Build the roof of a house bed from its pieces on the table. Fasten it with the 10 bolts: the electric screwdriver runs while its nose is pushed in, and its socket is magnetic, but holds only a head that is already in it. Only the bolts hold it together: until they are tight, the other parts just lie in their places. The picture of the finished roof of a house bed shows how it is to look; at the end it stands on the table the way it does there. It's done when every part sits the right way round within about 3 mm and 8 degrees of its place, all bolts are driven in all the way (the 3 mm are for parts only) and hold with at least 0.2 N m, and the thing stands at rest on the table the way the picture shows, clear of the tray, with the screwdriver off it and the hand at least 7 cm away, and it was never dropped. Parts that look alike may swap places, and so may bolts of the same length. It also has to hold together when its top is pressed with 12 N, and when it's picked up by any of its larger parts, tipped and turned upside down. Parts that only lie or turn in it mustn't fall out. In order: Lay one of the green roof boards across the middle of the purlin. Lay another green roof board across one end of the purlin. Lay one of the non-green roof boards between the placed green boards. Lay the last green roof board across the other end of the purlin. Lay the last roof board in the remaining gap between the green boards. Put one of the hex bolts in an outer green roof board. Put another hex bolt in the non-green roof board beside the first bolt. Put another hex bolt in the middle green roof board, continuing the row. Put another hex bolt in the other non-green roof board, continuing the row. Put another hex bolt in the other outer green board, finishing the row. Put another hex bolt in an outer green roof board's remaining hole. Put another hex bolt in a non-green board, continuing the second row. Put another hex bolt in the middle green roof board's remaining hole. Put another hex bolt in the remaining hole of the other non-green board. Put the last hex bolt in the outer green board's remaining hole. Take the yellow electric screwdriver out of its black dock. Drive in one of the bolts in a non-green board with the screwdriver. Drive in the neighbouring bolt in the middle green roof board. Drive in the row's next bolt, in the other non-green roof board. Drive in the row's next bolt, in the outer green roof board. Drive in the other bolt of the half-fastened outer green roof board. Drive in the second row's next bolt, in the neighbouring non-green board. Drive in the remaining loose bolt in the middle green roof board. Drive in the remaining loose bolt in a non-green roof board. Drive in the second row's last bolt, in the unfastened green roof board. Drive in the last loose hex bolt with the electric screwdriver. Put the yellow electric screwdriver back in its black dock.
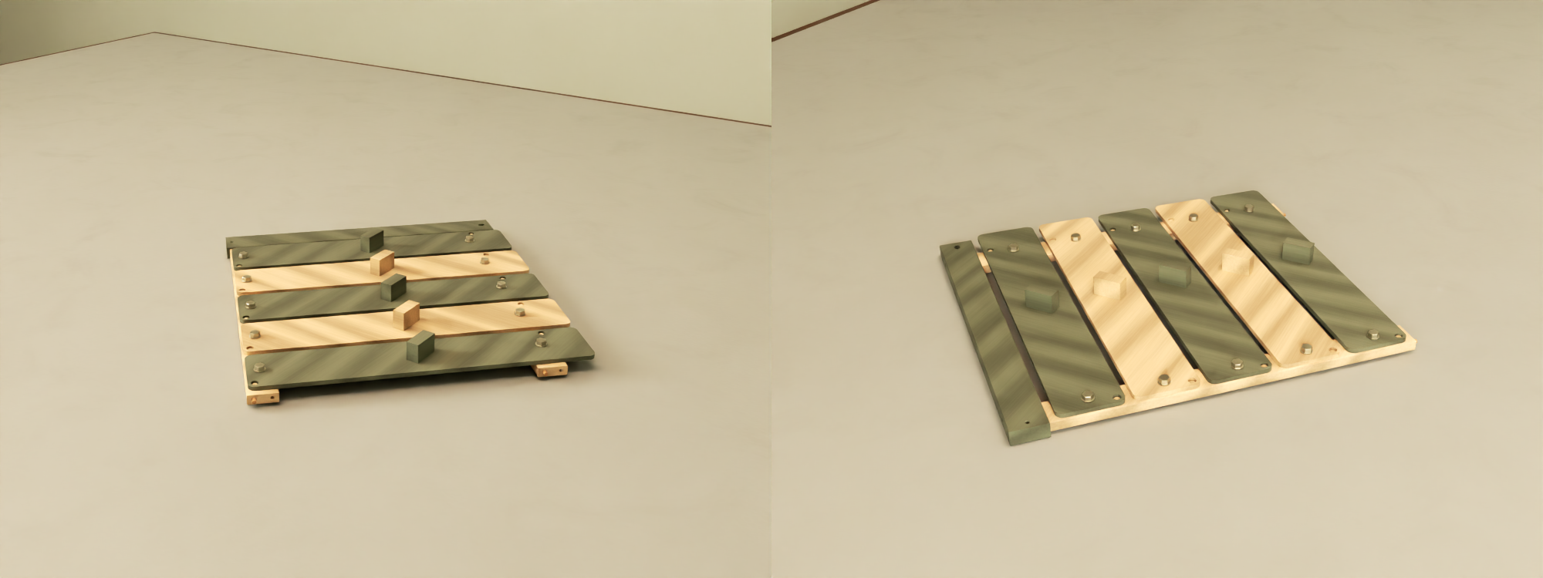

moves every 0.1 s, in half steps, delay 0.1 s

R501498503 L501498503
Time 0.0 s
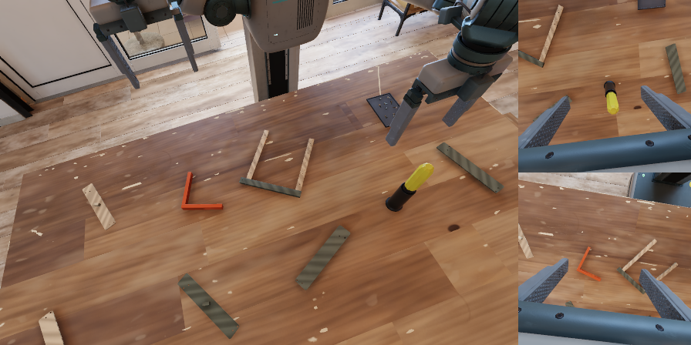C559 R437595374500600501595500531128e377542433 L577617339501600501595499531128e610584410

L501498503
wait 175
R502498504
R507498504499502497500
R511500505500504493500
R516500508500506488500e495504504
R522502510502510482500
R531502511503512478500e490508512
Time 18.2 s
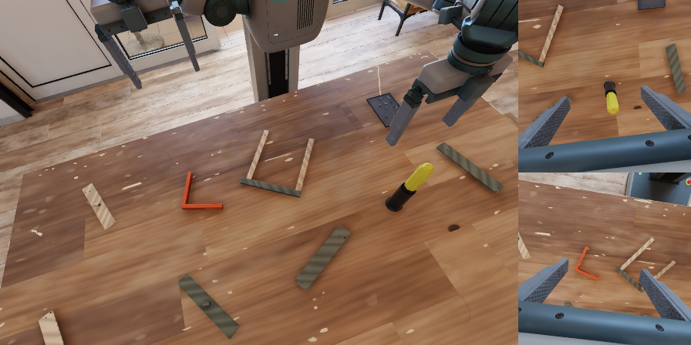C559 R438596375503600501596497529128e376543433 L577617339501600501595499531128e610584410

R537500513503516473500e487512513
R544498513505518467500e485514516
R549494513505522463500e479520517
R554490512507524457500e476524518
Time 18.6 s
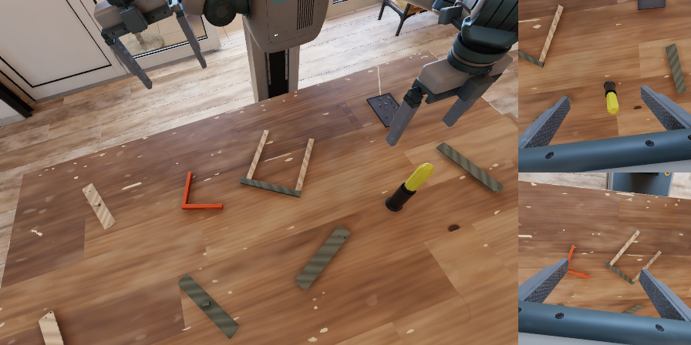C559 R444596376517599502596483521128e374545436 L577617339501600501595499531128e610584410

R560482511508528452500e473528518
R566474510511530447500e472532520
R569464507514534442500e472536520
R571454501519536438500e472540520
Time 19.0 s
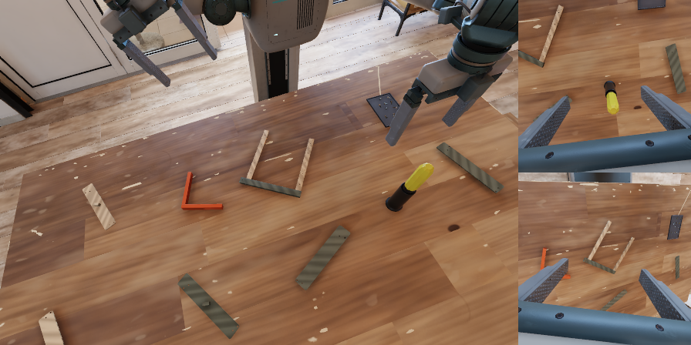C559 R453594378542591502591458506128e370549440 L577616339501600501595499531128e610584410

R570440496522540433500e471544519
R566428491527542429500e469550518
R560416482531544427500e470554516
R551408474536546423500e470558513
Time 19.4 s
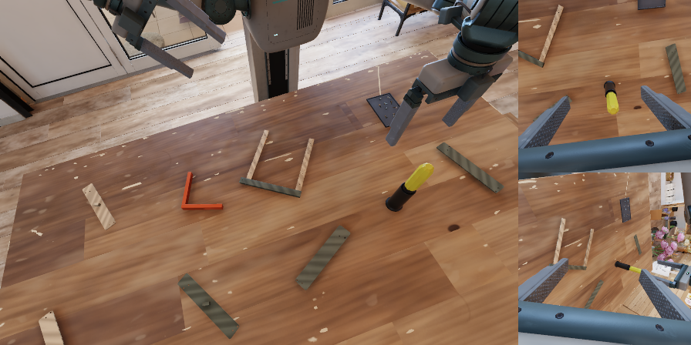C559 R465586377571570499569430481128e365556444 L577616339501600501595499531128e610584410

R539400463543546420500e472562510
R522394452550546418500e471566507
R506392440556546415500
R490396428562546414500e476574496
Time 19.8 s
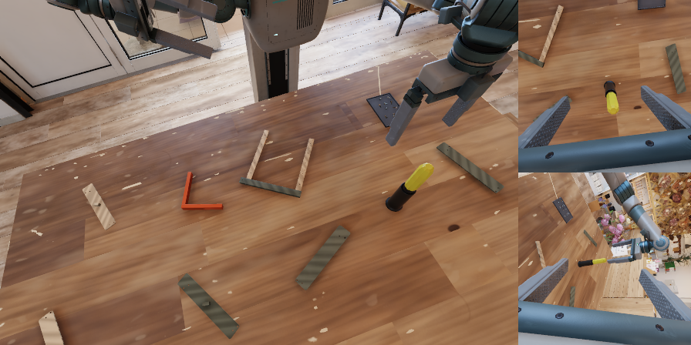C559 R472570371593534489525417450128e360565447 L577617340501600501595499531128e610584410

R476408417569544414500
R461422407574542413500
R448444397581538414500
R442470388588536414500
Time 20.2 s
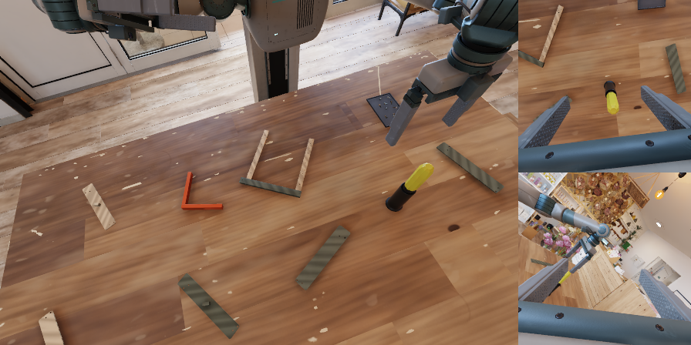C559 R468554358595495470473443423128e356577447 L577616340501600501595499531128e610584410

R440500384594532416500
R446532383597530418500
R455564387601526423500
R471596395608522427500
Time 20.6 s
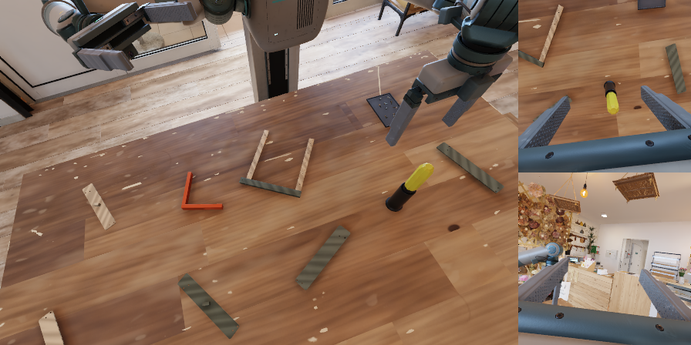C559 R459552339579475444444507417128e355588443 L577617339501600501595499531128e610584410

R488626406612520432500
R506650422616518437500
R521666442617518443500
R530674462619516447500e524544434
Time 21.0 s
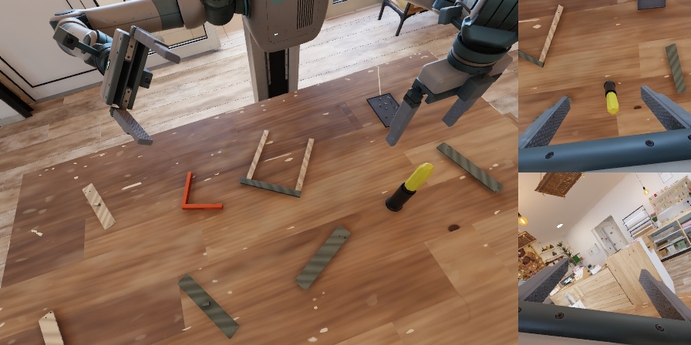C559 R455571322564489424453573450128e357596435 L577617339501600500595499531128e610584410

R535676480622518449500e528536432
R537668495624522450500e532524430 Le494502498
R535652509626528451500
R528634519630536452500e541504424
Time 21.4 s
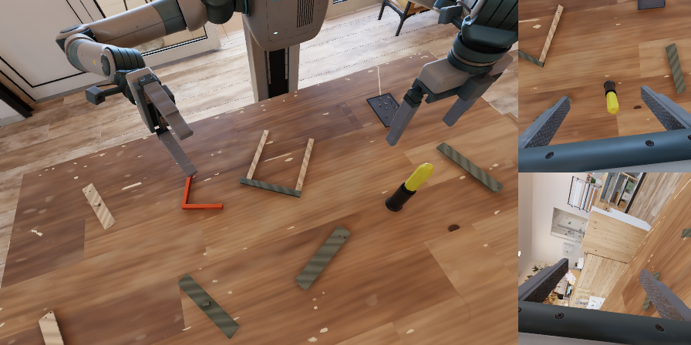C559 R460599316558523422477597512128e360602426 L577616339501600500595499531128e611583410

R526614527636544451500e544490419 Le491500499
R519590537627548457500
R510562540614550465500e541478434
R503536543606552474500 Le491500499
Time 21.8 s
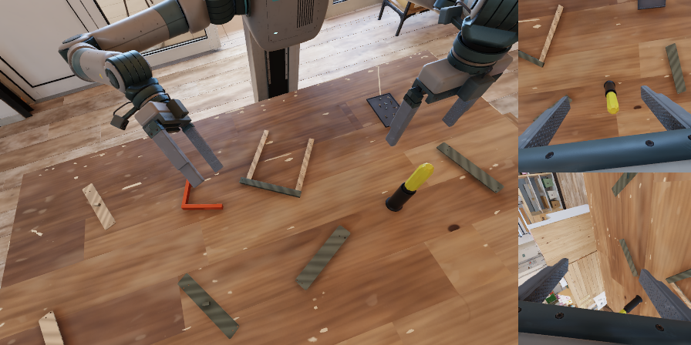C559 R463619319554558439510568573128e366603415 L577617339501600501595499531128e610584410

R496522546595552483500e538462446
R490512548585550491500 Le491506499
R481498547573550498500e530450465
R471494548563548506500e528452473
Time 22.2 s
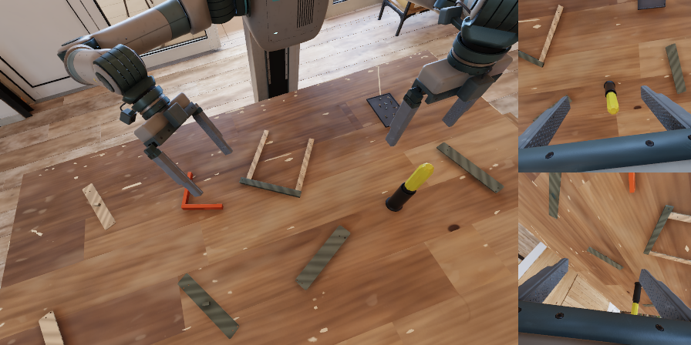C559 R463624326549579463541516590128e372598406 L577616339501600500595499531128e611583410

R462488542554544512500
R456486541547542516500e522454481
R452484536538540518500
R449484534532538521500e514456490
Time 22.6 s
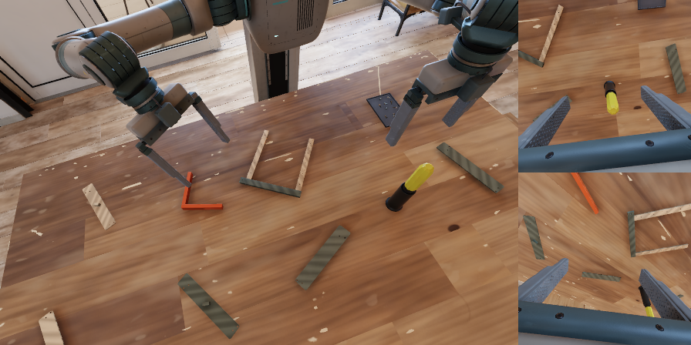C559 R458623332538590481563490577128e376591403 L577617339501600501595499531128e610584410

R446484531526534522500
R447482530522532524500e512460496
R448482528519530522500
R450478525516530523500e510466499
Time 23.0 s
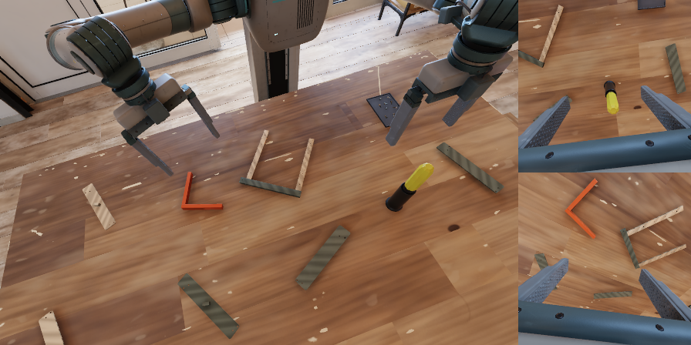C559 R449621337524596490578487561128e377585402 L577616340501600500595499531128e610584410

R453478524513528520500
R456478524511526519500e507470500
R459480523511522517500
R462480521509520515500
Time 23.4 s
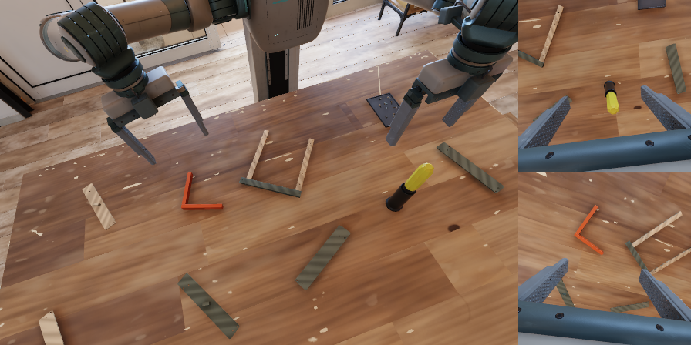C559 R441618341512599495588492546128e378580403 L577616339501600501595499531128e610584410

R469482518508518513500e507478500
R473482516507516512500
R478484515505514511500
R483486511503510507500
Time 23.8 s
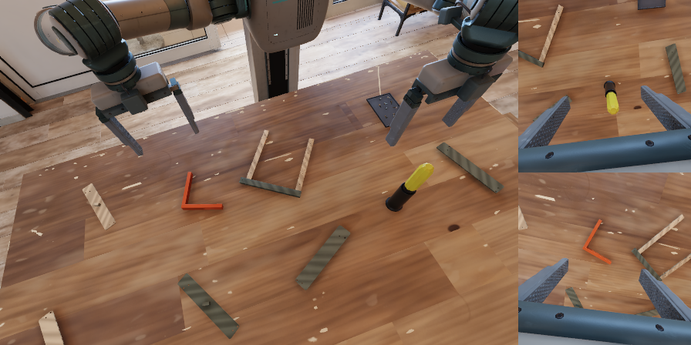C559 R435616343504600499593497536128e378577404 L577617339501600501595499531128e610584410

R489492509501508506500
R494494506
R497496505501502503500
hold
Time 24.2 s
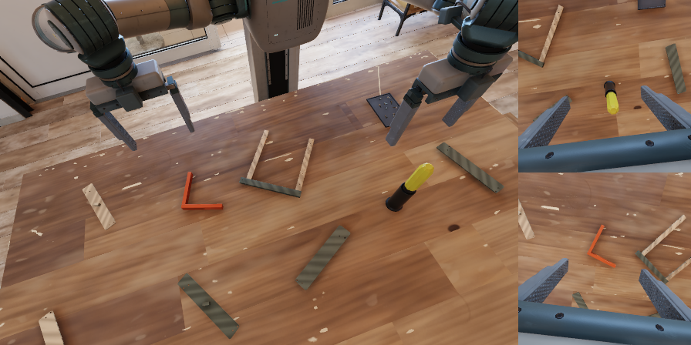C559 R433614345500600500595500531128e378576404 L577617339501600501595499531128e610584410

hold
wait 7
L502500504
L516510508500498500500e516502505
L535524516500496500500e539506516
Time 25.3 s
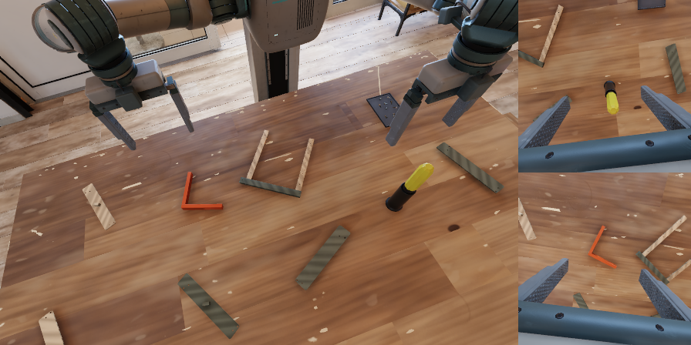C559 R432614345500600500595500531128e379576404 L577617339501600501595499531128e610584410

L564544523500494500500e570504532
L587560531500492500460e590502545
L601570536499490502460e600496556
Re504496498 L606576539499490502460e598506558
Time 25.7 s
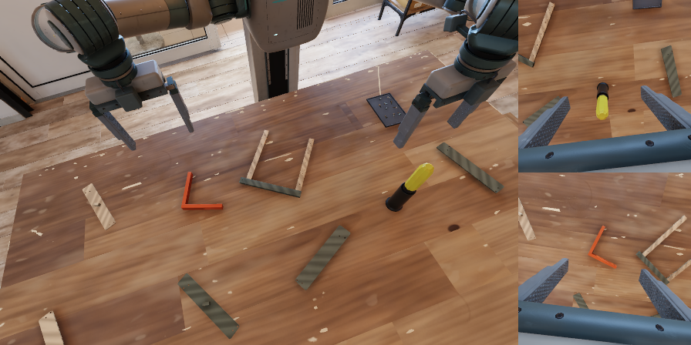C559 R432614345500600500595500531128e378576404 L585623342501600500594499533120e620584414

L608578540501490503473
L608578540502490501500
L608580540502490501500
L608578540500488500500
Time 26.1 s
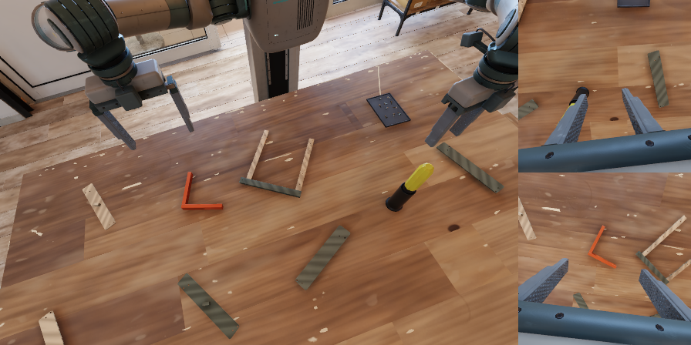C559 R432614345500600500595500531128e379575404 L602635348501600500592499539062e636587424

L608576540500488500500
L606576539500490500500e560542554
L607576537500490500500
L607578537500490500500
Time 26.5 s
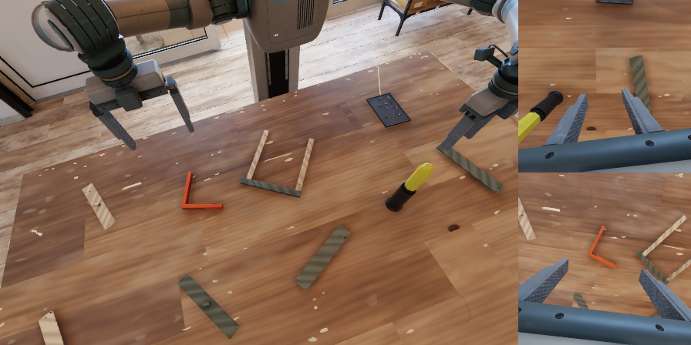C559 R432614345500600500595500531128e378575404 L620648354500600500590500544062e648595433

L597570535500490500500
L583560531500492500500
L563546525498494499500
L547536519498494499500
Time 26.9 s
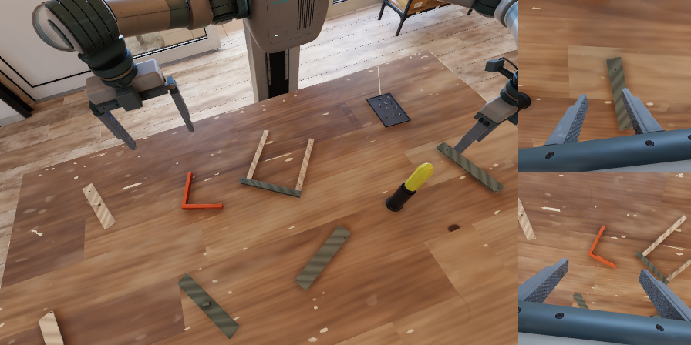C559 R433614345500600500595500531128e378576404 L636660359500600501587500549062e656601442

L530522513
hold
hold
hold
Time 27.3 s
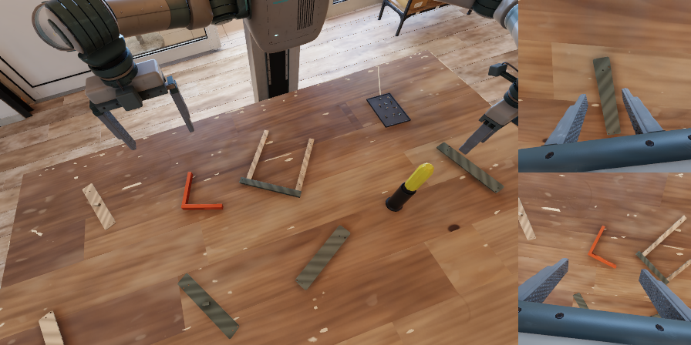C559 R433614345500600500595500531128e378576404 L642665361500600500586500551062e658604445

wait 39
L501500503
L499514504
L499530504
L498554506500498500500e497522498
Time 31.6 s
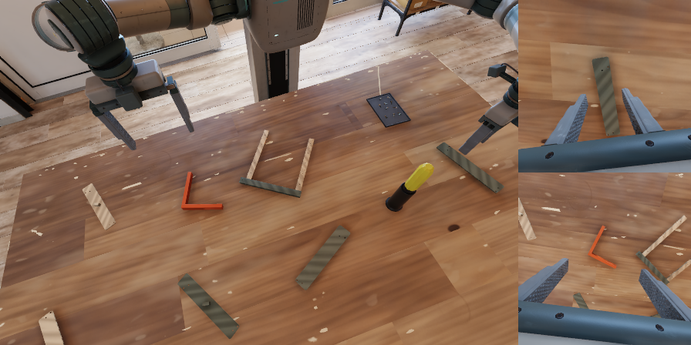C559 R432614345500600500595500531128e379576404 L642666362501600500586500551062e658604446

Re503496495 L499572504500496500500
L499576504
L499572504e495534497
L499552502
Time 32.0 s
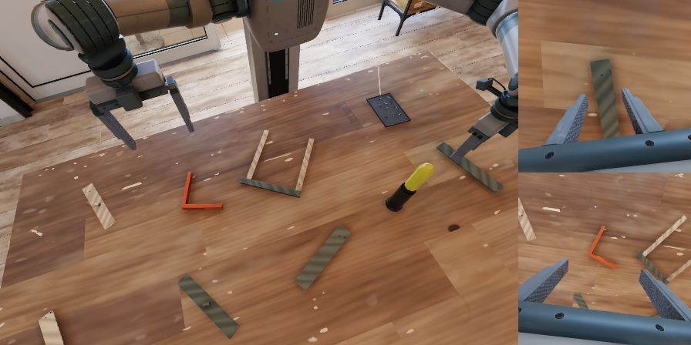C559 R432614345500600500595500531128e378575404 L642678362501600500585499553062e658609446

L499536502
L501524503
hold
hold
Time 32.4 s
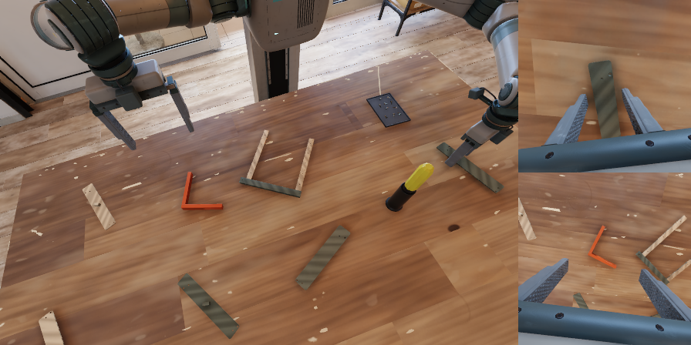C559 R432614345500600500595500531128e378575404 L642684362501600500585499553062e658612446

hold
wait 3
L501498503500500500460
L501498503500500500460
L501498503500500500460
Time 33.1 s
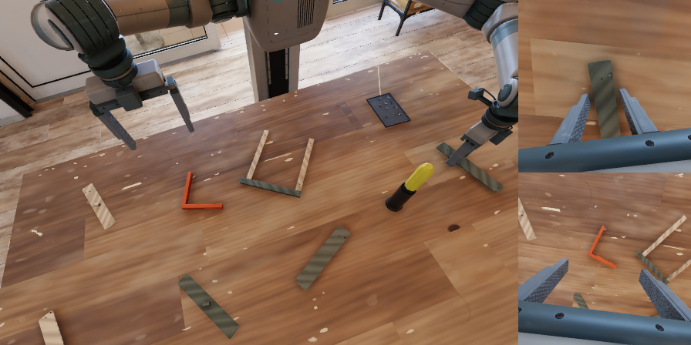C559 R432614345500600500595500531128e378575404 L642684362501600500585499553039e658613446

L499498502500500500490
L499498502500500500490
L499498502500500500490
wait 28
R507498504501502498460 L501490503
R523502508503504492460 L500470500
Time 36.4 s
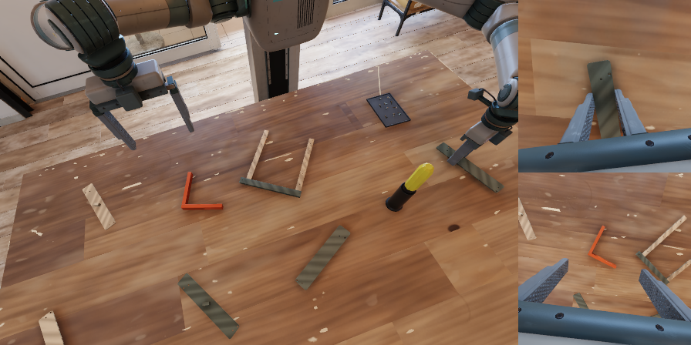C559 R432614345500600500595500531128e378575404 L642684362501600500585499553036e658612446

R544506513505508484460 L496442499498498503500
R570510517509512475460 L487416501496492509500
R588512520512516467460 L475398505495484518500
R599516520514520464476 L461392508495476530500
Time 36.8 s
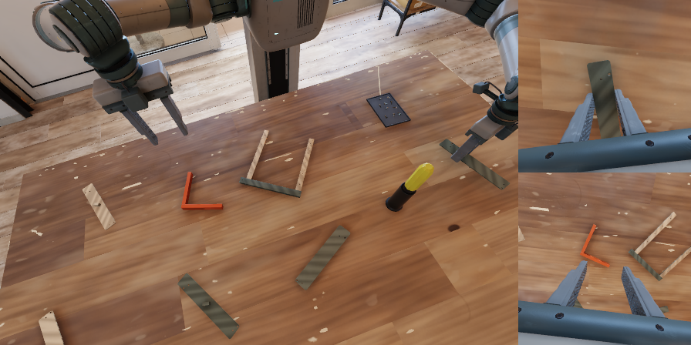C559 R438615346507600503596493527048e379576403 L641677362499600499584501554036e659610446

R604518521516520461500e505514489 L451392509494470539500e516472523
R604516523518520462500 L444394509493466543500
R604512523518520462500 L443394506495464544500
R604510523521520461500 L441396506498464547500
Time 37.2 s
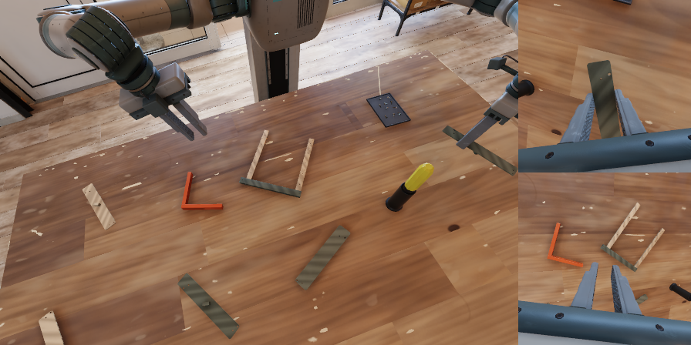C559 R455618349527596510595471515024e379578402 L634660363482598494573518566036e662605450

R604508523521520461500 L439398505500464548500
R603508522523518462500 L435404508501466549500
R603508522523518462500e506522487 L428408510503468550500
R600510523524516463500 L422416516506468549500
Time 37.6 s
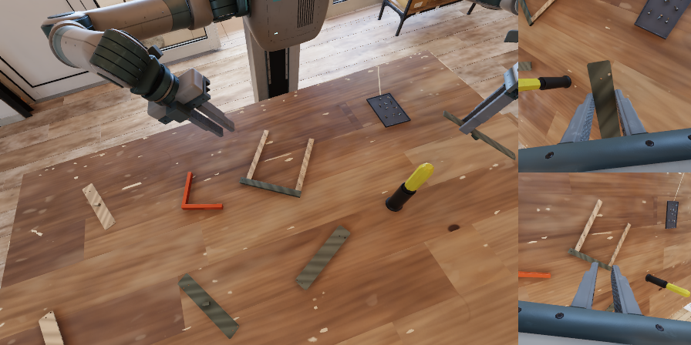C559 R472620353548586516588452501024e380581400 L624644363459590487551535579036e664603454

R602510524524516463500 L417424520507470550500
R602510524526516464500 L412430521509472552500e515518529
R603506522527516463500e513528480 L409438522511472553500
R601504521527514463500 L405444524511474553500
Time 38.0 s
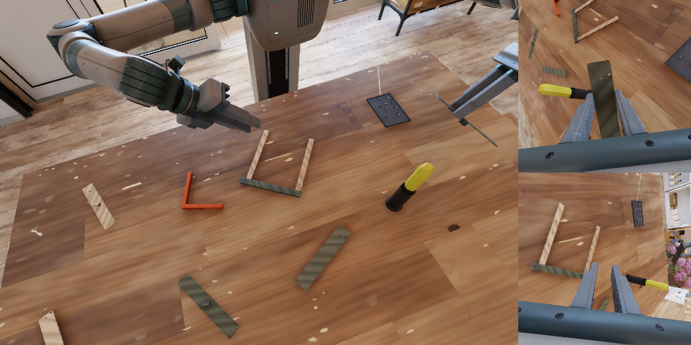C559 R488622356565573522576437485024e381585398 L611631365439577480526543587036e667605459

R601504521529514464500 L400450528514476552500
R600504523528512465500 L395458529515478553500
R599504524528512465500 L392462529515480553500
R598500526530510465500 L391464531517482554500
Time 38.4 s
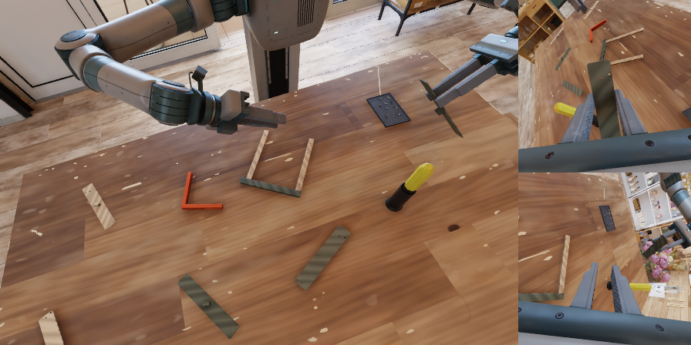C559 R505623360579554527561427469024e384590394 L595623369423558475500540592036e669609464

R597498528530510465500e530574469 L393464532517484554500
R597494528530508465500e535592468 L391464534520486554500e500552514
R597494528530508465500e540606469 L394468530520488554500
R596490529532506466500e549612470 L395470522520492554500
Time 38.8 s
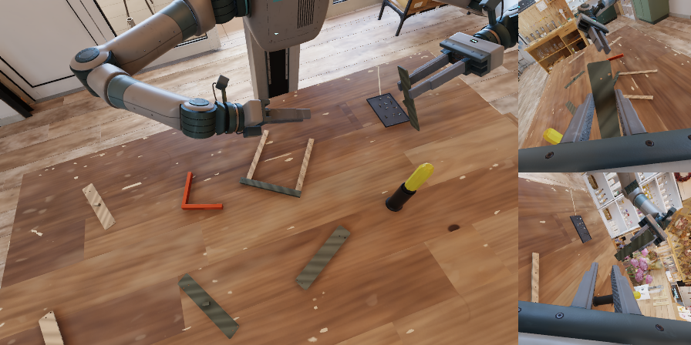C559 R521623364589534530545423454024e388601389 L577617374411536471481528594036e670617468

R590492531531504468500e553616475 L400476510519494551500
R579490526527504470500e551610481 L410480498517496547500
R565492521524504475500e547600488 L426486492515496539500
R548490518518502480500 L444488490511498531500
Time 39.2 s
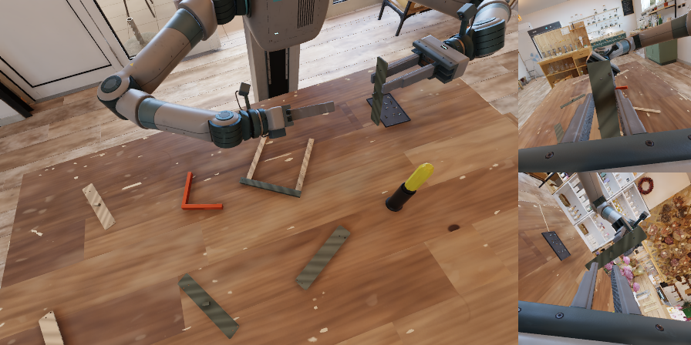C559 R536622368594512532530426440024e396618385 L561613376405513470471511595036e667626466

R534492513512502486500 L461490491507498522500
R519494508508500491500 L477494495
R508496506503500495500
hold
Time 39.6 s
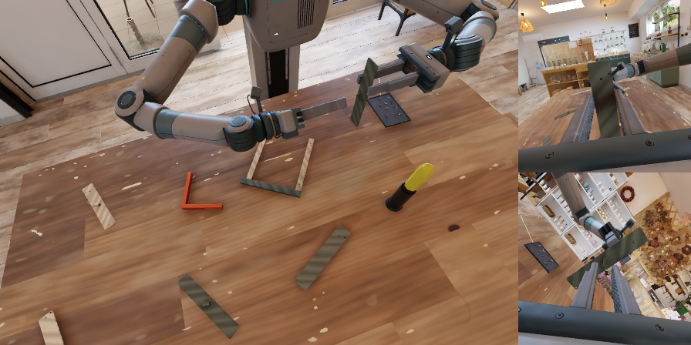C559 R543621370595501531523429433024e401627384 L553612374405501469469501595036e664632463

L499498502502500501500
hold
hold
hold
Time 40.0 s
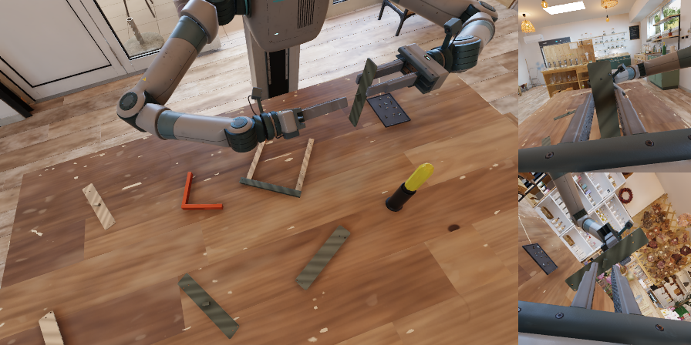C559 R543621370595500532522429433024e401628384 L553612373405500469469500595036e663633462

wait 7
R507498504e511514498
R516498505500498500500
R529500510502496501500e534528489
R542500513503496499500
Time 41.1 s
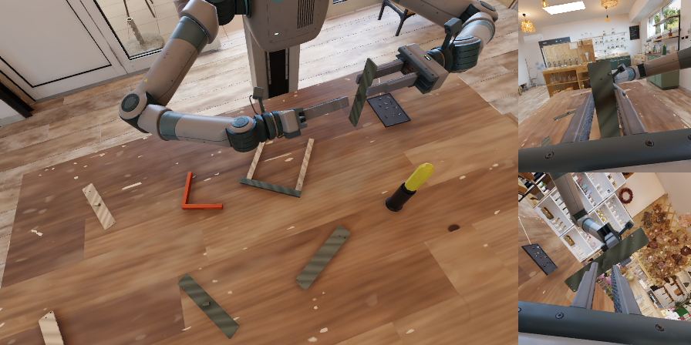C559 R544621371595500532522429433024e402629384 L553612373405500469469500595036e663633462

R545500515e546532485
R542498516
R533498515e533524490
R524496511 L498498503
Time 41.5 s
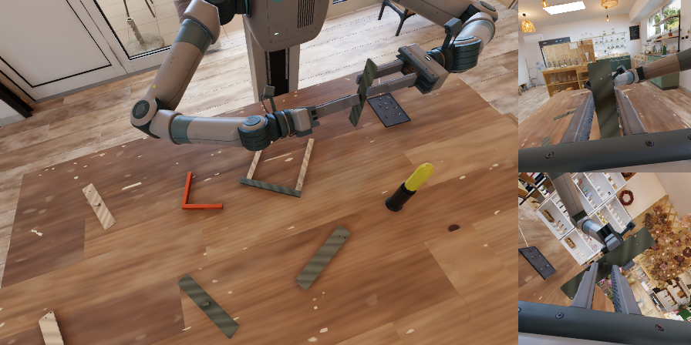C559 R551621373594499534524430433024e408634382 L553612373405500469469500595036e663633462

R514498507e518518498
hold
hold
hold
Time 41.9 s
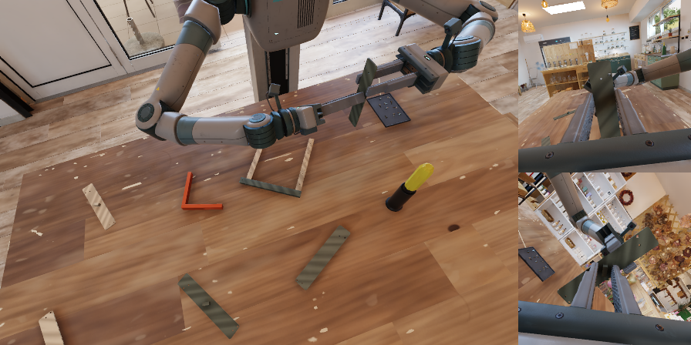C559 R554621374594499534523430432024e411636381 L553612373405500469469500595036e663633462

hold
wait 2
R499498502500500500476
hold
hold
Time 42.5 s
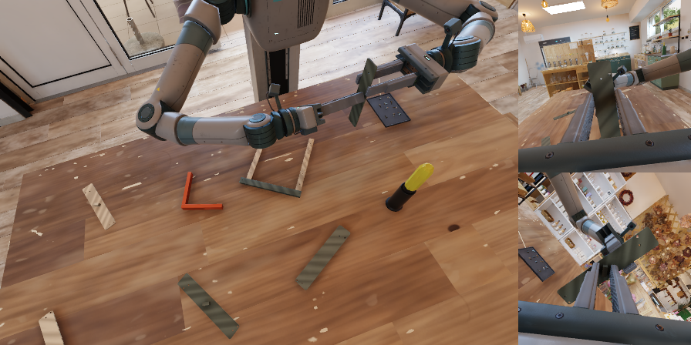C559 R554621374594499533523430432007e411636381 L553612373405500469469500595036e663633462

hold
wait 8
L499498502500500500525
hold
hold
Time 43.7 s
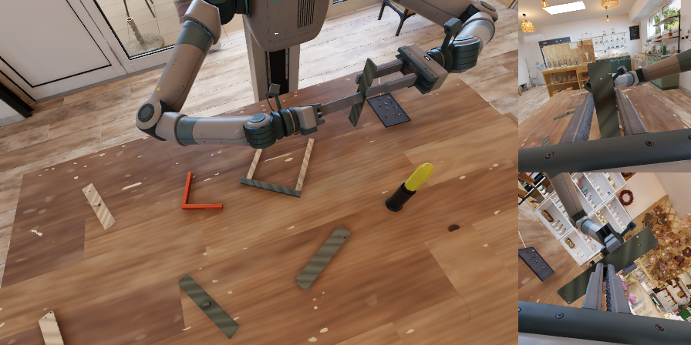C559 R554621374594499533523430432007e411636381 L553612373405500469469500595054e663633462

hold
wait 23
R486500500 L514498507
R467502495e485520516 L536498514
R452510492485498505500 L566498524e515518546
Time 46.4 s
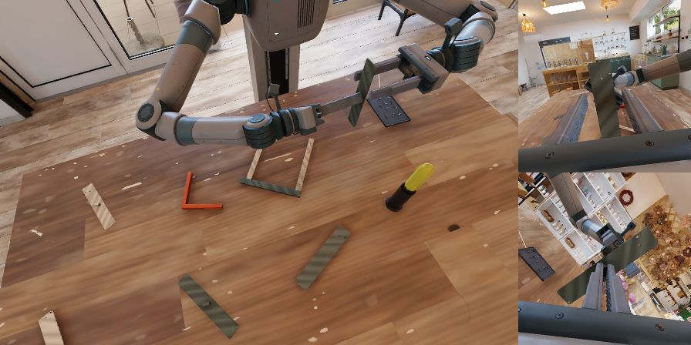C559 R553621373594499533523430432007e411636381 L554612374405500469469500595061e663633463

R451520494463498509500 L591500536
R454532496443496513500 L596504539493502488500
R460540500431492517500 L586508537486502474500
R460544502427488516500 L568510531479504460500
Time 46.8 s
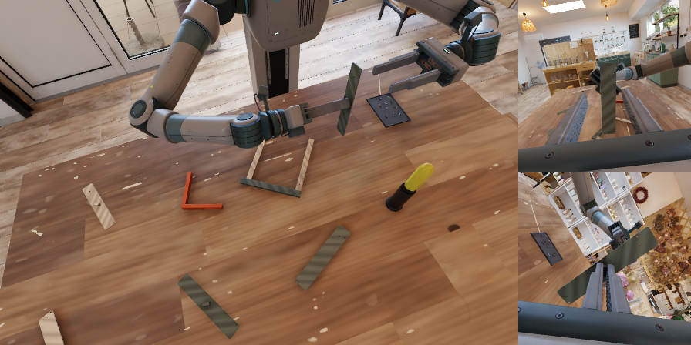C559 R545625372594510534527419448007e406635384 L568612379405502469469502595061e667634472

R458546501426484518500 L556512527475506450500
R457548503427482519500 L554514526473508446500
R458546501427478519500 L554514526473510446500
R458546501429474520500 L553516528473514446500
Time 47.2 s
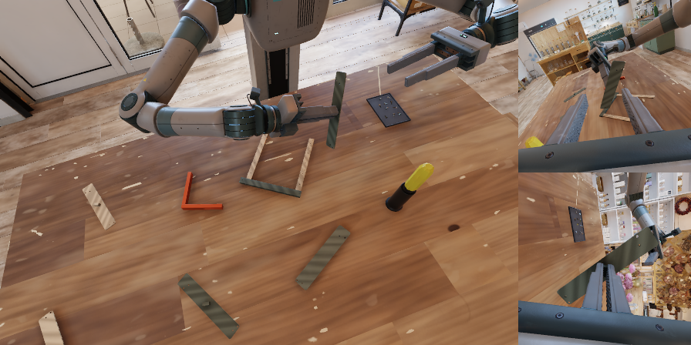C559 R539633372589533532539409488007e402629384 L577615383407523470476523594061e671626478

R458546501431470521500 L553516528474516445500
R458546501434468521500 L553516528476518446500
R457544503434466521500 L553514528476520446500
R456542505435462522500 L554514531478522447500
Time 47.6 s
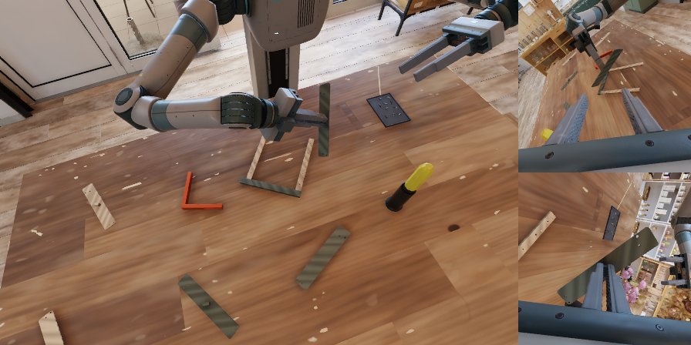C559 R532641373579554529546417530007e401624383 L586617388415546473494541591061e673618479

R456542502440458522500 L554512531480524446500
R454542501441456524500 L555512529482526447500
R454542501446454524500 L557512530484528448500
R454540501447450525500e515472484 L557512530484532448500
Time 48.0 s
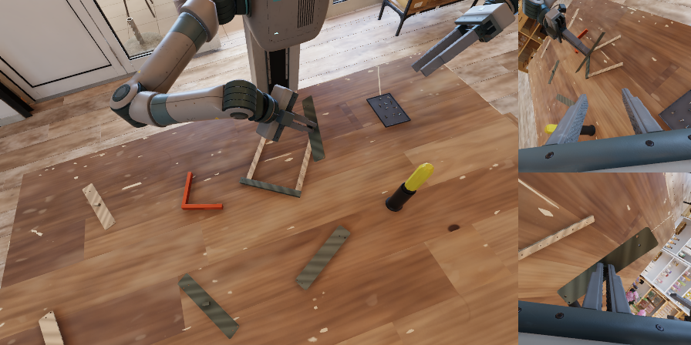C559 R525648373565572524544439566007e402620382 L595620392429567477520550584061e674611479

R454540501449448526500 L558510531486534448500
R456538502454446527500 L558508531488534449500e498458484
R455538504455446528500 L558508531491536451500
R455536504460444528500 L557508533493536452500
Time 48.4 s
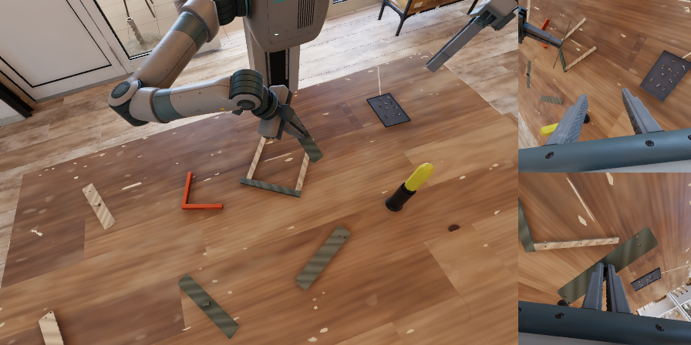C559 R518655373548586518527467590007e404616380 L605622397447583483549546574061e674606477

R454536501464444529500 L558506531495538453500
R454536501467444528500 L558504531498538453500
R454536501470444531500 L558504531499540454500e494464484
R454534501472442532500e530474484 L557504530501540455500e496452492
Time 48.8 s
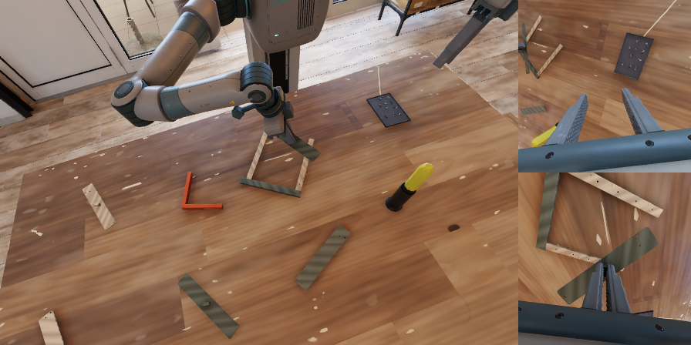C559 R510661373529595511500489599007e408614377 L614623402467594490573532560061e673600475

R457532500476442532500 L557504530503540456500e497440501
R460528500480446530500 L553506528505538460500e496442502
R464524500485454526500 L548504525506534466500e496448502
R471518500488464521500 L539502521506526473500e494458501
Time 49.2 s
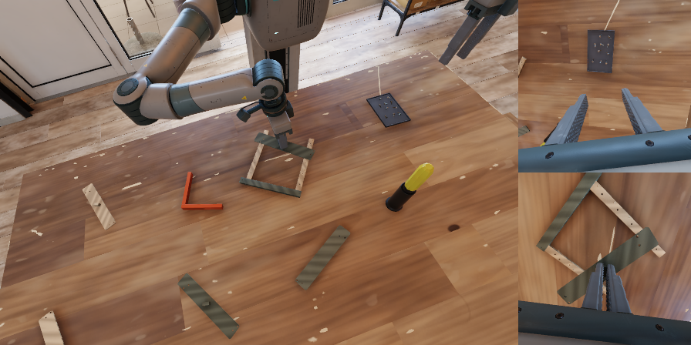C559 R503667373509599504470499595007e412611375 L623624407489599496590512542061e673592475

R478512500492472516500 L528500516506520480500
R486508500495482511500 L518500512504514486500e496478499
R492502502
R496500502
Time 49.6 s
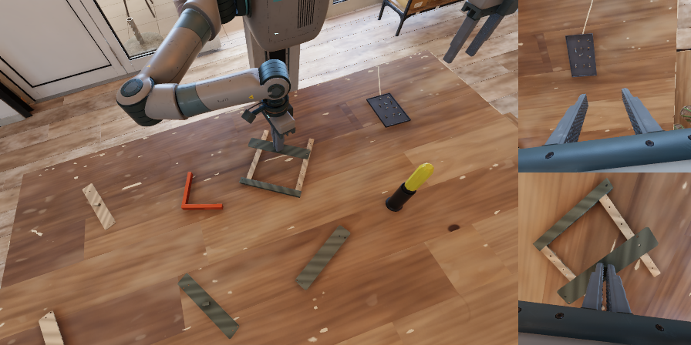C559 R500669372500600500455500590007e415610373 L628625409499600500595500531061e673586476

hold
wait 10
R499504502
R499514502
R499528502e499510502
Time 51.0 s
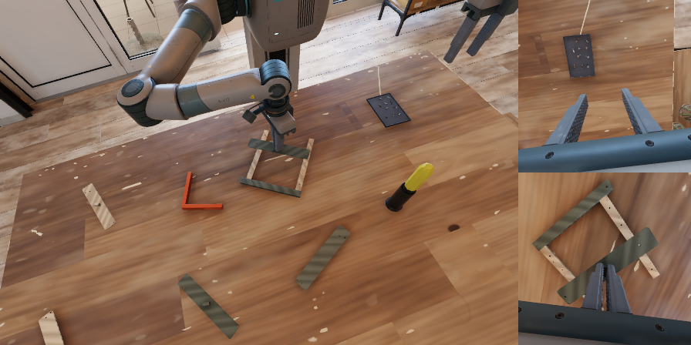C559 R500669372500600500455500589007e416610373 L629625409500600500595500530061e672585476

R501542503500498500500
R501548503
R499548504
R499540504
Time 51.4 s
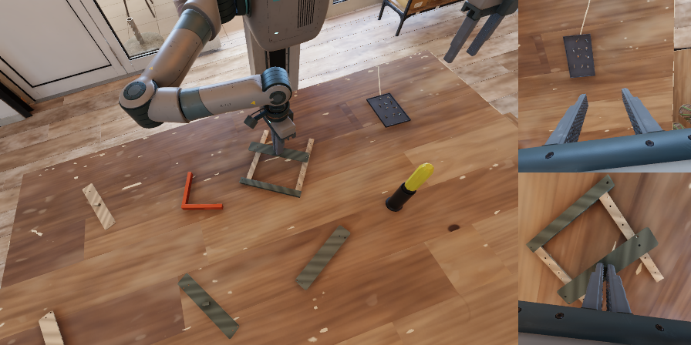C559 R500675373499600500454499589007e416613373 L629625409500600500595500531061e673585476

R498530503
R499520502
hold
hold
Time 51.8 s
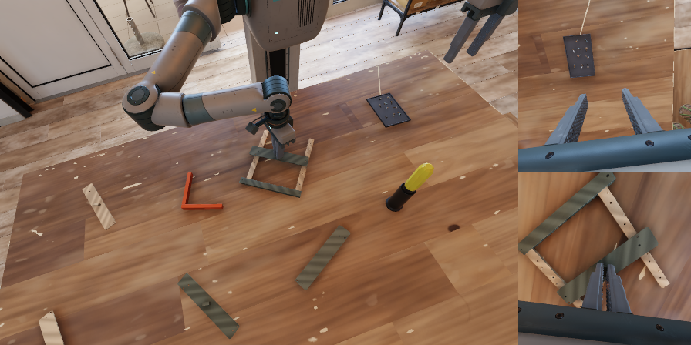C559 R500681373499600500454500589007e415616374 L629625409500600500595500530061e673585476

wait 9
R499500502
R496502502
R496504502
R496506502
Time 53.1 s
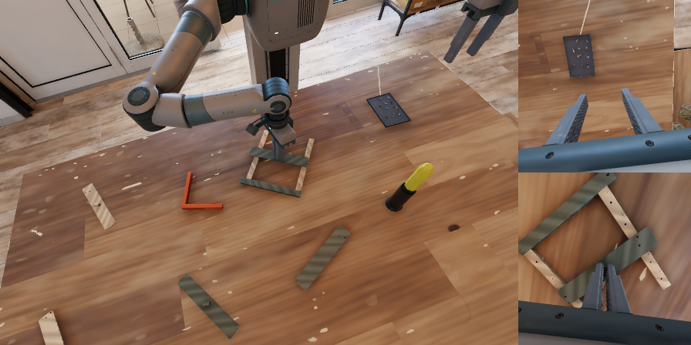C559 R500682373499600500454500589007e415617374 L629625409500600500595500530061e673585476

R497506501
R499506502
R500504500
R499504502
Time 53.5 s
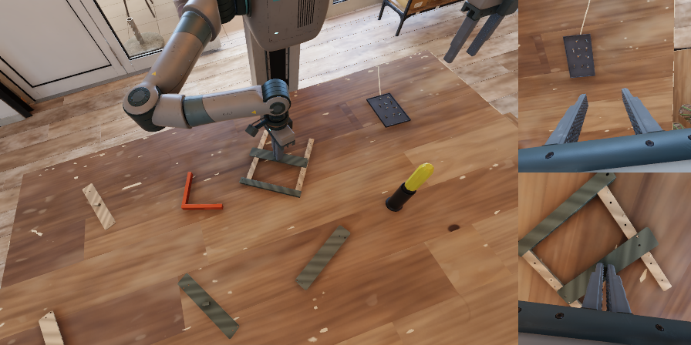C559 R500683373500600500454500589007e415617374 L629625409500600500595500530061e673585476

R499506502
R499508502
R499498502
hold
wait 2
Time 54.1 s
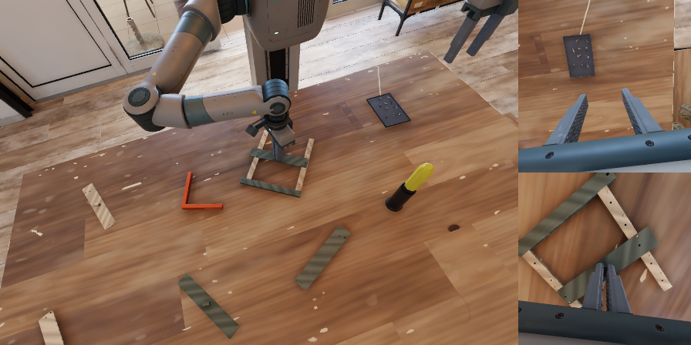C559 R500683373499600500454500589007e415617374 L629625409500600500595500530061e673585476

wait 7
R499500502500500500514
R499500502500500500510
hold
hold
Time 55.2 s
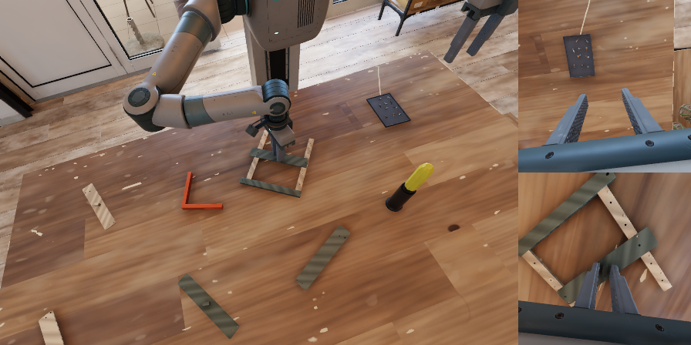C559 R500683373499600500454500589017e415617374 L629625409500600500595500530061e673585476

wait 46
R500488500 L498498499500502500500
R498468499 L497498491500506500500
R497446498498504499500 L495496478500512500500e490486482
R491436496500516500500 L494496465500518500500e486474474
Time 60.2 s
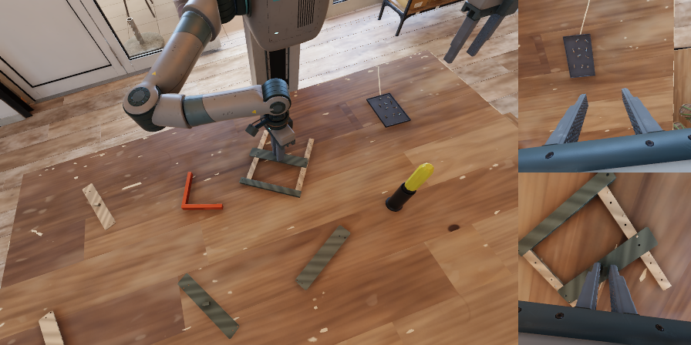C559 R500682373499600500454500589017e415617374 L628625408500600500596500529061e672585476

R486436496500530500513 L494496455500522500500e483470467
R483438493500540500500 L491496448498526499500
R479444491500546500500 L490496446498526499500
R477446492500546500500 L491496444498528499500
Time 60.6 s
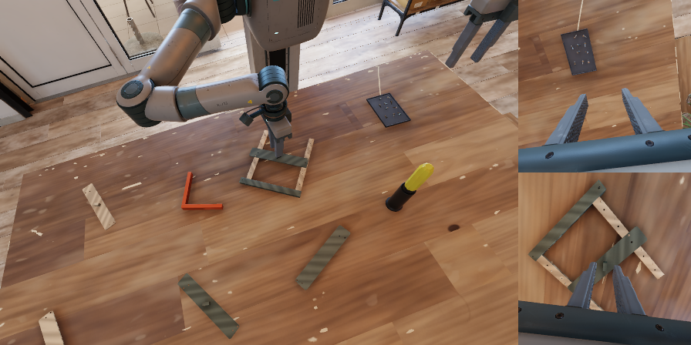C559 R498672372500600500466500594030e414611374 L628624402500600501598500518061e670581471

R476448489500548500500 L492496447500526500500
R472450488500548500500 L492496447498528499500
R470450487500548500500 L492498447498526499500e476492456
R470450487500546500500 L493498445498528499500e473480458
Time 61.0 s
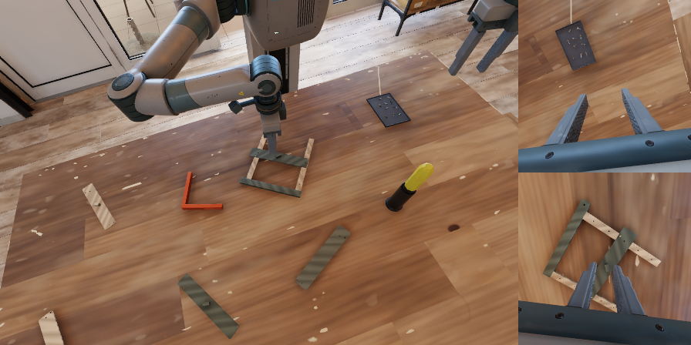C559 R494664370500600500492500600030e410607375 L627624392500600501600500503061e667580463

R472450488500546500500 L493496445500526500500e472474460
R472452488500548500500 L493494445497526501500
R472450488500548500500 L490494446497526501500
R470452487500548500500 L490496446498528499500
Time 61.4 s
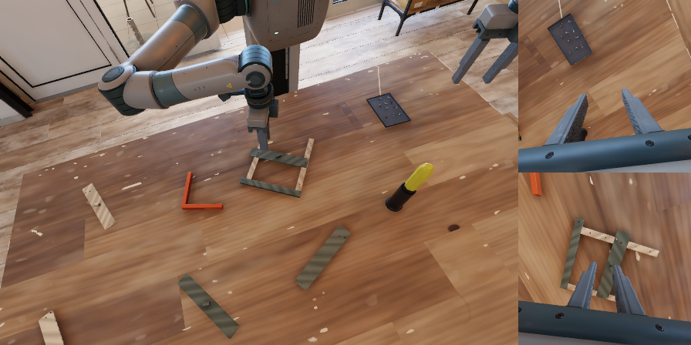C559 R490656367500600500519500598030e406603377 L625624383500600501599500488061e662577457

R470452487500548500500 L490498446498528499500
R470452487500546500500 L491498448498528499500
R470452487500546500500 L493498450498526499500
R472450488500546500500 L494498448498526499500
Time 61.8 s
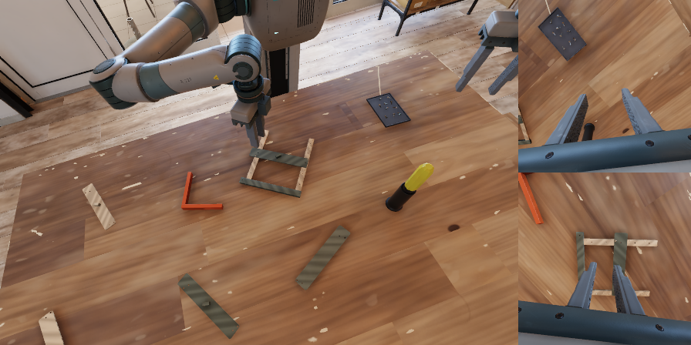C559 R485648365500600500545500589030e403599379 L624624374500600500596500472061e658576450

R470450487500548500500e486468510 L495498446500526500500
R470448487500548500500e484456513 L493498445500526500500
R470450487500548500500e485450516 L493498445498526499500
R472452488500548500500 L494500448498526499500e458504455
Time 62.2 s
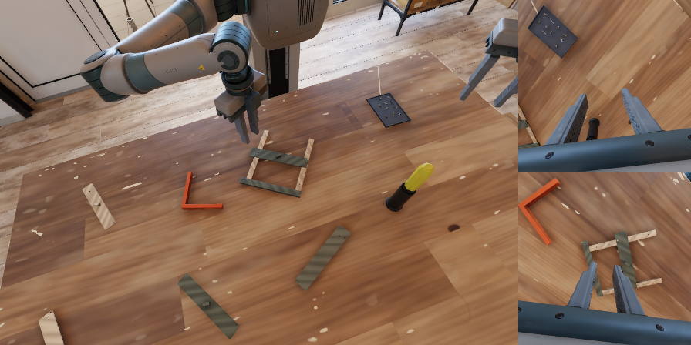C559 R480640363500600500567500574030e400594381 L623623365500600501591500458061e653576442

R473450487500548500500 L495496446498528499500
R474450488500546500500 L493494445497528501500
R474454488499544502500e492466512 L493498450498526499500
R476458489499540502500e491462513 L494498455498522499500
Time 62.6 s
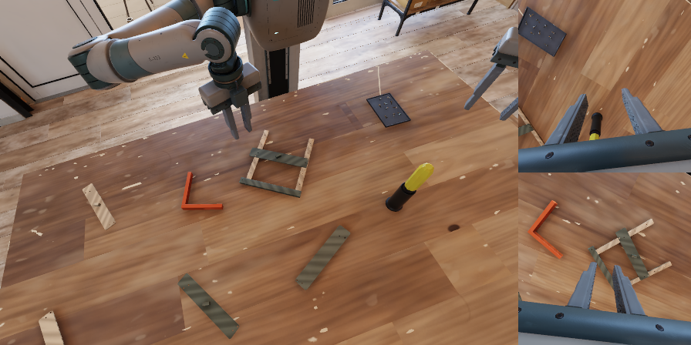C559 R476632360500600500584500554030e397587384 L622623356500600500583500445061e646576435

R479464491500534500500 L495498463498518499500
R484472495500526500500 L497496472498514499500
R489482498500518500500 L498498482498510499500
R496488499
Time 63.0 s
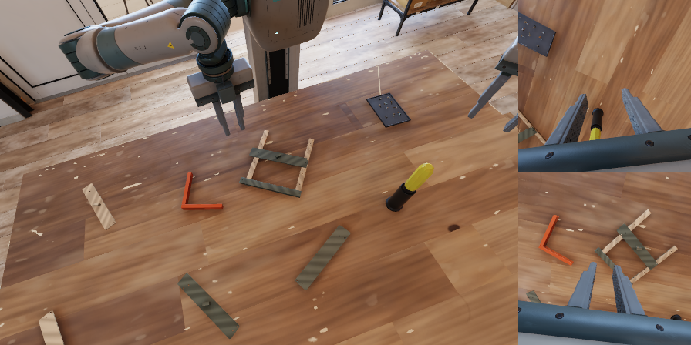C559 R472626358500600500594500535030e395582386 L621623349501600500576500436061e640576430

hold
L502498501
hold
hold
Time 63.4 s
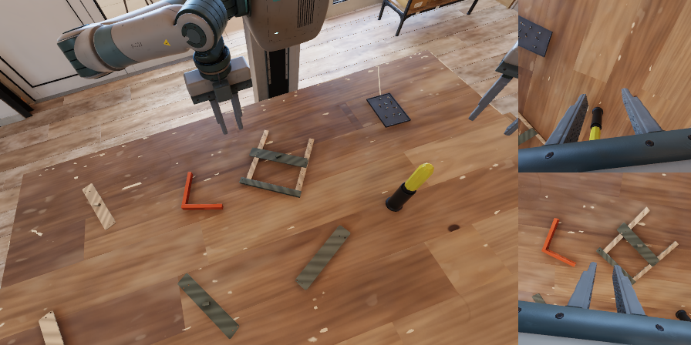C559 R472625358500600500595500531030e395582386 L621623347501600500575499434061e639576429

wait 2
B500499500
B501493500
B503484500
B505474500
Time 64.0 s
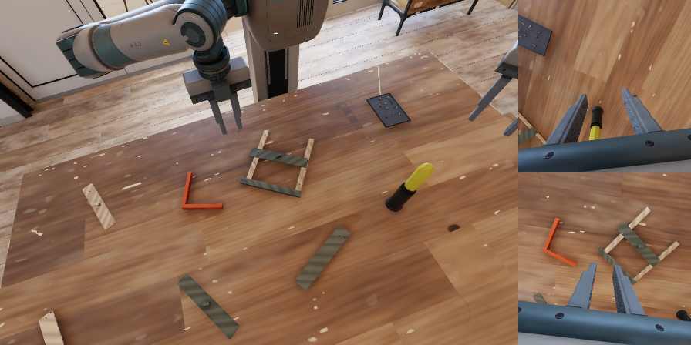C559 R471625357500600500595500531030e394582386 L620623347501600499575499434061e638576428

B507464500
B509456500
B510450500
B510444500
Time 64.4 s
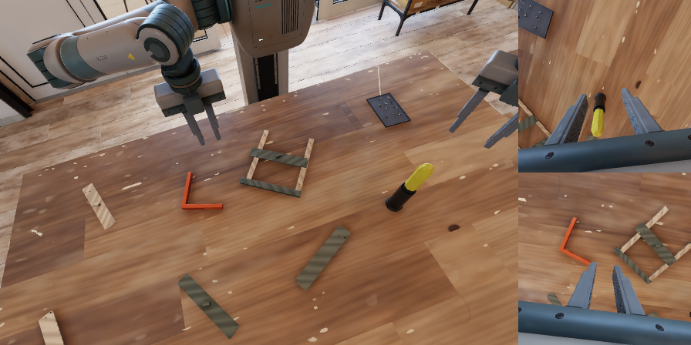C559 R455625348500600500595500531030e381582379 L605623338501600500575499434061e624576421

B511439501
B512436501
B513434500
B513434500
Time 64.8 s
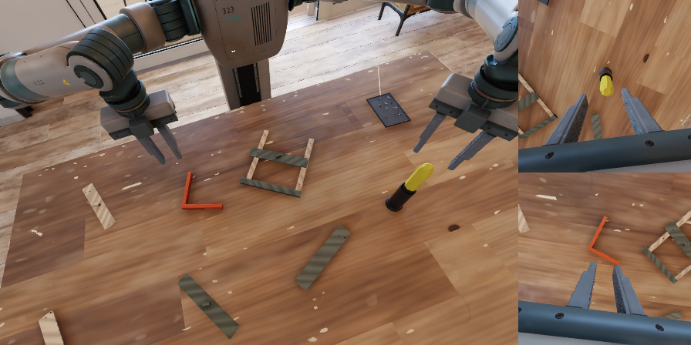C559 R431625335500600500595500532030e358582366 L581623325501600500575499434061e601576408

B512435500
B511437500
B511441500
B510447500
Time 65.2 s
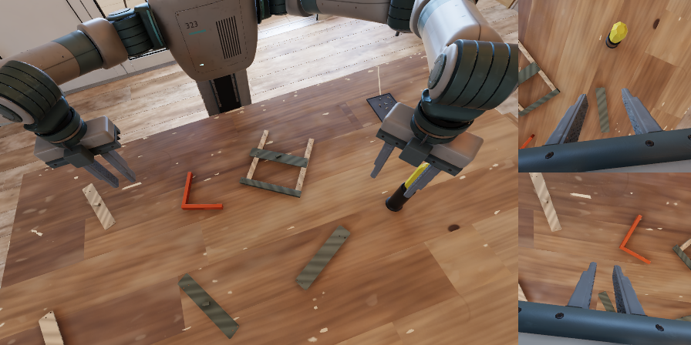C559 R405625321500600500595500532030e332582352 L555623311501600500575499434061e576576394

L503500502 B509453500
B508460500
B506469500
B504478500
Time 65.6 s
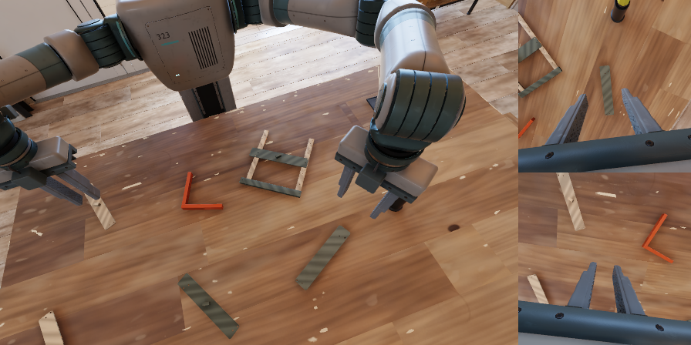C559 R388625311500600500595500531030e313582341 L537623301501600500575499434061e557576384

B503487500
hold
hold
hold
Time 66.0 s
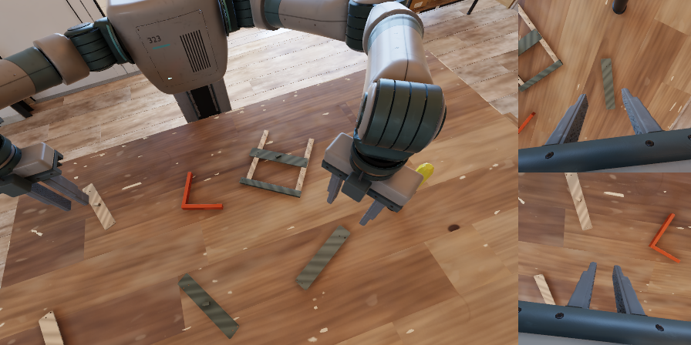C559 R384625309500600500595500532030e308582338 L534623299501600500575499434061e551576381

hold
hold
hold
hold
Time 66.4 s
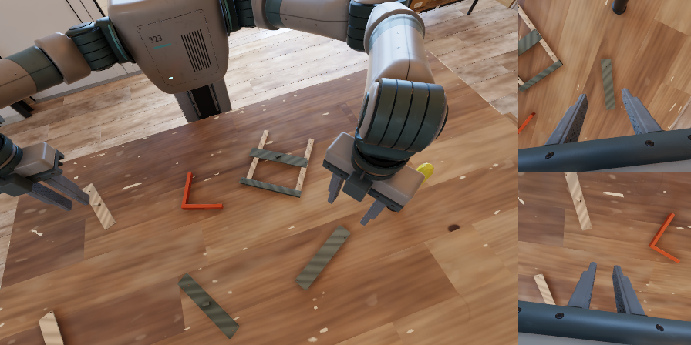C559 R384625309500600500595500531030e307582338 L534623299501600500575499434061e551576380

hold
hold
hold
hold
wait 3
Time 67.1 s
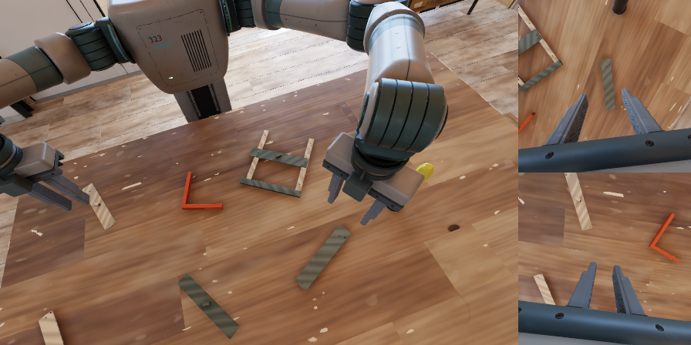C559 R384625309500600500595500532030e307582338 L534623299501600500575499434061e551576380

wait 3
L501514503
L499534502
L497564501
L496586499
L496604499
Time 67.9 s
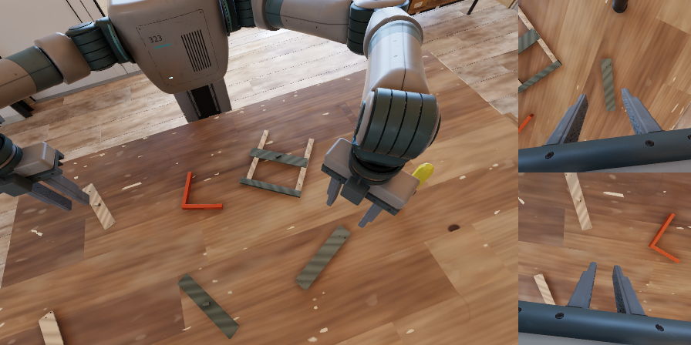C559 R384625309500600500595500532030e307582338 L533628299501600500575499434061e552579380

L496610499e509558497
L497612501
L498612499500502500500
L499604497
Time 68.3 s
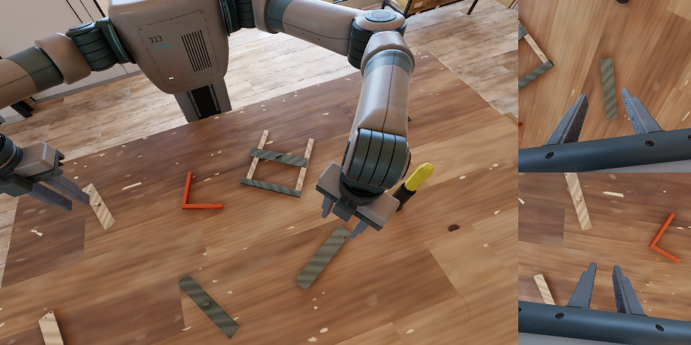C559 R384625309500600500595500532030e308582338 L533646298501600500575499434061e554588380

L501592498
L502572501
L501554503
L501532503
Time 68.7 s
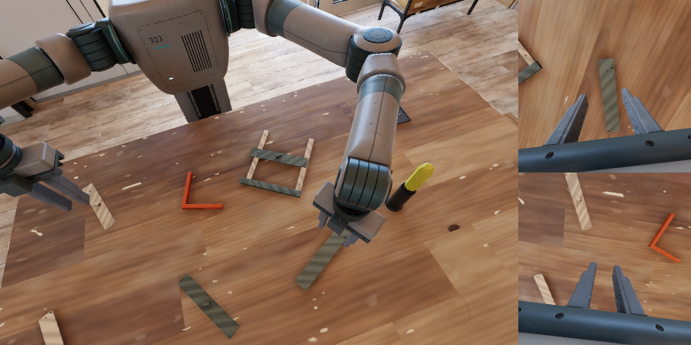C559 R384625309500600500595500532030e308582338 L533661298501600500574499433061e555597380

hold
hold
L501500503
hold
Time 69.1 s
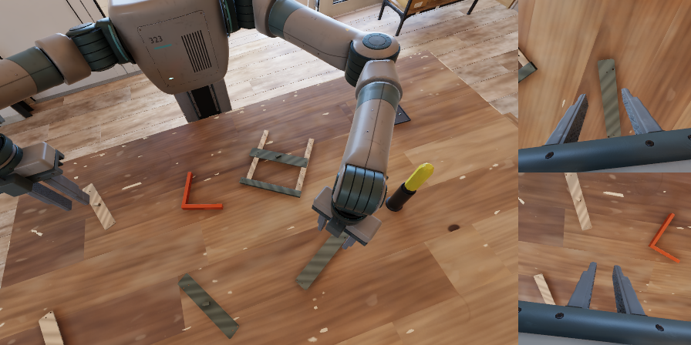C559 R384625309500600500595500532030e308582338 L533666298501600500574499433061e555599380

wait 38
L501500503
L500512500
L502530497499502502500e493512493
L504552493499504502500
L507568493499506502500
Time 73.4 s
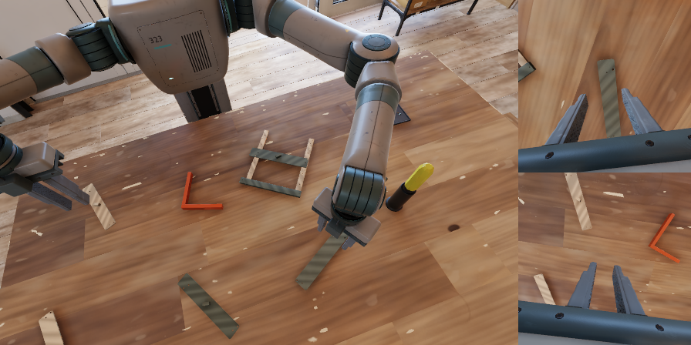C559 R384625309500600500595500532030e308582338 L533668297501600500574499433061e555600380

L506572494
L505566496
L503552499
L502536501498502499500
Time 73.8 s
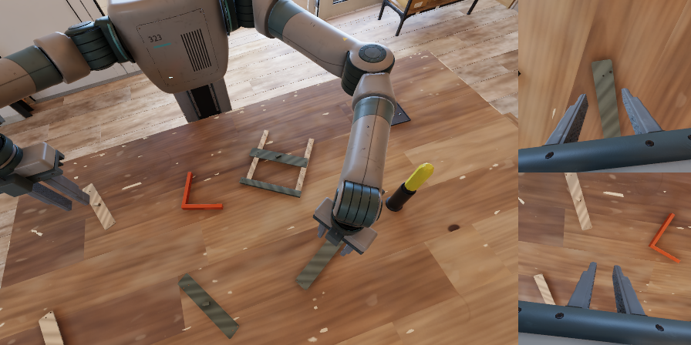C559 R384625309500600500595500532030e307582338 L534679296500600500573500431061e554605379

L501522503
hold
hold
hold
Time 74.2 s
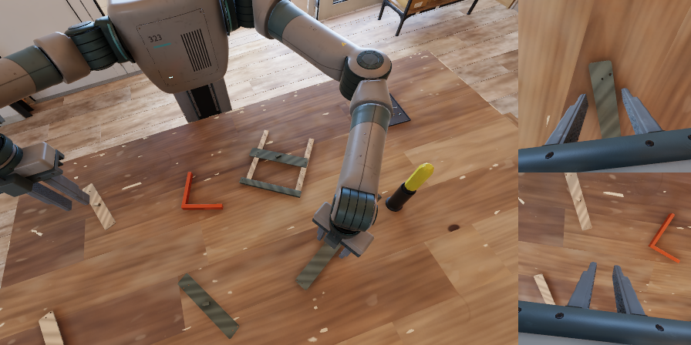C559 R384625309500600500595500532030e307582338 L534684296501600499572499431061e553608379

hold
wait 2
L501498503500500500460
L501498503500500500460
L501498503500500500460
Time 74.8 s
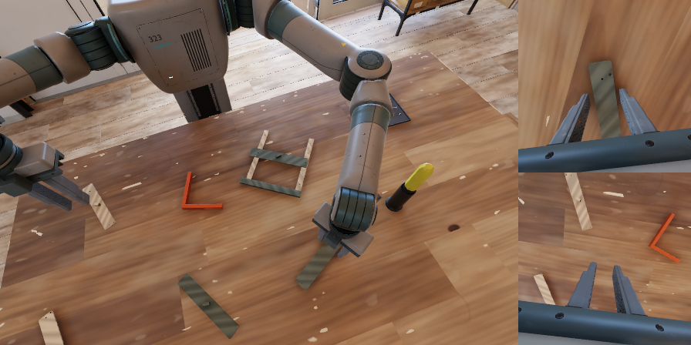C559 R384625309500600500595500532030e307582338 L534684296501600499572499431039e554608379

L501498503500500500490
L501498503500500500490
L501498503500500500490
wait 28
R501498503500500500494 L499496502
R509498504501502496500 L499480502
R521500504504506491500 L501456503
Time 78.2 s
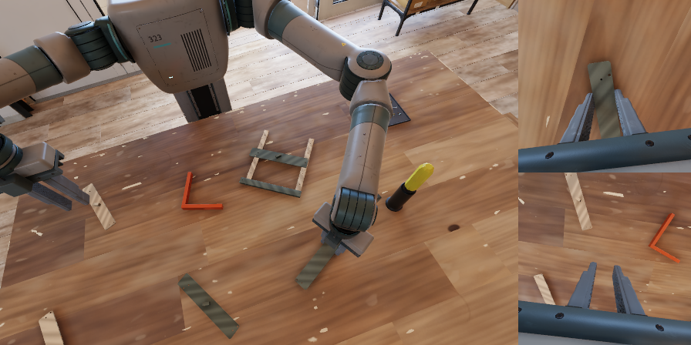C559 R384625309500600500595500532023e307582338 L534684296501600500572499431036e553608379

R534502506508510481500 L496428507498490506500
R549502506510514473500 L487406508497478512500e516458513
R558502507512518467500 L476398511496460524500
R562502507514518464500 L468398512495446533500
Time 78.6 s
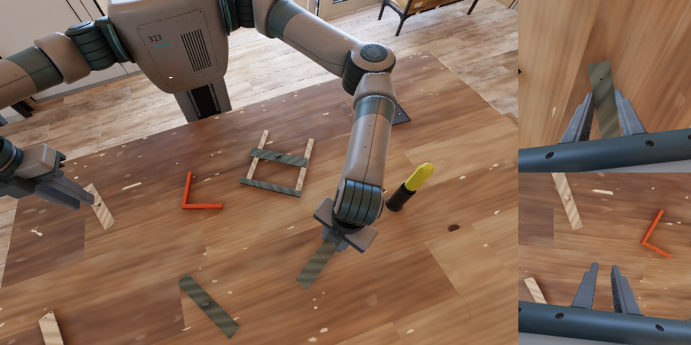C559 R389626310508600503596491527024e307583338 L533675296498600499575500434036e555604380

R565502507514520464500 L462402513497436541500
R566502505517520463500 L460404514501432546500
R567500508519518464500 L457404515505432547500e531486533
R565500507519518464500 L454404515509432549500
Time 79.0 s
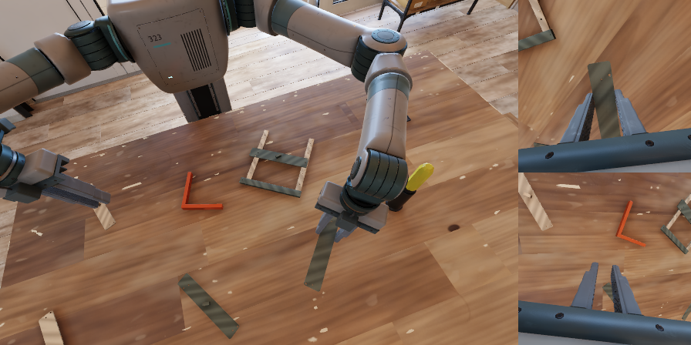C559 R399626311528595509594470515024e306587338 L527659298480598492591516462036e561600386

R564498509519518464500 L452406519513434549500
R563500510520518466500 L451410520516434552500
R563498510520516466500 L450414525521436552500
R563498510522516467500 L448418528522440553500e531504540
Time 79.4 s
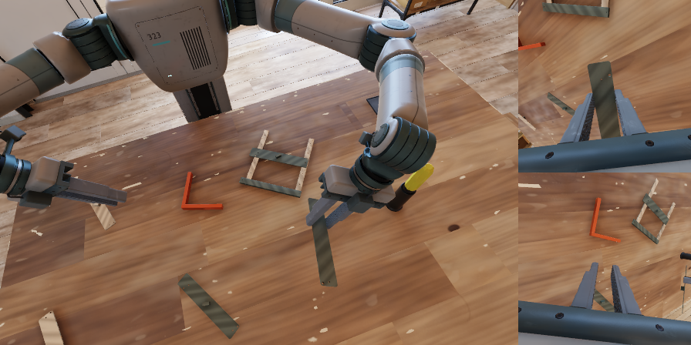C559 R410627312547587516588452501024e304591338 L520644300458590486591542499036e567598392

R562496512522516467500 L445424533526442555500
R561496514524514468500 L440430537530446556500
R562494515525514466500 L435438541534448558500
R562494512525514466500 L433444544536450558500
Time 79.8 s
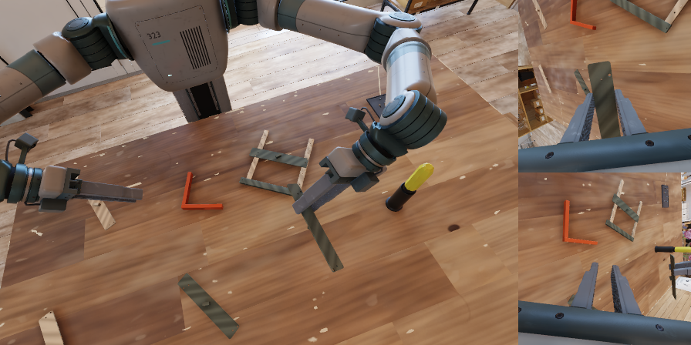C559 R420626313564574521577437487024e304597339 L511632305439577480569564534036e572599400

R562492512525514466500 L432450549539454557500
R561492514526512467500 L433452554541458558500e530526553
R559492515526510467500 L431456557542462559500
R558490517528510468500 L427462560544466560500
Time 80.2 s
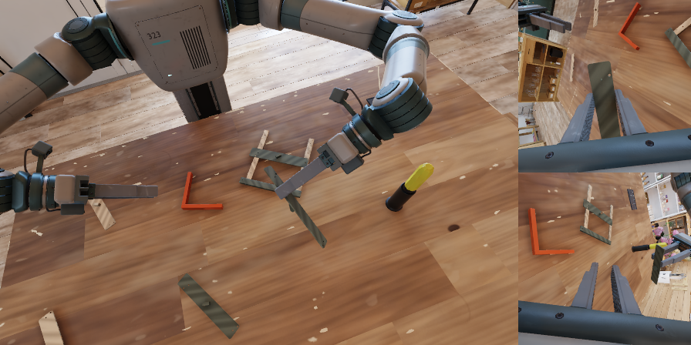C559 R430626315578557526563427472024e304603338 L500623312424559475534570563036e577603408

R557490516528508468500 L423466559545470559500
R557488516528508468500 L424468558546474557500
R556488517528508468500 L424468550546476557500
R556488517528506468500 L425470544548480558500e509536523
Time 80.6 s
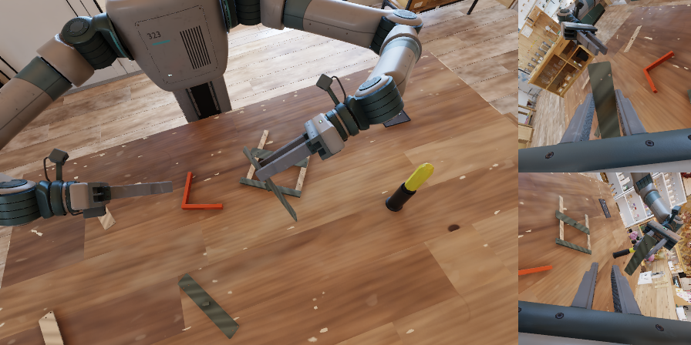C559 R440624317588538529548423457024e306611338 L488618321412539472498557582036e581608416

R554488519528506468500e524570492 L423474533548484558500e498550506
R553490518530504469500e532582495 L425478520547488555500e487572491
R547488516528504473500e534586499 L431482507544492550500e477584480
R541490515524502475500 L439486498538494544500e472584474
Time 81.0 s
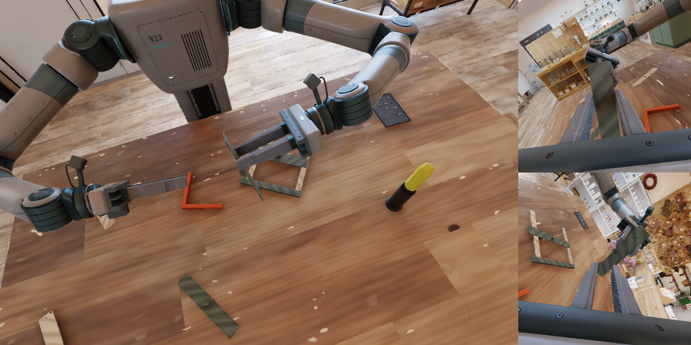C559 R449623320593518531533424444024e310622337 L475613327406518470475528593036e582615419

R533492512519502479500e536582504 L453490495529496536500
R525492509515500484500 L464490493521498526500e474558478
R516496505509500489500e524550504 L476492496513500516500
hold
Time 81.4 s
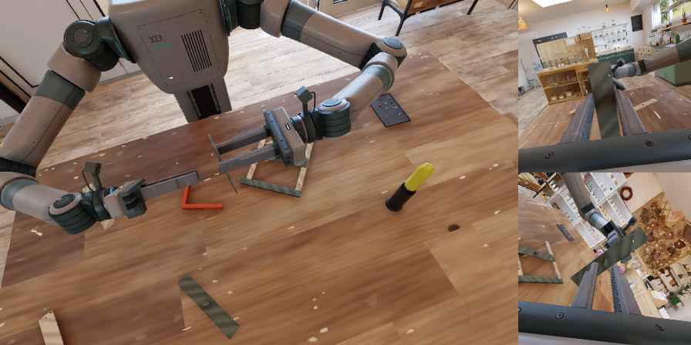C559 R455621322595503532524429434024e315635337 L467612326405503469469504595036e578626415

L494498501502500504500
R501496503 L499498502
hold
hold
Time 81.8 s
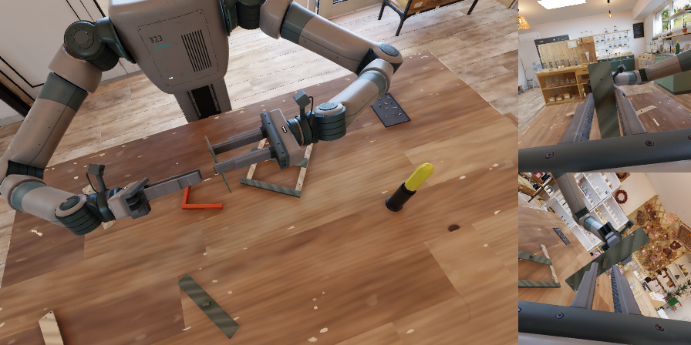C559 R456621322595500532522429433024e316638338 L465611325405500469469500595036e577629414

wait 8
R507498504
R514498507e519514496
R527498510501498498500
R537498513e541528489
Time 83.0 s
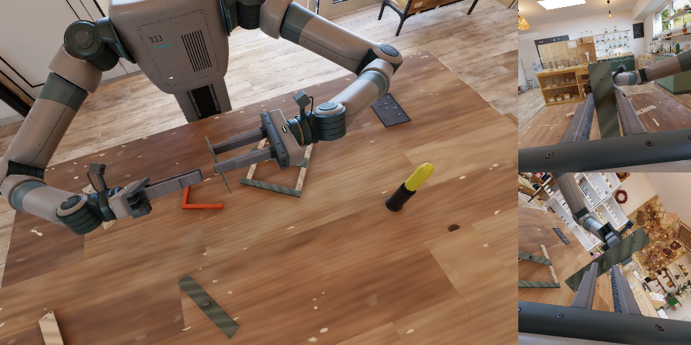C559 R456621322595500532522429433024e317638337 L465611325405500469469500595036e577629414

R542498513
R540496512
R533496512
R524498511
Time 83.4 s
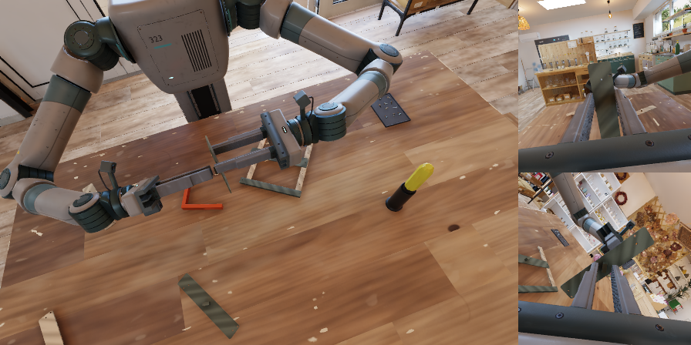C559 R463621324595499532522430433024e323642336 L465611325405500469469500595036e576629414

hold
R507498504
hold
hold
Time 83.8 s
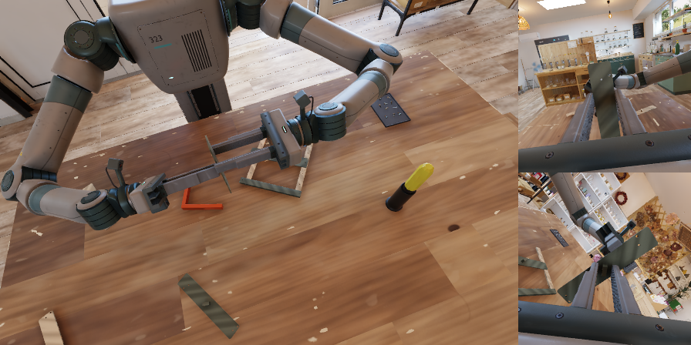C559 R466621325595499532522430433024e325642335 L465611325405500469469500595036e577629414

hold
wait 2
R499498502500500500476
hold
hold
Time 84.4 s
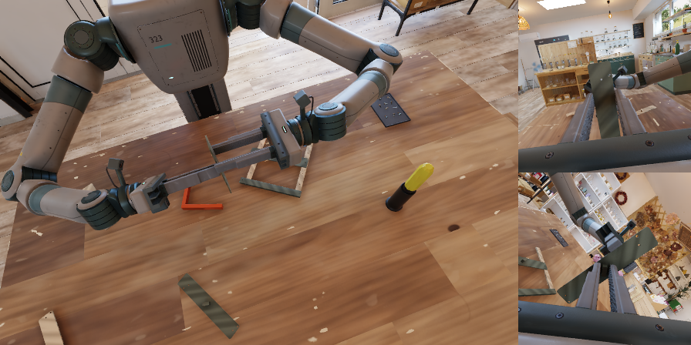C559 R466621325595499532522430433007e325642334 L465611325405500469469500595036e577629414

hold
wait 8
L498498503500500500525
hold
hold
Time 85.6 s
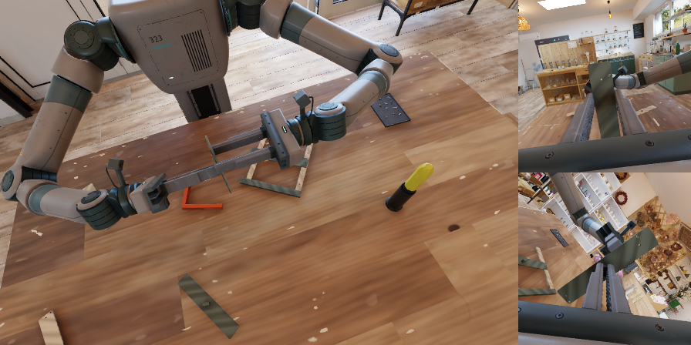C559 R466621325595499532522430433007e325642334 L465611325405500469469500595048e577629414

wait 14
L501498503
hold
hold
hold
L499498502
hold
hold
hold
hold
R496500502 L507498504
R482502498497500501500 L526498512e503514517
R475510498489500502500 L552498522e509528537
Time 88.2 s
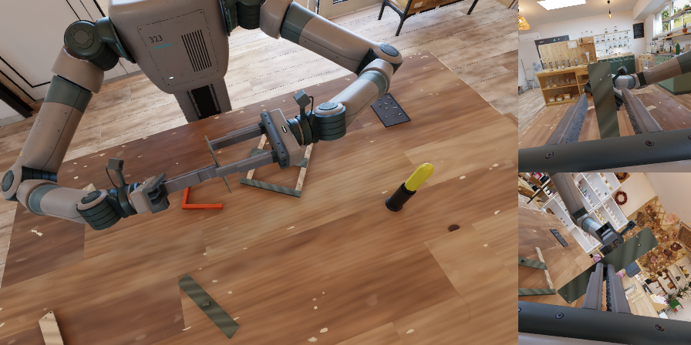C559 R466621325595499532522430432007e325642335 L465611325405500469469500595061e577629414

R482520505467498507500 L583500533e514540559
R500530514446496512500 L602504538498500496500
R519538522433492518500 L602508538489502481500
R528544526427490519500 L591512536483502465500
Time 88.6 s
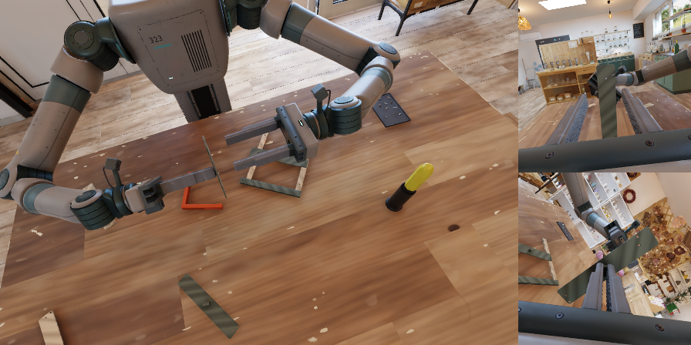C559 R463624325594506533525421444007e323640335 L476612329405500469469501595061e579634423

R532546528427486519500 L582512535476504453500
R532546528427484519500 L578514535475506447500
R533544526427480519500e547444461 L578514535473510446500
R533544526429476520500 L578516535474512445500
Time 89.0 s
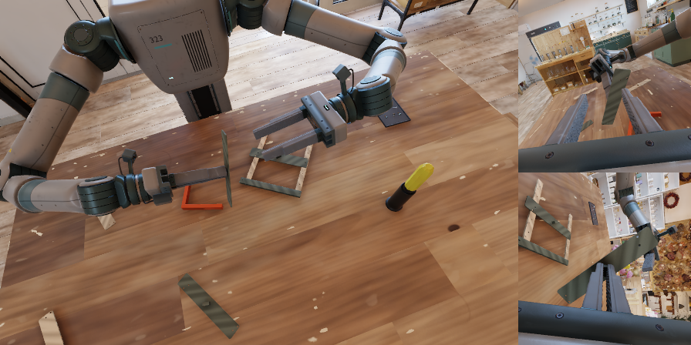C559 R468632330590529532536409481007e327632330 L491614335406518469473518594061e584627431

R533544526431472521500 L578516535474516445500
R533544526434468521500 L577514536476518446500
R531542525434466521500 L577514536476520446500
R530542524435464522500 L578512537478522447500
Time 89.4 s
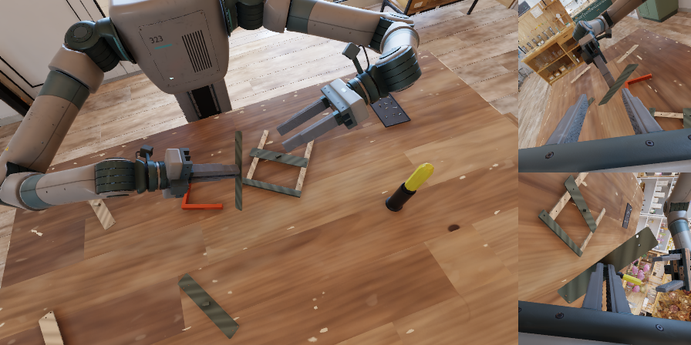C559 R474639334581551529545414523007e336623323 L504617341413541472489538592061e587618435

R530542524438460521500 L578512537480524446500
R530542524441456524500 L577512539482526447500
R528542526444454523500e596448477 L577512539482528447500
R527540528446452524500 L579512540484530448500
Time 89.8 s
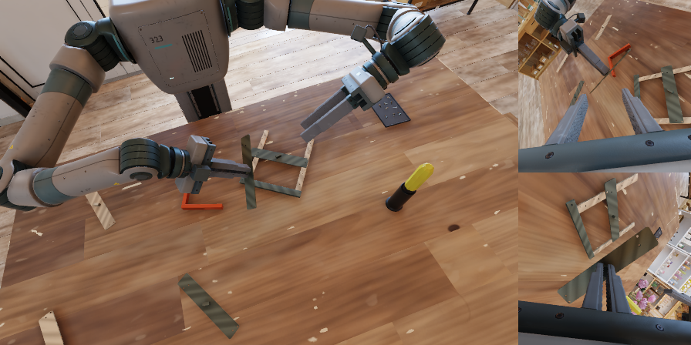C559 R479647338568569525545434561007e350616319 L517619347426562476513549586061e588612437

R526538527449450526500 L580510538486532448500e503458502
R524538525452448526500 L580510538488534449500
R524538525456448526500 L580510538490534450500
R524538525458446527500 L580510538491536451500
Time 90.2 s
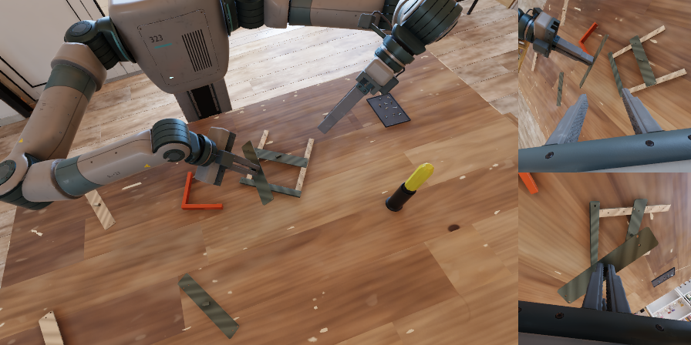C559 R484654342551584519531462587007e366608316 L530621353442580482542548577061e589606439

R525536524462444528500 L580508538493538452500
R523534523465444527500 L578508537498538453500
R521532523469444530500 L578506537499540454500e499470497
R521530523471444529500 L577506536502540453500e499460504
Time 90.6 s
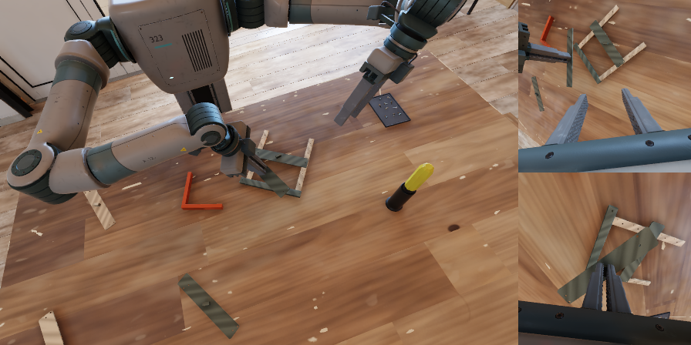C559 R489660346532594512505485599007e384602317 L544623359462592488568537563061e589602439

R521530523476444530500e611472528 L578502535504540454500e501450513
R519532522479444529500 L575504535504538457500e500450514
R517528521482450527500e594494531 L567502532505536463500e499458516
R513522516487460523500 L556502527505530470500e498466513
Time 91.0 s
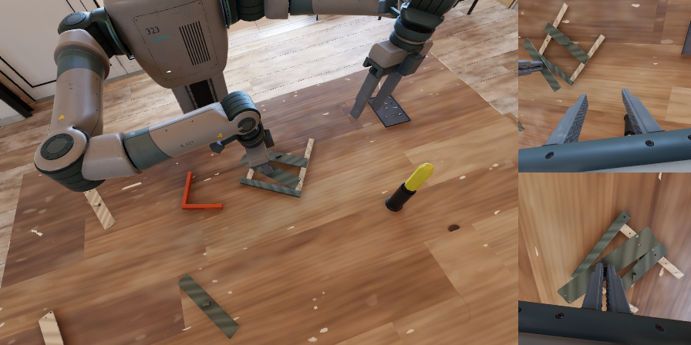C559 R492666350513599506475498597007e402596321 L557624364484599495587516546061e589595441

R510518514491470518500e561502524 L541500522505522477500
R506512509495478511500 L528498516504516483500e496482507
R503506507e525508509 L515498510
R501498503498494503500 L507494504502504494500e496484502
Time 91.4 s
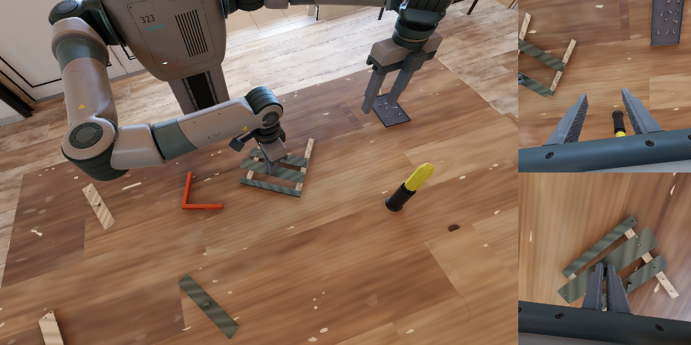C559 R494670352501600501456500590007e413595325 L565625368498600499594502533061e590591443

Re508506503
Le496490499
L496498502
hold
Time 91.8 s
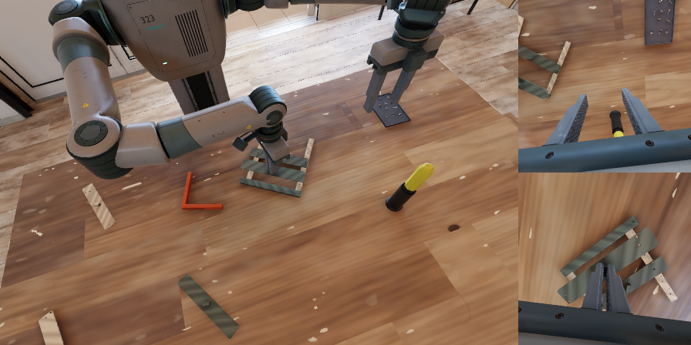C559 R495670352500600500454500589007e414595325 L566625369501600500595499531061e590590443

hold
hold
hold
hold
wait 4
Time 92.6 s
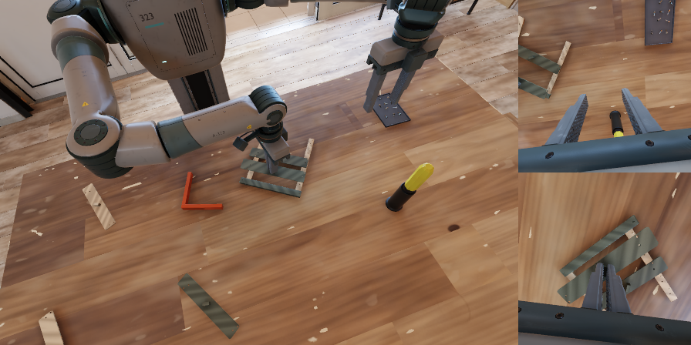C559 R495670352499600500454500589007e414594326 L566625369501600500595499531061e590589444

R497500501
R496508502
R493520503
R491534503
R489544505
R491546506
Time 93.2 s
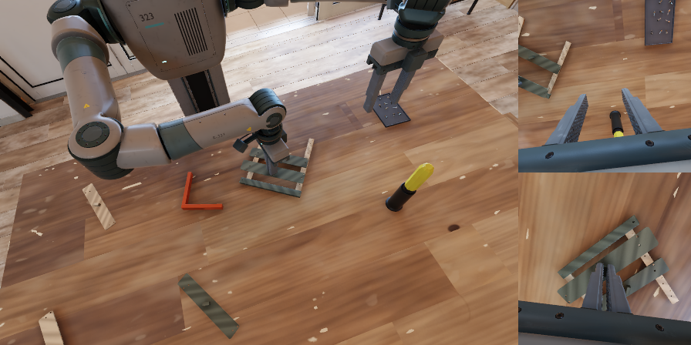C559 R494672352499600500454500589007e414596326 L566625369501600500595499531061e590589444

R494542506
R498532503
R498522503
R498512503
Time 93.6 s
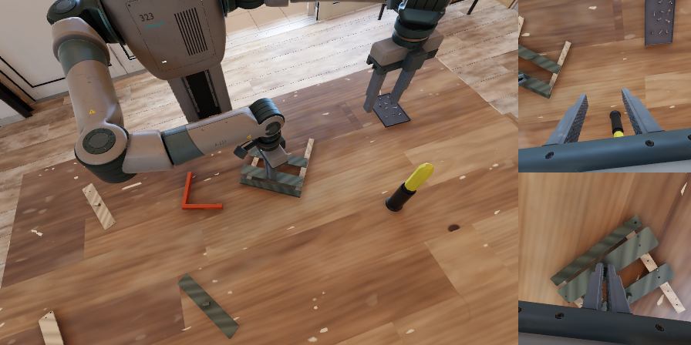C559 R493680353499600500454500589007e413601326 L566625369501600500595499531061e590589444

hold
hold
hold
hold
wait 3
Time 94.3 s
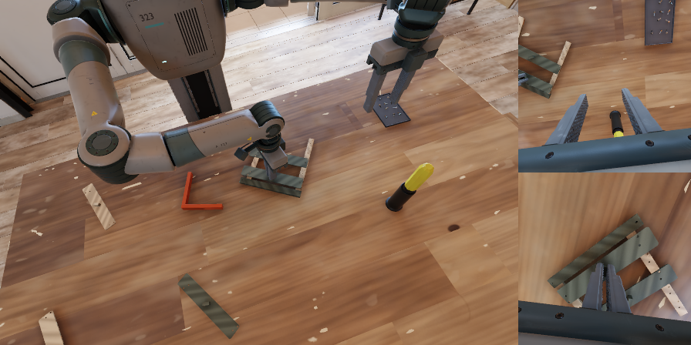C559 R493681353499600500454500589007e413602326 L566625369501600500595499531061e590589444

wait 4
R497502501
R497504501
R498506499
R500506500
R499504502
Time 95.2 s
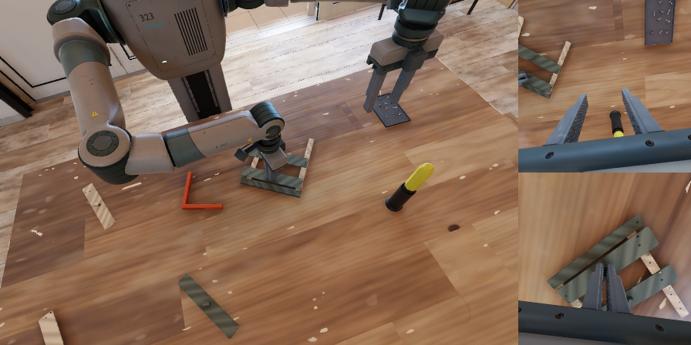C559 R493682353499600500454500589007e413602326 L566625369501600500595499531061e590589444

R499504502
R497504501
R497506501501500498500
R497508501
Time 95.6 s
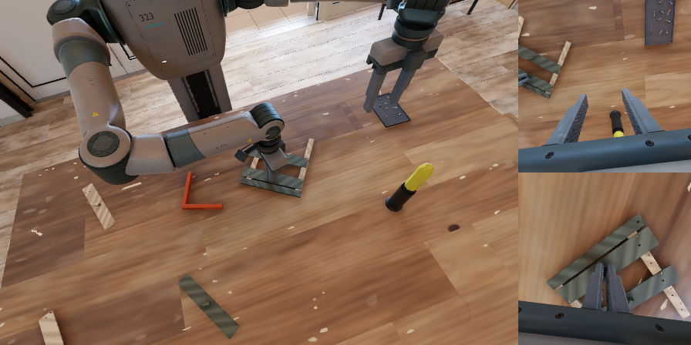C559 R493683353500600500454500589007e413603326 L566624369501600500595499531061e590589444

R497498501500500500500
hold
hold
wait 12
R499498502500500500515
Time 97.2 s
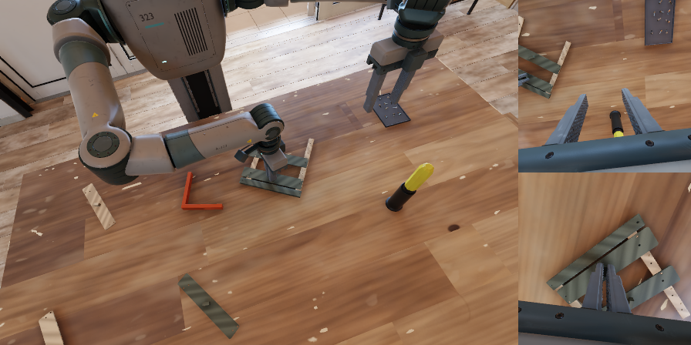C559 R493683353500600500454500589007e413603326 L566625369501600500595499531061e590589443

R499498502500500500510
hold
hold
hold
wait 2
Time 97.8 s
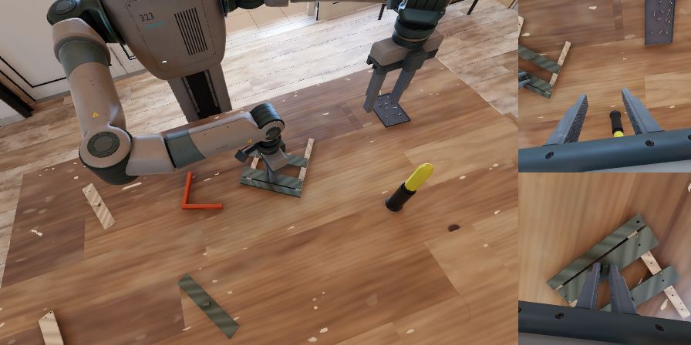C559 R493683353500600500454500589017e413603326 L566625369501600500595499531061e590589444

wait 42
R496496502
R494476501
R491452496
R477422485498508499500
R456404469500516500540
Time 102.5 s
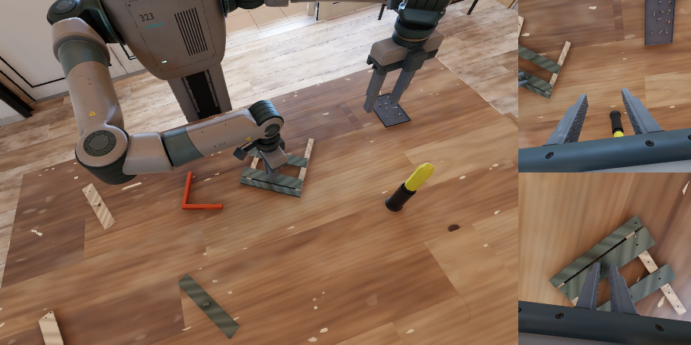C559 R493679353500600500454500589017e413601326 L566625369501600500595499531061e590589444

R429418448500524500540
R408444432500528500540
R394474421500530500510e388480467
R389488417500530500500
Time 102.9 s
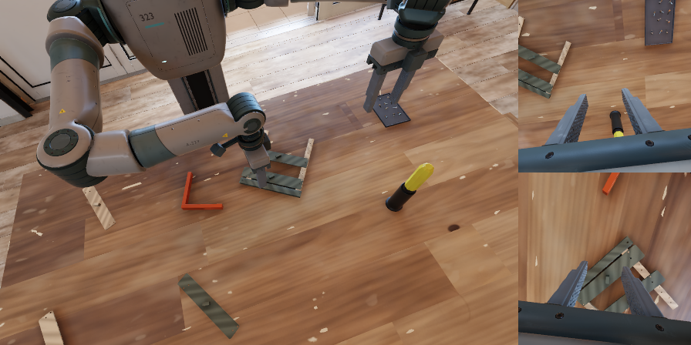C559 R482667344500600500466500594062e402594321 L566625369500600500595500531061e590589444

R386496415500530500500
R384498414502528501500
R383498416502528501500
R384498418501528503500
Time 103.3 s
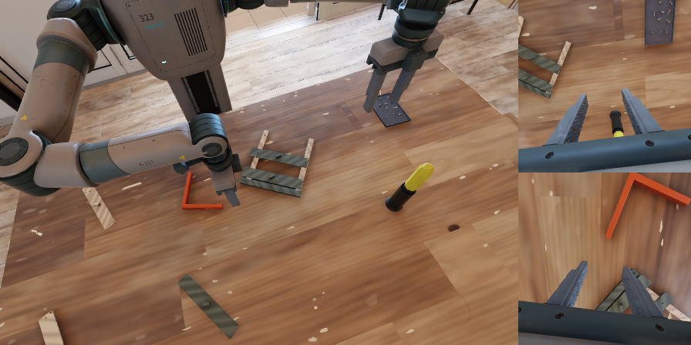C559 R464666330501600500482500598062e382593317 L566624369500600500595500531061e590589444

R383498420499530502500e387492500
R384496418499530502500 Le499500497
R385496417500530500500
R386496415500528500500
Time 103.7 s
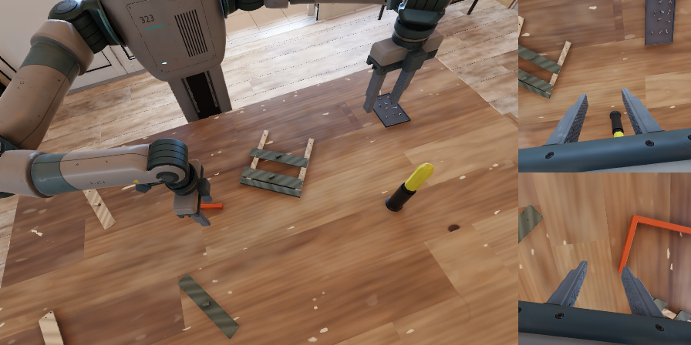C559 R445666316500600500499500600062e362592316 L566625369500600500595500531061e590590443

R386502415500528500500
R385502412499528502500
R385502412499530502500
R383500413499530502500
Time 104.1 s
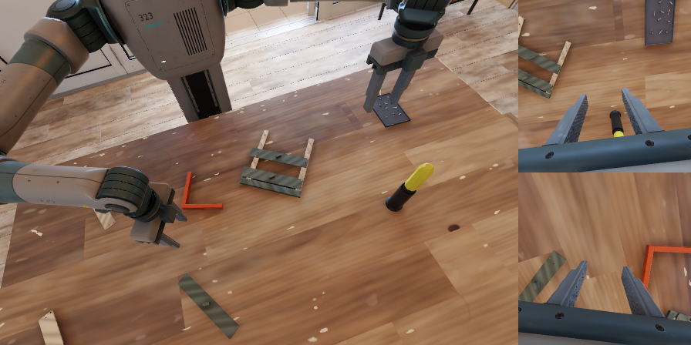C559 R427666301500600500515500599062e345591319 L566624369501600500595499531061e590589444

R383498416500530500500
R383498416498530499500
R382500417497528501500e440496522
R381500415499528502500 Le499502494
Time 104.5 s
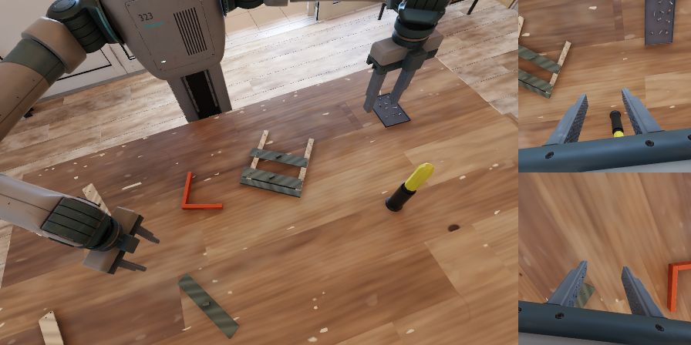C559 R409666287500600501531499595062e332591323 L566624369501600500595499531061e590589444

R381500415499528502500
R385496412500530500500
R384498414497530501500
R384494414497530501500
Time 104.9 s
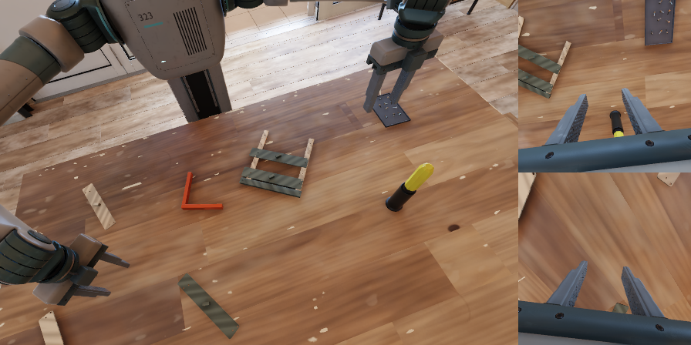C559 R390667273500600501546499589062e324590326 L566624369501600500595499531061e590589444

R383494416497528501500
R383496416499528502500
R383498416499528502500
R386498415499530502500
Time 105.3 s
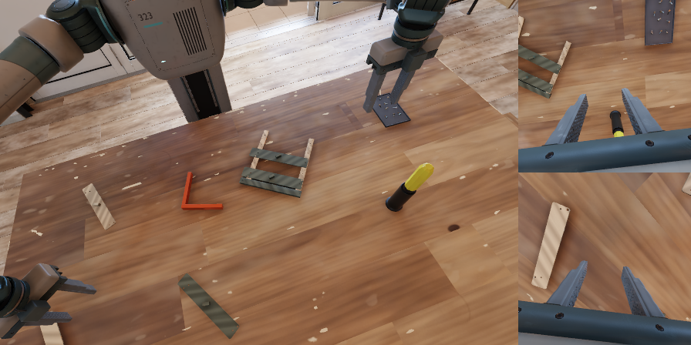C559 R371666258500600501560499580062e321591328 L566624369501600500595499531061e590589444

R398498423497526501500
R411496434497524501500
R432496450497518501500
R450494463499514502500
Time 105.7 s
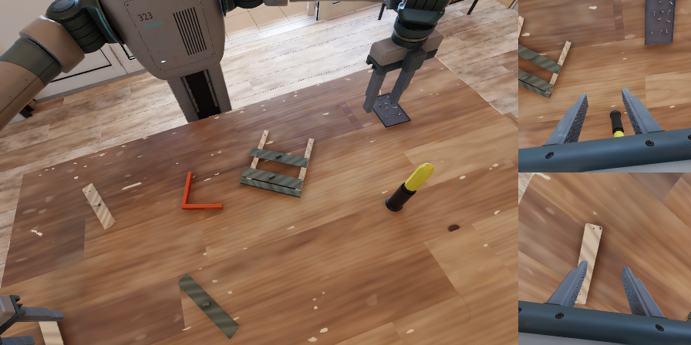C559 R355666246501600501571499570062e324592326 L566624369501600500595499531061e590589444

R471496479
hold
hold
hold
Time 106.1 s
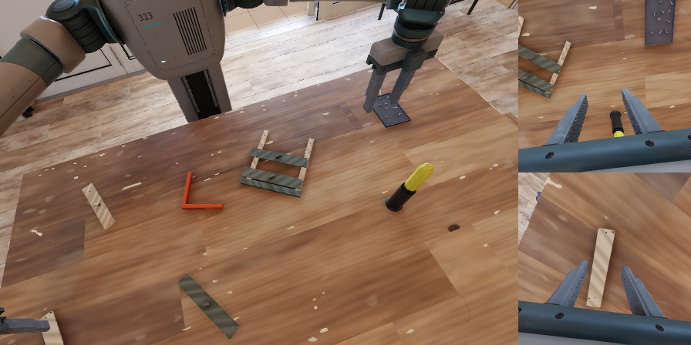C559 R350666242500600501574499567062e328592324 L566624369501600500595499531061e590589444

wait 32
R499498502
hold
hold
hold
hold
hold
hold
hold
R498510503
R495528504500502500500e506510499
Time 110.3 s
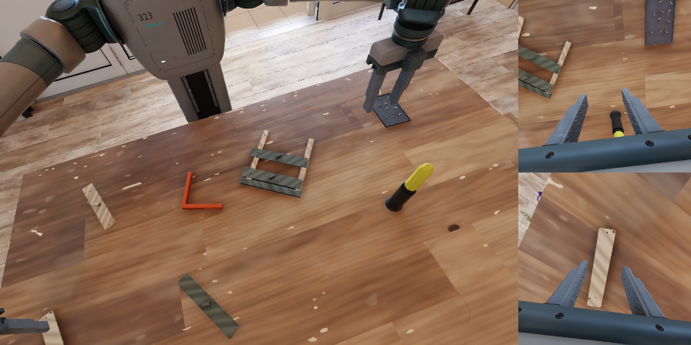C559 R350666242500600500574500567062e328592324 L566624369501600500595499531061e590589444

R492552504499504502500 Le499502494
R489568505499506502500
R491570503
R491570503
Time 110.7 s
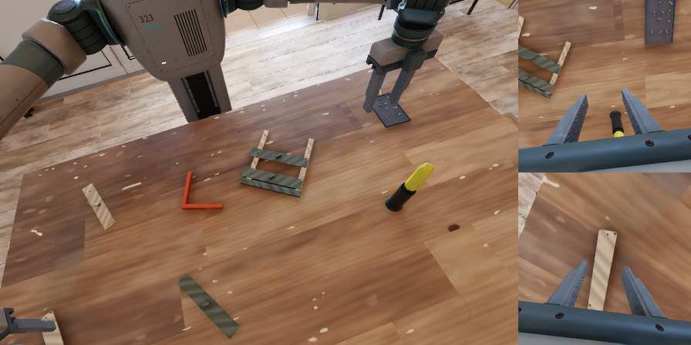C559 R349673242499600500575501566062e329594324 L566624369501600500595499531061e590590444

R494556501
R499542502
R499526502
hold
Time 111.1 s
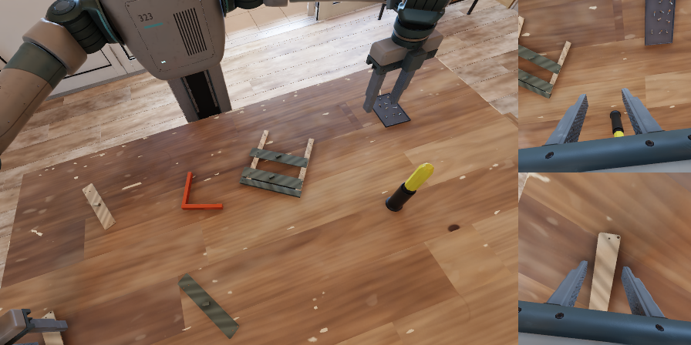C559 R348683242499600500576501565062e331599324 L566624369501600500595499531061e590589444

hold
hold
hold
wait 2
R499498504498500499460
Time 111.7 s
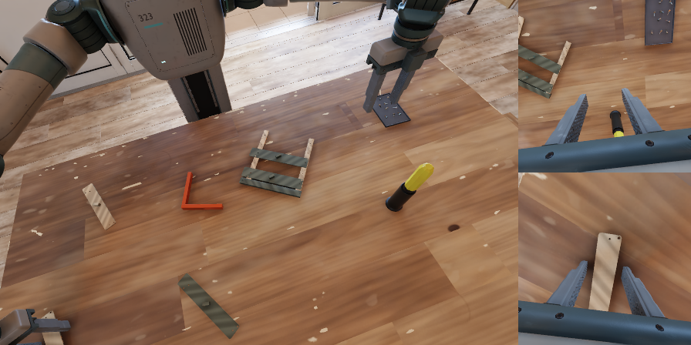C559 R348685242499600500576501565062e331600324 L566624369501600500595499531061e590589444

R499496504498500499460
R499496504500500500460
R499498502500500500490
R499498502500500500490
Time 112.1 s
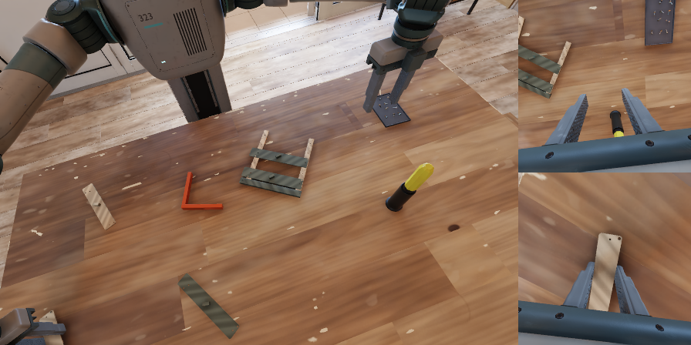C559 R348685242499600500576501565036e330600324 L566624369501600500595499531061e590589444

R501498503500500500490
hold
hold
hold
R499498502
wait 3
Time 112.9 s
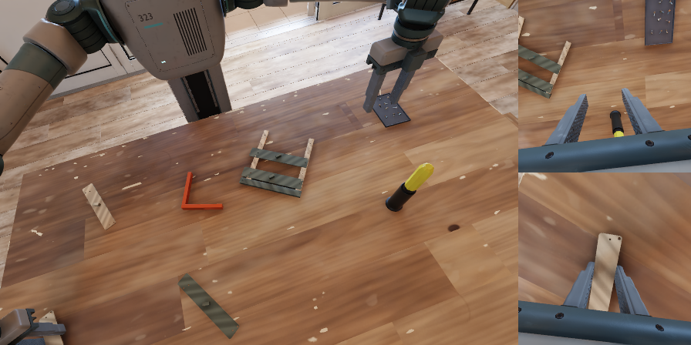C559 R348685242499600500576501565036e330600324 L566624369501600500595499531061e590589444

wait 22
L499498502500500500462
R501482503 L489500498498496503500
R502460504 L477500492496492509500e499490497
R513428513502504494500e483472503 L459502482495484518500
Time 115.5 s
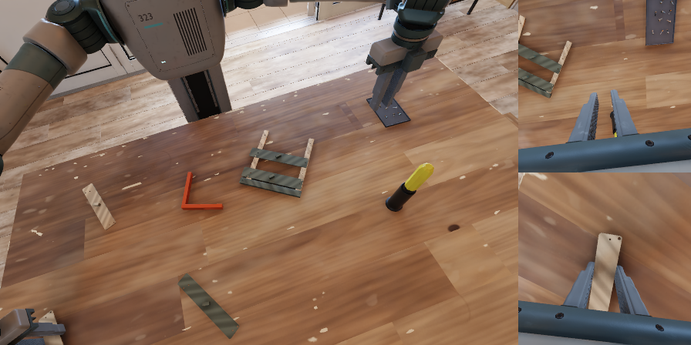C559 R348684242499600500576501565036e330600324 L565625368500600500595500532023e590589444

R527402525504508486500 L443504474493476529500e499496494
R545390537507512478500 L428506467494472534500
R562388548513518470500 L423502464492470538500
R575394557516520465500 L421502464494470539500
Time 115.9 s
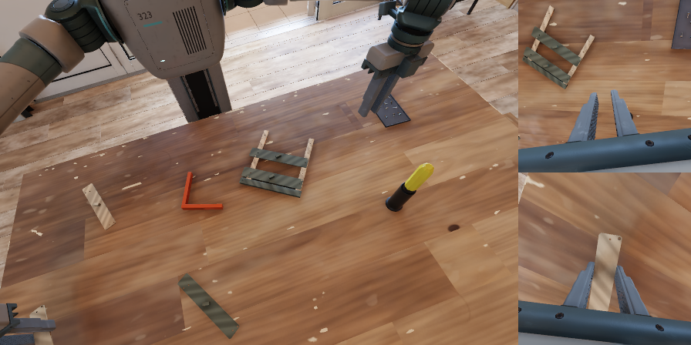C559 R353669245507600501579494561036e325593326 L556625364485599496589515544023e590589443

R581396563517522463500 L421500464495468540500
R585394568520522463500 L421498464497470541500
R587394572521522461500 L422498463500470540500
R591400577524522461500 L423496464501470542500
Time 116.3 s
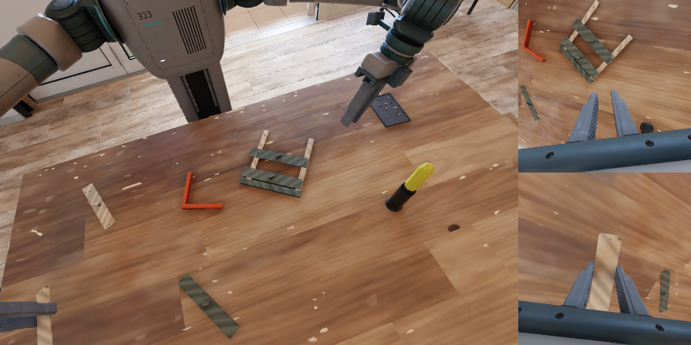C559 R366652255527596508583473549036e318589329 L543626357465593489574535557023e589592442

R597410581524522461500e468496520 L423496464501472542500
R601422586525522462500 L423498464503472543500e496532488
R604432590526522460500e467508521 L423498464505474544500
R606444594528520461500 L422500465507474543500e494540487
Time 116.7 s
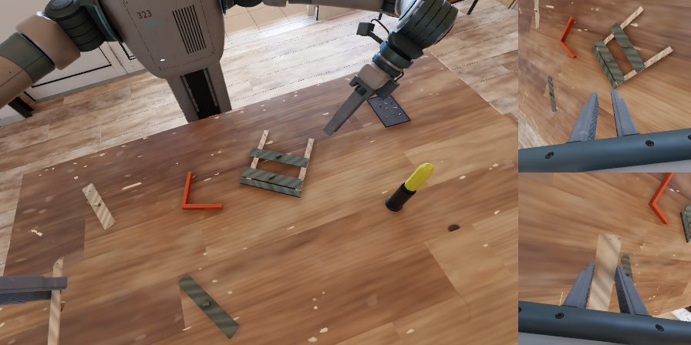C559 R382638268547587515580451534036e311588333 L530626351447583483554549568023e589595441

R609452593530518462500e472516520 L422496465507476543500
R611462597530518462500 L423496468507476543500
R611464600531516463500 L424492467509478544500
R614468604530516465500 L424490467511480545500
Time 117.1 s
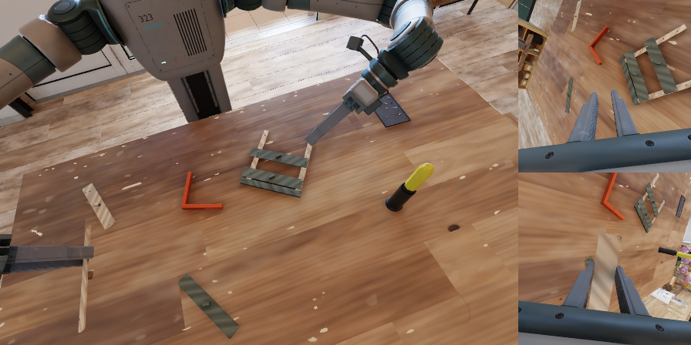C559 R399631283565573521571431517036e306591337 L518626345431569478531556577023e588601439

R614470604530514465500e485530516 L424492467511480545500
R612474603532514466500 L426492468514482545500
R611474600533512464500 L424492469514484545500
R610474599533512464500 L424494469514486545500
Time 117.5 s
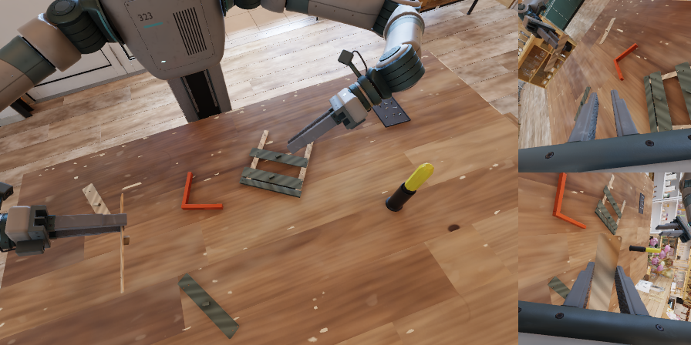C559 R417626299579555526558418499036e302595340 L505625339418551474509555583023e586607437

R608472598535510465500e506540502 L425492472515486546500
R606470597535510465500 L427490473515488546500
R606470597534508467500 L426488475516488544500
R609472593535508468500 L427488476516490544500
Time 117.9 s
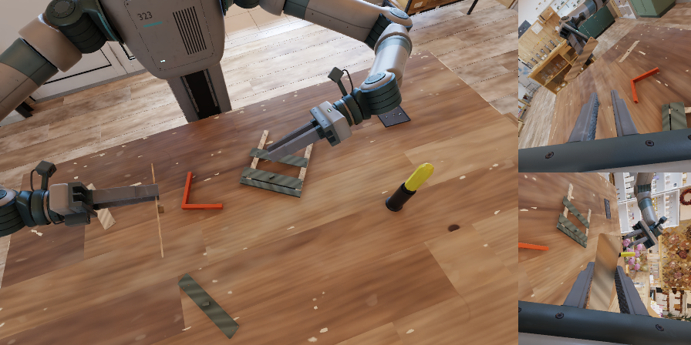C559 R435622315589534530541411480036e302601341 L493624334410532472489548587023e583616433

R612472588535506468500e548590486 L426488478518492545500
R608478576534504470500e559608486 L432488479516494542500e468564472
R599482561529504471500 L442490483513496538500
R581486544523502477500e564600494 L454490486511498531500
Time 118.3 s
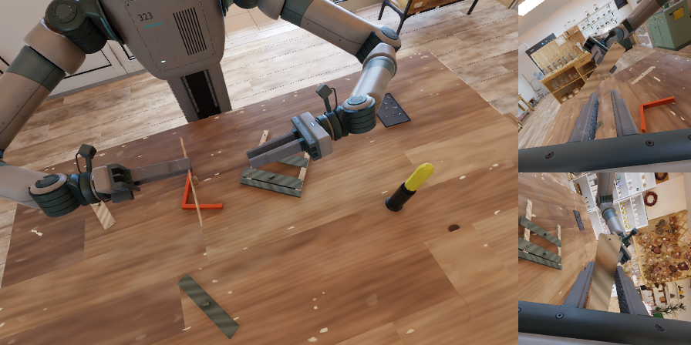C559 R453618328594513531525411462036e309613339 L482622330405512470475534591023e578626429

R561490531518502483500 L465492491509498523500
R542494520512502489500 L476494496506500516500
hold
R508498506502500497500
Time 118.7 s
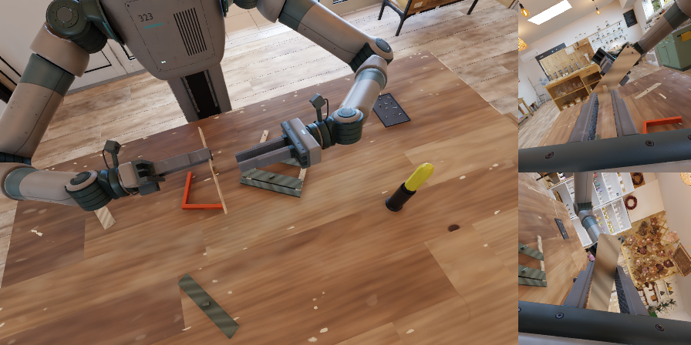C559 R463616333595501531517413453036e317626338 L476621329405501469471526592023e575632426

hold
hold
hold
hold
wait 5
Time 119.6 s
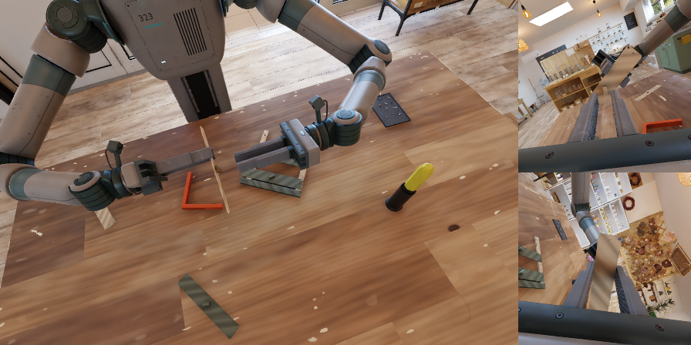C559 R463616333595500531516413453036e318627338 L476621329405500470471526592023e574633426

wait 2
L496498502
L488500500
L478500497
L465500491
L456500487
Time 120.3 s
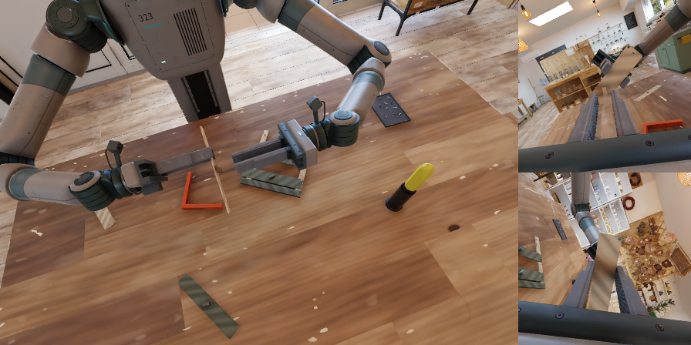C559 R463616333595500531516413453036e318627338 L474621328405500470471526592023e574634425

L456500487499502502500
L460500488
L468498491
L474498495
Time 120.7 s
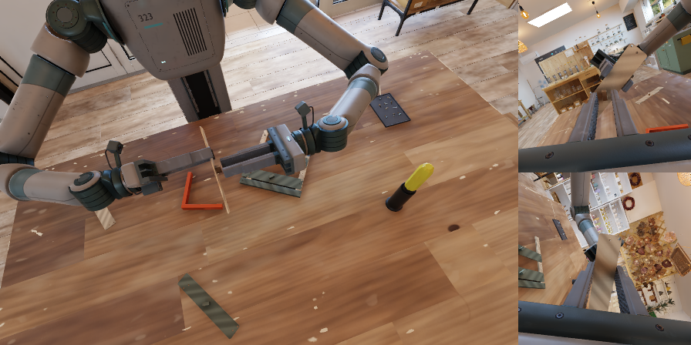C559 R463616333595500531516413453036e318627338 L467622326404500471471526592023e571635421

hold
hold
L497498501
hold
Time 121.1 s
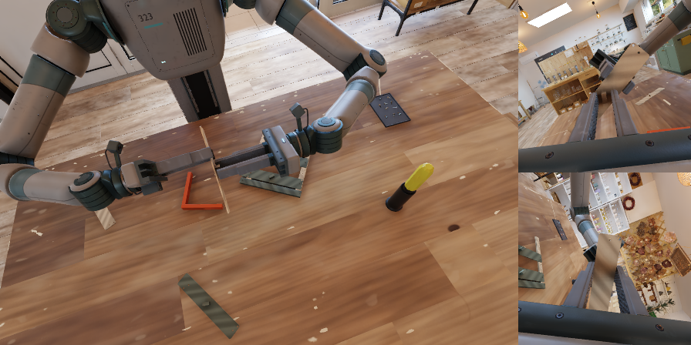C559 R463616333595500531516413453036e318627338 L465622325404500471471526592023e569636419

hold
hold
hold
L501498503500500500476
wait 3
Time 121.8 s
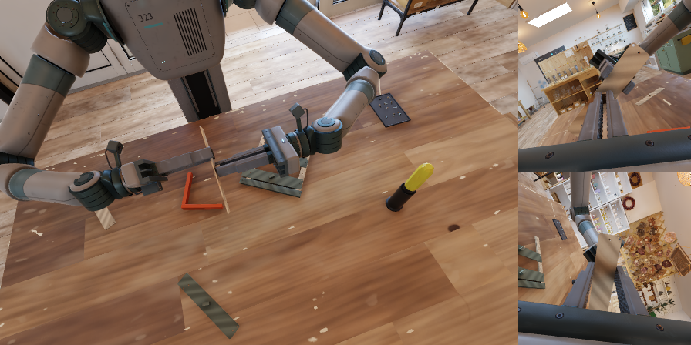C559 R463616333595500531516413453036e318627338 L465622325404500471471526592007e569636419

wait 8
R499498502500500500525
hold
L499498502
hold
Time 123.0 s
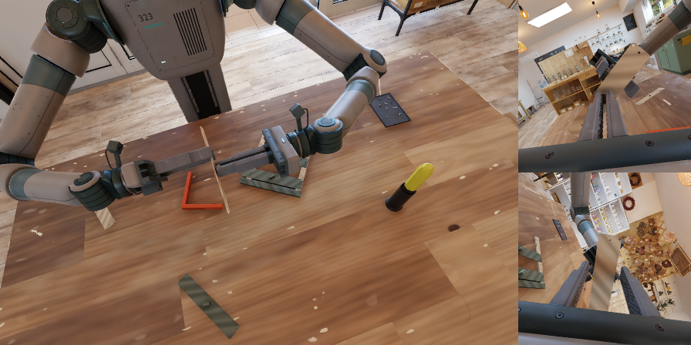C559 R463616333595500531516413453061e318627338 L465622325404500471471526592006e569636419

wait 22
R493496500 L508498506
R474496492 L527502513e512492518
R446496484e466508526 L541508522494500491500
R416498475e450518544 L542520528476502475500
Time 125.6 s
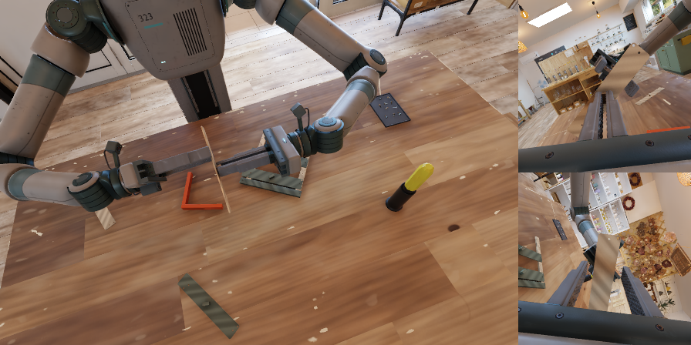C559 R462616333595500531516413453061e318627339 L466622325404500470471526592006e570636420

R400500470498500503500 L533530529461504457500
R406504472491500513500 L526538529450508445500
R423508475483500522500 L522544532446512440500
R437508483477498531500 L521548533446514440500
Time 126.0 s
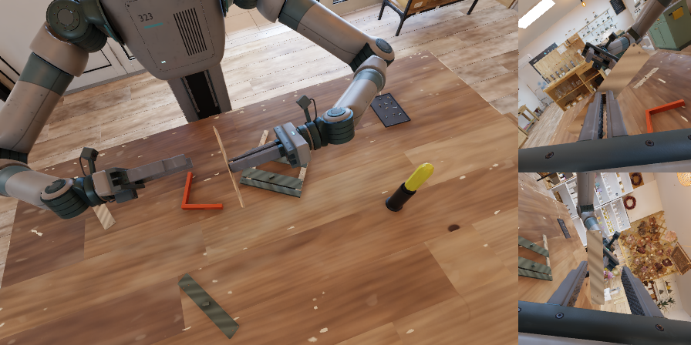C559 R448617328595503531518413454061e308627345 L472626330405512471480546586006e575630424

R445510485475496534500 L522548536447520439500
R447510486473496537500 L523546534449522440500
R445510485473496537500 L521544533449528440500
R445508485473496537500 L523544534450532441500
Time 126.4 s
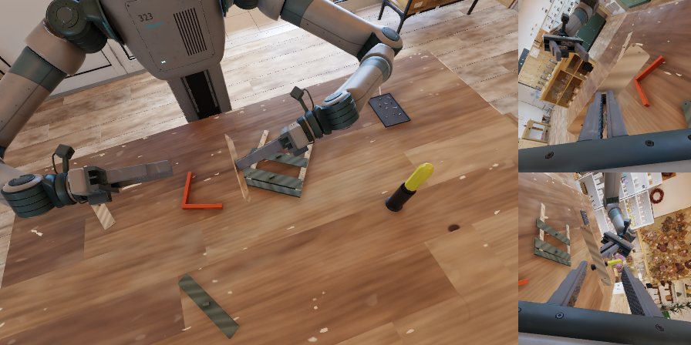C559 R438618325592524531534412466061e302616345 L475634335411536472508573568006e578624426

R445508485473496537500 L524544533452536442500
R445510485475494538500 L524544533455538441500
R443510484475492538500 L524544533458542444500
R442508483475492538500 L523542534460544445500
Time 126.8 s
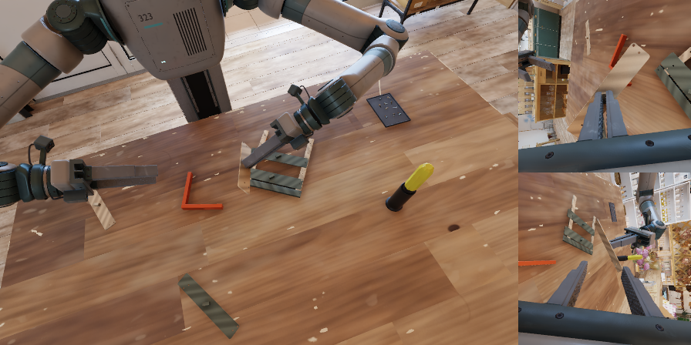C559 R429620323584546528552417480061e299606345 L479642340421556475544580541006e580619426

R439508484475492538500e502450489 L525544535463548444500e501470477
R438508485476492539500 L525542535466550446500
R438506485476490539500 L526540534469554446500
R438506485477488538500 L526538534472556448500
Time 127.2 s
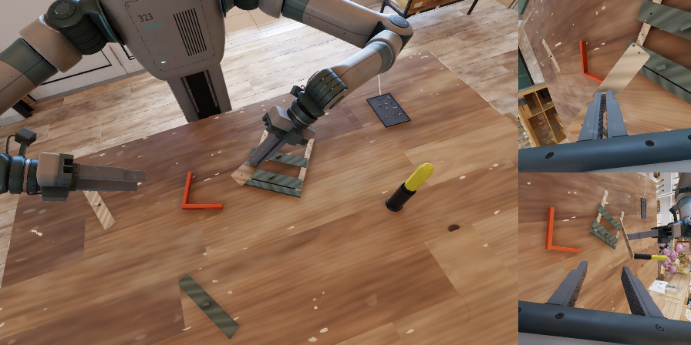C559 R420622320571567523569428494061e299598343 L483649345436574480574567509006e580614423

R439508484477488538500 L526538534475558450500
R439506484479488539500 L526538534479558452500
R441504485479488539500 L526538534481560452500
R438502485481488540500 L525536535485562454500
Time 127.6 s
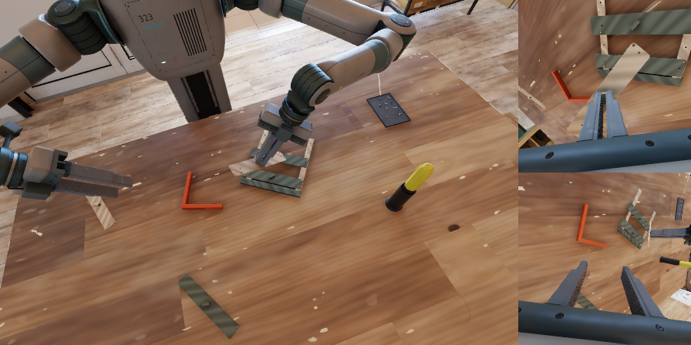C559 R410624317554582518583445507061e300592342 L487655351453587485587542474006e579611418

R436502484481488540500e519464482 L526536534488562456500
R437502483481486540500 L526534534493562457500
R437502483482486541500e520462484 L526534534496562459500
R439502484482486541500 L526532534498560460500e476486456
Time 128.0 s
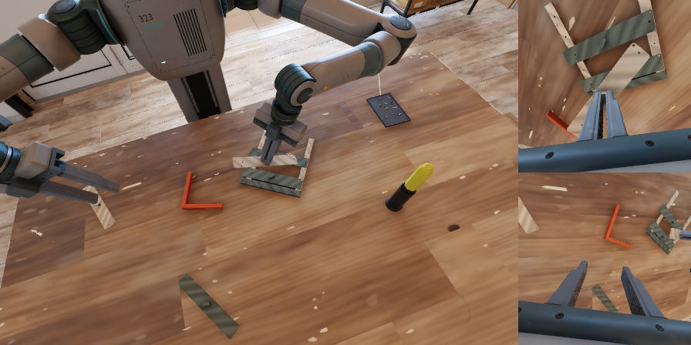C559 R399625314533594511592465518061e303587339 L491662356473596491580517442006e577609412

R439500484484488539500 L523530530500558464500
R444498487486488536500 L521526526504552469500
R454498489489490531500 L517520521505542474500
R465498491492492523500 L513514516505532482500
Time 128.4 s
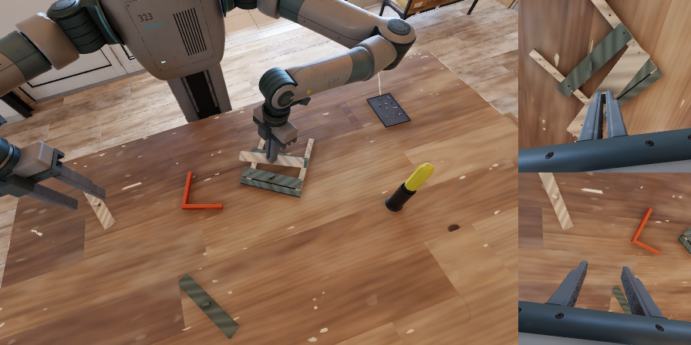C559 R389625311511599504596488527061e305582338 L495667361492600497558502419006e574607405

R477498495495494516500 L508510513503522488500
R487498498
hold
R498498503499500502500
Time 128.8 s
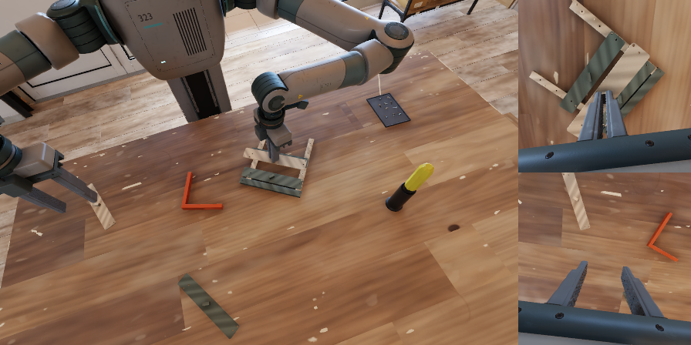C559 R385625309501600500595499531061e307580337 L496669363500600500546500411006e572607402

hold
hold
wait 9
L502504501
L502514501498500499500
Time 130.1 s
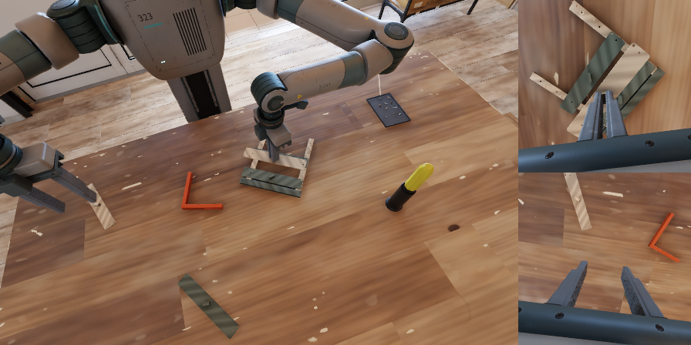C559 R384625309500600500595500531061e307580337 L496669363500600500545500411006e571607402

L502528501
L501542503
L498548503
L498546503
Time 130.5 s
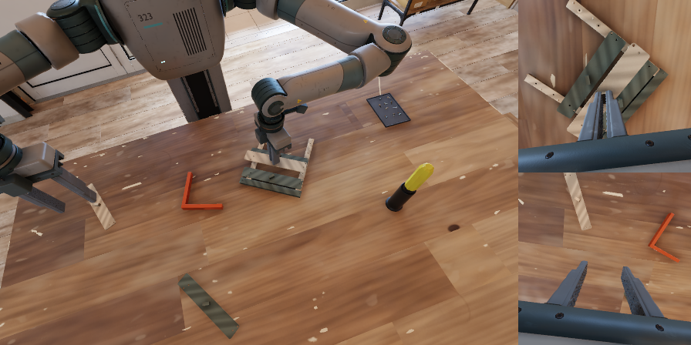C559 R384625309500600500595500531061e307580337 L497674363501600500545500411006e571609403

L499538502498502499500
L501528503
L499518502
L499510502500500500500
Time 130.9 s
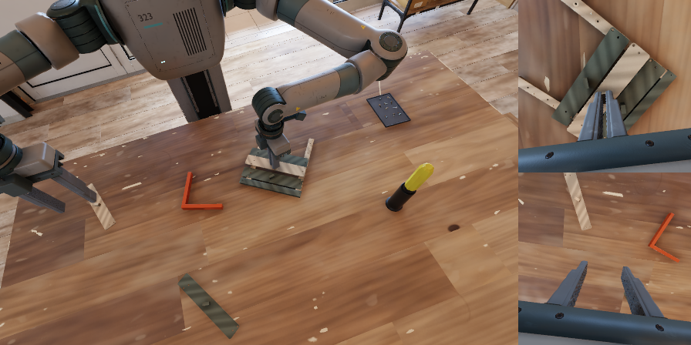C559 R384625309500600500595500531061e307580337 L497681363501600499545499411006e571613403

hold
L501500503
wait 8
L500500500
L502502501
L502504501
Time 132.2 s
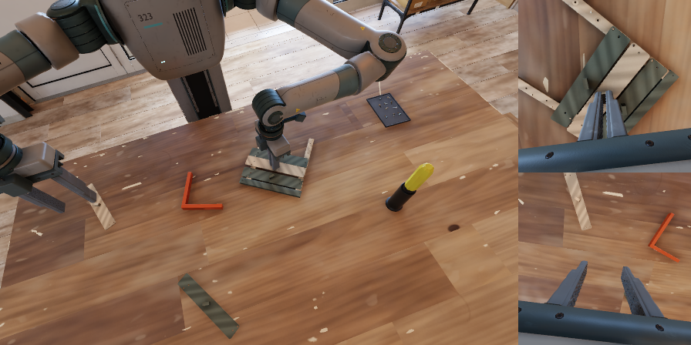C559 R384625309500600500595500531061e307580337 L496682363501600500545499411006e570614403

hold
L500504500
hold
L499504502
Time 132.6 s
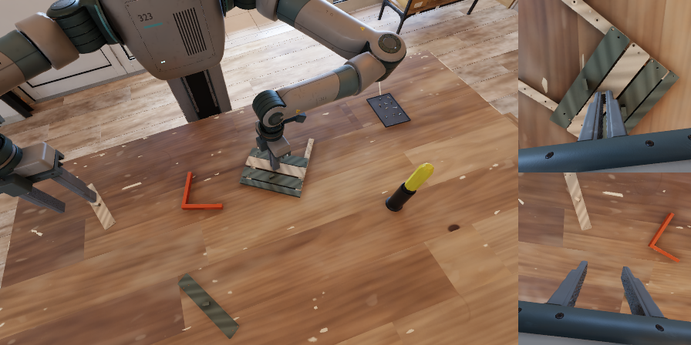C559 R384625309500600500595500531061e307580337 L497682363501600500545499411006e570615404

hold
L501506503
L501498503
hold
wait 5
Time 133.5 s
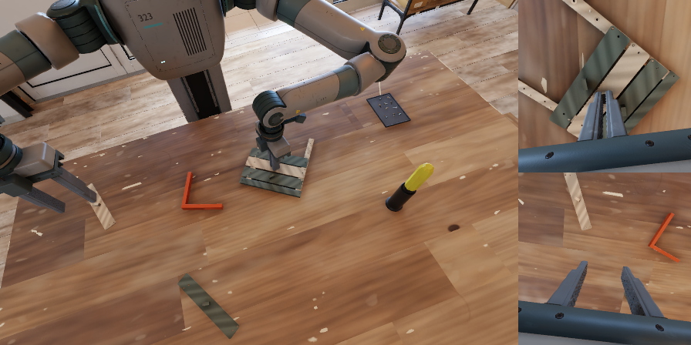C559 R384625309500600500595500531061e307580337 L497683363501600500545499411006e570615404

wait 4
L501500503500500500514
L501500503500500500510
hold
hold
hold
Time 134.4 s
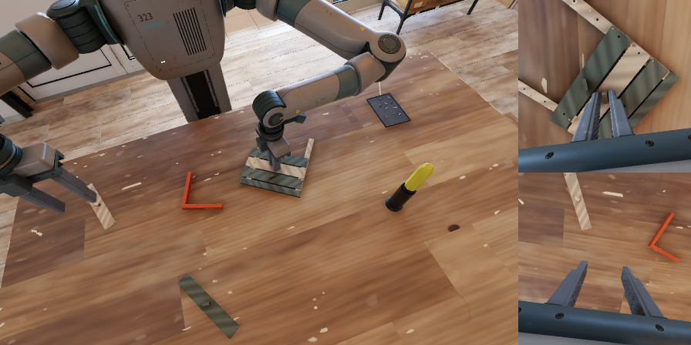C559 R384625309500600500595500531061e307580337 L497683363501600500545499411016e570615404

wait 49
L499496502
R509504497 L501480503
R523512487500502500500 L502454501
R542524473500504500500 L512434500500490500500
R557534461500506500468 L522424500500476500513
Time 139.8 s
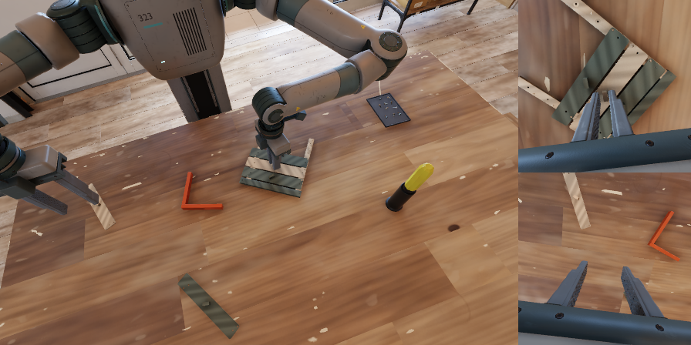C559 R386626308500600500595500530061e308581336 L497679363501600499545499411016e571613403

R566540450500508500500 L531424501500462500500
R571542446500508500500 L538426501500454500500
R574544446497508501500 L545430501500450500500
R576544447497508501500 L550432500500450500500
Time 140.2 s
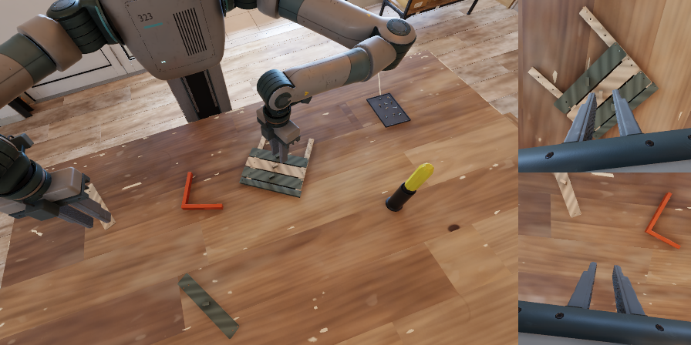C559 R397633300500600501596500526029e317583330 L502667362501600500562499422029e573607405

R574544446497508501500 L556434499500450500500
R572544445498508499500 L556436499500450500500
R574544443498508499500 L557438497500450500500
R574546443498508499500e584516471 L556440499500450500500
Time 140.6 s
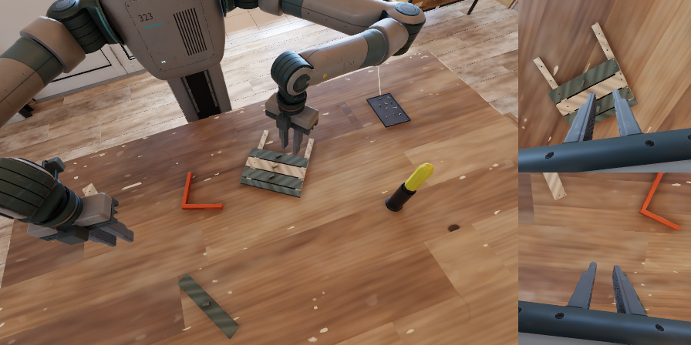C559 R409641291500600501598500522029e330587323 L510656362501600500582499443029e578601411

R576548442498508499500 L558440500500450500500
R576548442497508501500 L558440500500448500500
R576548442497508501500 L558440502500450500500
R577548441497508501500 L559438501500450500500
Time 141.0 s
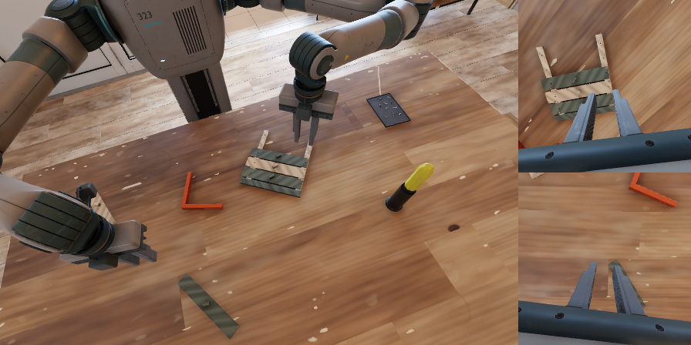C559 R421649281499600501598500518029e344589319 L520647362501600500595499469029e581595417

R576546442498508499500 L558438500500450500500
R575544444498508499500 L556436499500450500500
R572544445497508498500 L556436499500450500500
R572544445496508499500 L553436499500450500500e510462525
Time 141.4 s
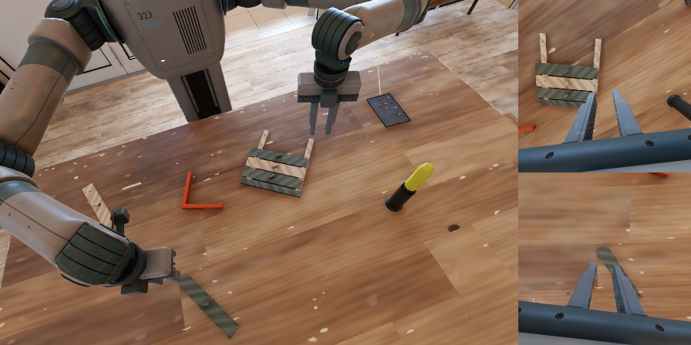C559 R434656271499600502599500513029e360593316 L530637361500600500600500497029e584589423

R566540448497508501500 L552442498500454500500e508454524
R559534455e602512505 L544450498500458500500
R545530465498504499500 L536462500500468500500e505470515
R531526475497504498500e560522504 L524472499501476498500
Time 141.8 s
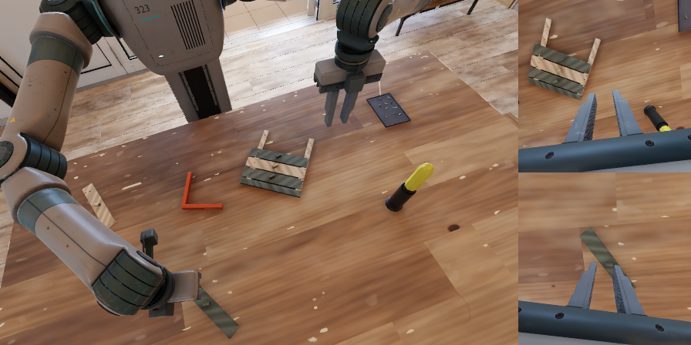C559 R445663263499600501600501509029e377594317 L538628361500600500598500522029e586583427

R518512483 L514478500499484497500e499482504
Re520512499 L506488502
hold
hold
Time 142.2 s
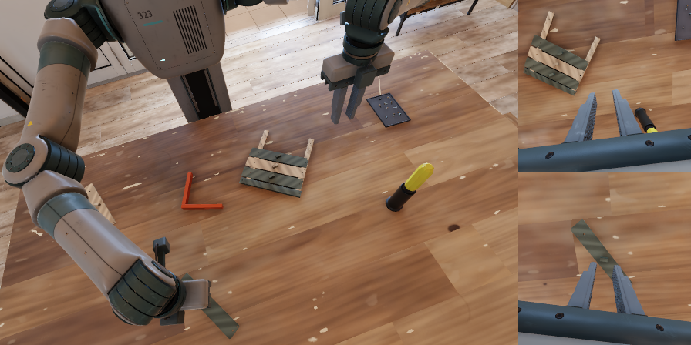C559 R449666260500600500600500508029e384597317 L541625361501600500595499531029e586581429

R498498503500500500500
hold
hold
hold
hold
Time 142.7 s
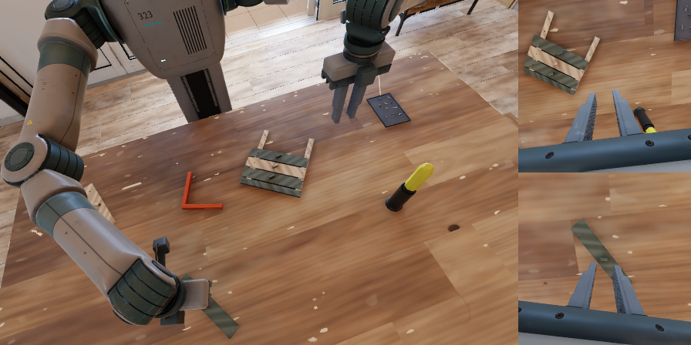C559 R449666260500600500600500508029e384596317 L541625361501600500595499531029e586580429

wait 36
R497512501
R496528499500498500500
R494554501
R493574500498496499500
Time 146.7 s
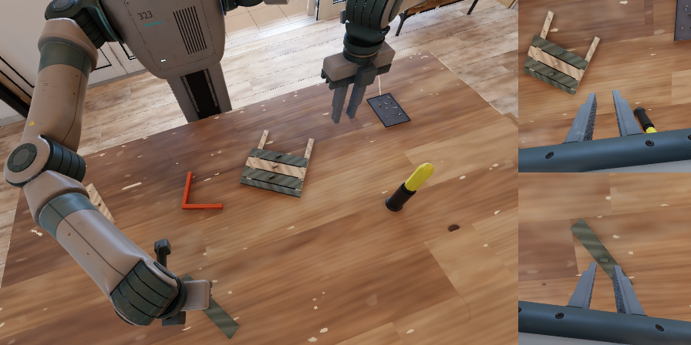C559 R449669260500600500600500508029e385597317 L541625361501600500595499531029e586580429

R493578500
R494572501
R496556502
R498544503
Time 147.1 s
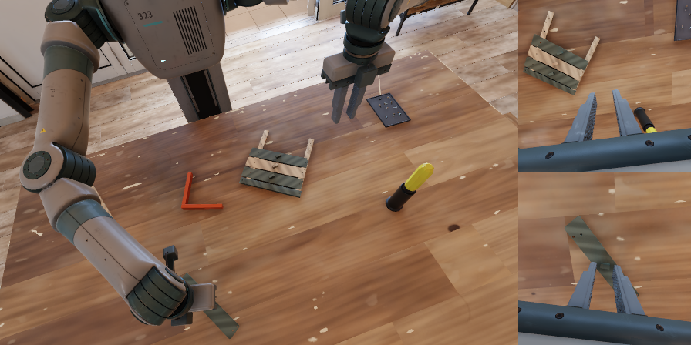C559 R448681260500600500600500509029e385604319 L541625361501600500595499531029e586580429

R496526502
hold
hold
hold
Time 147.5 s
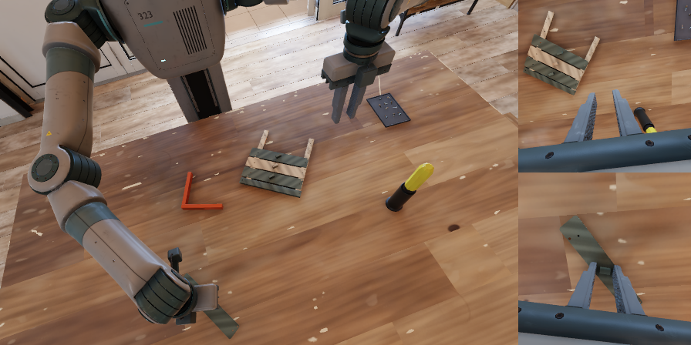C559 R448686260500600500600500510029e386607319 L541625361501600500595499531029e586580429

hold
hold
hold
R499498502501500498471
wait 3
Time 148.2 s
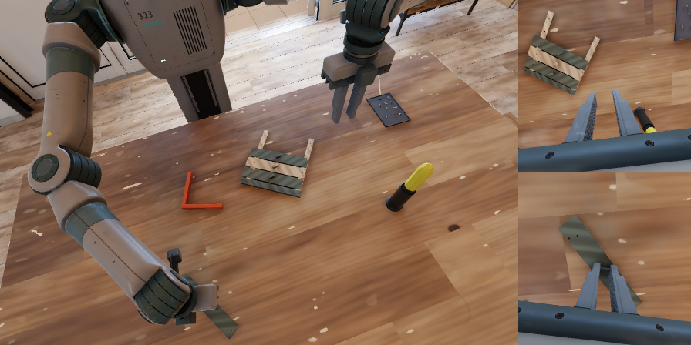C559 R448686260500600500600500510017e386607319 L541625361501600500595499531029e586580429

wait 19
R496488502
R497466505
R498438513500498500500e491466492
R502412526500492500500
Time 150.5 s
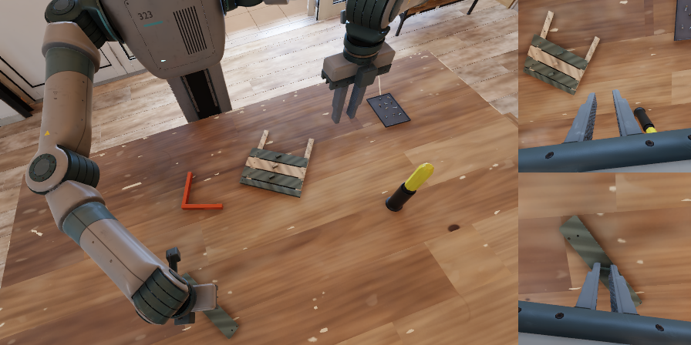C559 R448683260501600500600500510017e385607319 L541625361501600500595499531029e586580429

R507404548500488500500
R511418574500484500500
R514444598502482501500
R521470614502482501500e463496497
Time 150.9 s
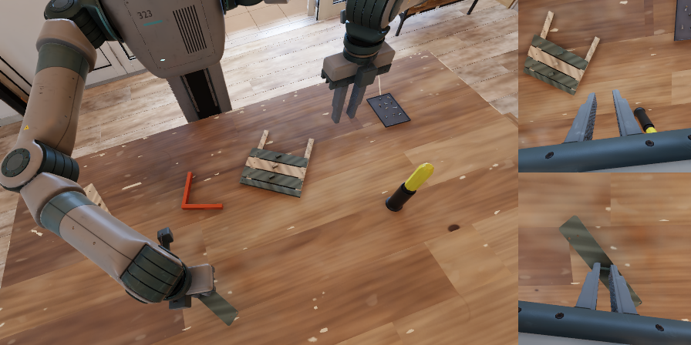C559 R449669268500600499599500516017e379600317 L541625361501600500595499531029e586580429

R521490624502482501500
R521500631503484499500
R520506633503484499500
R518508632503484499500
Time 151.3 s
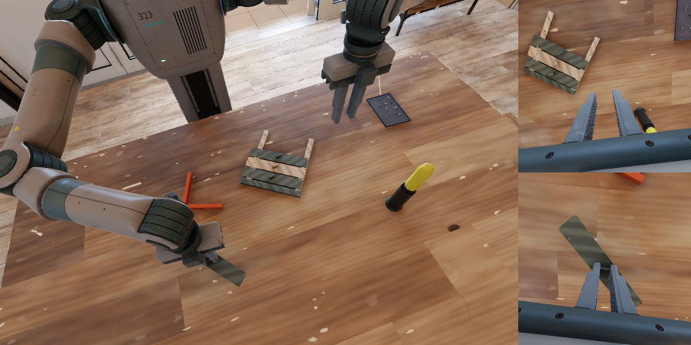C559 R453667288500600498597500526017e372600317 L541625361501600500595499531029e586580429

R518508632502482501500e499514502
R520506633502482501500
R522506634502482501500
R523504632503482499500
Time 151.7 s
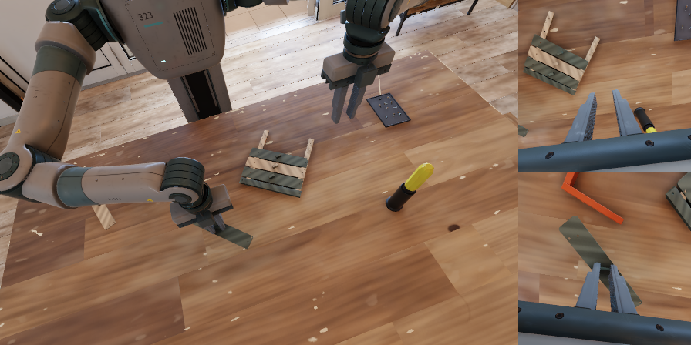C559 R456668309500600498594500535017e371602317 L541625361501600500595499531029e586580429

R521504624503484499500
R518504610502486501500
R514504591502488501500
R510502569500490500500
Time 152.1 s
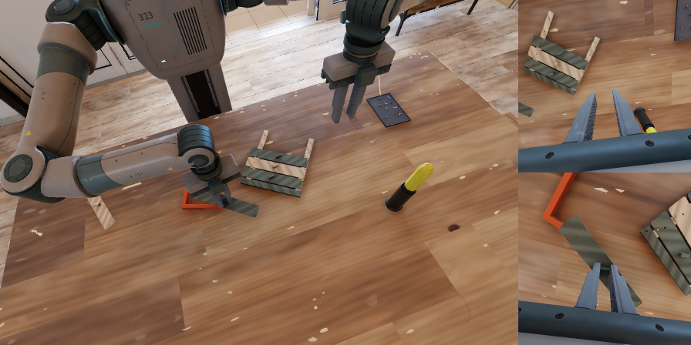C559 R460669328500600499590501543017e375605318 L541625361501600500595499531029e586580429

R505500547
R502500526
hold
hold
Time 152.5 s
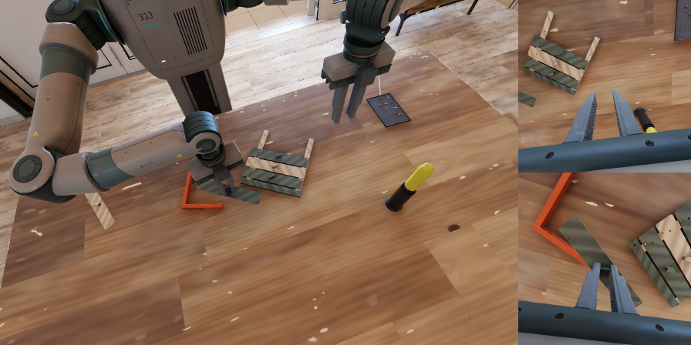C559 R461670335500600499589501546017e378606318 L541625361501600500595499531029e586580429

hold
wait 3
B499502500
B495508500
B488518500
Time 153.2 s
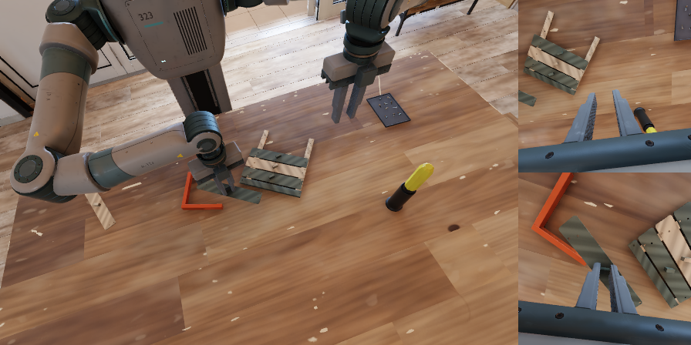C559 R461670336500600499589500546017e378606318 L541625361501600500595499531029e586580429

B481528500
L503498509499500502500 B476537500
B472543500
B468548499
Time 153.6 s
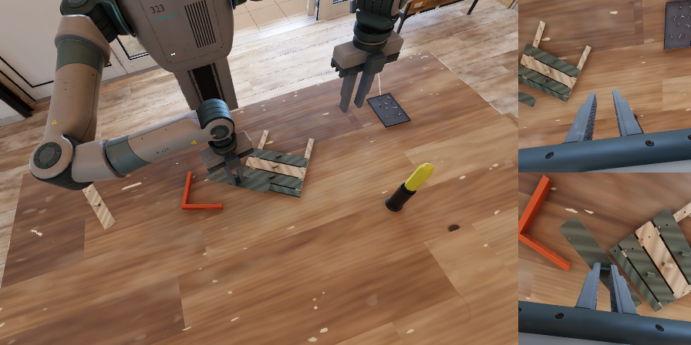C559 R470670346501600499589500546017e387606329 L549625371501600500595499531029e595580440

B466552499
B465554500
B465553500
B467550500
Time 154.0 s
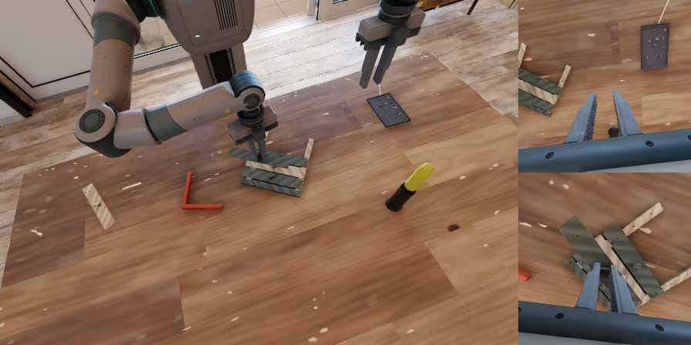C559 R486670367500600499589500546017e403606350 L566625392500600500595500531029e612580460

B470546500
B474540500
B479532500
B485523500
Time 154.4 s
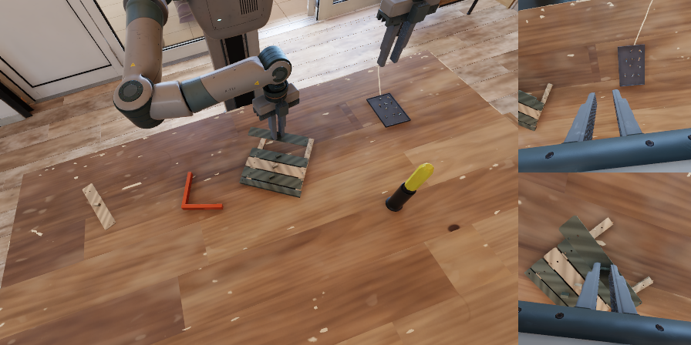C559 R502670386500600499589501546017e418606369 L582625411500600500595500531029e627580479

B491513500
hold
hold
hold
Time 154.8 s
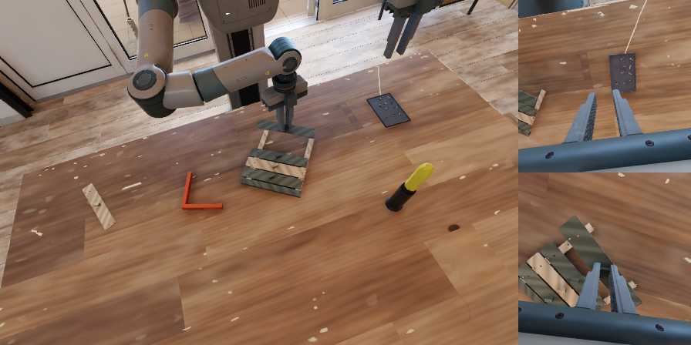C559 R507670393500600499589501546017e423607375 L587625418500600500595500531029e632580485

hold
hold
hold
hold
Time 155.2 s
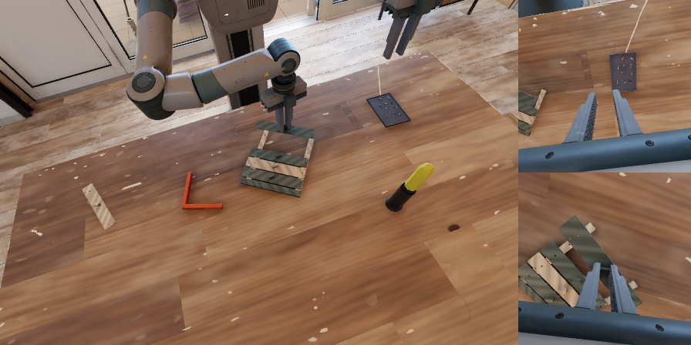C559 R507670392500600499589500546017e423606375 L587625417500600500595500531029e632580486

hold
hold
hold
hold
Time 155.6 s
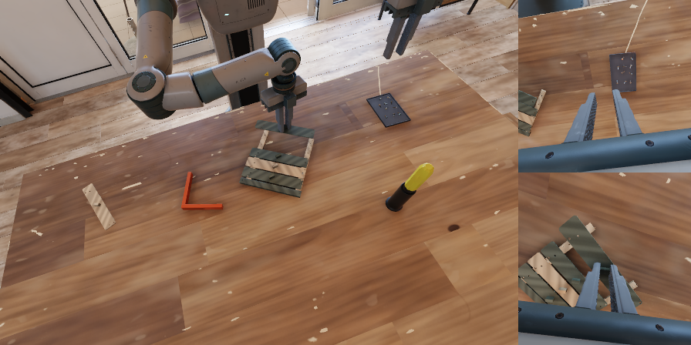C559 R507670392500600499589500546017e423606375 L586625417500600500595500531029e632580485

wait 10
R499506502
R499516502
R498530503
R498544503
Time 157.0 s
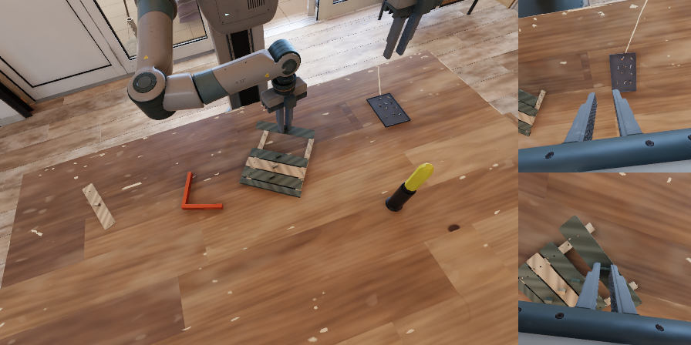C559 R507671392500600499589501546017e423607375 L586625417500600500595500531029e632580486

R498548503
R498546503
R496536502
R496528502
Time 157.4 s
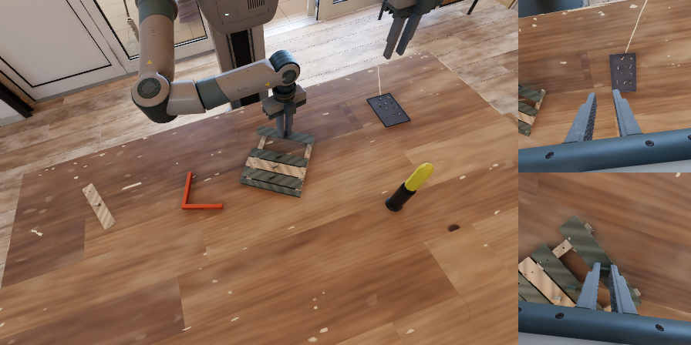C559 R507679393500600499589501546017e423612376 L586625417500600500595500531029e632580486

R497516501
hold
hold
hold
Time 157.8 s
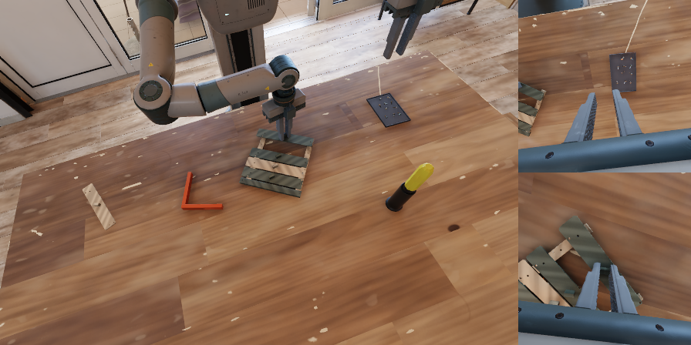C559 R506682393500600499589500546017e423614377 L586625417500600500595500531029e632580486

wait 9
R500502500
R500504500
R500504500
R497504501
R497504501
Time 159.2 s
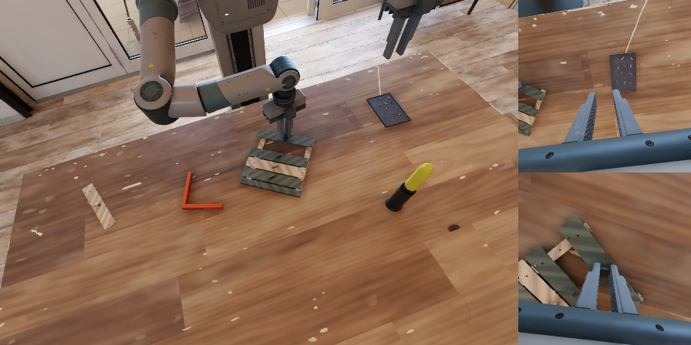C559 R507683393500600499589500546017e423614377 L586625417500600500595500531029e632580486

R497504501
R497504501
R497506501
hold
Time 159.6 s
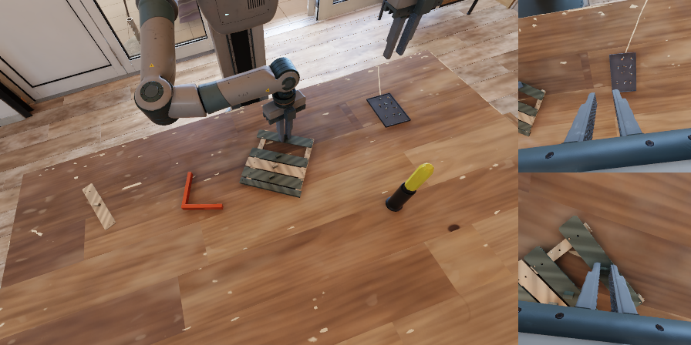C559 R507683393500600499589500546017e423615377 L586625417500600500595500531029e632580486

R497498501
hold
hold
hold
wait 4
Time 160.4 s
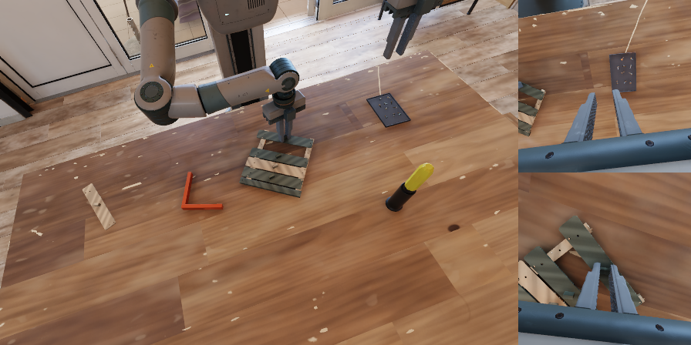C559 R506684392500600499589500546017e423615377 L586625417500600500595500531029e632580486

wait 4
R499498502500500500515
R499498502500500500510
hold
hold
hold
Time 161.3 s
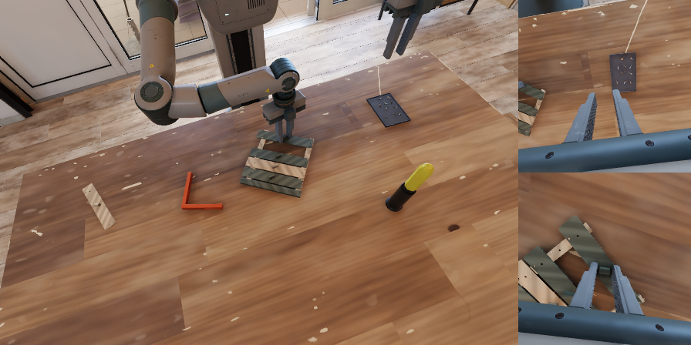C559 R507684392500600499589501546027e423615377 L586625417500600500595500531029e632580485

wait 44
R496492502
R494470501
R487442498500502500500
R469414492500506500500
R443406484500508500503
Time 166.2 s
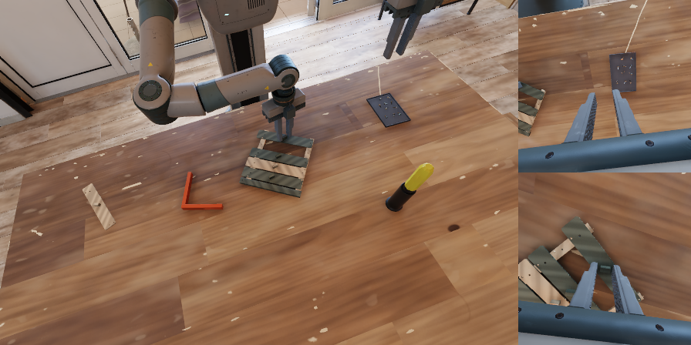C559 R506680392500600499589501546027e422613377 L586625417500600500595500531029e632580486

R409424474500512500500
R384452465501512498500
R369476455503512499500
R364490451502512501500e362484517
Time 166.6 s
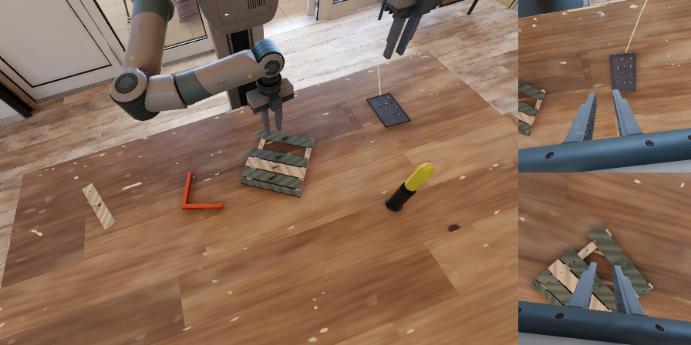C559 R494667388500600498591500541030e410606375 L586625417500600500595500531029e632580485

R362496452502512501500
R362498452500514500500
R362498455500514500500
R363498453499512502500
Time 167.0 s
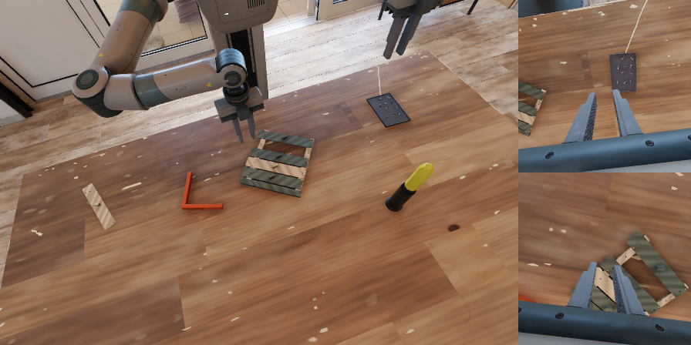C559 R472666380501600499594499534030e386604378 L586625417500600500595500531029e632580486

R366498452501512503500
R366498452502512501500
R366496452500512500500e390478557
R365496454500512500500
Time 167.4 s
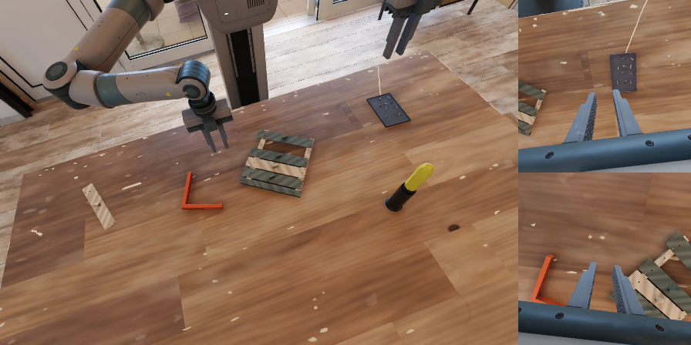C559 R450666372500600500596500528030e366602386 L586625417500600500595500531029e632580486

R365498454499514502500
R366500452499514502500
R365502454499514502500
R365500454500512500500
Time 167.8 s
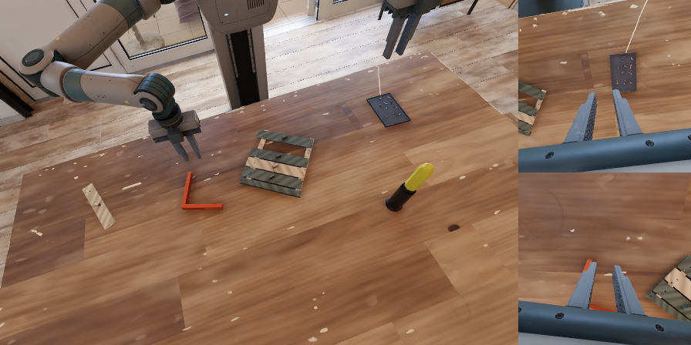C559 R429666364500600500598500521030e349599396 L586625417500600500595500531029e632580486

R365500454500512500500
R365498454500512500500
R364498451499512502500e454480548
R364498451499512502500
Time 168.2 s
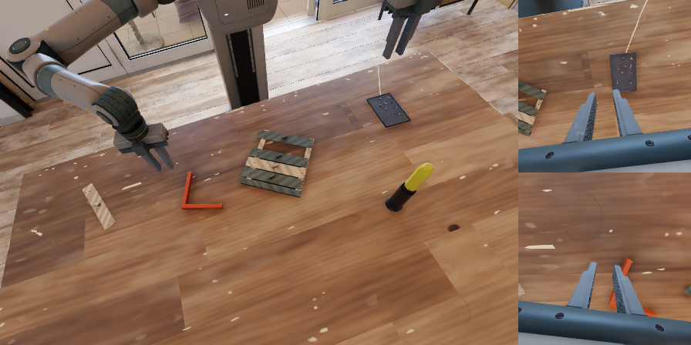C559 R407667356501600500599499514030e338597407 L586625417500600500595500531029e632580486

R363500453499512502500
R362500455499514502500
R361500454499514502500
R361498454499514502500
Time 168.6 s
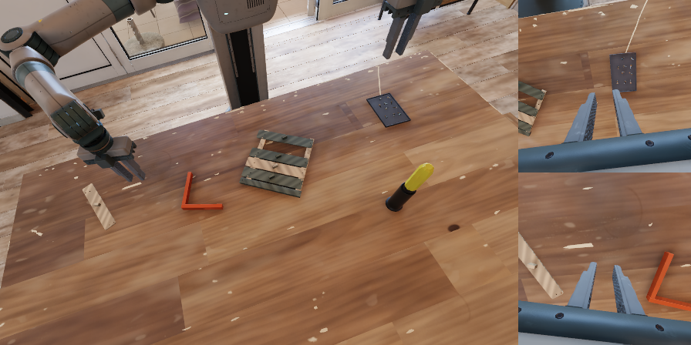C559 R385667348501600500600499507030e331594414 L586625417500600500595500531029e632580486

R361498454499512502500
R368496456499512502500
R383496459499510502500
R403498465499510502500
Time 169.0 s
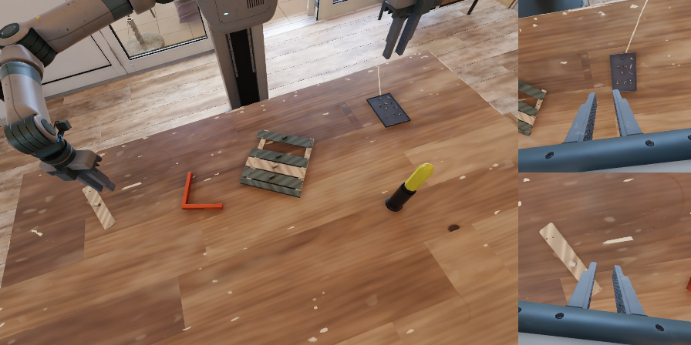C559 R362667340501600501600499499030e328593418 L586625417500600500595500531029e632580486

R427498473
R451496484499506502500
R472496491
hold
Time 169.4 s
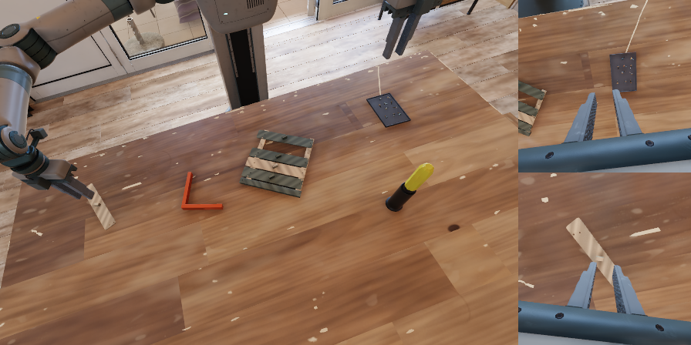C559 R348667334501600501600499495030e329593417 L586625417500600500595500531029e632580486

hold
hold
hold
hold
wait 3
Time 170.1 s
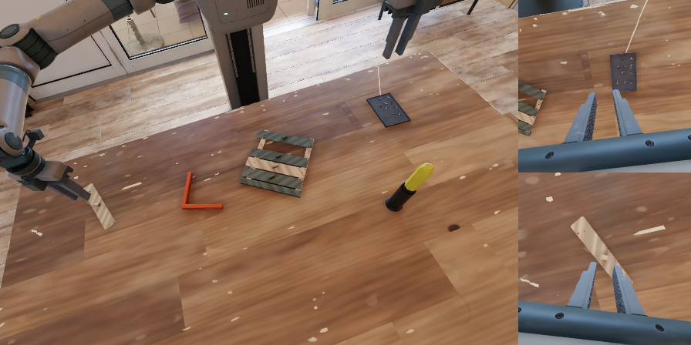C559 R347667334500600500600500494030e329593417 L586625417500600500595500531029e632580486

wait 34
R501502503
R499516504
R499536504
R498560506e503510495
R497572508
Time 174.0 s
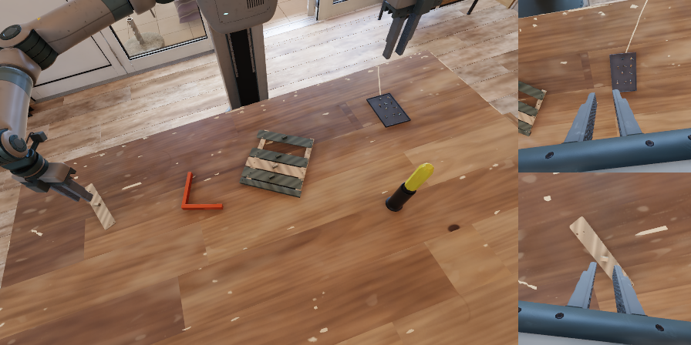C559 R346671334500600500600500494030e329594417 L586625417500600500595500531029e632580486

R498570506
R498560506
R499548504
R499532504
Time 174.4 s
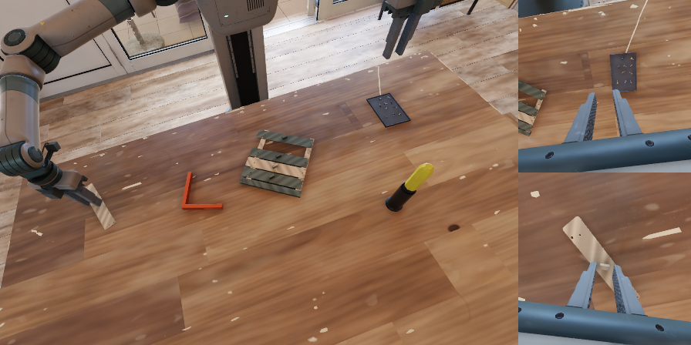C559 R346682335500600501600500494030e329596417 L586625417500600500595500531029e632581485

R501518503
hold
hold
hold
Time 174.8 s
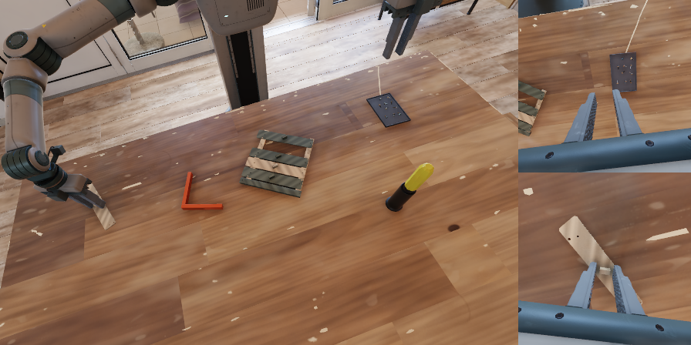C559 R346686335500600500600500494030e330598416 L586625417500600500595500531029e632581485

hold
hold
hold
R501496503500498500470
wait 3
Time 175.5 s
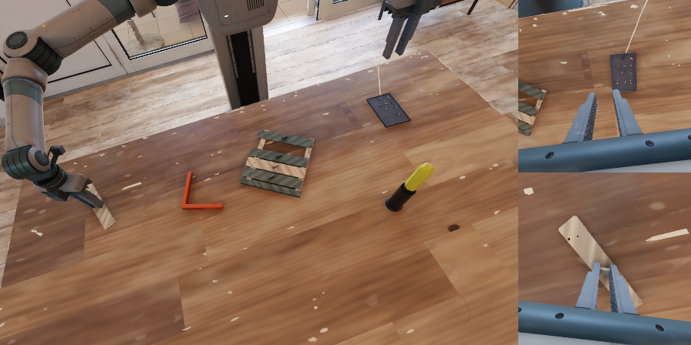C559 R346686335500600500600500495017e330598416 L586625417500600500595500531029e632581485

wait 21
R502486501
R504462501
R512432503
R528404509500496500500
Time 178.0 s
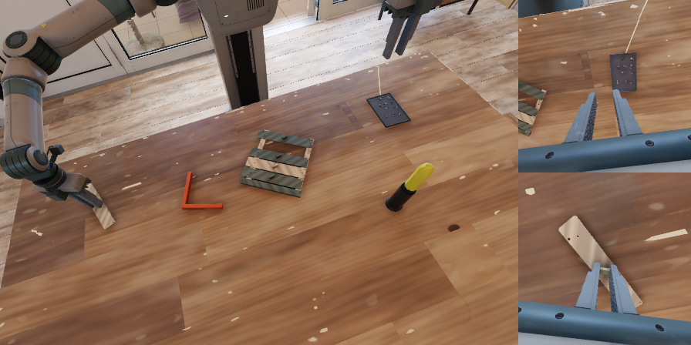C559 R346684335500600501600500495017e329597417 L586625417500600500595500531029e632581485

R553400518500492500500
R585416527500488500500
R609446534500488500500
R625476539502486501500
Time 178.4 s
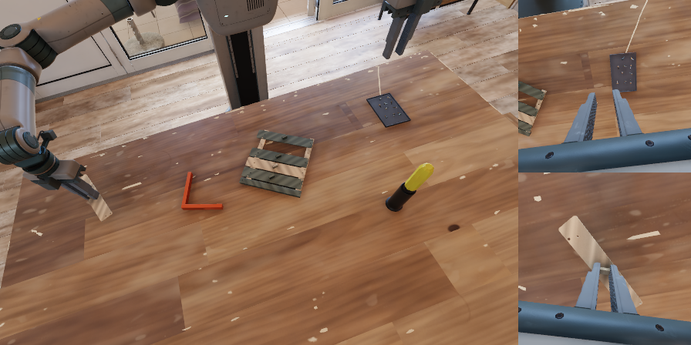C559 R353669337500600500600500498017e328593418 L586625417501600500595499531029e632581485

R633494542503488499500e518502476
R637500543501488498500
R637500543501488498500
R636498544501486498500
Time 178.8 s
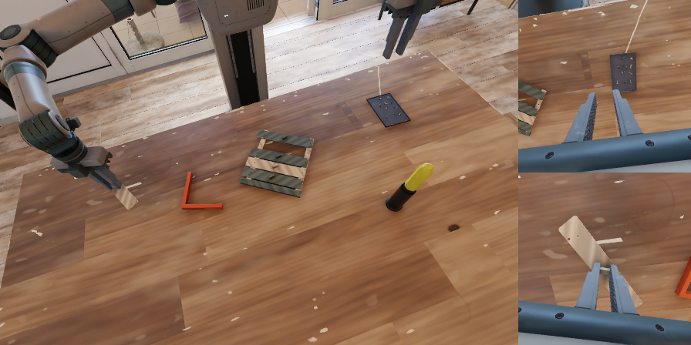C559 R374667343499600500600501505017e330593416 L586625417500600500595500531029e632581485

R634496543501486498500
R634500543501488498500e543508449
R634502543501488498500
R630500543500488500500
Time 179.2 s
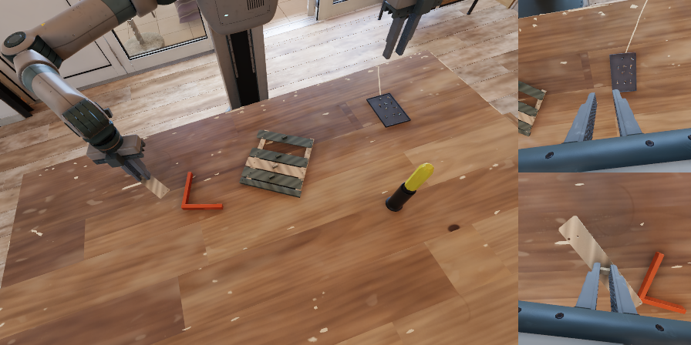C559 R396667350499600500599500513017e335595409 L586625417500600500595500531029e632581485

R627498543500488500500
R630502543500488500500
R633502542501488498500
R632502544501486498500
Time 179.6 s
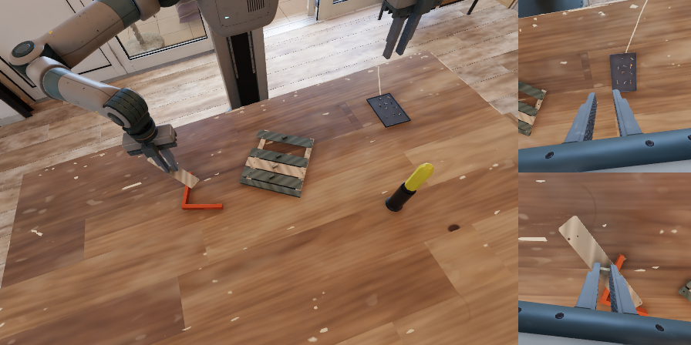C559 R418667356499600500598501519017e344597400 L586625417500600500595500531029e631582485

R632502544501486498500
R635502546500488500500e598512438
R637502547500488500500
R635502546500488500500
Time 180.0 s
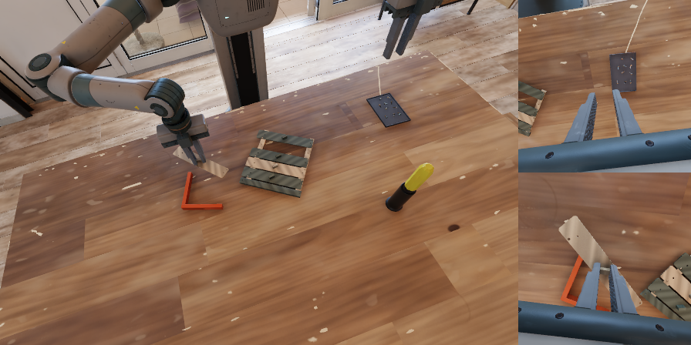C559 R439668363499600500596500527017e358600390 L586625417500600500595500531029e631582485

R633502542501488498500
R632500539499488497500
R633498538499488497500e624510457
R634500540498486499500
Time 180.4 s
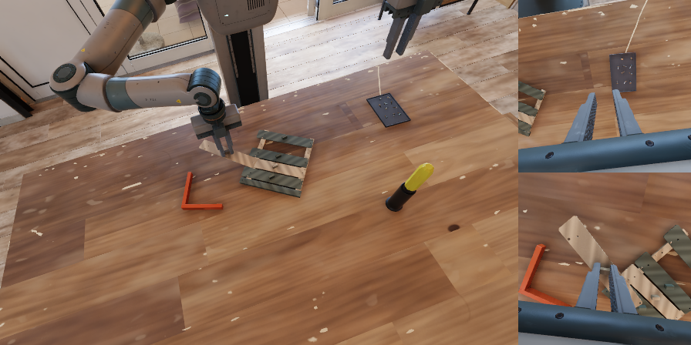C559 R461669370499600501594501533017e377602381 L586625417500600500595500531029e632581485

R636500542498486499500
R634502543500488500500
R626502542500488500500
R610502537501490498500
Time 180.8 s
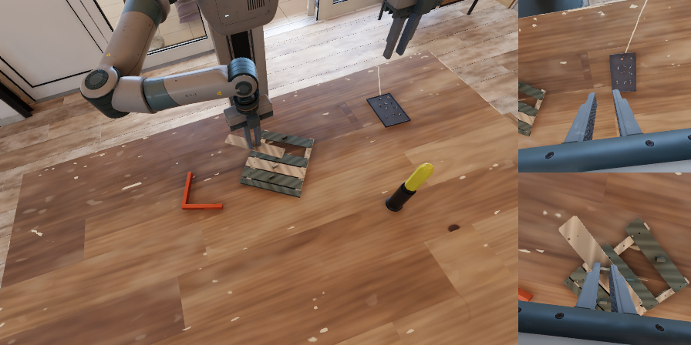C559 R484669376499600500592501540017e399604375 L586625417500600500595500531029e632581485

R590500531499492497500
R567500522499494497500e570500499
R545500515
R525500509
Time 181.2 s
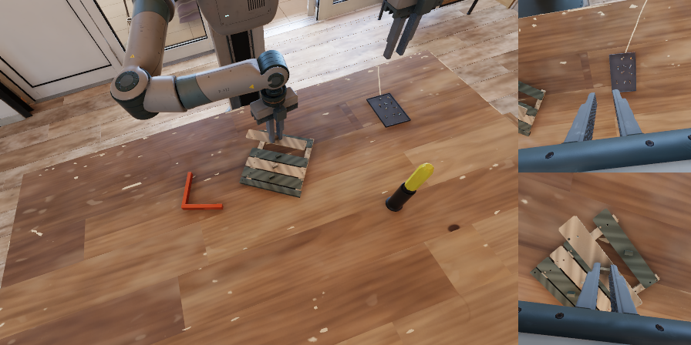C559 R500669382499600500590501544017e415605374 L587625417500600500595500531029e632581485

R511498505500498500500
hold
hold
hold
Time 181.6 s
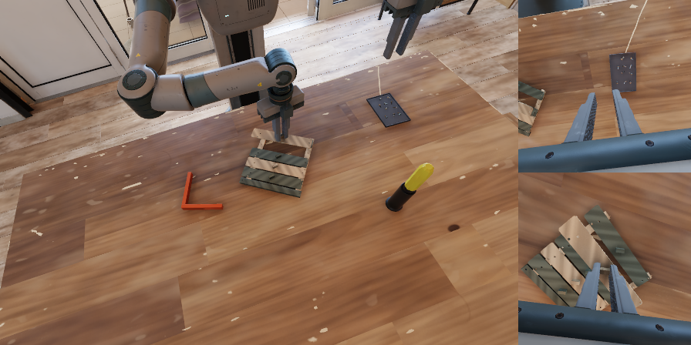C559 R503669383499600500589500545017e419604374 L586625417500600500595500531029e632581485

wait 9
R497506501
R497518501
R497534501
R496544502
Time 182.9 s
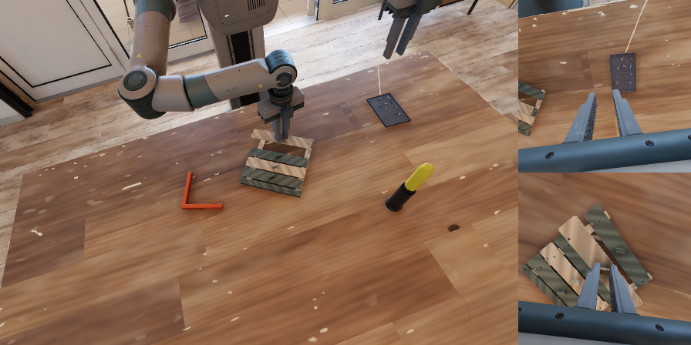C559 R503671383499600500589501546017e419605374 L586625417500600500595500531029e632581485

R496548502498500499500
R498544503
R497534501
R497524501
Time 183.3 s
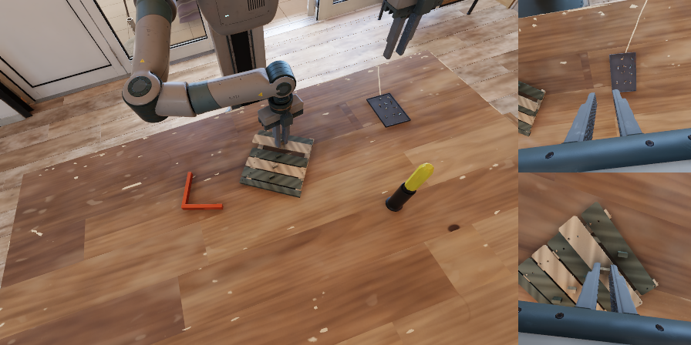C559 R503679383499600500589501546017e419609375 L586625417500600500595500531029e632581485

R497514501
hold
R499502502
hold
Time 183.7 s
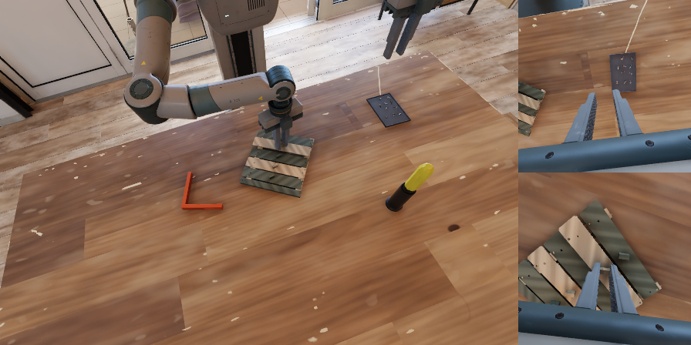C559 R503681383499600500589501546017e418611376 L586625417500600500595500531029e632581485

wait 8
R497502501
R497504501
R497506501
R498506503
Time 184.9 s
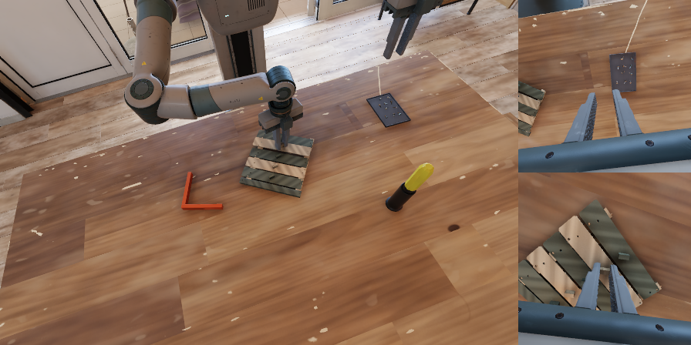C559 R503682383499600500589501546017e418612376 L586625417500600500595500531029e632581485

R498506503
R498506503
hold
R497504501
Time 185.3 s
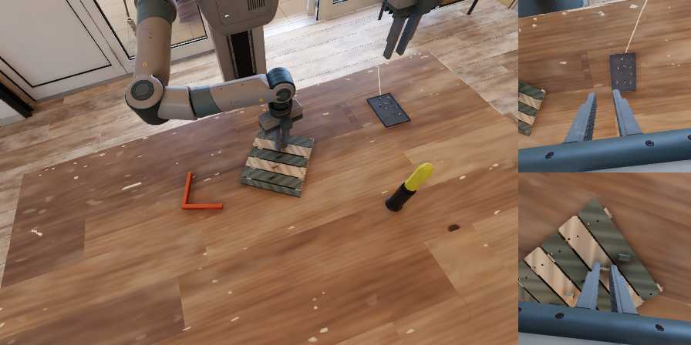C559 R503683383500600500589501546017e418613376 L586625417500600500595500531029e632581485

R497504501
R497506501
R499506502
R499498502
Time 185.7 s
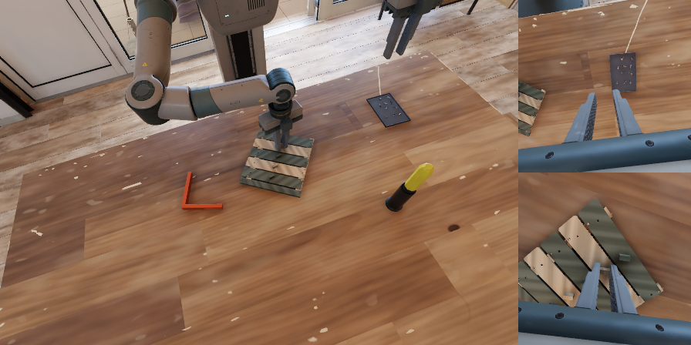C559 R503684383500600500589500546017e418613376 L586625417500600500595500531029e632581485

hold
hold
hold
hold
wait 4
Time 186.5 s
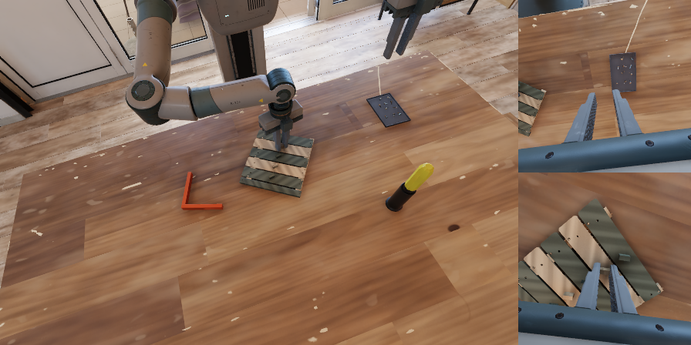C559 R503684383500600500589501546017e418613376 L586625417500600500595500531029e632581485

hold
hold
hold
R496498502500500500515
R496498502500500500510
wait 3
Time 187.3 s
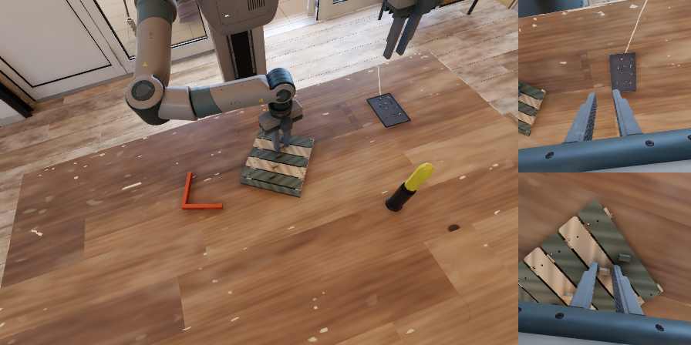C559 R503684383499600500589501546027e418613376 L586625417500600500595500531029e632581485

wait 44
R500488500 L500502500
R500466500 L506512499
R501448498500494500500 L512526496
R501442498500480500500 L519540493
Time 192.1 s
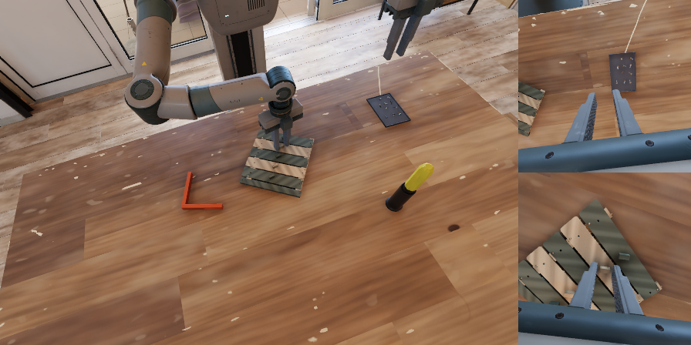C559 R503681383499600500589501546027e418612376 L587626417500600500595500531029e632581486

R501448498500468500500 L523550491
R501456498500458500500 L524554489
R501464498501454498487 L525556488500500500530
R504466498501452498500 L525558488
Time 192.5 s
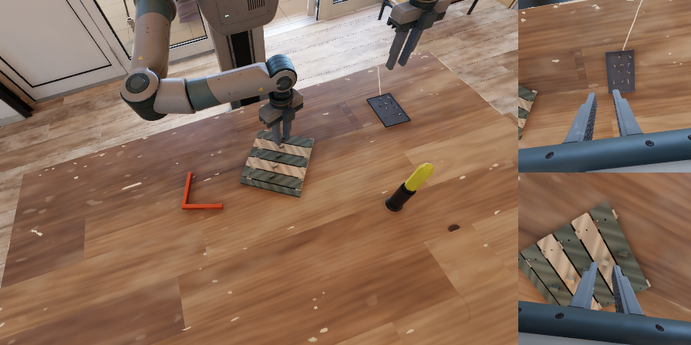C559 R504673382500600500579501561024e419607375 L591634415500600500595500531029e632585487

R505470496500452500500 L525558488
R508472496500450500500 L524558489
R511476495500450500500 L524558489
R513476492500450500500 L524556492
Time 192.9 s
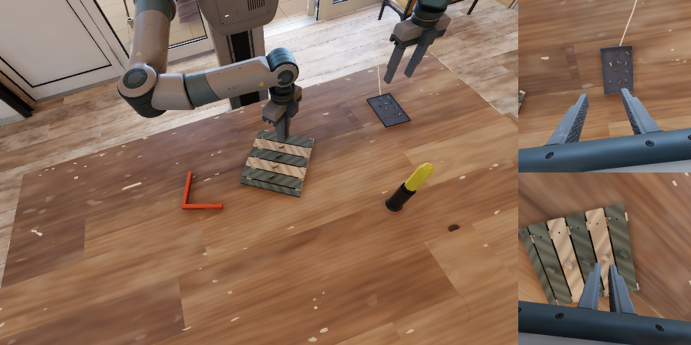C559 R505668382500600500560500580014e420603374 L595644413500600501595500531059e633589488

R515480488500452500500 L524556492
R518482488500452500500 L523558491
R519486486500452500500e523482498 L522560488
R522486485500452500500 L523560487e498518496
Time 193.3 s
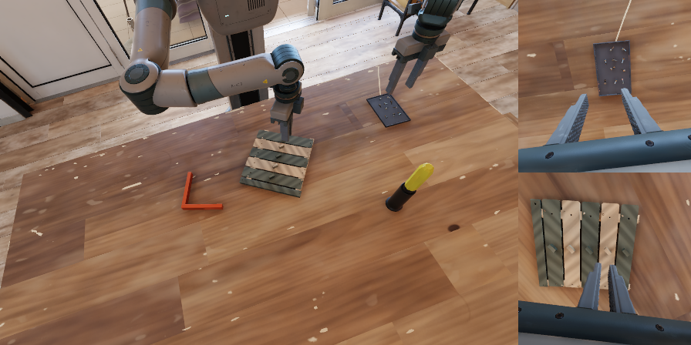C559 R508665380500600500535500594014e422601374 L600654412500600501595500531059e633593490

R522488485500450500500 L523558487
R522486485500450500500 L523556487
R522488485498454499500 L519554489
R520488487498460499500 L515550491
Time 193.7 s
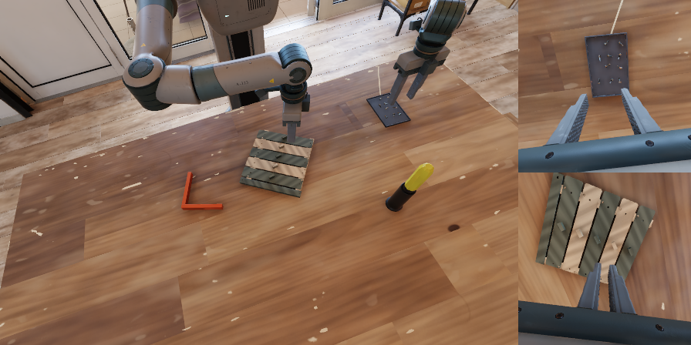C559 R512663377499600500508500600014e426597374 L604664409500600501595500531059e632596489

R518490490498466499500 L512540493
R513492492500474500500 L508530496
R508494496500482500500 L504520498
hold
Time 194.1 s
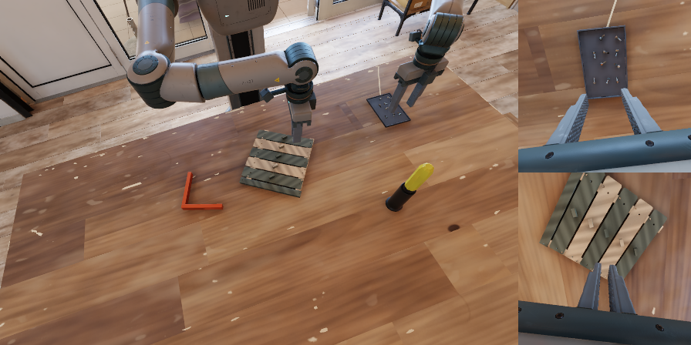C559 R515662375499600500489500599014e429596374 L606671408500600501595500531059e632599489

hold
hold
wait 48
L499498502498500499460
L499498502498506499460
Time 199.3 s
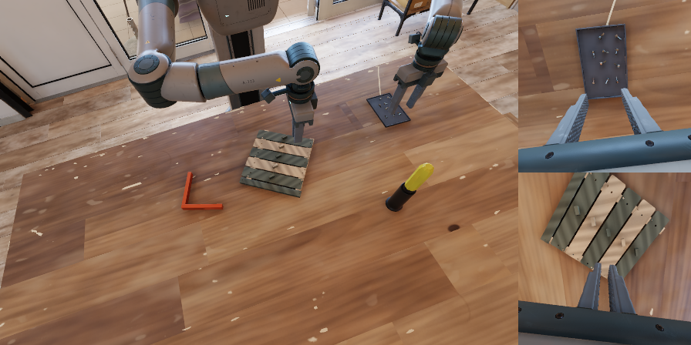C559 R515662375499600500486500599014e430596374 L606672408500600500595500531059e632600489

L498498503496512499464
L498496503490522501500
L497496505484530502500
L497498505483538501500
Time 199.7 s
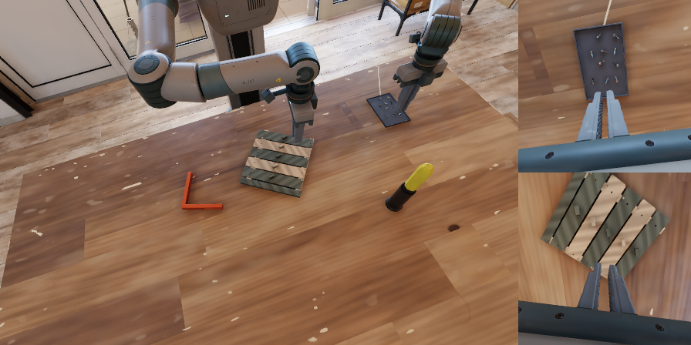C559 R515662375499600500486500599014e430596374 L606672408500600498597500525009e632600491

L497498505483540501500
L498498503483540501500
L496498502481540500500
L496500502479540498500
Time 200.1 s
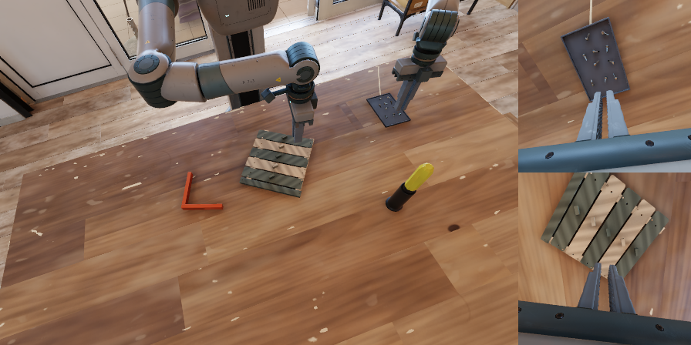C559 R515662375499600500486500599014e430596374 L606672409498599489600502504009e634600497

L498502503481540497500
L499512504483534496500
L498526506489524498500
L497536508493514500500
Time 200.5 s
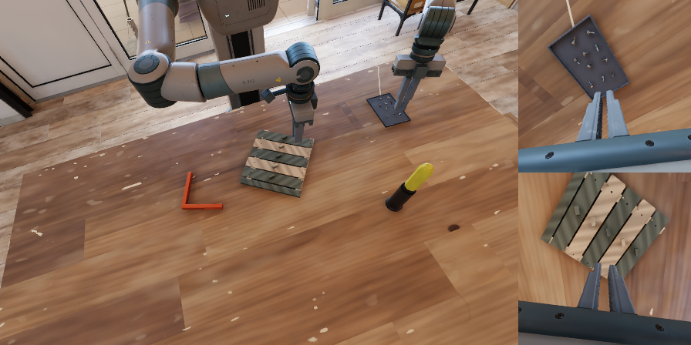C559 R515662375499600500486500599014e430596374 L606673409496598479598500481009e635600504

L498538506
L499530504e500504500
hold
hold
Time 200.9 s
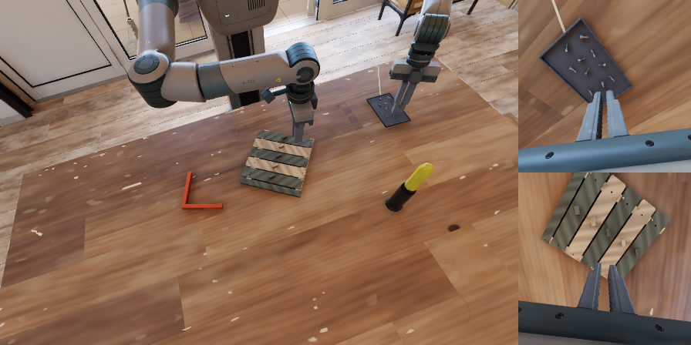C559 R515662375499600500486500599014e430596374 L606679410494597476597500475009e635602506

hold
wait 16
L496500502
L496504502
L496508502
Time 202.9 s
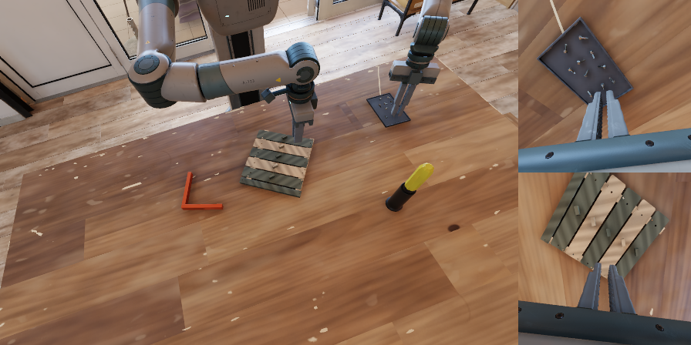C559 R515662375499600500486500599014e430596374 L606680410494597476597500475009e635601506

L499510502
L499510502
L499510502
L497508501
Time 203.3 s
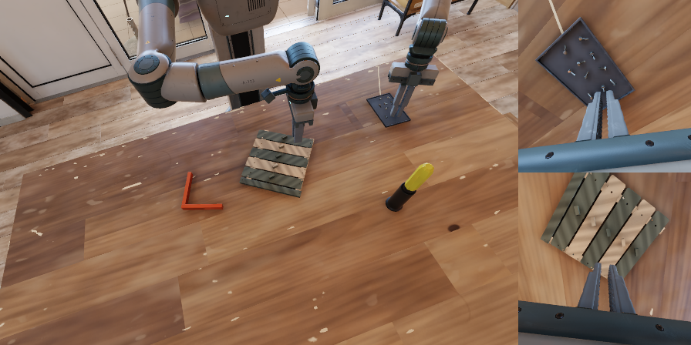C559 R515662375499600500486500599014e430596374 L606682410494597476597500475009e635602506

L497508501
L497508501
L497506501
L497506501
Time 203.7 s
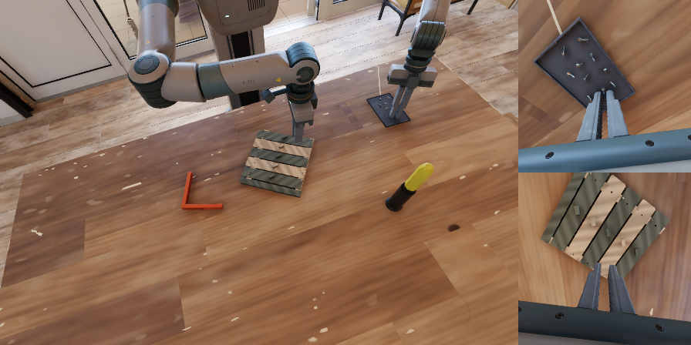C559 R515662375499600500486500599014e430596374 L606684410494597476597500475009e635602506

L497504501
L499504502
L497498501
hold
hold
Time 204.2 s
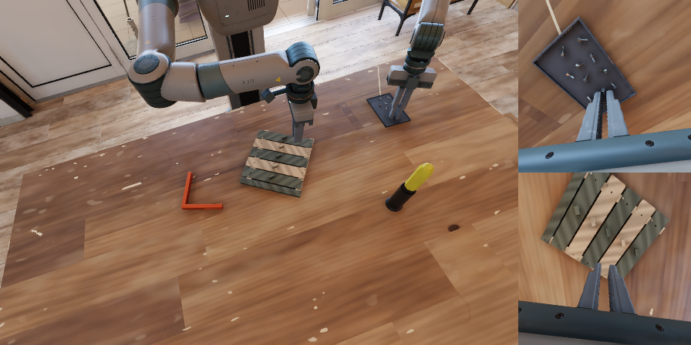C559 R515662375499600500486500599014e430596374 L606685410495597476597499475009e635603506

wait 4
L499498502500500500497
hold
L499498502500500500497
hold
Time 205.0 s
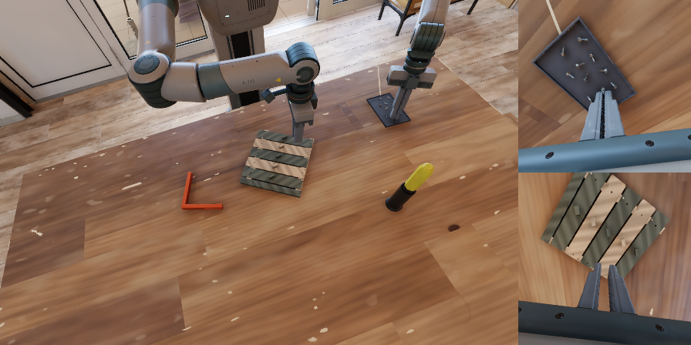C559 R515662375499600500486500599014e430596374 L606685410494597476597500475002e635603506

hold
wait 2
L499498502499500497506
hold
hold
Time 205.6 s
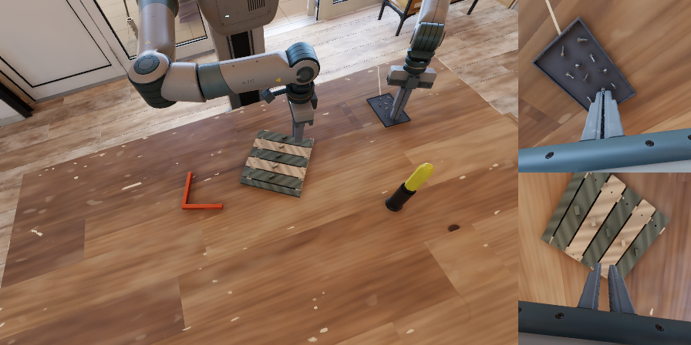C559 R515662375499600500486500599014e430596374 L606685410495597476597499475002e635603506

L496498502500500500500
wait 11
R499498502 L497494501
R503498502 L497474498
R509498504 L493452496501498503500
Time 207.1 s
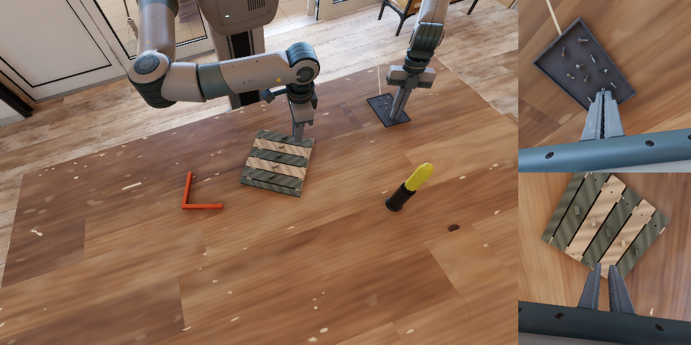C559 R515662375499600500486500599014e430596374 L606684410495597476597499475002e635603506

R518496505 L487440491501486513500
R526496505 L477442487503472524500
R530496505 L469450482506460535500
R533496505 L462458477510454540500
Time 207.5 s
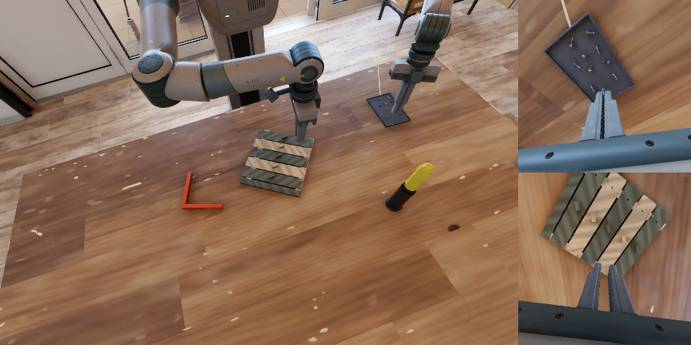C559 R518662375499600500486500599014e433596375 L605677409491597476598505482002e635601506

R533496505 L457466474511452541500
R533496505 L452472471513452542500
R532494507 L450480470515452543500
R532494507 L450486470517452543500
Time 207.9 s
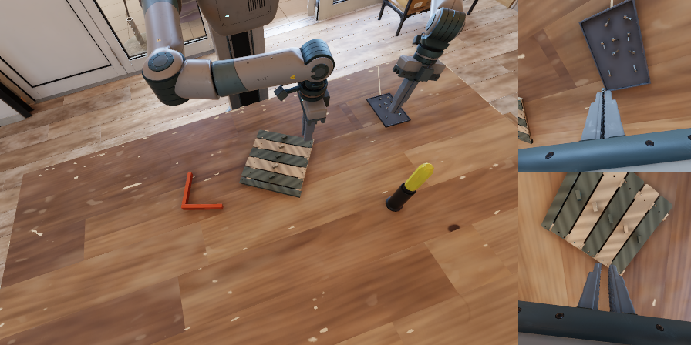C559 R524662376499600500486500599014e439596376 L598671404475594477596527509002e635601502

R532494507 L449492469520454542500
R531496504 L448496466523454541500e490516460
R531496504 L448498466525456543500
R533496505 L449498464526456541500
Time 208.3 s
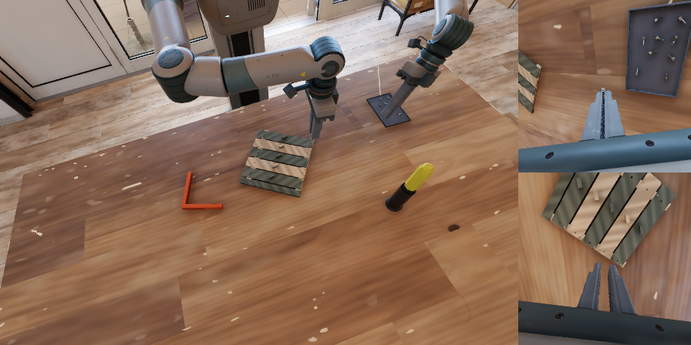C559 R529661377499600500486500599014e444596377 L590670399459589479581546537002e633604497

R533496505 L451498465528458540500
R534496506 L451500465530458541500
R533498505 L453500466533460541500
R533496505 L453500466536462540500
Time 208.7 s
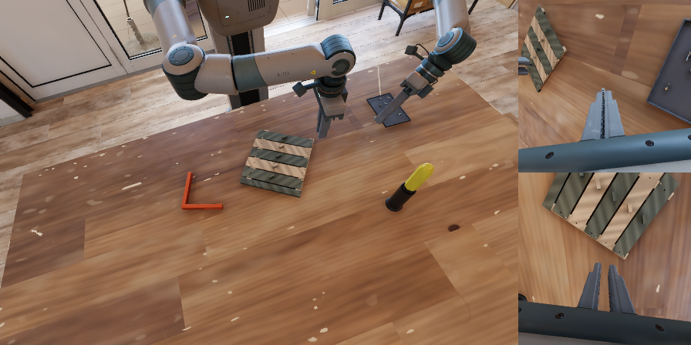C559 R535661377499600500486500599014e450596379 L583670393444580480556555562002e631607491

R530498505 L453498466537464539500
R530498505 L453496466538466540500
R531500508e534494513 L452498468540466538500
R531502508 L452500468542468538500e474526449
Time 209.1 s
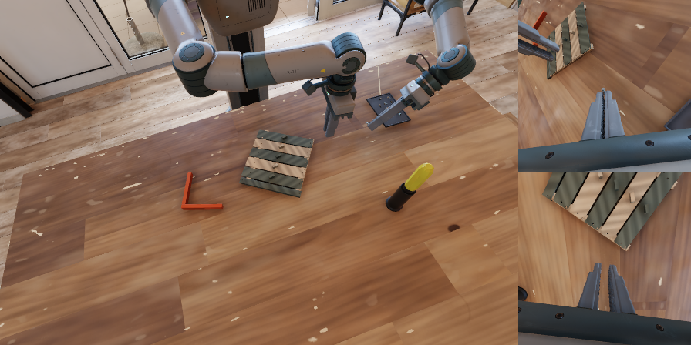C559 R540661378499600500486500599014e455595381 L575670387431570483529549582002e628612484

R531502508 L451500473542470538500
R530504505 L449498476543472536500
R530510505 L446502484545474537500
R528512504 L448502487546478535500
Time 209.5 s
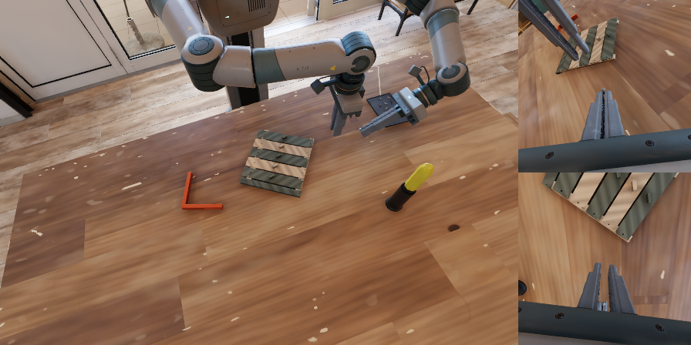C559 R546661379499600500486500599014e461594383 L568671383420557485505531595002e625616477

R526510505 L452504492541482532500
R521510504 L456502495536486526500
R515508503 L458502499525490517500
R511504505 L461500498513494509500
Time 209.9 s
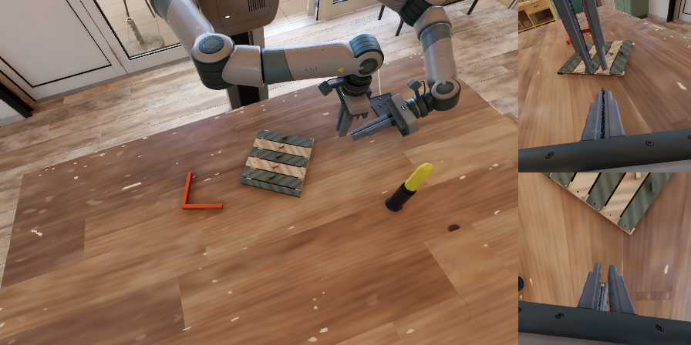C559 R550664379499600500486500599014e465595385 L560672381411545488490507599002e621621472

R505502503 L469498499
hold
L493498500
R499498502 L497498501500500500500
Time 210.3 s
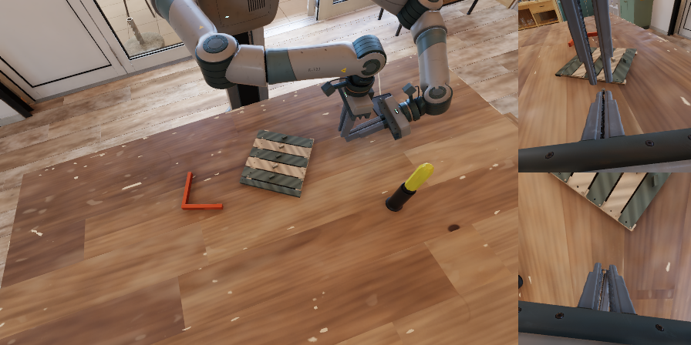C559 R552664380499600500486500599014e467595386 L555672380410542488487500599002e620623471

hold
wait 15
R497500501
R496506502
R496510502
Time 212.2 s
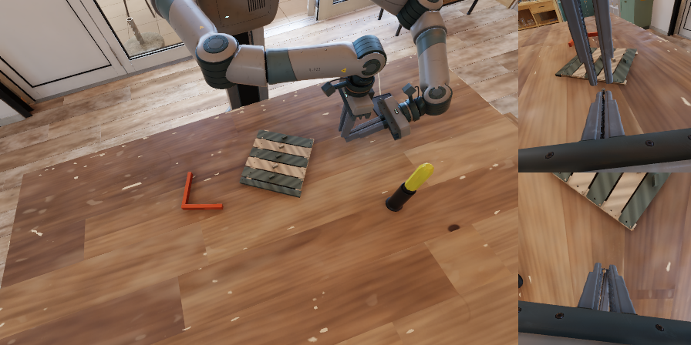C559 R552665380499600500486500599014e467596386 L555672380410542488487500599002e620623471

R498514503
R498512503
R498510503
R498506503
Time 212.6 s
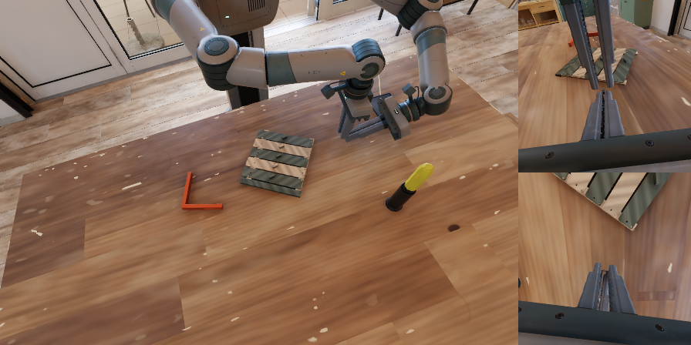C559 R552667380499600500486500599014e467597387 L555672380410542488487500599002e620623471

hold
R497500501
hold
hold
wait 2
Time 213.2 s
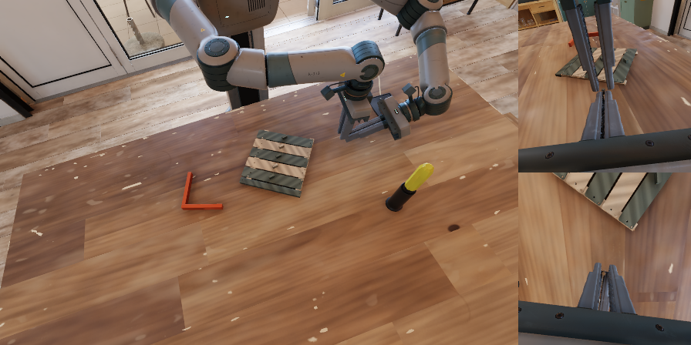C559 R552668380499600500486500599014e467598387 L555672380410542488487500599002e620623471

hold
hold
R496500502
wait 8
R499498502501500498486
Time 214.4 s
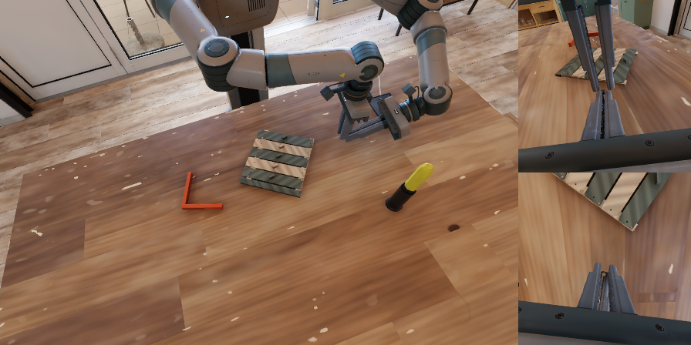C559 R552668380499600500486500599014e467598387 L555672380410542488487500599002e620623471

hold
hold
hold
hold
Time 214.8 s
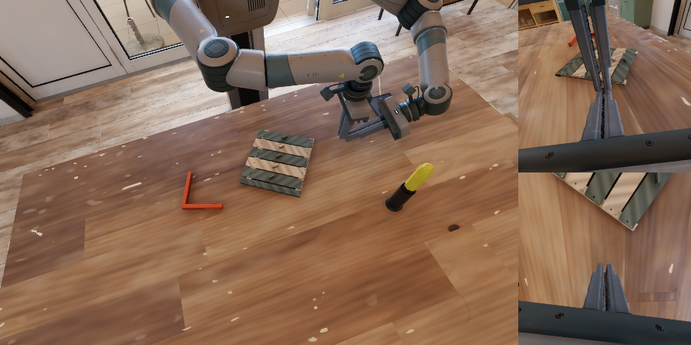C559 R552668380500600500486500599004e467598386 L555672380410542488487500599001e620623471

hold
hold
hold
hold
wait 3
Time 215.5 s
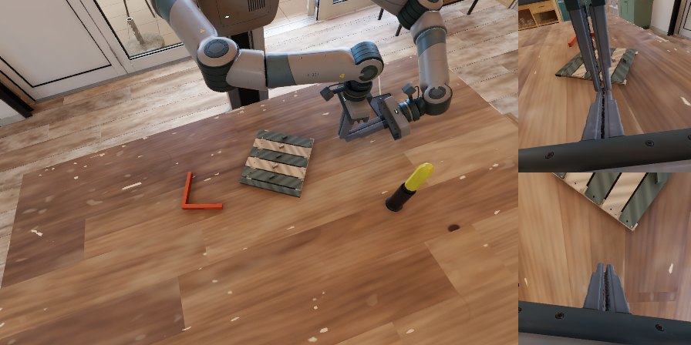C559 R552668380500600500486500599004e467598387 L555672380410542488487500599001e620623471

L497498501500500500515
L497498501500500500510
hold
hold
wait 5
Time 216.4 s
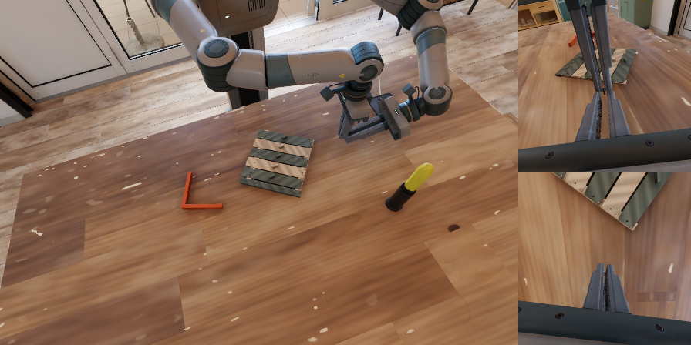C559 R552668380500600500486500599004e467598387 L555672380410542488487500599011e619623471

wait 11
R494496501 L505494503
R488496504 L525488509
R478494507 L543482514495504497500
R467496510 L551482521476514489500e512480510
R460500514 L546486525457526481500
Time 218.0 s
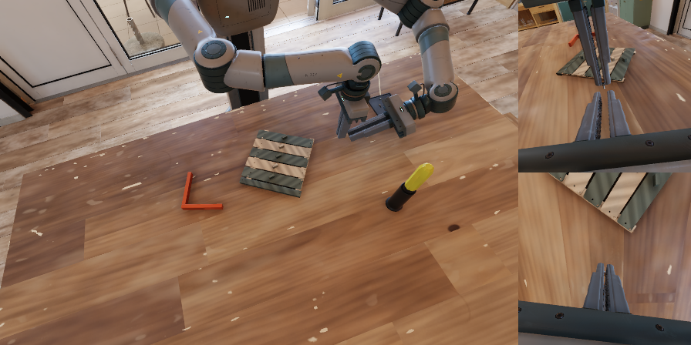C559 R550668381500600500486500599004e465598386 L560670381410542489488502599011e620622472

R454506515500500500500 L541494529443534474500
R454510515 L536498533435540471497
R454512515 L535502535433544470506
R454514515 L535502538433548470500
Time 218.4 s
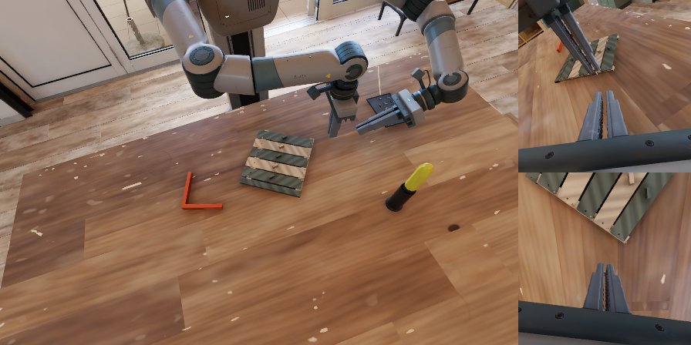C559 R544669383500600500486500599004e459599383 L567670386415551490509533594007e623619476

R452516514 L535502538435550471500e513484520
R452520514 L535500538438552471500
R453522512 L536500536439554472500
R458526513 L536502536441556473500
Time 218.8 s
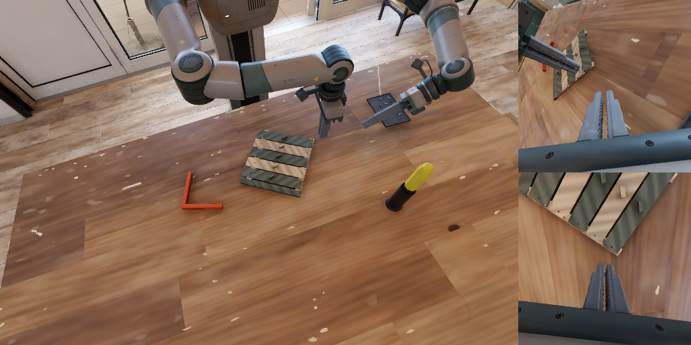C559 R536672385500600500486500599004e452601380 L573670392422562492541560569007e626616481

R467526510 L536502536441558473500
R477524509 L536500536443560474500
R484520506 L536500536446562474500
R491514503 L535498535447564475500
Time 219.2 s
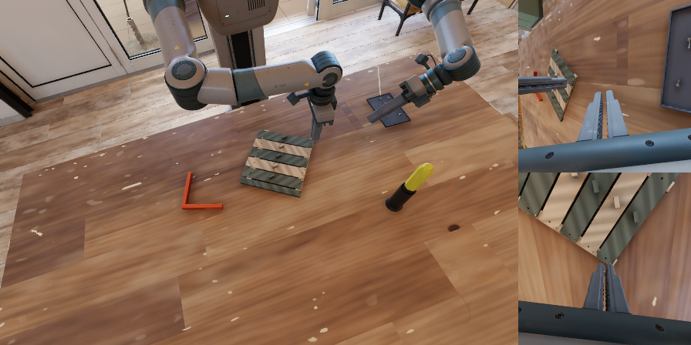C559 R531676386500600500486500599004e447604379 L579671397430571495567568529007e628615486

L535500535450564474500
L536500536452566475500e510484518
L536500536453568476500
L535498535455570477500
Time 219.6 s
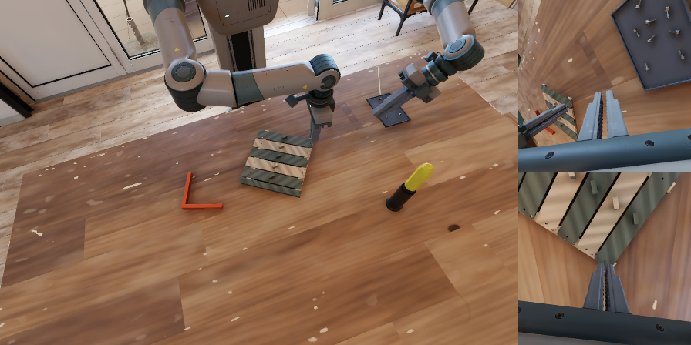C559 R531678386500600500486500599004e446605379 L585671403439579497578560483007e630613490

L535500535458570477500
L535500535459570478500
L537500534461572479500
L536500536466572480500
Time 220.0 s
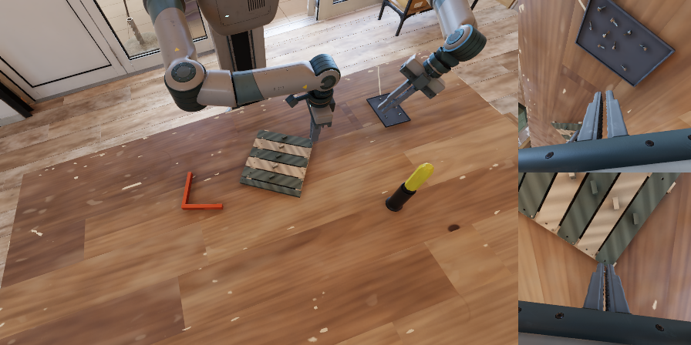C559 R531678386500600500486500599004e446605379 L591671408449586499570541441007e631610493

L536500533467574481500
L536500533469574482500
L536500533472574481500e507486514
L536500533473572482500
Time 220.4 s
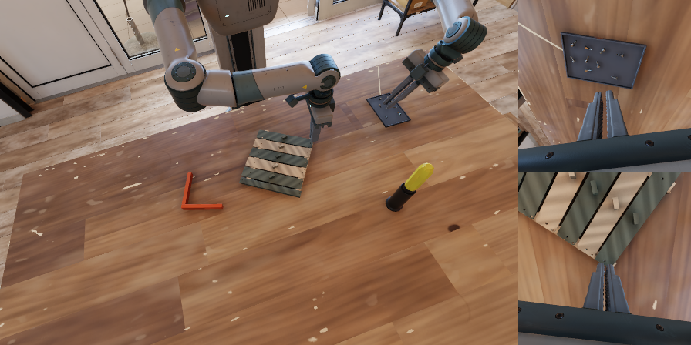C559 R531678386500600500486500599004e446605379 L597672414459591502542520411007e632609497

L533500534478572483500
L531500533479572484500
L527504528481570485500
L524508525483566486500
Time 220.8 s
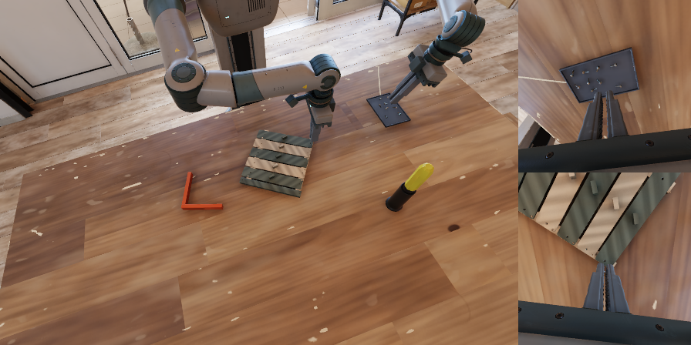C559 R531678386500600500486500599004e446606379 L603672419469595504503505400007e634607500

L521520523488552490500
L518530519493536493500
L510536514496520495500
L506534506
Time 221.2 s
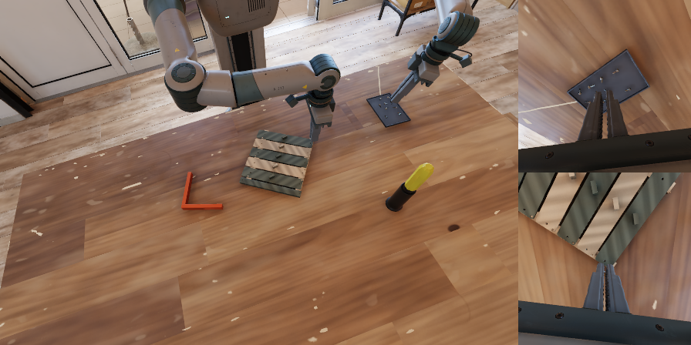C559 R531678386500600500486500599004e446606379 L607676422476597506475499403007e634607503

L501524503
L499512502
hold
hold
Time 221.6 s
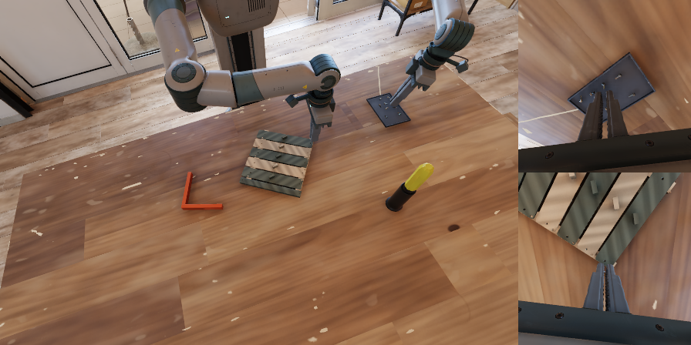C559 R531678386500600500486500599004e446606379 L607680423477597506473499404007e634608503

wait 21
R494498501
R490500501 L497498501
R486500500 L497500501
R484500499
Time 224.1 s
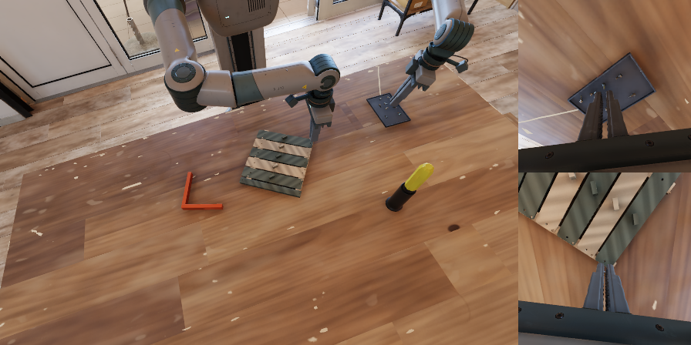C559 R530678386500600500486500599004e445606379 L607680423477597506473499404007e634609503

R484500499 L497500501
R484502499 L497502501
R484502499 L497504501
R485504497 L497506501
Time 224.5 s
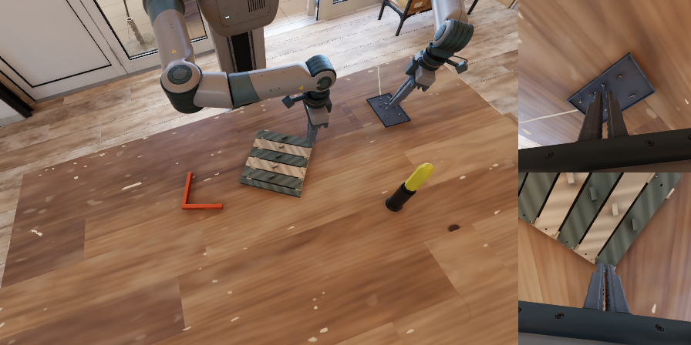C559 R528678386500600500486500599004e443606378 L607681423477597506473499404007e634609503

R488504500 L498506499
R491506499 L498506499
R496506499 L497506501
R497508501 L499506502
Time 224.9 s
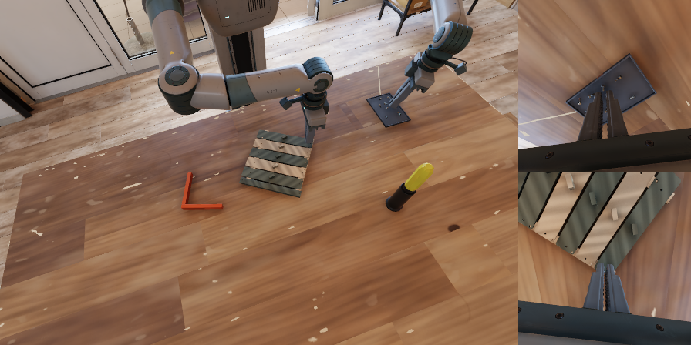C559 R527679385500600500486500599004e441607378 L607682422477597506473499404007e633609503

R499508502 L498504503
R498508503 L499504502
R497506501 L499504502
R497506501 L499504502
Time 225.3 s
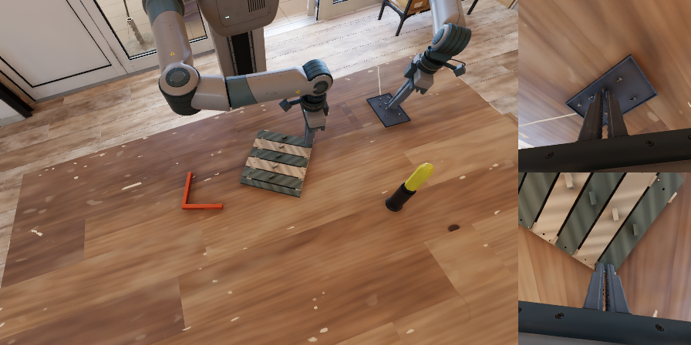C559 R527681385500600500486500599004e441608378 L607683423477597506473499404007e633610503

R497506501 L497506501
L497506501
L497504501
L497504501
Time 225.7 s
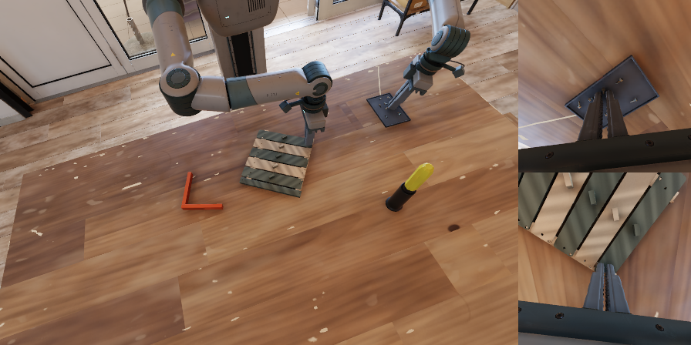C559 R526682385500600500486500599004e441609378 L607685423477597506473499404008e633610503

L497506501
L499498502
hold
hold
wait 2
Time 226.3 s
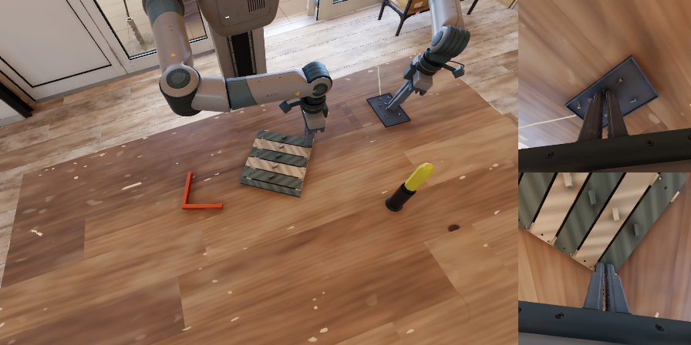C559 R526682385500600500486500599004e441609378 L607685423477597506473499404007e633610503

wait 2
L497498501
R497498501500500500514 L497498501500500500497
R497498501500500500509
L497500501500500500497
hold
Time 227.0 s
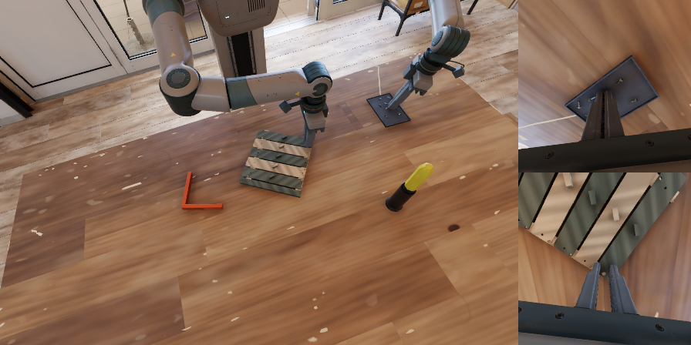C559 R526682385500600500486500599013e441609378 L607685423477597506473499404002e633610503

hold
R499498502 L499500502500500500506
hold
hold
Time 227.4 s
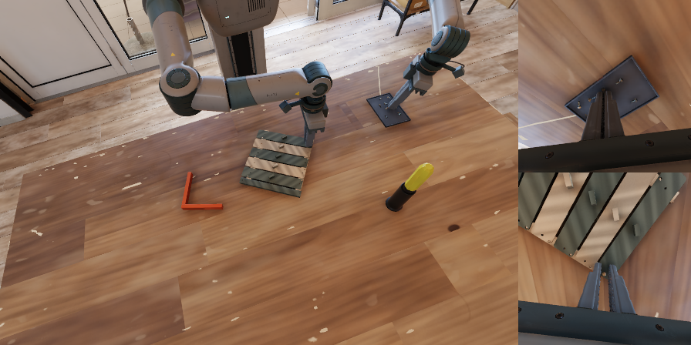C559 R526682385500600500486500599013e441609378 L607685423477597506473499404002e633610503

hold
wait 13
R497496501 L497488501
R497492501 L497466498
R499484502 L491448492503488502500
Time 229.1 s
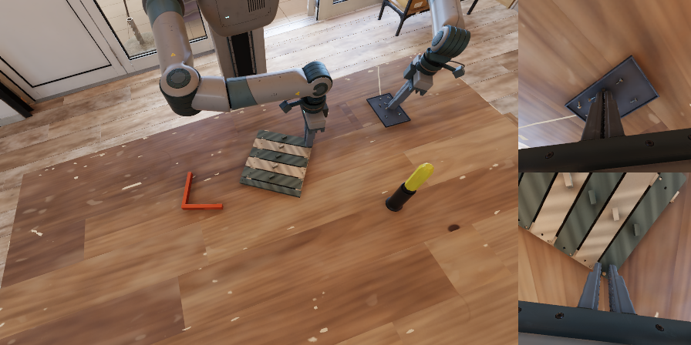C559 R526682385500600500486500599013e441609378 L607684423477597506473499404002e633610503

R499476502 L484440485507466507500
R499472502 L474448481514444512500
R502472501 L470456473517430514500
R504472501 L467464471521424516500
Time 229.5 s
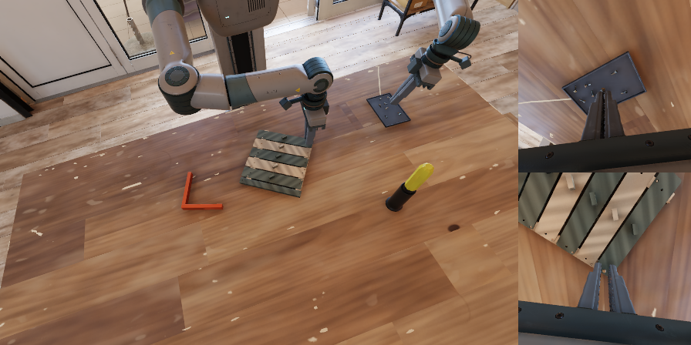C559 R527679385500600500486500599013e441607378 L605675420472596505493503400002e633608501

R507472500 L463470469524422518500
R510472499 L460474466527422518500
R513474499 L458478465528422519500e494504472
R514476497 L458484465531424518500
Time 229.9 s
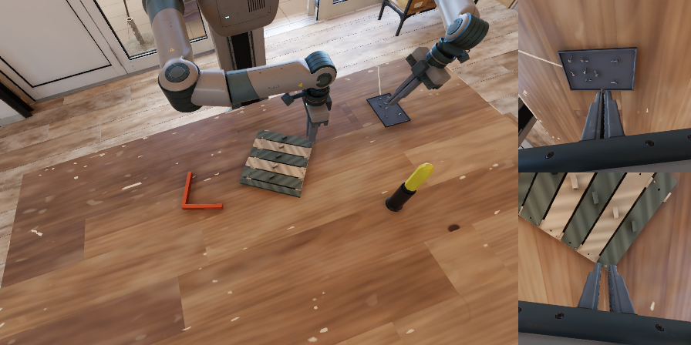C559 R528675385500600500486500599013e443605378 L599671414461592503535518408002e633609498

R516478498 L457490464533424519500
R517478497 L458494462534426520500
R518480495 L458498462537426520500
R519482496 L458498462539428521500
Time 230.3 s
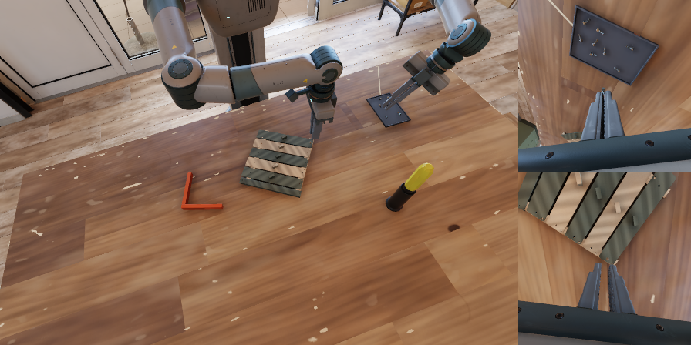C559 R531671384500600500486500599013e445603378 L593670408450587500566538436002e632610494

R519482496 L456498461541430522500
R520482499 L458498462543430521500
R519482496 L456498461543432521500e487510465
R521484497 L459498461546434521500
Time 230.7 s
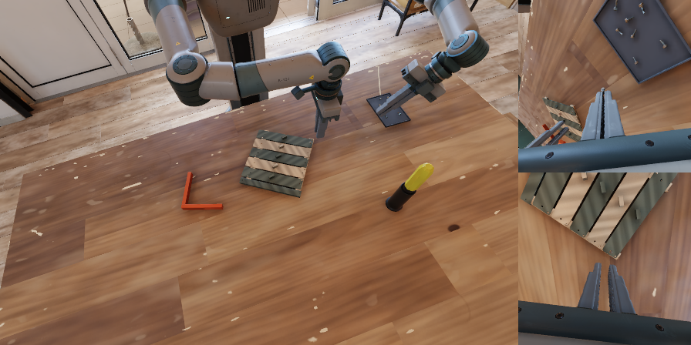C559 R535669384500600500486500599013e449601379 L586670402440580498578558477002e630613489

R521482497 L459500461548436522500
R522482495 L459500461549438523500
R522482495 L459500461551440524500
R522482495 L458498462553442525500
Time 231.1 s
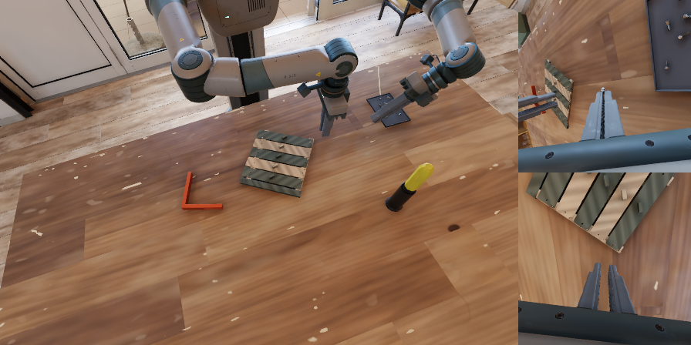C559 R538666383500600500486500599013e453599380 L580670395431573496570568522002e628614484

R521482497 L459498464554442526500
R521482497 L458498465556444525500
R521484497 L459496464556448525500
R524486497 L459496464556450525500e481510463
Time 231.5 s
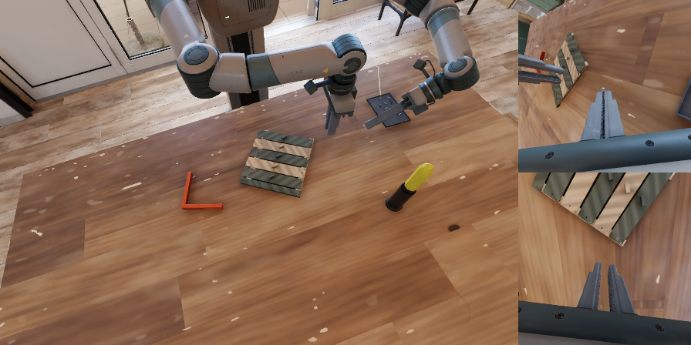C559 R542663382500600500486500599013e456598381 L573670389423564493547563562002e625617479

R522488495 L461498465557452526500
R522492495 L460500469557454526500
R524498497 L459504475557458526500
R524502497 L456506483557460526500
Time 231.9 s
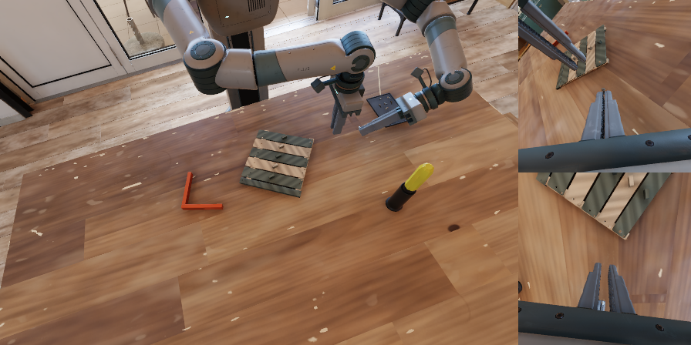C559 R546662381500600500486500599013e461596383 L567670383417554491519543588002e623619474

R524506497 L456508487557462526500
R521508497498500499500 L458506491554466524500
R517510497 L463504495547472519500
R513508499 L464502496535480516500
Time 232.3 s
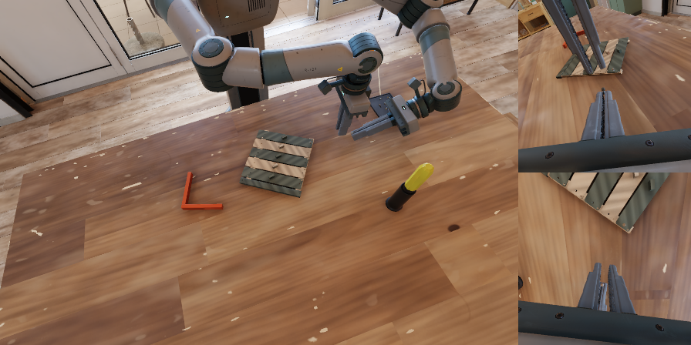C559 R551663380500600500486500599013e465597385 L561672381412545489495514599002e620623472

R507506500 L465502499522488510500e493506488
L469500499
hold
L490498501
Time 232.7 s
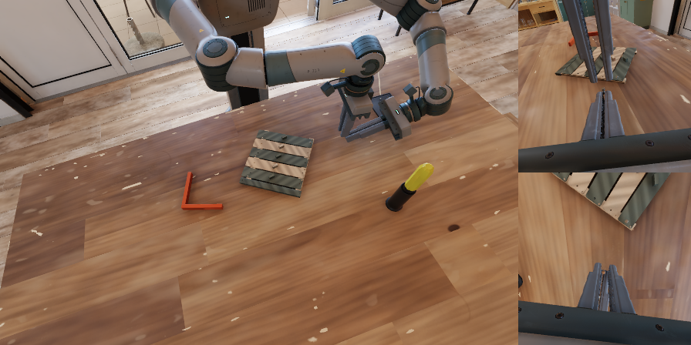C559 R552665380500600500486500599013e467597386 L556672380410542488487500599002e619624472

R499498502
hold
hold
hold
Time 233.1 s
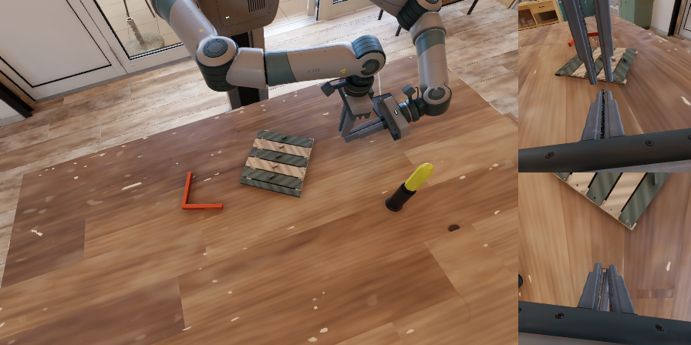C559 R552665380500600500486500599013e467597386 L555673380410542488487500599002e619624471

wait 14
R496504502
R496512502
R496516502
R496516502
R497512501
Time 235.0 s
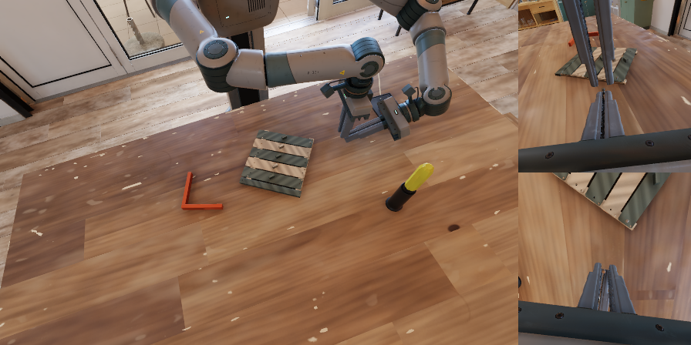C559 R552666380500600500486500599013e467599386 L555673380410542488487500599002e619624471

R497510501
hold
R498502503500500500500
hold
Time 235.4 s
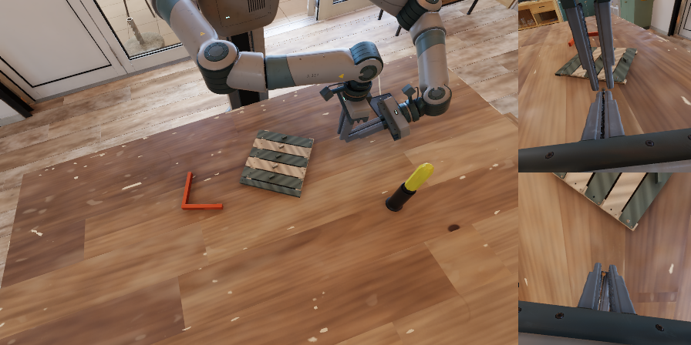C559 R552668380500600500486500599013e467600387 L555673380410542488487500599002e619624471

hold
hold
R497498501
hold
R497498501500500500486
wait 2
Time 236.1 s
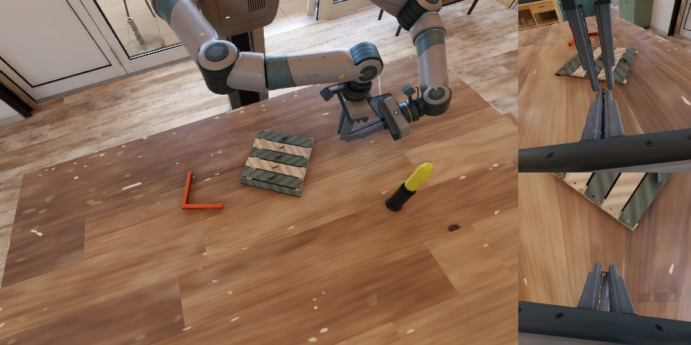C559 R552669380500600500486500599006e467600387 L555673380410542488487500599002e619624471

hold
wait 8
L497498501500500500515
L497498501500500500510
hold
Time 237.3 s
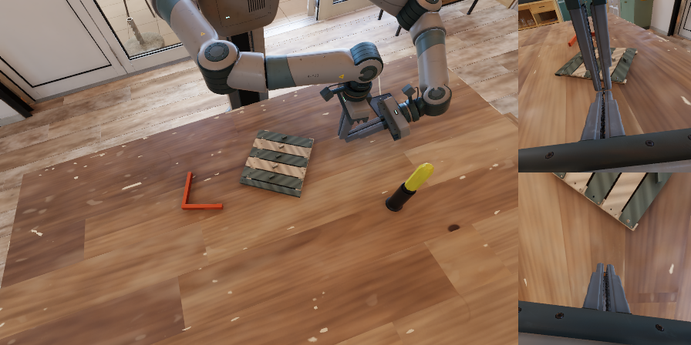C559 R552669380500600500486500599005e467600387 L555673380410542488487500599016e619624471

hold
hold
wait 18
R492498502e498494499 L513490506
R484496499 L536482511
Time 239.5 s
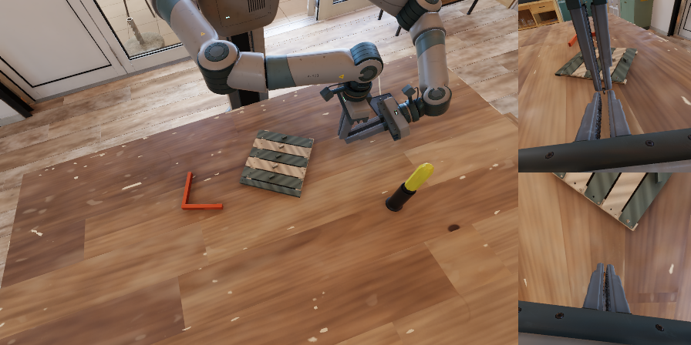C559 R552669380500600500486500599005e467600387 L555673380410541488487500599012e619624471

R471496497 L549480516486508493500
R460498495 L549484520465522484500
R451502494 L541490522446534476500
R447504494 L535494523437542473497
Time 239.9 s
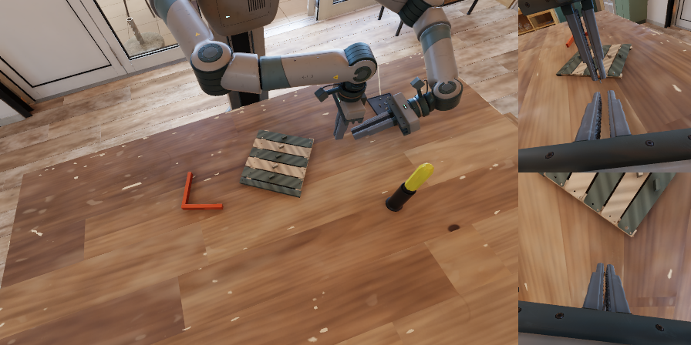C559 R548669379500600499486501599005e463599385 L562670383411545489494511599012e621622473

R447508494 L532498524434546473506
R448508492 L531500525434550473500
R449510490 L531502525434552473500e507488504
R449512490 L531500525436554474500
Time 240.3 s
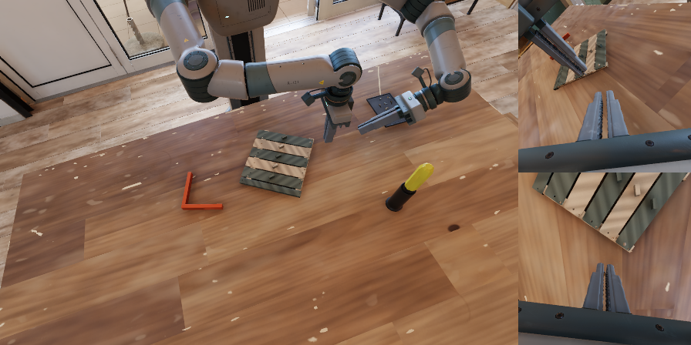C559 R540670378500600500486500599005e455601381 L568670386417555493523545586008e623620475

R449516493 L532500528437556475500
R451520494 L532500528437558475500
R459524497 L530500527439560476500
R468526498 L530500527441562478500
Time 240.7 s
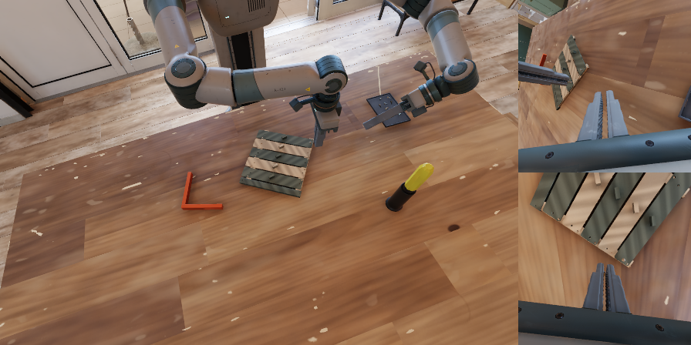C559 R532673376500600500486500599005e447603379 L574671391424564497553566553008e624618478

R477524499 L531500525442564479500
R484520499e491508499 L533502526444566480500e504488501
R489512498 L533502526447568479500
L533500526448568480500
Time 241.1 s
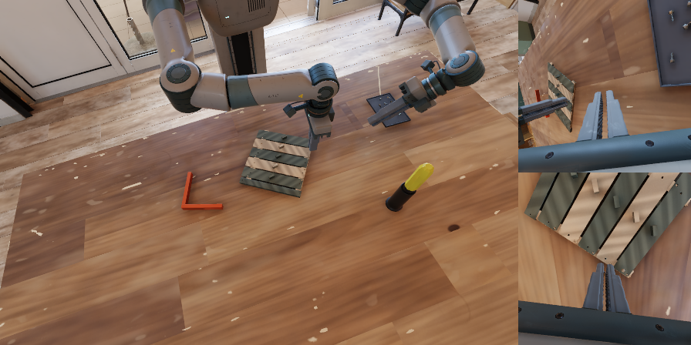C559 R528677376500600500486500599005e443605378 L579671395431573501573568507008e625617479

L531500525452570482500
L532498524453572484500
L532500524455572485500
L534500525458574484500
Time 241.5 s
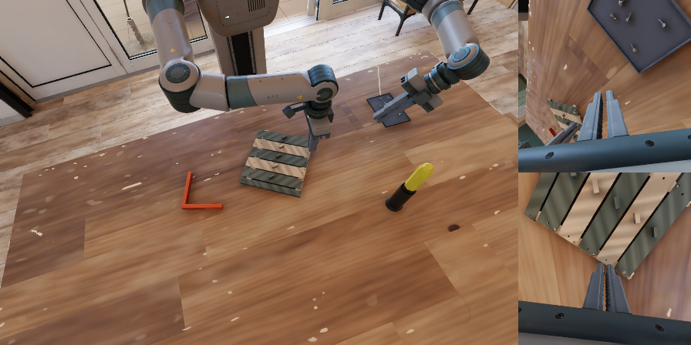C559 R528678376500600500486500599005e443605378 L585672399440580505572556460008e626615481

L533500526459574485500
L530498527461576486500e503488502
L528500526463576487500
L530500524464576489500
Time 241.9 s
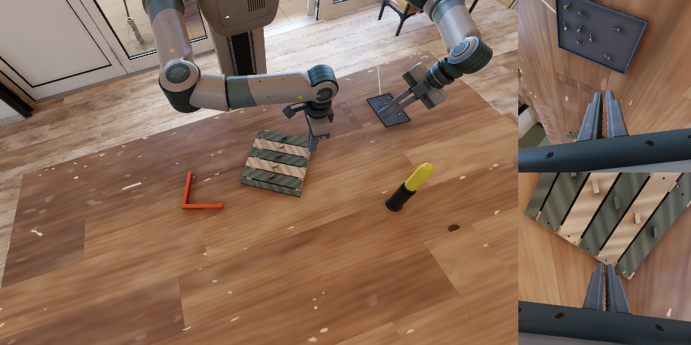C559 R528678376500600500486500599005e443605378 L590672403450586509551537422008e627614482

L530500524469576489500
L531498523471576490500
L531498523472574491500
L530496524477574492500
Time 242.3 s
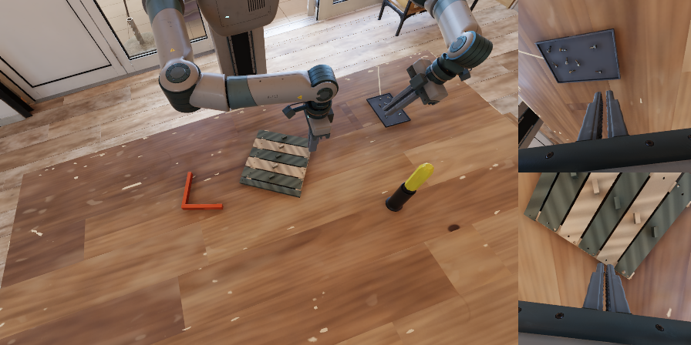C559 R528678376500600500486500599005e443605378 L596672406460591512514519403008e628612483

L530496524478572493500
L529496521481572492500e504488498
L527496520483570493500
L526496519484570495500
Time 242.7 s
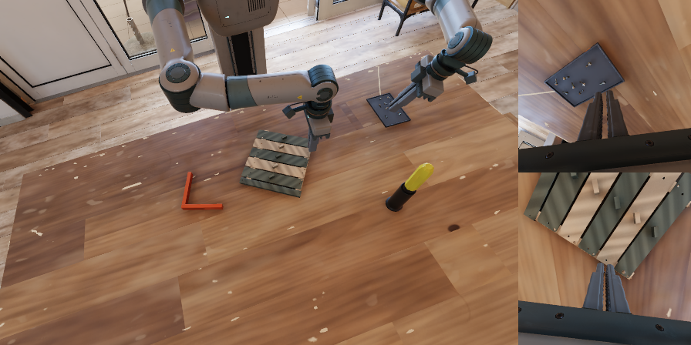C559 R528678376500600500486500599005e443605378 L601672410469594515474507404008e629611484

L525498521486568496500
L523498520488566497500
L523500520491562496500
L520502518492560497500
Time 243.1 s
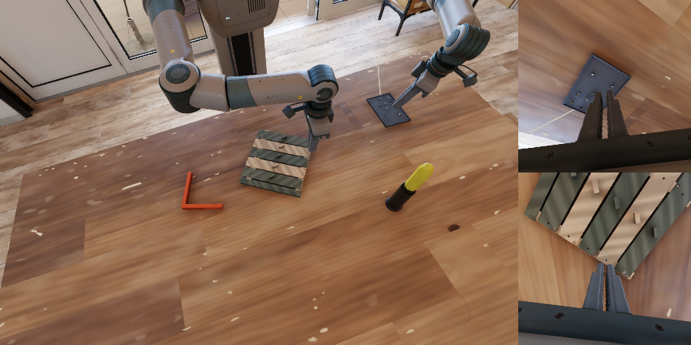C559 R528678376500600500486500599005e443605378 L605672413478596518440501420008e629610485

L519504515492558497500
L516504513495556497500
L516512513497548498500
L513520513498536499500
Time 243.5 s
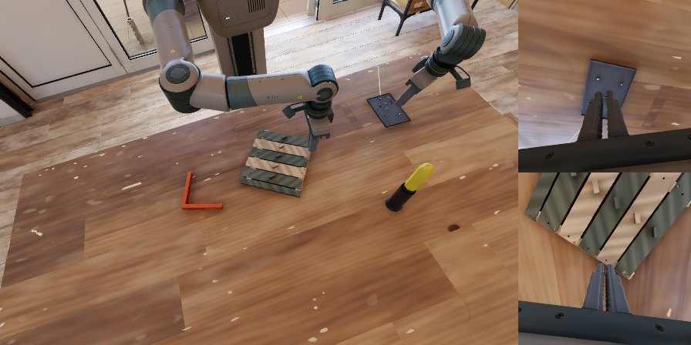C559 R528678376500600500486500599005e443605378 L608673415486597520417500444008e630609486

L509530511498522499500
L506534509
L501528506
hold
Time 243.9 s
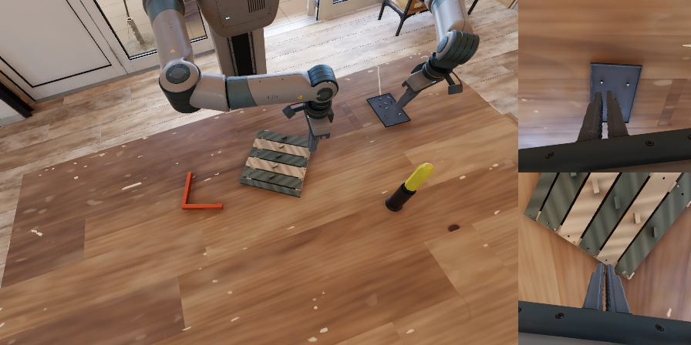C559 R528678376500600500486500599005e443605378 L610678417489597521411499455008e630611486

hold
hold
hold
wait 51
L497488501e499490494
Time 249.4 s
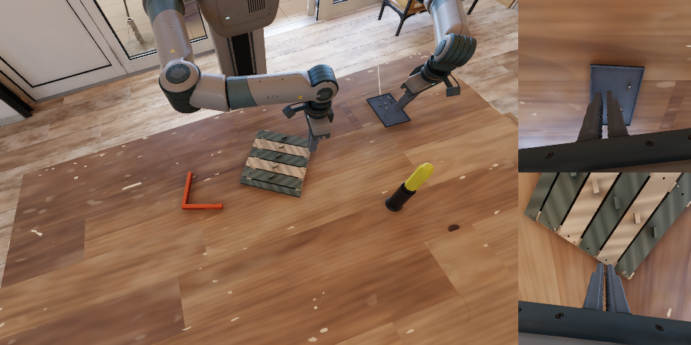C559 R528678376500600500486500599005e443605378 L610680417489597521411499455008e630612487

L494466501
L479452498500506500500
L454454494500520500500
L437476487500528500500
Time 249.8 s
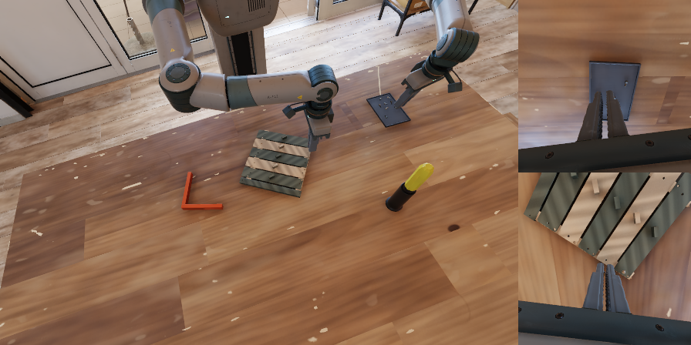C559 R528678376500600500486500599005e443605378 L609675416489597521410499456008e630609486

L437508487500528500500
L452532490500520500500
L472540496
L486534500
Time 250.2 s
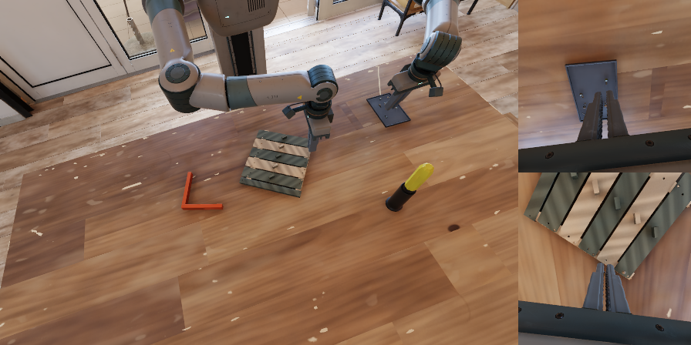C559 R528678376500600500486500599005e443605378 L600676414492597523405500470008e628611481

L494520501500502500500
hold
hold
hold
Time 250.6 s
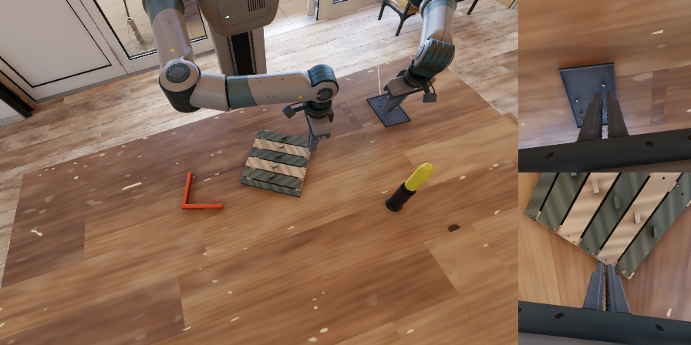C559 R528678376500600500486500599005e443605378 L599680414492597523404499471008e627613481

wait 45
R496498502
R492500502 L496500502
R487500501 L496502502
R483502501 L496504502
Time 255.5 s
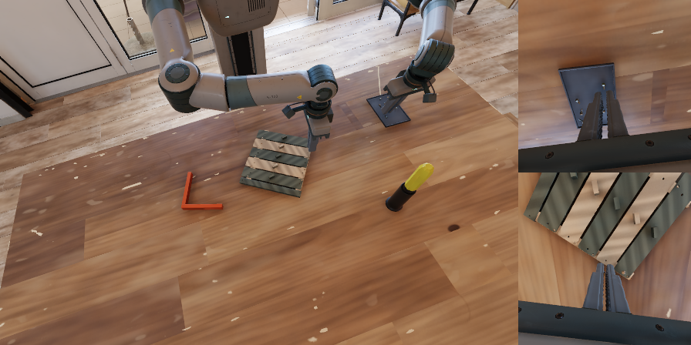C559 R528678376500600500486500599005e443605378 L599680414492597523404499471008e627613481

R483502501 L494504501
R483502501 L494504501
R483502501 L497504501
R483502501
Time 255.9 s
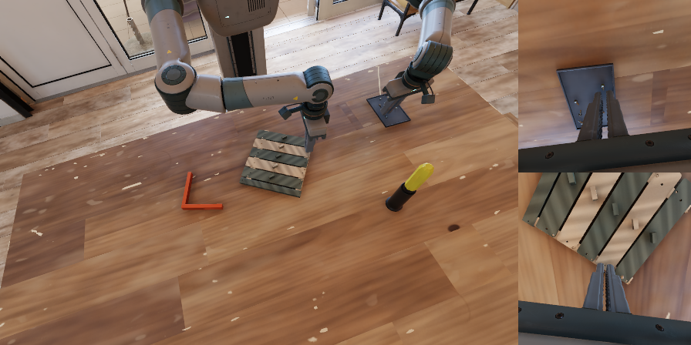C559 R525678376500600500486500599005e440605377 L598681414493597523404499471008e627613481

R486502500 L499502502
R488504500 L497504501
R491506499 L497504501
R494506501 L497504501
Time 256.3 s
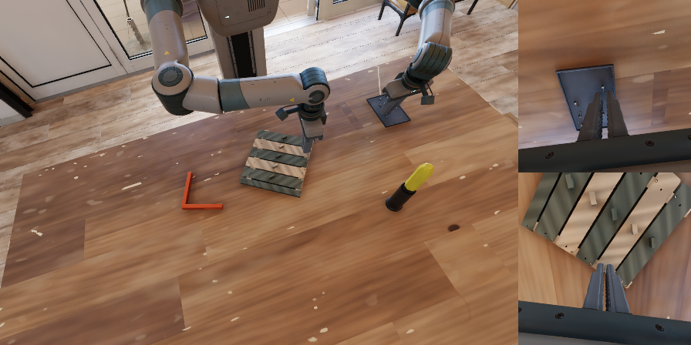C559 R523679376500600500486500599005e438606377 L598682414492597523404499471008e627614481

R497506501 L499504502
R497506501 L499504502
R497508501 L499504502
R496506502 L499504502
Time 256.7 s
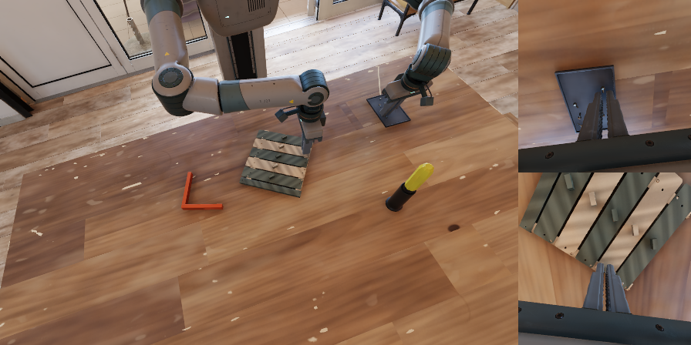C559 R523681375500600500486500599005e438607377 L599683414492597523404499471008e627614481

R496506502 L499504502
R496506502 L499504502
R496506502 L499504502
L497504501
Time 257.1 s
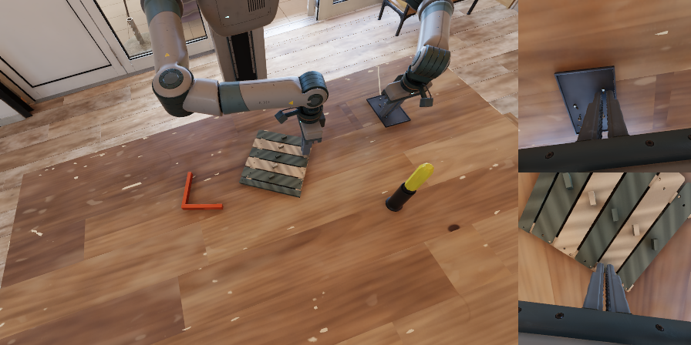C559 R523682375500600500486500599005e438608377 L599684414492597523404499471008e627615481

L497504501
L497506501
L497508501
L497498501
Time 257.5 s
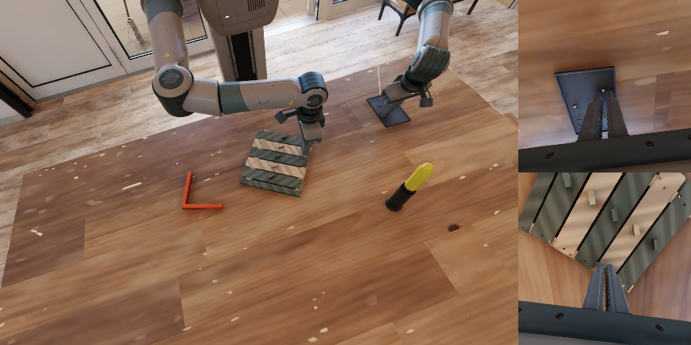C559 R523682376500600500486500599005e438608377 L599685414493597523404500471008e626615481

hold
hold
hold
hold
hold
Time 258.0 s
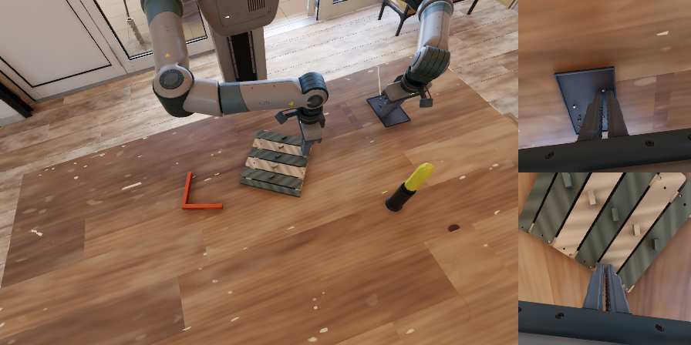C559 R523682375500600500486500599005e438608377 L599685414493597523404500471008e626615480

hold
R497498501500500500514 L498498503500500500497
R497498501500500500509 L498500503
L498500503500500500497
hold
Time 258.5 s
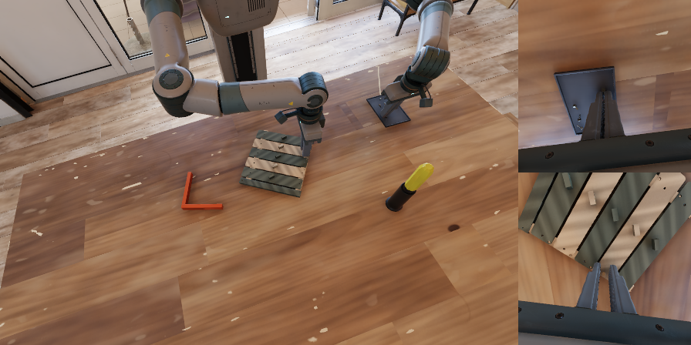C559 R523682375500600500486500599014e438608377 L599685414492597523404499471002e626615481

R499498502
L497500501500500500506
hold
hold
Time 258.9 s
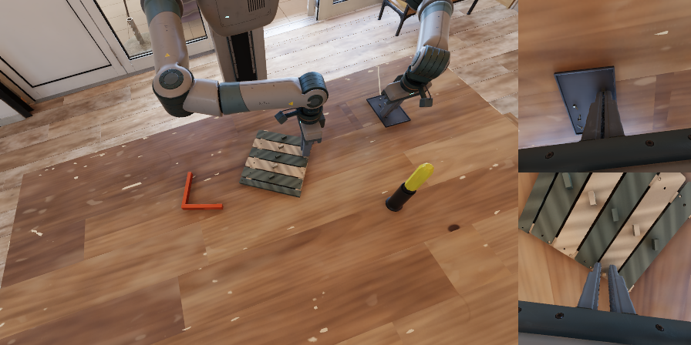C559 R523682375500600500486500599014e438608377 L599685414492597523404499471002e626615481

hold
hold
hold
hold
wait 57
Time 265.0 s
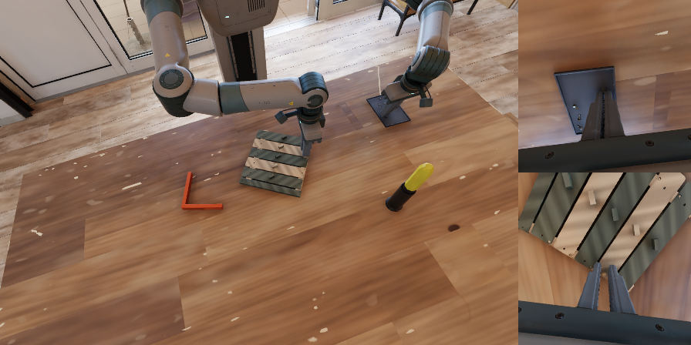C559 R523682375500600500486500599014e438608377 L598685414492597523404499471002e626615481

hold
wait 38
L499498502
R497494501 L497478501
R497490501 L496456499500498500500
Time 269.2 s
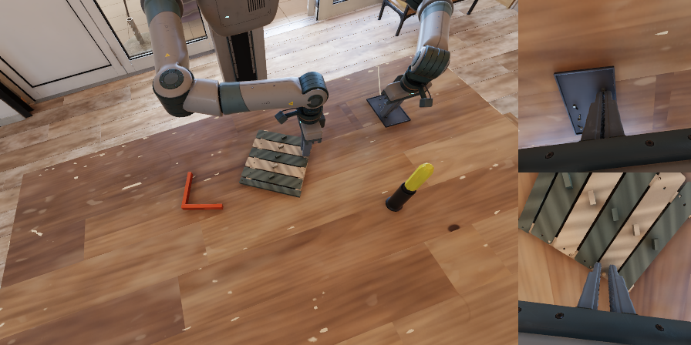C559 R523682375500600500486500599014e438608377 L598684414492597523404499471002e626615481

R499484502 L491444496500476500500
R498480503 L484446492502452501500
R501476503 L480456487504430501500
R501476503 L477466485506420502500
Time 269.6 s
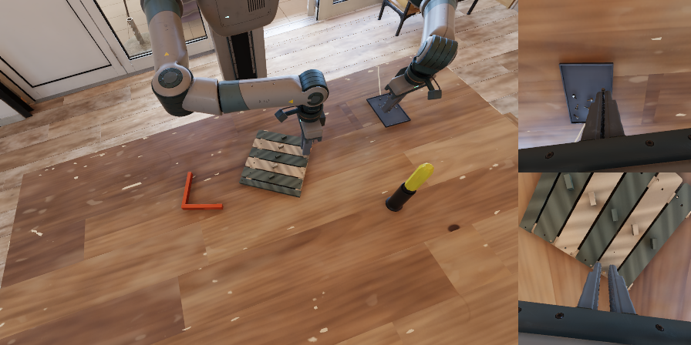C559 R523680376500600500486500599014e438607377 L597677413489597522410499456002e627613481

R502476501 L476472482511414502500
R503476502 L474474481512414503500
R506476502 L474476478514414504500e498498492
R509476501 L474480478517414504500
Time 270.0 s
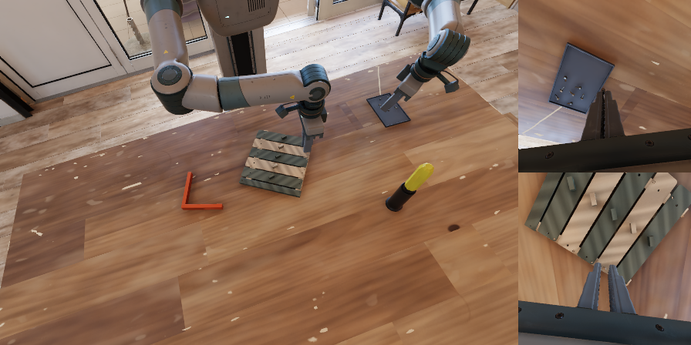C559 R524676376500600500486500599014e438605377 L594672410478596519440502420002e627612480

R511478502 L474484478518414505500
R511480502 L472488477520414506500
R512482503 L470492476523416505500
R515482503 L470494473526416508500
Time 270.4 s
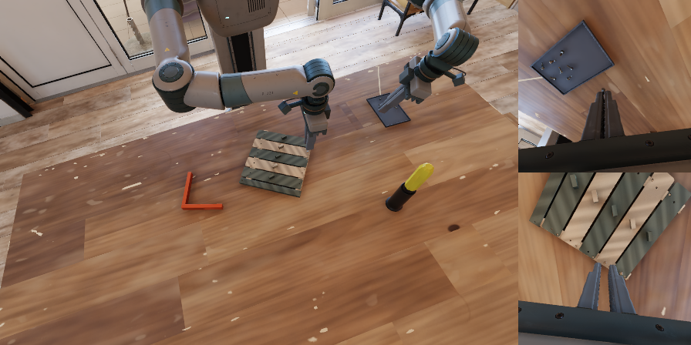C559 R526673376500600500486500599014e440603377 L590670406466593515485510402002e627612480

R517484504 L470496473528418509500
R517484504 L471498471529418510500
R518486505 L470500473532420509500e492506487
R518486505 L470500473534420510500
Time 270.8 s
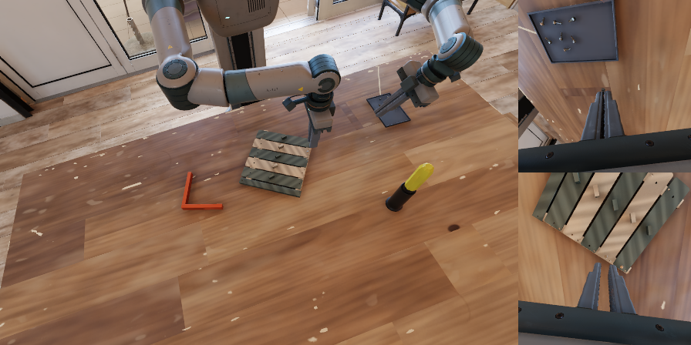C559 R528671376500600500486500599014e443602377 L585670402456589511529526408002e626614479

R518486505 L472500474537422513500
R517488504 L472500474540422512500
R517486504 L472500474542426513500
R518486505 L472500474542426513500
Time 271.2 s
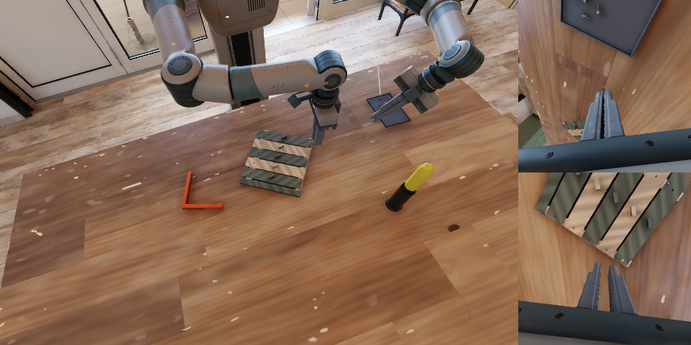C559 R532669377500600500486500599014e446601378 L581670397446584508562546437002e625615477

R518486505 L472500474543428514500
R516486505 L473498472545430515500
R516486505 L472498474547432516500
R517486504 L472498474547434516500e489506483
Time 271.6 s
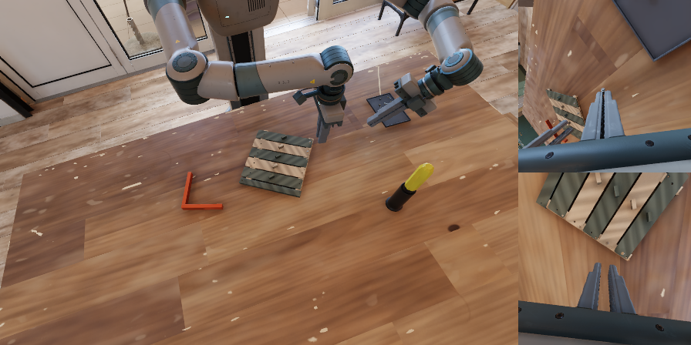C559 R535667377500600500486500599014e449600379 L577671393437577504575563479002e624618476

R518486505 L473498475548438518500
R518486505 L473498475548440518500
R518486505 L472498477550442519500
R517486504 L473498475551444517500
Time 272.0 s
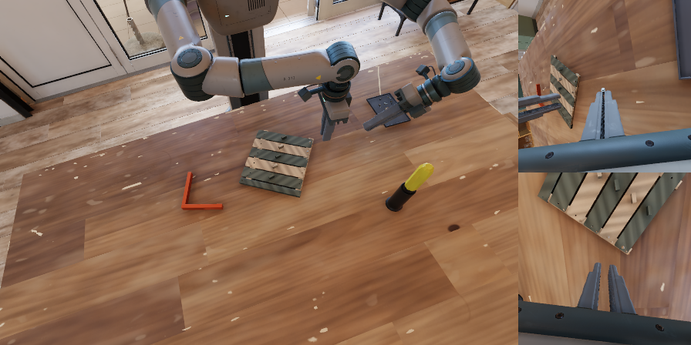C559 R538665378500600500486500599014e453598380 L573671388428570500568570523002e622619474

R517486504 L474496478551446517500
R517486504 L474496481550448519500
R517486504 L475498483550452519500
R518488505 L474498485549454520500
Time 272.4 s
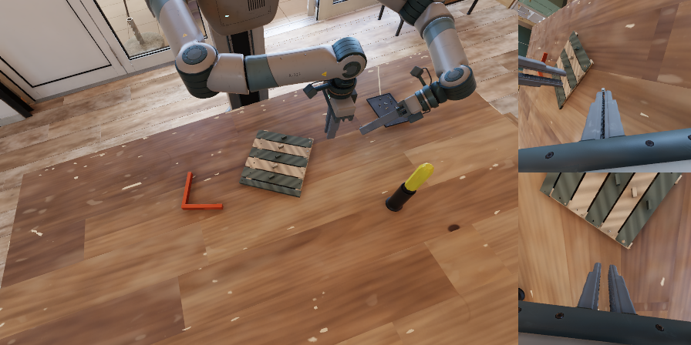C559 R541663378500600500486500599014e456597381 L569671385422563496548563561002e621620472

R518490505 L476500486549458520500e493510488
R519492503 L476500489549460520500
R521496504 L477500492547462519500
R522496507 L476500493546464518500
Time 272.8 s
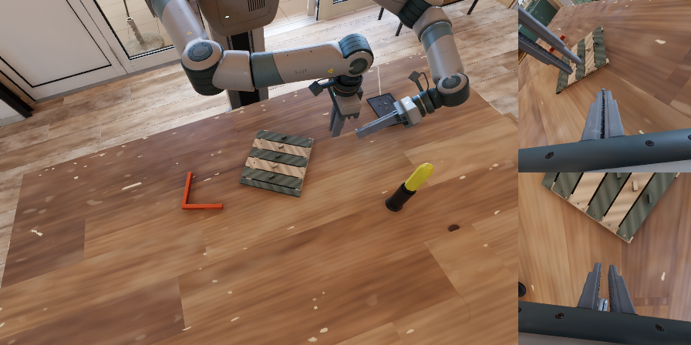C559 R545662379500600500486500599014e459596382 L565671382417555493524546585002e620622472

R520500506 L476500496546468518500
R518502505498500499500 L476502496544470517500
R517506504e524498511 L476502496544472517500
R517510504 L476502496541472518500
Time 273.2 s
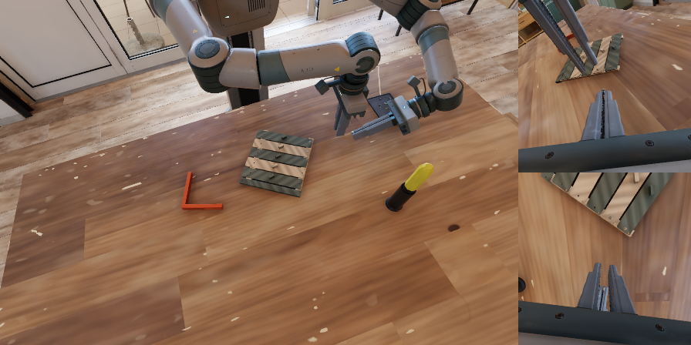C559 R549662379500600500486500599014e463596384 L561672381413548491503524597002e620624472

R514508504 L479500498536476514500
R512508503 L481498500530480513500
R509506504 L477498499521488509500
R506504502 L472498498
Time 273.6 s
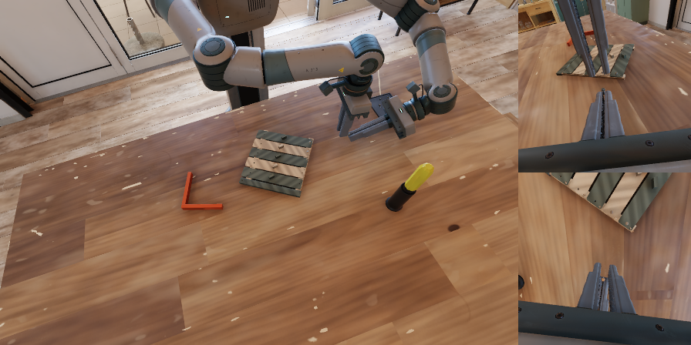C559 R551664380500600500486500599014e466596386 L558672380410543488489504599002e619625472

L474498500
R500500500
hold
hold
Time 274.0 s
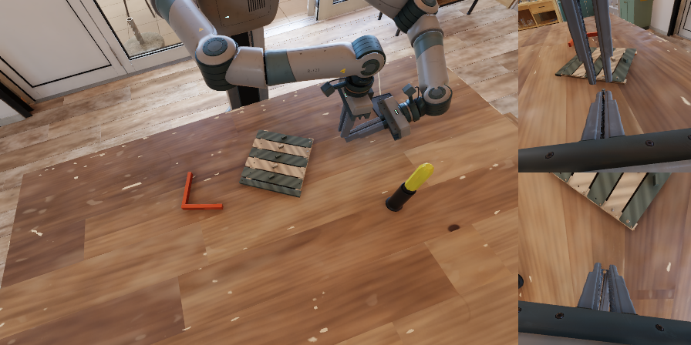C559 R552665380500600499486500599014e467597386 L555672380410542488487500599002e619626472

L497498501
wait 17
R498502503
R497510505
R497514505
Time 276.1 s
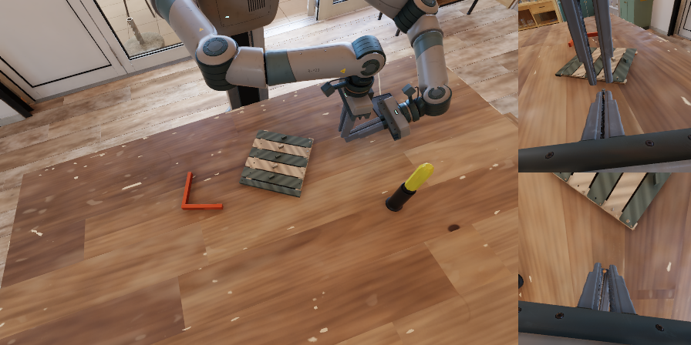C559 R552665380500600499486501599014e467597386 L555672380410542488487500599002e618626472

R496514502
R497512501
R497510501
hold
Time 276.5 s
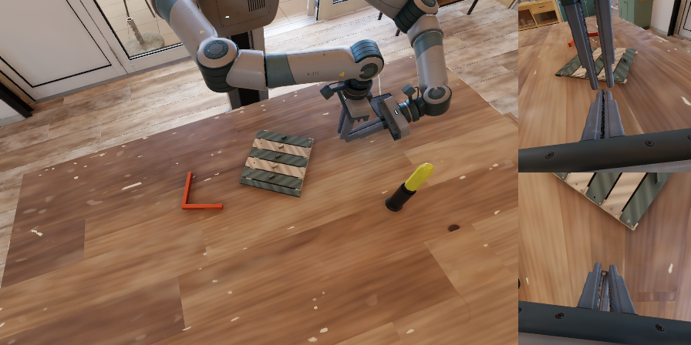C559 R552668380500600499486501599014e467598386 L555672380410542488487500599002e618626472

hold
hold
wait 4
R497498501500500500486
hold
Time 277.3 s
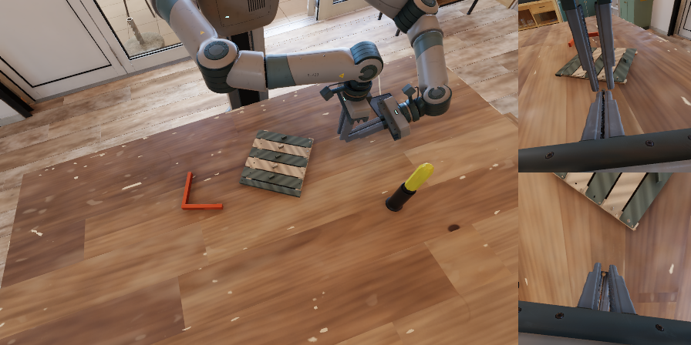C559 R552668380500600499486501599013e467599387 L555672380410542488487500599002e618626472

hold
hold
hold
hold
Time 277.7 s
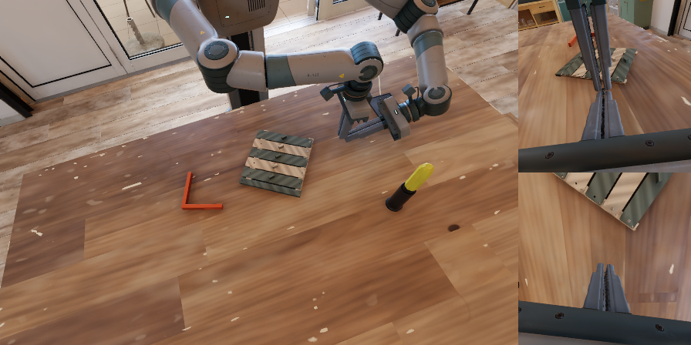C559 R552668380500600500486500599004e467599387 L555672380410542488487500599001e618626472

hold
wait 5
L499498502500500500514
L499498502500500500510
hold
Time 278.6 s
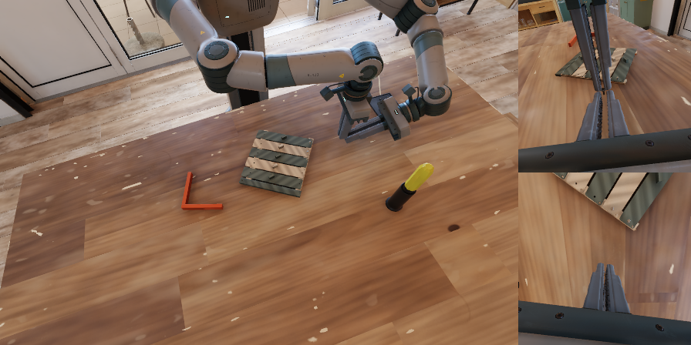C559 R552668380500600500486500599004e467599387 L555672380410542488487500599016e618626472

hold
hold
hold
hold
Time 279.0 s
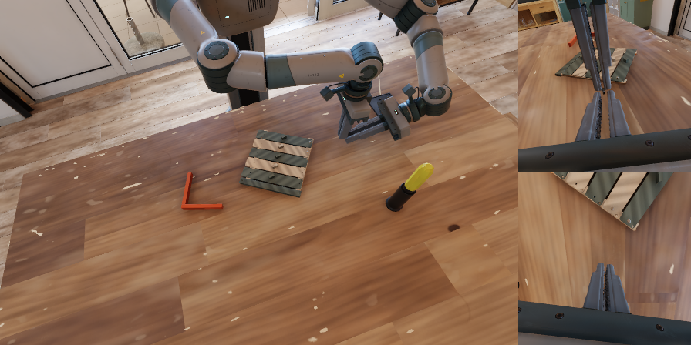C559 R552668380500600499486500599004e467599387 L555672380410541488487500599011e618627472

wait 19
L503494502
R489496498 L523486508
R480496494 L543480514503498495500e514476507
R468494486 L553482525510498485500
R461496484 L552490534518498473500
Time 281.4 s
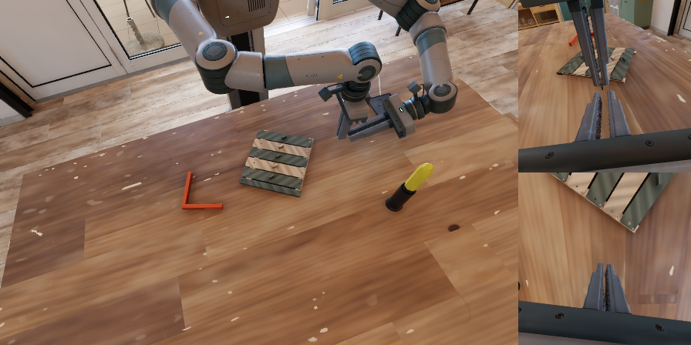C559 R550668379500600499486501599004e466599386 L560671381410543488487500599011e619625473

R456500480 L546498540521498464500
R454506479 L543502543524496461497
R454508482 L544504546525496459506
R454510482 L545506549526494457514
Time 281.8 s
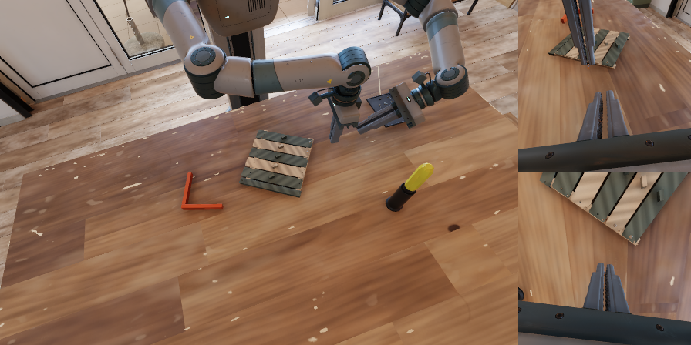C559 R544669376500600499486501599004e459600383 L567670387420560493484491598007e624616476

R456508483 L545504549524494456500
R454508482e463504487 L544504546523492455496
R454508482 L546504547523492455500
R454508479 L546502547521490454500
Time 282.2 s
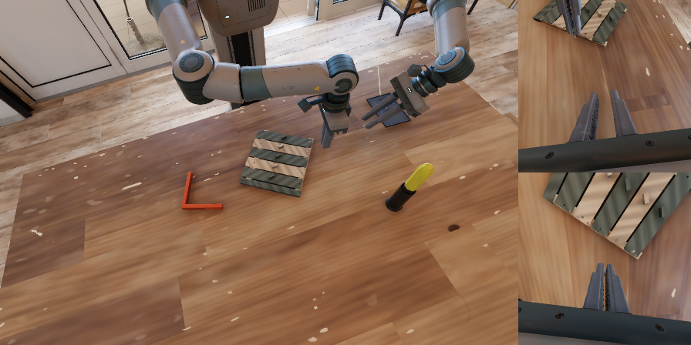C559 R537670373500600499486501599004e452601380 L575672395437578499477482596018e628608479

R454510479 L546502547520490456496
R457510479 L548500546518490454500
R457514481 L548500546518490454496
R462520485 L548500546516490453500
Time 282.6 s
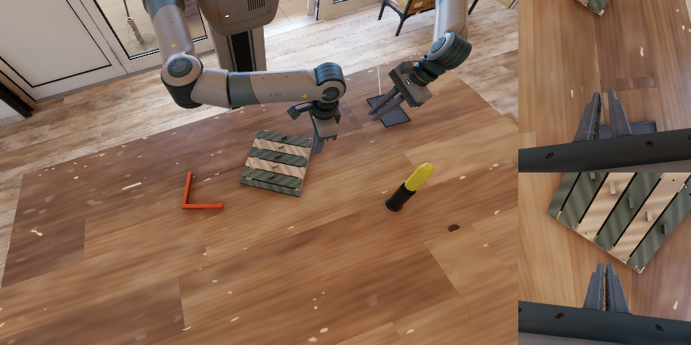C559 R530672369500600499486501599004e446602378 L583672402459591506466479592010e629600481

R467522488 L547498545515488455500
R475522491 L547496545514488454500e502468494
R482518495e489508498 L547496548514488454500
R488514497 L547496548512488453500
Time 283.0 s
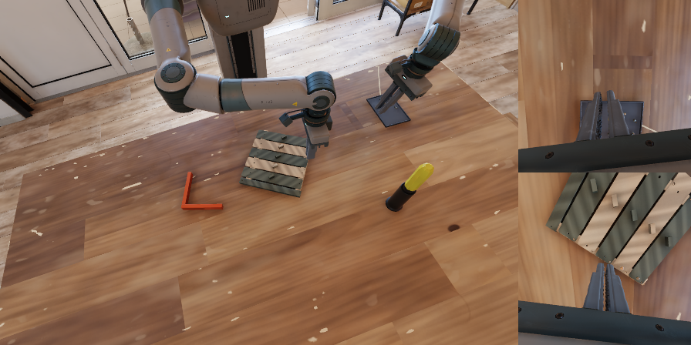C559 R525676367500600499486500599004e441604377 L591673410482598512455481587010e630595482

L547494548510486452503
L546496547510486452500
L544498546508488452500
R497498501 L540504541505488456497
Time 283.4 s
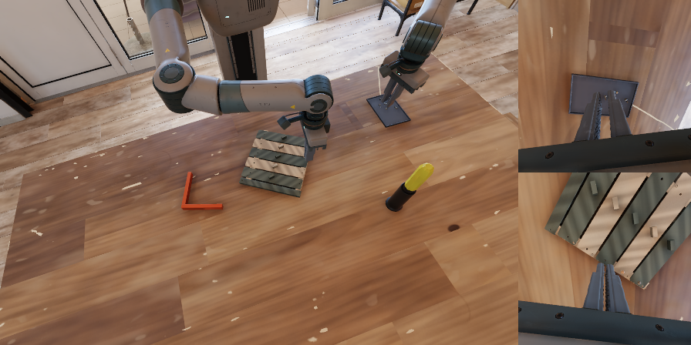C559 R524677366500600499486500599004e440604377 L599672417507598517444490582013e630591481

L532516535504492464500
L526528527503494473497
L517536518503496485497
L508536510500498493497
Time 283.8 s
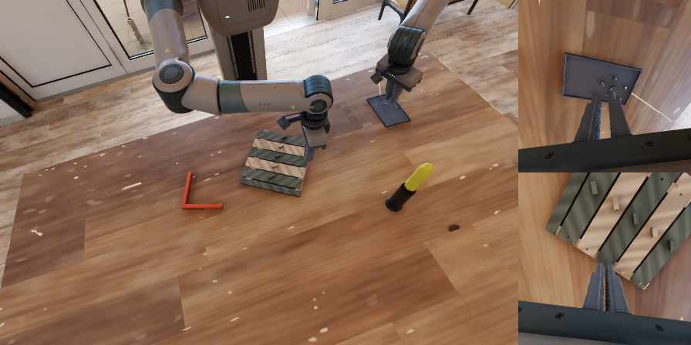C559 R524677366500600499486500599004e440604377 L604675423525595520439499580013e630591480

L502524504499500497497
hold
L499502502
hold
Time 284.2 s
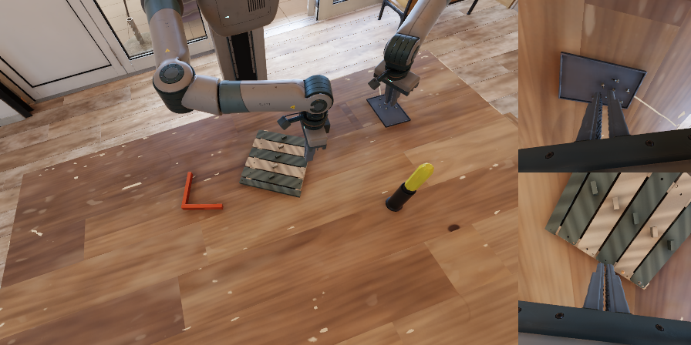C559 R524677366500600499486500599004e440604377 L605679423527594521439500579010e630593480

hold
L497498501500500500503
hold
hold
L498496503500500500497
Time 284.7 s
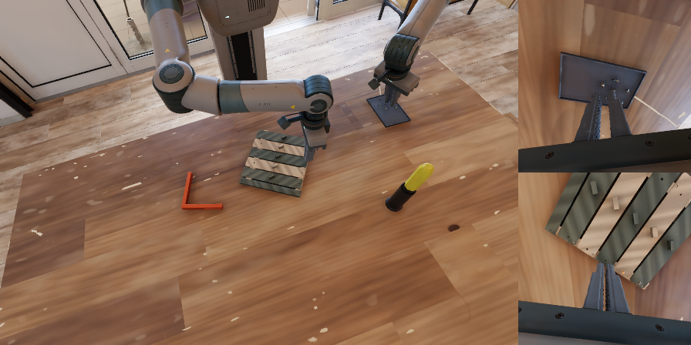C559 R524677366500600499486500599004e440604377 L605680423527594521439500579013e630593480

hold
hold
L497498501
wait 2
L497498501500500500503
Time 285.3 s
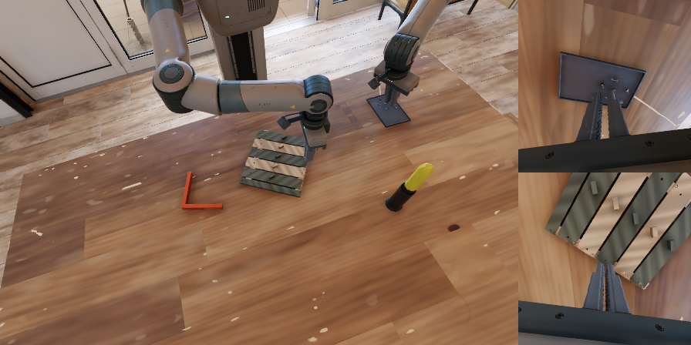C559 R524677366500600499486500599004e440604377 L605680424527594521439500579010e630593480

hold
L499496502500500500497
hold
L499496502501500498497
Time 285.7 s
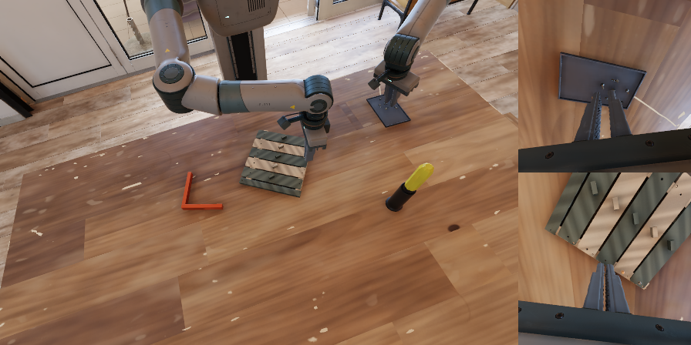C559 R524677366500600499486500599004e440604377 L605680423527594521439500579011e630593480

hold
L497498501
hold
hold
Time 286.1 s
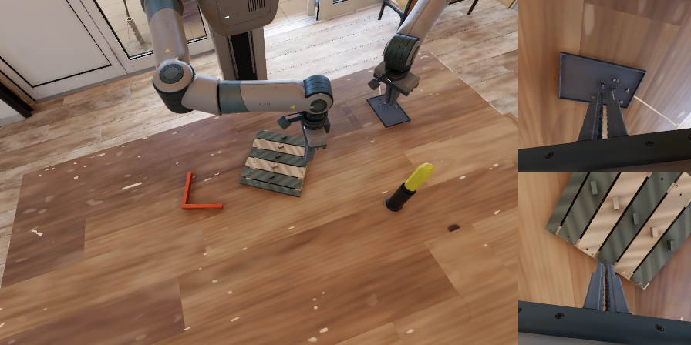C559 R524677366500600499486500599004e440604377 L605679423527594521439500579007e630593479

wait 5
R496498502 L499498502
R492500502 L499500502
R488500500 L502504501
R484502499
R484502499 L500504500
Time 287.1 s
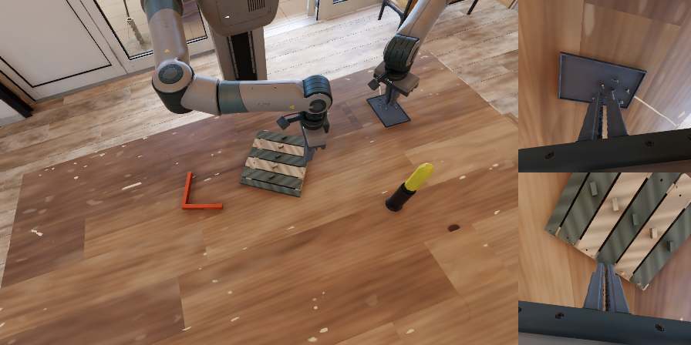C559 R524678366500600499486501599004e439604377 L605680423527594521439500579007e629594479

R484504499 L499504502
R484504499 L499504502
R486504500 L499504502
R487504501 L499504502
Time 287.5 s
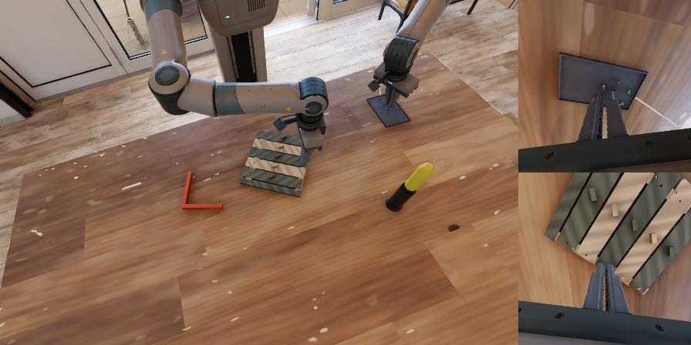C559 R521679366500600499486500599004e437605376 L605681423527594521439500579007e629594479

R490504501 L499504502
R493506500 L497504501
R494506501 L497504501
R497506501 L497504501
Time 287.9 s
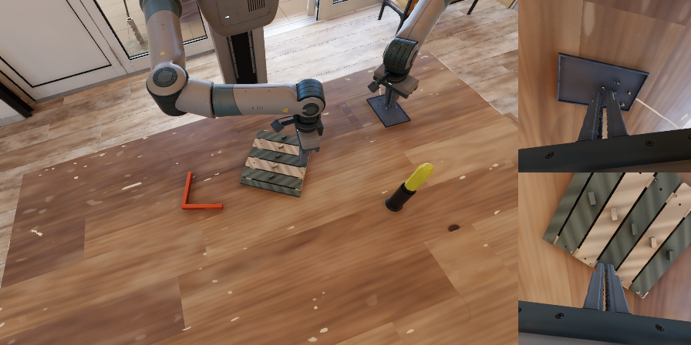C559 R520680366500600500486500599004e435606376 L606682424527594521439500579007e629595479

R499506502 L497504501
R499506502 L497504501
R499506502 L499506502
R499506502
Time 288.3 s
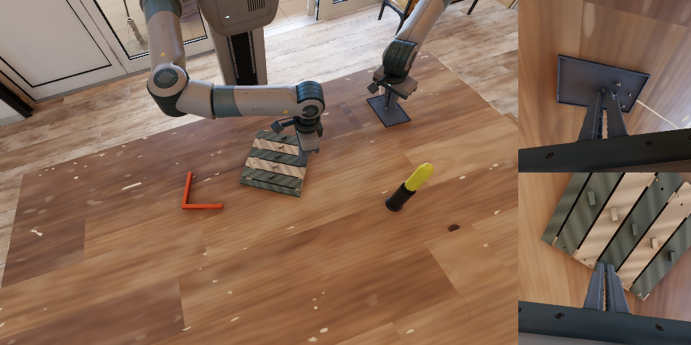C559 R520681366500600500486500599004e435606376 L605683423527594521439500579007e629595479

R499508502 L499504502
R497498501 L497498501
hold
hold
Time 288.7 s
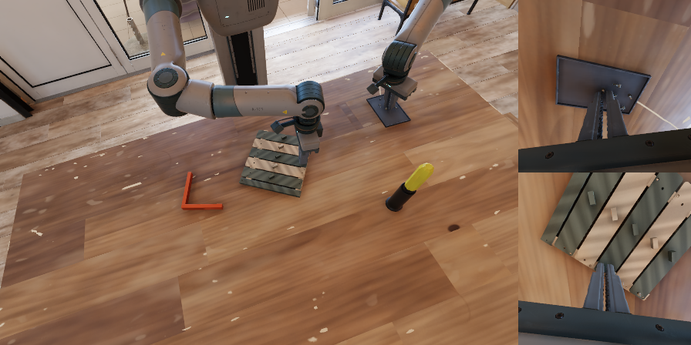C559 R520681366500600499486501599004e435607376 L606684424527594521439500579007e629596479

L499496502
hold
hold
R499498502
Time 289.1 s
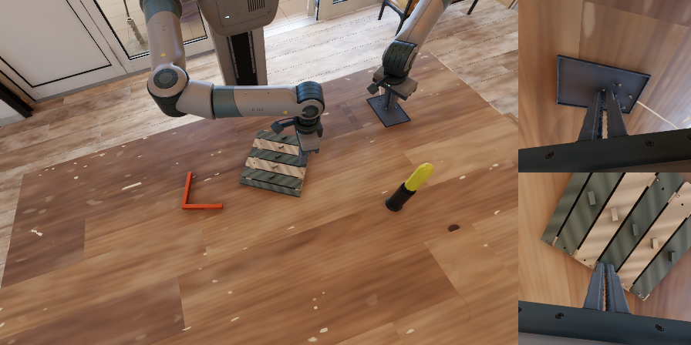C559 R520681366500600499486500599004e435607376 L606684424527594521439500579007e629596479

hold
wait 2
R499500504
R501500506
hold
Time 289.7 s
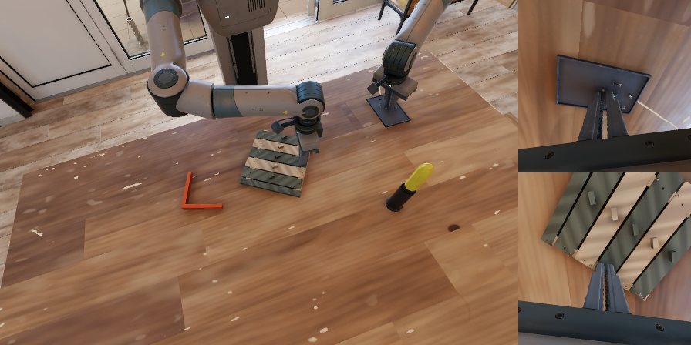C559 R520681366500600499486501599004e435607376 L606684423527594521439500579007e629596479

R498500506
R495500504
R493502503
R493502500
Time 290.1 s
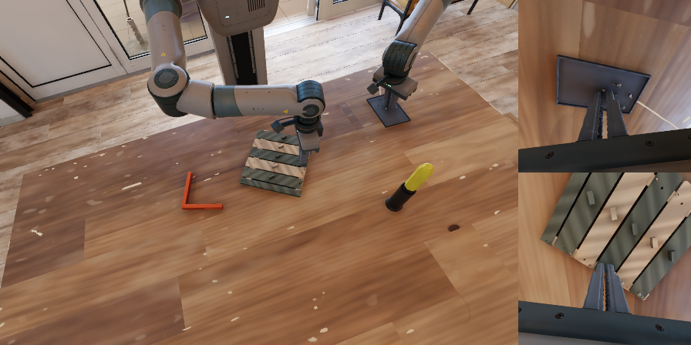C559 R520681366500600499486501599004e435607376 L606684423527594521439500579007e629596479

R493502496
R496502495
R499502494
R501502498
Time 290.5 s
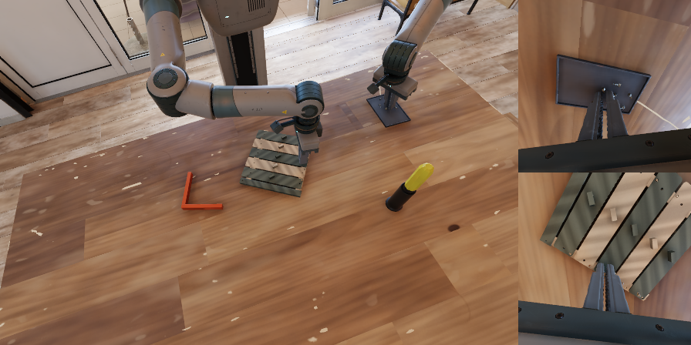C559 R520681366500600500486500599004e435607376 L606684424527594521439500579007e629596479

R503502499
R502500504
R499498504
hold
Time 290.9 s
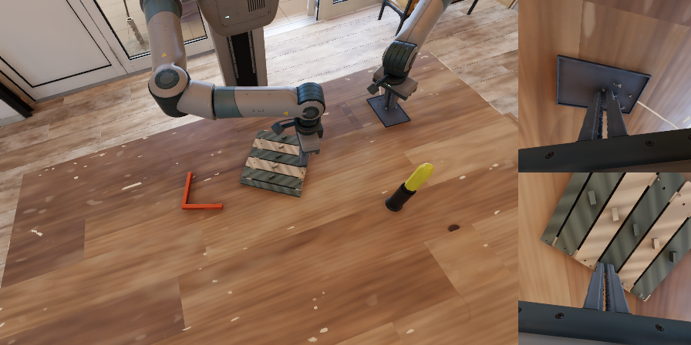C559 R520682365500600500486500599004e436607377 L606684423527594521439500579007e629596479

R496500502
hold
hold
hold
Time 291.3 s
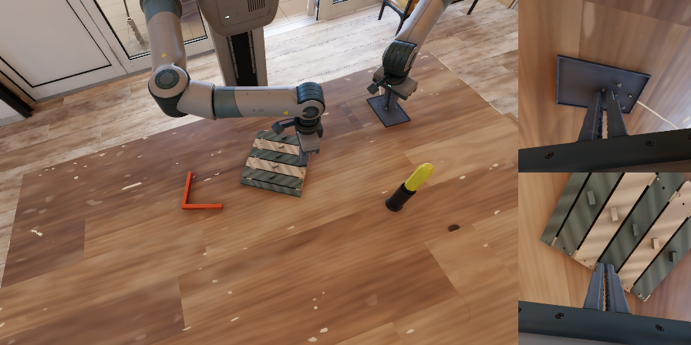C559 R520682366500600499486501599004e436607376 L606684423527594521439500579007e629596479

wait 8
L497496501
hold
L497498501
L496502502
L498504503
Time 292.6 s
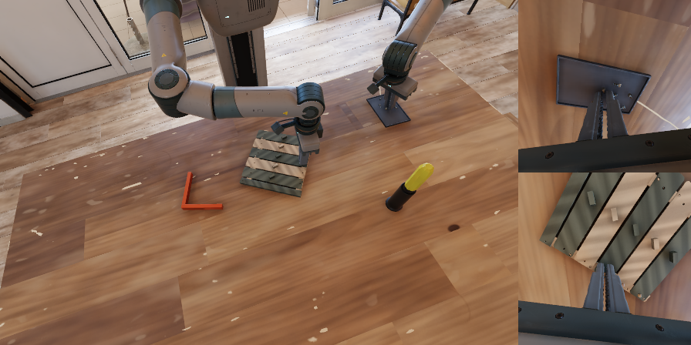C559 R520682366500600499486500599004e436607376 L606684423527594521439500579007e629596479

L499504502
L499504502
L499498502
hold
hold
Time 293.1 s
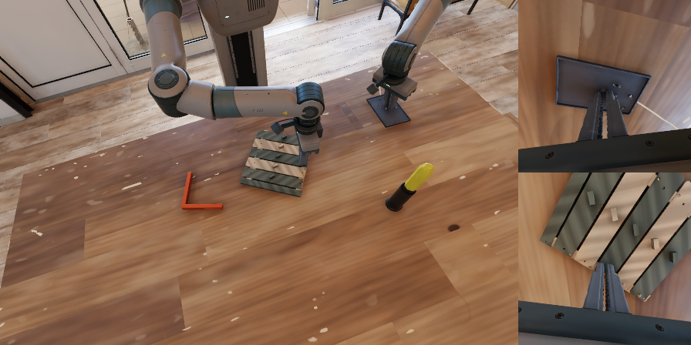C559 R520682366500600499486500599004e436607376 L605684424527594521439500579007e629596479

hold
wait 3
R497498501500500500514 L499498502500500500497
R497498501500500500509
hold
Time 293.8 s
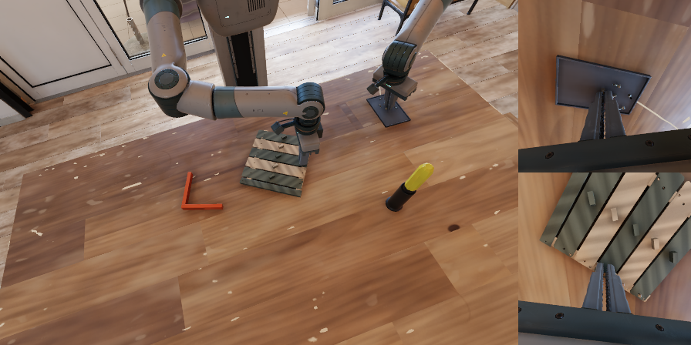C559 R520682366500600500486500599018e436607376 L606684424527594521439500579002e629596479

R499498502 L497498501
hold
hold
hold
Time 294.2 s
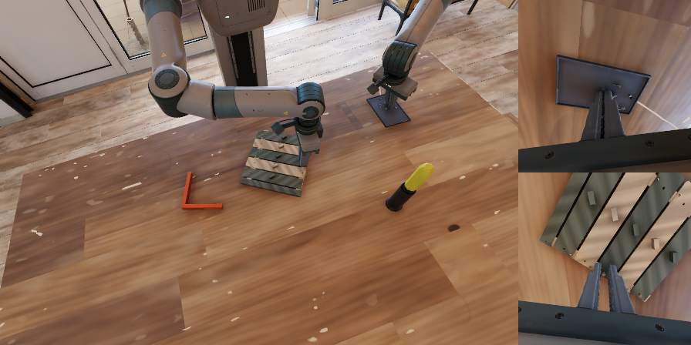C559 R520682366500600500486500599013e436607376 L606684424527594521439499579002e629596479

hold
hold
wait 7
R497492501 L497480501
R497484501 L495458497
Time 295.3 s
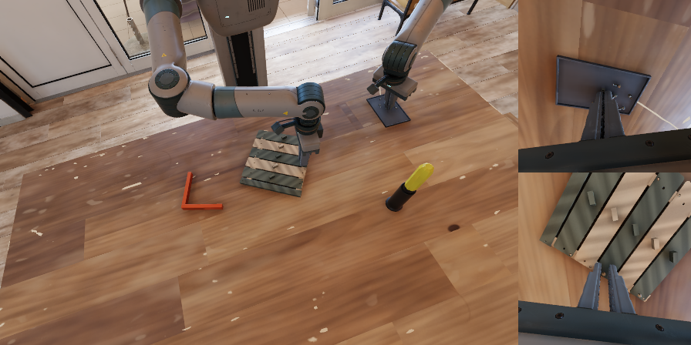C559 R520682366500600500486500599013e436607377 L606684424527594521439500579002e629596479

R501472503 L488442490498502511500
R502462504 L477440480496506524500
R509456508 L465446470496510536500
R515456510 L456454461494512542500
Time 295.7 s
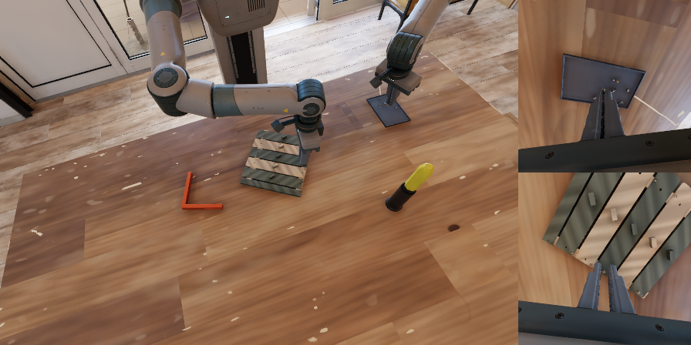C559 R520679366500600500486500599013e436606376 L604677422522595520440497580002e630593480

R523462513 L450464455492514545500
R528468516 L447472450491514547500
R532472516 L445484449489514546500
R536474519 L444492446489514546500e496514488
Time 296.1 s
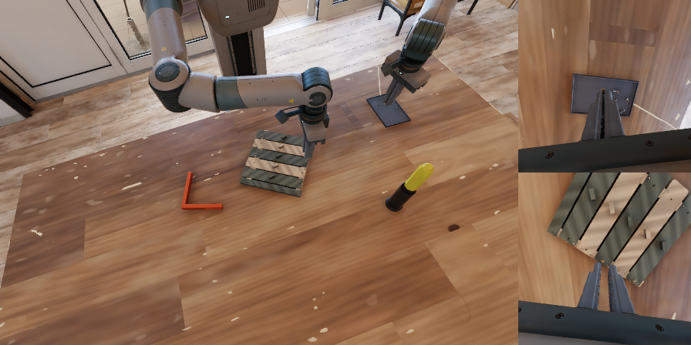C559 R524672368500600500486500599013e439602376 L597671415500599516448487585002e630592482

R538474518e542486509 L443498445486514546500
R538476518 L442498443485512545500
R537474520 L441496440482512546500
R536478521 L441498440482512546500
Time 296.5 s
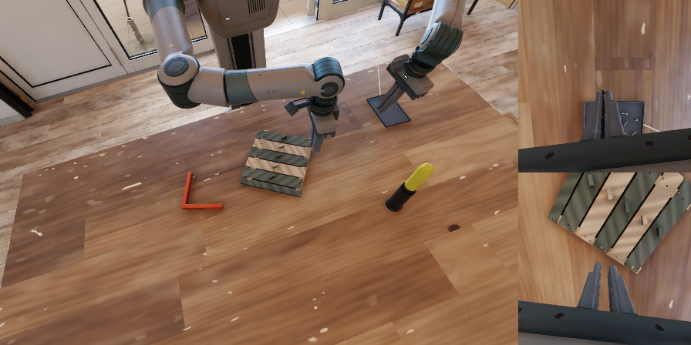C559 R530668370500600500486500599013e445600378 L588670406476596510460480589002e630594480

R537478520 L443498441480512544500
R537478517 L445498442480512544500
R537478517 L445496442479510543500
R537480517 L445496442477510542500
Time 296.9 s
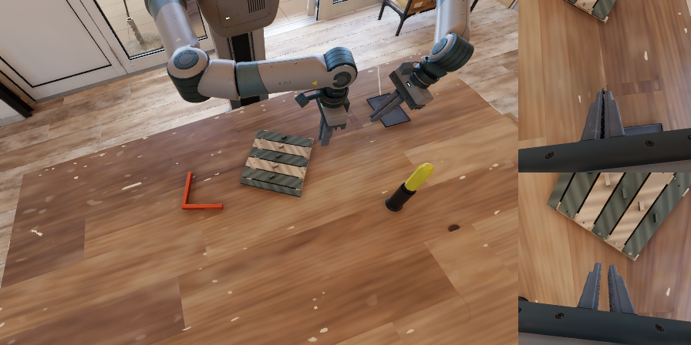C559 R537665373500600500486500599013e452598379 L579671396453588504471481594002e628600477

R538482518 L445496442477508542500
R538486518 L445498445477508542500
R540492519 L443500453475506541500
R540500519 L439502462474506540500
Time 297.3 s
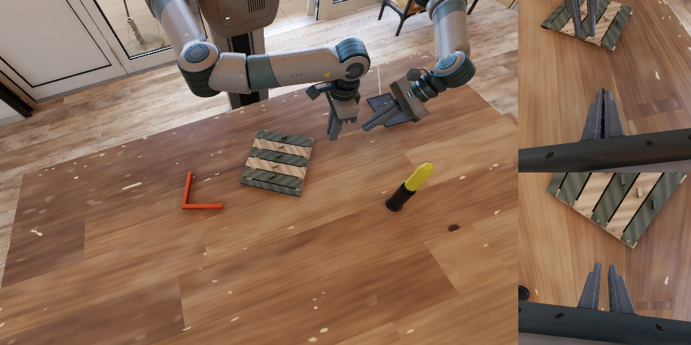C559 R543662376499600500486500599013e458597382 L570670386433574497481487597002e625609473

R537506520 L438504474475506538500
R531510515 L443504484478504533500
R523512513 L447504489483502525500
R515510510 L454504494
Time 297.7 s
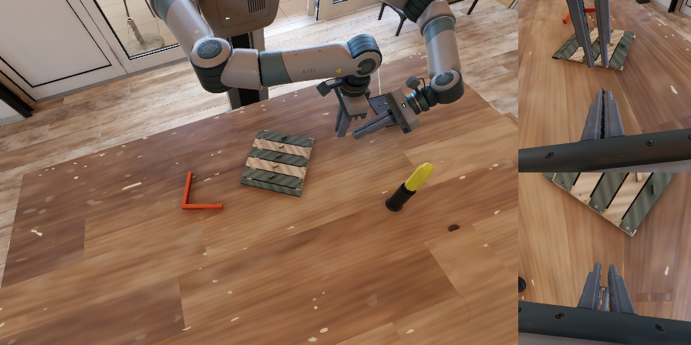C559 R550663379499600500486500599013e465597385 L561671381418557491487497599002e622619472

R509506508e515500510 L464502496
L477500499
hold
hold
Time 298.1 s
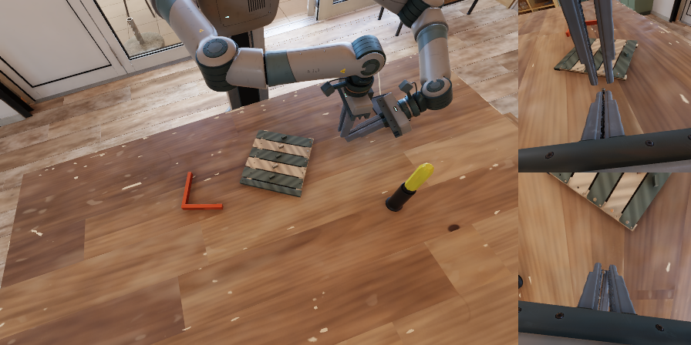C559 R552665380500600500486500599013e467597386 L555672380415551489487500599002e620622472

hold
hold
L499496502
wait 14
R496500502
R496506502
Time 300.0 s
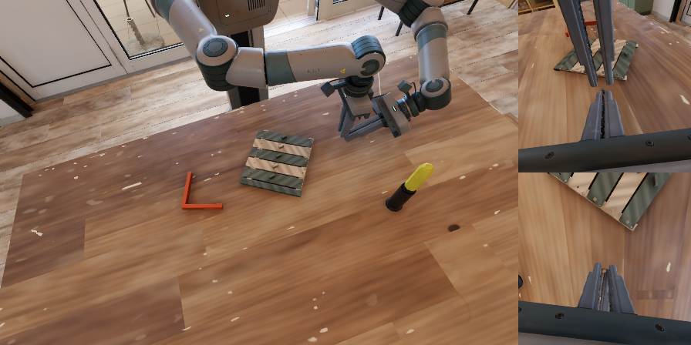C559 R552665380500600500486500599013e467597386 L555672380415551489487500599002e620621472

R496512502
R497514501 L497498501
R497512501
R497510501
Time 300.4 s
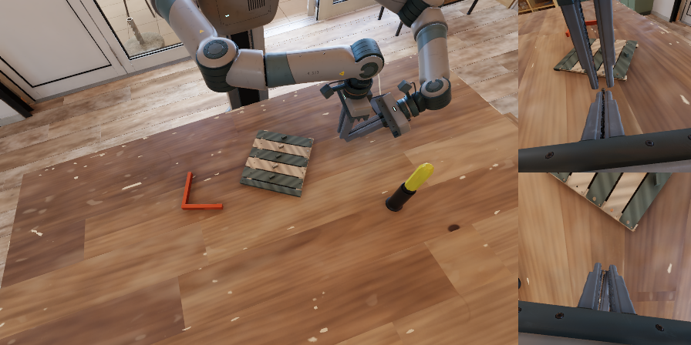C559 R552667380500600500486500599013e467598387 L555672380415551489487500599002e620621472

hold
hold
hold
R498500503
hold
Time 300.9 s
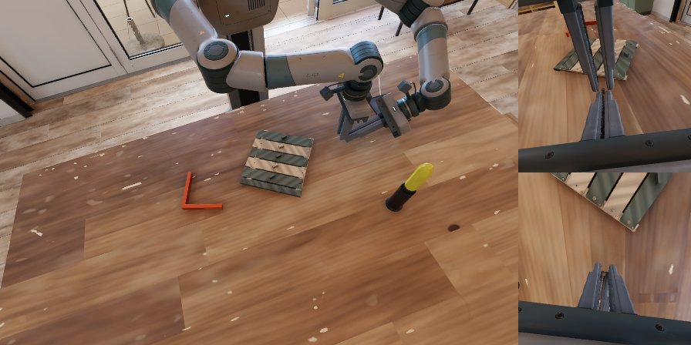C559 R552668380500600500486500599013e467599387 L555672380415551489487500599002e620621472

hold
hold
R497498501500500500486
hold
hold
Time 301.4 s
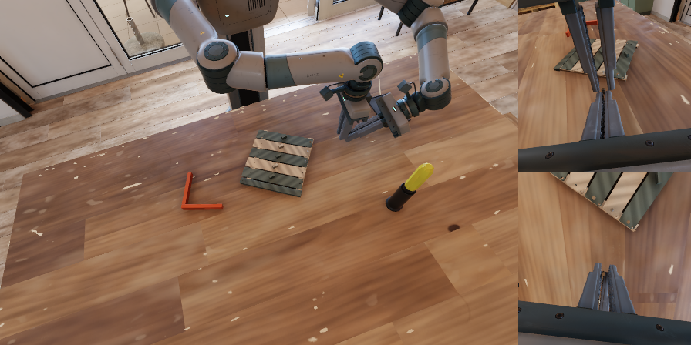C559 R552668380500600499486501599005e467599387 L555672380415551489487500599002e620621472

hold
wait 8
L499498502500500500510
hold
hold
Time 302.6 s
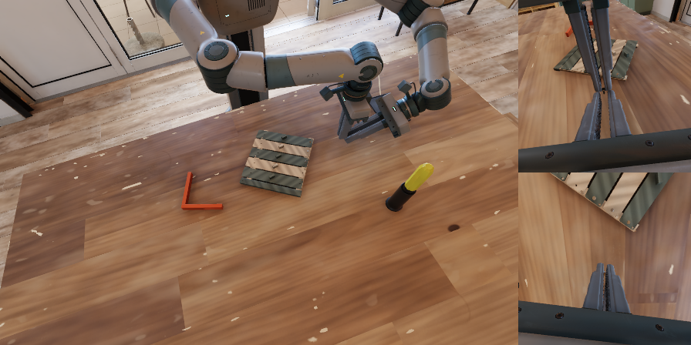C559 R552668380499600500486500599005e467599387 L555672380415551489487500599012e620621472

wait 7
L497496501
hold
hold
hold
hold
hold
hold
R496496499 L505494503
R489496495 L522484510
R481494490 L539478516495502497500
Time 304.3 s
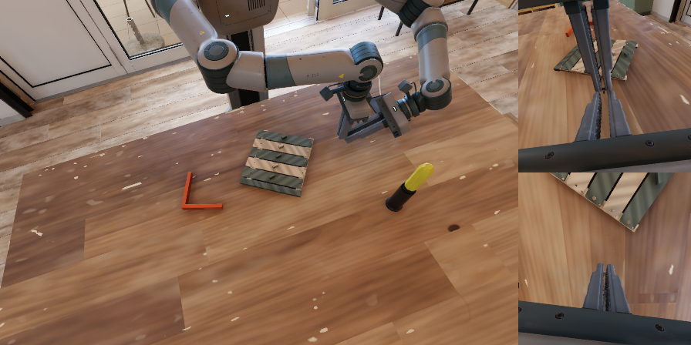C559 R552668380499600500486500599005e467599387 L555672380415551489487500599012e620621472

R471494483 L547480524486506486500
R465496477 L546486528478512476500
R462498475 L543494533470516469500
R460502474 L540500538468518465497
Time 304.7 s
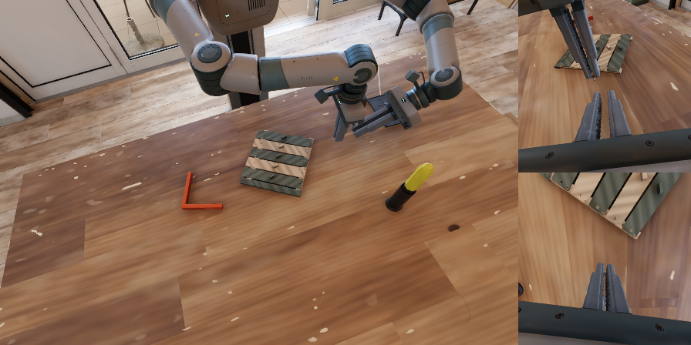C559 R547668377500600499486500599005e463599385 L563669384419557487491509599012e623618476

R460504474 L536502540468520462506
R458506472 L536502543469522463500
R460506474 L535502542470522461500
R460506474 L535504542472524462500
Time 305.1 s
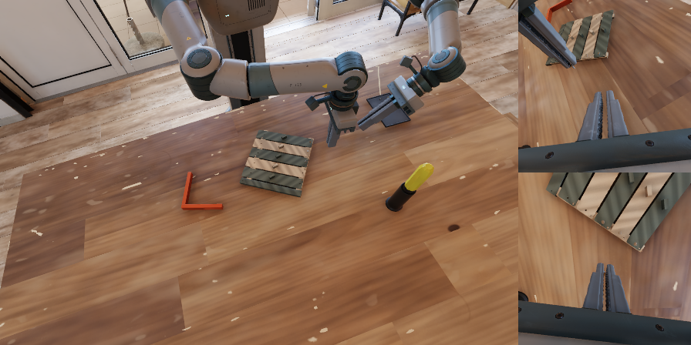C559 R541669372500600500486500599005e457600382 L569670390431570484506527596008e628613484

R460506474 L535504542473526461500
R460506474 L535504542475526462500e516470537
R463506473 L536502543478528461500
R463506473 L535502542478528461500
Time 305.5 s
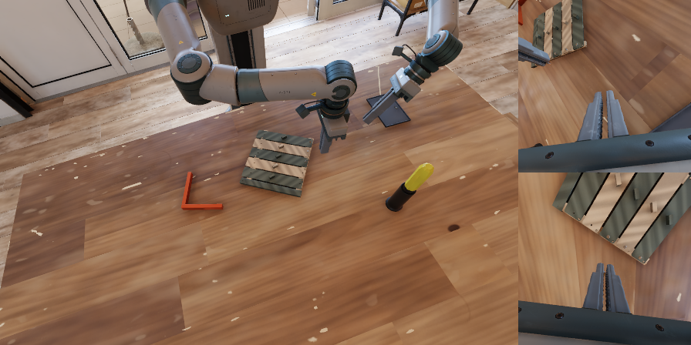C559 R535670367500600500486500599005e451601380 L575671397445581482526538589008e631609491

R461506472 L533502544480530461500
R460506474e471500490 L533502544482530462500
R460508474 L536500543483530460500
R460512474 L536502543486532460500
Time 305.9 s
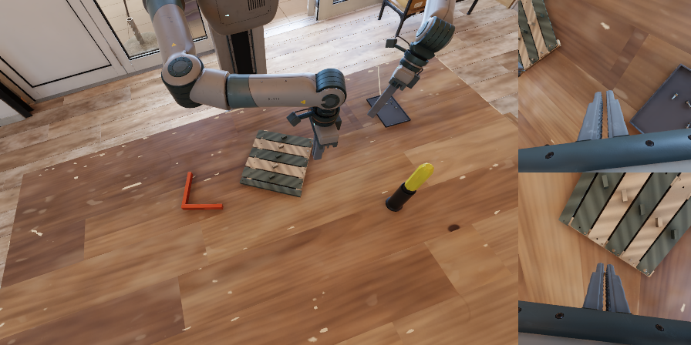C559 R529672363500600500486500599005e446602378 L581671404460590480549539578008e633604498

R462516475 L537500541486532460500
R465520477 L539500543489532459500
R472522481 L537500541490532460500
R478520486 L537500541493532460500
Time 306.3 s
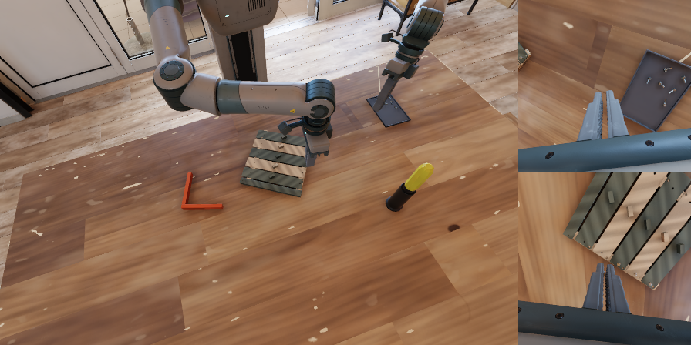C559 R524674358499600500486500599005e441602377 L588672410478595478570531565008e635602503

R485516490 L535498542495534461500
R490510493 L536500540498534460500e503486514
L534502539498534460500
L530510534501530462500
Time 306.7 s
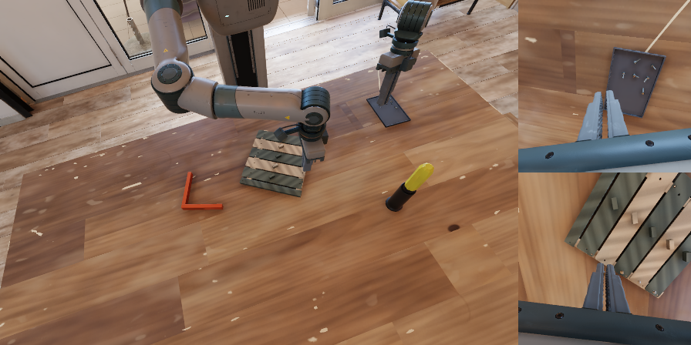C559 R521677357499600500486500599005e439604377 L594672417495597478586515549008e635600508

L523522530501524469500
L518532524502516479500
L511538517500510488500
R497498501 L505534511
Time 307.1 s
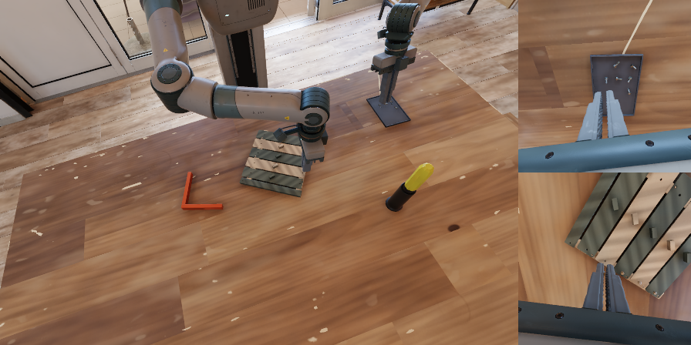C559 R521677356499600500486500599005e439604377 L598676421508597478593501537008e635599509

L501522506
hold
hold
hold
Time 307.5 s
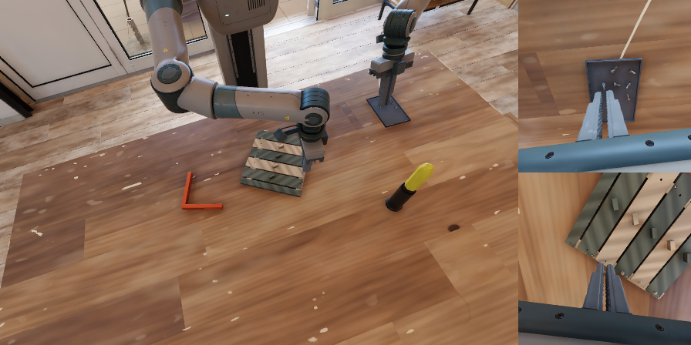C559 R521677356499600500486500599005e439604377 L599680422509597478593500536008e635601510

hold
L497498501
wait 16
R496498502
R492500502 L499500502
R488502500 L499502502
R484504499
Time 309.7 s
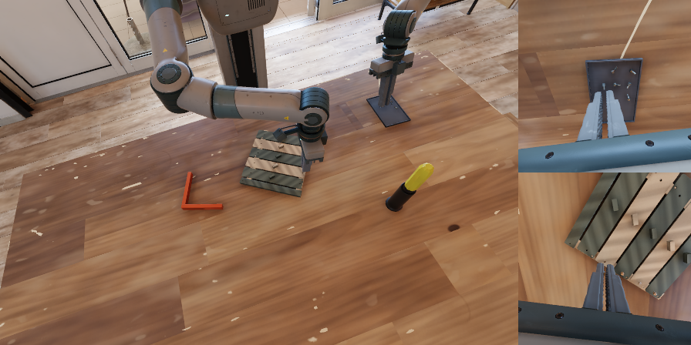C559 R521678356499600500486500599005e438604377 L599680422509597478593500536008e635601510

R484504499 L497502501
R484504499 L497502501
R484504499 L497504501
R486504500 L499504502
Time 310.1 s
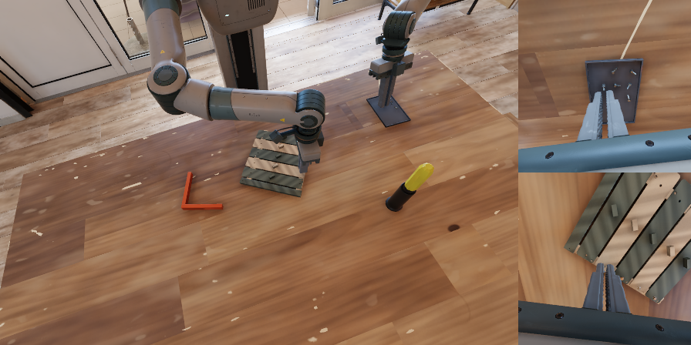C559 R519679356500600500486500599005e436605376 L599681422509597478593500536008e635601510

R487504501 L499506502
R490504501 L499504502
R493506500 L499504502
R497506501 L497504501
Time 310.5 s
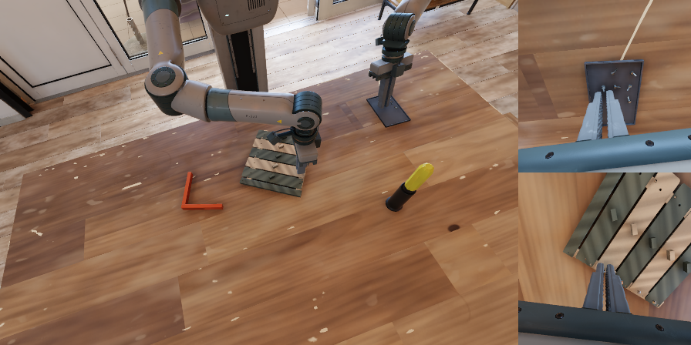C559 R517679356499600500486500599005e434605376 L599682422509597478593500536008e635602510

R497506501 L497504501
R499506502 L497504501
R497506501 L499504502
R499508502 L499504502
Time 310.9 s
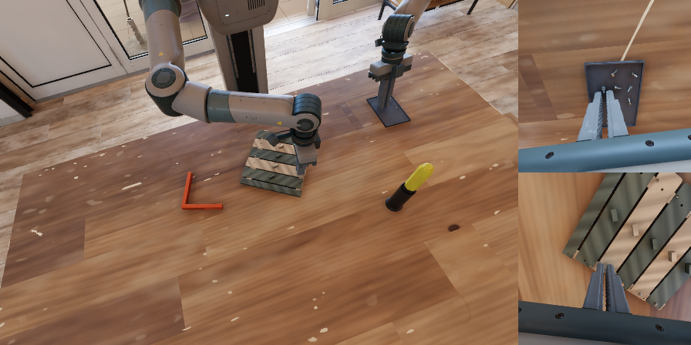C559 R517681356499600500486500599005e434606376 L599683422509597478593500536008e635602509

R499508502 L499504502
L499506502
R497498501 L497496501
hold
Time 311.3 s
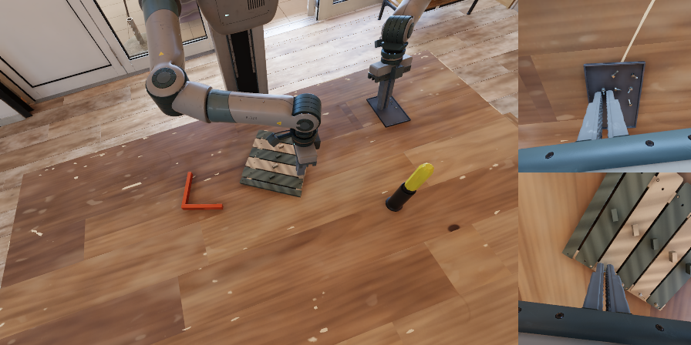C559 R517681356500600499486501599005e435607376 L599684422509597478593500536008e635602509

hold
hold
hold
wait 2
R499498502
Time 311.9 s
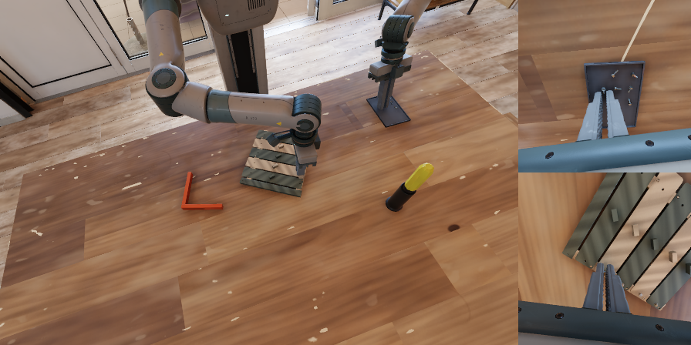C559 R517681356499600500486500599005e434607376 L599684422509597478593500536008e635602510

hold
R501500503
R501500506
R503502507
R499500504
R497498505
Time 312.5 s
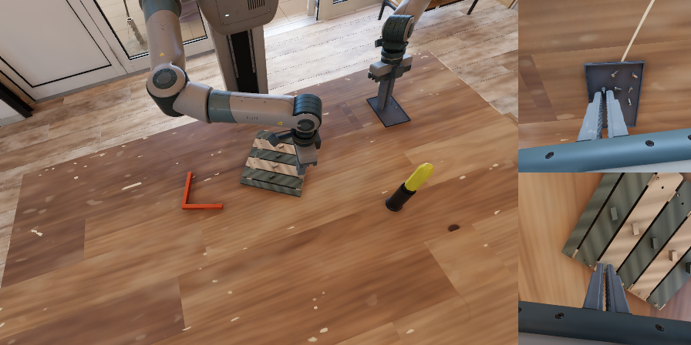C559 R517681356499600500486500599005e435607376 L599684422509597478593500536008e635602509

R494498501 L499498502
R494498498
R493498496
R496498495
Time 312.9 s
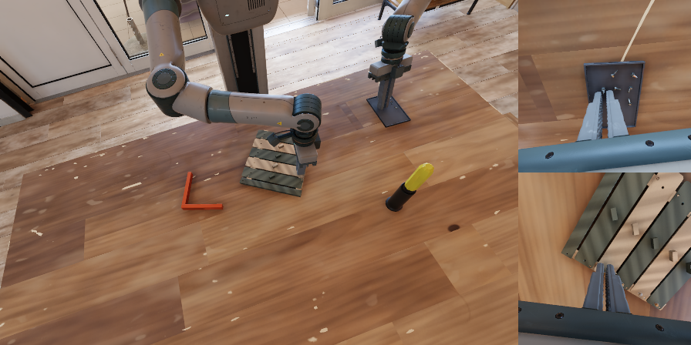C559 R517681356500600500486500599005e434607376 L599684422509597478593500536008e635602510

R499498497
R501498498
R503498499
R503498502
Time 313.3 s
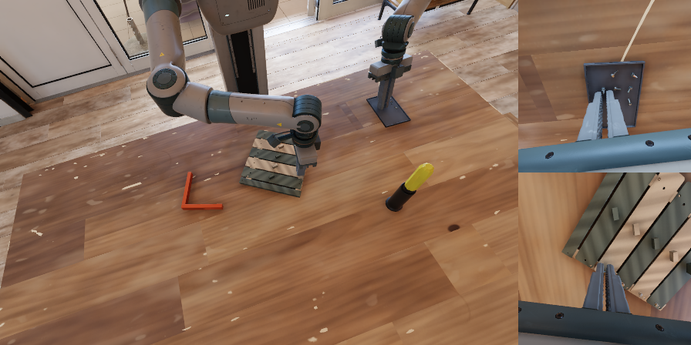C559 R517682355499600500486500599005e435607377 L599684422509597478593500536008e635602510

R501498506
R498498506
R495500504
R494502501
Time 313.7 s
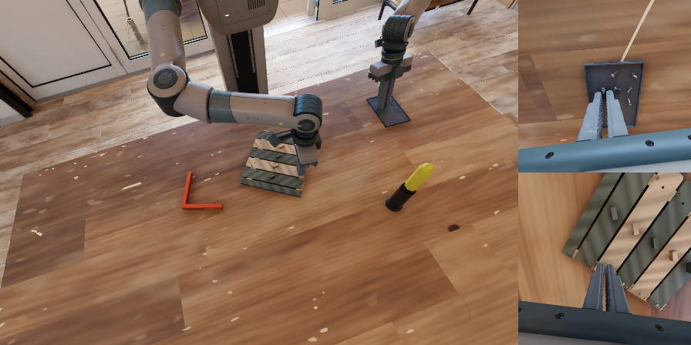C559 R517681356499600499486500599005e435607377 L599684422509597478593500536008e635602510

hold
hold
R496500502
hold
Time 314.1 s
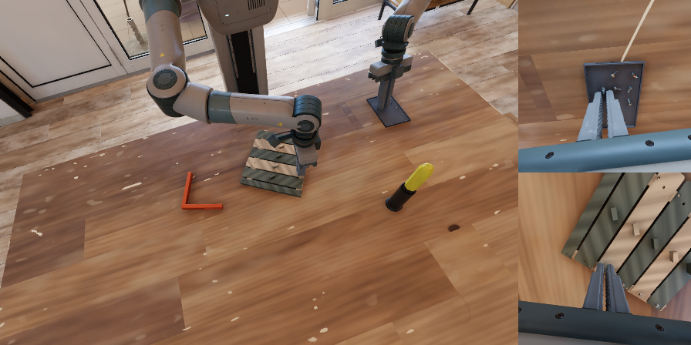C559 R517682356500600500486500599005e435607377 L599684422509597478593500536008e635602510

hold
hold
R497498501
hold
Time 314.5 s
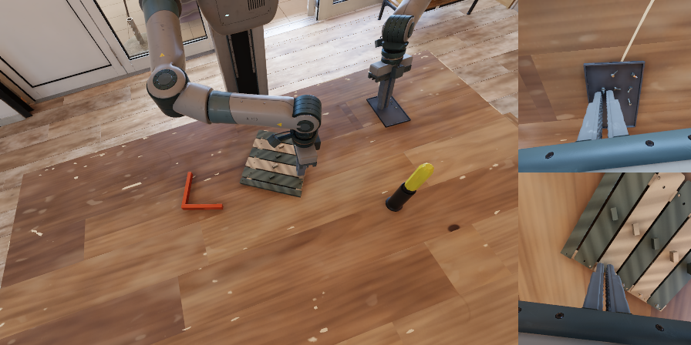C559 R517682356500600500486500599005e435607377 L599684422509597478593500536008e635602510

hold
hold
L497498501
hold
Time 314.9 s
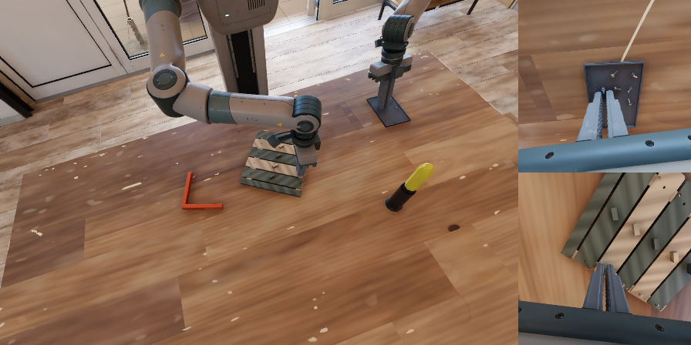C559 R517682356500600500486500599005e435607377 L599684422509597478593500536008e635602510

L497500501
L497502501
L497504501
L497504501
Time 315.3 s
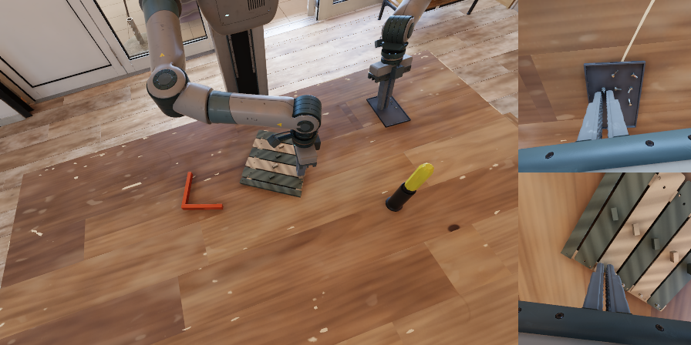C559 R517682356500600500486500599005e435607377 L599684422509597478593500536008e635602509

L499504502
L497498501
hold
hold
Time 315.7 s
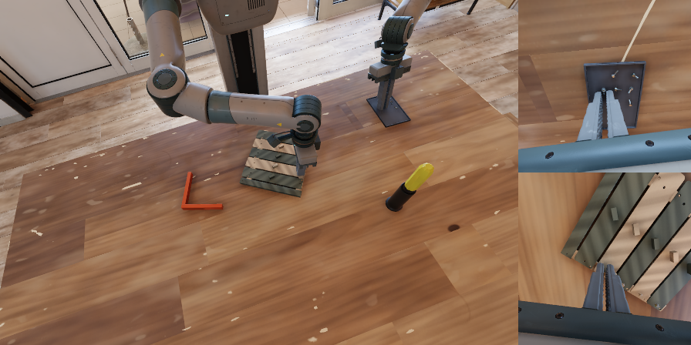C559 R517682356500600500486500599005e435607377 L599685422509597478593500536008e635603509

hold
hold
hold
L499498502
R497498501500500500514 L499498502500500500497
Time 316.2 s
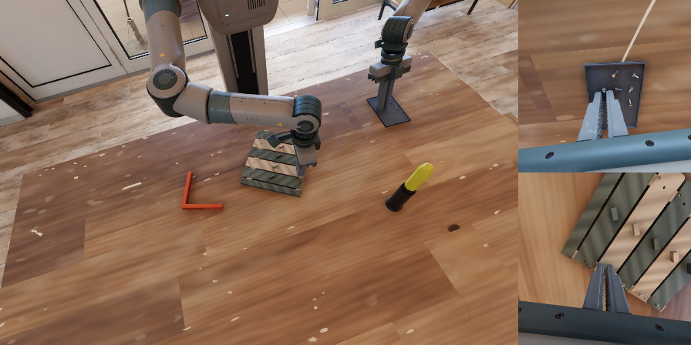C559 R517682356499600500486500599005e435607377 L599685422509597478593500536008e635603509

R497498501500500500509
L499500502500500500497
R499498502
hold
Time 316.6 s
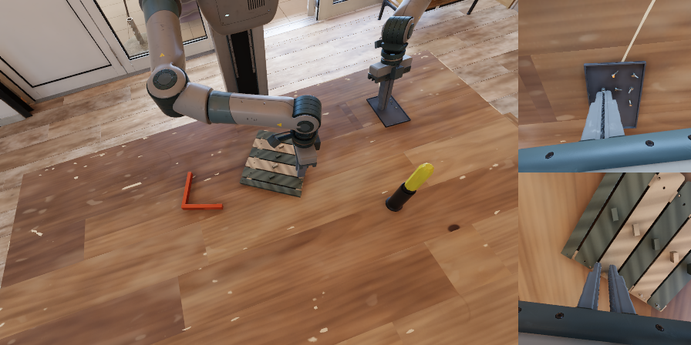C559 R517682356499600500486500599014e435607377 L599685422509597478593500536002e635603509

L498500503500500500506
hold
hold
hold
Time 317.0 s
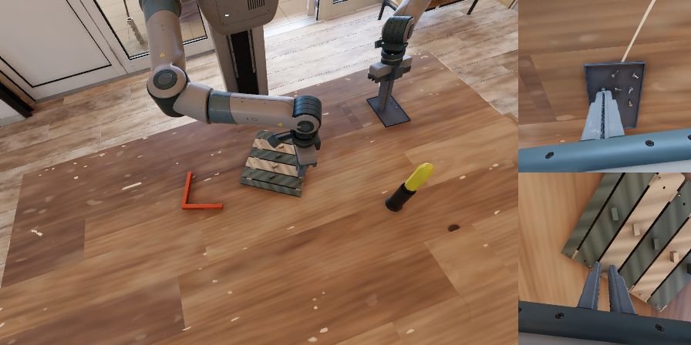C559 R517682356499600500486500599014e435607377 L599685422509597477593500536002e635603510

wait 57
L497498501
R497492501 L496480499
R497484501 L493456496
R501472503 L487442487499492509500
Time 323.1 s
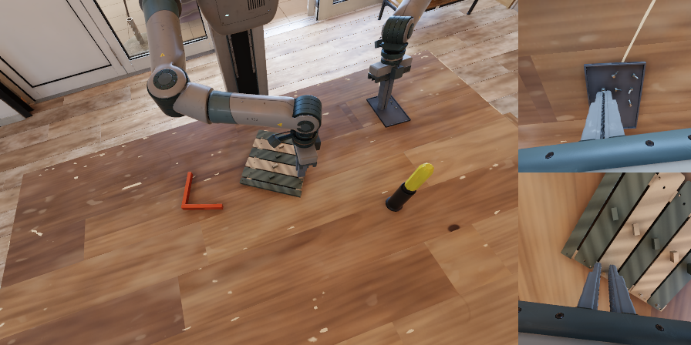C559 R517682356499600500486500599014e435607377 L599684422509597478593500536002e635603510

R504462505 L480440480498482521500
R508458510 L474448473500474533500
R514460514 L472456467501470539500
R521464519 L468464462501468542500
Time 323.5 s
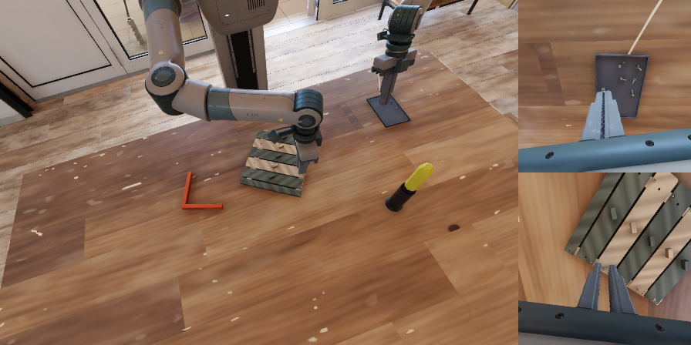C559 R518677356499600500486500599014e435605376 L596675420502597478590508543002e635600509

R526470522 L464470457503468543500
R530474524 L462480456506468542500
R531476525 L460488455506468542500
R532478524 L460496455509468542500
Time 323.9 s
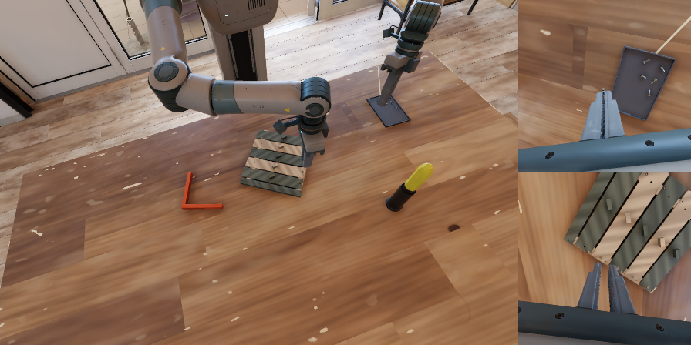C559 R522672359499600500486500599014e439602377 L591671413483596478576527558002e635600506

R534478525 L460498452510468543500
R536478526 L460500452513468542500
R535478528 L460500452515470543500
R535480528 L460498452516470542500e488522453
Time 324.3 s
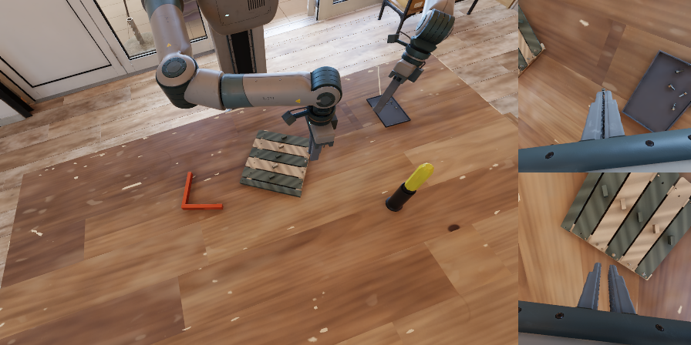C559 R528669363499600500486500599014e444601378 L585671405464591479556539573002e634604501

R535480528 L460498452519472541500
R536480529e538486511 L460496452520472539500
R535480528 L458496451521474540500
R535482528 L460498452523474541500
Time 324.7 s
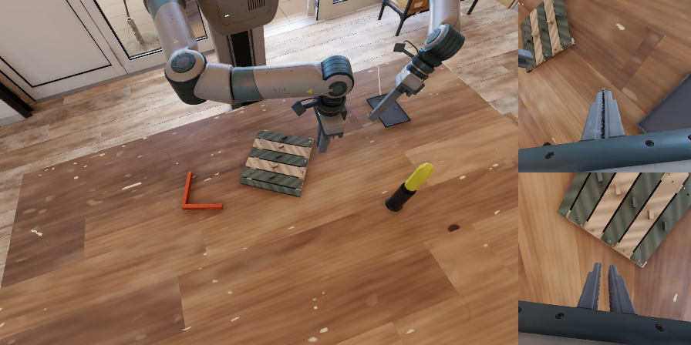C559 R534666367499600500486500599014e450599379 L579671397447582481534542584002e632607493

R535480528 L460498452524476540500
R536482526 L460498452526478541500
R536484526 L459498454527478539500
R535490528 L458500458530480539500
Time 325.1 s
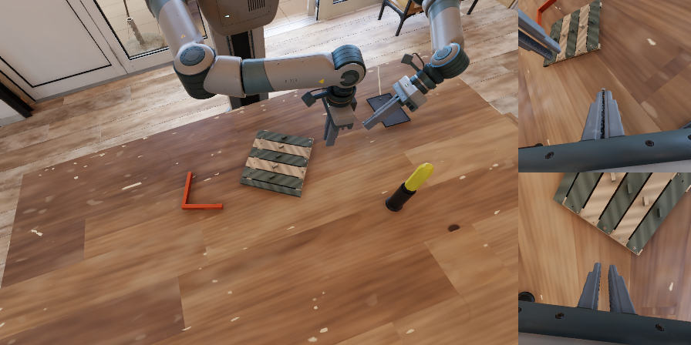C559 R540663372499600500486500599014e455597381 L573671389431571483512535593002e628613485

R535494528 L458500462530480539500
R535500528 L454502472532484538500
R533504529 L451504480532484538500
R530510527 L453502488530488534500e468532465
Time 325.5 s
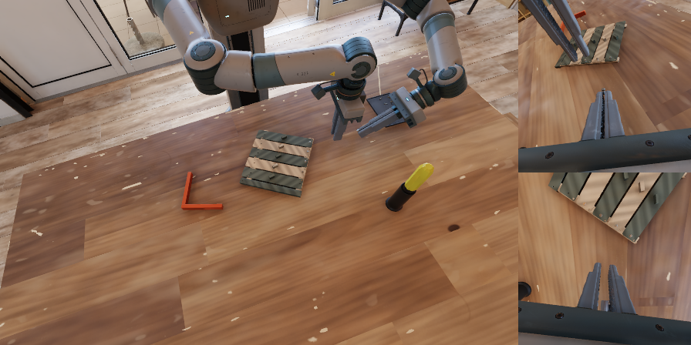C559 R546662376499600500486500599014e461597384 L566671382419556486496519598002e623620477

R526512522 L454502494526490529500
R521510516 L457500496518494519500
R516508513 L458500499509496511500
L469500499
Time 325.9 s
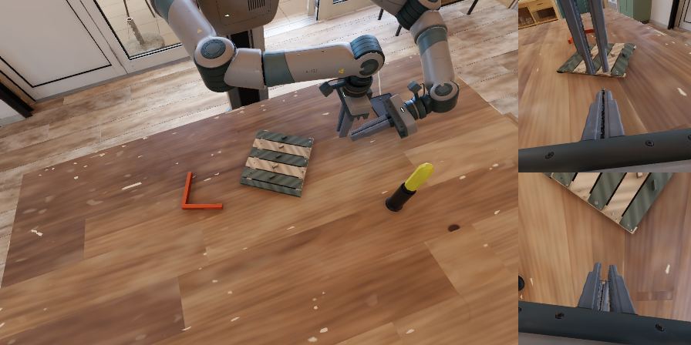C559 R551664379499600500486500599014e466598386 L559672380411543488488502599002e619624472

hold
hold
L494498501500500500500
hold
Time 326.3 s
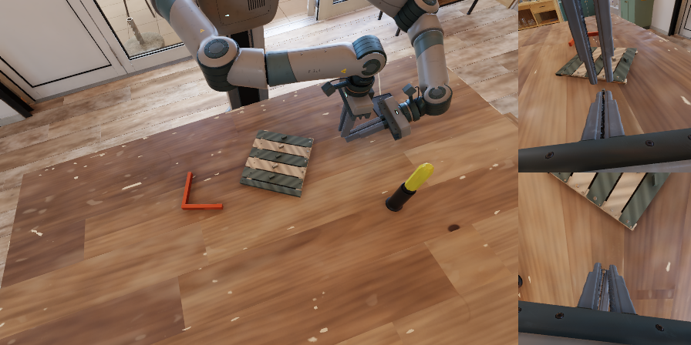C559 R552665380499600500486500599014e467598387 L555672380410542488487500599002e618626472

hold
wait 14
R498502503
R498510503499500497500
R498514503
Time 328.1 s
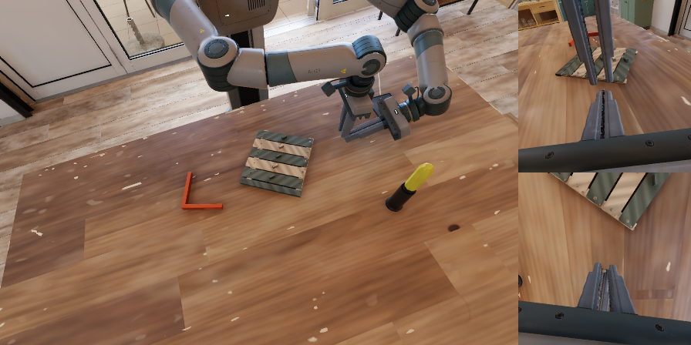C559 R552665380499600500486500599014e467598387 L555672380410542488487500599002e618626472

R497516501
R497512501
R497510501
L499496502
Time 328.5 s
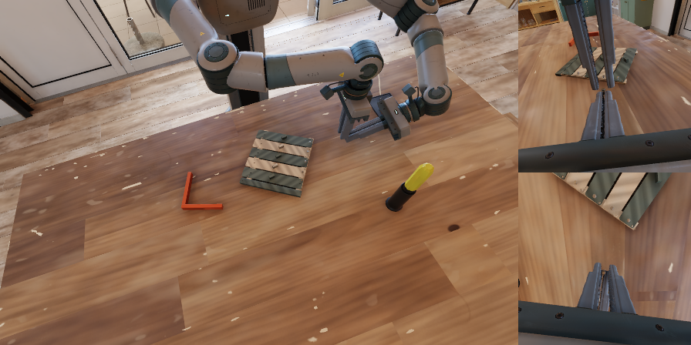C559 R552668380500600500486500599014e467600387 L555672380410542488487500599002e618626472

hold
hold
hold
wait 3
R496498502500500500486
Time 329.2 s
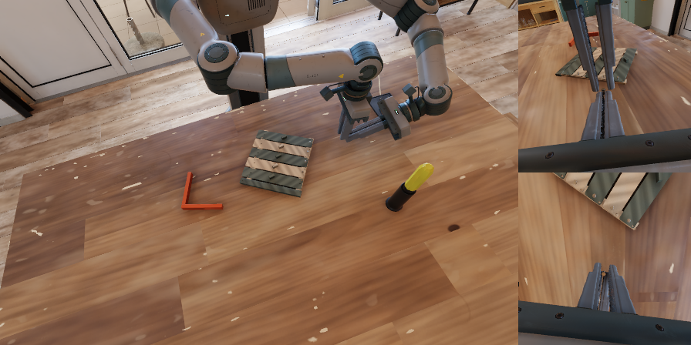C559 R552668380500600500486501599014e467600387 L555672380410542488487500599002e618626472

hold
hold
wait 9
L497498501500500500514
L497498501500500500510
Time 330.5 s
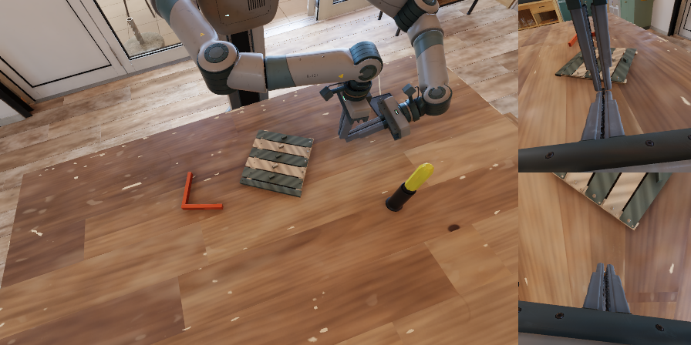C559 R552668380500600499486501599005e467600387 L555672380410542488487500599002e618626472

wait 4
L499498502
hold
hold
hold
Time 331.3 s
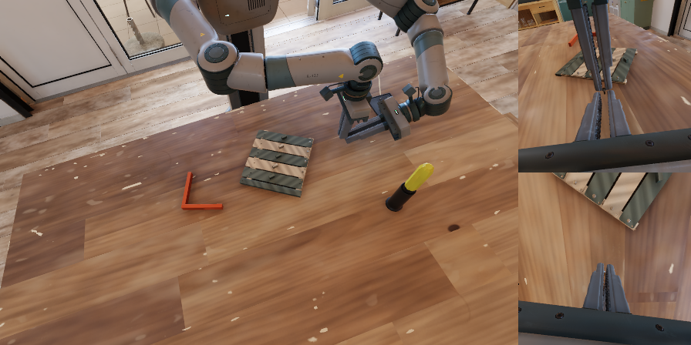C559 R552668380500600500486500599005e467601387 L555672380410542488487500599012e618626472

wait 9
R493496496 L514490504
R486496488 L537482513
R475494479 L550478519486508493500
R467494471 L549484523465520484500
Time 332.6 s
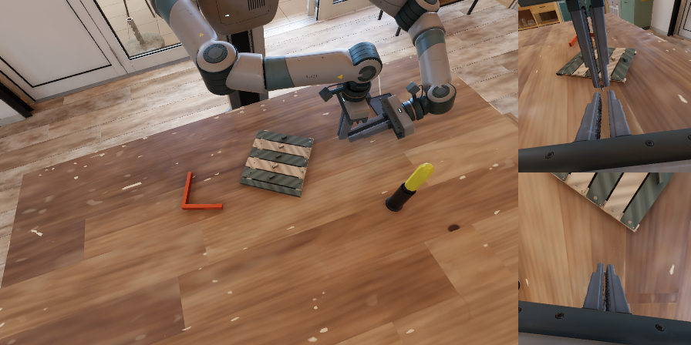C559 R551668379500600500486500599005e466600387 L559671381410542488487501599012e619625472

R460494466 L540490526448534478500
R456496461 L532496528438542474497e510484507
R457500460e469496485 L532498528434546473506
R457504460 L532500531432550472500
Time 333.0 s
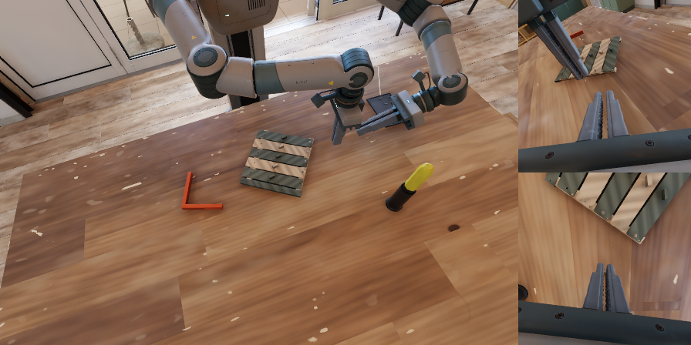C559 R545668373500600500486500599005e461600384 L566670385414550491507529595008e621623475

R457506460 L532502531434552473500
R456506461 L530502531436554474500
R457506460 L530502531437556475500
R457506460 L528502530437558475500
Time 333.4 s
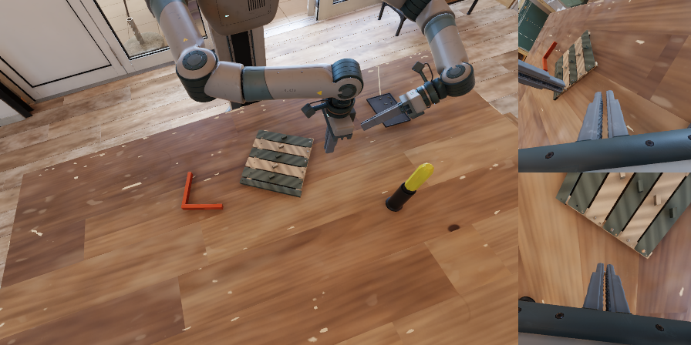C559 R539669366500600500486500599005e455600381 L571670390420560495538558572008e623620478

R457506460 L530502531439560476500
R456506461 L531502530441562478500e506486506
R458506462 L531502533442564479500
R459506461 L531500533445566478500
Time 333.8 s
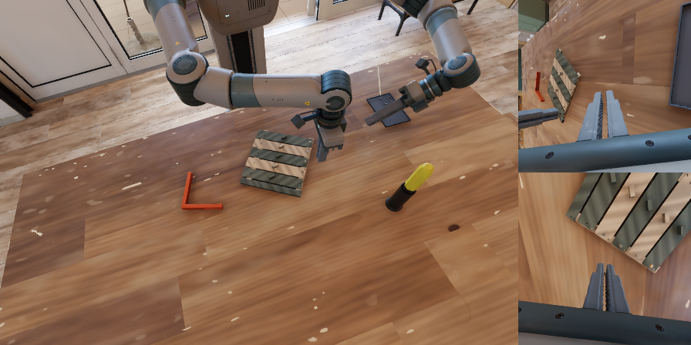C559 R532670360500600500486500599005e449601379 L576671395427569499565569532008e625619481

R459508461 L530500534448568480500
R457510460 L531498533450568481500
R456514461 L532498531452570482500
R458518462 L532500531452570482500
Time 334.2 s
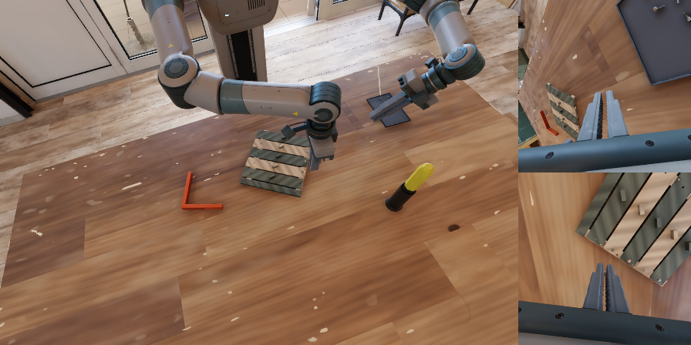C559 R526672353500600500486500599005e444601378 L582671400436577503575564484008e626617483

R463520469 L531502530453572484500
R467522474 L531502530457574486500
R474520481 L531500530459574485500e505488503
R482516488 L530498531461576486500
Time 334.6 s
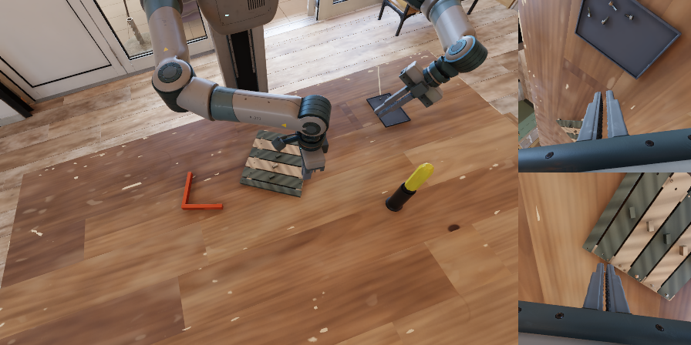C559 R520676348500600500486500599005e440603377 L587672405445583506564547440008e627616485

R488510492 L530498531463576487500
L530498531466576490500
L530498531469576489500
L531496530471574490500
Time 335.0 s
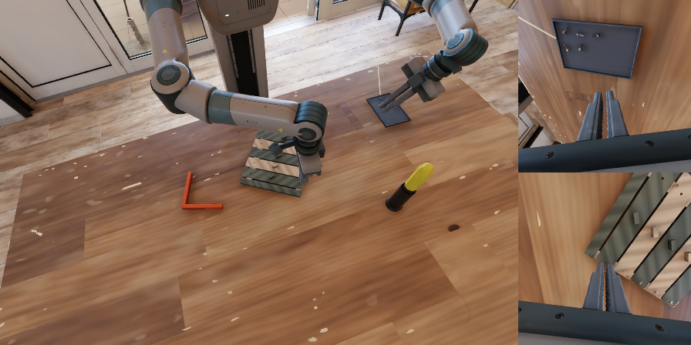C559 R518678346500600500486500599005e438605377 L592672409455588510534528410008e629614487

L528496530473574490500
L529498529477574492500
L527500528478574493500
L526500527480572494500e505488503
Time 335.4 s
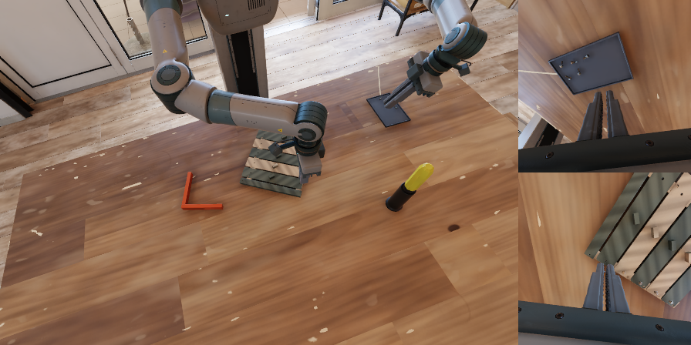C559 R518678346500600500486500599005e438605377 L597672414464592514495513401008e630613490

Re509494501 L524498525483570493500
L524496525484568495500
R499496502500500500500 L524496525486566496500
L522500524488564497500
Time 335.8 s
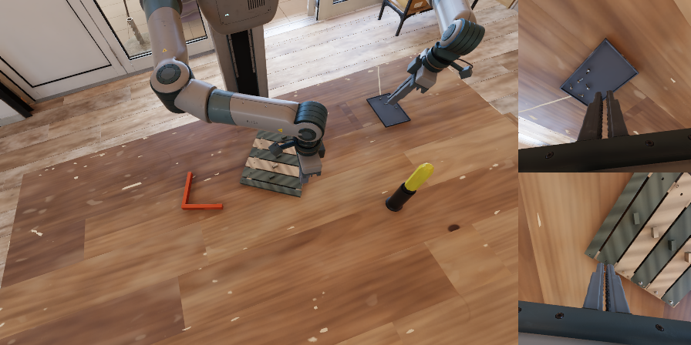C559 R518678346500600500486500599005e438604377 L602672418473595517457504410008e630610491

L522502522491562496500
L521502519492562497500
L520502518493560496500
L516504515495556497500
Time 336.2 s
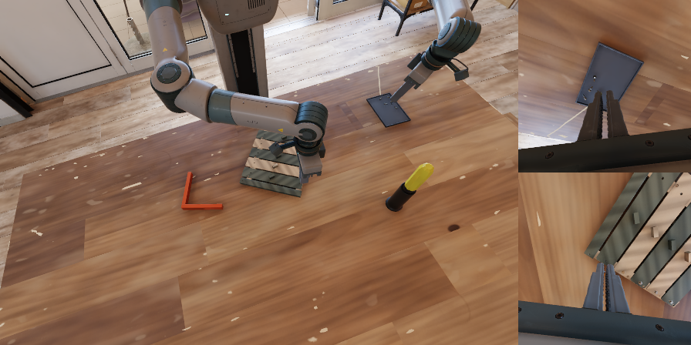C559 R519678346500600500486500599005e439604377 L606673421481596519428500431008e631609492

L513512516497546498500
L513522516497536498500
L512532515498522499500
L508536510
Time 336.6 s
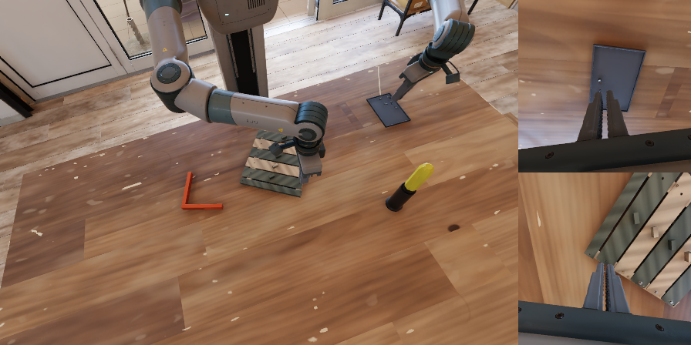C559 R519678346500600500486500599005e439604377 L608675424488597521413500451008e631609493

L503530507
hold
hold
hold
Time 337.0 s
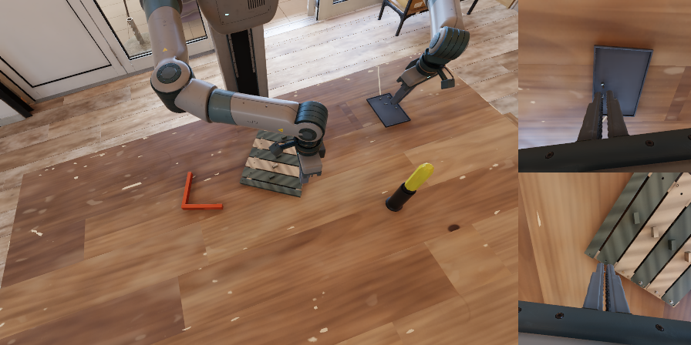C559 R519678346500600500486500599005e439604377 L609680425489597521411500454008e631611494

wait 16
R494498501 L498498499
R489500502 L499502497
R484502502
R483502501 L498504499
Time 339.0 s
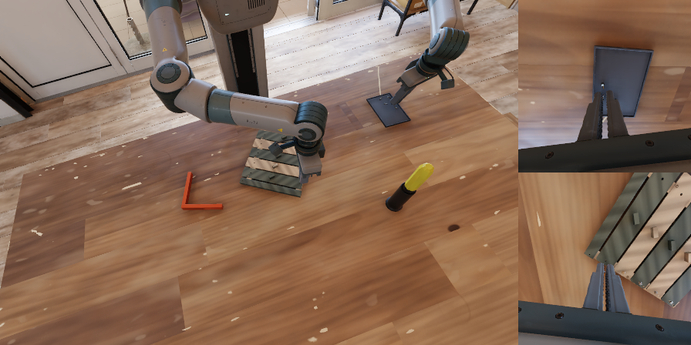C559 R518678346500600500486500599005e438604377 L609680424489597521411500454008e631611494

R484502499 L500504500
R484502499 L499504502
R484502502 L499504502
R487504501 L497504501
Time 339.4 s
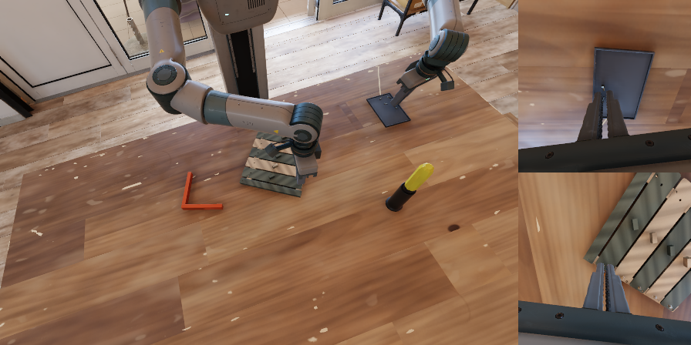C559 R516678346500600500486500599005e436604376 L610681424489597521411500454008e631612494

R489506502 L497504501
R492506502 L497504501
R496508502 L497504501
R497506501 L497504501
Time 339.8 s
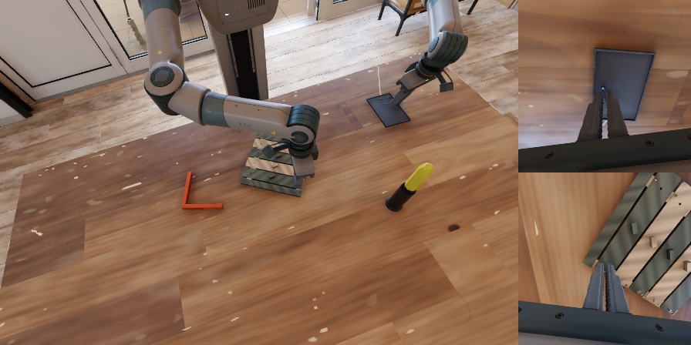C559 R514679346500600500486500599005e434605376 L610682424489597521411500454008e631612494

R497506501 L497504501
R497506501 L497504501
R497506501 L497504501
R499506502 L496504502
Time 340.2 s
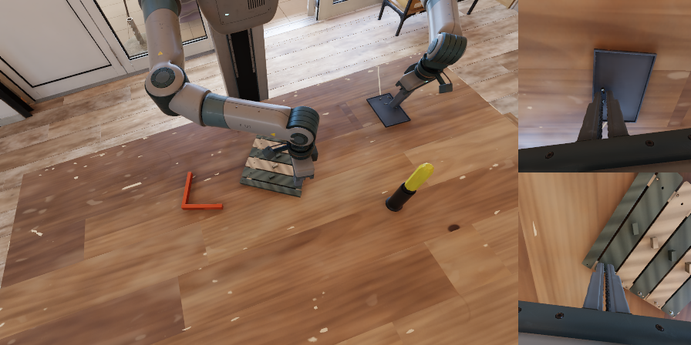C559 R514681346500600500486500599005e434606376 L610684424489597521411500454008e630612494

R498506503 L498504503
L498504503
L499504502
L497504501
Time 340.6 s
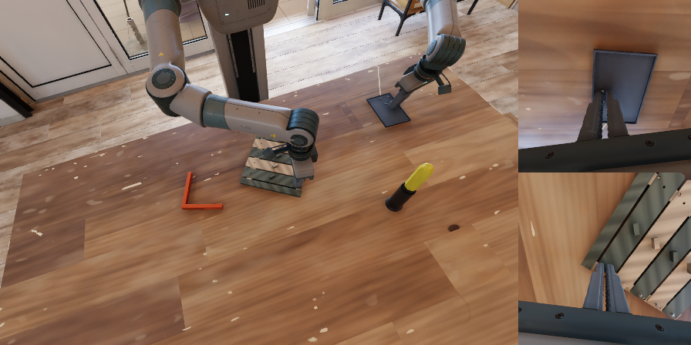C559 R514682346500600500486500599005e434607377 L609685424489597521411500454008e630613494

L497506501
L499498502
hold
hold
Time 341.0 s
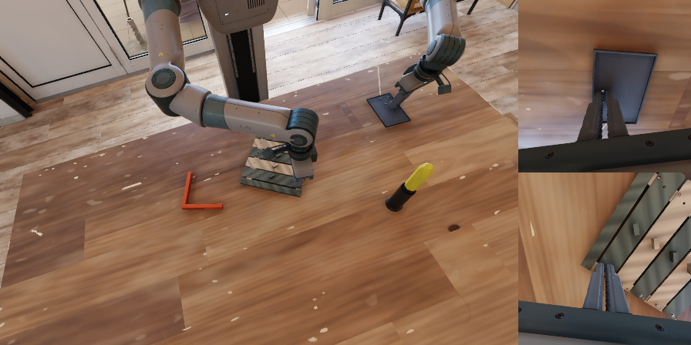C559 R514682346500600500486500599005e434607377 L609685424489597521411500454008e630613494

hold
hold
hold
hold
hold
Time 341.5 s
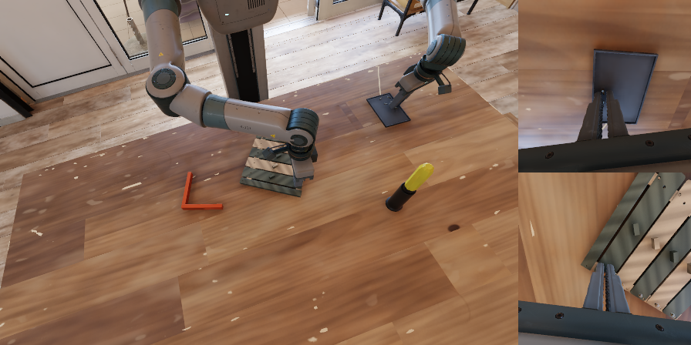C559 R514682346500600500486500599005e434607377 L610685424489597521411500454008e630613494

R497498501500500500514 L497498501500500500497
R497498501500500500509
L497500501500500500497
hold
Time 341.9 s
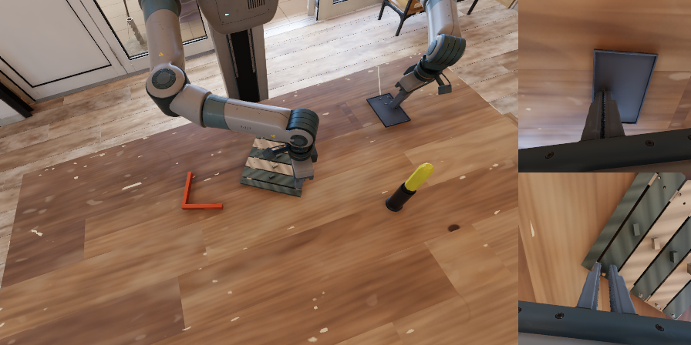C559 R514682346500600500486500599014e434607377 L610685424489597521411500454002e630613494

hold
R499498502 L499500502500500500506
hold
hold
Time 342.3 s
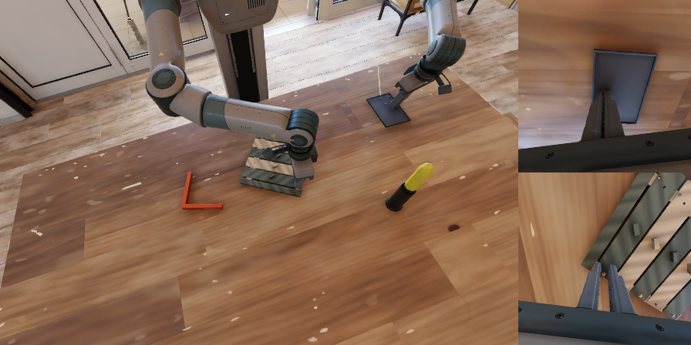C559 R514682346500600500486500599014e435607377 L609685424488597521411500454002e630613494

hold
hold
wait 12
L497496501
R497492501 L496478499
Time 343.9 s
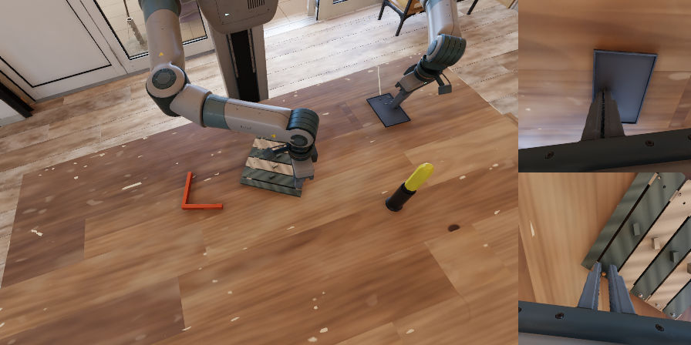C559 R514682346500600500486500599014e435607377 L609685424488597521411499454002e630613494

R497486501 L492454497500498500500
R499476502 L487442491500478500500
R499468504 L481444485504452501500
R503466507 L477454480508432503500
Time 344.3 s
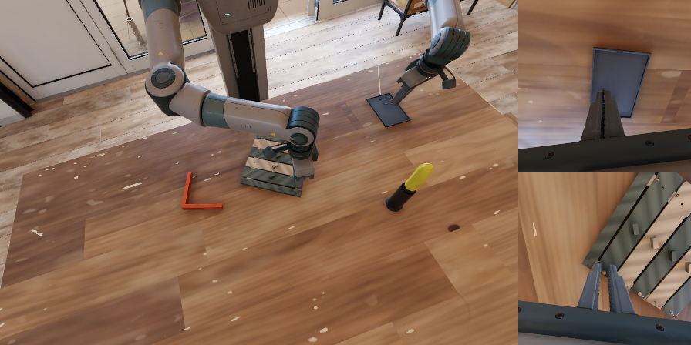C559 R514680346500600500486500599014e434606376 L608678423487597520414500448002e631611493

R506466509 L473464475509420504500
R510470514 L470470473512416503500
R512472518 L468472472514416504500
R516476520 L465476472517416504500
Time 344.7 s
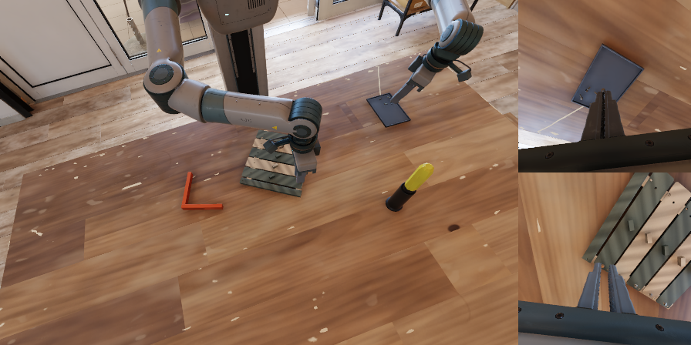C559 R516675347500600500486500599014e435603376 L605673419477596518445502417002e630611492

R520478520 L464480471518416505500e493502481
R523482523 L462484470522416507500
R525484524 L463488469523418508500
R524486525 L463492466525418509500
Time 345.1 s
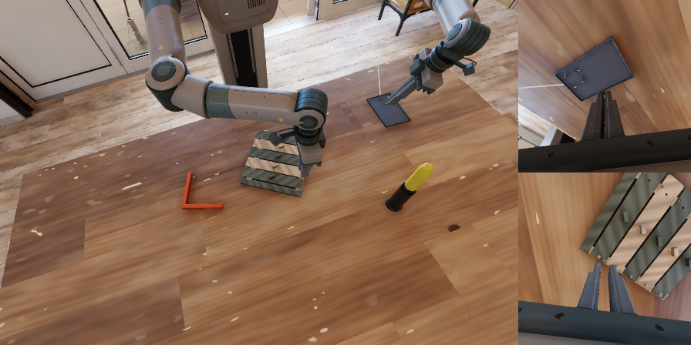C559 R519672350500600500486500599014e437602376 L599670414466593514489511401002e630611489

R524486525 L463496466528418509500
R522486524 L462498467531420508500
R523488523 L462500467532420509500
R523488523 L460500466536422511500e491510477
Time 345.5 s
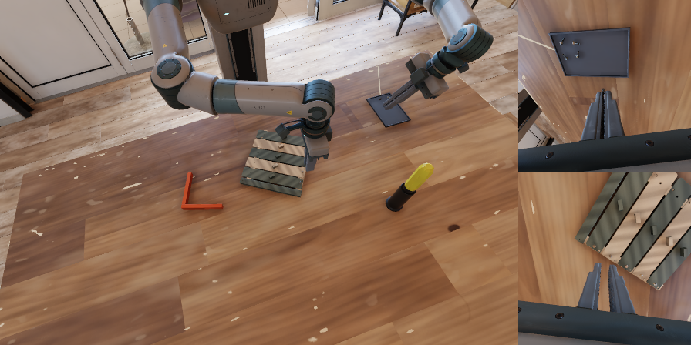C559 R523670354500600500486500599014e440601377 L593670408455589511532527409002e628613487

R523486523 L460500466537422513500
R522486524 L461500465539424514500
R524484525e527490506 L463500466539426514500
R524486525 L462500467542428513500
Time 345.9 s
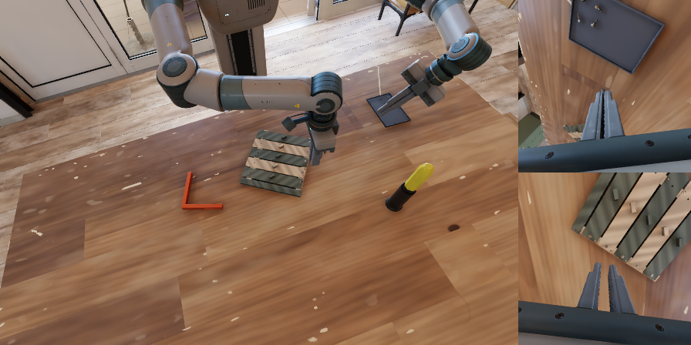C559 R528668358500600500486500599014e444600378 L587670403445583507564547439002e627615484

R522486524 L464500467543430514500
R522488524 L466498468545432515500
R522488524 L467498466547432516500
R522488524 L466498468548434518500
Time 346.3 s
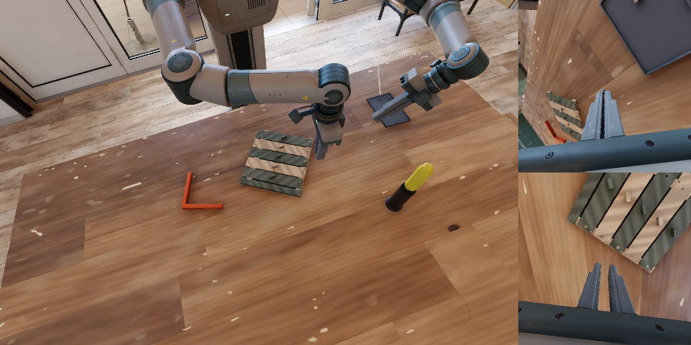C559 R532666362500600500486500599014e447599378 L582670397436577503575563481002e625617481

R522486524 L465496470550436519500
R522486524 L465496470550438519500e487508477
R522486524 L465496470550442519500
R523486523 L468496469550444519500
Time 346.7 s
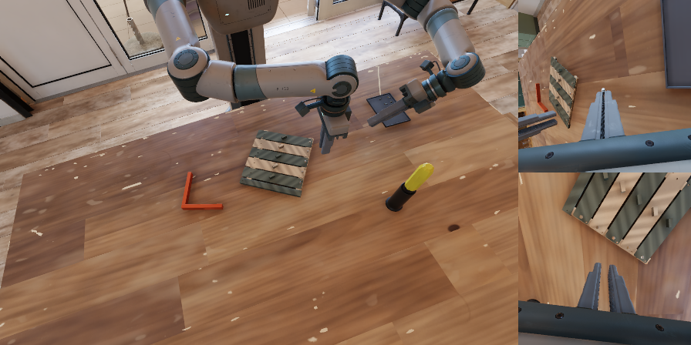C559 R536664365500600500486500599014e451598380 L576670392428569500567569526002e623619478

R523486523 L468496472552446520500
R523488523 L468498472552448520500
R522490524 L468498472552452520500
R522492524 L469498475552454520500
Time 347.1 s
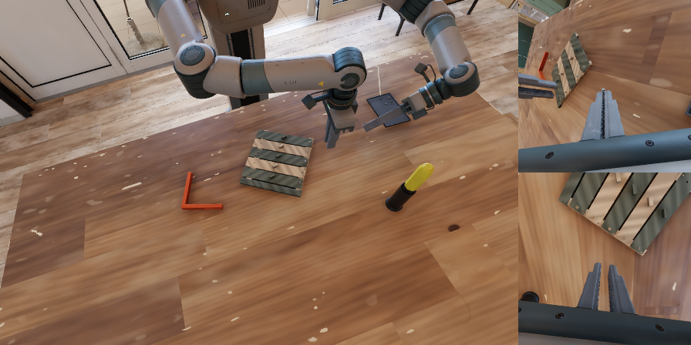C559 R540663369500600500486500599014e455597381 L572670387421562496546562563002e622620475

R524494525 L468498476552456520500
R524496525 L467500481550460519500
R524496525 L467502485549462520500e490510486
R524500525 L466502490547464519500
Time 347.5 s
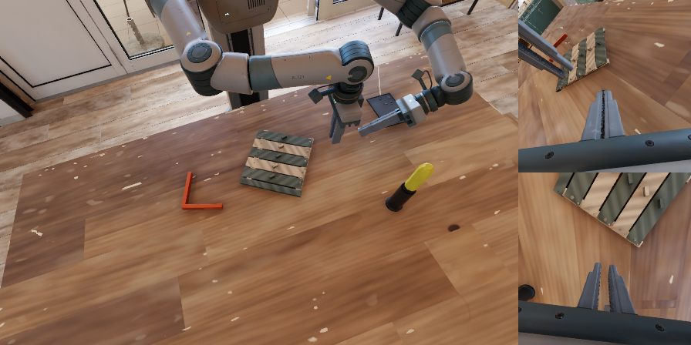C559 R544662373500600500486500599014e459597383 L567670383416554493521544587002e620623473

R524502525 L467502492547466519500
R522504524 L468502493546468518500
R524508525 L468504493544470520500
R521508523 L472502496539474516500
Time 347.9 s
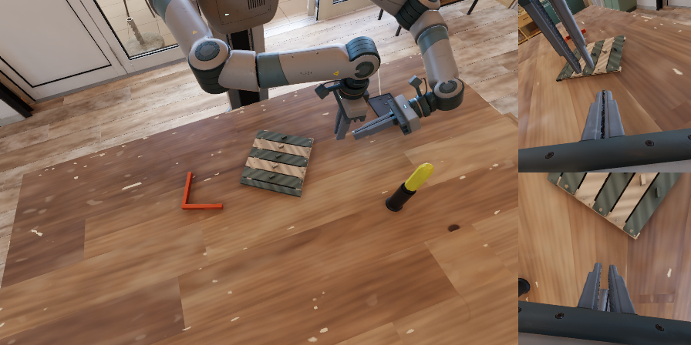C559 R548663376500600500486500599014e463597385 L562671381412547490499520598002e619624472

R517508521 L474500495533480515500
R513506516 L472500496522486510500
R508504513 L469500496
R504502508 L472500498
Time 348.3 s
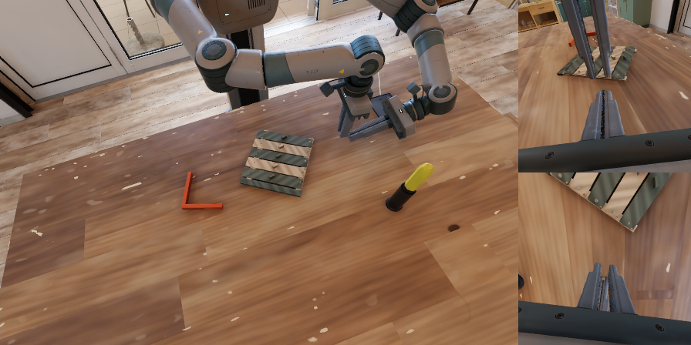C559 R552664380500600500486500599014e466598386 L558672380410542488488502599002e618626472

hold
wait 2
R497498501
hold
hold
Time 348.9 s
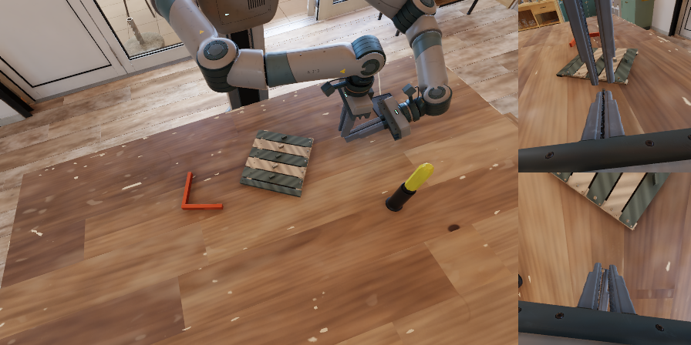C559 R552665380500600500486500599014e467599387 L555672380410541488487501599002e618627472

hold
hold
hold
L499498502501500498500
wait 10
R497504501
R498510499
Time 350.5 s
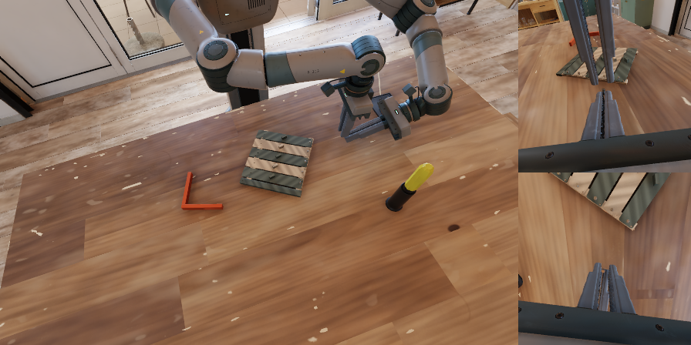C559 R552665380500600500486500599014e467599387 L555672380410542488487500599002e618627472

R498516499e507504504
R497514501
R497512501
R497508501
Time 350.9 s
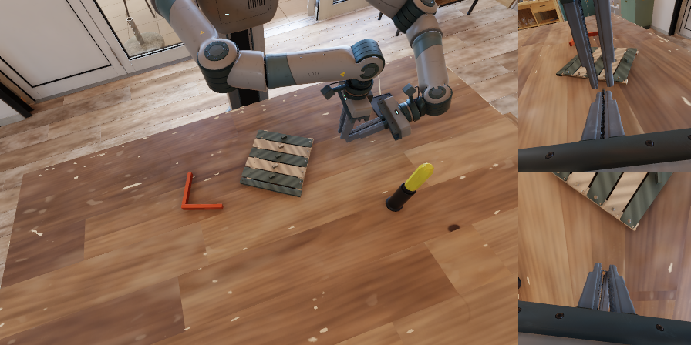C559 R552667380500600500486500599014e467599387 L555672380410542488487500599002e617626472

hold
R497502501
R497500501
hold
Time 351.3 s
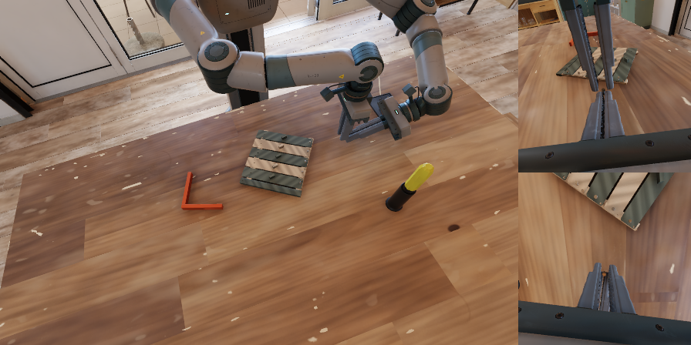C559 R552668380500600500486500599014e467600387 L555672380410542488487500599002e617626472

hold
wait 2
R497498501500500500486
hold
hold
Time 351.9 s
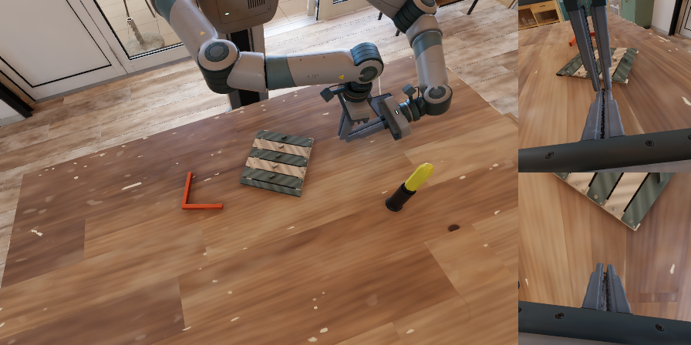C559 R552668380500600500486500599005e467600387 L555672380410542488487500599002e617626472

hold
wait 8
L496498502500502500515
L496498502500502500510
hold
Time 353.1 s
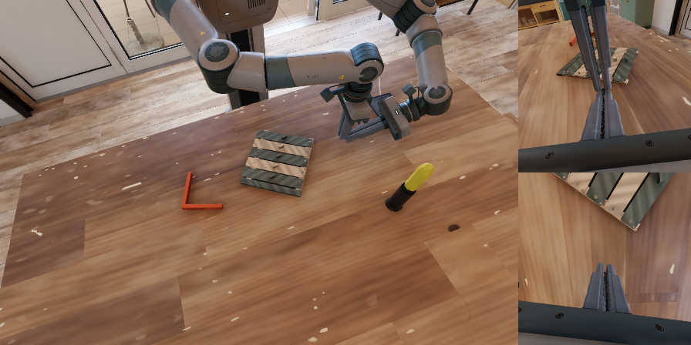C559 R552668379500600500486500599005e467600387 L555672380410542488487500599010e617626472

L499498502500500500500
hold
hold
hold
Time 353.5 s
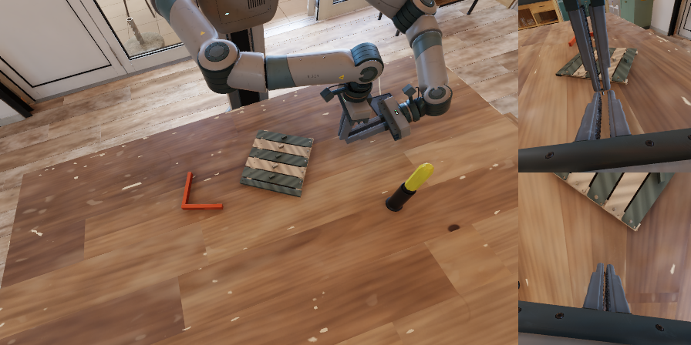C559 R552669379500600500486500599005e467600387 L555672380410542488487500599012e617626472

hold
hold
hold
hold
L497496501
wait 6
R496496502 L501496503
R487496506 L519490508
R476494508 L541482515497500498500
R462494513 L552482522486504488500
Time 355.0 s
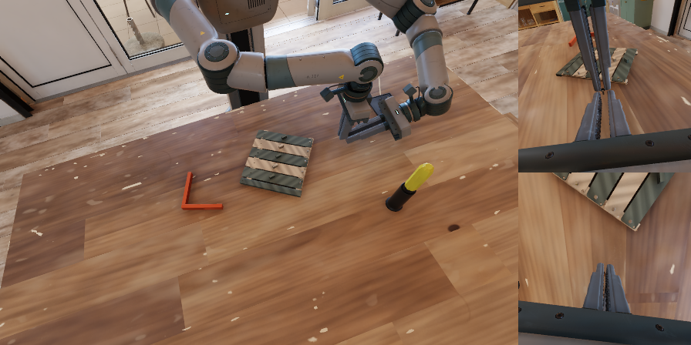C559 R552668379500600500486500599005e467600387 L556672380410542488487500599012e617626472

R452494519 L552486530474510478500
R445496521 L550492537463516469500
R442498522 L547498541457520464497
R441500521 L546502542456522461506e534466551
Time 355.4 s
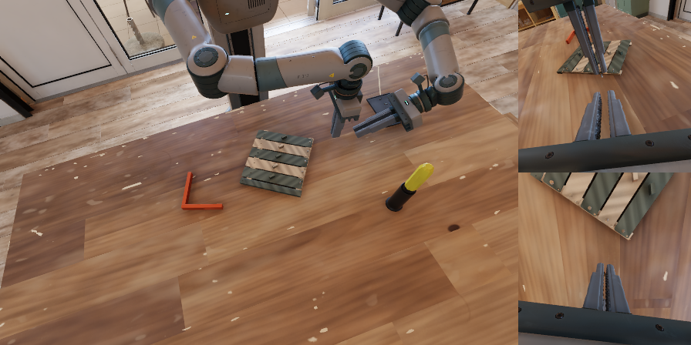C559 R545668382500600499486501599005e460601384 L565670384414549487492513599012e622622478

R441502521 L545504544457524460500
R442502519 L545504544459526461500
R442502519 L546502542460528459500
R442504519e452502485 L546502542463530459500
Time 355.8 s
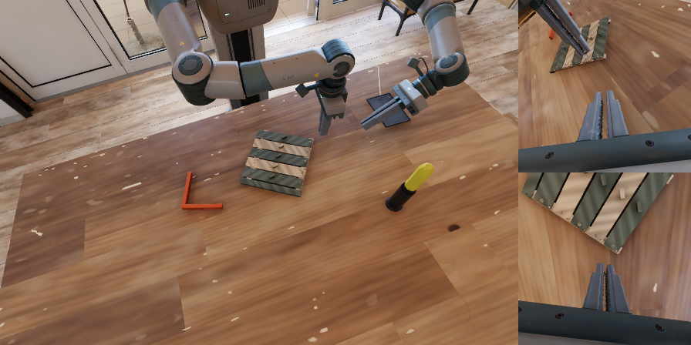C559 R536668385500600499486501599005e451602380 L572671391424563483510536593008e627617487

R442506519 L546500542463532459500
R440504518 L546500542465532458500
R439504517 L546502542468534457500
R439504520 L547500545471536457500
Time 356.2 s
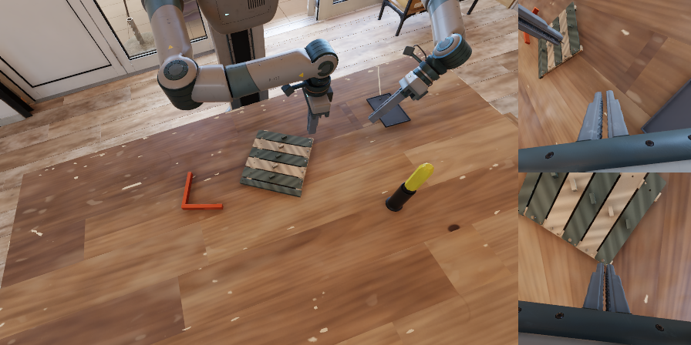C559 R527669388500600499486501599005e442603378 L580671398438576480535550579008e631612496

R439506520 L546500547473536458500
R439506520 L547498548475538457500
R440506518 L547498548475540457500
R440504518 L547498548478540457500
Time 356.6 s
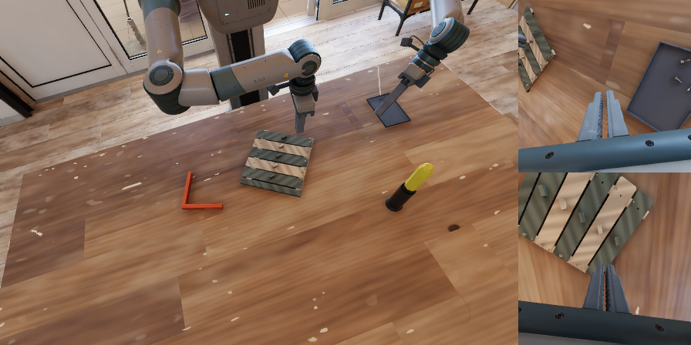C559 R517670390500600499486501599005e433604376 L588672405453585478562550561008e633607504

R442504519 L546500547481540456500
R441504521 L546500547484542456500
R439504520 L547500545485542457500
R439506517 L545500544488544456500
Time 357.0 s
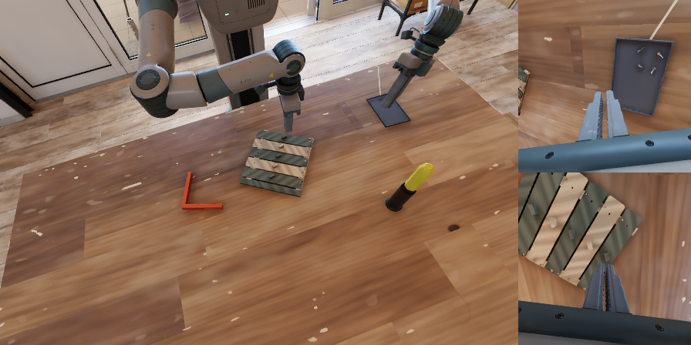C559 R508671393500600500486500599005e425606375 L596672413470592477584537539008e635603512

R440508515 L542500545490542457500
R441514516 L542502542493542457500
R445518519 L540506538494542458500
R453520517 L534516532497534465500
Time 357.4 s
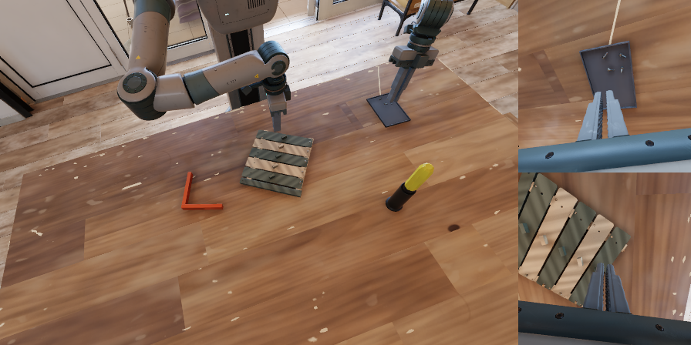C559 R498673396500600500486500599005e416607375 L604672420487596476597517515008e636600518

R460520514 L526528527499526476500
R470518509 L517536518500514486500
R478514507 L509538511
L503526507
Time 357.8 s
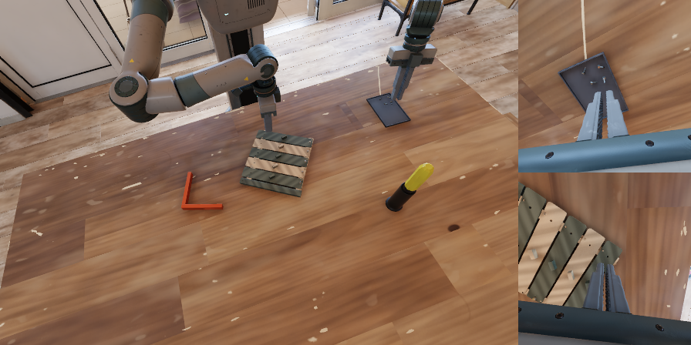C559 R492676398500600500486500599005e410609376 L609676424499597476600501498008e636600521

hold
R496500502
hold
L497498501
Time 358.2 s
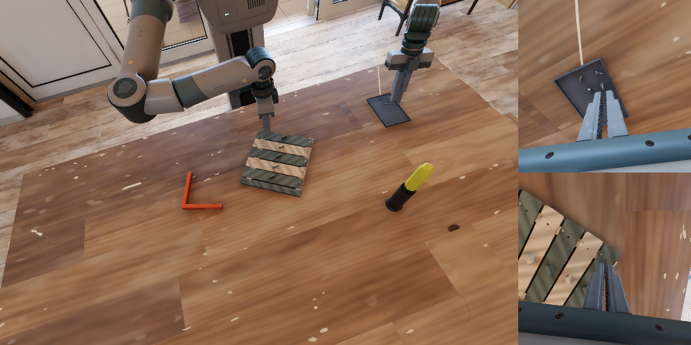C559 R490677398500600500486500599005e408610376 L609680425500597476600500497008e635601521

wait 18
R494500501 L499500502
R490502501 L499502502
R486504500 L499504502
R486504500 L499504502e500498493
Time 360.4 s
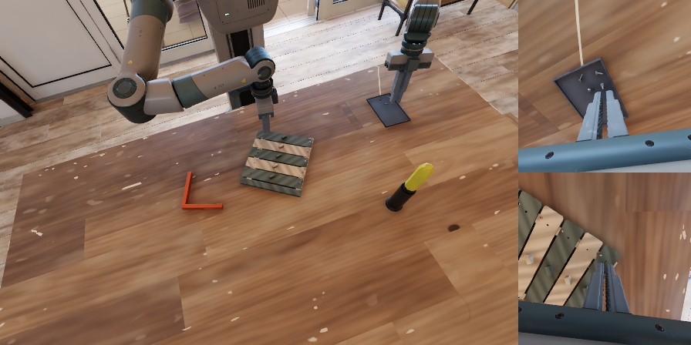C559 R490678398500600500486500599005e408610376 L609680425500597476600500497008e635601521

R484504499 L497504501
R484504499 L499504502
R484504499 L499504502
R486504500 L499504502
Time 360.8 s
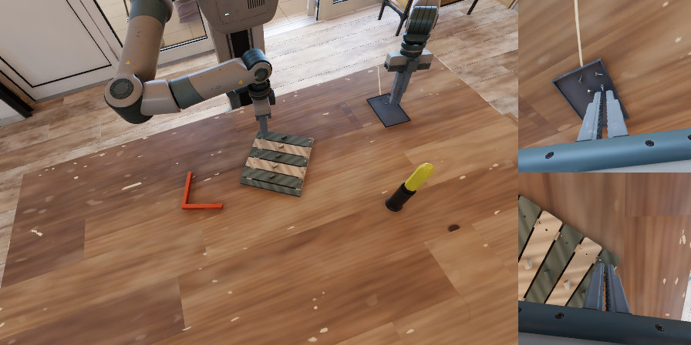C559 R488679398500600500486500599005e406611376 L609681425500597476600500497008e635600521

R488506500
R490506501 L497504501
R494506501 L497504501
R497506501 L496506502
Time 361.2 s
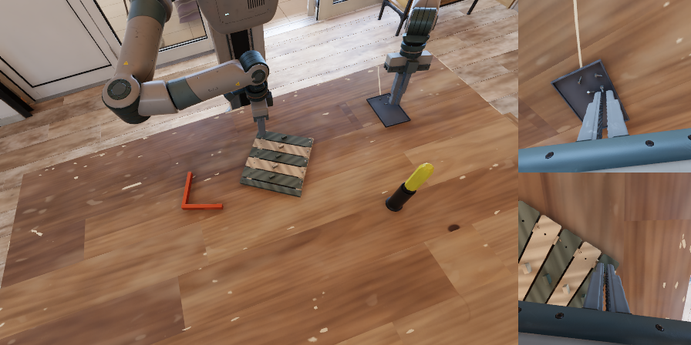C559 R486680398500600500486500599005e404611377 L609682425500597476600500497008e635601521

R497506501 L499504502
R497506501 L499504502
R497506501 L497504501
R499508502 L497504501
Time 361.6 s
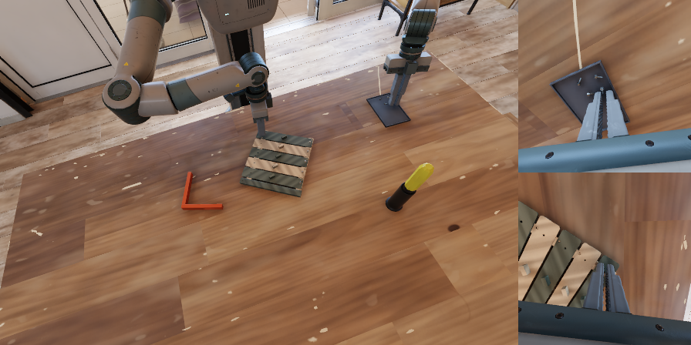C559 R486681398500600500486500599005e403612377 L609684425500597476600500498008e635601521

R499508502 L497504501
R498506503 L499504502
L499504502
hold
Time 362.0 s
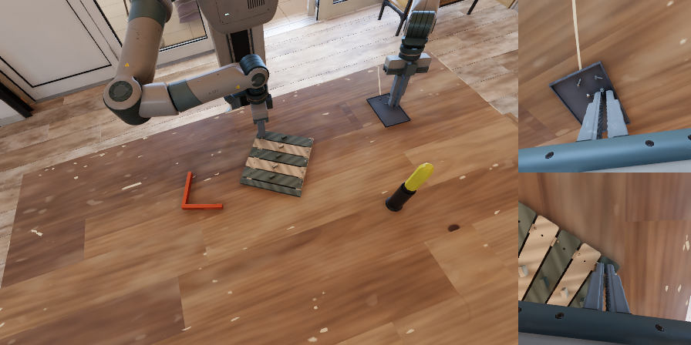C559 R486682398500600500486500599005e403613377 L609685425500597476600500498008e635601521

L499504502
hold
L499498502
hold
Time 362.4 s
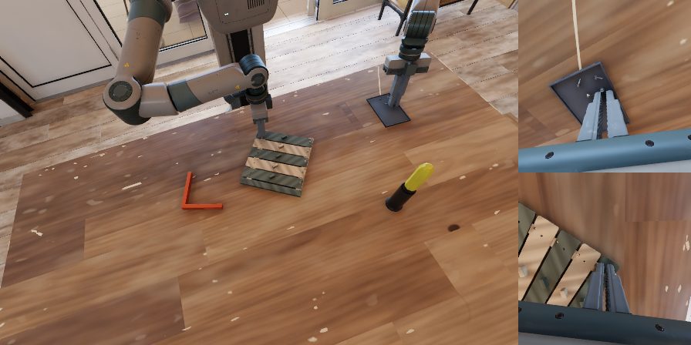C559 R486682398500600500486500599005e403613377 L609685425500597475600500497008e635601521

hold
R499498502
hold
hold
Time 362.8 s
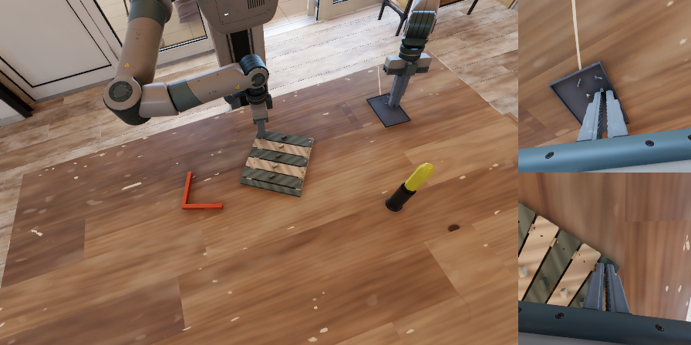C559 R486682398500600500486500599005e403613377 L609685425500597476600500497008e635601521

hold
R497498501500500500515 L497498501500500500497
R497498501500500500509
L496500502
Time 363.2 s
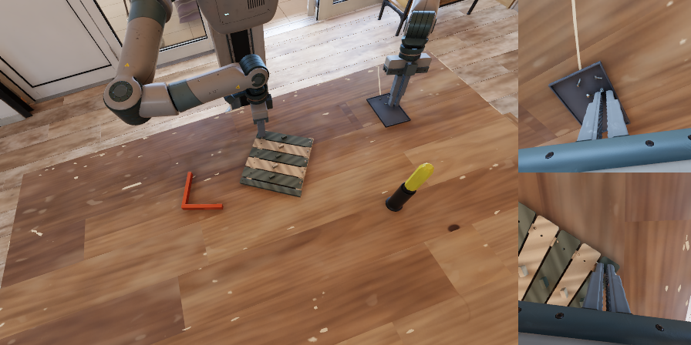C559 R486682398500600500486500599019e404613377 L609684425500597476600500497006e635601521

L499500502501500498497
hold
hold
L497500501500500500506
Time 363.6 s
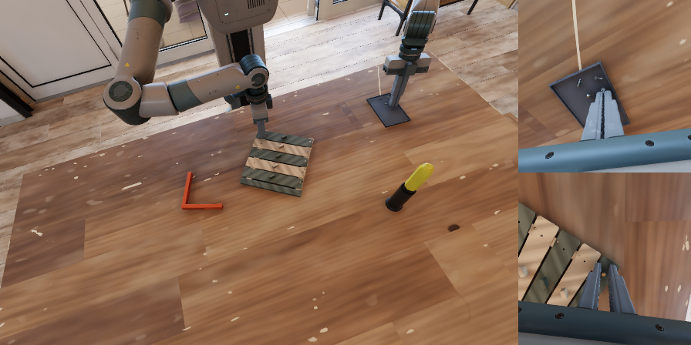C559 R486682398500600500486500599014e403613377 L609685425500597476600499497001e635601521

hold
R499500502
hold
hold
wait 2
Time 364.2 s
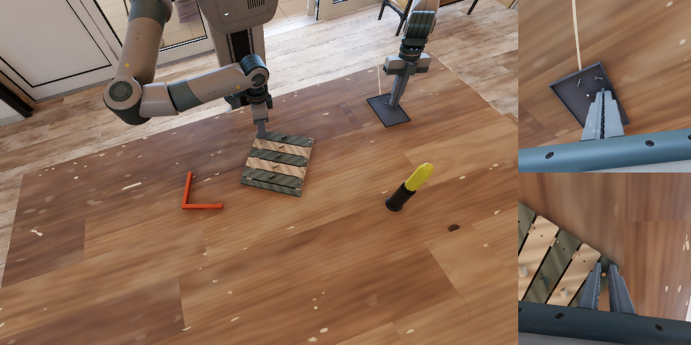C559 R486682398500600500486500599014e404613377 L609685425500597476600499498002e635601520

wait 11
L497498501
R497488501 L496480499
R498476499 L492458497
R507460497 L484442487501490510500
R518448495 L475440479502478523500
R534450492 L466448468502466533500
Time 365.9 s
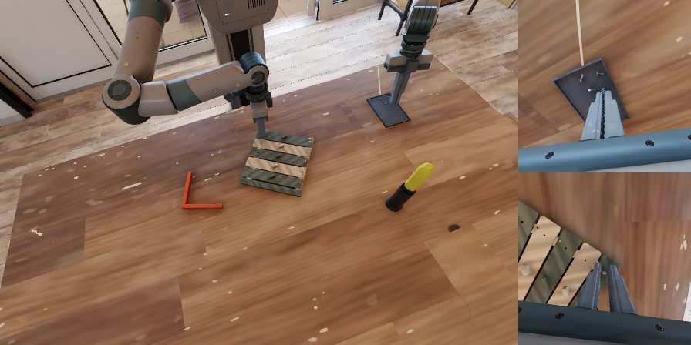C559 R486680398500600500486500599014e404611377 L609680424499597476600501499002e635600520

R548460489 L460458462505460539500
R557472487 L454466458506458542500
R560478485 L452470456507458543500
R561480483 L449478454510458543500
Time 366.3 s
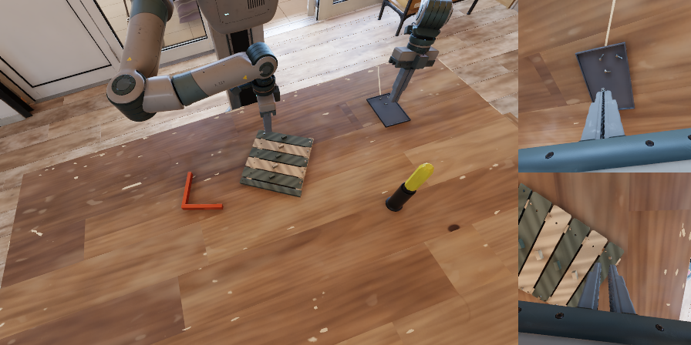C559 R493673396500600500486500599014e411607375 L603673419485596477596520519002e635601516

R563480484 L450484453513458542500
R563480484 L448490451517458543500
R566478484 L449494450517460543500
R566478484 L448496449519460544500
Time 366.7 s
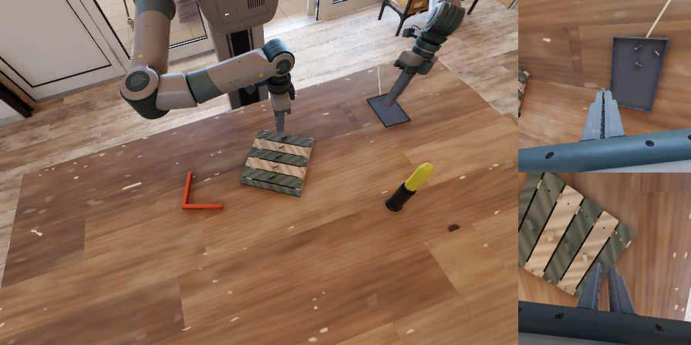C559 R503670393499600500486500599014e421605375 L595670411467592477581540543002e635604510

R564480482 L448498451520462542500
R564482482 L448500451525462543500e485526442
R563482484 L448500451526464541500
R563482484 L448498449528464540500
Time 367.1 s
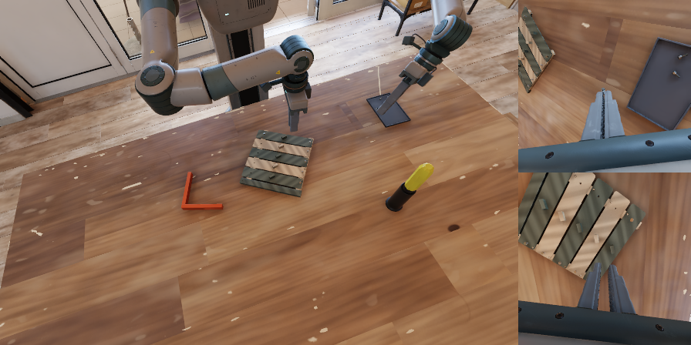C559 R515667390499600500486500599014e431603375 L587670403450584479558550564002e633608501

R562482486 L447498450530466539500
R562482486 L448498451531468540500
R562482486 L447496453533470541500
R563484484 L450496453536470540500
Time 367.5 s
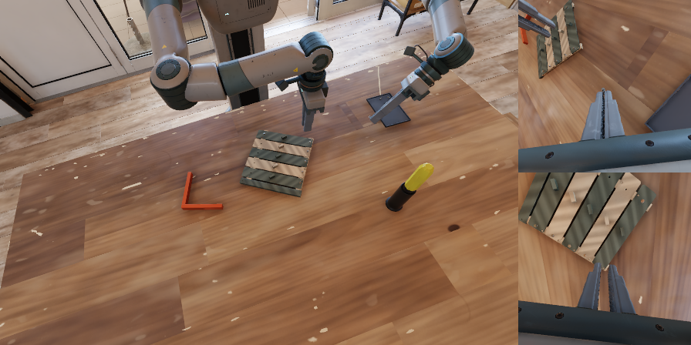C559 R525664388499600500486500599014e441601377 L579670394436574481532548581002e630613492

R564486482 L450498453537472539500
R563490481 L450498455538474537500
R563496481 L448500459540476538500
R563500484 L444502468541476536500
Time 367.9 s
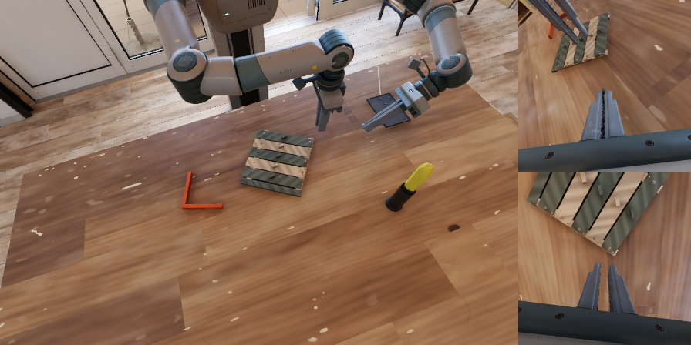C559 R536662385499600500486499599014e451599380 L571670386423562484508535593002e625619482

R563504484 L442506476541478536500
R557508487e557494526 L445506485538482533500
R547510488 L449504490535486528500e474526466
R535508490 L454502494524492518500
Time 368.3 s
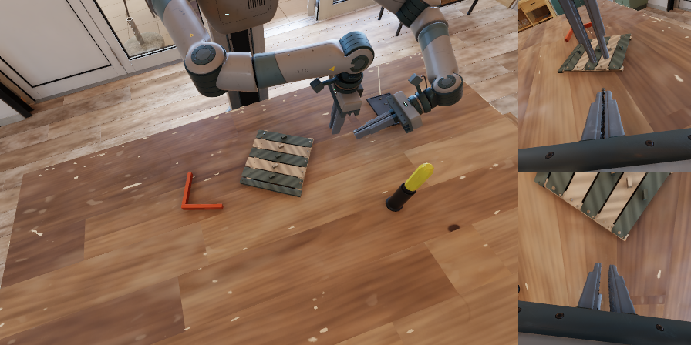C559 R546663382499600500486499599014e461598384 L562671381413548487492512599002e620625475

R526506493 L457502496514496512500
R515502495 L468500498
hold
hold
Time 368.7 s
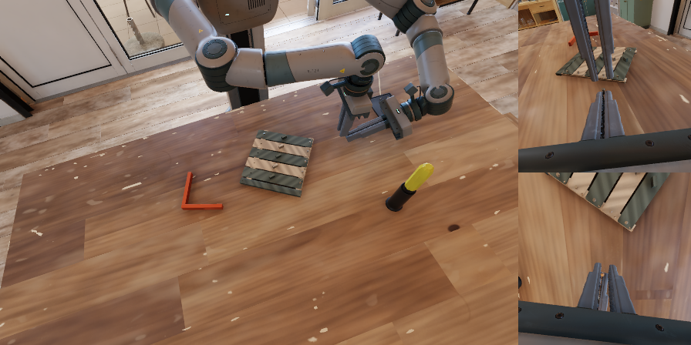C559 R552664380499600500486500599014e467598387 L556672380410542488487500599002e618627472

hold
hold
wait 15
R499502502
R497510501
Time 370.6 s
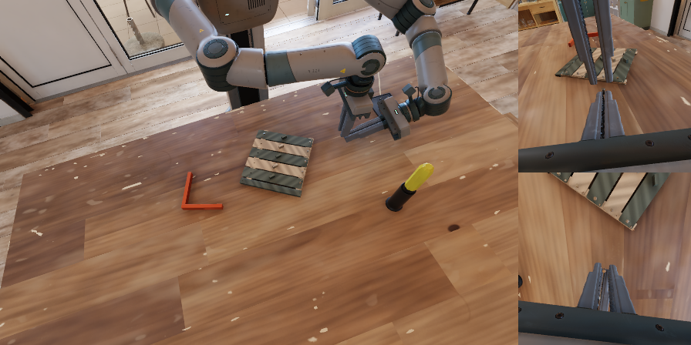C559 R552665380500600500486500599014e467598387 L555672380410541488487500599002e617627472

R497514501
R497516501
R496514502
R498510503498500499500
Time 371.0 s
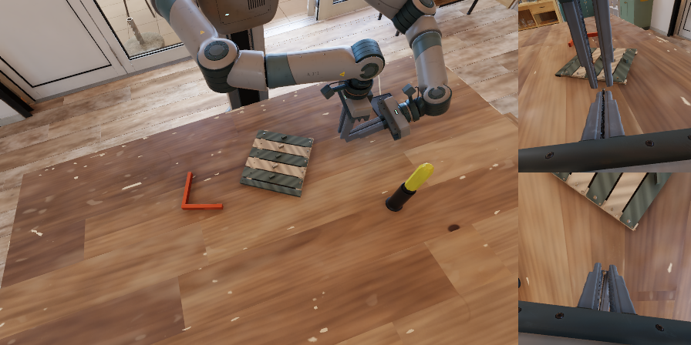C559 R552667380500600500486500599014e467599387 L555672380410541488487500599002e617627472

R498506503
hold
hold
hold
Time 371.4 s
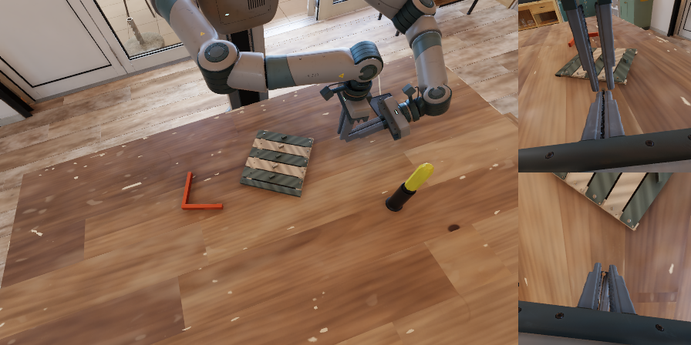C559 R552668380500600499486501599014e467600387 L555672380410541488487500599002e617627472

hold
hold
hold
R497498501500500500486
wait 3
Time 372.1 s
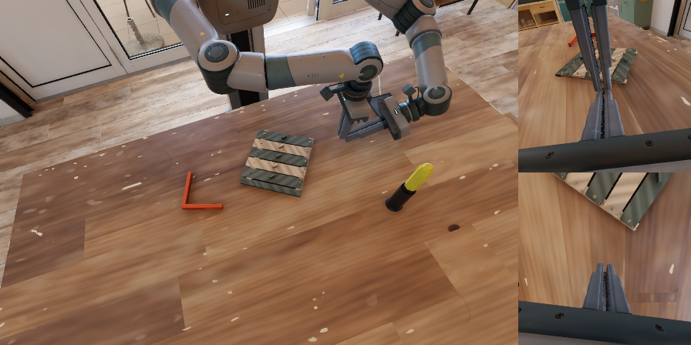C559 R552668380500600499486501599005e467600387 L555672380410541488487500599002e617627472

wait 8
L499498502500500500515
L497498501500500500510
hold
L496498502
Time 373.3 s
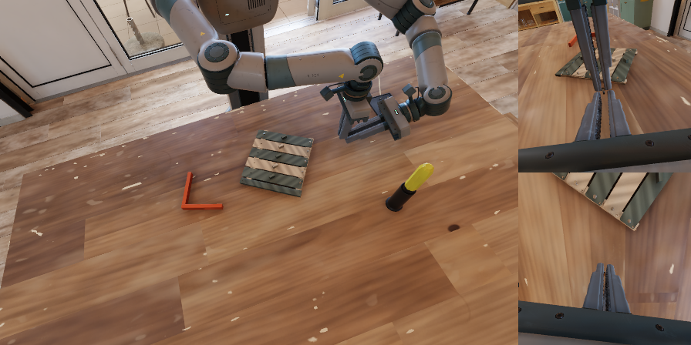C559 R552668380500600499486501599005e467600387 L555672380410541488487500599012e617627472

hold
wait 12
R496498502 L502496501
R485496505 L520488506
R471496507 L540482512499500497500
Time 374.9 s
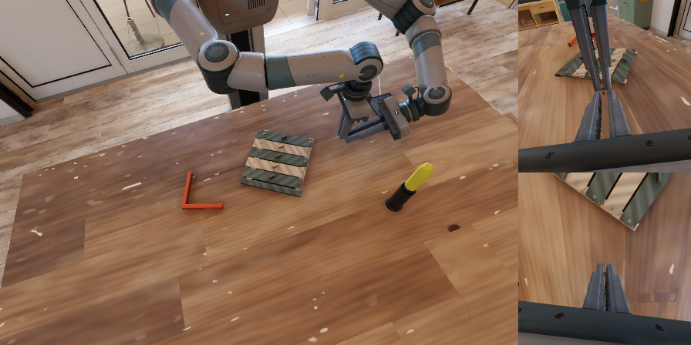C559 R552668380500600499486501599005e467600387 L555672380410541488487500599012e617627472

R454496508 L554482524498500484500
R440496511 L557488533497500472500
R431496510 L556494542496502462500
R427498512 L553500547496504455497
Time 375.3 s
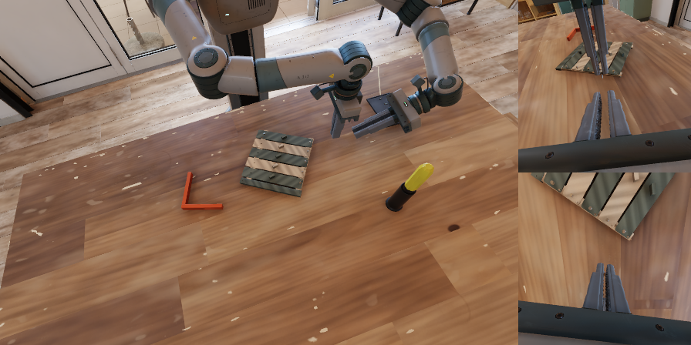C559 R545668381500600499486501599005e461601384 L564670384414549488487502599012e621623476

R428500510 L551502550496504452506e536438540
R428504510 L551504553497504450500
R427504509 L552504556499504451500
R426504511 L552504556498506453500
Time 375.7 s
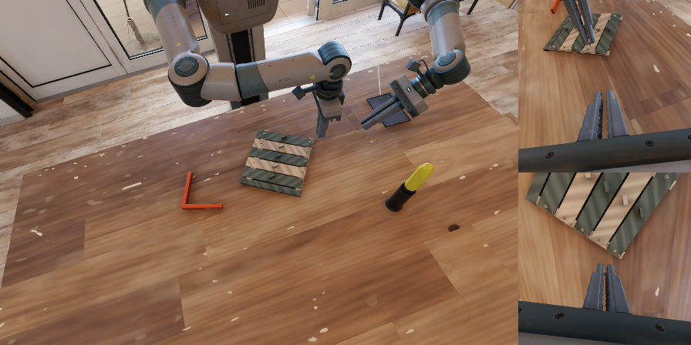C559 R534669383500600499486501599005e449602380 L572671392430570488491507599008e627614484

R427504509 L552504556498506453500
R427506512e438504485 L552504559499508451500
R429506513 L552502559501508451500
R426506514 L554502557501508451500
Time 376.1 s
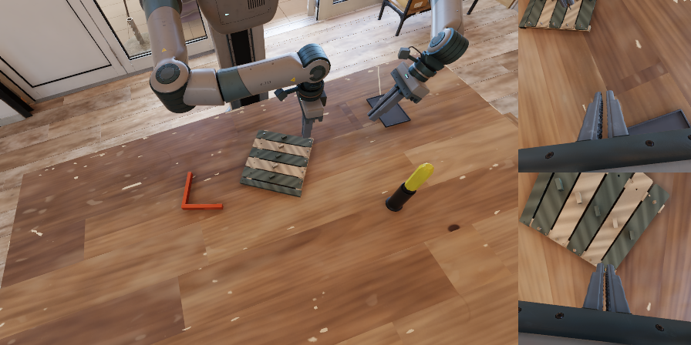C559 R522670384500600499486501599005e438604377 L581672401451586489496510599008e631606491

R426506514 L555502555501508451500e511466524
R425506513 L554502557503508452500
R427506512 L554500557503508452500
R428508510 L552498559503508452500
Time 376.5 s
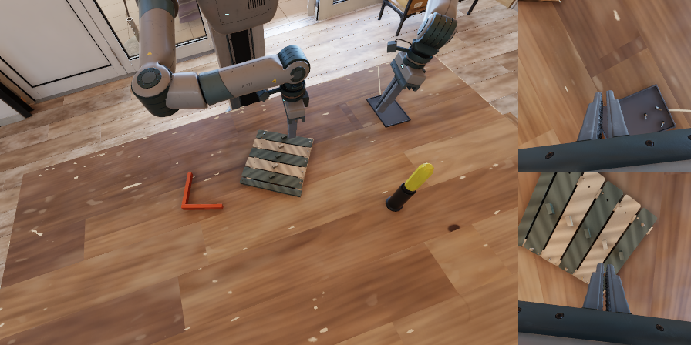C559 R510671386500600499486501599005e427604375 L590673410476597492503509600008e633600496

R428508510 L554496557503508452500
R427510512 L554494557505508453500
R428512510 L552498556506508451500
R432518508 L550504552506508454500
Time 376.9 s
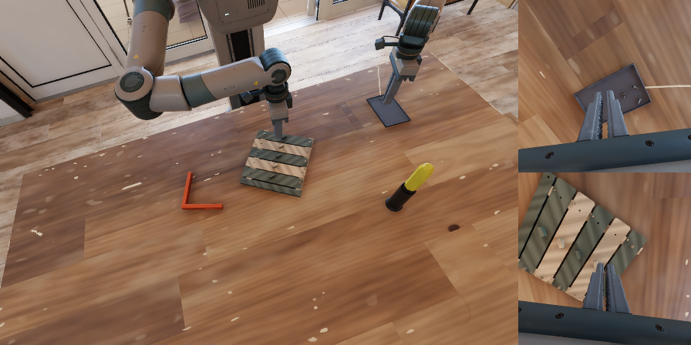C559 R499673387500600499486501599005e416606375 L599673420502600494510505599008e634598500

R441520506 L539516543505506463500
R451522506 L530528534504504472500
R463518505 L519534522
R473514504 L508534513
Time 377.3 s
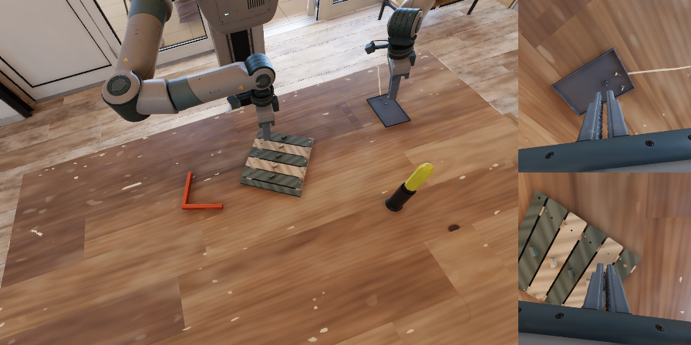C559 R490676388500600499486501599005e406608375 L606676426522598497514500599008e635598501

R483508503 L501524506
hold
hold
hold
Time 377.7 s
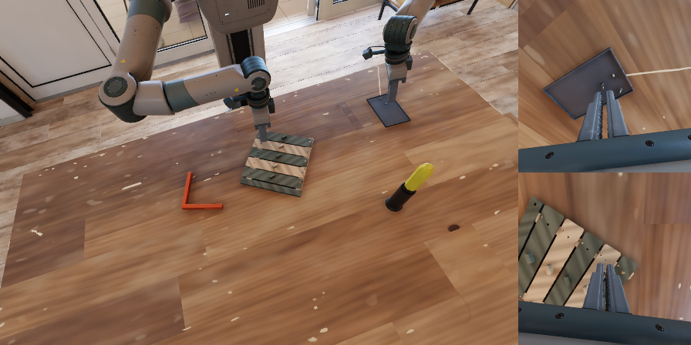C559 R487678389500600499486501599005e403609376 L607680427524597497514500599008e634600501

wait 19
R496500499
R492500502 L500500500
R487502501 L498504499
R484502502
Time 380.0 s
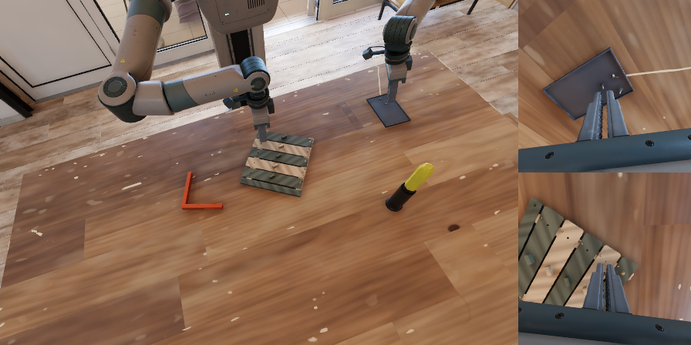C559 R487678389500600499486501599005e403609376 L607680427524597497514500599008e634600501

R483502501 L497504501e498498492
R483504501 L497504501
R483504501 L497504501
R484506499 L498504499
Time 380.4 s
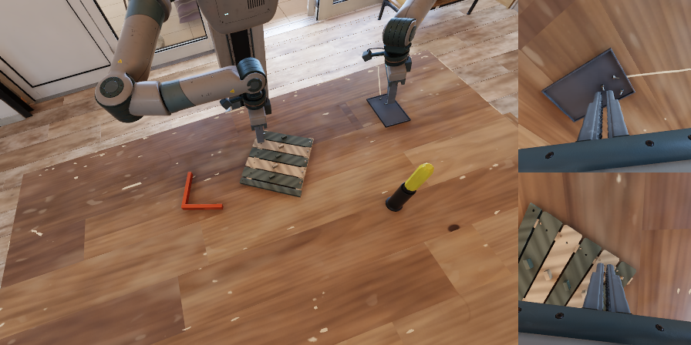C559 R484678388500600499486501599005e401609376 L606681427524597497514499599008e634600500

R488506500 L500504500
R491506499 L499504502
R496506499 L499504502
R497506501 L499504502
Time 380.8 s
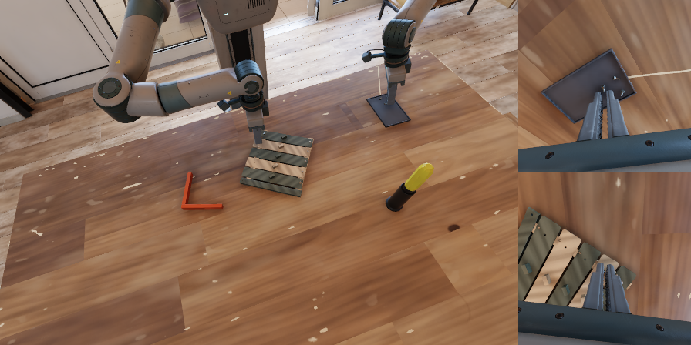C559 R483680388500600499486501599005e399610377 L607682427524597497514500599008e634600500

R497508501 L497506501
R497508501 L497506501
R497508501 L497506501
R497506501 L497504501
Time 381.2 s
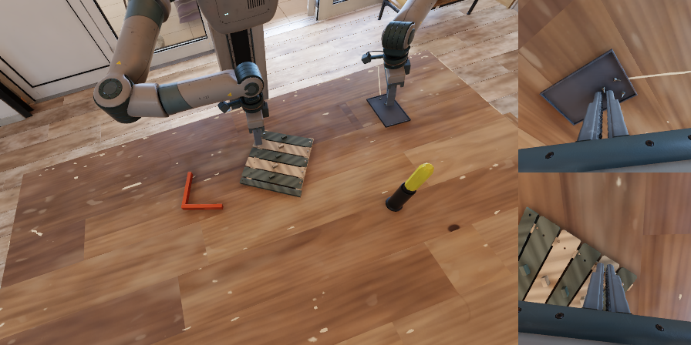C559 R483681388500600499486501599005e398611377 L607683427524597497514500599008e634601500

R497508501 L497504501
R497498501 L497496501
hold
hold
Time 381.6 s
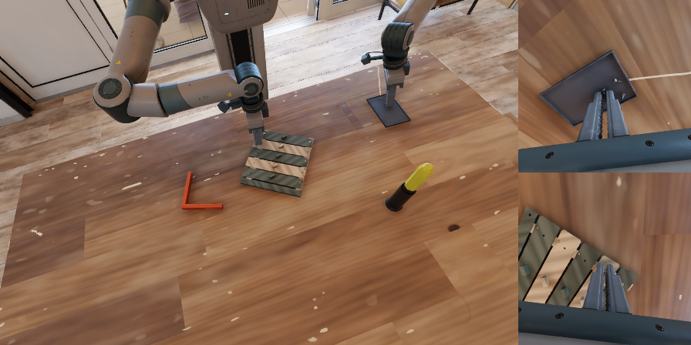C559 R483681388500600499486501599005e398611377 L606684427524597497514500599008e634601500

L499496502
hold
hold
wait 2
R499500502
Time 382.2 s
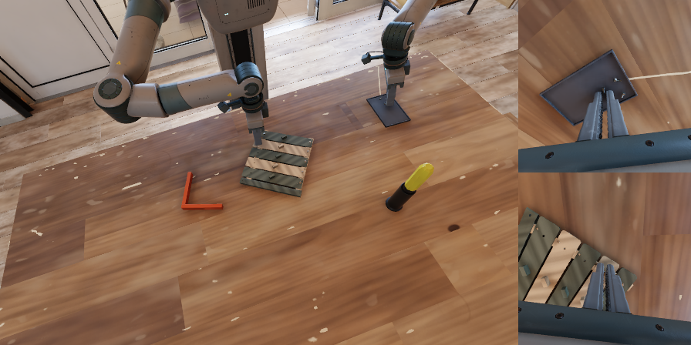C559 R483681388500600499486501599005e398611377 L607684427524597497514500599008e634601500

R501500503
R502500504
R502502504
hold
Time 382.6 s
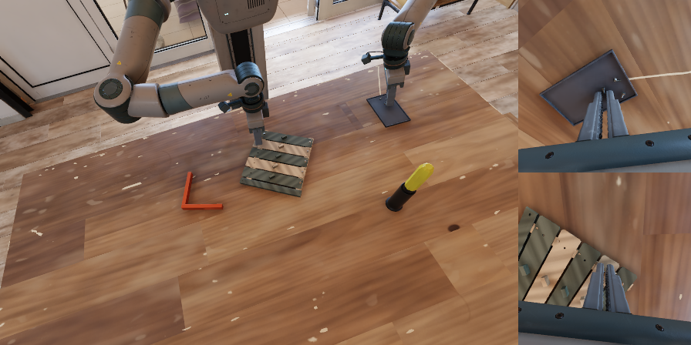C559 R483681388500600499486501599005e399611377 L607684427524597497514500599008e634601500

R497502505
R495502504
R493500503
hold
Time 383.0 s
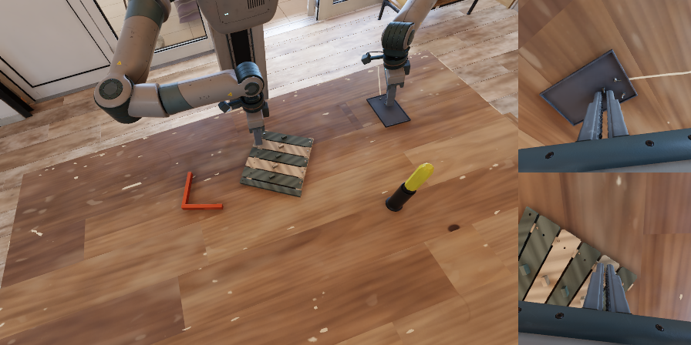C559 R483681388500600499486501599005e399611377 L607684427524597497514500599008e634601500

R496500499
R497502498
R499502497
R501502498
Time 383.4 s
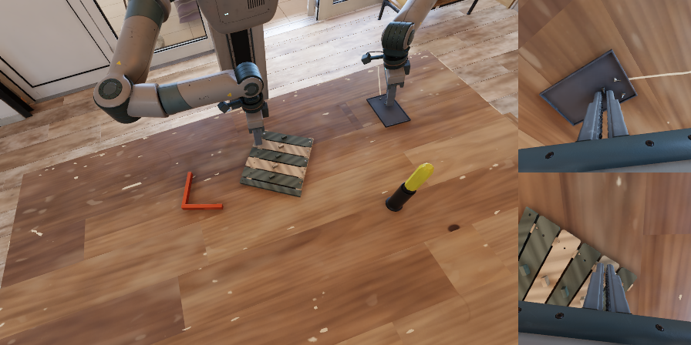C559 R483681388500600499486501599005e398611377 L607684427524597497514500599008e634601500

R503502499
R502500504
hold
R497500505
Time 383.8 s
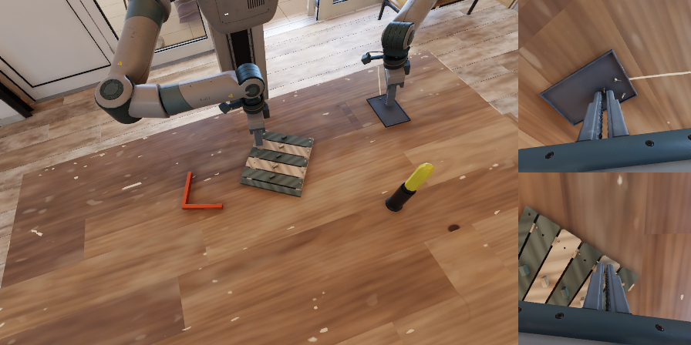C559 R483682388500600499486501599005e399611377 L606684427524597497514500599008e634601500

R496500502
R494502501
hold
hold
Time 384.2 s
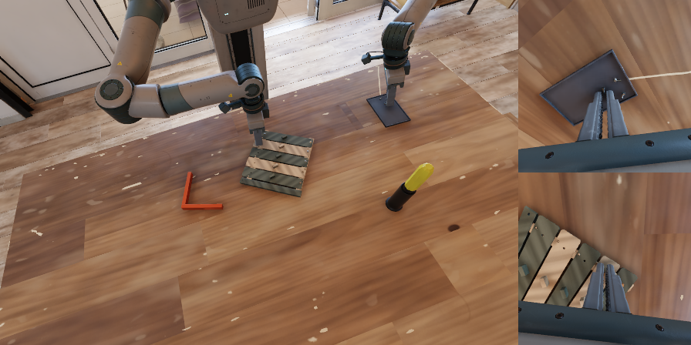C559 R483682388500600499486501599005e399611377 L607684427524597497514500599008e634601500

hold
R497500501
hold
hold
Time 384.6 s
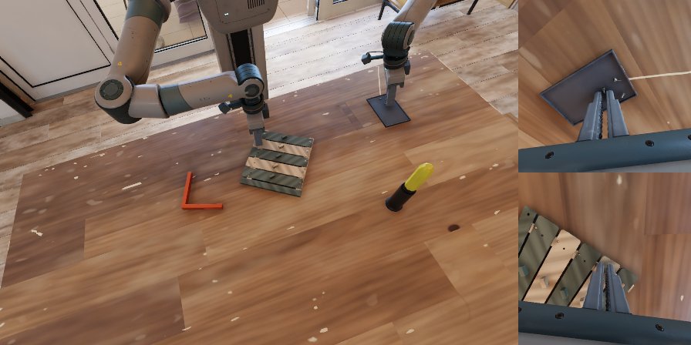C559 R483682388500600499486501599005e399611377 L607684427524597497514500599008e634601500

hold
hold
hold
hold
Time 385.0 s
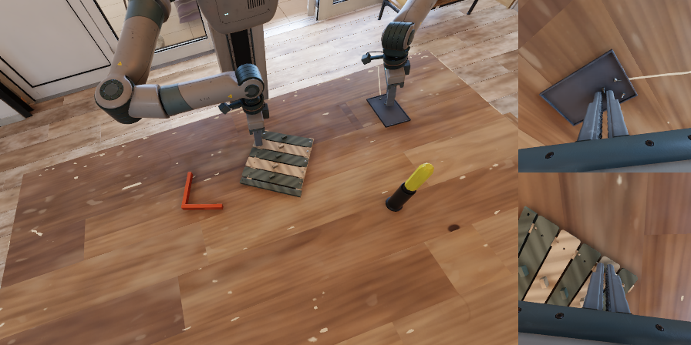C559 R483682388500600499486501599005e399612377 L607684427524597497514500599008e634601500

L499500502
L499502502
L499504502
L497504501
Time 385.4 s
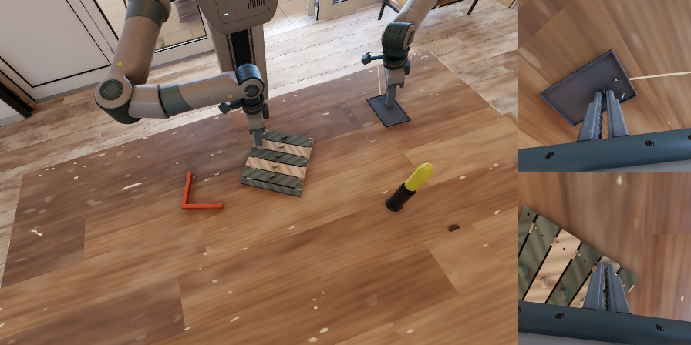C559 R483682388500600499486501599005e399612377 L607684427524597497514500599008e634601500

hold
L497504501
L497498501
hold
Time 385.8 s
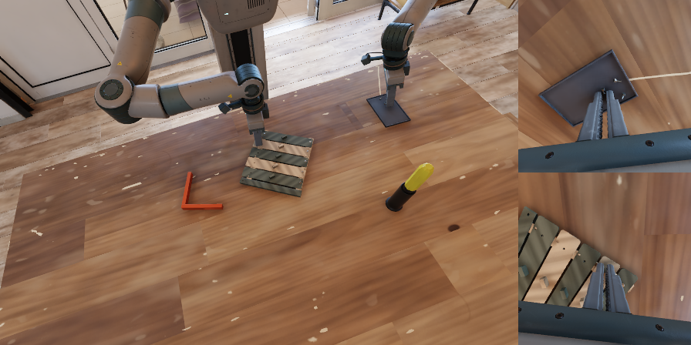C559 R483682388500600499486501599005e399612377 L607685427524597497514500599008e634601500

hold
hold
hold
hold
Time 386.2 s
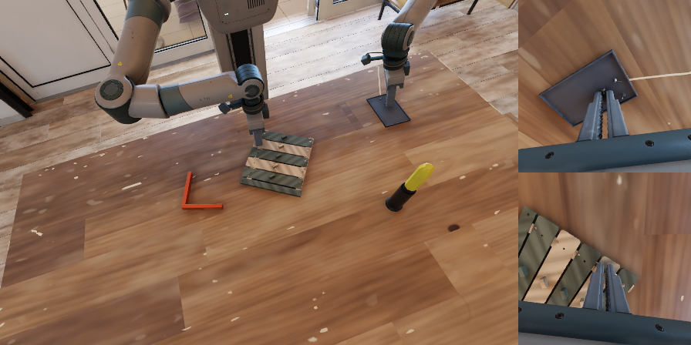C559 R483682388500600499486501599005e399612377 L607685427524597497514500599008e634601500

hold
R499498502500500500514 L499498502500500500497
R499498502500500500509
hold
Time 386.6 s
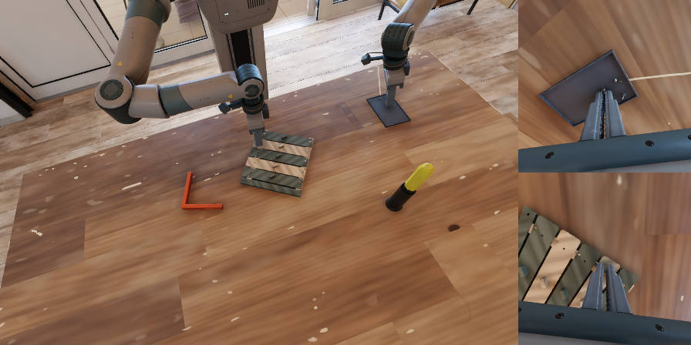C559 R483682388500600499486501599018e399612377 L607685427524597497514500599002e634601500

L497500501500500500497
hold
hold
L497500501498500499506
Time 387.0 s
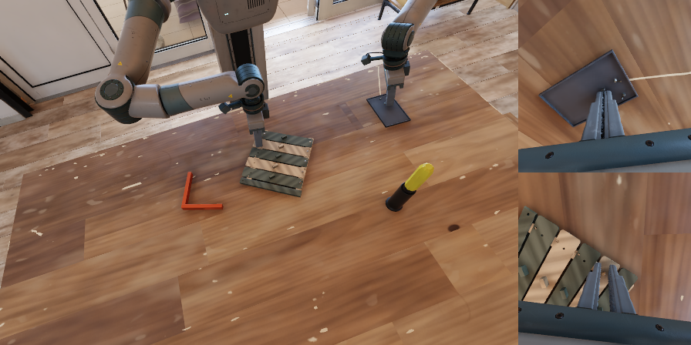C559 R483682388500600499486501599014e399612377 L607685427524597497514499599001e634601500

hold
hold
L499500502500500500500
hold
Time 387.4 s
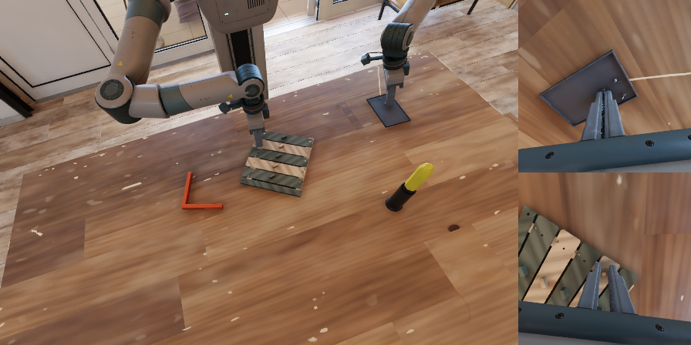C559 R483682388500600499486501599014e399612377 L607685427524597497514500599002e634601500

hold
hold
hold
hold
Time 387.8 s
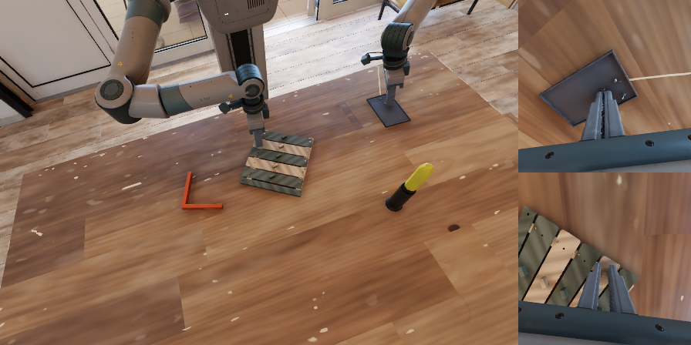C559 R483682388500600499486501599014e399612377 L607685427524597497514500599002e634601500

hold
hold
hold
hold
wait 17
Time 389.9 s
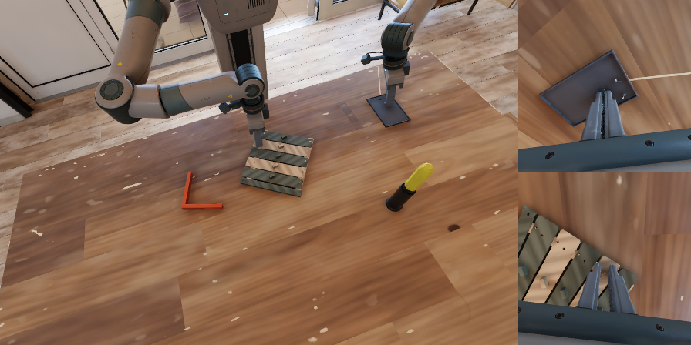C559 R483682388500600499486501599014e399612377 L607685427524597497514500599002e634601500

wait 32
R497498501 L497496501
R497486501 L496478499
R500470500 L493456496
R513454499 L486440486500498512500
R528446497 L475438476498496525500
R547450495 L464446464496494536500
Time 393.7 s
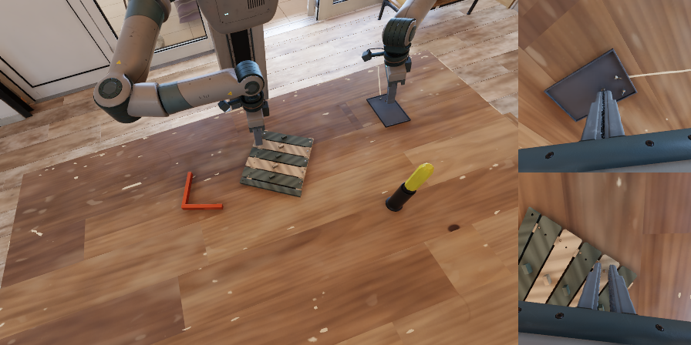C559 R483679388500600499486501599014e399610377 L606680426523597497514500599002e634600500

R560460492 L456456454494492542500
R570470491 L449466447495492544500
R575476492 L445474442495492547500
R575478492 L441484440495492547500
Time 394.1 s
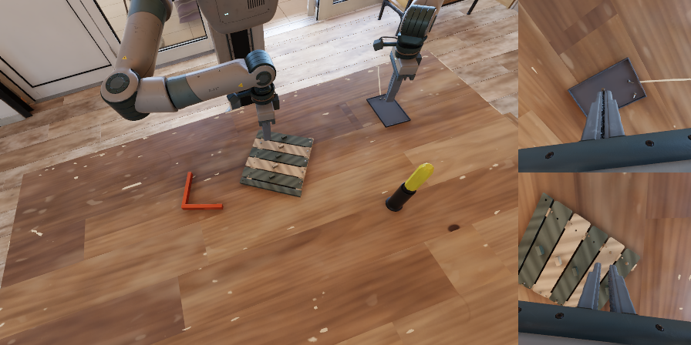C559 R493672387500600500486500599014e408606375 L600672419502600495509505599002e634598500

R577478493 L443492438495492547500
R578478491 L441498437495492547500e490518465
R578478491 L442498435496492546500
R578478491 L441496437496492546500
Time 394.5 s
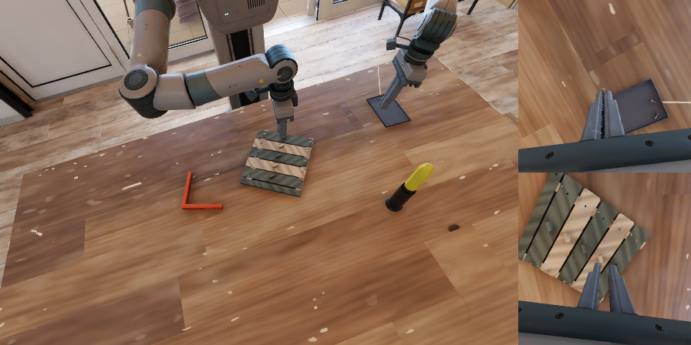C559 R505669385499600500486500599014e421604375 L591671409475597493503508600002e633600495

R578478494 L443496438498492547500
R578476494 L443496441498492547500
R578476494 L444498439498492547500
R579478492 L443500441501494546500
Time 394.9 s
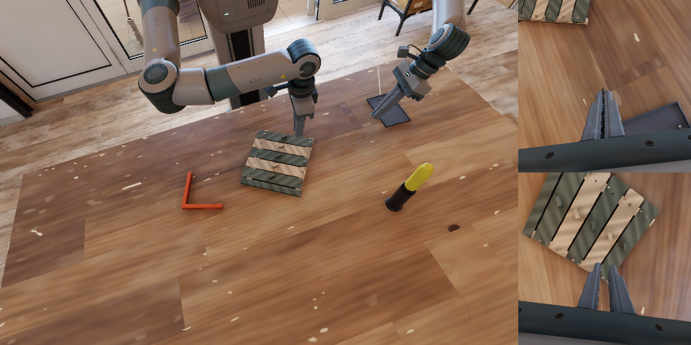C559 R518665384499600500486500599014e434602376 L582671399451587490497509600002e631605489

R579480492e580480517 L446498440501494546500
R580484491 L444498439501494546500e465552444
R580490491 L445498442501494546500
R580496491 L439498450502496547500
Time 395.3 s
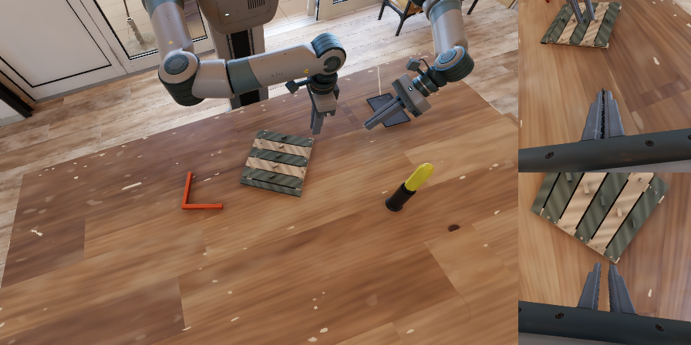C559 R532662382499600500486500599014e447599378 L573671389431571489491507599002e627613481

R575504492 L437504461504496545500
R568508492 L437506475503496543500
R559512494 L441504485503496535500
R545512496 L447502494501498524500
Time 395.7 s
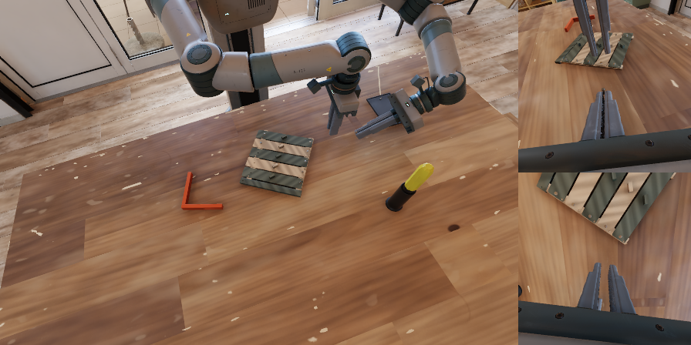C559 R545663381499600500486500599014e460598383 L563672381415551489488502599002e620622474

R534508499 L453502498
R520504499 L467500500
hold
hold
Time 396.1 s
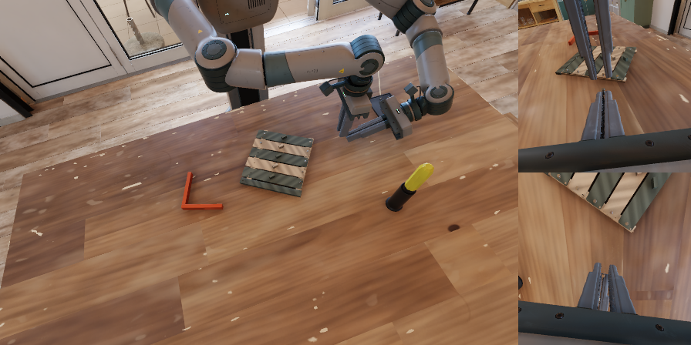C559 R551664380499600500486500599014e466598387 L556672380410542488487500599002e617627473

hold
hold
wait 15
R498500503
R498508503
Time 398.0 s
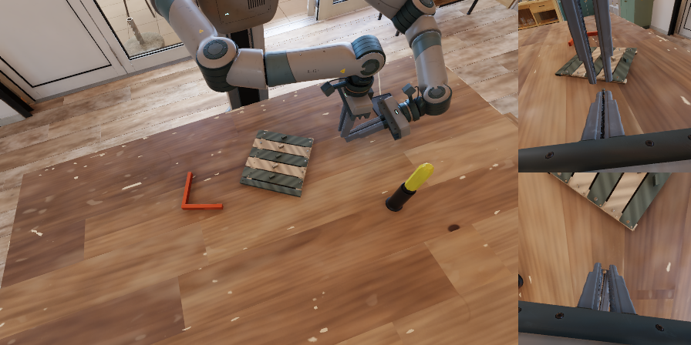C559 R552665380500600499486501599014e467598387 L555672380410542488487500599002e617627472

R501514503
R499516502
R499514502
R499510502
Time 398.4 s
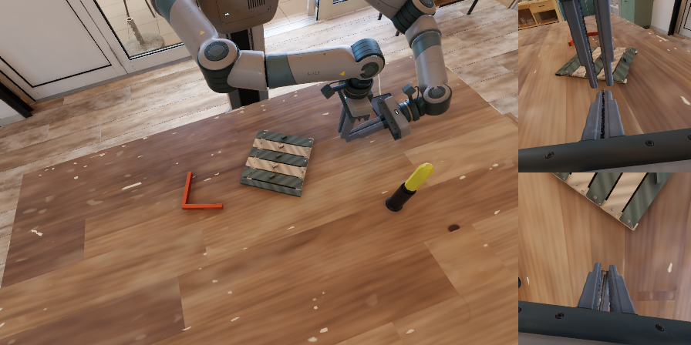C559 R552667380500600499486500599014e467599387 L555672380410542488487500599002e617627472

R499506502
hold
hold
hold
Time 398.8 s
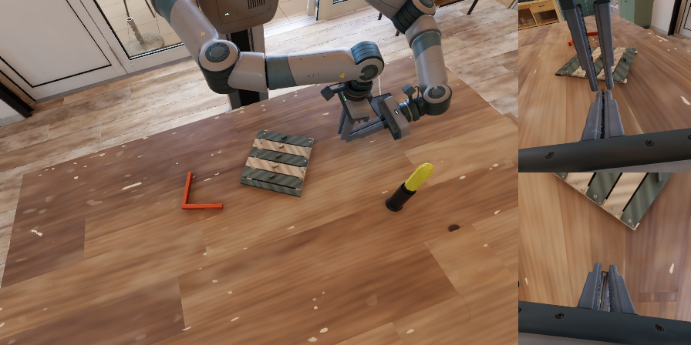C559 R552668380500600499486501599014e467600387 L555672380410542488487500599002e617627472

hold
hold
R496498502
hold
hold
R498500503
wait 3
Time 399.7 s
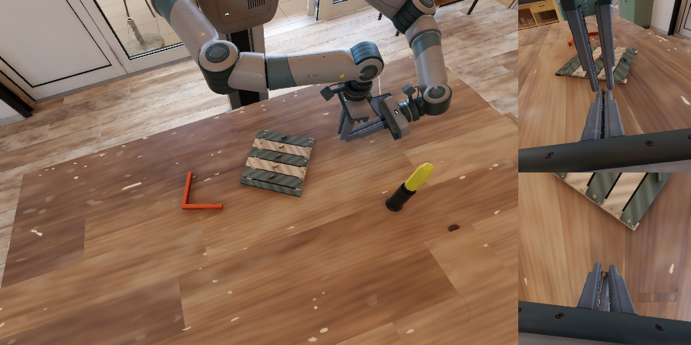C559 R552669380500600499486501599014e467601387 L555672380410542488487500599002e617627472

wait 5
R497498501501500498486
hold
hold
R497498501500500500500
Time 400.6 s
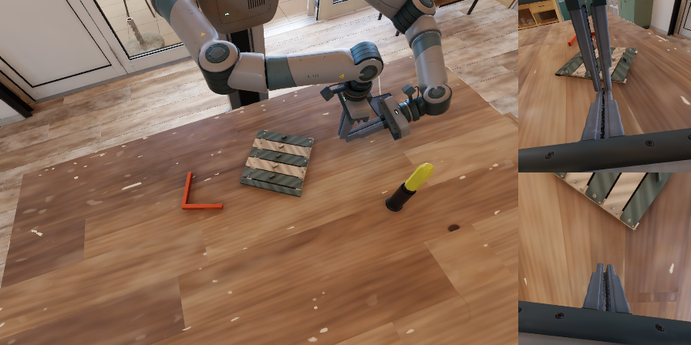C559 R552669380500600500486500599005e467601387 L555672380410542488487500599002e617627472

hold
hold
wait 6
L497498501500500500514
L497498501500500500510
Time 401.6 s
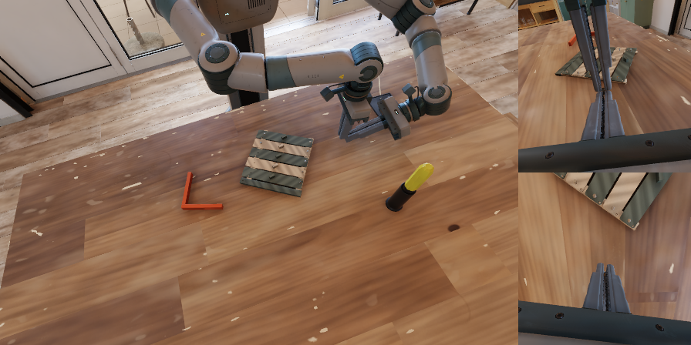C559 R552669380500600500486500599005e467601387 L555672380410542488487500599006e617627472

R498498503
hold
hold
hold
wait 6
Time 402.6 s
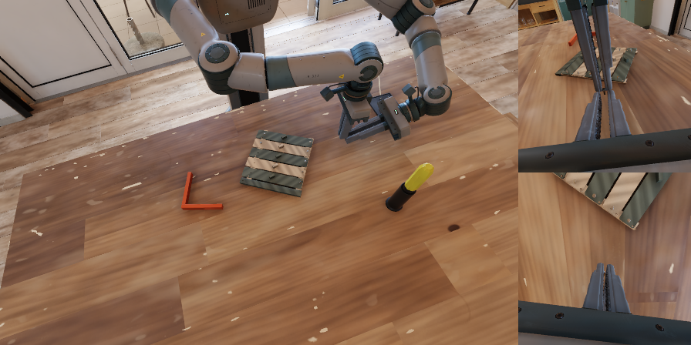C559 R552669380500600500486500599005e467601387 L555672380410542488487500599012e617627472

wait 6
R490496501 L513490506
R480496501 L533482512
R465494499 L544478520487510494500
R452494500 L542484523468524486500e511480502
R444494501 L535490528449538479500
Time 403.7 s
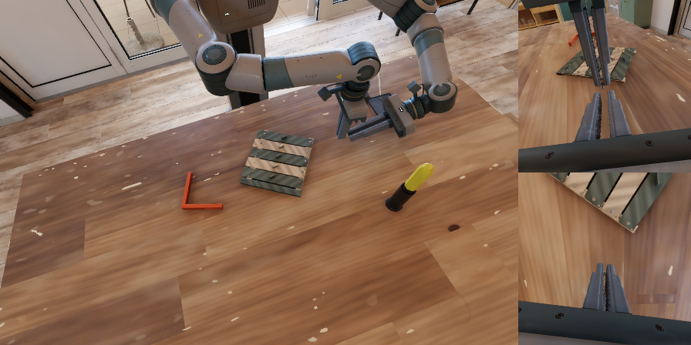C559 R550668380500600499486501599005e465601386 L559671382410542488488502599012e618626474

R441496502 L528496530442546476500
R440496504e449500479 L524500533437552475500
R440500504 L521502533438554478500
R440500501 L520502535438558478500
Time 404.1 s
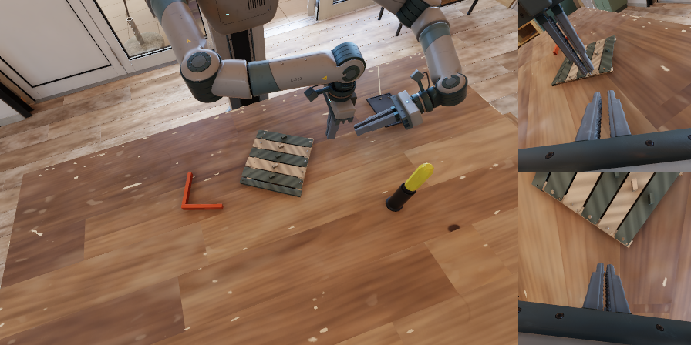C559 R541668380500600499486501599005e456602382 L565670386414551495513531594012e620623475

R441502499 L520502535439558479500
R439504498 L520502535440560482500
R438504500 L522500536442562483500
R438504500 L522500536445564485500
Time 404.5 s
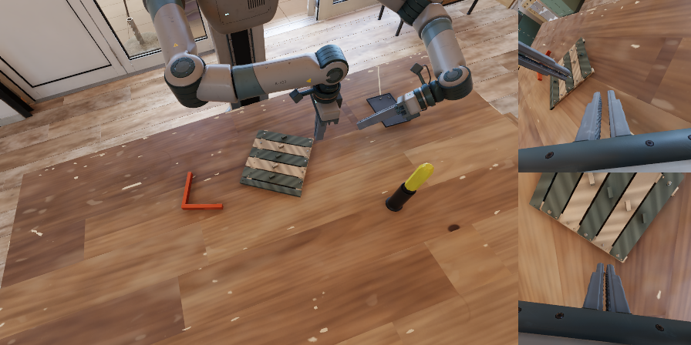C559 R532669380500600500486501599005e446602379 L568671392420560503545557569012e621622475

R438504500 L521500538447566486500e502486494
R439504498 L519500537448568487500
R439504498 L521500538449570490500
R439506498 L522502536451570491500
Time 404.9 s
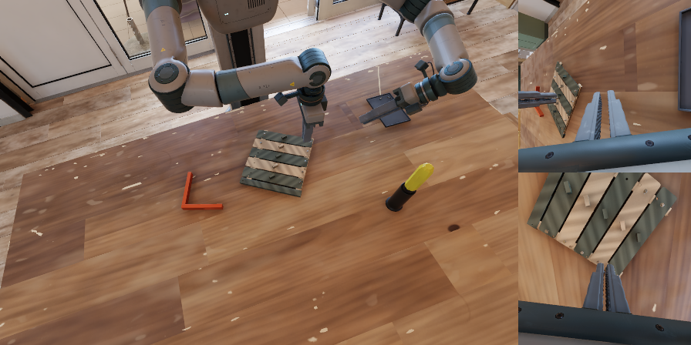C559 R522669380500600499486501599005e437604376 L572671397428568511568568528012e622620476

R440506501 L522502536452572492500
R441504502 L522500536456572495500
R441502502 L522500536457574496500
R440502501 L522500536458574499500
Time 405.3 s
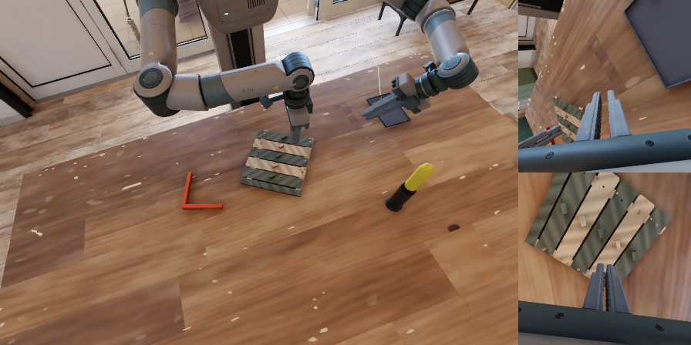C559 R513671379500600500486500599005e427605375 L576672403437575518573566480012e622619476

R440502501e445498497 L522500536460576500500
R438502503 L522498536464576500500
R437504501 L522498536467576502500
R437506501 L520500535469576503500e502490494
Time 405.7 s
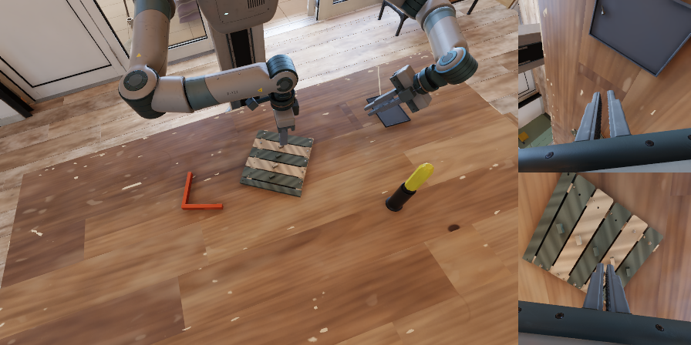C559 R503671379500600500486501599005e418605375 L580672409446581525555556438012e623618477

R438510503 L520500535471576505500
R440514504 L520500532472576506500e509472494
R441518502 L521498530477576506500e509466494
R448520502 L521498530478574507500e508460491
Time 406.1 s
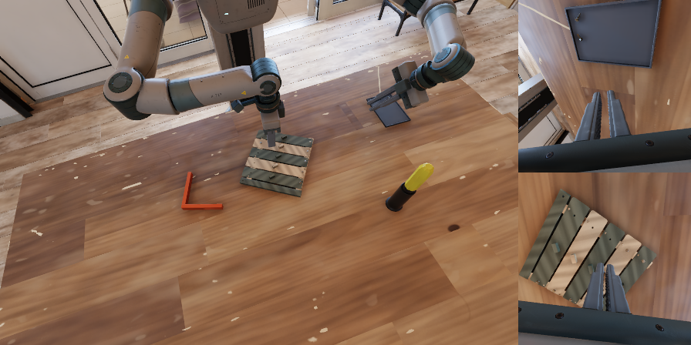C559 R493673379500600500486500599005e408606375 L583672414457584532521543412012e624616477

R457520500 L521496530480572508500
R467518500 L521496530482572510500e505470496
R476514501 L521498530485570512500e506470494
R483508501 L519498529488568511500
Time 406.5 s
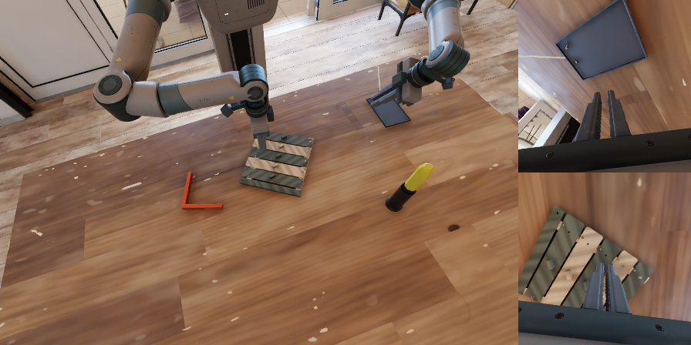C559 R486676379500600500486500599005e401607376 L587672419467587537481533407012e626611477

R490504501 L518496527488566511500e504470493
L518494527491566511500
L516496527492564512500e503470492
L516496527494562513500e503470492
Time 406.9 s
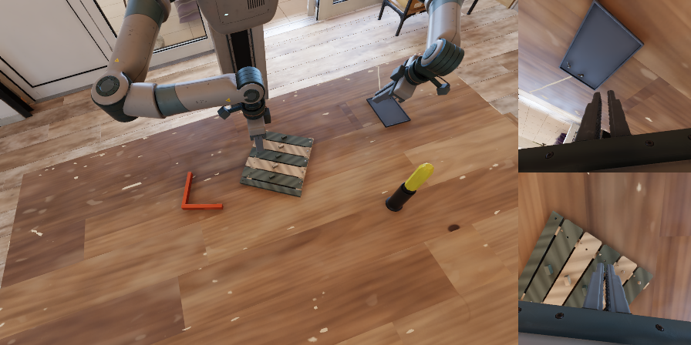C559 R484678379500600500486500599005e399608376 L590672423477588542445524420012e627606477

L515496524497558512500
L516496523497556512500e501472491
L515496524500554512500e501470491
L513496523500552512500
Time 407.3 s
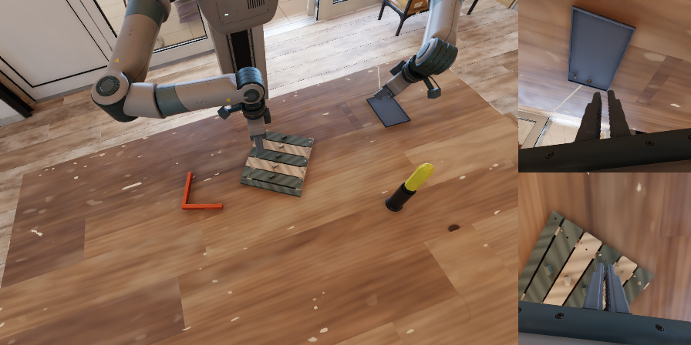C559 R484678379500600500486500599005e399608376 L593672427486588546420517442012e627601477

L513496523500550512500e499482494
L513498520501550513500e498478492
L514500519501548513500
L512502515504546512500
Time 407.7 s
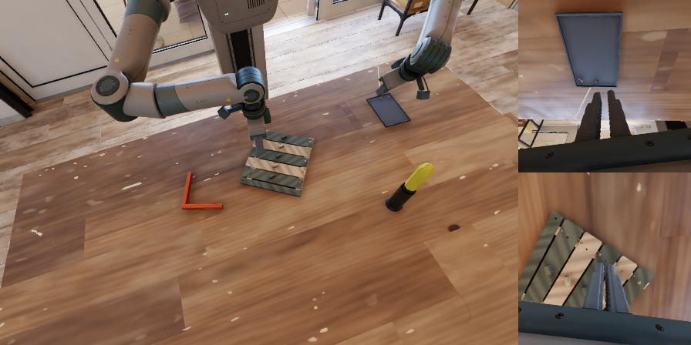C559 R484677379500600500486500599005e399608376 L596671430494587549406511468012e628597477

L511502512504544512500
L508502513505542511500
L507504514505540511500e496492488
L507510514503534509500e497482486
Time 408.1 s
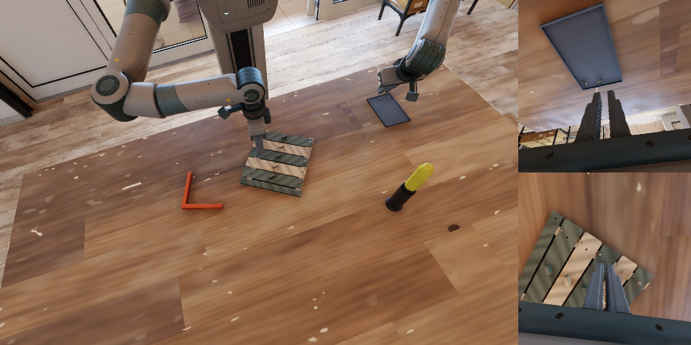C559 R484678379500600500486500599005e399608376 L598672432501586551400505493012e628596476

Re501500498 L507520514503526507500
L507528512502516504500
L503534509
L503530507
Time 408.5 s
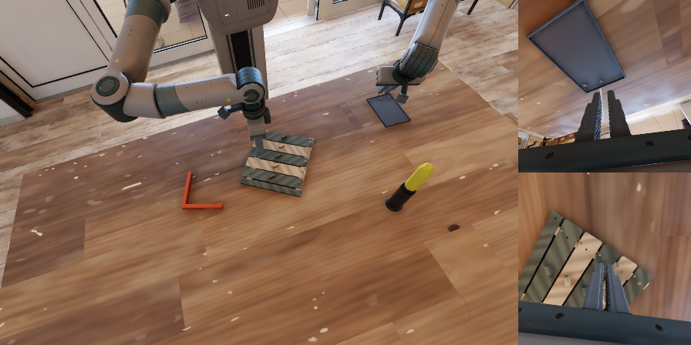C559 R484678379500600500486500599005e399608376 L599675435505585553401500510012e627594475

hold
hold
hold
hold
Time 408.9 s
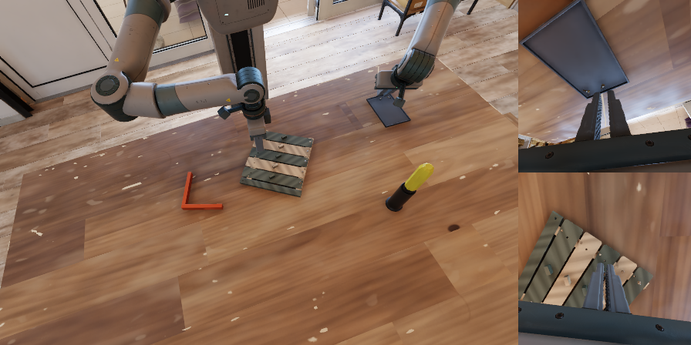C559 R484678379500600500486500599005e399608376 L600679435506585553401500511012e627596475

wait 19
R497500501
R493502500 L499502502
R488504500 L499504502
R484504499 L499504502
R484504499 L498504503
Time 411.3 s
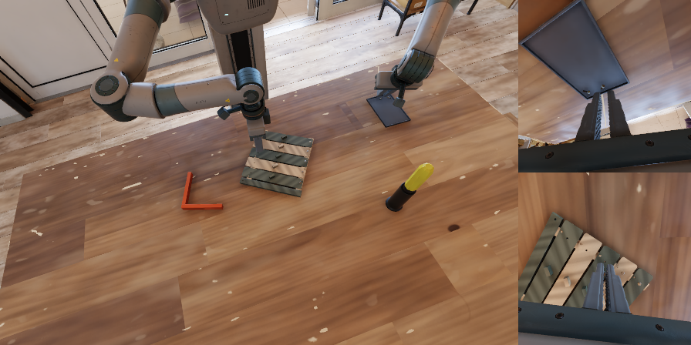C559 R484678379500600500486500599005e398608376 L600680435506585553401500511012e627596475

R484504499
R484504499 L498504503
R487504498 L499504502
R490506501 L499506502
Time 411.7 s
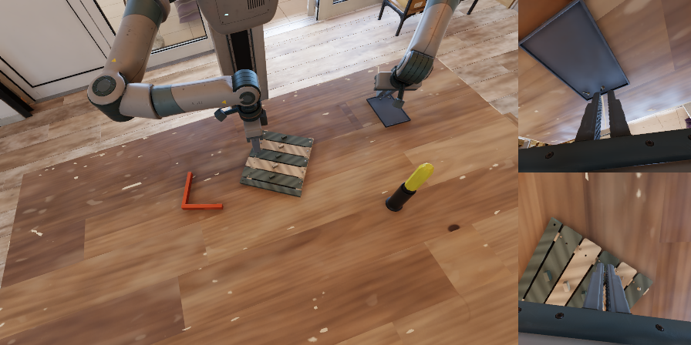C559 R481679378500600500486500599005e396608377 L600681436506585553401500511012e627597475

R493506500 L498504499
R494508501 L498504499
R497508501 L498504499
R499508502 L499506502
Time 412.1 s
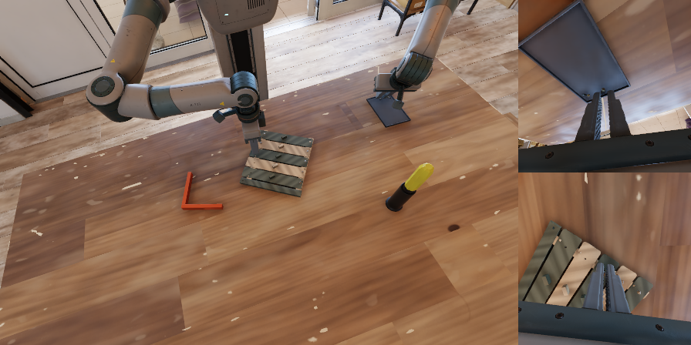C559 R480680378500600500486500599005e395609377 L600682435506585553401500511012e627597474

R499506502 L499506502
R499506502 L499506502
R499506502 L499504502
R499506502 L498504503
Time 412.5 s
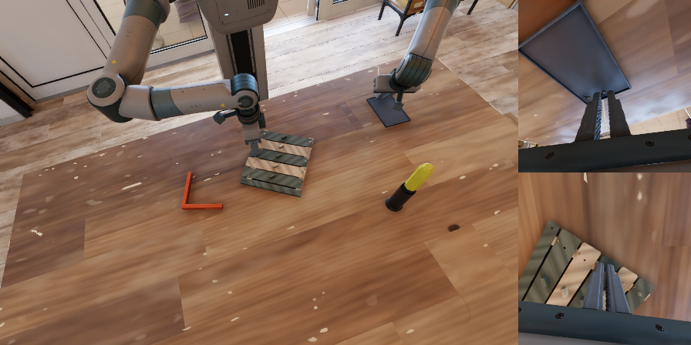C559 R480682378500600500486500599005e395610377 L600683435506585553401500511012e627598474

L498504503
L498504503
L498506503
hold
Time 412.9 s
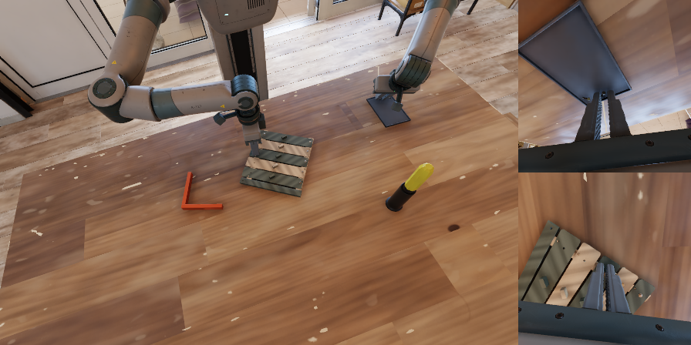C559 R480682378500600500486500599005e395610378 L600684435506585553401500511012e627598474

L499498502
hold
hold
hold
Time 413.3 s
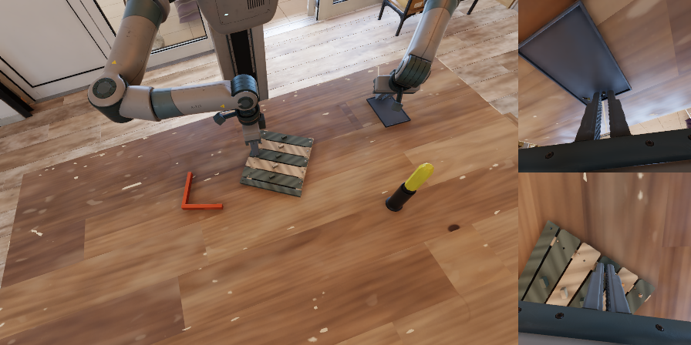C559 R480682378500600500486500599005e395610378 L600684435506585553401500511012e627598474

R499498502
hold
hold
hold
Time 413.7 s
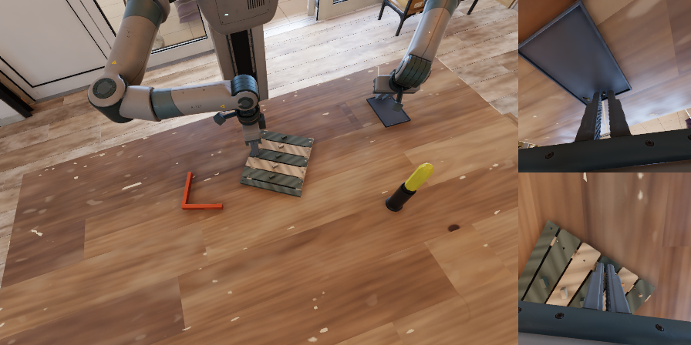C559 R480682378500600500486500599005e395610378 L600684435506585553401500511012e627598474

R499498502500500500514 L498498503500500500497
R499498502500500500509
L499500502500500500497
hold
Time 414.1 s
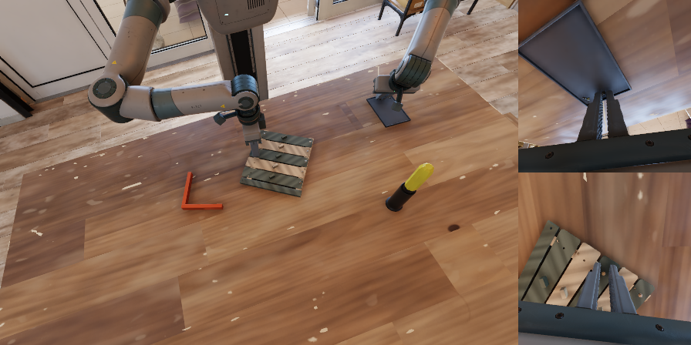C559 R480682378500600500486500599014e395610378 L600684436506585553401500511008e627598474

hold
hold
hold
hold
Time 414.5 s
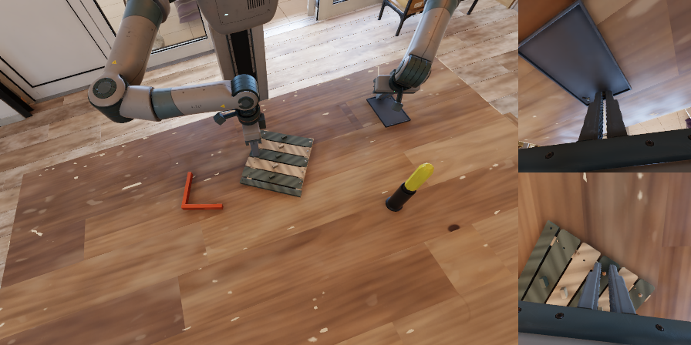C559 R480682378500600500486500599014e395610377 L600684436506585553401500511006e627598474

hold
hold
hold
hold
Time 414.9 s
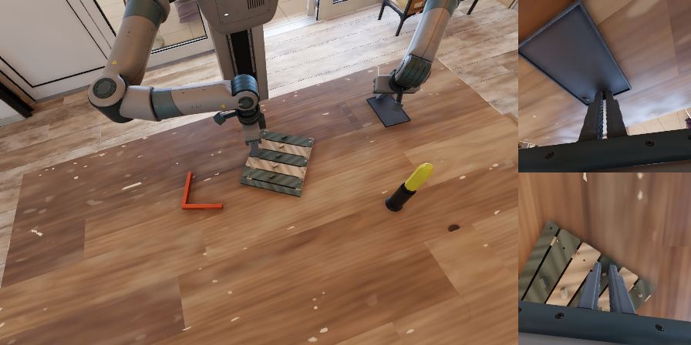C559 R480682378500600500486500599014e395610377 L600684436506585553401500511006e627598474

hold
hold
hold
L498498499
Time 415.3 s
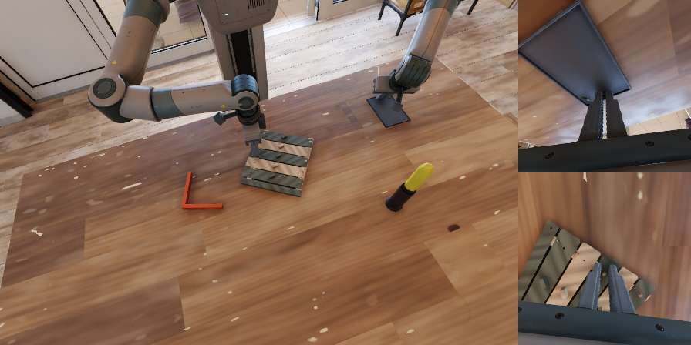C559 R480682378500600500486500599014e395610377 L600684436506585553401500511006e627598474

L501498496
L502498489
L502498487
L503498485
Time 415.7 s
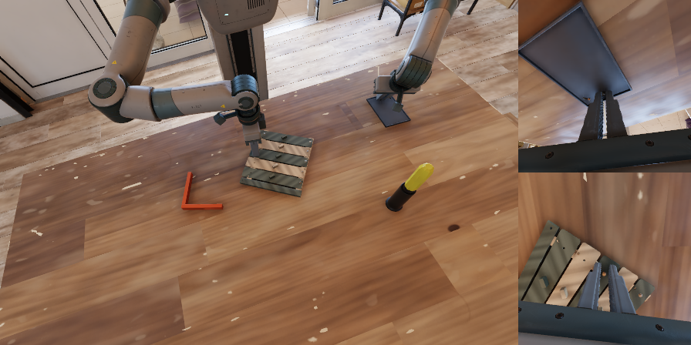C559 R480682378500600500486500599014e395610377 L600684435506585553401500511006e627598474

L503498488
L501498491
L501496496500500500507
hold
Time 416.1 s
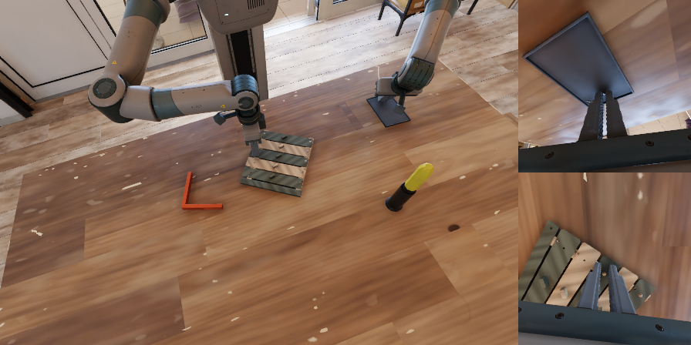C559 R480682378500600500486500599014e395610377 L601684432506585553401500511006e626598472

hold
hold
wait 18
L497492501
L498480499
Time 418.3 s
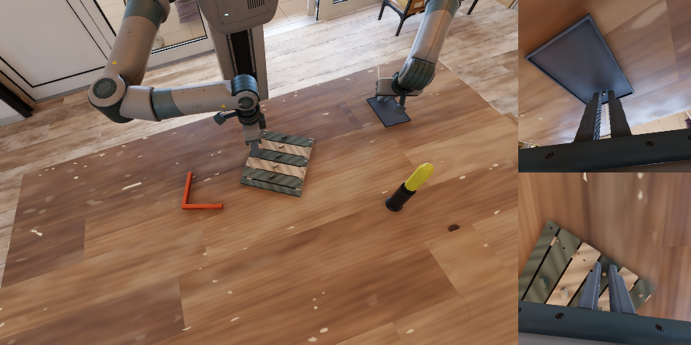C559 R480682378500600500486500599014e395610378 L601683432506585553401500511013e626598472

L500472500498500499503
L500472500498496499500
L499480502498496499497
L499488502500496500500
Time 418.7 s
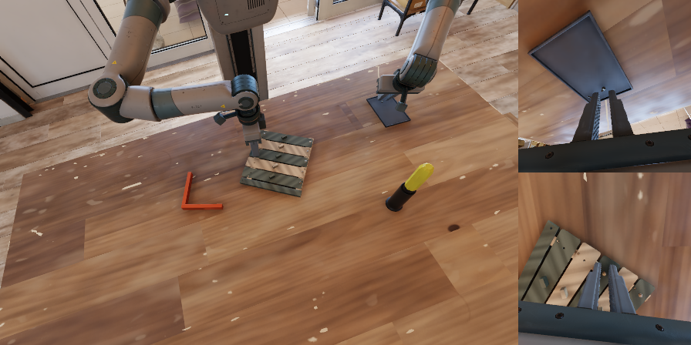C559 R480682378500600500486500599014e395610377 L601680432506585553401500511016e626597473

hold
hold
hold
hold
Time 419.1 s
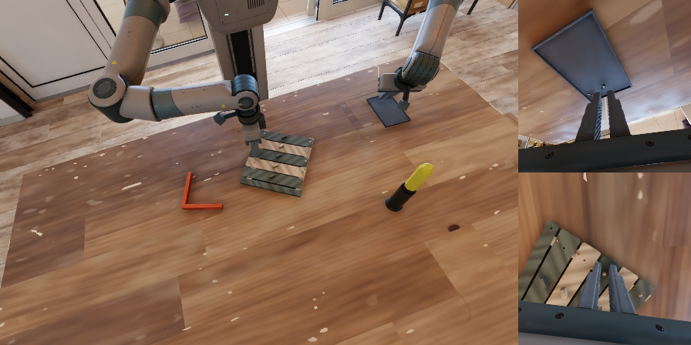C559 R480682378500600500486500599014e395610378 L601679432505585553400500509011e626597473

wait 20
L499492502497502501500
L499484504494506501500
L500486507486512503500
L499494509478520505500
L499504509475524505500
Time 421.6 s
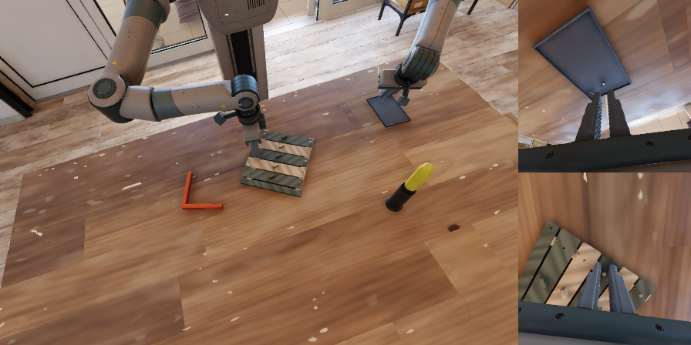C559 R480682378500600500486500599014e395610377 L601678432506587549401499513011e627596475

L499508509475526505497
L498510506481520504506
L499508504483516503514
hold
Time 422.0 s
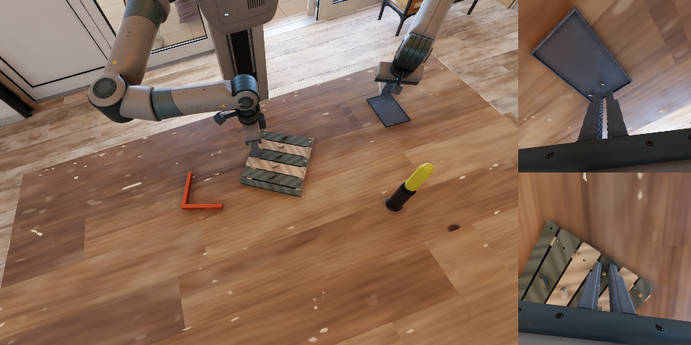C559 R480682378500600500486500599014e395610378 L602679434509593536404500526020e631595483

L498500503494506501496
hold
hold
L499498502500500500496
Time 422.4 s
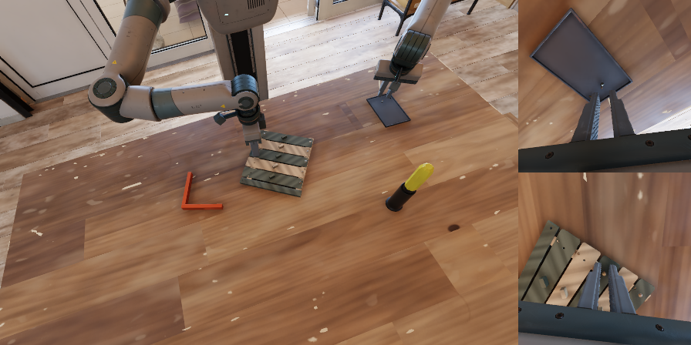C559 R480682378500600500486500599014e395610378 L602680434510594532404500530018e632595486

hold
L499498502500500500496
hold
hold
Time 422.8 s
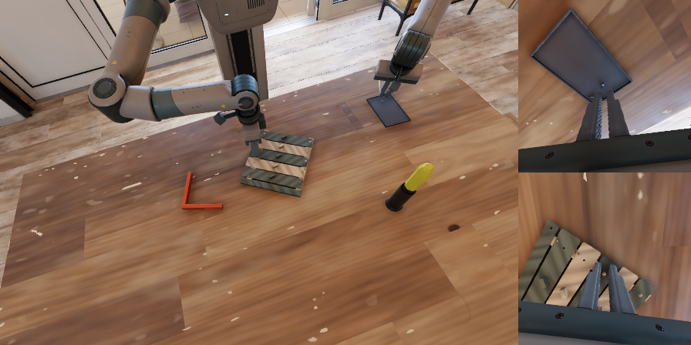C559 R480682378500600500486500599014e395610377 L602680434510594532405500530010e632595486

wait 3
L497498501500500500503
L497498501500500500503
L497498501500500500497
hold
L499498502500500500497
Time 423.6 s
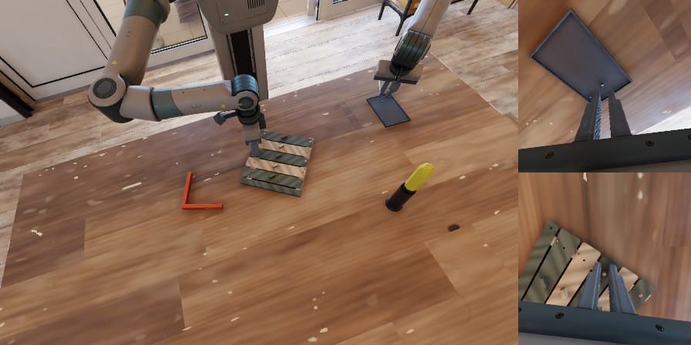C559 R480682378500600500486500599014e395610377 L602680434510594532405499530013e632595486

L499498502500500500506
hold
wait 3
L499498502500504500500
L502502501500516500500
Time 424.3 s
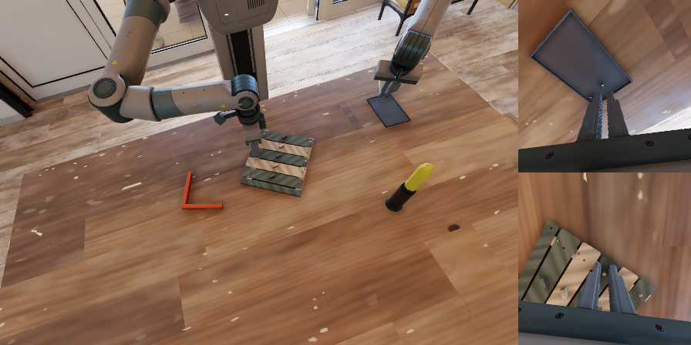C559 R480682378500600500486500599014e395610377 L602680434509594532405499530009e632595486

L502506501498524499500
L502508501499522497500
L502508501
L500508500
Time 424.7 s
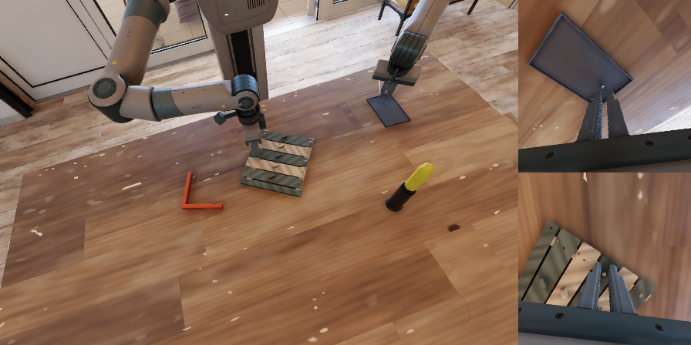C559 R480682378500600500486500599014e395610377 L602681434513594531408500540009e631595486

L500510500500500500500
L499510502
L499510502e497500493
L499508502
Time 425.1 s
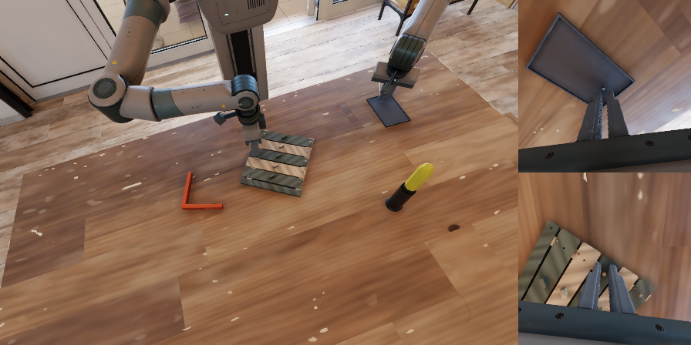C559 R480682378500600500486500599014e395610377 L602683434514594531409500541009e631596485

L499506502
L499506502
L499504502
L499498502
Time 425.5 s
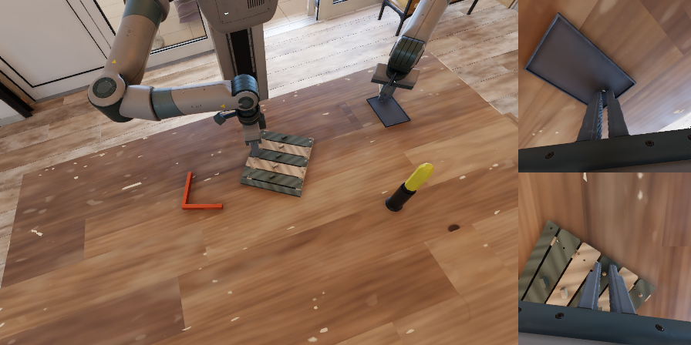C559 R480682378500600500486500599014e395610378 L603684434514594531409500541009e631596485

hold
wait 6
L499498502500500500497
hold
L497500501500500500497
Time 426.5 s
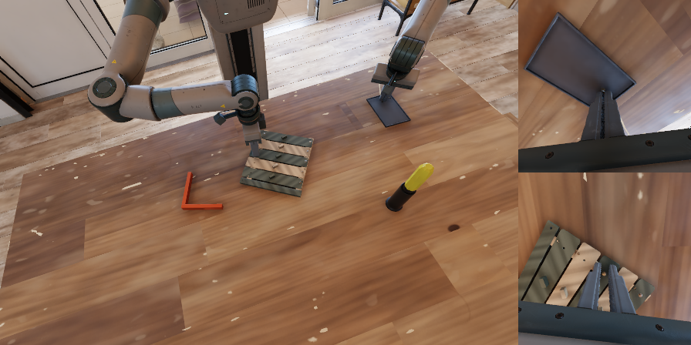C559 R480682378500600500486500599014e395610378 L603684434514594531409500541002e631596485

hold
hold
L497500501500500500506
hold
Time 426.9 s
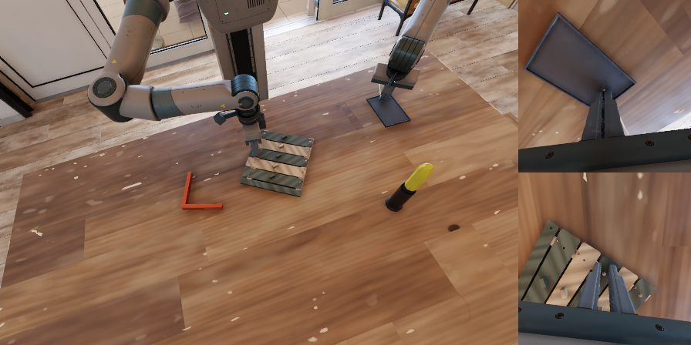C559 R480682378500600500486500599014e395610378 L603684434514594531409500541001e631596485

hold
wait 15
R499496502 L497488501
R499490502 L495464497
R499482502 L491448492497488498500
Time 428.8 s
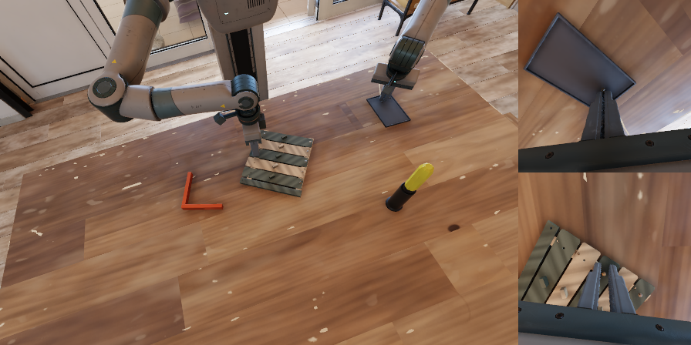C559 R480682378500600500486500599014e395610378 L602684434513594531409500541002e631596485

R499474502 L484448487493464496500
R502468501 L482456483489440495500
R507466500 L480466480489424495500
R513468502 L480472475489418495500
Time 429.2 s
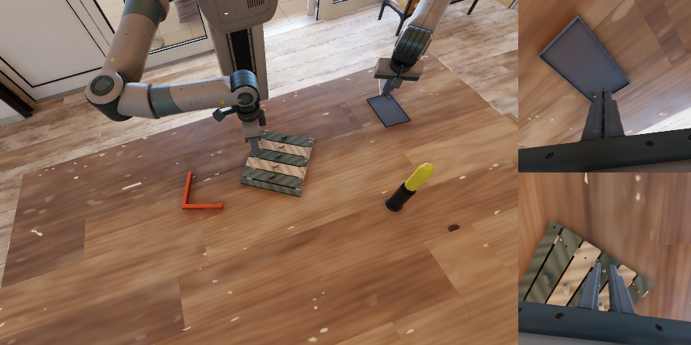C559 R481678378500600500486500599014e395608377 L600676431509595530402503520002e631593485

R519472503 L479476474492416494500e499492494
R524476504 L478478471493414496500
R528480502 L475480472496414495500
R528484502 L477482470498414496500
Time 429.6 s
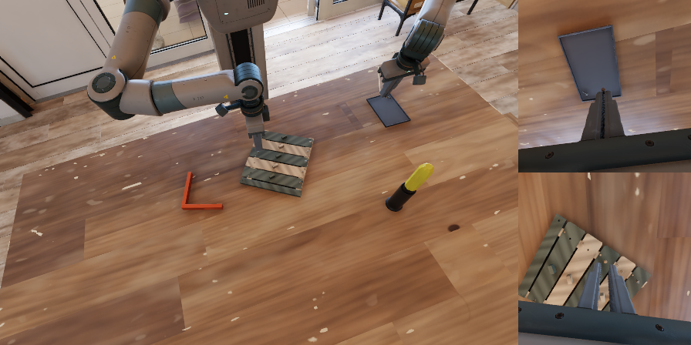C559 R484674378500600500486500599014e398606376 L597672427498596527404506473002e632592486

R529488503 L475486469499414497500
R529490503 L475488469503414499500
R532492502 L473492468506414499500e496500488
R532492502 L473494468507414500500
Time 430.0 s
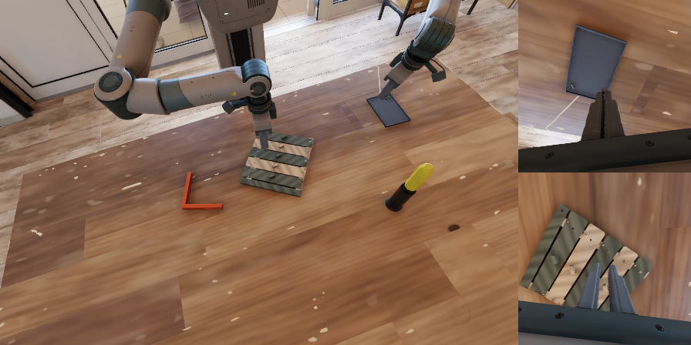C559 R489672379500600500486500599014e403605375 L594670422487596523428507431002e631592485

R531490501 L474496466510416499500
R531490501 L472498467512416500500
R531490501 L474500466513416502500
R531490501 L472500467515416503500e494504484
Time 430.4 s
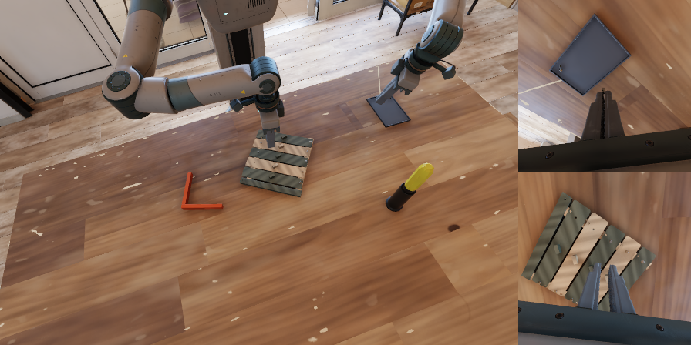C559 R495671379500600500486500599014e409604375 L590670416476595520468512406002e631593483

R532490502 L473498465518416502500
R531490501 L473498465519418503500
R532490502 L474498464523418505500
R532490502 L473500465524420507500
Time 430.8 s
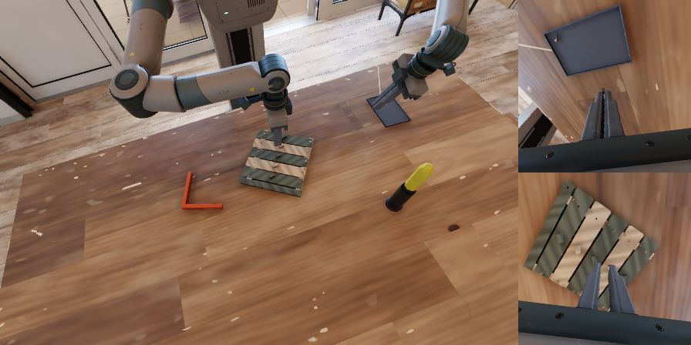C559 R500670379500600500486500599014e414604374 L586671411466593516514522403002e630593481

R532490502 L474498466526420508500
R532490502 L474498466527422506500e492504480
R531490501 L475498469529424507500
R531490504 L476496467531426508500
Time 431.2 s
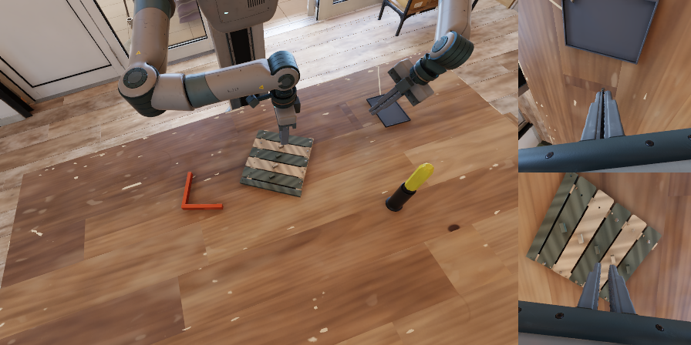C559 R506668379500600500486500599014e420603374 L582671405456589512553536423002e629595479

R529490503 L478496468532426509500
R531490504 L478496468534428510500
R531490504 L476496467536430511500e491506477
R532490502 L475496469536434511500
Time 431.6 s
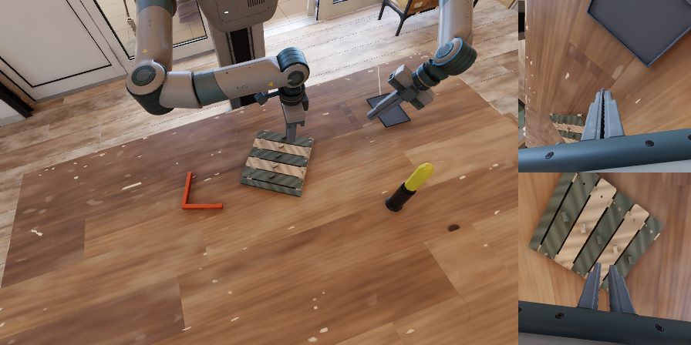C559 R511667379500600500486500599014e425602375 L578671399447585508575551459002e628596477

R531490504e537492503 L477496470536436511500
R532488502 L478496471536438511500
R531490504 L480498472537440513500
R531490504 L479498474537444513500
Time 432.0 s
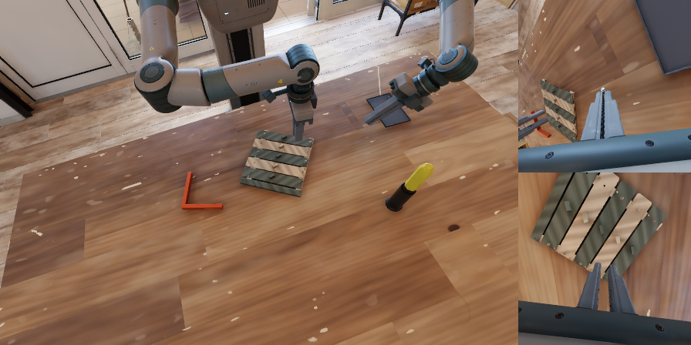C559 R517665379500600500486500599014e431601375 L575670394440580504580561499002e627596474

R529490503 L479498474537446513500
R531488501 L480496475537448513500
R531490501 L481496478536450514500
R532490502 L481496478534454513500
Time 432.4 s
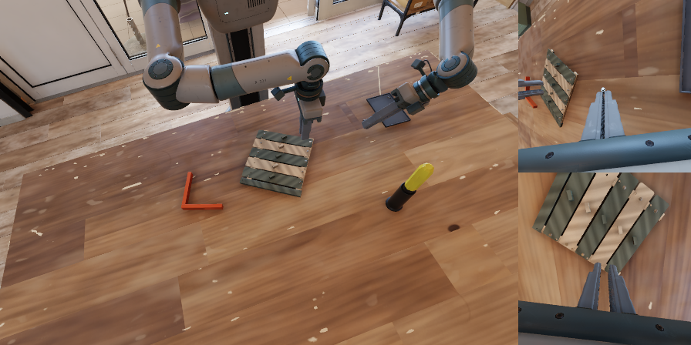C559 R522664379500600500486500599014e436600376 L572670390433574501570562536002e626598472

R533490505 L481498478534456513500e488504478
R531488504 L481498478534458513500
R531490501 L483496479534460513500
R531492501 L482498483533462512500
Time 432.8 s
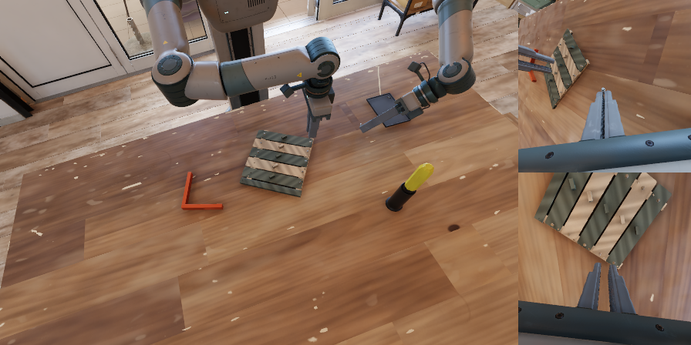C559 R527663380500600500486500599014e442599377 L569670386427569498552557563002e624599470

R531492501 L481498485533466512500
R532492502 L482498488531468511500
R532494502 L481498490530468513500
R534496503 L482500491530470513500
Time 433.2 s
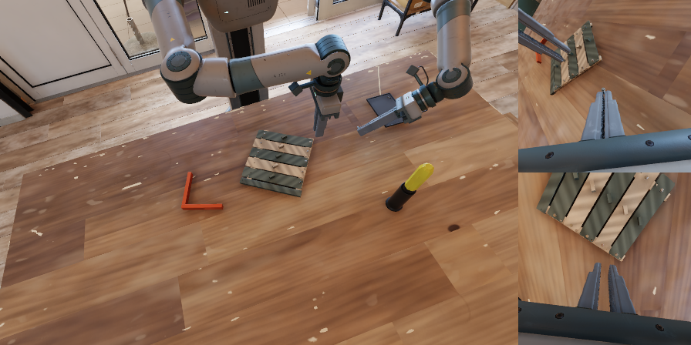C559 R533662380500600500486500599014e447598378 L567670383424564496535547581002e623600468

R532496502 L481500492530470513500
R532496502 L483500493528472512500e493520493
R531498501 L482502495528474512500
R531502504 L482502498527476510500e495526497
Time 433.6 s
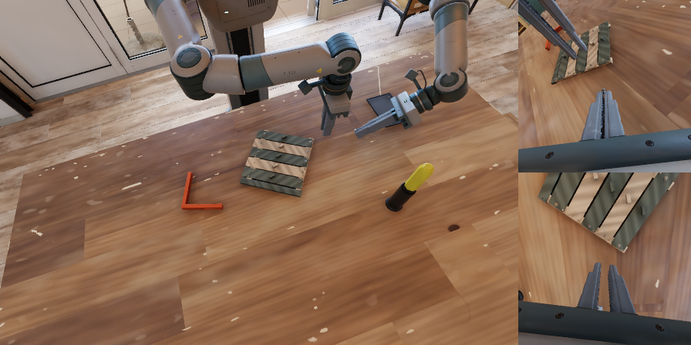C559 R539662380500600500486500599014e453597380 L564671382420560493517534593002e623601468

R531506504 L482502498527476510500e496532499
R531506504 L481500500527478510500
R532504502 L481500500526478512500e494530501
R531506501 L483500501524480511500e494530501
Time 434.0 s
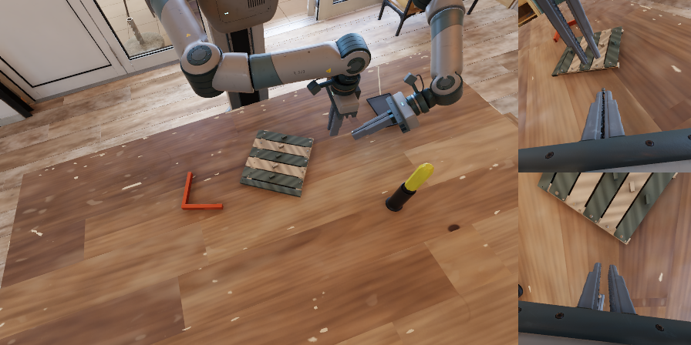C559 R544663380500600500486500599014e458598383 L562671381418556491503519598002e623605468

R531508501 L482500498524480511500
R528508502 L484500499522482510500
R525504502 L485498497521484509500
R519502500 L481500500516488505500
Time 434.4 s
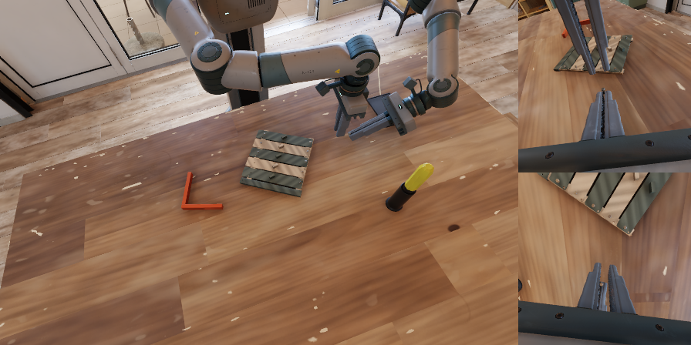C559 R549664380500600500486500599014e464598385 L559672381415552489491506599002e622609469

R514502500 L475500498
L474500500
hold
hold
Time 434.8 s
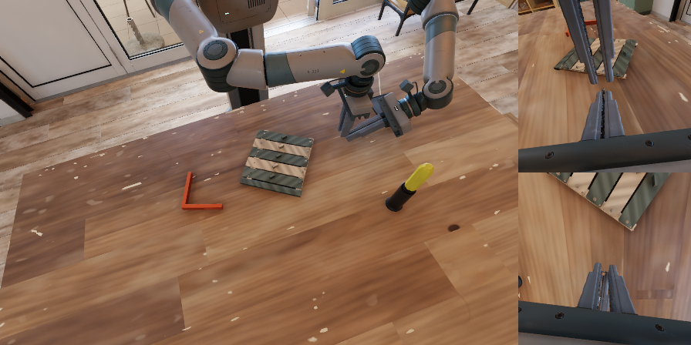C559 R552665380500600500486500599014e467599387 L556672380415551489487500599002e622609469

R499498502
L497498501
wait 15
R497500501
R498506503
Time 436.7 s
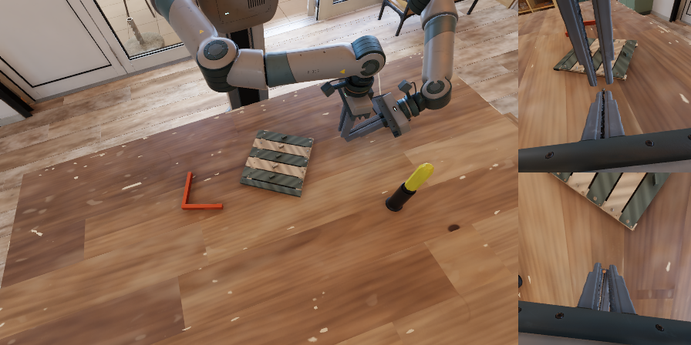C559 R552665380500600500486500599014e467599387 L555672380415551488487500599002e622609469

R498512503
R498514503
R498514503
R498510503
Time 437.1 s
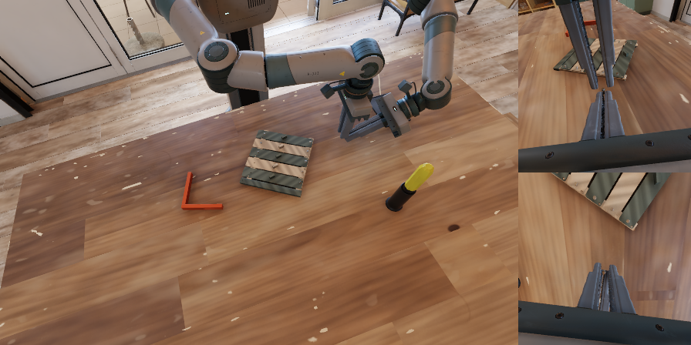C559 R552667380500600500486500599014e467600387 L555672380415551488487500599002e622609469

R498506503
hold
hold
hold
hold
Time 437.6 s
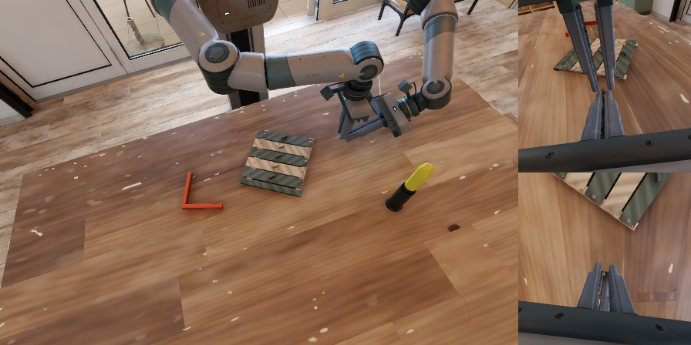C559 R552668381500600500486500599014e467601387 L555672380415551488487500599002e622609469

hold
R496498502
hold
hold
R497500501
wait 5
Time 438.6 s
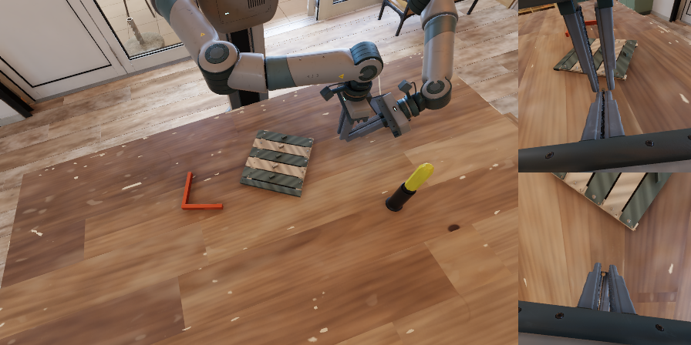C559 R552669380500600500486500599014e467601387 L555672380415551488487500599002e622609469

hold
hold
hold
R497498501500500500486
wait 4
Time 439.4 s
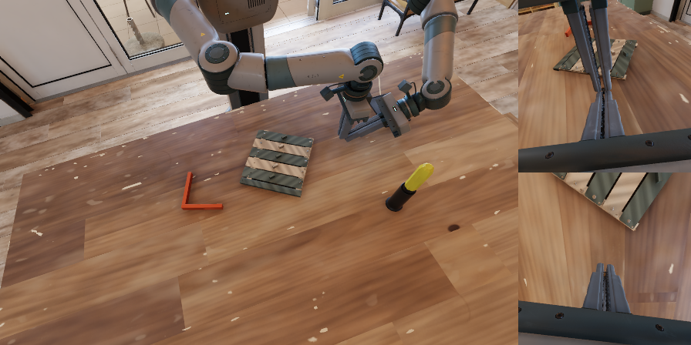C559 R552669380500600500486500599005e467601387 L555672380415551489487500599002e622609469

hold
hold
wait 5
L497498501500500500514
L497498501500500500510
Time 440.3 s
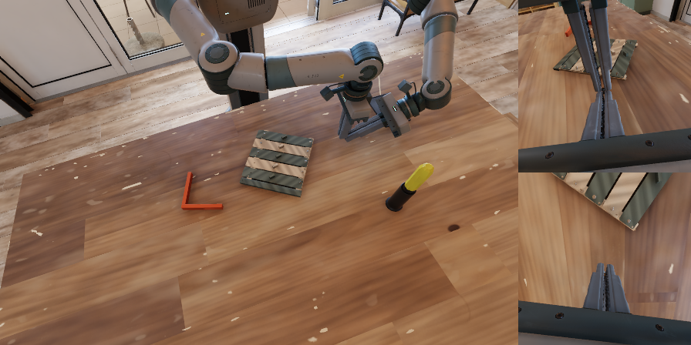C559 R552669380500600500486500599005e467601387 L555672380415551489487500599004e622609469

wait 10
L499496502
hold
hold
hold
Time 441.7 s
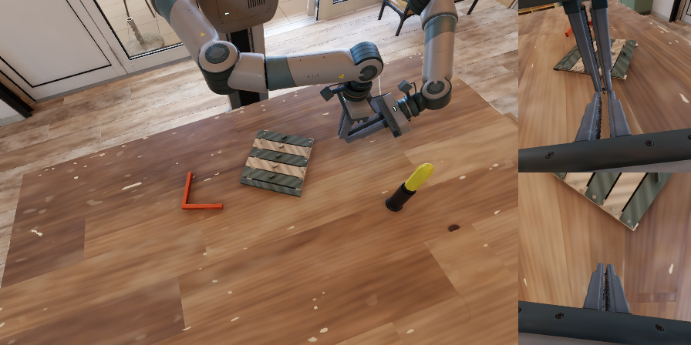C559 R552669380500600500486500599005e467601387 L555672380415551489487500599012e622609469

R488496500 L511490505
R477496499e485494490 L531480511
R460494495 L546478521497500491500
R447494494 L553482532493500478500
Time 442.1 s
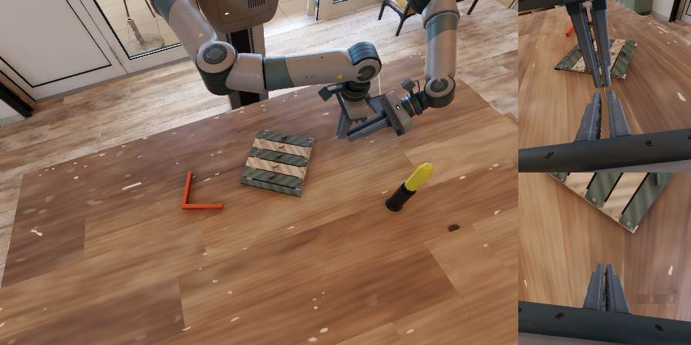C559 R550668380500600500486500599005e466601387 L558671381415551488487500599012e622609469

R438494493 L551492543489502466500
R433496492 L548498546486502460500
R433498492 L545504551485504454500
R433500492 L544508553486504452500
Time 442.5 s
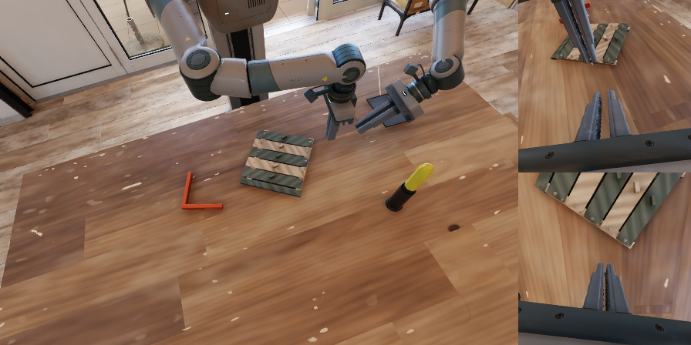C559 R541668379500600499486501599005e457600382 L567670388425565485488509599012e627602478

R433502492 L544506553486506452500
R433504492 L544506553488506453500
R433504492 L544504553489508455500
R432502491 L543502555490508453500
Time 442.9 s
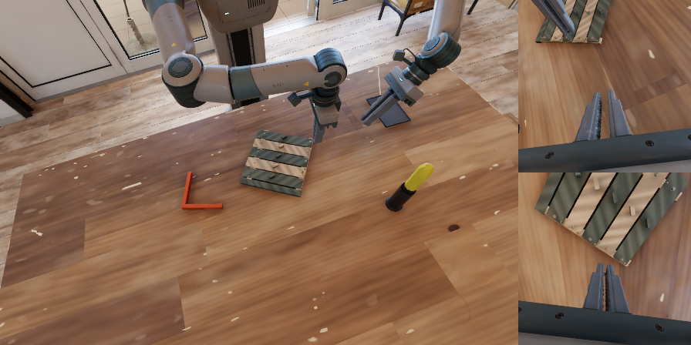C559 R530669377500600500486500599005e446602379 L574671396445581481495519598012e632594487

R432502491 L546500554490508453500
R430502490e438500488 L546500554493508452500e508464534
R432506491 L547502555493508452500
R432508491 L549502554496510452500
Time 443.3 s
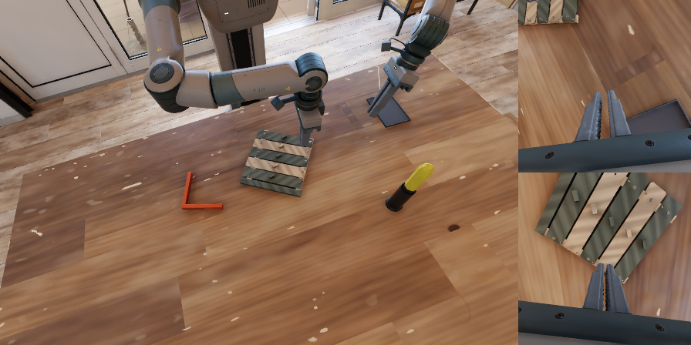C559 R520669375500600500486500599004e435603376 L582672405467592479505524597012e634588495

R432508491 L549502554496510452500
R433506489 L549500554498510453500
R434506490 L547496552498510453500
R434506490 L547496552500510452500
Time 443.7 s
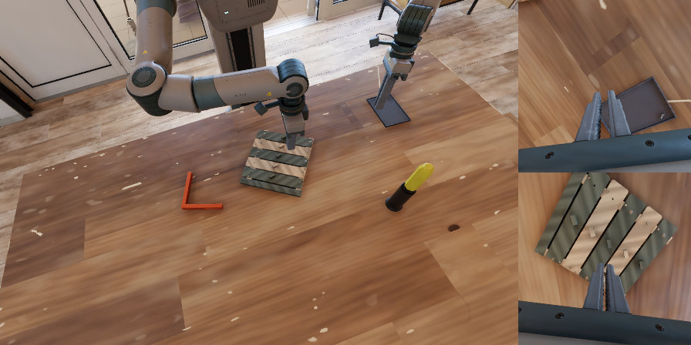C559 R509671373500600500486500599004e425603375 L590672414491597478517523596012e635585500

R434504490 L549494554501508451500
R433504489 L551494553501508451500e501492503
R432504491 L550494555503508452500
R432506491 L547494555505510453500
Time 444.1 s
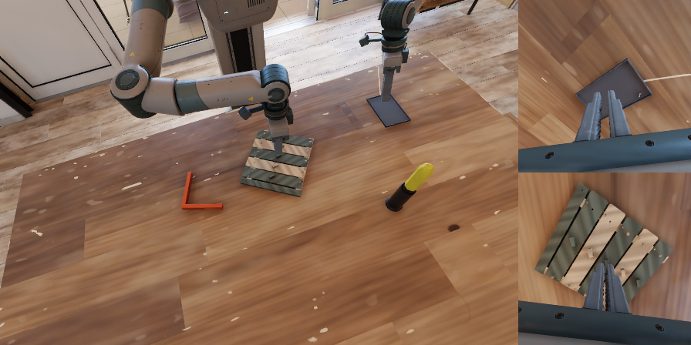C559 R499672371500600500486500599004e415604375 L598672422516596478527517595012e636584503

R433512492 L546496554508510452500
R434516490 L542498552508508452500
R441520492 L536508543506506458500
R448520492 L526522536504504469500
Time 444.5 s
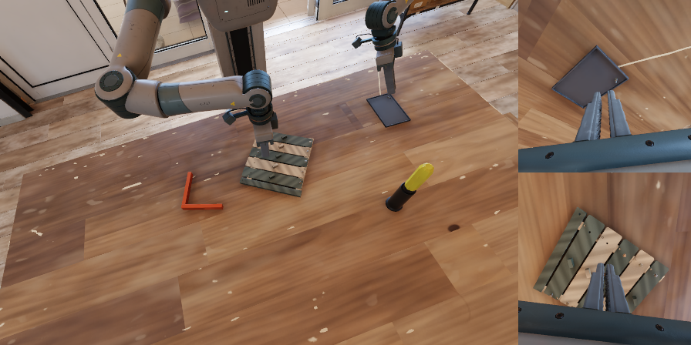C559 R488674370500600500486500599004e404605375 L606672431540590480535505593012e636584503

R460518495 L518532527503502481500
R471514497 L508538517e496516481
R483510501 L502530508
hold
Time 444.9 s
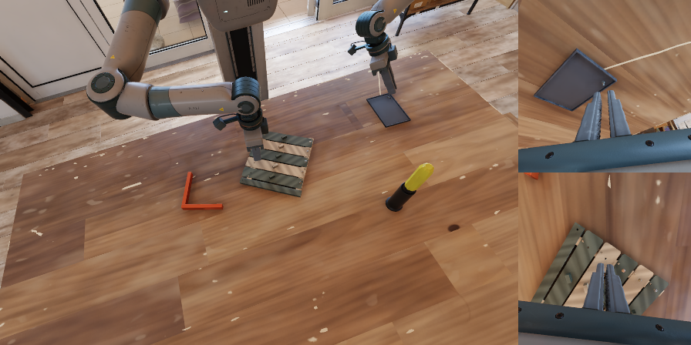C559 R482677369500600500486500599004e397606377 L609677435549585481537500593012e635588500

R494502501 L499506502
hold
hold
hold
hold
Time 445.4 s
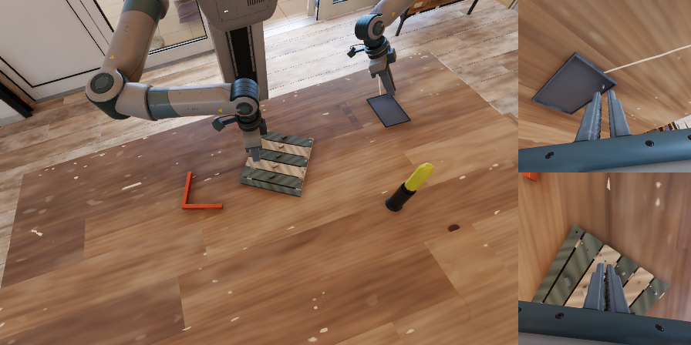C559 R481678369500600500486500599004e397606377 L609679435549585481537500593012e635588499

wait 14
R494500501 L499500502
R490500501 L500502500
R487502501 L500504500
R486502500 L498504499
R484504499 L498504499
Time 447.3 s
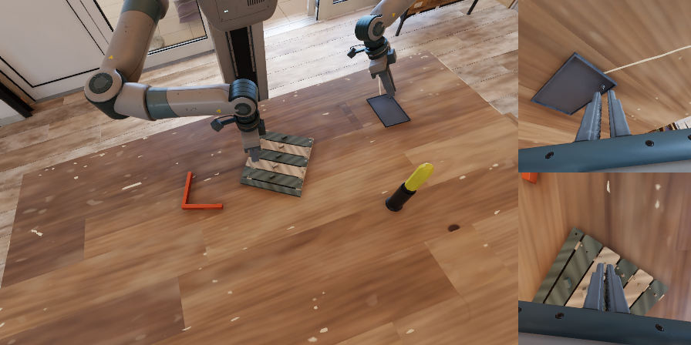C559 R480678369500600500486500599004e396606377 L609680435549585481537500593012e635588499

R484504499 L497504501
R484504499 L497504501
R486506500 L497504501
R490506501 L497504501
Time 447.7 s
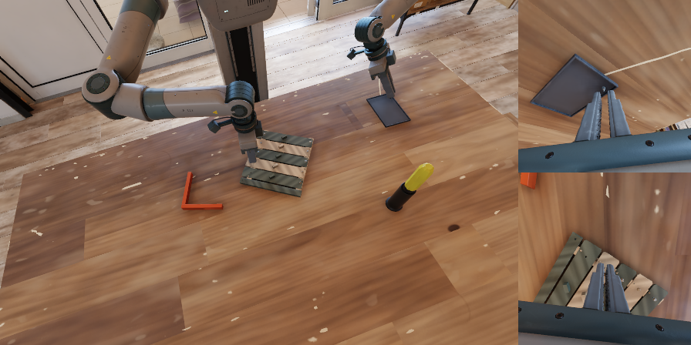C559 R478679368500600500486500599004e393607378 L609681435549585481537500593012e635589499

R494508501 L499504502
R497508501 L499504502
R497508501 L499504502
R497506501 L499504502
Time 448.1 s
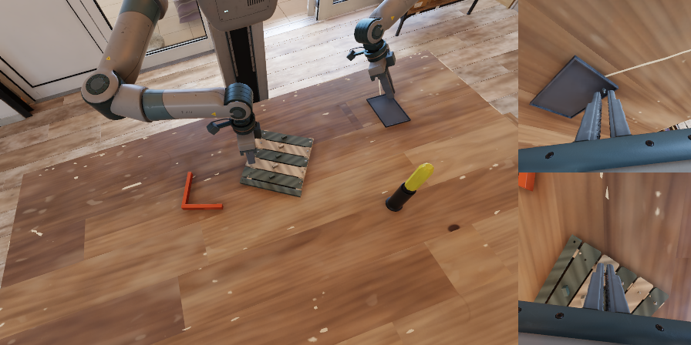C559 R477680368500600500486500599004e393607378 L609682435549585481537500593012e635589498

R497506501 L499506502
R499506502 L499506502
R499506502 L497506501
R499506502 L497504501
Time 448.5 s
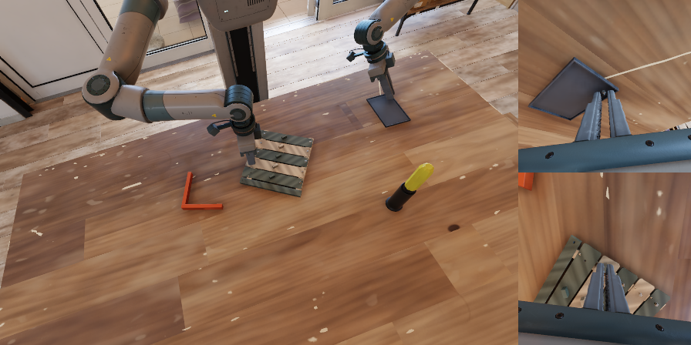C559 R477682368500600500486500599004e392608378 L609683435549585481537500593012e635590498

R497504501 L499504502
L499504502
L499504502
L499506502
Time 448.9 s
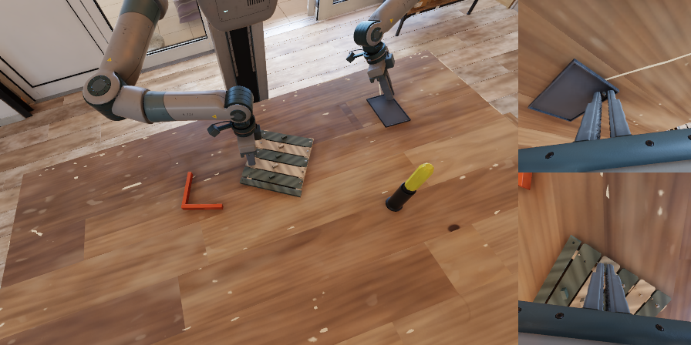C559 R477682368500600500486500599004e393609378 L609684435549585481537500593012e635590498

L499498502
hold
hold
R499498502
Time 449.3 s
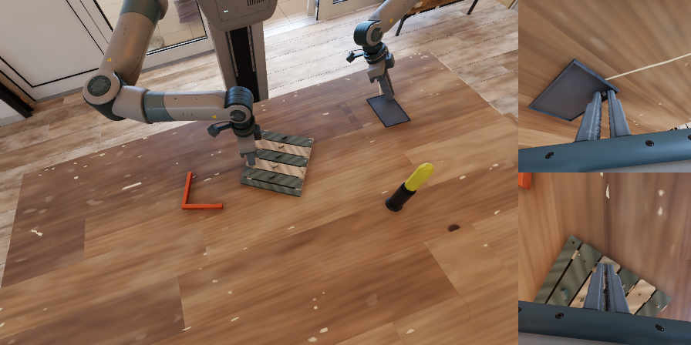C559 R477682368500600500486500599004e393609378 L609684435549585481537500593012e634591498

hold
hold
hold
R499498502500500500515 L499498502500500500497
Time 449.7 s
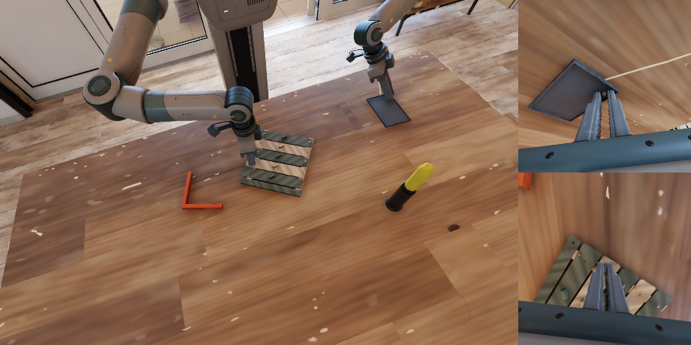C559 R477682368500600500486500599004e393609378 L609684435549585481537500593012e635591498

R499498502500500500509
L499500502500500500497
hold
hold
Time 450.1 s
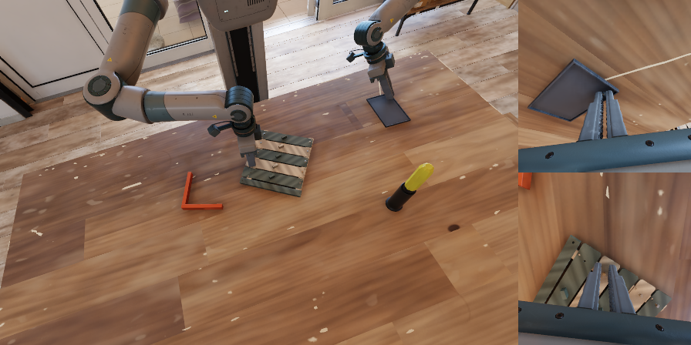C559 R477682368500600500486500599013e393609378 L609684435549585481537500593006e635591498

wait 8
L498498499
L495496497
L491496492
L490496486
L489496483
L489498483
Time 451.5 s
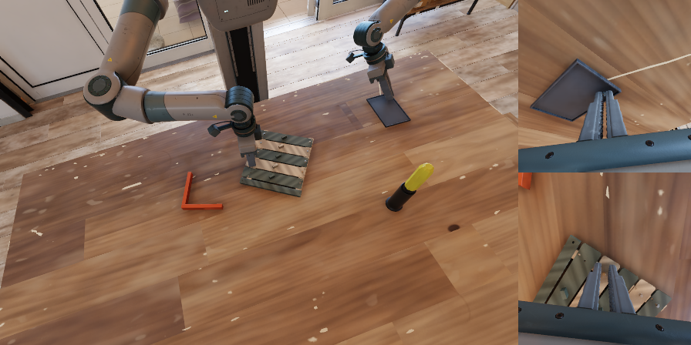C559 R477682368500600500486500599013e393609378 L609684433549585481537500593006e634591496

L492498487
L493498493500500500507
L493498496
hold
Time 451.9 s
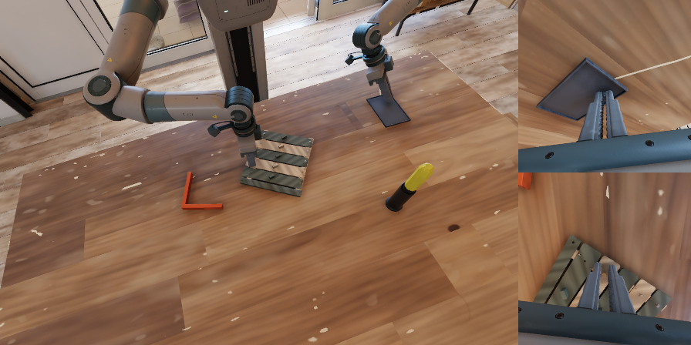C559 R477682368500600500486500599013e393609378 L607684431549585481537500593007e634591494

hold
hold
L499498502
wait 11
L499496502
L500486500
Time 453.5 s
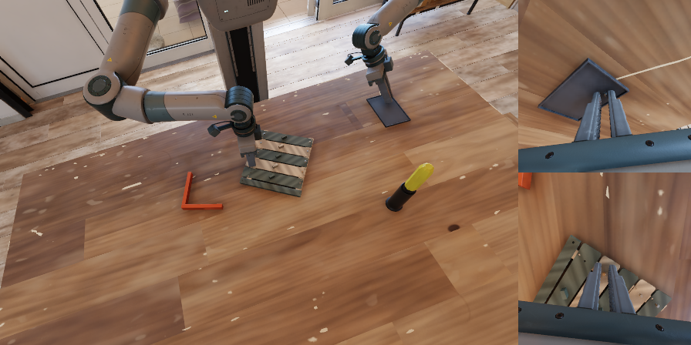C559 R477682368500600500486500599013e393609378 L607684431549585481537500593013e633591493

L503476499502500504500
L506476499506502513500
L506480499508502520500
L506488499511502524500
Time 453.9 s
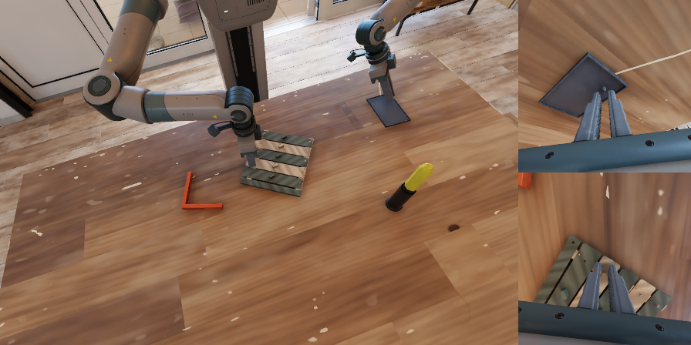C559 R477682368500600500486500599013e393609378 L608681430546587482537499593013e634589495

L504492498509502523497
L502494497507502519506
L502494497505500515500
hold
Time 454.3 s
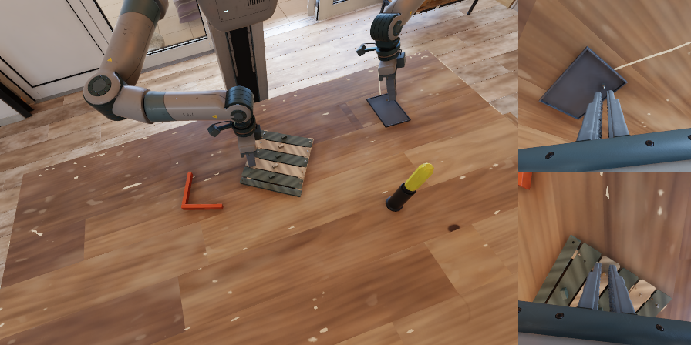C559 R477682368500600500486500599013e393609378 L609680430534593486538499592009e635587501

hold
hold
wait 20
L498502503
L498506506
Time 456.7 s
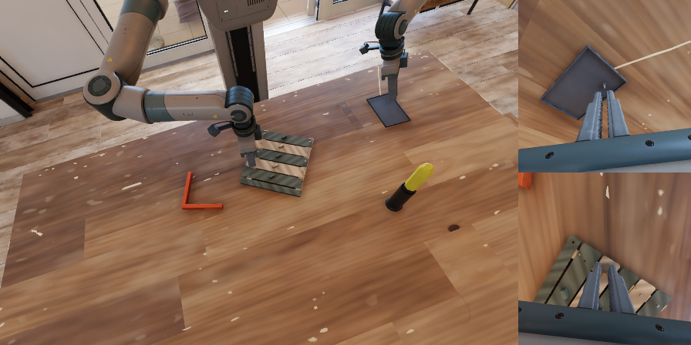C559 R477682368500600500486500599013e393609378 L609680430532594487538500592009e635586502

L498508506
L499510504
L499510502
L497510501
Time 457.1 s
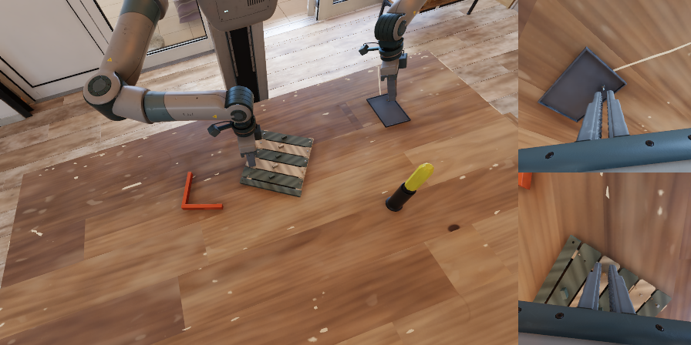C559 R477682368500600500486500599013e393609378 L609681430532594487538500592009e635587502

L497510501e498498489
Re500502500 L497510501
L499508502e498498492
L499508502
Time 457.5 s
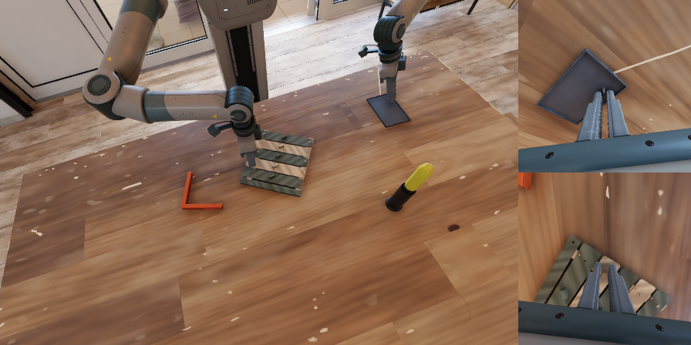C559 R477682368500600500486500599013e393608378 L609683430532594487538500593009e635587501

hold
L499504502
L499504502
L499498502
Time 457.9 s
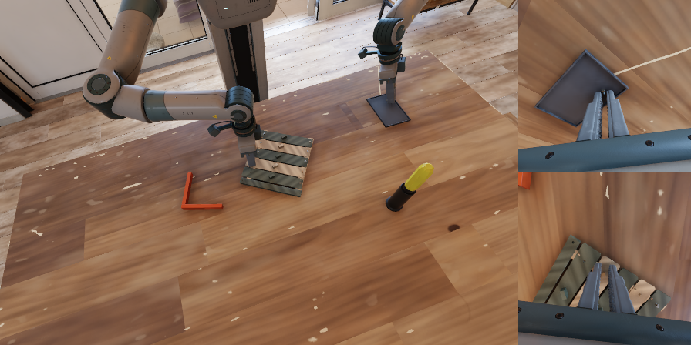C559 R477682368500600500486500599013e393608379 L609684430532594487538500592009e635587501

hold
hold
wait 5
L497498501500500500497
hold
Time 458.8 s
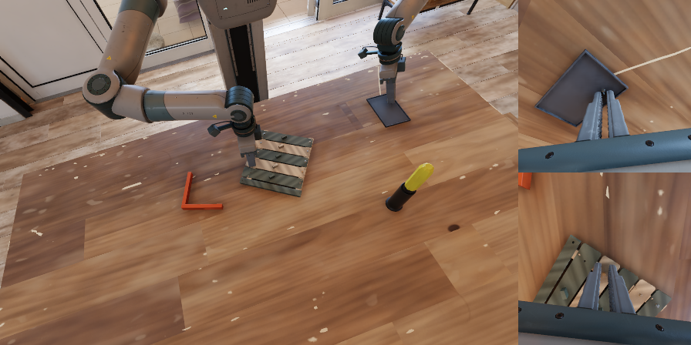C559 R477682368500600500486500599013e393608379 L609684430532594487538500592009e635587501

L497500501500500500497
hold
hold
L499500502500502500506
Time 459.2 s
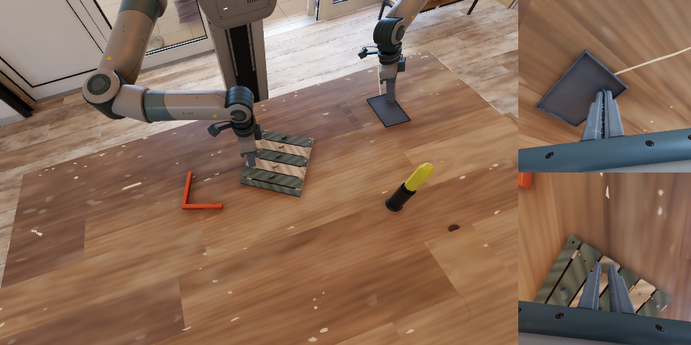C559 R477682368500600500486500599013e393608379 L609684430532594487538500592001e635587501

hold
hold
hold
hold
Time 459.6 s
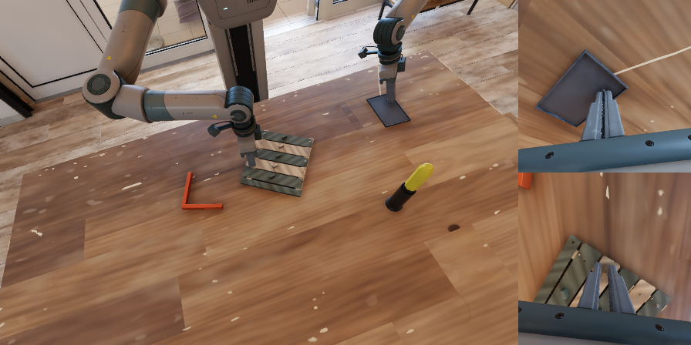C559 R477682368500600500486500599013e393608379 L609684430532594487539500592002e635587501

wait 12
R499492502 L497488501
R499478502 L496466499
R508460503 L488446490498498506500
R524448507 L477438477497494519500
R546446511 L464444464495490533500
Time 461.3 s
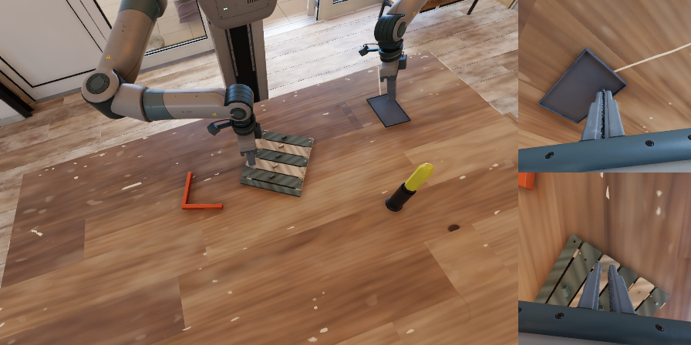C559 R477680368500600500487500599013e393606378 L609681430531594487539500592002e635586502

R564456511 L457452453495488540500
R578468513 L451462446495486544500
R584476515 L445470442495486547500
R584480515 L440478439497486548500e496494473
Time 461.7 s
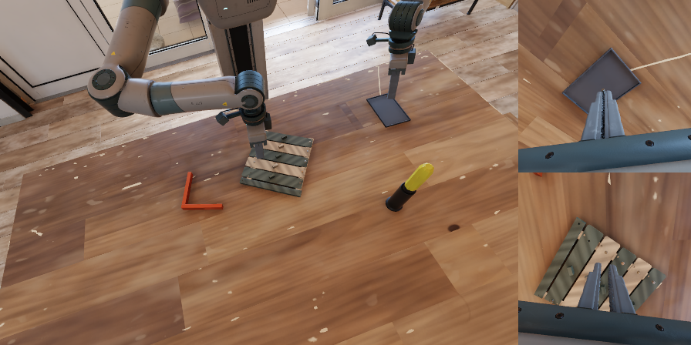C559 R486672370500600500486500599013e402604376 L603673423513598486532509594002e636583503

R584478515 L439486436497486548500
R581478515 L439494436500486548500
R583480516 L439498436500486548500
R583478516 L439498433502486547500
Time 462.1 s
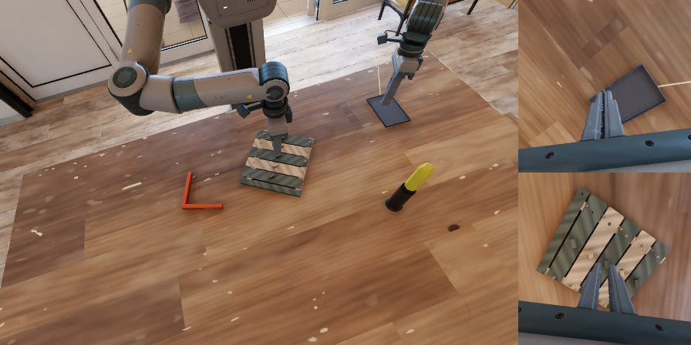C559 R500669372499600500486500599013e416602375 L593670413487598485520517596002e635583498

R583478516 L440498432502486547500
R583476516 L439498433504486548500
R583476516 L440498434505486547500
R584476515 L441496437505488547500
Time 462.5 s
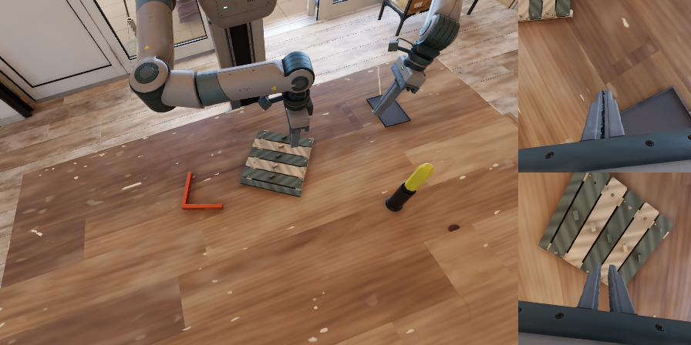C559 R514666374499600500486500599013e429601376 L584671402463592486508519598002e633587491

R586476516e588482515 L442494435507488548500e476542439
R587480514 L442494435508490546500
R588486515 L442496435510490547500
R588492515 L439498440511490545500
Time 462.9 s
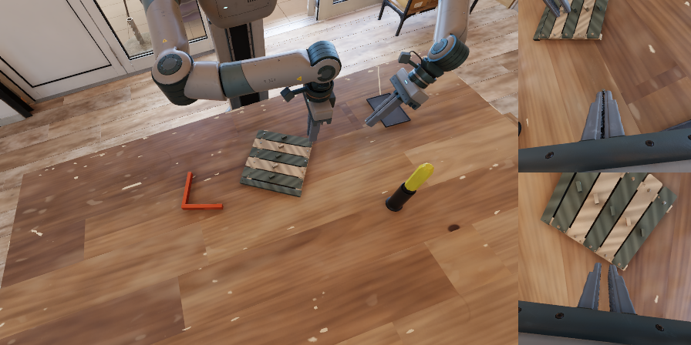C559 R529663377499600500486500599013e444598378 L575670391440579486497515599002e630593481

R588500515 L435502453512490547500
R581506515 L434506466512492544500
R571510513 L437508480512494539500
R557512511 L442506490509496530500
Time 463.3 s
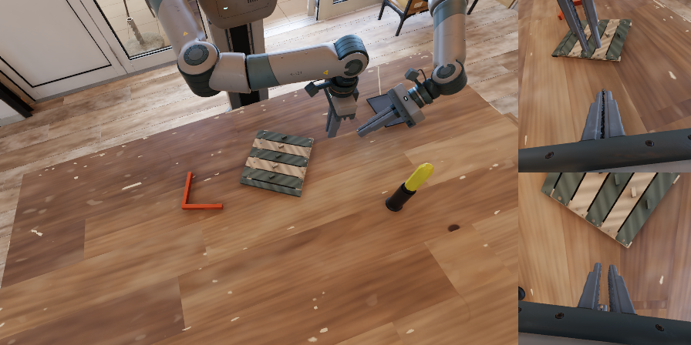C559 R543662379499600500486499599013e458597383 L565671382423562488489506599002e624603472

R541510510 L448502495506498520500
R526506508 L460500495
hold
hold
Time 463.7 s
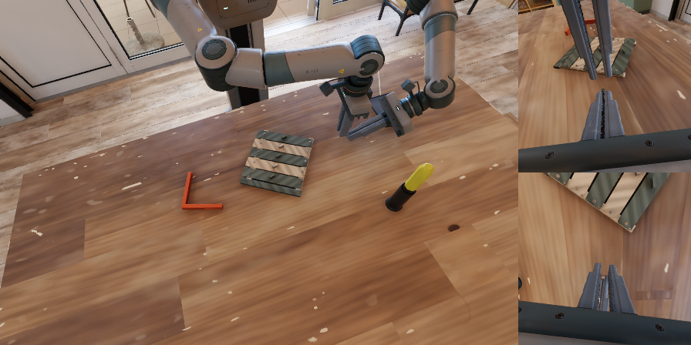C559 R551664380499600500486500599013e467598387 L557672381415551489487500599002e621610469

L494498501
R499498502
hold
hold
hold
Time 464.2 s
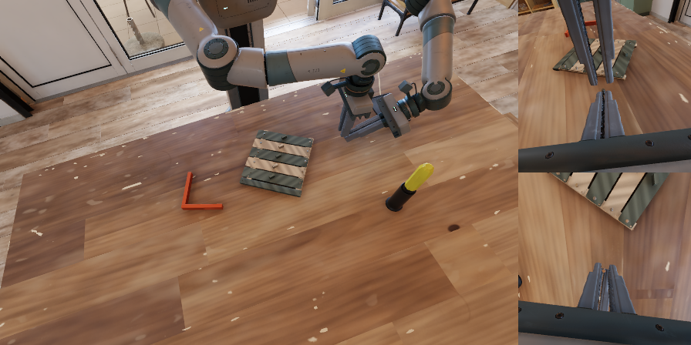C559 R552665380500600500486500599013e467598388 L555672381415551489487500599002e620610469

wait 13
R499504502
R499512502
R497518501
R496518502
R496514502
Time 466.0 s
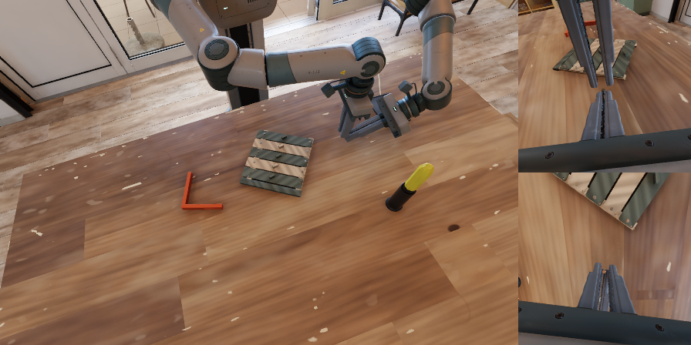C559 R552666380500600500486500599013e467599388 L555672381415551489487500599002e620610469

R496508502
R497504501
hold
hold
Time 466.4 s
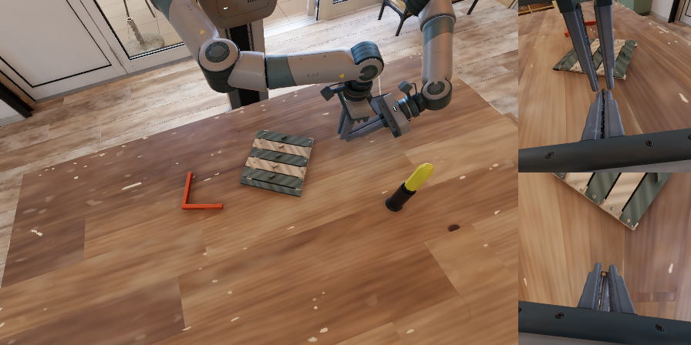C559 R552668380500600500486500599013e467600388 L555672381415551489487500599002e620610469

hold
hold
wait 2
R496498502498500499486
hold
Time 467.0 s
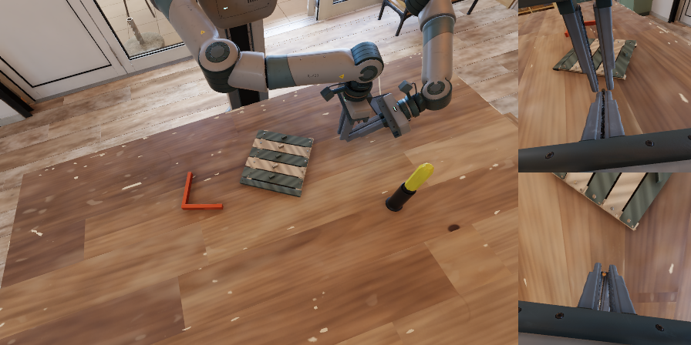C559 R552669380500600500486500599013e467600388 L555672381415551489487500599002e620610469

hold
R497498501500500500500
hold
hold
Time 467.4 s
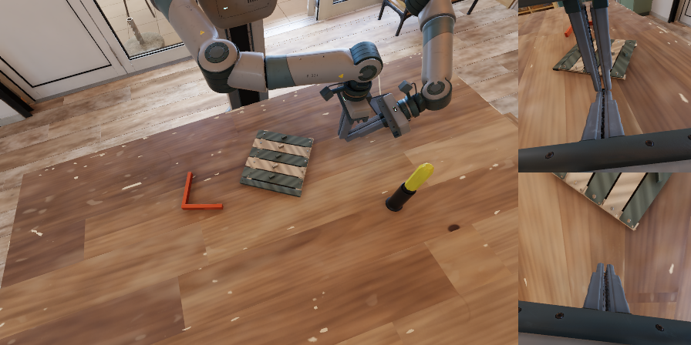C559 R552669380500600500486500599004e467600388 L555672380415551489487500599001e620610469

hold
hold
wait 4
L498498503500500500515
L498498503500500500511
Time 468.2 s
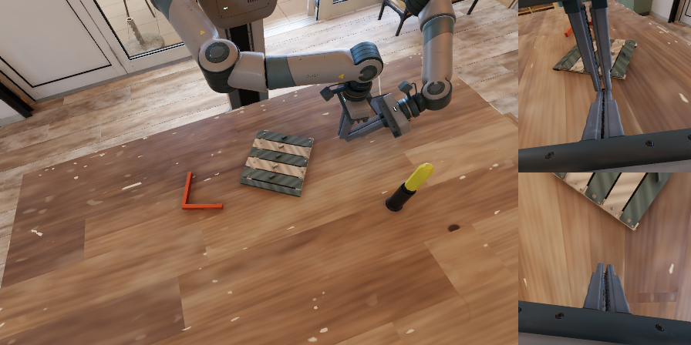C559 R552669380500600500486500599004e467600388 L555672381414551489487500599006e620610469

hold
L497496501
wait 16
R494496501 L499498502
R476494496e483494489 L502496501
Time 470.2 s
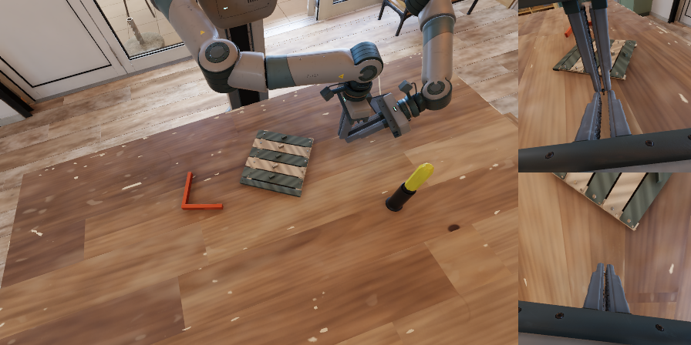C559 R552669380500600500486500599004e467600388 L555672381414551489487500599012e620610469

R453494488 L503494502e501492496
R422494480 L506492502
R398494473 L509490501
R382498468 L512490503
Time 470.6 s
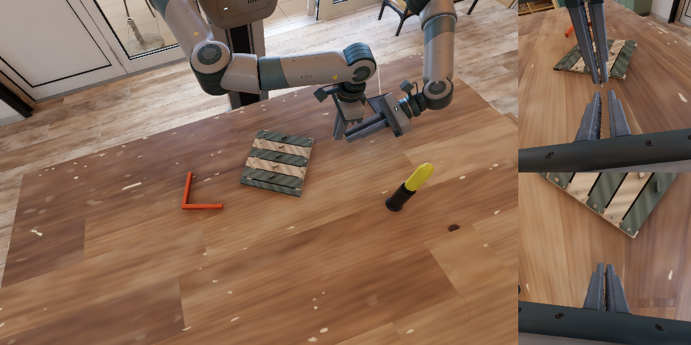C559 R546668379500600499486501599004e461600385 L556672381414551489487500599012e621609469

R375506468 L514488504
R375510468e384508469 L514488504
R374510470 L512486503
R375510468 L512486503
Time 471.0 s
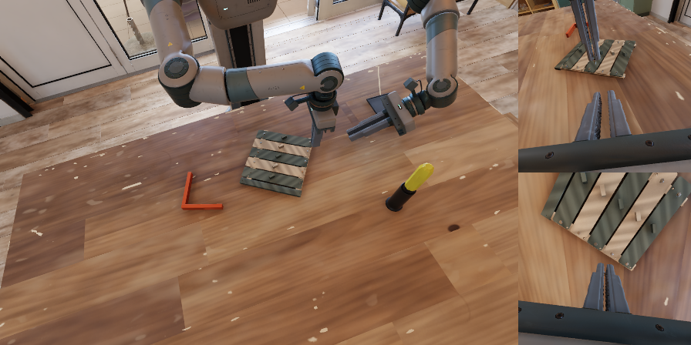C559 R527669373500600499486501599004e442602378 L559671381414551489487500599012e621608469

R375510468 L512486503
R373508467 L513488502
R374508465 L515488503
R374510465e389500501 L515488503
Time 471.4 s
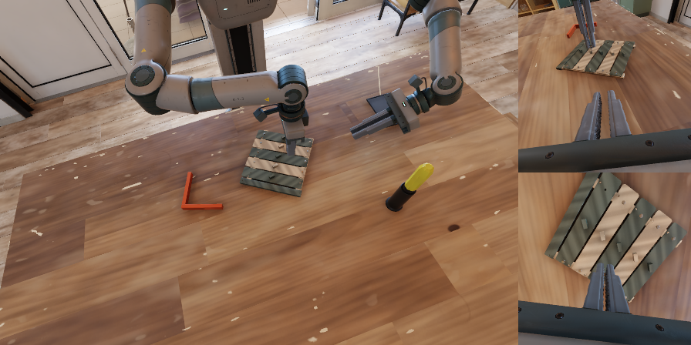C559 R507671367500600499486501599004e422602375 L561669381414551489487500599012e622607470

R378516467 L514490504
R392522472 L512490503
R410526477 L509492504
R434526483 L506492502
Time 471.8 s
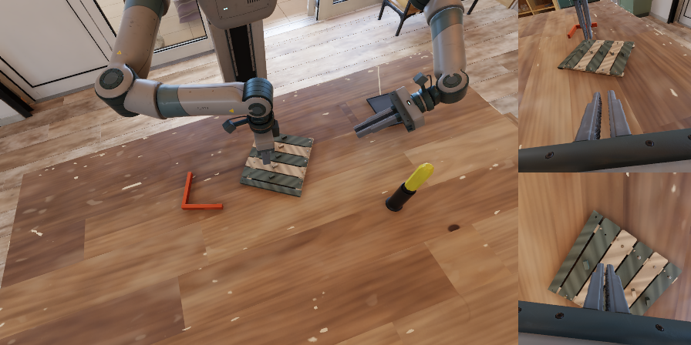C559 R488673362500600500486500599004e404603376 L564667381414551489487500599012e622607471

R453522491 L506494502
R472514496
hold
L499496502
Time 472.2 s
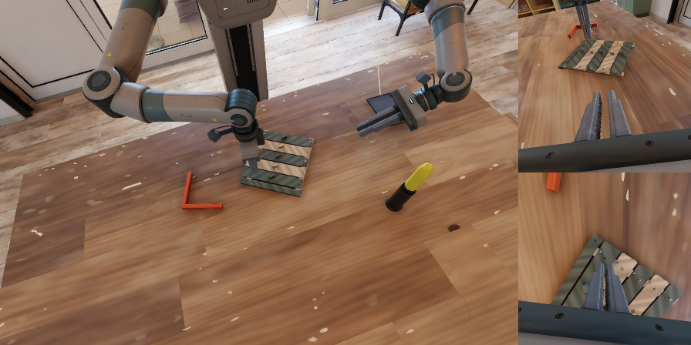C559 R479677359500600500486500599004e396604377 L565667382414551489487500599012e623606471

hold
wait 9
R496500502
R493500500
R487502498
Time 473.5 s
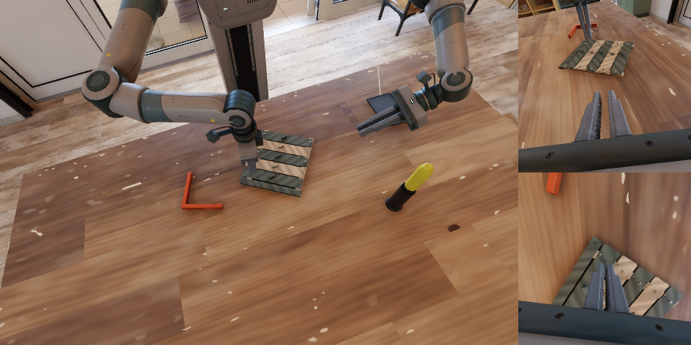C559 R478678359500600500486500599004e395605377 L565666382414551489487500599012e623606471

R484502499
R483504501
R483504501
R484504499
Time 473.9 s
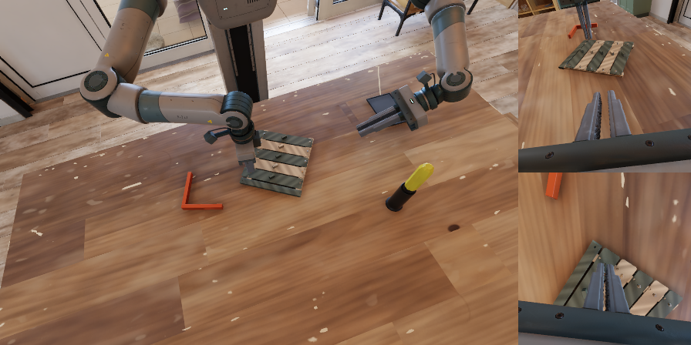C559 R476678359500600500486500599004e393605378 L565666382414551489487500599012e623606471

R486504500
R488506500
R490506501
R494508501
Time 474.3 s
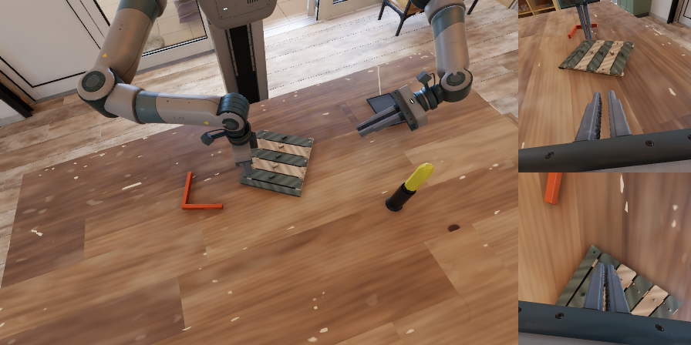C559 R474679358500600500486500599004e391605378 L565666382414551489487500599012e623606471

R497508501
R499508502
R499508502
R498506503
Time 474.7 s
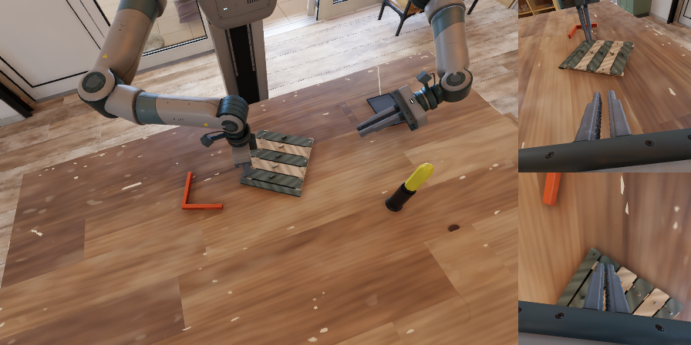C559 R474681358500600500486500599004e391606379 L565666382414551489487500599012e623606471

R498506503
R499506502
hold
hold
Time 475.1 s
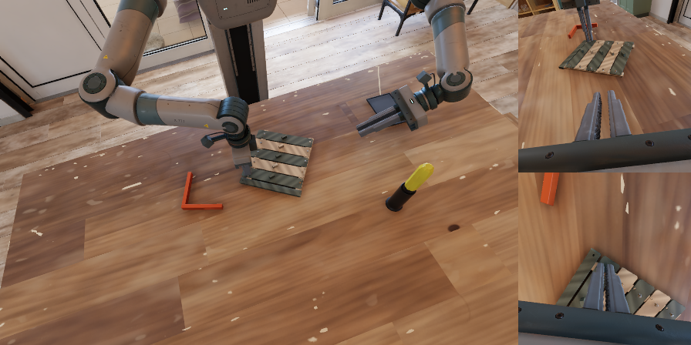C559 R474682358500600500486500599004e391607379 L565666381414551489487500599012e623606471

R499500502
hold
hold
hold
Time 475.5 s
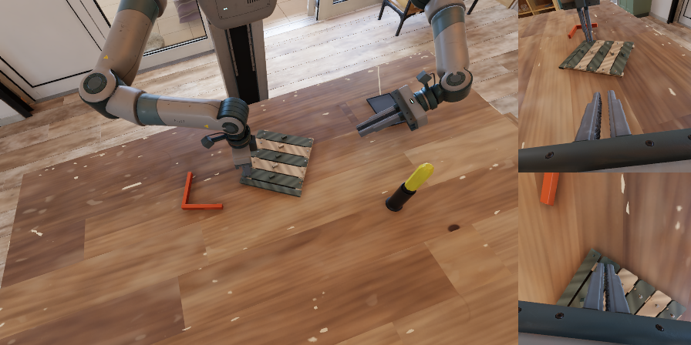C559 R474682358500600500486500599004e391607379 L565666382414551489487500599012e623606471

hold
R499500502500500500515
R499500502500500500509
hold
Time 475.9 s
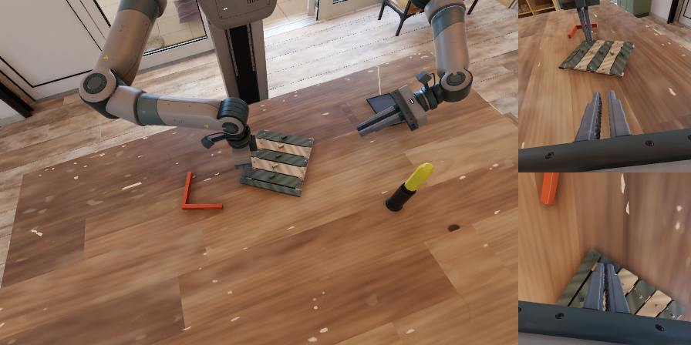C559 R474682358500600500486500599006e391607379 L565666382414551489487500599012e623606471

R499498502500500500496
hold
hold
hold
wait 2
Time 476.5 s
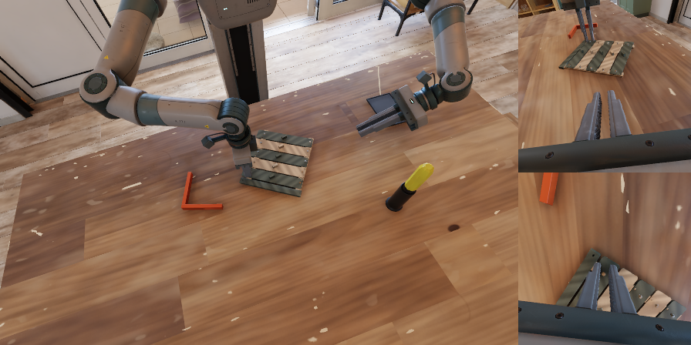C559 R474682358500600500486500599015e391607379 L565666382414551489487500599012e623606471

R497498501500500500503
hold
R497498501500500500496
R499498502
hold
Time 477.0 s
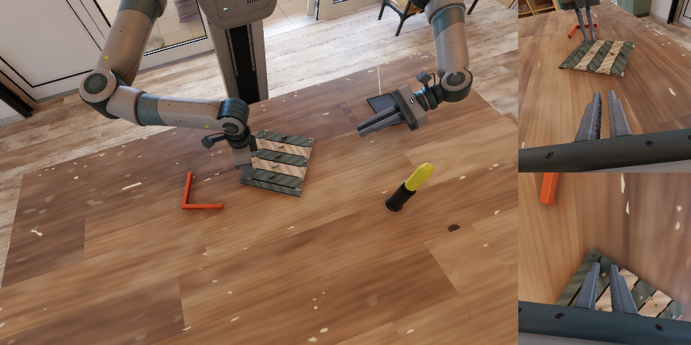C559 R474682358499600500486500599014e391607379 L565666382414551489487500599012e623606471

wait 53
R497490501 L498496499499500497500
R496466502 L501488491497502491500
R491444503498506499500e492468494 L503478481495504482500
R481428507498518499500 L507466471493506474500
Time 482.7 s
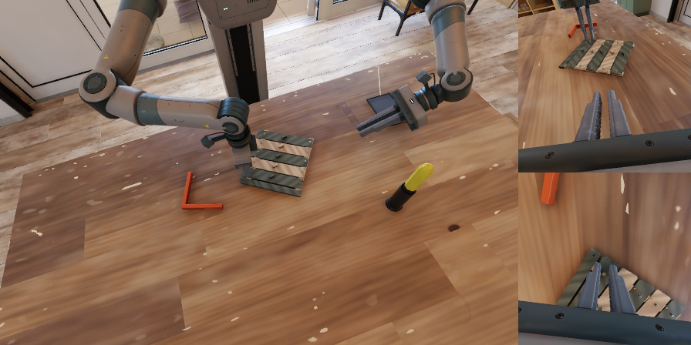C559 R474681358499600500486500599015e391606379 L565666381415552489488501599012e623606471

R468424508500532500500 L510460463492508468540
R460424510501542498500 L512454460492510466540
R453428510500548500500 L515452459491512463540
R450432510500548500500 L516450458491512463500
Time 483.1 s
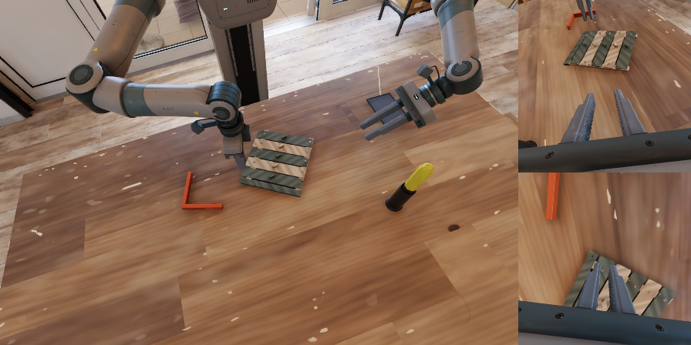C559 R470669359500600499501501600015e386600378 L567661376424564490492506600051e622598466

R445436511502550501500 L515448459491512463500
R445438511502550501500 L515448459493512464500e472432448
R442438512502550501500 L514446461495514463500
R443438510500550500500 L514446461495514463500
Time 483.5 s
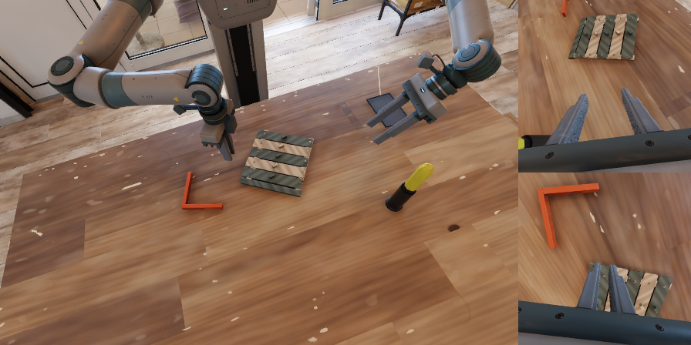C559 R461659360500600499529501596015e378595380 L570653369438578492501512599060e619588459

R442438512500548500500 L515448459495514463500
R442438512500548500500 L516448461495514463500
R441440514502550501500 L518448462495516463500
R441440514502550501500 L520446463498516463500
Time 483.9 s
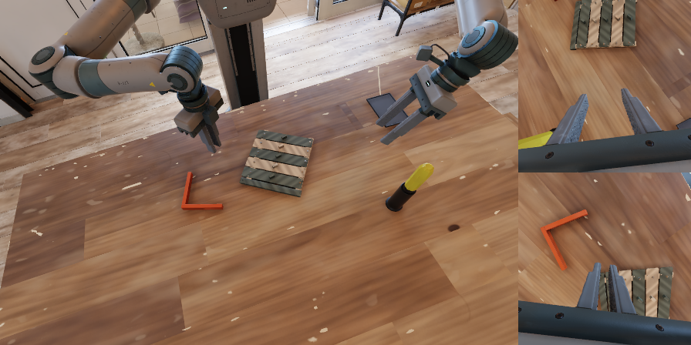C559 R452649362500600499554501584015e370590383 L572644362454589494512513599060e613577451

R441440514502550501500 L517446463498516463500
R441440514500548500500 L515446462500516464500
R441440514500548500500 L517446463500516464500
R442438515500550500500 L517446463500518464500
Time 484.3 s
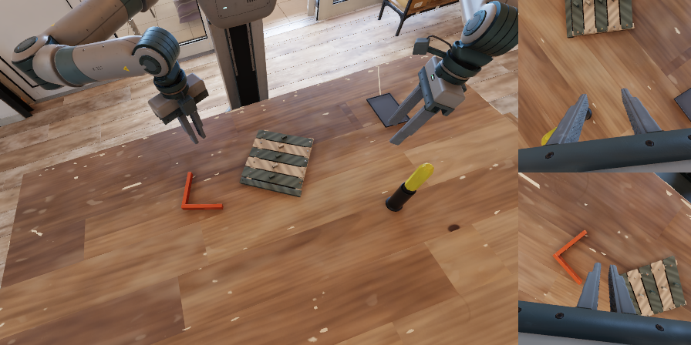C559 R443639364500600500575500566015e362586387 L575636355472596497523510597060e606568443

R446440512500548500500 L516446465501516465500
R453446512502542501500 L514452471501516469500
R460454510502536501500 L511458476500512474500
R471464507502526501500 L509470482502510479500
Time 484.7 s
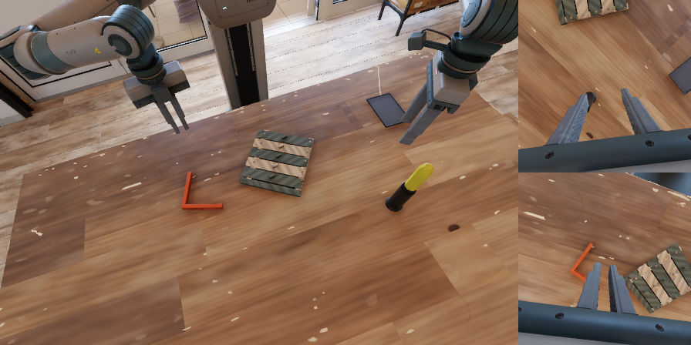C559 R434630365500600499590500543015e355581391 L578628349491600499533504594060e596561435

R480474506500518500500e487484508 L508478488
R489484505500510500500 L503486495500504493500
hold
hold
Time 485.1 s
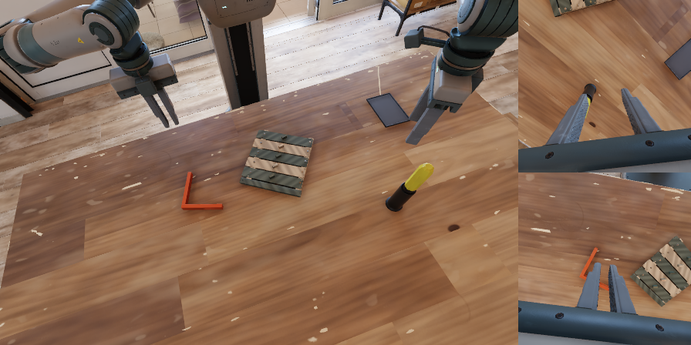C559 R430625366500600500595500532015e352579394 L579624346499600500538500593060e590558432

hold
hold
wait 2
B503500500
B511500500
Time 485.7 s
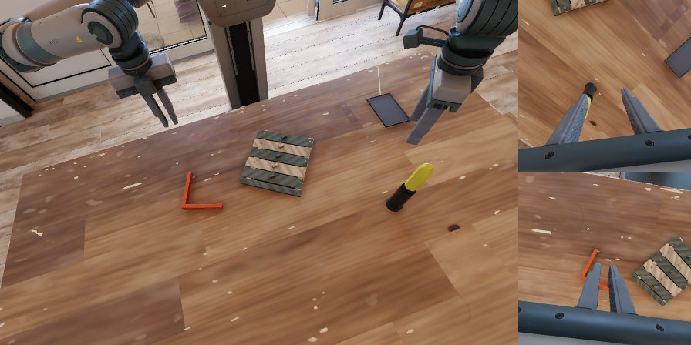C559 R429625366500600500595500531015e351578394 L579623346500600500538500592060e590557432

B523500499
B534500499
B539501499
B538501499
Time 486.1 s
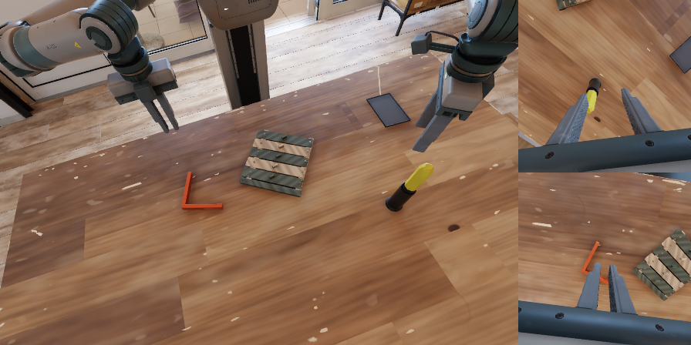C559 R432625358500600500595500531015e354579385 L581623338500600499538500592060e592558422

B531500499
B520500499
B508500500
hold
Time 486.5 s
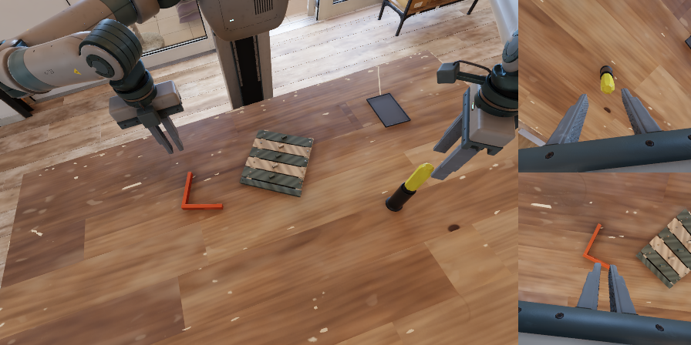C559 R436626344500600501595500531015e358578373 L586624323500600500538500592060e598557410

hold
hold
hold
hold
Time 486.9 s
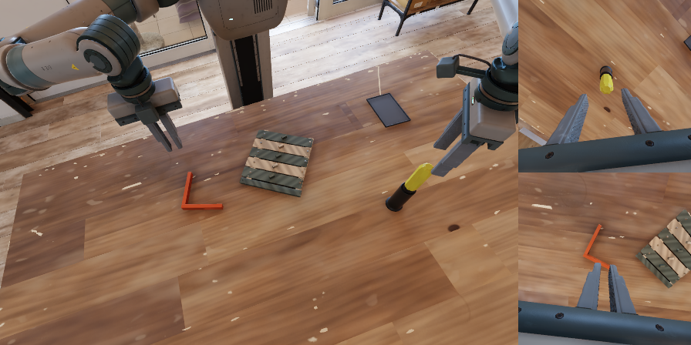C559 R436625345500600500595500531015e358578373 L585623325500600500538500592060e597557410

hold
hold
hold
hold
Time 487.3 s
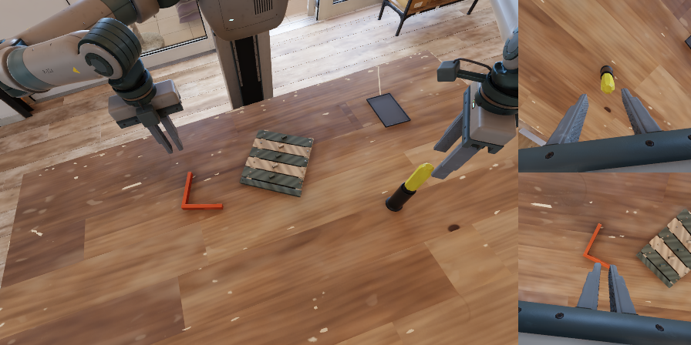C559 R436625344500600500595500531015e358578372 L585623324500600500538500592060e597557409

hold
hold
hold
hold
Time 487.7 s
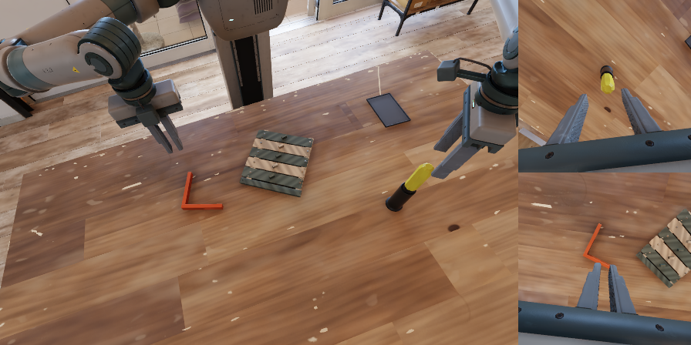C559 R436625345500600500595500531015e358578372 L585623324500600500539500592060e597557409

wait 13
L501500503
L500510507500504500500
L501526510500508500500
L500548514500512500500
L497566515502516501500
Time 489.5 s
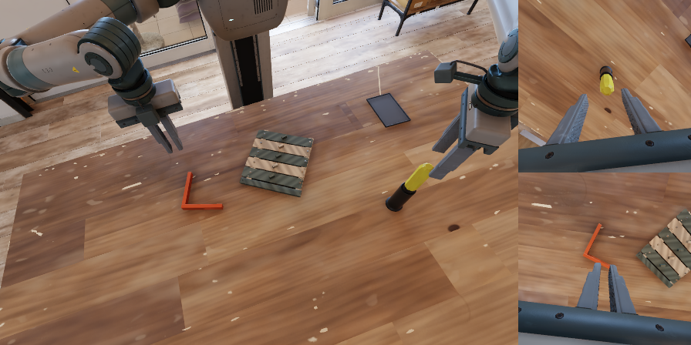C559 R436625345500600500595500531015e358578373 L585626325500600500541500591060e598558410

L498578513
L499584509500508500500
L499586509e505546496
L499584509
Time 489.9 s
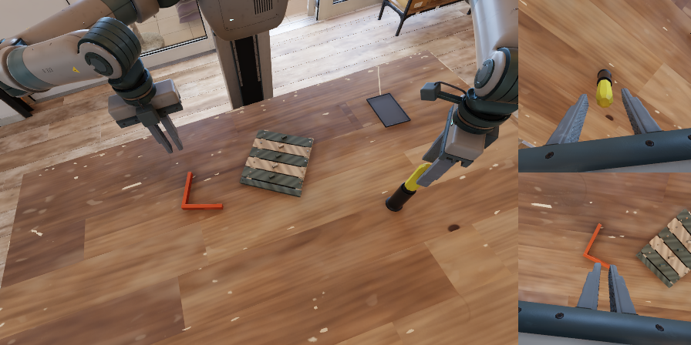C559 R436625344500600500595500531015e358578373 L585639326500600501547499588060e600565410

L500574507
L501564506
L501548503
L501536503
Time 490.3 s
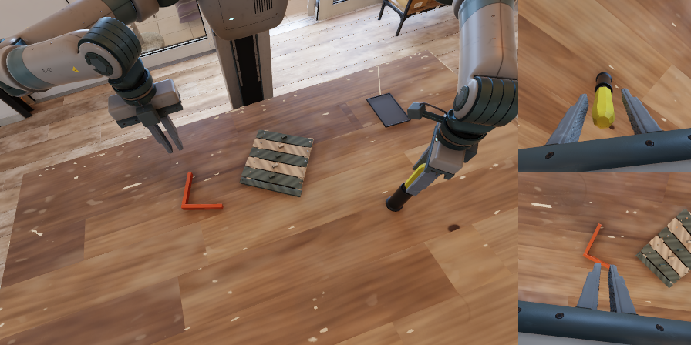C559 R436625345500600500595500531015e358578373 L585651327500600501547499588060e601571410

L501520503
L501510503
hold
hold
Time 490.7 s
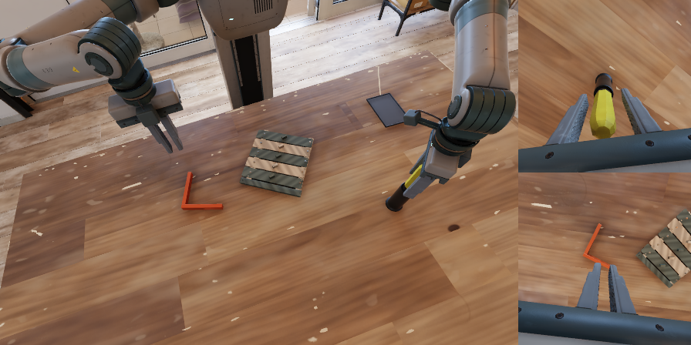C559 R436625345500600500595500531015e358578373 L585655327500600500547500588060e601574410

hold
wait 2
L501498503499500502460
L501498503499500502460
L501498503500500500460
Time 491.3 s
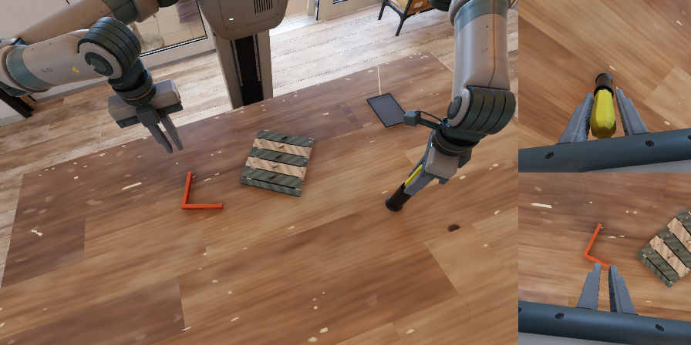C559 R436625344500600500595500531015e358578373 L585655326500600500547500588029e601574410

hold
hold
hold
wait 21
R502498504500500500497 L503496507
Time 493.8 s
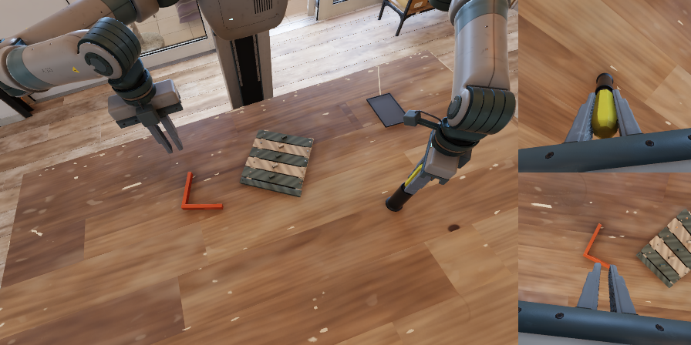C559 R436625344500600500595500531015e358578373 L585655326500600500547500588029e601574410

R516506505504504498507 L501476506
R534518510509510494500 L499448504e491472496
R557532516518518490500 L501410503
R574542522523524487500 L503380499
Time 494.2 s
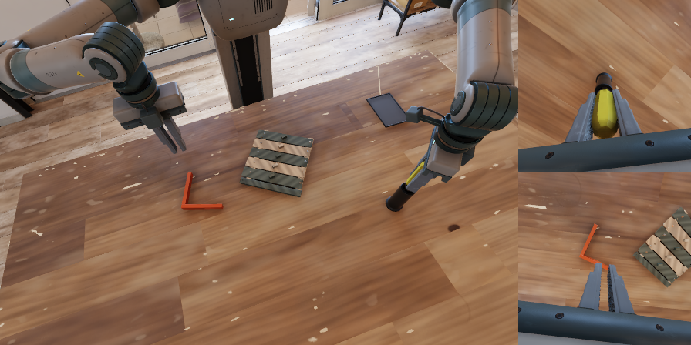C559 R439627345502600503596498528012e359579372 L585651327500600500547500588029e602572410

R586548526529526485500 L503362499
R592548527530528487500 L501356503e481430500
R595550527530528487500 L480370520
R598550526532528488500 L455394542
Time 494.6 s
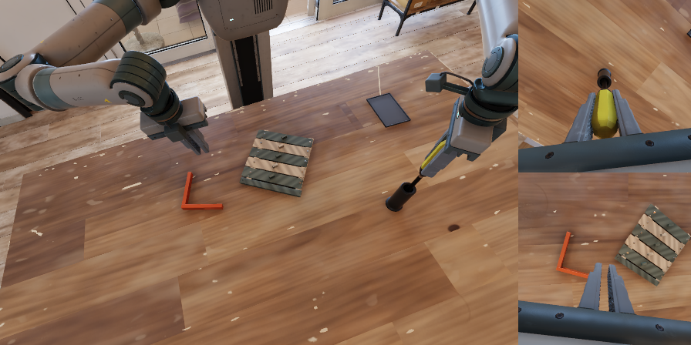C559 R453635349510598518598487512012e366584367 L585630326500600500547500588029e601562411

R594548524532528488500 L427436567
R593548526533528490500 L407474583e528470530
R593546523533528490500 L397504590
R594548524534528492500 L393518593
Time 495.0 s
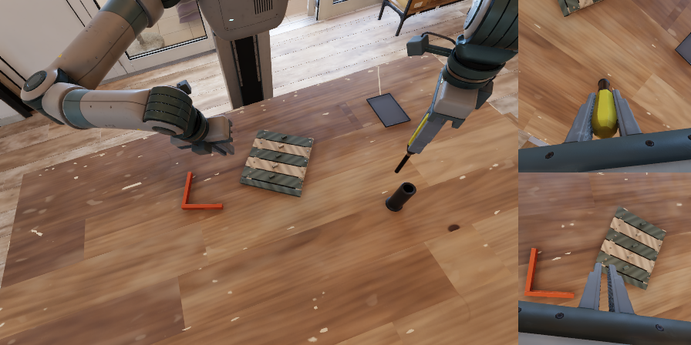C559 R468643353520592534598481493012e375592363 L573620336501600500547500588029e604553415

R593550523536526493500 L392526594e511496512
R593550523535526494500 L392530594
R593548523537524495500e566554486 L392528594
R592546525537524495500 L392524594e492496494
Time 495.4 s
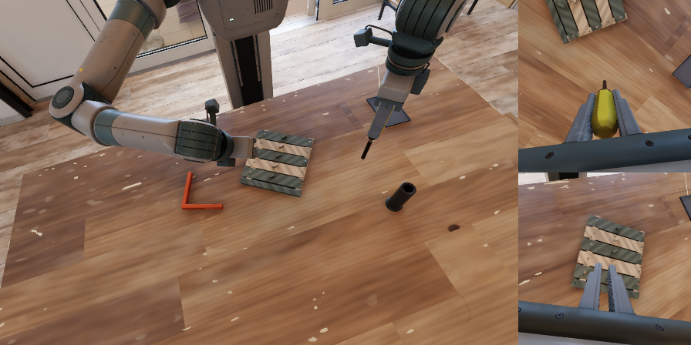C559 R483651356529583548595481475012e385601360 L556624350501600500547500588029e607551419

R593546523538524496500 L391520596
R591548522537522498500 L391520596
R583554519539522499500 L395534594501498503500e474500478
R572560519539520499500 L404550588
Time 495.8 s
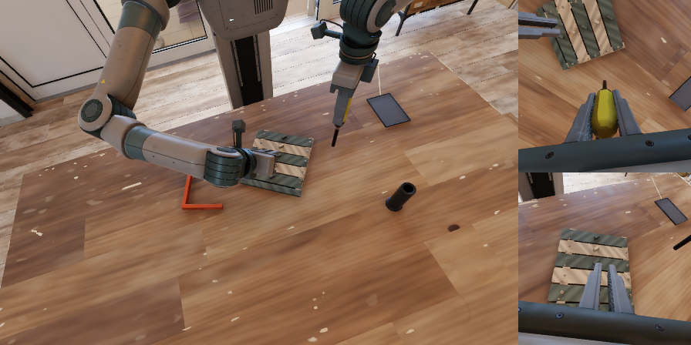C559 R498659359537570561591487460012e396609359 L538628365501600500547500588029e605550418

R557562516534518499500 L426568569
R542558513529514500500 L449578548
R526550508523512501500 L471570529502500501500
R517538504516508501500 L483558518
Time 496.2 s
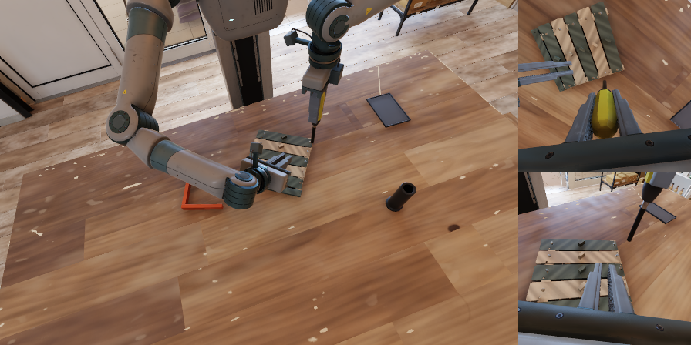C559 R507669361543557570586496450012e406620361 L527639375500600500546500589029e601552414

R509524504512506500500 L492534509
hold
hold
L499498504
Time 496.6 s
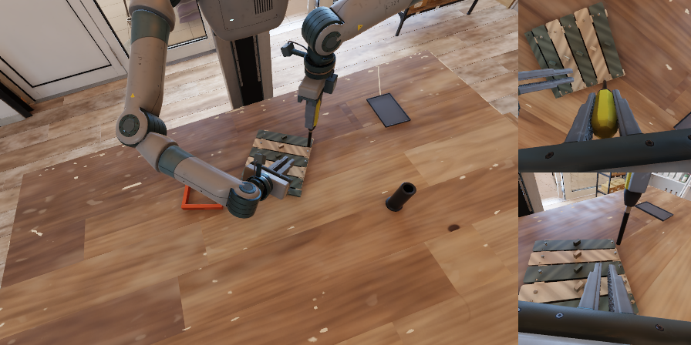C559 R509673362545553572585500447012e409624362 L525645376500600500546500589029e600557411

hold
hold
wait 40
R499504502 L499498502
R497516501 L500504500
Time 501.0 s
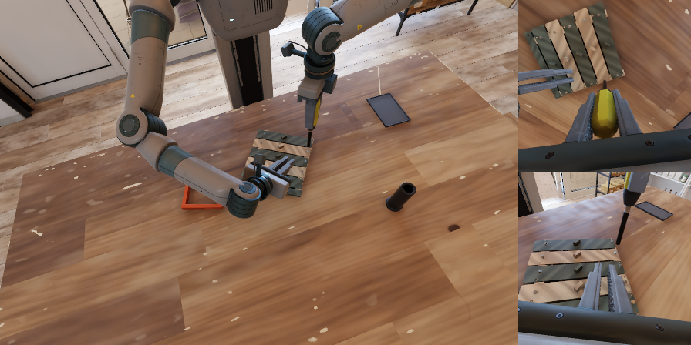C559 R509674362545553572585500447012e409624362 L525645376500600500546500589029e600557411

R496526499 L500510500
R496530499497500501500 L500516500
R497526501 L499516502
R498522503 L499514502
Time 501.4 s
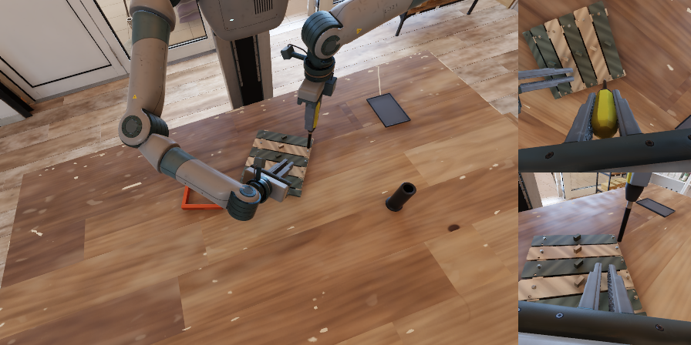C559 R508678361545553572585500447012e410626363 L525647376500600500546500589029e600558411

R498516503 L499510502e496506495
R498514503500500500500 L499510502
R499512502 L499512502
R499512502 L499512502
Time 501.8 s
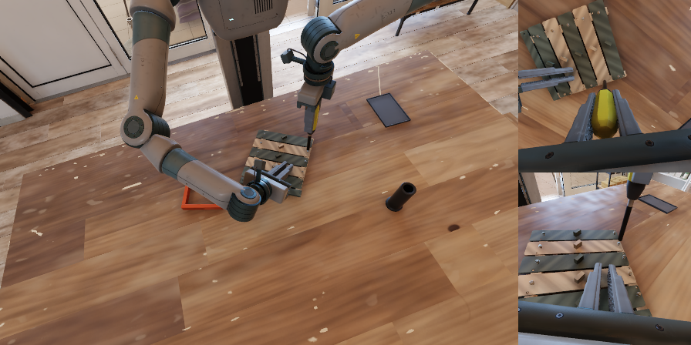C559 R508681361545553572585500447012e410627364 L525650376500600500546500589029e599559410

R500510500 L499512502
R499514502 L499510502
R499516502 L499510502
L500512500
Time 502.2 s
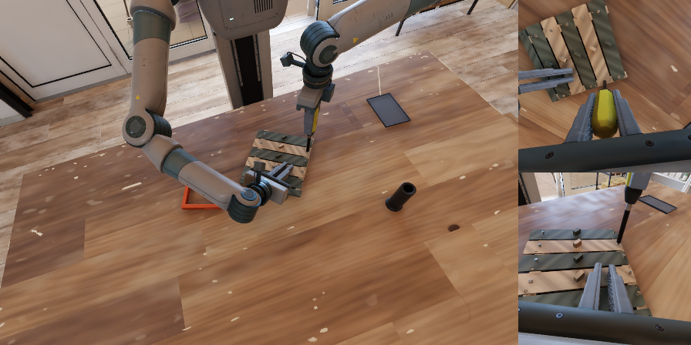C559 R508681361545552572585500447012e411628364 L525652376500600500546500589029e599561410

L500514500
L500514500
L501514503
L501512503
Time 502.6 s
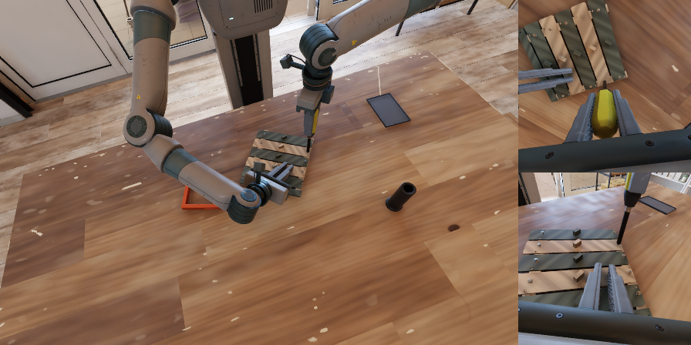C559 R508681361546552572585499447012e412628364 L525653376501600500546500589029e599562409

L501512503
hold
hold
hold
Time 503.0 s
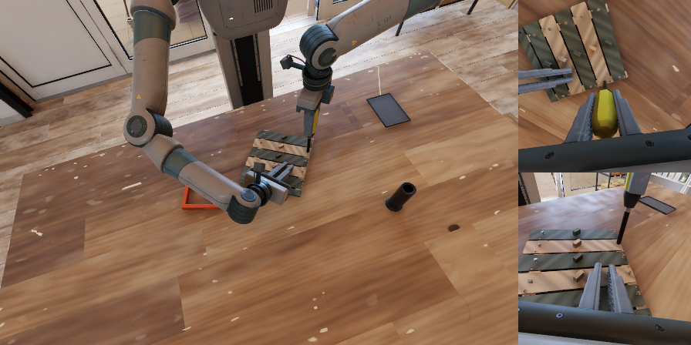C559 R508681361546552572585499447012e412628364 L525654376500600500546500589029e599562409

hold
hold
hold
L499512502
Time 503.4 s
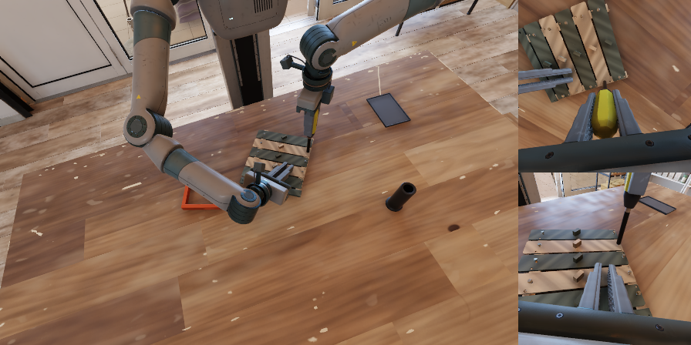C559 R508681361546552572585499447012e412628364 L525654376500600500546500589029e599562409

hold
hold
L501512503
hold
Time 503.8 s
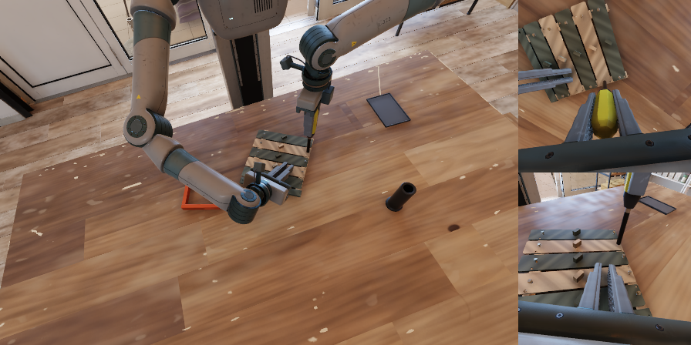C559 R508681361546552572585499447012e412628364 L525654376501600500546500589029e599562409

hold
hold
hold
hold
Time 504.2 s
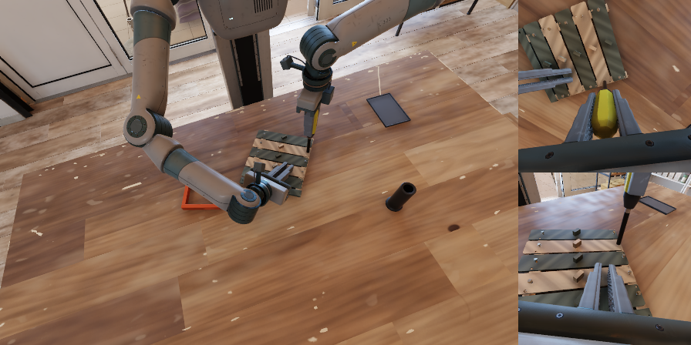C559 R508681361546552572585499447012e412628364 L525654376500600500546500589029e599562409

L499512504
hold
hold
hold
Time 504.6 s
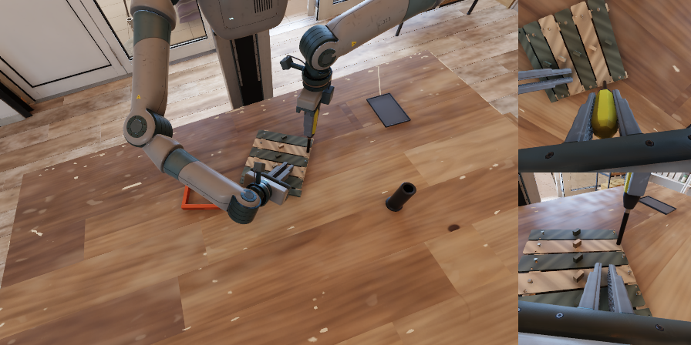C559 R508681361546552572585499447012e412628364 L525654376500600500546500589029e599562409

L499512502
hold
hold
hold
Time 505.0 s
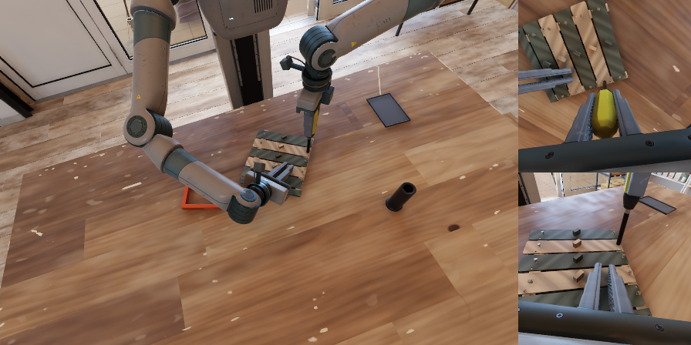C559 R508681361546552572585499447012e412628364 L525654376501600500546500589029e599562409

hold
hold
hold
hold
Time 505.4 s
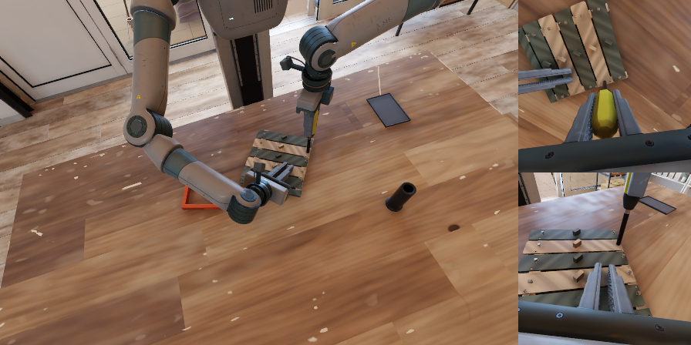C559 R508681361546552572585499447012e412628364 L525654376501600500546500589029e599562409

hold
L499512502
hold
hold
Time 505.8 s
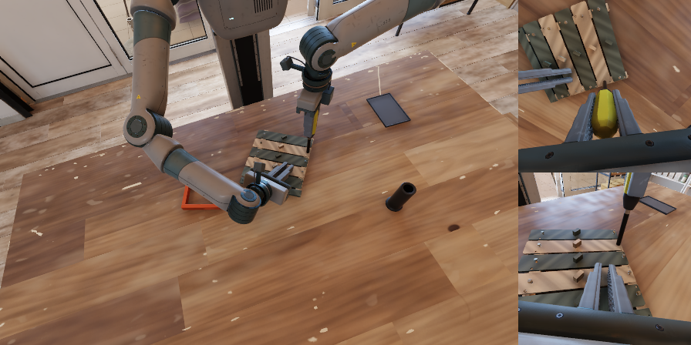C559 R508681361546552572585499447012e412628364 L525654376500600500545500589029e599563409

hold
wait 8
L501510503
L499500502
L499488502
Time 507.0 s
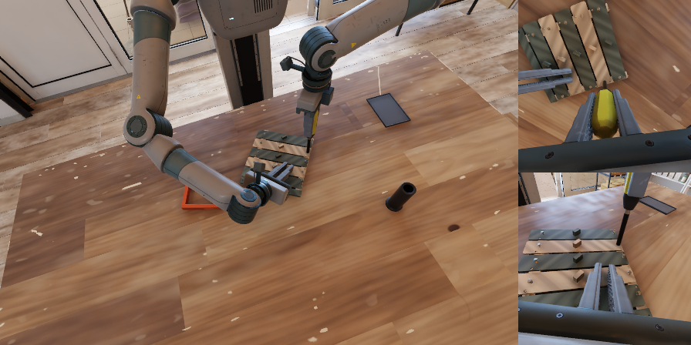C559 R508681361546552572585499447012e412628364 L525654376501600500546500589029e599563409

L499476502
L497470501
L495468489
L492474473e484486492
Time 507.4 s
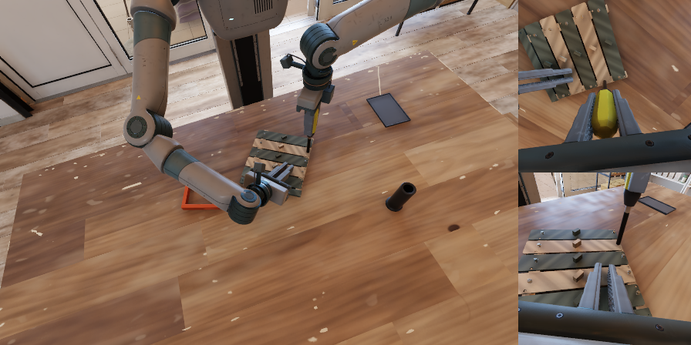C559 R508681361546552572585500447012e412628364 L525652376500600500546500589029e599561410

L489484459
L487490451
L488496456
L492500466
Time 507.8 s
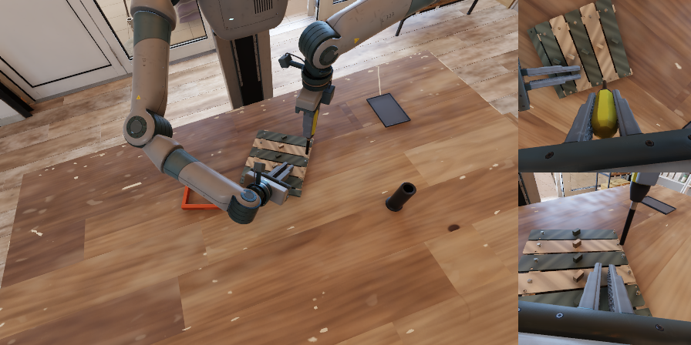C559 R508681361546552572585499447012e412628364 L523649370500600501546500589029e596560408

L493506481
L497510491
L498512499
L500514500
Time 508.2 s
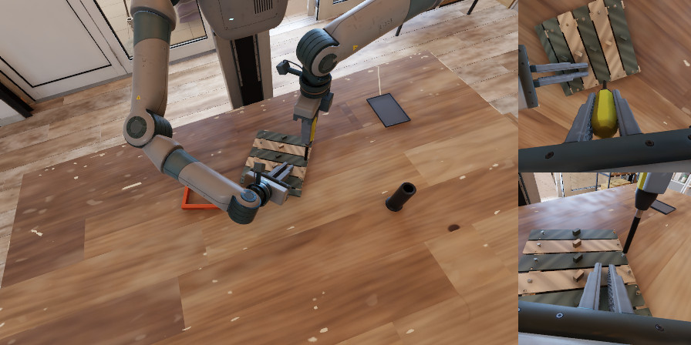C559 R508681361546552572585499447012e412628364 L522650366500600500546500589029e594561406

L501512503
L501512503
L500510500
L500514500
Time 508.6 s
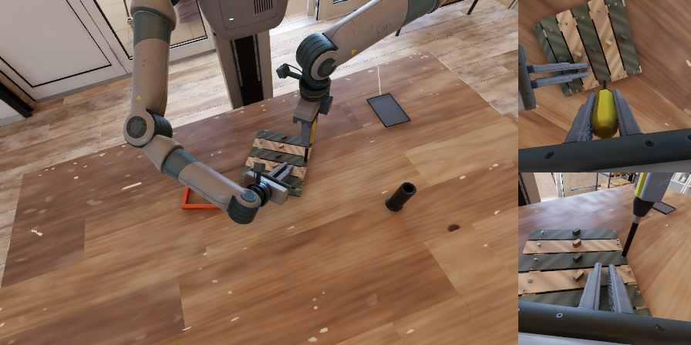C559 R508681361546552572585499447012e412628364 L522652366500600500546500589029e594562406

L500516500
L501516498
L501516498
L501516498
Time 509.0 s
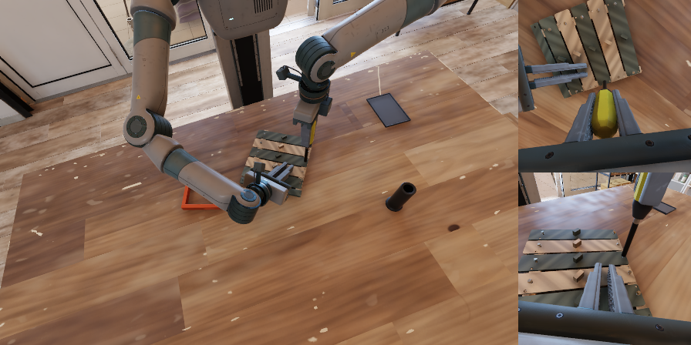C559 R508681361546552572585499447012e412628364 L522653366500600501546499589029e593563405

hold
hold
hold
hold
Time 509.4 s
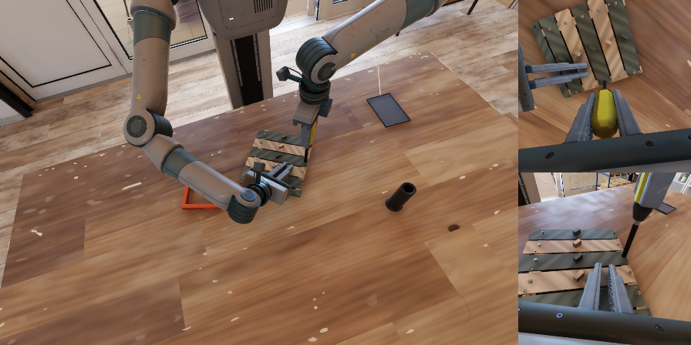C559 R508681361546552572585499447012e412628364 L522653366500600501546499589029e593564405

hold
hold
hold
L500514500
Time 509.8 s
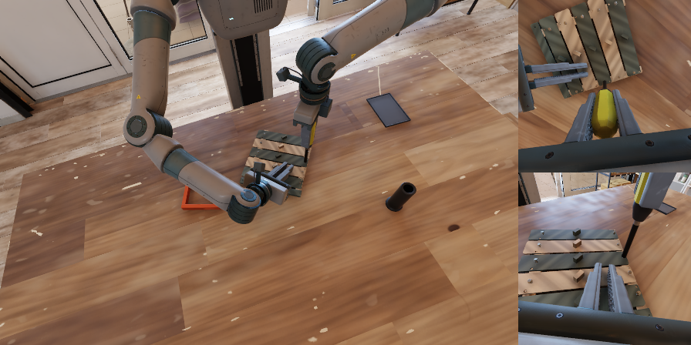C559 R508681361546552572585499447012e412628364 L522654366500600501546499589029e593564405

hold
hold
hold
hold
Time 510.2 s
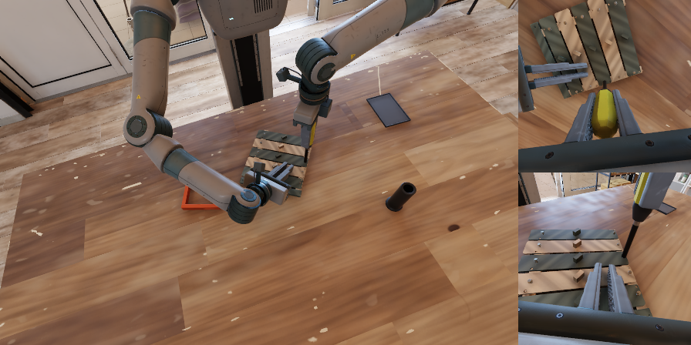C559 R508681361546552572585499447012e412628364 L522654366500600501546499589029e593564405

hold
hold
hold
hold
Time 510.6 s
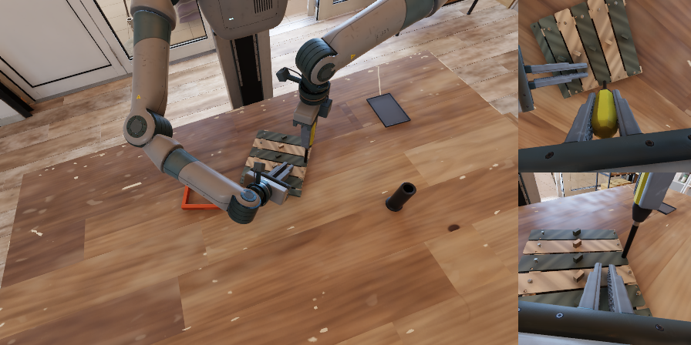C559 R508681361546552572585499447012e412628364 L522654366500600501546499589029e593564405

L500514500
hold
hold
hold
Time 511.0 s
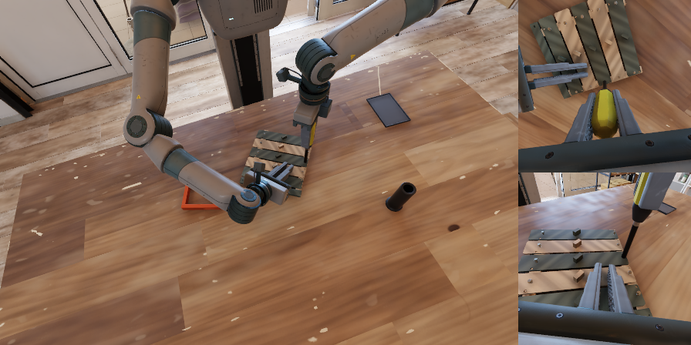C559 R508681361546552572585499447012e412628364 L522654366500600501546499589029e593564405

hold
hold
hold
hold
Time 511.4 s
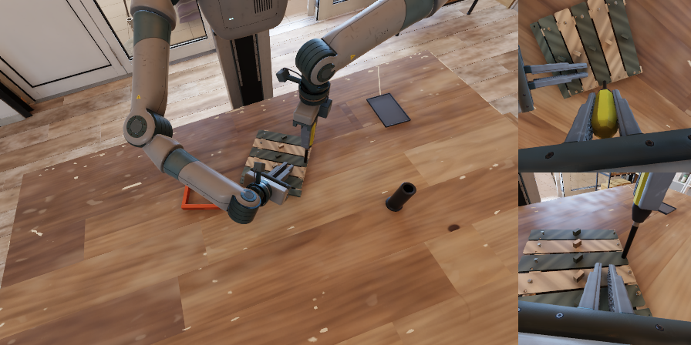C559 R508681361546552572585499447012e412628364 L522654366500600501546499589029e593564405

hold
hold
L499512502
hold
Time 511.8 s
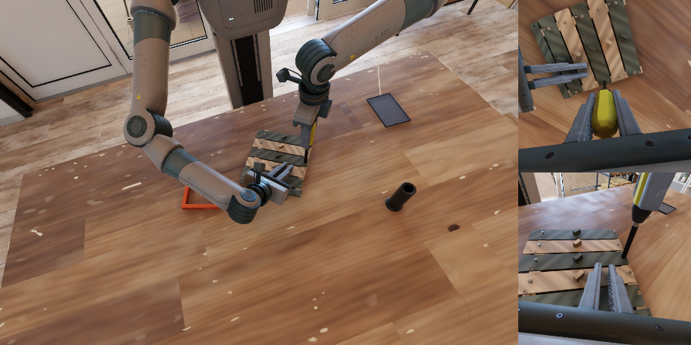C559 R508681361546552572585499447012e412628364 L522654366500600501546499589029e593564405

L500512500
L500512500
hold
hold
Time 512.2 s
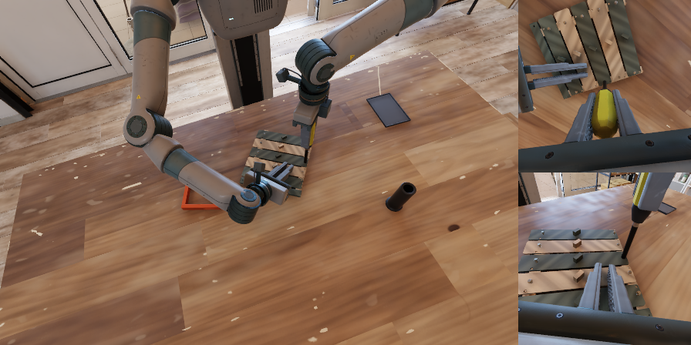C559 R508681361546552572585499447012e412628364 L522654366500600501546499589029e593564405

L500512500
hold
hold
hold
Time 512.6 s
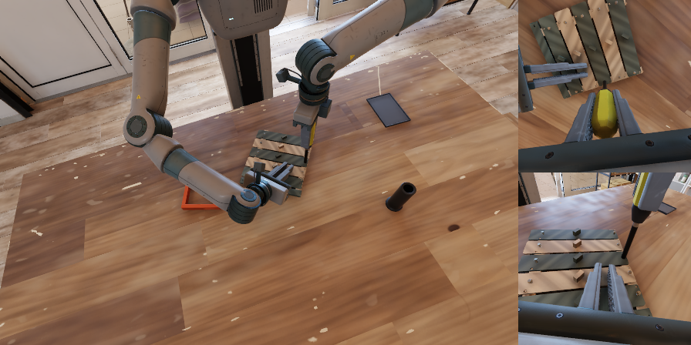C559 R508681361546552572585499447012e412628364 L522654366500600501546499589029e593564405

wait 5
L500508500
L500498500
L500484500
L500474500e501480506
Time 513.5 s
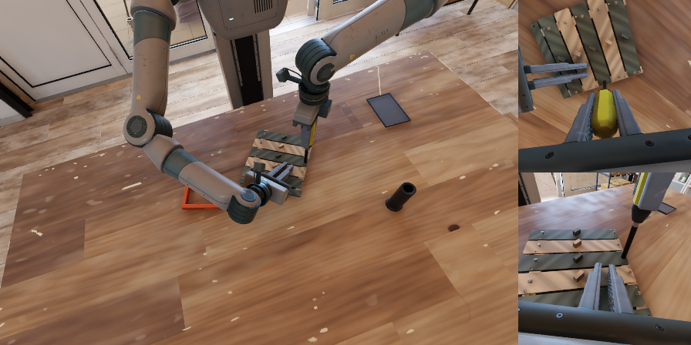C559 R508681361546552572585499447012e412628364 L522654366500600501546499589029e593564405

L499470497
L495468485
L490476472
L486486460
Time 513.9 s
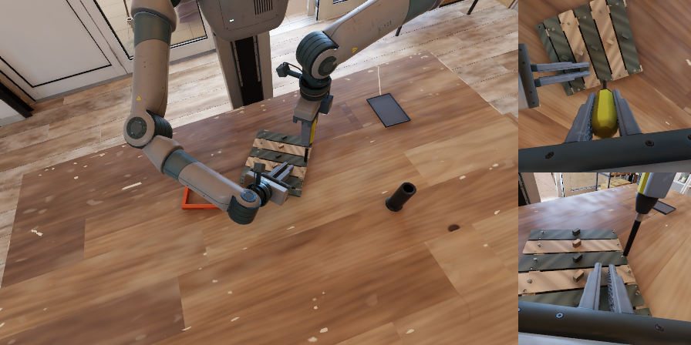C559 R508681361546552572585499447012e412629364 L522650364500600500546500589029e593561406

L485492454
L487498458
L492502468
L495508482
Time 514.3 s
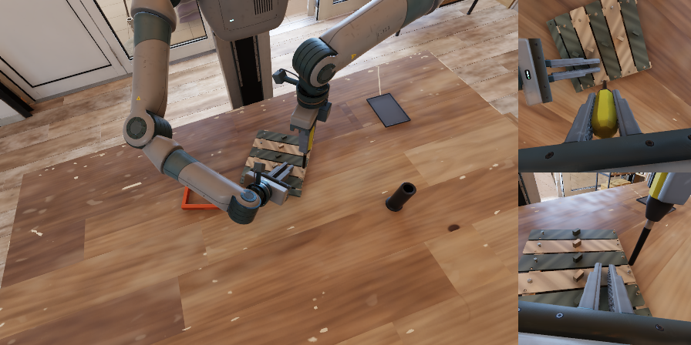C559 R508681361546552572585499447012e411629364 L519649357500600501546500589029e589561403

L498510492
L498512499
L500512500
L499512502
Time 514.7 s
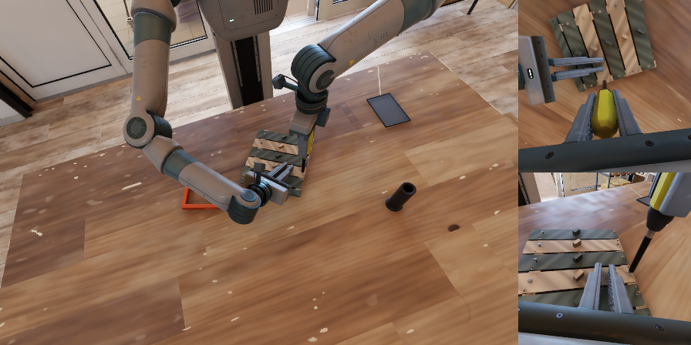C559 R508681361546552572585499447012e411629364 L519651356500600500546500589029e587563402

L501512503
L501512503
L501514503
L502516501
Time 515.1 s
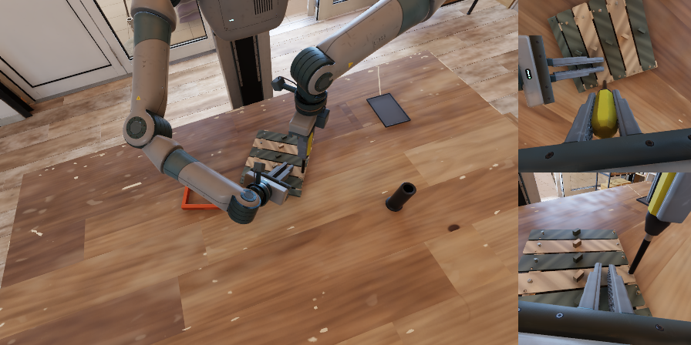C559 R508681361546552572585499447012e411628364 L519652356500600500546500589029e587564402

L500516500
L500516500
L500516500
L500512500497500501500
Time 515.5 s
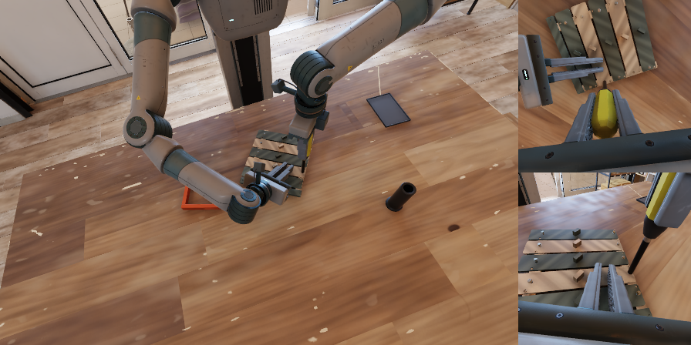C559 R508681361546552572585499447012e412629364 L519654356500600501546499589029e587565401

hold
hold
hold
hold
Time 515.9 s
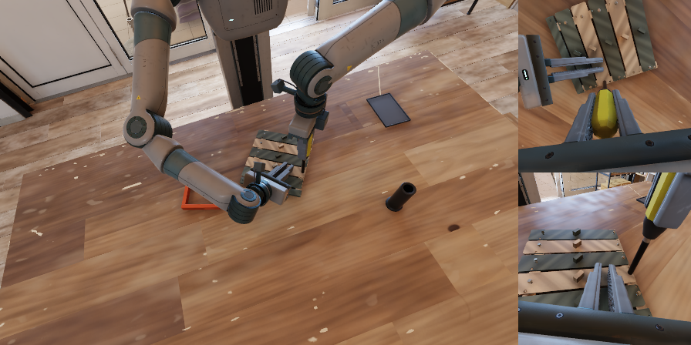C559 R508681361546552572585499447012e412629364 L519654356500600501546499589029e587565401

hold
hold
hold
R498516503 L500510500
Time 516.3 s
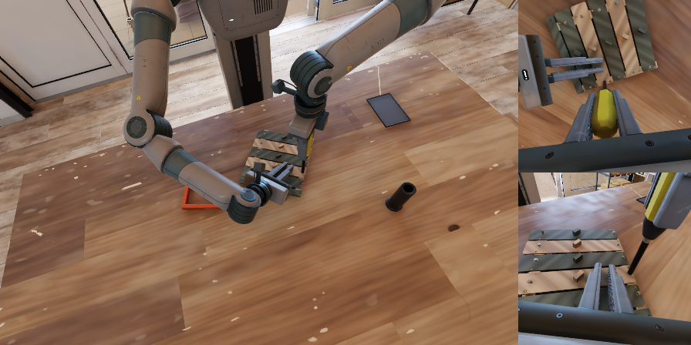C559 R508681361546552572585499447012e412629364 L519654356500600501546499589029e587565401

hold
L500510500
hold
L500510500
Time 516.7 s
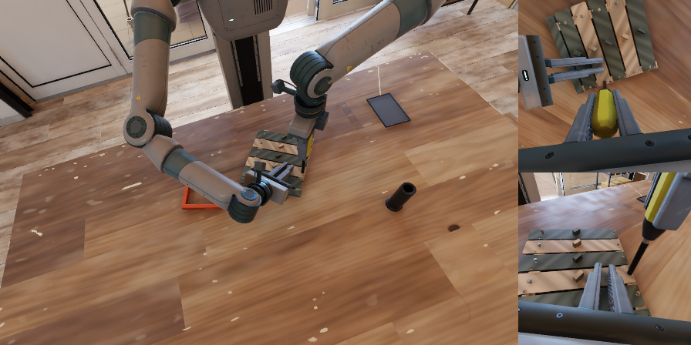C559 R509681361545553572585499447012e412628364 L519654356500600501546499589029e587565401

hold
L500510500
hold
hold
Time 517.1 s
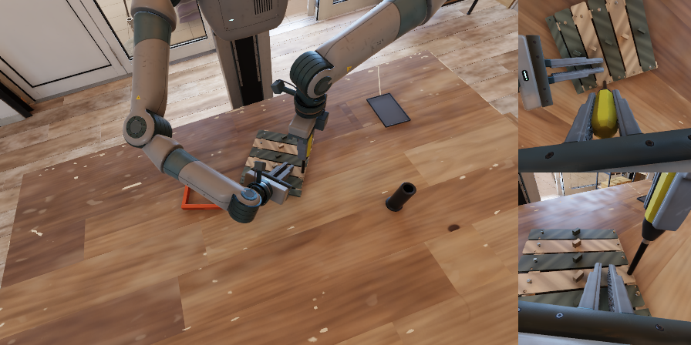C559 R509681361545553572585499447012e412628364 L519654356500600501546499589029e587565401

L503510499
hold
hold
L500510500
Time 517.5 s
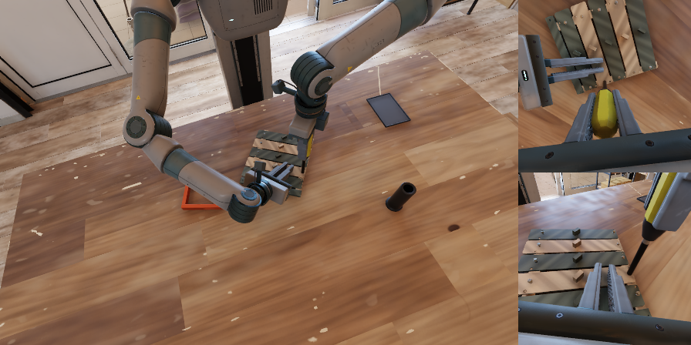C559 R509681361545553572585499447012e412628364 L519654356500600501546499589029e587565401

hold
hold
hold
hold
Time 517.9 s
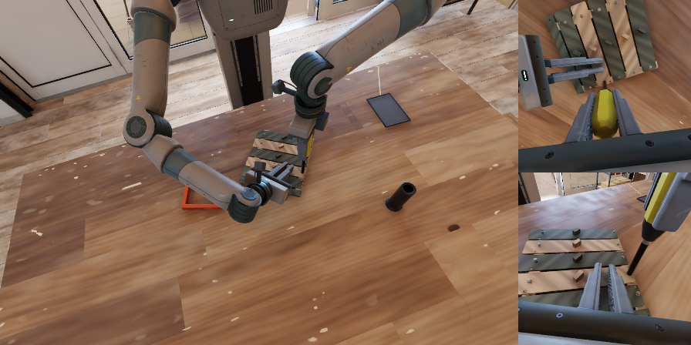C559 R509681361545553572585499447012e412628364 L519654356500600501546499589029e587565401

L502510501
hold
hold
hold
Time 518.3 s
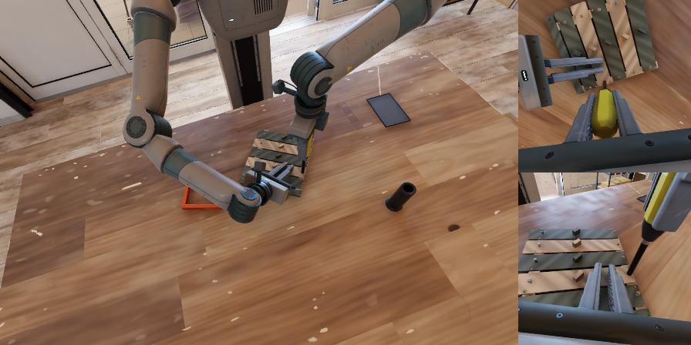C559 R509681361545553572585499447012e412628364 L519654356500600500546500589029e587565402

hold
L500510500
hold
hold
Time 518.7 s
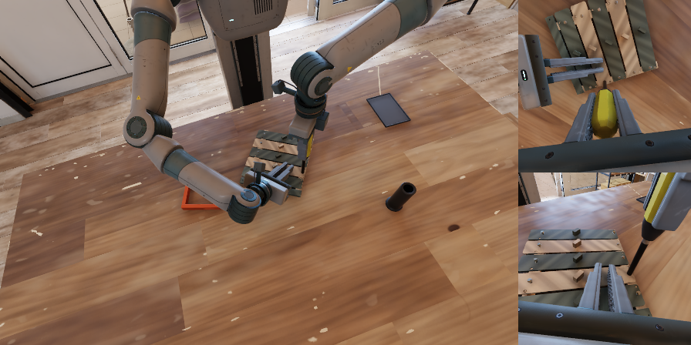C559 R508681361546552572585499447012e412628364 L519654356500600500546500589029e587565402

hold
hold
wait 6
L502504501
L503492499
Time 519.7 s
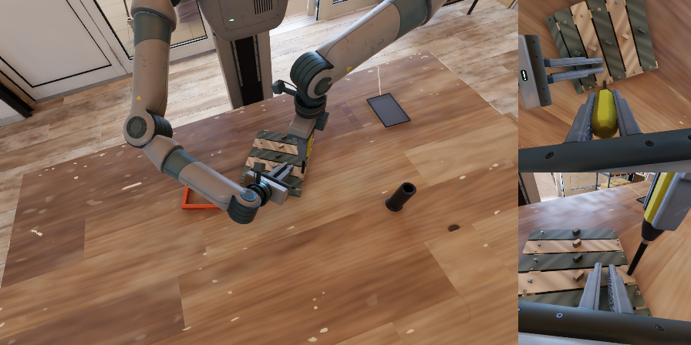C559 R508681361546552572585499447012e412629364 L519654356500600500546500589029e587565401

L503480499
L501472498e501480503
L498468492
L492468480
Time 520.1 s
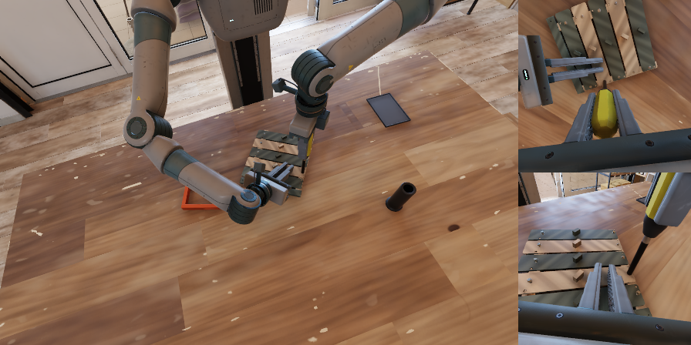C559 R508681361546552572585499447012e412629364 L519653356500600501546500589029e588564402

L487480470
L484490458
L485496457
L488498463
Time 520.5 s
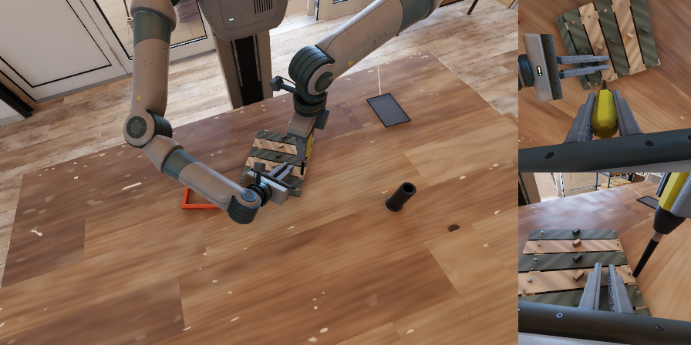C559 R508681361546552572585499447012e412628364 L517649351500600500546500589029e584562400

L493502474
L497506486
L499510494
L498512499
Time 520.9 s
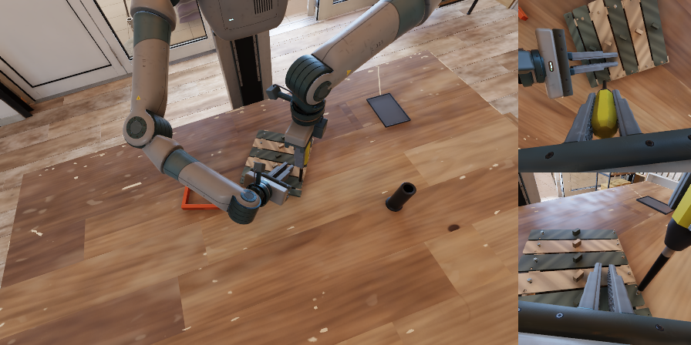C559 R508681361546552572585499447012e412628364 L516649346500600500546500589029e581564399

L500512500
L500512500
L502510501
L502510501
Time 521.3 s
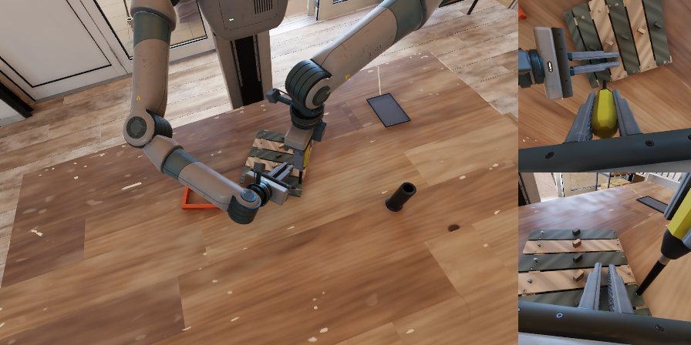C559 R508681361546552572585499447012e412628364 L516652346500600500546500589029e580565398

L502514501
L502516501
L502514501
L502514501
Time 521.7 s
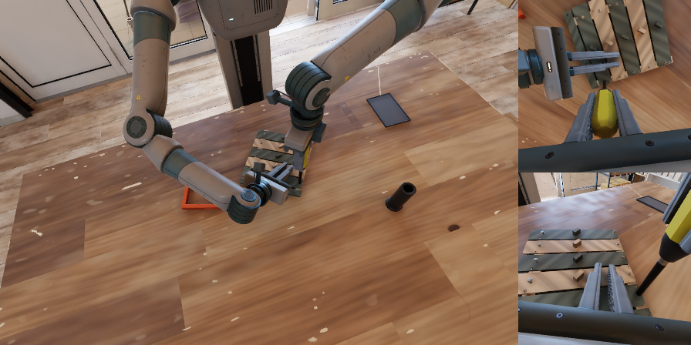C559 R508681361546552572585499447012e412628364 L516653346500600500546500589029e580566398

L503514499
hold
hold
hold
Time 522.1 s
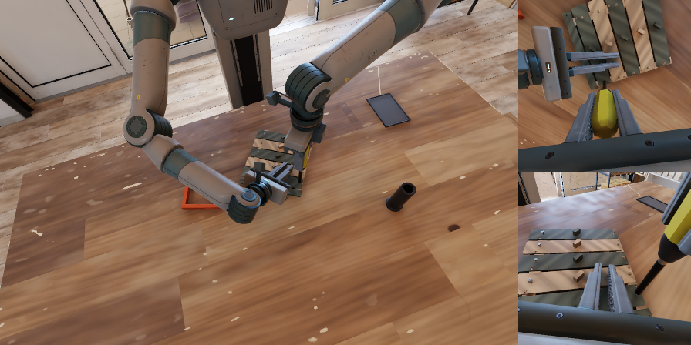C559 R508681361546552572585499447012e412628364 L516653346500600501546499589029e580567398

L502512501
L502510501
hold
hold
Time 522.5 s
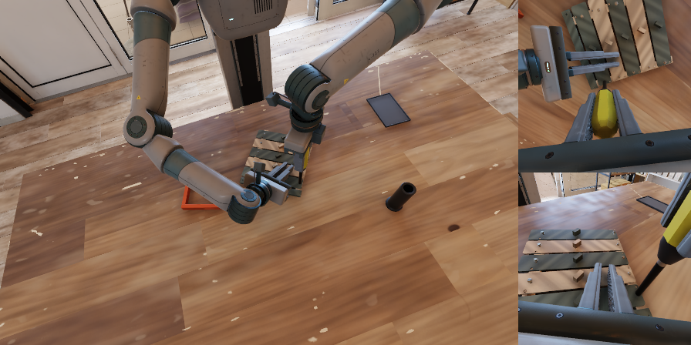C559 R508681361546552572585499447012e412628364 L516654346500600501546499589029e580567398

hold
hold
hold
hold
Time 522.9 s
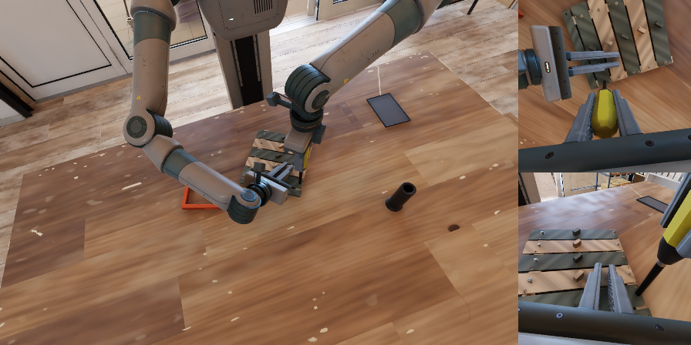C559 R508681361546552572585499447012e412628364 L516654346500600501546499589029e580567398

L502510501
hold
hold
hold
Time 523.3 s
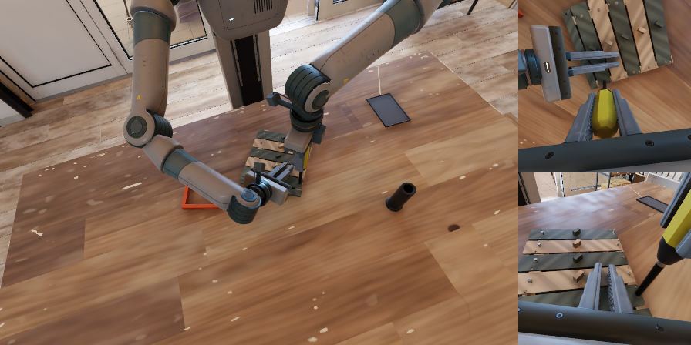C559 R508681361546552572585499447012e412628364 L516654346500600500546500589029e580567398

L500510500
hold
L500510500
hold
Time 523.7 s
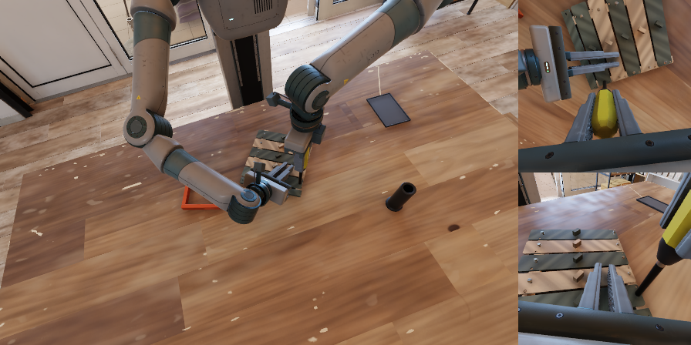C559 R508681361546552572585499447012e412628364 L516654346500600500546499589029e580567398

hold
hold
hold
hold
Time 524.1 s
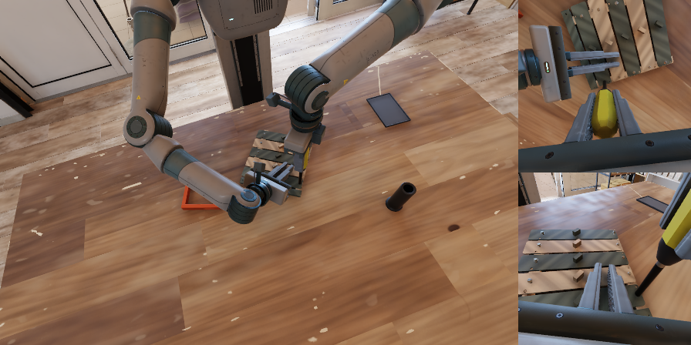C559 R508681361546552572585499447012e412628364 L516654346500600500546499589029e580567398

hold
hold
L502510501
hold
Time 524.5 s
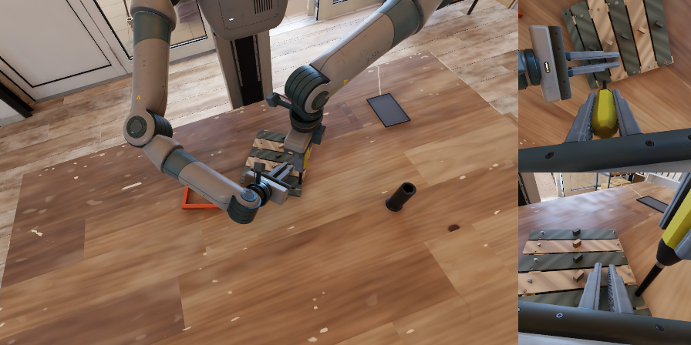C559 R508681361546552572585499447012e412628364 L516654346501600500546499589029e580567398

hold
L501510498
hold
L501510498
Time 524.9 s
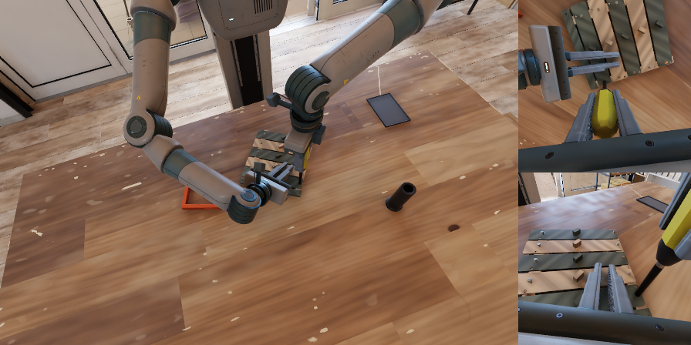C559 R508681361546552572585499447012e412628364 L516654346500600500546500589029e580567398

hold
hold
hold
hold
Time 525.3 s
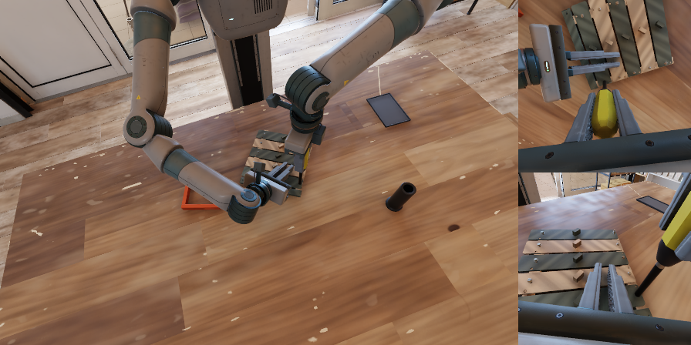C559 R508681361546552572585499447012e412628364 L516654346500600501546499589029e580567398

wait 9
L502498501
L502486501
L502476501e501482503
L501470503
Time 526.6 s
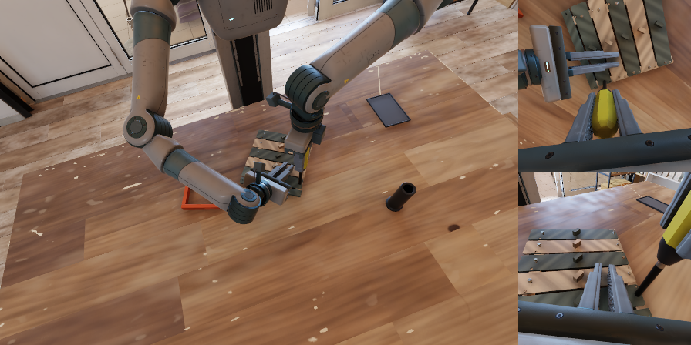C559 R508681361546552572585499447012e412628364 L516654346500600501546499589029e580567398

L510466518
L521470540
L535476566
L542476585
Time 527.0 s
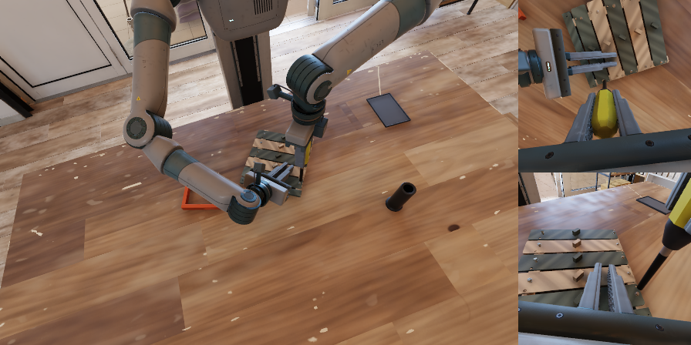C559 R508681361546552572585499447012e412628364 L517650348500600500546500589029e583563400

L513480593
L472488589e511480509
L442494574
L431496557
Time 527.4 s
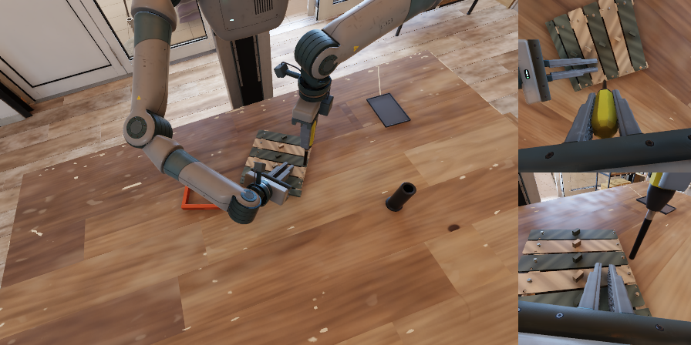C559 R509681361546552572585500447012e412628364 L520647362500600499546501589029e591559405

L441496542
L453496531
L450496522
L438498514
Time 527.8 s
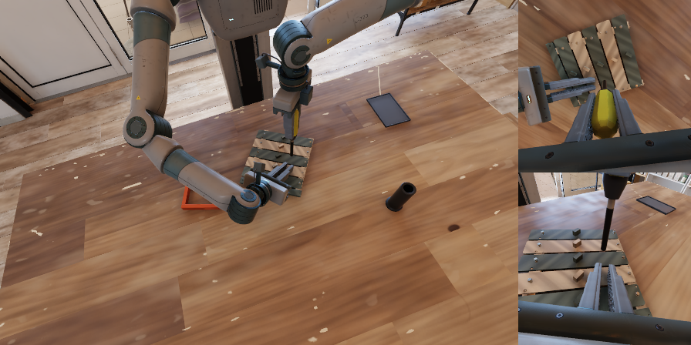C559 R508681361546552572585499447012e412628364 L510646370500600500546500589029e585557402

L412498514
L390498511e406498462
L381498488
L383500459
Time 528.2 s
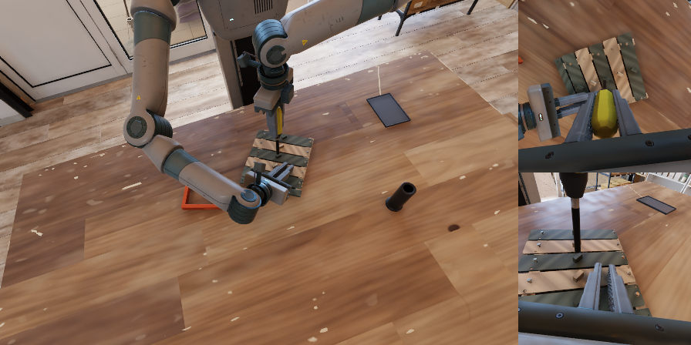C559 R509681361546552572585499447012e412628364 L497646372500600500546500589029e575558397

L402502435
L423502428
L449506440
L470514459
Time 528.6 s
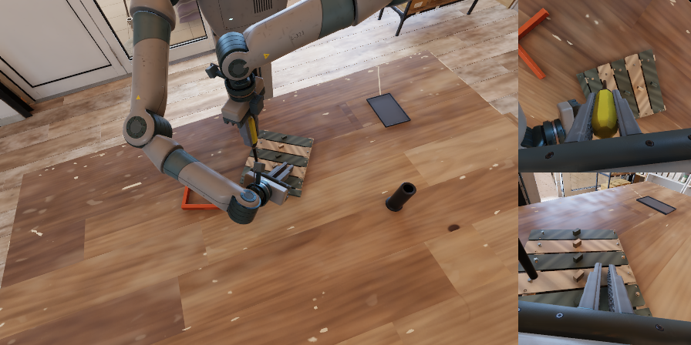C559 R508681361546552572585499447012e412628364 L480647363500600501546499589029e557560391

L488516478
L497518491
L499514497
L501514503
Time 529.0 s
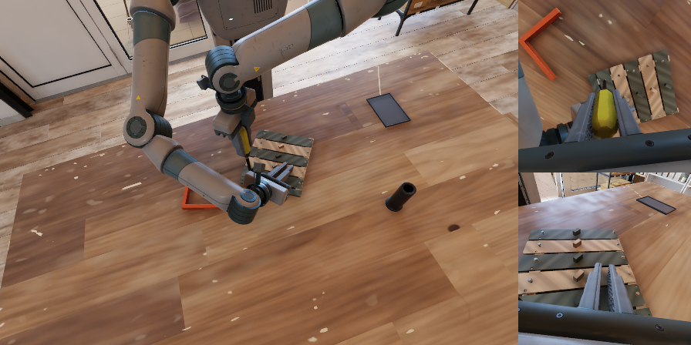C559 R508681361546552572585499447012e412628364 L476649358500600500546500589029e552563390

L501512503
L501510503
L502510501
L502512501
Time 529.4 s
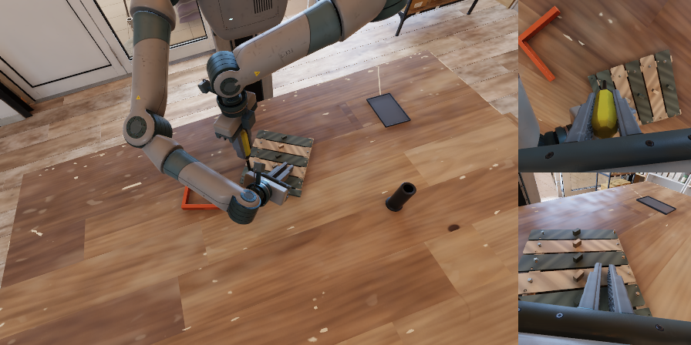C559 R508681361546552572585499447012e412628364 L476652358500600500546500589029e552565390

L502514501
L502514501e496506499
Re504500498 L502514501
L503514502
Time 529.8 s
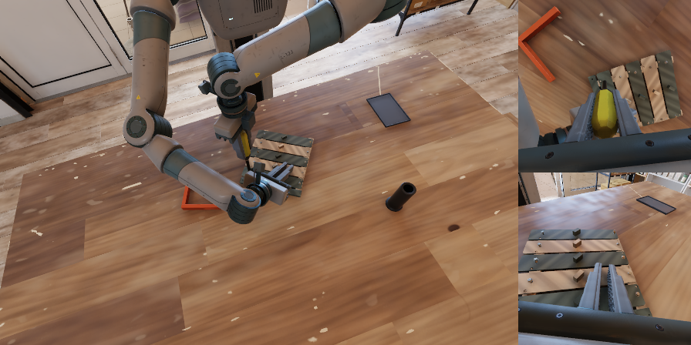C559 R508681361546552572585499447012e412628364 L475653358499600500546500589029e552565390

hold
hold
L505516496
hold
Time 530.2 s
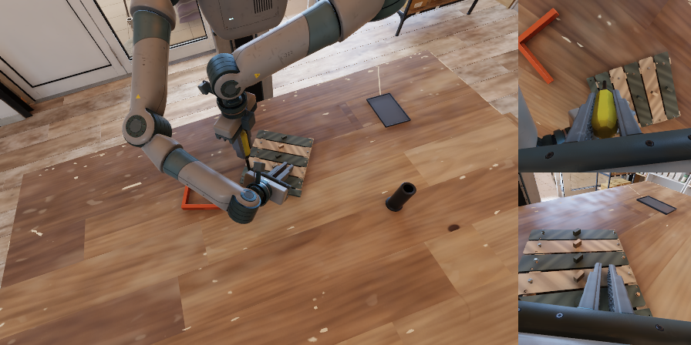C559 R508681361546552572585499447012e412627364 L475653359500600502546499589029e551565390

hold
L503512499
L502510501
hold
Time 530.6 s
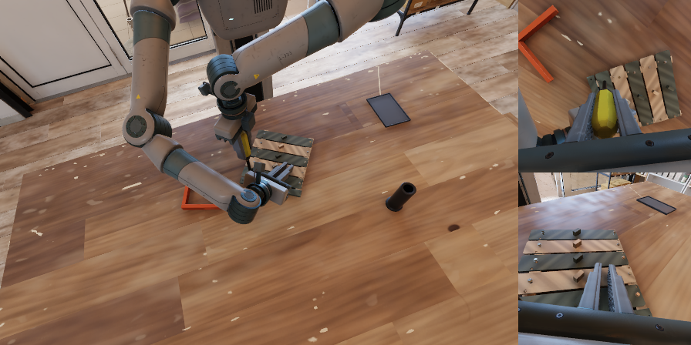C559 R508681361546552572585499447012e412627364 L476653358501600501546499589029e551565390

hold
hold
L503512499
hold
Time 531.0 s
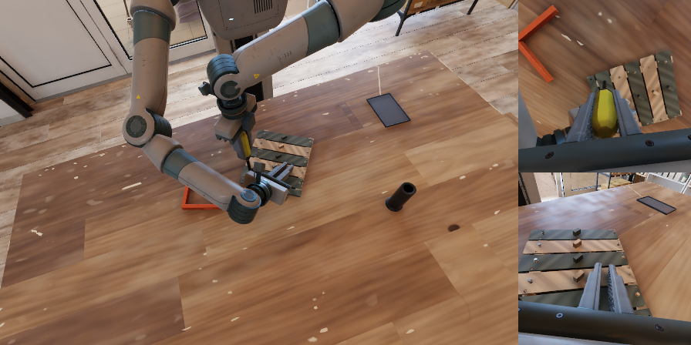C559 R508681361546552572585499447012e412627364 L476654358501600500546499589029e551565390

hold
L500512500
hold
hold
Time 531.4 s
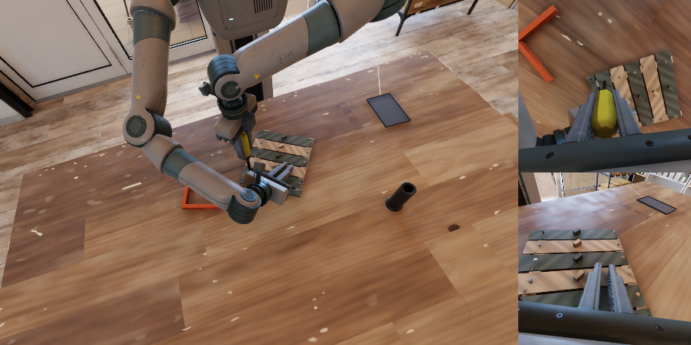C559 R508681361546552572585499447012e412627364 L476654358500600501546499589029e551565390

L502512501
hold
hold
hold
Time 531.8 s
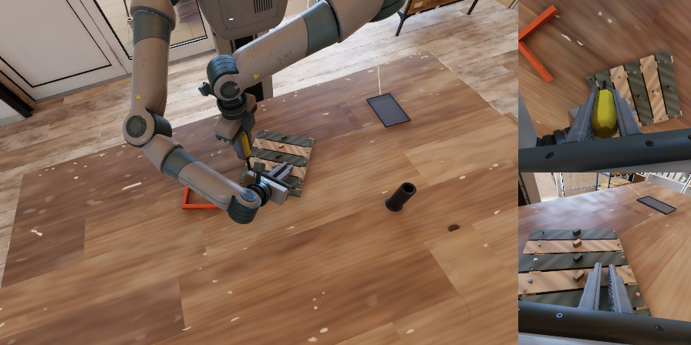C559 R508681361546552572585499447012e412627364 L476654358501600500546499589029e551565390

L500512500
hold
hold
hold
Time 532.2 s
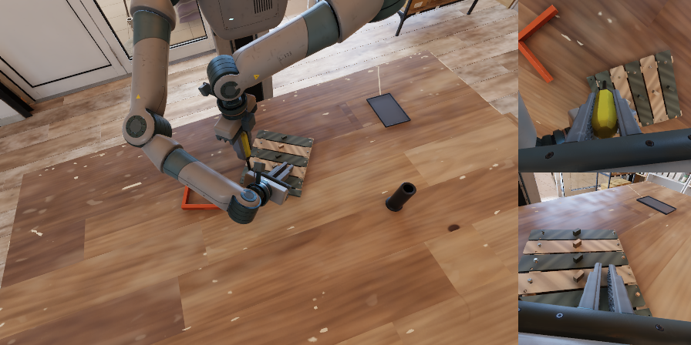C559 R508681361546552572585499447012e412627364 L476654358501600500546499589029e551565390

hold
hold
hold
hold
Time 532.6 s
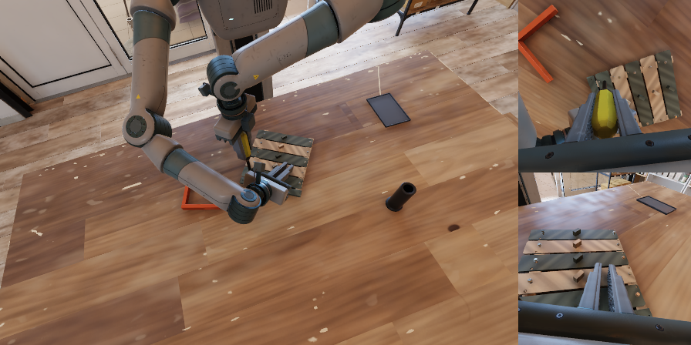C559 R508681361546552572585499447012e412627364 L476654358501600500546499589029e551565390

L502512501
hold
hold
hold
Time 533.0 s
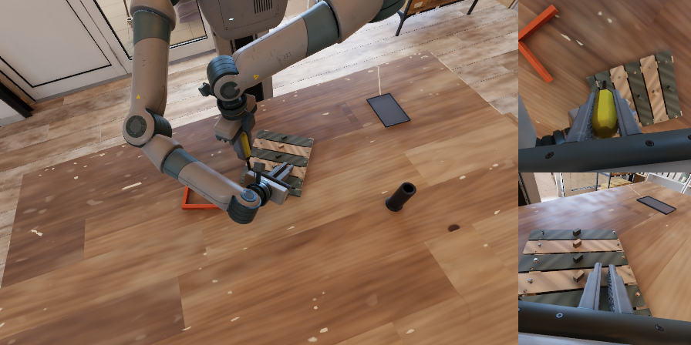C559 R508681361546552572585499447012e412627364 L476654358501600500546499589029e551565390

L503510499
hold
hold
hold
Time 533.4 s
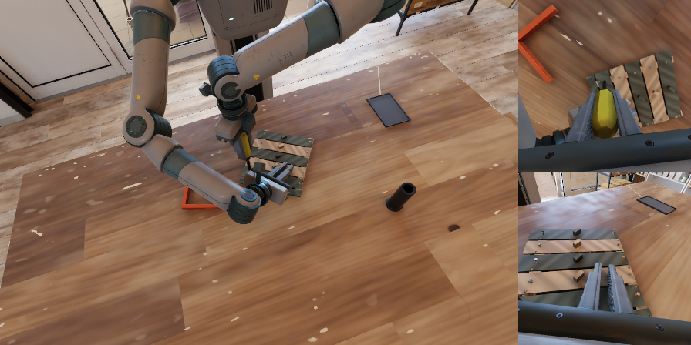C559 R508681361546552572585499447012e412627364 L476654358500600500546499589029e551565390

hold
hold
hold
hold
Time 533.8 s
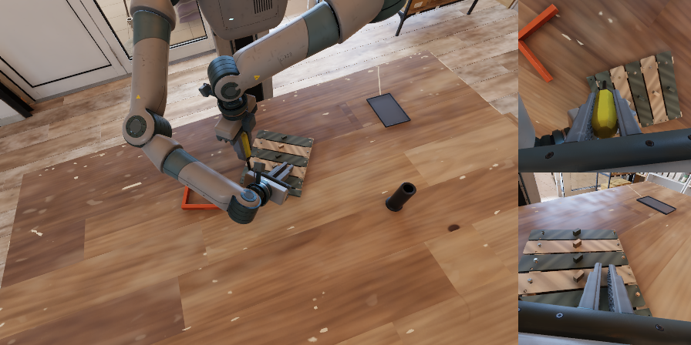C559 R508681361546552572585499447012e412627364 L476654358500600500545499589029e551565390

hold
hold
hold
hold
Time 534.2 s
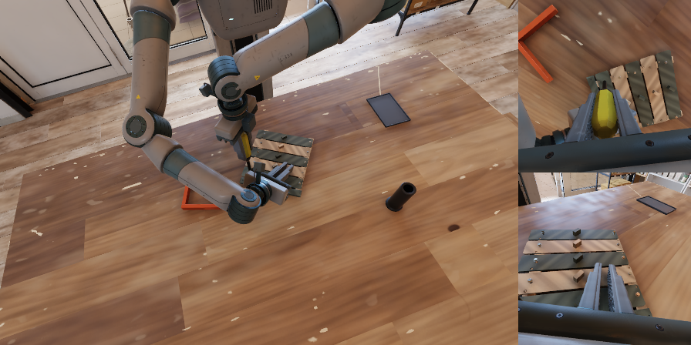C559 R508681361546552572585499447012e412627364 L476654358500600500546499589029e551566390

hold
hold
hold
hold
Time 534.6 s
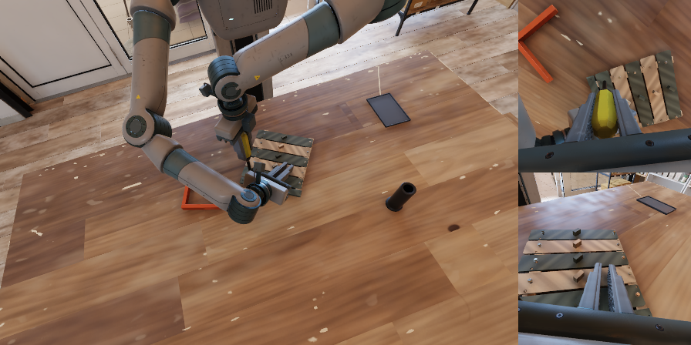C559 R508681361546552572585499447012e412627364 L476654358500600500546499589029e551566390

hold
hold
hold
hold
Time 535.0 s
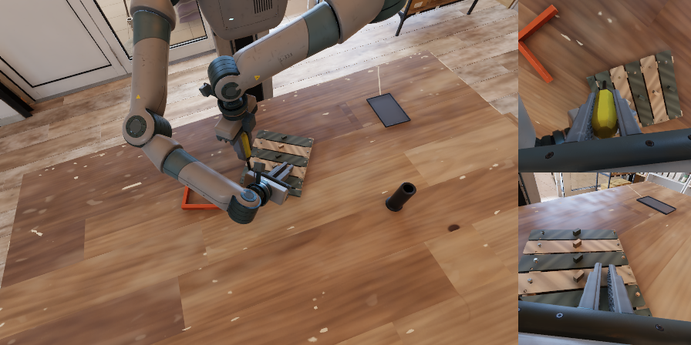C559 R508681361546552572585499447012e412627364 L476654358500600500546499589029e551566390

hold
hold
hold
L500504500
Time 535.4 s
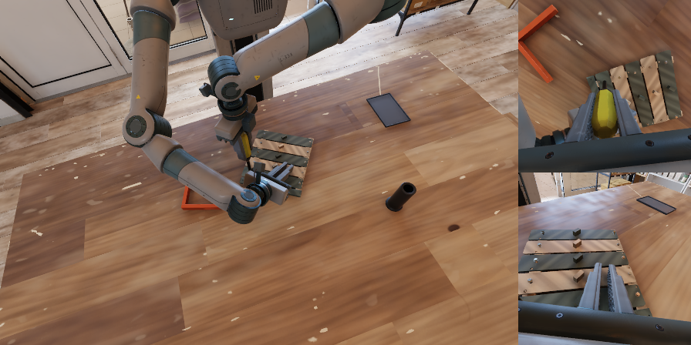C559 R508681361546552572585499447012e412627364 L476654358500600500546499589029e551566390

L500492500
L500480500
L501472498
L504468505
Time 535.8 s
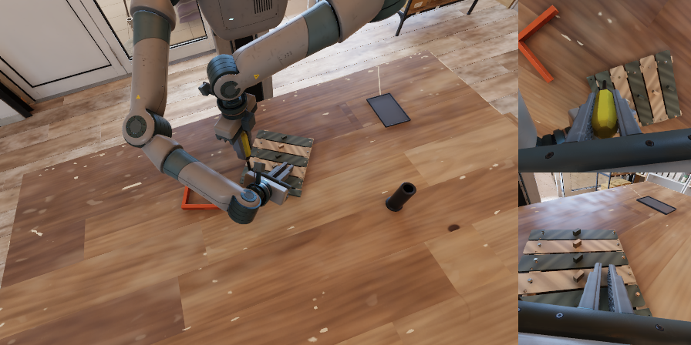C559 R508681361546552572585499447012e412627364 L476653358501600501546499589029e551565390

L508468520
L512478539
L516488549
L516492549
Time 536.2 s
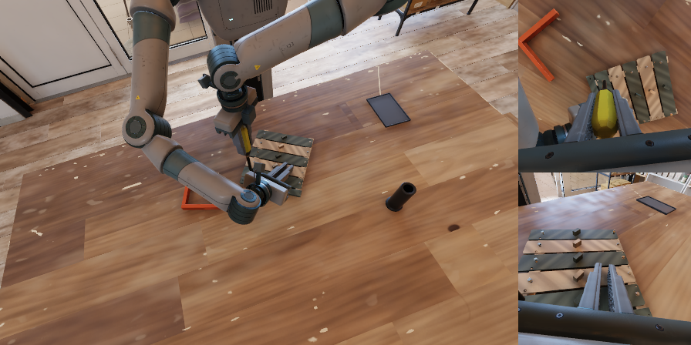C559 R508681361546552572585499447012e412627364 L476649361500600500546500589029e554562390

L515498543
L511502531
L508508517
L504512508
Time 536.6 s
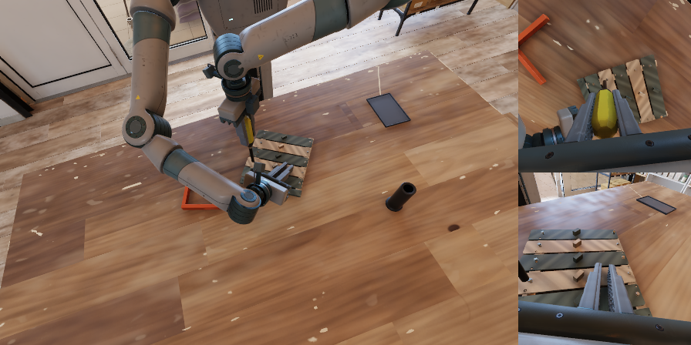C559 R508681361546552572585499447012e412627364 L478649367500600499546501589029e557560391

L503512502
L502512501
L502510501
L502510501
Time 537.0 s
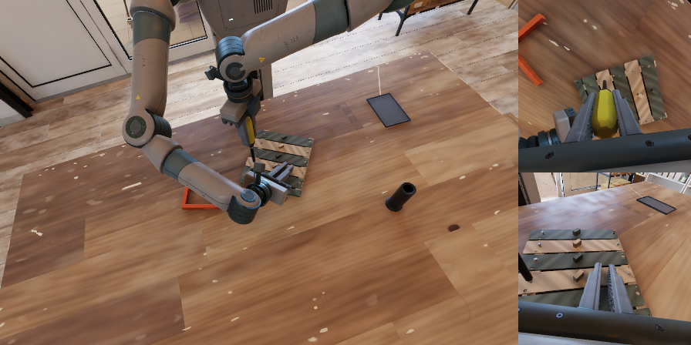C559 R508681361546552572585499447012e412627364 L479651368500600500546500589029e558562391

L502510501
L502514501
L502516501
L502516501
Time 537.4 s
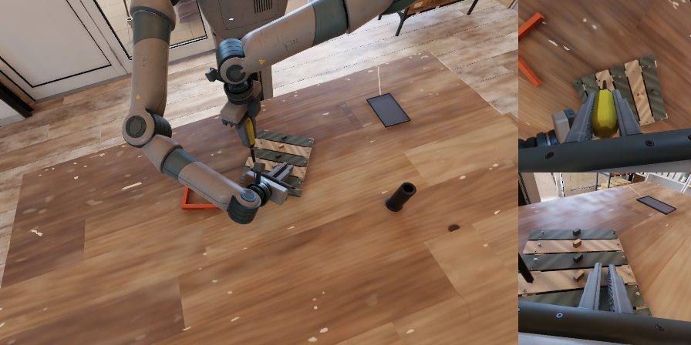C559 R508681361546552572585499447012e412627364 L479652368500600500546500589029e558563391

L502516501
hold
hold
hold
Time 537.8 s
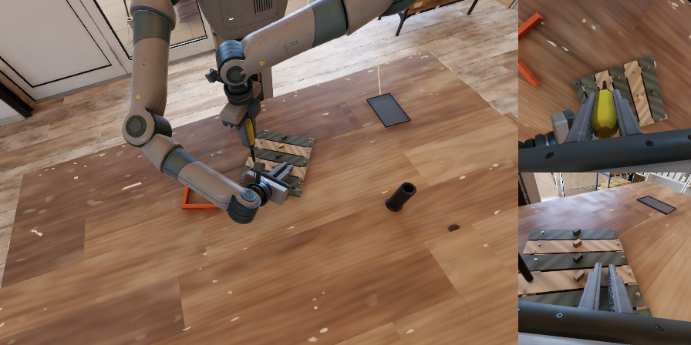C559 R508681361546552572585499447012e412627364 L479653368500600501546499589029e557563391

hold
hold
hold
L500512500
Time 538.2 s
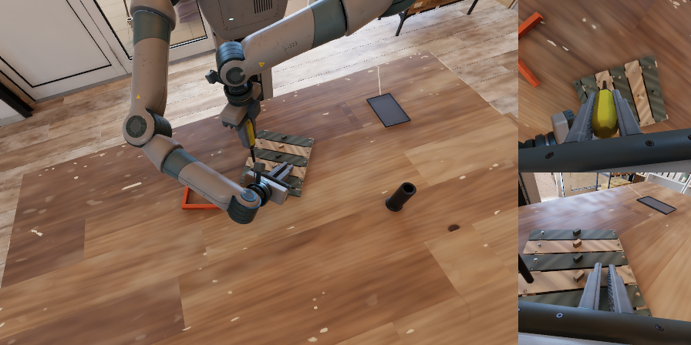C559 R508681361546552572585499447012e412627364 L479654368500600500546500589029e557564391

hold
hold
hold
hold
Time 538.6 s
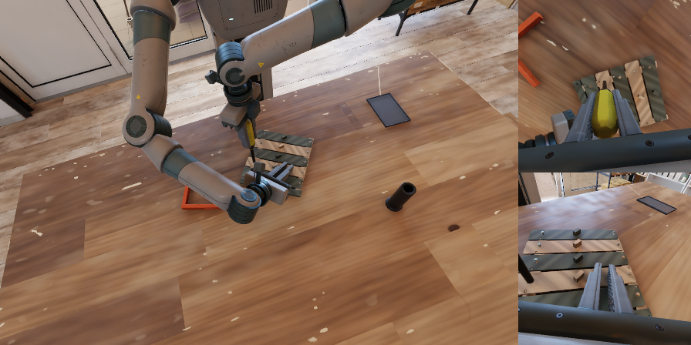C559 R508681361546552572585499447012e412627364 L479654368501600500546499589029e557564391

hold
hold
hold
L503510499
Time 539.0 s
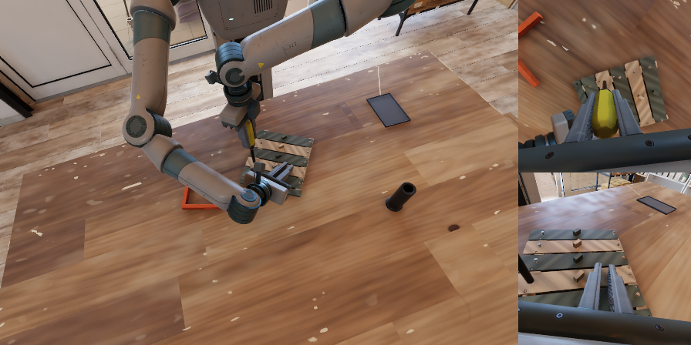C559 R508681361546552572585499447012e412627364 L479654368501600501546499589029e557564391

hold
L503510499
hold
hold
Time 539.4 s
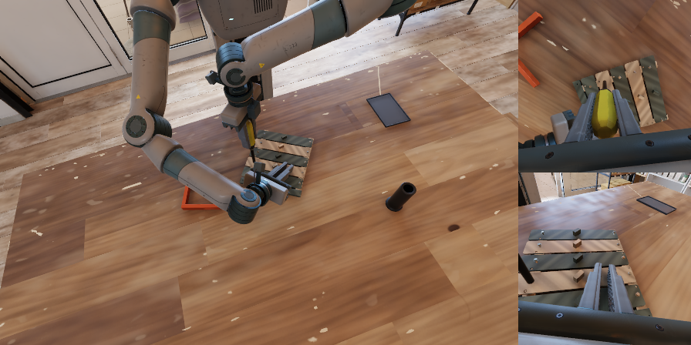C559 R508681361546552572585499447012e412627364 L479654368500600501546499589029e557564391

L500510500
hold
hold
L502510501
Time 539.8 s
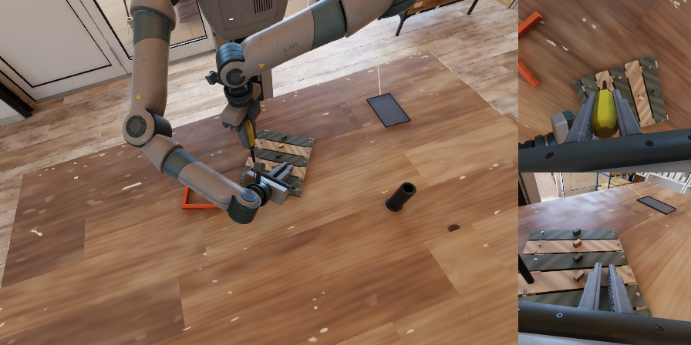C559 R508681361546552572585499447012e412627364 L479654368500600501546499589029e557564391

hold
L502510501
L501510498
hold
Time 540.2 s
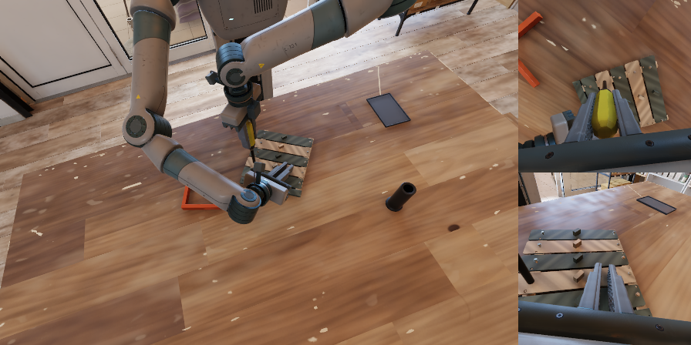C559 R508681361546552572585499447012e412627364 L479654368500600500546499589029e557564391

hold
L502510501
hold
hold
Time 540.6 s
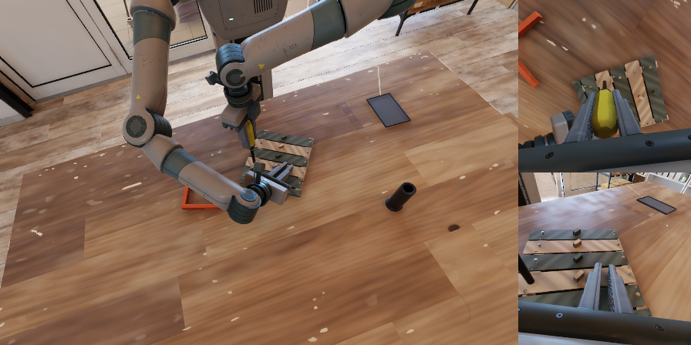C559 R508681361546552572585499447012e412627364 L479654368501600501546499589029e557564391

hold
hold
hold
hold
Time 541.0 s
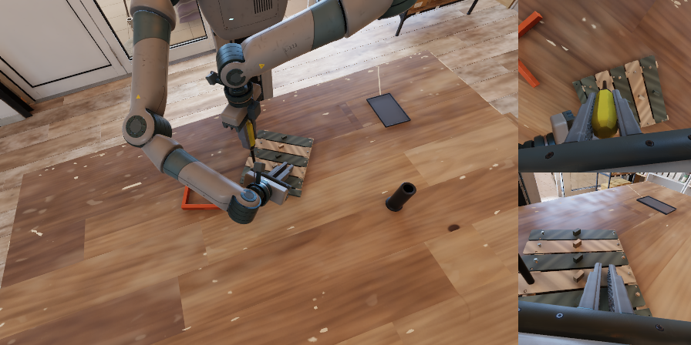C559 R508681361546552572585499447012e412627364 L479654368500600500546499589029e557564391

hold
hold
hold
hold
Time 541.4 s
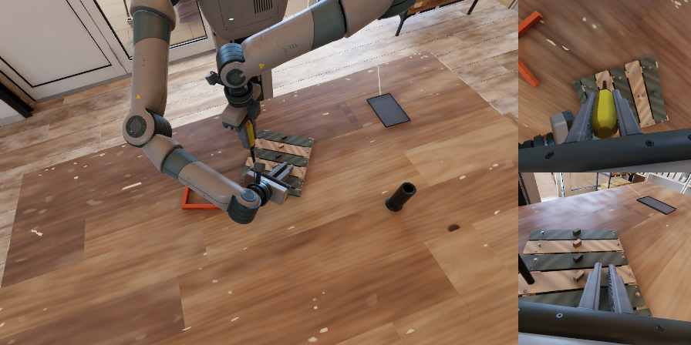C559 R508681361546552572585499447012e412627364 L479654368500600500546499589029e557564391

hold
hold
hold
L502500501
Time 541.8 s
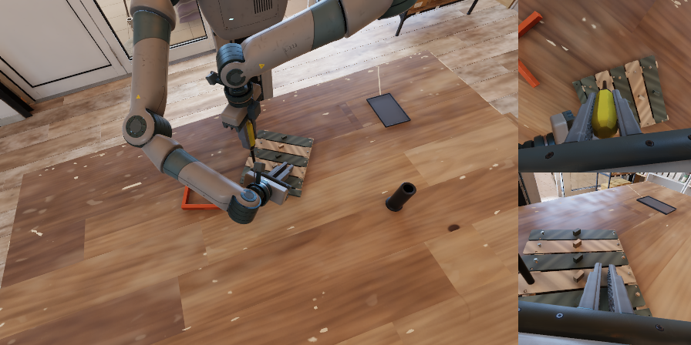C559 R508681361546552572585499447012e412627364 L479654368500600500546499589029e557564391

L503486499e501488503
L503476499
L502470501
L504468512
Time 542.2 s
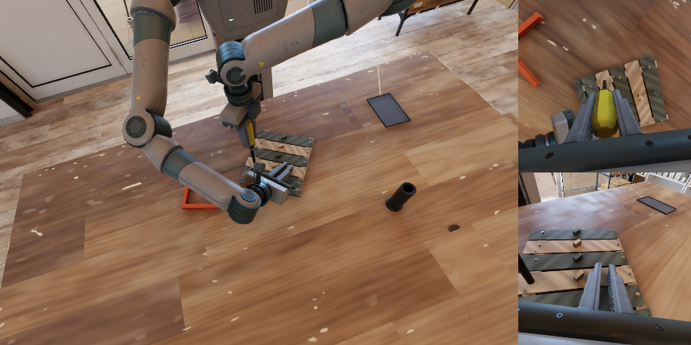C559 R508681361546552572585499447012e412628363 L479653368500600501546499589029e557563391

L508472527
L513484542
L516492549
L515496546
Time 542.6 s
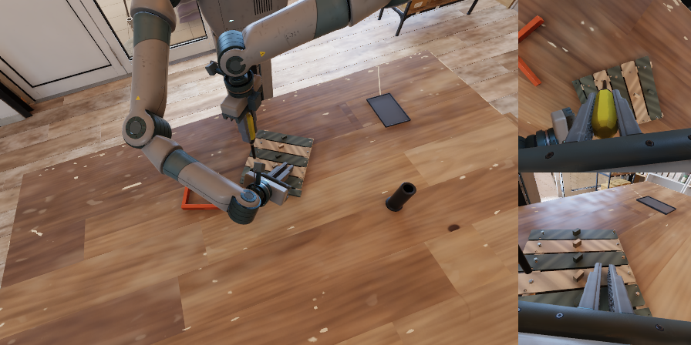C559 R508681361546552572585499447012e411628363 L480649371500600500546500589029e559560392

L512500537
L508504524
L506510513
L504512505
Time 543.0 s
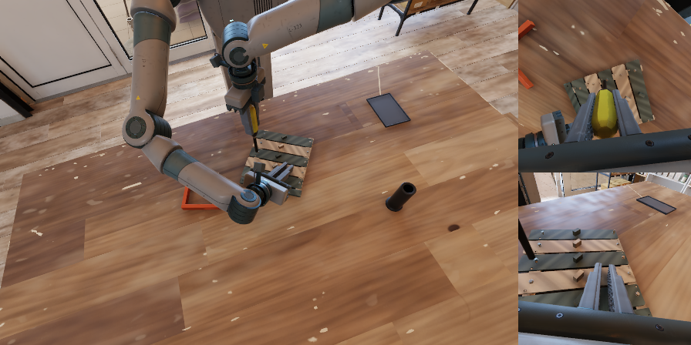C559 R508681361546552572585499447012e411628363 L482649377500600500546501589029e562559393

L503512502
L503512502
L503512502
L502512504
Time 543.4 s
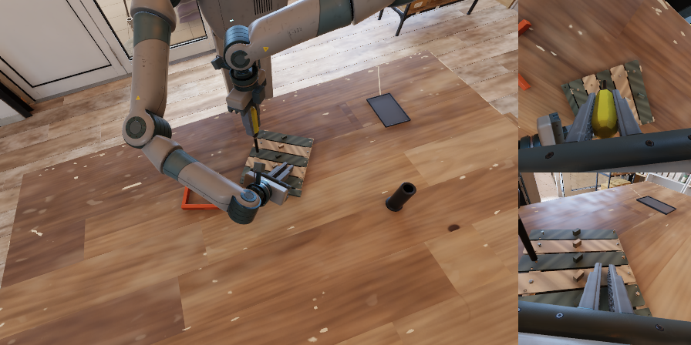C559 R508681361546552572585499447012e411628363 L482652378500600500546500589029e562560393

L502512501
L502514501
L502516501
L502516501
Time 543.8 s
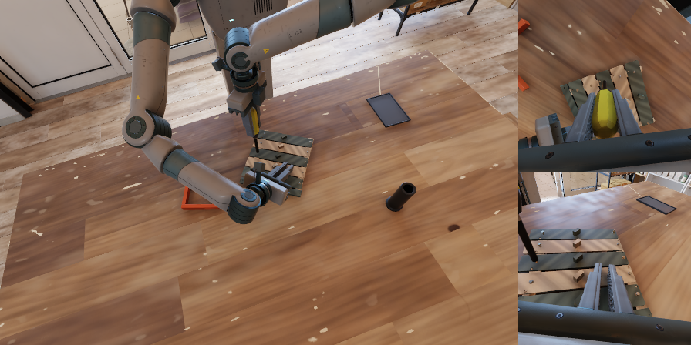C559 R508681361546552572585499447012e412628363 L482653378500600500546500589029e562561392

L503516499
hold
hold
hold
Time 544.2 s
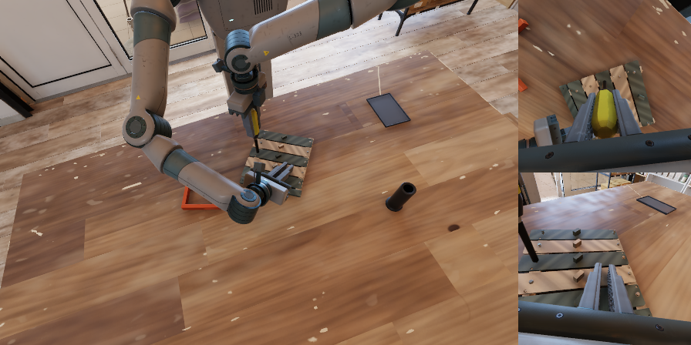C559 R508681361546552572585499447012e412628363 L482654378500600501546500589029e562562392

hold
L502512501
L500512500
hold
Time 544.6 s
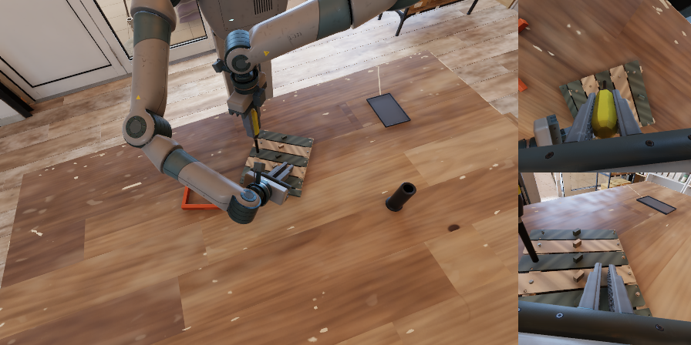C559 R508681361546552572585499447012e412628363 L482654378500600500546500589029e562562392

hold
hold
hold
hold
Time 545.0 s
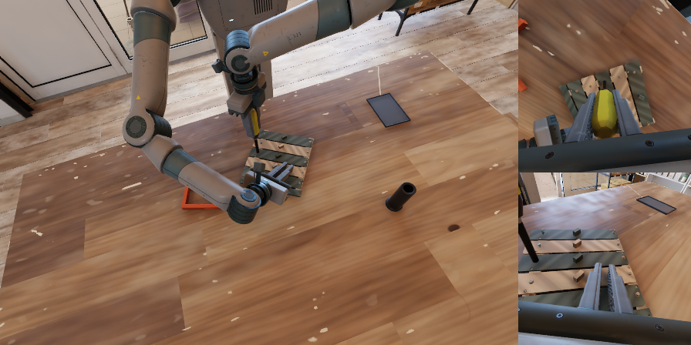C559 R508681361546552572585499447012e412628363 L482654378500600500546499589029e562562392

hold
hold
hold
hold
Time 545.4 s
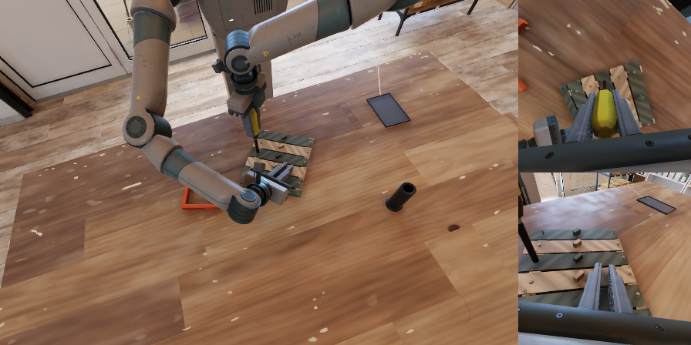C559 R508681361546552572585499447012e412628363 L482654378500600501546499589029e562562392

hold
L502510501
hold
hold
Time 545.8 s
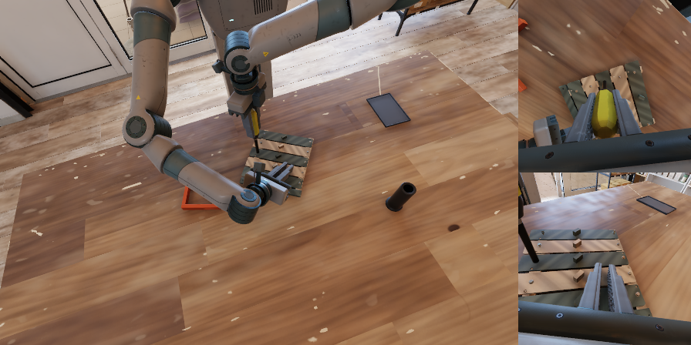C559 R508681361546552572585499447012e412628363 L482654378500600500546499589029e562562392

hold
L501510498
hold
hold
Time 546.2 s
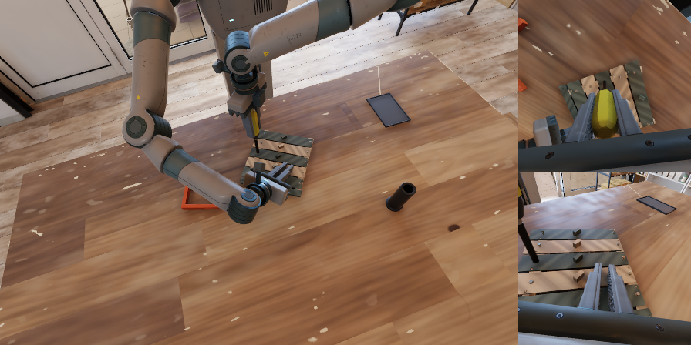C559 R508681361546552572585499447012e412628363 L482654378500600500546500589029e562562392

hold
hold
hold
hold
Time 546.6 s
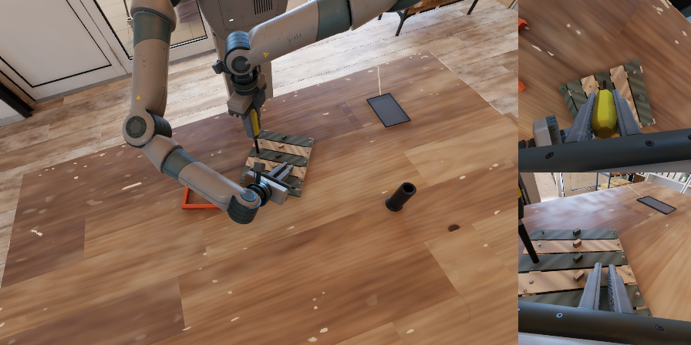C559 R508681361546552572585499447012e412628363 L482654378500600501546499589029e562562392

hold
L502510501
hold
L500510500
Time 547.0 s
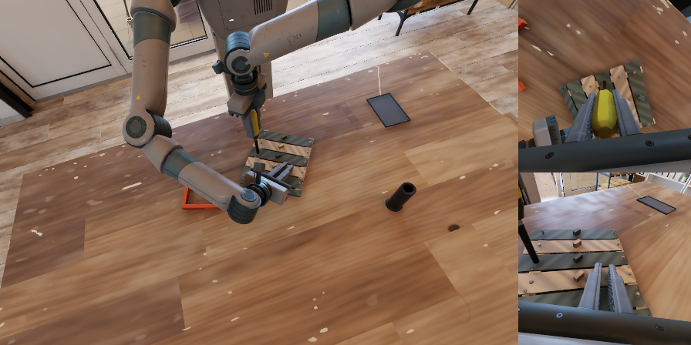C559 R508681361546552572585499447012e412628363 L482654378500600501546499589029e562562392

hold
hold
hold
hold
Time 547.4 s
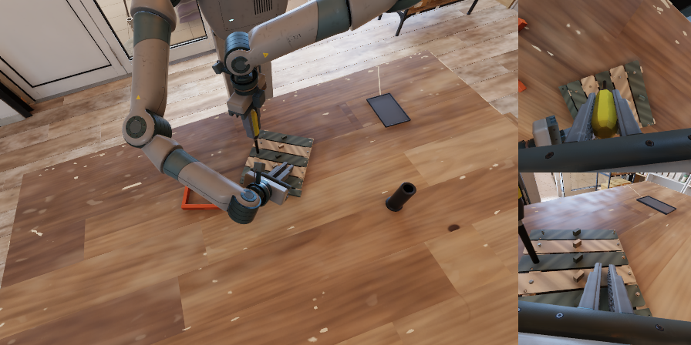C559 R508681361546552572585499447012e412628363 L482655378500600501546499589029e561562392

hold
hold
hold
hold
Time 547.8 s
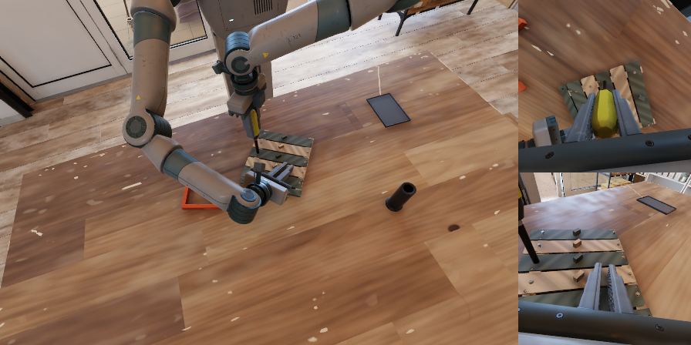C559 R508681361546552572585499447012e412628363 L482655378500600501546499589029e561562392

hold
hold
hold
L503498499e500494500
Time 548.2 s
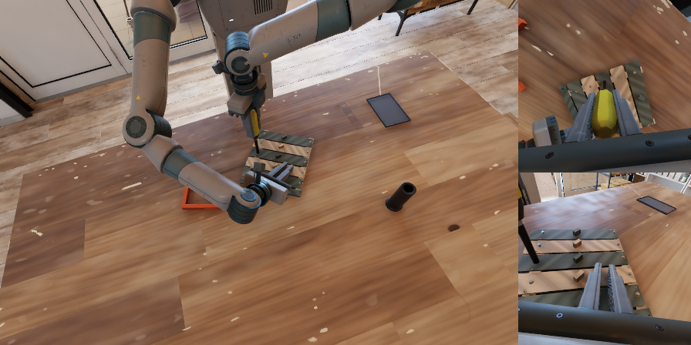C559 R508681361546552572585499447012e412628363 L482655378500600501546499589029e561562392

L503486499
L502474501
L501468503
L504464512498500499500
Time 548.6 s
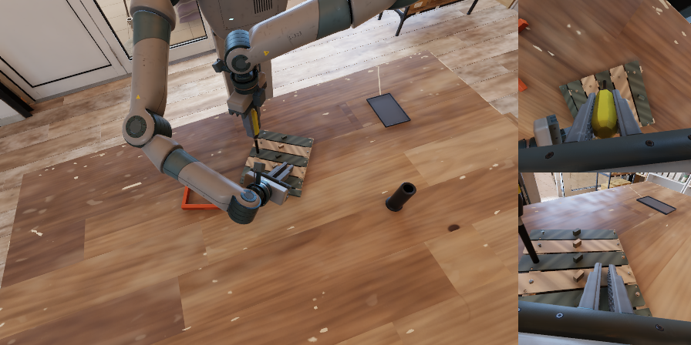C559 R508681361546552572585499447012e412627364 L482653378500600501546500589029e562561392

L508474527
L514486540
L517494550
L515498546
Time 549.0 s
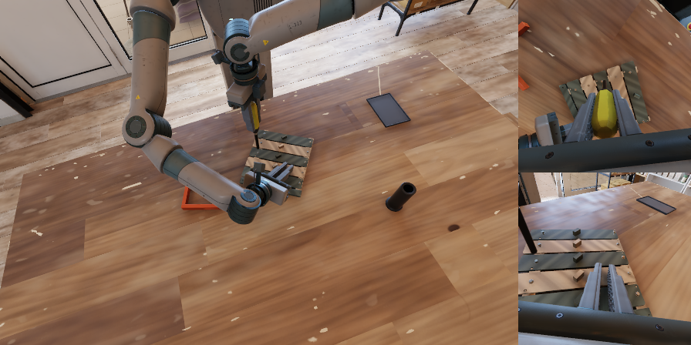C559 R508681361546552572585499447012e412627364 L483649381500600500546500589029e563557393

L513500538
L508504524
L505510515
L503512507
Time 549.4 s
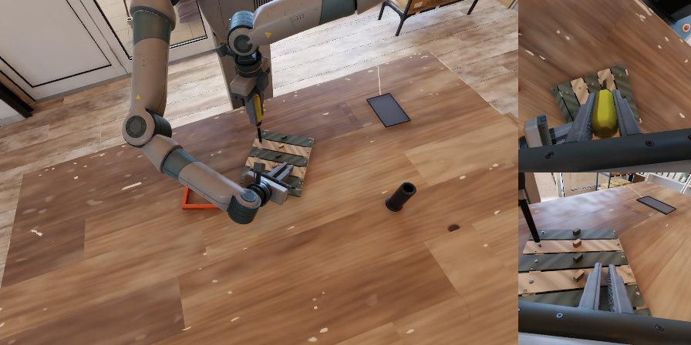C559 R508681361546552572585499447012e412627364 L485649388500600500546500589029e565557394

L501512503
L500510500
L500510500
L500510500
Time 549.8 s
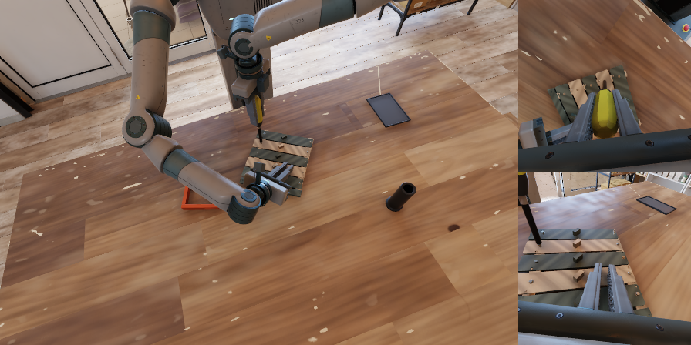C559 R508681361546552572585499447012e412627364 L485652388500600500546500589029e565558394

L502510501
L502514501
L503514499
L503514499
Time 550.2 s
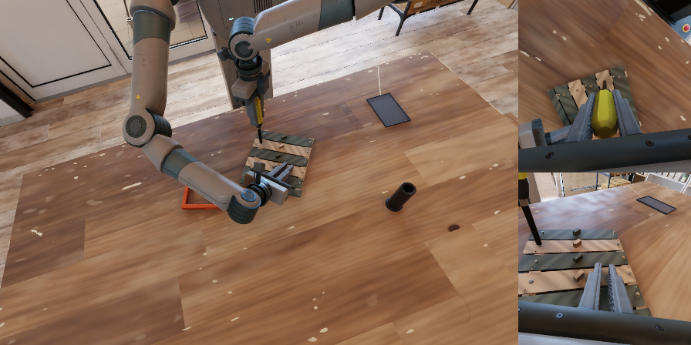C559 R508681361546552572585499447012e412627364 L485653388500600500546500589029e565559393

L501512498
hold
hold
L503510499
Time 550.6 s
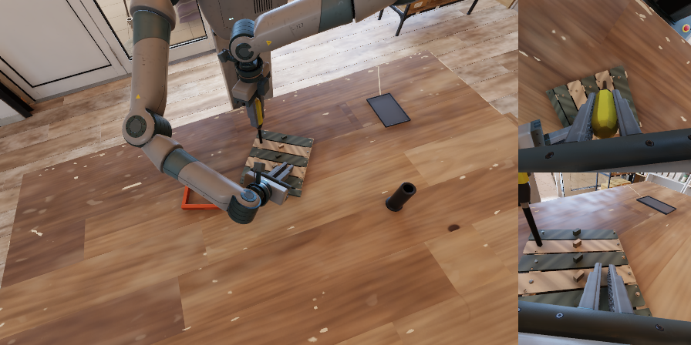C559 R508681361546552572585499447012e412627364 L485654388500600501546499589029e565560393

hold
L502510501
hold
hold
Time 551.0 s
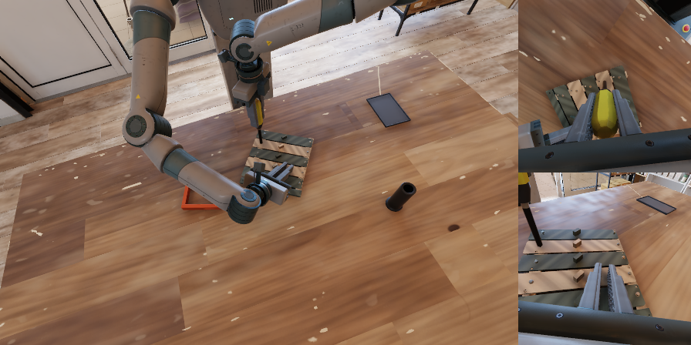C559 R508681361546552572585499447012e412627364 L485654388500600501546499589029e565560393

hold
hold
hold
hold
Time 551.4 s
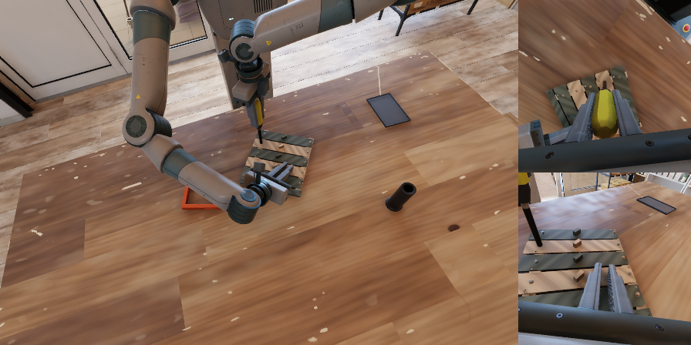C559 R508681361546552572585499447012e412627364 L485654388500600500546499589029e565560393

hold
hold
L503510499
hold
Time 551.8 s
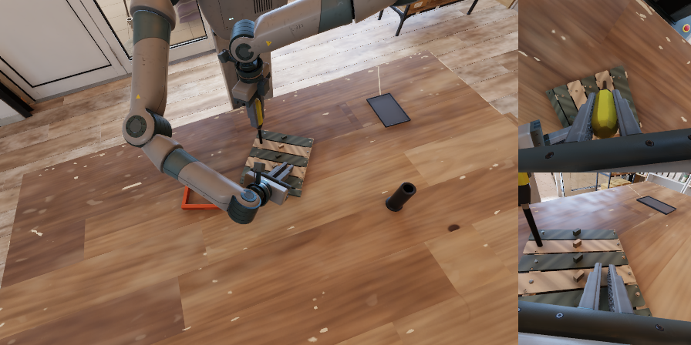C559 R508681361546552572585499447012e412627364 L485654388500600500546499589029e565560393

hold
L500508500
hold
L500508500
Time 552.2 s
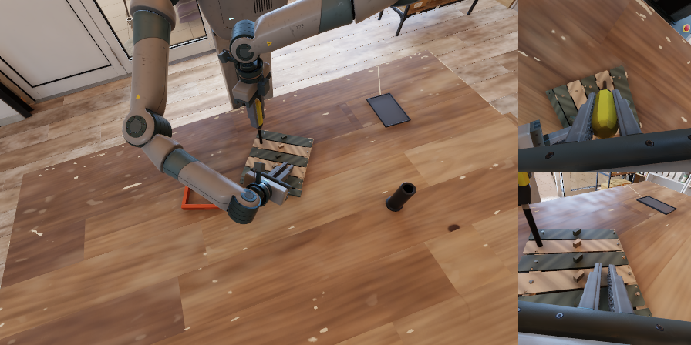C559 R508681361546552572585499447012e412627364 L485654388500600501546499589029e565561393

hold
L502510501
hold
hold
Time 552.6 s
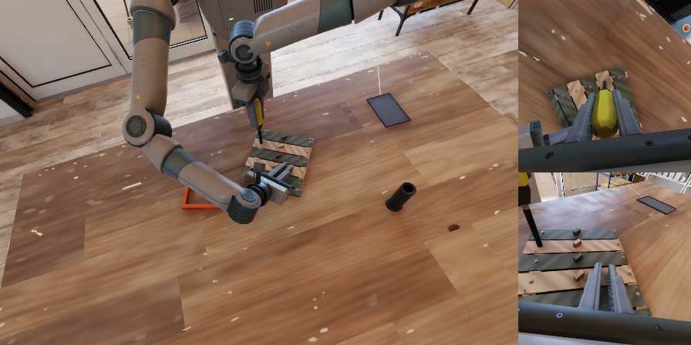C559 R508681361546552572585499447012e412627364 L485654388501600501546499589029e565561393

L503508499
hold
hold
L501508498
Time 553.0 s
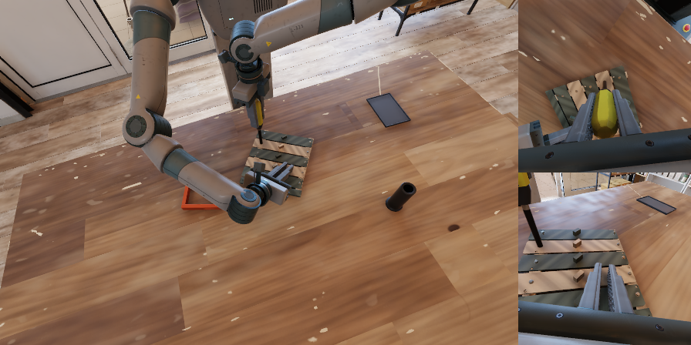C559 R508681361546552572585499447012e412627364 L485654388500600500546499589029e565561393

hold
L501508498
hold
hold
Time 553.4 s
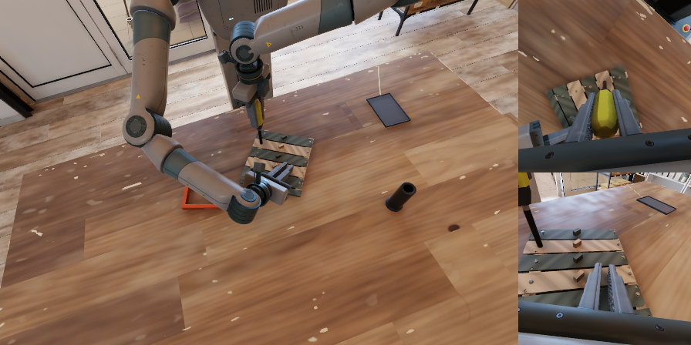C559 R508681361546552572585499447012e412627364 L485655388500600501546499589029e565561393

L503510499
hold
hold
hold
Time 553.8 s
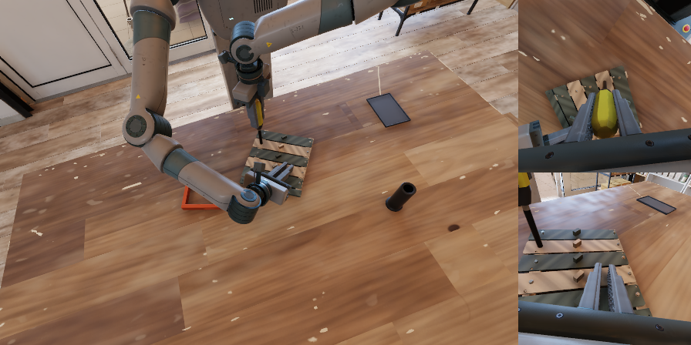C559 R508681361546552572585499447012e412627364 L485655388500600501546499589029e565561393

hold
hold
hold
hold
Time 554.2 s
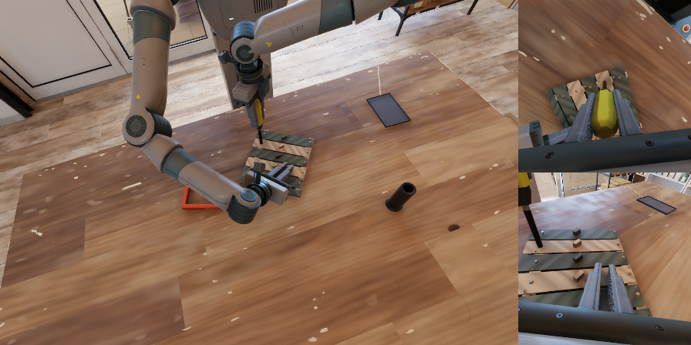C559 R508681361546552572585499447012e412627364 L485655388500600501546499589029e565561393

hold
hold
L503506499
L503494499
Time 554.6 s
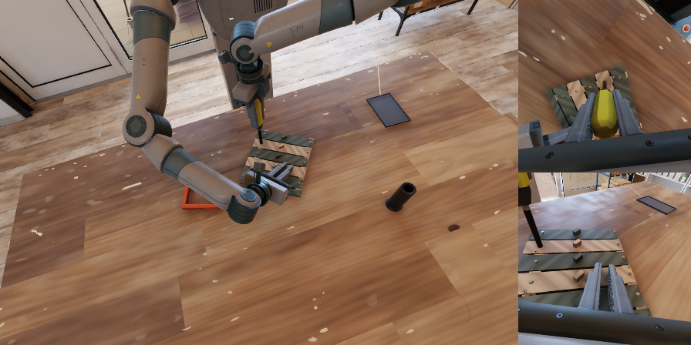C559 R508681361546552572585499447012e412627364 L485655388500600501546499589029e565561393

L502480501e499482504
L500470500
L502468504
L506468516
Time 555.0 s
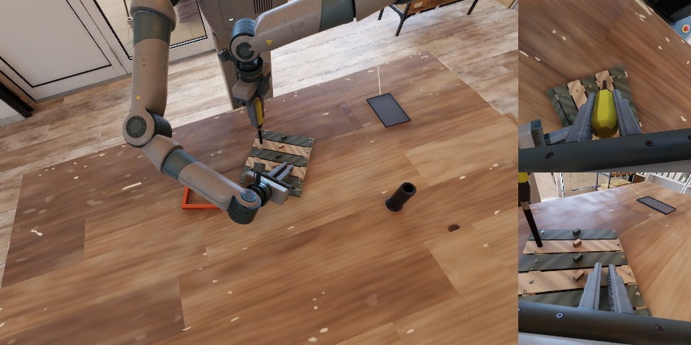C559 R508681361546552572585499447012e412628364 L485653388500600500546500589029e565559394

L511478531
L516488544
L516494549
L515498543
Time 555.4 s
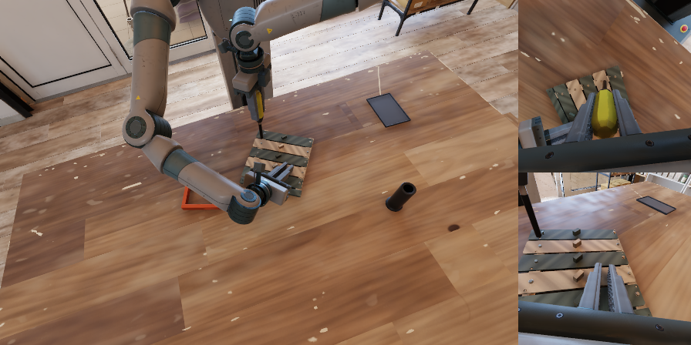C559 R508681361546552572585499447012e412628363 L486649392500600500546500589029e567556395

L511502534
L508506520
L505510511
L502512504
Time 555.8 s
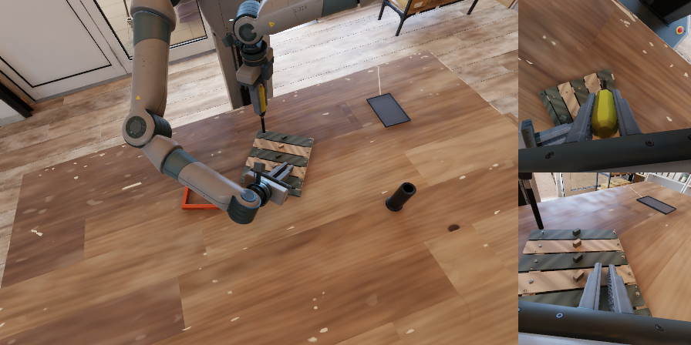C559 R508681361546552572585499447012e412628363 L488649398500600500546500589029e568555395

L501514503
L500514500
L500512500
L500510500
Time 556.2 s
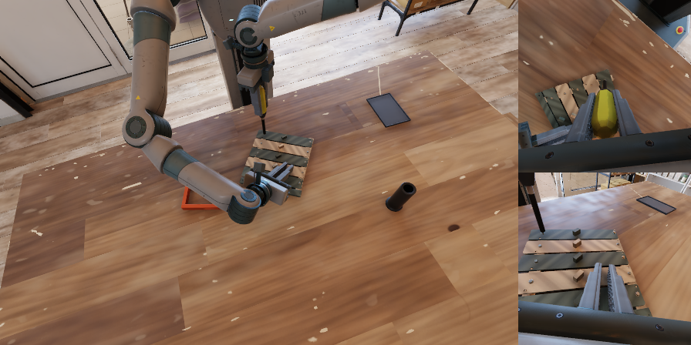C559 R508681361546552572585499447012e412628363 L488652398500600500546500589029e568557395

L502512501
L502514501
L502514501
L503512499
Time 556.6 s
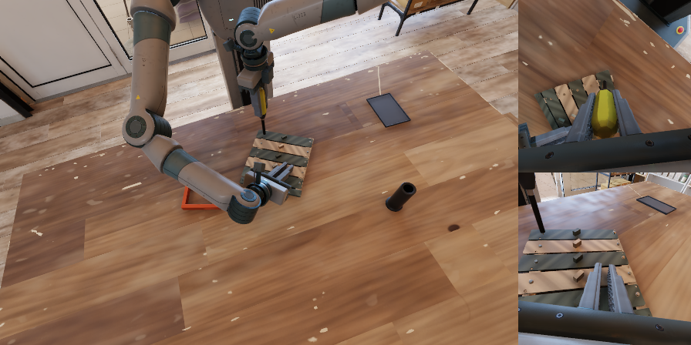C559 R508681361546552572585499447012e412628364 L488653398500600500546500589029e568558395

L503512499
hold
L503510499
hold
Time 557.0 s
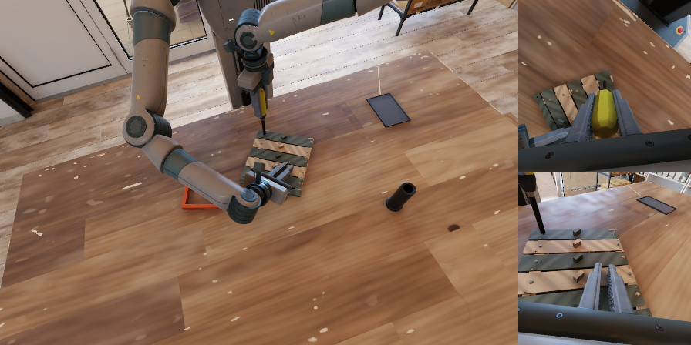C559 R508681361546552572585499447012e412628364 L488654398500600501546499589029e568559394

hold
hold
hold
L501510498
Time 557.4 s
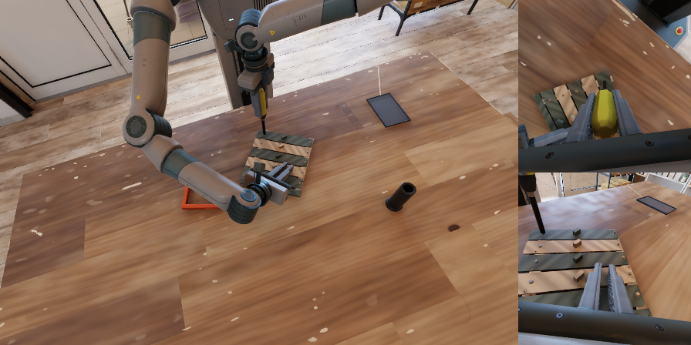C559 R508681361546552572585499447012e412628364 L488654398500600501546499589029e568559395

hold
hold
hold
hold
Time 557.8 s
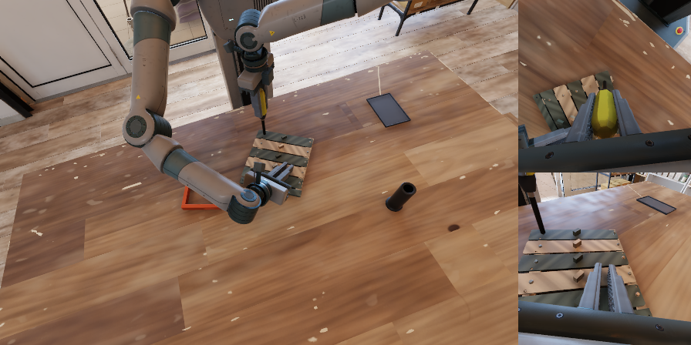C559 R508681361546552572585499447012e412628364 L488654398500600501546499589029e568559394

hold
hold
L503508499
hold
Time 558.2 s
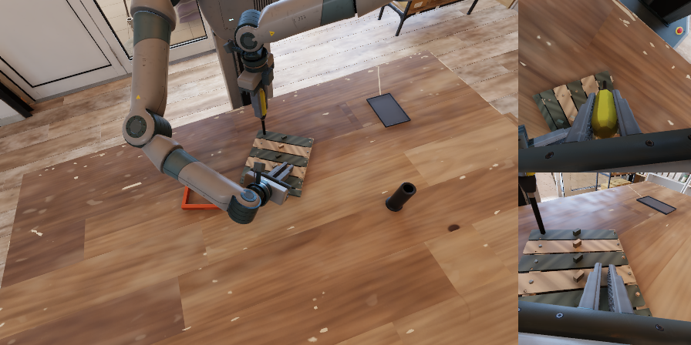C559 R508681361546552572585499447012e412628364 L488654398500600501546499589029e568559394

hold
L501508498
L500508500
hold
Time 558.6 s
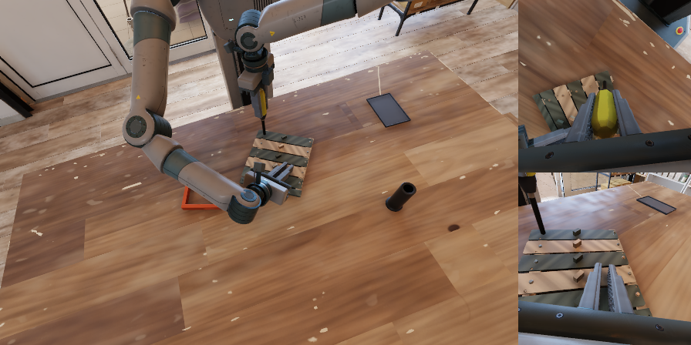C559 R508681361546552572585499447012e412628364 L488654398500600501546499589029e568559394

hold
L503508499
hold
L503508499
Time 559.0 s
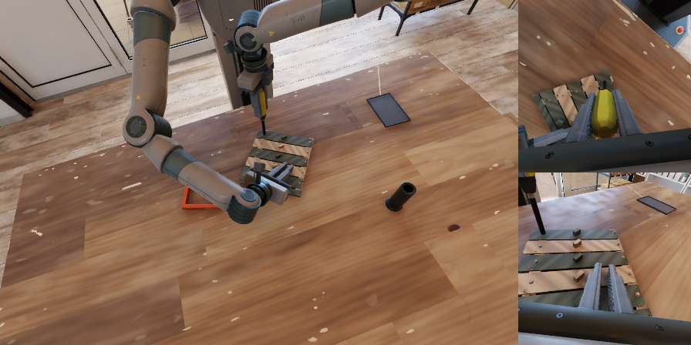C559 R508681361546552572585499447012e412628364 L488654398501600501546499589029e567559394

hold
hold
hold
L501508498
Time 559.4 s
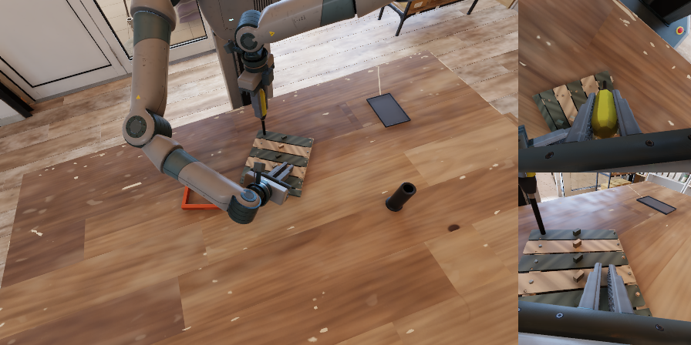C559 R508681361546552572585499447012e412628364 L488654398500600501546499589029e568559394

hold
hold
L501508498
hold
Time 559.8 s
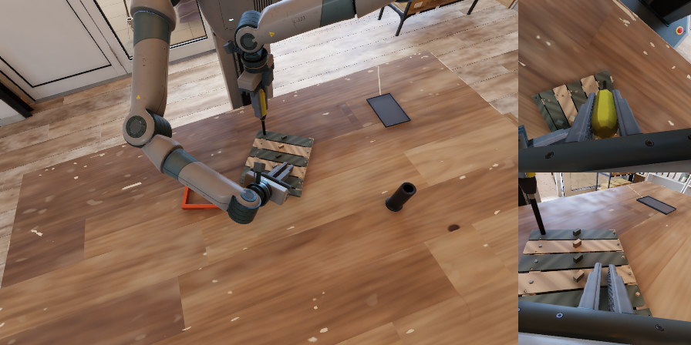C559 R508681361546552572585499447012e412628364 L488654398500600501546499589029e567559394

hold
L503508499
hold
hold
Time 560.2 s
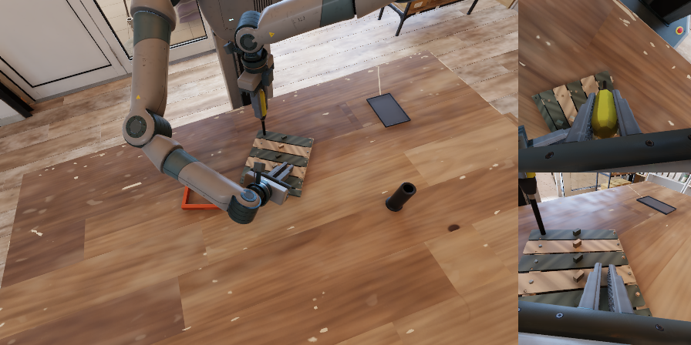C559 R508681361546552572585499447012e412628364 L488655398501600501546499589029e567559394

L501508498
hold
hold
hold
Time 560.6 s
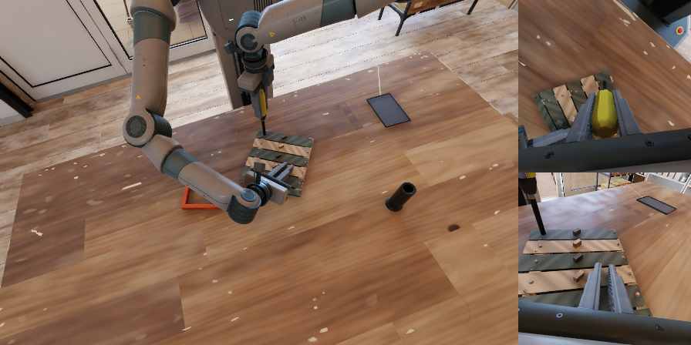C559 R508681361546552572585499447012e412628364 L488655398500600501546499589029e568560394

hold
hold
L501504498
L501492498
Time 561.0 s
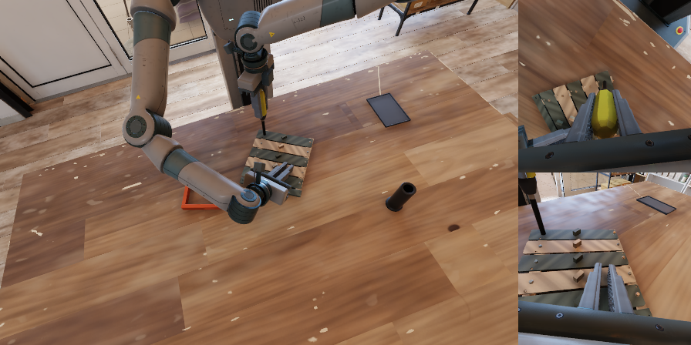C559 R508681361546552572585499447012e412628364 L488655398500600501546499589029e567559394

L501480498e502482504
L501472498
L507466497
L522462493
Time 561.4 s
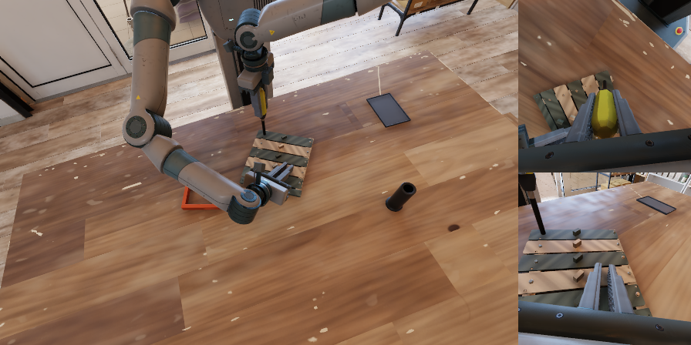C559 R508681361546552572585500447012e412628364 L488653398500600501546499589029e568558395

L543466490
L573474481
L597482473
L611490470
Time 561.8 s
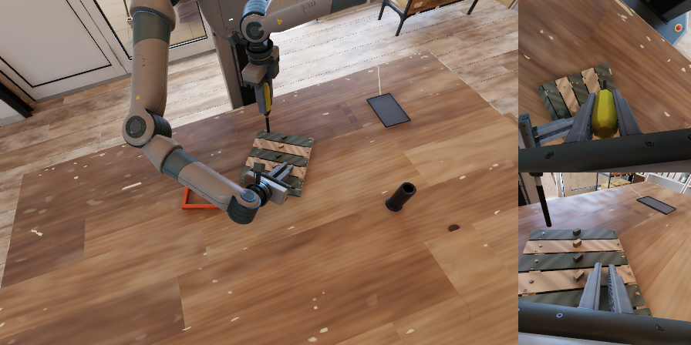C559 R508681361546552572585499447012e412627364 L493647396500600500546500589029e574554398

L615494468
L613496467e598502555
L607500468
L595506472
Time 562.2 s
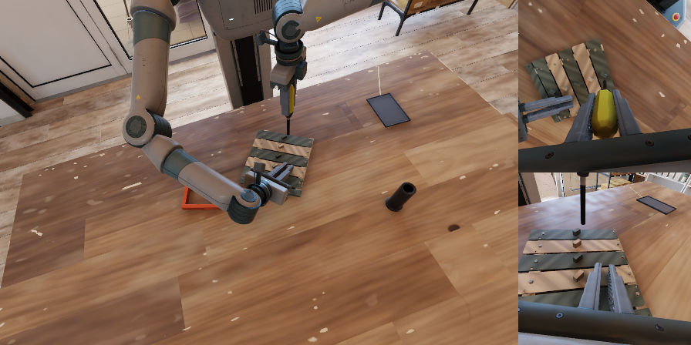C559 R508681361546552572585500447012e412627364 L511646391500600500546500589029e591554406

L579510478
L560514485
L543514490
L522514495
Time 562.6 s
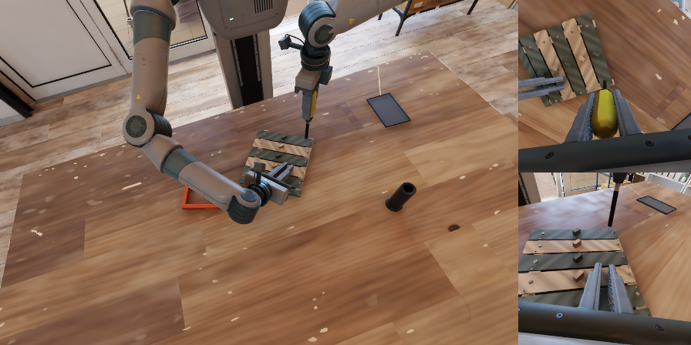C559 R508681361546552572585500447012e412627364 L525648387500600500546500589029e602556413

L508514498
L503512499
L500512500
L500510500
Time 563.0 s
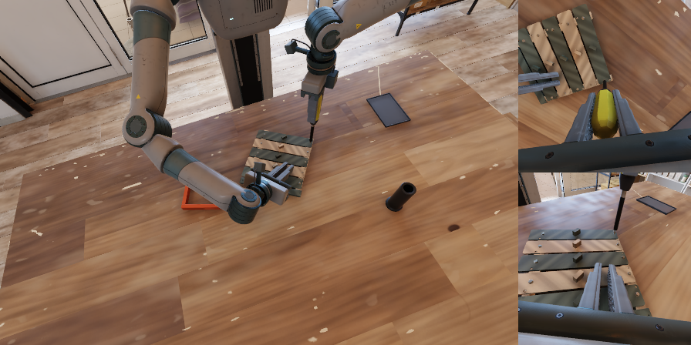C559 R508681361546552572585499447012e412627364 L528651386500600500546500589029e604558414

L500510500
L499510502
L499512502
L499514502
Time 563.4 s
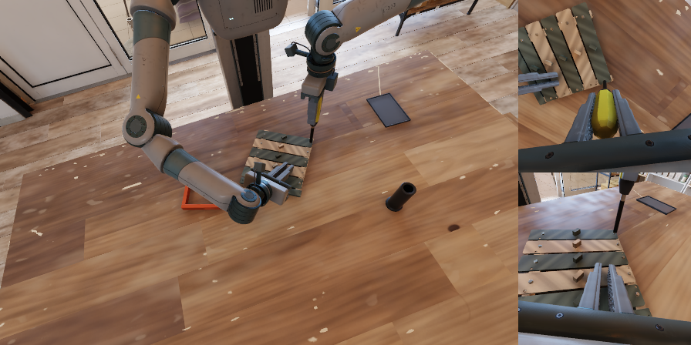C559 R508681361546552572585499447012e412627364 L528652386500600500546500589029e604559414

L499514502
L501514503
hold
L504514501
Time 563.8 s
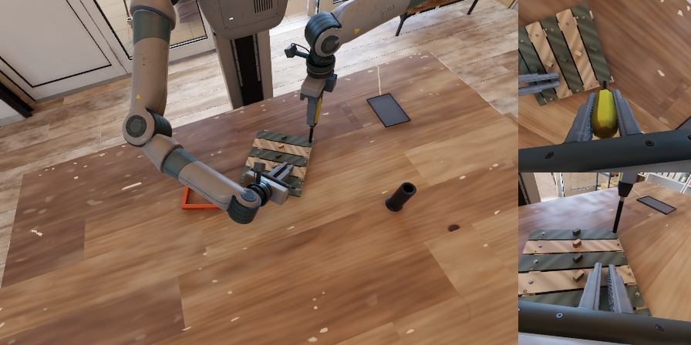C559 R508681361546552572585499447012e412627364 L528653386500600500546500589029e604560414

hold
hold
hold
hold
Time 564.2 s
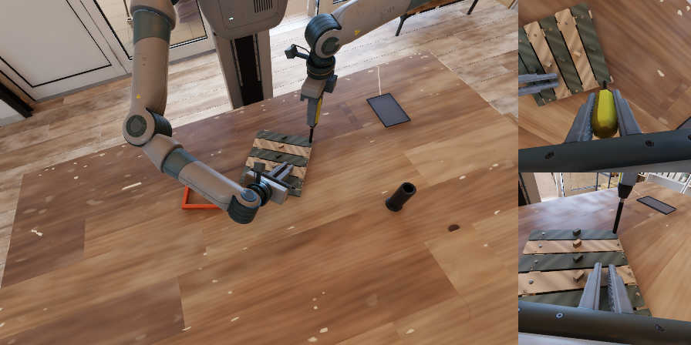C559 R508681361546552572585499447012e412627364 L528654386500600500546500589029e604561414

hold
L501508498
hold
L503508499
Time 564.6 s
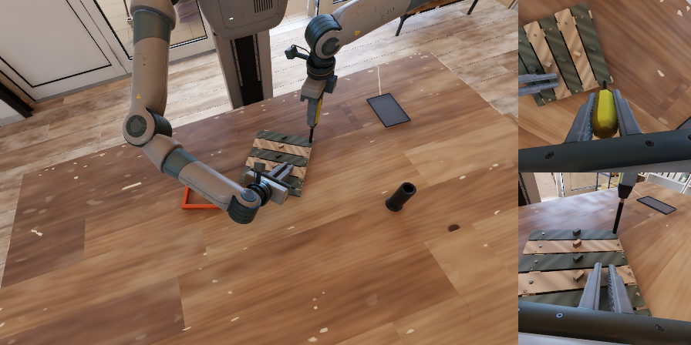C559 R508681361546552572585499447012e412627364 L528654386500600501546500589029e604561414

hold
hold
L503508499
hold
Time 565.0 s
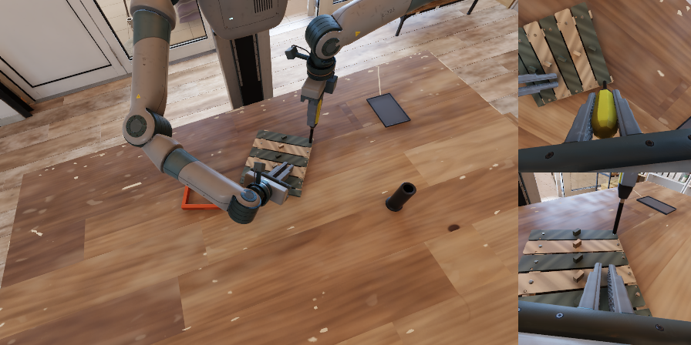C559 R508681361546552572585499447012e412627364 L528654386500600501546499589029e604561414

hold
hold
hold
hold
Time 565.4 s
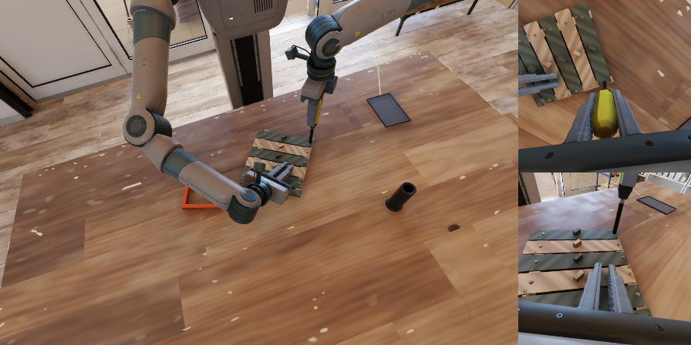C559 R508681361546552572585499447012e412627364 L528654386500600501546499589029e604561414

L500508500
hold
hold
hold
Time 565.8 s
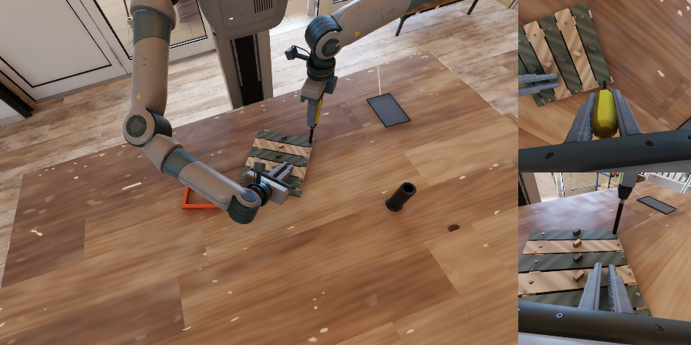C559 R508681361546552572585499447012e412627364 L528654386500600501546499589029e604561413

hold
L503508499
hold
hold
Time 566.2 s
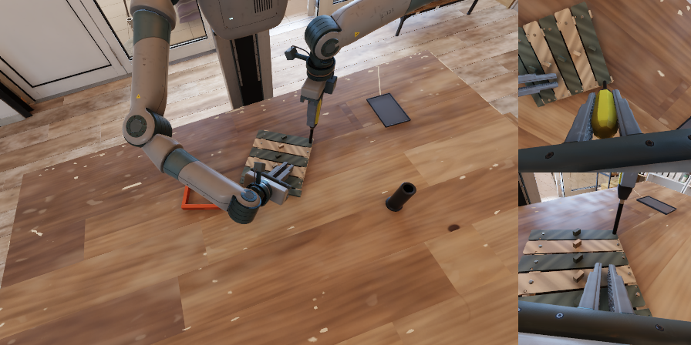C559 R508681361546552572585499447012e412627364 L528654386500600501546499589029e604561413

L502508501
hold
hold
hold
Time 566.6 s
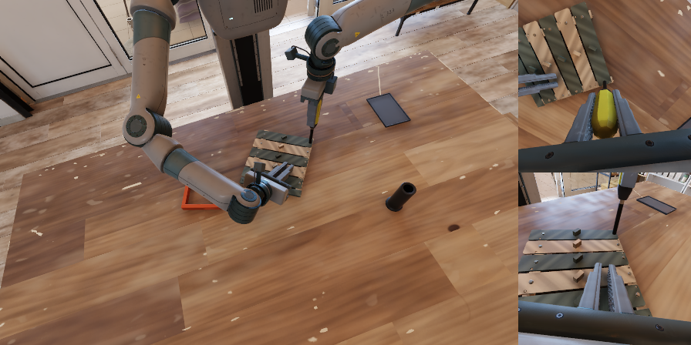C559 R508681361546552572585499447012e412627364 L528654386500600501546500589029e604561414

hold
L500508500
hold
hold
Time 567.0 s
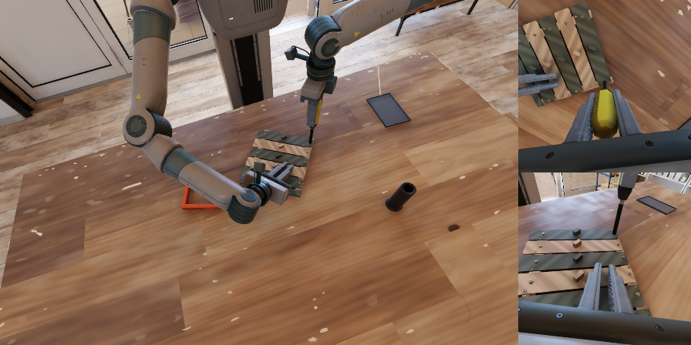C559 R508681361546552572585499447012e412627364 L528654386500600500546500589029e604561413

hold
hold
hold
hold
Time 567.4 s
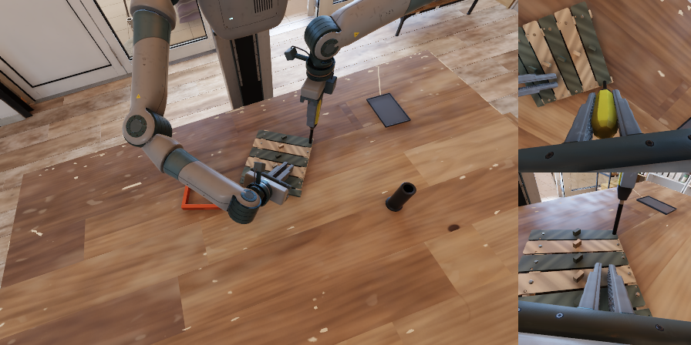C559 R508681361546552572585499447012e412627364 L528655386500600500546499589029e604561413

hold
hold
hold
hold
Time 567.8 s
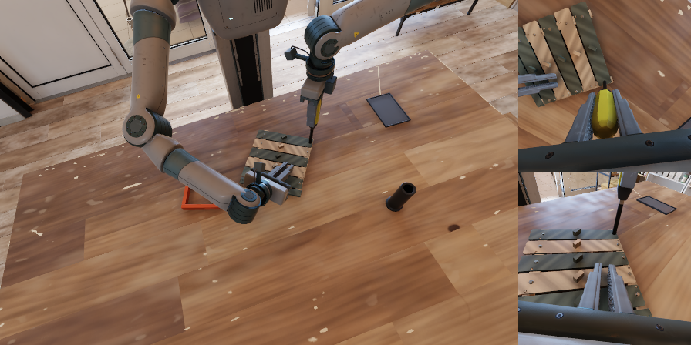C559 R508681361546552572585499447012e412627364 L528655386500600500546499589029e604561413

hold
hold
hold
hold
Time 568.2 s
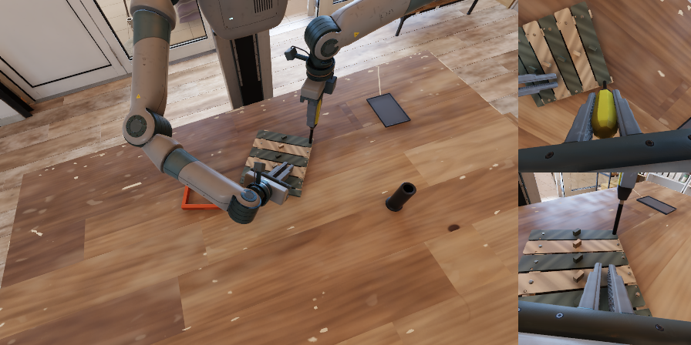C559 R508681361546552572585499447012e412627364 L528655386500600500546499589029e604561413

hold
hold
hold
hold
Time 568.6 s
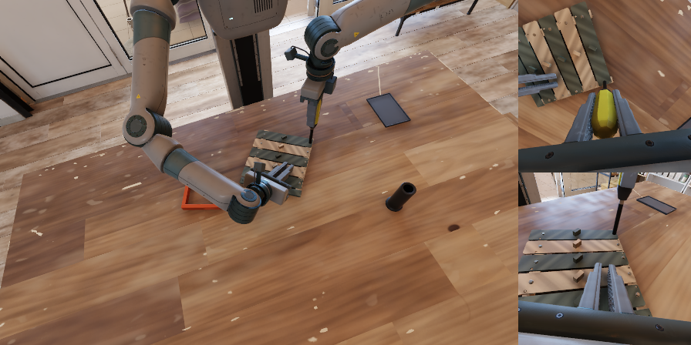C559 R508681361546552572585499447012e412627364 L528655386500600500546499589029e604561413

hold
hold
hold
hold
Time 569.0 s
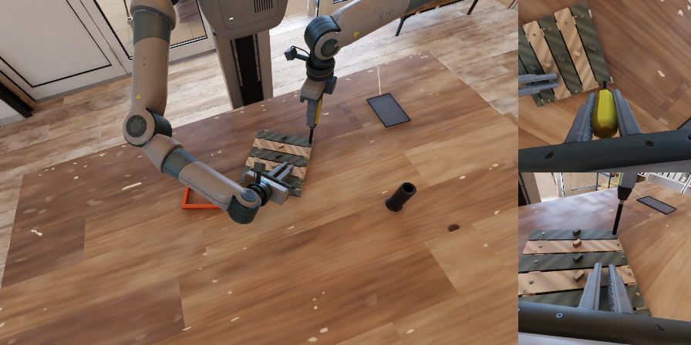C559 R508681361546552572585499447012e412627364 L528655386500600500546499589029e604561413

hold
hold
hold
hold
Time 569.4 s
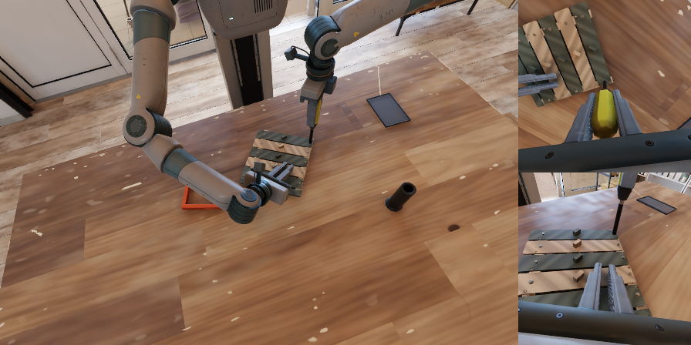C559 R508681361546552572585499447012e412627364 L528655386500600500546499589029e604561413

hold
hold
hold
hold
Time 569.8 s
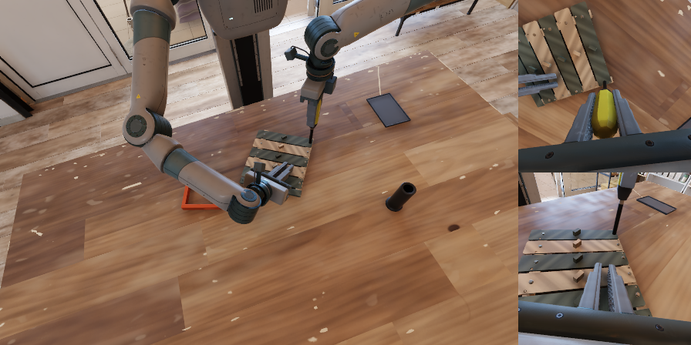C559 R508681361546552572585499447012e412627364 L528655386500600500546499589029e604561413

hold
hold
hold
hold
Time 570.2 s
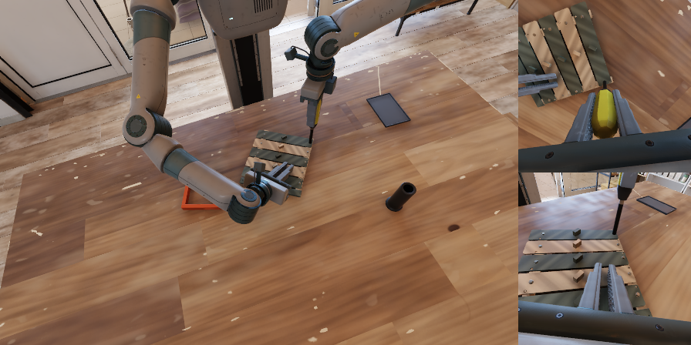C559 R508681361546552572585499447012e412627364 L528655386500600500546499589029e604561413

hold
hold
hold
hold
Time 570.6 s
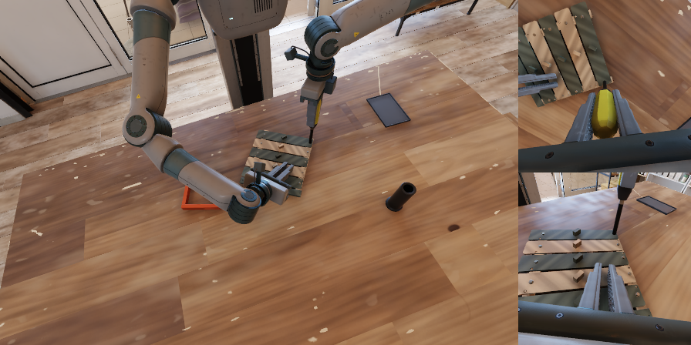C559 R508681361546552572585499447012e412627364 L528655386500600500546499589029e604561413

hold
hold
hold
hold
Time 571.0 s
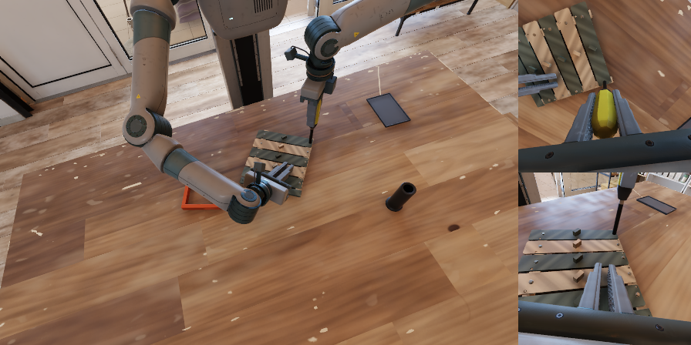C559 R508681361546552572585499447012e412627364 L528655386500600500546499589029e604561413

hold
hold
hold
hold
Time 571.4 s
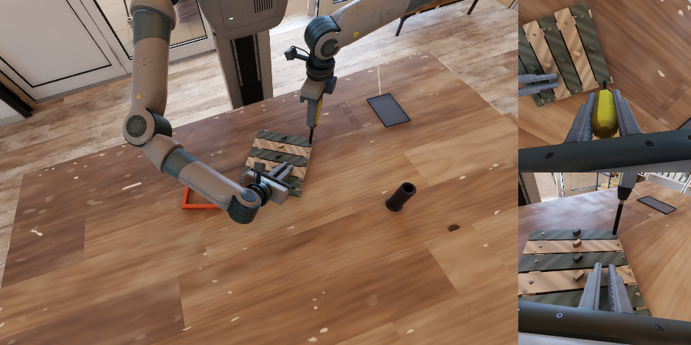C559 R508681361546552572585499447012e412627364 L528655386500600500546499589029e604561413

hold
hold
hold
hold
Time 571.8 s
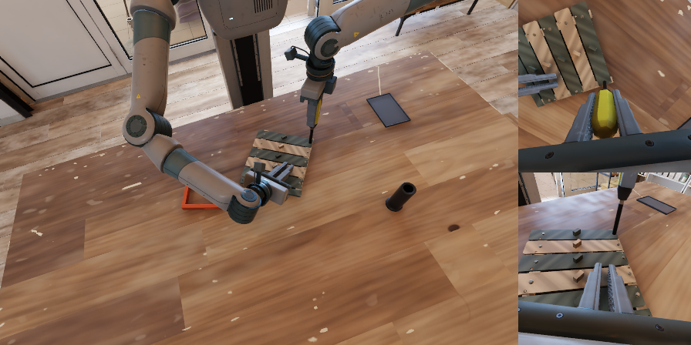C559 R508681361546552572585499447012e412627364 L528655386500600500546499589029e604561413

hold
hold
hold
hold
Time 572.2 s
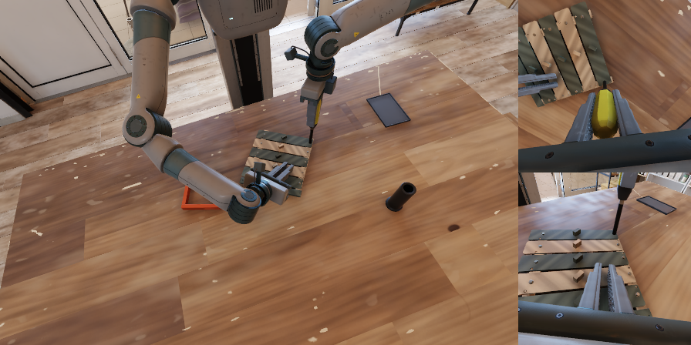C559 R508681361546552572585499447012e412627364 L528655386500600500546499589029e604561413

hold
L502494501
L502472501e500476507
L506440499
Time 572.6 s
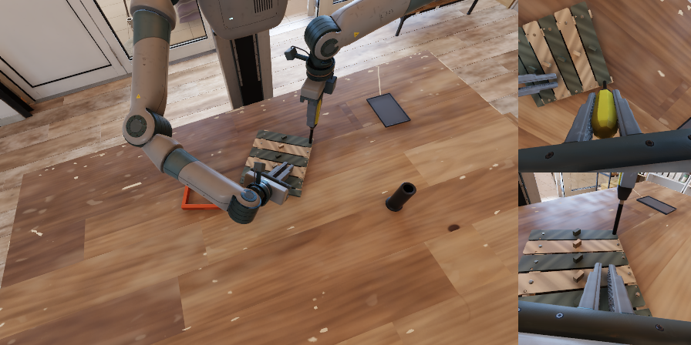C559 R508681361546552572585499447012e412627364 L528654386500600500546500589029e604561413

L512408493
R497508505 L520386480
R498496503 L533388464
R498476503 L549408444
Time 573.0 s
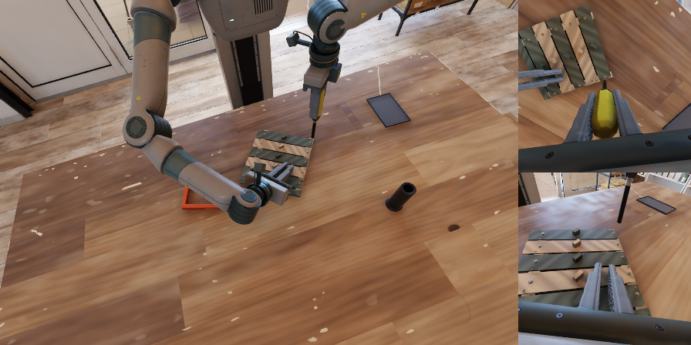C559 R508681361546552572585500447012e412628363 L530642385500600500546500589029e605553417

R499454502 L565436428e518480524
R497436501 L578458418
R495430497 L583470414
R491430492 L588476410
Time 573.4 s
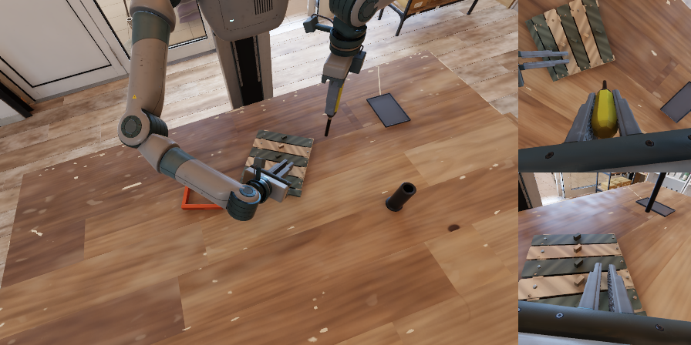C559 R508676361545553572585500447012e409625362 L539630374500600501546499589029e608548421

R487432484 L591478406e504512498
R482436476 L590480404
R477444470 L590480404
R474452464 L587482404
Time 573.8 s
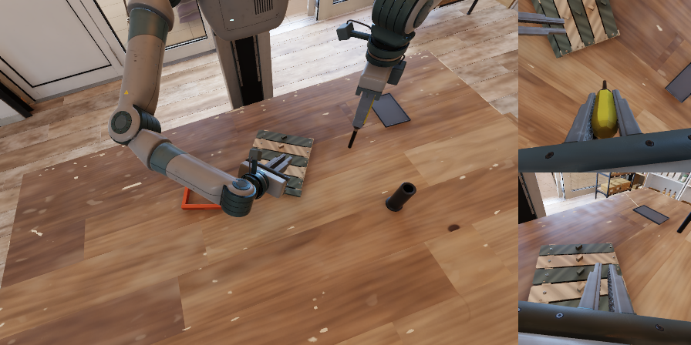C559 R506665359545554571585500447012e407620361 L554627358500600501546499589029e610550422

R470458459 L587482404e475514472
R468462455 L586482406
R467462452 L586480406
R468462450 L581482414
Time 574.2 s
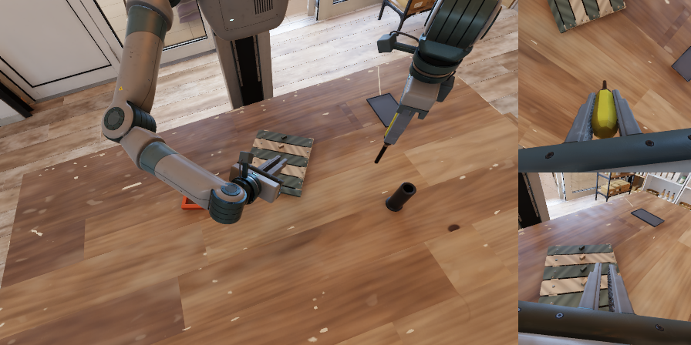C559 R502658352545553571585500447012e406615359 L568624342500600501546499589029e607552419

R468464450 L572484423
R468466450 L559486440
R468466450 L544488455
R468466455 L528492473
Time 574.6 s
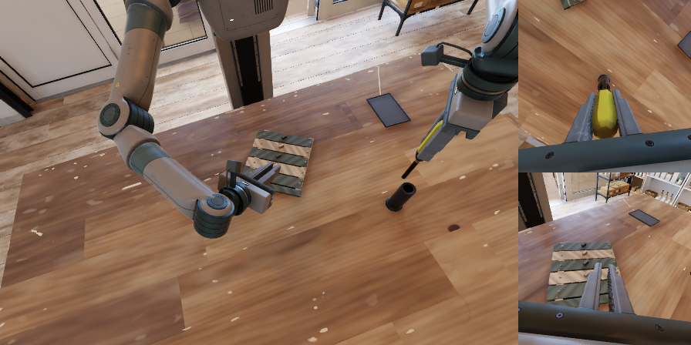C559 R497652343545553572585500447012e407611357 L581622329500600501546499589029e601555413

R473468461 L514494486
R478474468
R484480477
R488486485
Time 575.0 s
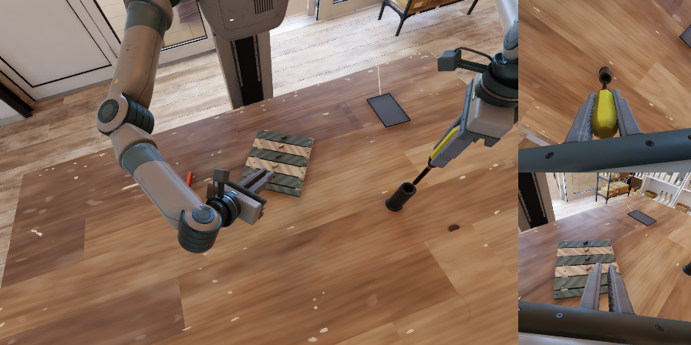C559 R492647335545553572585500447012e410607356 L585621325500600500546500589029e598556410

hold
hold
hold
hold
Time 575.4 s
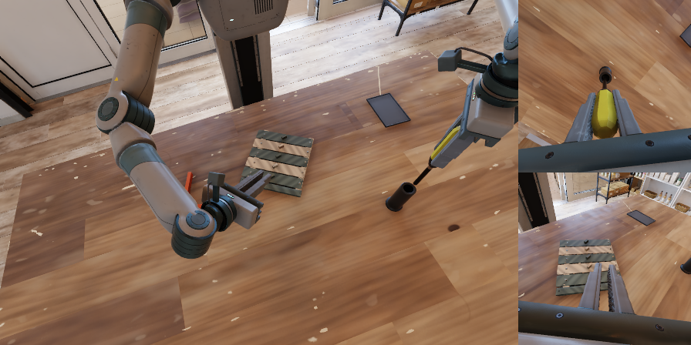C559 R491646333545553572585500447012e411605355 L585621325501600500546500589029e598556410

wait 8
L499498504e490500493
Re511494498 L498508506
L498524506
L500546507
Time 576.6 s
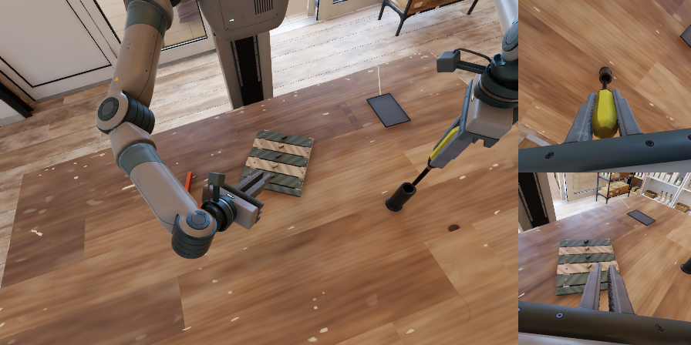C559 R491646333545553572585500447012e411605355 L584622325501600500546500589029e598555410

L502566508
L502578508
L500584507
L497582505e499546490
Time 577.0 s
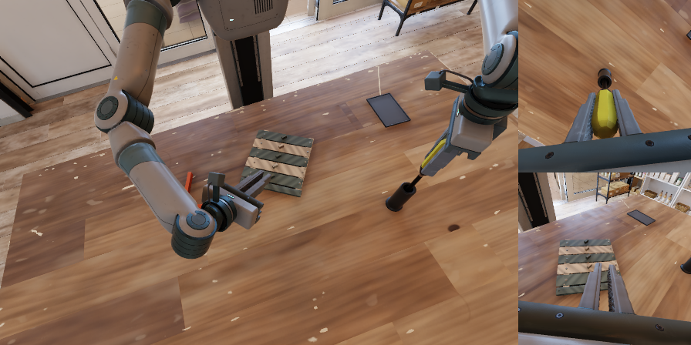C559 R491646333545553572585500447012e411605355 L585633326501600500546499589029e600560411

L495580504
L495572504
L498562506
L501546506
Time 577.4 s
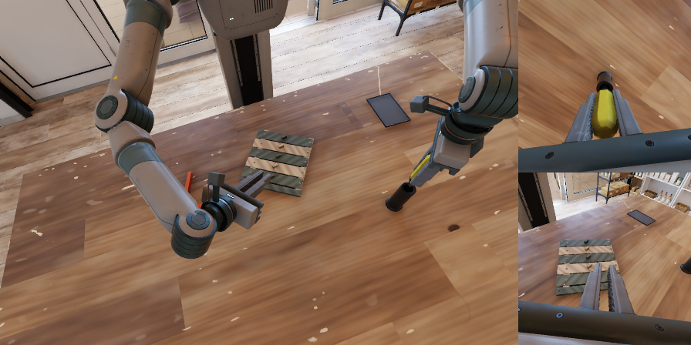C559 R491646333545553572585500447012e411604355 L584646326501600500546500589029e601567410

L502532504
L499518504
hold
hold
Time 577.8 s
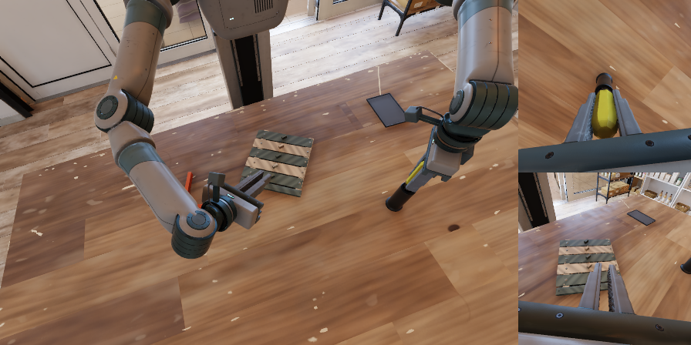C559 R491646333545553572585500447012e411604355 L584652327500600500546500589029e601571410

L499496502
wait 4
L501500503
L502504501
L502508501
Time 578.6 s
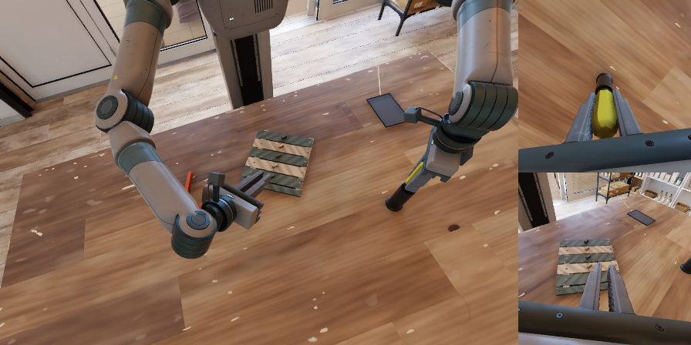C559 R491646333545553572585500447012e411604355 L584653327501600500546500589029e601571410

L502508501
L501508503
L499508502
L499508502
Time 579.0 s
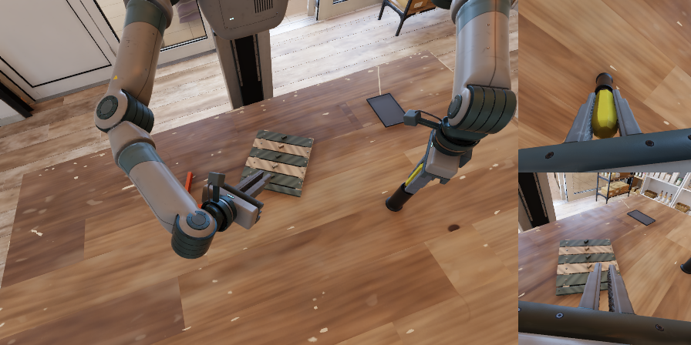C559 R491646333545553572585500447012e411604355 L585654326500600500546500589029e601573410

L501508503
L501508503
hold
L501498503
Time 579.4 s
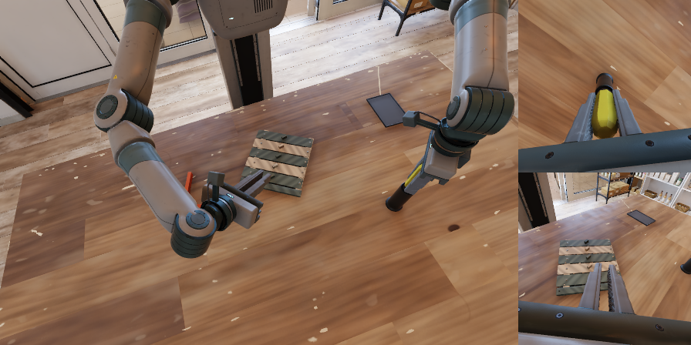C559 R491646333545553572585500447012e411604355 L585655326501600500546500589029e601573409

hold
hold
hold
hold
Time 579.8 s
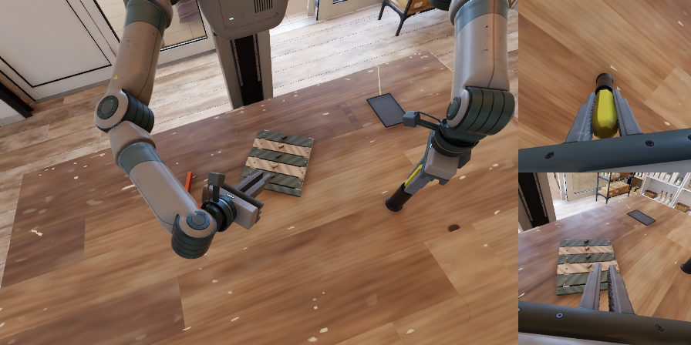C559 R491646333545553572585500447012e411604355 L585655326500600500546500589029e601573409

hold
hold
hold
L501500503500500500527
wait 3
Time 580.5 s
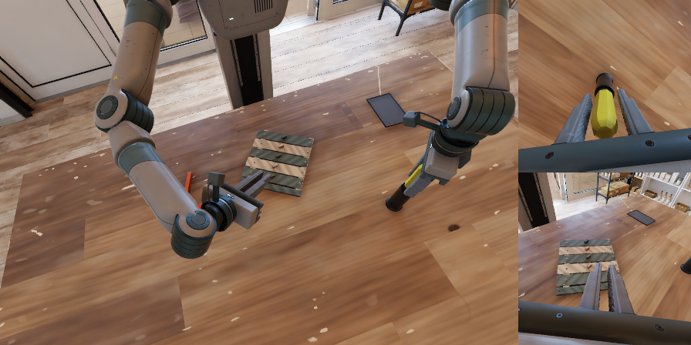C559 R491646333545553572585500447012e411604355 L585655326500600500546500589056e601573409

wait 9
L501496503
L499482502
L500462500
L500430500
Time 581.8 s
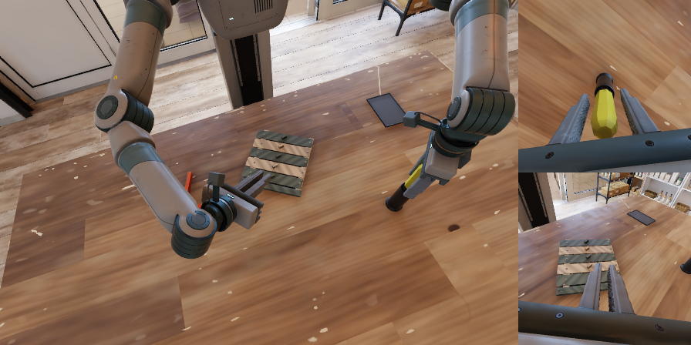C559 R491646333545553572585500447012e411604355 L585655326500600500546500589056e601573409

L501404503
L501388503
L499384504e487442498
L498392503
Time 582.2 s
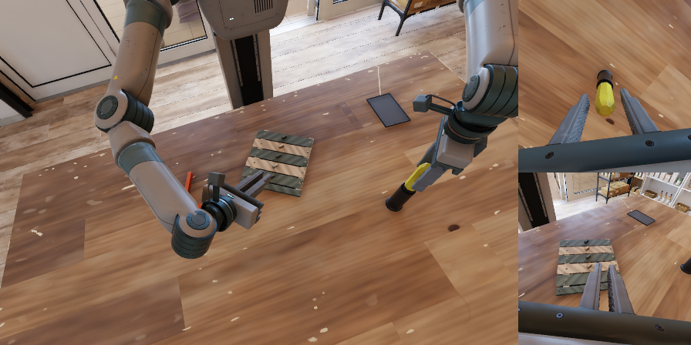C559 R491646333545553572585500447012e411604355 L585642326500600500546500589056e601567410

L497406505
L499428504
L501446506
L502466504
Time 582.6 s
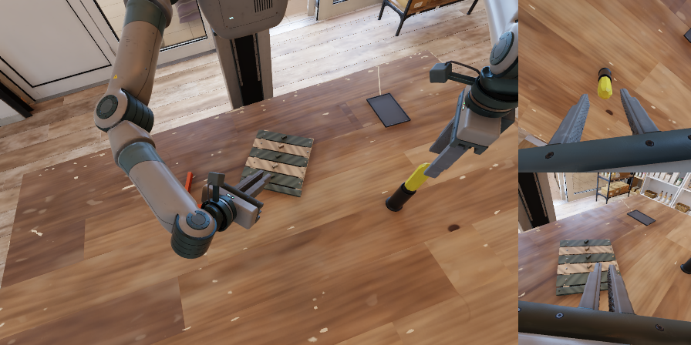C559 R491646333545553572585500447012e411604355 L585626326500600500546500589056e600558411

hold
hold
hold
hold
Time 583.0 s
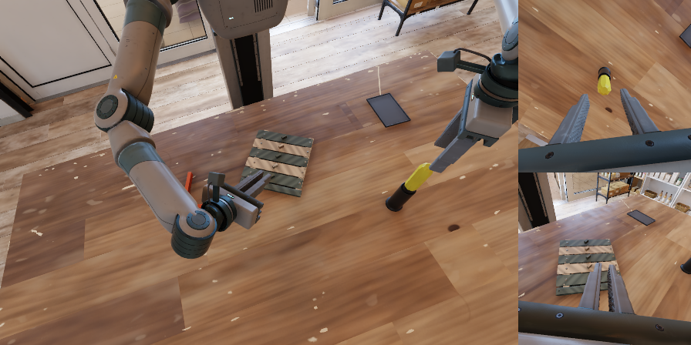C559 R491646333545553572585500447012e411604355 L585622326500600500546500589056e600556411

hold
hold
hold
hold
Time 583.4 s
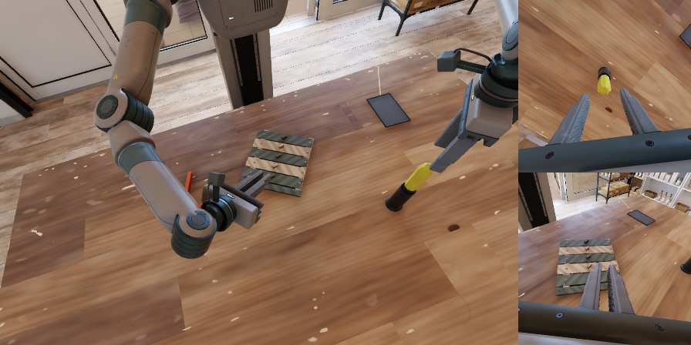C559 R491646333545553572585500447012e411604355 L585622326500600500546500589056e600556411

hold
hold
hold
hold
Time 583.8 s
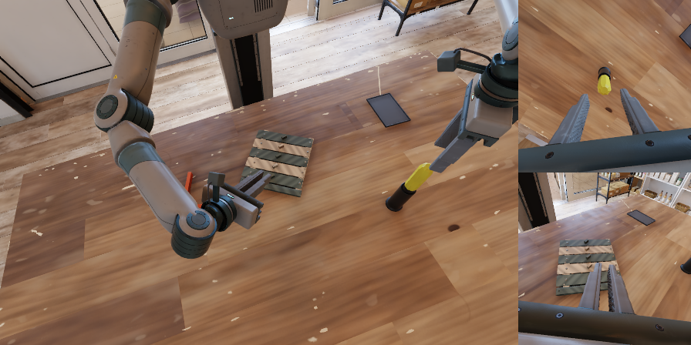C559 R491646333545553572585500447012e411604355 L585622326500600500546500589056e600556411

done
